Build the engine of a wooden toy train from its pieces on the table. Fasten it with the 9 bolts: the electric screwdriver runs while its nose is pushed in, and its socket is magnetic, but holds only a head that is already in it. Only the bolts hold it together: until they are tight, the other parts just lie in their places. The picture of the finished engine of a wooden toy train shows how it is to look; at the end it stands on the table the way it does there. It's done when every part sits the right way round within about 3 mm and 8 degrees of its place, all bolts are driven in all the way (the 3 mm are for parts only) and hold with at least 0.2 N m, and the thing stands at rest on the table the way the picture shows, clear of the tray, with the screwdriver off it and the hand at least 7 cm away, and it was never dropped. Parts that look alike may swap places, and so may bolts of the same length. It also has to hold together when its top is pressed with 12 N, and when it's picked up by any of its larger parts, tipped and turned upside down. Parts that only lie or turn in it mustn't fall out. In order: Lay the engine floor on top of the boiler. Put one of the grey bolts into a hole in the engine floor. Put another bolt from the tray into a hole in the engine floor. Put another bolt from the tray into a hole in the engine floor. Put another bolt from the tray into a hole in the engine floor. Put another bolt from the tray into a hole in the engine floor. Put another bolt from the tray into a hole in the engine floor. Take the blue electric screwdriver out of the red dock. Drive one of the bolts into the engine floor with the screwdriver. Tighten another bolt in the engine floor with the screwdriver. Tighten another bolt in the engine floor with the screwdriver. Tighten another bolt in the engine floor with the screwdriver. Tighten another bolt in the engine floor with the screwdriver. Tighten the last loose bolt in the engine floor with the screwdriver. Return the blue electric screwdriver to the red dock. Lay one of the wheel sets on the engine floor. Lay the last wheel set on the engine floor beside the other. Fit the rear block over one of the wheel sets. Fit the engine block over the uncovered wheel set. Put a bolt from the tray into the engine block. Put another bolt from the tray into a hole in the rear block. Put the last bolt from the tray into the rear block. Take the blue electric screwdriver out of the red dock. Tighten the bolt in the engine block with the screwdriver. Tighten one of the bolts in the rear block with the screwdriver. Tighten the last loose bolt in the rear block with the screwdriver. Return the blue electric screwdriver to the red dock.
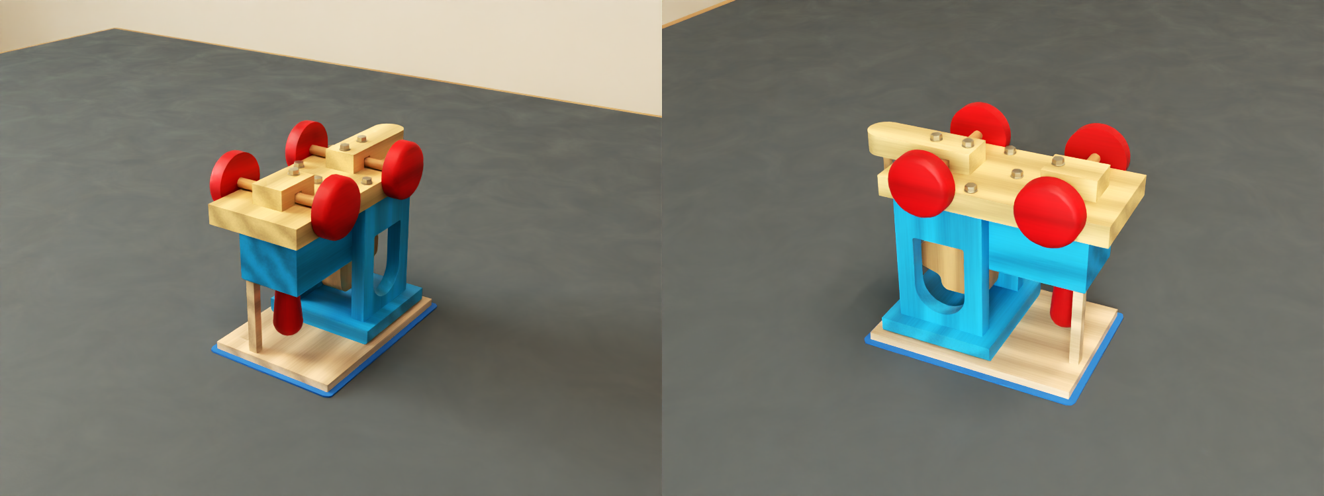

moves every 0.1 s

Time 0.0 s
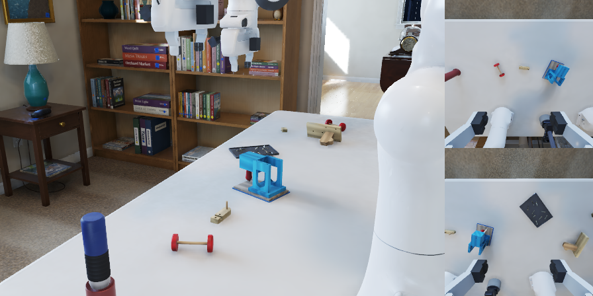C518 R512542569500600500544500590080e625452553 L480520469500600500544500590080e570449390

hold
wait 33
R502501502500500500497
R508506507500501498507
R515512515500502495490
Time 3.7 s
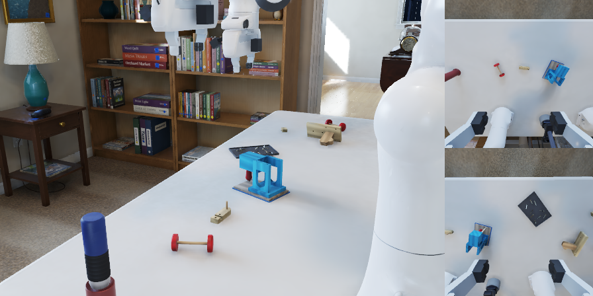C518 R515543571502600500545499589077e626452553 L480520469500600500544500590080e570449390

R522519523500502493495
R527524529500503492492
R530526532500503491500
R531525533501503490491
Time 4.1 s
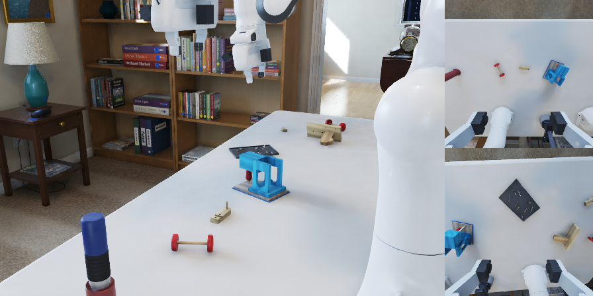C518 R526553583514599500548493587070e625452555 L480520469500600500544500590080e570449390

R531525532501504490500
R531525532501504490486
R532525533500503490500
R532524532500503491494
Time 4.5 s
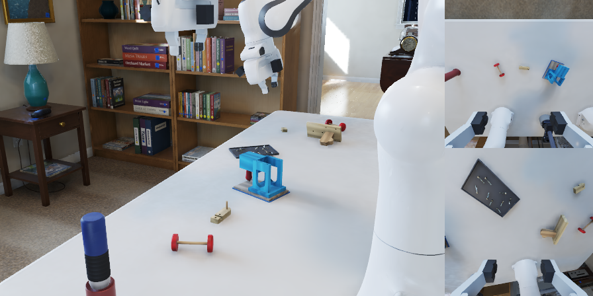C518 R540564597528596499551486585051e623453559 L480520469500600500544500590080e570449390

R532525532500504491500
R531525532501503490495
R531526533501503490500
R531526532501503490494
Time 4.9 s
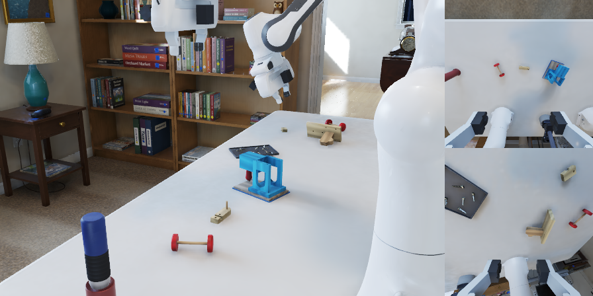C518 R553574610541591498553478582040e618456564 L480520469500600500544500590080e570449390

R532526532501504491500
R532526532501503491497
R531525532501503491500
R530525529500503491500
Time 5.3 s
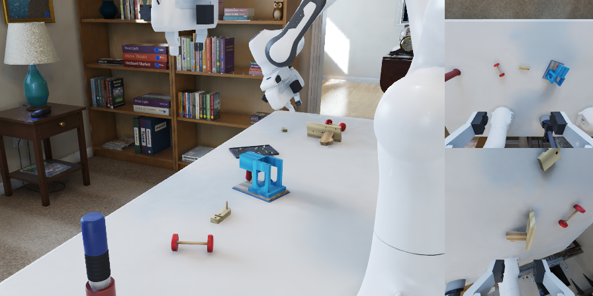C518 R566585623553585496553471580036e612460571 L480520469500600500544500590080e570449390

R527526520500502494500
R522525512501501496500
R515520504
R511515500
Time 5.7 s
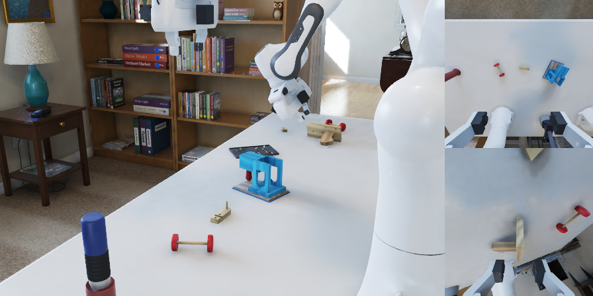C518 R575595628557582495553468578036e607465576 L480520469500600500544500590080e570449390

R505507499
hold
hold
R500500500
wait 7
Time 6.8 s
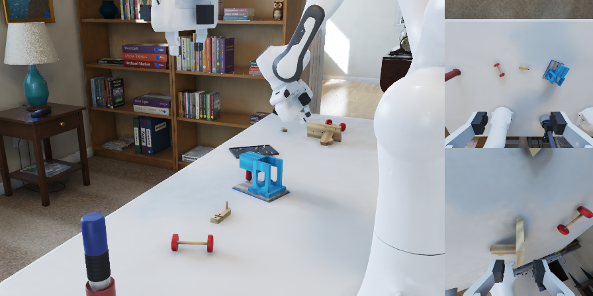C518 R576596628557582496553468578036e607465576 L480520469500600500544500590080e570449390

R503505501
R506511502
R508514502
R506511501
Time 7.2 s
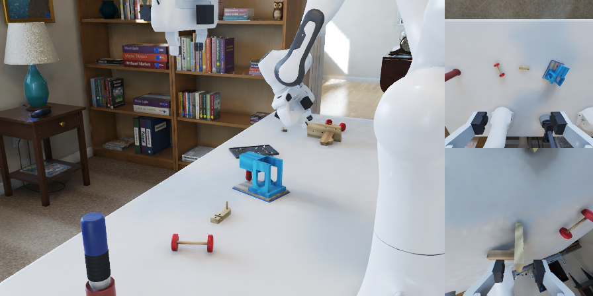C518 R578600628557582496553468578036e606466578 L480520469500600500544500590080e570449390

R505508500
R504506499
R503504499
R502503500
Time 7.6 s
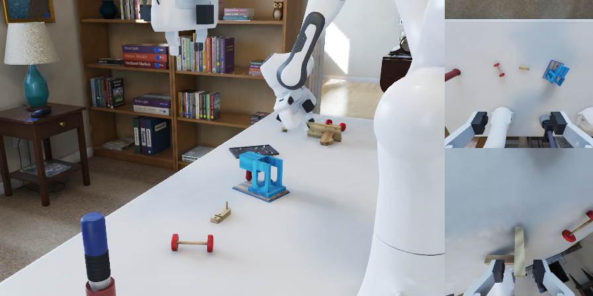C518 R580603628557582496553468578036e605467578 L480520469500600500544500590080e570449390

hold
hold
R500500500500500500464
hold
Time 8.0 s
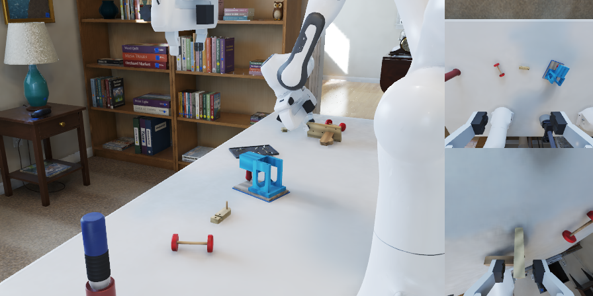C518 R580603628557582496553468578028e605467578 L480520469500600500544500590080e570449390

hold
hold
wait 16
R500499500 L501500501
R500490500 L507498506502496499500
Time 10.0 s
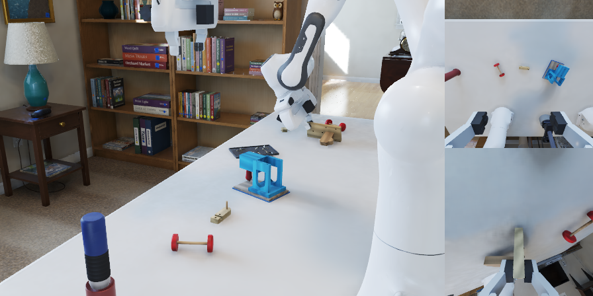C518 R580603628557582496553468578012e605467578 L480520470500600500544500590080e570449391

R499478499 L515497514504491498500
R495468492499505498500 L525494523507486498500
R492465481498510494500 L533492530509482497497
R487466470498515491500 L538490534510479496500
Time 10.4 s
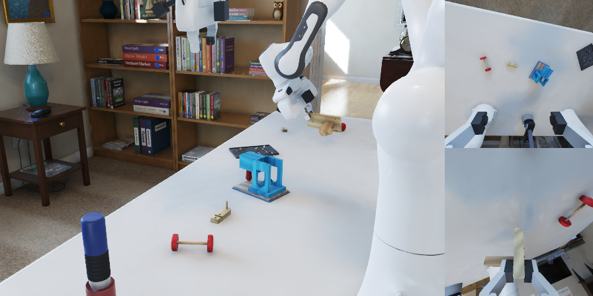C518 R578591625559581491557467575012e610462574 L490517478503600509526490596080e573449389

R484469462498519488500 L539490535511478495496
R482472457497522486500 L539491535511478496507
R480472456496523486500 L539491535511479496500
R479472457496522487500 L539491535511479496500
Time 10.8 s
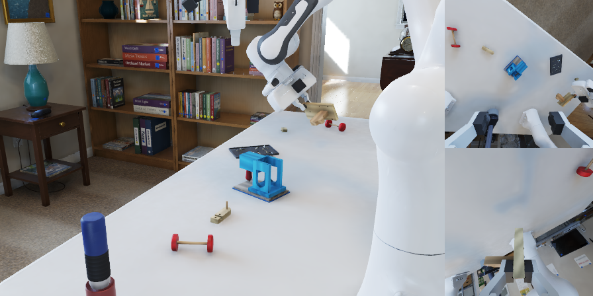C518 R571579608565570470571457557012e609462571 L506513493503597525493475597076e579449386

R480472457496522487500 L539491535512479496500
R480472456496523487500 L538491535512479496500
R480472456496523487500 L538491534511479496497
R479471457496522487500 L535492531510481496500
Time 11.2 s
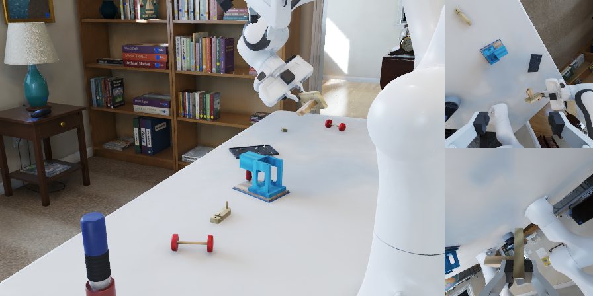C518 R562567590563557447577446534012e607462569 L523510507498591541461462584074e585450385

R479471457496522487500 L530493527509484497500
R479471457496523487500 L522495520507488497500
R478472457496523487500 L516495514505491498500
R478472458496523488500 L508497508503495499500
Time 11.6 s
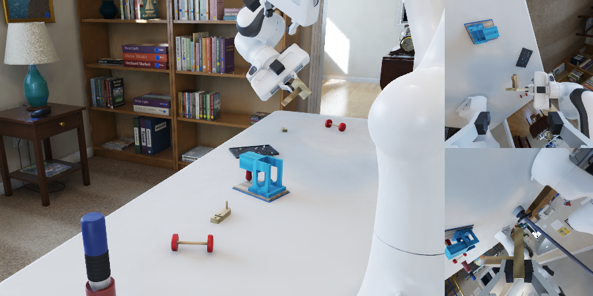C518 R554555572552543427573433512012e609461567 L533507516493587548444456570073e588451386

R478472458496523488500
R478472458496523488500
R479473458496522488500
R481475462497521489500
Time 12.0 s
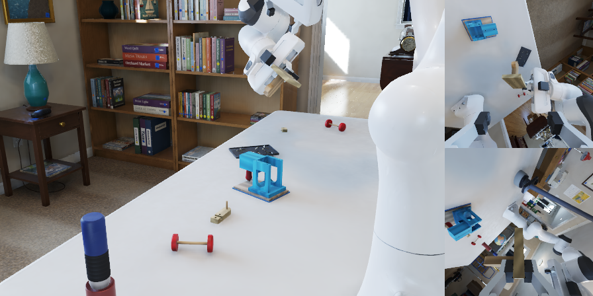C518 R544544554533532411561421494012e614457564 L534507517492587549443456569073e588451386

R483478468498519491500
R487483475498514493500
R490487482498510495500
R494493491
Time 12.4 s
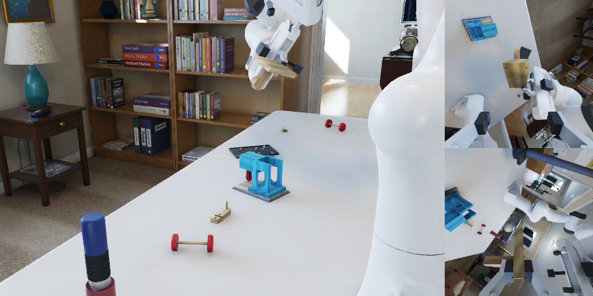C518 R539536543518527405549414484012e621454560 L533507517492587549443456569073e588451386

R498497497
R500500500499501500500
hold
hold
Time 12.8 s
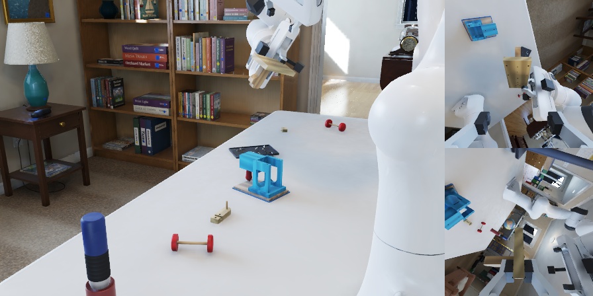C518 R538535543516526405548414484012e622454560 L534507517492587549443456569073e588451386

hold
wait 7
L501506504
L502515508
L501521511
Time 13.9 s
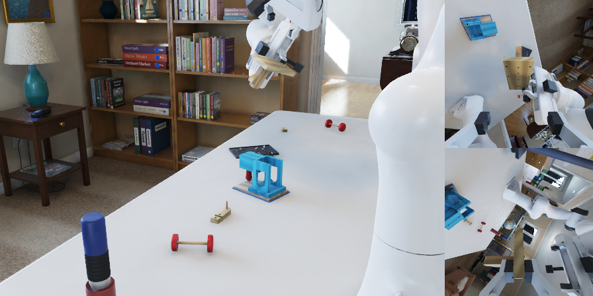C518 R538535543516526405548414484012e622454560 L534511519492587549443456569073e587451388

L499522512500501501500
L498522512
L499522512500500500500
L499521513
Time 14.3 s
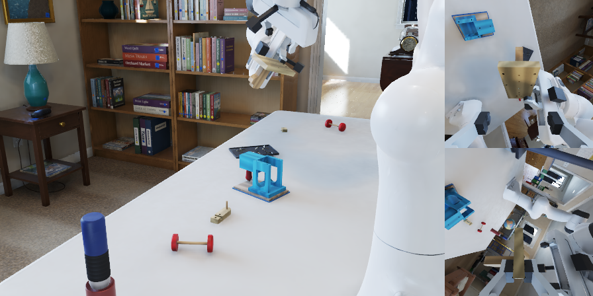C518 R538535543516526405548414484012e622454560 L534520524492587549444456570073e582450394

L498522513
L498522512
L498522512
L498519511
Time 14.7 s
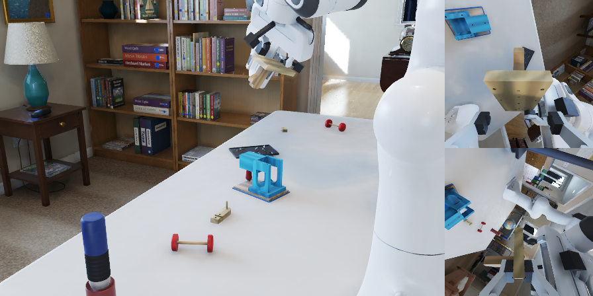C518 R538535543516526405548414484012e622454560 L533529529492587549444456570073e574450400

L498517510
L499513508
L498510505
L499507503
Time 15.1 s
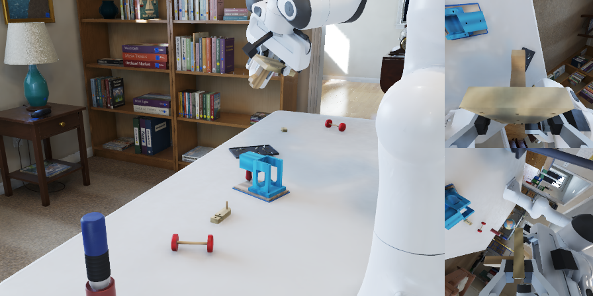C518 R538535543516526405548414484012e622454560 L532534532492587549444456570073e568450405

L500505503
L500503502
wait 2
L500500500500500500460
L500500500500500500460
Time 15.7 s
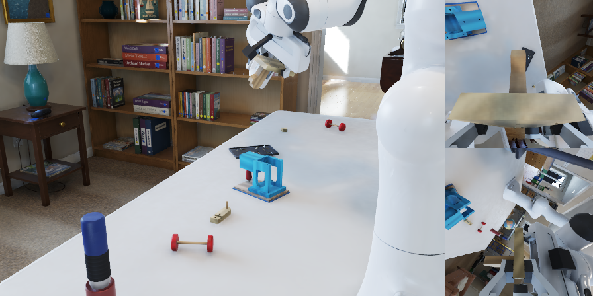C518 R538535543516526405548414484012e622454560 L532535533492587549444456570073e567451406

L500500500500500500460
hold
L500500500500500500490
L500500500500500500490
L499500500500500500490
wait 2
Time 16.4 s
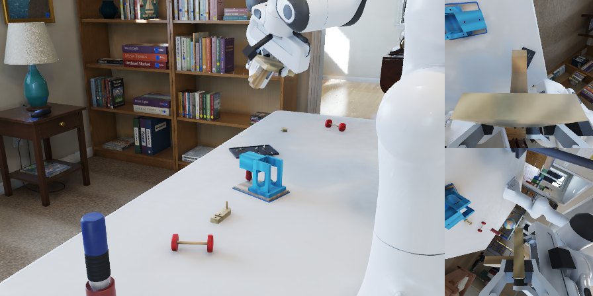C518 R538535543516526405548414484012e622454560 L532536533492587549444456570060e567451406

L500500500
hold
hold
R500500499500500500514
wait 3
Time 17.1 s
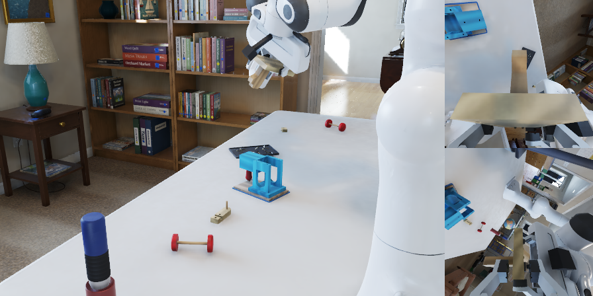C518 R538535542516526405548414484026e622454560 L532536533492587549444456570060e567451406

R500499502
R498497512
R496495522
R495493529
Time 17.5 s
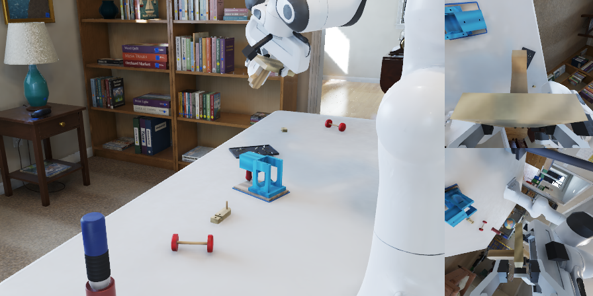C518 R537534549515526405548414484026e621454561 L532536533492587549444456570060e567451406

R495492529
R496493525
R497495518
R498498509
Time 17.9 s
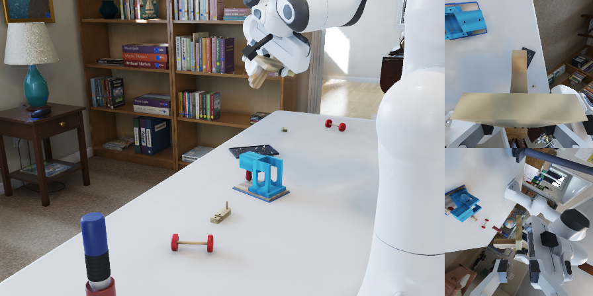C518 R536531558515527405548414484026e618456564 L532536533492587549444456570060e567451406

hold
hold
hold
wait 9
R500499502 L499501499499503502500
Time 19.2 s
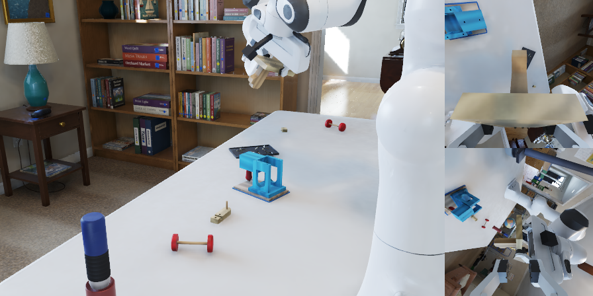C518 R536531558516526405548414484026e617456564 L532536533492587549444456570060e567451406

R499497506501499500500 L499503498498511507500
R499497508 L498505496497519512500
R499498505 L498507494496527516500
L497508492495531519500
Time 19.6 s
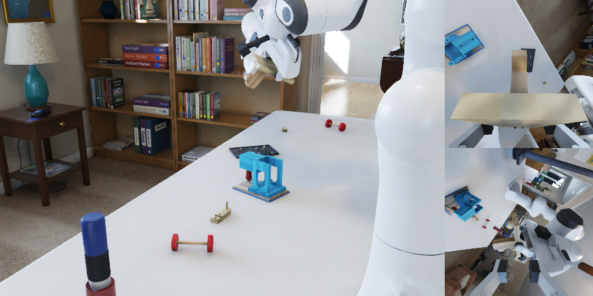C518 R535530561516527405548414484026e617456565 L531538531491588547479452585060e567451406

L497509492494533520500
L498509493494533521500
L498509493494534520500
L498509493494534520500
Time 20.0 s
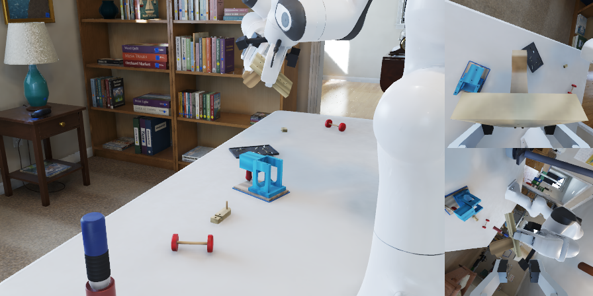C518 R535530561516527405548414484026e617456565 L530542528488588545536461585060e567451406

L496509493493534520500
L497510493493534520500
L497509493493533520500
L497509492493533520500
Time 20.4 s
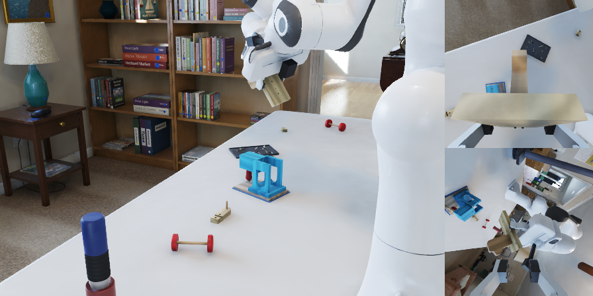C518 R535530561516527405548414484026e617456565 L529546525484589544581487557060e566451406

L497509492492534519500
L497509492492534519500
L498509493492534519500
L497509493491534519500
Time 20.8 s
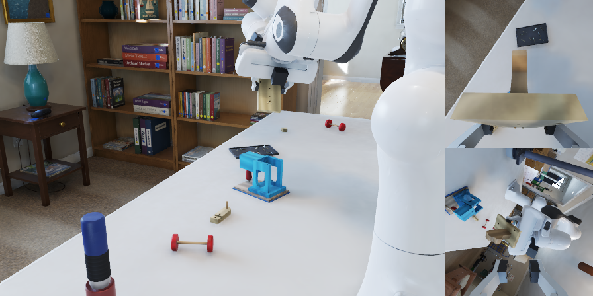C518 R535530561516527405548414484026e617456565 L528550522480588542598518509060e565451406

L497509493490534519500
L498509493490533518500
L497509493490533518500
L497509493490534518500
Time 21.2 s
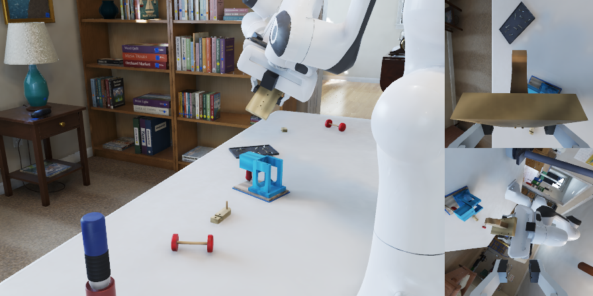C518 R535530561516527405548414484026e617456565 L527554519476589540581541457060e564451406

L496509492489534517500
L497509493489534517500
L497509493488534517500
L497509492488534517500
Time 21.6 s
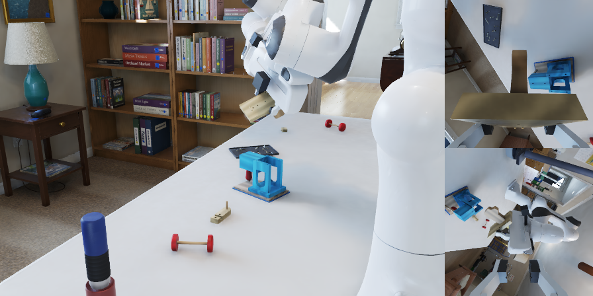C518 R535530561516527405548414484026e617456565 L525557516473589538536546419060e562451407

L497509493488533517500
L497509493488533517500
L497509493487534517500
L498509493487534517500
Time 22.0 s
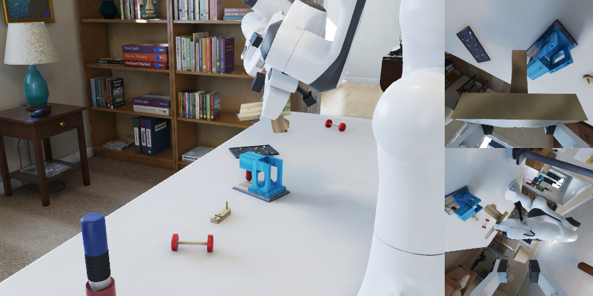C518 R535530561516527405548414484026e617456565 L524561513469588536480531407060e560451407

L498509493487533516500
L497511493487532516500
L497516493488530515500
L498522495490524512500
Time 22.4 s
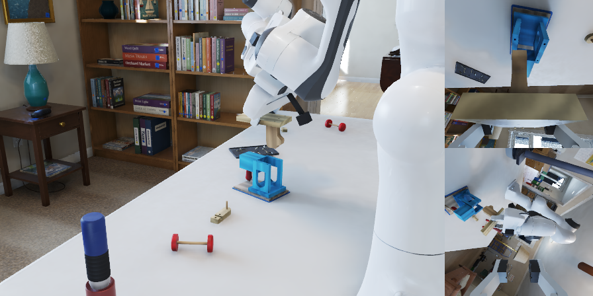C518 R535530561516527405548414484026e617456565 L523567510465587536435505424060e557452409

L498527499494513506500
L499530501498504501500
L499530500500501500500
L500526500
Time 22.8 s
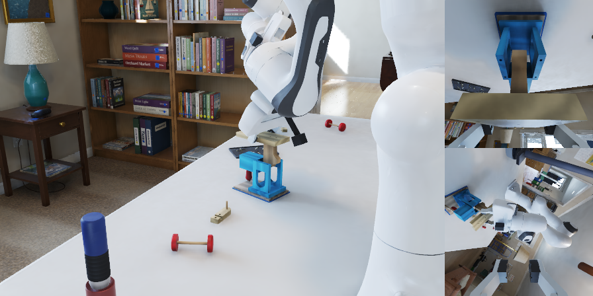C518 R535530560516527405548414484026e617456565 L523579510465587536429500429060e548456416

L499521500
L500516500
L500512500
L500508500
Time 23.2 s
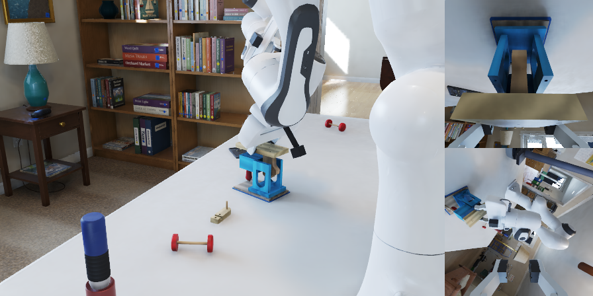C518 R535530561516527405548414484026e617456565 L522586510465587536429501429060e543460420

L500506500
L500504500
hold
hold
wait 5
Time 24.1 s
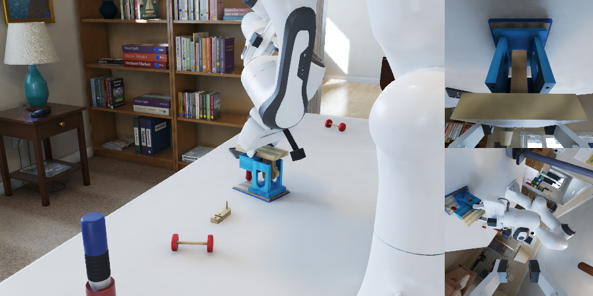C518 R535530561516527405548414484026e617456565 L522587510465587536429501429060e542461421

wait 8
L499501500
L498502501
L497504501
L497504502500499500500
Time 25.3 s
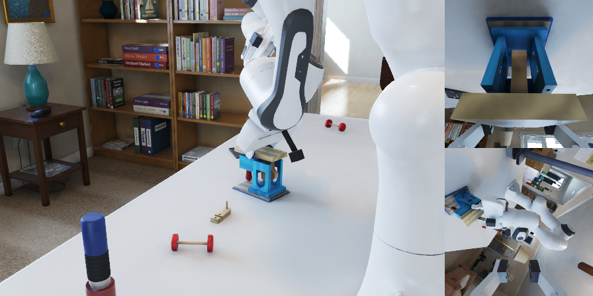C518 R535530561516527405548414484026e617456565 L521588510465587535430501429060e541461422

L498504502
L499503501
L500503500
L500503500
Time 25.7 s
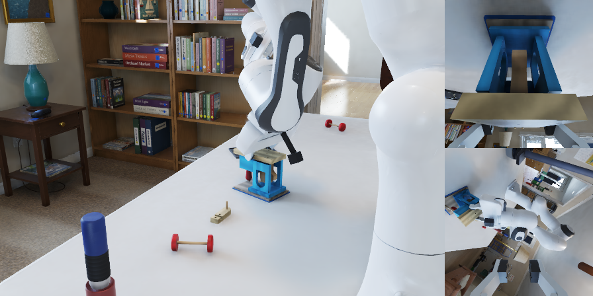C518 R535530561516527405548414484026e617456565 L521590511465587535430501429060e539462423

L500503500e495502500
L500503500
L500503500
hold
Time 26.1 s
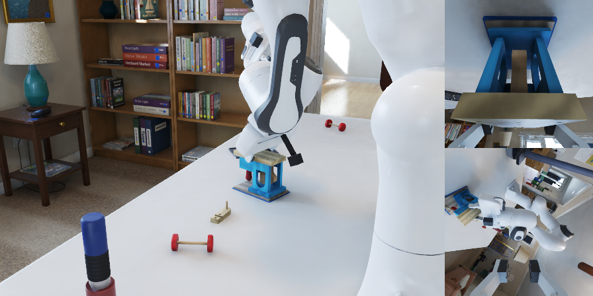C518 R535530561516527405548414484026e617456565 L521591511464586535430501429060e538463423

hold
L500501500500500500500
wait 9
L500501500500500500514
L500501500500500500512
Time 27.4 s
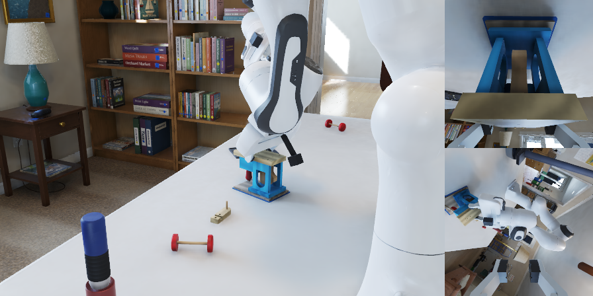C518 R535530561516527405548414484026e617456565 L521591511464586536430501429068e538463423

hold
hold
hold
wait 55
R500501501500500500503 L499498500
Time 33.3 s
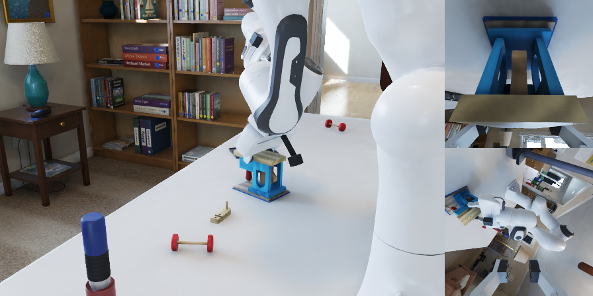C518 R535530561516527405548414484026e617456565 L521591511464586536430501429072e538463423

R500509505504499503500 L499489499
R499519511508498506497 L497478496500498499500
R497529518513497510500 L488474485500491497500
R496537522517496513492 L476478471500484494500
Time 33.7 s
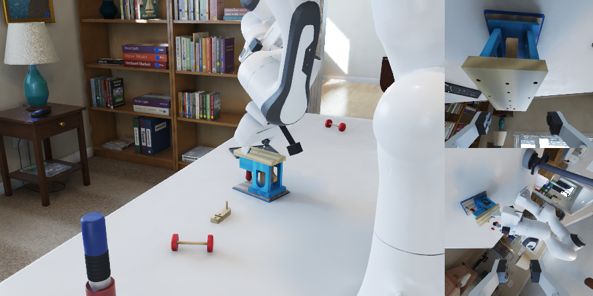C518 R534539566516541410558423474021e616457565 L518583507464588532436502423072e543459418

R495541524519495514500 L468483462500479492500
R495543525520495514500 L467487459500477491500
R495544526521496515500 L466490458500476491500
R495543527521496515497 L465492457500476492500
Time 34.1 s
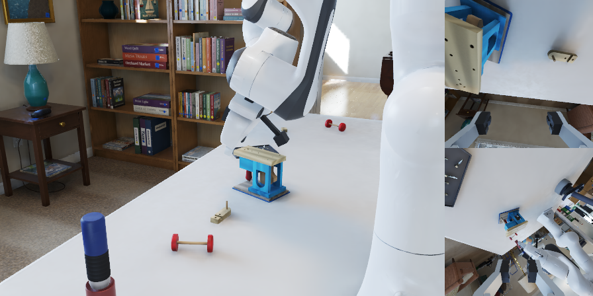C518 R532557577510567427574446460018e615457565 L503577489467592521466509406072e549453408

R495543527521495515507 L465493457500476492500
R495544526521495515500 L467494458500476491500
R495543525521496515500 L467494458500475491500
R495542525520496515497 L466494458500475492500
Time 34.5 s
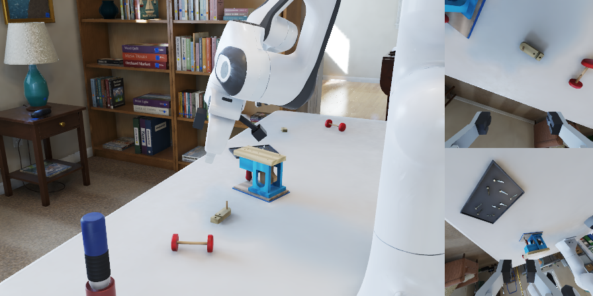C518 R530576588497586449586475454018e613458564 L489575472474596511502512401072e555451402

R495538523519496513500 L466493458500476492500
R495534519516497511500 L466493458499476491500
R496525514513498509500 L466493459499476491500
R498518511509499506500 L467494459499476491500
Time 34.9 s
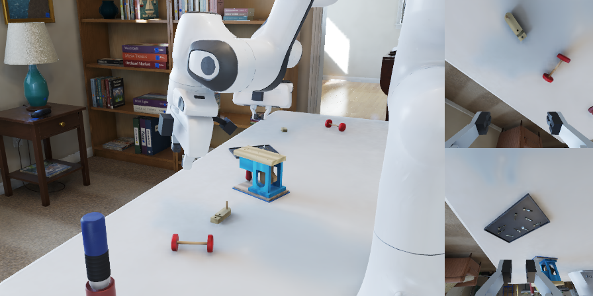C518 R529588596486593467590498456017e609460565 L475572454484599504537509408072e555450399

R499508506505499504500 L467494458500476492500
L467493459500476492500
R499500500 L470494462499478492500
L474495468499481493500
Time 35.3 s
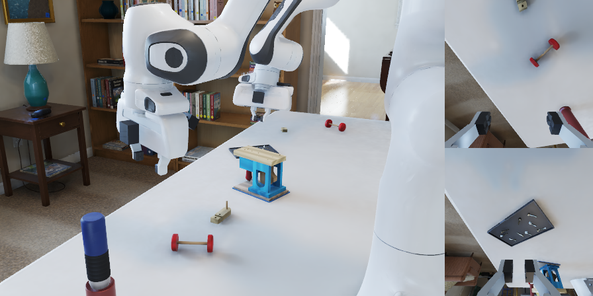C518 R528590597484594469590501456015e608461565 L462570438496600500566503425072e551451397

L480497476500486495500
L486497484500491497500
L493498491500495499500
L498500497
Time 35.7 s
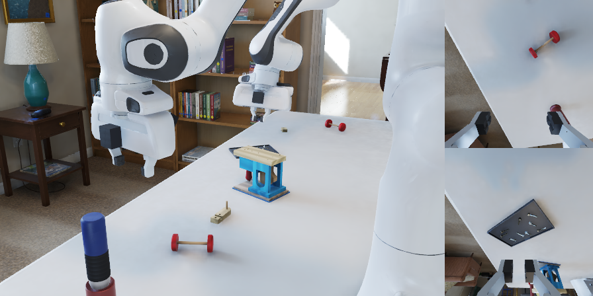C518 R528590597484594469590501456015e607461565 L457569432500600500575500434072e548452396

hold
hold
hold
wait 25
R501501500498496499500
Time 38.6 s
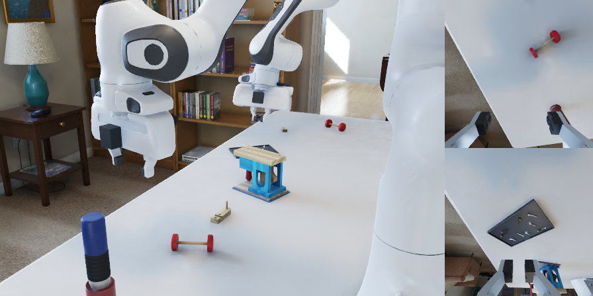C518 R528590597484594469590501457015e607461565 L457569432500600500575500434072e547452396

R502503500496491499500
R503505500493485499500
R504507499490480499500
R505508499488477498500
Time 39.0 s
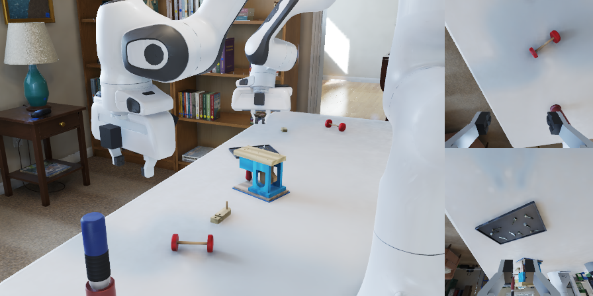C518 R530592596495590456598496480015e605464568 L457569432500600500575500434072e547452396

R505508498487476498500
R505507498487476498500
R506508499487476498500
R506508500487475498500
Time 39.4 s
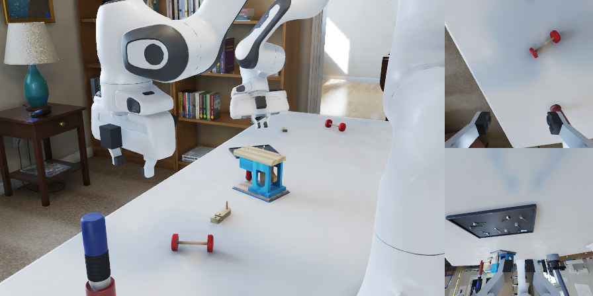C518 R532595595516580443598493518015e598471575 L457569432500600500575500434072e548452396

R506508500487476498500
R505507499488476498500
R505507499488477498500
R504510499489480498500
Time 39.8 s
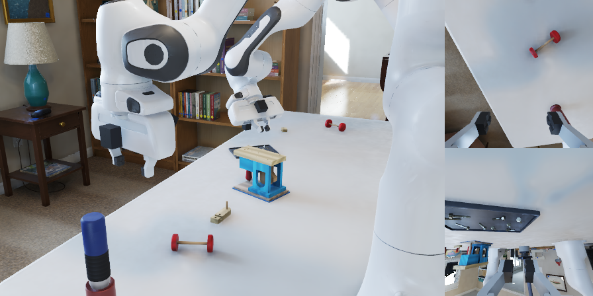C518 R534598595539569439586497551015e591480580 L457569432500600500575500434072e547452396

R504513500491484498500
R503515499494489499500
R502514500497494499500
R500513500
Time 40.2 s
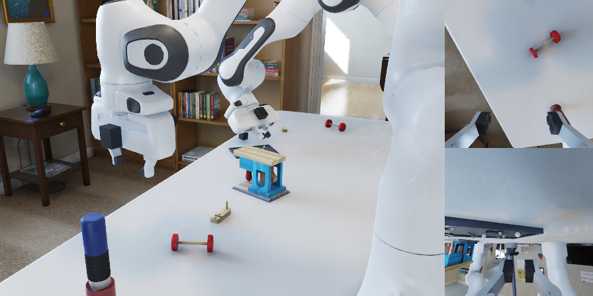C518 R536604595549564440577500563015e587488583 L457569432500600500575500434072e547452396

R499510500
R500507500
R500505500
R500504500
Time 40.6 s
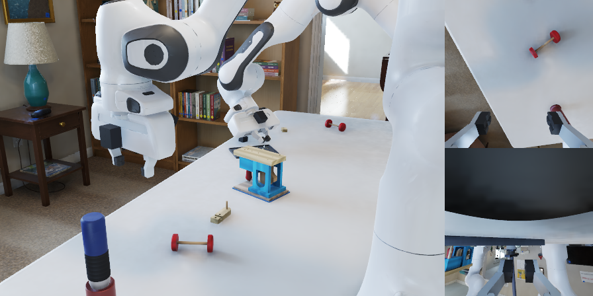C518 R535607595549564440578500563015e585490583 L457569432500600500575500434072e547452396

hold
hold
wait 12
R500503500500498500500
R499506500500496500500
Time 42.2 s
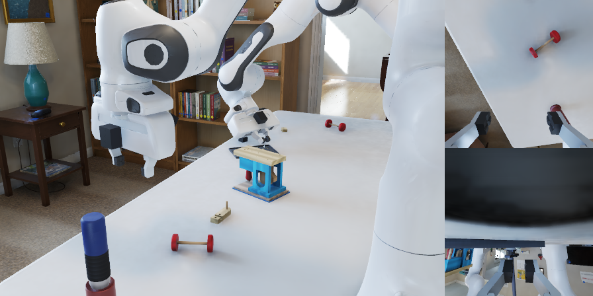C518 R535607595549564441577500564015e585491583 L457569432500600500575500434072e547452396

R499507500499496500500
R499506500
R500505500
R500504500
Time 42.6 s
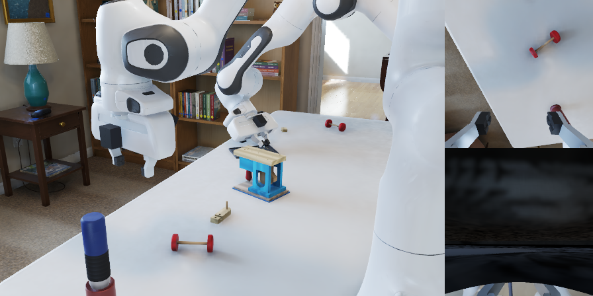C518 R535610595551563442575500566015e584494584 L457569432500600500575500434072e547452396

hold
R500501500
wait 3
R500500500500500500485
hold
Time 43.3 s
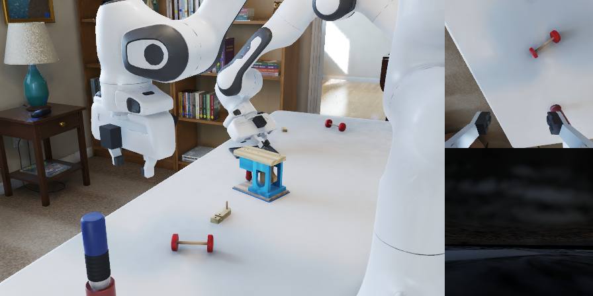C518 R535611595551564442575500566015e584494584 L457569432500600500575500434072e547452396

hold
hold
hold
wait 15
R500495499
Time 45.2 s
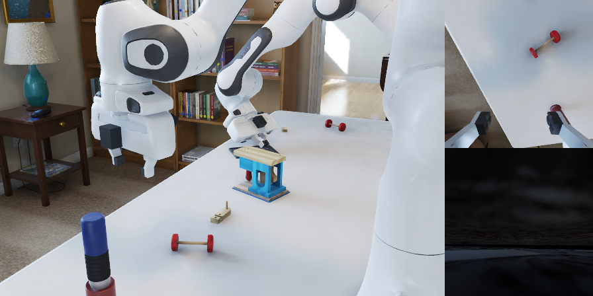C518 R535611595551563442575500566006e584494584 L457569432500600500575500434072e547452396

R499484498500500501500
R497474493499498506500e508478490
R495472480496493514500
R493475467494488522500
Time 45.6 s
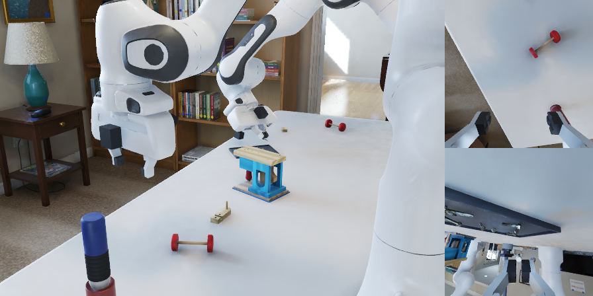C518 R534601589546568443569513571006e587486580 L457569432500600500575500434072e547452396

R491479460493486527500
R490481458493485529500
R490483457494485530500
R489482457495484530500
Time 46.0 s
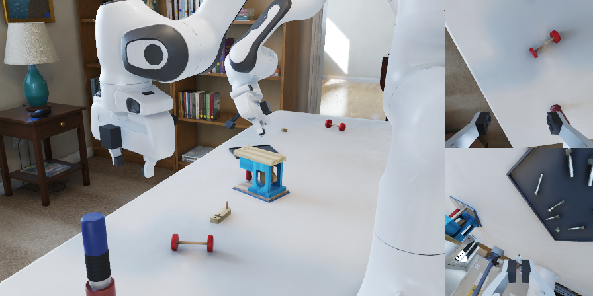C518 R529593572527578444539544581006e597471573 L457569432500600500575500434072e547452396

R490482457496484530500
R490483457498483530500
R490483458500483529500
R489482457502482529500
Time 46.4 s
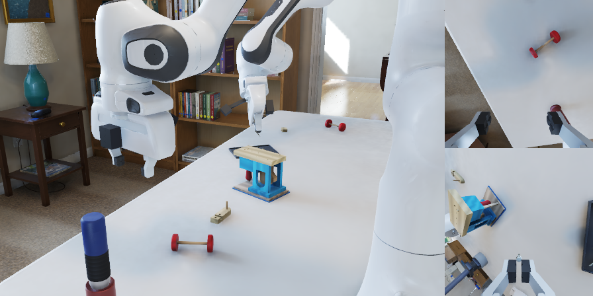C518 R525586554506584447495553584006e606462565 L457569432500600500575500434072e547452396

R489482457503481529500
R489483456505481528500
R490484456507481527500
R490484456508481527500
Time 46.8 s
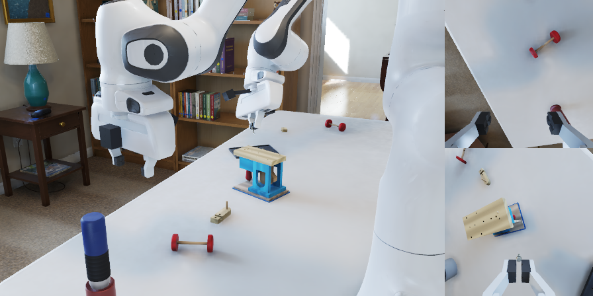C518 R520579536485587453452535580006e613457556 L457569432500600500575500434072e547452396

R489488457509482526500
R490493459509483524500
R492499465508485520500
R494504475506489515500
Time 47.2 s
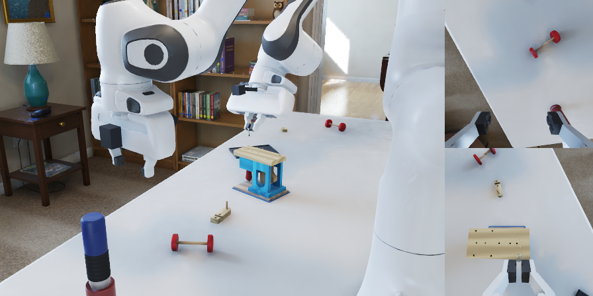C518 R516576520467585459427505568006e613456551 L457569432500600500575500434072e547452396

R497511487503494509500
R499514495
R500513499
R500509499
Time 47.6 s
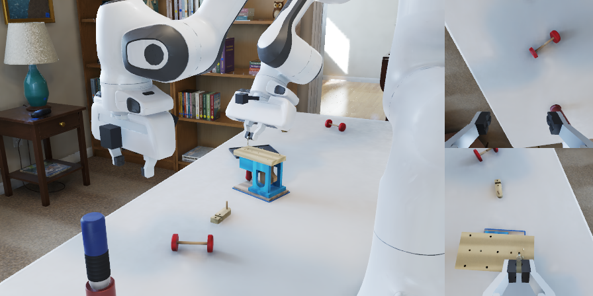C518 R516581518464584459425500566006e608459553 L457569432500600500575500434072e548452396

R500507500
R500505500
hold
hold
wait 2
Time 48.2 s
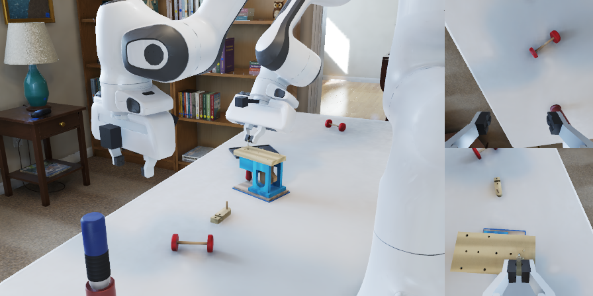C518 R516583518464584459425500566006e606461554 L457569432500600500575500434072e547452396

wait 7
R500501500
R500503501
R500504501
R500503501
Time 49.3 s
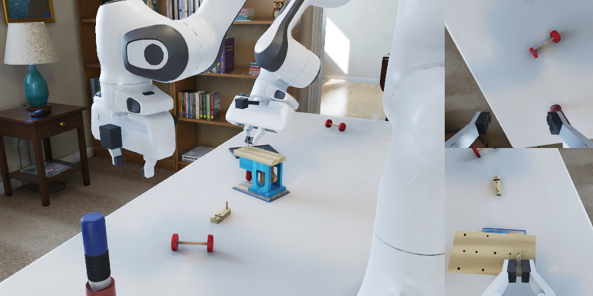C518 R516584518464584459425500566006e605461554 L457569432500600500575500434072e547452396

R500503500
R500504500
R500504500
R500503500
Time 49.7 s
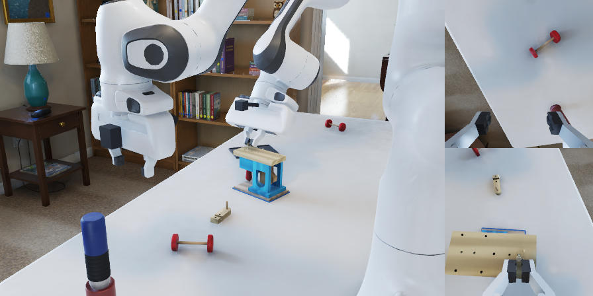C518 R516586518464584459425500566006e604462555 L457569432500600500575500434072e547452396

R500502500
hold
hold
R500500500
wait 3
R500500500500500500514
R500500500500500500508
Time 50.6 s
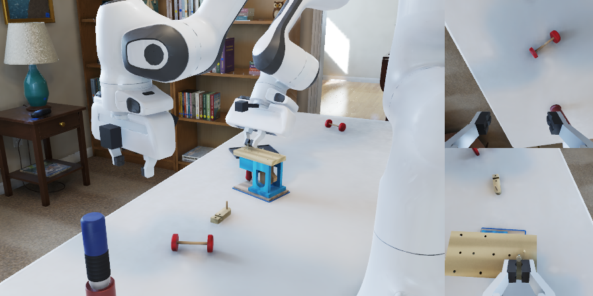C518 R516586518464584459425500566006e603462555 L457569432500600500575500434072e547452396

hold
hold
hold
hold
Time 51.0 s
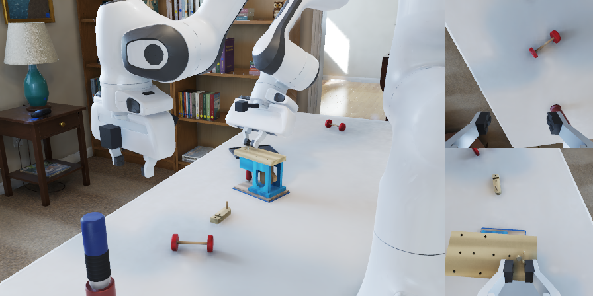C518 R516586518464584459425500566014e603462555 L457569432500600500575500434072e547452396

hold
hold
hold
hold
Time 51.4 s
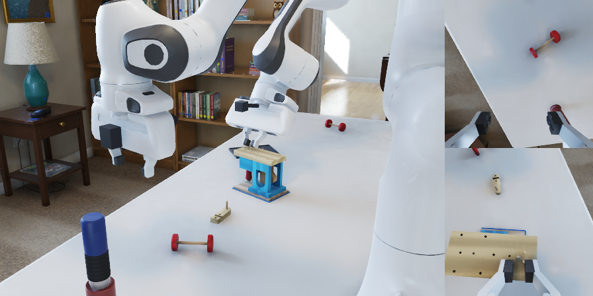C518 R516586518464584459425500566014e603462555 L457569432500600500575500434072e547452396

hold
hold
hold
hold
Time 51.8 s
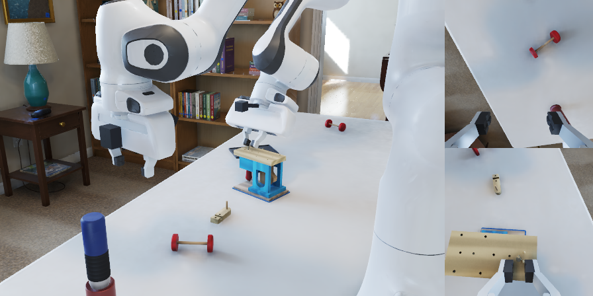C518 R516586518464584459425500566014e603462555 L457569432500600500575500434072e547452396

hold
hold
hold
hold
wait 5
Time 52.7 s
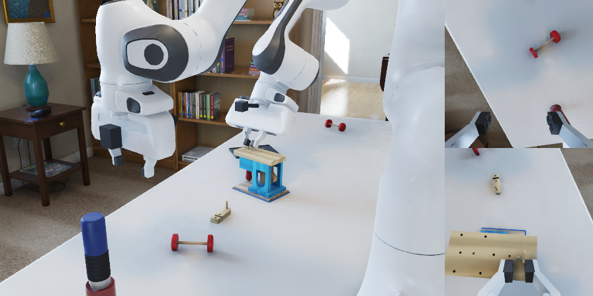C518 R516586518464584459425500566014e603462555 L457569432500600500575500434072e547452396

R500498500
R500488502499501499500
R502481507497504495500
R505489520493512487500
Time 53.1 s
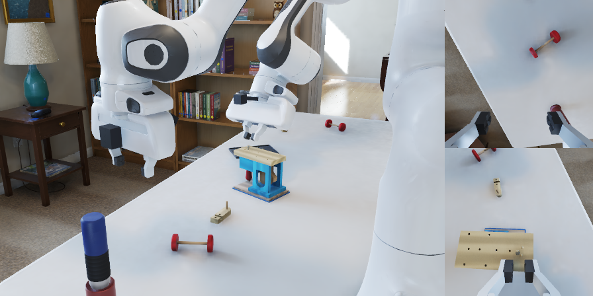C518 R516581520467584458428506569014e607460553 L457569432500600500575500434072e547452396

R508502532489519480500
R509510538486522476500
R509511538486522475500
R509512539488523474500
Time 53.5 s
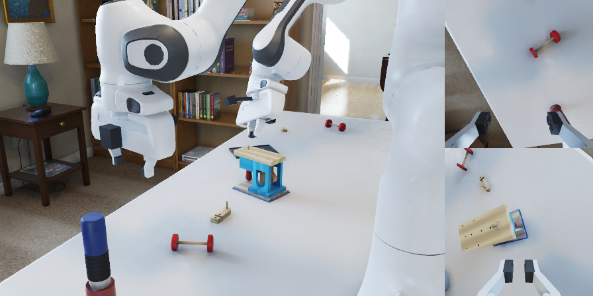C518 R520585535482584450462541583014e609459557 L457569432500600500575500434072e548452396

R509511539489522474500
R509511539490522473500
R509510540491522473500
R510510539493521472500
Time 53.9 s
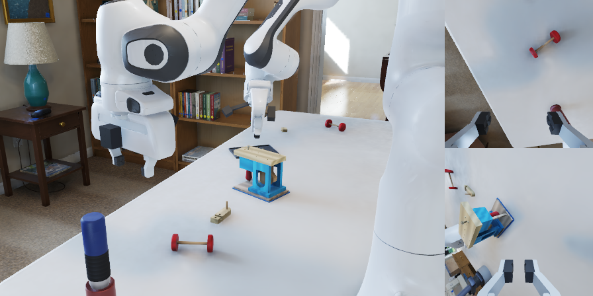C518 R524589551496581441510559580014e606462564 L457569432500600500575500434072e547452396

R510510540495521471500
R510511539496520470500
R510512539498520469500
R510512539499519469500
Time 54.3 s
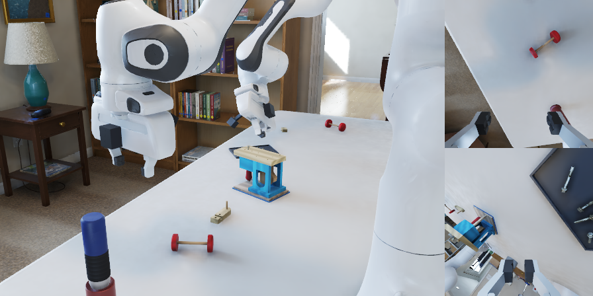C518 R529594568513576436557547567014e601467572 L457569432500600500575500434072e548452396

R509511538500518469500
R509511538500518469500
R509511536501517471500
R508512531502513475500
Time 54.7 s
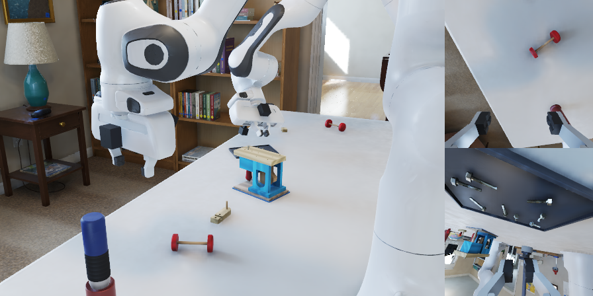C518 R533598584527567431587515548014e594476579 L457569432500600500575500434072e548452396

R505513522501510481500
R503515513500506488500
R502516507500503494500
R501513502
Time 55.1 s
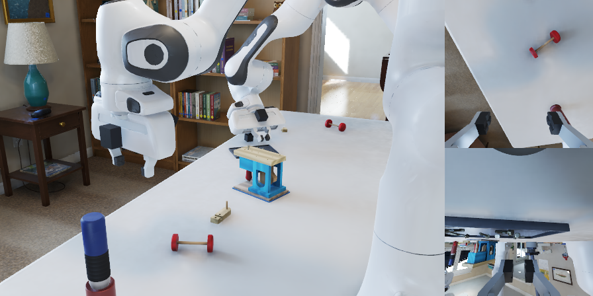C518 R534604589532563429591500541014e589484583 L457569432500600500575500434072e547452396

R500510501
R499507500
R500506500
hold
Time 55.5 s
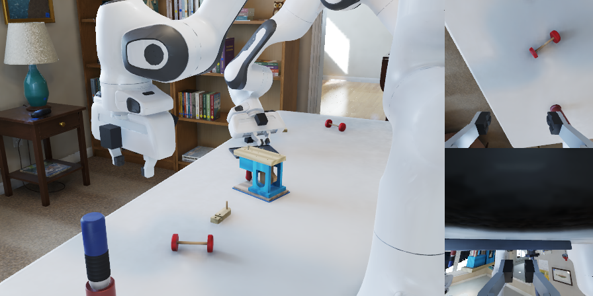C518 R534607589532563429591500541014e588487584 L457569432500600500575500434072e547452396

hold
hold
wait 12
R500501500500499500500
R499504499501496500500
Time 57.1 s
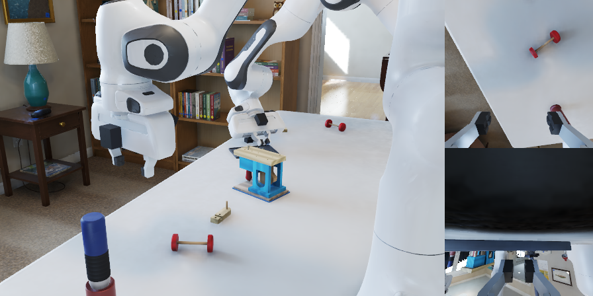C518 R534608589532563430591500542014e588487584 L457569432500600500575500434072e547452396

R498506499501495499500
R498506499
R500506500500499500500
R500505500
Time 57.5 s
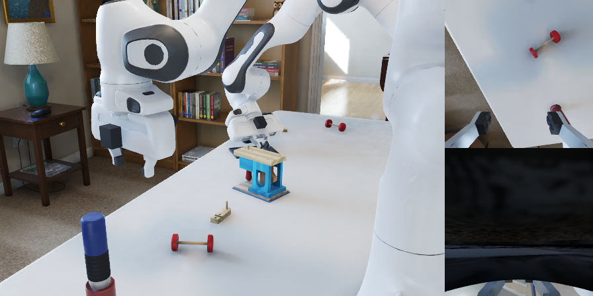C518 R533610589535563431589500546014e586489584 L457569432500600500575500434072e547452396

R499503500
hold
hold
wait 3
R500500500500500500486
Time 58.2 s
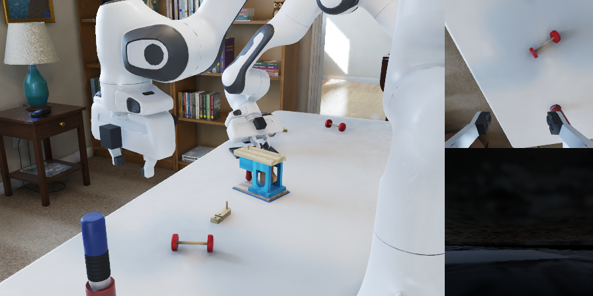C518 R533611589535564431589500546014e586490584 L457569432500600500575500434072e547452396

hold
hold
hold
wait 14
R500494499
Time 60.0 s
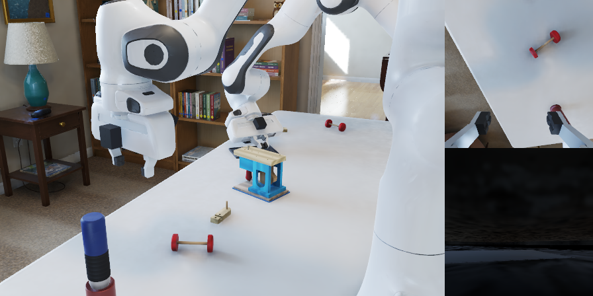C518 R533611589535563431589500546006e586490584 L457569432500600500575500434072e547452396

R501483498500499501500
R500474490499497508500
R500473477499493517500
R501477464499489524500
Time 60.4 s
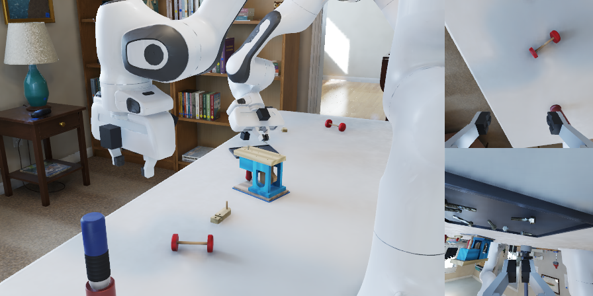C518 R533601582529568433584515552006e591481580 L457569432500600500575500434072e547452396

R502481457500486528500
R503484455501485530500
R502484454502484530500
R501484454503484530500
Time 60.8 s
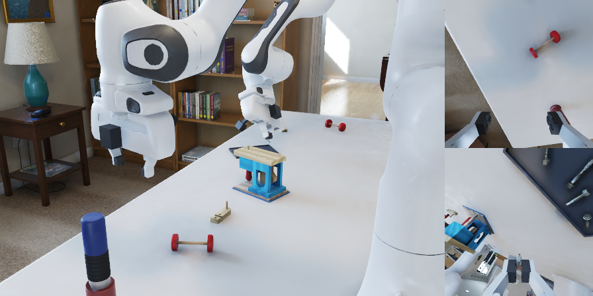C518 R534594563512578439556546569006e602466571 L457569432500600500575500434072e547452396

R501485454503484530500
R502485455505483529500
R503485454507483528500
R502484453509482527500
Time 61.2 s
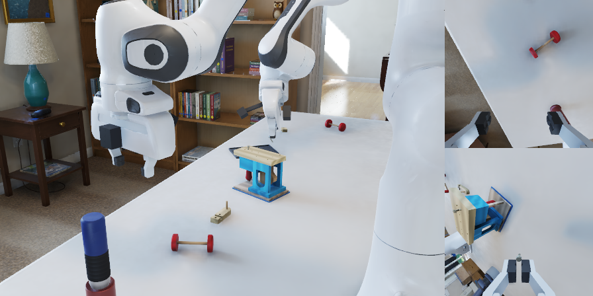C518 R535587544492584446515555582006e613457559 L457569432500600500575500434072e547452396

R502485453510481526500
R502485454512481526500
R502485454513481525500
R502485454514481524500
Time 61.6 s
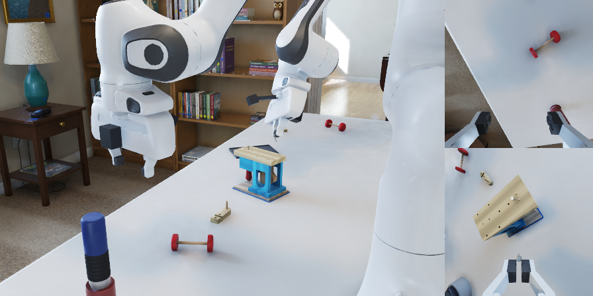C518 R535581524473586457472536589006e622453548 L457569432500600500575500434072e547452396

R502485455515481523500
R502489460514484520500
R501494468511487516500
R501501476508490511500e488505493
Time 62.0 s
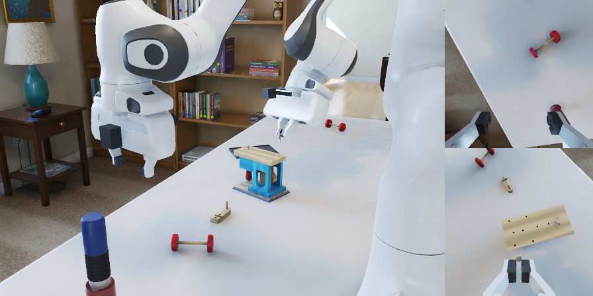C518 R536577509458584466447507584006e623453542 L457569432500600500575500434072e547452396

R501508485504494506500
R500514493502498502500
R499515499
R498511499
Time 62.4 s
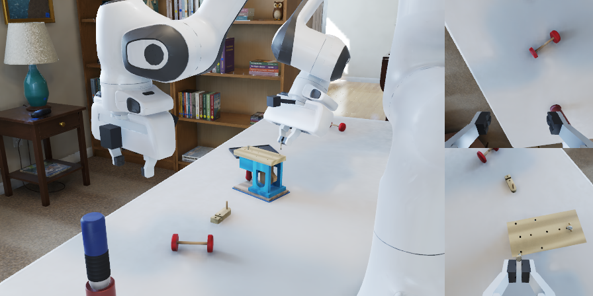C518 R537581506456584468444502583006e617455540 L457569432500600500575500434072e548452396

R499508500
R500505501
hold
R500501500
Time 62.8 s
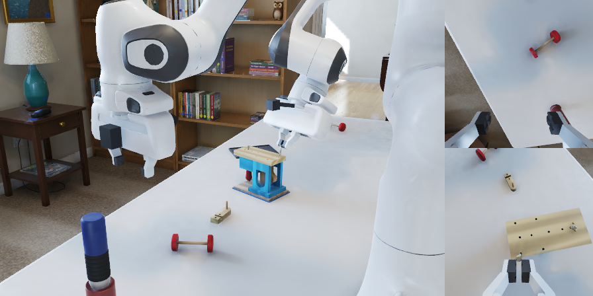C518 R536583506456584467444503583006e615456540 L457569432500600500575500434072e547452396

hold
hold
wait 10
R499502501
R499503501
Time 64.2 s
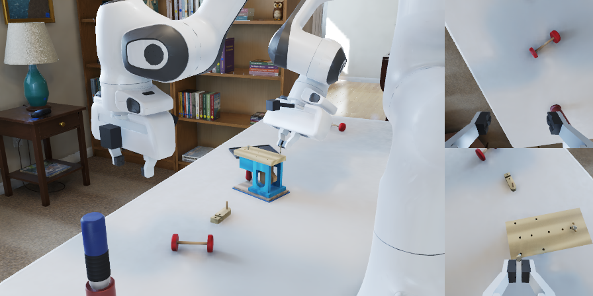C518 R536584507456584467444503583006e614457540 L457569432500600500575500434072e547452396

R499504501
R499503500
R499504500
R500500500
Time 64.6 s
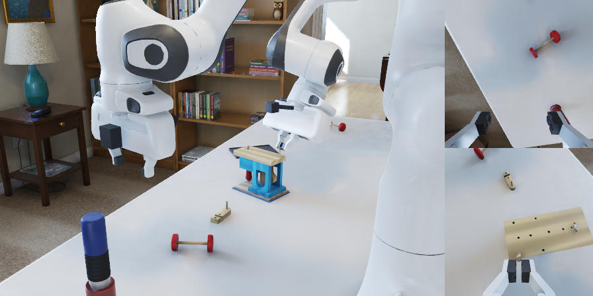C518 R536585507456584467444503583006e613457540 L457569432500600500575500434072e547452396

hold
hold
hold
hold
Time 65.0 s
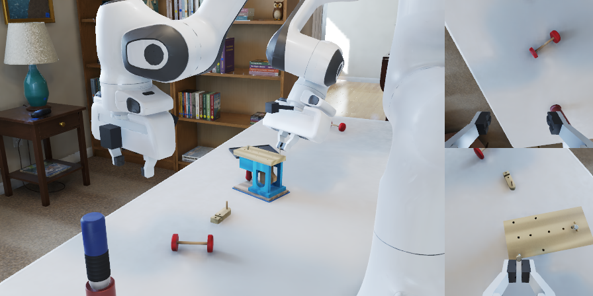C518 R536585507456584467444503583006e613457540 L457569432500600500575500434072e547452396

hold
hold
hold
hold
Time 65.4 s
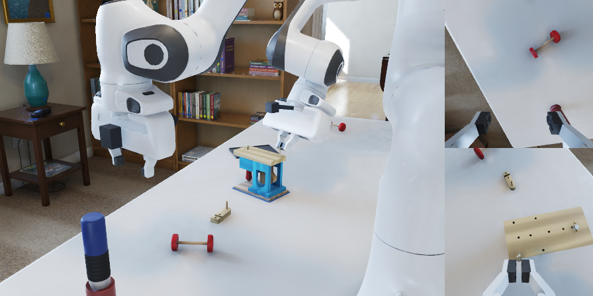C518 R536585507456584467444503583006e613457540 L457569432500600500575500434072e547452396

R500501500
hold
R499501499
R500500499
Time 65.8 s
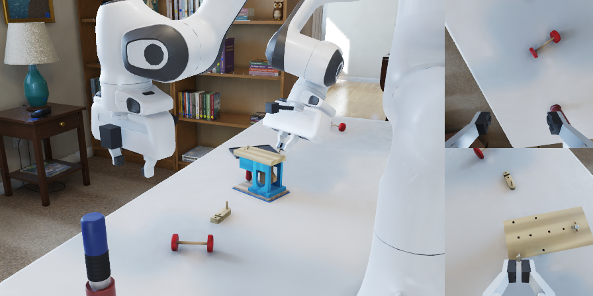C518 R536585507456584467444503583006e613457540 L457569432500600500575500434072e547452396

hold
R501500500
hold
hold
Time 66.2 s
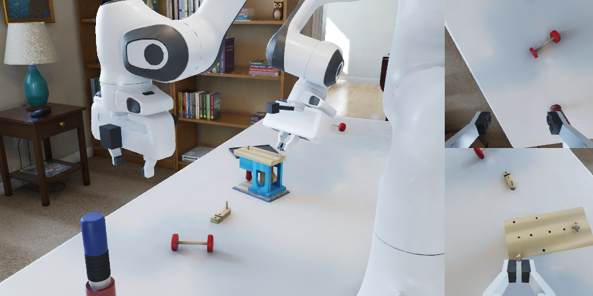C518 R536585507456584467444503583006e613457540 L457569432500600500575500434072e547452396

R500500501
hold
R499500501
R499501500
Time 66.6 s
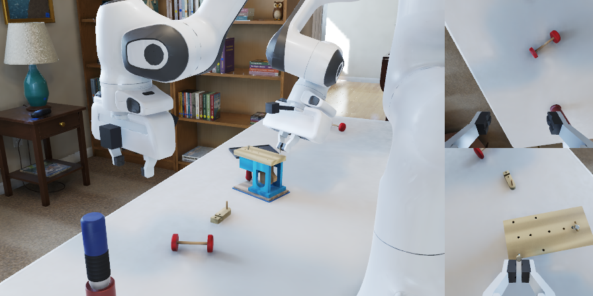C518 R536585507456584467444503583006e613457540 L457569432500600500575500434072e547452396

R500502499
R500503499
R500503500
R500503500
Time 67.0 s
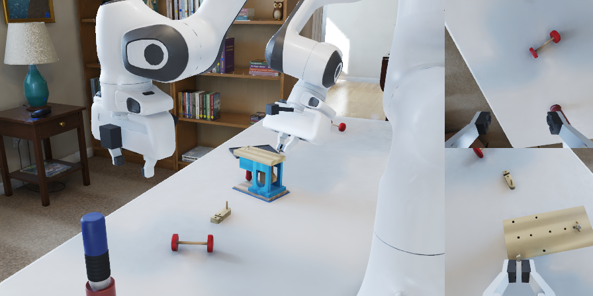C518 R536586507456584467444503583006e612458540 L457569432500600500575500434072e547452396

hold
hold
hold
hold
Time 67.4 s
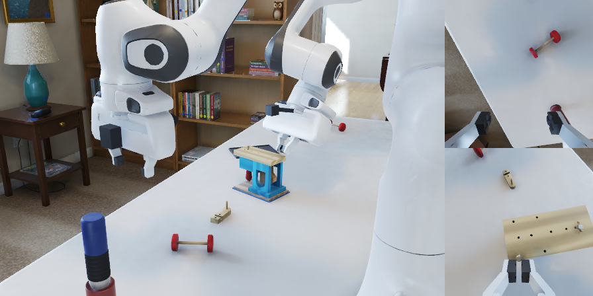C518 R536586507456584467444503583006e612458540 L457569432500600500575500434072e547452396

R500500500500500500514
R500500500500500500508
hold
hold
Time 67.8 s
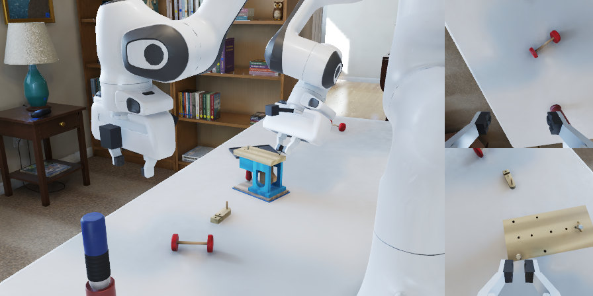C518 R536587507456584467444503583014e612458540 L457569432500600500575500434072e547452396

hold
hold
hold
hold
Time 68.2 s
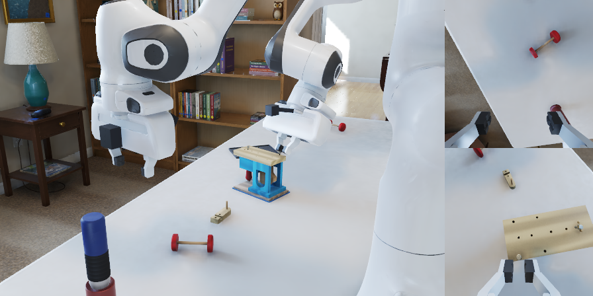C518 R536587507456584467444503583014e612458540 L457569432500600500575500434072e547452396

hold
hold
hold
hold
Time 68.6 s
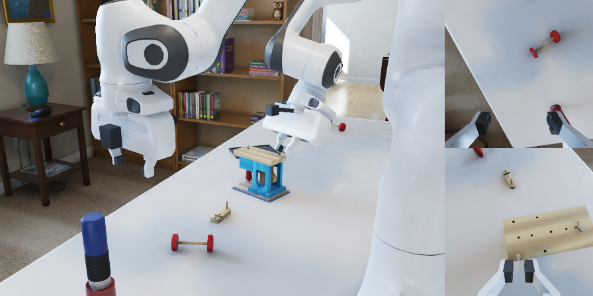C518 R536587507456584467444503583014e612458540 L457569432500600500575500434072e547452396

hold
hold
hold
hold
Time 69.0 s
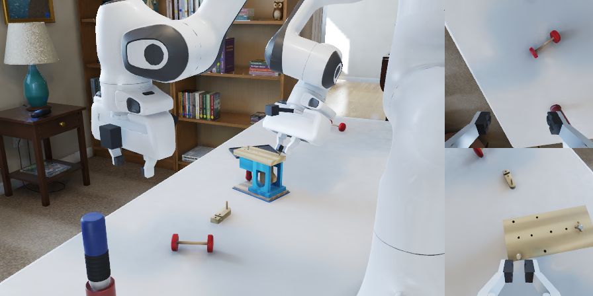C518 R536587507456584467444503583014e612458540 L457569432500600500575500434072e547452396

hold
hold
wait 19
R500493502499501500500
R500483505498503499500
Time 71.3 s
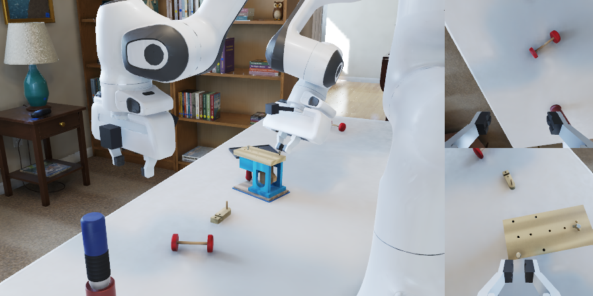C518 R536585507456583467445504583014e613457540 L457569432500600500575500434072e547452396

R498483515493510496500
R497495528486520491500
R496506539481528487500
R496509543479531486500
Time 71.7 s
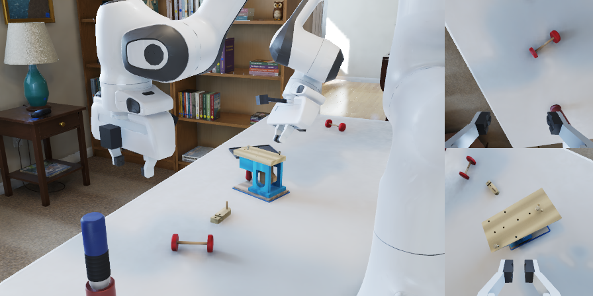C518 R535583519457582463475529592014e617455545 L457569432500600500575500434072e547452396

R496509544479531486500
R497509544479531485500
R496509543479530485500
R496510543479530484500
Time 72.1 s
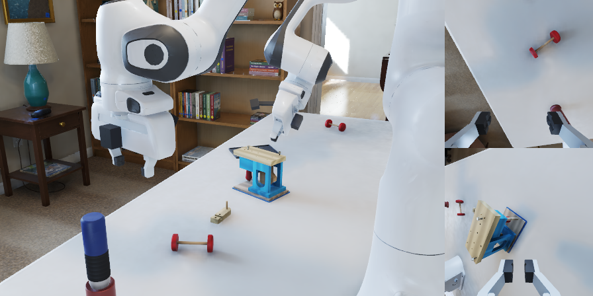C518 R533587537456579457525557579014e616455551 L457569432500600500575500434072e548452396

R496509544479529484500
R496509544479529483500
R497509544479529482500
R497509543479529482500
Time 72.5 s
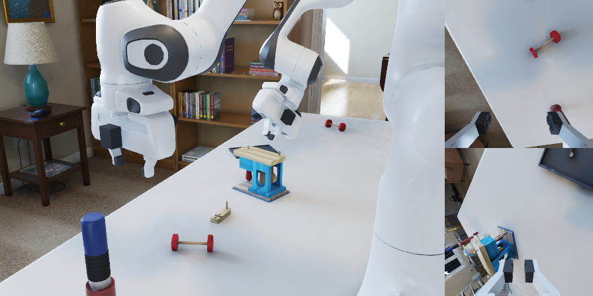C518 R532591556457576451567564539014e613457560 L457569432500600500575500434072e547452396

R496509543480528482500
R496509542479527481500
R496509542479527480500
R496509543479527480500
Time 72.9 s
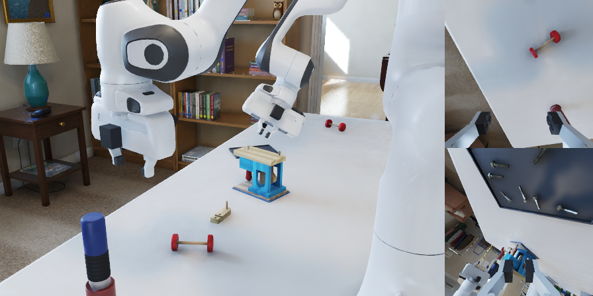C518 R530595574457572446589545489014e609461570 L457569432500600500575500434072e548452396

R496509542480526480500
R497509542480526480500
R496510537482523482500
R497512532485519485500
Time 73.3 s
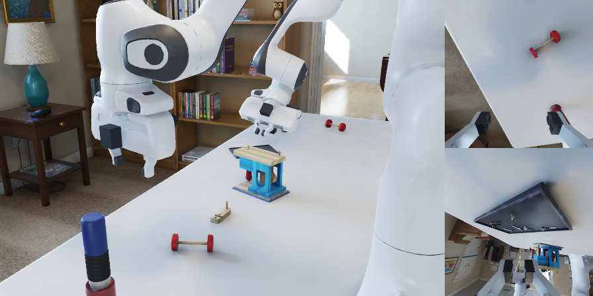C518 R528599590457568441586511449014e606467579 L457569432500600500575500434072e548452396

R498514520490512490500
R499515511495507495500
R499514504
R500511502500501500500
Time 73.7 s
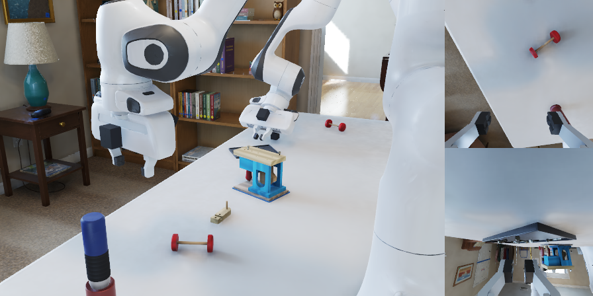C518 R528605595456567440581500441014e602472584 L457569432500600500575500434072e547452396

R500508500
R500506499
hold
R500501500
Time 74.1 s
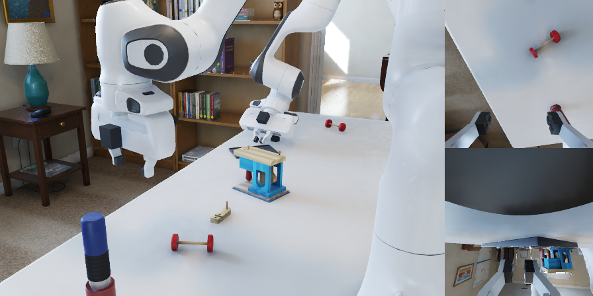C518 R528607595456567440581501441014e601474585 L457569432500600500575500434072e547452396

hold
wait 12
R499502500500500500497
R498505499499501500507
R497508498499502500500
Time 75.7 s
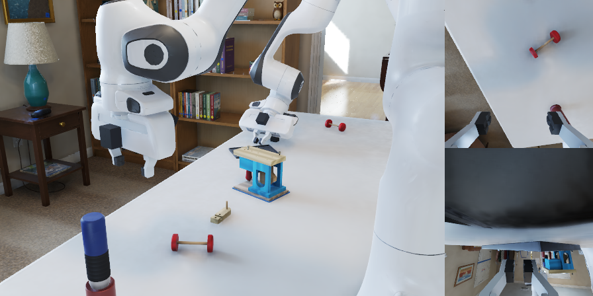C518 R527609594456567440580500440011e600475585 L457569432500600500575500434072e547452396

R498506499500504500500
R500503499500507500500
R501501499500512500500
R501500499500513500500
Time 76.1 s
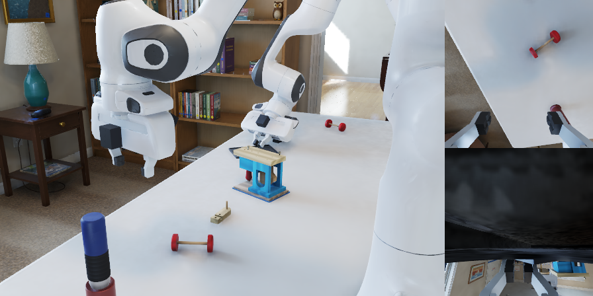C518 R527610594448567446572500431011e600475586 L457569432500600500575500434072e547452396

R501500498500511500500
R501501500500508500500
R500503500500504500500
R500503500
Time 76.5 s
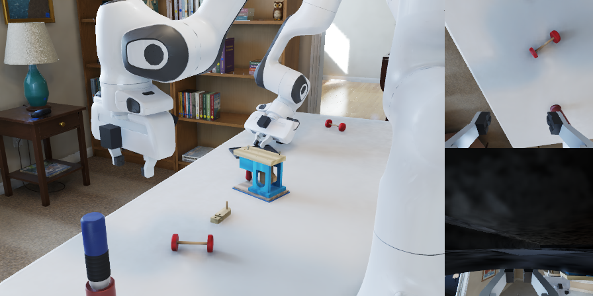C518 R527611594443567452565500424011e600474585 L457569432500600500575500434072e547452396

R500502500500500500500
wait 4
R500500500500500500489
hold
hold
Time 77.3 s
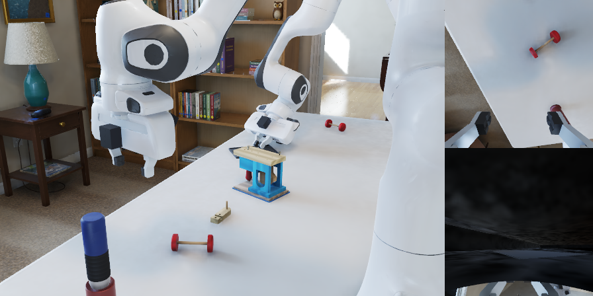C518 R527611594443567452565500424011e600475585 L457569432500600500575500434072e547452396

hold
hold
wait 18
R500495499
R499483498501499501500
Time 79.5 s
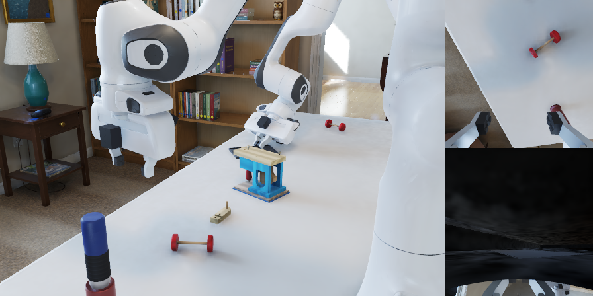C518 R528610594443567452565500424006e601474585 L457569432500600500575500434072e547452396

R499474494505493503500
R499474484510482506500
R500479475514474509500
R499485471517470510500
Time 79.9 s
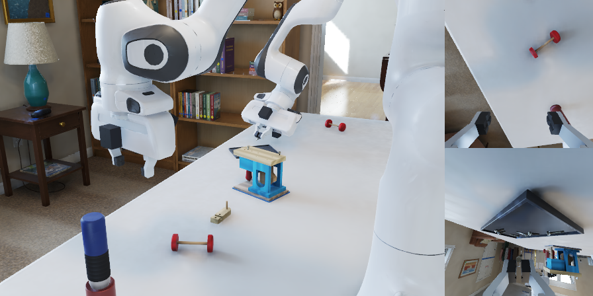C518 R527600588449568448579515441006e605467578 L457569432500600500575500434072e547452396

R499489471517469511500
R499490470516468512500
R500489471516468512500
R499489470515467512500
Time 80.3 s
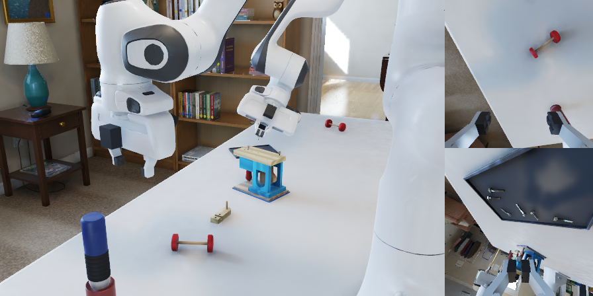C518 R527595575461574445591540489006e607463572 L457569432500600500575500434072e547452396

R499490470514467512500
R500491471513467512500
R499490471512467512500
R498489471511467512500
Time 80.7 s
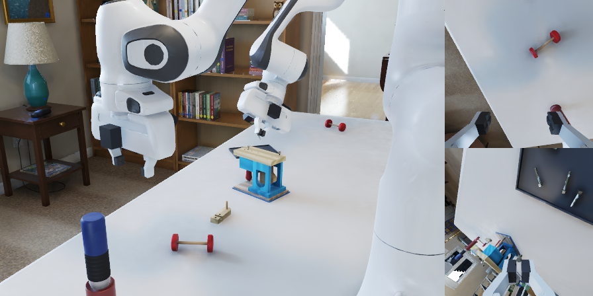C518 R527591563475579445575552541006e609461566 L457569432500600500575500434072e547452396

R499490471510466512500
R500490472509466512500
R500490471507466512500
R499490472506466512500
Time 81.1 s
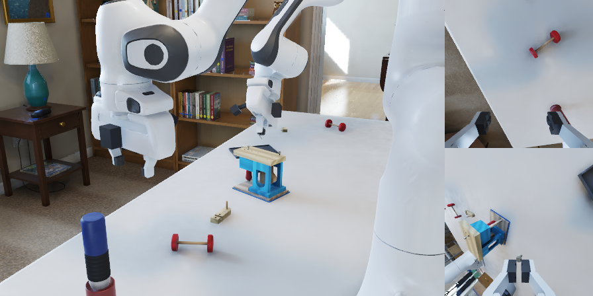C518 R527587551488584447534554577006e611459561 L457569432500600500575500434072e547452396

R499490471504465512500
R499489471503464511500
R500489471501464511500
R500490471499464511500
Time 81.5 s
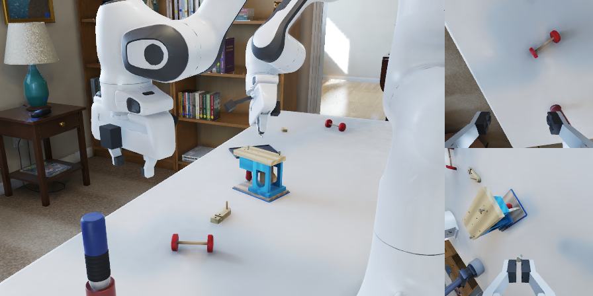C518 R526583539501585448480551584006e611458558 L457569432500600500575500434072e547452396

R499491472497465511500
R499492472496465510500
R499492472495465511500
R500492471495465511500
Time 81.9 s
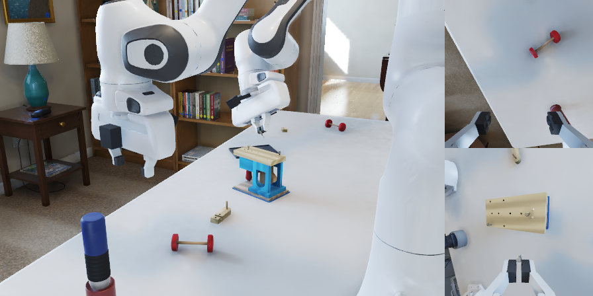C518 R526579527515584448433547557006e609459557 L457569432500600500575500434072e547452396

R500494471494465511500
R500494471493465510500
R500495471492465510500
R500497471491465510500
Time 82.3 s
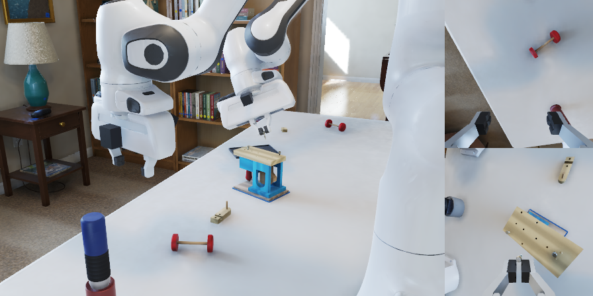C518 R526576514528583452408537510006e605461556 L457569432500600500575500434072e547452396

R499498472490465509500
R499498473490466508500e483513504
R499500475490469508500
R500504479491474507500
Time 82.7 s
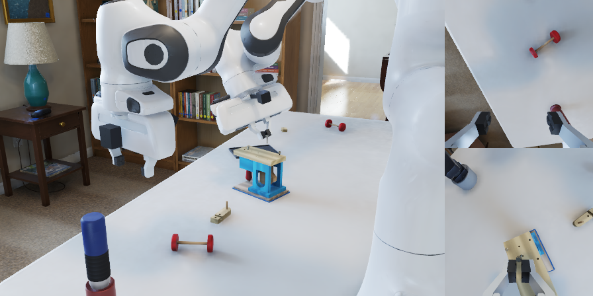C518 R526576503540581458412522459006e598466557 L457569432500600500575500434072e547452396

R500508485493481505500
R500513491497490502500
R500515497499497501500
R500513499
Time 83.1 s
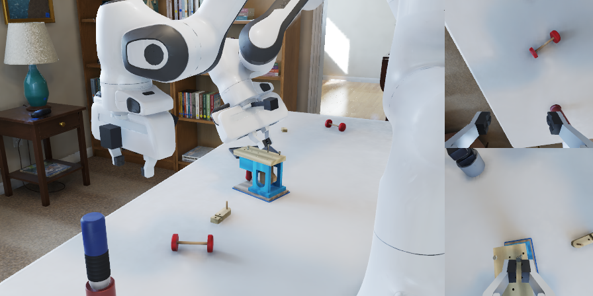C518 R526581499545580460420516442006e593470558 L457569432500600500575500434072e548452396

R500509500
R500506500
R500504500
R500502500500499500500
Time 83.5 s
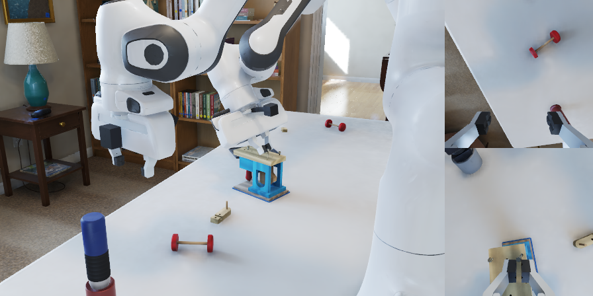C518 R525584499544580460420515442006e592472558 L457569432500600500575500434072e547452396

hold
hold
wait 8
R500501500
R500502499
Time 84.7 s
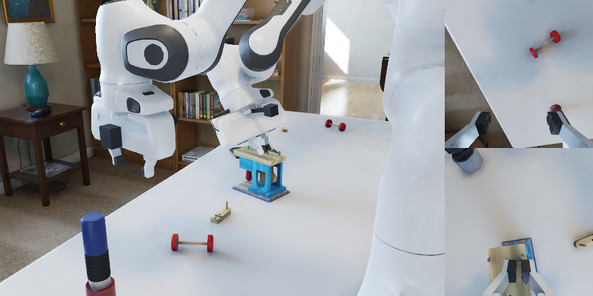C518 R525584499544580461420515441006e592472558 L457569432500600500575500434072e547452396

R500503499
R500503499
R500503500
R500500500
hold
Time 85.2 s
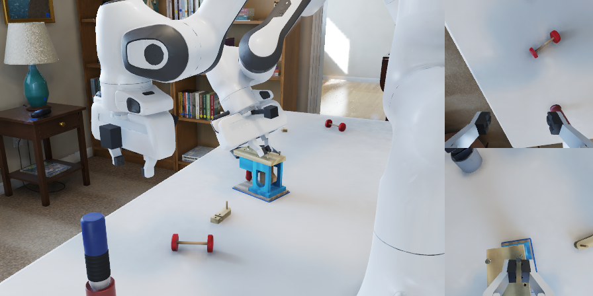C518 R525585498545580460421515441006e591472558 L457569432500600500575500434072e547452396

hold
hold
hold
hold
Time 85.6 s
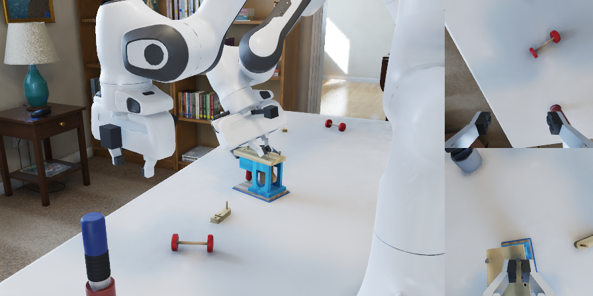C518 R525585498544580461420515441006e591472558 L457569432500600500575500434072e547452396

hold
hold
R500501501
hold
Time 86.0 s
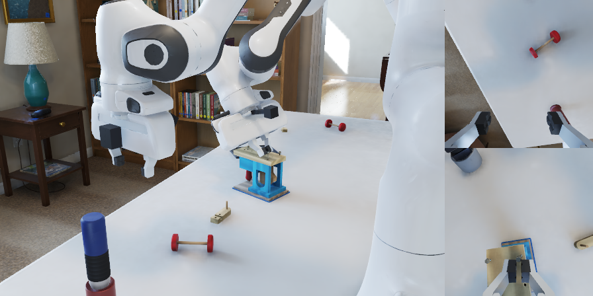C518 R525585498544580461420515441006e591472558 L457569432500600500575500434072e547452396

hold
hold
R500500499
R501500499
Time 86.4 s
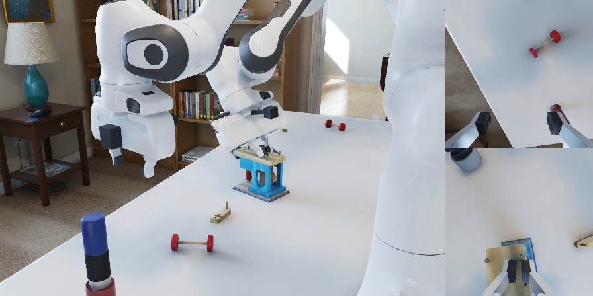C518 R525585499544580461420515441006e591472558 L457569432500600500575500434072e547452396

R501500500
hold
R500500501
R500500501
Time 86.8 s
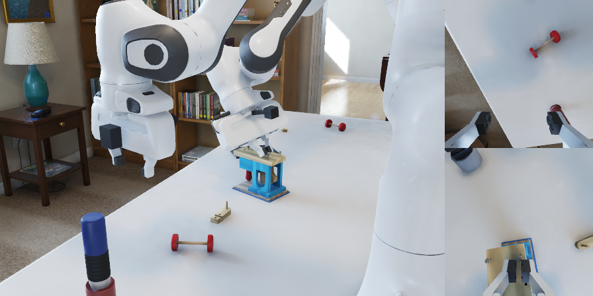C518 R526585499544580461420515441006e591472558 L457569432500600500575500434072e547452396

R499500501
R498500501
R499501500
R500502499
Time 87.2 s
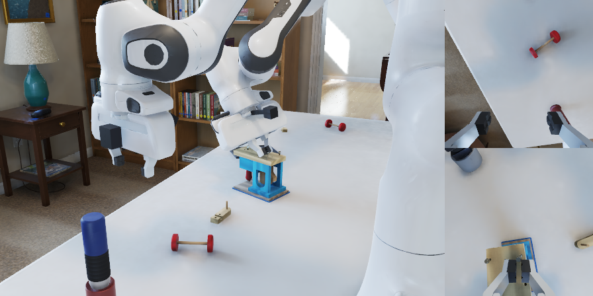C518 R525585499544580461420515441006e591473558 L457569432500600500575500434072e547452396

hold
hold
R500500500
hold
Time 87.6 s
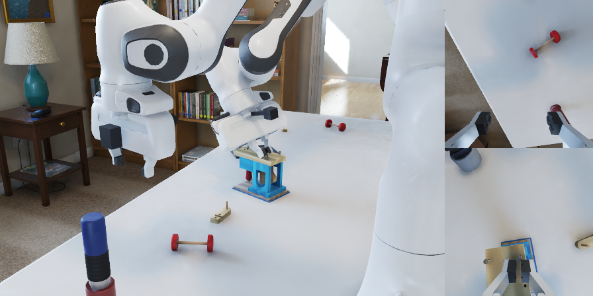C518 R525585499544580461420515441006e591473558 L457569432500600500575500434072e547452396

hold
hold
hold
R500500500500500500515
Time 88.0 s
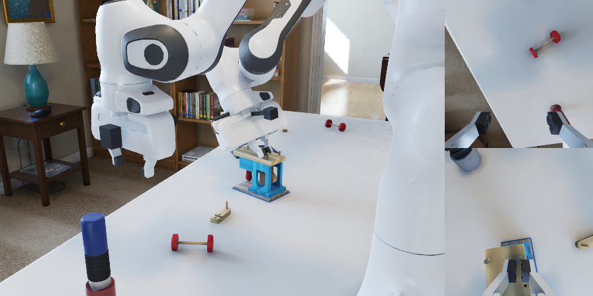C518 R525586499544580461420515441006e591473558 L457569432500600500575500434072e547452396

R500500500500500500508
hold
hold
hold
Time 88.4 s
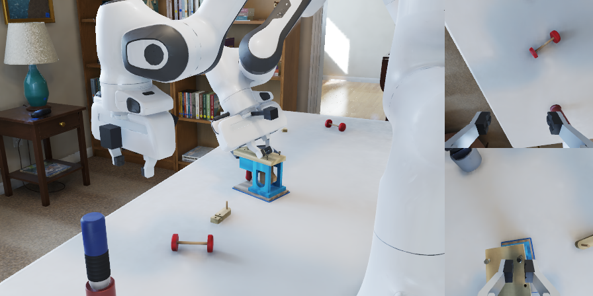C518 R525586499544580461420515441014e591473558 L457569432500600500575500434072e547452396

hold
hold
hold
hold
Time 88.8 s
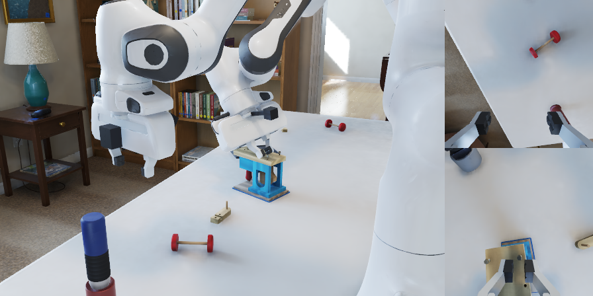C518 R525586499544580461420515441014e591473558 L457569432500600500575500434072e547452396

hold
hold
hold
hold
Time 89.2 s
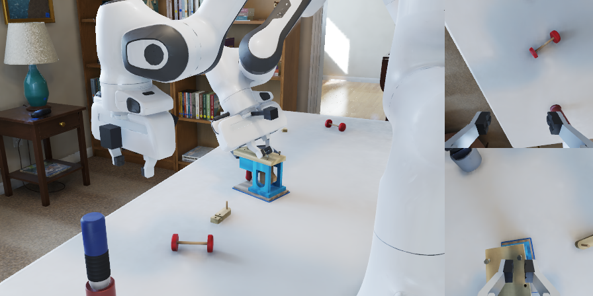C518 R525586499544580461420515441014e591473558 L457569432500600500575500434072e547452396

hold
hold
hold
hold
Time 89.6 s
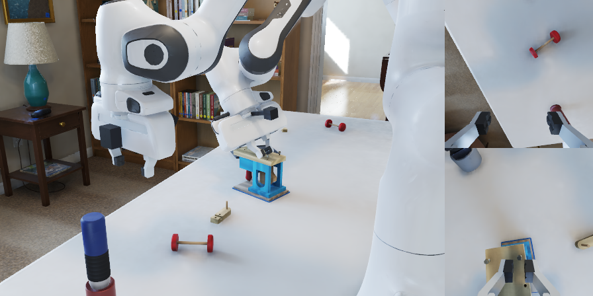C518 R525586499544580461420515441014e591473558 L457569432500600500575500434072e547452396

hold
hold
hold
hold
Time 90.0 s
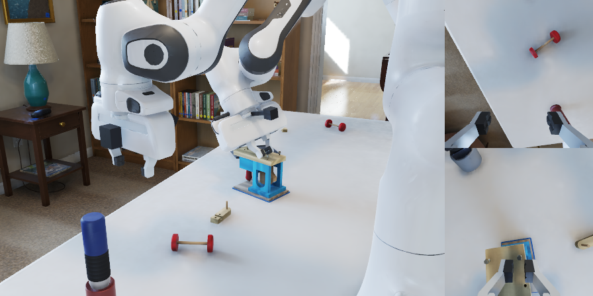C518 R525586499544580461420515441014e591473558 L457569432500600500575500434072e547452396

hold
hold
hold
hold
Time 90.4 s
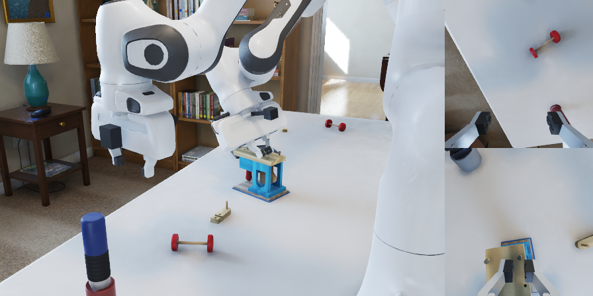C518 R525586499544580461420515441014e591473558 L457569432500600500575500434072e547452396

hold
hold
hold
hold
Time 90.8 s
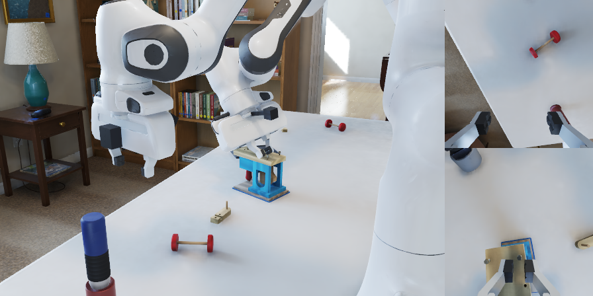C518 R525586499544580461420515441014e591473558 L457569432500600500575500434072e547452396

hold
hold
hold
hold
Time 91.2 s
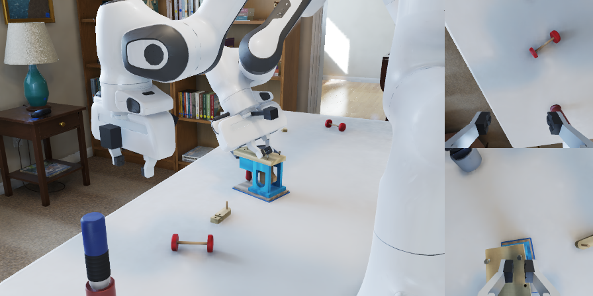C518 R525586499544580461420515441014e591473558 L457569432500600500575500434072e547452396

hold
hold
hold
hold
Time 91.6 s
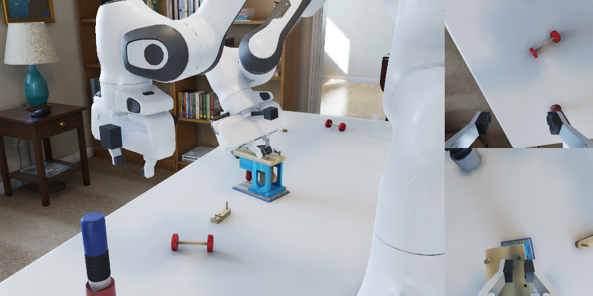C518 R525586499544580461420515441014e591473558 L457569432500600500575500434072e547452396

hold
hold
hold
hold
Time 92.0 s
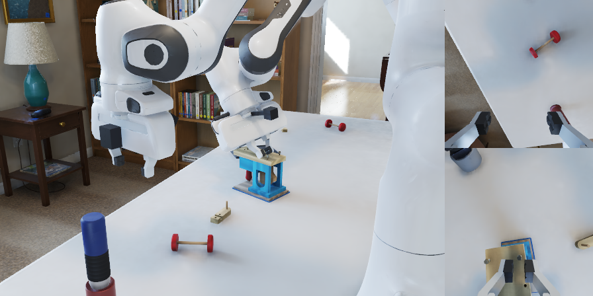C518 R525586499544580461420515441014e591473558 L457569432500600500575500434072e547452396

hold
hold
hold
hold
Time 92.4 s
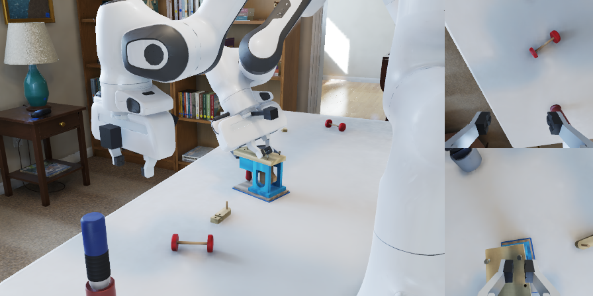C518 R525586499544580461420515441014e591473558 L457569432500600500575500434072e547452396

hold
hold
hold
hold
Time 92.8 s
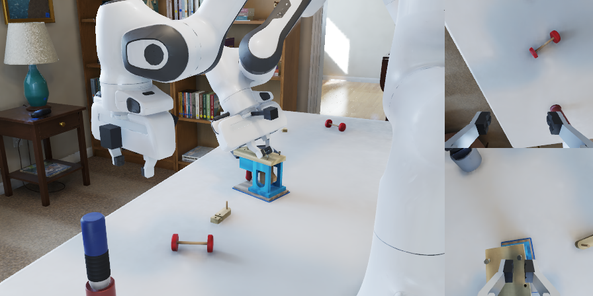C518 R525586499544580461420515441014e591473558 L457569432500600500575500434072e547452396

hold
hold
hold
hold
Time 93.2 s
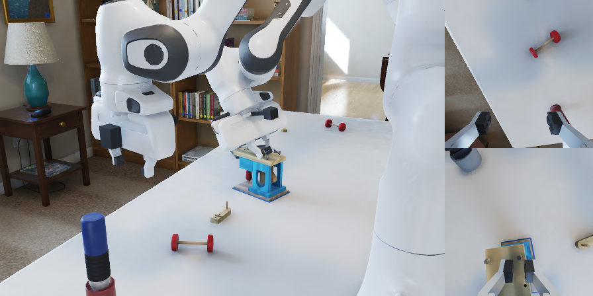C518 R525586499544580461420515441014e591473558 L457569432500600500575500434072e547452396

hold
hold
hold
hold
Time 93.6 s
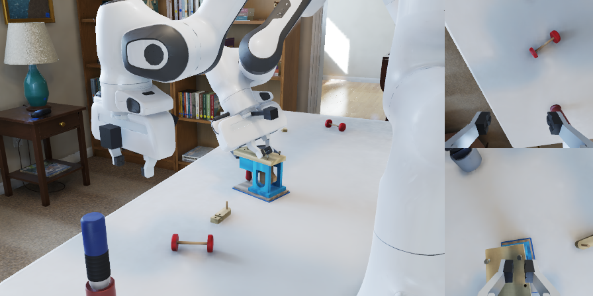C518 R525586499544580461420515441014e591473558 L457569432500600500575500434072e547452396

hold
hold
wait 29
R500496501
R500486503501500502500
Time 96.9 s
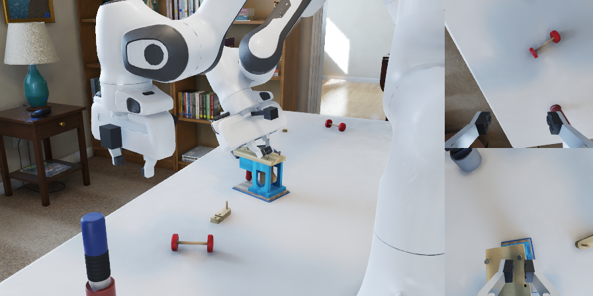C518 R526585499544580461420515441014e591473558 L457569432500600500575500434072e547452396

R498478510503499505500
R497481524507497511500
R496490536511496516500
R495495542513496519500
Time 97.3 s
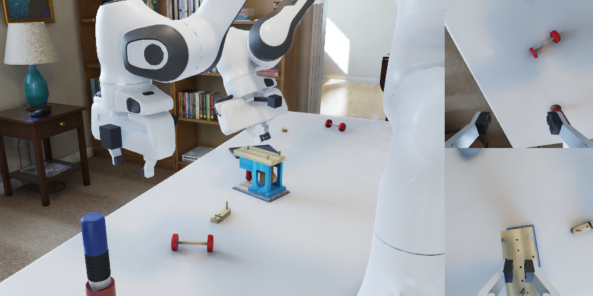C518 R524578508533589470421509440014e600464556 L457569432500600500575500434072e547452396

R495498543513495520500
R494502544514495520500
R494506543514495520500
R495510544515495520500
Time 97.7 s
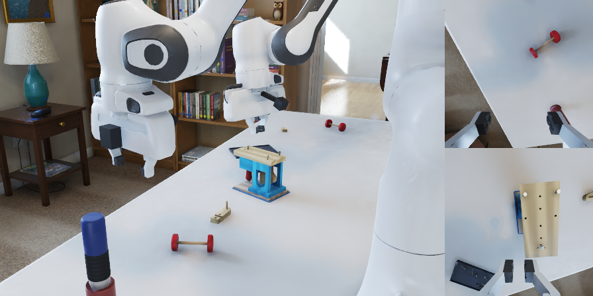C518 R522579526507599489424499435014e611458554 L457569432500600500575500434072e547452396

R496513543515495519500
R495515542515495519500
R495516540515496518500
R497515534513496515500
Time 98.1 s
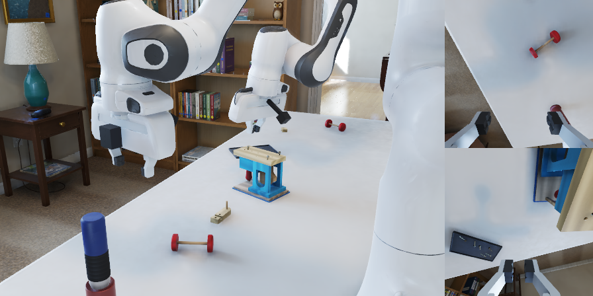C518 R520584544481598511429494430014e612457555 L457569432500600500575500434072e547452396

R497514528511496512500
R497513527510497511500
R497513527510497510500
R497512527511497510500
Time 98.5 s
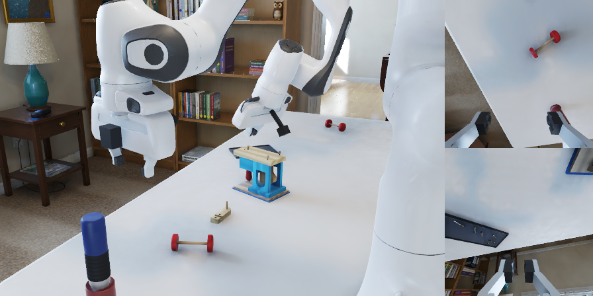C518 R518589556464590524434493425014e606460555 L457569432500600500575500434072e548452396

R497512527511497510500
R497513530512497511500
R496514536513497513500
R496516536514497513500e486510501
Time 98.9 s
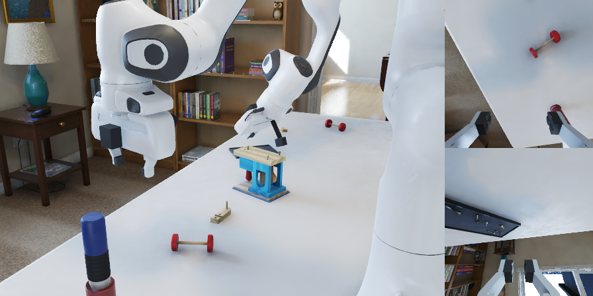C518 R517595569448578536438496422014e601464555 L457569432500600500575500434072e548452396

R496517533514498512500
R497517524511498510500
R499517515507499506500
R500516506504499503500
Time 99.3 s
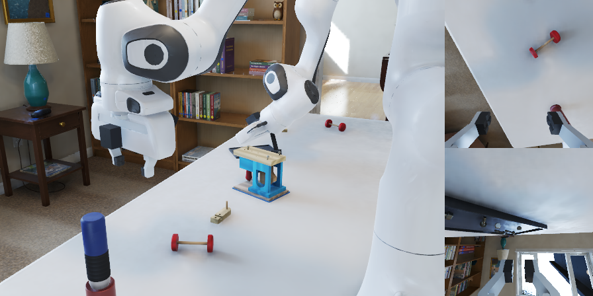C518 R516602580437563545441499419014e595468556 L457569432500600500575500434072e548452396

R500513501
R500510500
R500507500
R501505500
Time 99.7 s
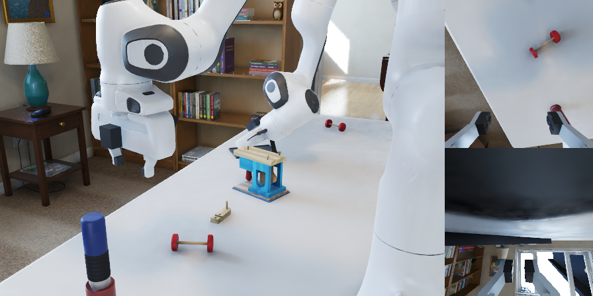C518 R516606580436562546441500419014e592471556 L457569432500600500575500434072e547452396

hold
hold
hold
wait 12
R499502499500499500500
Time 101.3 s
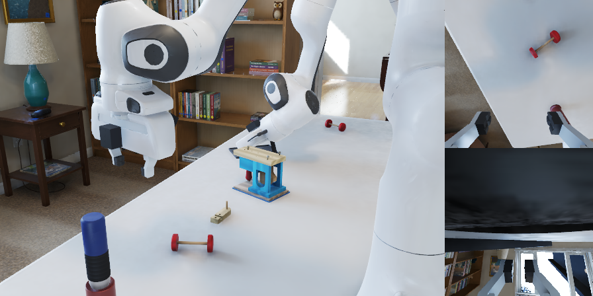C518 R516607580436562546441500419014e592472556 L457569432500600500575500434072e547452396

R497506498500496500500
R497508499500496499500
R498507500
R499505500499499500500
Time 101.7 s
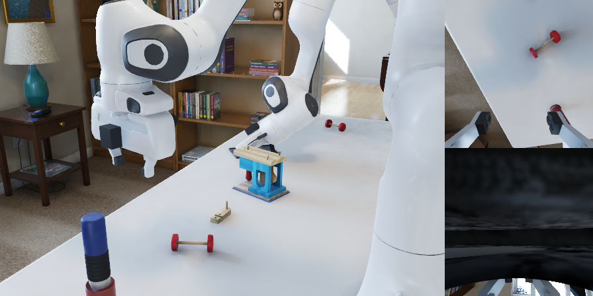C518 R515610580435562543445500417014e590473557 L457569432500600500575500434072e547452396

R500505500
R500503500
hold
hold
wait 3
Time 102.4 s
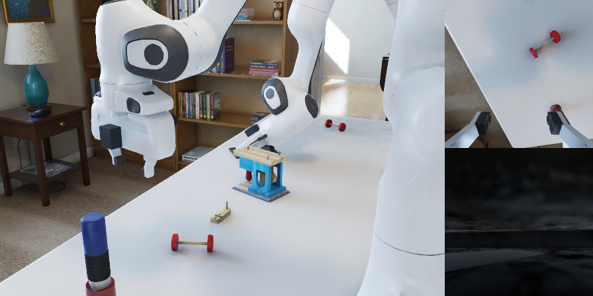C518 R515611580435563543445499416014e589474557 L457569432500600500575500434072e547452396

R500500500500500500486
hold
hold
hold
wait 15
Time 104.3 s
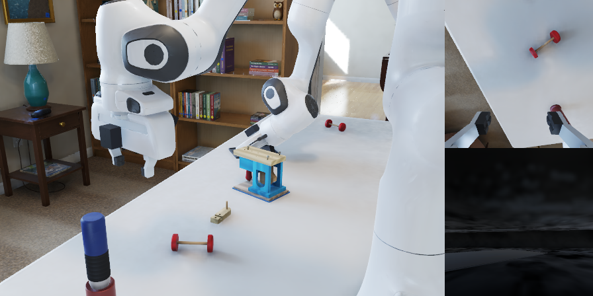C518 R515611580435563543445499416006e589474557 L457569432500600500575500434072e547452396

R500493500
R500481499499501500500
R501472491494505498500
R503470480486511496500
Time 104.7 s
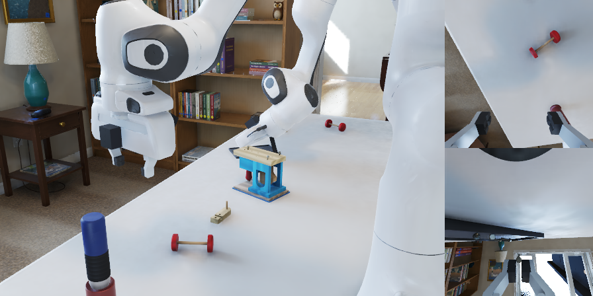C518 R515603577438566542441496419006e594470557 L457569432500600500575500434072e547452396

R504474470480515494500
R505479465477517494500
R505483463476517494500
R504483464477516494500
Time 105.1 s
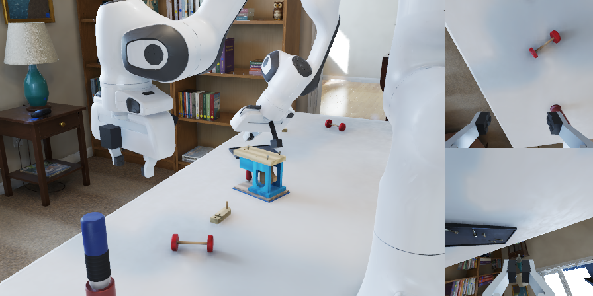C518 R517594563454583531422479441006e601464555 L457569432500600500575500434072e547452396

R503483466477516494500e515490502
R502483466478516495500e516491508
R502483468478516495500e517491512
R503483468478515495500e516492513
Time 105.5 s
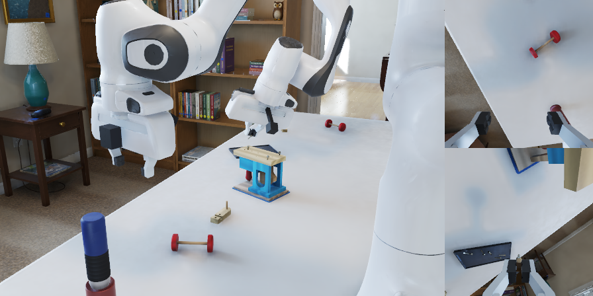C518 R519587549467593513409472469006e608460557 L457569432500600500575500434072e547452396

R504484468479515495500
R504484467479516495500e514494508
R504484466478516494500
R504486466477517494500
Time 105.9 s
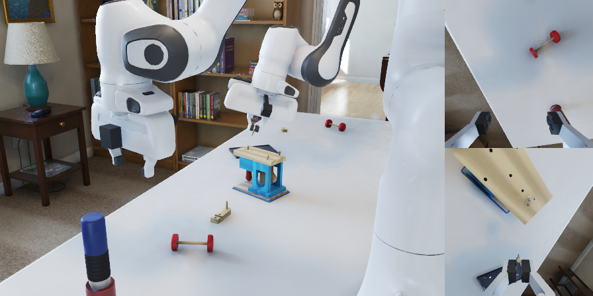C518 R520580535474596489403474500006e614457561 L457569432500600500575500434072e547452396

R504489463476517493500
R503490462476518493500
R502492463476518494500
R502497466478516494500
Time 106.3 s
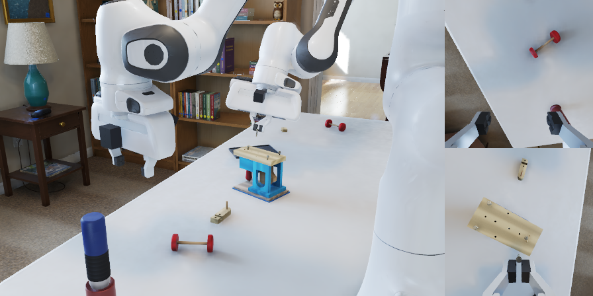C518 R521576519476590464406488533006e614458568 L457569432500600500575500434072e547452396

R502502471481513495500
R501507479486509497500
R501513489492505498500
R501515496
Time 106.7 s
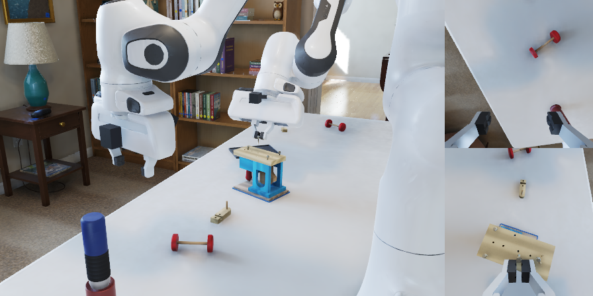C518 R522580512475584452410499545006e608465578 L457569432500600500575500434072e547452396

R500513499
R500509499
R500506500
R500504500
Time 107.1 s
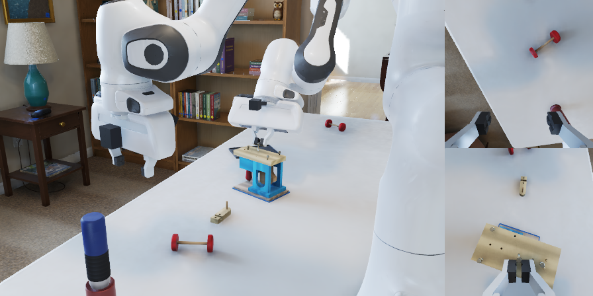C518 R522583512475584452410499545006e604468579 L457569432500600500575500434072e547452396

hold
hold
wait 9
R501501500
R501503500
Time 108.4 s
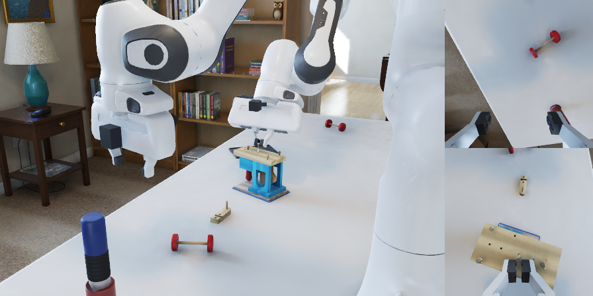C518 R522584512475584452410499545006e604468579 L457569432500600500575500434072e547452396

R501504500
R500504500
R499504501
R500500500
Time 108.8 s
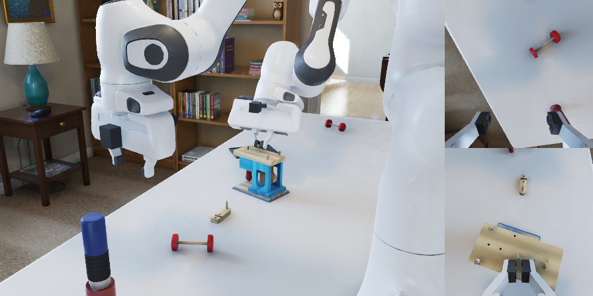C518 R522585512475584452410499544006e603469579 L457569432500600500575500434072e547452396

hold
hold
hold
hold
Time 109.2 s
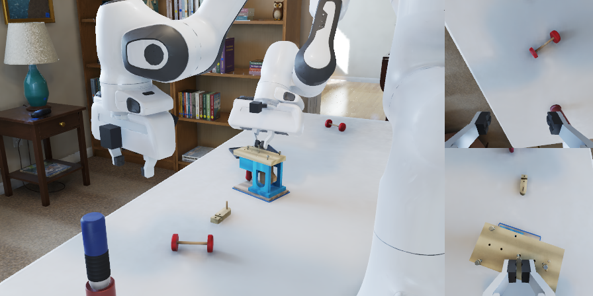C518 R522585512475584452410499544006e603468579 L457569432500600500575500434072e547452396

hold
hold
R499500501
R499501501
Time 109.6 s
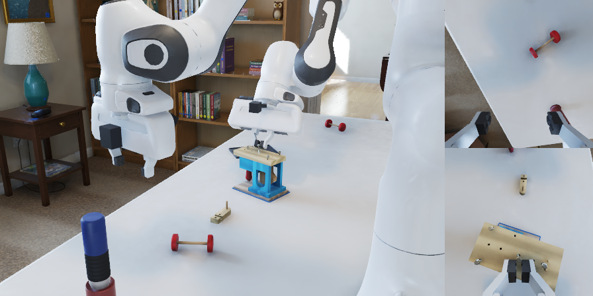C518 R522585512475584452410499545006e603468579 L457569432500600500575500434072e547452396

R499501501
hold
R500501500
R501500499
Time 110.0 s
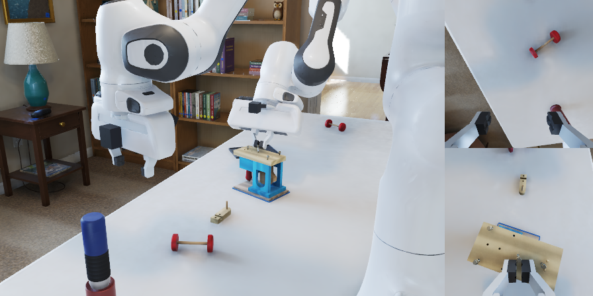C518 R522585512475584452410499545006e603469579 L457569432500600500575500434072e547452396

hold
R501500500
hold
R501501501
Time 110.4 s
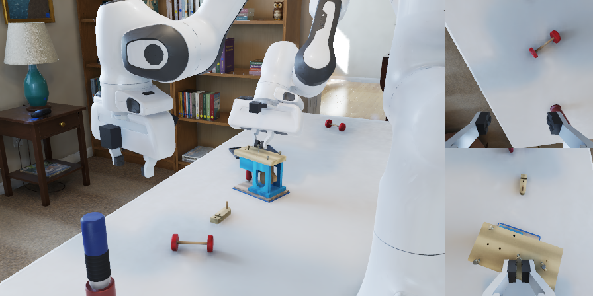C518 R522585512475584452410499545006e603469579 L457569432500600500575500434072e547452396

R500501501
R499500501
R499501501
R500502500
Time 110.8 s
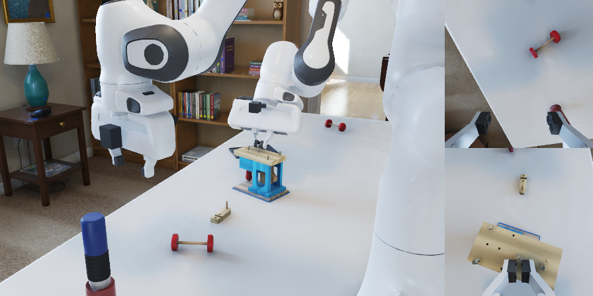C518 R522585512475584452410499544006e603469579 L457569432500600500575500434072e547452396

hold
R500502500
hold
R500501500
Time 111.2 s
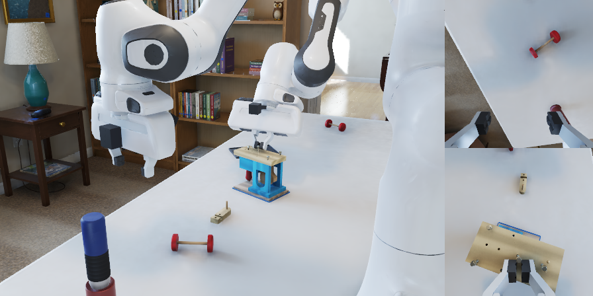C518 R522586512475584452410499544006e603469579 L457569432500600500575500434072e547452396

hold
hold
hold
hold
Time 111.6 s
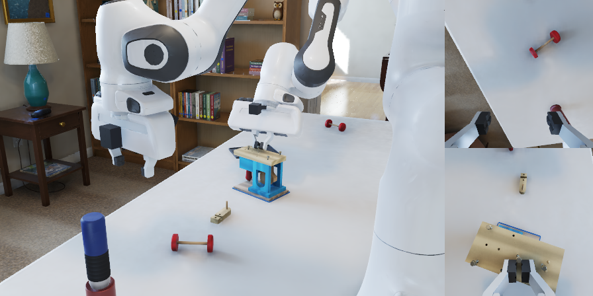C518 R522586512475584452410499545006e603469579 L457569432500600500575500434072e547452396

R500500499
hold
R501500499
R501500499
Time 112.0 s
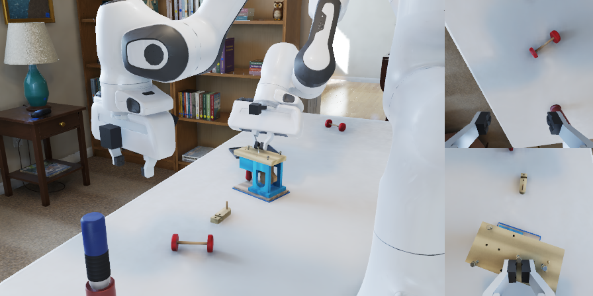C518 R522586512475584452411499545006e603469579 L457569432500600500575500434072e547452396

hold
hold
hold
hold
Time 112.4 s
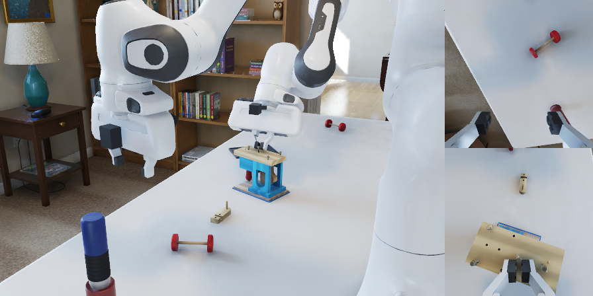C518 R522586512475584452411499545006e603469579 L457569432500600500575500434072e547452396

R500500499500500500514
R500500499500500500508
hold
hold
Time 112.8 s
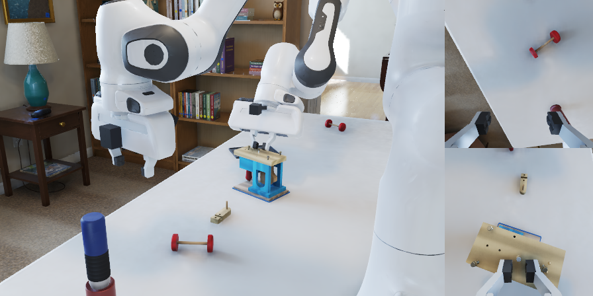C518 R522586512475584452410499545014e602469579 L457569432500600500575500434072e547452396

hold
hold
hold
hold
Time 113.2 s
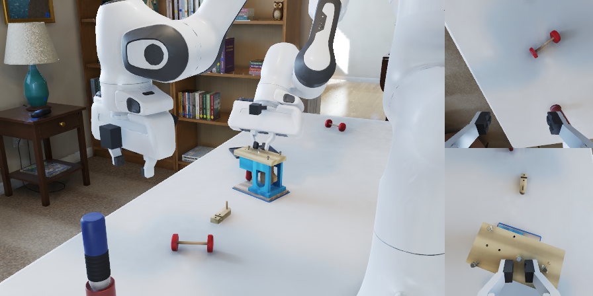C518 R522586512475584452411499545014e602469579 L457569432500600500575500434072e547452396

hold
hold
hold
hold
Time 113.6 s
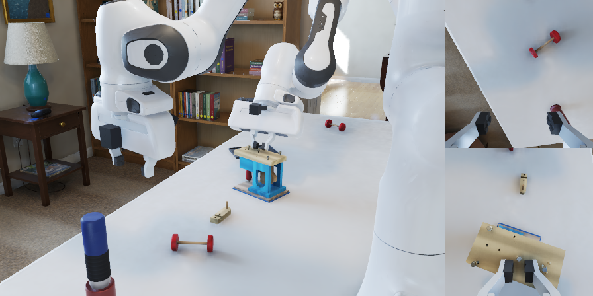C518 R522586512475584452411499545014e602469579 L457569432500600500575500434072e547452396

hold
hold
hold
hold
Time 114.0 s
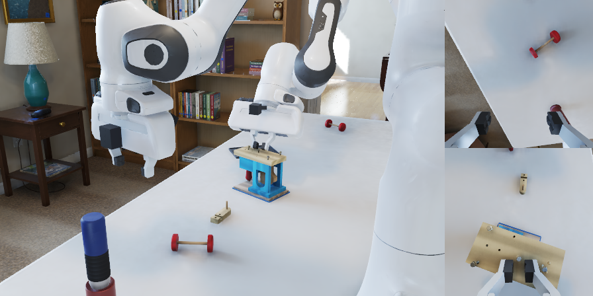C518 R522586512475584452411499545014e602469579 L457569432500600500575500434072e547452396

hold
hold
hold
hold
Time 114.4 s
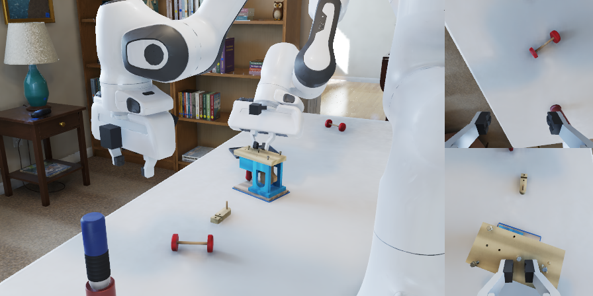C518 R522586512475584452411499545014e602469579 L457569432500600500575500434072e547452396

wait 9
R500495501
R500485504500501498500
R498481512501503493500
R496489527504507485500
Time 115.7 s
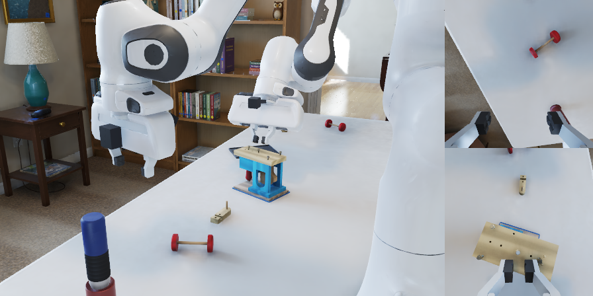C518 R522581514478585453411502546014e607466578 L457569432500600500575500434072e547452396

R495499539506511478500
R494505545507513475500
R494508547508513474500
R494511547509513475500
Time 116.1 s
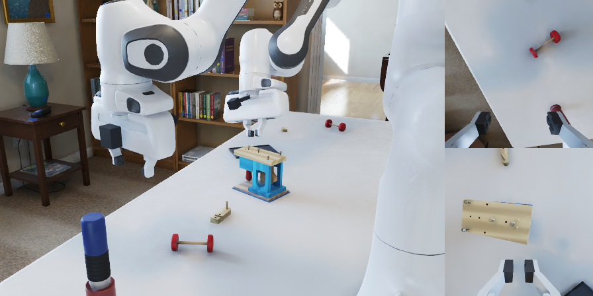C518 R520583531502593463426526562014e608463572 L457569432500600500575500434072e548452396

R494513547511513476500
R495515547513513476500
R494515547515513477500
R494515546517513478500
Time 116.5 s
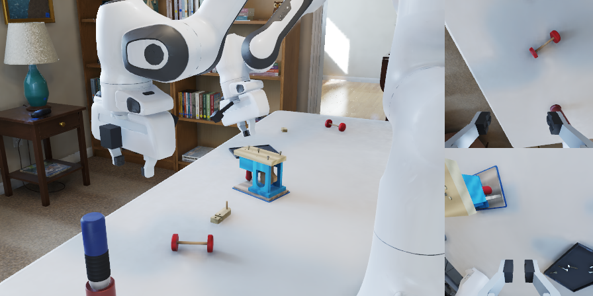C518 R518588551528593475451536580014e599470574 L457569432500600500575500434072e548452396

R494515545518512479500
R494515545519512480500
R494515545520511481500
R494515544521510481500
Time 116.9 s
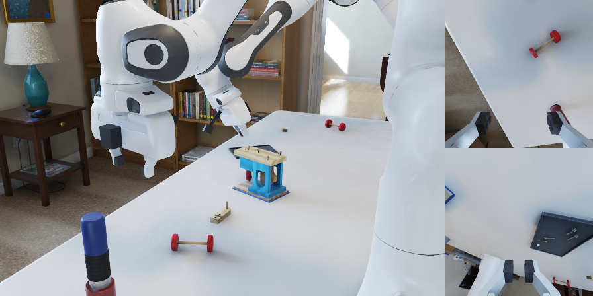C518 R515594570552585491477524594014e587482575 L457569432500600500575500434072e548452396

R494515541520509483500
R495516535518508486500
R496517526514505489500
R498519515508502493500
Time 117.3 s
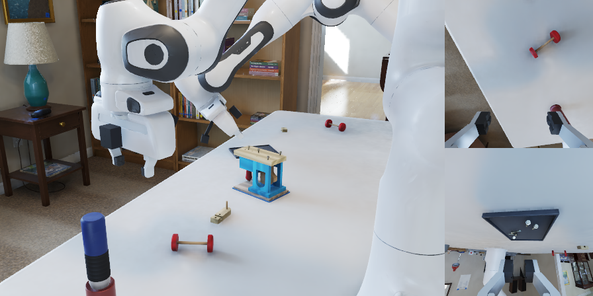C518 R513600585568573503493503600014e577497573 L457569432500600500575500434072e548452396

R499518507504500497500
R500515502
R500511499
R500508499500500500500
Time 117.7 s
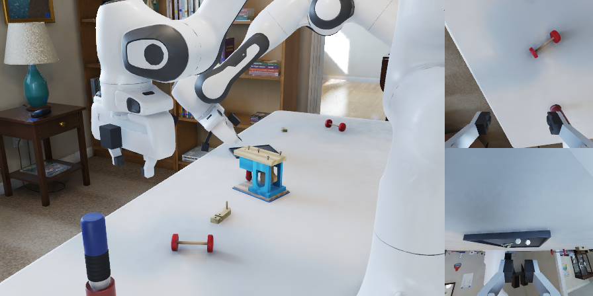C518 R513606587570571505493499600014e575503573 L457569432500600500575500434072e547452396

R499505500
hold
hold
hold
hold
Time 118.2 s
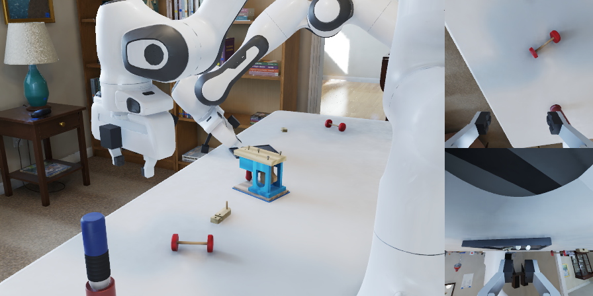C518 R513607587570571505493499600014e574504573 L457569432500600500575500434072e547452396

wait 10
R499501499
R498504499500499500500
R497506498500498499500
R497507499
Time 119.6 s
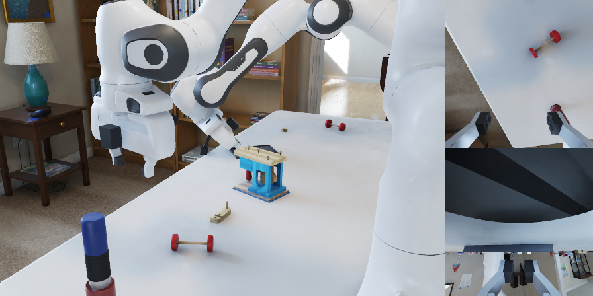C518 R512609587571570506492499600014e574506572 L457569432500600500575500434072e547452396

R498506500
R500505501
hold
R500501500
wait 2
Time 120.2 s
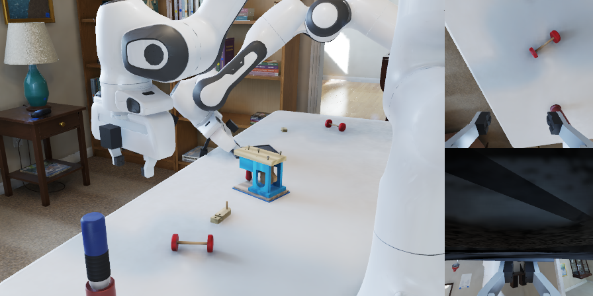C518 R512611587571570506492499600014e573508572 L457569432500600500575500434072e547452396

hold
hold
R500500500500500500486
hold
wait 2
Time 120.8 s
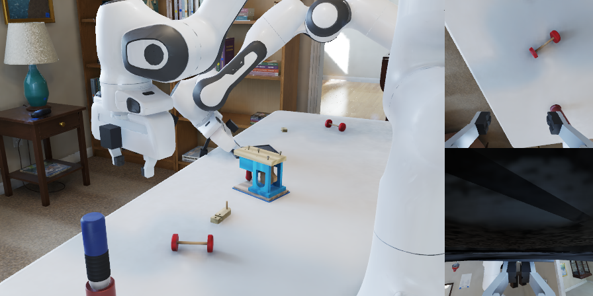C518 R512611587571570506492499600006e573508572 L457569432500600500575500434072e547452396

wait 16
R500491499499500501500
R501480497498499501500
R500471488493497504500
R502470474486494507500
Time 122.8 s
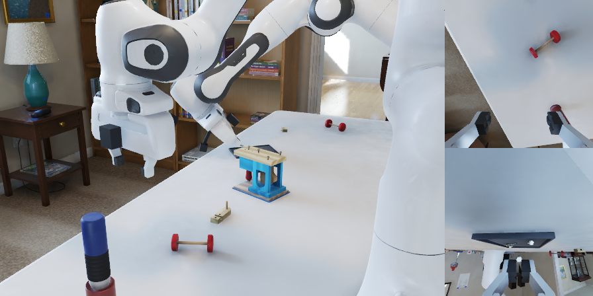C518 R512604585569572505490504599006e575501573 L457569432500600500575500434072e547452396

R503471463480491511500e524458508
R505474457477489514500
R506477455475489515500
R505477454476488516500
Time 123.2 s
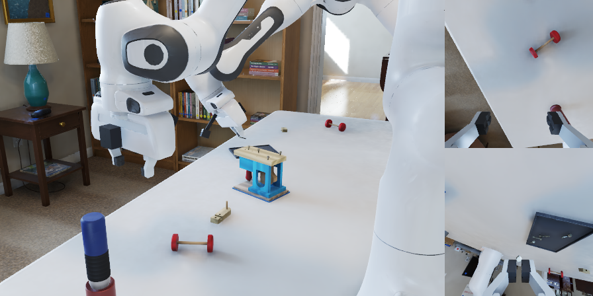C518 R514593568555583490471530591006e586484575 L457569432500600500575500434072e547452396

R505477454477488517500
R505477453477487518500
R504477454478487519500
R504477454480487521500
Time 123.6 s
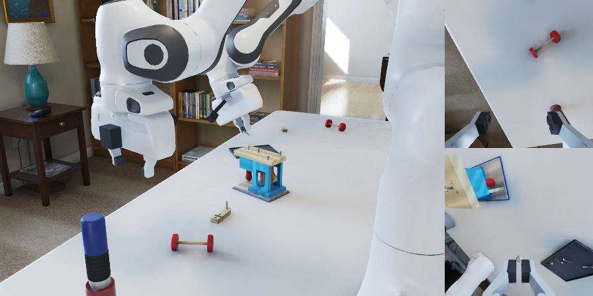C518 R516584548537589472445545570006e597472575 L457569432500600500575500434072e547452396

R504479454482487522500
R504481454483486523500
R505486453485486524500
R505490453486487525500e515491503
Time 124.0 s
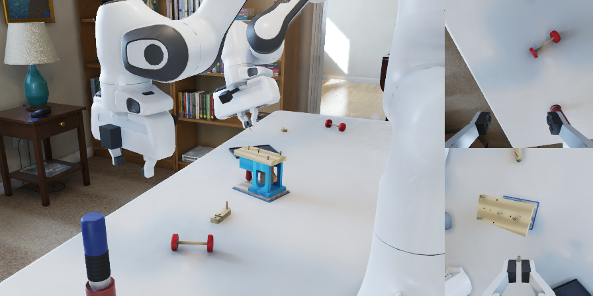C518 R518576529514589457418535546006e607464572 L457569432500600500575500434072e547452396

R505496453487487525500
R504500455488487525500
R504504460490489522500
R503508468492492519500
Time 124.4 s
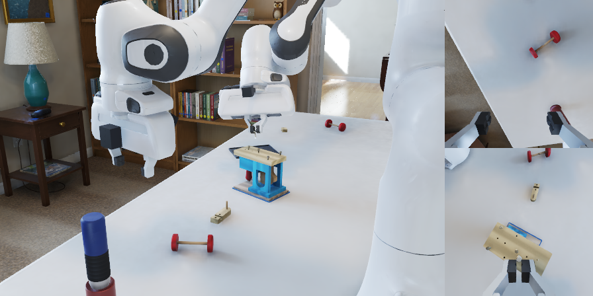C518 R520575511493583444404509525006e608465577 L457569432500600500575500434072e547452396

R501512479494495512500
R501515489497497506500
R500514497
R500512500
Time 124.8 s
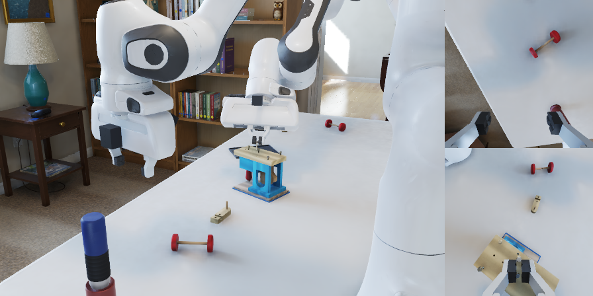C518 R520581505487579440402499520006e602472583 L457569432500600500575500434072e548452396

R500508500
R500506500
R500503500
hold
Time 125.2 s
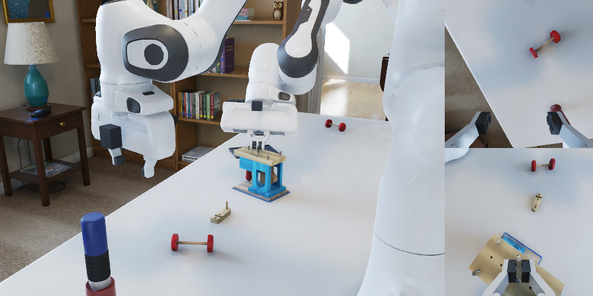C518 R520583505487579440402499520006e600473583 L457569432500600500575500434072e547452396

hold
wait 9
R500501500
R501502499
R501503499
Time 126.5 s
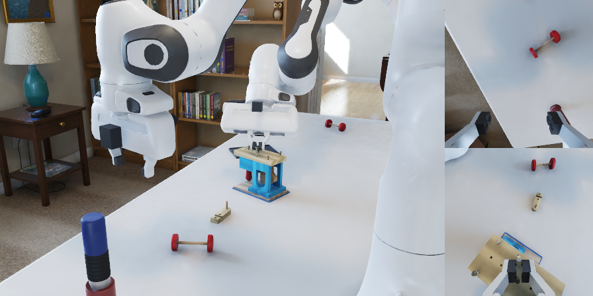C518 R520584505487579440402499520006e600473583 L457569432500600500575500434072e547452396

R501504500
R500504500
R500504500
hold
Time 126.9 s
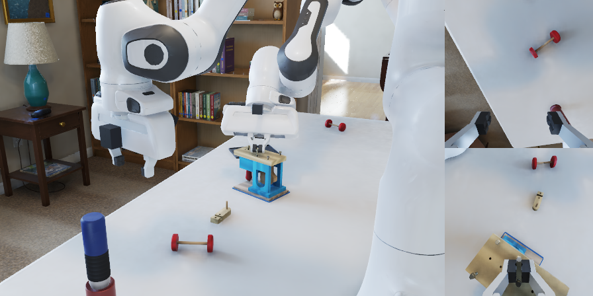C518 R520586505487579440402499520006e599474583 L457569432500600500575500434072e547452396

R499501500
hold
hold
hold
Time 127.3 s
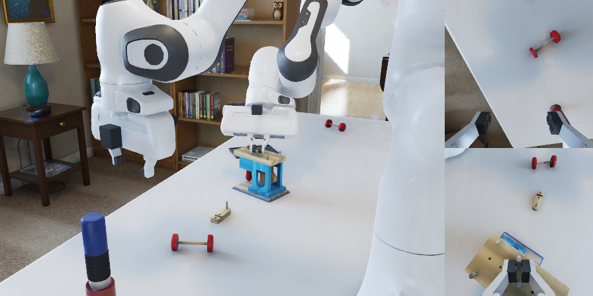C518 R520586505487579440402499520006e599475583 L457569432500600500575500434072e547452396

hold
hold
R500500500500500500515
R500500500500500500508
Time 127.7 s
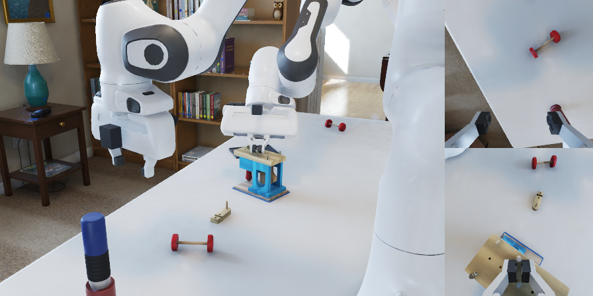C518 R520586505487579440402499520012e599475583 L457569432500600500575500434072e547452396

hold
hold
hold
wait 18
R500492501
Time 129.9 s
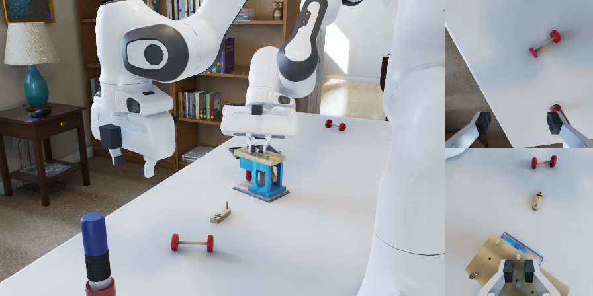C518 R520586505487579440402499520014e599475583 L457569432500600500575500434072e547452396

R500481504500501498500
R503478514502505490500
R506485528505510480500
R508493538506513474500
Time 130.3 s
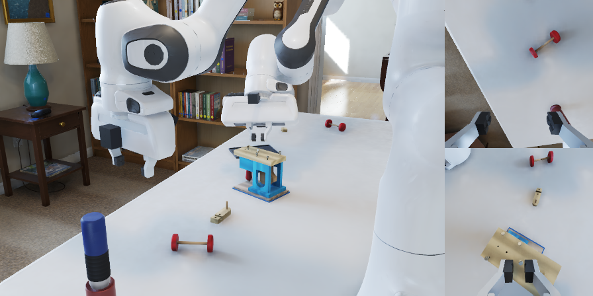C518 R521579510494582443405512527014e606467579 L457569432500600500575500434072e547452396

R509499543507514472500
R510506543509514472500
R510510543511515472500
R510513543512515472500
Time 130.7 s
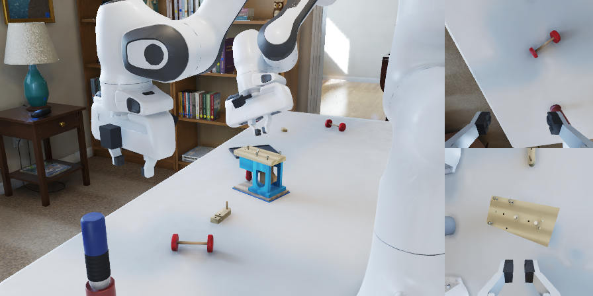C518 R525581528517586451424543549014e608463574 L457569432500600500575500434072e548452396

R509514543513515473500
R509515543515514474500
R509515543517514475500
R509516543519514476500
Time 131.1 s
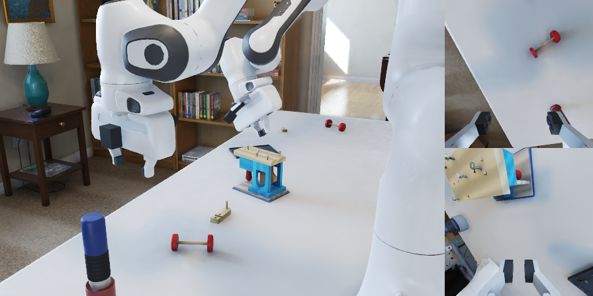C518 R529586545539584462457553572014e602468576 L457569432500600500575500434072e548452396

R509517543521513477500
R509516542522512478500
R509516542523512479500
R509516543524512480500
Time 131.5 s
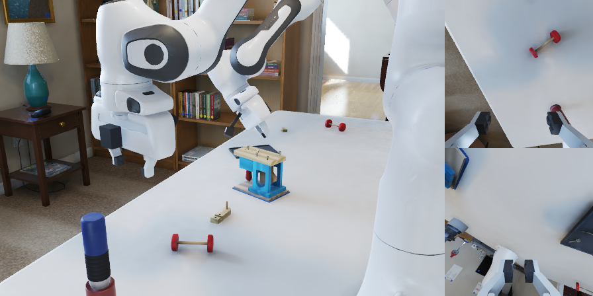C518 R533593563559577476488537592014e594475577 L457569432500600500575500434072e548452396

R509516543525511481500
R508516538523509483500
R507516531519507486500
R506517522514504490500
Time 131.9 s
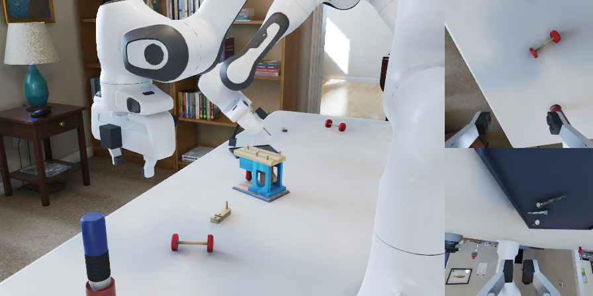C518 R537599578574566489509508599014e586484577 L457569432500600500575500434072e548452396

R503518512508502495500
R501517505504500498500
R501513502
R500509501
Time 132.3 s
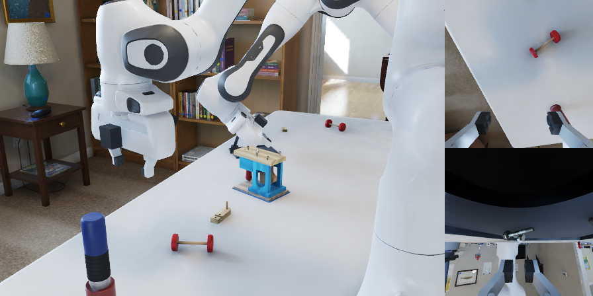C518 R537605582577563492511500599014e583490577 L457569432500600500575500434072e547452396

R500507501500500500500
hold
hold
R500500501
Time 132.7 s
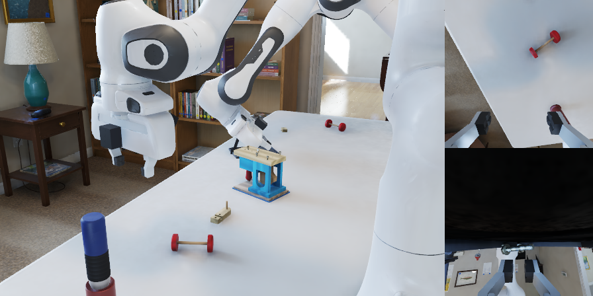C518 R537607582577563492511500599014e582491578 L457569432500600500575500434072e547452396

hold
hold
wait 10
R500501500500501500497
R498505499500503500500
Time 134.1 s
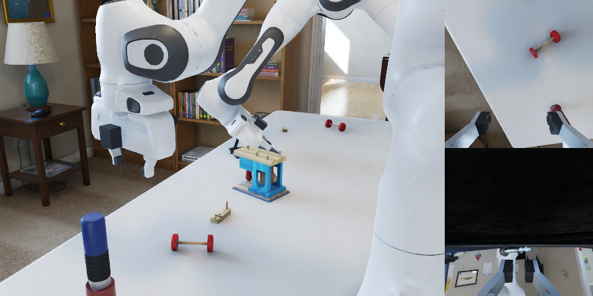C518 R537608582577563491512499599014e582491578 L457569432500600500575500434072e547452396

R498507500500506500507
R498506501500508499500
R499503502499509500500
R500502501499508500500
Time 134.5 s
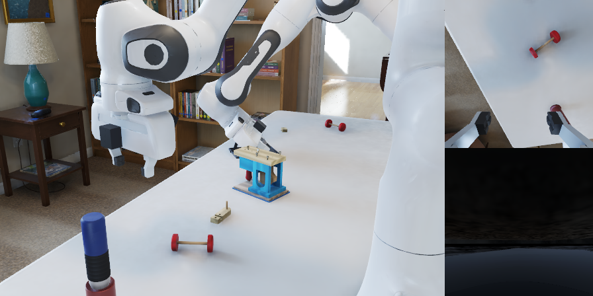C518 R537610582576563482523500597011e582493580 L457569432500600500575500434072e547452396

R500501501500507500500
R500503499500504500500
R500503500
hold
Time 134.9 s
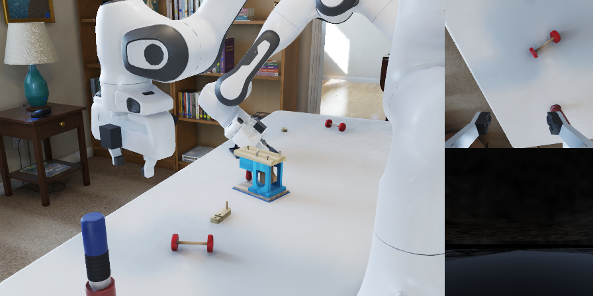C518 R537611582575563479528500596011e582494581 L457569432500600500575500434072e547452396

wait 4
R500500500500500500489
hold
hold
hold
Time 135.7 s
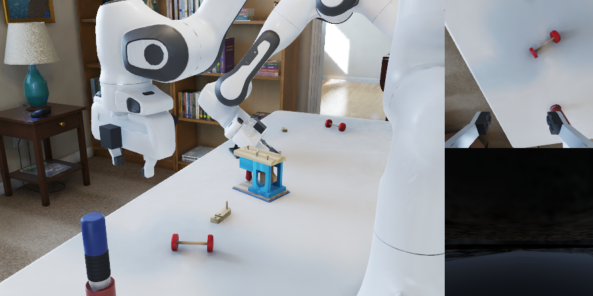C518 R537611582575563479528500596006e582494581 L457569432500600500575500434072e547452396

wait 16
R500494499
R500483498500500501500
R499474492496498506500
R498472481491496512500
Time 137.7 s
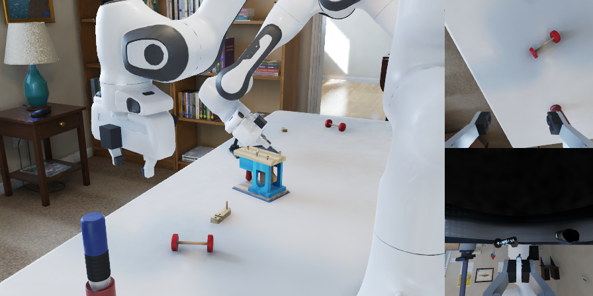C518 R537605581573565478526503596006e585489580 L457569432500600500575500434072e547452396

R497477470487493518500
R497481463485492521500
R497484461485492523500e529468496
R497485461486491524500
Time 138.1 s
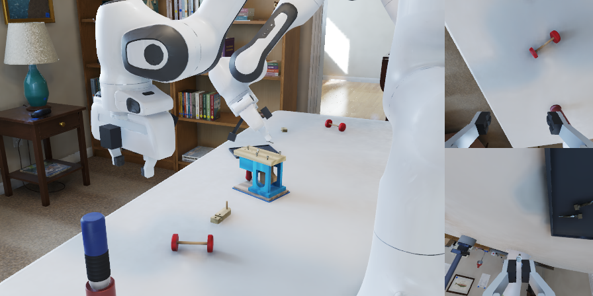C518 R535596567556578471511527596006e595475578 L457569432500600500575500434072e547452396

R497485461486490524500
R496485461487490525500
R496486462489490525500
R496485462491489525500
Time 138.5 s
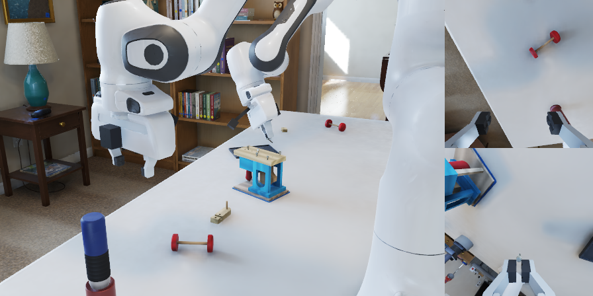C518 R534590550531588464483543589006e606464573 L457569432500600500575500434072e547452396

R496485461492489526500
R495485461493488526500
R496485461495488526500
R496485461497488527500
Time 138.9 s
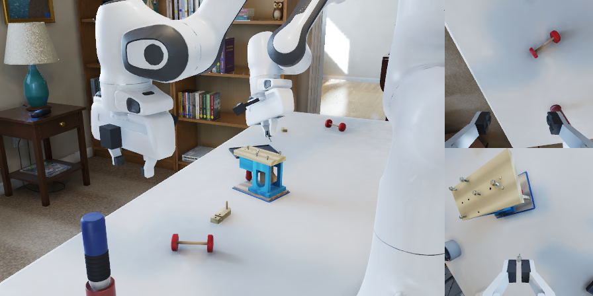C518 R532584534504591458452538579006e614457565 L457569432500600500575500434072e547452396

R497485461499489527500
R497486462500489526500
R497489466500489523500e499502509
R497494471500491519500
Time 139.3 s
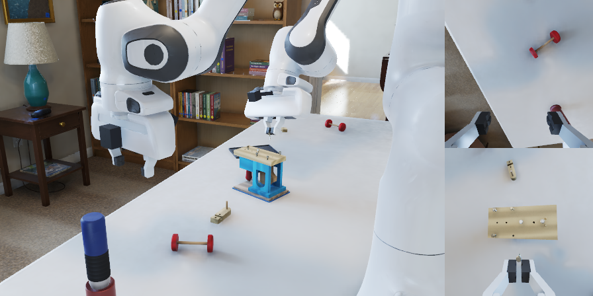C518 R530578519477588457429515569006e618455561 L457569432500600500575500434072e547452396

R498501480500494513500
R499508489499497507500
R499512495
R500512498
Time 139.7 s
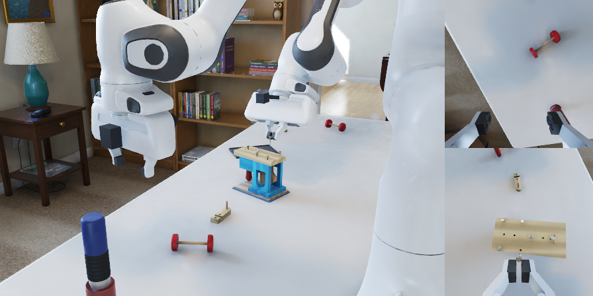C518 R530580513469584456424506564006e611461571 L457569432500600500575500434072e548452396

R500509499
R500507500
hold
R500501500
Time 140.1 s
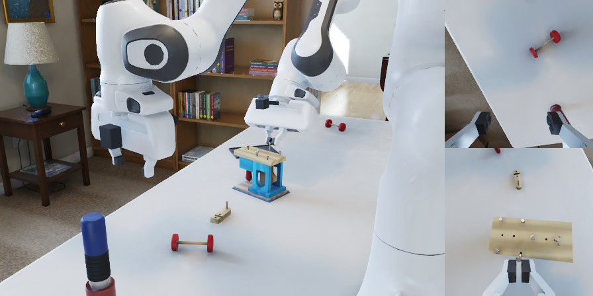C518 R530583513469584455424506565006e608463573 L457569432500600500575500434072e547452396

hold
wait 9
R499502500
R498503500
R498504500
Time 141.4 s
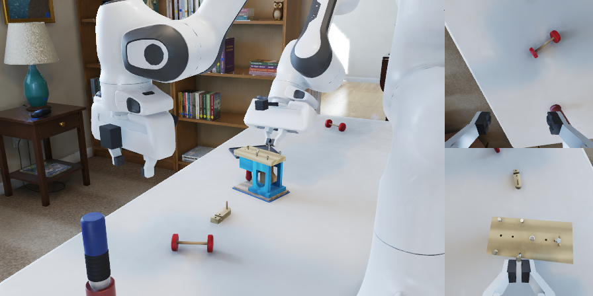C518 R529584513469584455424506565006e607464573 L457569432500600500575500434072e547452396

R499503500
R500503500
R500503500
R500504500
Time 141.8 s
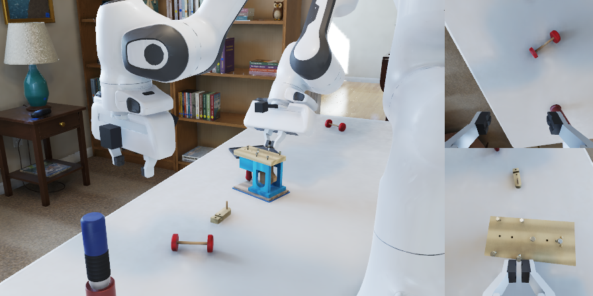C518 R529586513469584455424506564006e606465574 L457569432500600500575500434072e547452396

R500504500
hold
hold
R500500500
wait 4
R500500500500500500514
R500500500500500500508
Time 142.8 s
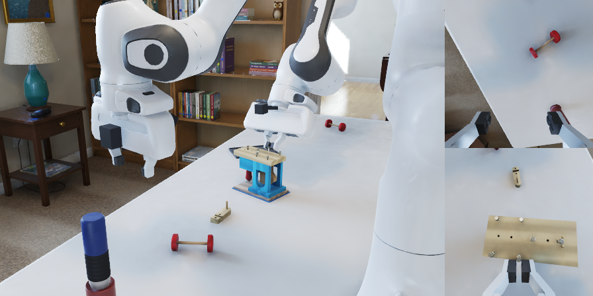C518 R529587513469584455424506565006e605466575 L457569432500600500575500434072e547452396

hold
hold
hold
hold
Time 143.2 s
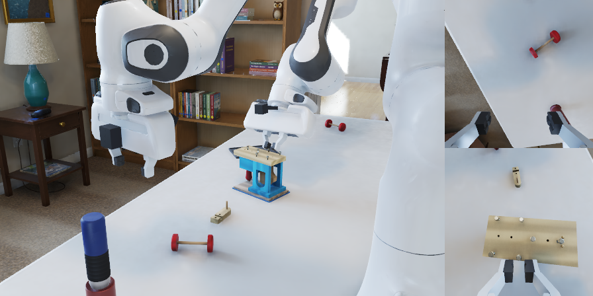C518 R529587513469584455424506565014e605466575 L457569432500600500575500434072e547452396

hold
hold
hold
hold
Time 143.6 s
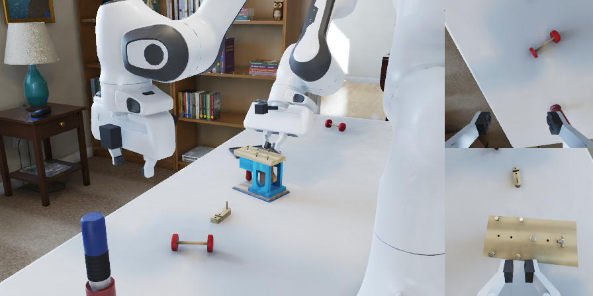C518 R529587513469584455424506565014e605466575 L457569432500600500575500434072e547452396

hold
hold
hold
hold
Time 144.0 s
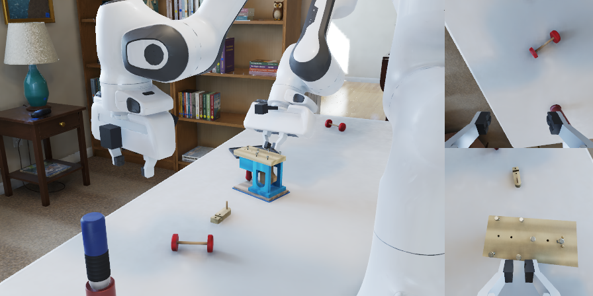C518 R529587513469584455424506565014e605466575 L457569432500600500575500434072e547452396

hold
hold
hold
hold
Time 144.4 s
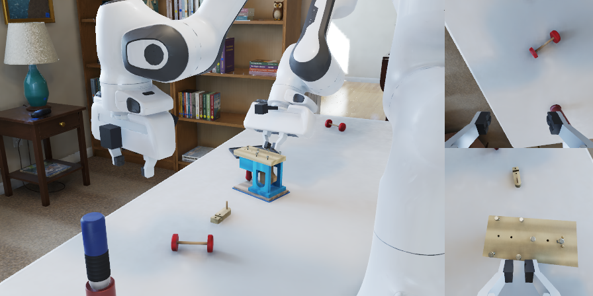C518 R529587513469584455424506565014e605466575 L457569432500600500575500434072e547452396

hold
hold
hold
hold
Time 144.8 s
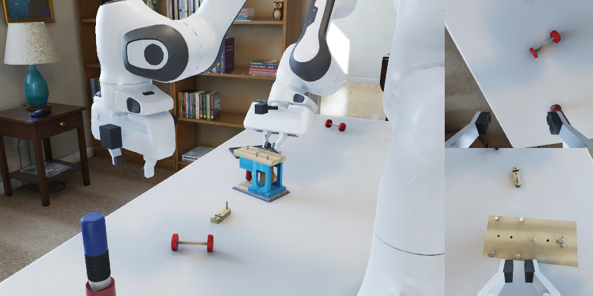C518 R529587513469584455424506565014e605466575 L457569432500600500575500434072e547452396

hold
hold
hold
hold
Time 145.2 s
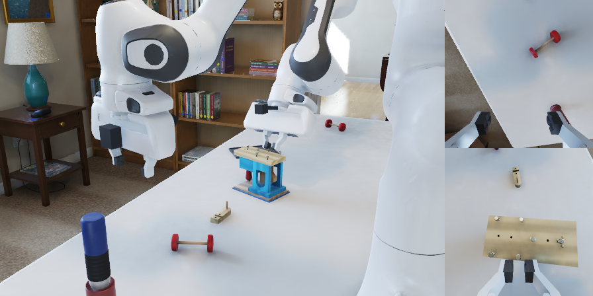C518 R529587513469584455424506565014e605466575 L457569432500600500575500434072e547452396

hold
hold
hold
hold
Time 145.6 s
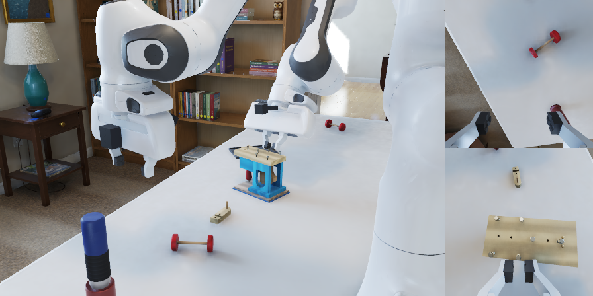C518 R529587513469584455424506565014e605466575 L457569432500600500575500434072e547452396

hold
hold
hold
hold
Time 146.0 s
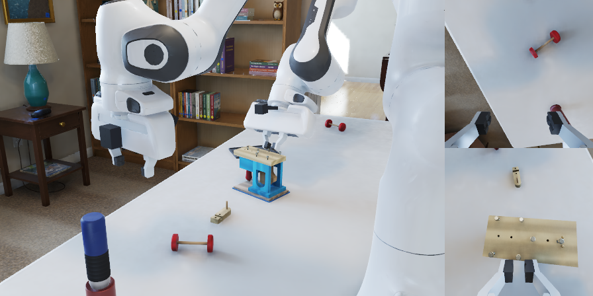C518 R529587513469584455424506565014e605466575 L457569432500600500575500434072e547452396

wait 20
R500499500 L500500499
R500490502 L500497491500494500500
R502479506 L500493480500485500500
R507479521501500500500 L501489467500476500500
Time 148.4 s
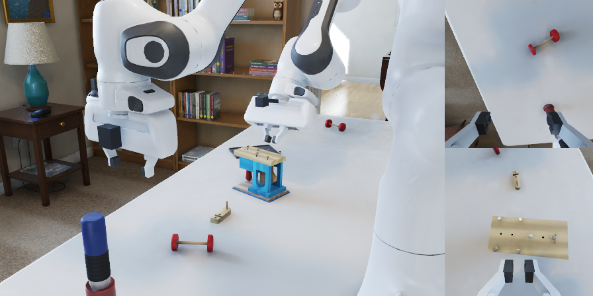C518 R530581515469584456424506565014e609462573 L457567426500600500584500445072e549451395

R513487538502500499500 L502487459500470500503
R516492549503500498500e539482495 L501484453500466500500
R518494552503499498500 L501484451500465500482
R519495553503499497500 L501484450500465500500
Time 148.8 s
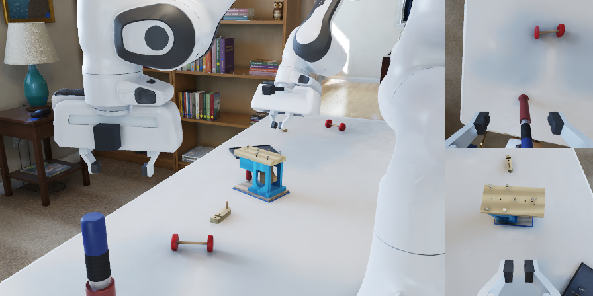C518 R537578535471586459424505565014e625455571 L457561407500600500600500492072e557449391

R520496554502500497500 L501484451500465500500
R520495554503500497500 L501484451499465500500
R519495554503500498500 L501484452499465499500
R518494553503500498500e530498504 L500484451500465499500
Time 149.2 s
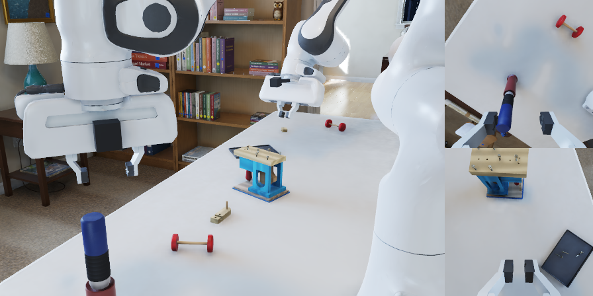C518 R545575557474589463424505565014e639452573 L457554386500600500590500544054e563449388

R518494553503501498500 L500485453500466500500
R518494552503500498500 L500495460499471500500
R518494552503500498500e522500501 L500508471499479500500
R518494553503500497500 L501517484499489499500
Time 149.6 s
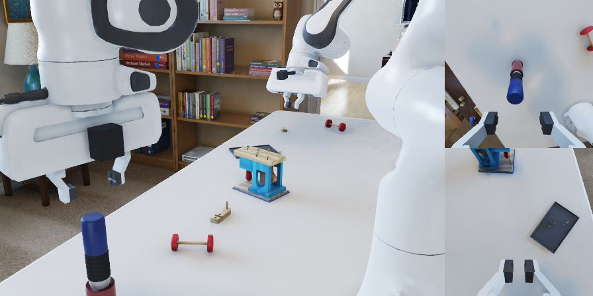C518 R553573579476591466424504565014e650452574 L457554371500600500567500574054e563449387

R517494554503501497500 L500517494499496500500
R518494555503501498500e509500499 L500511500
R517494553503500498500
R516494548503500498500
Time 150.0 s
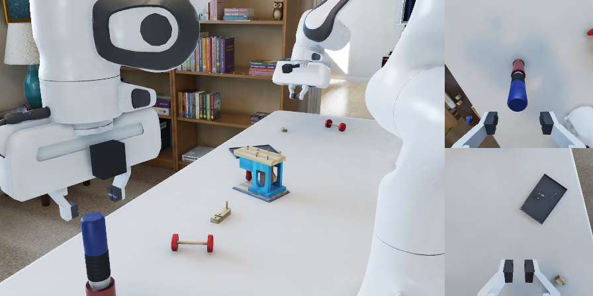C518 R561570602479593470424504565014e655453574 L457558370500600500566500575054e560449386

R514495542503500498500e499499498
R511496532
R507497523502501499500
R503498513
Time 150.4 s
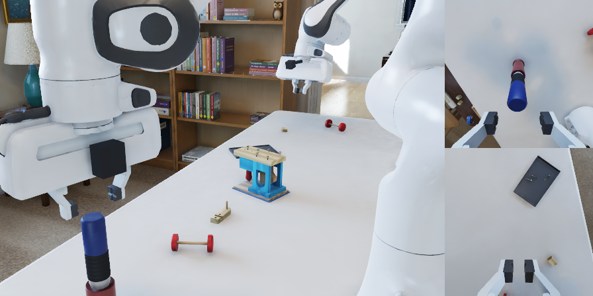C518 R565569614480594473425503566014e655453574 L457558370500600500566500575054e560449386

R501500505
hold
hold
hold
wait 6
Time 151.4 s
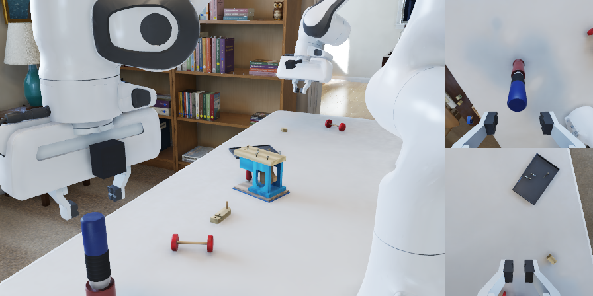C518 R565569615480594473425503566014e655452574 L457558370500600500566500575054e560449386

L499506500
L497515499501500500500
L498521499
L499520499
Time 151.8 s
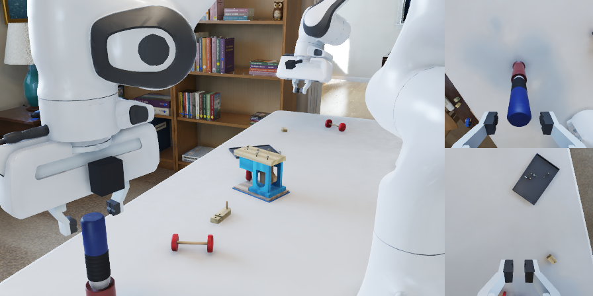C518 R565569615480594473425503566014e655452574 L456564370500600500566500575054e556450386

L500515500
L501511500
L501508501
L500506500
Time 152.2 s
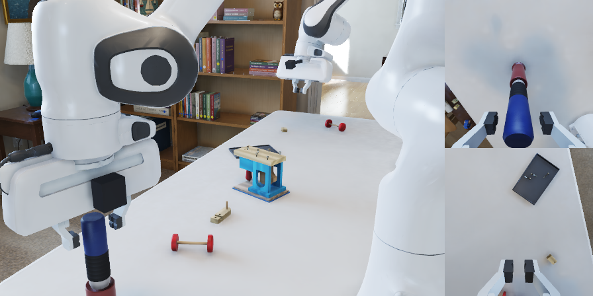C518 R565569615480594473425503566014e655452574 L457568370500600500566500575054e553450385

L500504500
hold
hold
L500500500500500500460
L500500500500500500460
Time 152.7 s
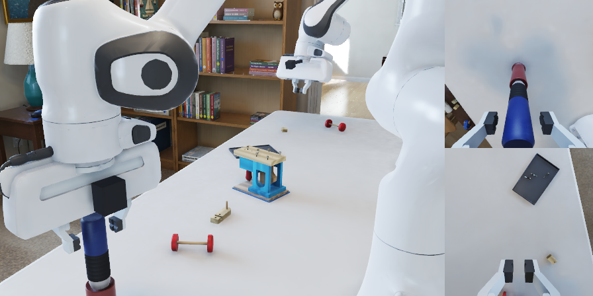C518 R565569615480594473425503566014e655452574 L457569370500600500566500575054e552450385

L500500500500500500460
L500500500500500500460
L500500500500500500466
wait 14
L500497500
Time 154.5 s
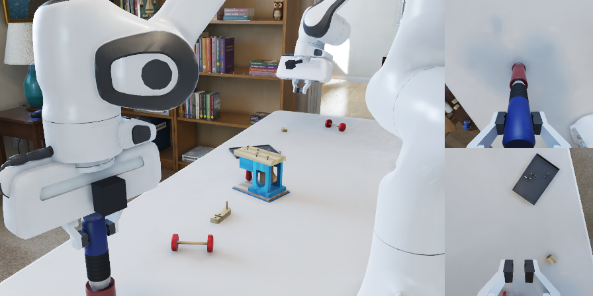C518 R565569615480594473425503566014e655452574 L456569370500600500566500575031e552450385

L500486500
L500472500
L499458500
L500451501
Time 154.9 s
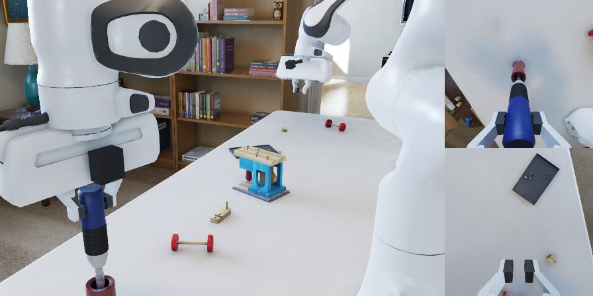C518 R565569615480594473425503566014e655452574 L457557370500600500566500575030e559449386

L500447500
L500449503
L505456514
L511465528500501500500
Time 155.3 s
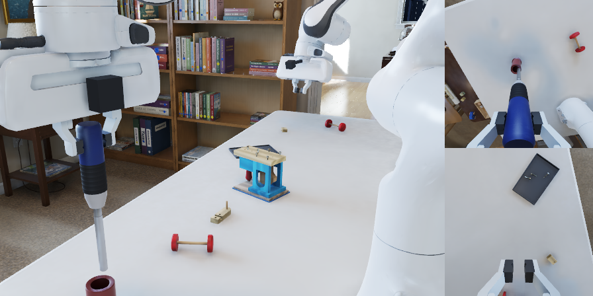C518 R565569615480594473425503566014e655452574 L458537374500600501566500575030e570449387

L516480541e526502509
L519493549500502499500
L520499551
L520497551
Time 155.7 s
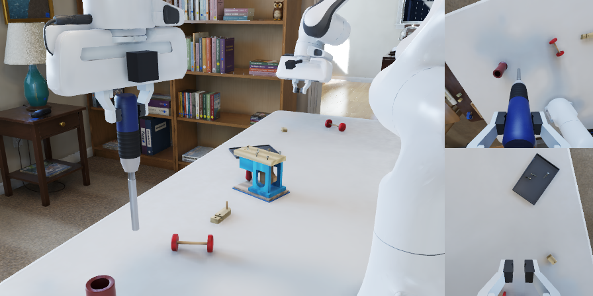C518 R565569614480594473425503566014e655452574 L466534394500600500567500574030e581450390

L520497551500502500500
L520498551
L520498552501502500500
L520497552
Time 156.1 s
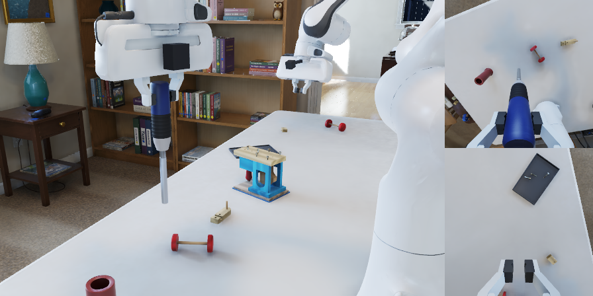C518 R565569615480594473425503566014e655452574 L475533416500600500569500573030e588451391

L520498552
L520498551500502499500e506502504
L520498552
L519498552501502500500
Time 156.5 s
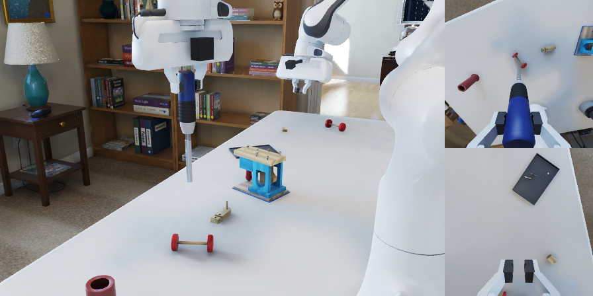C518 R565569615480594473425503566014e655452574 L483533437500600500570500572030e591452392

L520498552
L521498552
L521498551500502500500
L520499551
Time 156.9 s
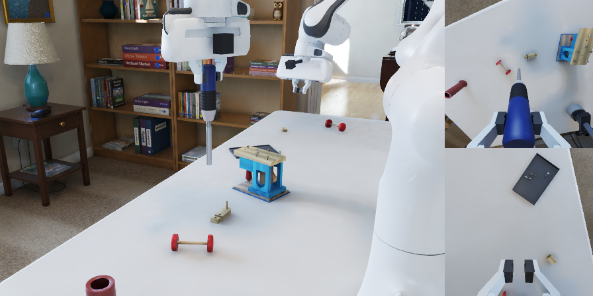C518 R565569615480594473425503566014e655452574 L492532458500600500571500570030e590451393

L519498551501502499500
L519498551
L519497550501501500500
L520497551501502500500
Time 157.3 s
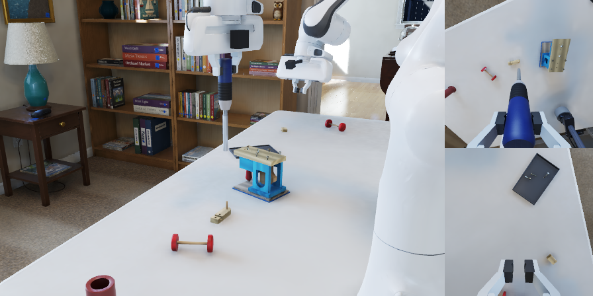C518 R565569615480594473425503566014e655452574 L501531480500600500572500569030e583450396

L520497551
L520498551
L520498551500502500500
L520498551
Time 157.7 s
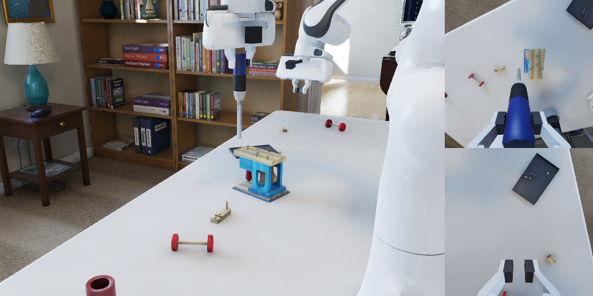C518 R565569615480594473425503566014e655452574 L509531501500600499574500568030e573450401

L518498546
L515499538501501500500
L510499528
L507499519
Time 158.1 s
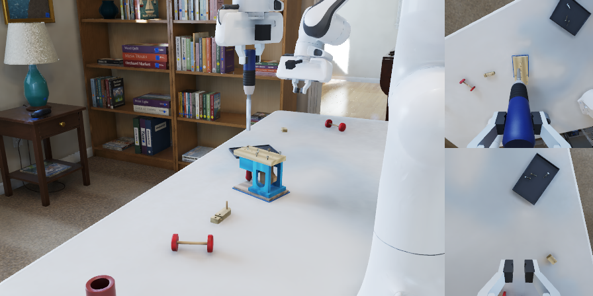C518 R565569615480594473425503566014e655452574 L515530516500600500574500567030e561451407

L503499509
hold
hold
hold
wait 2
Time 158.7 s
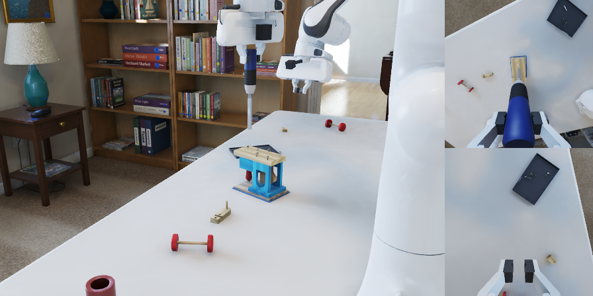C518 R565569615480594473425503566014e655452574 L516530517500600500574500567030e559451408

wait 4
L500500500
L499507500
L499515500
L499518500
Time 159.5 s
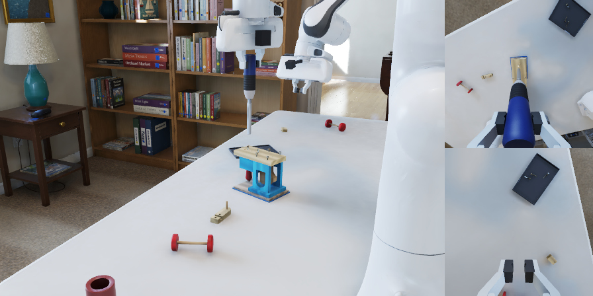C518 R565569615480594473425503566014e655452574 L515535517500600500574500567030e558452408

L499515501
L499512500
L499510499
L499507499
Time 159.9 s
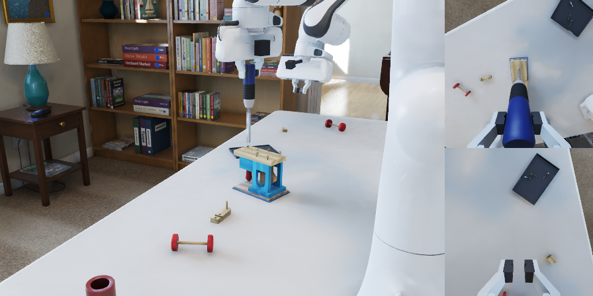C518 R565569615480594473425503566014e655452574 L515540517500600500574500567030e556452409

L499505500
hold
L500500500500501500500
hold
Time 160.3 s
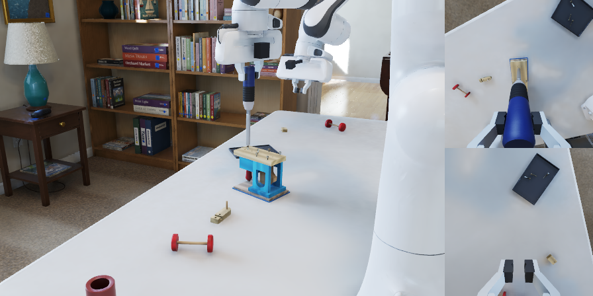C518 R565569615480594473425503566014e655452574 L515541517500600500575500566030e555453409

L500499500500500500500
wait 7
L500500500
L500501499
L500502499
L500502499
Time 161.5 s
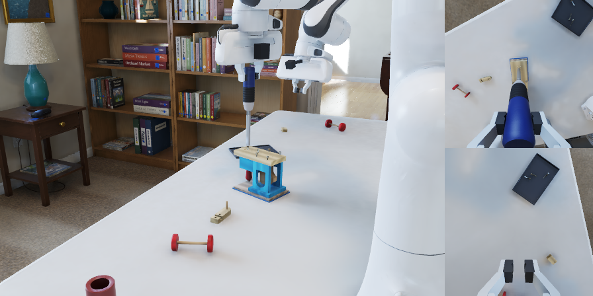C518 R565569615480594473425503566014e655453574 L515541517500600500575500566030e555453409

hold
L500501500
L500501501
L500502500
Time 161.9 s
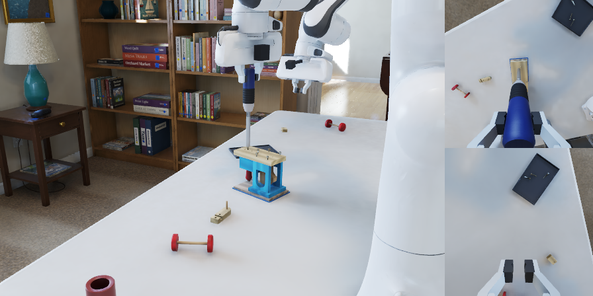C518 R565569615480594473425503566014e655453574 L515542517500600500575500566030e555453410

L500502500
L500502500
hold
L501502500
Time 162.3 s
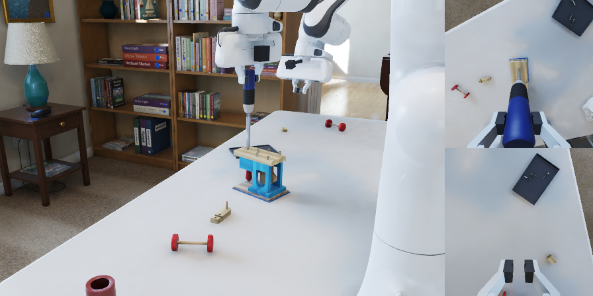C518 R565569615480594473425503566014e655453574 L515543517500600500575500566030e554453410

L501503500
hold
hold
hold
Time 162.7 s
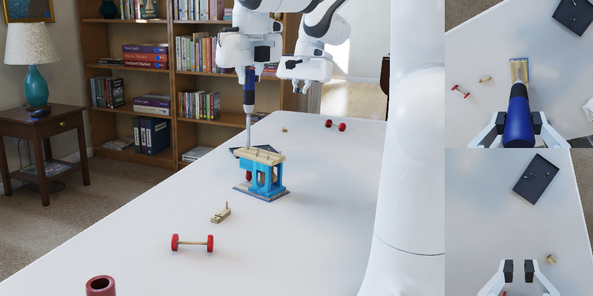C518 R565569615480594473425503566014e655453574 L515543517500600500575500566030e554453410

hold
L500503500
hold
hold
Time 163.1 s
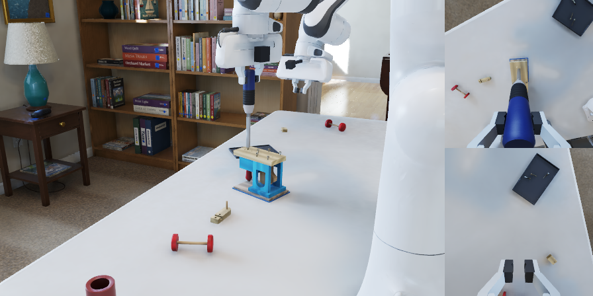C518 R565569615480594473425503566014e655453574 L515543517500600500575500566030e554453410

hold
L501503499
hold
hold
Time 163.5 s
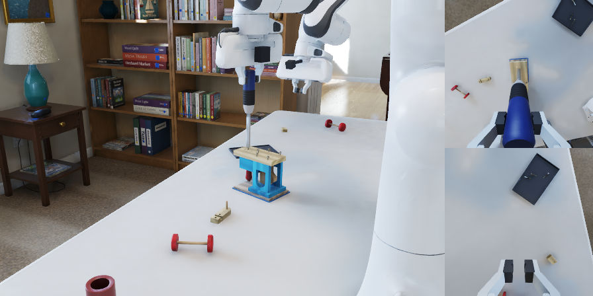C518 R565569615480594473425503566014e655453574 L515543517500600501575500566030e555453410

L500503500
hold
hold
hold
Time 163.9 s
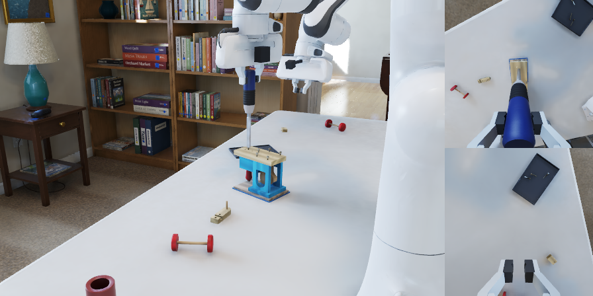C518 R565569615480594473425503566014e655453574 L515543517500600501575499566030e554453410

hold
Le504500502
hold
L500500499
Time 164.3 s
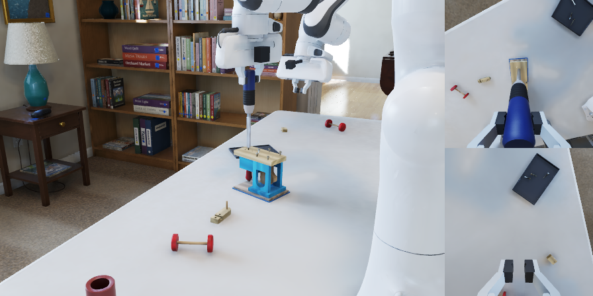C518 R565569615480594473425503566014e655453574 L515543517501600500575499566030e555453410

L500499499500499500500
L501498499500497500500
L501497500500496500500
L500495500
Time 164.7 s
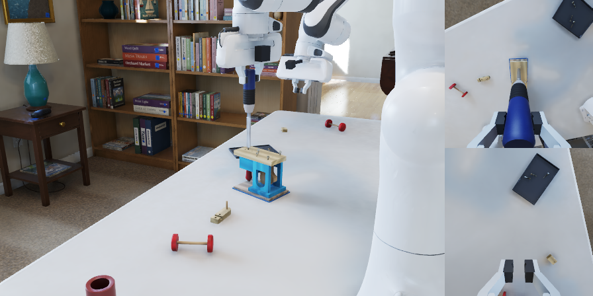C518 R565569615480594473425503566014e655453574 L515543517500600501572499569030e556452410

L500494500
L500494500
L500495500
L500496500
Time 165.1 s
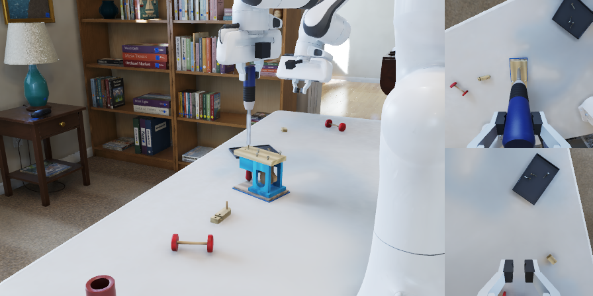C518 R565569615480594473425503566014e655453574 L515540517500600501572499569030e557452409

L500496500
hold
hold
hold
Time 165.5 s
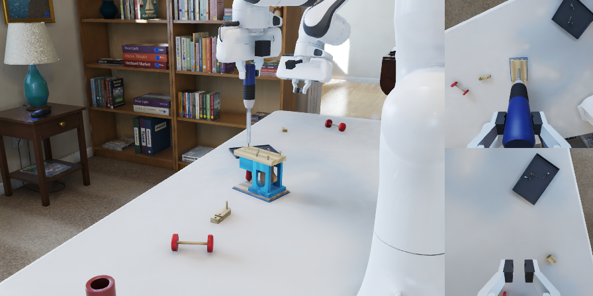C518 R565569615480594473425503566014e655453574 L515540517501600501572499569030e557452409

hold
hold
hold
hold
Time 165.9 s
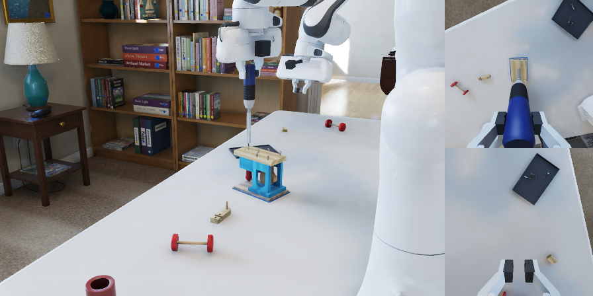C518 R565569615480594473425503566014e655453574 L515540517501600501572499569030e557452409

hold
hold
hold
hold
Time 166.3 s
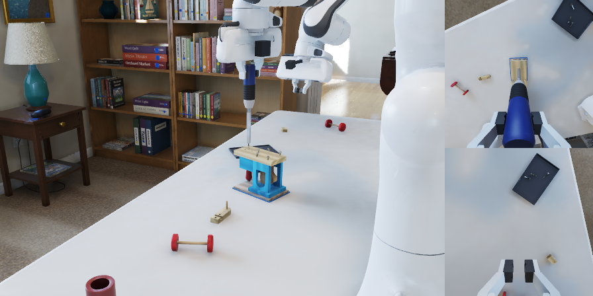C518 R565569615480594473425503566014e655453574 L515540517501600501572499569030e557452409

L500498500
L500490500499501500500
L500480501499502501500
L500476501500503501500
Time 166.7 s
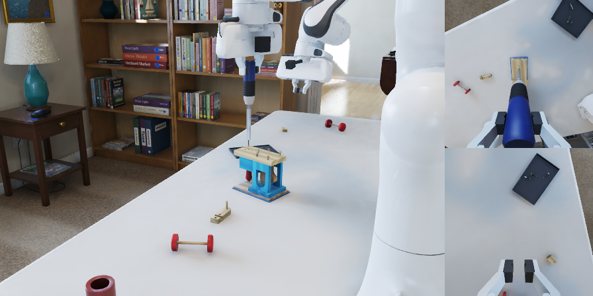C518 R565569615480594473425503566014e655453574 L515536517500600500573500568030e558452409

L500480500500503500500
L499488500
L499494500
hold
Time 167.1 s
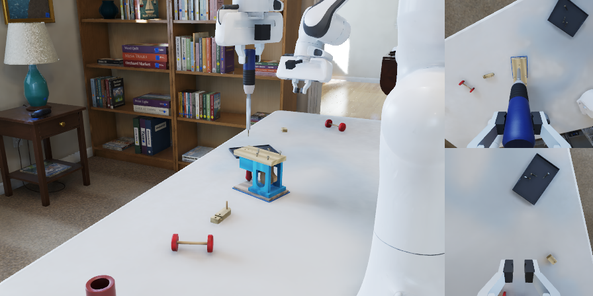C518 R565569615480594473425503566014e655453574 L515530517500600500575500566030e559452408

hold
hold
hold
hold
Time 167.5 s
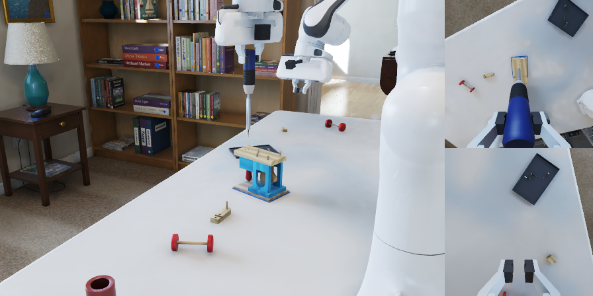C518 R565569615480594473425503566014e655453574 L515530517500600500575500566030e559452408

hold
hold
hold
hold
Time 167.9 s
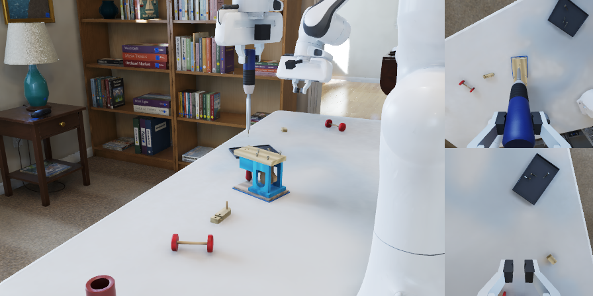C518 R565569615480594473425503566014e655453574 L515530517500600500575500566030e559452408

L500501500
L501508501
L501516501
L501519500
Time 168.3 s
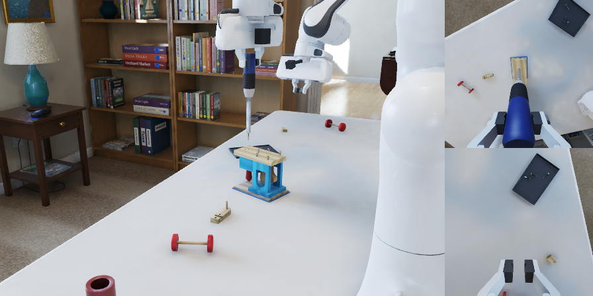C518 R565569615480594473425503566014e655453574 L515534517500600500575500566030e558452409

L501516500
L501512500
L500509500
L499505500
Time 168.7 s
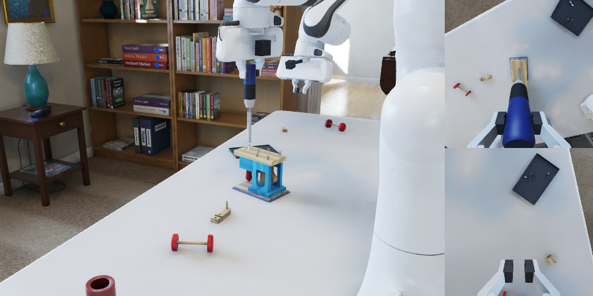C518 R565569615480594473425503566014e655453574 L515540517500600500575500566030e557452410

L500504500
L500504500
hold
hold
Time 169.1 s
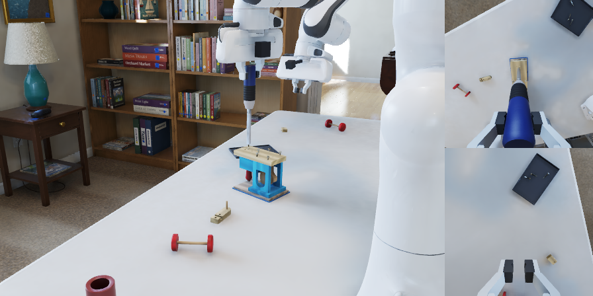C518 R565569615480594473425503566014e655453574 L515541517500600500575500566030e556453410

hold
hold
hold
hold
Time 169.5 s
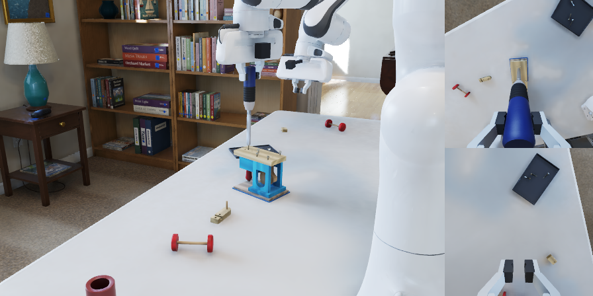C518 R565569615480594473425503566014e655453574 L515541517500600500575500566030e556453410

hold
hold
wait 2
L500501500
L500502500
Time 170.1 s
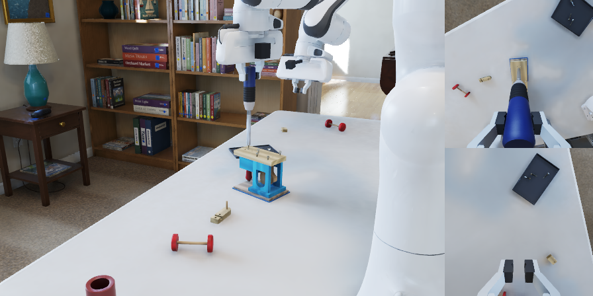C518 R565569615480594473425503566014e655453574 L515541517500600500575500566030e556453410

L500503499
L500502499
L500502500
hold
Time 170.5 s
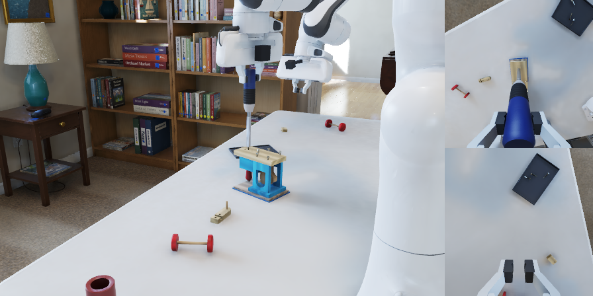C518 R565569615480594473425503566014e655453574 L515543517500600500575500566030e556453410

L500502500
hold
L500502500
L500503500
hold
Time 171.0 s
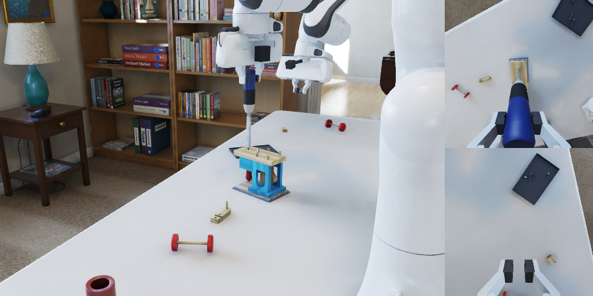C518 R565569615480594473425503566014e655453574 L515543517500600500575500566030e555453410

L499503499
hold
L499504499
hold
L500503499499500501500
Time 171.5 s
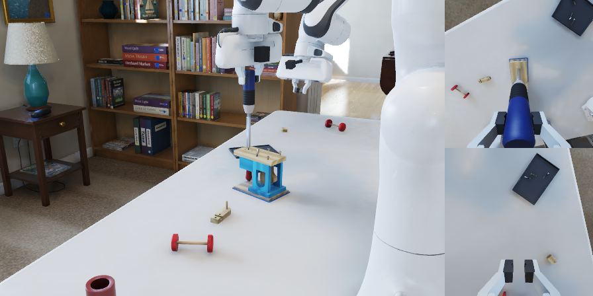C518 R565569615480594473425503566014e655453574 L515543517500600500575500566030e555453410

L500503499
hold
L500504499
hold
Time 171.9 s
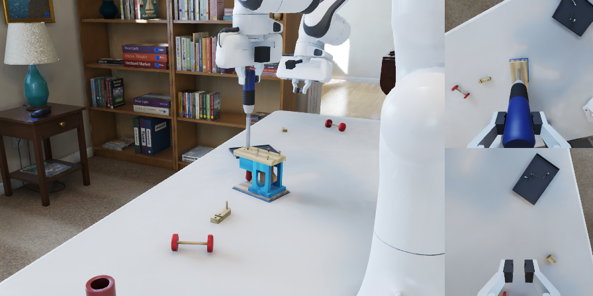C518 R565569615480594473425503566014e655453574 L515543517500600500575500566030e555453410

hold
hold
L499504499
hold
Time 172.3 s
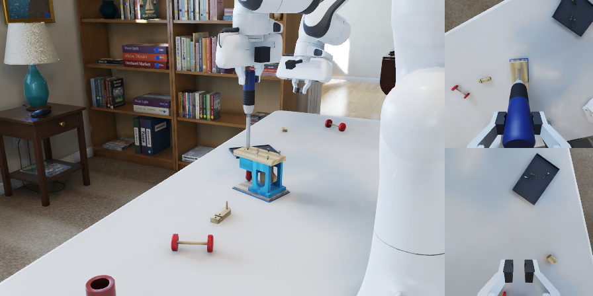C518 R565569615480594473425503566014e655453574 L515543517500600500575500566030e555453411

L500504499
hold
hold
hold
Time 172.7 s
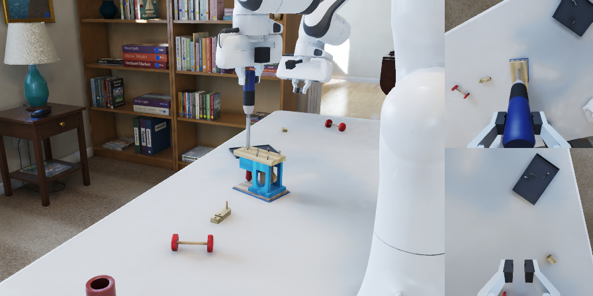C518 R565569615480594473425503566014e655453574 L515544517500600500575500566030e555453411

hold
hold
hold
hold
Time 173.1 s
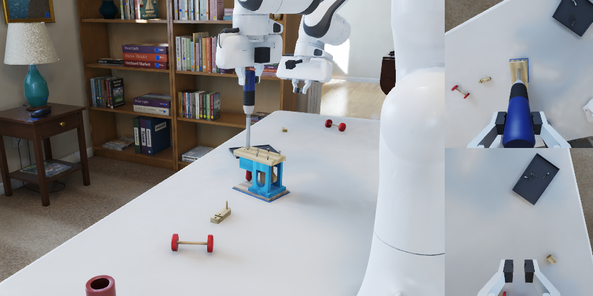C518 R565569615480594473425503566014e655453574 L515544517500600500575500566030e555453411

L499504498
L499504497
L500503497
hold
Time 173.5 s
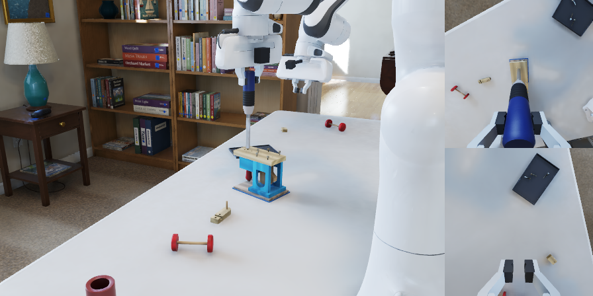C518 R565569615480594473425503566014e655453574 L515544517500600501575500566030e556453410

L501504498
L501504499
hold
hold
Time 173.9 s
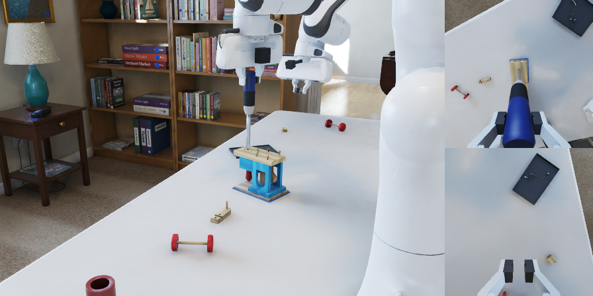C518 R565569615480594473425503566014e655453574 L515544517499600500575500566030e556453410

L500504499
hold
L499504499
hold
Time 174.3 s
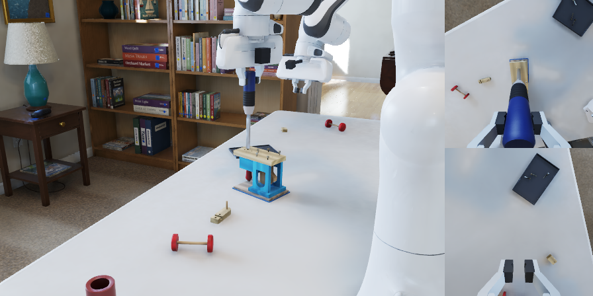C518 R565569615480594473425503566014e655453574 L515544517499600500575500566030e555453411

hold
L500503498
hold
L500504498
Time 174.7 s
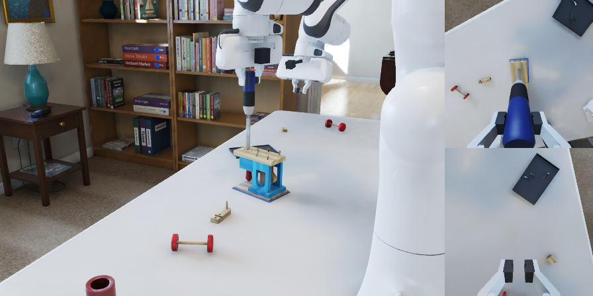C518 R565569615480594473425503566014e655453574 L515544517500600500575500566030e555453410

hold
hold
hold
hold
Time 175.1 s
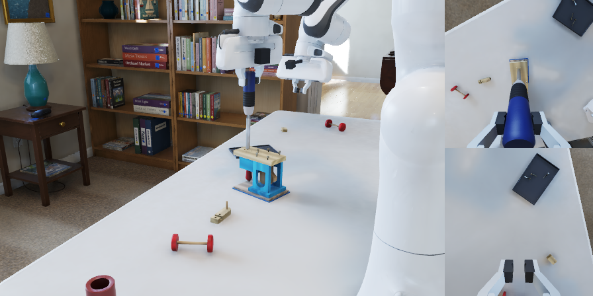C518 R565569615480594473425503566014e655453574 L515544517500600500575500566030e555453410

hold
Le503500503
hold
hold
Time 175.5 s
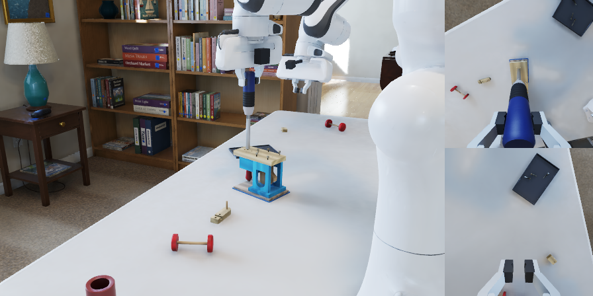C518 R565569615480594473425503566014e655453574 L515544517500600501575500566030e556453411

hold
L500504497
hold
L501503497
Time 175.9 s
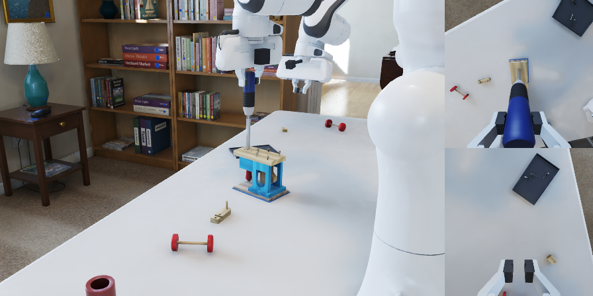C518 R565569615480594473425503566014e655453574 L515544517500600501575499566030e557453411

hold
L502504498
L502505499
L501505500
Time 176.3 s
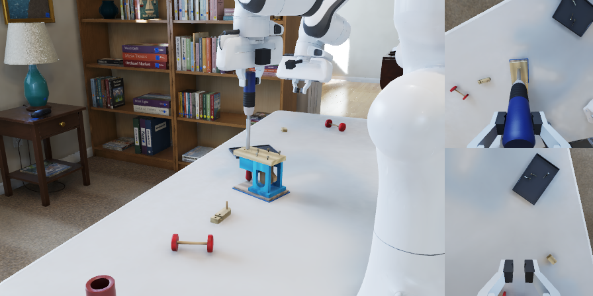C518 R565569615480594473425503566014e655453574 L515544517499600501575500566030e557453410

hold
L499504500
L499504499
L499505498
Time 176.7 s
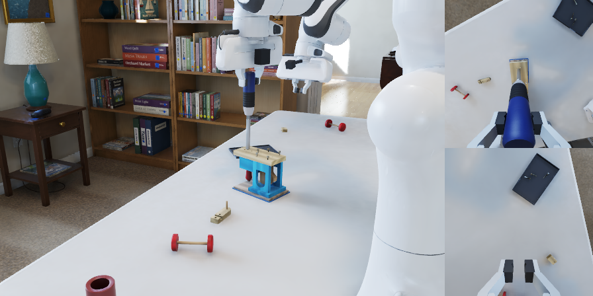C518 R565569615480594473425503566014e655453574 L515545517500600500575500566030e556453411

hold
L501504498
hold
hold
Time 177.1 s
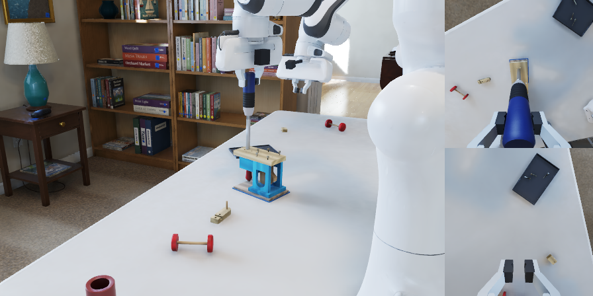C518 R565569615480594473425503566014e655453574 L515545517500600501575500566030e556453411

hold
hold
hold
hold
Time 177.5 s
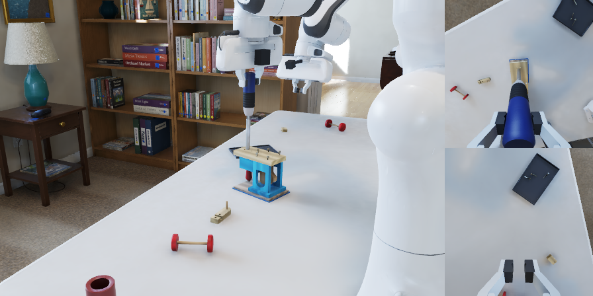C518 R565569615480594473425503566014e655453574 L515545517500600501575500566030e556453411

hold
hold
L501503498
L501501498
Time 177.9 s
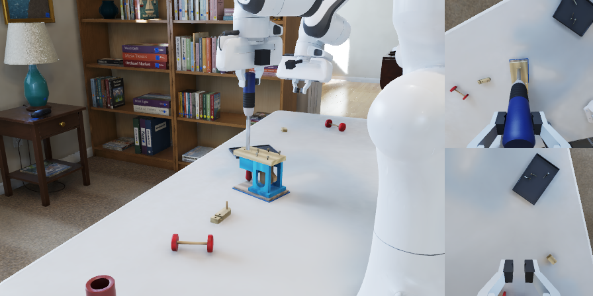C518 R565569615480594473425503566014e655453574 L515545517499600501575500566030e557453411

L500499498499498500500
L500498499498497500500
L500497499498497500500
L501495499
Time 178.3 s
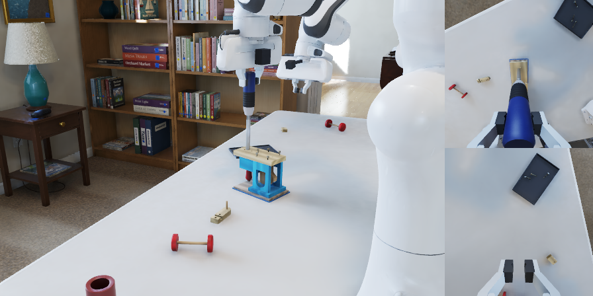C518 R565569615480594473425503566014e655453574 L515544517499600501573500569030e557453411

L501494499
L500494499
L500495501
L500494501
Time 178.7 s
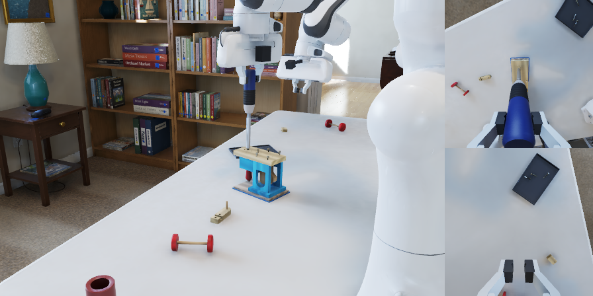C518 R565569615480594473425503566014e655453574 L515543516499600499572501569030e557453410

L500495500
L500497500
hold
hold
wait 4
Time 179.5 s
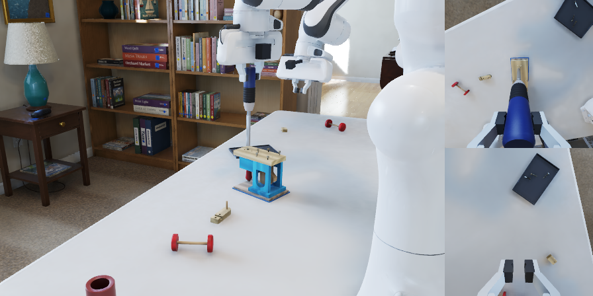C518 R565569615480594473425503566014e655453574 L515541516499600499572501569030e557452410

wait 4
L501499499
L504495494
L508491487
L513492477501501500500
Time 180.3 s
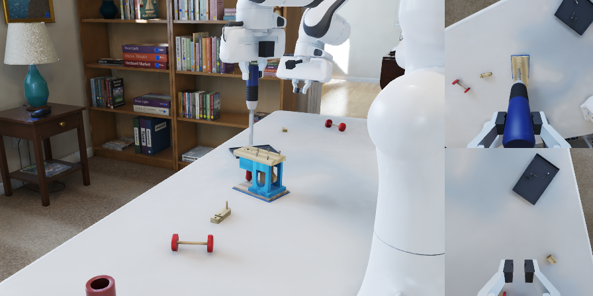C518 R565569615480594473425503566014e655453574 L517539513499600500572501569030e560451408

L517497470500502499500
L517500470
L514500475500501500500
L511499481500501500500
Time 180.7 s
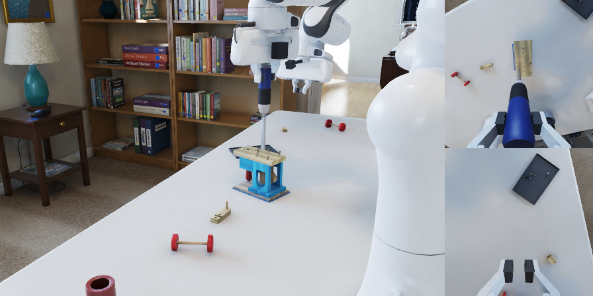C518 R565569615480594473425503566014e655453574 L524539501500600501574500567030e571449398

L508499486
L505501490
L503502494
L502503497
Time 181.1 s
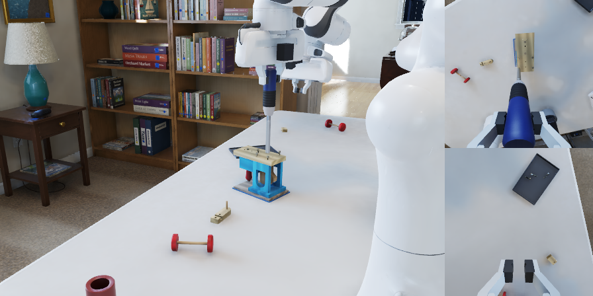C518 R565569615480594473425503566014e655453574 L526540497500600500574500567030e575449395

L501503499
hold
L500500500
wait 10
L500501500
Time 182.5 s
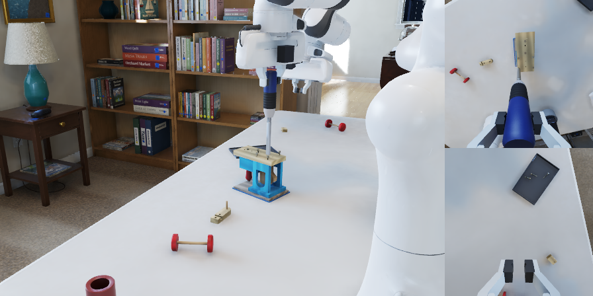C518 R565569615480594473425503566014e655453574 L526541497500600500574500567030e575449395

L500503500
L500503500
L500502500
L500501500
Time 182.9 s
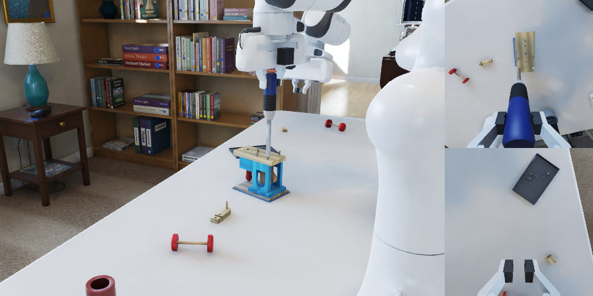C518 R565569615480594473425503566014e655453574 L526542497500600500574500567030e574449395

L500501500
L500502500
hold
L500503500
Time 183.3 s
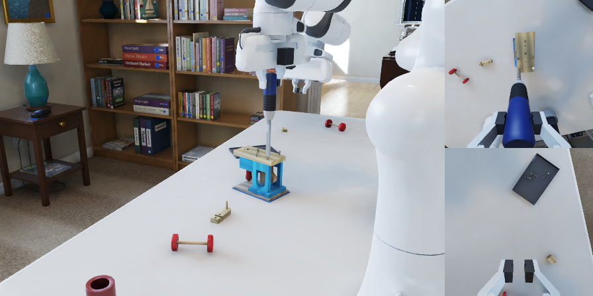C518 R565569615480594473425503566014e655453574 L526542497500600500574500567030e574449395

hold
hold
hold
L500503500
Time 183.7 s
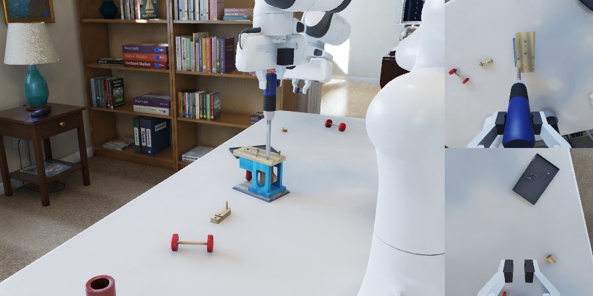C518 R565569615480594473425503566014e655453574 L526542497500600500574500567030e574449395

hold
hold
hold
hold
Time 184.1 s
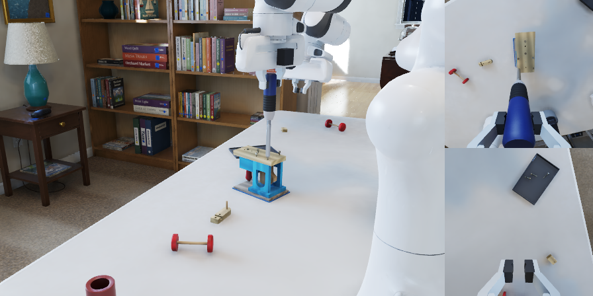C518 R565569615480594473425503566014e655453574 L526543497500600500574500567030e574449396

hold
hold
L501503499
hold
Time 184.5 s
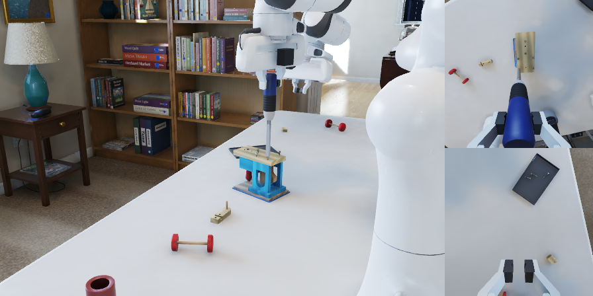C518 R565569615480594473425503566014e655453574 L526543497500600500574500567030e574449395

L500503500
hold
hold
hold
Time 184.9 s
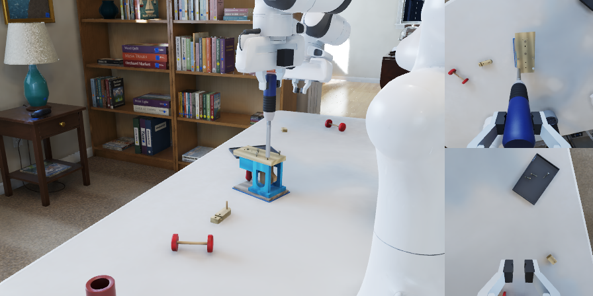C518 R565569615480594473425503566014e655453574 L526543497500600500574500567030e574449396

hold
hold
L501503499
hold
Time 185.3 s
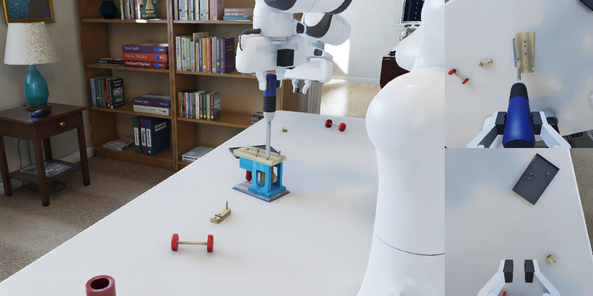C518 R565569615480594473425503566014e655453574 L526543497500600500574500567030e574449396

hold
L500503500
hold
hold
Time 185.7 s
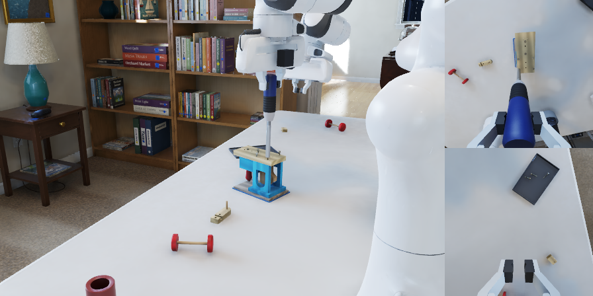C518 R565569615480594473425503566014e655453574 L526543497500600500574500567030e574449396

hold
L500503499
hold
hold
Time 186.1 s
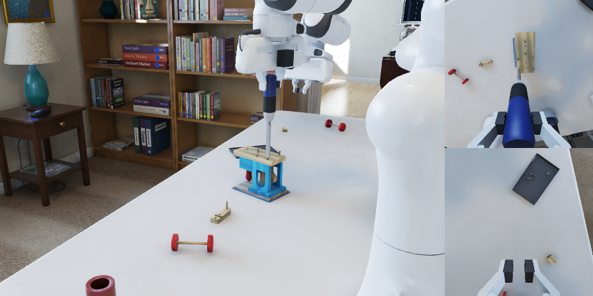C518 R565569615480594473425503566014e655453574 L526543497500600500574500567030e574449396

hold
hold
hold
hold
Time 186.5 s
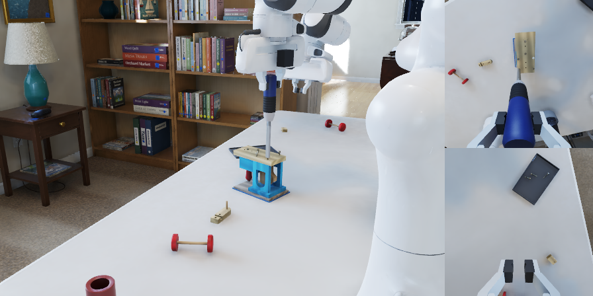C518 R565569615480594473425503566014e655453574 L526543497500600500574500567030e574449396

L501504499
hold
L500503500
L500502500
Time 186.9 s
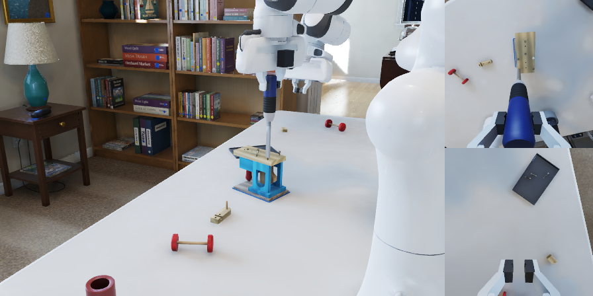C518 R565569615480594473425503566014e655453574 L526543497500600500574500567030e574449396

hold
hold
L500503499
hold
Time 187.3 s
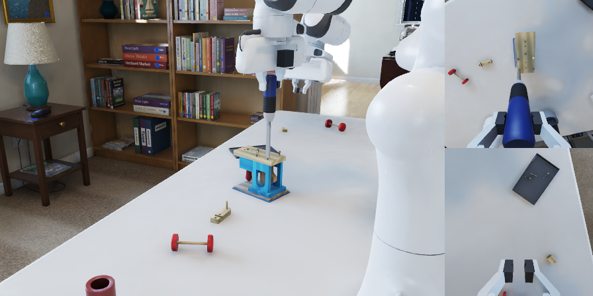C518 R565569615480594473425503566014e655453574 L526544497500600500574500567030e574449396

hold
hold
hold
hold
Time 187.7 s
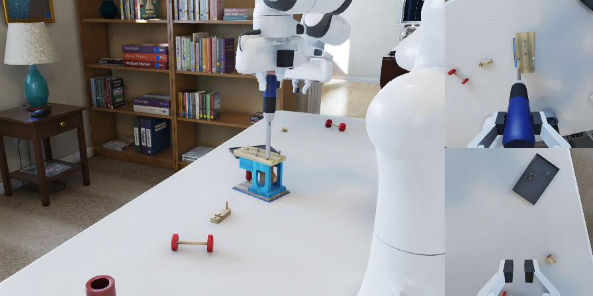C518 R565569615480594473425503566014e655453574 L526544497500600500574500567030e574449396

hold
hold
hold
hold
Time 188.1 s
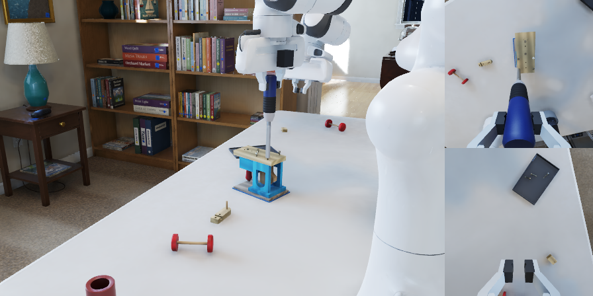C518 R565569615480594473425503566014e655453574 L526544497500600500574500567030e574449396

hold
hold
hold
hold
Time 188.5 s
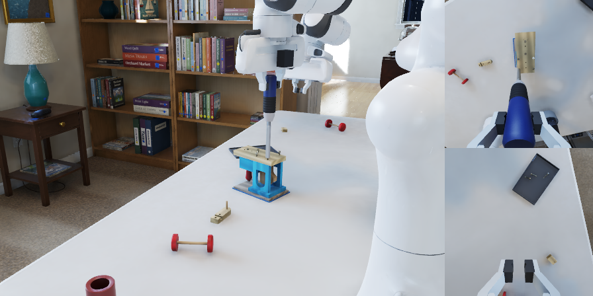C518 R565569615480594473425503566014e655453574 L526544497500600500574500567030e574449396

hold
hold
hold
hold
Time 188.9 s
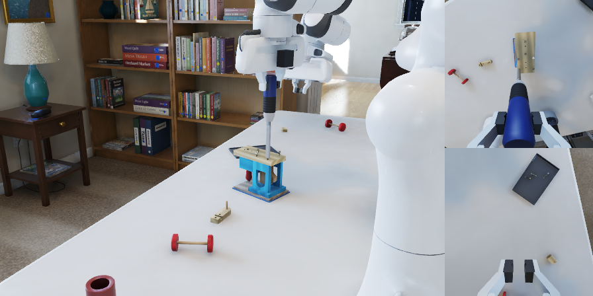C518 R565569615480594473425503566014e655453574 L526544497500600500574500567030e574449396

hold
Le494500499
hold
hold
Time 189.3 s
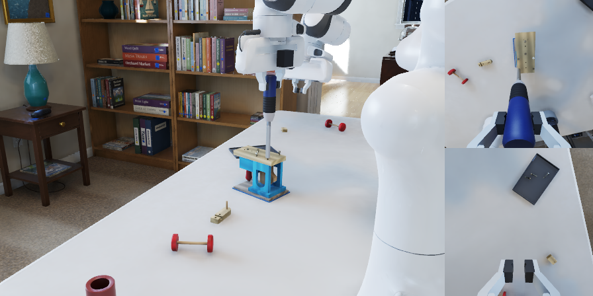C518 R565569615480594473425503566014e655453574 L526544497500600500574500567030e573449395

hold
L501503499
L501504498
L501503498
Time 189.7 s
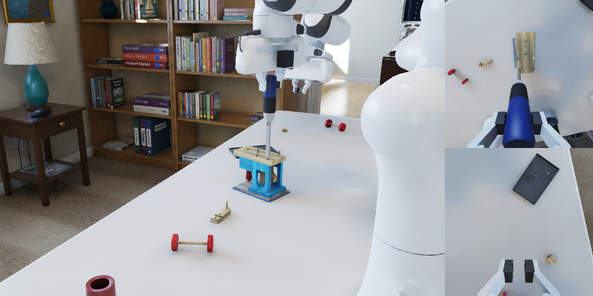C518 R565569615480594473425503566014e655453574 L526544497500600501574500567030e573449395

hold
L502503499
L502504500
hold
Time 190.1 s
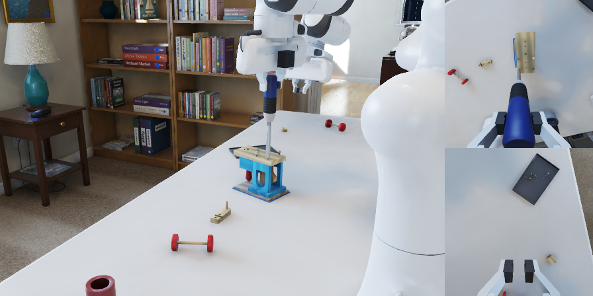C518 R565569615480594473425503566014e655453574 L526544497499600501574500567030e573449395

hold
L500503500
L500504500
hold
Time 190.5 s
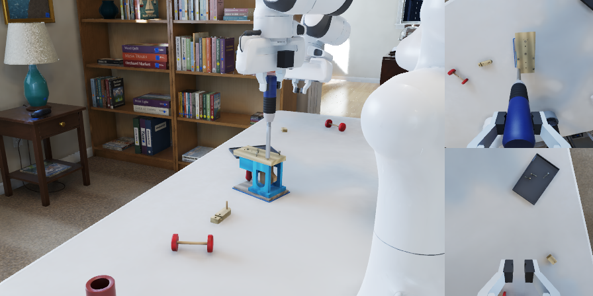C518 R565569615480594473425503566014e655453574 L526544497500600500574500567030e573449395

L500504499
hold
L501504499
hold
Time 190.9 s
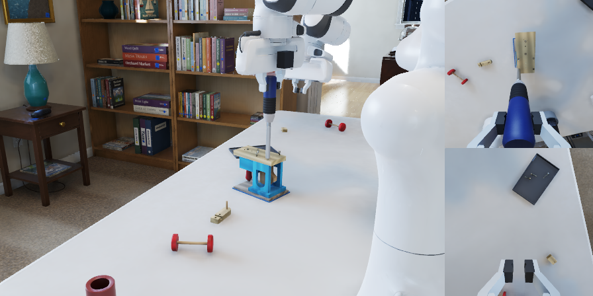C518 R565569615480594473425503566014e655453574 L526544497500600500574500567030e573449395

hold
hold
hold
hold
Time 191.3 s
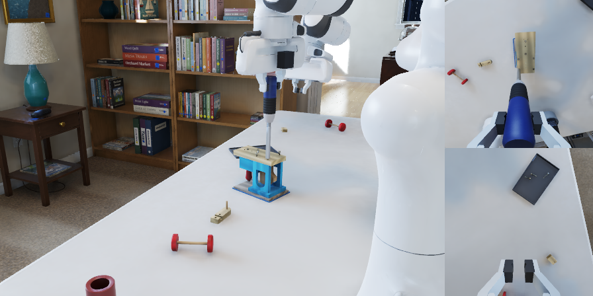C518 R565569615480594473425503566014e655453574 L526544497500600501574500567030e573449395

hold
hold
hold
L501504499
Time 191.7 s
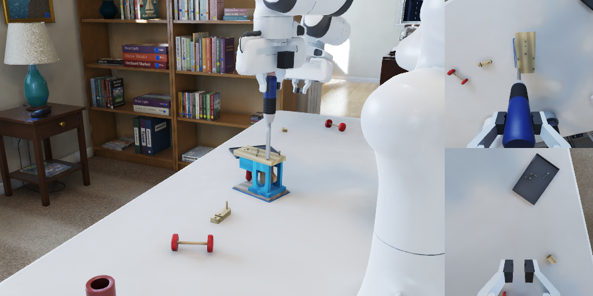C518 R565569615480594473425503566014e655453574 L526544497500600501574500567030e573449395

hold
hold
hold
L501504500
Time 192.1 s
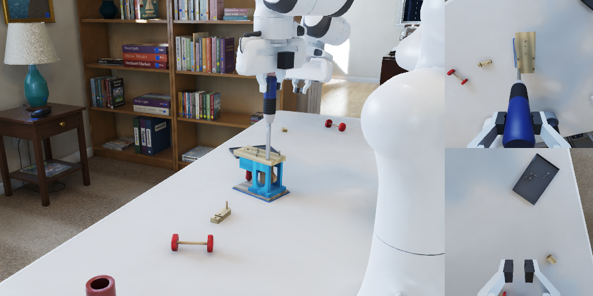C518 R565569615480594473425503566014e655453574 L526544497500600501574500567030e573449395

hold
hold
hold
hold
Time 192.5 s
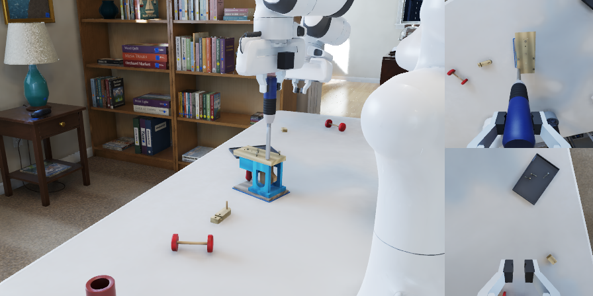C518 R565569615480594473425503566014e655453574 L526545497499600500574500567030e573449395

L501504499
hold
hold
hold
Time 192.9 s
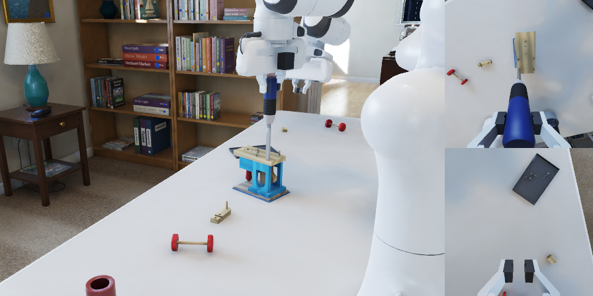C518 R565569615480594473425503566014e655453574 L526545497499600501574500567030e573449395

hold
hold
hold
hold
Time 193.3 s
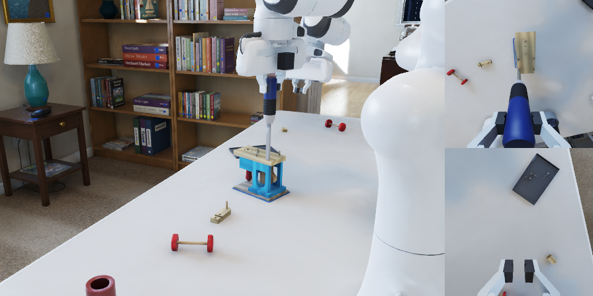C518 R565569615480594473425503566014e655453574 L526545497499600501574500567030e573449395

L500504499
hold
hold
hold
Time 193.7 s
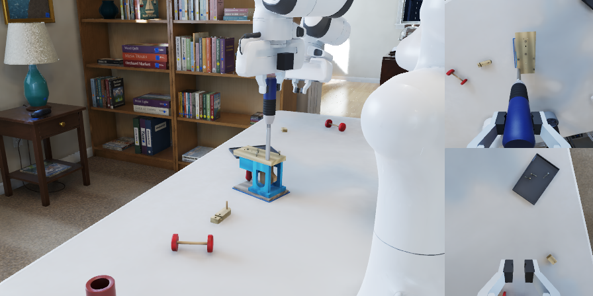C518 R565569615480594473425503566014e655453574 L526545497500600501574500567030e572449395

hold
L501504500
hold
hold
L501503499
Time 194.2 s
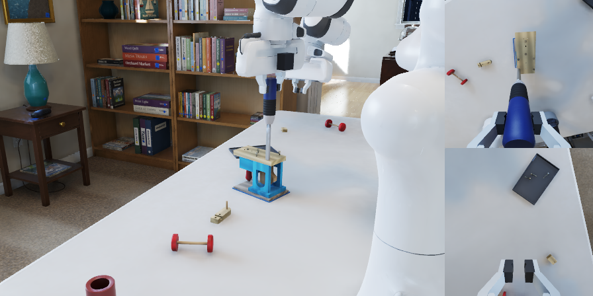C518 R565569615480594473425503566014e655453574 L526545497500600500574500567030e572449396

hold
hold
hold
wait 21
L501501499500499499500
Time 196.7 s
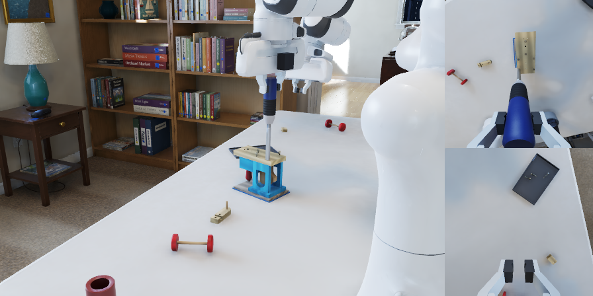C518 R565569615480594473425503566014e655453574 L526545497500600501574500567030e572449395

L501499499500498499500
L501498500500497499500
L501497500
L501496500499499499500
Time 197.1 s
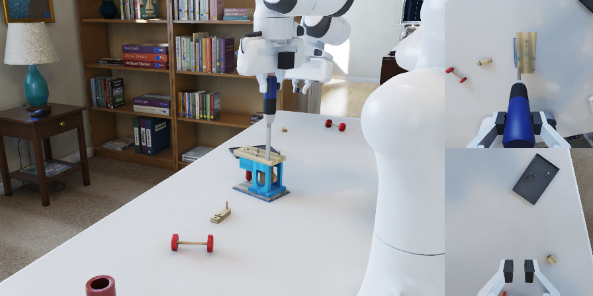C518 R565569615480594473425503566014e655453574 L526544497500600501572500569030e573449395

L501494500
L501494500
L499495500
L499496500
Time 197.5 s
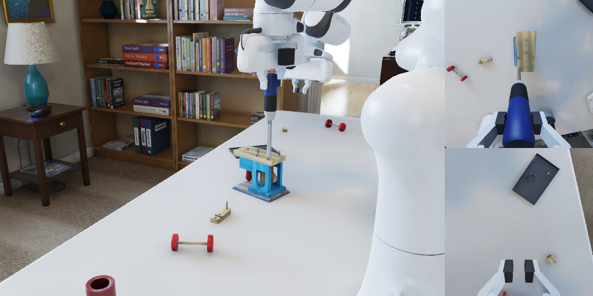C518 R565569615480594473425503566014e655453574 L526542497501600500572500570030e573449395

L500496500
hold
hold
hold
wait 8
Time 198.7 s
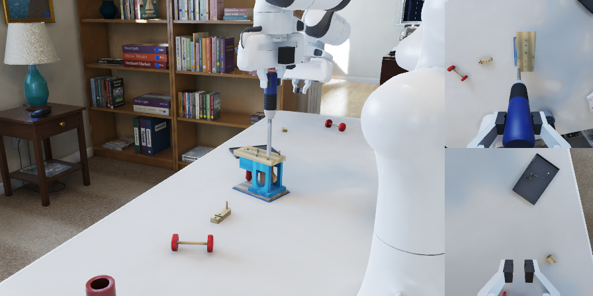C518 R565569615480594473425503566014e655453574 L526542497501600500572500570030e573449394

L499497502
L496492507
L491490515500501500500
L485493526500502500500
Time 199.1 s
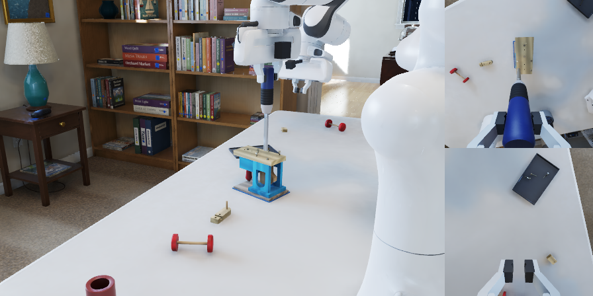C518 R565569615480594473425503566014e655453574 L524539501500600500572500569030e572449396

L481498532500502500500
L482500530
L485500524501501501500
L489500519
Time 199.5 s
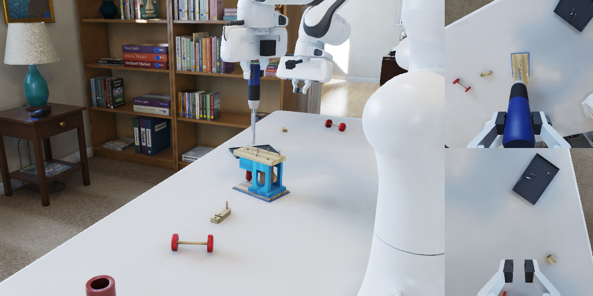C518 R565569615480594473425503566014e655453574 L517539513500600500574500567030e562451406

L492500514501501500500
L495501509500501500500
L496502505
L498503503
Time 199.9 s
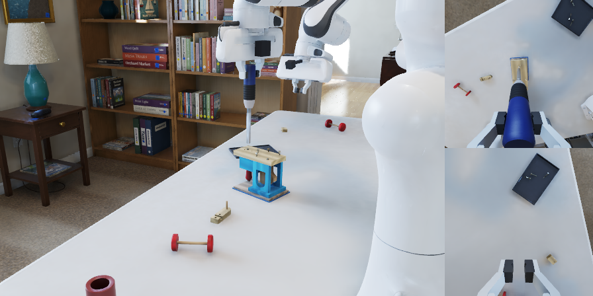C518 R565569615480594473425503566014e655453574 L515540517500600500575500567030e558452410

L499503501
hold
L500500500
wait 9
L500500500
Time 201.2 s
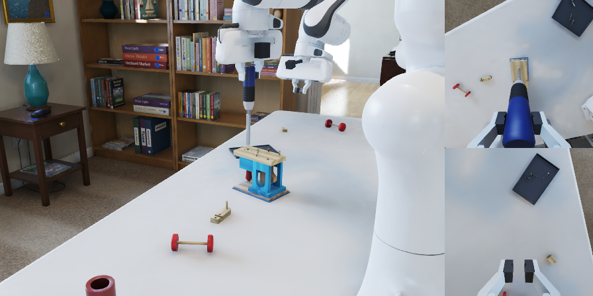C518 R565569615480594473425503566014e655453574 L515541517500600500575500567030e558452410

L500501500
L500503500
hold
L500502500
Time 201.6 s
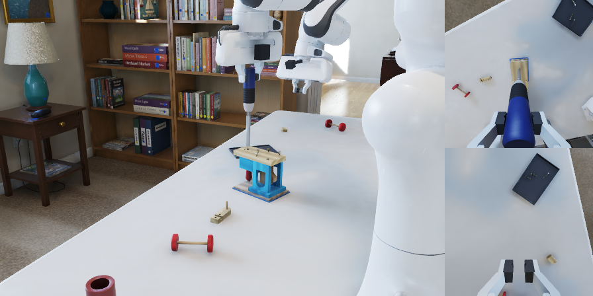C518 R565569615480594473425503566014e655453574 L515542517500600500574500567030e557453411

L500501501
L500502500
L500502500
L500502500
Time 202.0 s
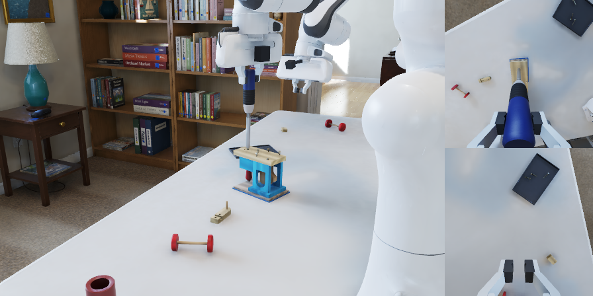C518 R565569615480594473425503566014e655453574 L515543517500600500575500567030e557453411

L500502500
L500502500
L500502500
L500501500
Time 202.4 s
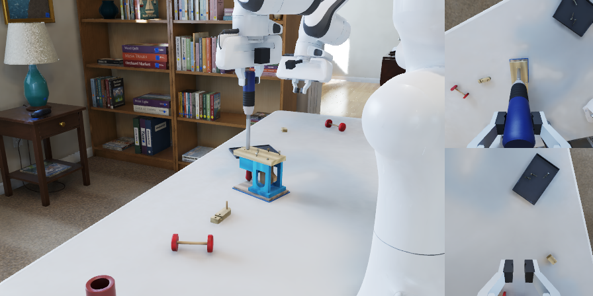C518 R565569615480594473425503566014e655453574 L515544517500600500575500567030e557453411

L500502500
hold
L500502500
L500503500
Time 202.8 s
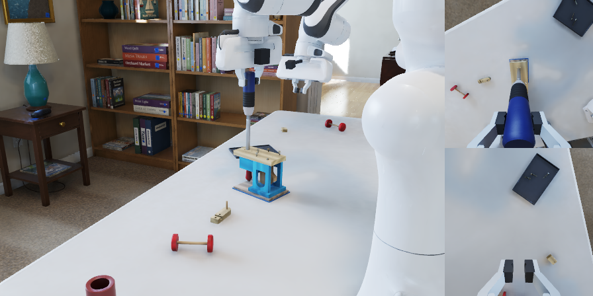C518 R565569615480594473425503566014e655453574 L515544517500600500574500567030e556453411

hold
hold
L500503499
hold
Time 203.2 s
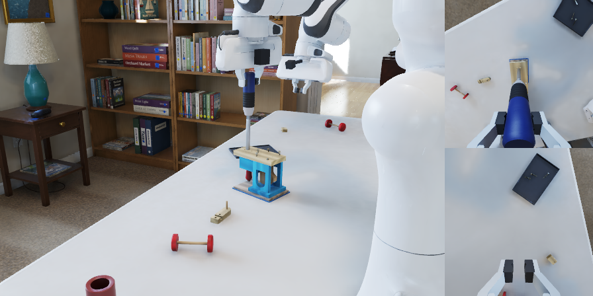C518 R565569615480594473425503566014e655453574 L515545517500600500575500567030e556453412

hold
L500503500
hold
L500504500
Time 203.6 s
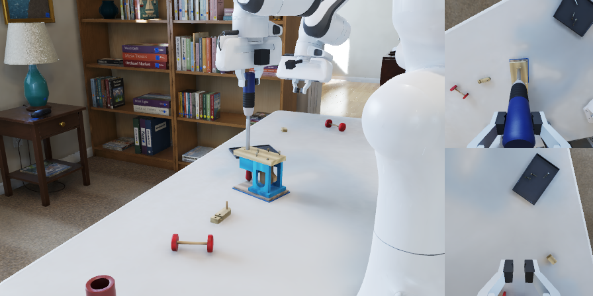C518 R565569615480594473425503566014e655453574 L515545517500600500574500567030e556453412

hold
hold
hold
hold
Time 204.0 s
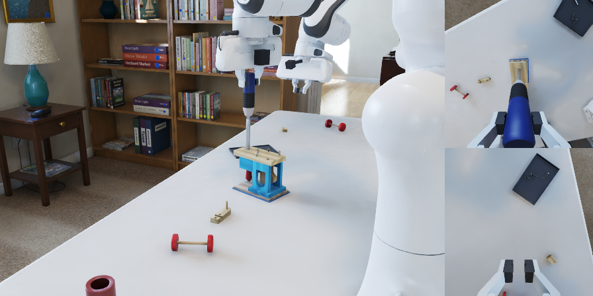C518 R565569615480594473425503566014e655453574 L515545517500600500574500567030e556453412

hold
hold
hold
hold
L501504499
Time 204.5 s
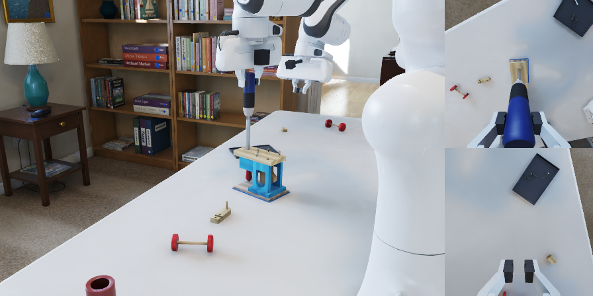C518 R565569615480594473425503566014e655453574 L515545517500600500574500567030e556453412

hold
hold
hold
hold
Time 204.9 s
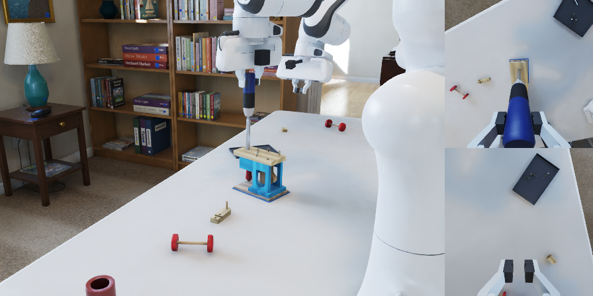C518 R565569615480594473425503566014e655453574 L515545517500600500574500567030e556453412

L500503500
L500501500500499500500
L500499500500498500500
L500498500500497500500
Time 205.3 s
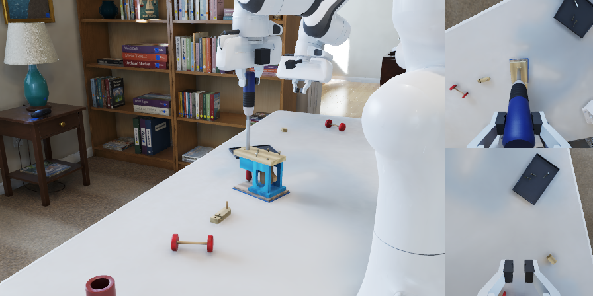C518 R565569615480594473425503566014e655453574 L515544517500600500573500568030e557453411

L500497500500497500500
L500496500
L500494500
L500494500
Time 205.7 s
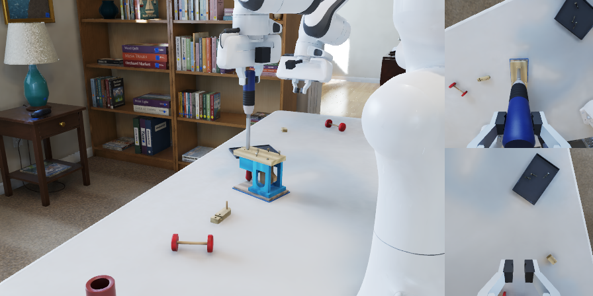C518 R565569615480594473425503566014e655453574 L515543517500600500572500570030e557453411

L500495500
L500496500
L500496500
L500497500
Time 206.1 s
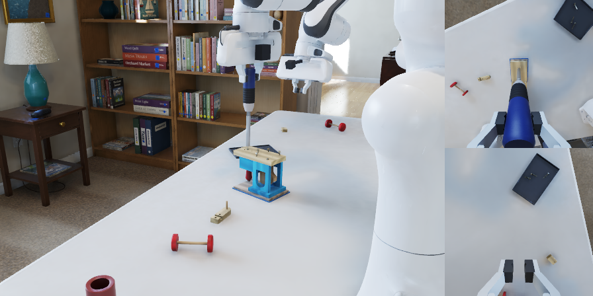C518 R565569615480594473425503566014e655453574 L515542517500600500572500570030e557453411

hold
hold
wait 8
L501498498
L505493494500501500500
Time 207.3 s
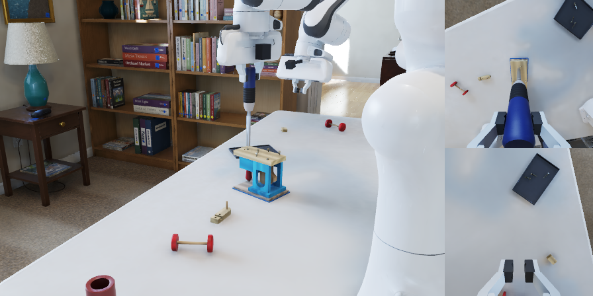C518 R565569615480594473425503566014e655453574 L515541516500600500572500570030e557453411

L509489490500502500500
L512492489500503500500
L512497488
L509501490500502500500
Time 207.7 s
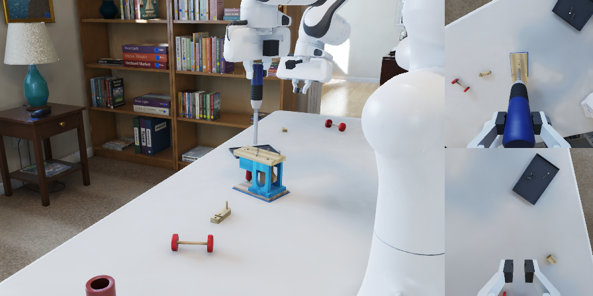C518 R565569615480594473425503566014e655453574 L520539512500600500574500567030e562451406

L506502494
L503504497
L501503499
L500501500
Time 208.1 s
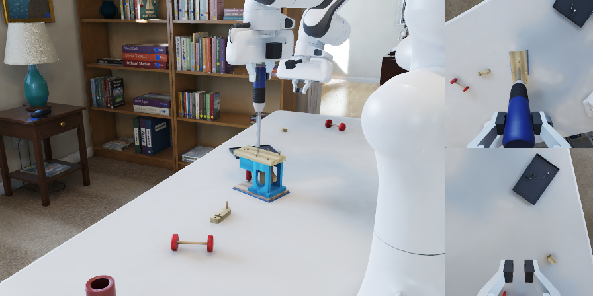C518 R565569615480594473425503566014e655453574 L521540510500600500575500567030e564450405

hold
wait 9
L500501500
L500502500
L501502500
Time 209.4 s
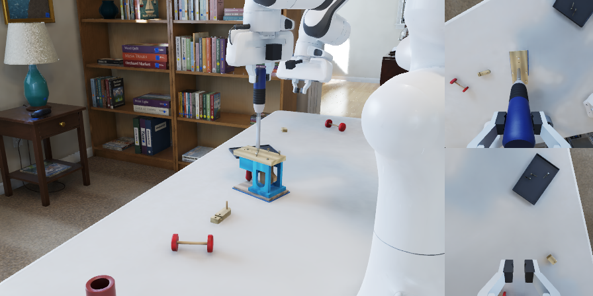C518 R565569615480594473425503566014e655453574 L521541511500600500575500567030e564450405

L501501500
L500502500
L500502500
L500502500
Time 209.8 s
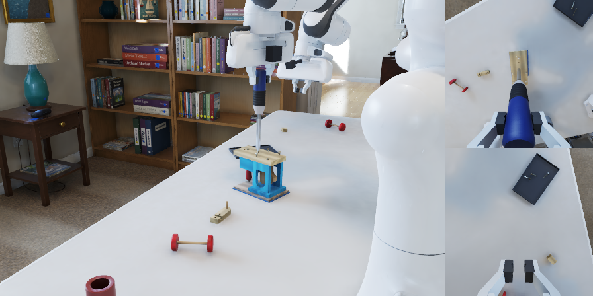C518 R565569615480594473425503566014e655453574 L521542511500600500575500567030e563451405

L500501500
L500502500
hold
L500502500
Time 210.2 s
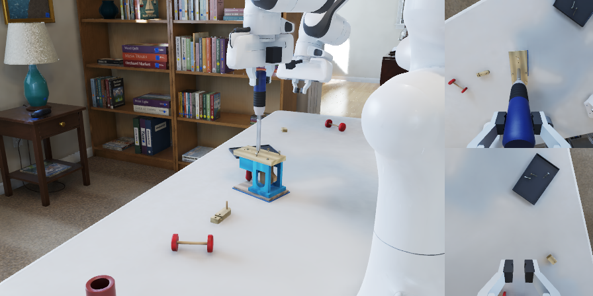C518 R565569615480594473425503566014e655453574 L521543511500600500575500567030e563451405

hold
L501503500
hold
hold
L500503500
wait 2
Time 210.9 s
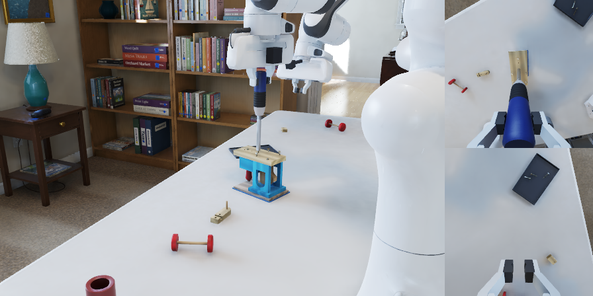C518 R565569615480594473425503566014e655453574 L521543511500600500575500567030e563451406

L500503499
hold
hold
hold
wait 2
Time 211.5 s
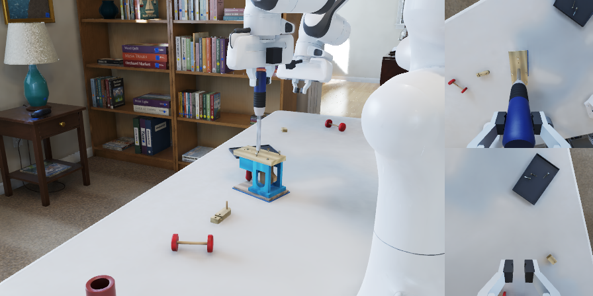C518 R565569615480594473425503566014e655453574 L521543511500600500575500567030e563451405

L500504500
hold
hold
hold
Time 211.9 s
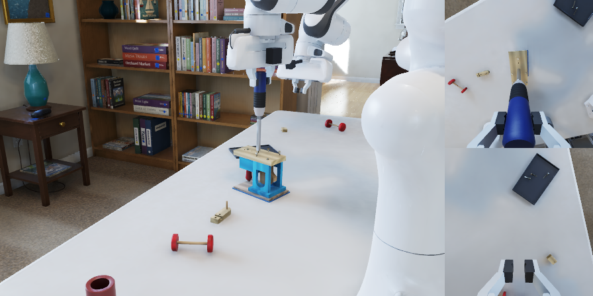C518 R565569615480594473425503566014e655453574 L521543511500600500575500567030e563451406

hold
hold
hold
hold
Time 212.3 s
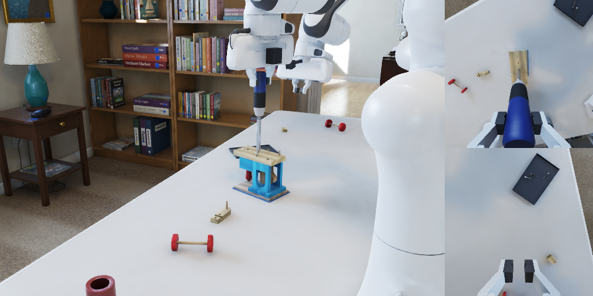C518 R565569615480594473425503566014e655453574 L521543511500600500575500567030e563451406

hold
hold
hold
hold
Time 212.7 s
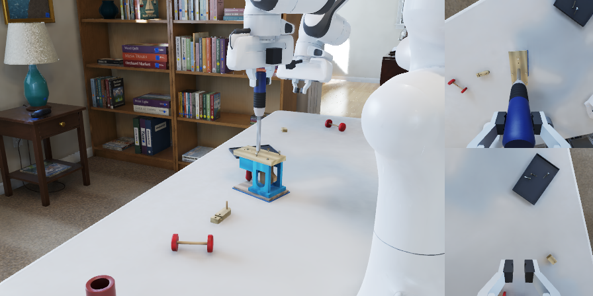C518 R565569615480594473425503566014e655453574 L521544511500600500575500567030e563451406

L501504499
hold
L500503500
hold
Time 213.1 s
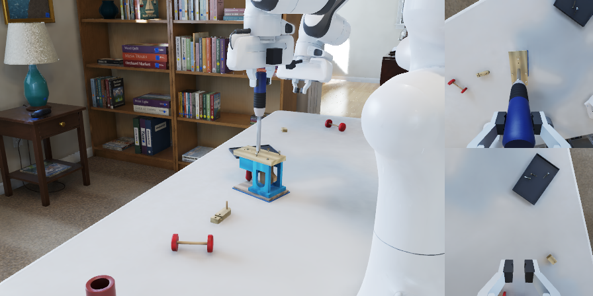C518 R565569615480594473425503566014e655453574 L521544511500600500575500567030e563451406

hold
hold
hold
L501504499
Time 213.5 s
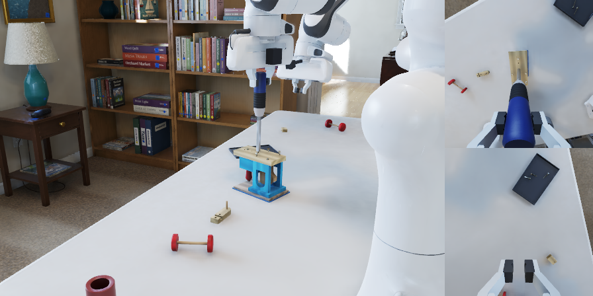C518 R565569615480594473425503566014e655453574 L521544511500600500575500567030e563451406

hold
L500503500
hold
hold
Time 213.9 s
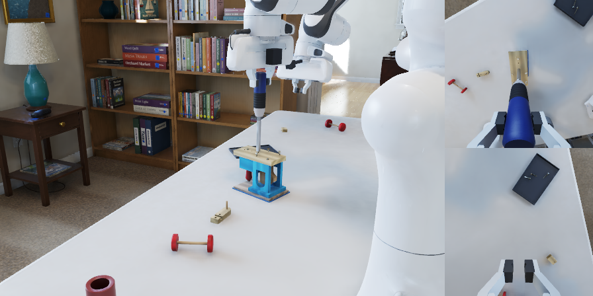C518 R565569615480594473425503566014e655453574 L521544511500600500575500567030e563451406

hold
hold
hold
hold
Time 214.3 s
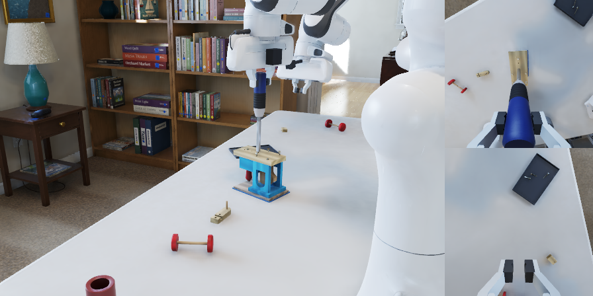C518 R565569615480594473425503566014e655453574 L521544511500600500575500567030e563451406

hold
hold
hold
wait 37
L501503499
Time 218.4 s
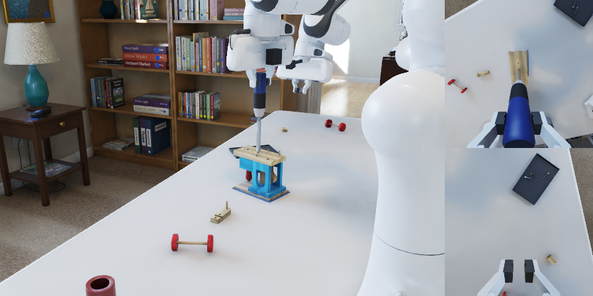C518 R565569615480594473425503566014e655453574 L521544511500600500575500567030e563451406

hold
hold
L500503500
hold
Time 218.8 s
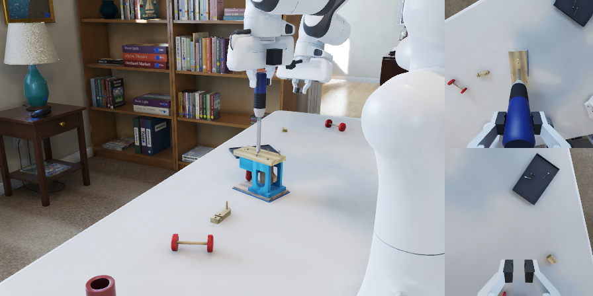C518 R565569615480594473425503566014e655453574 L521544511499600500575500567030e563451406

L500504500
hold
hold
hold
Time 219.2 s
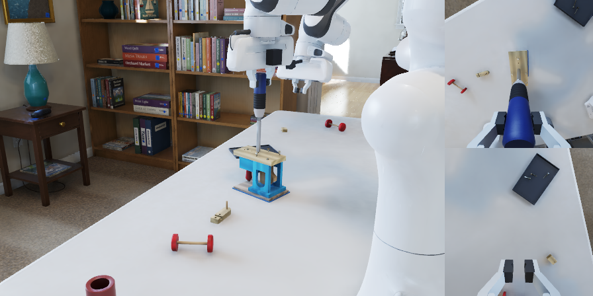C518 R565569615480594473425503566014e655453574 L521544511500600500575500567030e563451406

hold
hold
hold
hold
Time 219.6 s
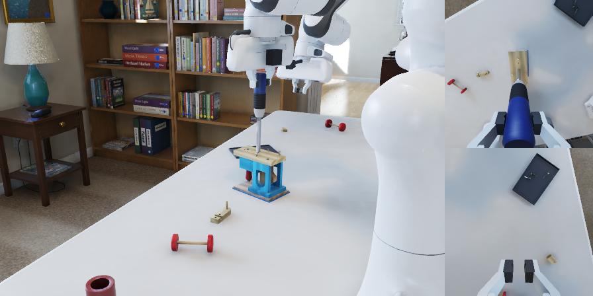C518 R565569615480594473425503566014e655453574 L521544511500600500575500567030e563451406

hold
hold
L500504499
hold
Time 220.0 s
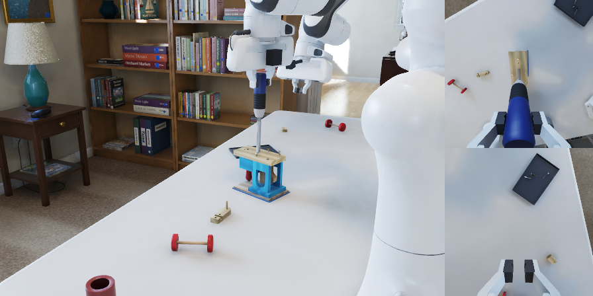C518 R565569615480594473425503566014e655453574 L521544511500600500575500566030e563451406

hold
hold
hold
hold
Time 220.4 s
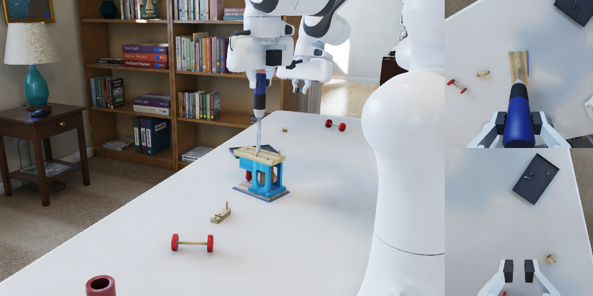C518 R565569615480594473425503566014e655453574 L521544511500600500575500567030e563451406

hold
hold
hold
hold
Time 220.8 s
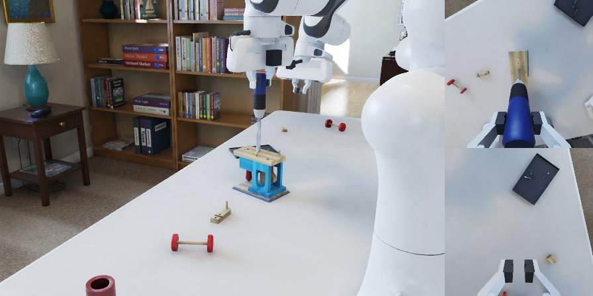C518 R565569615480594473425503566014e655453574 L521545511500600500575500567030e563451406

L501504500
hold
hold
L500504499
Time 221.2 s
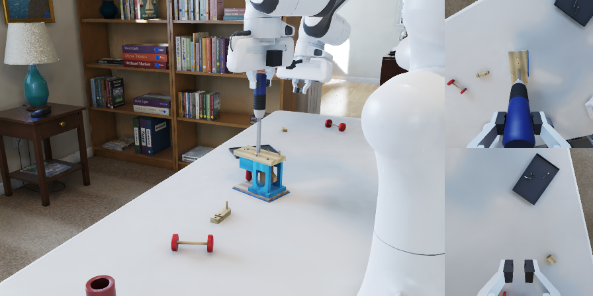C518 R565569615480594473425503566014e655453574 L521545511499600500575500567030e563451406

hold
hold
hold
hold
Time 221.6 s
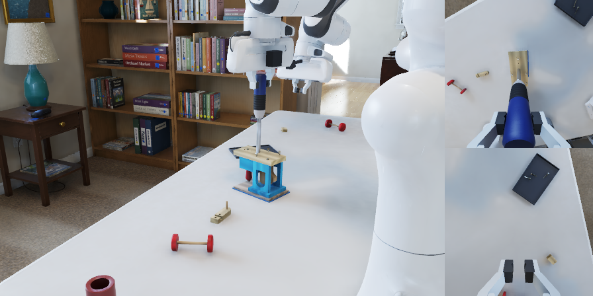C518 R565569615480594473425503566014e655453574 L521545511500600500575500567030e563451406

hold
hold
L500504500
hold
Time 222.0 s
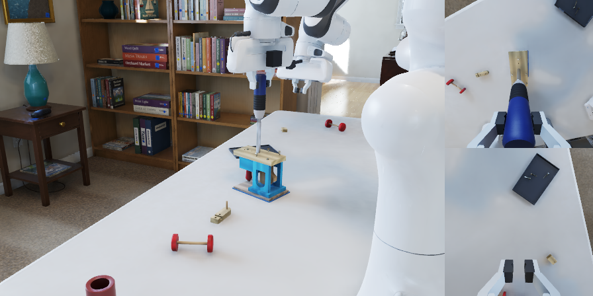C518 R565569615480594473425503566014e655453574 L521545511500600500574500567030e562451406

hold
hold
hold
hold
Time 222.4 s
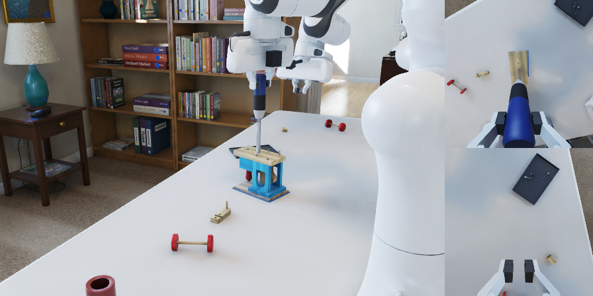C518 R565569615480594473425503566014e655453574 L521545511500600500575500567030e562451406

hold
hold
L501503499
hold
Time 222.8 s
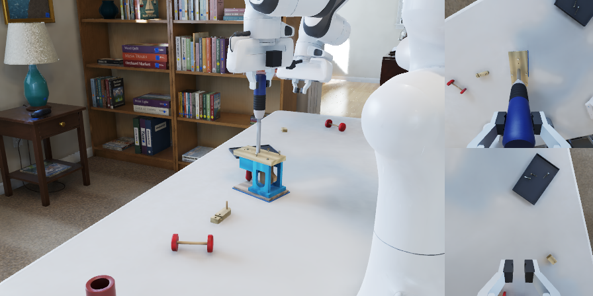C518 R565569615480594473425503566014e655453574 L521545511500600500575500567030e562451406

hold
hold
L500503500
hold
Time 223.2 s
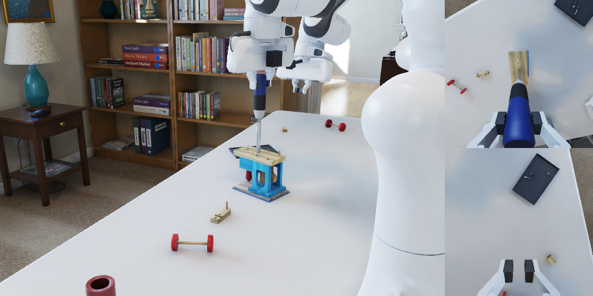C518 R565569615480594473425503566014e655453574 L521545511499600500575500567030e563451406

hold
hold
hold
hold
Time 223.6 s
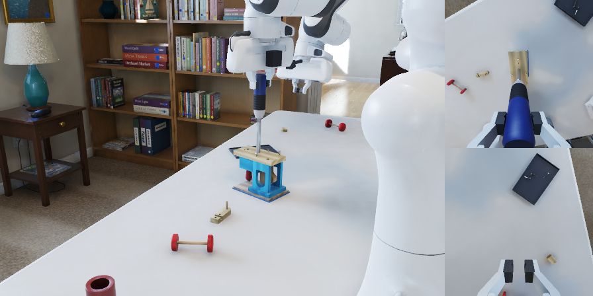C518 R565569615480594473425503566014e655453574 L521545511500600500575500567030e562451406

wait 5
L501501500500499500500
L501499500500498500500
L501498499500497500500
L500497499500497500500
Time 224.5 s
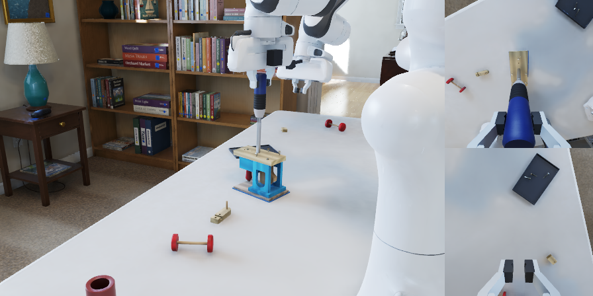C518 R565569615480594473425503566014e655453574 L521544511499600501573500569030e563451406

L500496500
L500494500
L500494500
L500495500
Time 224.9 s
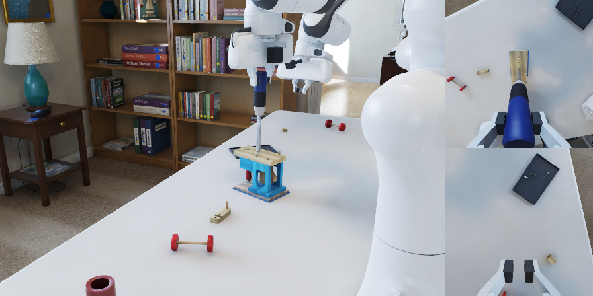C518 R565569615480594473425503566014e655453574 L521543511499600500572500569030e563451405

L500496500
L500496500
hold
hold
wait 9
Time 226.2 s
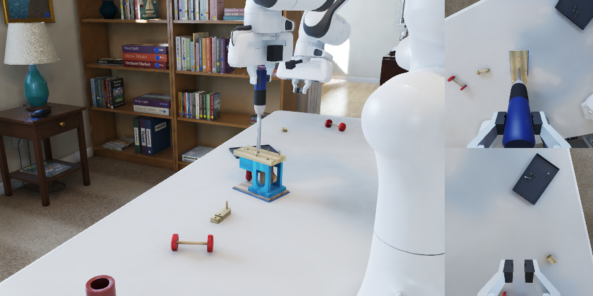C518 R565569615480594473425503566014e655453574 L521542511499600500572500569030e564450405

L500496498
L499490494500501500500
L497488490500502500500
L496493487500503500500
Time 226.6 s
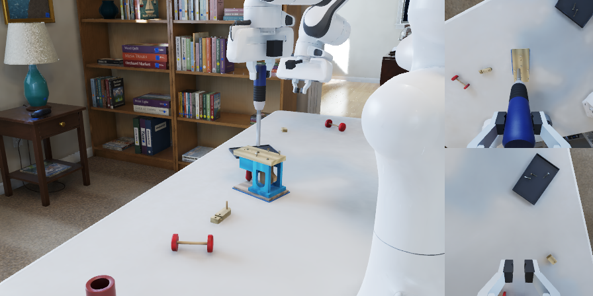C518 R565569615480594473425503566014e655453574 L521539508499600500573500568030e565450403

L496499487500502499500
L497501490
L498503494500501500500
L499503497
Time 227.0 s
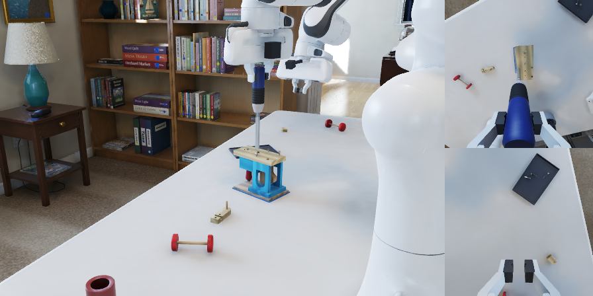C518 R565569615480594473425503566014e655453574 L520540504500600500575500566030e567449400

L500502499
L500501500
hold
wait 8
L500500500
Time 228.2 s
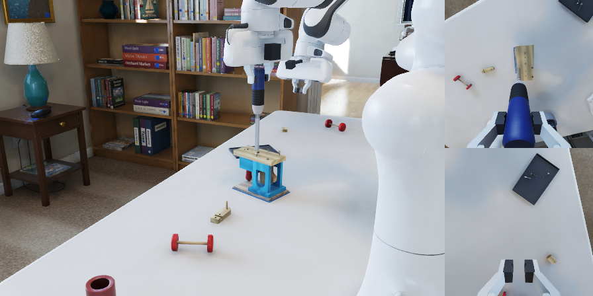C518 R565569615480594473425503566014e655453574 L520540504500600500575500566030e567450400

L500501499
L500503499
hold
L500502500
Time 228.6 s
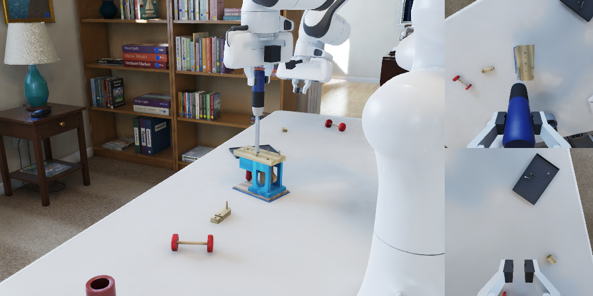C518 R565569615480594473425503566014e655453574 L520541504500600500575500566030e567450400

L500501500
L500502500
L500502500
L500502500
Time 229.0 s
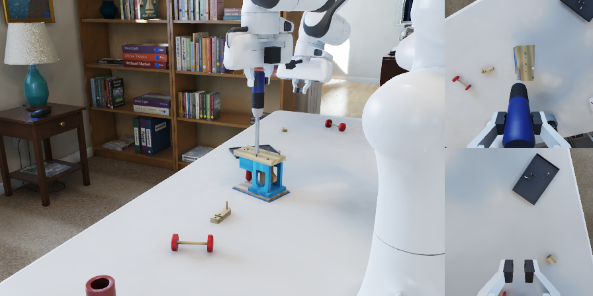C518 R565569615480594473425503566014e655453574 L520542504500600500575500566030e567450401

L500503500
hold
L500503500
L500503500
hold
L500503500
hold
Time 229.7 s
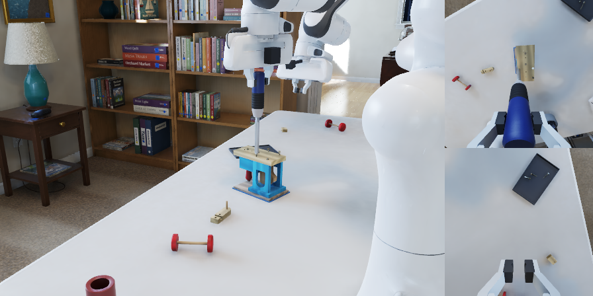C518 R565569615480594473425503566014e655453574 L520543504500600500575500566030e567450401

L500504500
hold
hold
hold
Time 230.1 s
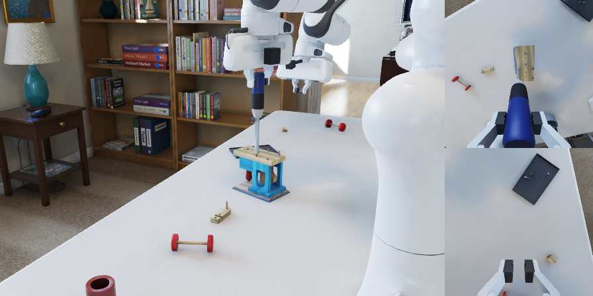C518 R565569615480594473425503566014e655453574 L520543504500600500575500566030e566450401

hold
hold
hold
hold
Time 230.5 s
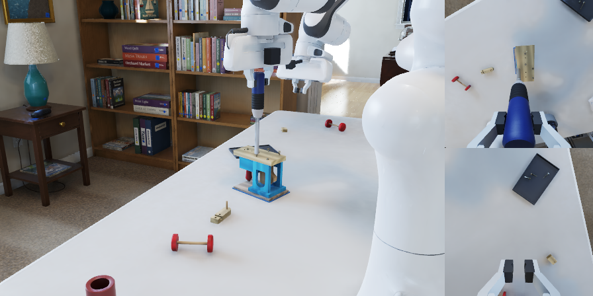C518 R565569615480594473425503566014e655453574 L520543504500600500575500566030e566450401

hold
L500503500
hold
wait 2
L500504500
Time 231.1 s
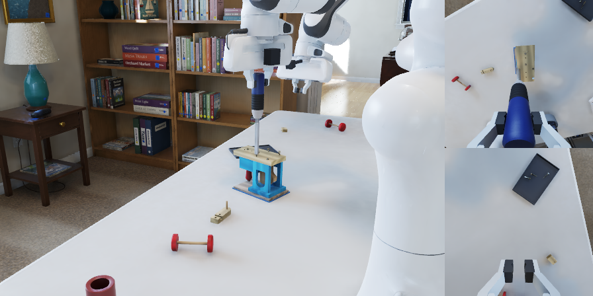C518 R565569615480594473425503566014e655453574 L519543504500600500575500566030e566450401

hold
hold
hold
L501503499
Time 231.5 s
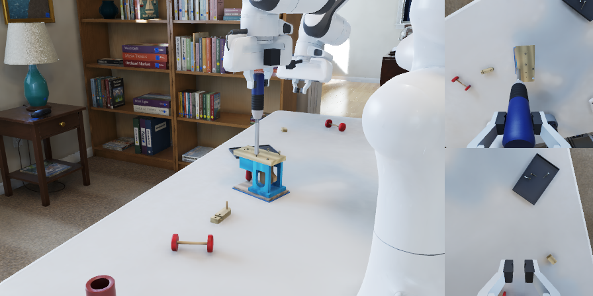C518 R565569615480594473425503566014e655453574 L519543504500600500575500566030e566450401

hold
hold
L500504500
hold
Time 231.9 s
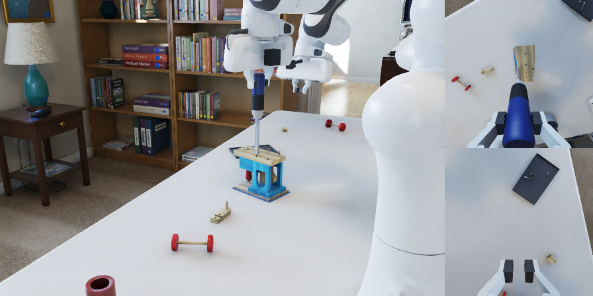C518 R565569615480594473425503566014e655453574 L520544504500600500575500566030e566450401

L500503500
hold
hold
hold
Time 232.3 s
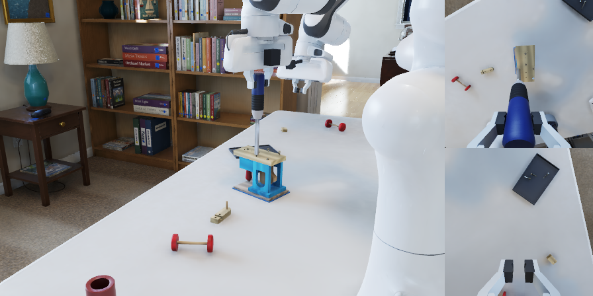C518 R565569615480594473425503566014e655453574 L520544504500600500575500566030e566450401

hold
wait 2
L500504499
hold
L500503500
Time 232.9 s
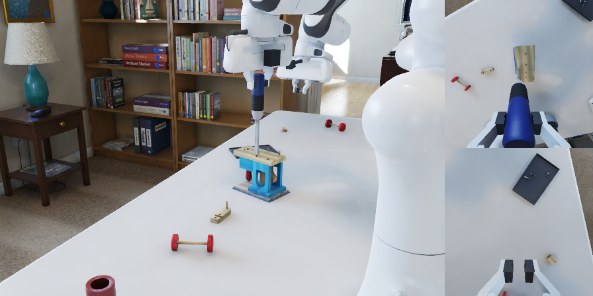C518 R565569615480594473425503566014e655453574 L519544504500600500575500566030e566450401

hold
hold
hold
hold
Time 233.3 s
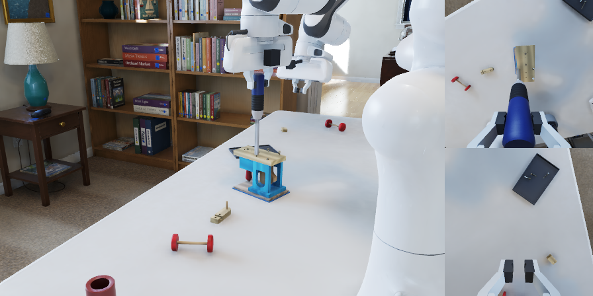C518 R565569615480594473425503566014e655453574 L519544504500600500575500566030e566450401

hold
hold
hold
hold
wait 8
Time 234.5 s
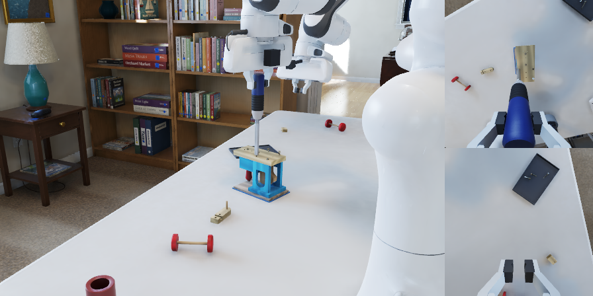C518 R565569615480594473425503566014e655453574 L519544504500600500575500566030e566450401

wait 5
L501503499
hold
L500503499
L500503498
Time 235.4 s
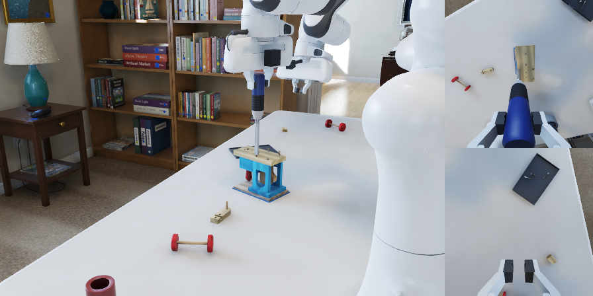C518 R565569615480594473425503566014e655453574 L520544504500600500575500566030e566450401

hold
L501503498
L501504499
L502504500
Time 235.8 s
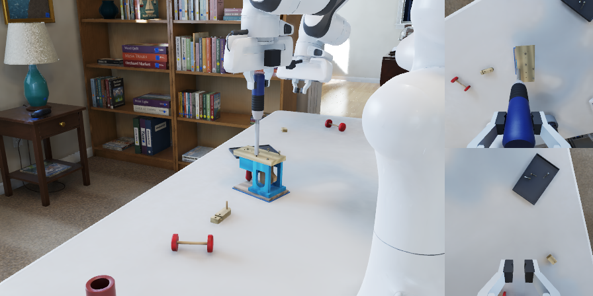C518 R565569615480594473425503566014e655453574 L520544503500600501575499566030e567450401

hold
L501503500
L500504500
L499504500
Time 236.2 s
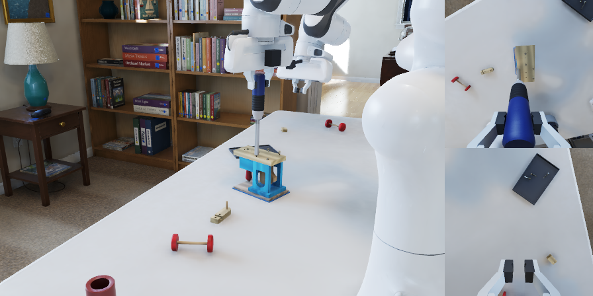C518 R565569615480594473425503566014e655453574 L520544504499600500575500566030e566450401

hold
hold
hold
L501504499
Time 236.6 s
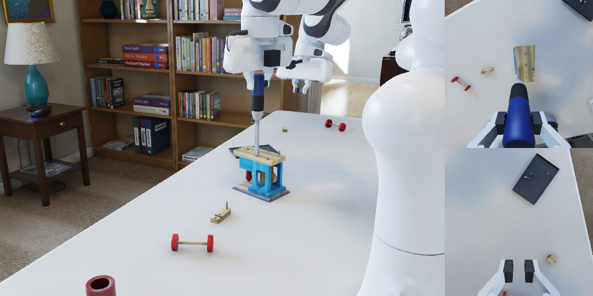C518 R565569615480594473425503566014e655453574 L520544504500600500575500566030e566450401

hold
L501503499
hold
hold
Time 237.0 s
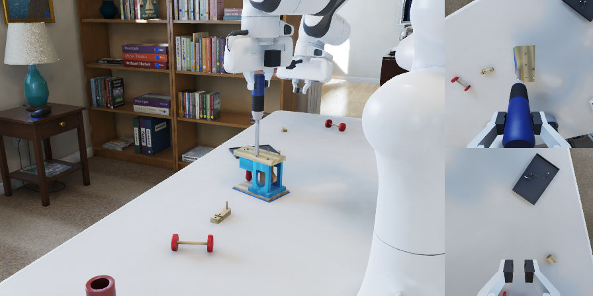C518 R565569615480594473425503566014e655453574 L520544504500600501575500566030e566450401

hold
hold
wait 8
L500504499
hold
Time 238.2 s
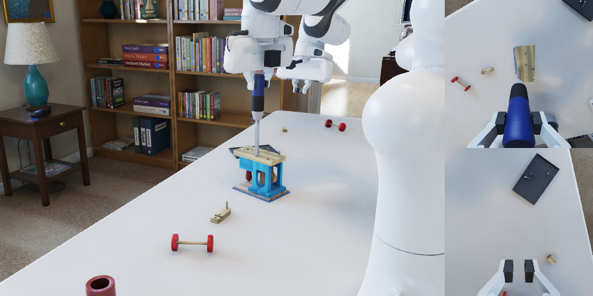C518 R565569615480594473425503566014e655453574 L520544504500600501575500566030e566450401

hold
hold
hold
hold
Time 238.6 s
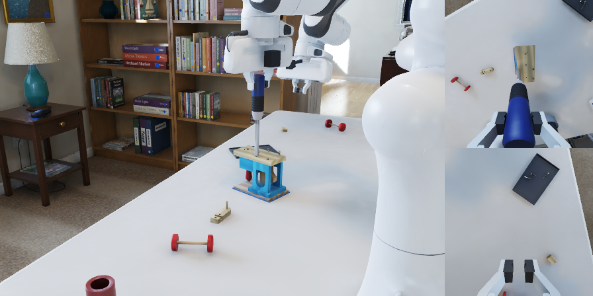C518 R565569615480594473425503566014e655453574 L520544504500600501575500566030e566450401

L501504499
hold
hold
L500504500
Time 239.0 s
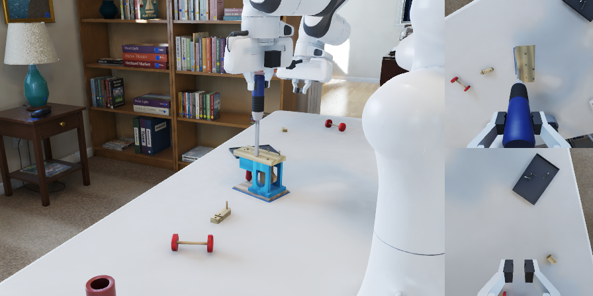C518 R565569615480594473425503566014e655453574 L520544503500600501575500566030e566450401

hold
hold
L501504499
hold
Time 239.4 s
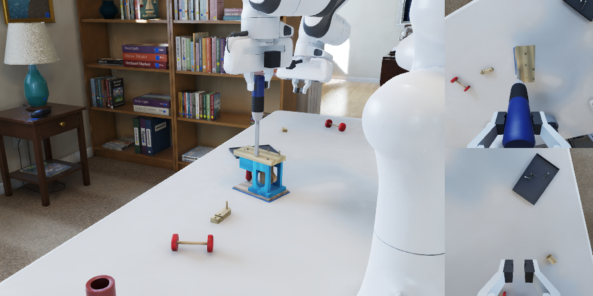C518 R565569615480594473425503566014e655453574 L520545504500600501575500566030e566450401

hold
hold
hold
L500504499
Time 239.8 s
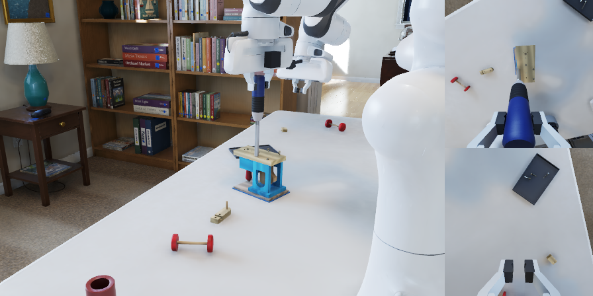C518 R565569615480594473425503566014e655453574 L520545504500600501575500566030e566450401

L500505499
hold
hold
hold
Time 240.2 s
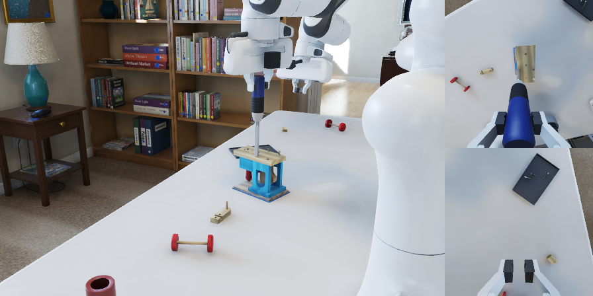C518 R565569615480594473425503566014e655453574 L520545504500600501575500566030e566450401

hold
L501504499
L501505499
hold
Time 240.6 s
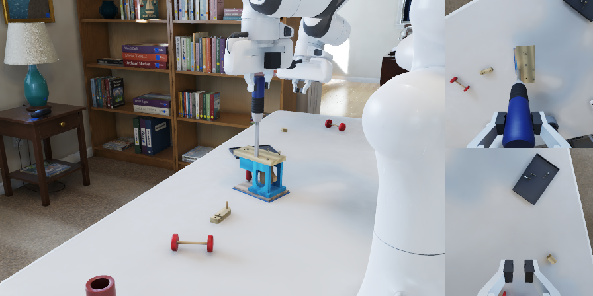C518 R565569615480594473425503566014e655453574 L520545504500600501575500566030e566450401

hold
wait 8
L501503499
L501502499
L500501500500499499500
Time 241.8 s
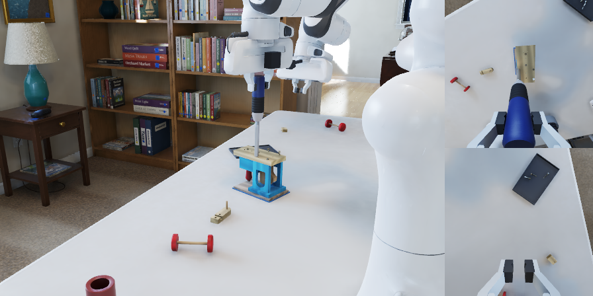C518 R565569615480594473425503566014e655453574 L520545504500600501575500566030e566450401

L500500500499498499500
L501498500500497499500
L501498499500497500500
L501496499
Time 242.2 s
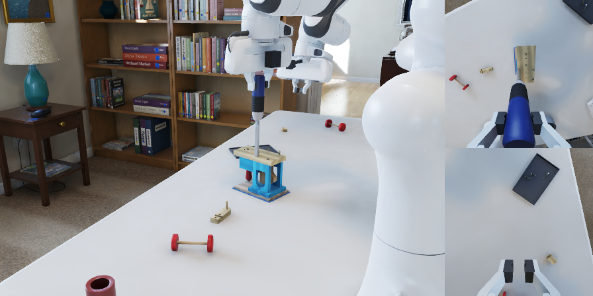C518 R565569615480594473425503566014e655453574 L520544503499600501572500569030e566450401

L500495500
L500494500
L500495500
L500495500
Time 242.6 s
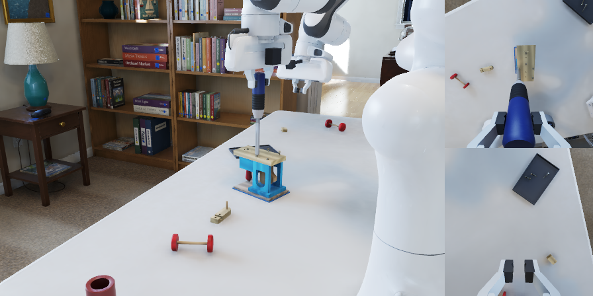C518 R565569615480594473425503566014e655453574 L520543503500600500572500569030e567450401

L500496500
hold
hold
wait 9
L501498500
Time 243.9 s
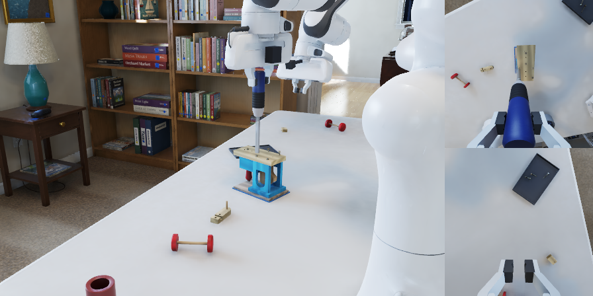C518 R565569615480594473425503566014e655453574 L520542503500600500572500569030e567450400

L506494501500501500500
L513488503
L521490505500502500500
L526495505500502500500
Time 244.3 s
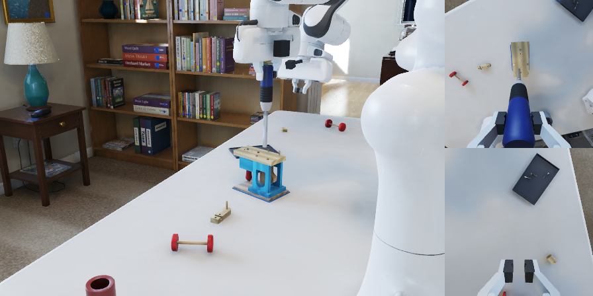C518 R565569615480594473425503566014e655453574 L526539505500600500574500568030e569449399

L525500504
L519499504500501500500
L512501503
L508502502500501500500
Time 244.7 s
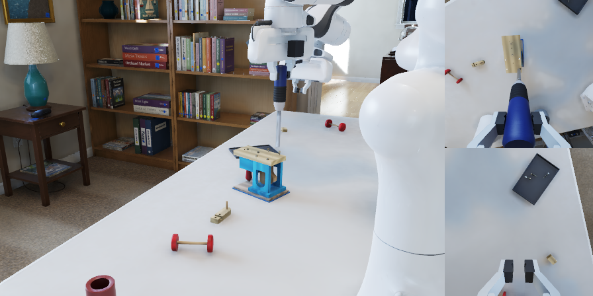C518 R565569615480594473425503566014e655453574 L533539506500600500574500567030e571449398

L505504500
L503504500
hold
hold
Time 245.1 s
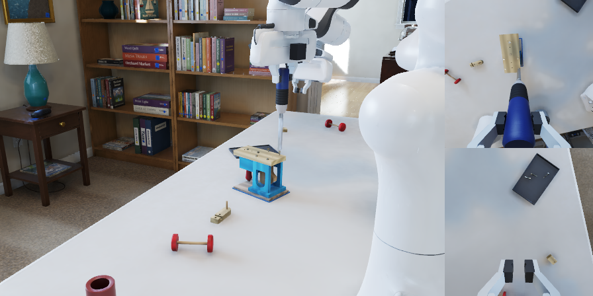C518 R565569615480594473425503566014e655453574 L535541506500600500575500567030e571449399

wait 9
L500501500
L500502500
L500502500
L500501500
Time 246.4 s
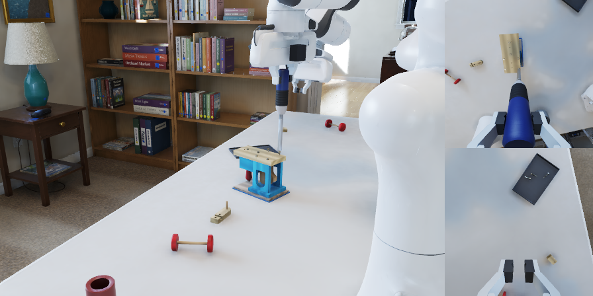C518 R565569615480594473425503566014e655453574 L534541506500600500575500567030e571449399

L500502500
hold
L500501501
L500502500
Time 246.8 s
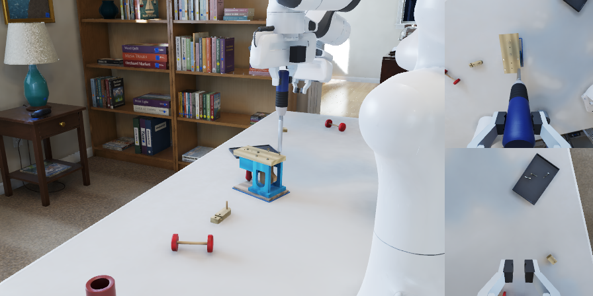C518 R565569615480594473425503566014e655453574 L534542506500600500575500567030e571449399

L500502500
L500502500
L500501500
L500502500
L501503500
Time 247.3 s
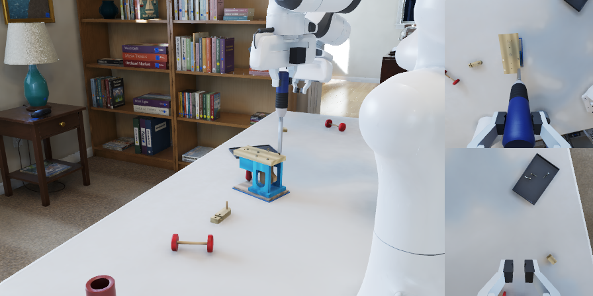C518 R565569615480594473425503566014e655453574 L535543506500600500575500567030e570449399

hold
L500503500
L500503500
L500504500
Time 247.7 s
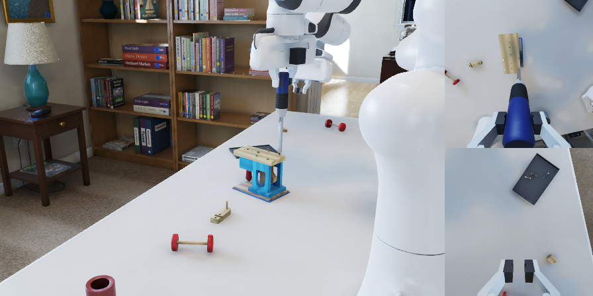C518 R565569615480594473425503566014e655453574 L535543506500600500575500566030e570449400

hold
hold
hold
hold
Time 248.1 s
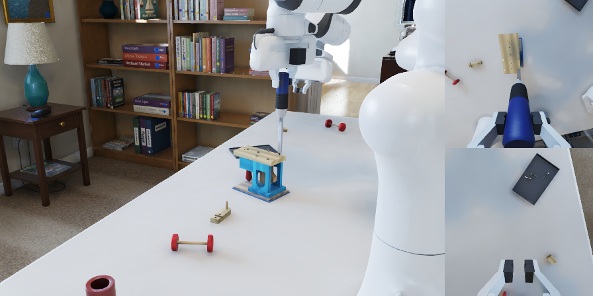C518 R565569615480594473425503566014e655453574 L535543506500600500575500566030e570449400

hold
L500504499
hold
hold
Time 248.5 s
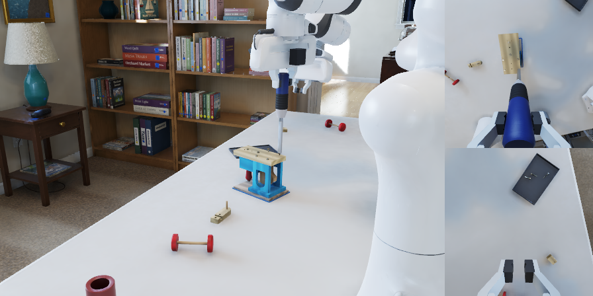C518 R565569615480594473425503566014e655453574 L535544506500600500575500566030e570449400

hold
L500504500
hold
hold
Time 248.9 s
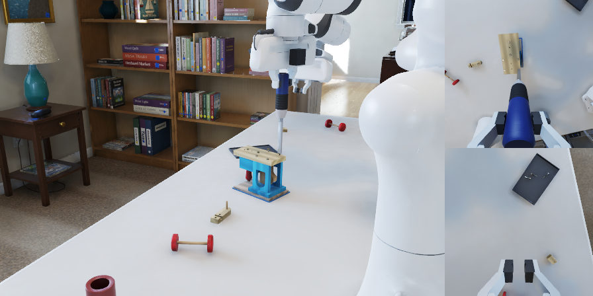C518 R565569615480594473425503566014e655453574 L535544506500600500575500566030e570449400

L501504500
hold
hold
hold
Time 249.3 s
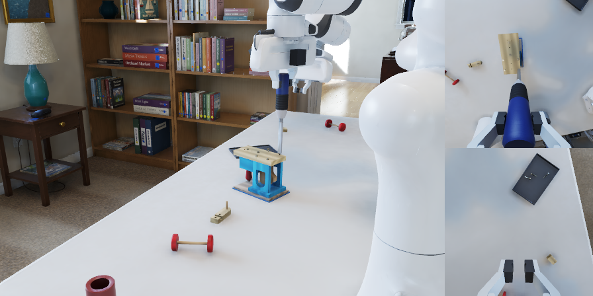C518 R565569615480594473425503566014e655453574 L535544506500600500575500567030e570449400

hold
L500504499
hold
hold
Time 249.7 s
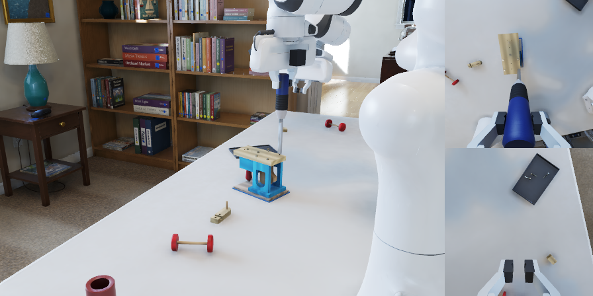C518 R565569615480594473425503566014e655453574 L535544506500600500575500566030e570449400

hold
hold
L500504500
hold
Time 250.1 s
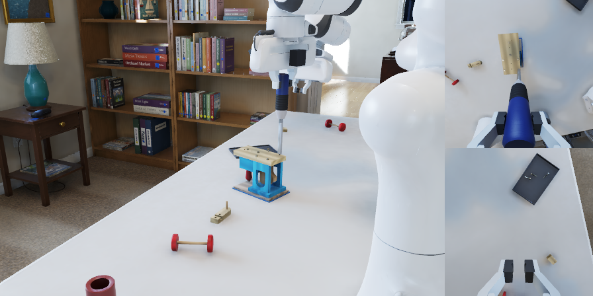C518 R565569615480594473425503566014e655453574 L535544506500600500575500566030e570449400

hold
hold
hold
hold
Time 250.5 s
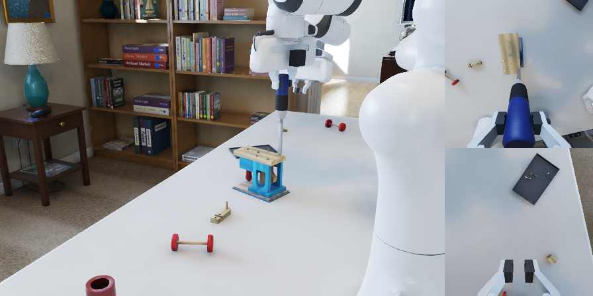C518 R565569615480594473425503566014e655453574 L535544506500600500575500567030e570449400

hold
L500504499
hold
hold
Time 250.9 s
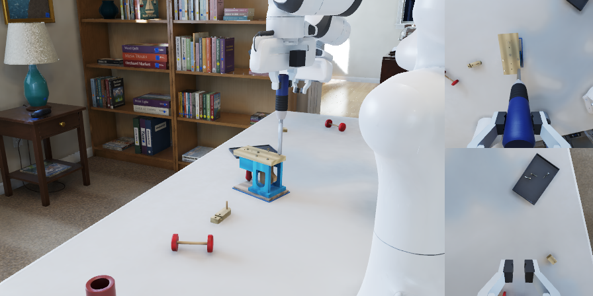C518 R565569615480594473425503566014e655453574 L534544506500600500575500566030e570449400

L501503500
hold
L500504500
hold
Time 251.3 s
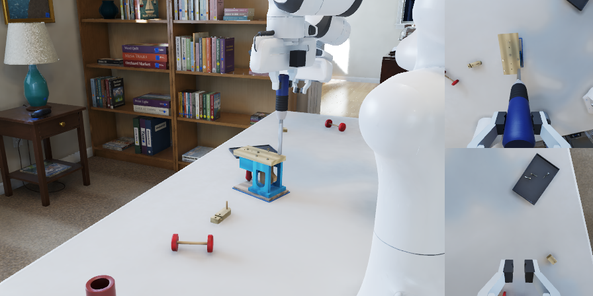C518 R565569615480594473425503566014e655453574 L535545506500600500575500566030e570449400

L500504500
hold
hold
hold
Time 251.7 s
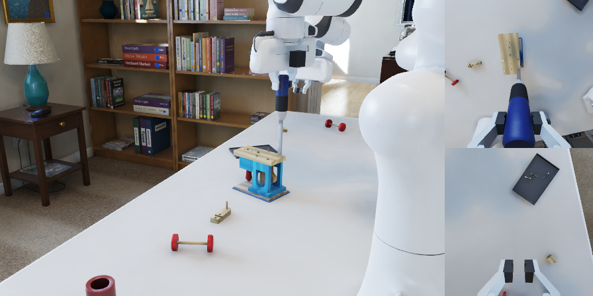C518 R565569615480594473425503566014e655453574 L535545506500600500575500567030e570449400

hold
hold
L500504499
hold
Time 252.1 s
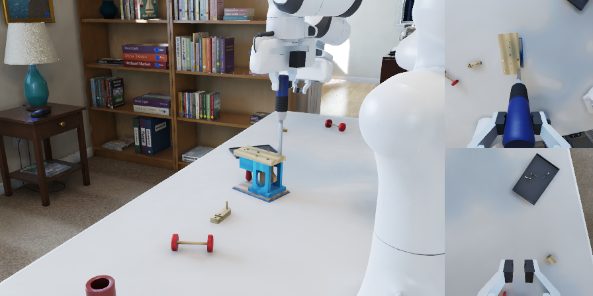C518 R565569615480594473425503566014e655453574 L535545506500600500575500566030e570449400

hold
hold
hold
hold
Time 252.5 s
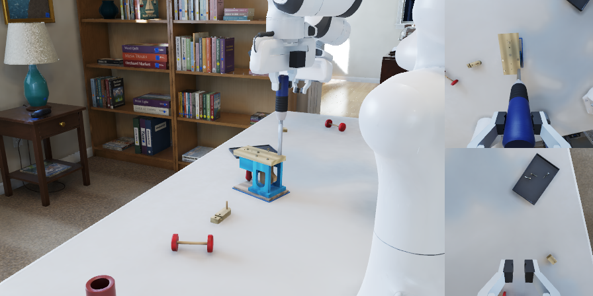C518 R565569615480594473425503566014e655453574 L534545506500600500575500567030e570449400

L501503500500501500500
hold
hold
L500502499
L500500499500499500500
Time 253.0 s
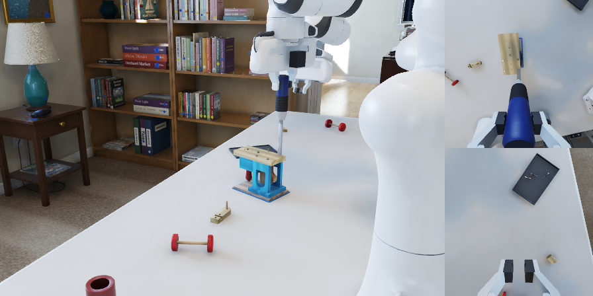C518 R565569615480594473425503566014e655453574 L535545506500600500575500566030e570449400

L500499500500498500500
L500498500500497500500
L500497500500497500500
L500495500
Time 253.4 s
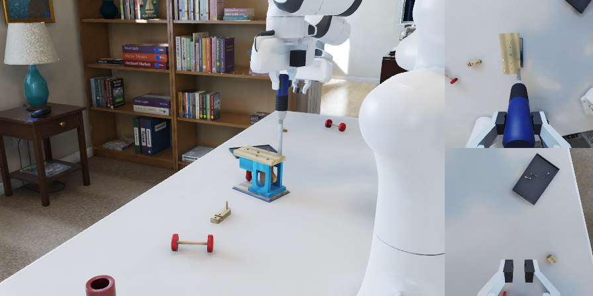C518 R565569615480594473425503566014e655453574 L534544506500600500572500569030e570449400

L501494500
L500494500
L500496500
L500495500
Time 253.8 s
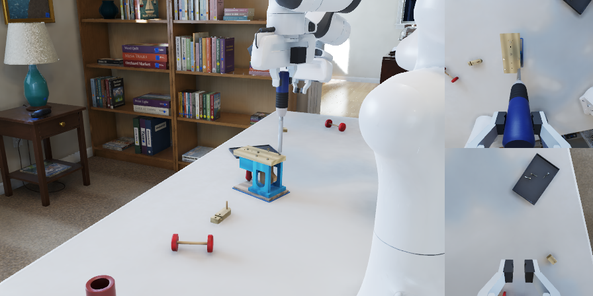C518 R565569615480594473425503566014e655453574 L535543506500600500572500569030e571449399

L500496500
hold
L500499500
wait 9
L497495503500501500500
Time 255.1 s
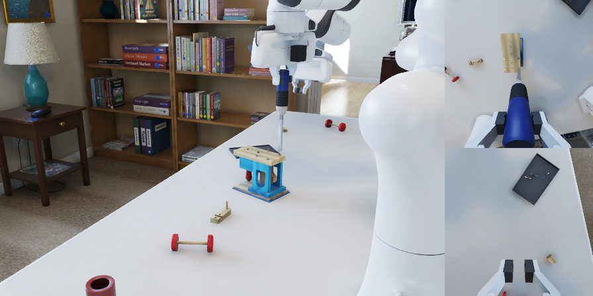C518 R565569615480594473425503566014e655453574 L535542506500600500572500569030e571449399

L492489507
L488490511500502500500
L487495512
L489501510500502500500
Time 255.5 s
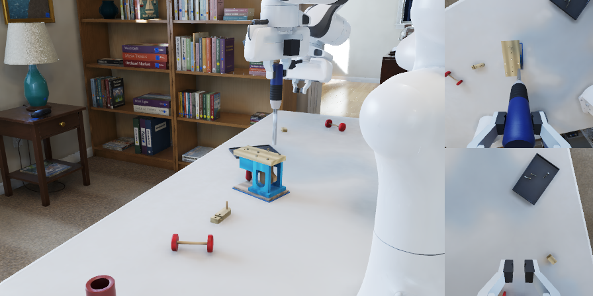C518 R565569615480594473425503566014e655453574 L531539510500600500574500568030e568450402

L492502508
L495503505
L498504502
hold
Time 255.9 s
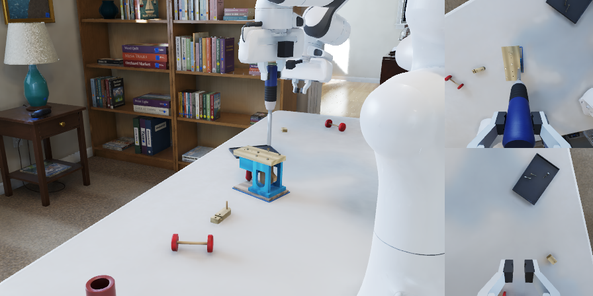C518 R565569615480594473425503566014e655453574 L528540512500600500574500567030e565450404

hold
L500499500
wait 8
L499500500
L499502500
hold
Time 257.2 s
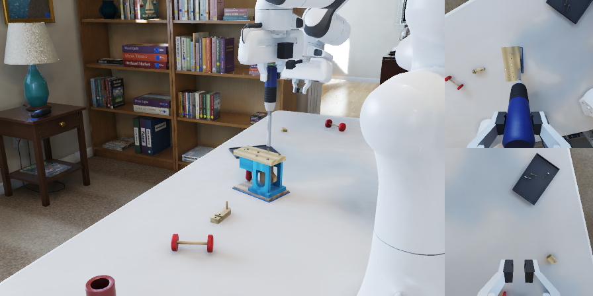C518 R565569615480594473425503566014e655453574 L528541512500600500574500567030e565450405

L500501500
L500501500
L501502500
L501502500
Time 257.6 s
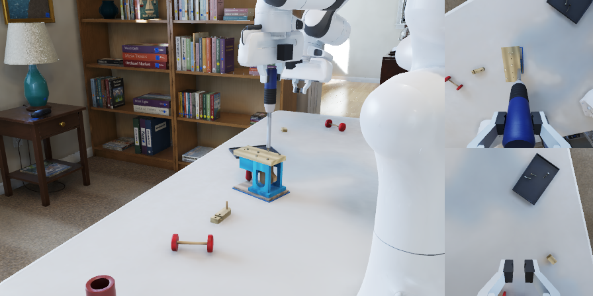C518 R565569615480594473425503566014e655453574 L528542512500600500574500567030e565450405

L500502500
L500502500
hold
L500501500
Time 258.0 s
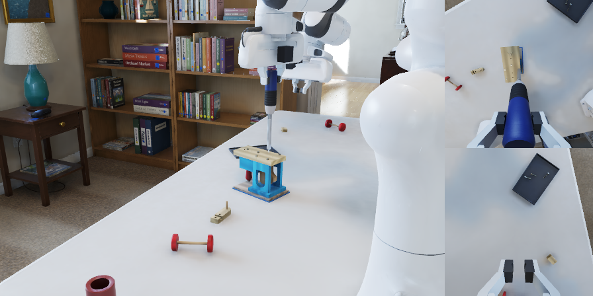C518 R565569615480594473425503566014e655453574 L528543512500600500574500567030e565450405

L500501500
L500502500
L500502501
hold
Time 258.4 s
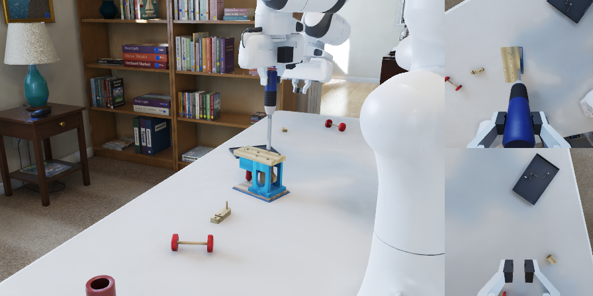C518 R565569615480594473425503566014e655453574 L528543513500600500574500567030e564451405

L500503500
hold
hold
hold
hold
L500503500
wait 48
L500503499
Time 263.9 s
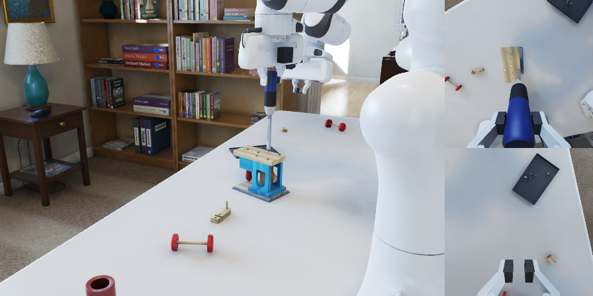C518 R565569615480594473425503566014e655453574 L528543513500600500574500567030e564451406

hold
L500503499
L500503499
L501503498
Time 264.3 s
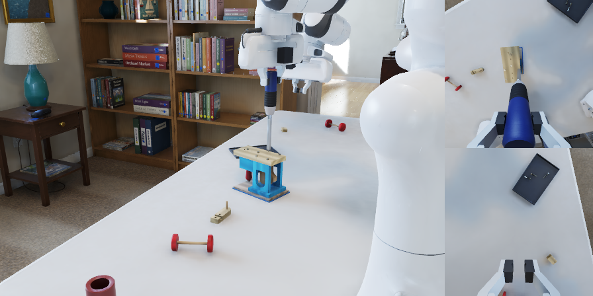C518 R565569615480594473425503566014e655453574 L528543513500600500574500567030e564451405

hold
L501503500
hold
hold
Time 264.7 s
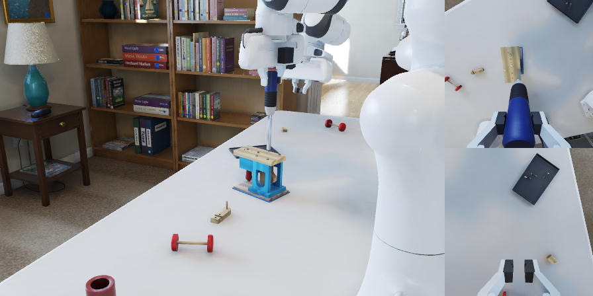C518 R565569615480594473425503566014e655453574 L528543512499600500574500567030e565450405

L500502500
hold
L500503500
hold
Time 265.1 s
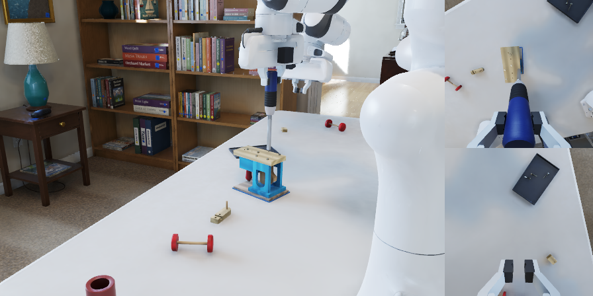C518 R565569615480594473425503566014e655453574 L528543513500600500574500567030e564451405

L500503499
hold
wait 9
L500503500
hold
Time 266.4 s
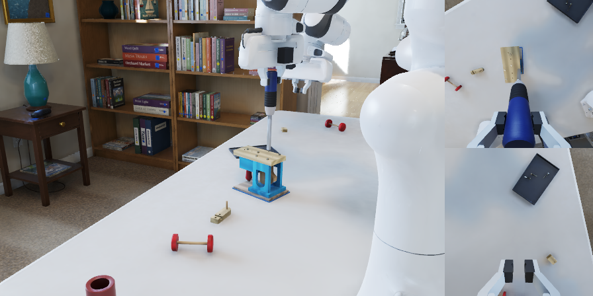C518 R565569615480594473425503566014e655453574 L528543513500600500574500567030e564451405

L499503499
L500503498
hold
L502504499
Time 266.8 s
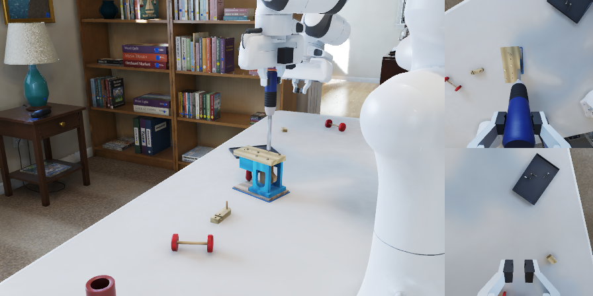C518 R565569615480594473425503566014e655453574 L528543512500600501574500567030e565450405

L502504500
hold
L501503501
L500503501
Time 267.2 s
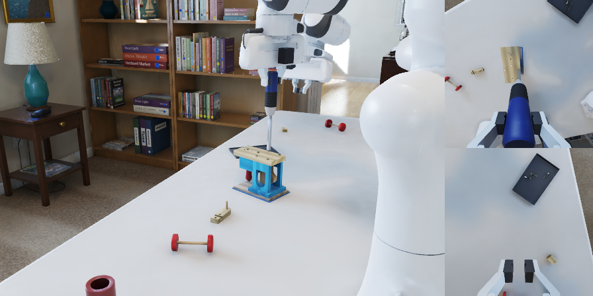C518 R565569615480594473425503566014e655453574 L528543513499600500574501567030e565451405

L499504501
hold
L499503499
hold
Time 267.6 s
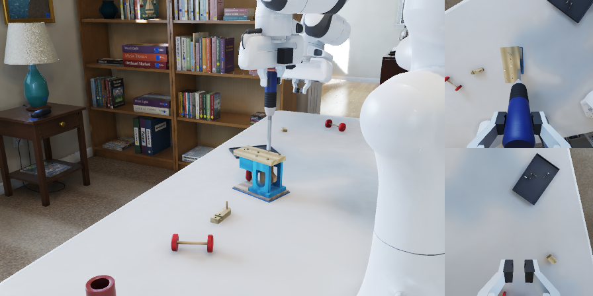C518 R565569615480594473425503566014e655453574 L528544513500600500574500567030e564451406

L500504499
L501504499
hold
hold
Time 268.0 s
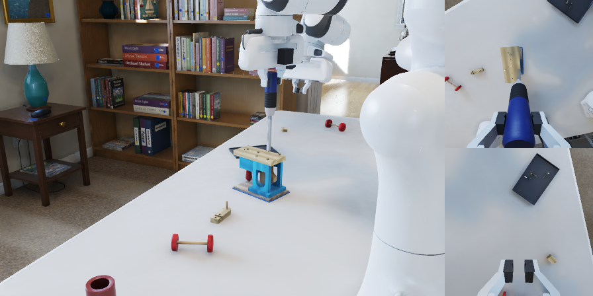C518 R565569615480594473425503566014e655453574 L528544512500600500574500567030e564451405

hold
hold
hold
hold
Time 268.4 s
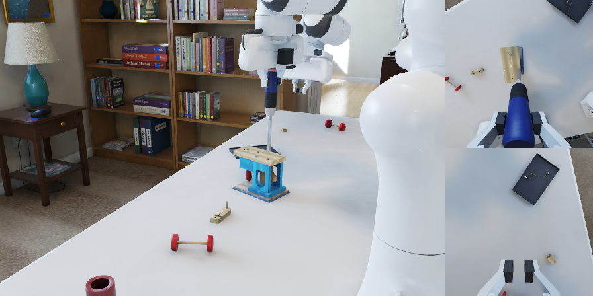C518 R565569615480594473425503566014e655453574 L528544512499600500574500567030e564451405

hold
hold
hold
hold
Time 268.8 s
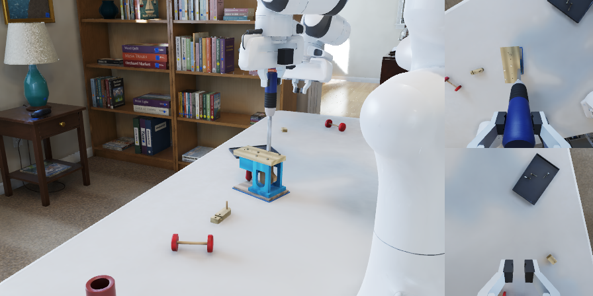C518 R565569615480594473425503566014e655453574 L528544512499600500574500567030e564451405

L500504500
hold
hold
hold
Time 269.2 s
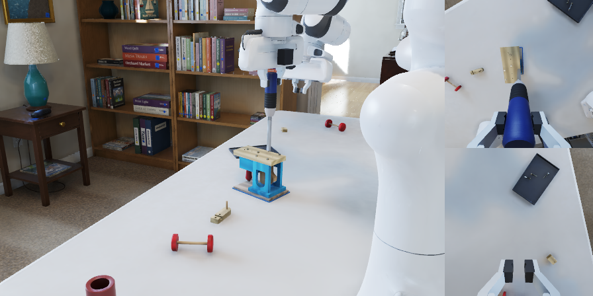C518 R565569615480594473425503566014e655453574 L528544513500600500574500567030e564451406

hold
hold
hold
hold
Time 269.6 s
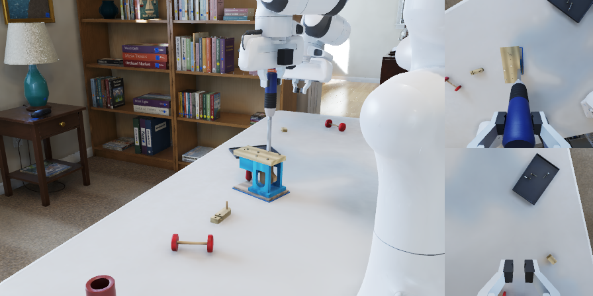C518 R565569615480594473425503566014e655453574 L528544513500600500574500567030e564451406

L501504499
hold
hold
L500503500
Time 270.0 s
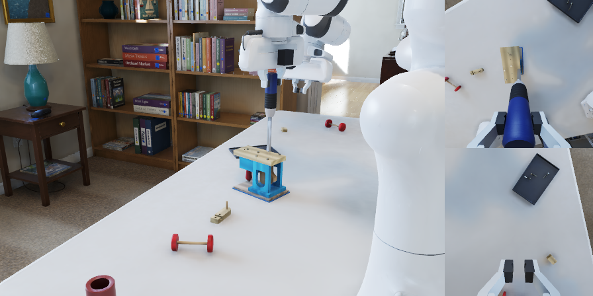C518 R565569615480594473425503566014e655453574 L528544512499600500574500567030e564451406

L500504500
hold
hold
hold
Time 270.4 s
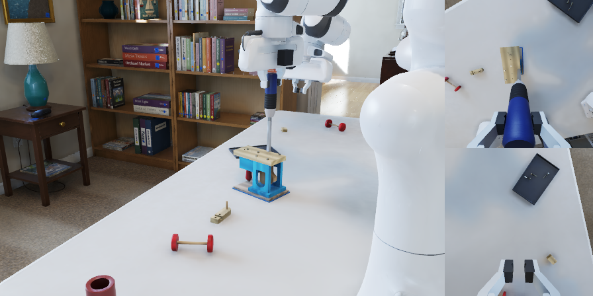C518 R565569615480594473425503566014e655453574 L528545513500600500574500567030e564451406

hold
L500504499
hold
hold
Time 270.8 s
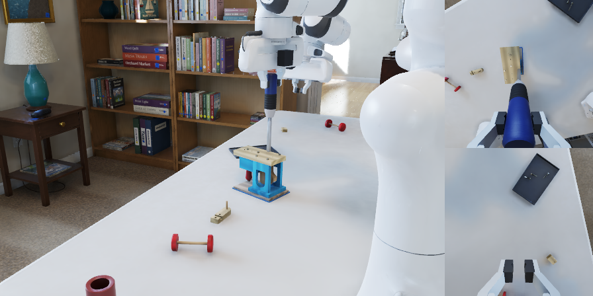C518 R565569615480594473425503566014e655453574 L528545512500600500574500567030e564451406

hold
L501504500
hold
hold
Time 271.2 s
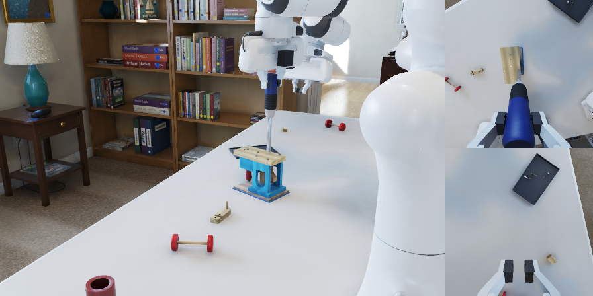C518 R565569615480594473425503566014e655453574 L528545513499600500574500567030e564451406

hold
L500504499
hold
hold
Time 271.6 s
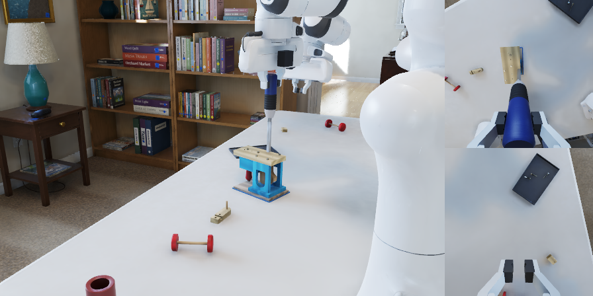C518 R565569615480594473425503566014e655453574 L528545512500600500574500568030e564451406

L501504500
hold
hold
hold
hold
L500504499
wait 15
L501502500
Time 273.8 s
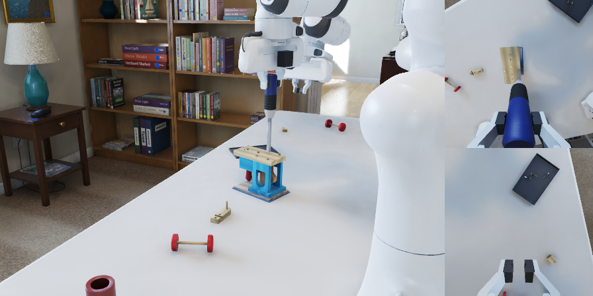C518 R565569615480594473425503566014e655453574 L528545513500600500574500567030e564451406

L501500500500499500500
L501498500500497500500
L500498499500497499500
L500498499500498499500
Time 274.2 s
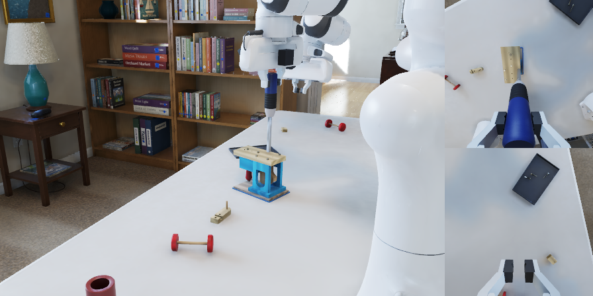C518 R565569615480594473425503566014e655453574 L528545512499600500572500569030e564451406

L500496500
L501494500
L500494500
L500495500
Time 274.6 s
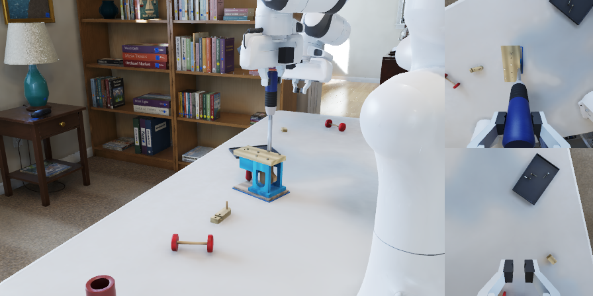C518 R565569615480594473425503566014e655453574 L528543512500600500572500569030e565450405

L500496500
hold
hold
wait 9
L500501500
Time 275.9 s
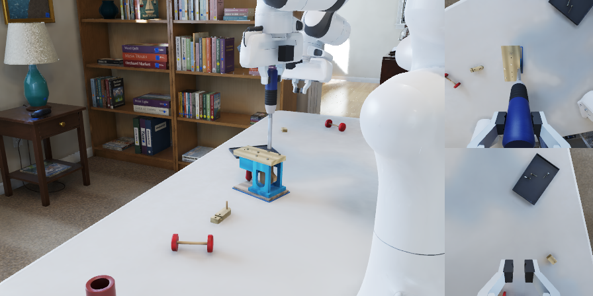C518 R565569615480594473425503566014e655453574 L528542512500600500572500569030e565450405

L500502500
L500502500
L499502500
L500502500
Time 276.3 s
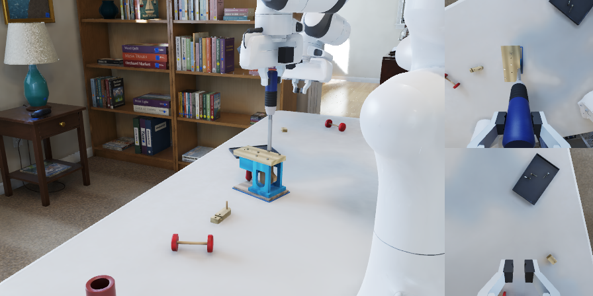C518 R565569615480594473425503566014e655453574 L528543512500600500572500569030e564451405

L500502500
L500502501
hold
L500499500
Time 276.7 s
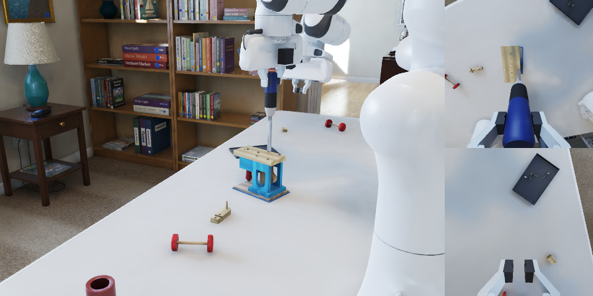C518 R565569615480594473425503566014e655453574 L528544513500600500572500569030e564451406

hold
hold
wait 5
L500497500500499500500
L500496500500498500500
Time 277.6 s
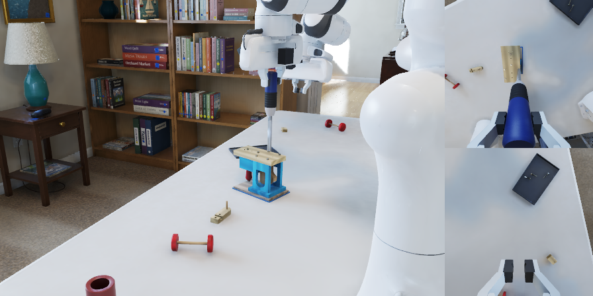C518 R565569615480594473425503566014e655453574 L528544512500600500572500570030e564451405

L500494500500496500500
L500495500500495500500
L500495500
L500496500
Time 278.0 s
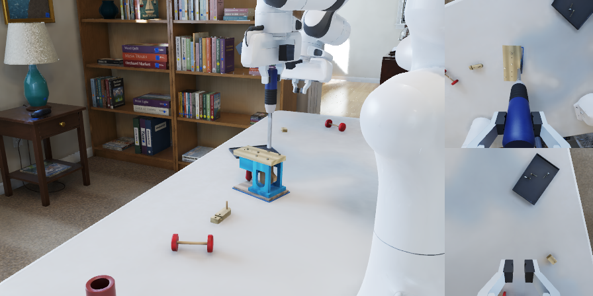C518 R565569615480594473425503566014e655453574 L528542512500600500568500574030e565450405

L500496500
L500496500
hold
L500498500
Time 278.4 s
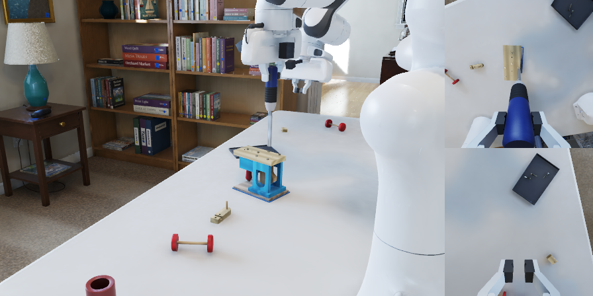C518 R565569615480594473425503566014e655453574 L528541512500600500568500573030e565450405

hold
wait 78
L499492497
L497482492
L490480480
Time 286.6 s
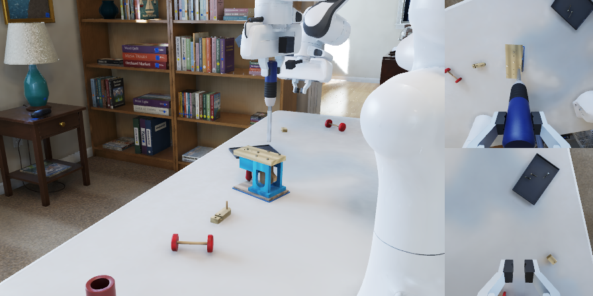C518 R565569615480594473425503566014e655453574 L527536510500600501568500573030e567450403

L482489465
L477496454500501500500
L476497451
L475497451
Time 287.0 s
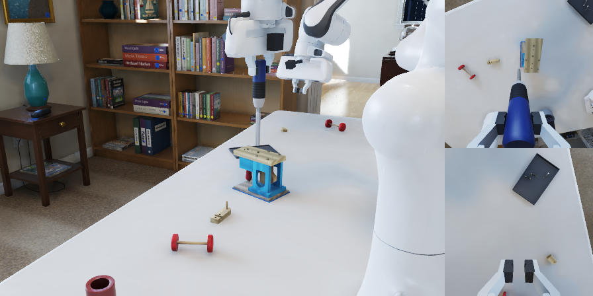C518 R565569615480594473425503566014e655453574 L518534491500600501569499573030e575449392

L475498451499500500500
L475499451499501500500
L475499451
L475498450499501500500
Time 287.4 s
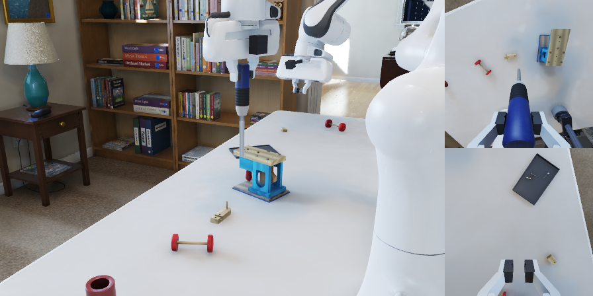C518 R565569614480594473425503566014e655453574 L507534471500600501570499572030e581450383

L475498450
L475498450
L475498450499501501500
L475497451
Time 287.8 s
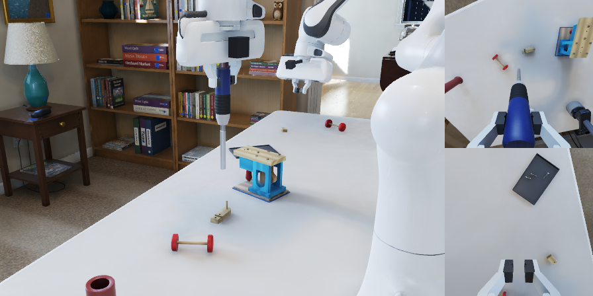C518 R565569615480594473425503566014e655453574 L497533450500600501571500570030e587452376

L475498451
L475498451499500500500
L475498451499501500500
L474497451
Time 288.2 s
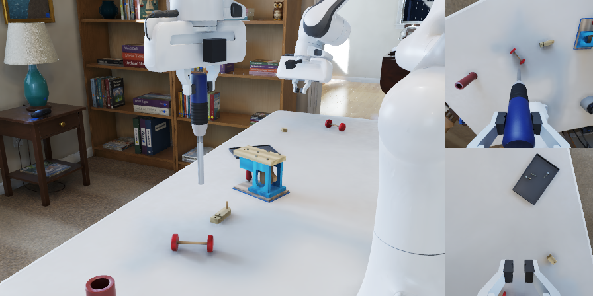C518 R565569615480594473425503566014e655453574 L486533429500600501572499569030e589453373

L474497450
L475498450
L475498450499501501500
L475498450
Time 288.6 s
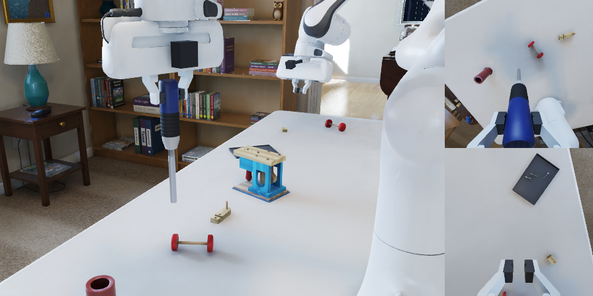C518 R565569615480594473425503566014e655453574 L476532408500600500573500568030e588452373

L475498450500501500500
L474498450
L474498450499500500500
L474498450499500501500
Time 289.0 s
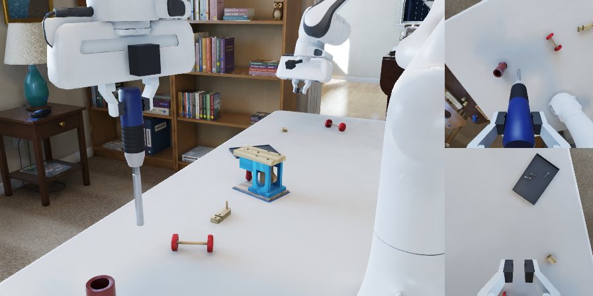C518 R565569615480594473425503566014e655453574 L465532388501600501574499568030e583451374

L474498451499501501500
L477505457
L482514467
L489519480
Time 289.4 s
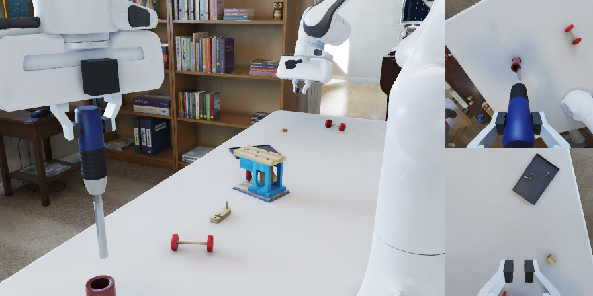C518 R565569615480594473425503566014e655453574 L457535371500600501574499567030e573450376

L495518491
L498512498
L499505500
hold
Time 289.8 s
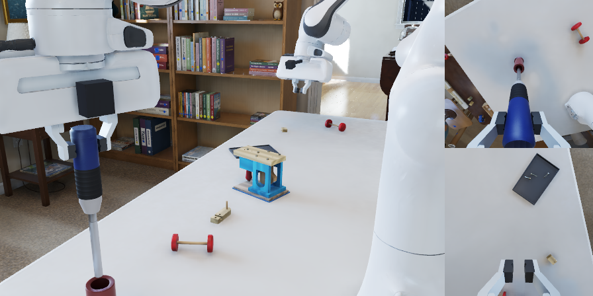C518 R565569615480594473425503566014e655453574 L456540370500600500574500567030e570449377

hold
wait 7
L500504500
L501513500499501500500
L501523500
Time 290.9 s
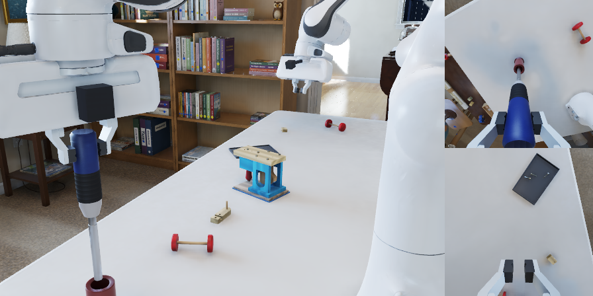C518 R565569615480594473425503566014e655453574 L456542370500600500575500567030e569449377

L501529500
L500532499
L500533500
L500530500
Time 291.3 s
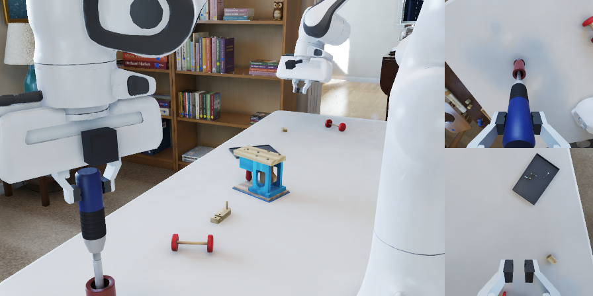C518 R565569615480594473425503566014e655453574 L456555370500600499575500566030e562449379

L501527500
L500521499
L500516500
L500511500
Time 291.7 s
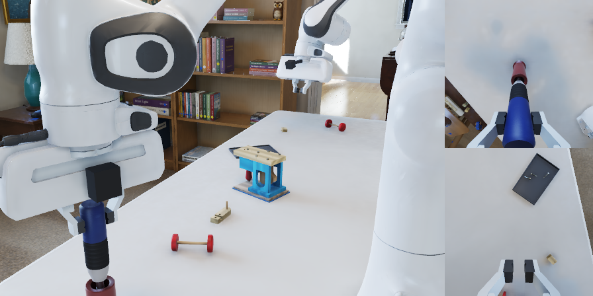C518 R565569615480594473425503566014e655453574 L456565370500600499575501566030e556450382

L500509501
L500506500
L500504500
L500502500
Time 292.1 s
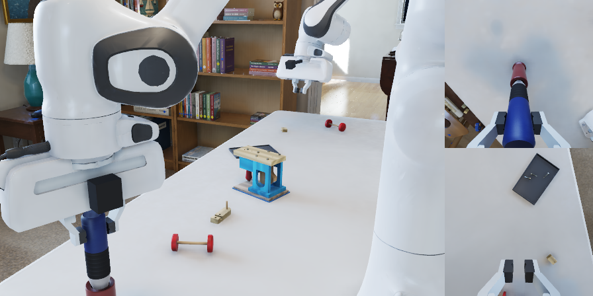C518 R565569615480594473425503566014e655453574 L456568370500600499575501566030e553450383

L500501501
hold
hold
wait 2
L500500500501500500524
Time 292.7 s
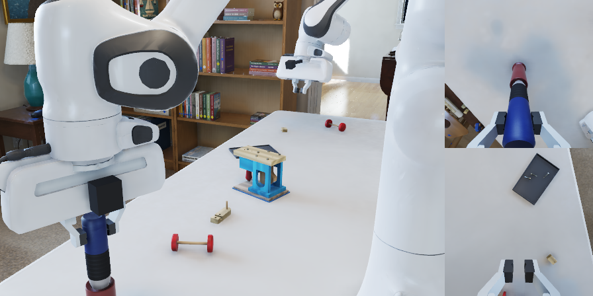C518 R565569615480594473425503566014e655453574 L456569370500600499575501566030e553450383

hold
hold
hold
hold
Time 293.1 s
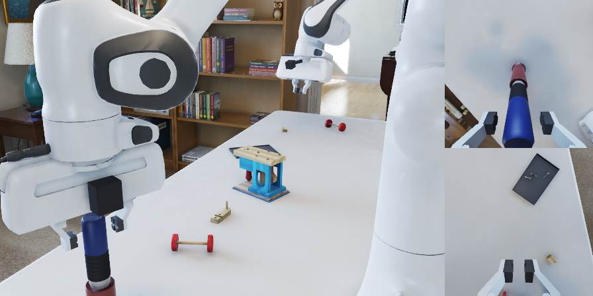C518 R565569615480594473425503566014e655453574 L456569370500600500575500566054e553450383

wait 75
R503502505499497500503 L500495500
R508506513498491500500 L500487499
R513510521497486501510e479500503 L500480499
R515510526497483501500e483503511 L500480500
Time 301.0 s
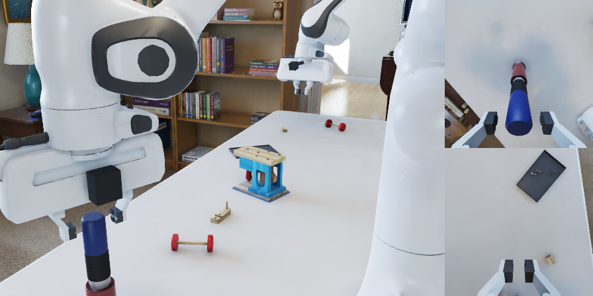C518 R568571619483593468417504556016e651453575 L457564370500600500575500566054e556450381

R516509528497482501514e499510526 L500482500
R520512532495480501500 L500484500
R524516536495476500506 L500486500
R526518540495474500500 L500490500
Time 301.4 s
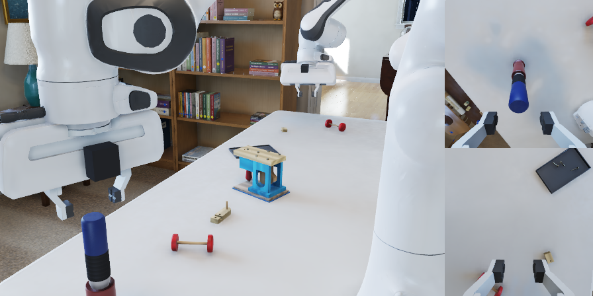C518 R576576632493591458404505528036e654460590 L456557370500600500575500566054e561449380

R526518541495474501507
R526519541494474501500
R526519541495473500506
R525518541495473500500
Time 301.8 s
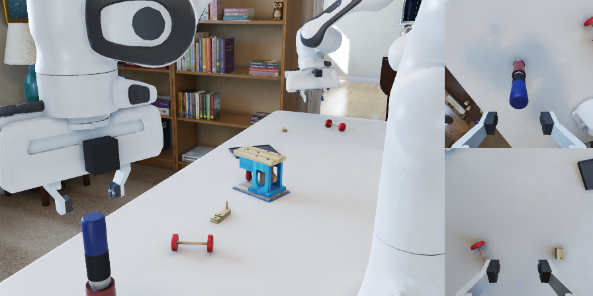C518 R587584649509587451401504488049e657473607 L456556370500600500575500566054e562449379

R525516541495474500505
R523515537495476500500
R519513532496479500500
R514510525497484500500
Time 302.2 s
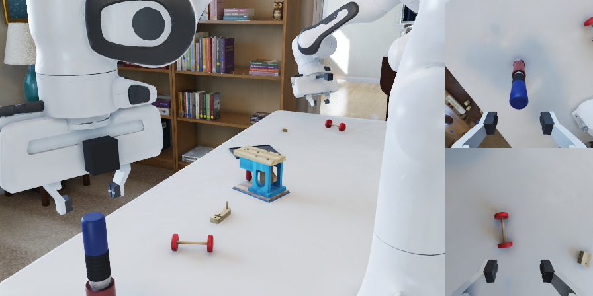C518 R597591665526583451411501454054e655485617 L456556370500600500575500566054e562449379

R511507518498489500500
R506503511500494500500e501508505
R502501504501497500505
hold
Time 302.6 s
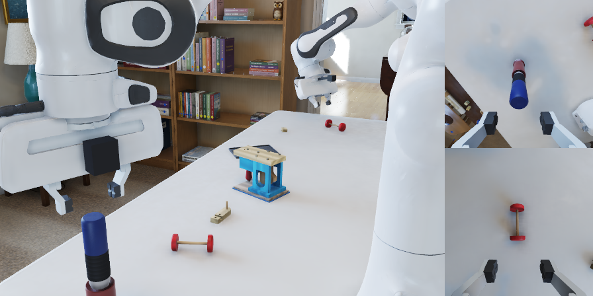C518 R600593670531582453417499445054e655488619 L456556370500600500575500566054e562449379

R499499500500500500500
hold
R500500500500501500497
hold
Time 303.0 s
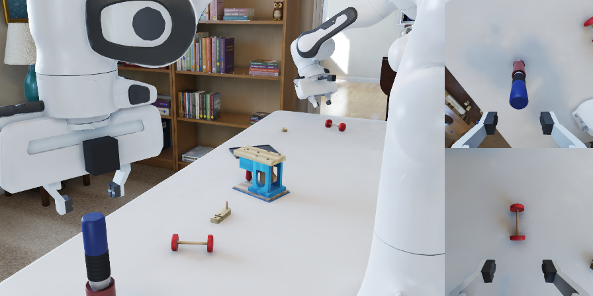C518 R600593670531582453417500445059e655488619 L456556370500600500575500566054e562449379

R500500500500500500500
hold
hold
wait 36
R501500498501500500500
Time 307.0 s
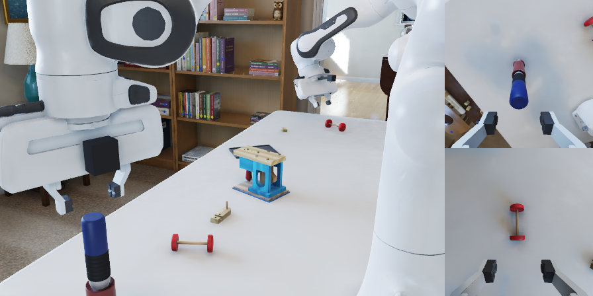C518 R600593670531583453417500445056e655488619 L456556370500600500575500566054e562449379

R504501493505499502500
R508501487511499504500
R512501482516499506500
R513501477518498507500
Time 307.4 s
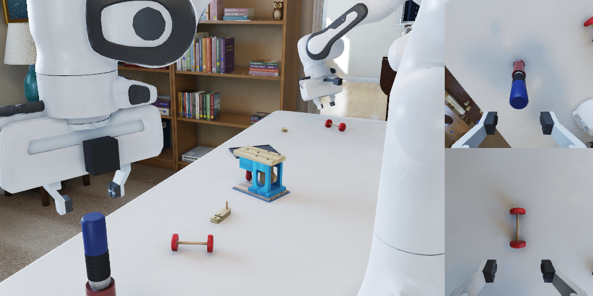C518 R604593664527591468417504444056e659480613 L457556370500600500575500566054e562449379

R515502474520497507500
R516502473521498508500
R517503473521498508500
R516506475519498507500
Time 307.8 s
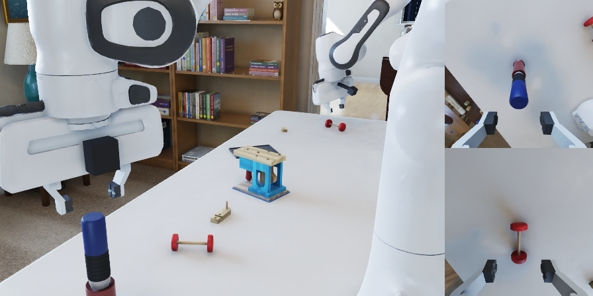C518 R610594653518598497419514444056e662465596 L457556370500600500575500566054e562449379

R514514480515498506500
R512520487510498505500
R507521494505499503500
R503516499
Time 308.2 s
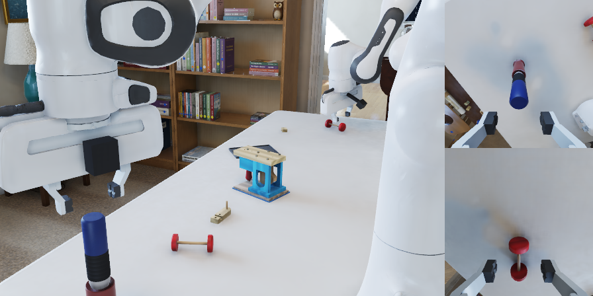C518 R614602649513599510419517444056e661463593 L456556370500600500575500566054e562449379

Re507507509
R501502500
hold
hold
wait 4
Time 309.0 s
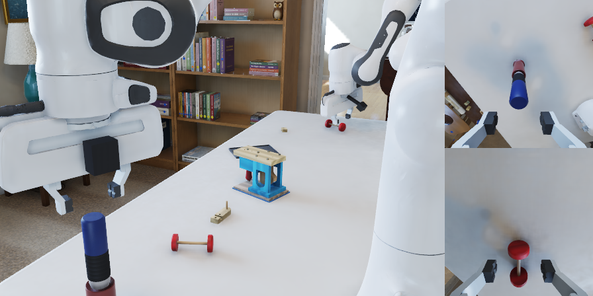C518 R614603649513599510419516444056e663464596 L456556370500600500575500566054e562449379

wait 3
R500504501
R501510503
R502514503
R501513501
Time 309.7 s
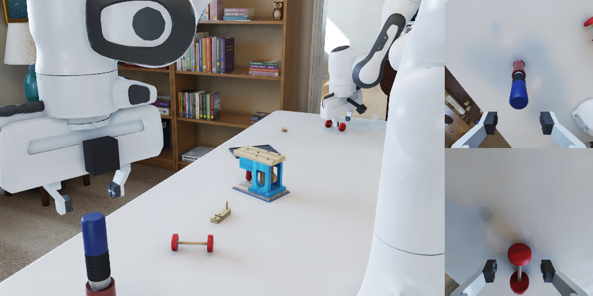C518 R615606649513599510419516444056e664467599 L456556370500600500575500566054e562449379

R501510501
R501508501
R501506501
R500505500
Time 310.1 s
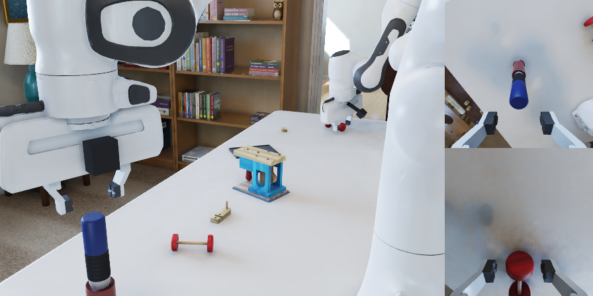C518 R615610650513599510419516444056e665470602 L456556370500600500575500566054e562449379

hold
hold
R500500500
R500500500500500500460
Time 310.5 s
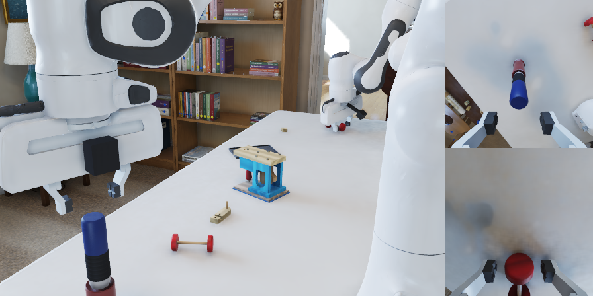C518 R615611650513599510419516444056e665470603 L456556370500600500575500566054e562449379

R500500500500500500460
R500500500500500500460
R500500500500500500460
R500500500500500500466
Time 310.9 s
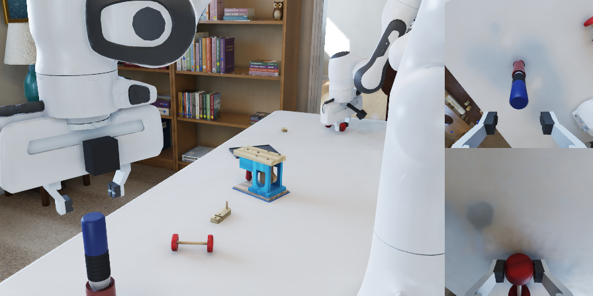C518 R615611650513599510419516444034e665470603 L456556370500600500575500566054e562449379

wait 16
R500498500 L501499502
R499488500 L504497512502499497500
R498476497498500501500 L508494524506499494500
R491468487494498502500 L512492537509500491500
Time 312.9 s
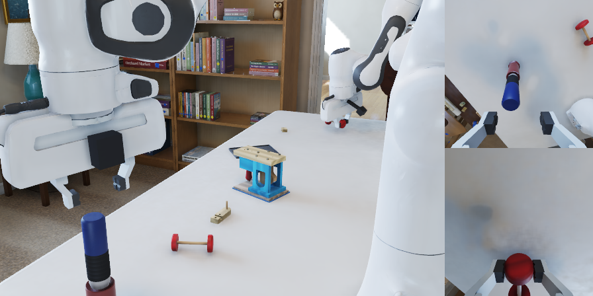C518 R615606649512599509419515444034e664467598 L458555375504600504574495567054e563449379

R484468476489496503500e498479469 L516491546511500489500
R476472466484494503500 L518494551512500487500
R473477460481494504500e511493484 L518496553513500487500
R470479456479493505500 L517499554514500487500
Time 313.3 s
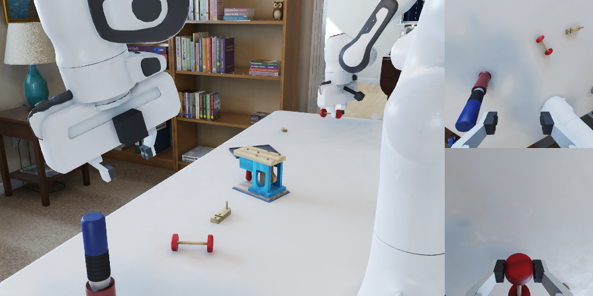C518 R606594636507599490423499436034e664460588 L465552395520596520571472565054e563449380

R470478455479493506500 L517499554514500487500
R469477455479493506500 L518499554513500486500
R470477456479493505500 L518497555513499486500
R470477457478493505500 L518498554514499486500
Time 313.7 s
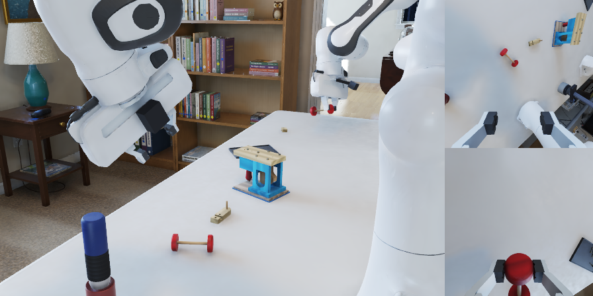C518 R593585618502593463431474432034e673463589 L473552417537585537562447558054e558449384

R469478457478493505500 L518498553514499487493
R469478456478493505500e506521525 L518498553514500487500
R469478455479493505500 L518497553514500487500
R470477456479493506500 L518498553514499487504
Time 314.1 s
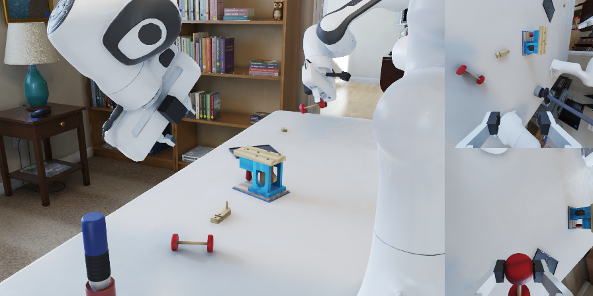C518 R580575600500578437440450437034e677472599 L480551440552568552550427546047e552450390

R471476456479493506500e495525529 L518498554513499487500
R471476457479493505500 L517498553513499487500
R470477457479492505500 L517498553514499487500
R471477457478493505500e481530531 L516498552514499487500
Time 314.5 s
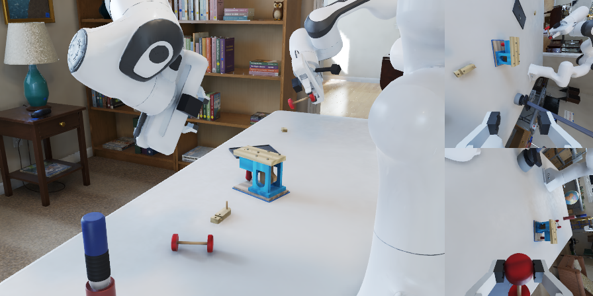C518 R568565582502557418452429449034e673482610 L488549462562547563535412531047e546452397

R472477456479493505500 L517498552514499487500
R472477457479493505500 L517498552513499486500
R471477457479493506500 L517497553513499486500
R470478458479493506500e465536523 L517498553513498487500
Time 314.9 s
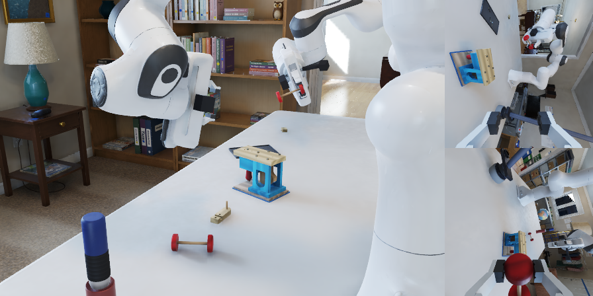C518 R556555563509531405463413468034e663495622 L495548483569522570516402514047e539457407

R470478458479493505500 L517498553514498487500
R471478458480493505500 L517498552514499487500e486517530
R472478459480494505500 L517498551513499487500
R474480462482494504500 L515498547512498488500
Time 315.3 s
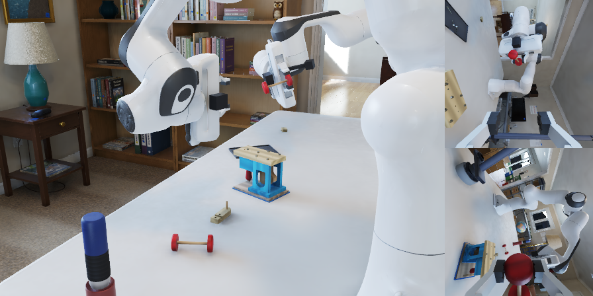C518 R544546546518504402473404491034e646510629 L502547505569496572498400496047e533463419

R477483467484495503500 L513500540510498489500
R483487476488496503500 L509500529508499492500
R488491484491498502500 L506500520505499495500
R494495492 L502500510
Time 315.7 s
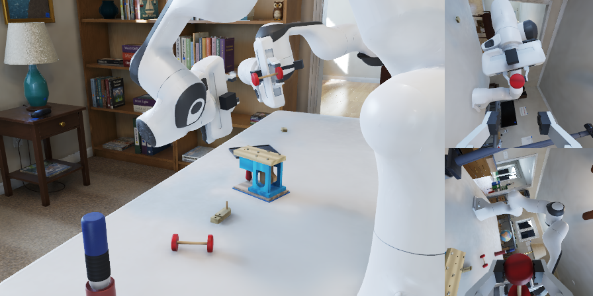C518 R536539536524487404477403508034e633521629 L506547518567479571487402484047e530469426

R498499497 L501500503501499499500
R500501500500500500500 L500500500
R500501500
hold
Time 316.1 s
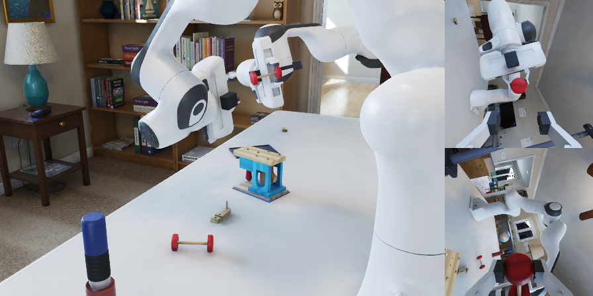C518 R536539535524485404477403509034e632522629 L507547519567478571486402483047e530470426

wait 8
L500500501
L504498506499500499500
L509497512497501499500
L513495516498501499500
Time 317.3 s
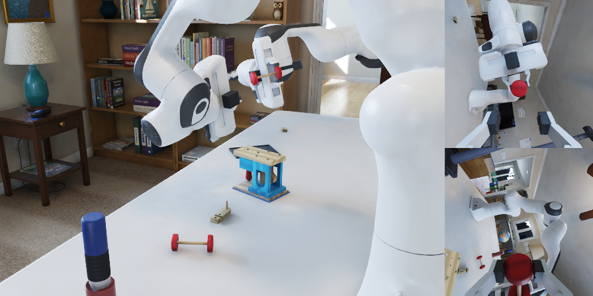C518 R536539535524485404477403509034e632522629 L508546522567479571485402485047e531469427

L514495517
L515495516
L514494515
L511496512
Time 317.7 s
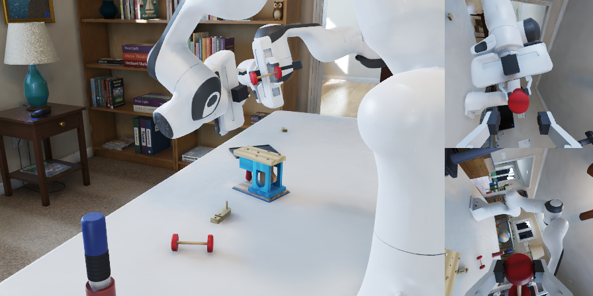C518 R536539535524485404477403509034e632522629 L514544528567479571484402486047e533468428

L510497510
L507498508
L505498506
L503499504
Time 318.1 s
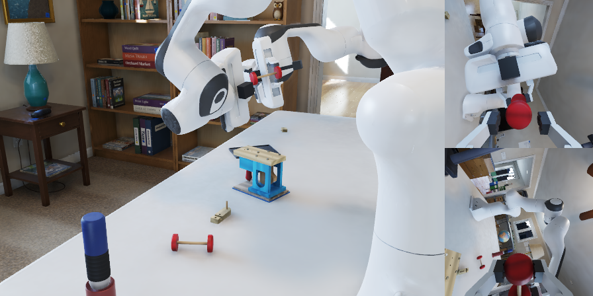C518 R536539535524485404477403509034e632522629 L518543532567479571484402486047e534468429

L503499503
hold
hold
L500500500500500500460
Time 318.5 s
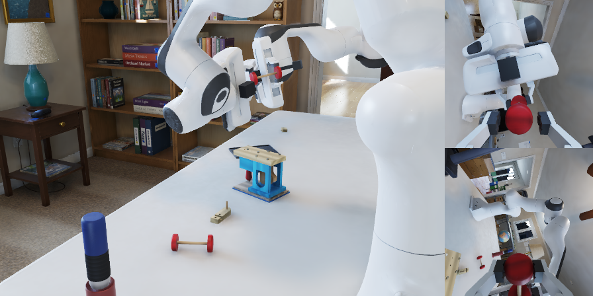C518 R536539535524485404477403509034e632522629 L518543533567479571484402486047e535468429

L500500500500500500460
L500500500500500500460
L500500500500500500461
hold
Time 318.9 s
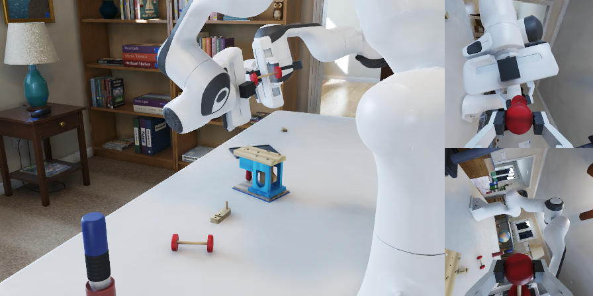C518 R536539535524485404477403509034e632522629 L518543533567479571484402486034e535468429

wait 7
R500500500500500500514
hold
hold
hold
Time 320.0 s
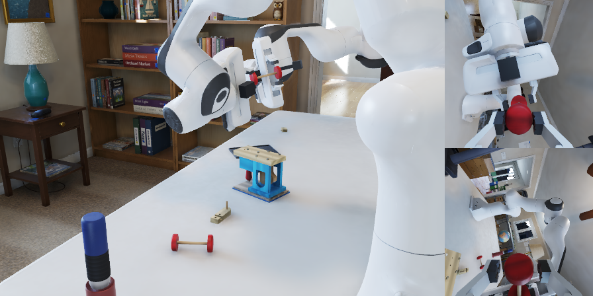C518 R536539535524485404477403509048e632522629 L518543533567479571484402486034e535468429

hold
R498501508
R495502519e502498500
R493504528
R492505531
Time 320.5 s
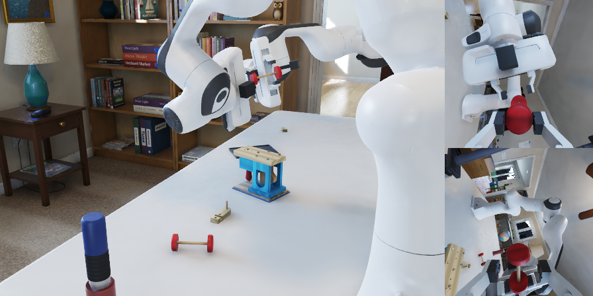C518 R534540542524486404477403509048e633522629 L518543533567479571484402486034e535468429

R492505528
R493503521500500500500
R496502511
R499501504
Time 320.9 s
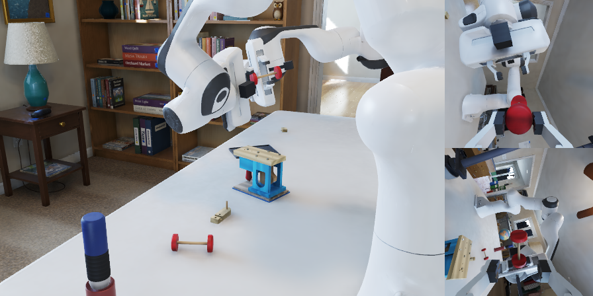C518 R531542551524486404477403509048e633523629 L518543533567479571484402486034e535468429

hold
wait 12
R500500501
R501501507502500501500 L500503497495500498500
R503504517506499503500 L501508491488501495500
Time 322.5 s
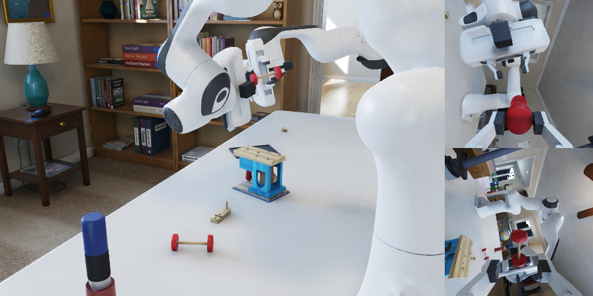C518 R532542552524487404477403508048e633523629 L518543532567480572483402488034e535468429

R508507525511498505500 L502513485481502492500
R513510529516497507500 L502518480475503490500
R517512531519497509500 L502521478471503489500
R519513533520496510500 L502522477470502488500
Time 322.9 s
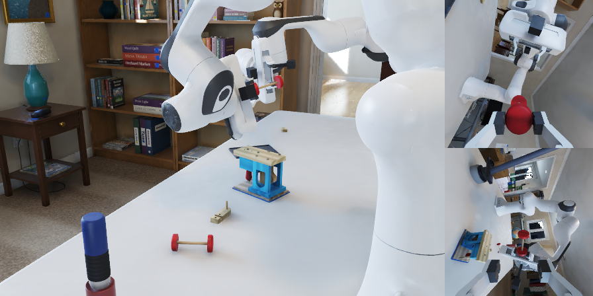C518 R537546563527509404487402487048e638515629 L519550525567496574469407522034e538464425

R519513534521496510500e517470495 L503521477470501488500
R519513533521495510500 L503522476469499488500
R519513533521495510500 L503521477469497488500
R519513533521496509500 L503521477469495488500
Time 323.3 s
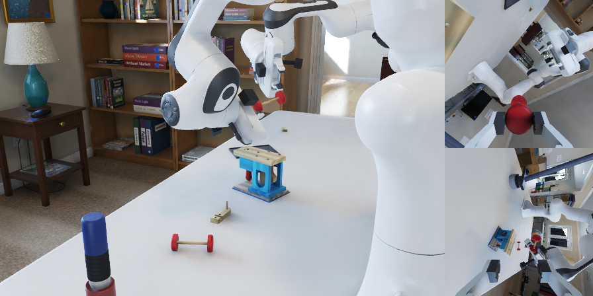C518 R545552577529541413502409458048e646504627 L520560515567516572453434559034e541461421

R519512533521496509500 L502521477470494489500
R518513533521496510500 L502521477470493490500
R518513534521496510500e526493495 L503522477471491490500
R517512534521496509500 L503520477472490490500
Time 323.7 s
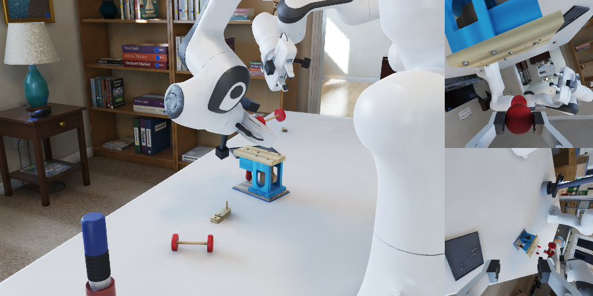C518 R553557591525568432517427433048e656497624 L521569505564536568438473573034e545458417

R517512534521496509500 L502522480476491492500
R517511533521496510500 L501522485482494495500
R519512534521496510500 L502522492489497497500
R519511534521496510500 L500518497
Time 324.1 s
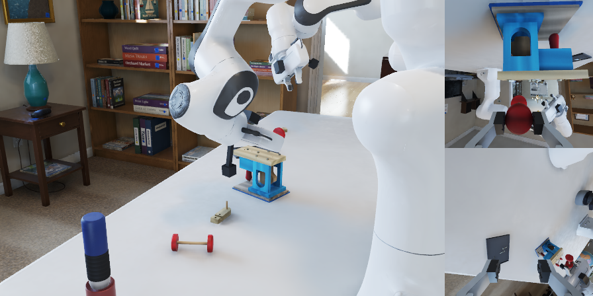C518 R560562606518588457530453417048e668492619 L522578498561549562429499571034e545458418

R518511533521496510500 L500514500499499500500
R518512533520497509500 L500511500
R517511531519497509500 L500507500e500504507
R515509528516497508500 L500505500
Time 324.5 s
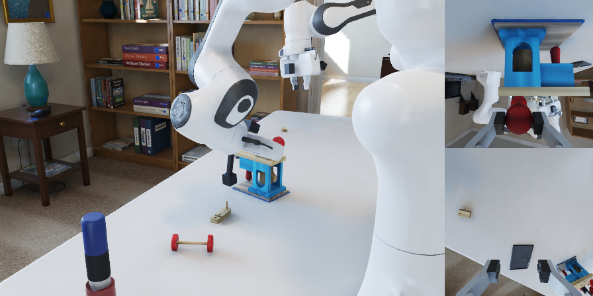C518 R568567620506599485539484409048e681489612 L522583498561549562429500570034e543460421

R511506521513498506500 L500503500
R508504515509499504500
R505502508505499503500
R502501503
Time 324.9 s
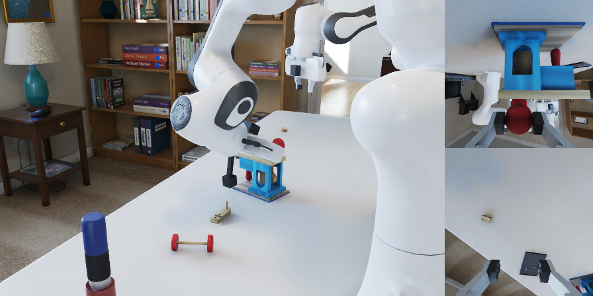C518 R571569627500600499542499409048e687489608 L522583498561549562429500570034e543460422

hold
hold
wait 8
L500501500
L500502500
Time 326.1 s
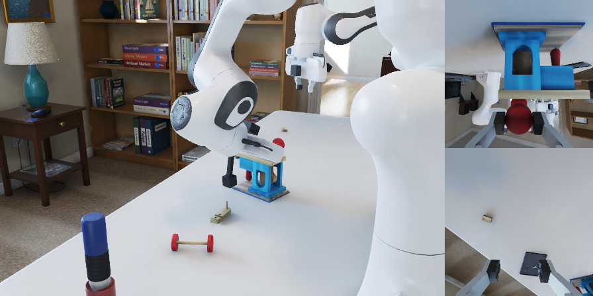C518 R571569627499600499542500409048e687489608 L522584498561549562429500570034e543460422

L500503500
L500504500
L500505500
L500506500
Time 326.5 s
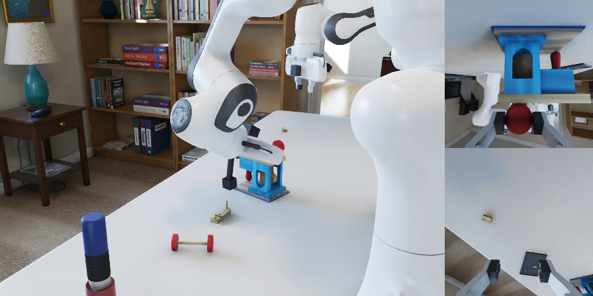C518 R571569627499600499542500409048e687489608 L522585498561549562429500570034e543461423

L500505500
L500505500
L500504500
L500505500
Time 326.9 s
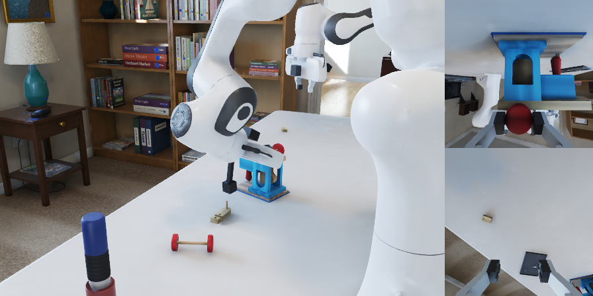C518 R571569627499600499542500409048e687489608 L522587498561549562429500570034e542462424

L500504500
hold
hold
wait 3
L500500500500500500514
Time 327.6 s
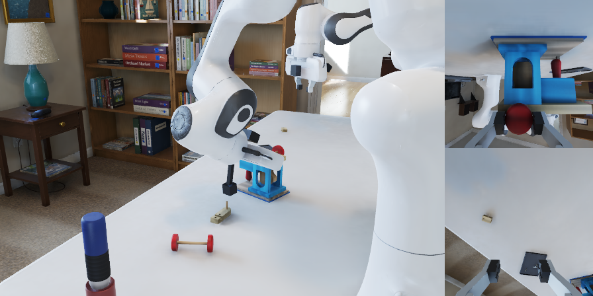C518 R571569627499600499542500409048e687489608 L522588498561549562429500570034e541463425

L500500500500500500512
hold
hold
hold
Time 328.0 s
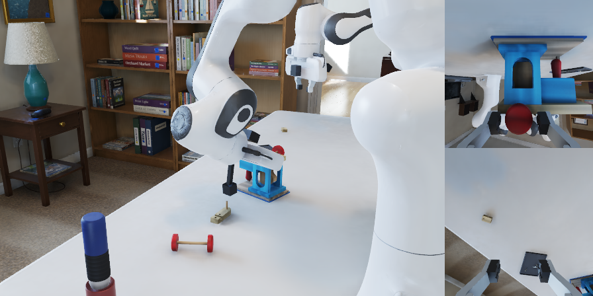C518 R571569627499600499542500409048e687489608 L522588498561549562429500570046e541463425

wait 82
L496495496
L491488490
L487481486499502503500
L487480483498505506505
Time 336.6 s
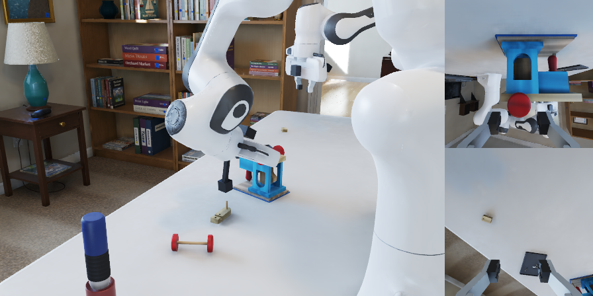C518 R571569627499600499542500409048e687489608 L519584494561551561429499571046e542460421

L482488476496509511500
L475501466493513516504
L471509460492515520500
L470511459492516521500
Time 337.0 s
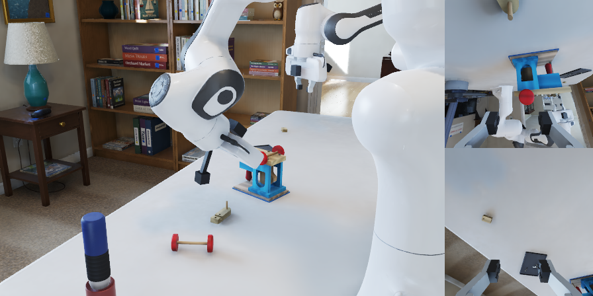C518 R571569627499600499542500409048e687489608 L509582481557567547443491582050e545457414

L470512458492516521500
L471512458491515520503
L470511458491515521500
L469511459491515521505
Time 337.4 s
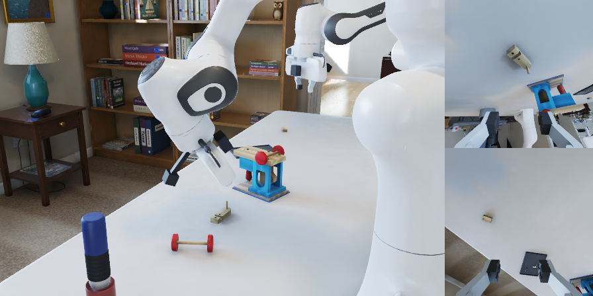C518 R571569627499600499542500409048e687489608 L496587464543586527466487593052e545455411

L468510459491516521500
L468511459491516521500
L468511459492515521500
L470512459492515521500
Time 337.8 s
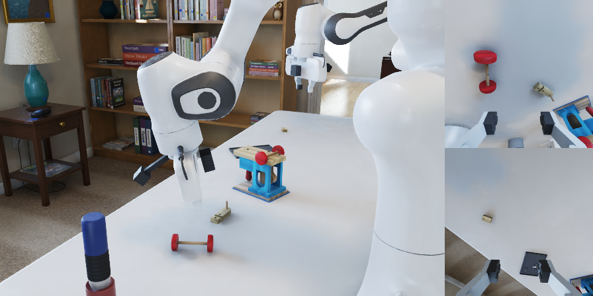C518 R571569627499600499542500409048e687489608 L483591447519598510491492599055e545455409

L475517466493513518500
L482524475494509513504
L490525485496505508500
R500500500 L495521494e487512519
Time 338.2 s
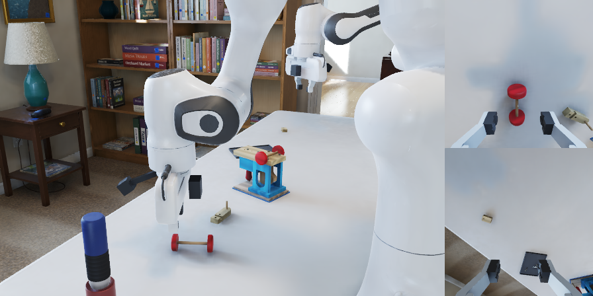C518 R571569627499600499542500409048e687489608 L474599436502600501506499600057e539458413

L498513499
L500506500500500501497
hold
L501500500500500500500
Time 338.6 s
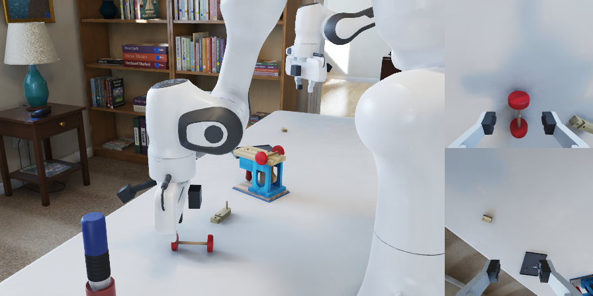C518 R571569627499600500542500409048e687489608 L474603435500600501507499600058e537460416

hold
L500500500
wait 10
L500501500
L499505501496500500500
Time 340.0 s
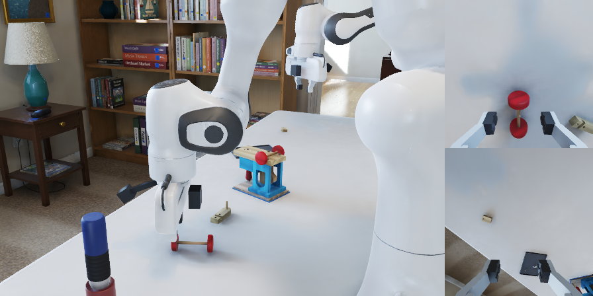C518 R571569627499600499542500409048e687489608 L474603435500600501507499600056e537460416

L499510501492500501500
L500514501492500501500
L500515500
L500513499499501500500
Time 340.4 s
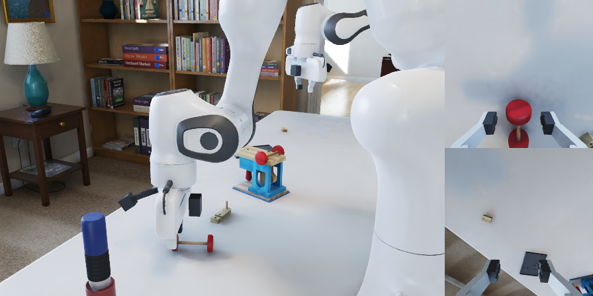C518 R571569627500600500542500409048e687489608 L474609436499600492507508599056e536464423

L501510499
L500507499500500500500
L500505500
L500503500
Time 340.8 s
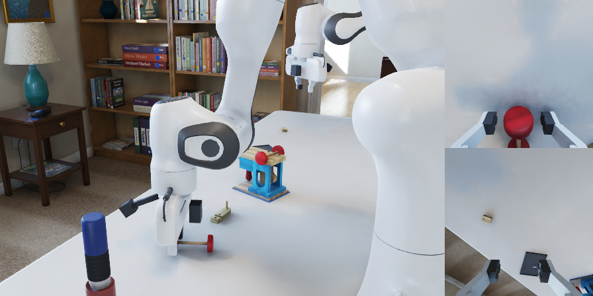C518 R571569627499600500542500409048e687489608 L474611435500600492507508599056e534466425

hold
hold
L500500500500500500460
L500500500500500500460
L500500500500500500460
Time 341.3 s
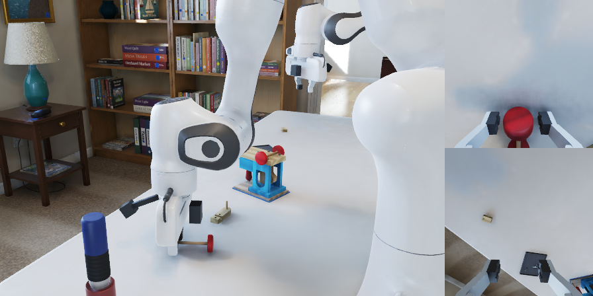C518 R571569627499600499542500409048e687489608 L474612435499600492507508599042e533466425

L500500500500500500460
L500500500500500500465
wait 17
R497498493499504500500 L500493500
R493494483497511502500 L500481500
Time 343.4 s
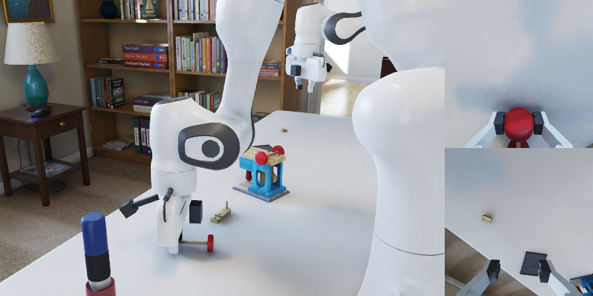C518 R571569626499600499540499408048e687489608 L474611435500600492507508599034e534466425

R488489471494518503500 L502471505503497497500
R485485462492524504500 L507467513508493493500
R481483455490528505500 L511469520512490490500
R481482453489529505500 L514473525515488488500
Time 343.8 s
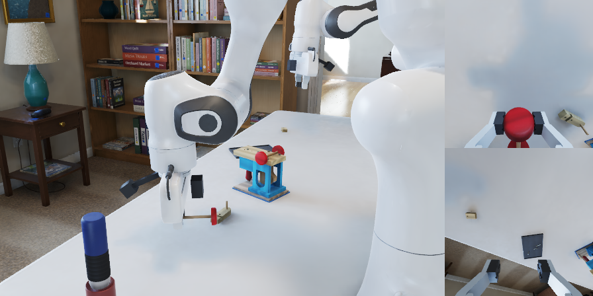C518 R565563611492599490508491401048e686487608 L477598440507600502498498600034e541458414

R480482452488529504500 L516477528516487486500
R480482452488529503500 L516477529517487485500
R480482453487529503500 L516477529517488484500
R480482453487528503500 L515476528516488483500
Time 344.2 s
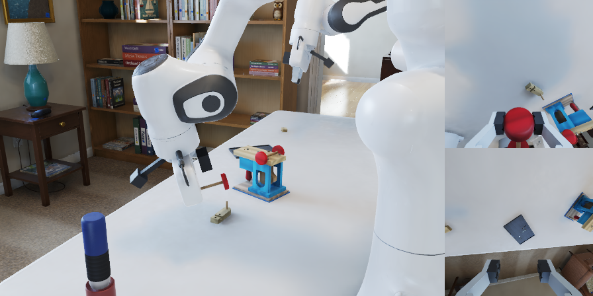C518 R556555591481596479466474410048e684485607 L483589451524593528477478595034e545455407

R479482452486527502500 L515476528516488483500
R479482451485527502500 L515476528516488483500
R480482452484527501500e485486496 L515476528515489482500
R480482452483527500500 L515476528514490481500
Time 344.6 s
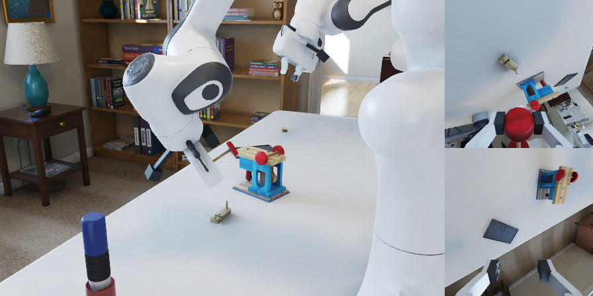C518 R548548571469590470435457438048e678480607 L490579463538577551455467583034e546453404

R480482452482526499500 L515476527514491480500
R481482452481525498500 L515477527514492479500
R481482453481524497500 L515477527514493479500
R480482453480523497500e473481490 L515477527513493478500
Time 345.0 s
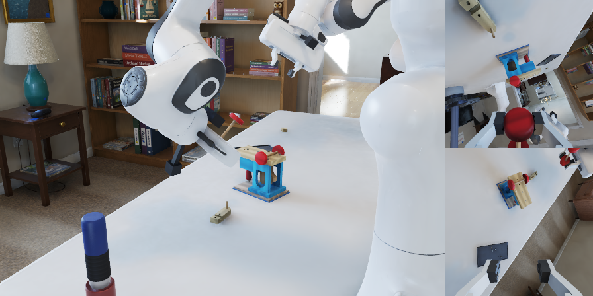C518 R540540551459583461416449480048e669473604 L497569474549553569436469570034e545454404

R480482453479523496500 L514476527513494478500
R480482452479522495500 L514476526513495478500
R480481452478522495500 L515476526513495478500
R480480452478521495500 L515477526512496478500
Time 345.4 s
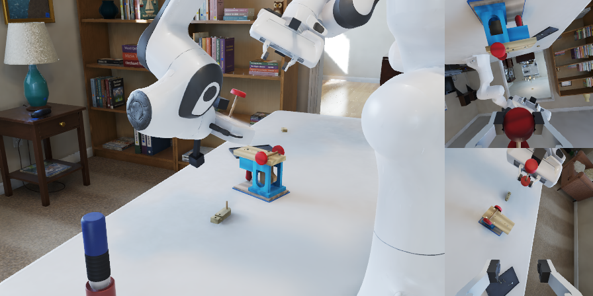C518 R531532531450573453413457524048e656465598 L503559485555524580422480560034e543455407

R481481453477521494500 L513479524511497479500
R481481453477520494500 L511482521511497481500
R482483457478518494500 L508486517509498485500
R484485461481515495500 L506490512506499489500
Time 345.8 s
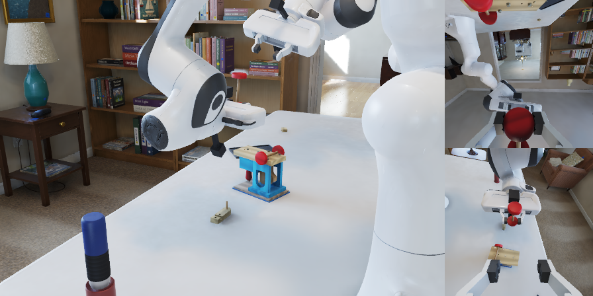C518 R523525512442561447423479560048e642459590 L508551494555498584417494555034e540457410

R487487470485512497500 L504494507503499494500
R491491478489508498500 L501498502502499497500
R493494488494505499500
R497498495498502500500 L500500500
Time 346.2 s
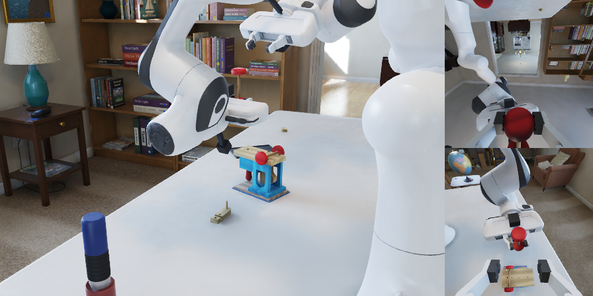C518 R519521502437555445431494573048e635457584 L509550496554492584416497554034e539458411

hold
hold
hold
hold
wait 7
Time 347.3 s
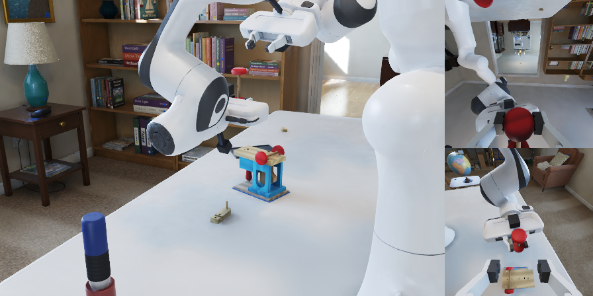C518 R519521502437555445432494573048e635457584 L509549496554492584416497554034e539458411

R497502497500501500500
R493507492500502499500
R489512488500503499500
R486513487
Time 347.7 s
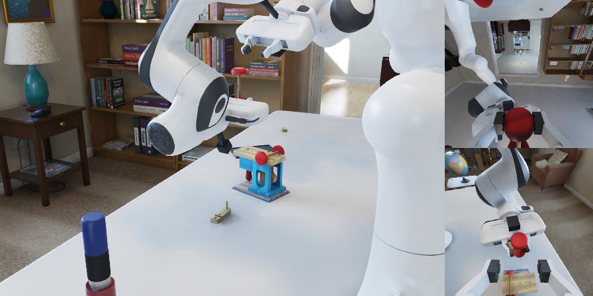C518 R515524498436555447434495575048e630456580 L509549496554492584416497554034e540458411

R486513487
R486512489
R488511490
R489509491
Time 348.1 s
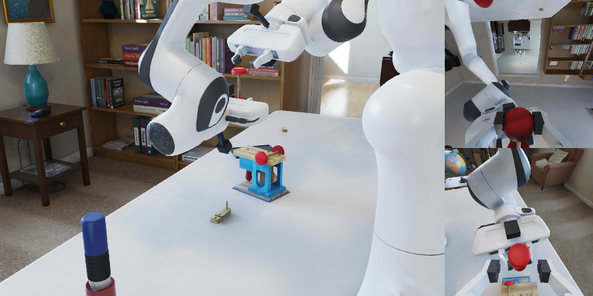C518 R510529494436555447434495575048e621458575 L509549496554492584416497554034e540458411

R491507493
R494505495
R496503497
R497502498
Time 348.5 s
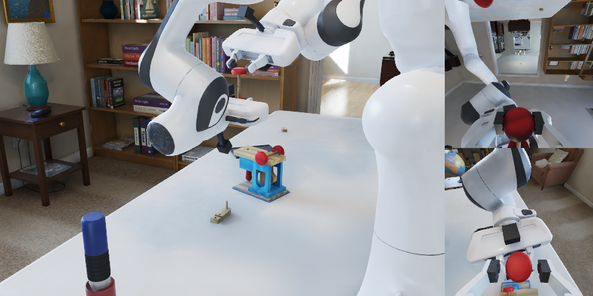C518 R507531492436555447434494575048e616459572 L509549496554492584416497554034e540458411

R498502498
hold
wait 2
R500500500500500500460
R500500500500500500460
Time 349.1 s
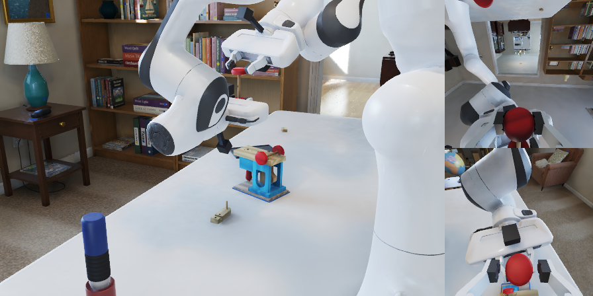C518 R507531491435555447434494575048e616459572 L509549496554492584416497554034e539458411

R500500500500500500460
R500500500500500500462
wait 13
L500500500500500500514
hold
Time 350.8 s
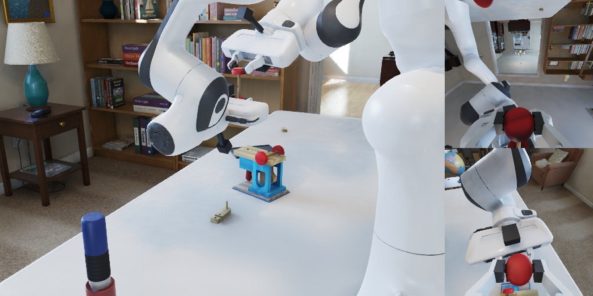C518 R507531491435555447434494575034e616459572 L509549496554492584416497554034e539458411

hold
hold
L498500498
L493501489
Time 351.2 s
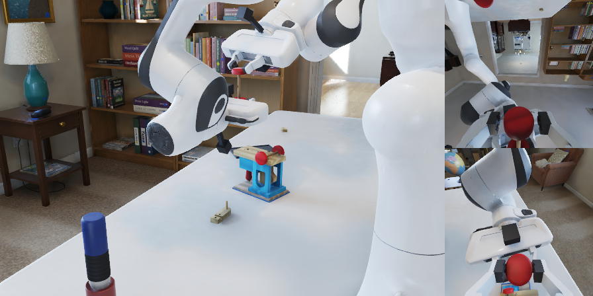C518 R507531491436555447434494575034e616459572 L509549495554492584416497554048e539458411

L486502479
L481503472
L481503471
L485502476e494503499
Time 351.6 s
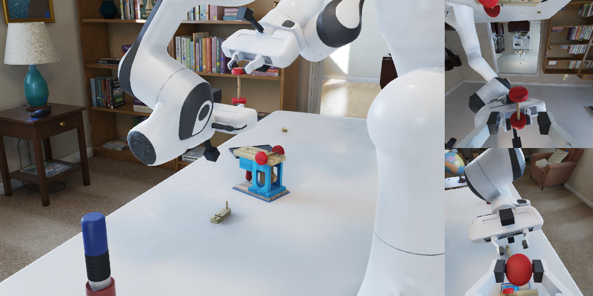C518 R507531492435555447434494575034e616459572 L501551484554492584416497554048e536458409

L490501484
L496501493
R500500500
hold
hold
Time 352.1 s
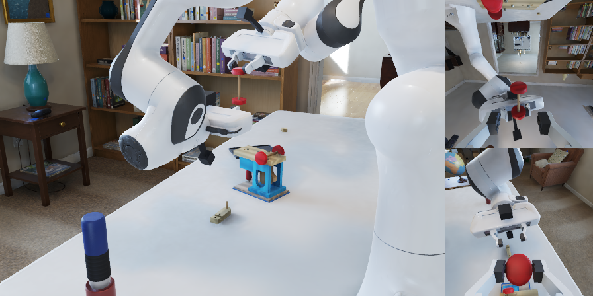C518 R507531491436555447434494575034e616459572 L499551481554492584416497554048e535459409

hold
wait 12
R500504502502500498500 L496500493497500502500
R500509504506500494500 L491501484494500504500
R500515505510500490500 L487501475489500507500
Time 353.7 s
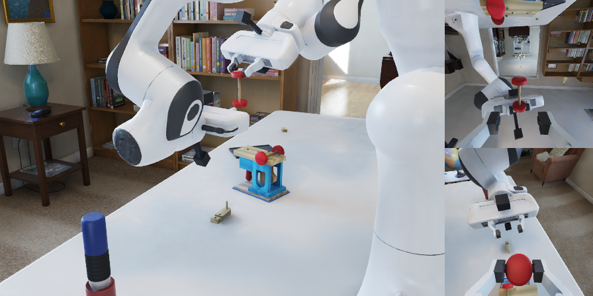C518 R507534492439561450433494574034e617458570 L497551477554499584416497554048e536458407

R501520507513500486500 L487502471484500510500
R501523509515501484500 L485499469481500512500
R501524509516501483500e511491460 L485500469479500513500
R502523509516500483500 L484501468479500514500
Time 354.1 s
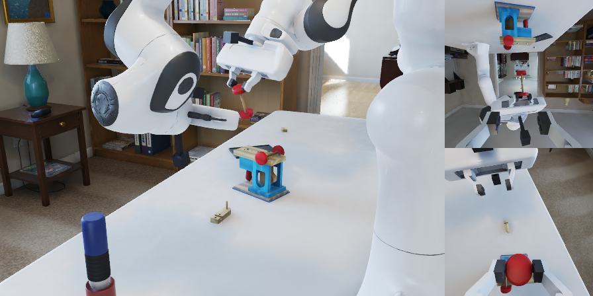C518 R507544496456583465432495573034e621454557 L491552464551530580416497555048e545453398

R502521509516500484500 L485501467479500514500
R501521510516500484500 L484501467479500513500
R501522510516500483500 L484500467479500513500
R501523510516500483500 L484501468479501513500
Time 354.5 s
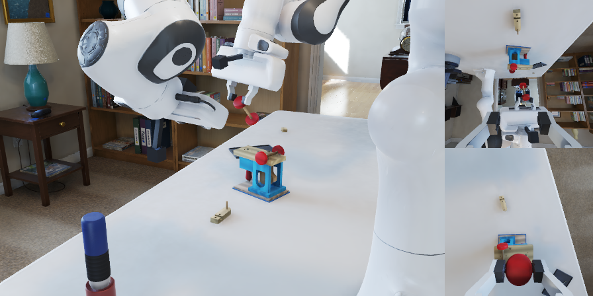C518 R507553500478596486431495572034e616455553 L484552450543561567417498555048e554450389

R501523509516500483500 L484500468479501514500
R501523509516500483500 L484501467479500514500
R501522510515500483500 L484500466479500513500
R501522510515500483500 L484501467479500513500
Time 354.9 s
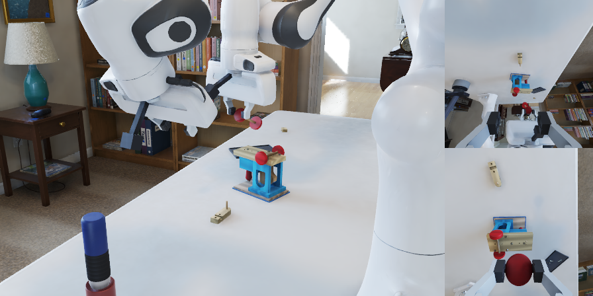C518 R508563504503600507430497571034e603462555 L477552435529584545417498556048e562449384

R501522509516500483500 L484500467479500514500
R501521508516500483500 L484500467479501513500
R502521508515500484500 L484500467479501513500
R502522507513500486500 L485500469480500512500
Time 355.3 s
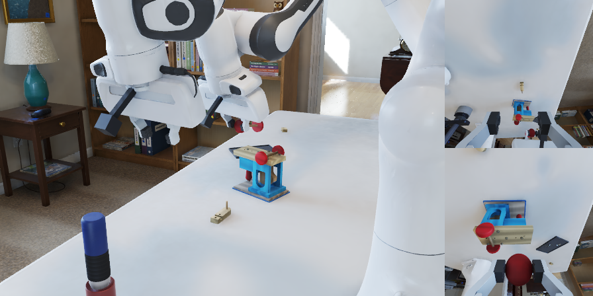C518 R508572508526592528429498571034e590473552 L470552422512597519418499557048e567449382

R502523505510500488500 L487499472483500511500
R501522503506499492500 L491500478486500509500
R501520501503499496500 L494500485490500507500
R500515498 L496500492494500504500
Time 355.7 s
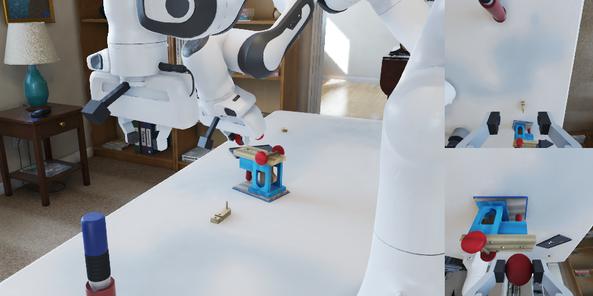C518 R509580509535587536429500570034e582482548 L466551413500600502417499556048e570449382

R500511499
R500508500
R500506499
R499504499
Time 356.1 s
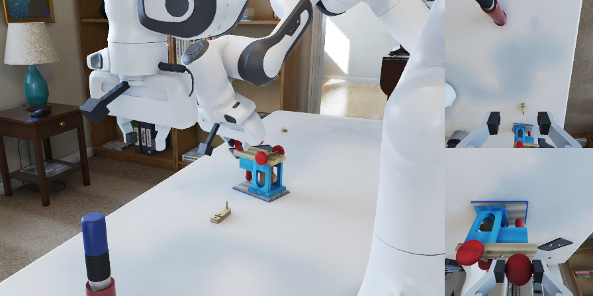C518 R509584509534587536429500570034e581484548 L466551413500600501417499556048e570449382

hold
R500500500
hold
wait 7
R500500500499500499500
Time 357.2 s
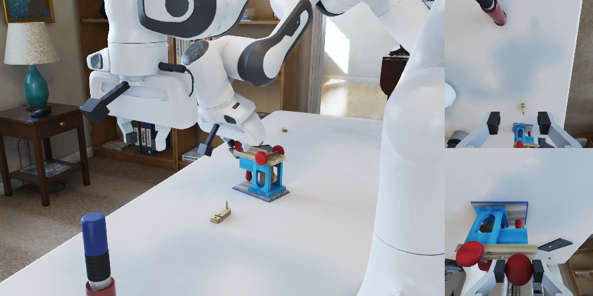C518 R509584509534587536429500570034e581484548 L466551413500600501417499556048e570449382

R501501499497501496500
R502503499495501494500
R502505500496500495500
R500505500
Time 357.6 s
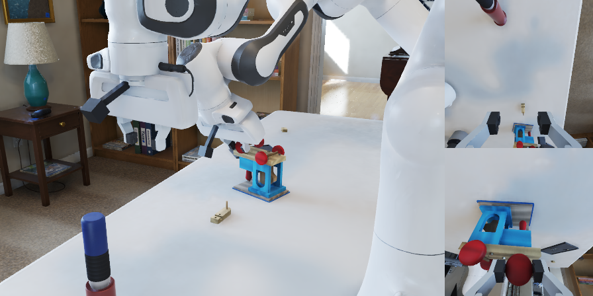C518 R509585509540586531429508570034e579486549 L466551413500600501417499556048e570449382

R500505500
R500506500
R500506500
R500505500
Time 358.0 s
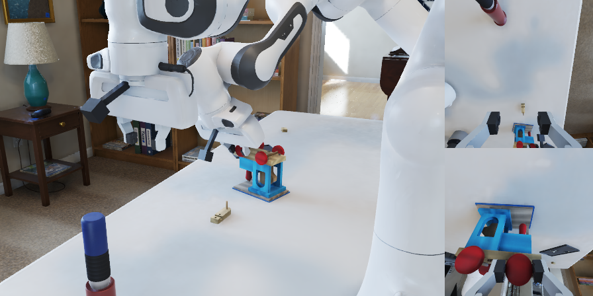C518 R509587509540586531429508570034e579487549 L466551413500600501417499556048e570449382

R499503500
R499503501
hold
R500501500
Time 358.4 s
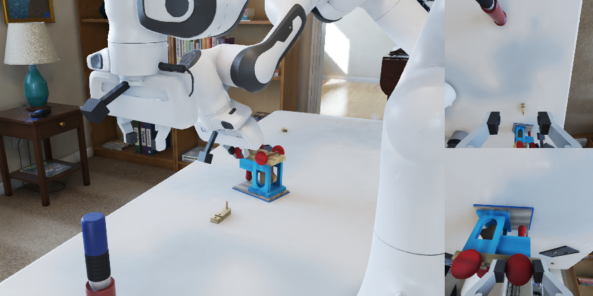C518 R509588509540586531429508570034e578488549 L466551413500600501417499556048e570449382

R500501500
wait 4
R500500500500500500515
R500500500500500500513
hold
hold
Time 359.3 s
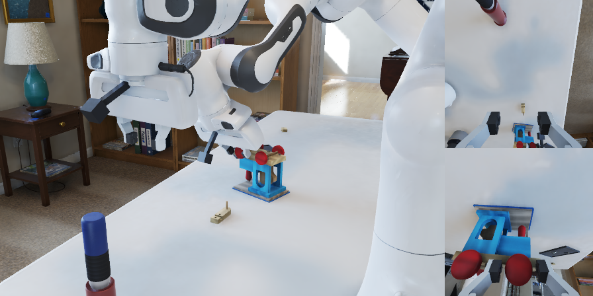C518 R509589509540586531429508570047e578488549 L466551413500600501417499556048e570449382

hold
R500500500
hold
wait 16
R500497500
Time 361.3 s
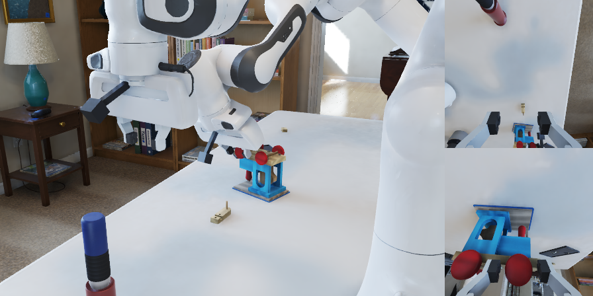C518 R509589509540586531429508570047e578488549 L466551413500600501417499556048e570449382

R500488500
R500478500499500502500e508487506
R501472499497500508500
R501473499495500513500
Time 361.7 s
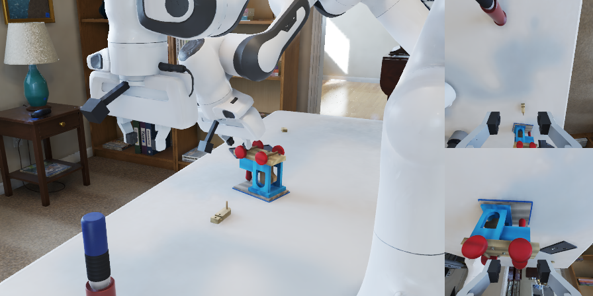C518 R509581509536589529429506570047e582483551 L466551413500600501417499556048e570449382

R502480497493499516500
R502489498492499518500
R502492498492499519500 L500500500
R501492497492499519500
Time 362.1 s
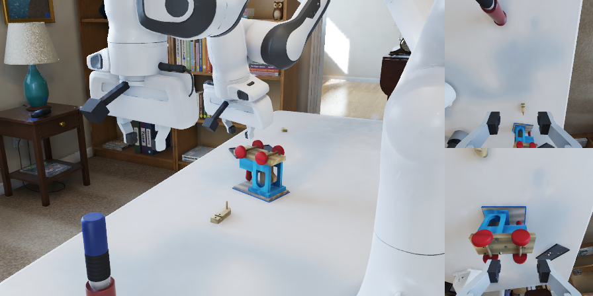C518 R510575508512597521428494569047e594469554 L466551413500600501417499556048e570449382

R501493498492500519500
R501498499493500516500
R500509500495500511500
R499519502497499505500
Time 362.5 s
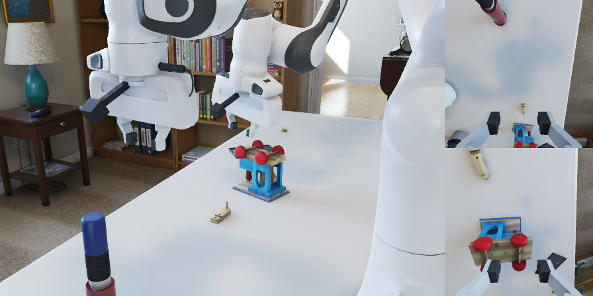C518 R510574507489599512430484570047e602463554 L466551413500600501417499556048e570449382

R498520502
R498515501
R499508500
hold
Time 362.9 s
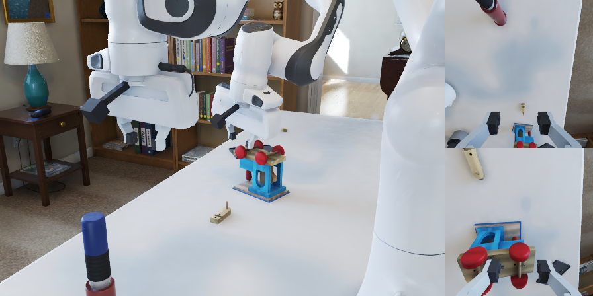C518 R509581508488599511430484569047e598466555 L466551413500600501417499556048e570449382

hold
R500500501
hold
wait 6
R499505501
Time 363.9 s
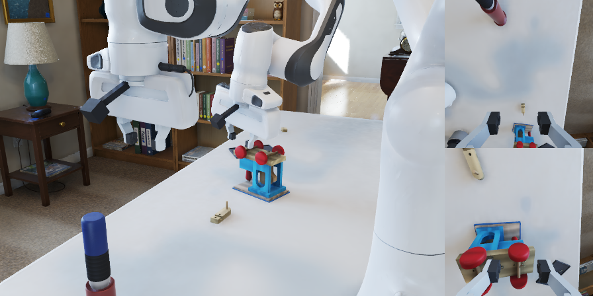C518 R509581508488599511430484569047e598466556 L466551413500600501417499556048e570449382

R498512502500501500500
R498517502
R499515501
R499512500
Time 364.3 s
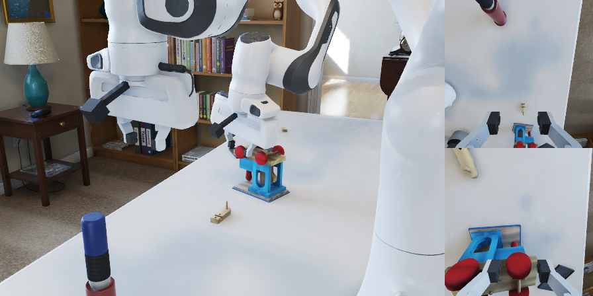C518 R508587509489599511430484570047e595469556 L466551413500600501417499556048e570449382

R499508501
R499506500
R500505501
R500504500
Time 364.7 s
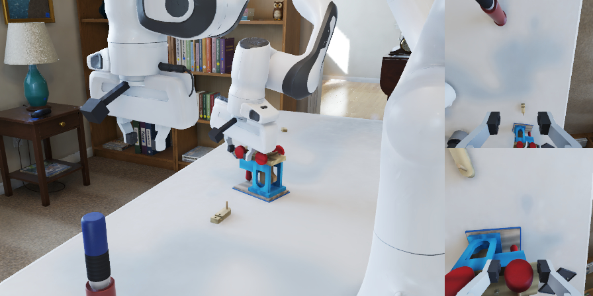C518 R508589509488599511430484570047e593470556 L466551413500600501417499556048e570449382

hold
hold
R500500500500500501460
R500500500500500501460
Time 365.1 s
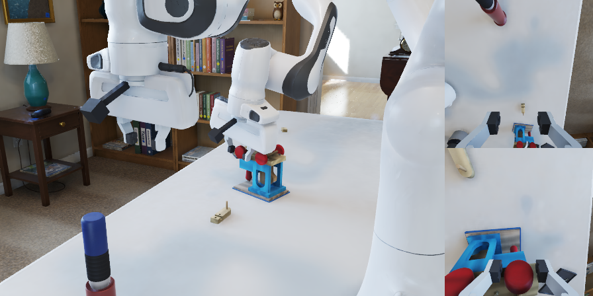C518 R508589509488599511430484570036e593470556 L466551413500600501417499556048e570449382

R500500500500500500460
R500500500500500500490
R500500500501500500490
R500500501501500500490
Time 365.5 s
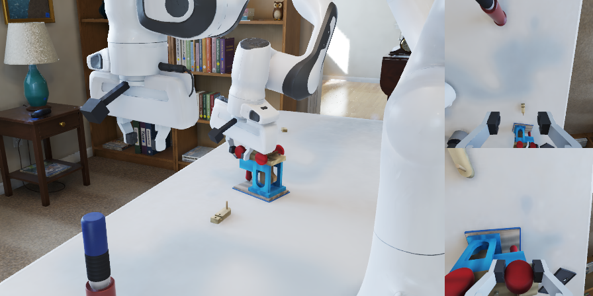C518 R508589509488599512430483570034e593470556 L466551413500600501417499556048e570449382

hold
hold
hold
hold
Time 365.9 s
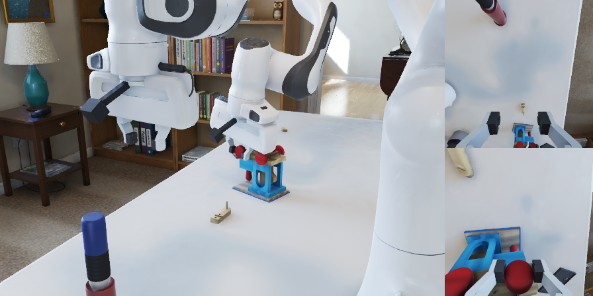C518 R508589509488599512430483570034e593470556 L466551413500600501417499556048e570449382

hold
hold
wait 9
R500499500
R500495499
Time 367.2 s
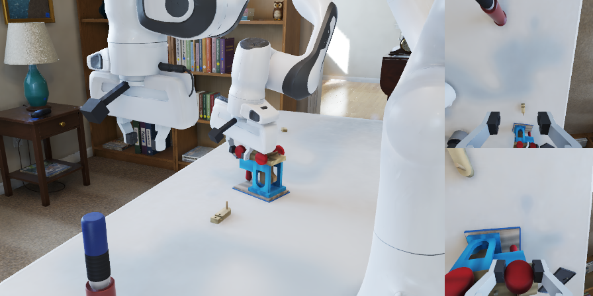C518 R508589509488599512430483570034e593470556 L466551413500600501417499556048e570449382

R500490499
R500489500
R500492501499500499500
R500495500498500498500
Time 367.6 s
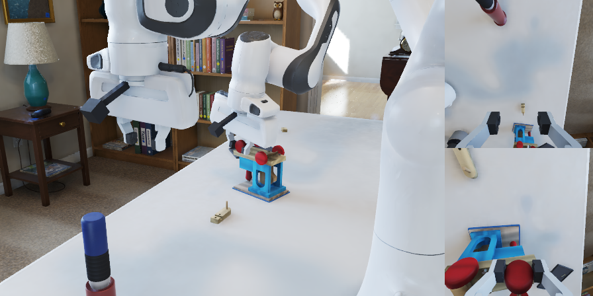C518 R508585509489599511430484570034e595468556 L466551413500600501417499556048e570449382

R500496500496500496500e499502510
R500498499493500493500
R500500500490500491500
R500501499488500489500
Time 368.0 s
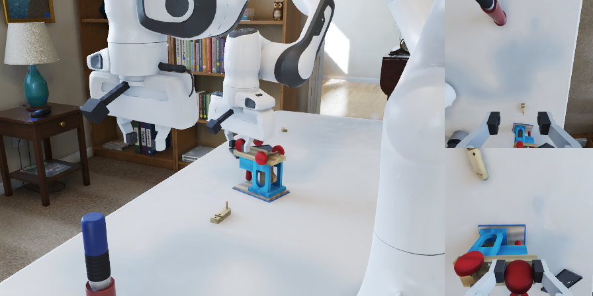C518 R508585508499600500429499570034e594470561 L466551413500600501417499556048e570449382

R500500500488501488500
R500500500488501488500
R500499500490500490500
R500500500493500492500
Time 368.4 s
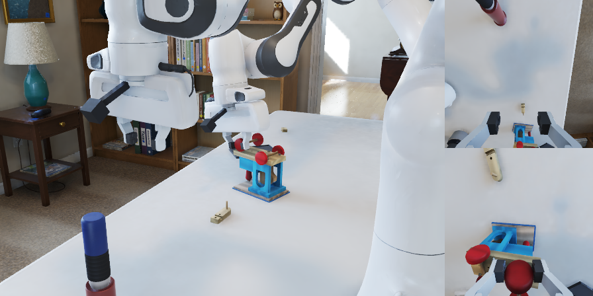C518 R508584508514598484431521569034e591475568 L466551413500600501417499556048e570449382

R500500499495500495500
R500500500
hold
hold
hold
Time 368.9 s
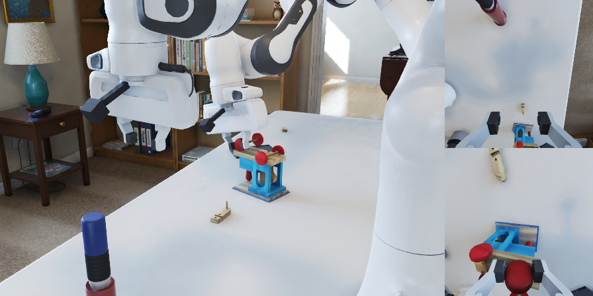C518 R508584508517597481432526568034e590477570 L466551413500600501417499556048e570449382

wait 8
R500501500502500502500
R501501500504500503500
R501501499505500504500
R500502500505500505500
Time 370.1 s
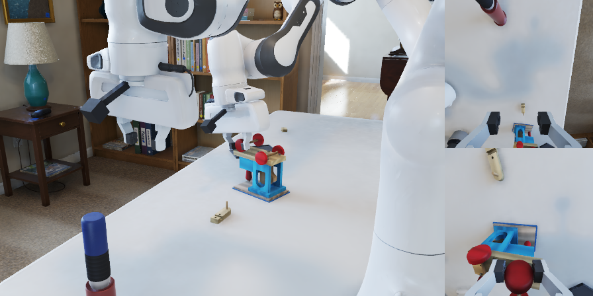C518 R509585508514598485431520570034e591475568 L466551413500600501417499556048e570449382

R500503500
R501505500
R501506500
R500506500
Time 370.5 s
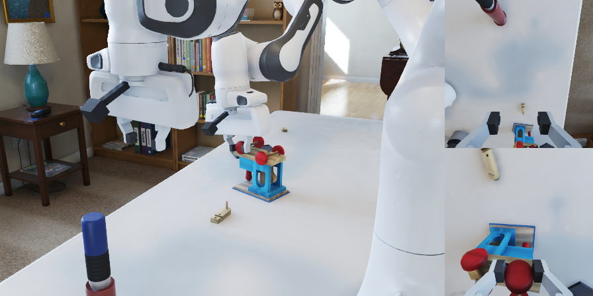C518 R509587508511599488431516570034e590475567 L466551413500600501417499556048e570449382

R499505500
R499505500
R500504500
R500503500
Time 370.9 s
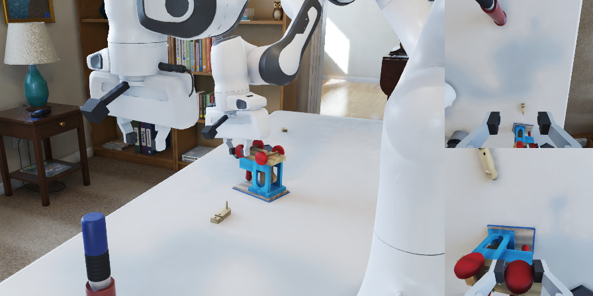C518 R509589508511599488431516570034e589476567 L466551413500600501417499556048e570449382

hold
R500502500
hold
hold
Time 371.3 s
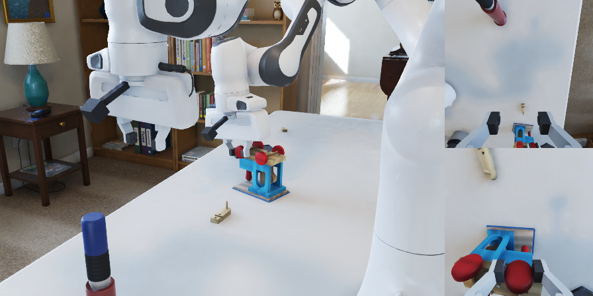C518 R509589508511599488430516570034e589477567 L466551413500600501417499556048e570449382

R500500500
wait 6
R500500500500500500514
R500500500500500500513
hold
hold
hold
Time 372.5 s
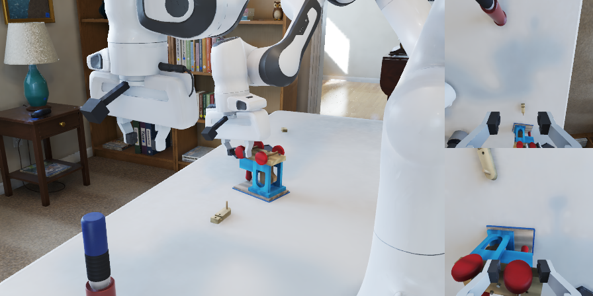C518 R509589508511599488430516570047e589477567 L466551413500600501417499556048e570449382

hold
hold
hold
hold
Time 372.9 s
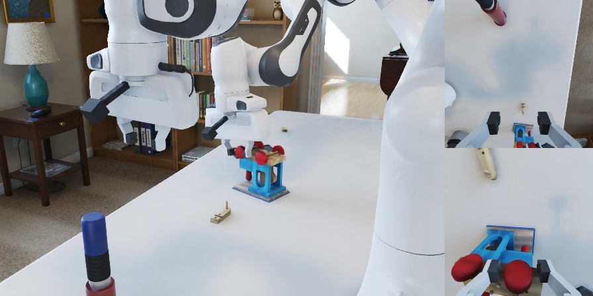C518 R509589508511599488430516570047e589477567 L466551413500600501417499556048e570449382

hold
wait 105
R500499500 L500501501500500500503
R500490501 L504506507
R501479504 L508514515501499499500
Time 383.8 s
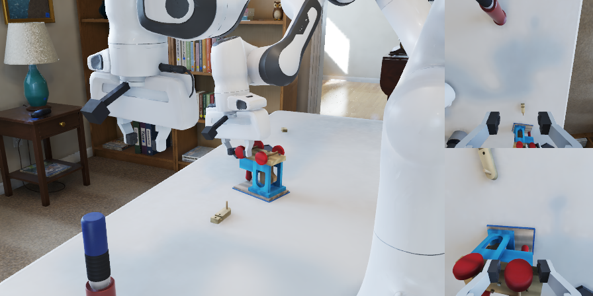C518 R509588508511599488431516570047e590476567 L466552414500600501417499556051e569449383

R505475518501500501500 L513522525502499499495
R511479534502500501500 L517528531503499498494
R514484545 L519531535503499498500
R516488547501500501500 L519533536503499498500
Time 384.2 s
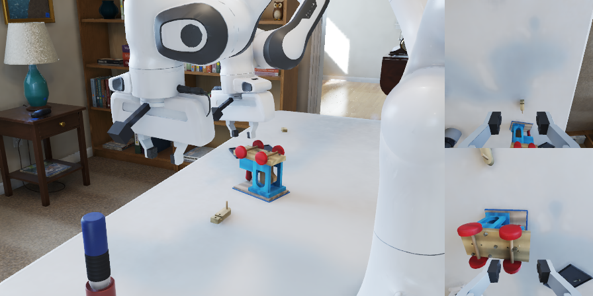C518 R512579520509599490430514570047e600467569 L473563426502600504416500555045e565449386

R517491549502500501500 L520533537503499499500
R518492550502500501500 L519533537504499499497
R518494552502500501500 L519532537504499498507
R517495552e526487500 L520532536503499498500
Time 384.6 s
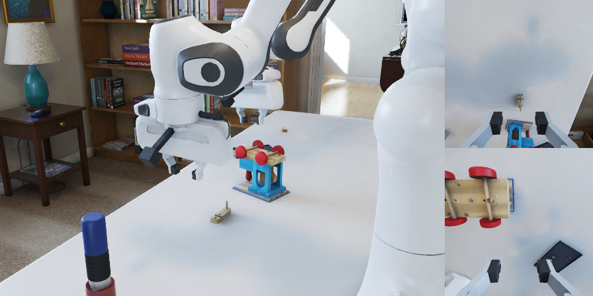C518 R520575541507599492430510570047e613459569 L481577442505600509415499553042e556450395

R517495550502500501500 L520531536503499498500
R517495550502500501500 L520532536504500498500
R518496549502500501500 L519533536504499499500
R518496550502501501500 L518534534503499499503
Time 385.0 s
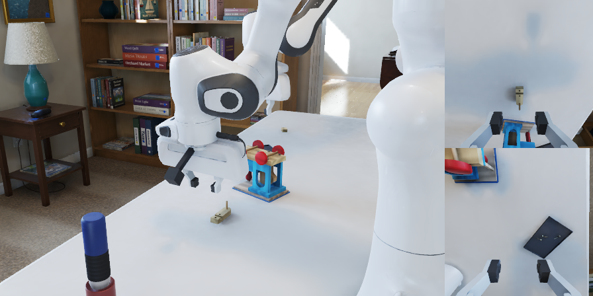C518 R527574562505600494429507570047e622455566 L489591457507599513414499552042e547454407

R518496549502501501500 L514534527502500499500
R517496550502500501500 L509532519502500499495
R517496551502500501500 L505526511
R517495551502500501500 L503519505
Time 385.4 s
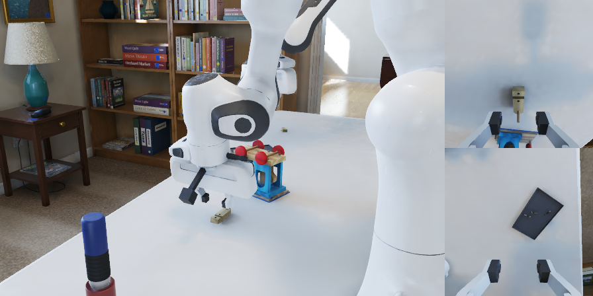C518 R535572583503600497429504570047e627452562 L494604465509598515414500551040e538461418

R517495550502501501500 L501510502
R517496548502501501500
R515496544502500502500
R513497538502500501500
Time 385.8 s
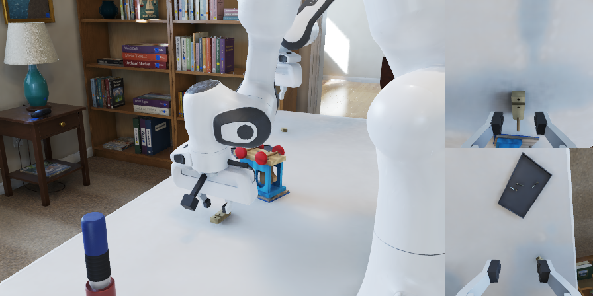C518 R542570603500600499429501570047e629452562 L494606466508598516414499551040e536462420

R510498528
R507498519501500500500
R503499510
R501499504501501501500
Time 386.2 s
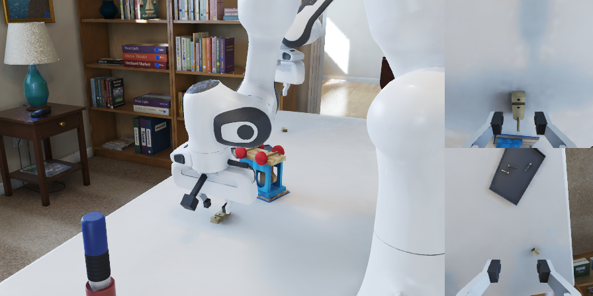C518 R545569612500600500429500570047e630452564 L494606466508598516414499551040e536462419

hold
hold
hold
hold
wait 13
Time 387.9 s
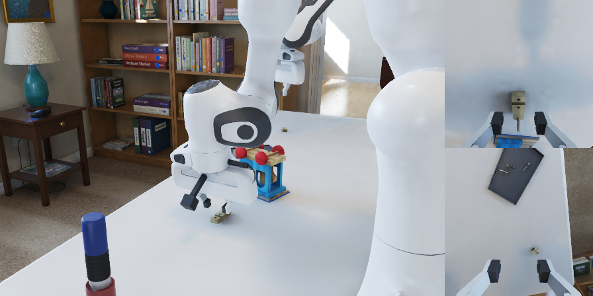C518 R545569612499600501430499571047e630452564 L494606466508598516414499551040e536462419

L500502500
L501507502
L502512502
L502512502
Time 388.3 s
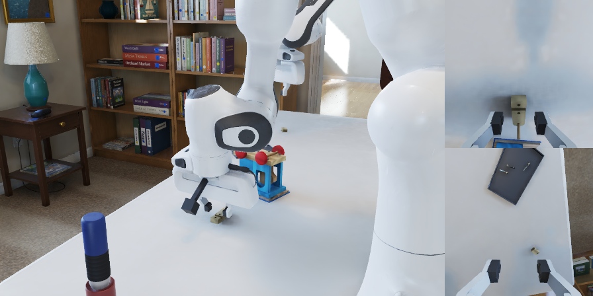C518 R545569612499600501430499571047e630452563 L495610466509598516414499552040e534464421

L500509501500500500500
L499506502
L500504501
L501502500
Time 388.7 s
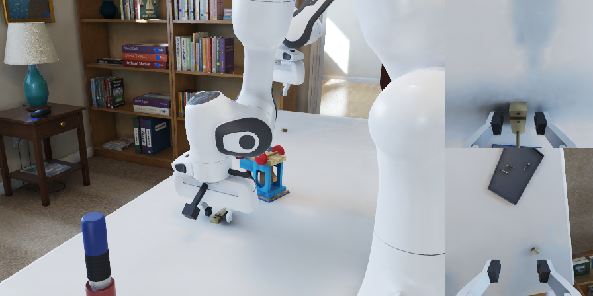C518 R545569612499600501430499571047e630452563 L495612467508598516414499552040e532466423

hold
hold
L500500500500500500460
hold
hold
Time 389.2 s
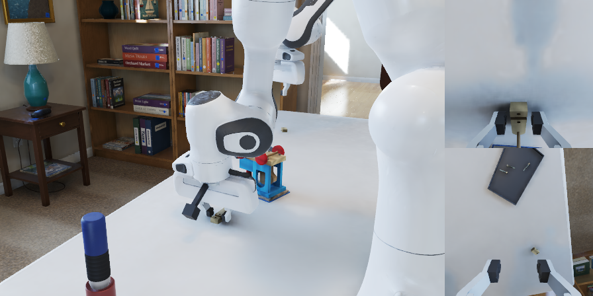C518 R545569612499600501430499571047e630452564 L495612467508598516414499552024e532466423

hold
hold
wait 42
R498499494497502499500 L500493500
R494496485493506498500 L500481500
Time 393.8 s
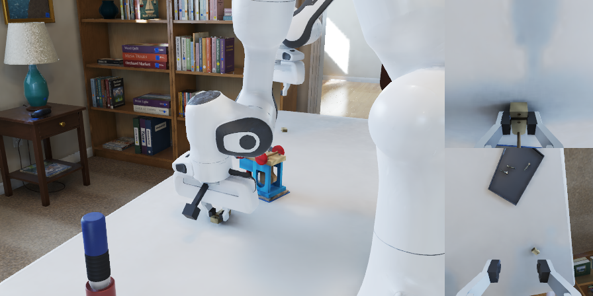C518 R545569611500600499430500572047e630452564 L495611466509598516414499552019e532466422

R490492474488510497500 L501470504505502500500
R488488465484513496500 L502465508511504500500
R487487460481515494500 L504466511517506499500
R486486458480516493500e498502510 L504468514521507498500
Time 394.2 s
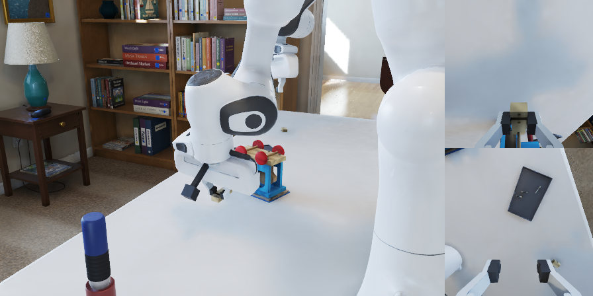C518 R540565598503598478445520581047e629452563 L496598469509595529417491555019e539458413

R485486458480516492500 L504471515522507498500
R485485458480516492486 L504472516523507498500
R485486458480516491500 L504472516524507499500
R485486457480515490500 L504472516524507500500
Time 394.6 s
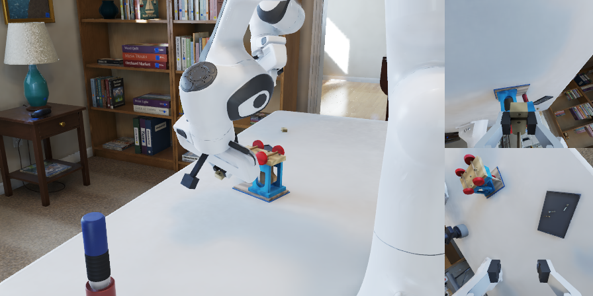C518 R534559580506587451469549582046e628454569 L498586476514581557423473558019e545454406

R485486457480514488500 L504471515524506501500
R485486458480513488500e493510525 L504471515525506501500
R484486458480512487500 L504470514525505501500
R484486458480511485500 L504471514525505502500
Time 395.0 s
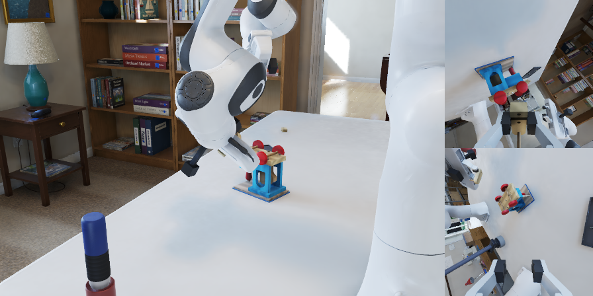C518 R527553562508568427495573568033e625457578 L500574482519558580428452551019e550452403

R484486458480510484500 L504471514525504503500
R484486459480509483500 L504471514525503503500
R484485458480508483500 L504470514525502504500
R484485458481507483500 L504470513525501504500
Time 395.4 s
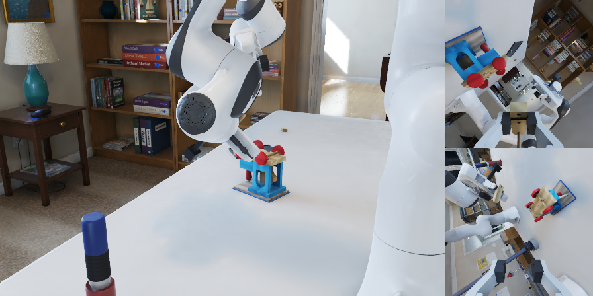C518 R520546544511543410522587544033e618464586 L502562488520528594434433534019e551452401

R485485459481506482500 L504471513525501504500
R485485459481505482500 L503471513524500504500
R486487462482504483500 L503473513523500504500
R487488467484504485500 L503476511521500503500
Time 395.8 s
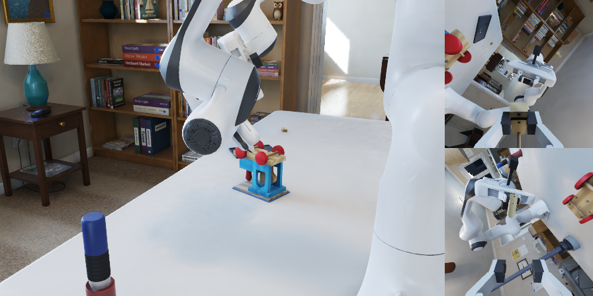C518 R514540528511515402547586519033e610471592 L503549494519497598439422510019e548452401

R490491475488503488500 L502482507516500502500
R493494482491502492500 L501487505512499502500
R496497489495501495500 L501492503507499501500
L501497501503500500500
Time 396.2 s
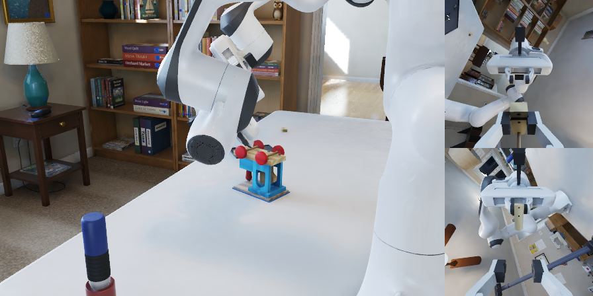C518 R511537519510500400559580506033e606476594 L504543496519480596441420495019e544454402

hold
hold
hold
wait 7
R500500498
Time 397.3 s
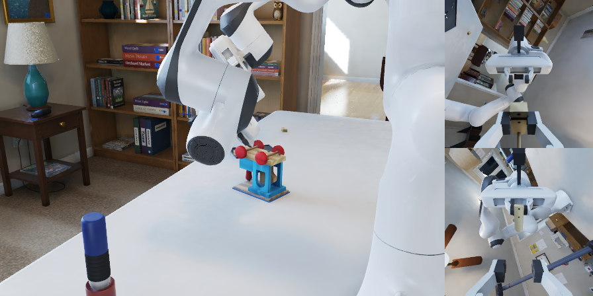C518 R510537519509500400559580505033e606476594 L504543496519479596441420495019e544454402

R500500490500501500500
R501500482
R502500477
R502500476e497500497
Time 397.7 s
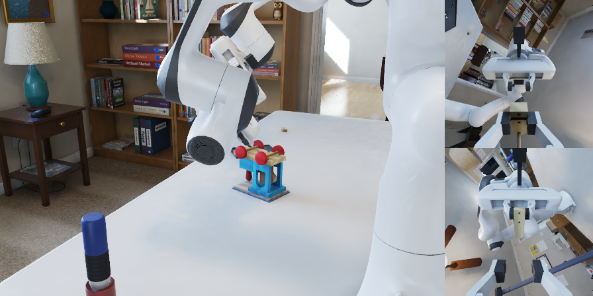C518 R511537512509500400559580505033e605475592 L504543496519479596441420495019e544454402

R503500476
R503500477
R503499477
R503499477
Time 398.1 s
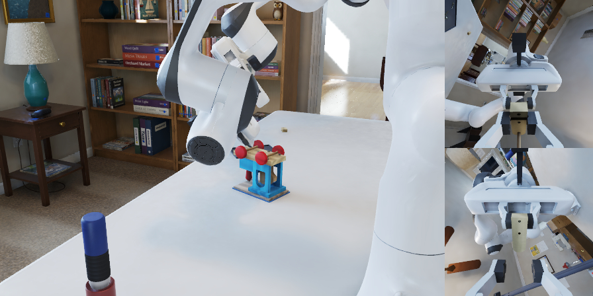C518 R512537502509500400559580505033e604475590 L504543496519479596441420495019e544454402

R502500481
R501500485
R501500489
R501500492
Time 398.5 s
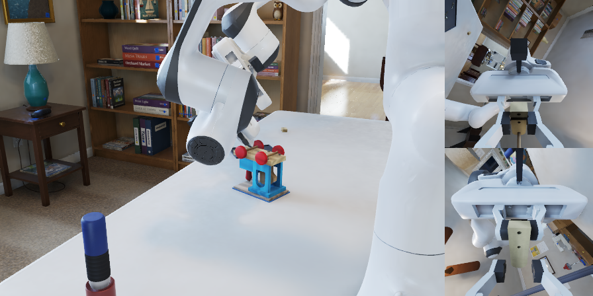C518 R513537496509500400559580505033e602475588 L504543496519479596441420495019e544454402

R500500495
R500500495
hold
hold
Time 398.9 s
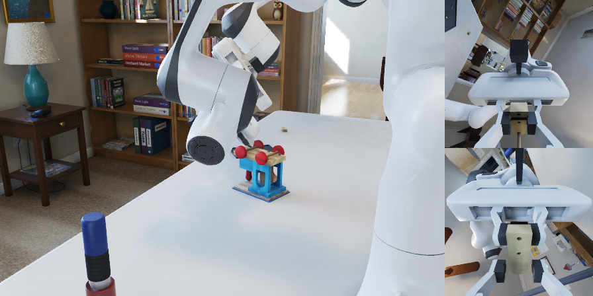C518 R513537494509500400559580505033e601475587 L504543496519479596441420495019e544454402

R500500501500500500467
hold
R500500500
hold
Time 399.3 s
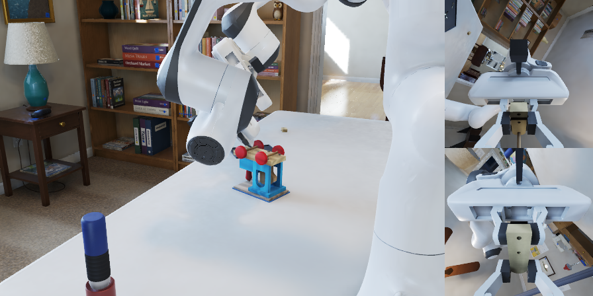C518 R513537494509500400559580505019e602475587 L504543496519479596441420495019e544454402

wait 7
L500500500500500500515
L500500500500500500514
hold
hold
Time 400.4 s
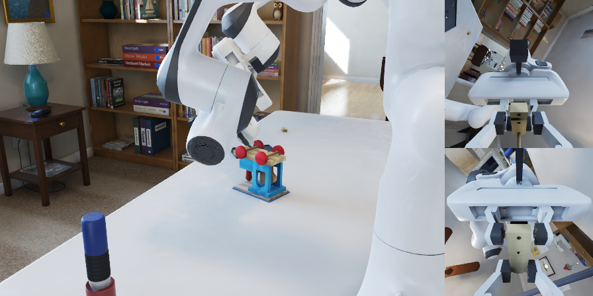C518 R513537494509500400559580505019e602475587 L504543496519479596441420495033e544454402

L499501497
L498503490
L496504481
L494505473
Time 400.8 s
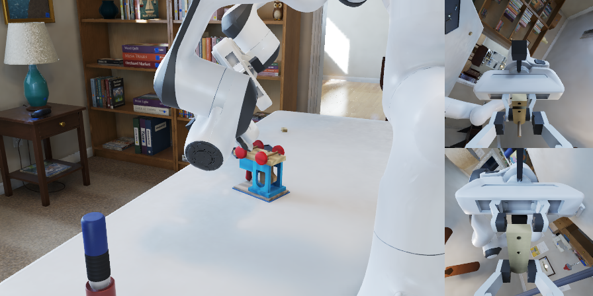C518 R513537494509500400559580505019e601475587 L503545491519480596441420494033e544454401

L493506470
L494506471
L496505476
L497503482
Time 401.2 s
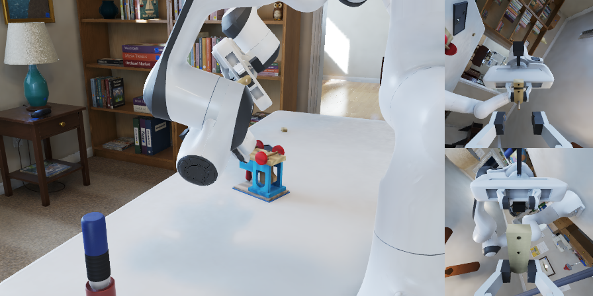C518 R513537494509500400559580505019e602475587 L501547480519480596441420495033e542453398

L498503489
L499501494
hold
hold
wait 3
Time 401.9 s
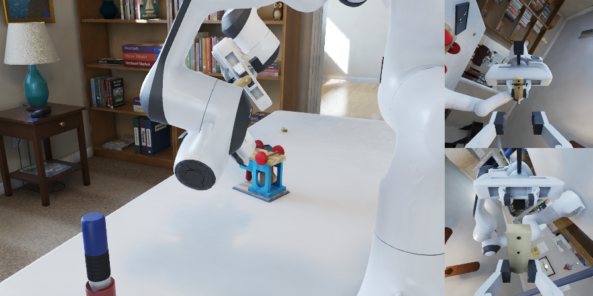C518 R513537494509500400559580505019e601475587 L500547477519479596441420495033e542454397

hold
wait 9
R502503500503500500500 L496501495497500501500
R505508500508499499500 L492503487493500501500
R508513500514499498500 L487503482487500502500
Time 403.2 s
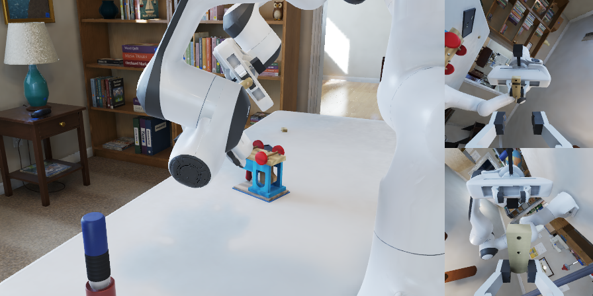C518 R514539494510507401560579511019e602473586 L498548474519486597441419500033e544453396

R510517500519499498500 L483503482482500503500
R512519500522499498500 L481501483479500505500
R512521500523499498500 L480502482477500505500
R512521500523499498500 L480502482477500505500
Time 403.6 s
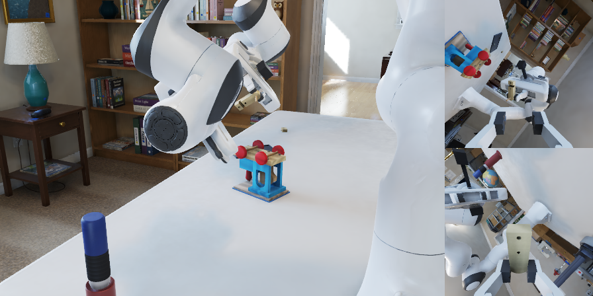C518 R519548494512536408563569535019e607465576 L490549466520517597447419525033e555450394

R512521500523500498500 L480502482477500505500
R513521500523500498500 L480502482476500505500
R512521501523500498500 L479502481476499505500
R512520501523500499500 L480502481477499505500
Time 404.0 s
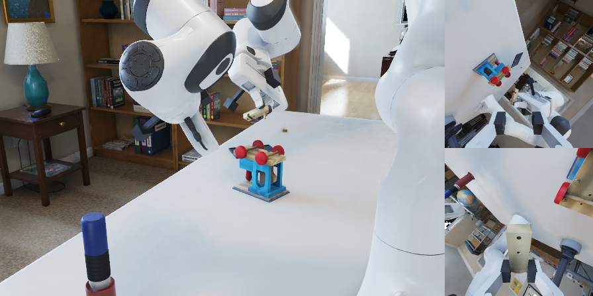C518 R524557495514564424565552555019e611459564 L482550458517549586451429551033e563449394

R512520501523501499500 L480502481477500505500
R513521501523502500500 L480501481476500505500
R512521501523502500500 L480501480476500505500
R512520501523501500500 L480501480477500505500
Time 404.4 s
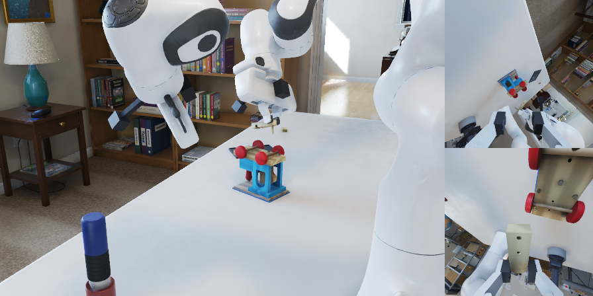C518 R529565495513585448567531567019e615456555 L474551450513575564456446572033e566449394

R512520501523501500500 L480502481477500505500
R512519501523502501500 L479502481477500505500
R513519501522502501500 L479502481477500505500
R511521501519502501500 L480501480477500505500
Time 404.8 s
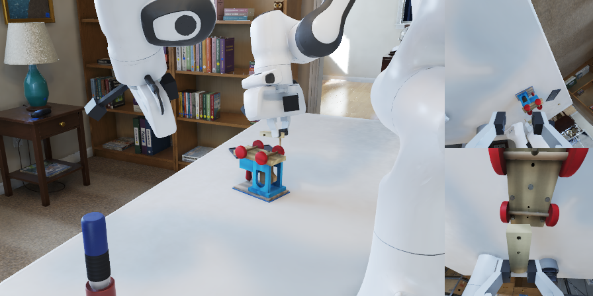C518 R534573496512597477569508572019e615456549 L465551441508593537459470586033e564449395

R508522501515501501500 L481501481476500505500
R505521501509500500500 L481501482478500505500
R502518500 L483501484481500504500
R501515500 L487500488486500503500
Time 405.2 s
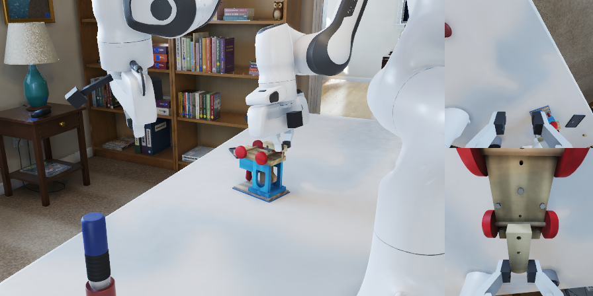C518 R536582496512599488570500572019e610458549 L457551434502600508460493591033e560449396

R500511500 L491501491490500502500
R500507500 L496501495494500501500
R500505500 L498500498497500501500
hold
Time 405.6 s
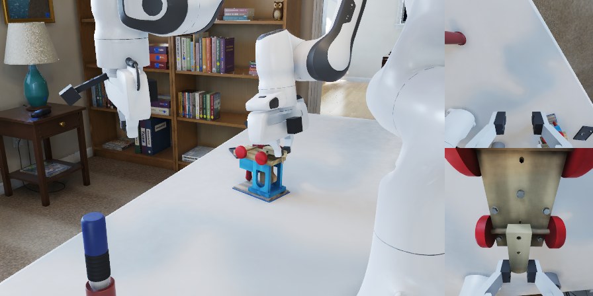C518 R536585496512598488570500572019e607459549 L456551432500600500460500591033e558450396

R500502501 L500500500
hold
R500500500
hold
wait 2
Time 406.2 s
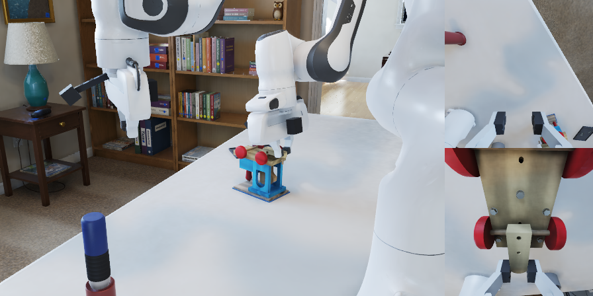C518 R536585496512599488570500572019e607460549 L456551432500600500460500591033e558450396

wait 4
R500501500501501500500
R500502501
R500503501501501501500
R499504501
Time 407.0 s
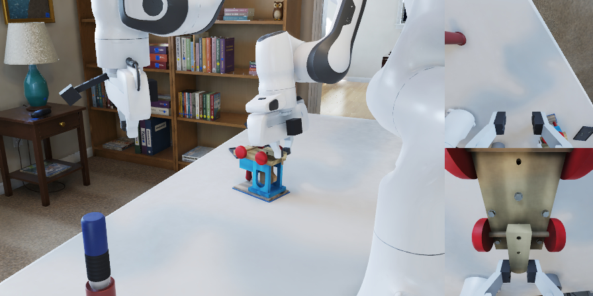C518 R535586497512599489570500571019e607460549 L456551432500600500460500591033e558450396

R500504500
R500505500
R501505500
R500503500
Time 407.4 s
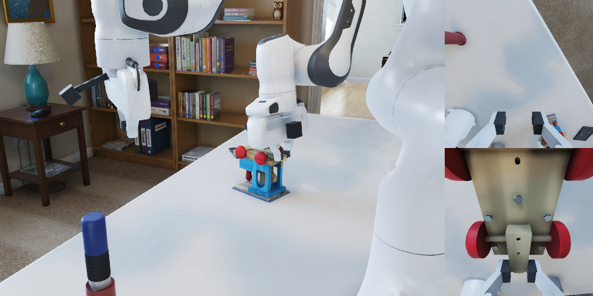C518 R535587497511599489571500571019e606460549 L456551432500600500460500591033e558450396

R500500500
R500500500
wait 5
R500500500500500500515
R500500500500499500513
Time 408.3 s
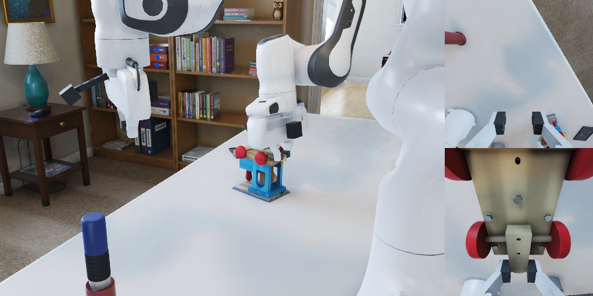C518 R535587497511599489571500571019e606460549 L456551432500600500460500591033e558450396

hold
hold
hold
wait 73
R500497500
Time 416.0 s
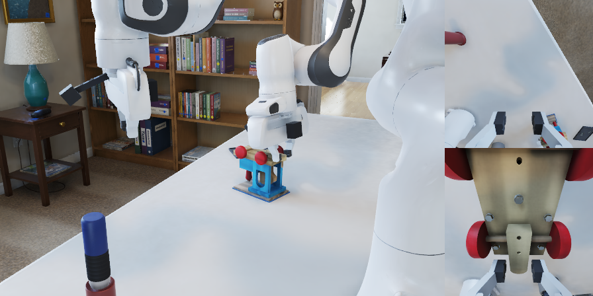C518 R535587497511599489570500571032e606461549 L456551432500600500460500591033e558450396

R500488501
R500478505
R502475520500497500500
R504479537501494501500
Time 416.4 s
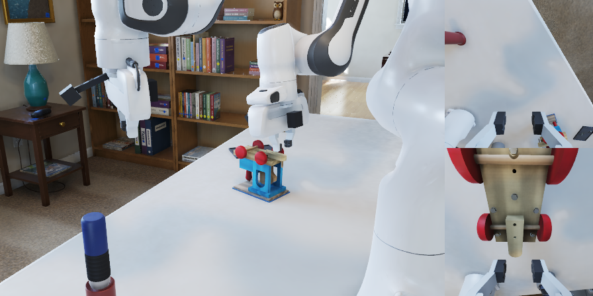C518 R536580500511599489569500573032e613457548 L456551432500600501460500591033e558450396

R505488547501492501500
R505497551501491501500
R505505553501491501500
R506508552501491501500
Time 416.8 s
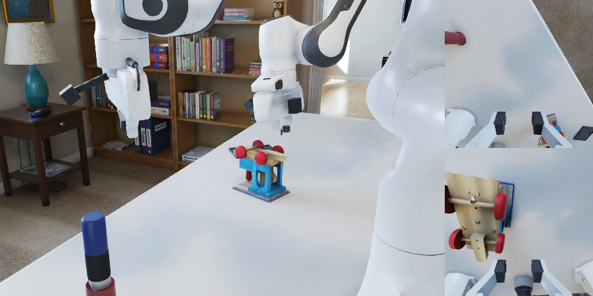C518 R538578521510599492559501581032e622453548 L456551432500600501460500591033e558450396

R506509551501492501500
R505509551501492501500
R505509552501492501500
R506509552501492501518
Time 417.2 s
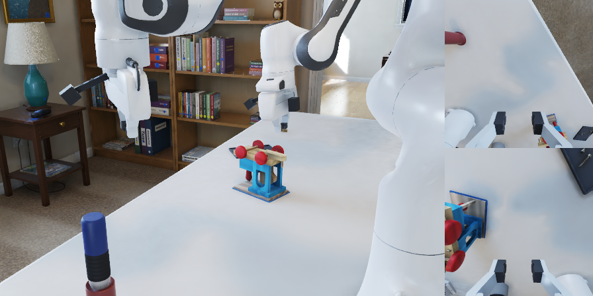C518 R541582542509599493548502588032e623452552 L456551432500600501460500591033e558450396

R505509551501492502500
R505509550502491502500
R506509551502491502500
R506509552501492502500
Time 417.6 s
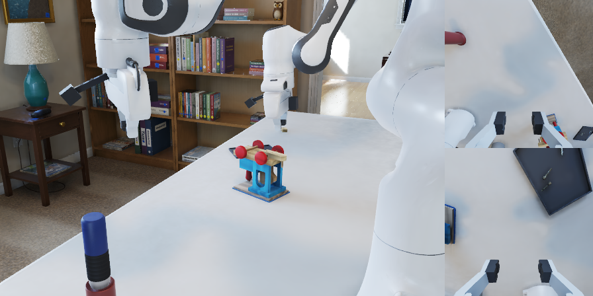C518 R543585564507600496535501594050e623453557 L456551432500600501460500591033e558450396

R506510552501492501500
R505510551501492501500
R505509551501492502500
R505509551501492502500
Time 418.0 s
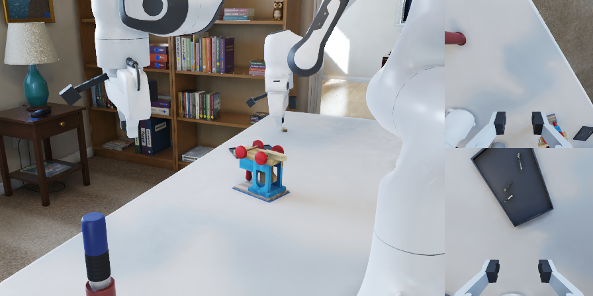C518 R545590586506600497523502597050e621455565 L456551432500600500460500591033e558450396

R505509551501491502500
R504510551501491502500
R505510551501492502500e498510528
R506510551501492501500
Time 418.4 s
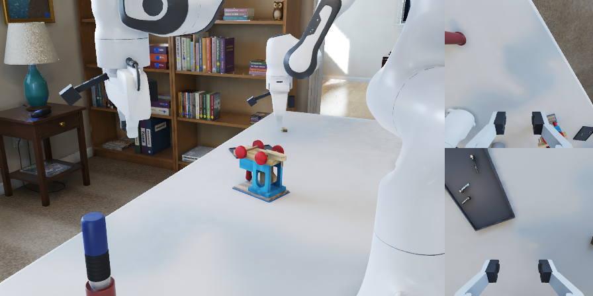C518 R547594607503600498510501600050e619459576 L456551432500600500460500591033e558450396

R506509552501492502500
R506509549501492502500
R506509544501493502500
R504507536501494501500
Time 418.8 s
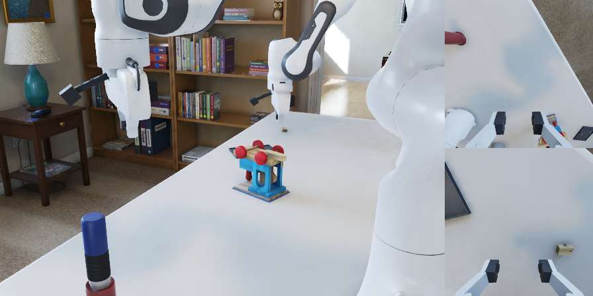C518 R550598628501600500498500600050e619464587 L456551432500600500460500591033e558450396

R503505527501496501500
R502503518501498501500
R500501508501499501500
hold
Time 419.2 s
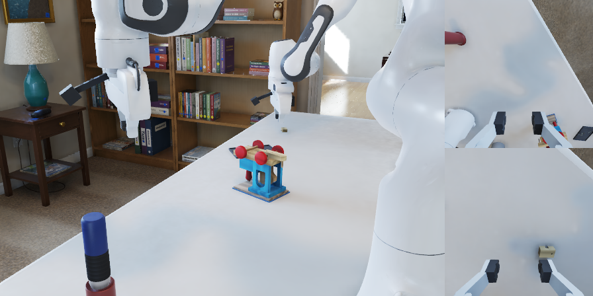C518 R551599636500600500493500600050e619466591 L456551432500600500460500591033e558450396

R500500500
hold
hold
hold
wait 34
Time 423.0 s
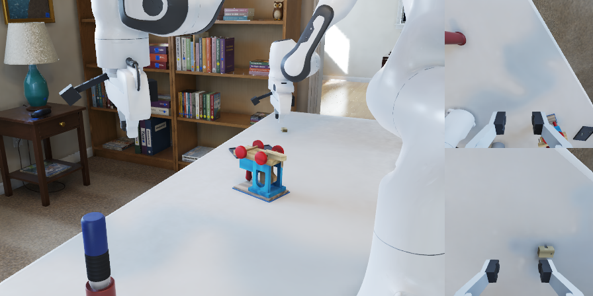C518 R551599636500600501493499600050e619466591 L456551432500600500460500591033e558450396

R501499503500500499500
R504498510500500496500
R507498520500501493500
R510499528500502490500
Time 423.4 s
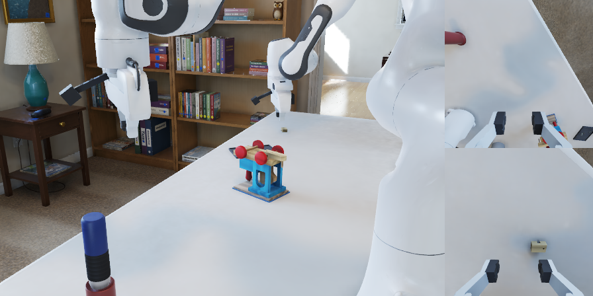C518 R553599642507600501494500600050e618467591 L456551432500600500460500591033e558450396

R511502531501502489500
R510510524501501492500
R509518514500500495500
R506519506
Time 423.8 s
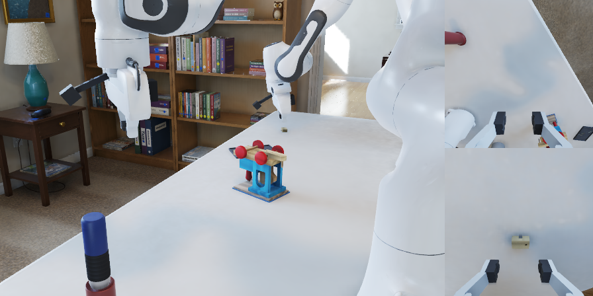C518 R558603650517598500495500600050e616471596 L456551432500600500460500591033e558450396

R502514501501500499500
hold
hold
hold
R500500500
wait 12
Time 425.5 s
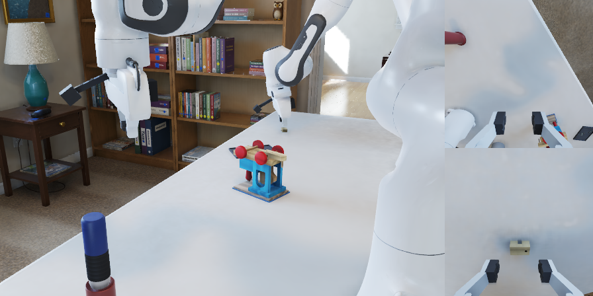C518 R558606650518598501496499600050e614473597 L456551432500600500460500591033e558450396

R501503500
R501508501500500501500
R502513501
R502512501
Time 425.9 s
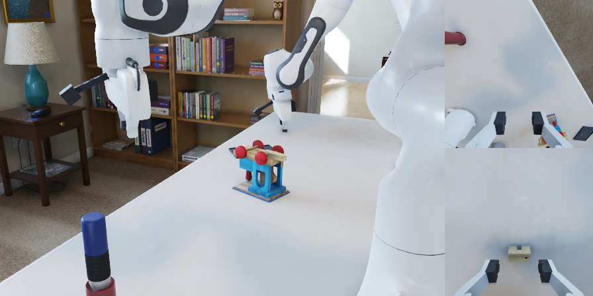C518 R558610651517599501496500600050e614475599 L456551432500600500460500591033e558450396

R501509501
R501506500
R502504500
hold
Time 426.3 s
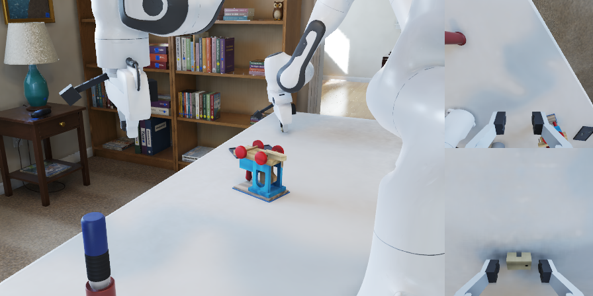C518 R559612651517599501496499600050e613476600 L456551432500600500460500591033e558450396

hold
R500500500500500500460
R500500500500500500460
R500500500500500500460
R500500500500500500464
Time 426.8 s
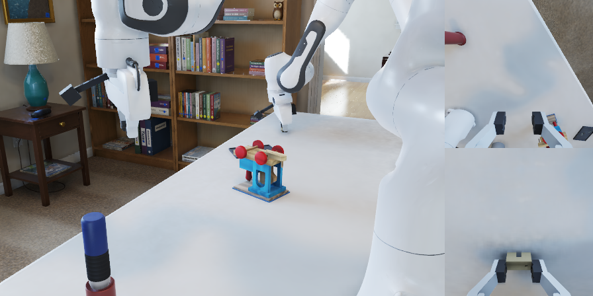C518 R559612651517599501496499600030e613477600 L456551432500600500460500591033e558450396

hold
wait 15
R500499500
R500491500
R500479499499499500500
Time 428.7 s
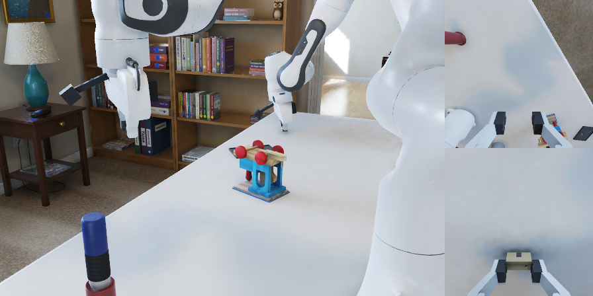C518 R559610651517599501495499600030e613476599 L456551432500600500460500591033e558450396

R497472489498491501500
R493473476497480501500
R488480462495470502500
R486485456494464502500
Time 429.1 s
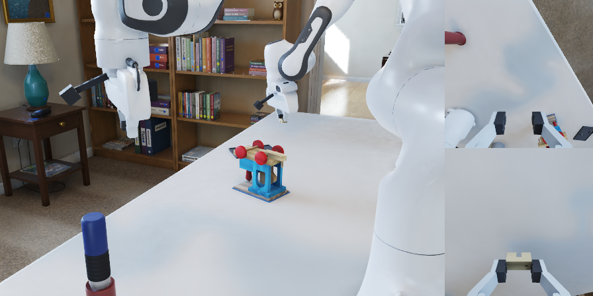C518 R555599640514599501463504593030e618468593 L456551432500600501460500591033e558450396

R485489452493461502500
R484489452493461503500
R484490452493461503500e508490489
R484489450494461503500
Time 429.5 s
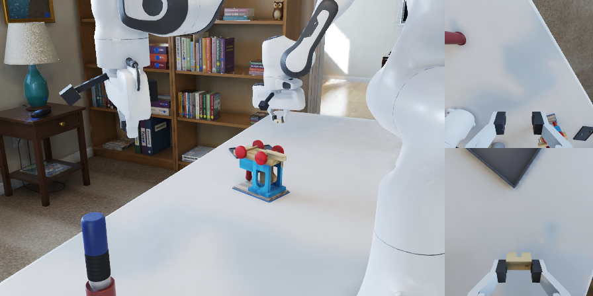C518 R549595619510600500418508556030e620463587 L456551432500600501460500591033e558450396

R484489450494461503500
R484489451494461504500
R484490451495461504500
R484489451496460504500
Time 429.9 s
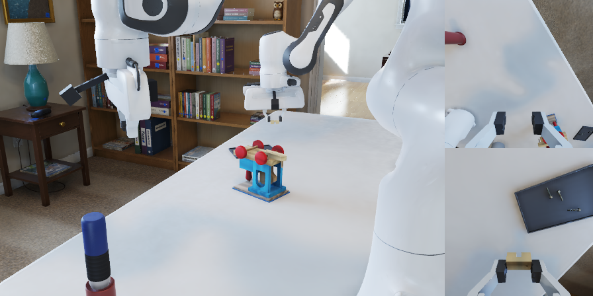C518 R542590599505600498400505501030e622459581 L456551432500600501460500591033e558450396

R484489451496460504500
R484490452496461504500
R484490452496461505500
R485489452497461505500e501499497
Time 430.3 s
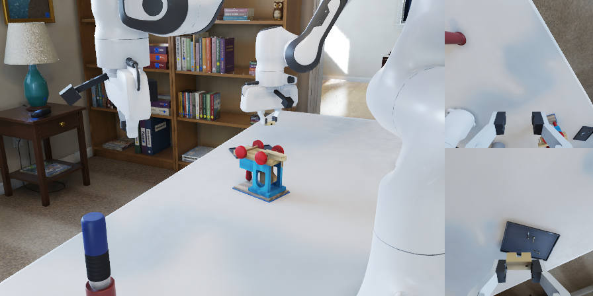C518 R535586578501600495417498445030e622458576 L456551432500600500460500591033e558450396

R485488452498461505500
R484489451499461505500
R484489451499461506500
R485490451499461506500
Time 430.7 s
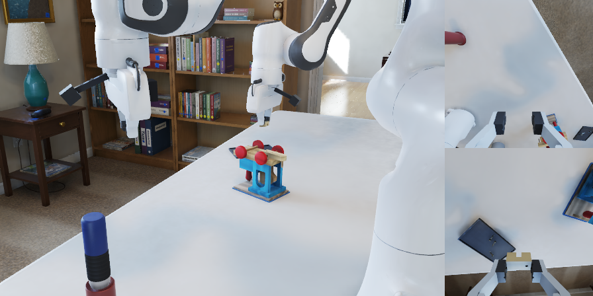C518 R529581558496600493461493408030e621458576 L456551432500600500460500591033e558450396

R485489451499461506500
R486490451500461506500
R486490452501461506500
R485490452501461506500
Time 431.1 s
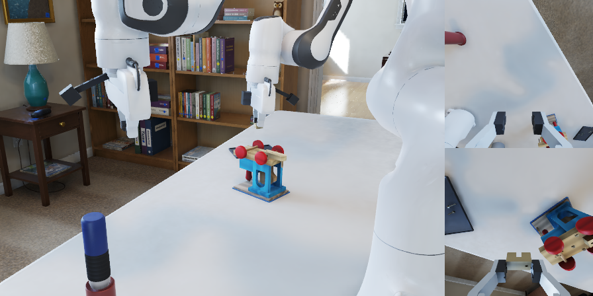C518 R522577537492599491520493402030e617460578 L456551432500600500460500591033e558450396

R485492453501462506500
R486495454501463506500
R488502461501469506500
R490509470500477504500
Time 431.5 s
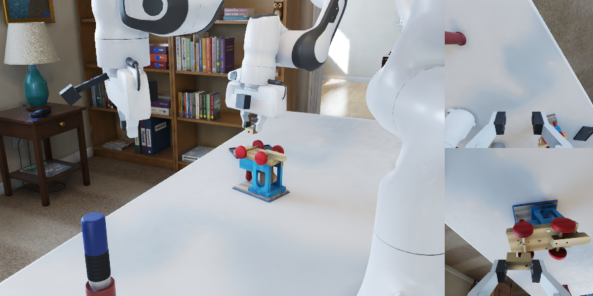C518 R517576519490599489565498424030e608466581 L456551432500600500460500591033e558450396

R494514482500486503500
R497516493
R499513499500499501500
R500510501
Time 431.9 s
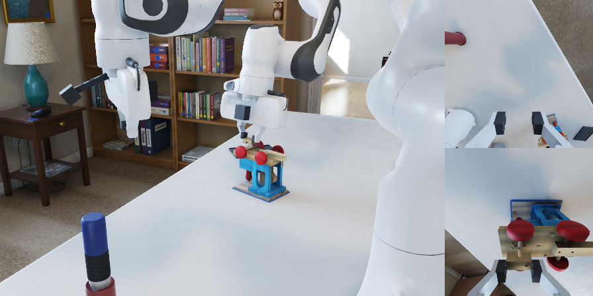C518 R515582516489599488572500430030e602471581 L456551432500600500460500591033e558450396

R501507500
R501506500
R500503500
hold
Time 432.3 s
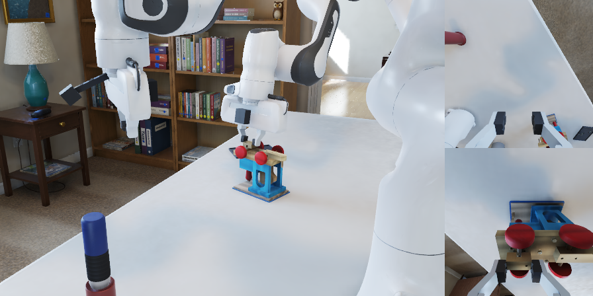C518 R515584516489599488571500430030e601472581 L456551432500600500460500591033e558450396

hold
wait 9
R500501500
R501503500
R501504499499500500500
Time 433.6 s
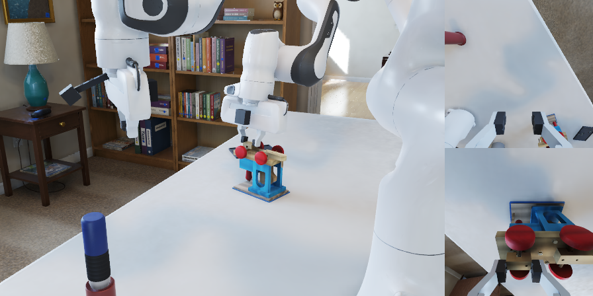C518 R516584516489599488571500430030e600472581 L456551432500600500460500591033e558450396

R501504499
R499503500
R498501501
R499501501
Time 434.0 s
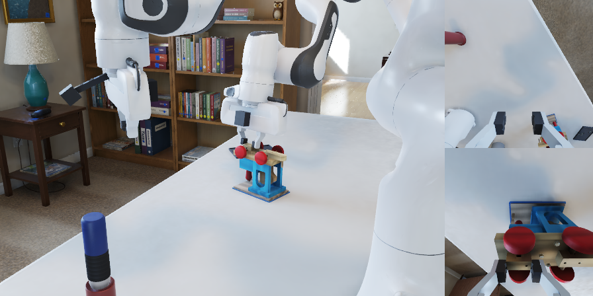C518 R515585516489599487571499430030e600473581 L456551432500600500460500591033e558450396

R500502501
R500503500
R500503500
hold
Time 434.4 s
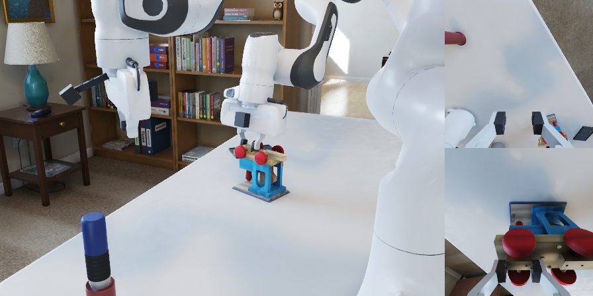C518 R515586516489599487571499430030e599473581 L456551432500600500460500591033e558450396

R500500500
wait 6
R500500500500500500515
R500500500500500500512
hold
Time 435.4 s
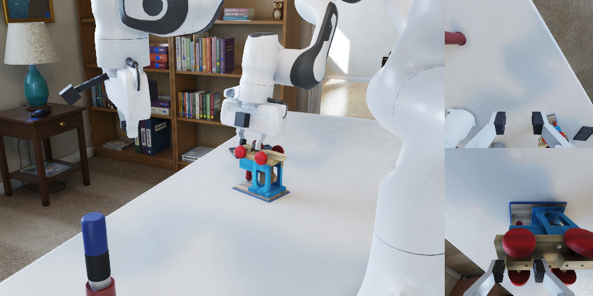C518 R515586516489599487571499430043e599473581 L456551432500600500460500591033e558450396

hold
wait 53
R500491501500501499500
R499480503500503499500
R499477510501514496500
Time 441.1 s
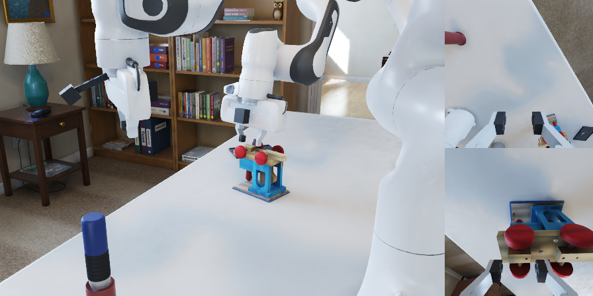C518 R515582517489599487570498428042e601471581 L456551432500600500460500591033e558450396

R500485518501527491500
R500492524501535488500
R500496525501537487500
R501498525503537487500
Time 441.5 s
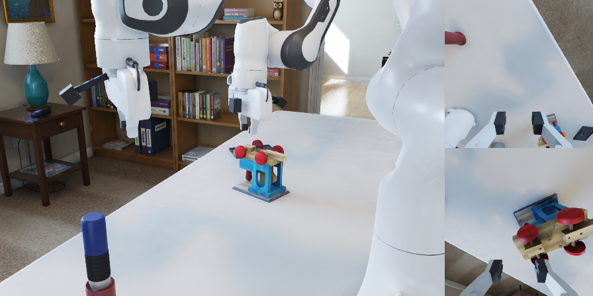C518 R515578526500600491530492405042e605467579 L456551432500600501460500591033e558450396

R501501525504537487500
R500504525505537488500
R500507526505537489500
R500508526506537489500
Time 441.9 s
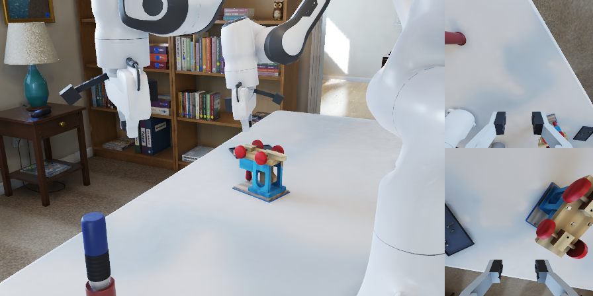C518 R516579536514599493474497404042e604467577 L456551432500600500460500591033e558450396

R501509526508537488472
R501509525509536488500
R500509525510536489500
R499509525511536489500
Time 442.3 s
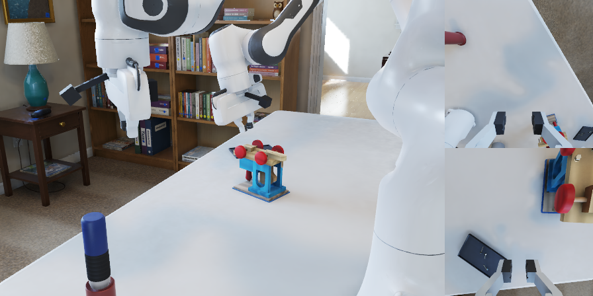C518 R516583547527596494428516432014e600470576 L456551432500600500460500591033e558450396

R499510525512536489500
R500510525514535489500
R500510525516534490500
R500510525518533490500
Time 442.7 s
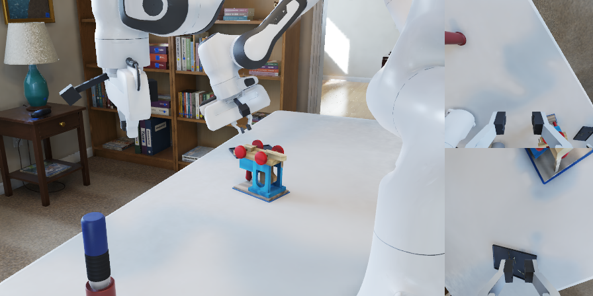C518 R516587558540592494409538483014e595474576 L456551432500600500460500591033e558450396

R500510526519532490500
R500510525520532490500
R500510525521532490500
R500510525522531490500
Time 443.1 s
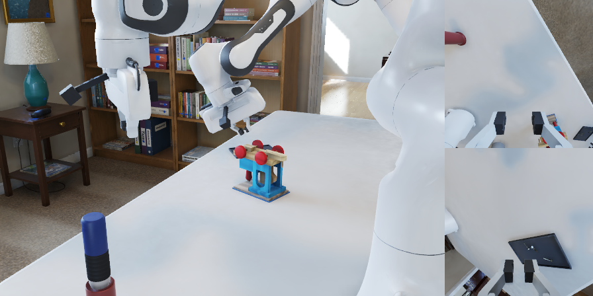C518 R516591569552586497421549538014e589480575 L456551432500600500460500591033e558450396

R500510525523530490500
R500510525524530491500
R500510525525529491500
R499509525525528491500
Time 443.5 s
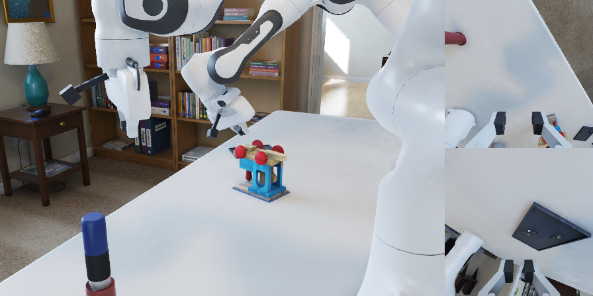C518 R516595579563578499456536582014e583488573 L456551432500600500460500591033e558450396

R499509525525527490500
R500510523523525491500
R500512519520521493500
R500514513515514495500
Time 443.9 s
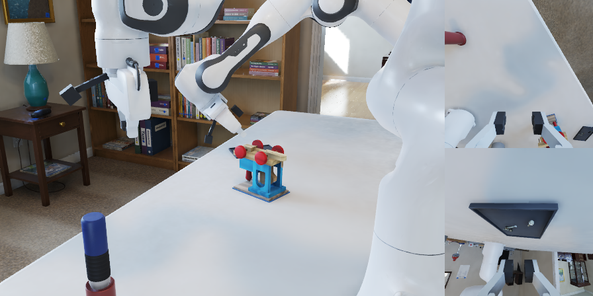C518 R516600589572570499494508600014e577498573 L456551432500600500460500591033e558450396

R500516507509508496500
R500516503
R500513502
R500508500500500500500
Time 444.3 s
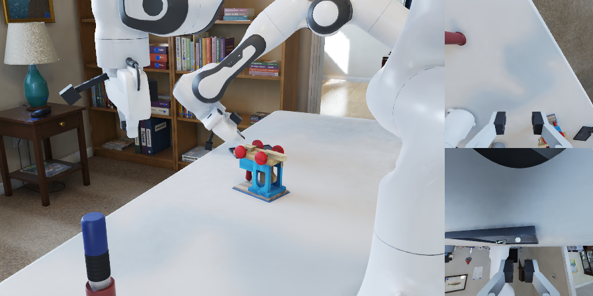C518 R516606591574567499502500600014e574505573 L456551432500600500460500591033e558450396

R501506499
R500504500
R500502500
hold
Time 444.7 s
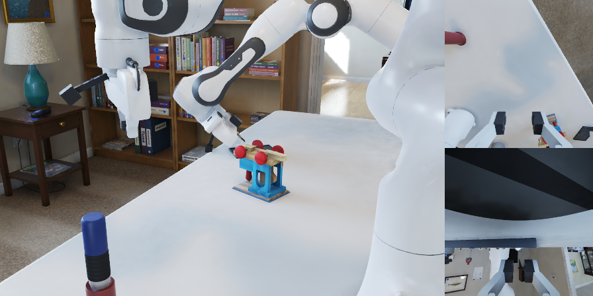C518 R516607591574567498502500600014e574506573 L456551432500600500460500591033e558450396

hold
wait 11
R499502500500499500503
R497504499
R496506499500499500500
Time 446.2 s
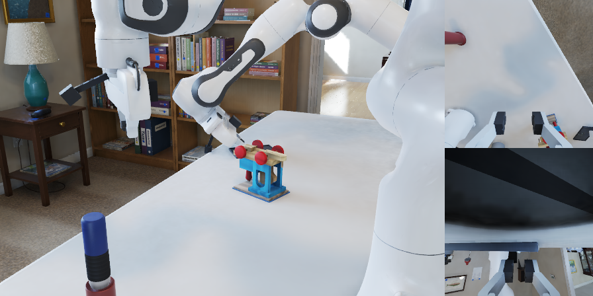C518 R516608590574567499501500600017e573507572 L456551432500600500460500591033e558450396

R497506500
R499506500500500500494
R500505500
hold
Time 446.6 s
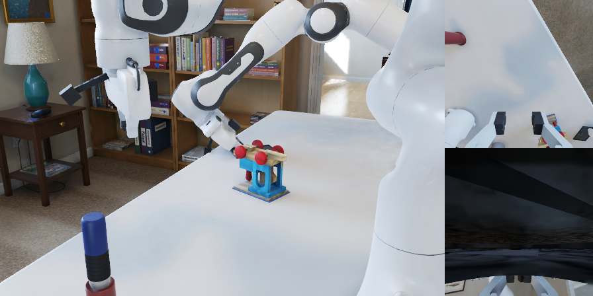C518 R515611591574567499501500600011e573509572 L456551432500600500460500591033e558450396

R500501500
hold
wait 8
R500500500500500500489
hold
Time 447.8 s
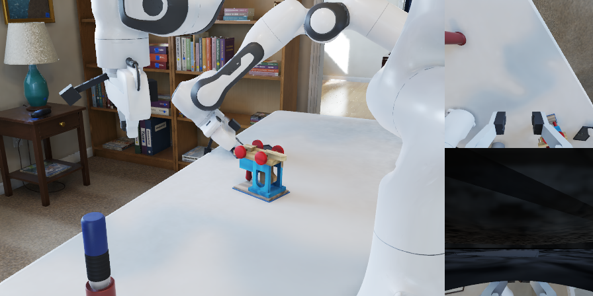C518 R515611590574567499501500600006e573509572 L456551432500600500460500591033e558450396

hold
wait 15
R500493499500499501500
R500482498
R500473491496499505500
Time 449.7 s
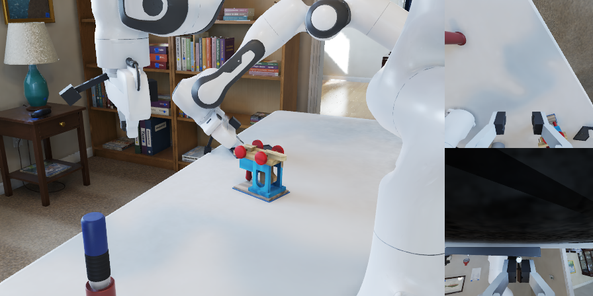C518 R515608590574568500500500600006e573506572 L456551432500600500460500591033e558450396

R502471478490497510500
R502473467486495516500
R501477460484494519500e530449503
R502481459484494520500
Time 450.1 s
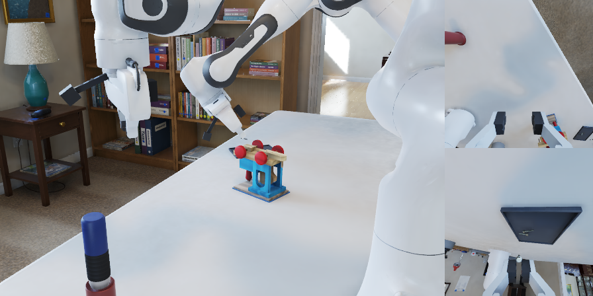C518 R516597578560580492491517598006e583487572 L456551432500600501460500591033e558450396

R503482459484493521500
R502481458485492522500
R502481458485492523500
R502481457486492523500
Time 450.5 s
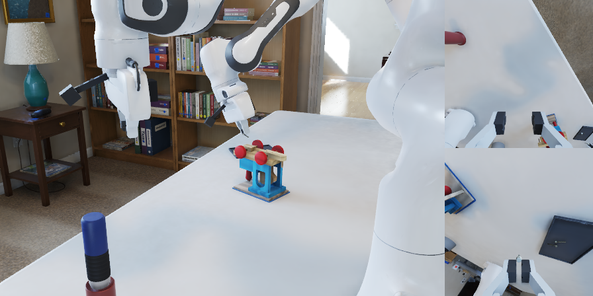C518 R516589560535591479472531591006e596471571 L456551432500600501460500591033e558450396

R502481459488492523500
R501481459489491524500
R502482458491491524500
R502482458492491525500
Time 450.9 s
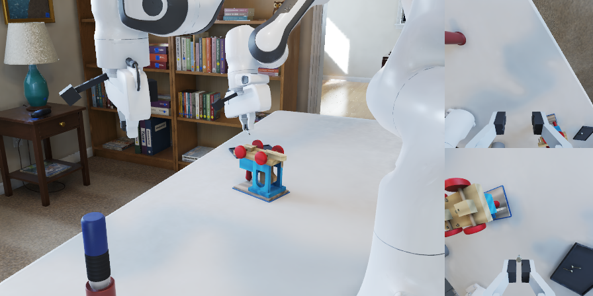C518 R517581543506594468449531581006e608461565 L456551432500600501460500591033e558450396

R502482458493491525500
R502485460495492525500
R502488460496492524500
R502493463497492522500e499502510
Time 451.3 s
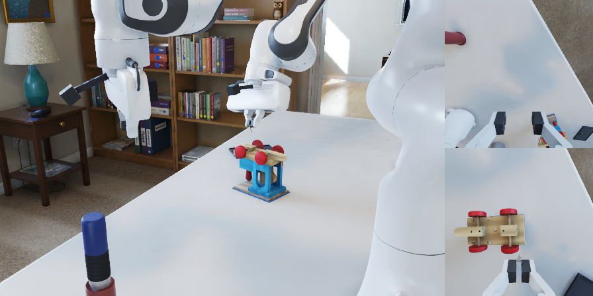C518 R518575526477589460431514571006e615456560 L456551432500600501460500591033e558450396

R501499469497494519500
R501505478497496514500
R500511488498498507500
R499513494
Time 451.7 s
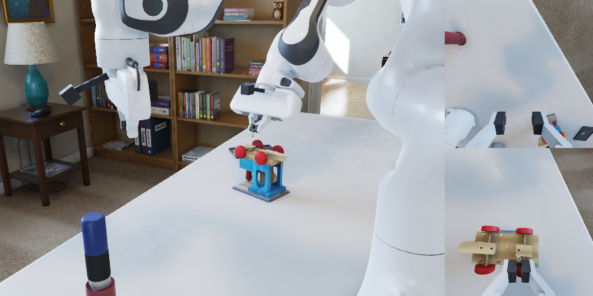C518 R519576516462582457425500566006e609462571 L456551432500600500460500591033e558450396

R499512498
R499508499500500501500
R499506500
R499504500
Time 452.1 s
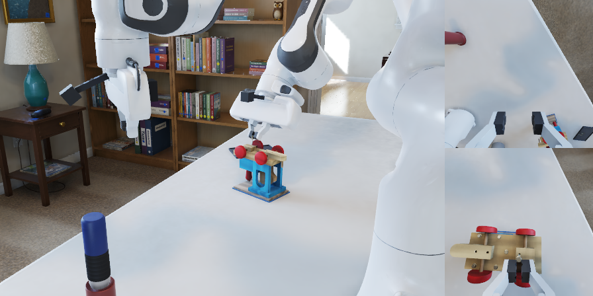C518 R518580516461581456425500566006e605466574 L456551432500600500460500591033e558450396

hold
hold
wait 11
R500501500
R500502499
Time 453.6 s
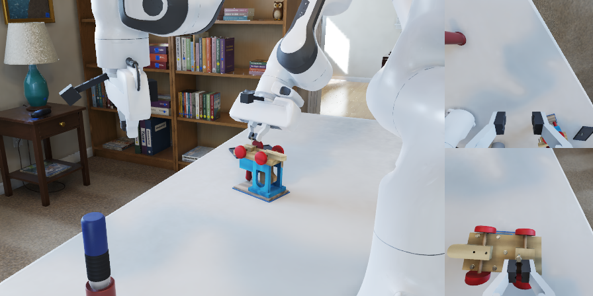C518 R518581516461581456425500566006e604466574 L456551432500600500460500591033e558450396

R500503499
R500504500
R500504500
R500503500
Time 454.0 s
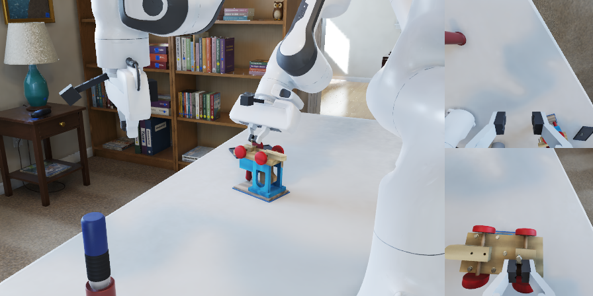C518 R518582515461581456425500566006e603467575 L456551432500600500460500591033e558450396

R500503500
R500503500
R500503500
hold
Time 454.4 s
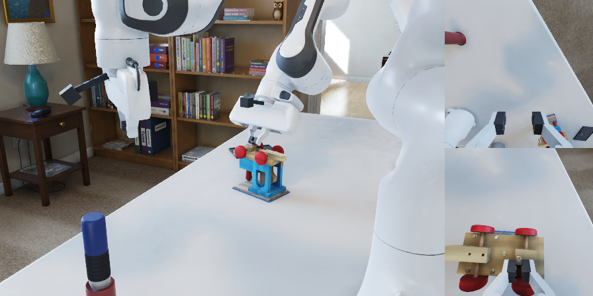C518 R518584516461581456425500566006e602468576 L456551432500600500460500591033e558450396

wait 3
R500500500500500500514
R500500500500500500508
hold
hold
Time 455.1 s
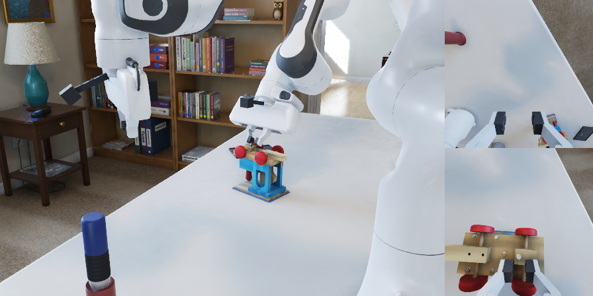C518 R518584516461581456425500566014e602469576 L456551432500600500460500591033e558450396

hold
hold
hold
hold
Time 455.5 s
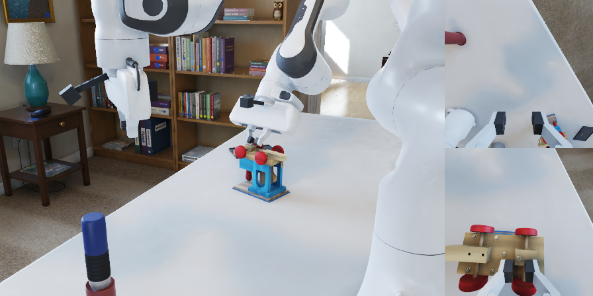C518 R518584516461581456425500566014e602469576 L456551432500600500460500591033e558450396

hold
hold
hold
hold
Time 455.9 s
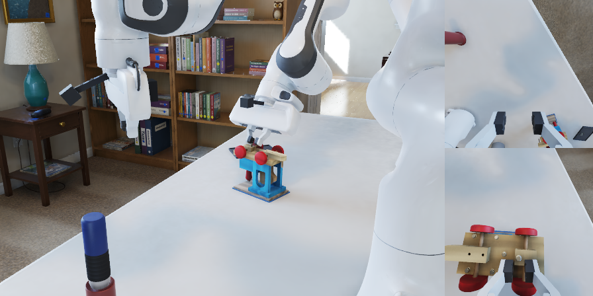C518 R518584516461581456425500566014e602469576 L456551432500600500460500591033e558450396

hold
hold
hold
hold
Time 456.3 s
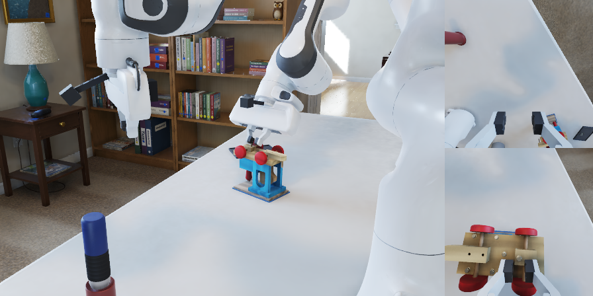C518 R518584516461581456425500566014e602469576 L456551432500600500460500591033e558450396

hold
hold
hold
hold
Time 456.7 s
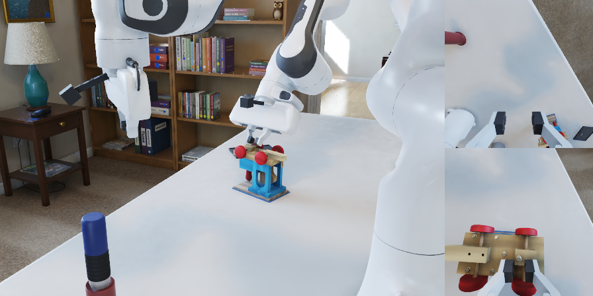C518 R518584516461581456425500566014e602469576 L456551432500600500460500591033e558450396

hold
hold
hold
hold
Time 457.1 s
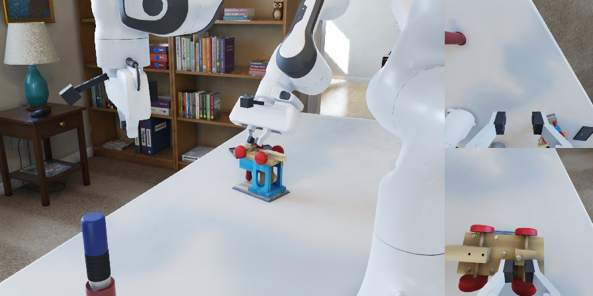C518 R518584516461581456425500566014e602469576 L456551432500600500460500591033e558450396

hold
hold
hold
R500499500
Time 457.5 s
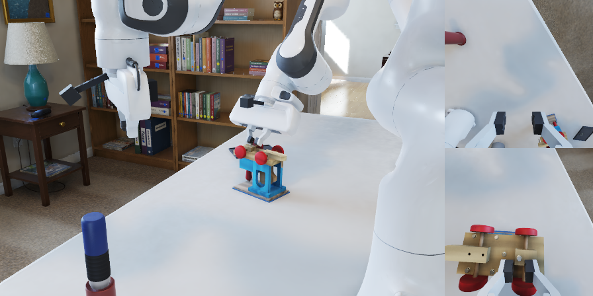C518 R518584516461581456425500566014e602469576 L456551432500600500460500591033e558450396

R500490501501499500500
R501480504503498500500
R502481515510494499500
R503488527517489498500
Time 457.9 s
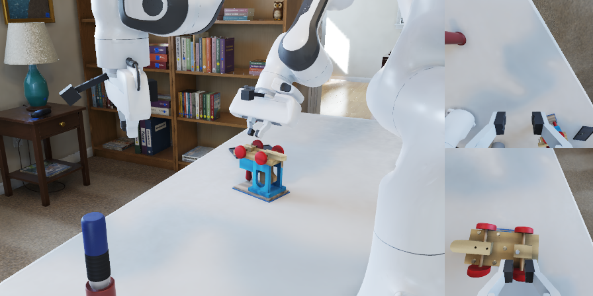C518 R519578518464584460422496563014e609461567 L456551432500600501460500591033e558450396

R503495534522486498500
R504501537524485497500
R504507537525485497500
R503512538525485498500
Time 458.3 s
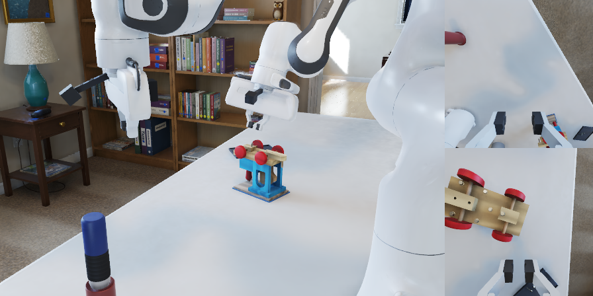C518 R520578533474595483410482541014e616455554 L456551432500600500460500591033e558450396

R504515537524485498500
R504516537524485498500
R504517538524485498500
R504518538524485498500
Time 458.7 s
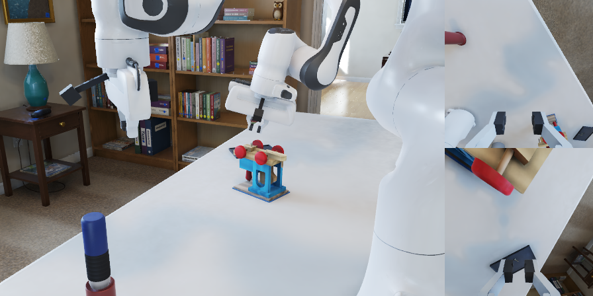C518 R521585549477597512404476512014e613457553 L456551432500600500460500591033e558450396

R503517538524484498500
R503516536524484497500
R502516537524485497500
R502516536524485497500
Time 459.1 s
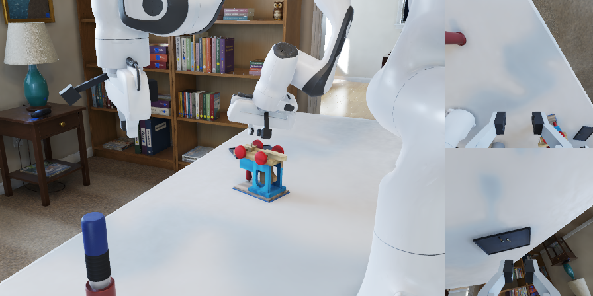C518 R523592564475589539403481483014e607460553 L456551432500600500460500591033e558450396

R502516536524485498500
R502515534524485498500
R502515530521487498500
R501516524517490498500
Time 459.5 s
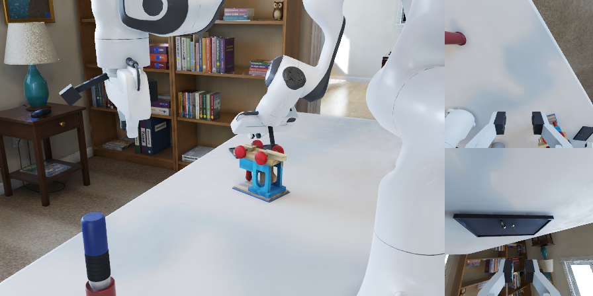C518 R524598579467573560409493458014e600464552 L456551432500600500460500591033e558450396

R501517515511493499500
R501517507506496499500
R501514502
R501511500
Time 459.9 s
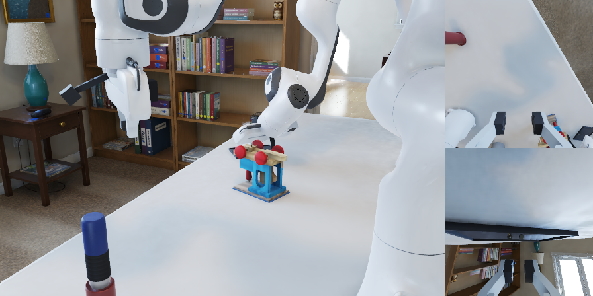C518 R524605583464567565413500452014e594469551 L456551432500600500460500591033e558450396

R501508500
R500506499
hold
R500501500
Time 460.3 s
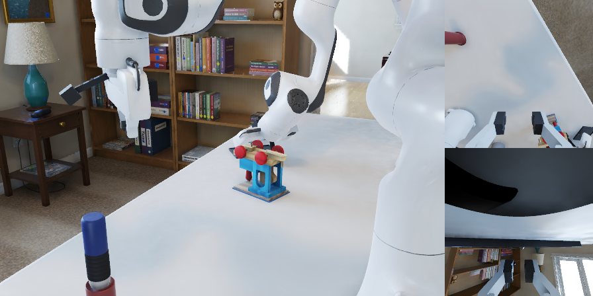C518 R524607583464567565412500452014e592471551 L456551432500600500460500591033e558450396

hold
hold
hold
hold
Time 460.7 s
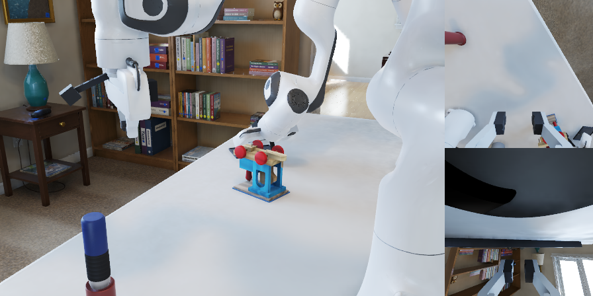C518 R524607583464567565412500452014e592471551 L456551432500600500460500591033e558450396

hold
hold
hold
hold
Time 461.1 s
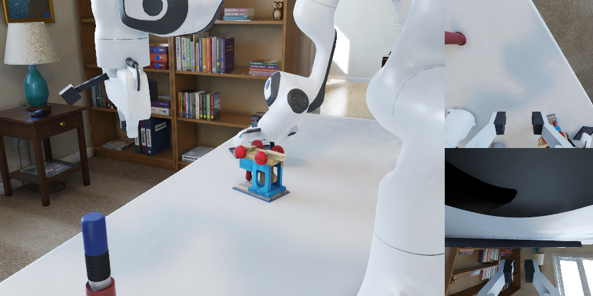C518 R524607583464567565412500452014e592471551 L456551432500600500460500591033e558450396

hold
hold
hold
hold
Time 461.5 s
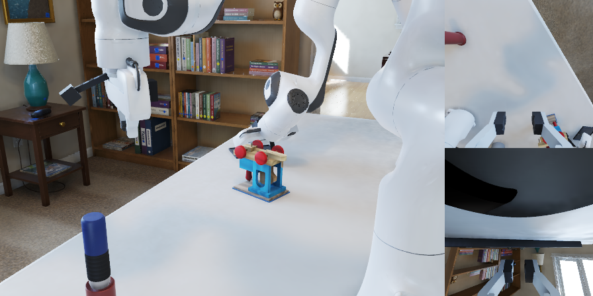C518 R524607583464567565412500452014e592471551 L456551432500600500460500591033e558450396

hold
R499501500500499500497
R498505499500496500500
R498507499500496500500
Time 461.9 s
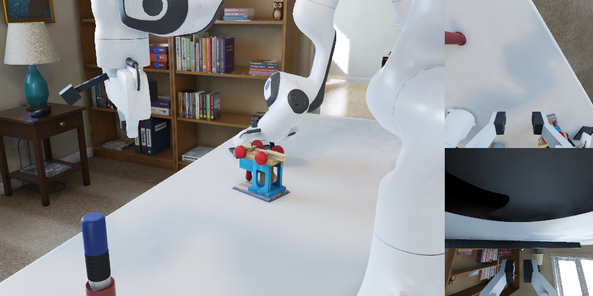C518 R523608583462567564414500450011e592471551 L456551432500600500460500591033e558450396

R498506499500499500500
R497503499500504500500
R498501499500510500500
R498501499500513500500
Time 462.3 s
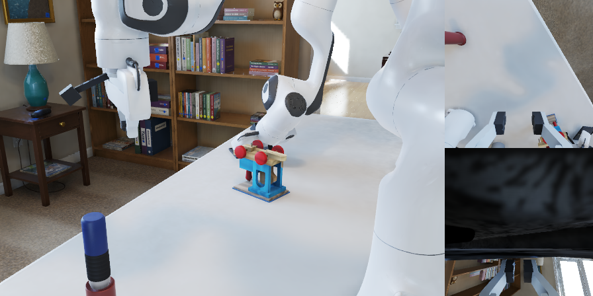C518 R522610583466567566411500454011e590473551 L456551432500600500460500591033e558450396

R498501499500512500500
R499502499500509500500
R500503499
R501503500
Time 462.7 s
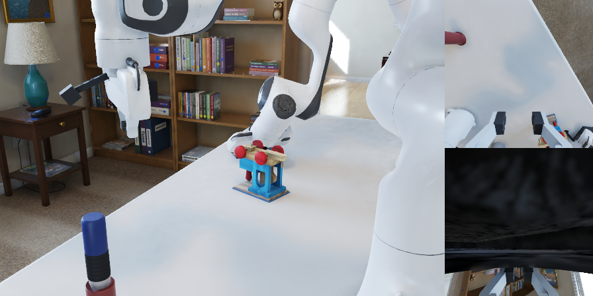C518 R522611583475567570406500467011e589474550 L456551432500600500460500591033e558450396

hold
hold
hold
hold
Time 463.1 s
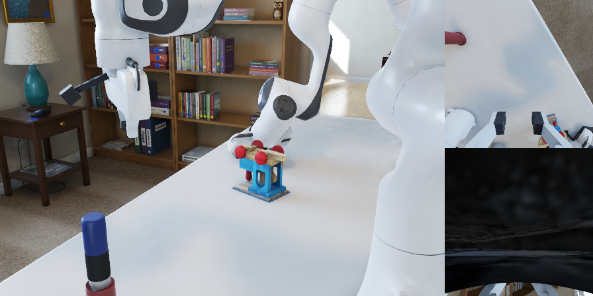C518 R522611583475567570406500466011e588474550 L456551432500600500460500591033e558450396

hold
R500500500500500500489
hold
hold
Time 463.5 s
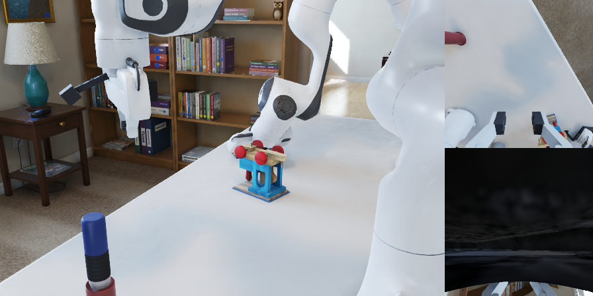C518 R522611583475567570406500466006e588474550 L456551432500600500460500591033e558450396

hold
hold
hold
hold
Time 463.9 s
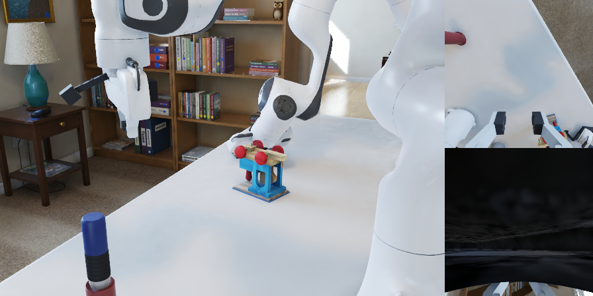C518 R522611583475567570406500466006e588474550 L456551432500600500460500591033e558450396

hold
hold
hold
hold
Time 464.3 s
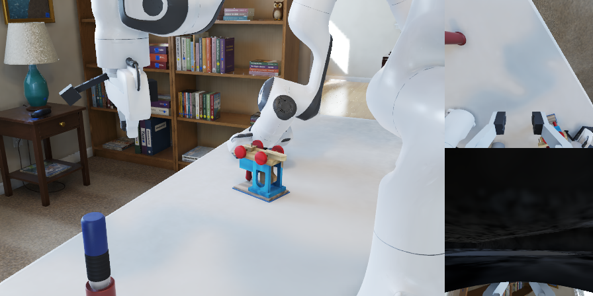C518 R522611583475567570406500466006e588474550 L456551432500600500460500591033e558450396

hold
hold
hold
hold
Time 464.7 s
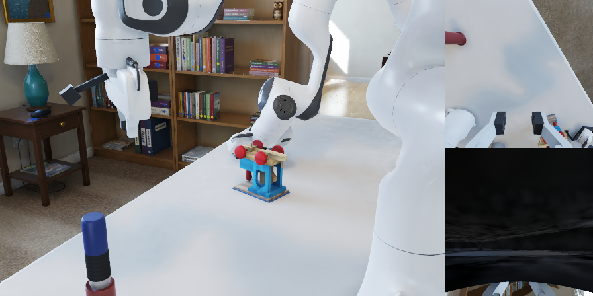C518 R522611583475567570406500466006e588474550 L456551432500600500460500591033e558450396

hold
hold
hold
R500499500
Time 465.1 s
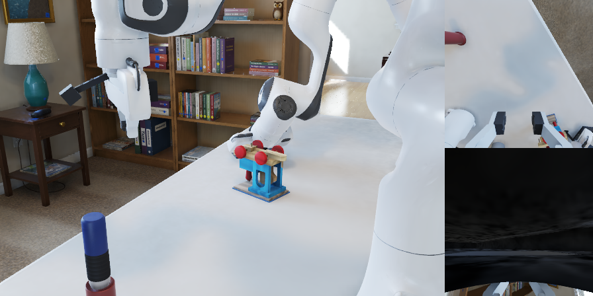C518 R522611583475567570406500466006e588474550 L456551432500600500460500591033e558450396

R500490499
R500478498499500499500
R500470488495500495500
R501469476490501490500
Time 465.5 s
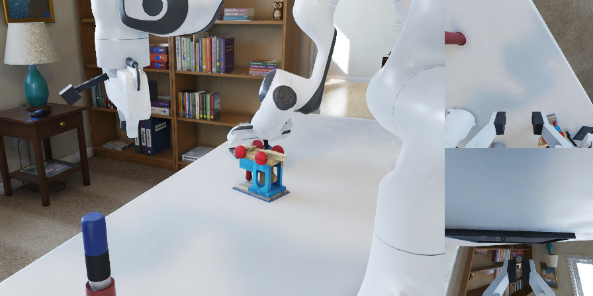C518 R522603581476569568406502466006e594469550 L456551432500600501460500591033e558450396

R501472465485501487500
R501475460483500485500
R502478458482500484500
R501478457481500484500
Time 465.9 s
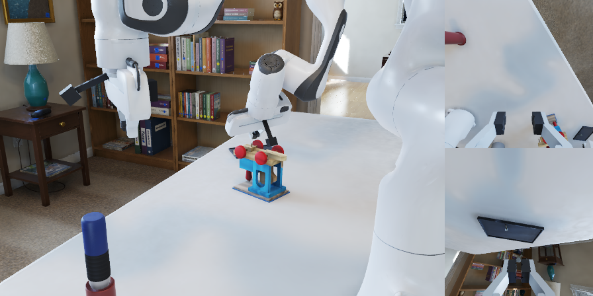C518 R523592565493586551408513464006e604462551 L456551432500600501460500591033e558450396

R501477458480500485500
R502476458480500485500
R503477457480499486500
R502477456480499486500
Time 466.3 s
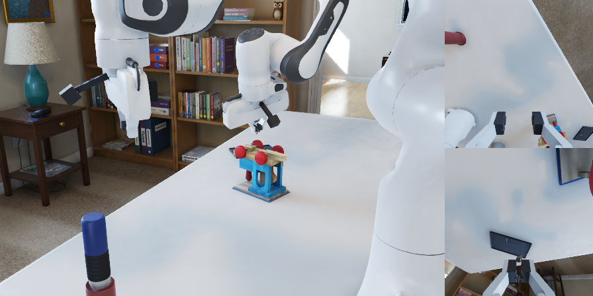C518 R524583548511596525412522458006e609459550 L456551432500600500460500591033e558450396

R502477456479499486500
R502477456479500486500
R502481456479500487500
R501486456478499487500
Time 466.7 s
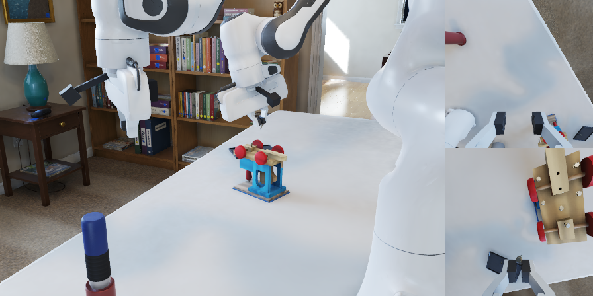C518 R525574529529596498416524451006e608459550 L456551432500600500460500591033e558450396

R502494457478499488500
R502500459478500489500
R502505464480500490500
R501508470484500492500
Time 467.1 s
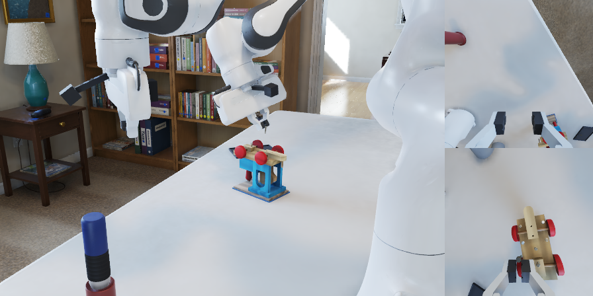C518 R525572513543586471421521442006e601463552 L456551432500600500460500591033e558450396

R500512480489500494500
R500515490
R500515497498501499500
R500512499
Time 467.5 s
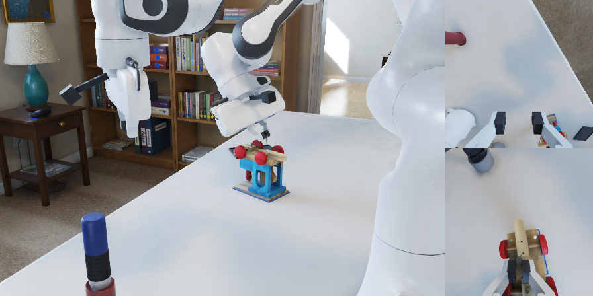C518 R526578507547580463422519441006e596468554 L456551432500600500460500591033e558450396

R500509500
R501506500
hold
R500501500
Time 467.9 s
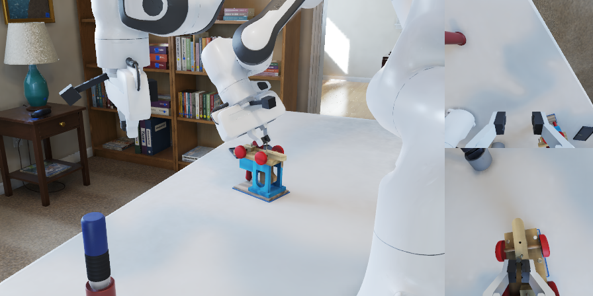C518 R526581507547580463422519441006e595469554 L456551432500600500460500591033e558450396

hold
hold
hold
hold
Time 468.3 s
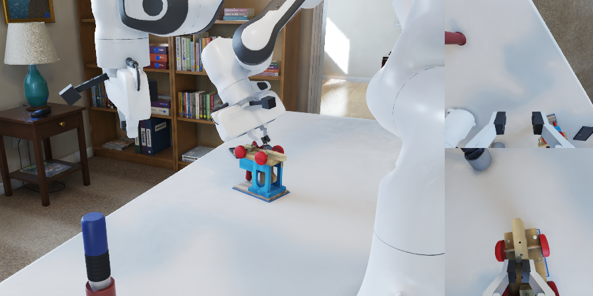C518 R526581507547580463422519441006e595469554 L456551432500600500460500591033e558450396

hold
hold
hold
hold
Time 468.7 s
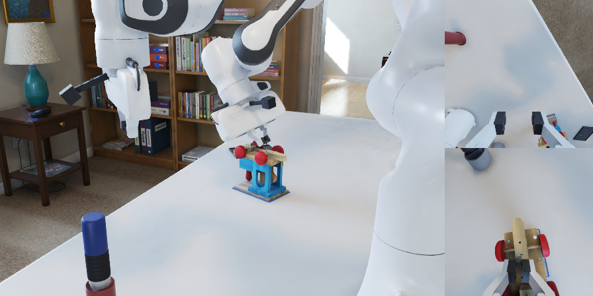C518 R526581507547580463422519441006e595469554 L456551432500600500460500591033e558450396

hold
R500501500
R501502500
R501503500
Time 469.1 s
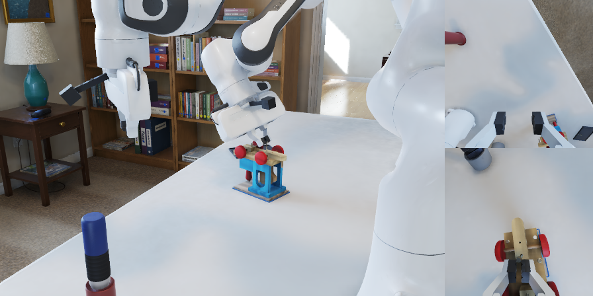C518 R526581507547580463422519441006e594469554 L456551432500600500460500591033e558450396

R500503500
R500504500
R500504500
R500504500
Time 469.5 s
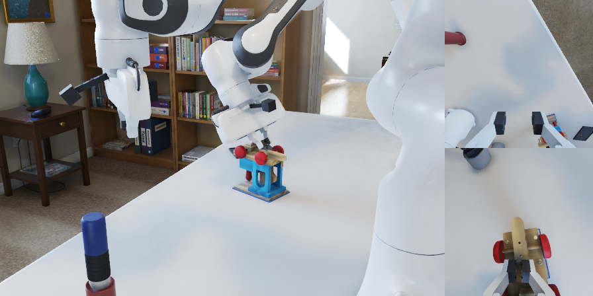C518 R526583507547580463422519441006e594469554 L456551432500600500460500591033e558450396

R500503500
R500502500
R500501500
hold
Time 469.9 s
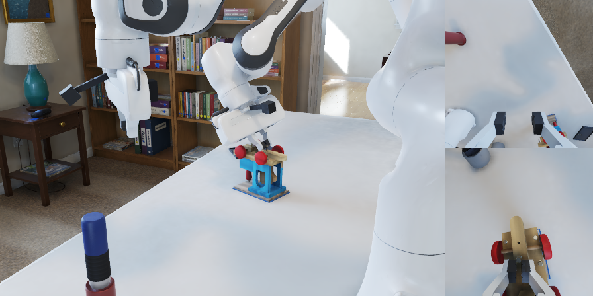C518 R526584507547580463422519441006e593470554 L456551432500600500460500591033e558450396

hold
hold
hold
hold
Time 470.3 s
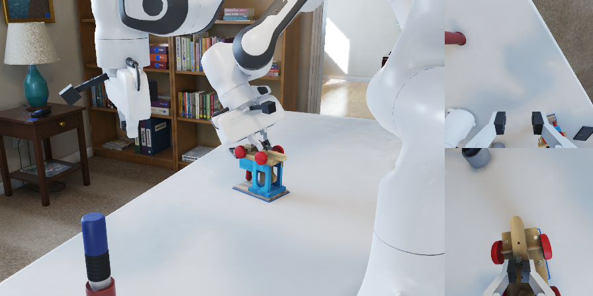C518 R526584507547580463422519441006e593470554 L456551432500600500460500591033e558450396

hold
R500500500500500500514
R500500500500500500508
hold
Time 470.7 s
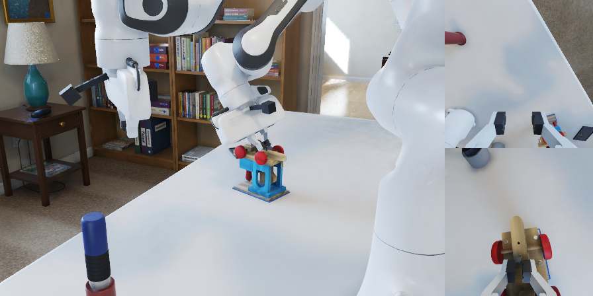C518 R526584507547580463422519441016e593470554 L456551432500600500460500591033e558450396

hold
hold
hold
hold
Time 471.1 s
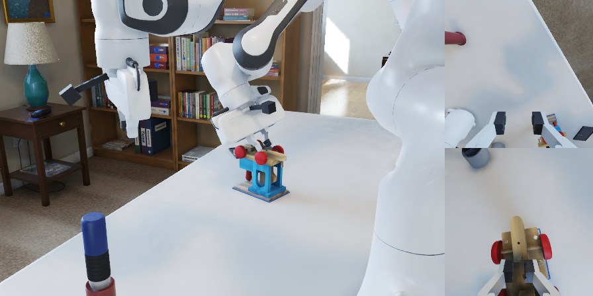C518 R526584507547580463422519441014e593470554 L456551432500600500460500591033e558450396

hold
hold
hold
hold
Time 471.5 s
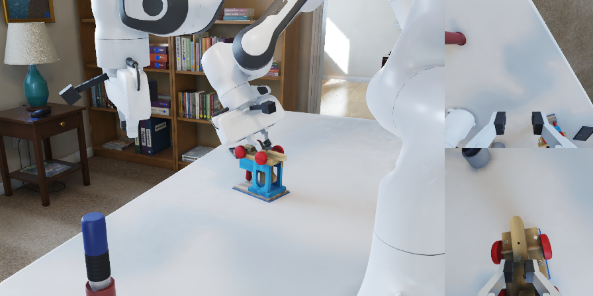C518 R526584507547580463422519441014e593470554 L456551432500600500460500591033e558450396

hold
hold
hold
hold
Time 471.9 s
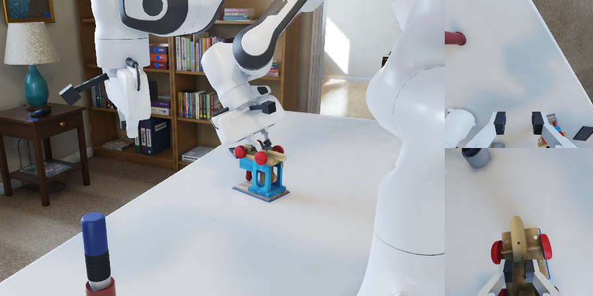C518 R526584507547580463422519441014e593470554 L456551432500600500460500591033e558450396

hold
hold
hold
hold
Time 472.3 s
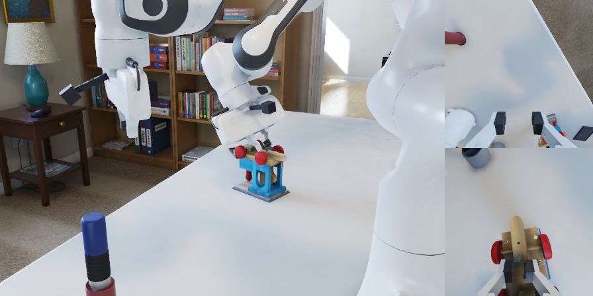C518 R526584507547580463422519441014e593470554 L456551432500600500460500591033e558450396

hold
hold
hold
hold
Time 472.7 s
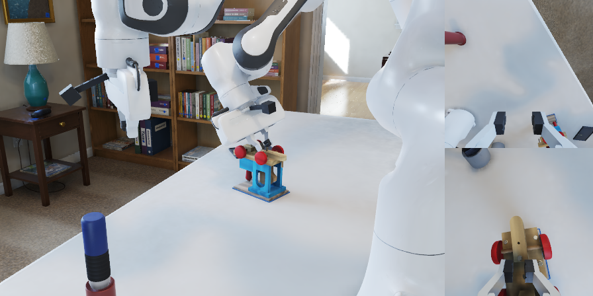C518 R526584507547580463422519441014e593470554 L456551432500600500460500591033e558450396

hold
hold
hold
hold
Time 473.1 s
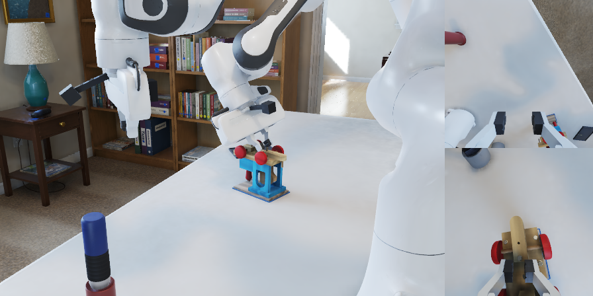C518 R526584507547580463422519441014e593470554 L456551432500600500460500591033e558450396

R500499500
R500489501501501499500
R500478504502504498500
R500476514506515494500
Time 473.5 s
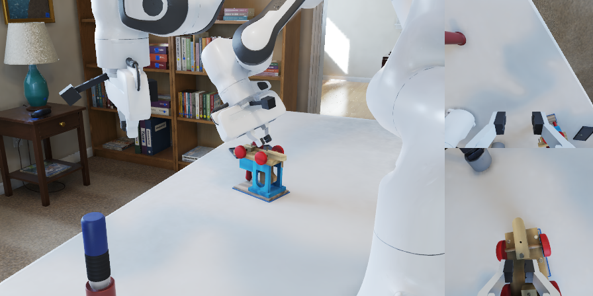C518 R526579508547580463420520443014e595468554 L456551432500600500460500591033e558450396

R502482525510526488500
R501489532513532484500
R501493533514533483500
R501501533514533483500
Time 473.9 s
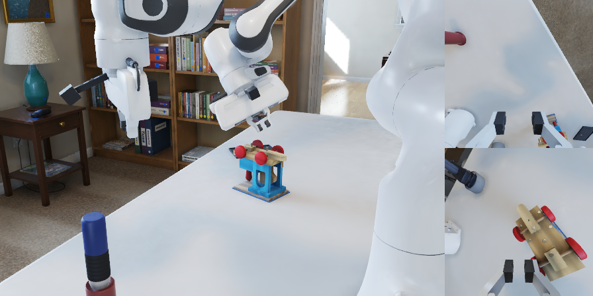C518 R526573520546577457412545486014e600465556 L456551432500600501460500591033e558450396

R501506533514533482500
R502511533514533482500
R502513533513533482500
R502514532513532481500
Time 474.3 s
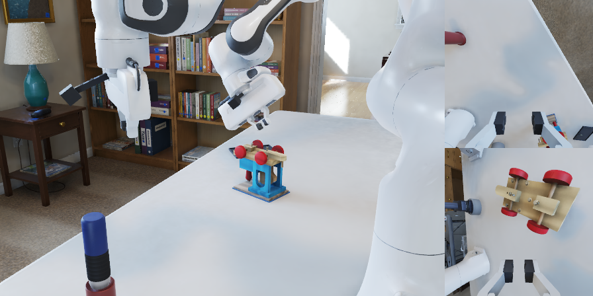C518 R527577533543575450433564537014e600465559 L456551432500600501460500591033e558450396

R501515533513532480500
R501515533512531480500
R501515534512531479500
R501515533512531478500
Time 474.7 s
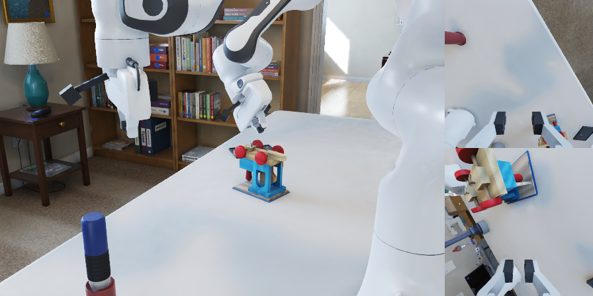C518 R528583547540572443480568571014e597468563 L456551432500600500460500591033e558450396

R501515533512530477500
R502516533511530477500
R501516532511530476500e488513507
R500515532511529476500
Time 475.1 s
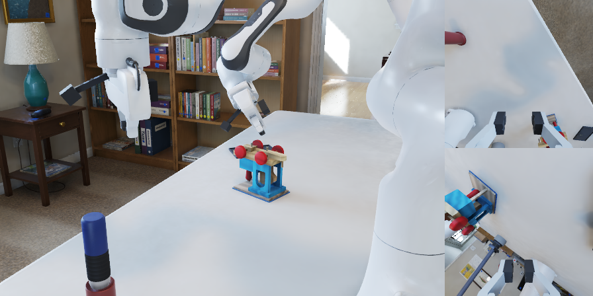C518 R528590561537568437536552577014e593473567 L456551432500600500460500591033e558450396

R501516532510529475500
R501515533510529476500
R501514533509527476500
R500515528508523479500
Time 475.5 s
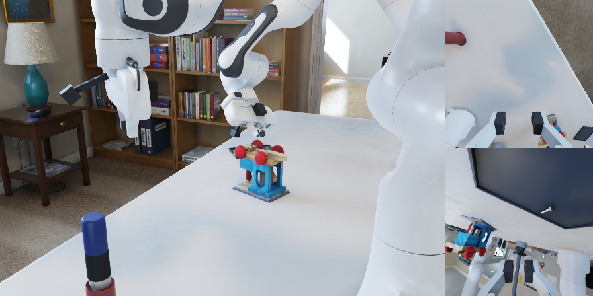C518 R528596575534564431579520558014e588479571 L456551432500600500460500591033e558450396

R501517523506519482500
R500517513504512489500
R500517507502506495500
R500514502501502498500
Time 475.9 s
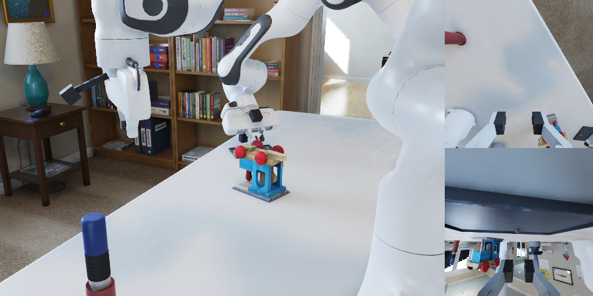C518 R528603581532563429591501541014e585485574 L456551432500600500460500591033e558450396

R501511501
R500508500
R500506500
R500504500
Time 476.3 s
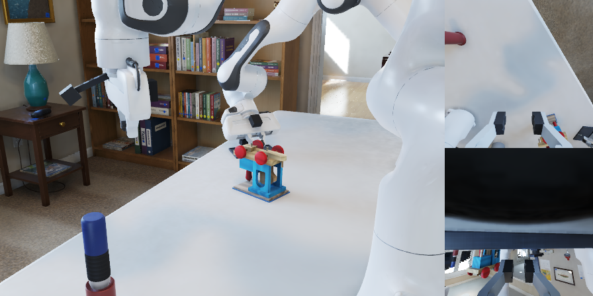C518 R529607582532563429591500540014e583488575 L456551432500600500460500591033e558450396

hold
hold
hold
hold
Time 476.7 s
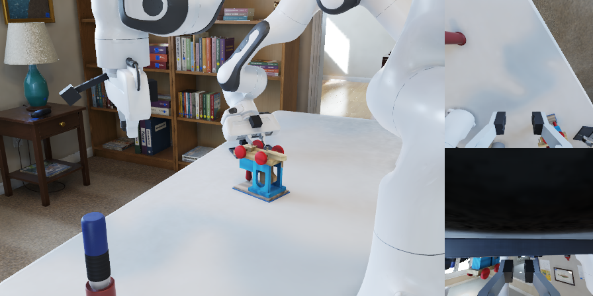C518 R529607582532563429591500540014e583488575 L456551432500600500460500591033e558450396

hold
hold
hold
hold
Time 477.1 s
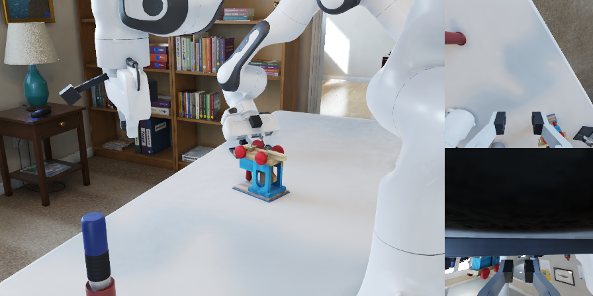C518 R529607582532563429591500541014e583488575 L456551432500600500460500591033e558450396

hold
hold
hold
hold
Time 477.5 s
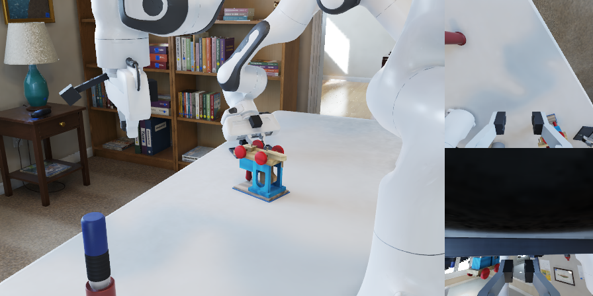C518 R529607582532563429591500541014e583488575 L456551432500600500460500591033e558450396

hold
R500500500500500500497
R500502499500503500500
R499505498500507500500
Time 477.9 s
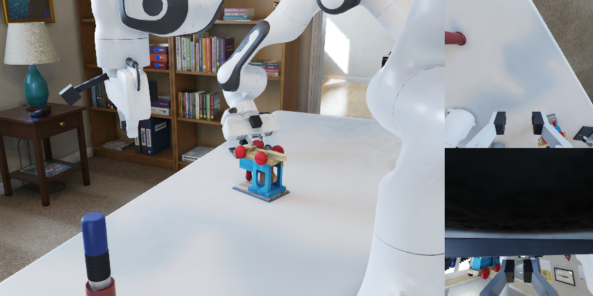C518 R529608582531563429592500539011e583488575 L456551432500600500460500591033e558450396

R499506499500510500500
R500505500500511501500
R501503500500510501500
R501501500500509500500
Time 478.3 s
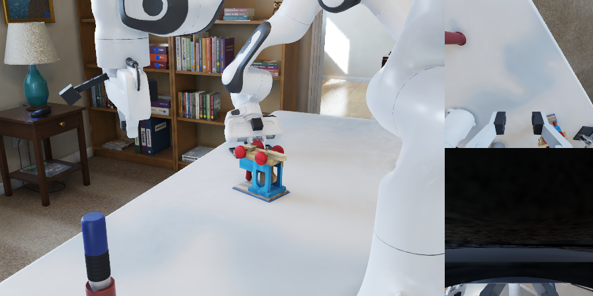C518 R529610581520563425597500525011e584487576 L456551432500600501460500591033e558450396

R500501500500506500500
R500503501
R500503499
hold
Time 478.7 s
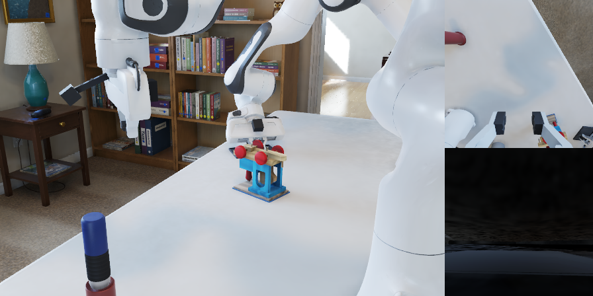C518 R529611581516563424598500520011e585486577 L456551432500600500460500591033e558450396

R499500500
hold
hold
hold
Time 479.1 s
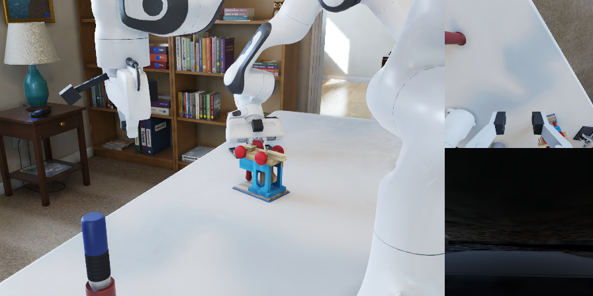C518 R528611581516563424598500520011e585486577 L456551432500600500460500591033e558450396

R500500500500500500489
hold
hold
hold
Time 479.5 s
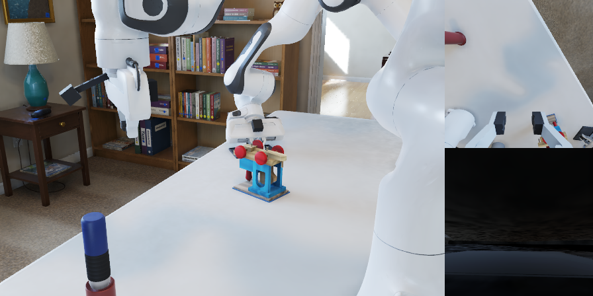C518 R528611581516563424598500520006e585486577 L456551432500600500460500591033e558450396

hold
hold
hold
hold
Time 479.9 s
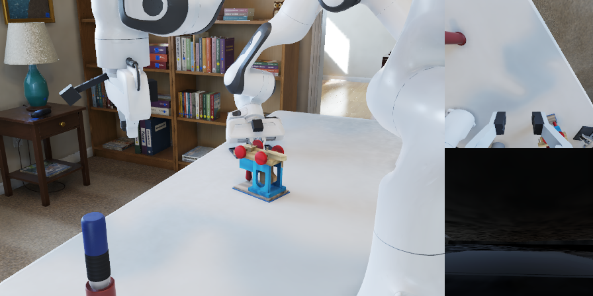C518 R528611581516563424598500520006e585486577 L456551432500600500460500591033e558450396

hold
hold
hold
hold
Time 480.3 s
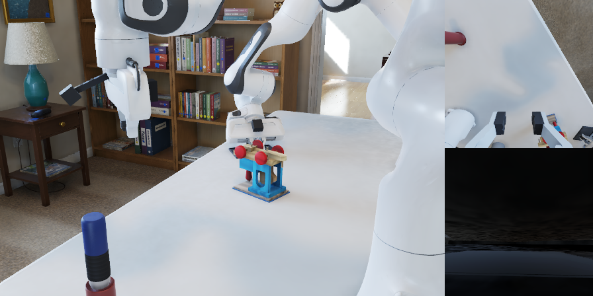C518 R528611581516563424598500520006e585486577 L456551432500600500460500591033e558450396

hold
hold
hold
hold
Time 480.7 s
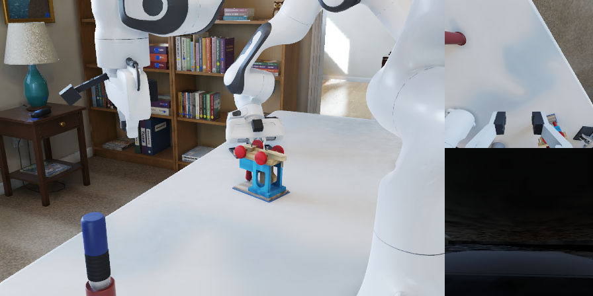C518 R528611581516563424598500520006e585486577 L456551432500600500460500591033e558450396

hold
hold
hold
hold
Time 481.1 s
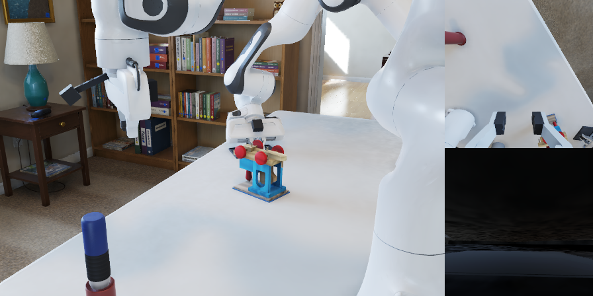C518 R528611581516563424598500520006e585486577 L456551432500600500460500591033e558450396

hold
R500497500
R500487499500499501500
R500476496500496504500
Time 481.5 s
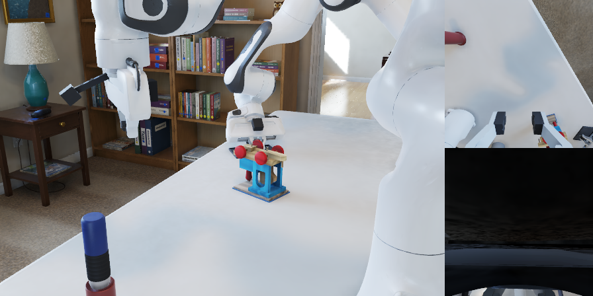C518 R528609581516563424598501521006e586485576 L456551432500600500460500591033e558450396

R500472488499487511500
R500474478497478518500
R500479473497473523500
R500483472497472525500
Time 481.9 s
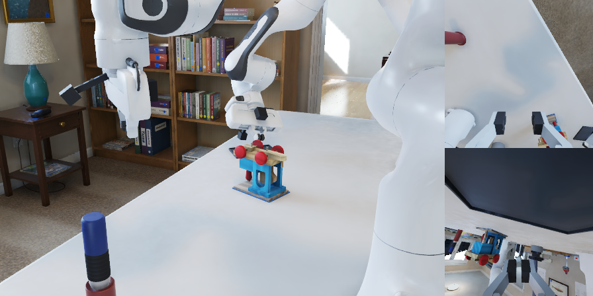C518 R528598573521565427585524546006e591477572 L456551432500600501460500591033e558450396

R500486471496471524500
R501486470496470523500
R500485470495470523500
R500485470495470523500
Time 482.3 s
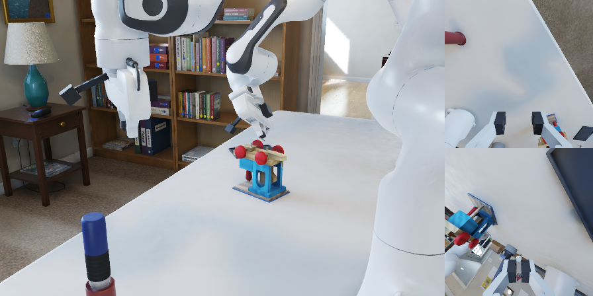C518 R529592561527570434544552573006e595471567 L456551432500600501460500591033e558450396

R501486471495470523500
R501485470494470522500
R500485471494469521500
R500485470493468521500
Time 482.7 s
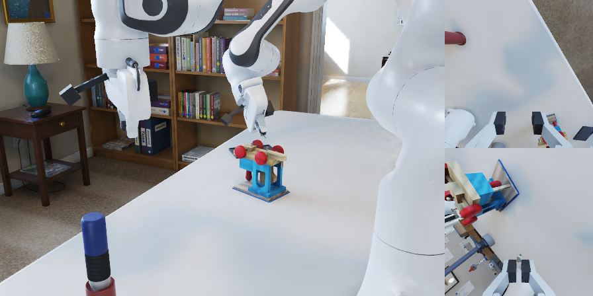C518 R529586549532574441489564576006e599466562 L456551432500600501460500591033e558450396

R500485470492468520500
R500485471492468519500
R500486471491467518500
R500486471491467517500
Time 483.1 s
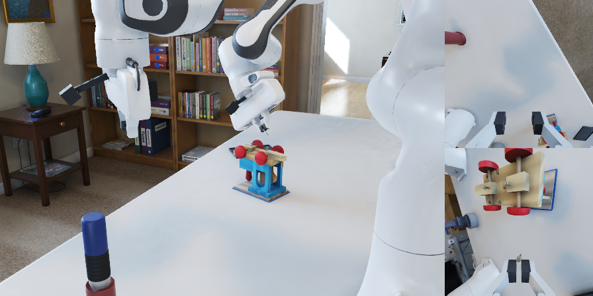C518 R529580536536578449439561550006e603463558 L456551432500600500460500591033e558450396

R500488471490467515500
R500489471490466515500e501498489
R500492470489466515500
R500494470489466514500
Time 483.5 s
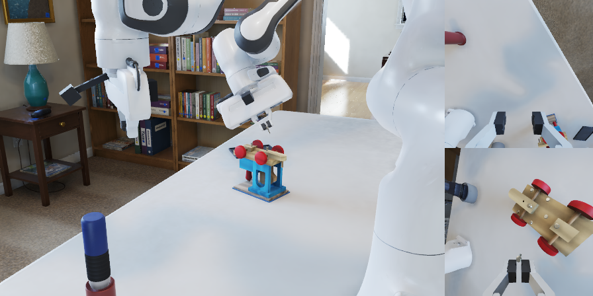C518 R529575524542580457412547503006e603462554 L456551432500600500460500591033e558450396

R500495472489466513500
R500496471488466513500
R500496471488466513500
R500498472489468511500
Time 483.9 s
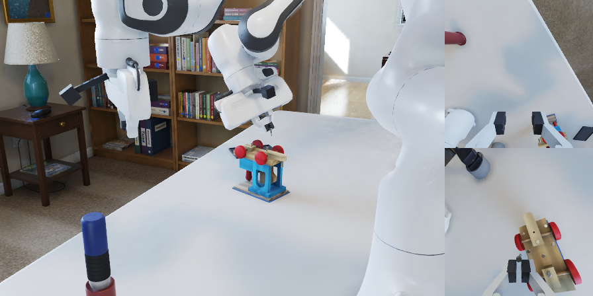C518 R529573512546582466417526451006e602463552 L456551432500600500460500591033e558450396

R500502476491473509500
R500506482493479507500
R500510490495487505500
R500514496
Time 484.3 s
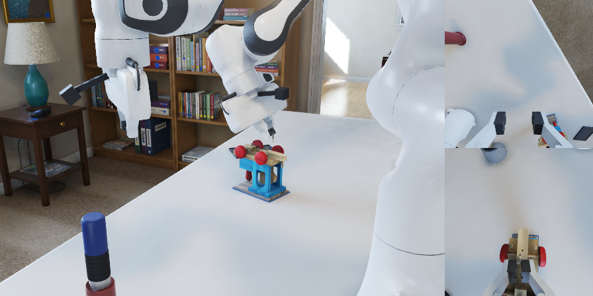C518 R529575504547584472435511425006e599465550 L456551432500600500460500591033e558450396

R501514499499499500500
R500510500500500500500
R500507500
R500505500
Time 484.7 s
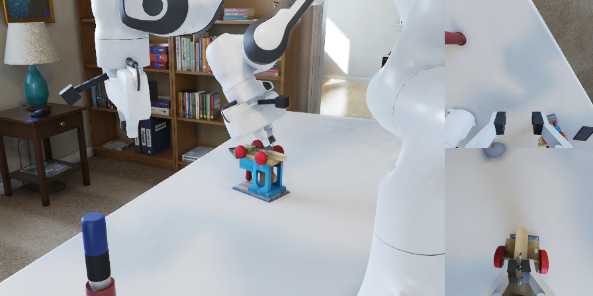C518 R529580504547584472436510424006e597467551 L456551432500600500460500591033e558450396

hold
R500500500500499501500
hold
R500500500
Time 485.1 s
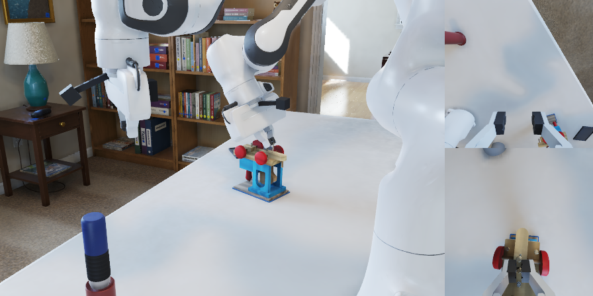C518 R529581504546584472436509423006e597467550 L456551432500600500460500591033e558450396

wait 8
R500501500
R499502500
R499503500
R500503500
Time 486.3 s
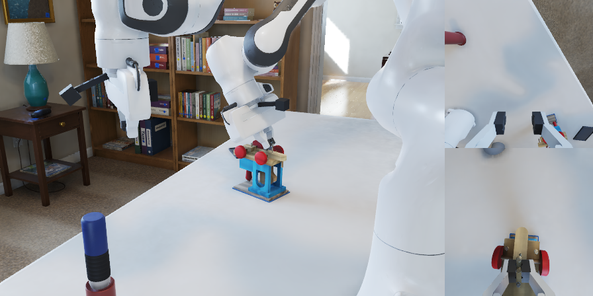C518 R528581504546584472436509423006e596467551 L456551432500600500460500591033e558450396

R501503500
R501503500
R500500500
hold
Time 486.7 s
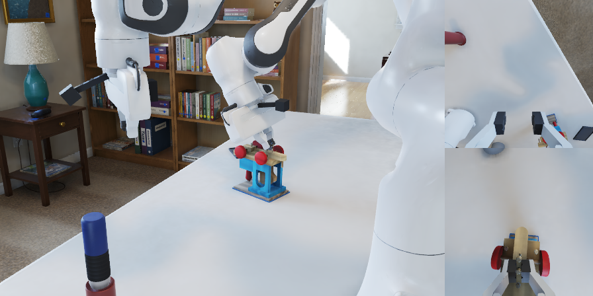C518 R528582504546584472436509423006e596467551 L456551432500600500460500591033e558450396

hold
hold
hold
hold
hold
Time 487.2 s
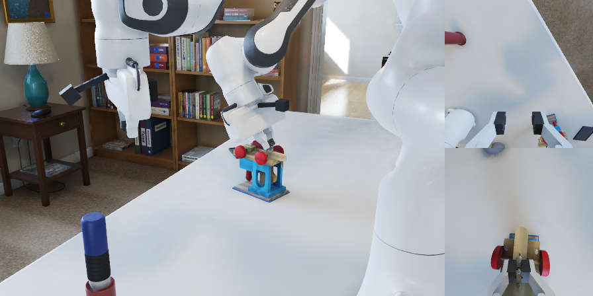C518 R528582504546584472436509423006e596467551 L456551432500600500460500591033e558450396

hold
hold
R500501500
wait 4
R501501500
hold
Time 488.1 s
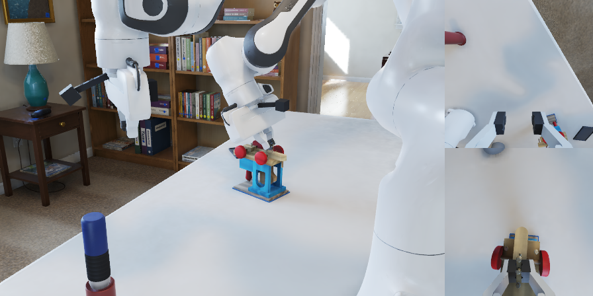C518 R529582504546584472436509423006e596467551 L456551432500600500460500591033e558450396

R501501501
hold
R499500501
hold
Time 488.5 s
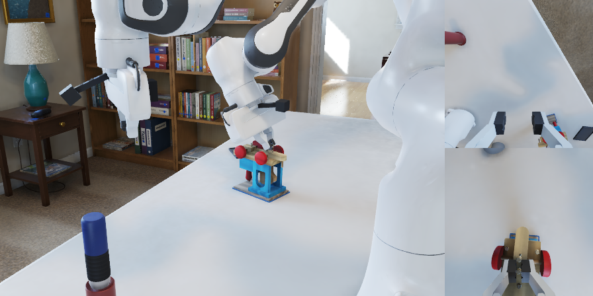C518 R528582504546584472436509423006e596467551 L456551432500600500460500591033e558450396

R499501500
R500502499
hold
R501501499
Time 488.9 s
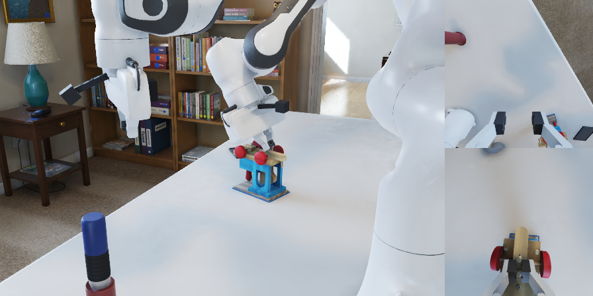C518 R528583504546584472436510423006e596468551 L456551432500600500460500591033e558450396

hold
hold
hold
hold
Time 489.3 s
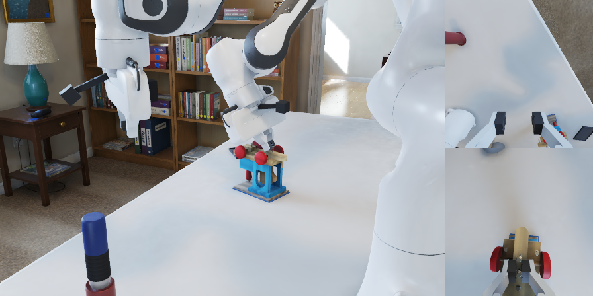C518 R529583504546584472436509423006e596468551 L456551432500600500460500591033e558450396

hold
R499500500500500500514
R499500500500500500508
R500500500
hold
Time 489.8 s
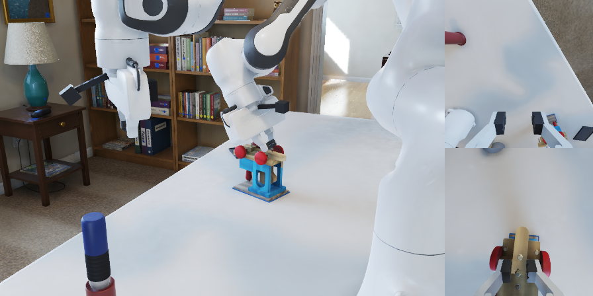C518 R528583504546584472436510423016e595468551 L456551432500600500460500591033e558450396

hold
hold
hold
hold
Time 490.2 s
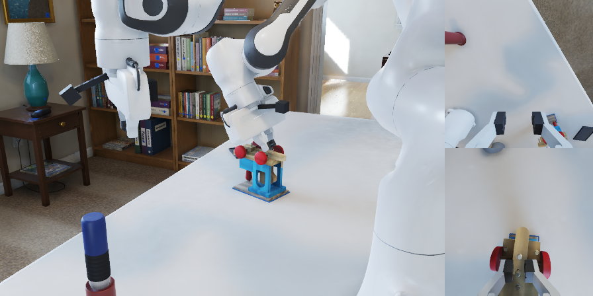C518 R528583504546584472436509423014e595468551 L456551432500600500460500591033e558450396

hold
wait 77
R500497501 L500500497500501500505
R501488502 L500499488500506500500
R501478507 L500499476500512500500
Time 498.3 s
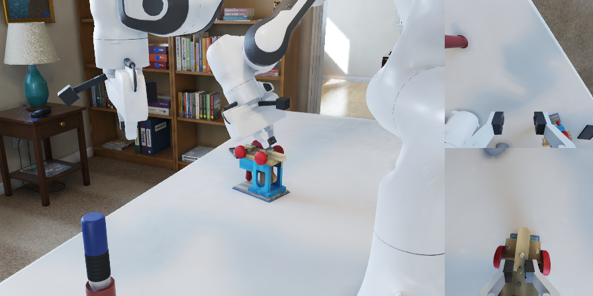C518 R529579504546584472436509423014e597467551 L456551429500600500465500594038e559450396

R501477523501500502500 L501498464500519500500
R502481540502500503500 L502498455500523500505
R503485549502500503500 L501498451500525500500
R503485550502500503500 L502498450499525500504
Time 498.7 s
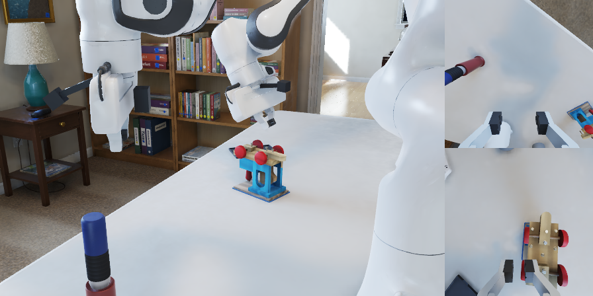C518 R530572521543587474436508423014e605461553 L456551410500600501499499600047e563449394

R503485551502500503500 L502498450499525500500
R503485551502500503500 L501498450499526501504
R503485550502500503500 L501498449499526500500
R503484551502500503500 L502497450499525500503
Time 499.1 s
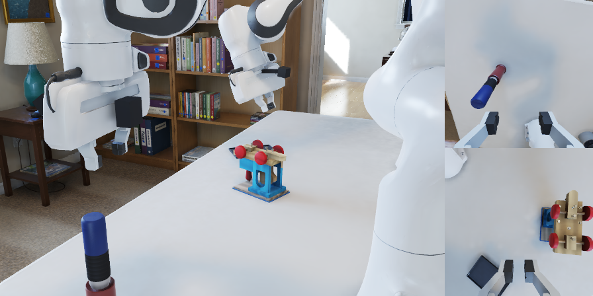C518 R531565542538589476436507424014e613457555 L457549389500600500537500593054e565449391

R503484551503500503500 L502497450500525500500
R503485551503500503500 L501501454500524500500
R503486550502500503500 L500510464499518500500
R503486551502500503500 L500518476499512500500
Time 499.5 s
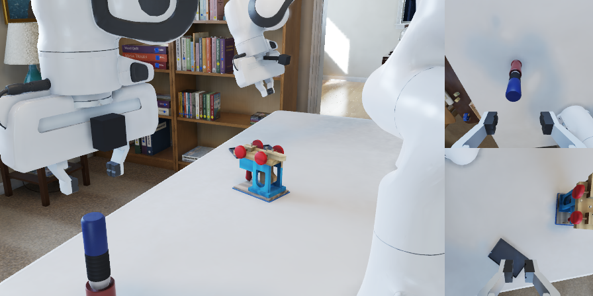C518 R533559564533592479435506424014e619454557 L457552372500600500564500577054e564449388

R503486550502500503500 L500520488
R503486547503500503500 L500517496
R503488543 L500509501499500501500
R502490536502500502500
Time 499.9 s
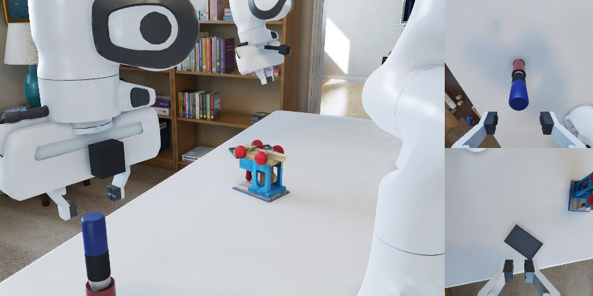C518 R534553583530594481435506424014e622453559 L457557370500600500566500575054e560449387

R502493527 L500499501500500500500
R501495518501500501500
R501498509
hold
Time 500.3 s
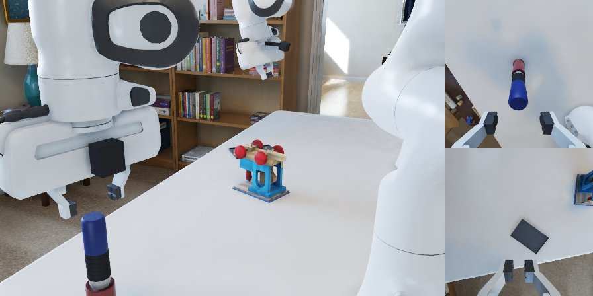C518 R535552589529594482435506424014e623453561 L457557370500600500566500575054e560449387

R500500500
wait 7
L500501500
L499509500
L498518500
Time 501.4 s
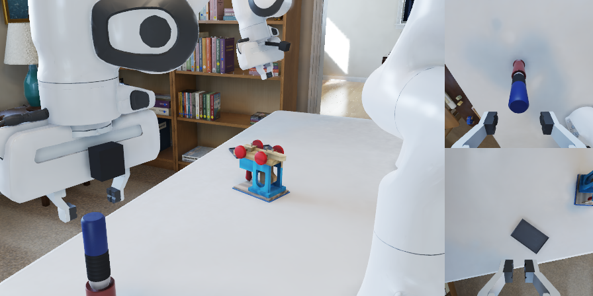C518 R535552589529594483435506424014e623453561 L457559370500600500566500575054e559449387

L498522500
L499520500
L500515500
L500511501
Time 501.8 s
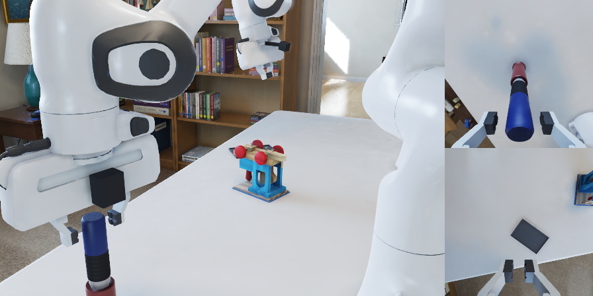C518 R535552589529594483435506424014e623453561 L456567370500600500566500575054e554450386

L500508500
L500506500
hold
L500501500
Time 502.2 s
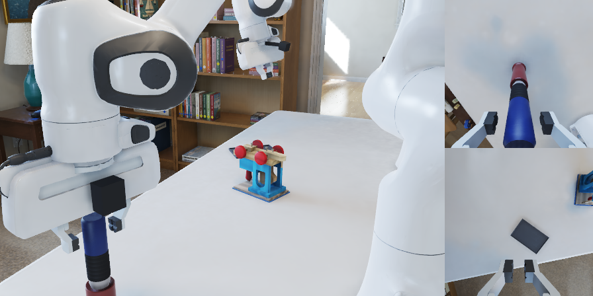C518 R535552589529594483435506424014e623453561 L456569370500600500566500575054e552450385

L500500500501500501460
L500500500501500500460
L500500500500500500460
L500500500499500500460
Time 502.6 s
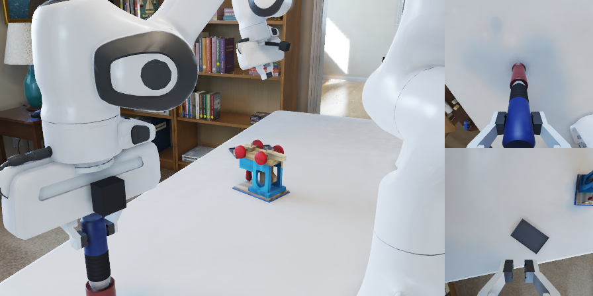C518 R535552589529594483435506424014e623453561 L456569370500600500566500575030e552450385

L500500500500500500490
L500500500500500500490
L500500500500500500490
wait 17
L500498500
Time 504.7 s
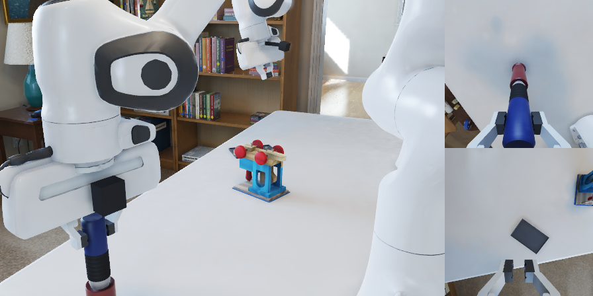C518 R535552589529594483435506424014e623453561 L456569370500600500566500575030e552450385

L500488500
L500474500
L499459500
L499451500
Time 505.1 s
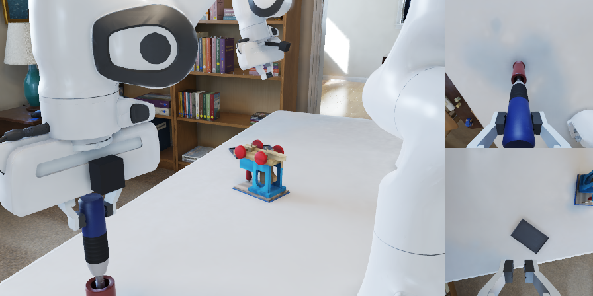C518 R535552589529594483435506424014e623453561 L456560370500600500566500575030e558449386

L499447500
L501448502
L505454513e526500509
L510463525
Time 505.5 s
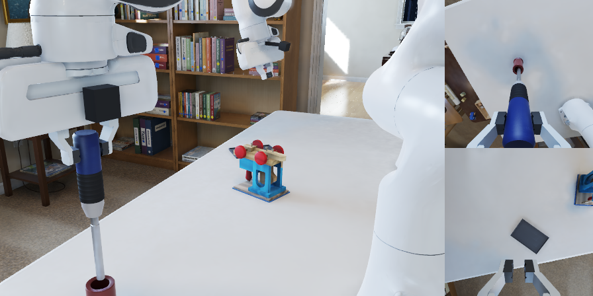C518 R535552589529594482435506424014e623453561 L457539372499600501566500575030e570449389

L515478539500501500500
L519491547500502499500
L520498551500502499500
L521498551
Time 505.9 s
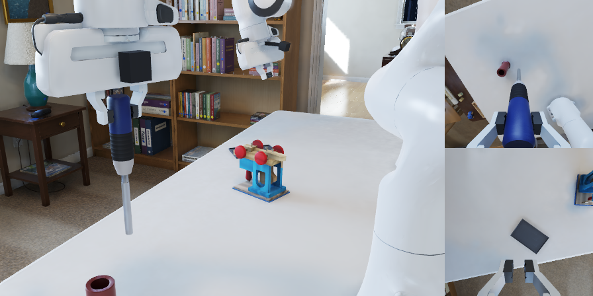C518 R535552589529594483435506424014e623453561 L464534390500600500567500574030e581450392

L521497550500502500500
L520497550
L520497550e516504504
L521496551501502499500
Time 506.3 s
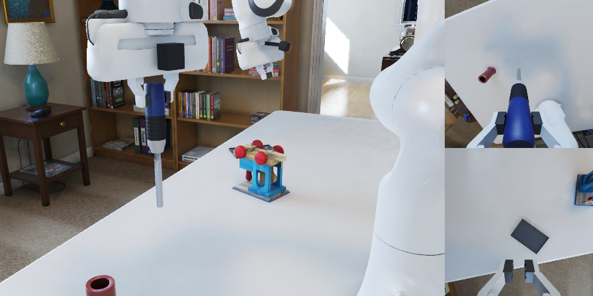C518 R535552589529594483435506424014e623453561 L473533411500600500568501573030e589451393

L522496552
L522497552
L522497552500502500500
L521496551e506502503
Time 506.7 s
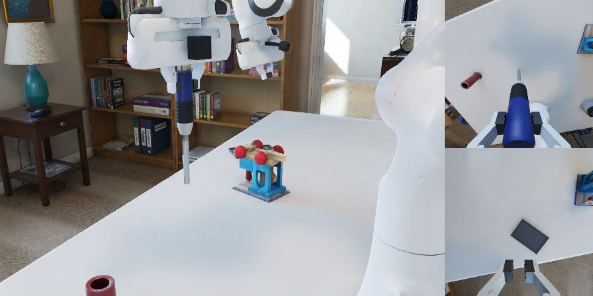C518 R535552589529594483435506424014e623453561 L482531433500600500570500572030e593453393

L521496551
L520497550501501500500
L521498551501502500500
L521497551
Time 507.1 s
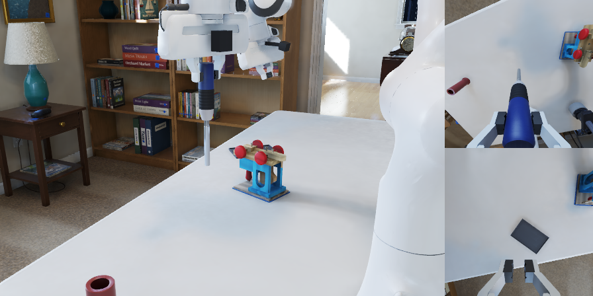C518 R535552589529594483435506424014e623453561 L491530454500600500571500571030e593453395

L521497551500502499500
L520497551500502499500
L521498551e486497509
L521498551501502500500
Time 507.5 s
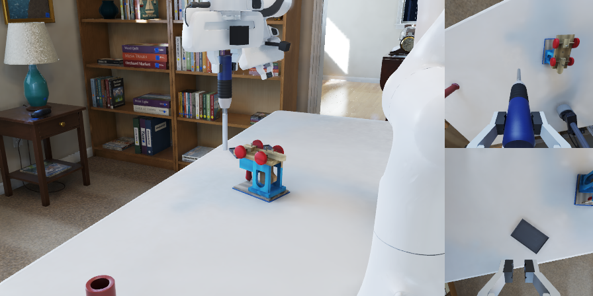C518 R535552589529594483435506424014e623453561 L500529475500600499572500569030e588452397

L521498551
L520497551
L519496550501501500500
L519496549501502500500
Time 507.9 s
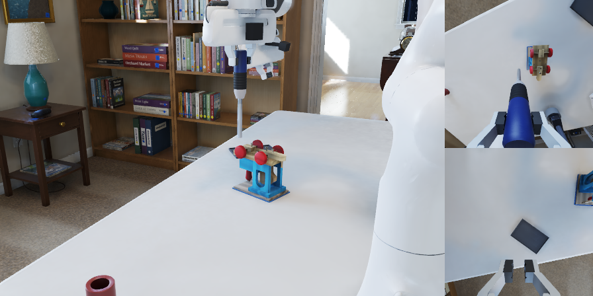C518 R535552589529594483435506424014e623453561 L509529496500600499573501568030e579450401

L518497545
L516497539
L511498529500501499500
L508498520
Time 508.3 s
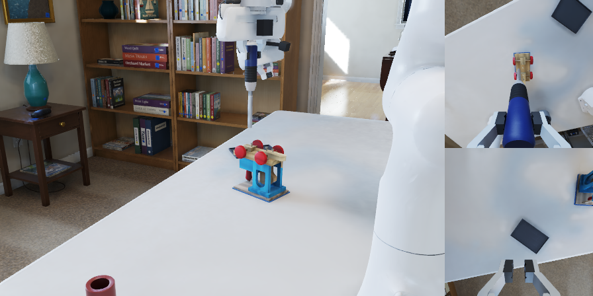C518 R535552589529594483435506424014e623453561 L516527512500600499574501567030e566451406

L503499510
hold
L499500500501500500500
hold
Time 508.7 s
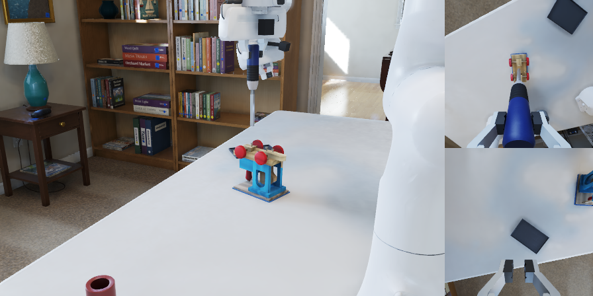C518 R535552589529594483435506424014e623453561 L517527515501600500575500567030e563451406

L500499500
hold
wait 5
L500500500
L500507500
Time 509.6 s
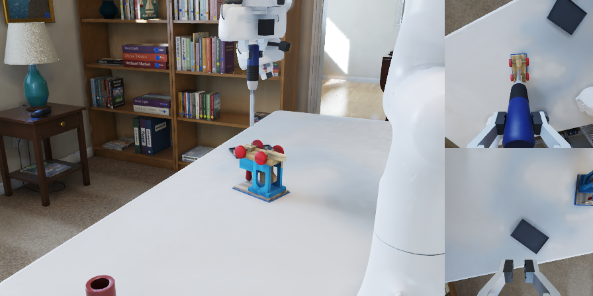C518 R535552589529594483435506424014e623453561 L517528515500600500574500567030e564451406

L500515500
L501518500
L501516500
L500513500
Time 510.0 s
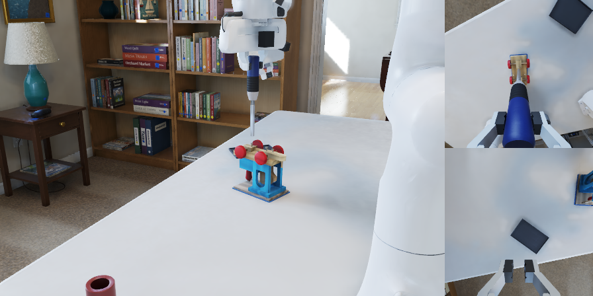C518 R535552589529594483435506424014e623453561 L517535515500600500575500567030e561451407

L500509500
L500506500
L500504500
L500502500
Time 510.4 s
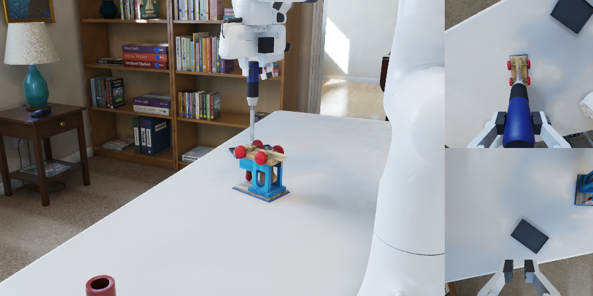C518 R535552589529594483435506424014e623453561 L517538515500600500574500567030e559451408

hold
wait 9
L500501500
L499502500
L499503500
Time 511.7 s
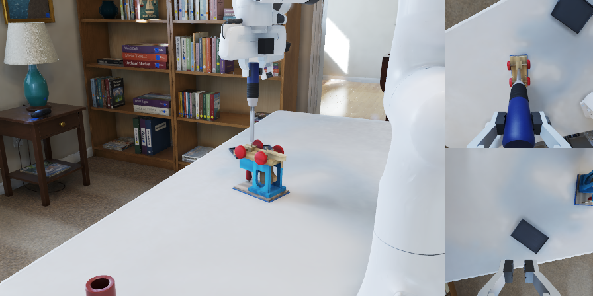C518 R535552589529594483435506424014e623453561 L517538515500600500575500567030e559452408

L500503500
L501504500
L500504501
L500505500
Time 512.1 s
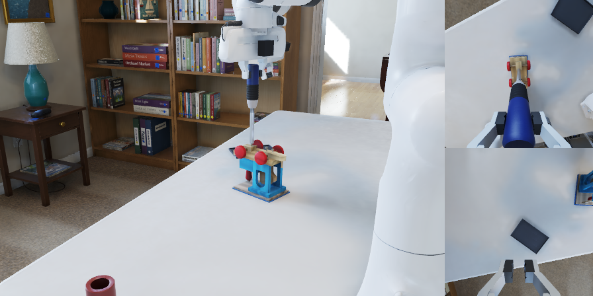C518 R535552589529594483435506424014e623453561 L517540515500600500575500567030e558452408

hold
L500504499
L500504498
L500505498
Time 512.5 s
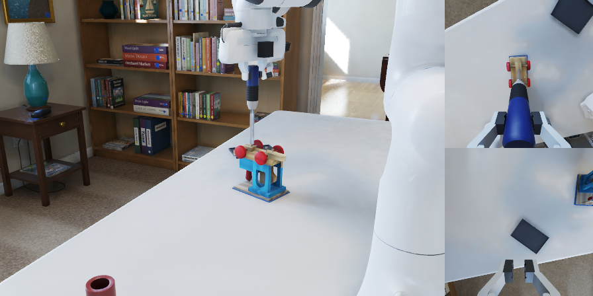C518 R535552589529594483435506424014e623453561 L517540515501600500574500567030e558452408

hold
L500505499
L500505499
L500505499
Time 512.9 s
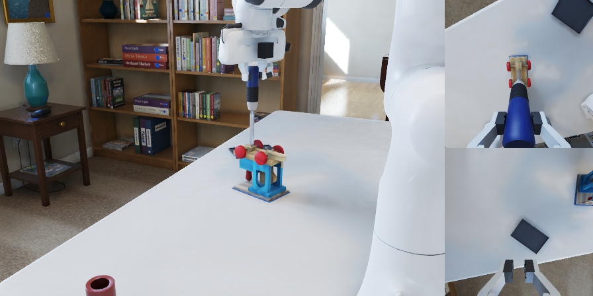C518 R535552589529594483435506424014e623453561 L517541515501600500574500567030e557452408

hold
L500505499
hold
L500505499
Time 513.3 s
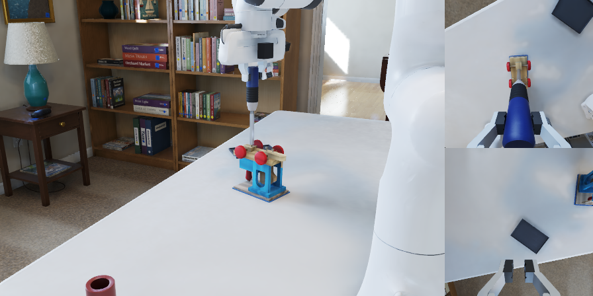C518 R535552589529594483435506424014e623453561 L517541515501600500574500567030e557452408

hold
L500506499
hold
hold
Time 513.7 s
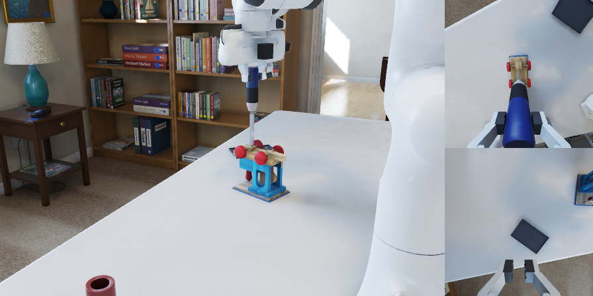C518 R535552589529594483435506424014e623453561 L517541515501600500574499567030e557452408

hold
hold
hold
hold
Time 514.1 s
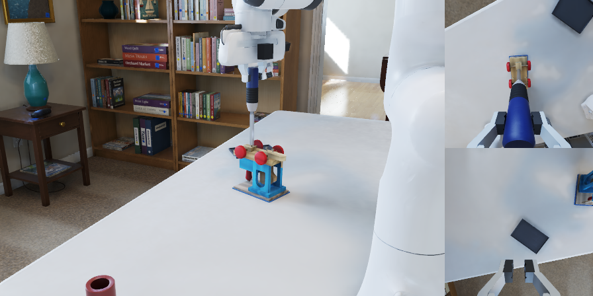C518 R535552589529594483435506424014e623453561 L517541515501600500574499567030e557452408

L501505499
hold
hold
L500505499
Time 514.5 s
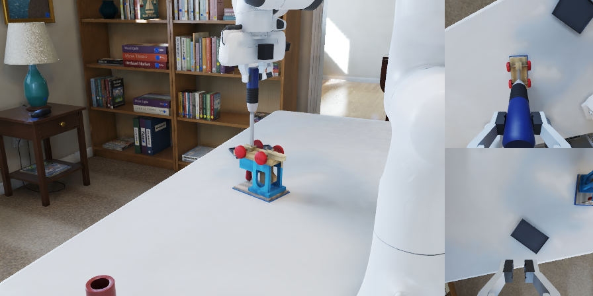C518 R535552589529594483435506424014e623453561 L517542515500600500574500567030e557452408

hold
hold
L500505499
hold
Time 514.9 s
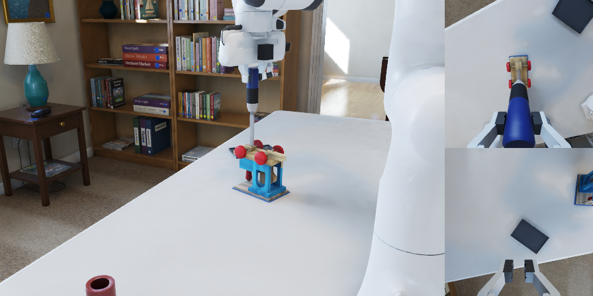C518 R535552589529594483435506424014e623453561 L517542515501600500574500567030e557452408

hold
L500505499
hold
hold
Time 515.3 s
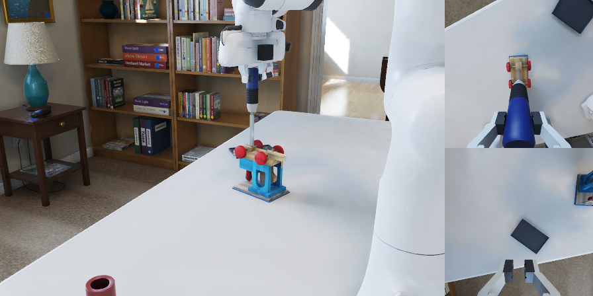C518 R535552589529594483435506424014e623453561 L517542515501600500574499567030e557452408

L500505499
hold
hold
hold
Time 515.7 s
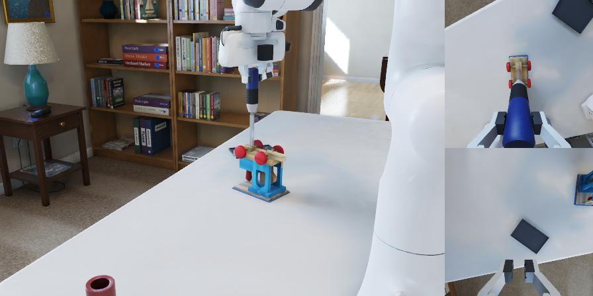C518 R535552589529594483435506424014e623453561 L517542515501600500574499567030e557452408

hold
L501505499
hold
hold
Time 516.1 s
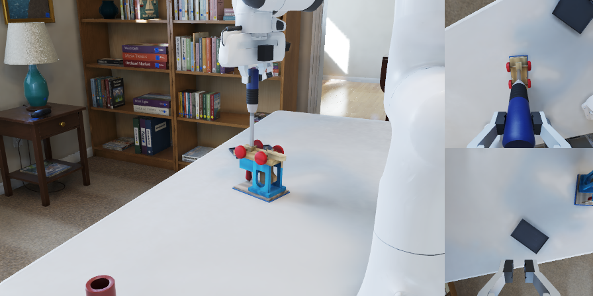C518 R535552589529594483435506424014e623453561 L517542515500600500574500567030e557452408

L500505500
hold
hold
hold
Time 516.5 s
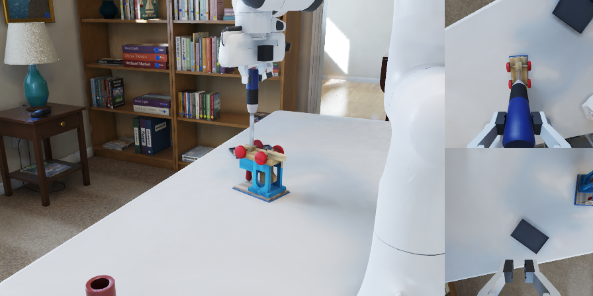C518 R535552589529594483435506424014e623453561 L517542515501600500574500567030e556452408

L500505499
hold
L500505499
hold
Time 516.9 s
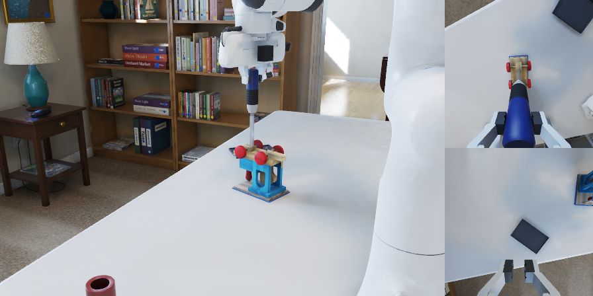C518 R535552589529594483435506424014e623453561 L517542515501600500574500567030e556452408

L500505499
L500506499
hold
hold
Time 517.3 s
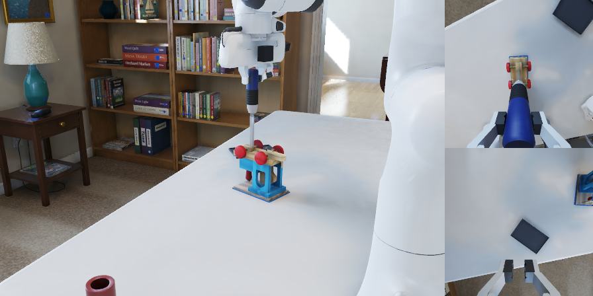C518 R535552589529594483435506424014e623453561 L517543515500600500574500567030e556452408

L501505499
hold
hold
L500505499
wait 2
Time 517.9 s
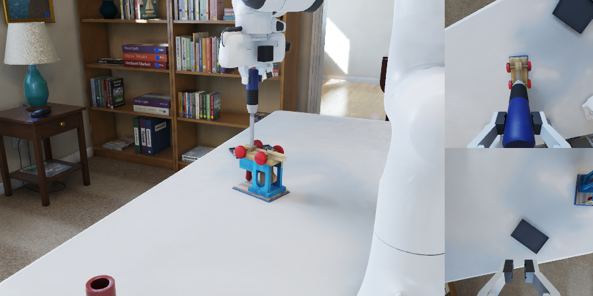C518 R535552589529594483435506424014e623453561 L517543515500600500574500567030e556452408

hold
hold
Le506500504
hold
hold
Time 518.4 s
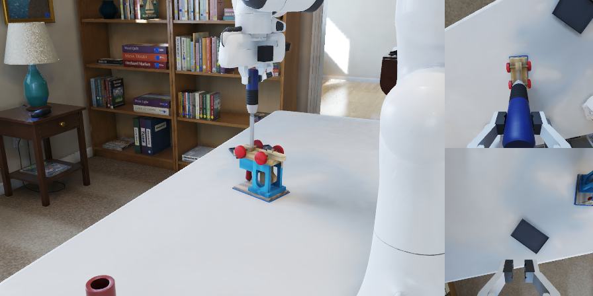C518 R535552589529594483435506424014e623453561 L517543515500600500575500567030e558452409

hold
hold
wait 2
L500503499500499500500
L500501499500498500500
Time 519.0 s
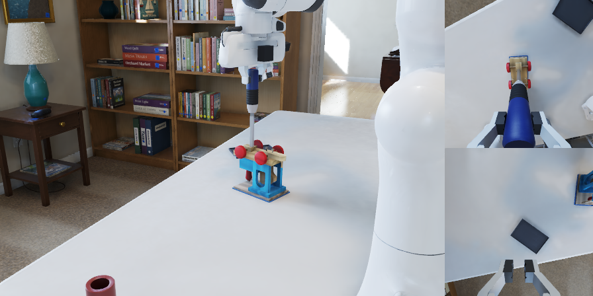C518 R535552589529594483435506424014e623453561 L517542515500600500574500567030e558452409

L500500499500497500500
L500499499500497500500
L501498499
L501498500
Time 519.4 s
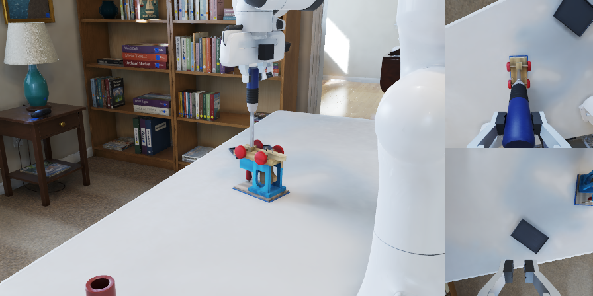C518 R535552589529594483435506424014e623453561 L517542515500600501572499570030e559452409

L500496500
L500495500
L500494500
L500495500
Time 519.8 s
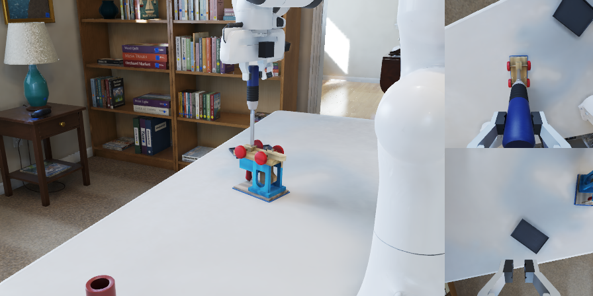C518 R535552589529594483435506424014e623453561 L517540515500600500572500570030e559452408

hold
hold
hold
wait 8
L501497498
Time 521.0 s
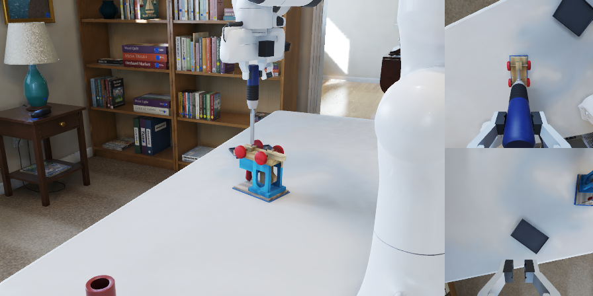C518 R535552589529594483435506424014e623453561 L517540515500600500572500570030e559452408

L505490495500501500500
L510487491
L515491487500502500500
L516497485499502500500
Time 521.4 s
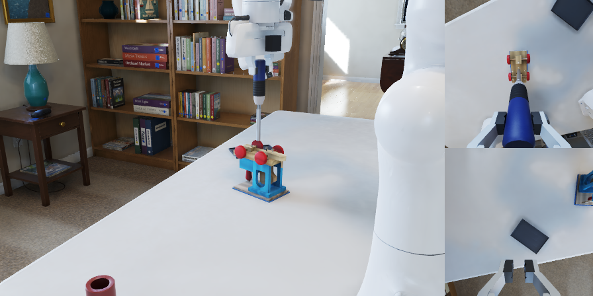C518 R535552589529594482435506424014e623453561 L522536510500600500573499568030e565450404

L514499486500502500500
L510500490500502500500
L506501493
L504503496
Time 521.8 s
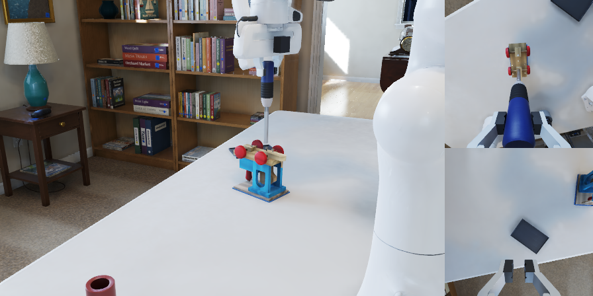C518 R535552589529594482435506424014e623453561 L525537506500600500575500566030e571450401

L503503498
L501503499
L500501500
hold
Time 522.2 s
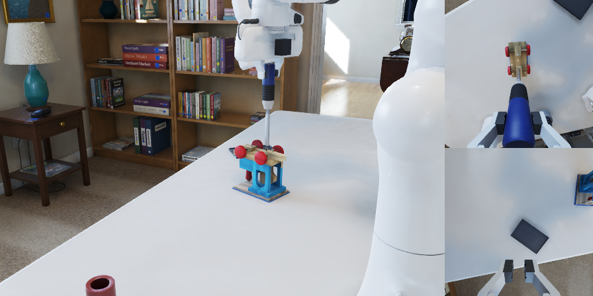C518 R535552589529594483435506424014e623453561 L526538506500600500575500566030e571450400

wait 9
L500502500
L500504500
L500506500
L499507501
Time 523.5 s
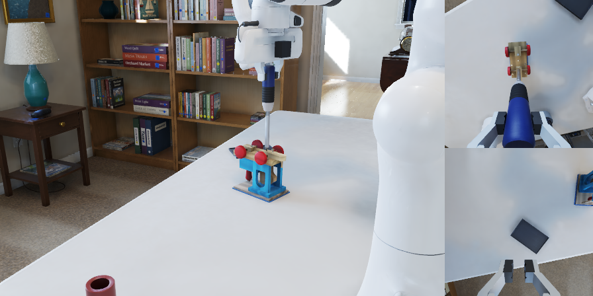C518 R535552589529594483435506424014e623453561 L526539506500600500575500566030e570450401

L500508500
hold
hold
L501505499
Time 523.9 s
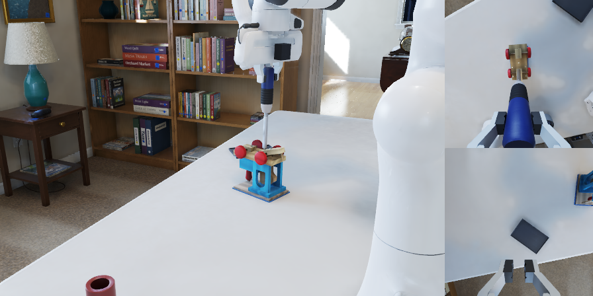C518 R535552589529594483435506424014e623453561 L525540506498600502575500566030e570450401

L502506499
L502506498
L502505498
L502505498
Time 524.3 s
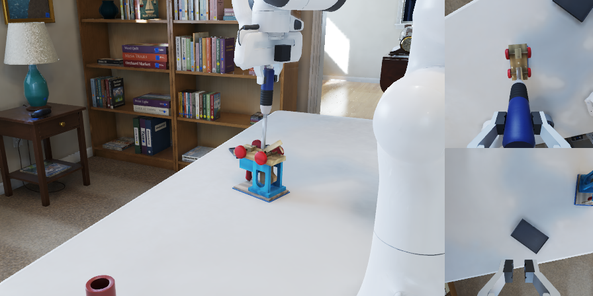C518 R535552589529594483435506424014e623453561 L525541506498600502575500566030e570450401

L502506498
hold
L502505498
L502506498
hold
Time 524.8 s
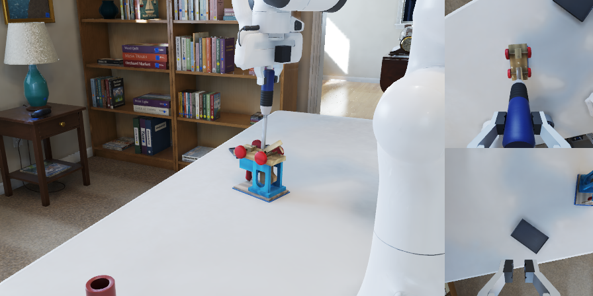C518 R535552589529594483435506424014e623453561 L526542506498600502575500566030e570450401

L502506498
L502506498
hold
hold
L502507498
hold
hold
hold
L502506498
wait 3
L501507498
hold
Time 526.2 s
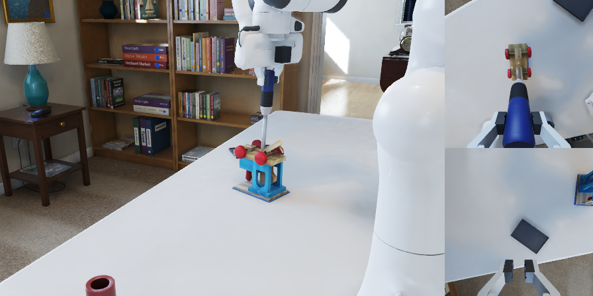C518 R535552589529594483435506424014e623453561 L526542506498600502575500566030e570450401

hold
hold
L502506498
hold
hold
hold
L502507498
hold
hold
hold
L501506498
hold
hold
L502507498
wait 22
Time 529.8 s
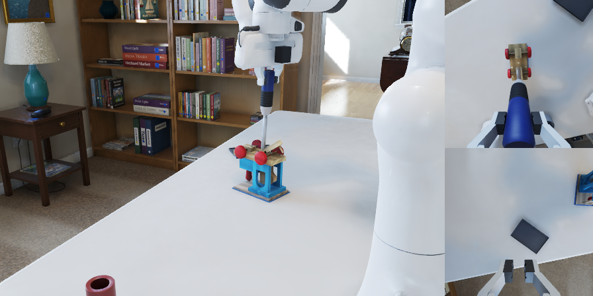C518 R535552589529594483435506424014e623453561 L526542506498600502575500566030e570450401

Le490500501
hold
hold
L502506498
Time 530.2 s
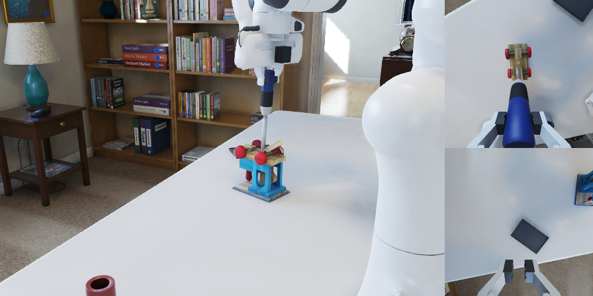C518 R535552589529594483435506424014e623453561 L526542506498600502575500566030e569450400

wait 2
L501505498
L501503499498499498500
L502501499498498498500
L502501498498497498500
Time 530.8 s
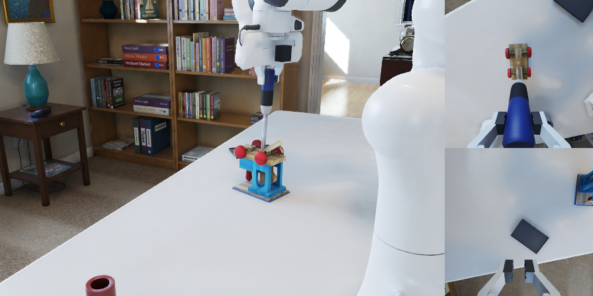C518 R535552589529594483435506424014e623453561 L526541506498600501573501568030e568450401

L502500498
L501500499
L501499499499499498500
L501498499
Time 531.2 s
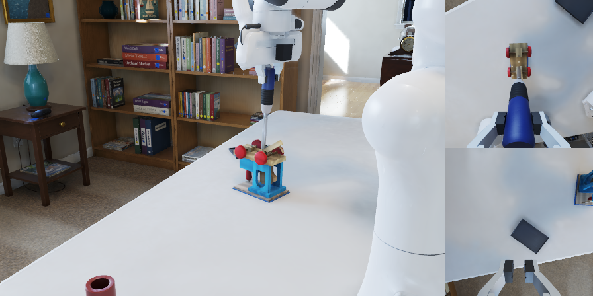C518 R535552589529594483435506424014e623453561 L526541506499600501572500569030e569449400

L501496499499500498500
L500496500
L500496500
hold
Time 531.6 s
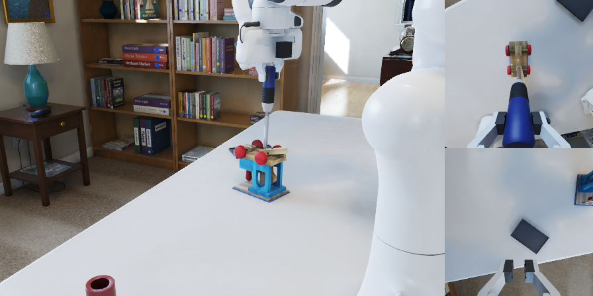C518 R535552589529594483435506424014e623453561 L526539506500600500572500569030e569449400

hold
hold
hold
hold
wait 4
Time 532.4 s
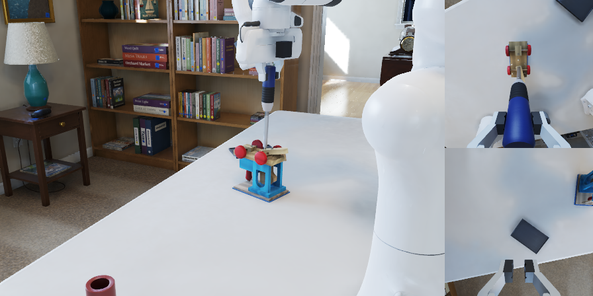C518 R535552589529594483435506424014e623453561 L526539506500600500572500569030e569449400

hold
hold
L500494500
L500486500
L499479500499501499500
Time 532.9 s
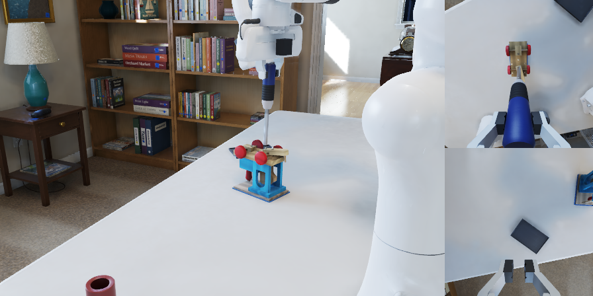C518 R535552589529594483435506424014e623453561 L526537506500600500572500569030e570449399

L499476500498503498500
L499478500498503498500
L500483501498502499500
L500490500
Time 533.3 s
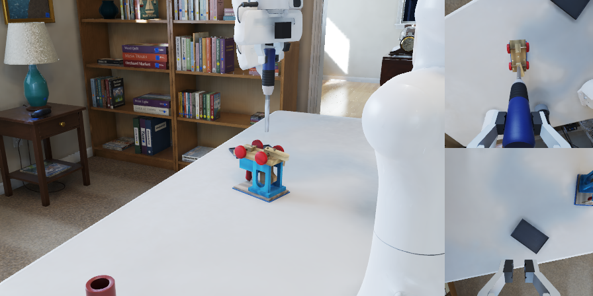C518 R535552589529594483435506424014e623453561 L526528506502600498574500567030e570449399

hold
L500498500
hold
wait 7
L500500500
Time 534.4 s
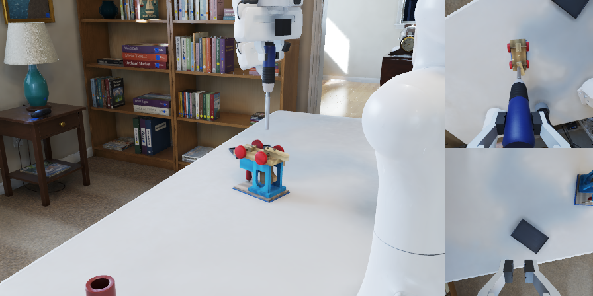C518 R535552589529594483435506424014e623453561 L526527506503600497575500567030e570449399

L500506500
L501514500
L501518499
L501517499
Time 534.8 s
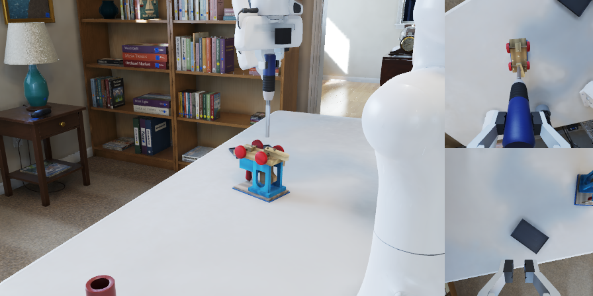C518 R535552589529594483435506424014e623453561 L526533506503600497575500567030e569449400

L501513499
L501510500
L500506500
L500504500
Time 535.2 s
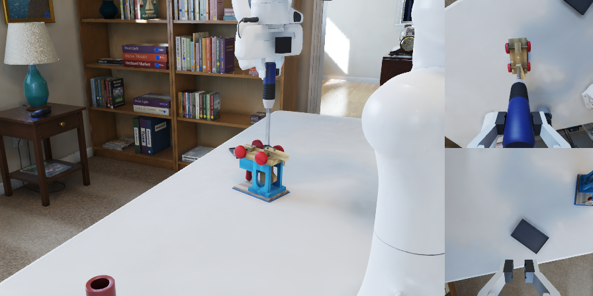C518 R535552589529594483435506424014e623453561 L526537506503600497575500566030e568450401

L500502500
hold
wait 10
L501501500
L501503500
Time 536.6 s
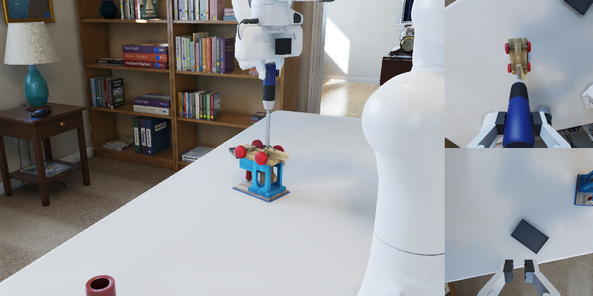C518 R535552589529594483435506424014e623453561 L527538506503600497575500567030e568450401

L501504500
L500504499
L500504499
L500504500
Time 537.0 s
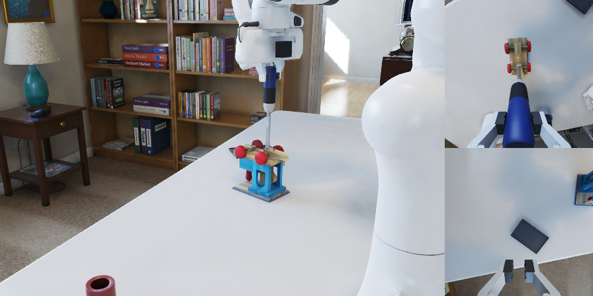C518 R535552589529594483435506424014e623453561 L527540505502600497575500566030e568450401

hold
L500504500
L500504500
L500505500
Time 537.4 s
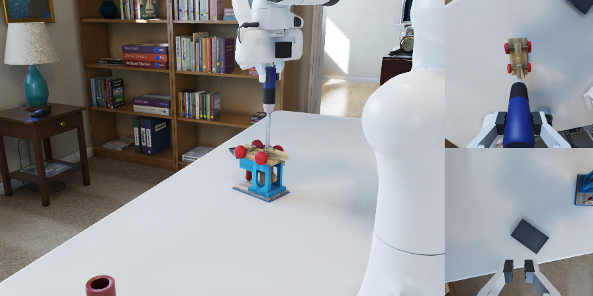C518 R535552589529594483435506424014e623453561 L527540506502600497575500566030e568450401

hold
L500505500
hold
hold
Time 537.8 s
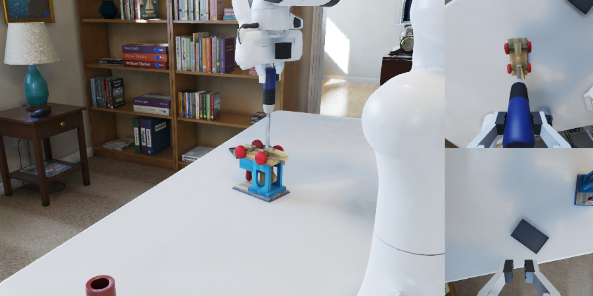C518 R535552589529594483435506424014e623453561 L527541506502600497575501567030e567450402

L500505499
hold
hold
L500505500
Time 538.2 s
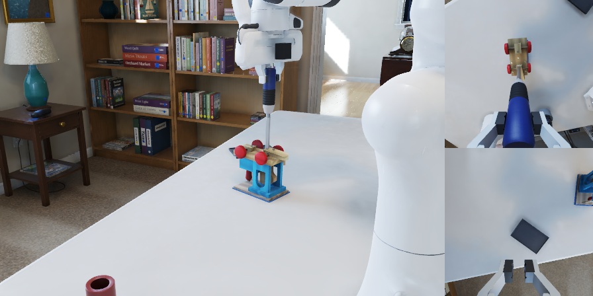C518 R535552589529594483435506424014e623453561 L527541506502600497575500566030e567450401

hold
L500506500
hold
hold
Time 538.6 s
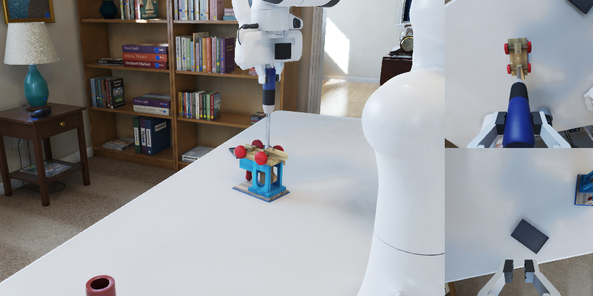C518 R535552589529594483435506424014e623453561 L526541506503600496575500567030e567450402

hold
hold
hold
hold
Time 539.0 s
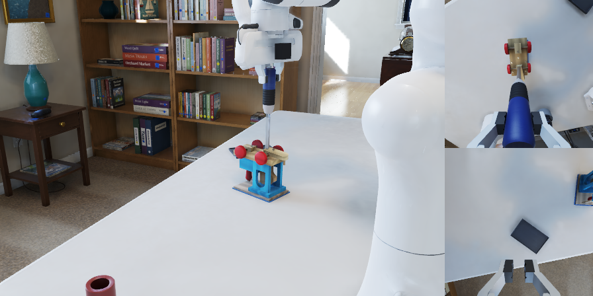C518 R535552589529594483435506424014e623453561 L526541506503600497575500567030e567450402

hold
hold
hold
hold
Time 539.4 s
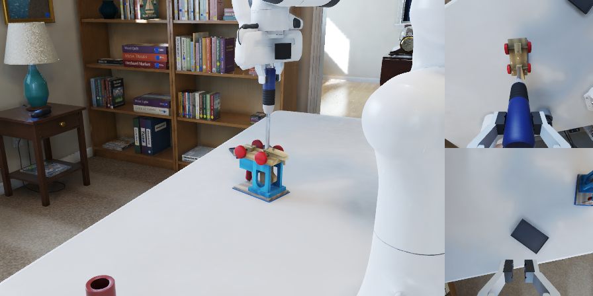C518 R535552589529594483435506424014e623453561 L526541506502600497575500566030e567450402

hold
hold
hold
hold
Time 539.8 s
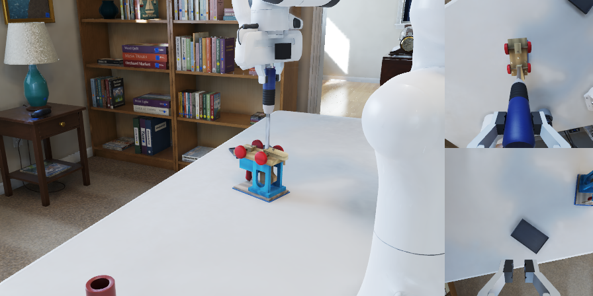C518 R535552589529594483435506424014e623453561 L526541506502600497575500567030e567450402

hold
hold
hold
hold
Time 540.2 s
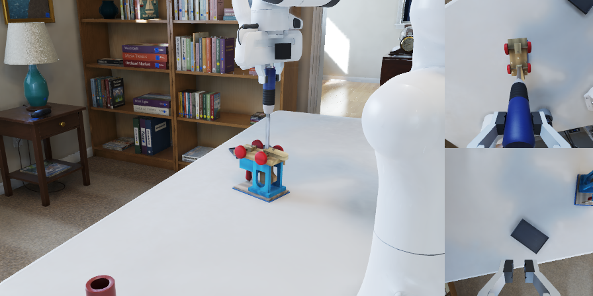C518 R535552589529594483435506424014e623453561 L526541506502600497575500566030e567450402

hold
hold
hold
hold
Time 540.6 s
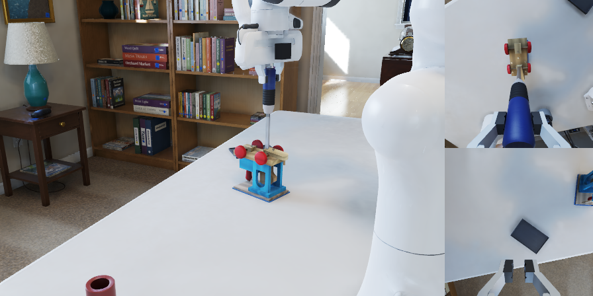C518 R535552589529594483435506424014e623453561 L526541506502600497575500566030e567450402

hold
hold
hold
hold
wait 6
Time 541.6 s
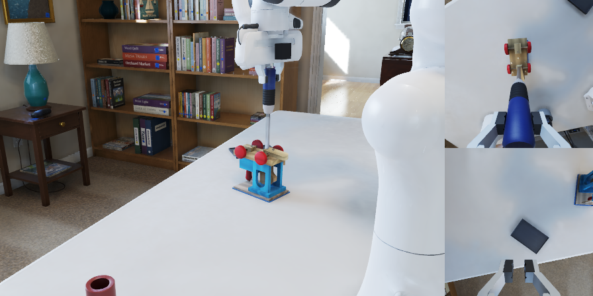C518 R535552589529594483435506424014e623453561 L526541506502600497575500566030e567450402

hold
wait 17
L500506498
hold
L501506498
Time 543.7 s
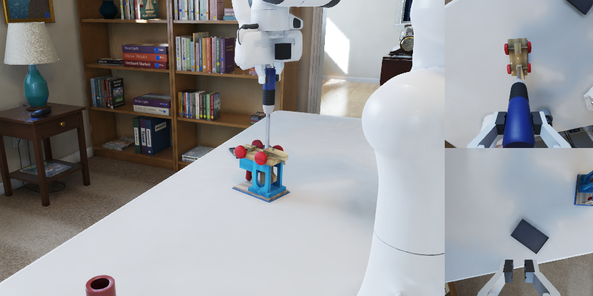C518 R535552589529594483435506424014e623453561 L526541506502600497575500566030e567450401

hold
hold
L501505499
L501506500
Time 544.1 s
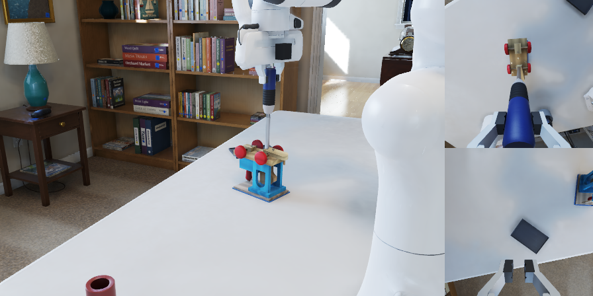C518 R535552589529594483435506424014e623453561 L527541505502600497575500567030e568450401

hold
hold
L500506500
hold
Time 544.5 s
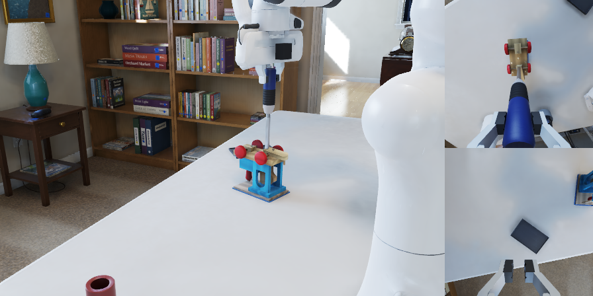C518 R535552589529594483435506424014e623453561 L527541506502600497575501567030e567450402

L499506499
L500506498
hold
hold
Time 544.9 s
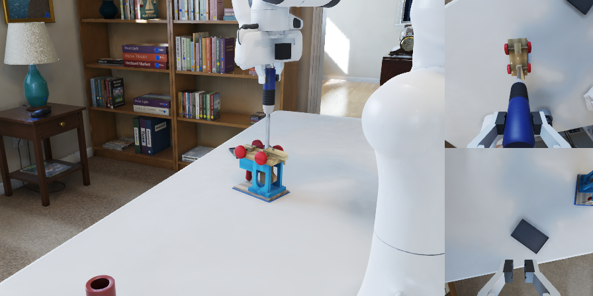C518 R535552589529594483435506424014e623453561 L526541506502600497575500566030e567450401

L501507499
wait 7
L500506499
hold
L500506498
hold
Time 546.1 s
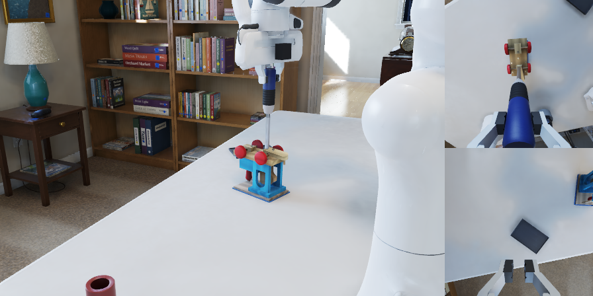C518 R535552589529594483435506424014e623453561 L526541505502600498575500566030e568450401

L501506498
L502506498
L503506499
L502506500
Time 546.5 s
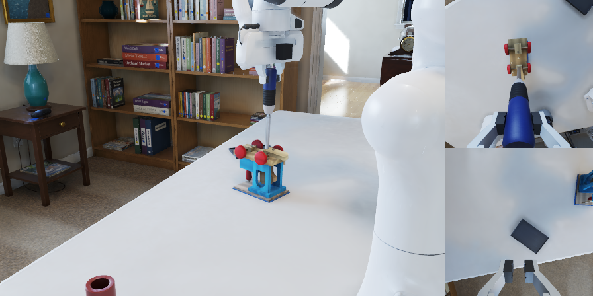C518 R535552589529594483435506424014e623453561 L527541505501600498575501567030e568450401

L501507501
hold
L500506500
L499506499
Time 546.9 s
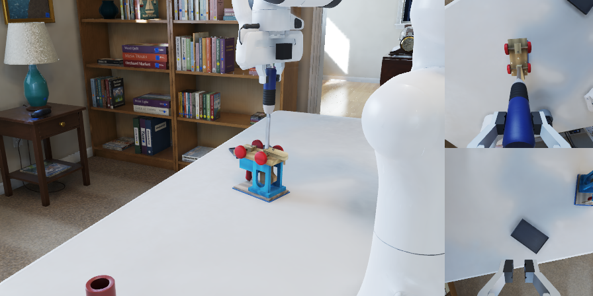C518 R535552589529594483435506424014e623453561 L527541506502600497575501567030e567450402

hold
L500507498
hold
hold
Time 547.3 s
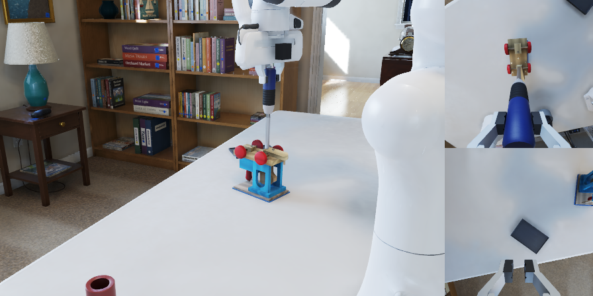C518 R535552589529594483435506424014e623453561 L527541506502600497575500567030e568450401

L501506499
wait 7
L500507499
hold
L500507498
L500507497
L501507497
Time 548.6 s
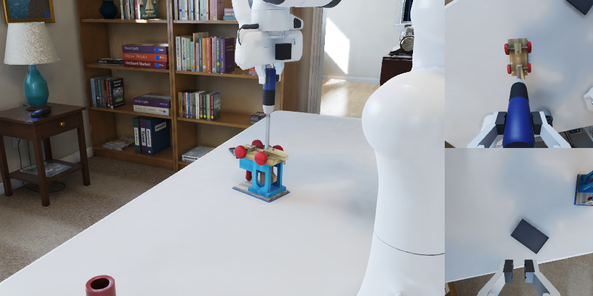C518 R535552589529594483435506424014e623453561 L526541505502600498575500566030e568450401

L502506498
L503506499
L503507500
L502507501
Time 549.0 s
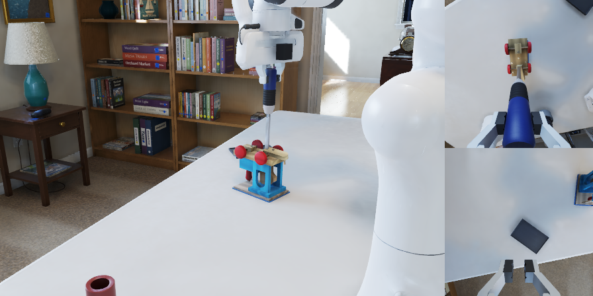C518 R535552589529594483435506424014e623453561 L527541505501600498575501567030e568450401

L501506501
L500506501
L499507500
L498506499
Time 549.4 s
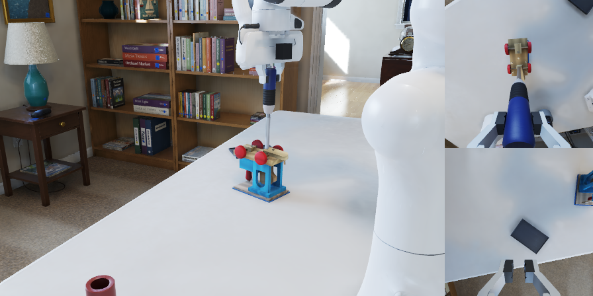C518 R535552589529594483435506424014e623453561 L527541506502600496575501567030e567450402

L499506498
L501506498
L502506498
L502506499
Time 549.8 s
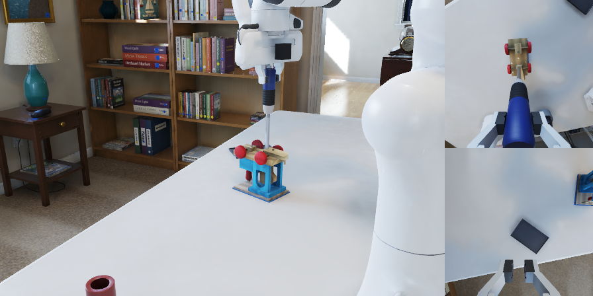C518 R535552589529594483435506424014e623453561 L526541505502600497575500567030e568450401

hold
hold
hold
hold
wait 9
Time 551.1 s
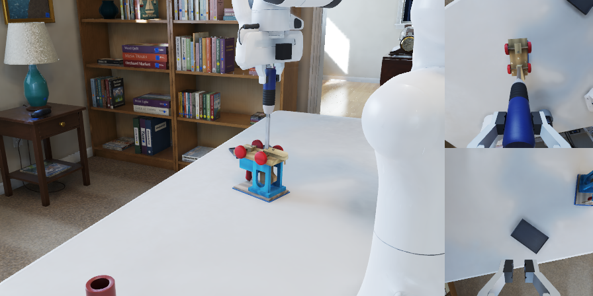C518 R535552589529594483435506424014e623453561 L527541506502600497575501567030e568450401

hold
hold
hold
hold
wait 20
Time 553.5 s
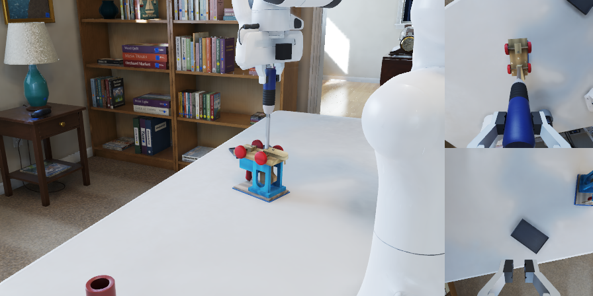C518 R535552589529594483435506424014e623453561 L527541506502600497575501567030e568450401

hold
hold
hold
hold
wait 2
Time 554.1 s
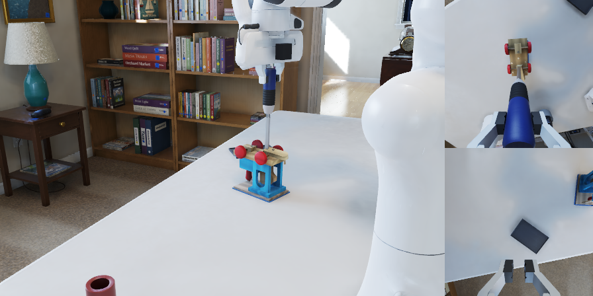C518 R535552589529594483435506424014e623453561 L527541506502600497575501567030e568450401

hold
hold
hold
hold
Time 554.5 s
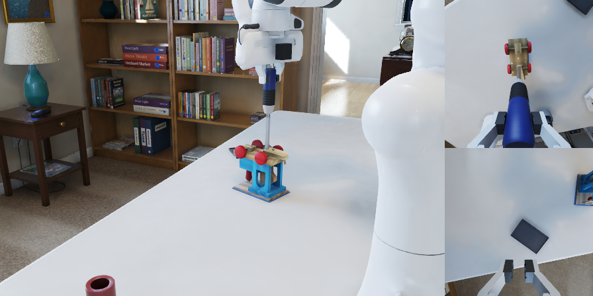C518 R535552589529594483435506424014e623453561 L527541506502600497575501567030e568450401

hold
hold
hold
hold
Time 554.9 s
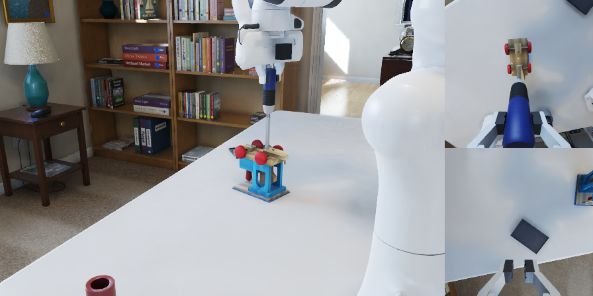C518 R535552589529594483435506424014e623453561 L527541506502600497575501567030e568450401

hold
hold
hold
hold
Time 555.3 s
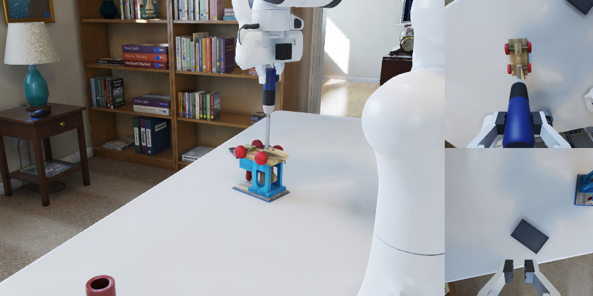C518 R535552589529594483435506424014e623453561 L527541506502600497575501567030e568450401

hold
hold
hold
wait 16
L501505499
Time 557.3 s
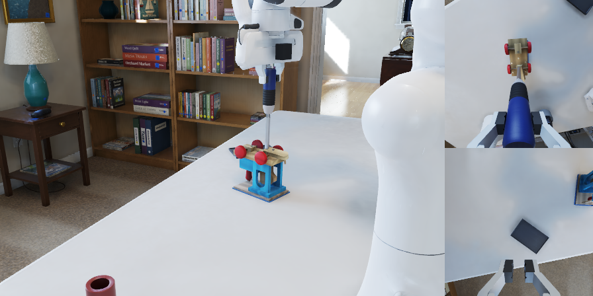C518 R535552589529594483435506424014e623453561 L527541506502600497575501567030e568450401

L501503499
L501502499
L501501499
L501500499
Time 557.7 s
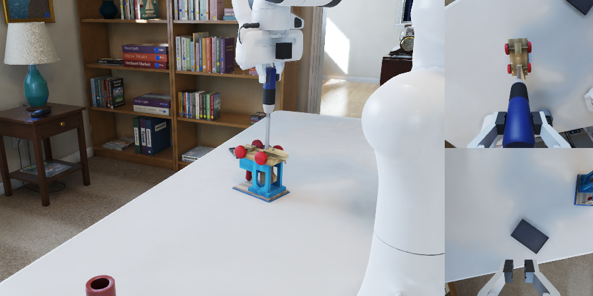C518 R535552589529594483435506424014e623453561 L527540505502600497575501567030e568450401

L501500499
hold
hold
L500501500
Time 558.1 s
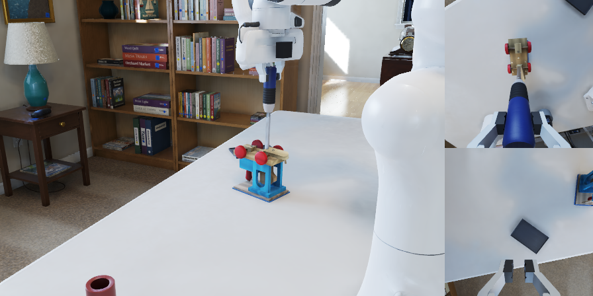C518 R535552589529594483435506424014e623453561 L527540505502600497575500567030e568450401

hold
hold
hold
hold
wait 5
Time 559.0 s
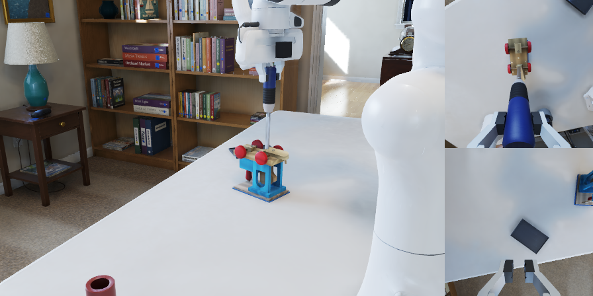C518 R535552589529594483435506424014e623453561 L527540505502600497575500567030e568450401

hold
hold
hold
hold
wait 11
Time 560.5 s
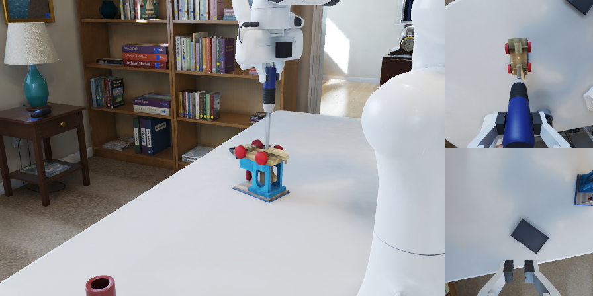C518 R535552589529594483435506424014e623453561 L527540505502600497575500567030e568450401

hold
hold
hold
hold
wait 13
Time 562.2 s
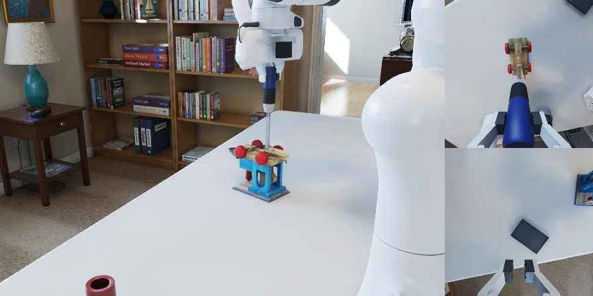C518 R535552589529594483435506424014e623453561 L527540505502600497575500567030e568450401

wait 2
L501501500
L501501501
L502501502
hold
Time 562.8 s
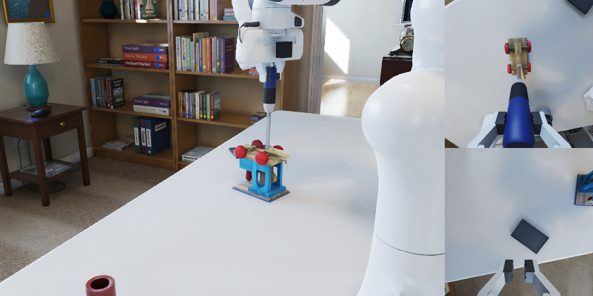C518 R535552589529594483435506424014e623453561 L527540506502600497575501567030e568450401

L502501502
L501501502
L502500502
L501500502
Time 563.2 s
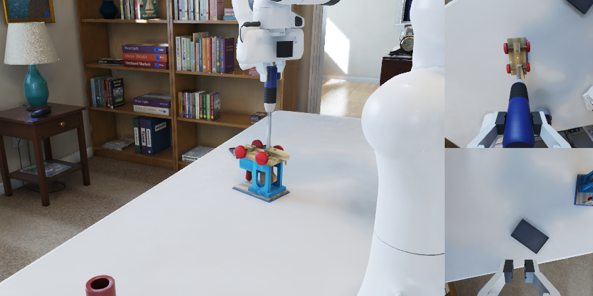C518 R535552589529594483435506424014e623453561 L528540506502600497575501567030e567450402

L501500502
hold
hold
hold
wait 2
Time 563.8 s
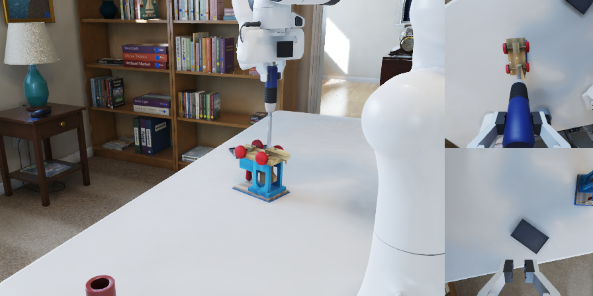C518 R535552589529594483435506424014e623453561 L528540507502600497575501567030e567450402

hold
hold
hold
hold
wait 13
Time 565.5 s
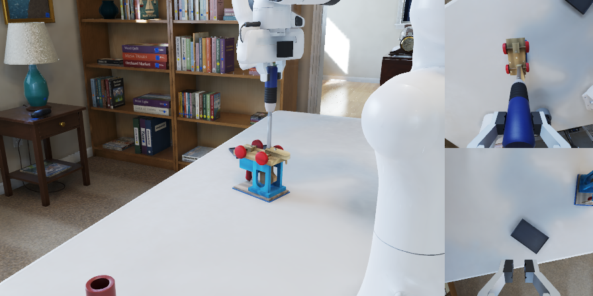C518 R535552589529594483435506424014e623453561 L528540507502600497575500567030e567450402

hold
hold
hold
hold
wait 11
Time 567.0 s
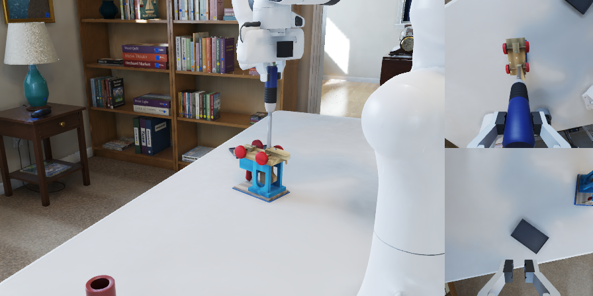C518 R535552589529594483435506424014e623453561 L528540507502600497575500567030e567450402

hold
hold
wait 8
R501501495499505500500
R502503489498513501500
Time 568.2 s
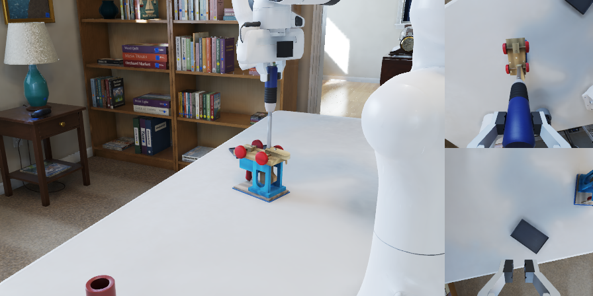C518 R535552589528594481433505426014e623453560 L528540507502600497575500567030e567450402

R504506482496521501500
R506508478495526501500
R506509474493530500500
R506509473492532500500
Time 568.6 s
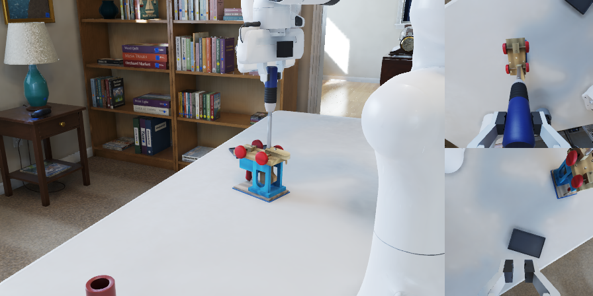C518 R537555580518592466411501454014e627452558 L528540507503600497575500567030e567450402

R506509472492532499500
R506508472491531499500
R506508472490530498500
R507509473489530497500
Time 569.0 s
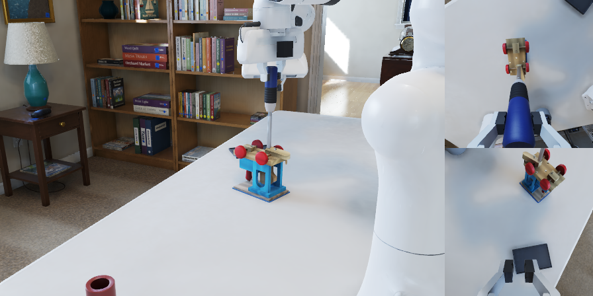C518 R539559568500587450400500499014e633450554 L528540507503600497575500567030e567450402

R506509473488530496500
R506509473486529495516
R506509473485528494500
R506508473484528494500
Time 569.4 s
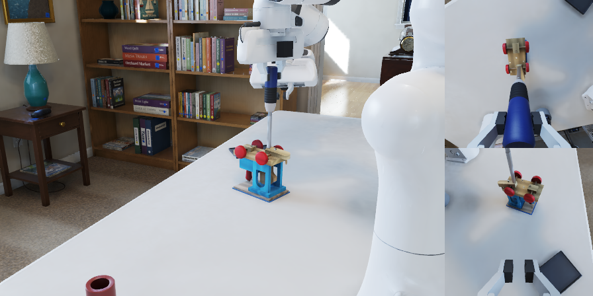C518 R541562556482577438409511541021e637449551 L528540507503600497575500567030e567450402

R506508473483526493500
R506509473481525492500
R507509472479523491500
R507508473478521490500
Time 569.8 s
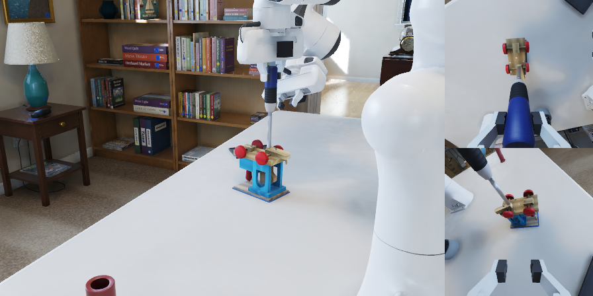C518 R544566545465562430433536565030e638449549 L528540507503600497575500567030e567450402

R507508473476519489500
R506508473476519489500
R506508474475518489500
R506508473474516489500
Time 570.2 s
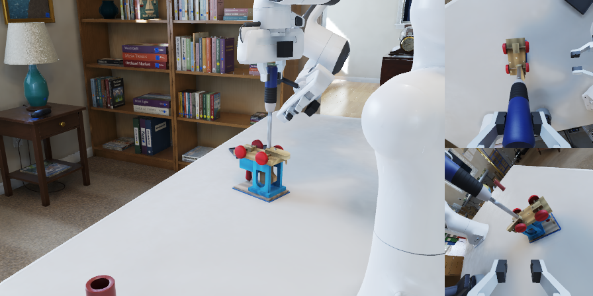C518 R546569533452543423460567562030e634450551 L528540507502600497575500567030e567450402

R507508474473515489500
R507508474473515489500
R507508474473513489500
R507508474472512489500
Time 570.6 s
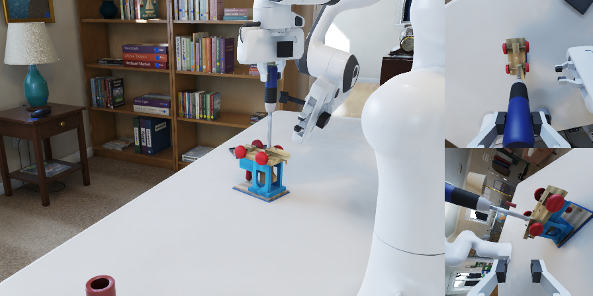C518 R549573522440521422485592537030e625452553 L528540507502600497575500567030e567450402

R504510473473511490500
R500513473475510491500
R495515475482506494500
R491516479491503497500
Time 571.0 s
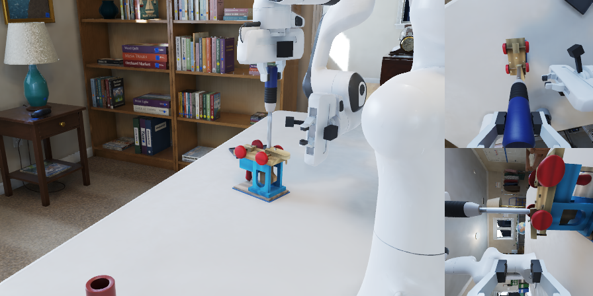C518 R549578511432503427501600504030e609459558 L528540507502600497575500567030e567450402

R488514484497501499500
R489511487
R492509490
R494507493
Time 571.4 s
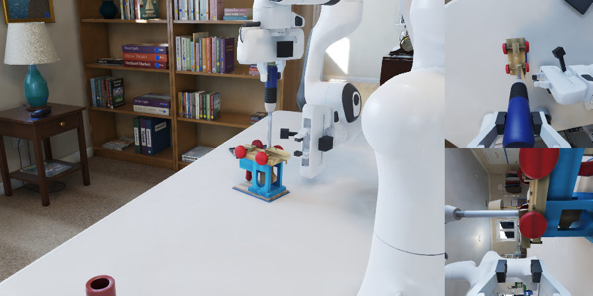C518 R545583505431502428502600501030e600465559 L528540507502600497575500566030e567450402

R495505496
R496503497
hold
hold
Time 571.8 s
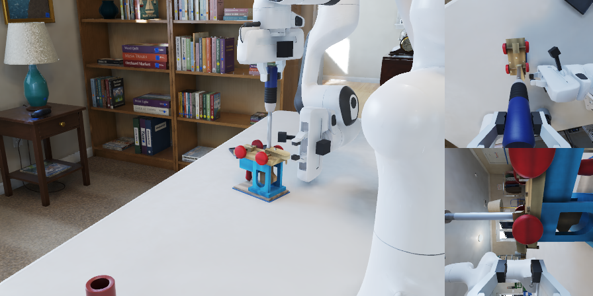C518 R543585504431502428502600501030e598466559 L528540507503600497575500567030e567450402

hold
hold
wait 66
R500500499500500500497
R497500497500501500507
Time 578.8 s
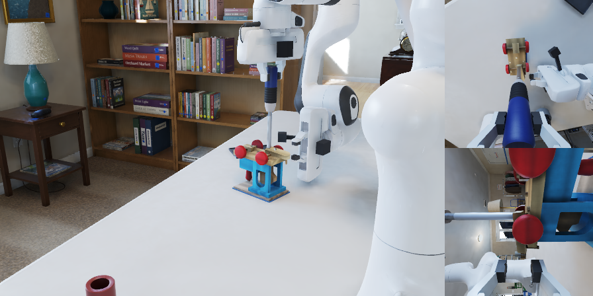C518 R543584504431502428502600501030e598466559 L528540507503600497575500567030e567450402

R495501494
R494501493500502500500
R494501494
R495500495 L500499500
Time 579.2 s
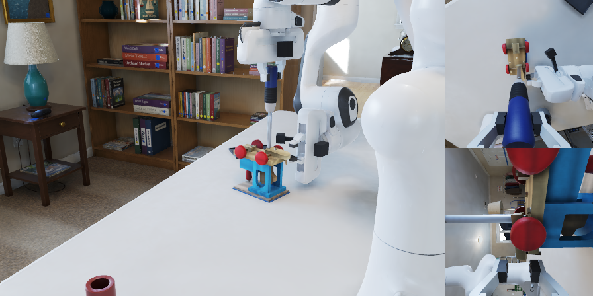C518 R541585501429502429502600501027e597467558 L528540507502600497575500567030e567450402

R495500496
R496500497500500501503
R497500498
R499500499500501500496
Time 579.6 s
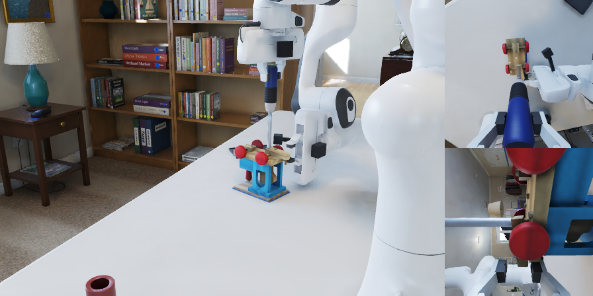C518 R539585500429501429501600501030e596468557 L528540507503600497575500567030e567450402

hold
hold
R500500500500500500474
hold
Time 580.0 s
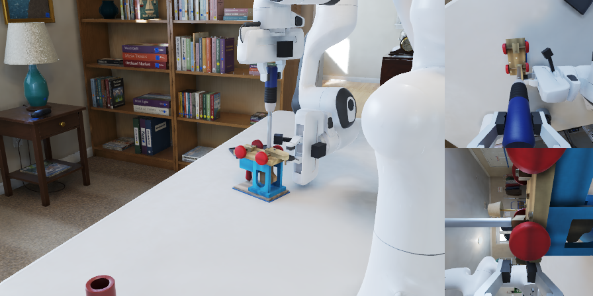C518 R539585500429502430501600501012e596468557 L528540507503600497575500567030e567450402

hold
hold
hold
hold
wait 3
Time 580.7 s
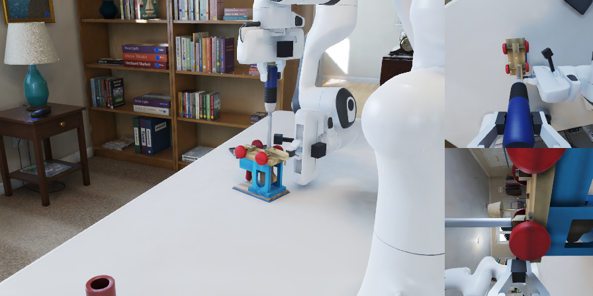C518 R539585500429502430501600501000e596468557 L528540507503600497575500567030e567450402

hold
hold
hold
hold
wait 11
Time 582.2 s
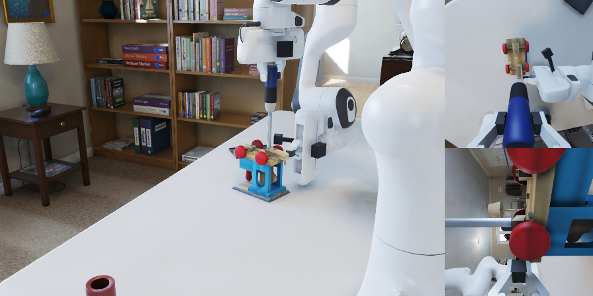C518 R539585500429502430501600501000e596468557 L528540507503600497575500567030e567450402

hold
hold
hold
hold
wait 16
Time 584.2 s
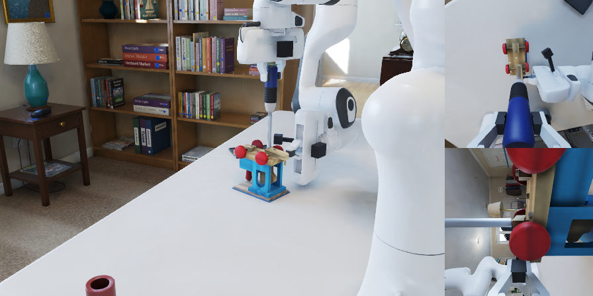C518 R539585500429502430501600501000e596468557 L528540507503600497575500567030e567450402

hold
hold
hold
hold
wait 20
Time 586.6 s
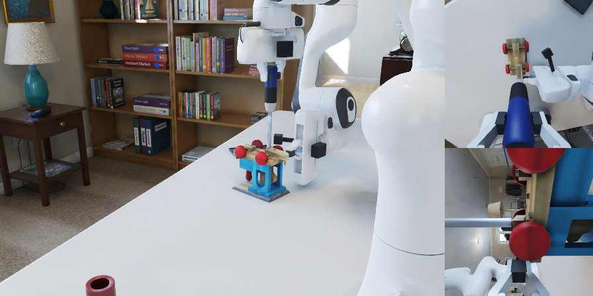C518 R539585500429502430501600501000e596468557 L528540507503600497575500567030e567450402

hold
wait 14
R500500500500500500514
R501500501501500500511
R502500501502501499515
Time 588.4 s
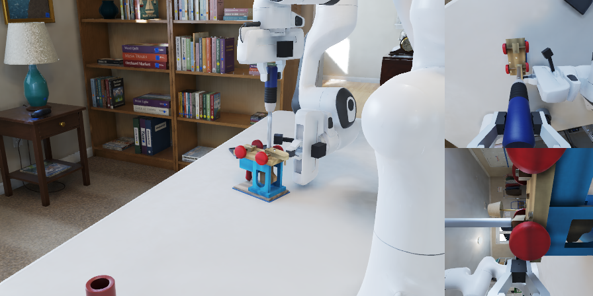C518 R539585500429502430501600502005e596468557 L528540507503600497575500567030e567450402

R502500500505503498500
R502500499507505498509
R501500499509506498500
R501502499509506497500
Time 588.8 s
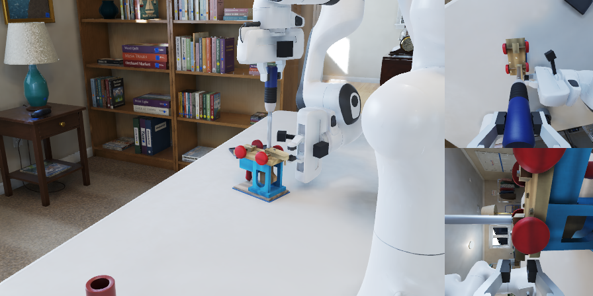C518 R540585500425510435504599511020e601464554 L528540507503600497575500567030e567450402

R501501499507505497500
R501501500505504498500
hold
R500500499501501500505
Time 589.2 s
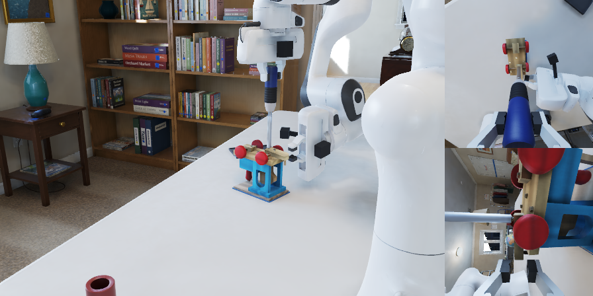C518 R540585500422517440508598518020e604462551 L528540507503600497575500567030e567450402

R500500500
hold
hold
R500500500500500500497
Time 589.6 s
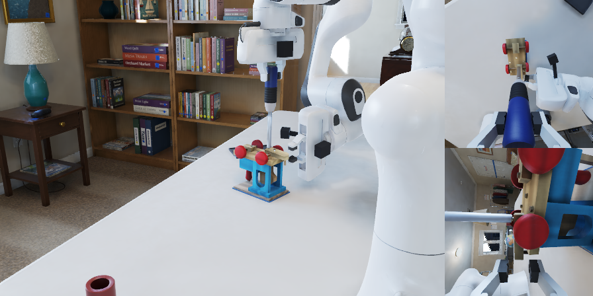C518 R540585500422517440508598518025e604462551 L528540507503600497575500567030e567450402

hold
hold
hold
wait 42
R499500500500500500503
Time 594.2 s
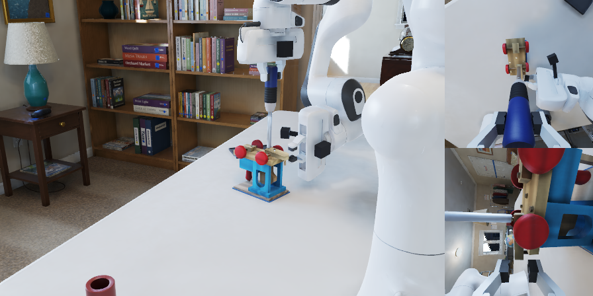C518 R540585500422517440508598518022e604462551 L528540507503600497575500567030e567450402

R497500498499499501500
R496501497
R496501497499500501497
R497500497
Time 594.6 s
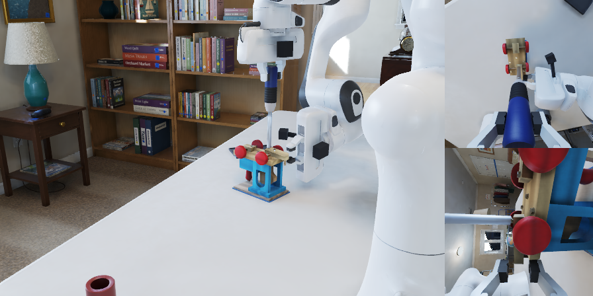C518 R539586499422516440507598517025e602463551 L528540507503600497575500567030e567450402

R498500498
R498500498
hold
hold
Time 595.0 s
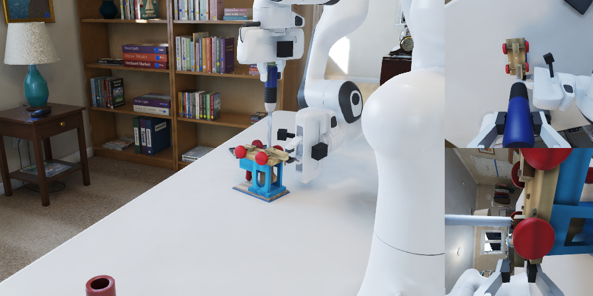C518 R538586498422515440506598517020e602463551 L528540507503600497575500567030e567450402

R500500500500500500480
hold
hold
hold
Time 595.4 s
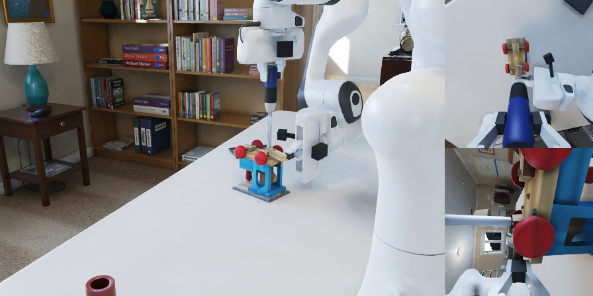C518 R538586498422515440506598517000e602463551 L528540507503600497575500567030e567450402

hold
hold
hold
hold
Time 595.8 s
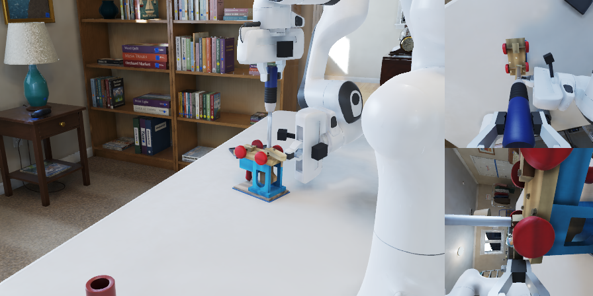C518 R538586498422515440506598517000e602463551 L528540507503600497575500567030e567450402

hold
hold
hold
hold
hold
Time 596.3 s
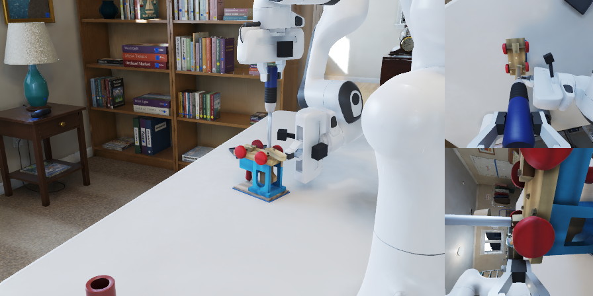C518 R538586498422515440506598517000e602463551 L528540507503600497575500567030e567450402

hold
hold
hold
hold
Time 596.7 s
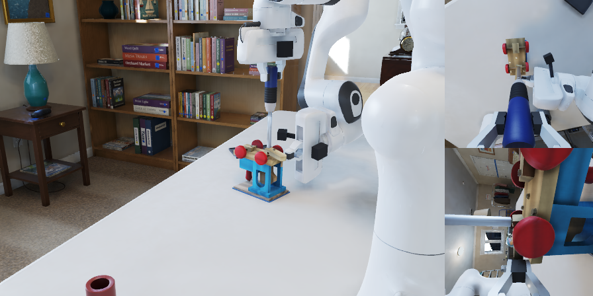C518 R538586498422515440506598517000e602463551 L528540507503600497575500567030e567450402

hold
hold
hold
hold
hold
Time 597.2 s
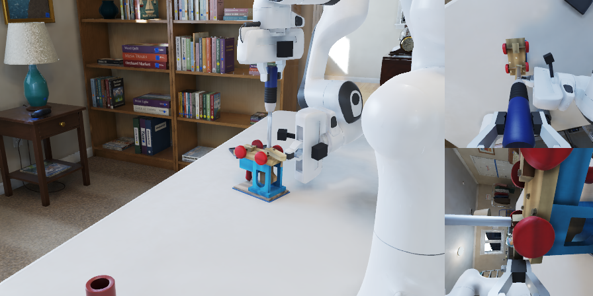C518 R538586498422515440506598517000e602463551 L528540507503600497575500567030e567450402

hold
hold
hold
hold
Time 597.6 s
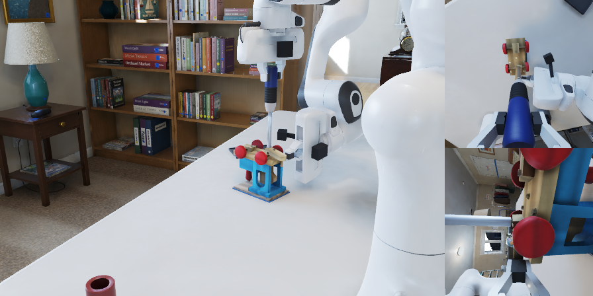C518 R538586498422515440506598517000e602463551 L528540507503600497575500567030e567450402

hold
hold
hold
hold
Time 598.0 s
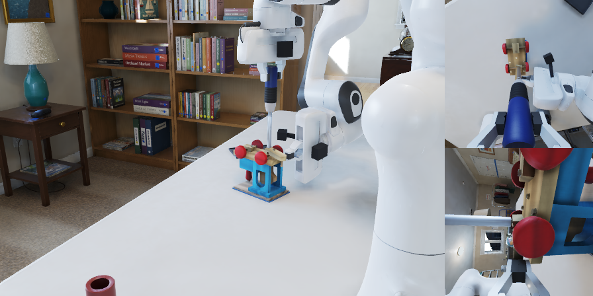C518 R538586498422515440506598517000e602463551 L528540507503600497575500567030e567450402

hold
hold
hold
hold
hold
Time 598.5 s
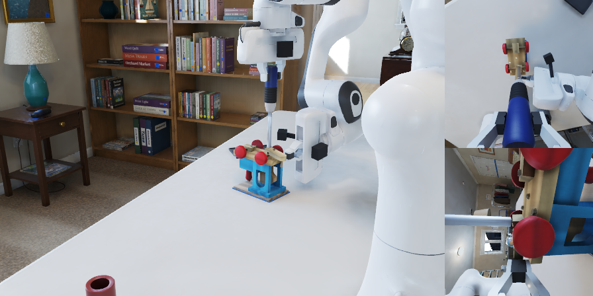C518 R538586498422515440506598517000e602463551 L528540507503600497575500567030e567450402

hold
hold
hold
hold
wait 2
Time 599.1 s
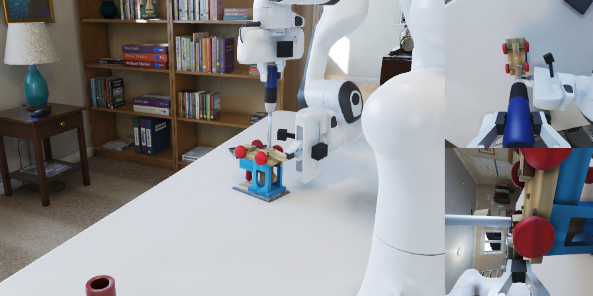C518 R538586498422515440506598517000e602463551 L528540507503600497575500567030e567450402

hold
hold
hold
hold
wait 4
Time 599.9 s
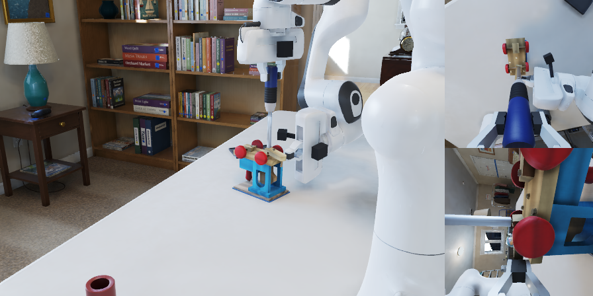C518 R538586498422515440506598517000e602463551 L528540507503600497575500567030e567450402

hold
hold
hold
hold
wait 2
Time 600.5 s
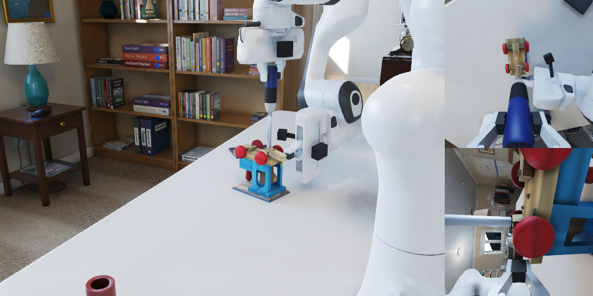C518 R538586498422515440506598517000e602463551 L528540507503600497575500567030e567450402

hold
hold
hold
hold
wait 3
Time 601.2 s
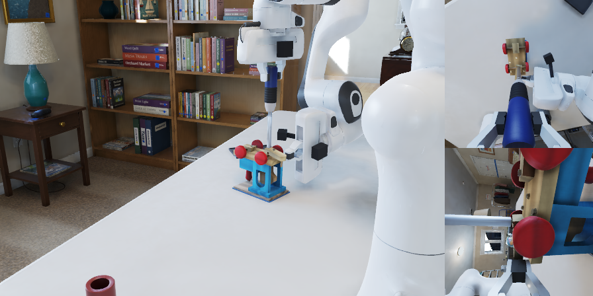C518 R538586498422515440506598517000e602463551 L528540507503600497575500567030e567450402

hold
hold
hold
hold
hold
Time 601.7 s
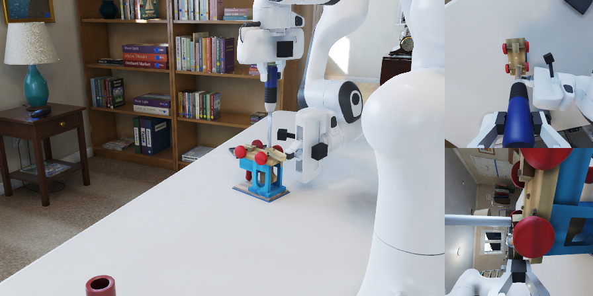C518 R538586498422515440506598517000e602463551 L528540507503600497575500567030e567450402

hold
hold
hold
hold
hold
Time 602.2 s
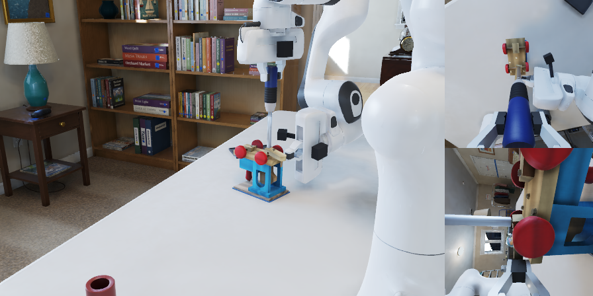C518 R538586498422515440506598517000e602463551 L528540507503600497575500567030e567450402

hold
hold
hold
hold
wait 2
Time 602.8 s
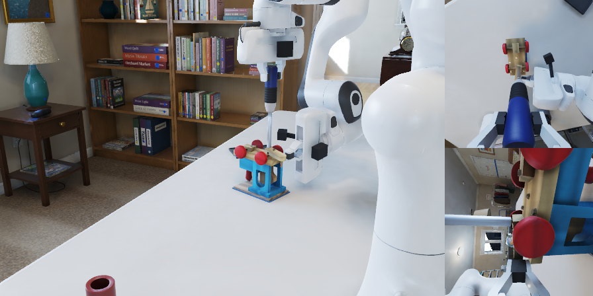C518 R538586498422515440506598517000e602463551 L528540507503600497575500567030e567450402

hold
hold
hold
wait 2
L499499499
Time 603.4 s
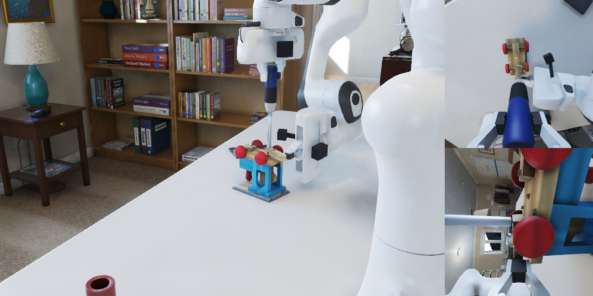C518 R538586498422515440506598517000e602463551 L528540507503600497575500567030e567450402

hold
L498499499
hold
hold
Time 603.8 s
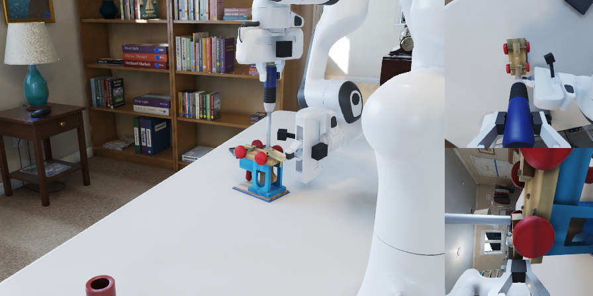C518 R538586498422515440506598517000e602463551 L527540506503600497575500566030e567450402

L499499499
L498500499
hold
L499500500
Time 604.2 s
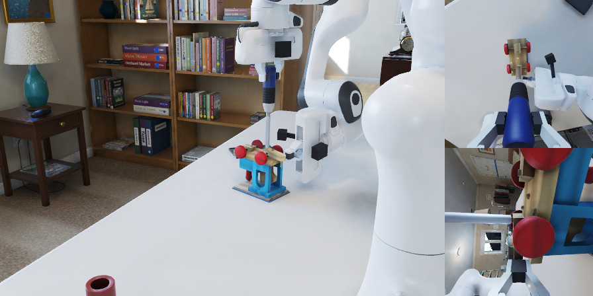C518 R538586498422515440506598517000e602463551 L526540506503600497575500566030e567450402

L499499500
hold
hold
hold
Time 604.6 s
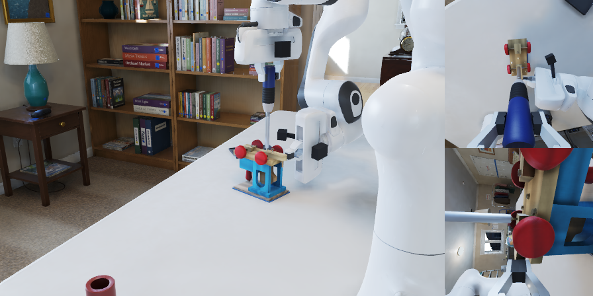C518 R538586498422515440506598517000e602463551 L526540506503600497575500567030e567450402

hold
hold
hold
hold
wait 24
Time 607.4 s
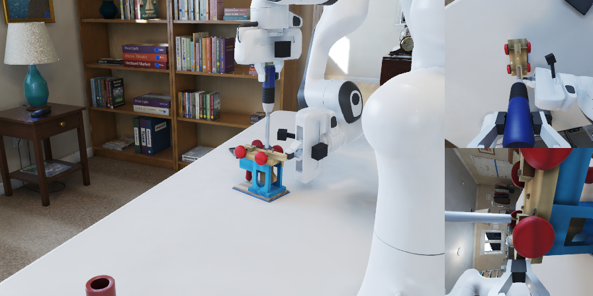C518 R538586498422515440506598517000e602463551 L526540506503600497575500567030e567450402

hold
hold
hold
hold
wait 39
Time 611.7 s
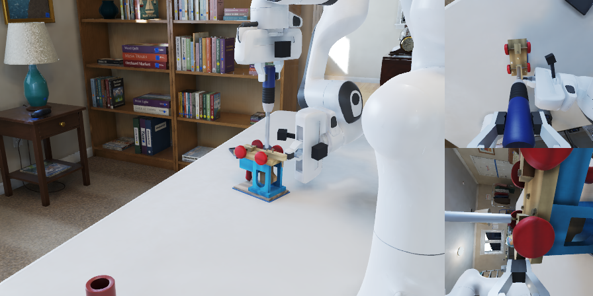C518 R538586498422515440506598517000e602463551 L526540506503600497575500567030e567450402

hold
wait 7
R499500500 L500499499
hold
R499500499
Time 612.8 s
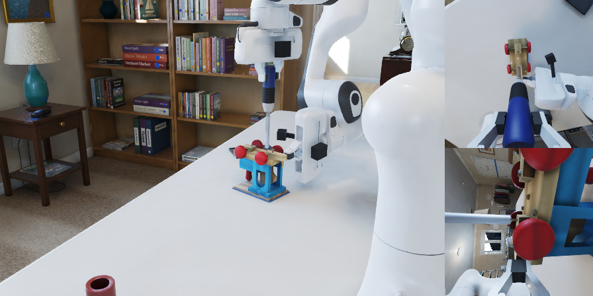C518 R538586498422515440506598517000e602463551 L526540506503600497575500566030e567450401

L501500500
L501500499
hold
hold
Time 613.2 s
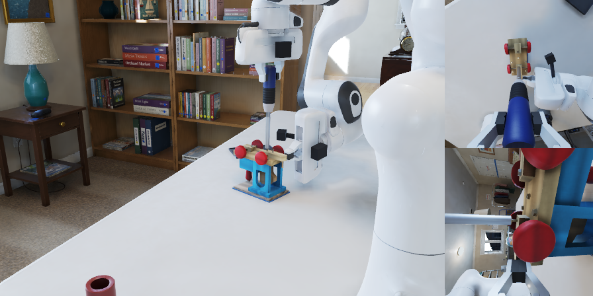C518 R537586498422515440506598517000e602463551 L527540506502600497575500566030e568450401

R499500499
hold
R500500500
hold
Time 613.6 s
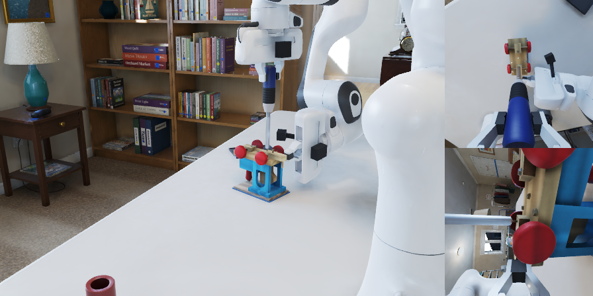C518 R537586498422515440506598517000e601463551 L526540506503600497575500567030e568450401

hold
hold
hold
hold
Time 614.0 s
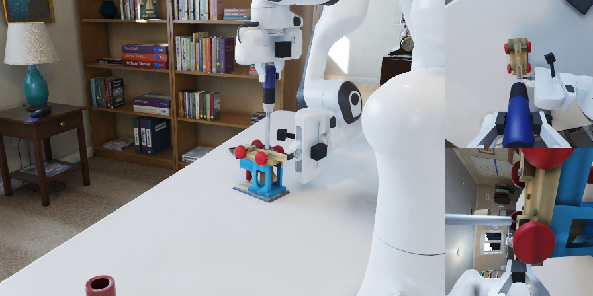C518 R537586498422515440506598517000e601463551 L526540506503600497575500566030e568450401

hold
hold
hold
hold
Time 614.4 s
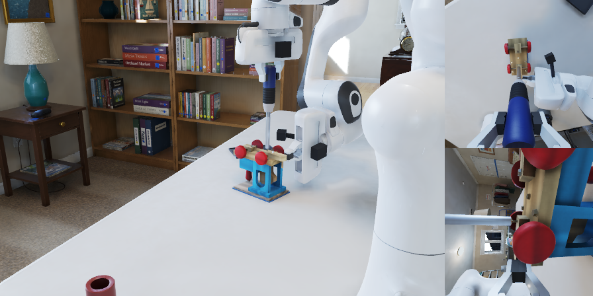C518 R537586498422515440506598517000e601463551 L526540506503600497575500566030e568450401

hold
hold
hold
hold
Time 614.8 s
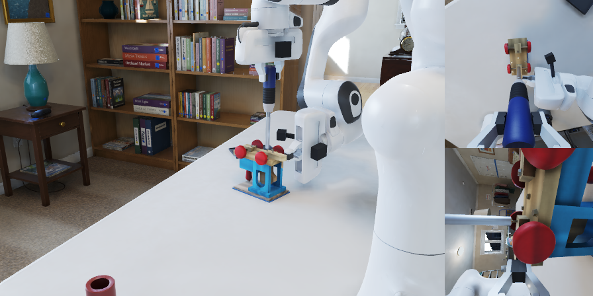C518 R537586498422515440506598517000e601463551 L526540506503600497575500566030e568450401

hold
hold
hold
hold
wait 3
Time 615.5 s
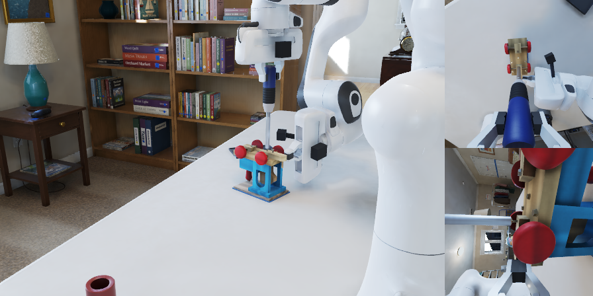C518 R537586498422515440506598517000e601463551 L526540506503600497575500566030e568450401

hold
hold
hold
hold
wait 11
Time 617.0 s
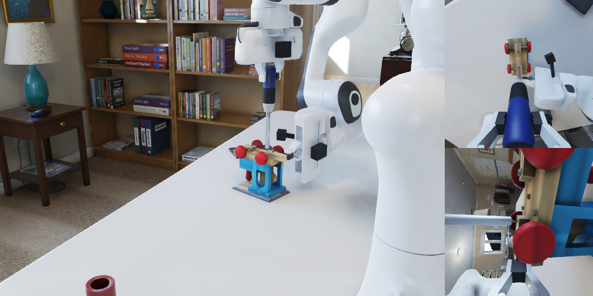C518 R537586498422515440506598517000e601463551 L526540506503600497575500566030e568450401

hold
hold
hold
hold
hold
hold
hold
hold
L500500500
L500501500
hold
L500502500
L500503500
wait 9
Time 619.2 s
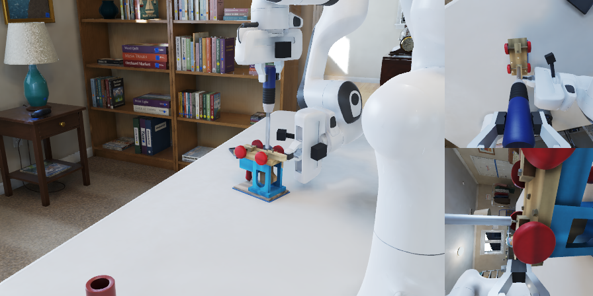C518 R537586498422515440506598517000e601463551 L526540506503600497575500567030e567450401

hold
L500503500
hold
hold
L500502500
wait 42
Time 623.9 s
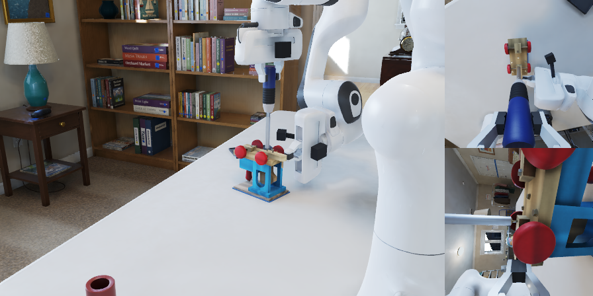C518 R537586498422515440506598517000e601463551 L526540506503600497575500567030e567450402

hold
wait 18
L500503500
L500504500
hold
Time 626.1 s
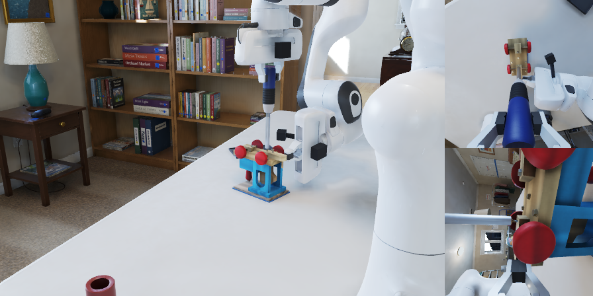C518 R537586498422515440506598517000e601463551 L526540506503600497575500567030e567450402

hold
L500504499
hold
hold
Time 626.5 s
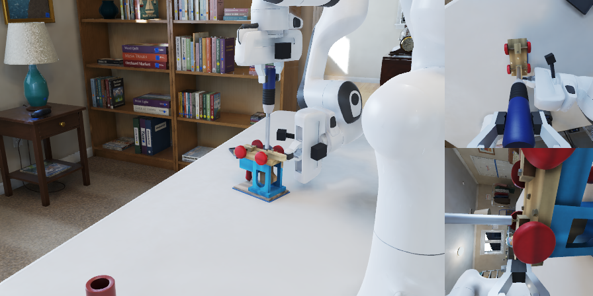C518 R537586498422515440506598517000e601463551 L526541506503600497575500566030e567450401

hold
L500504500
hold
hold
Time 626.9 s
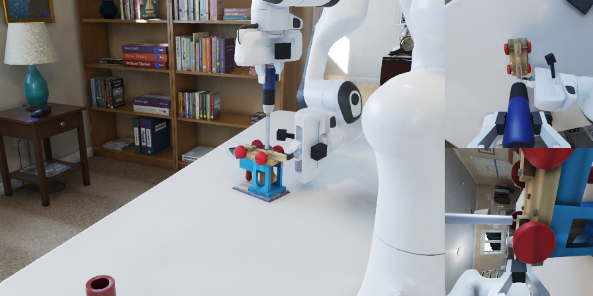C518 R537586498422515440506598517000e601463551 L526541506503600497575500567030e567450402

hold
L500504499
hold
hold
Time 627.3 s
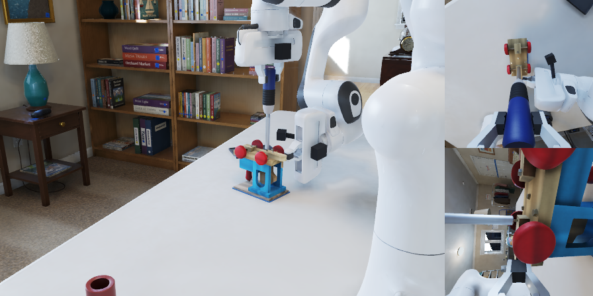C518 R537586498422515440506598517000e601463551 L526541506503600497575500567030e567450402

L500504500
hold
hold
hold
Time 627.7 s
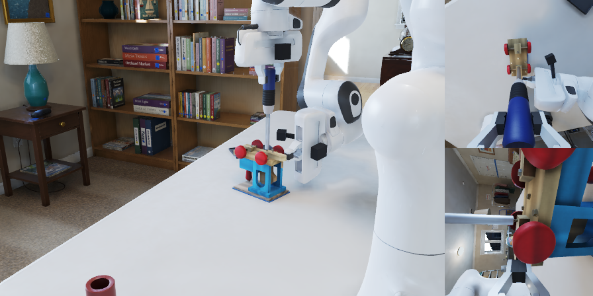C518 R537586498422515440506598517000e601463551 L526541506503600497575500567030e567450402

hold
hold
hold
hold
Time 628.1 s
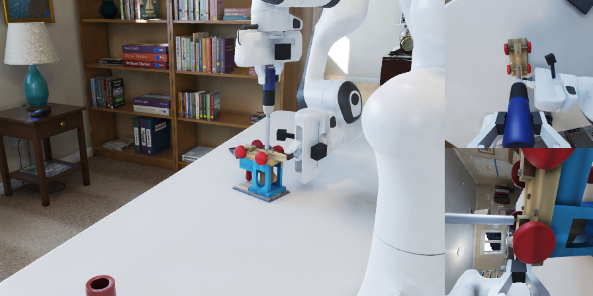C518 R537586498422515440506598517000e601463551 L526541506503600497575500567030e567450402

hold
hold
hold
hold
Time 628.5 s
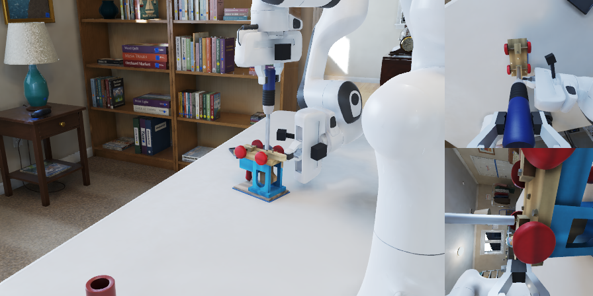C518 R537586498422515440506598517000e601463551 L526541506503600497575500567030e567450402

hold
hold
hold
hold
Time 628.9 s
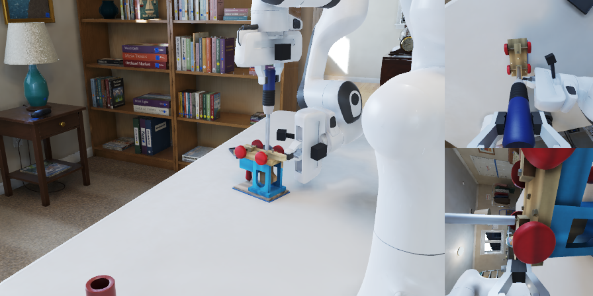C518 R537586498422515440506598517000e601463551 L526541506503600497575500567030e567450402

hold
hold
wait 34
L500503500
L500504499
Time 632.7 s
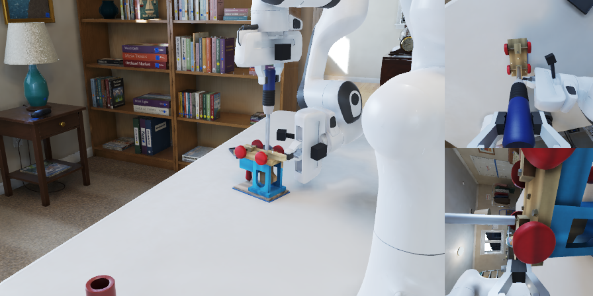C518 R537586498422515440506598517000e601463551 L526541506503600497575500567030e567450402

hold
L500504499
hold
L500505500
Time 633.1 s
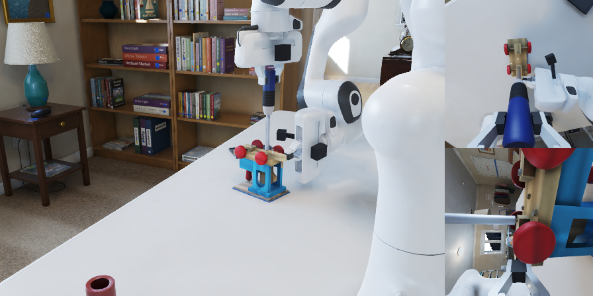C518 R537586498422515440506598517000e601463551 L526542506503600497575500567030e567450402

hold
hold
hold
L500504499
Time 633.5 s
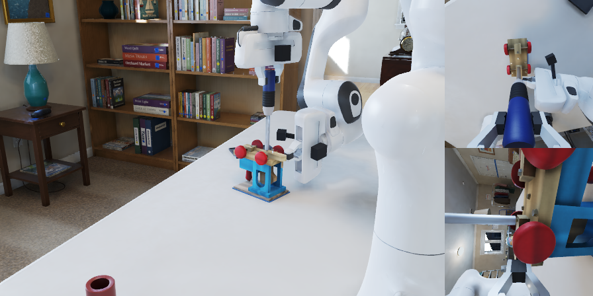C518 R537586498422515440506598517000e601463551 L526542506503600497575500567030e567450402

hold
L500504499
hold
L500505499
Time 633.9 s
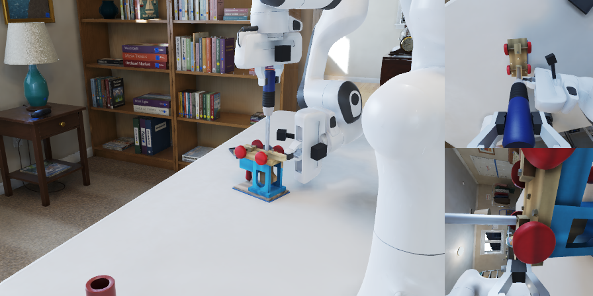C518 R537586498422515440506598517000e601463551 L526542506503600497575500567030e567450402

hold
hold
L500505500
hold
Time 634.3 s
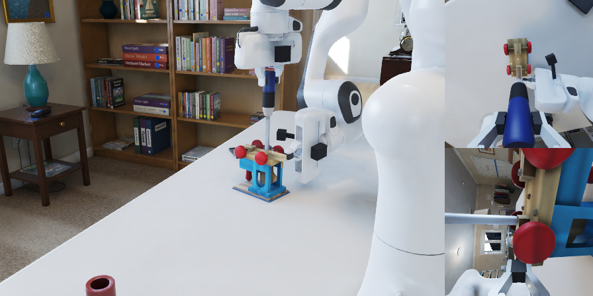C518 R537586498422515440506598517000e601463551 L526542506503600497575500567030e567450402

hold
L500505499
hold
L500505499
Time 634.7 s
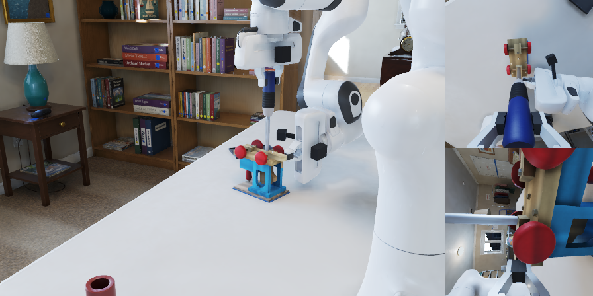C518 R537586498422515440506598517000e601463551 L526543506503600497575500567030e567450402

hold
L500505499
hold
L500506499
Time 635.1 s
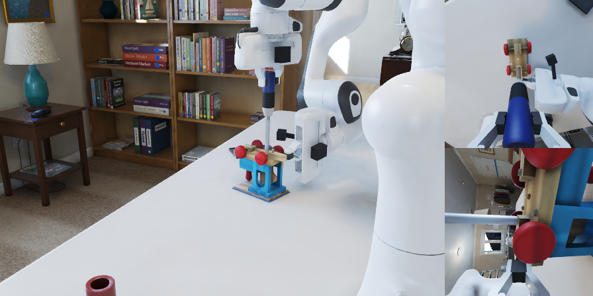C518 R537586498422515440506598517000e601463551 L526543506503600497575500567030e567450402

hold
hold
L500505499
hold
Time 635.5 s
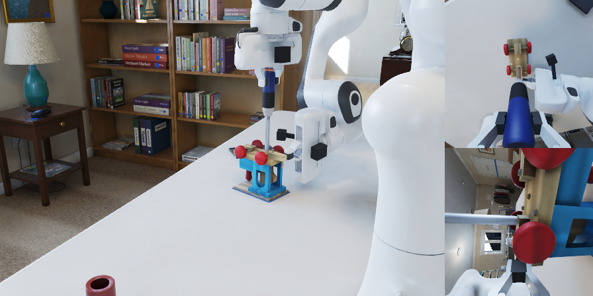C518 R537586498422515440506598517000e601463551 L526543506503600497575500567030e567450402

hold
hold
L500506499
hold
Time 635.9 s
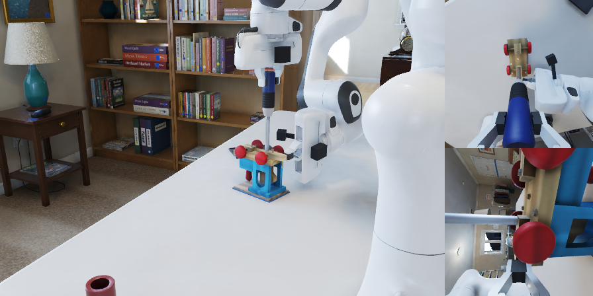C518 R537586498422515440506598517000e601463551 L526543506503600497575500567030e567450402

hold
L500505499
hold
hold
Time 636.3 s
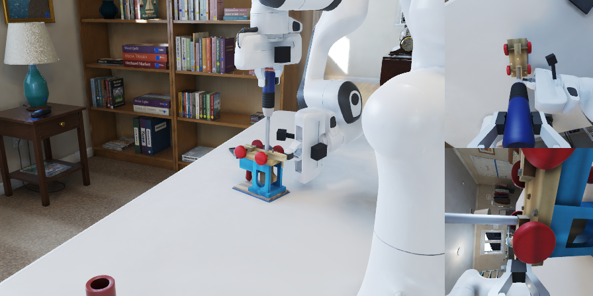C518 R537586498422515440506598517000e601463551 L526543506503600497575500567030e567450402

hold
L500506499
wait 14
L500505499
L500503499
L500501499499498500500
L501500499499497500500
L501499499500497500500
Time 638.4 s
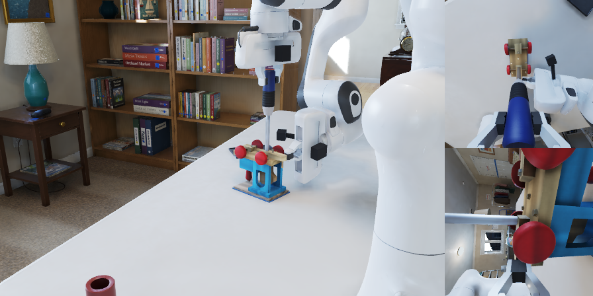C518 R537586498422515440506598517000e601463551 L526542506503600497573500569030e567450402

L500499499
L500498500
L500497500
L500495500
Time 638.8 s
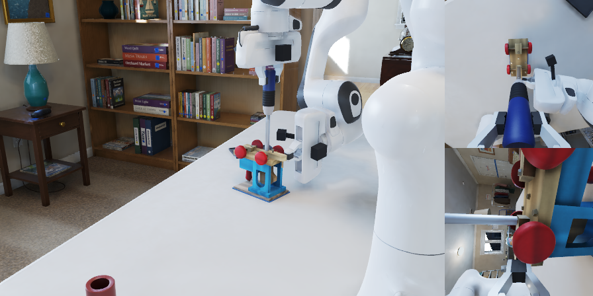C518 R537586498422515440506598517000e601463551 L526542506503600498572500569030e567450402

L500494500
L500494500
hold
hold
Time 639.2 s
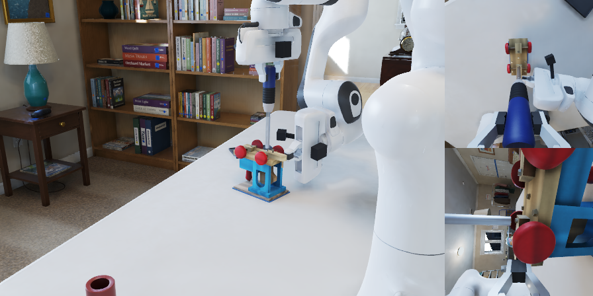C518 R537586498422515440506598517000e601463551 L526540506503600497572500569030e568450401

hold
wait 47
R503500502
R510498507
R515497514500499500500
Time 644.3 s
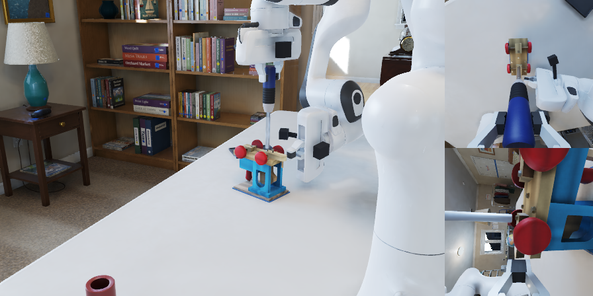C518 R540585500422515440506598517000e603463551 L526540506503600497572500569030e568450401

R517495522500498500500
R515494530500496500520
R510492539500492500500
R506491546500490500540
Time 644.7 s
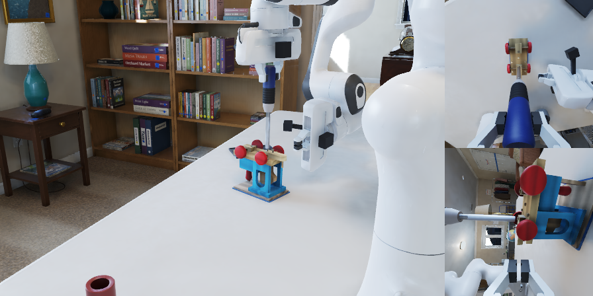C518 R545582513427516434505598517012e609459555 L526540506503600497572500569030e568450401

R504490550500489500500
R503491549500489500535
R502492544500490500500
R503494536500492500512
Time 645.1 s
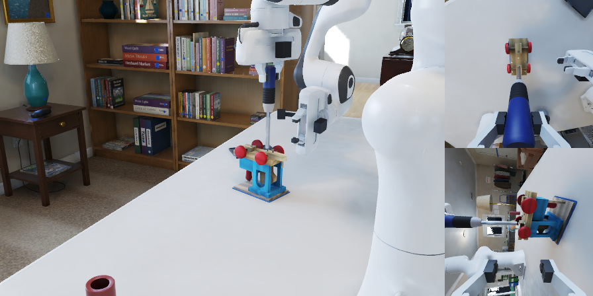C518 R547579532437516424503598518060e615457562 L526540506503600497572500569030e568450401

R502496526500494500500
R500497516500496500500
R500499507
hold
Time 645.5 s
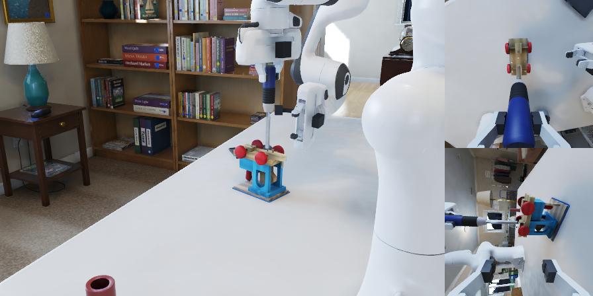C518 R548578538440516422502598518060e616457565 L526540506503600497572500569030e568450401

hold
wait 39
L500498500
L501493498
L503487496500501500500
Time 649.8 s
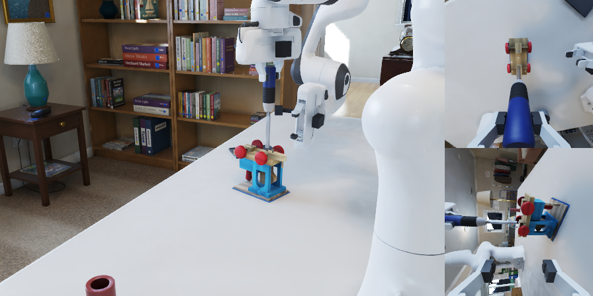C518 R548578538440516422502598518060e616457565 L527539505503600497572500569030e568450401

L506489494500502500500
L507495493500502500500
L506501493499502500500
L504502496
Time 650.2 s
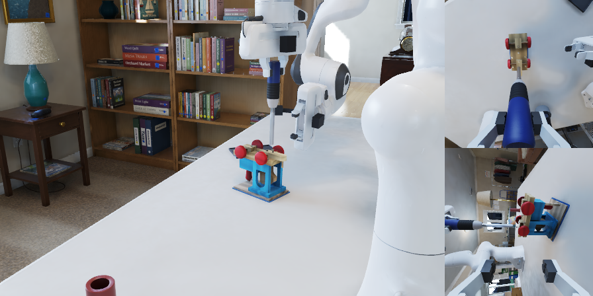C518 R548578538440516422502598518060e616457565 L529536503503600497574500567030e571449398

L503504498
L502503499
L501501500500501500500
L500500500
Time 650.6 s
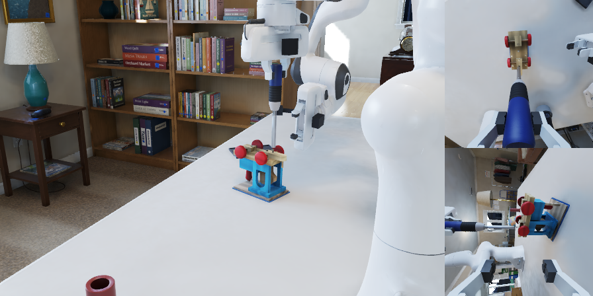C518 R548578538440516422502598518060e616457565 L530538502503600496575500567030e571449397

hold
hold
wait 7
L500502501
L500505501
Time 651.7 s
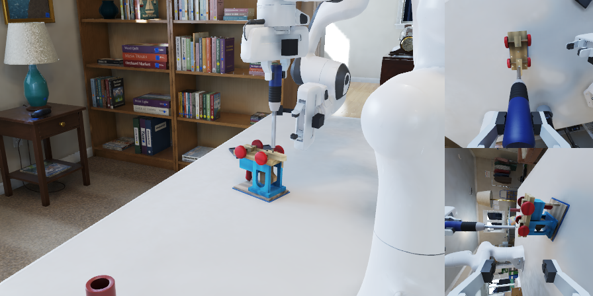C518 R548578538440516422502598518060e616457565 L530539502503600497575500566030e571449398

L500507501
L500506501
L500507500
hold
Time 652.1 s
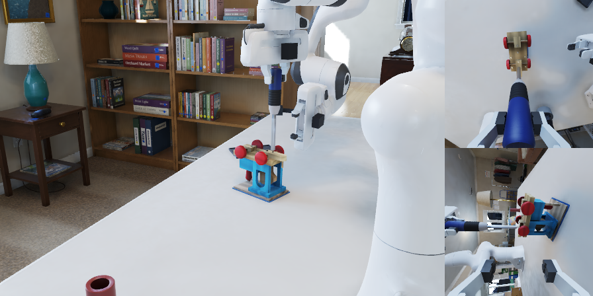C518 R548578538440516422502598518060e616457565 L530541503503600497575500566030e570449399

L500504499
hold
L500505499
hold
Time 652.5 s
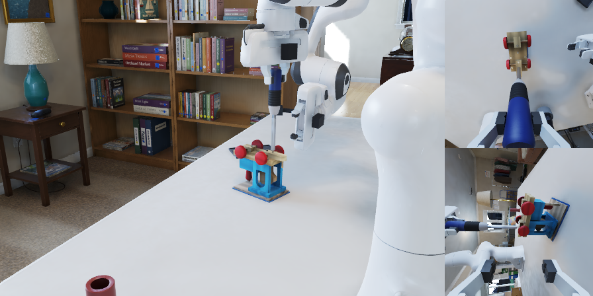C518 R548578538440516422502598518060e616457565 L530541503503600497575500566030e570449399

L500505499
L501505500
hold
hold
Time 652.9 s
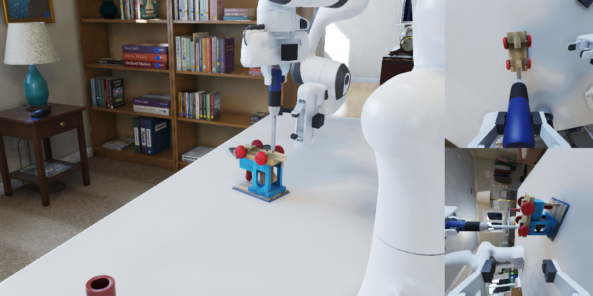C518 R548578538440516422502598518060e616457565 L530541503502600496575501566030e570449399

hold
L500505499
hold
L500506499
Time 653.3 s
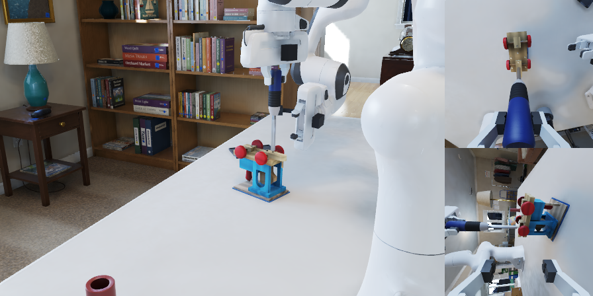C518 R548578538440516422502598518060e616457565 L530541503502600497575500566030e570449399

hold
hold
hold
hold
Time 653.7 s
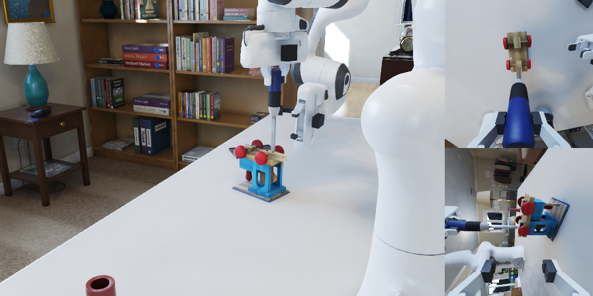C518 R548578538440516422502598518060e616457565 L530541503502600497575500566030e570449399

L501505499
L501506499
hold
hold
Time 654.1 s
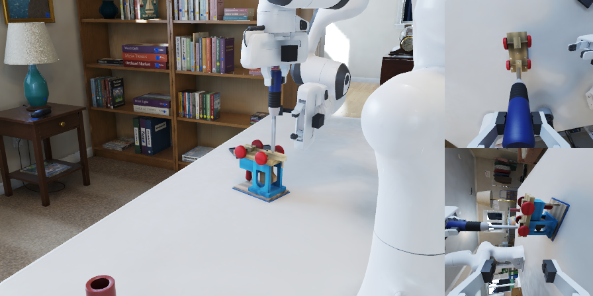C518 R548578538440516422502598518060e616457565 L530542503502600497575501566030e570449399

hold
L500506499
hold
hold
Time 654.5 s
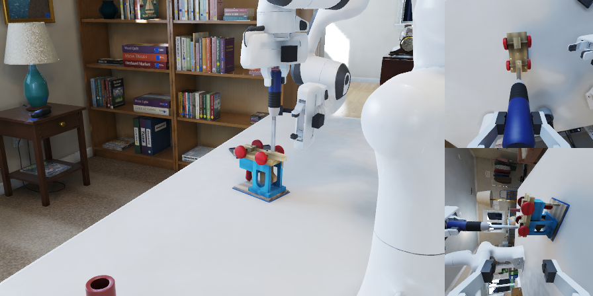C518 R548578538440516422502598518060e616457565 L530542503502600497575501566030e570449399

hold
L501506499
hold
hold
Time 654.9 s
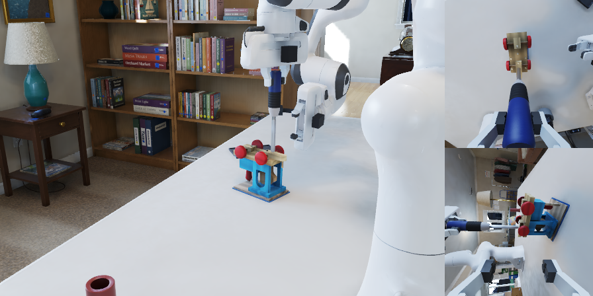C518 R548578538440516422502598518060e616457565 L530542503502600497575501566030e570449399

L501506498
hold
hold
hold
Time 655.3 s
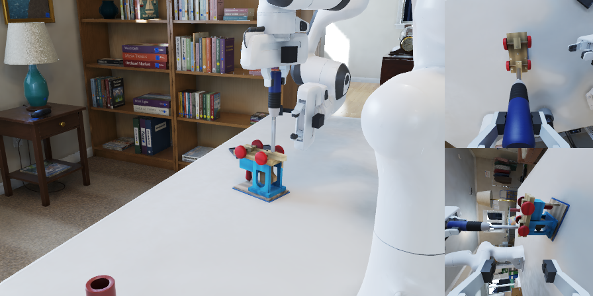C518 R548578538440516422502598518060e616457565 L530542503502600497575501566030e570449399

L501506499
hold
hold
hold
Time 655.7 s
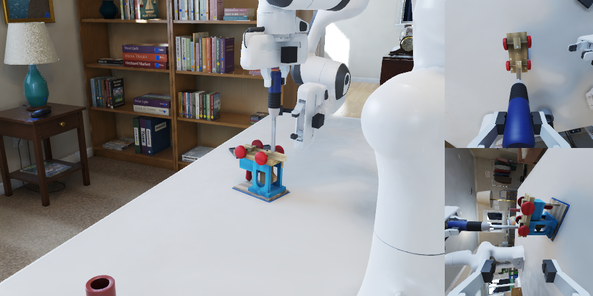C518 R548578538440516422502598518060e616457565 L530542503502600497575501566030e570449399

hold
hold
L501506498
hold
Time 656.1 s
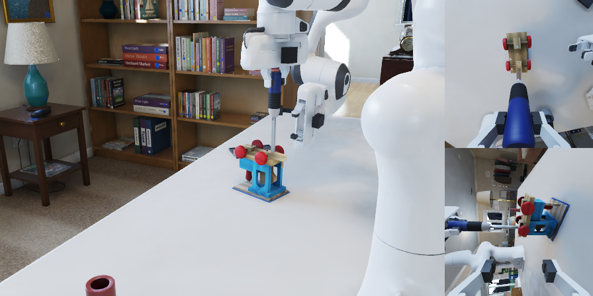C518 R548578538440516422502598518060e616457565 L530543503502600497575501566030e570449399

hold
hold
hold
hold
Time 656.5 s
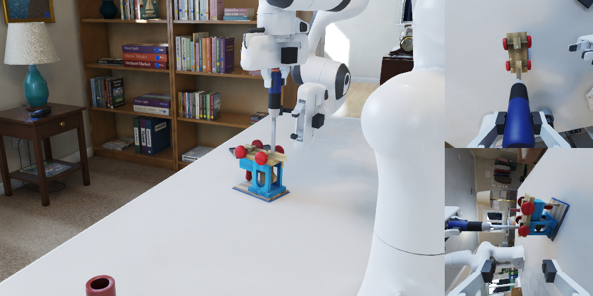C518 R548578538440516422502598518060e616457565 L530543503502600497575500566030e570449399

hold
L500506499
hold
hold
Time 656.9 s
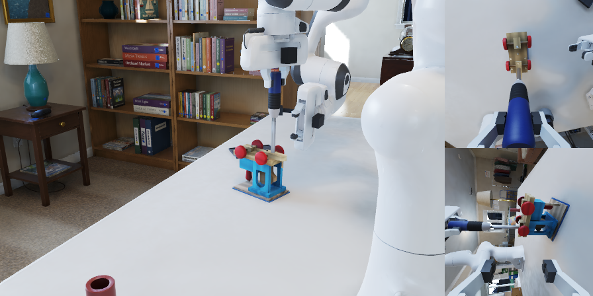C518 R548578538440516422502598518060e616457565 L529543503502600497575500566030e570449400

hold
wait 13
L501505499499499499500
L501503499
L501501498499498499500
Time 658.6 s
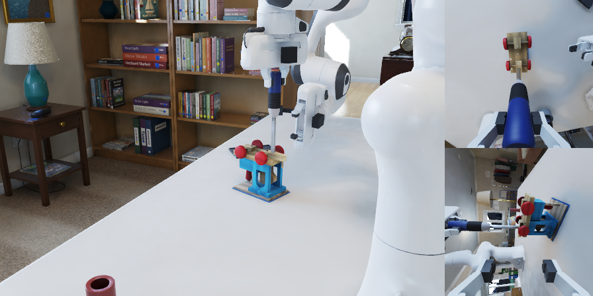C518 R548578538440516422502598518060e616457565 L530542503502600497574501567030e569449400

L501500498500497499500
L501500498
L501499499499499499500
L501498499
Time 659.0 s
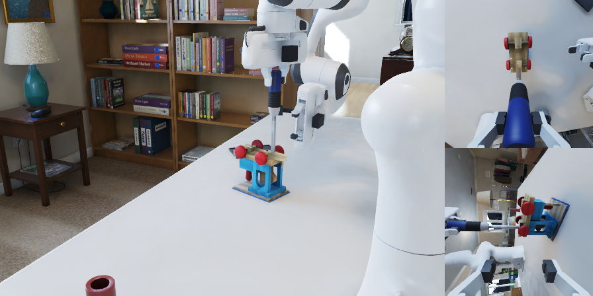C518 R548578538440516422502598518060e616457565 L530542503502600497572500569030e570449399

L501496499
L501495499
L501494499
L500496500
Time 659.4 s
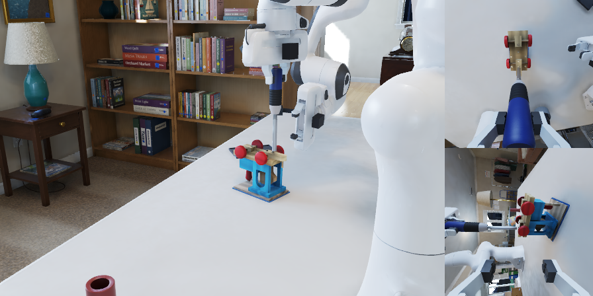C518 R548578538440516422502598518060e616457565 L530540503503600496572500569030e570449399

hold
hold
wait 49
L499496499
L497486496
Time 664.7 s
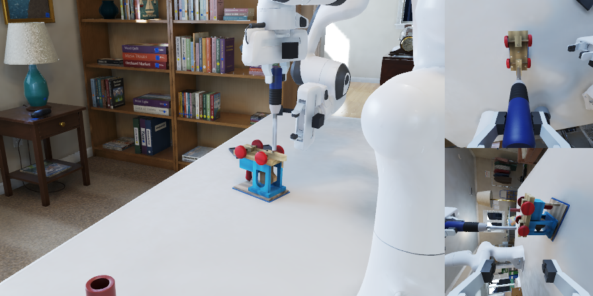C518 R548578538440516422502598518060e616457565 L530540502503600496572500569030e571449398

L492480488
L485485474
L478494461
L475498454500500500500e514500475
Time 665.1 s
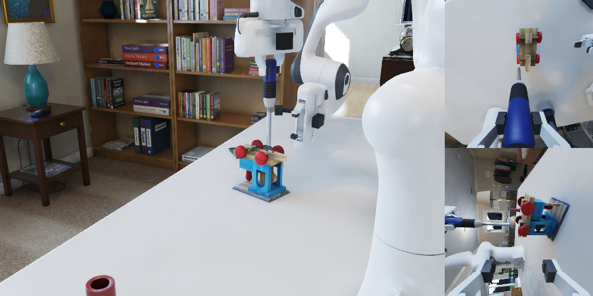C518 R548578538440516422502598518060e616457565 L524534493503600497573500569030e576449391

L474499453
L475499453
L474498454
L474498454
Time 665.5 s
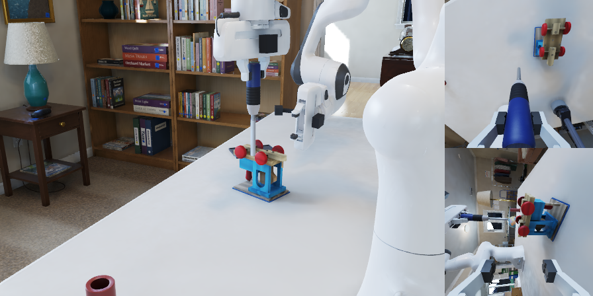C518 R548578538440516422502598518060e616457565 L513534473503600497573500569030e582450382

L474498454
L474498453500500501500
L474498453500501501500
L474499453
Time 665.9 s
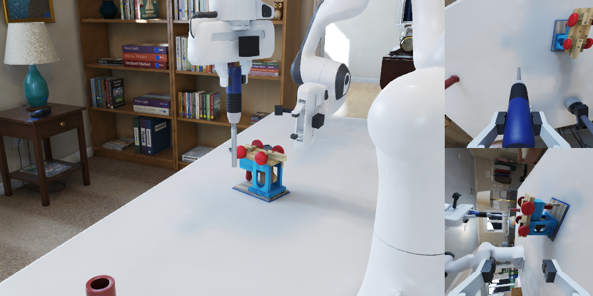C518 R548578538440516422502598518060e616457565 L502534453503600498573500568030e587452375

L474499454
L474498454
L474498454
L475498454
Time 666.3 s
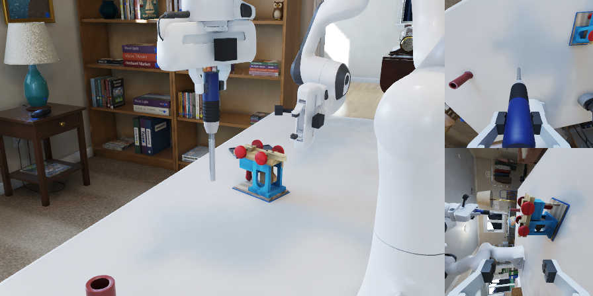C518 R548578538440516422502598518060e616457565 L491533434503600498573500568030e589453373

L475498454
L474498453500500501500
L474499453
L474498453
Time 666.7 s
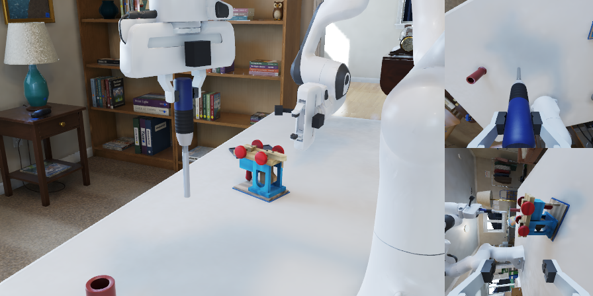C518 R548578538440516422502598518060e616457565 L481533415502600499574499568030e589453372

L473498453
L473498452499501501500
L474499453
L475498453
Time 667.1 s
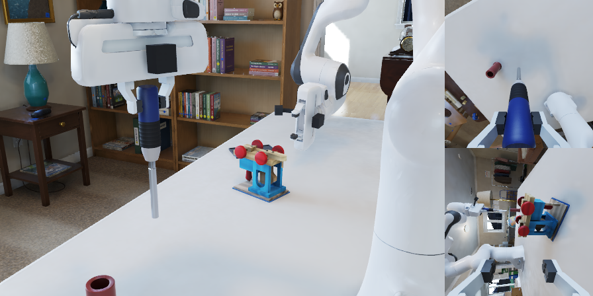C518 R548578538440516422502598518060e616457565 L470532395502600498575500567030e584451374

L475498453
L475498454
L477502458
L481511467
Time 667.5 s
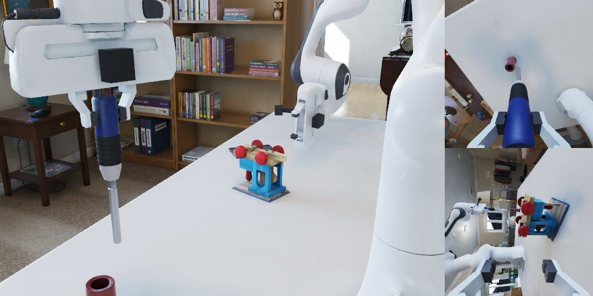C518 R548578538440516422502598518060e616457565 L460532376502600498574500567030e576450375

L487518478
L493519489
L497514496
L499507500
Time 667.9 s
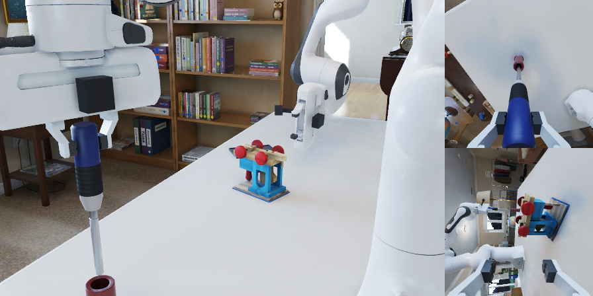C518 R548578538440516422502598518060e616457565 L457540370502600498574500567030e570449377

hold
hold
hold
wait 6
L500502500
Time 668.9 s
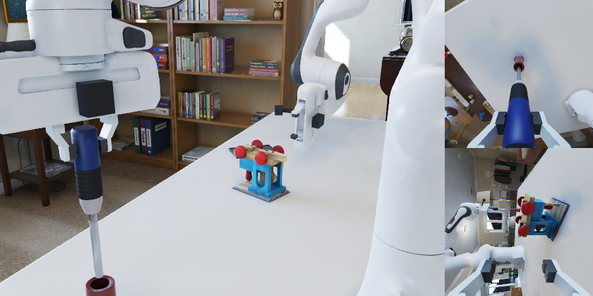C518 R548578538440516422502598518060e616457565 L457540370502600498574500567030e569449377

L500510500501501500500
L500519500
L500527499
L500531499
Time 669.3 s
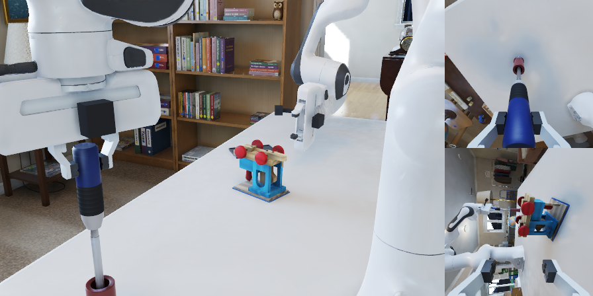C518 R548578538440516422502598518060e616457565 L456547370502600499575500566030e566449378

L500533499
L501533500
L501529501
L500523501
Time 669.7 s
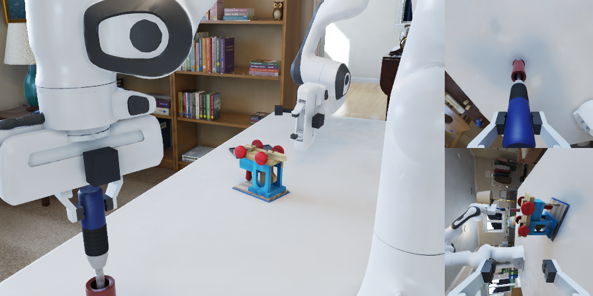C518 R548578538440516422502598518060e616457565 L457561370502600499575500566030e558450381

L499517500
L499513500
L500509500
L500507500
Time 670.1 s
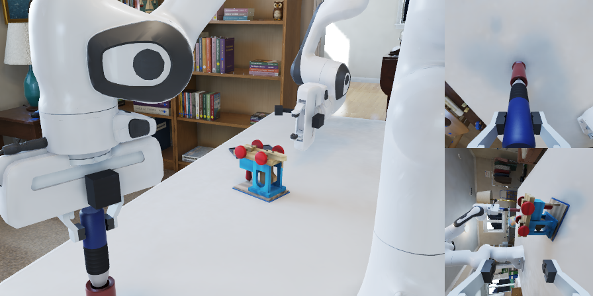C518 R548578538440516422502598518060e616457565 L456567370502600499575500566030e553450383

L500505500
L500504500
hold
hold
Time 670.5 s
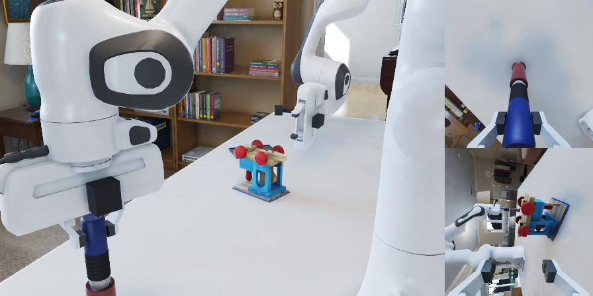C518 R548578538440516422502598518060e616457565 L456569370502600498575500566030e552450383

hold
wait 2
L500500500500500500524
hold
hold
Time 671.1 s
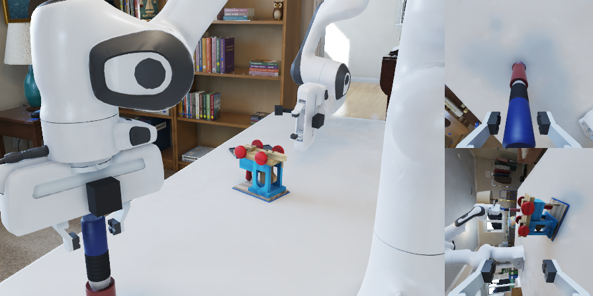C518 R548578538440516422502598518060e616457565 L456569370502600498575500566053e552450383

hold
L500500500
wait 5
L500499500
L500492500
L499483500
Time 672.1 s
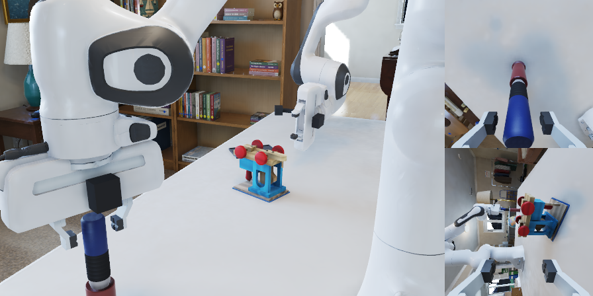C518 R548578538440516422502598518060e616457565 L456567370502600498575500566054e553450383

L499476500
L500476500
L500479500
L500485500
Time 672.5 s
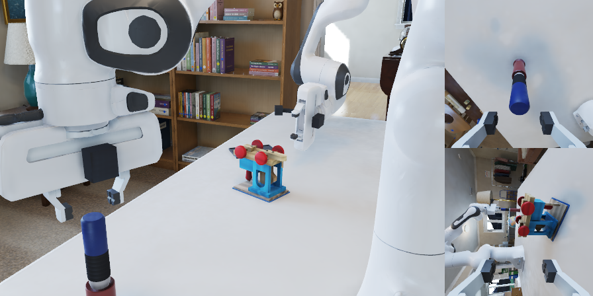C518 R548578538440516422502598518060e616457565 L456558370501600498575500566054e559449380

L500492500
hold
hold
hold
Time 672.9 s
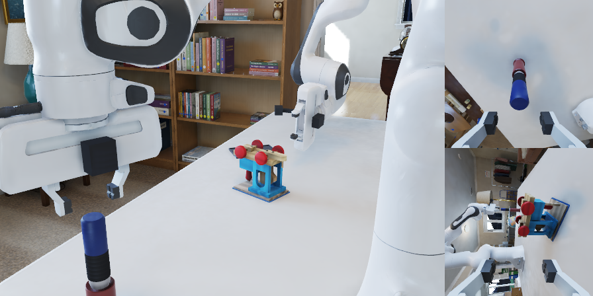C518 R548578538440516422502598518060e616457565 L456557370502600498575500566054e561449380

hold
hold
hold
hold
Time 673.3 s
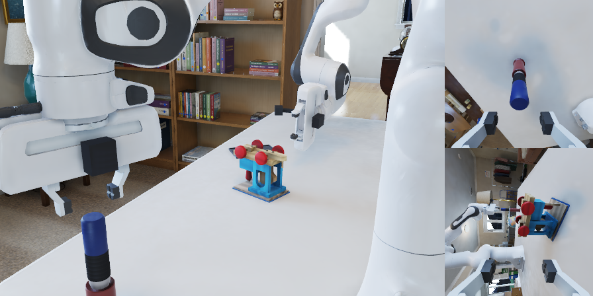C518 R548578538440516422502598518060e616457565 L456557370502600498575500566054e560449380

hold
hold
hold
hold
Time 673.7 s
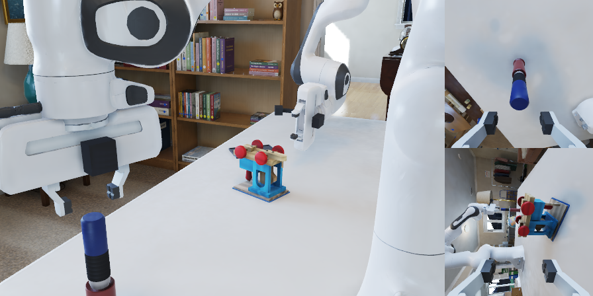C518 R548578538440516422502598518060e616457565 L456557370502600498575500566054e560449380

done
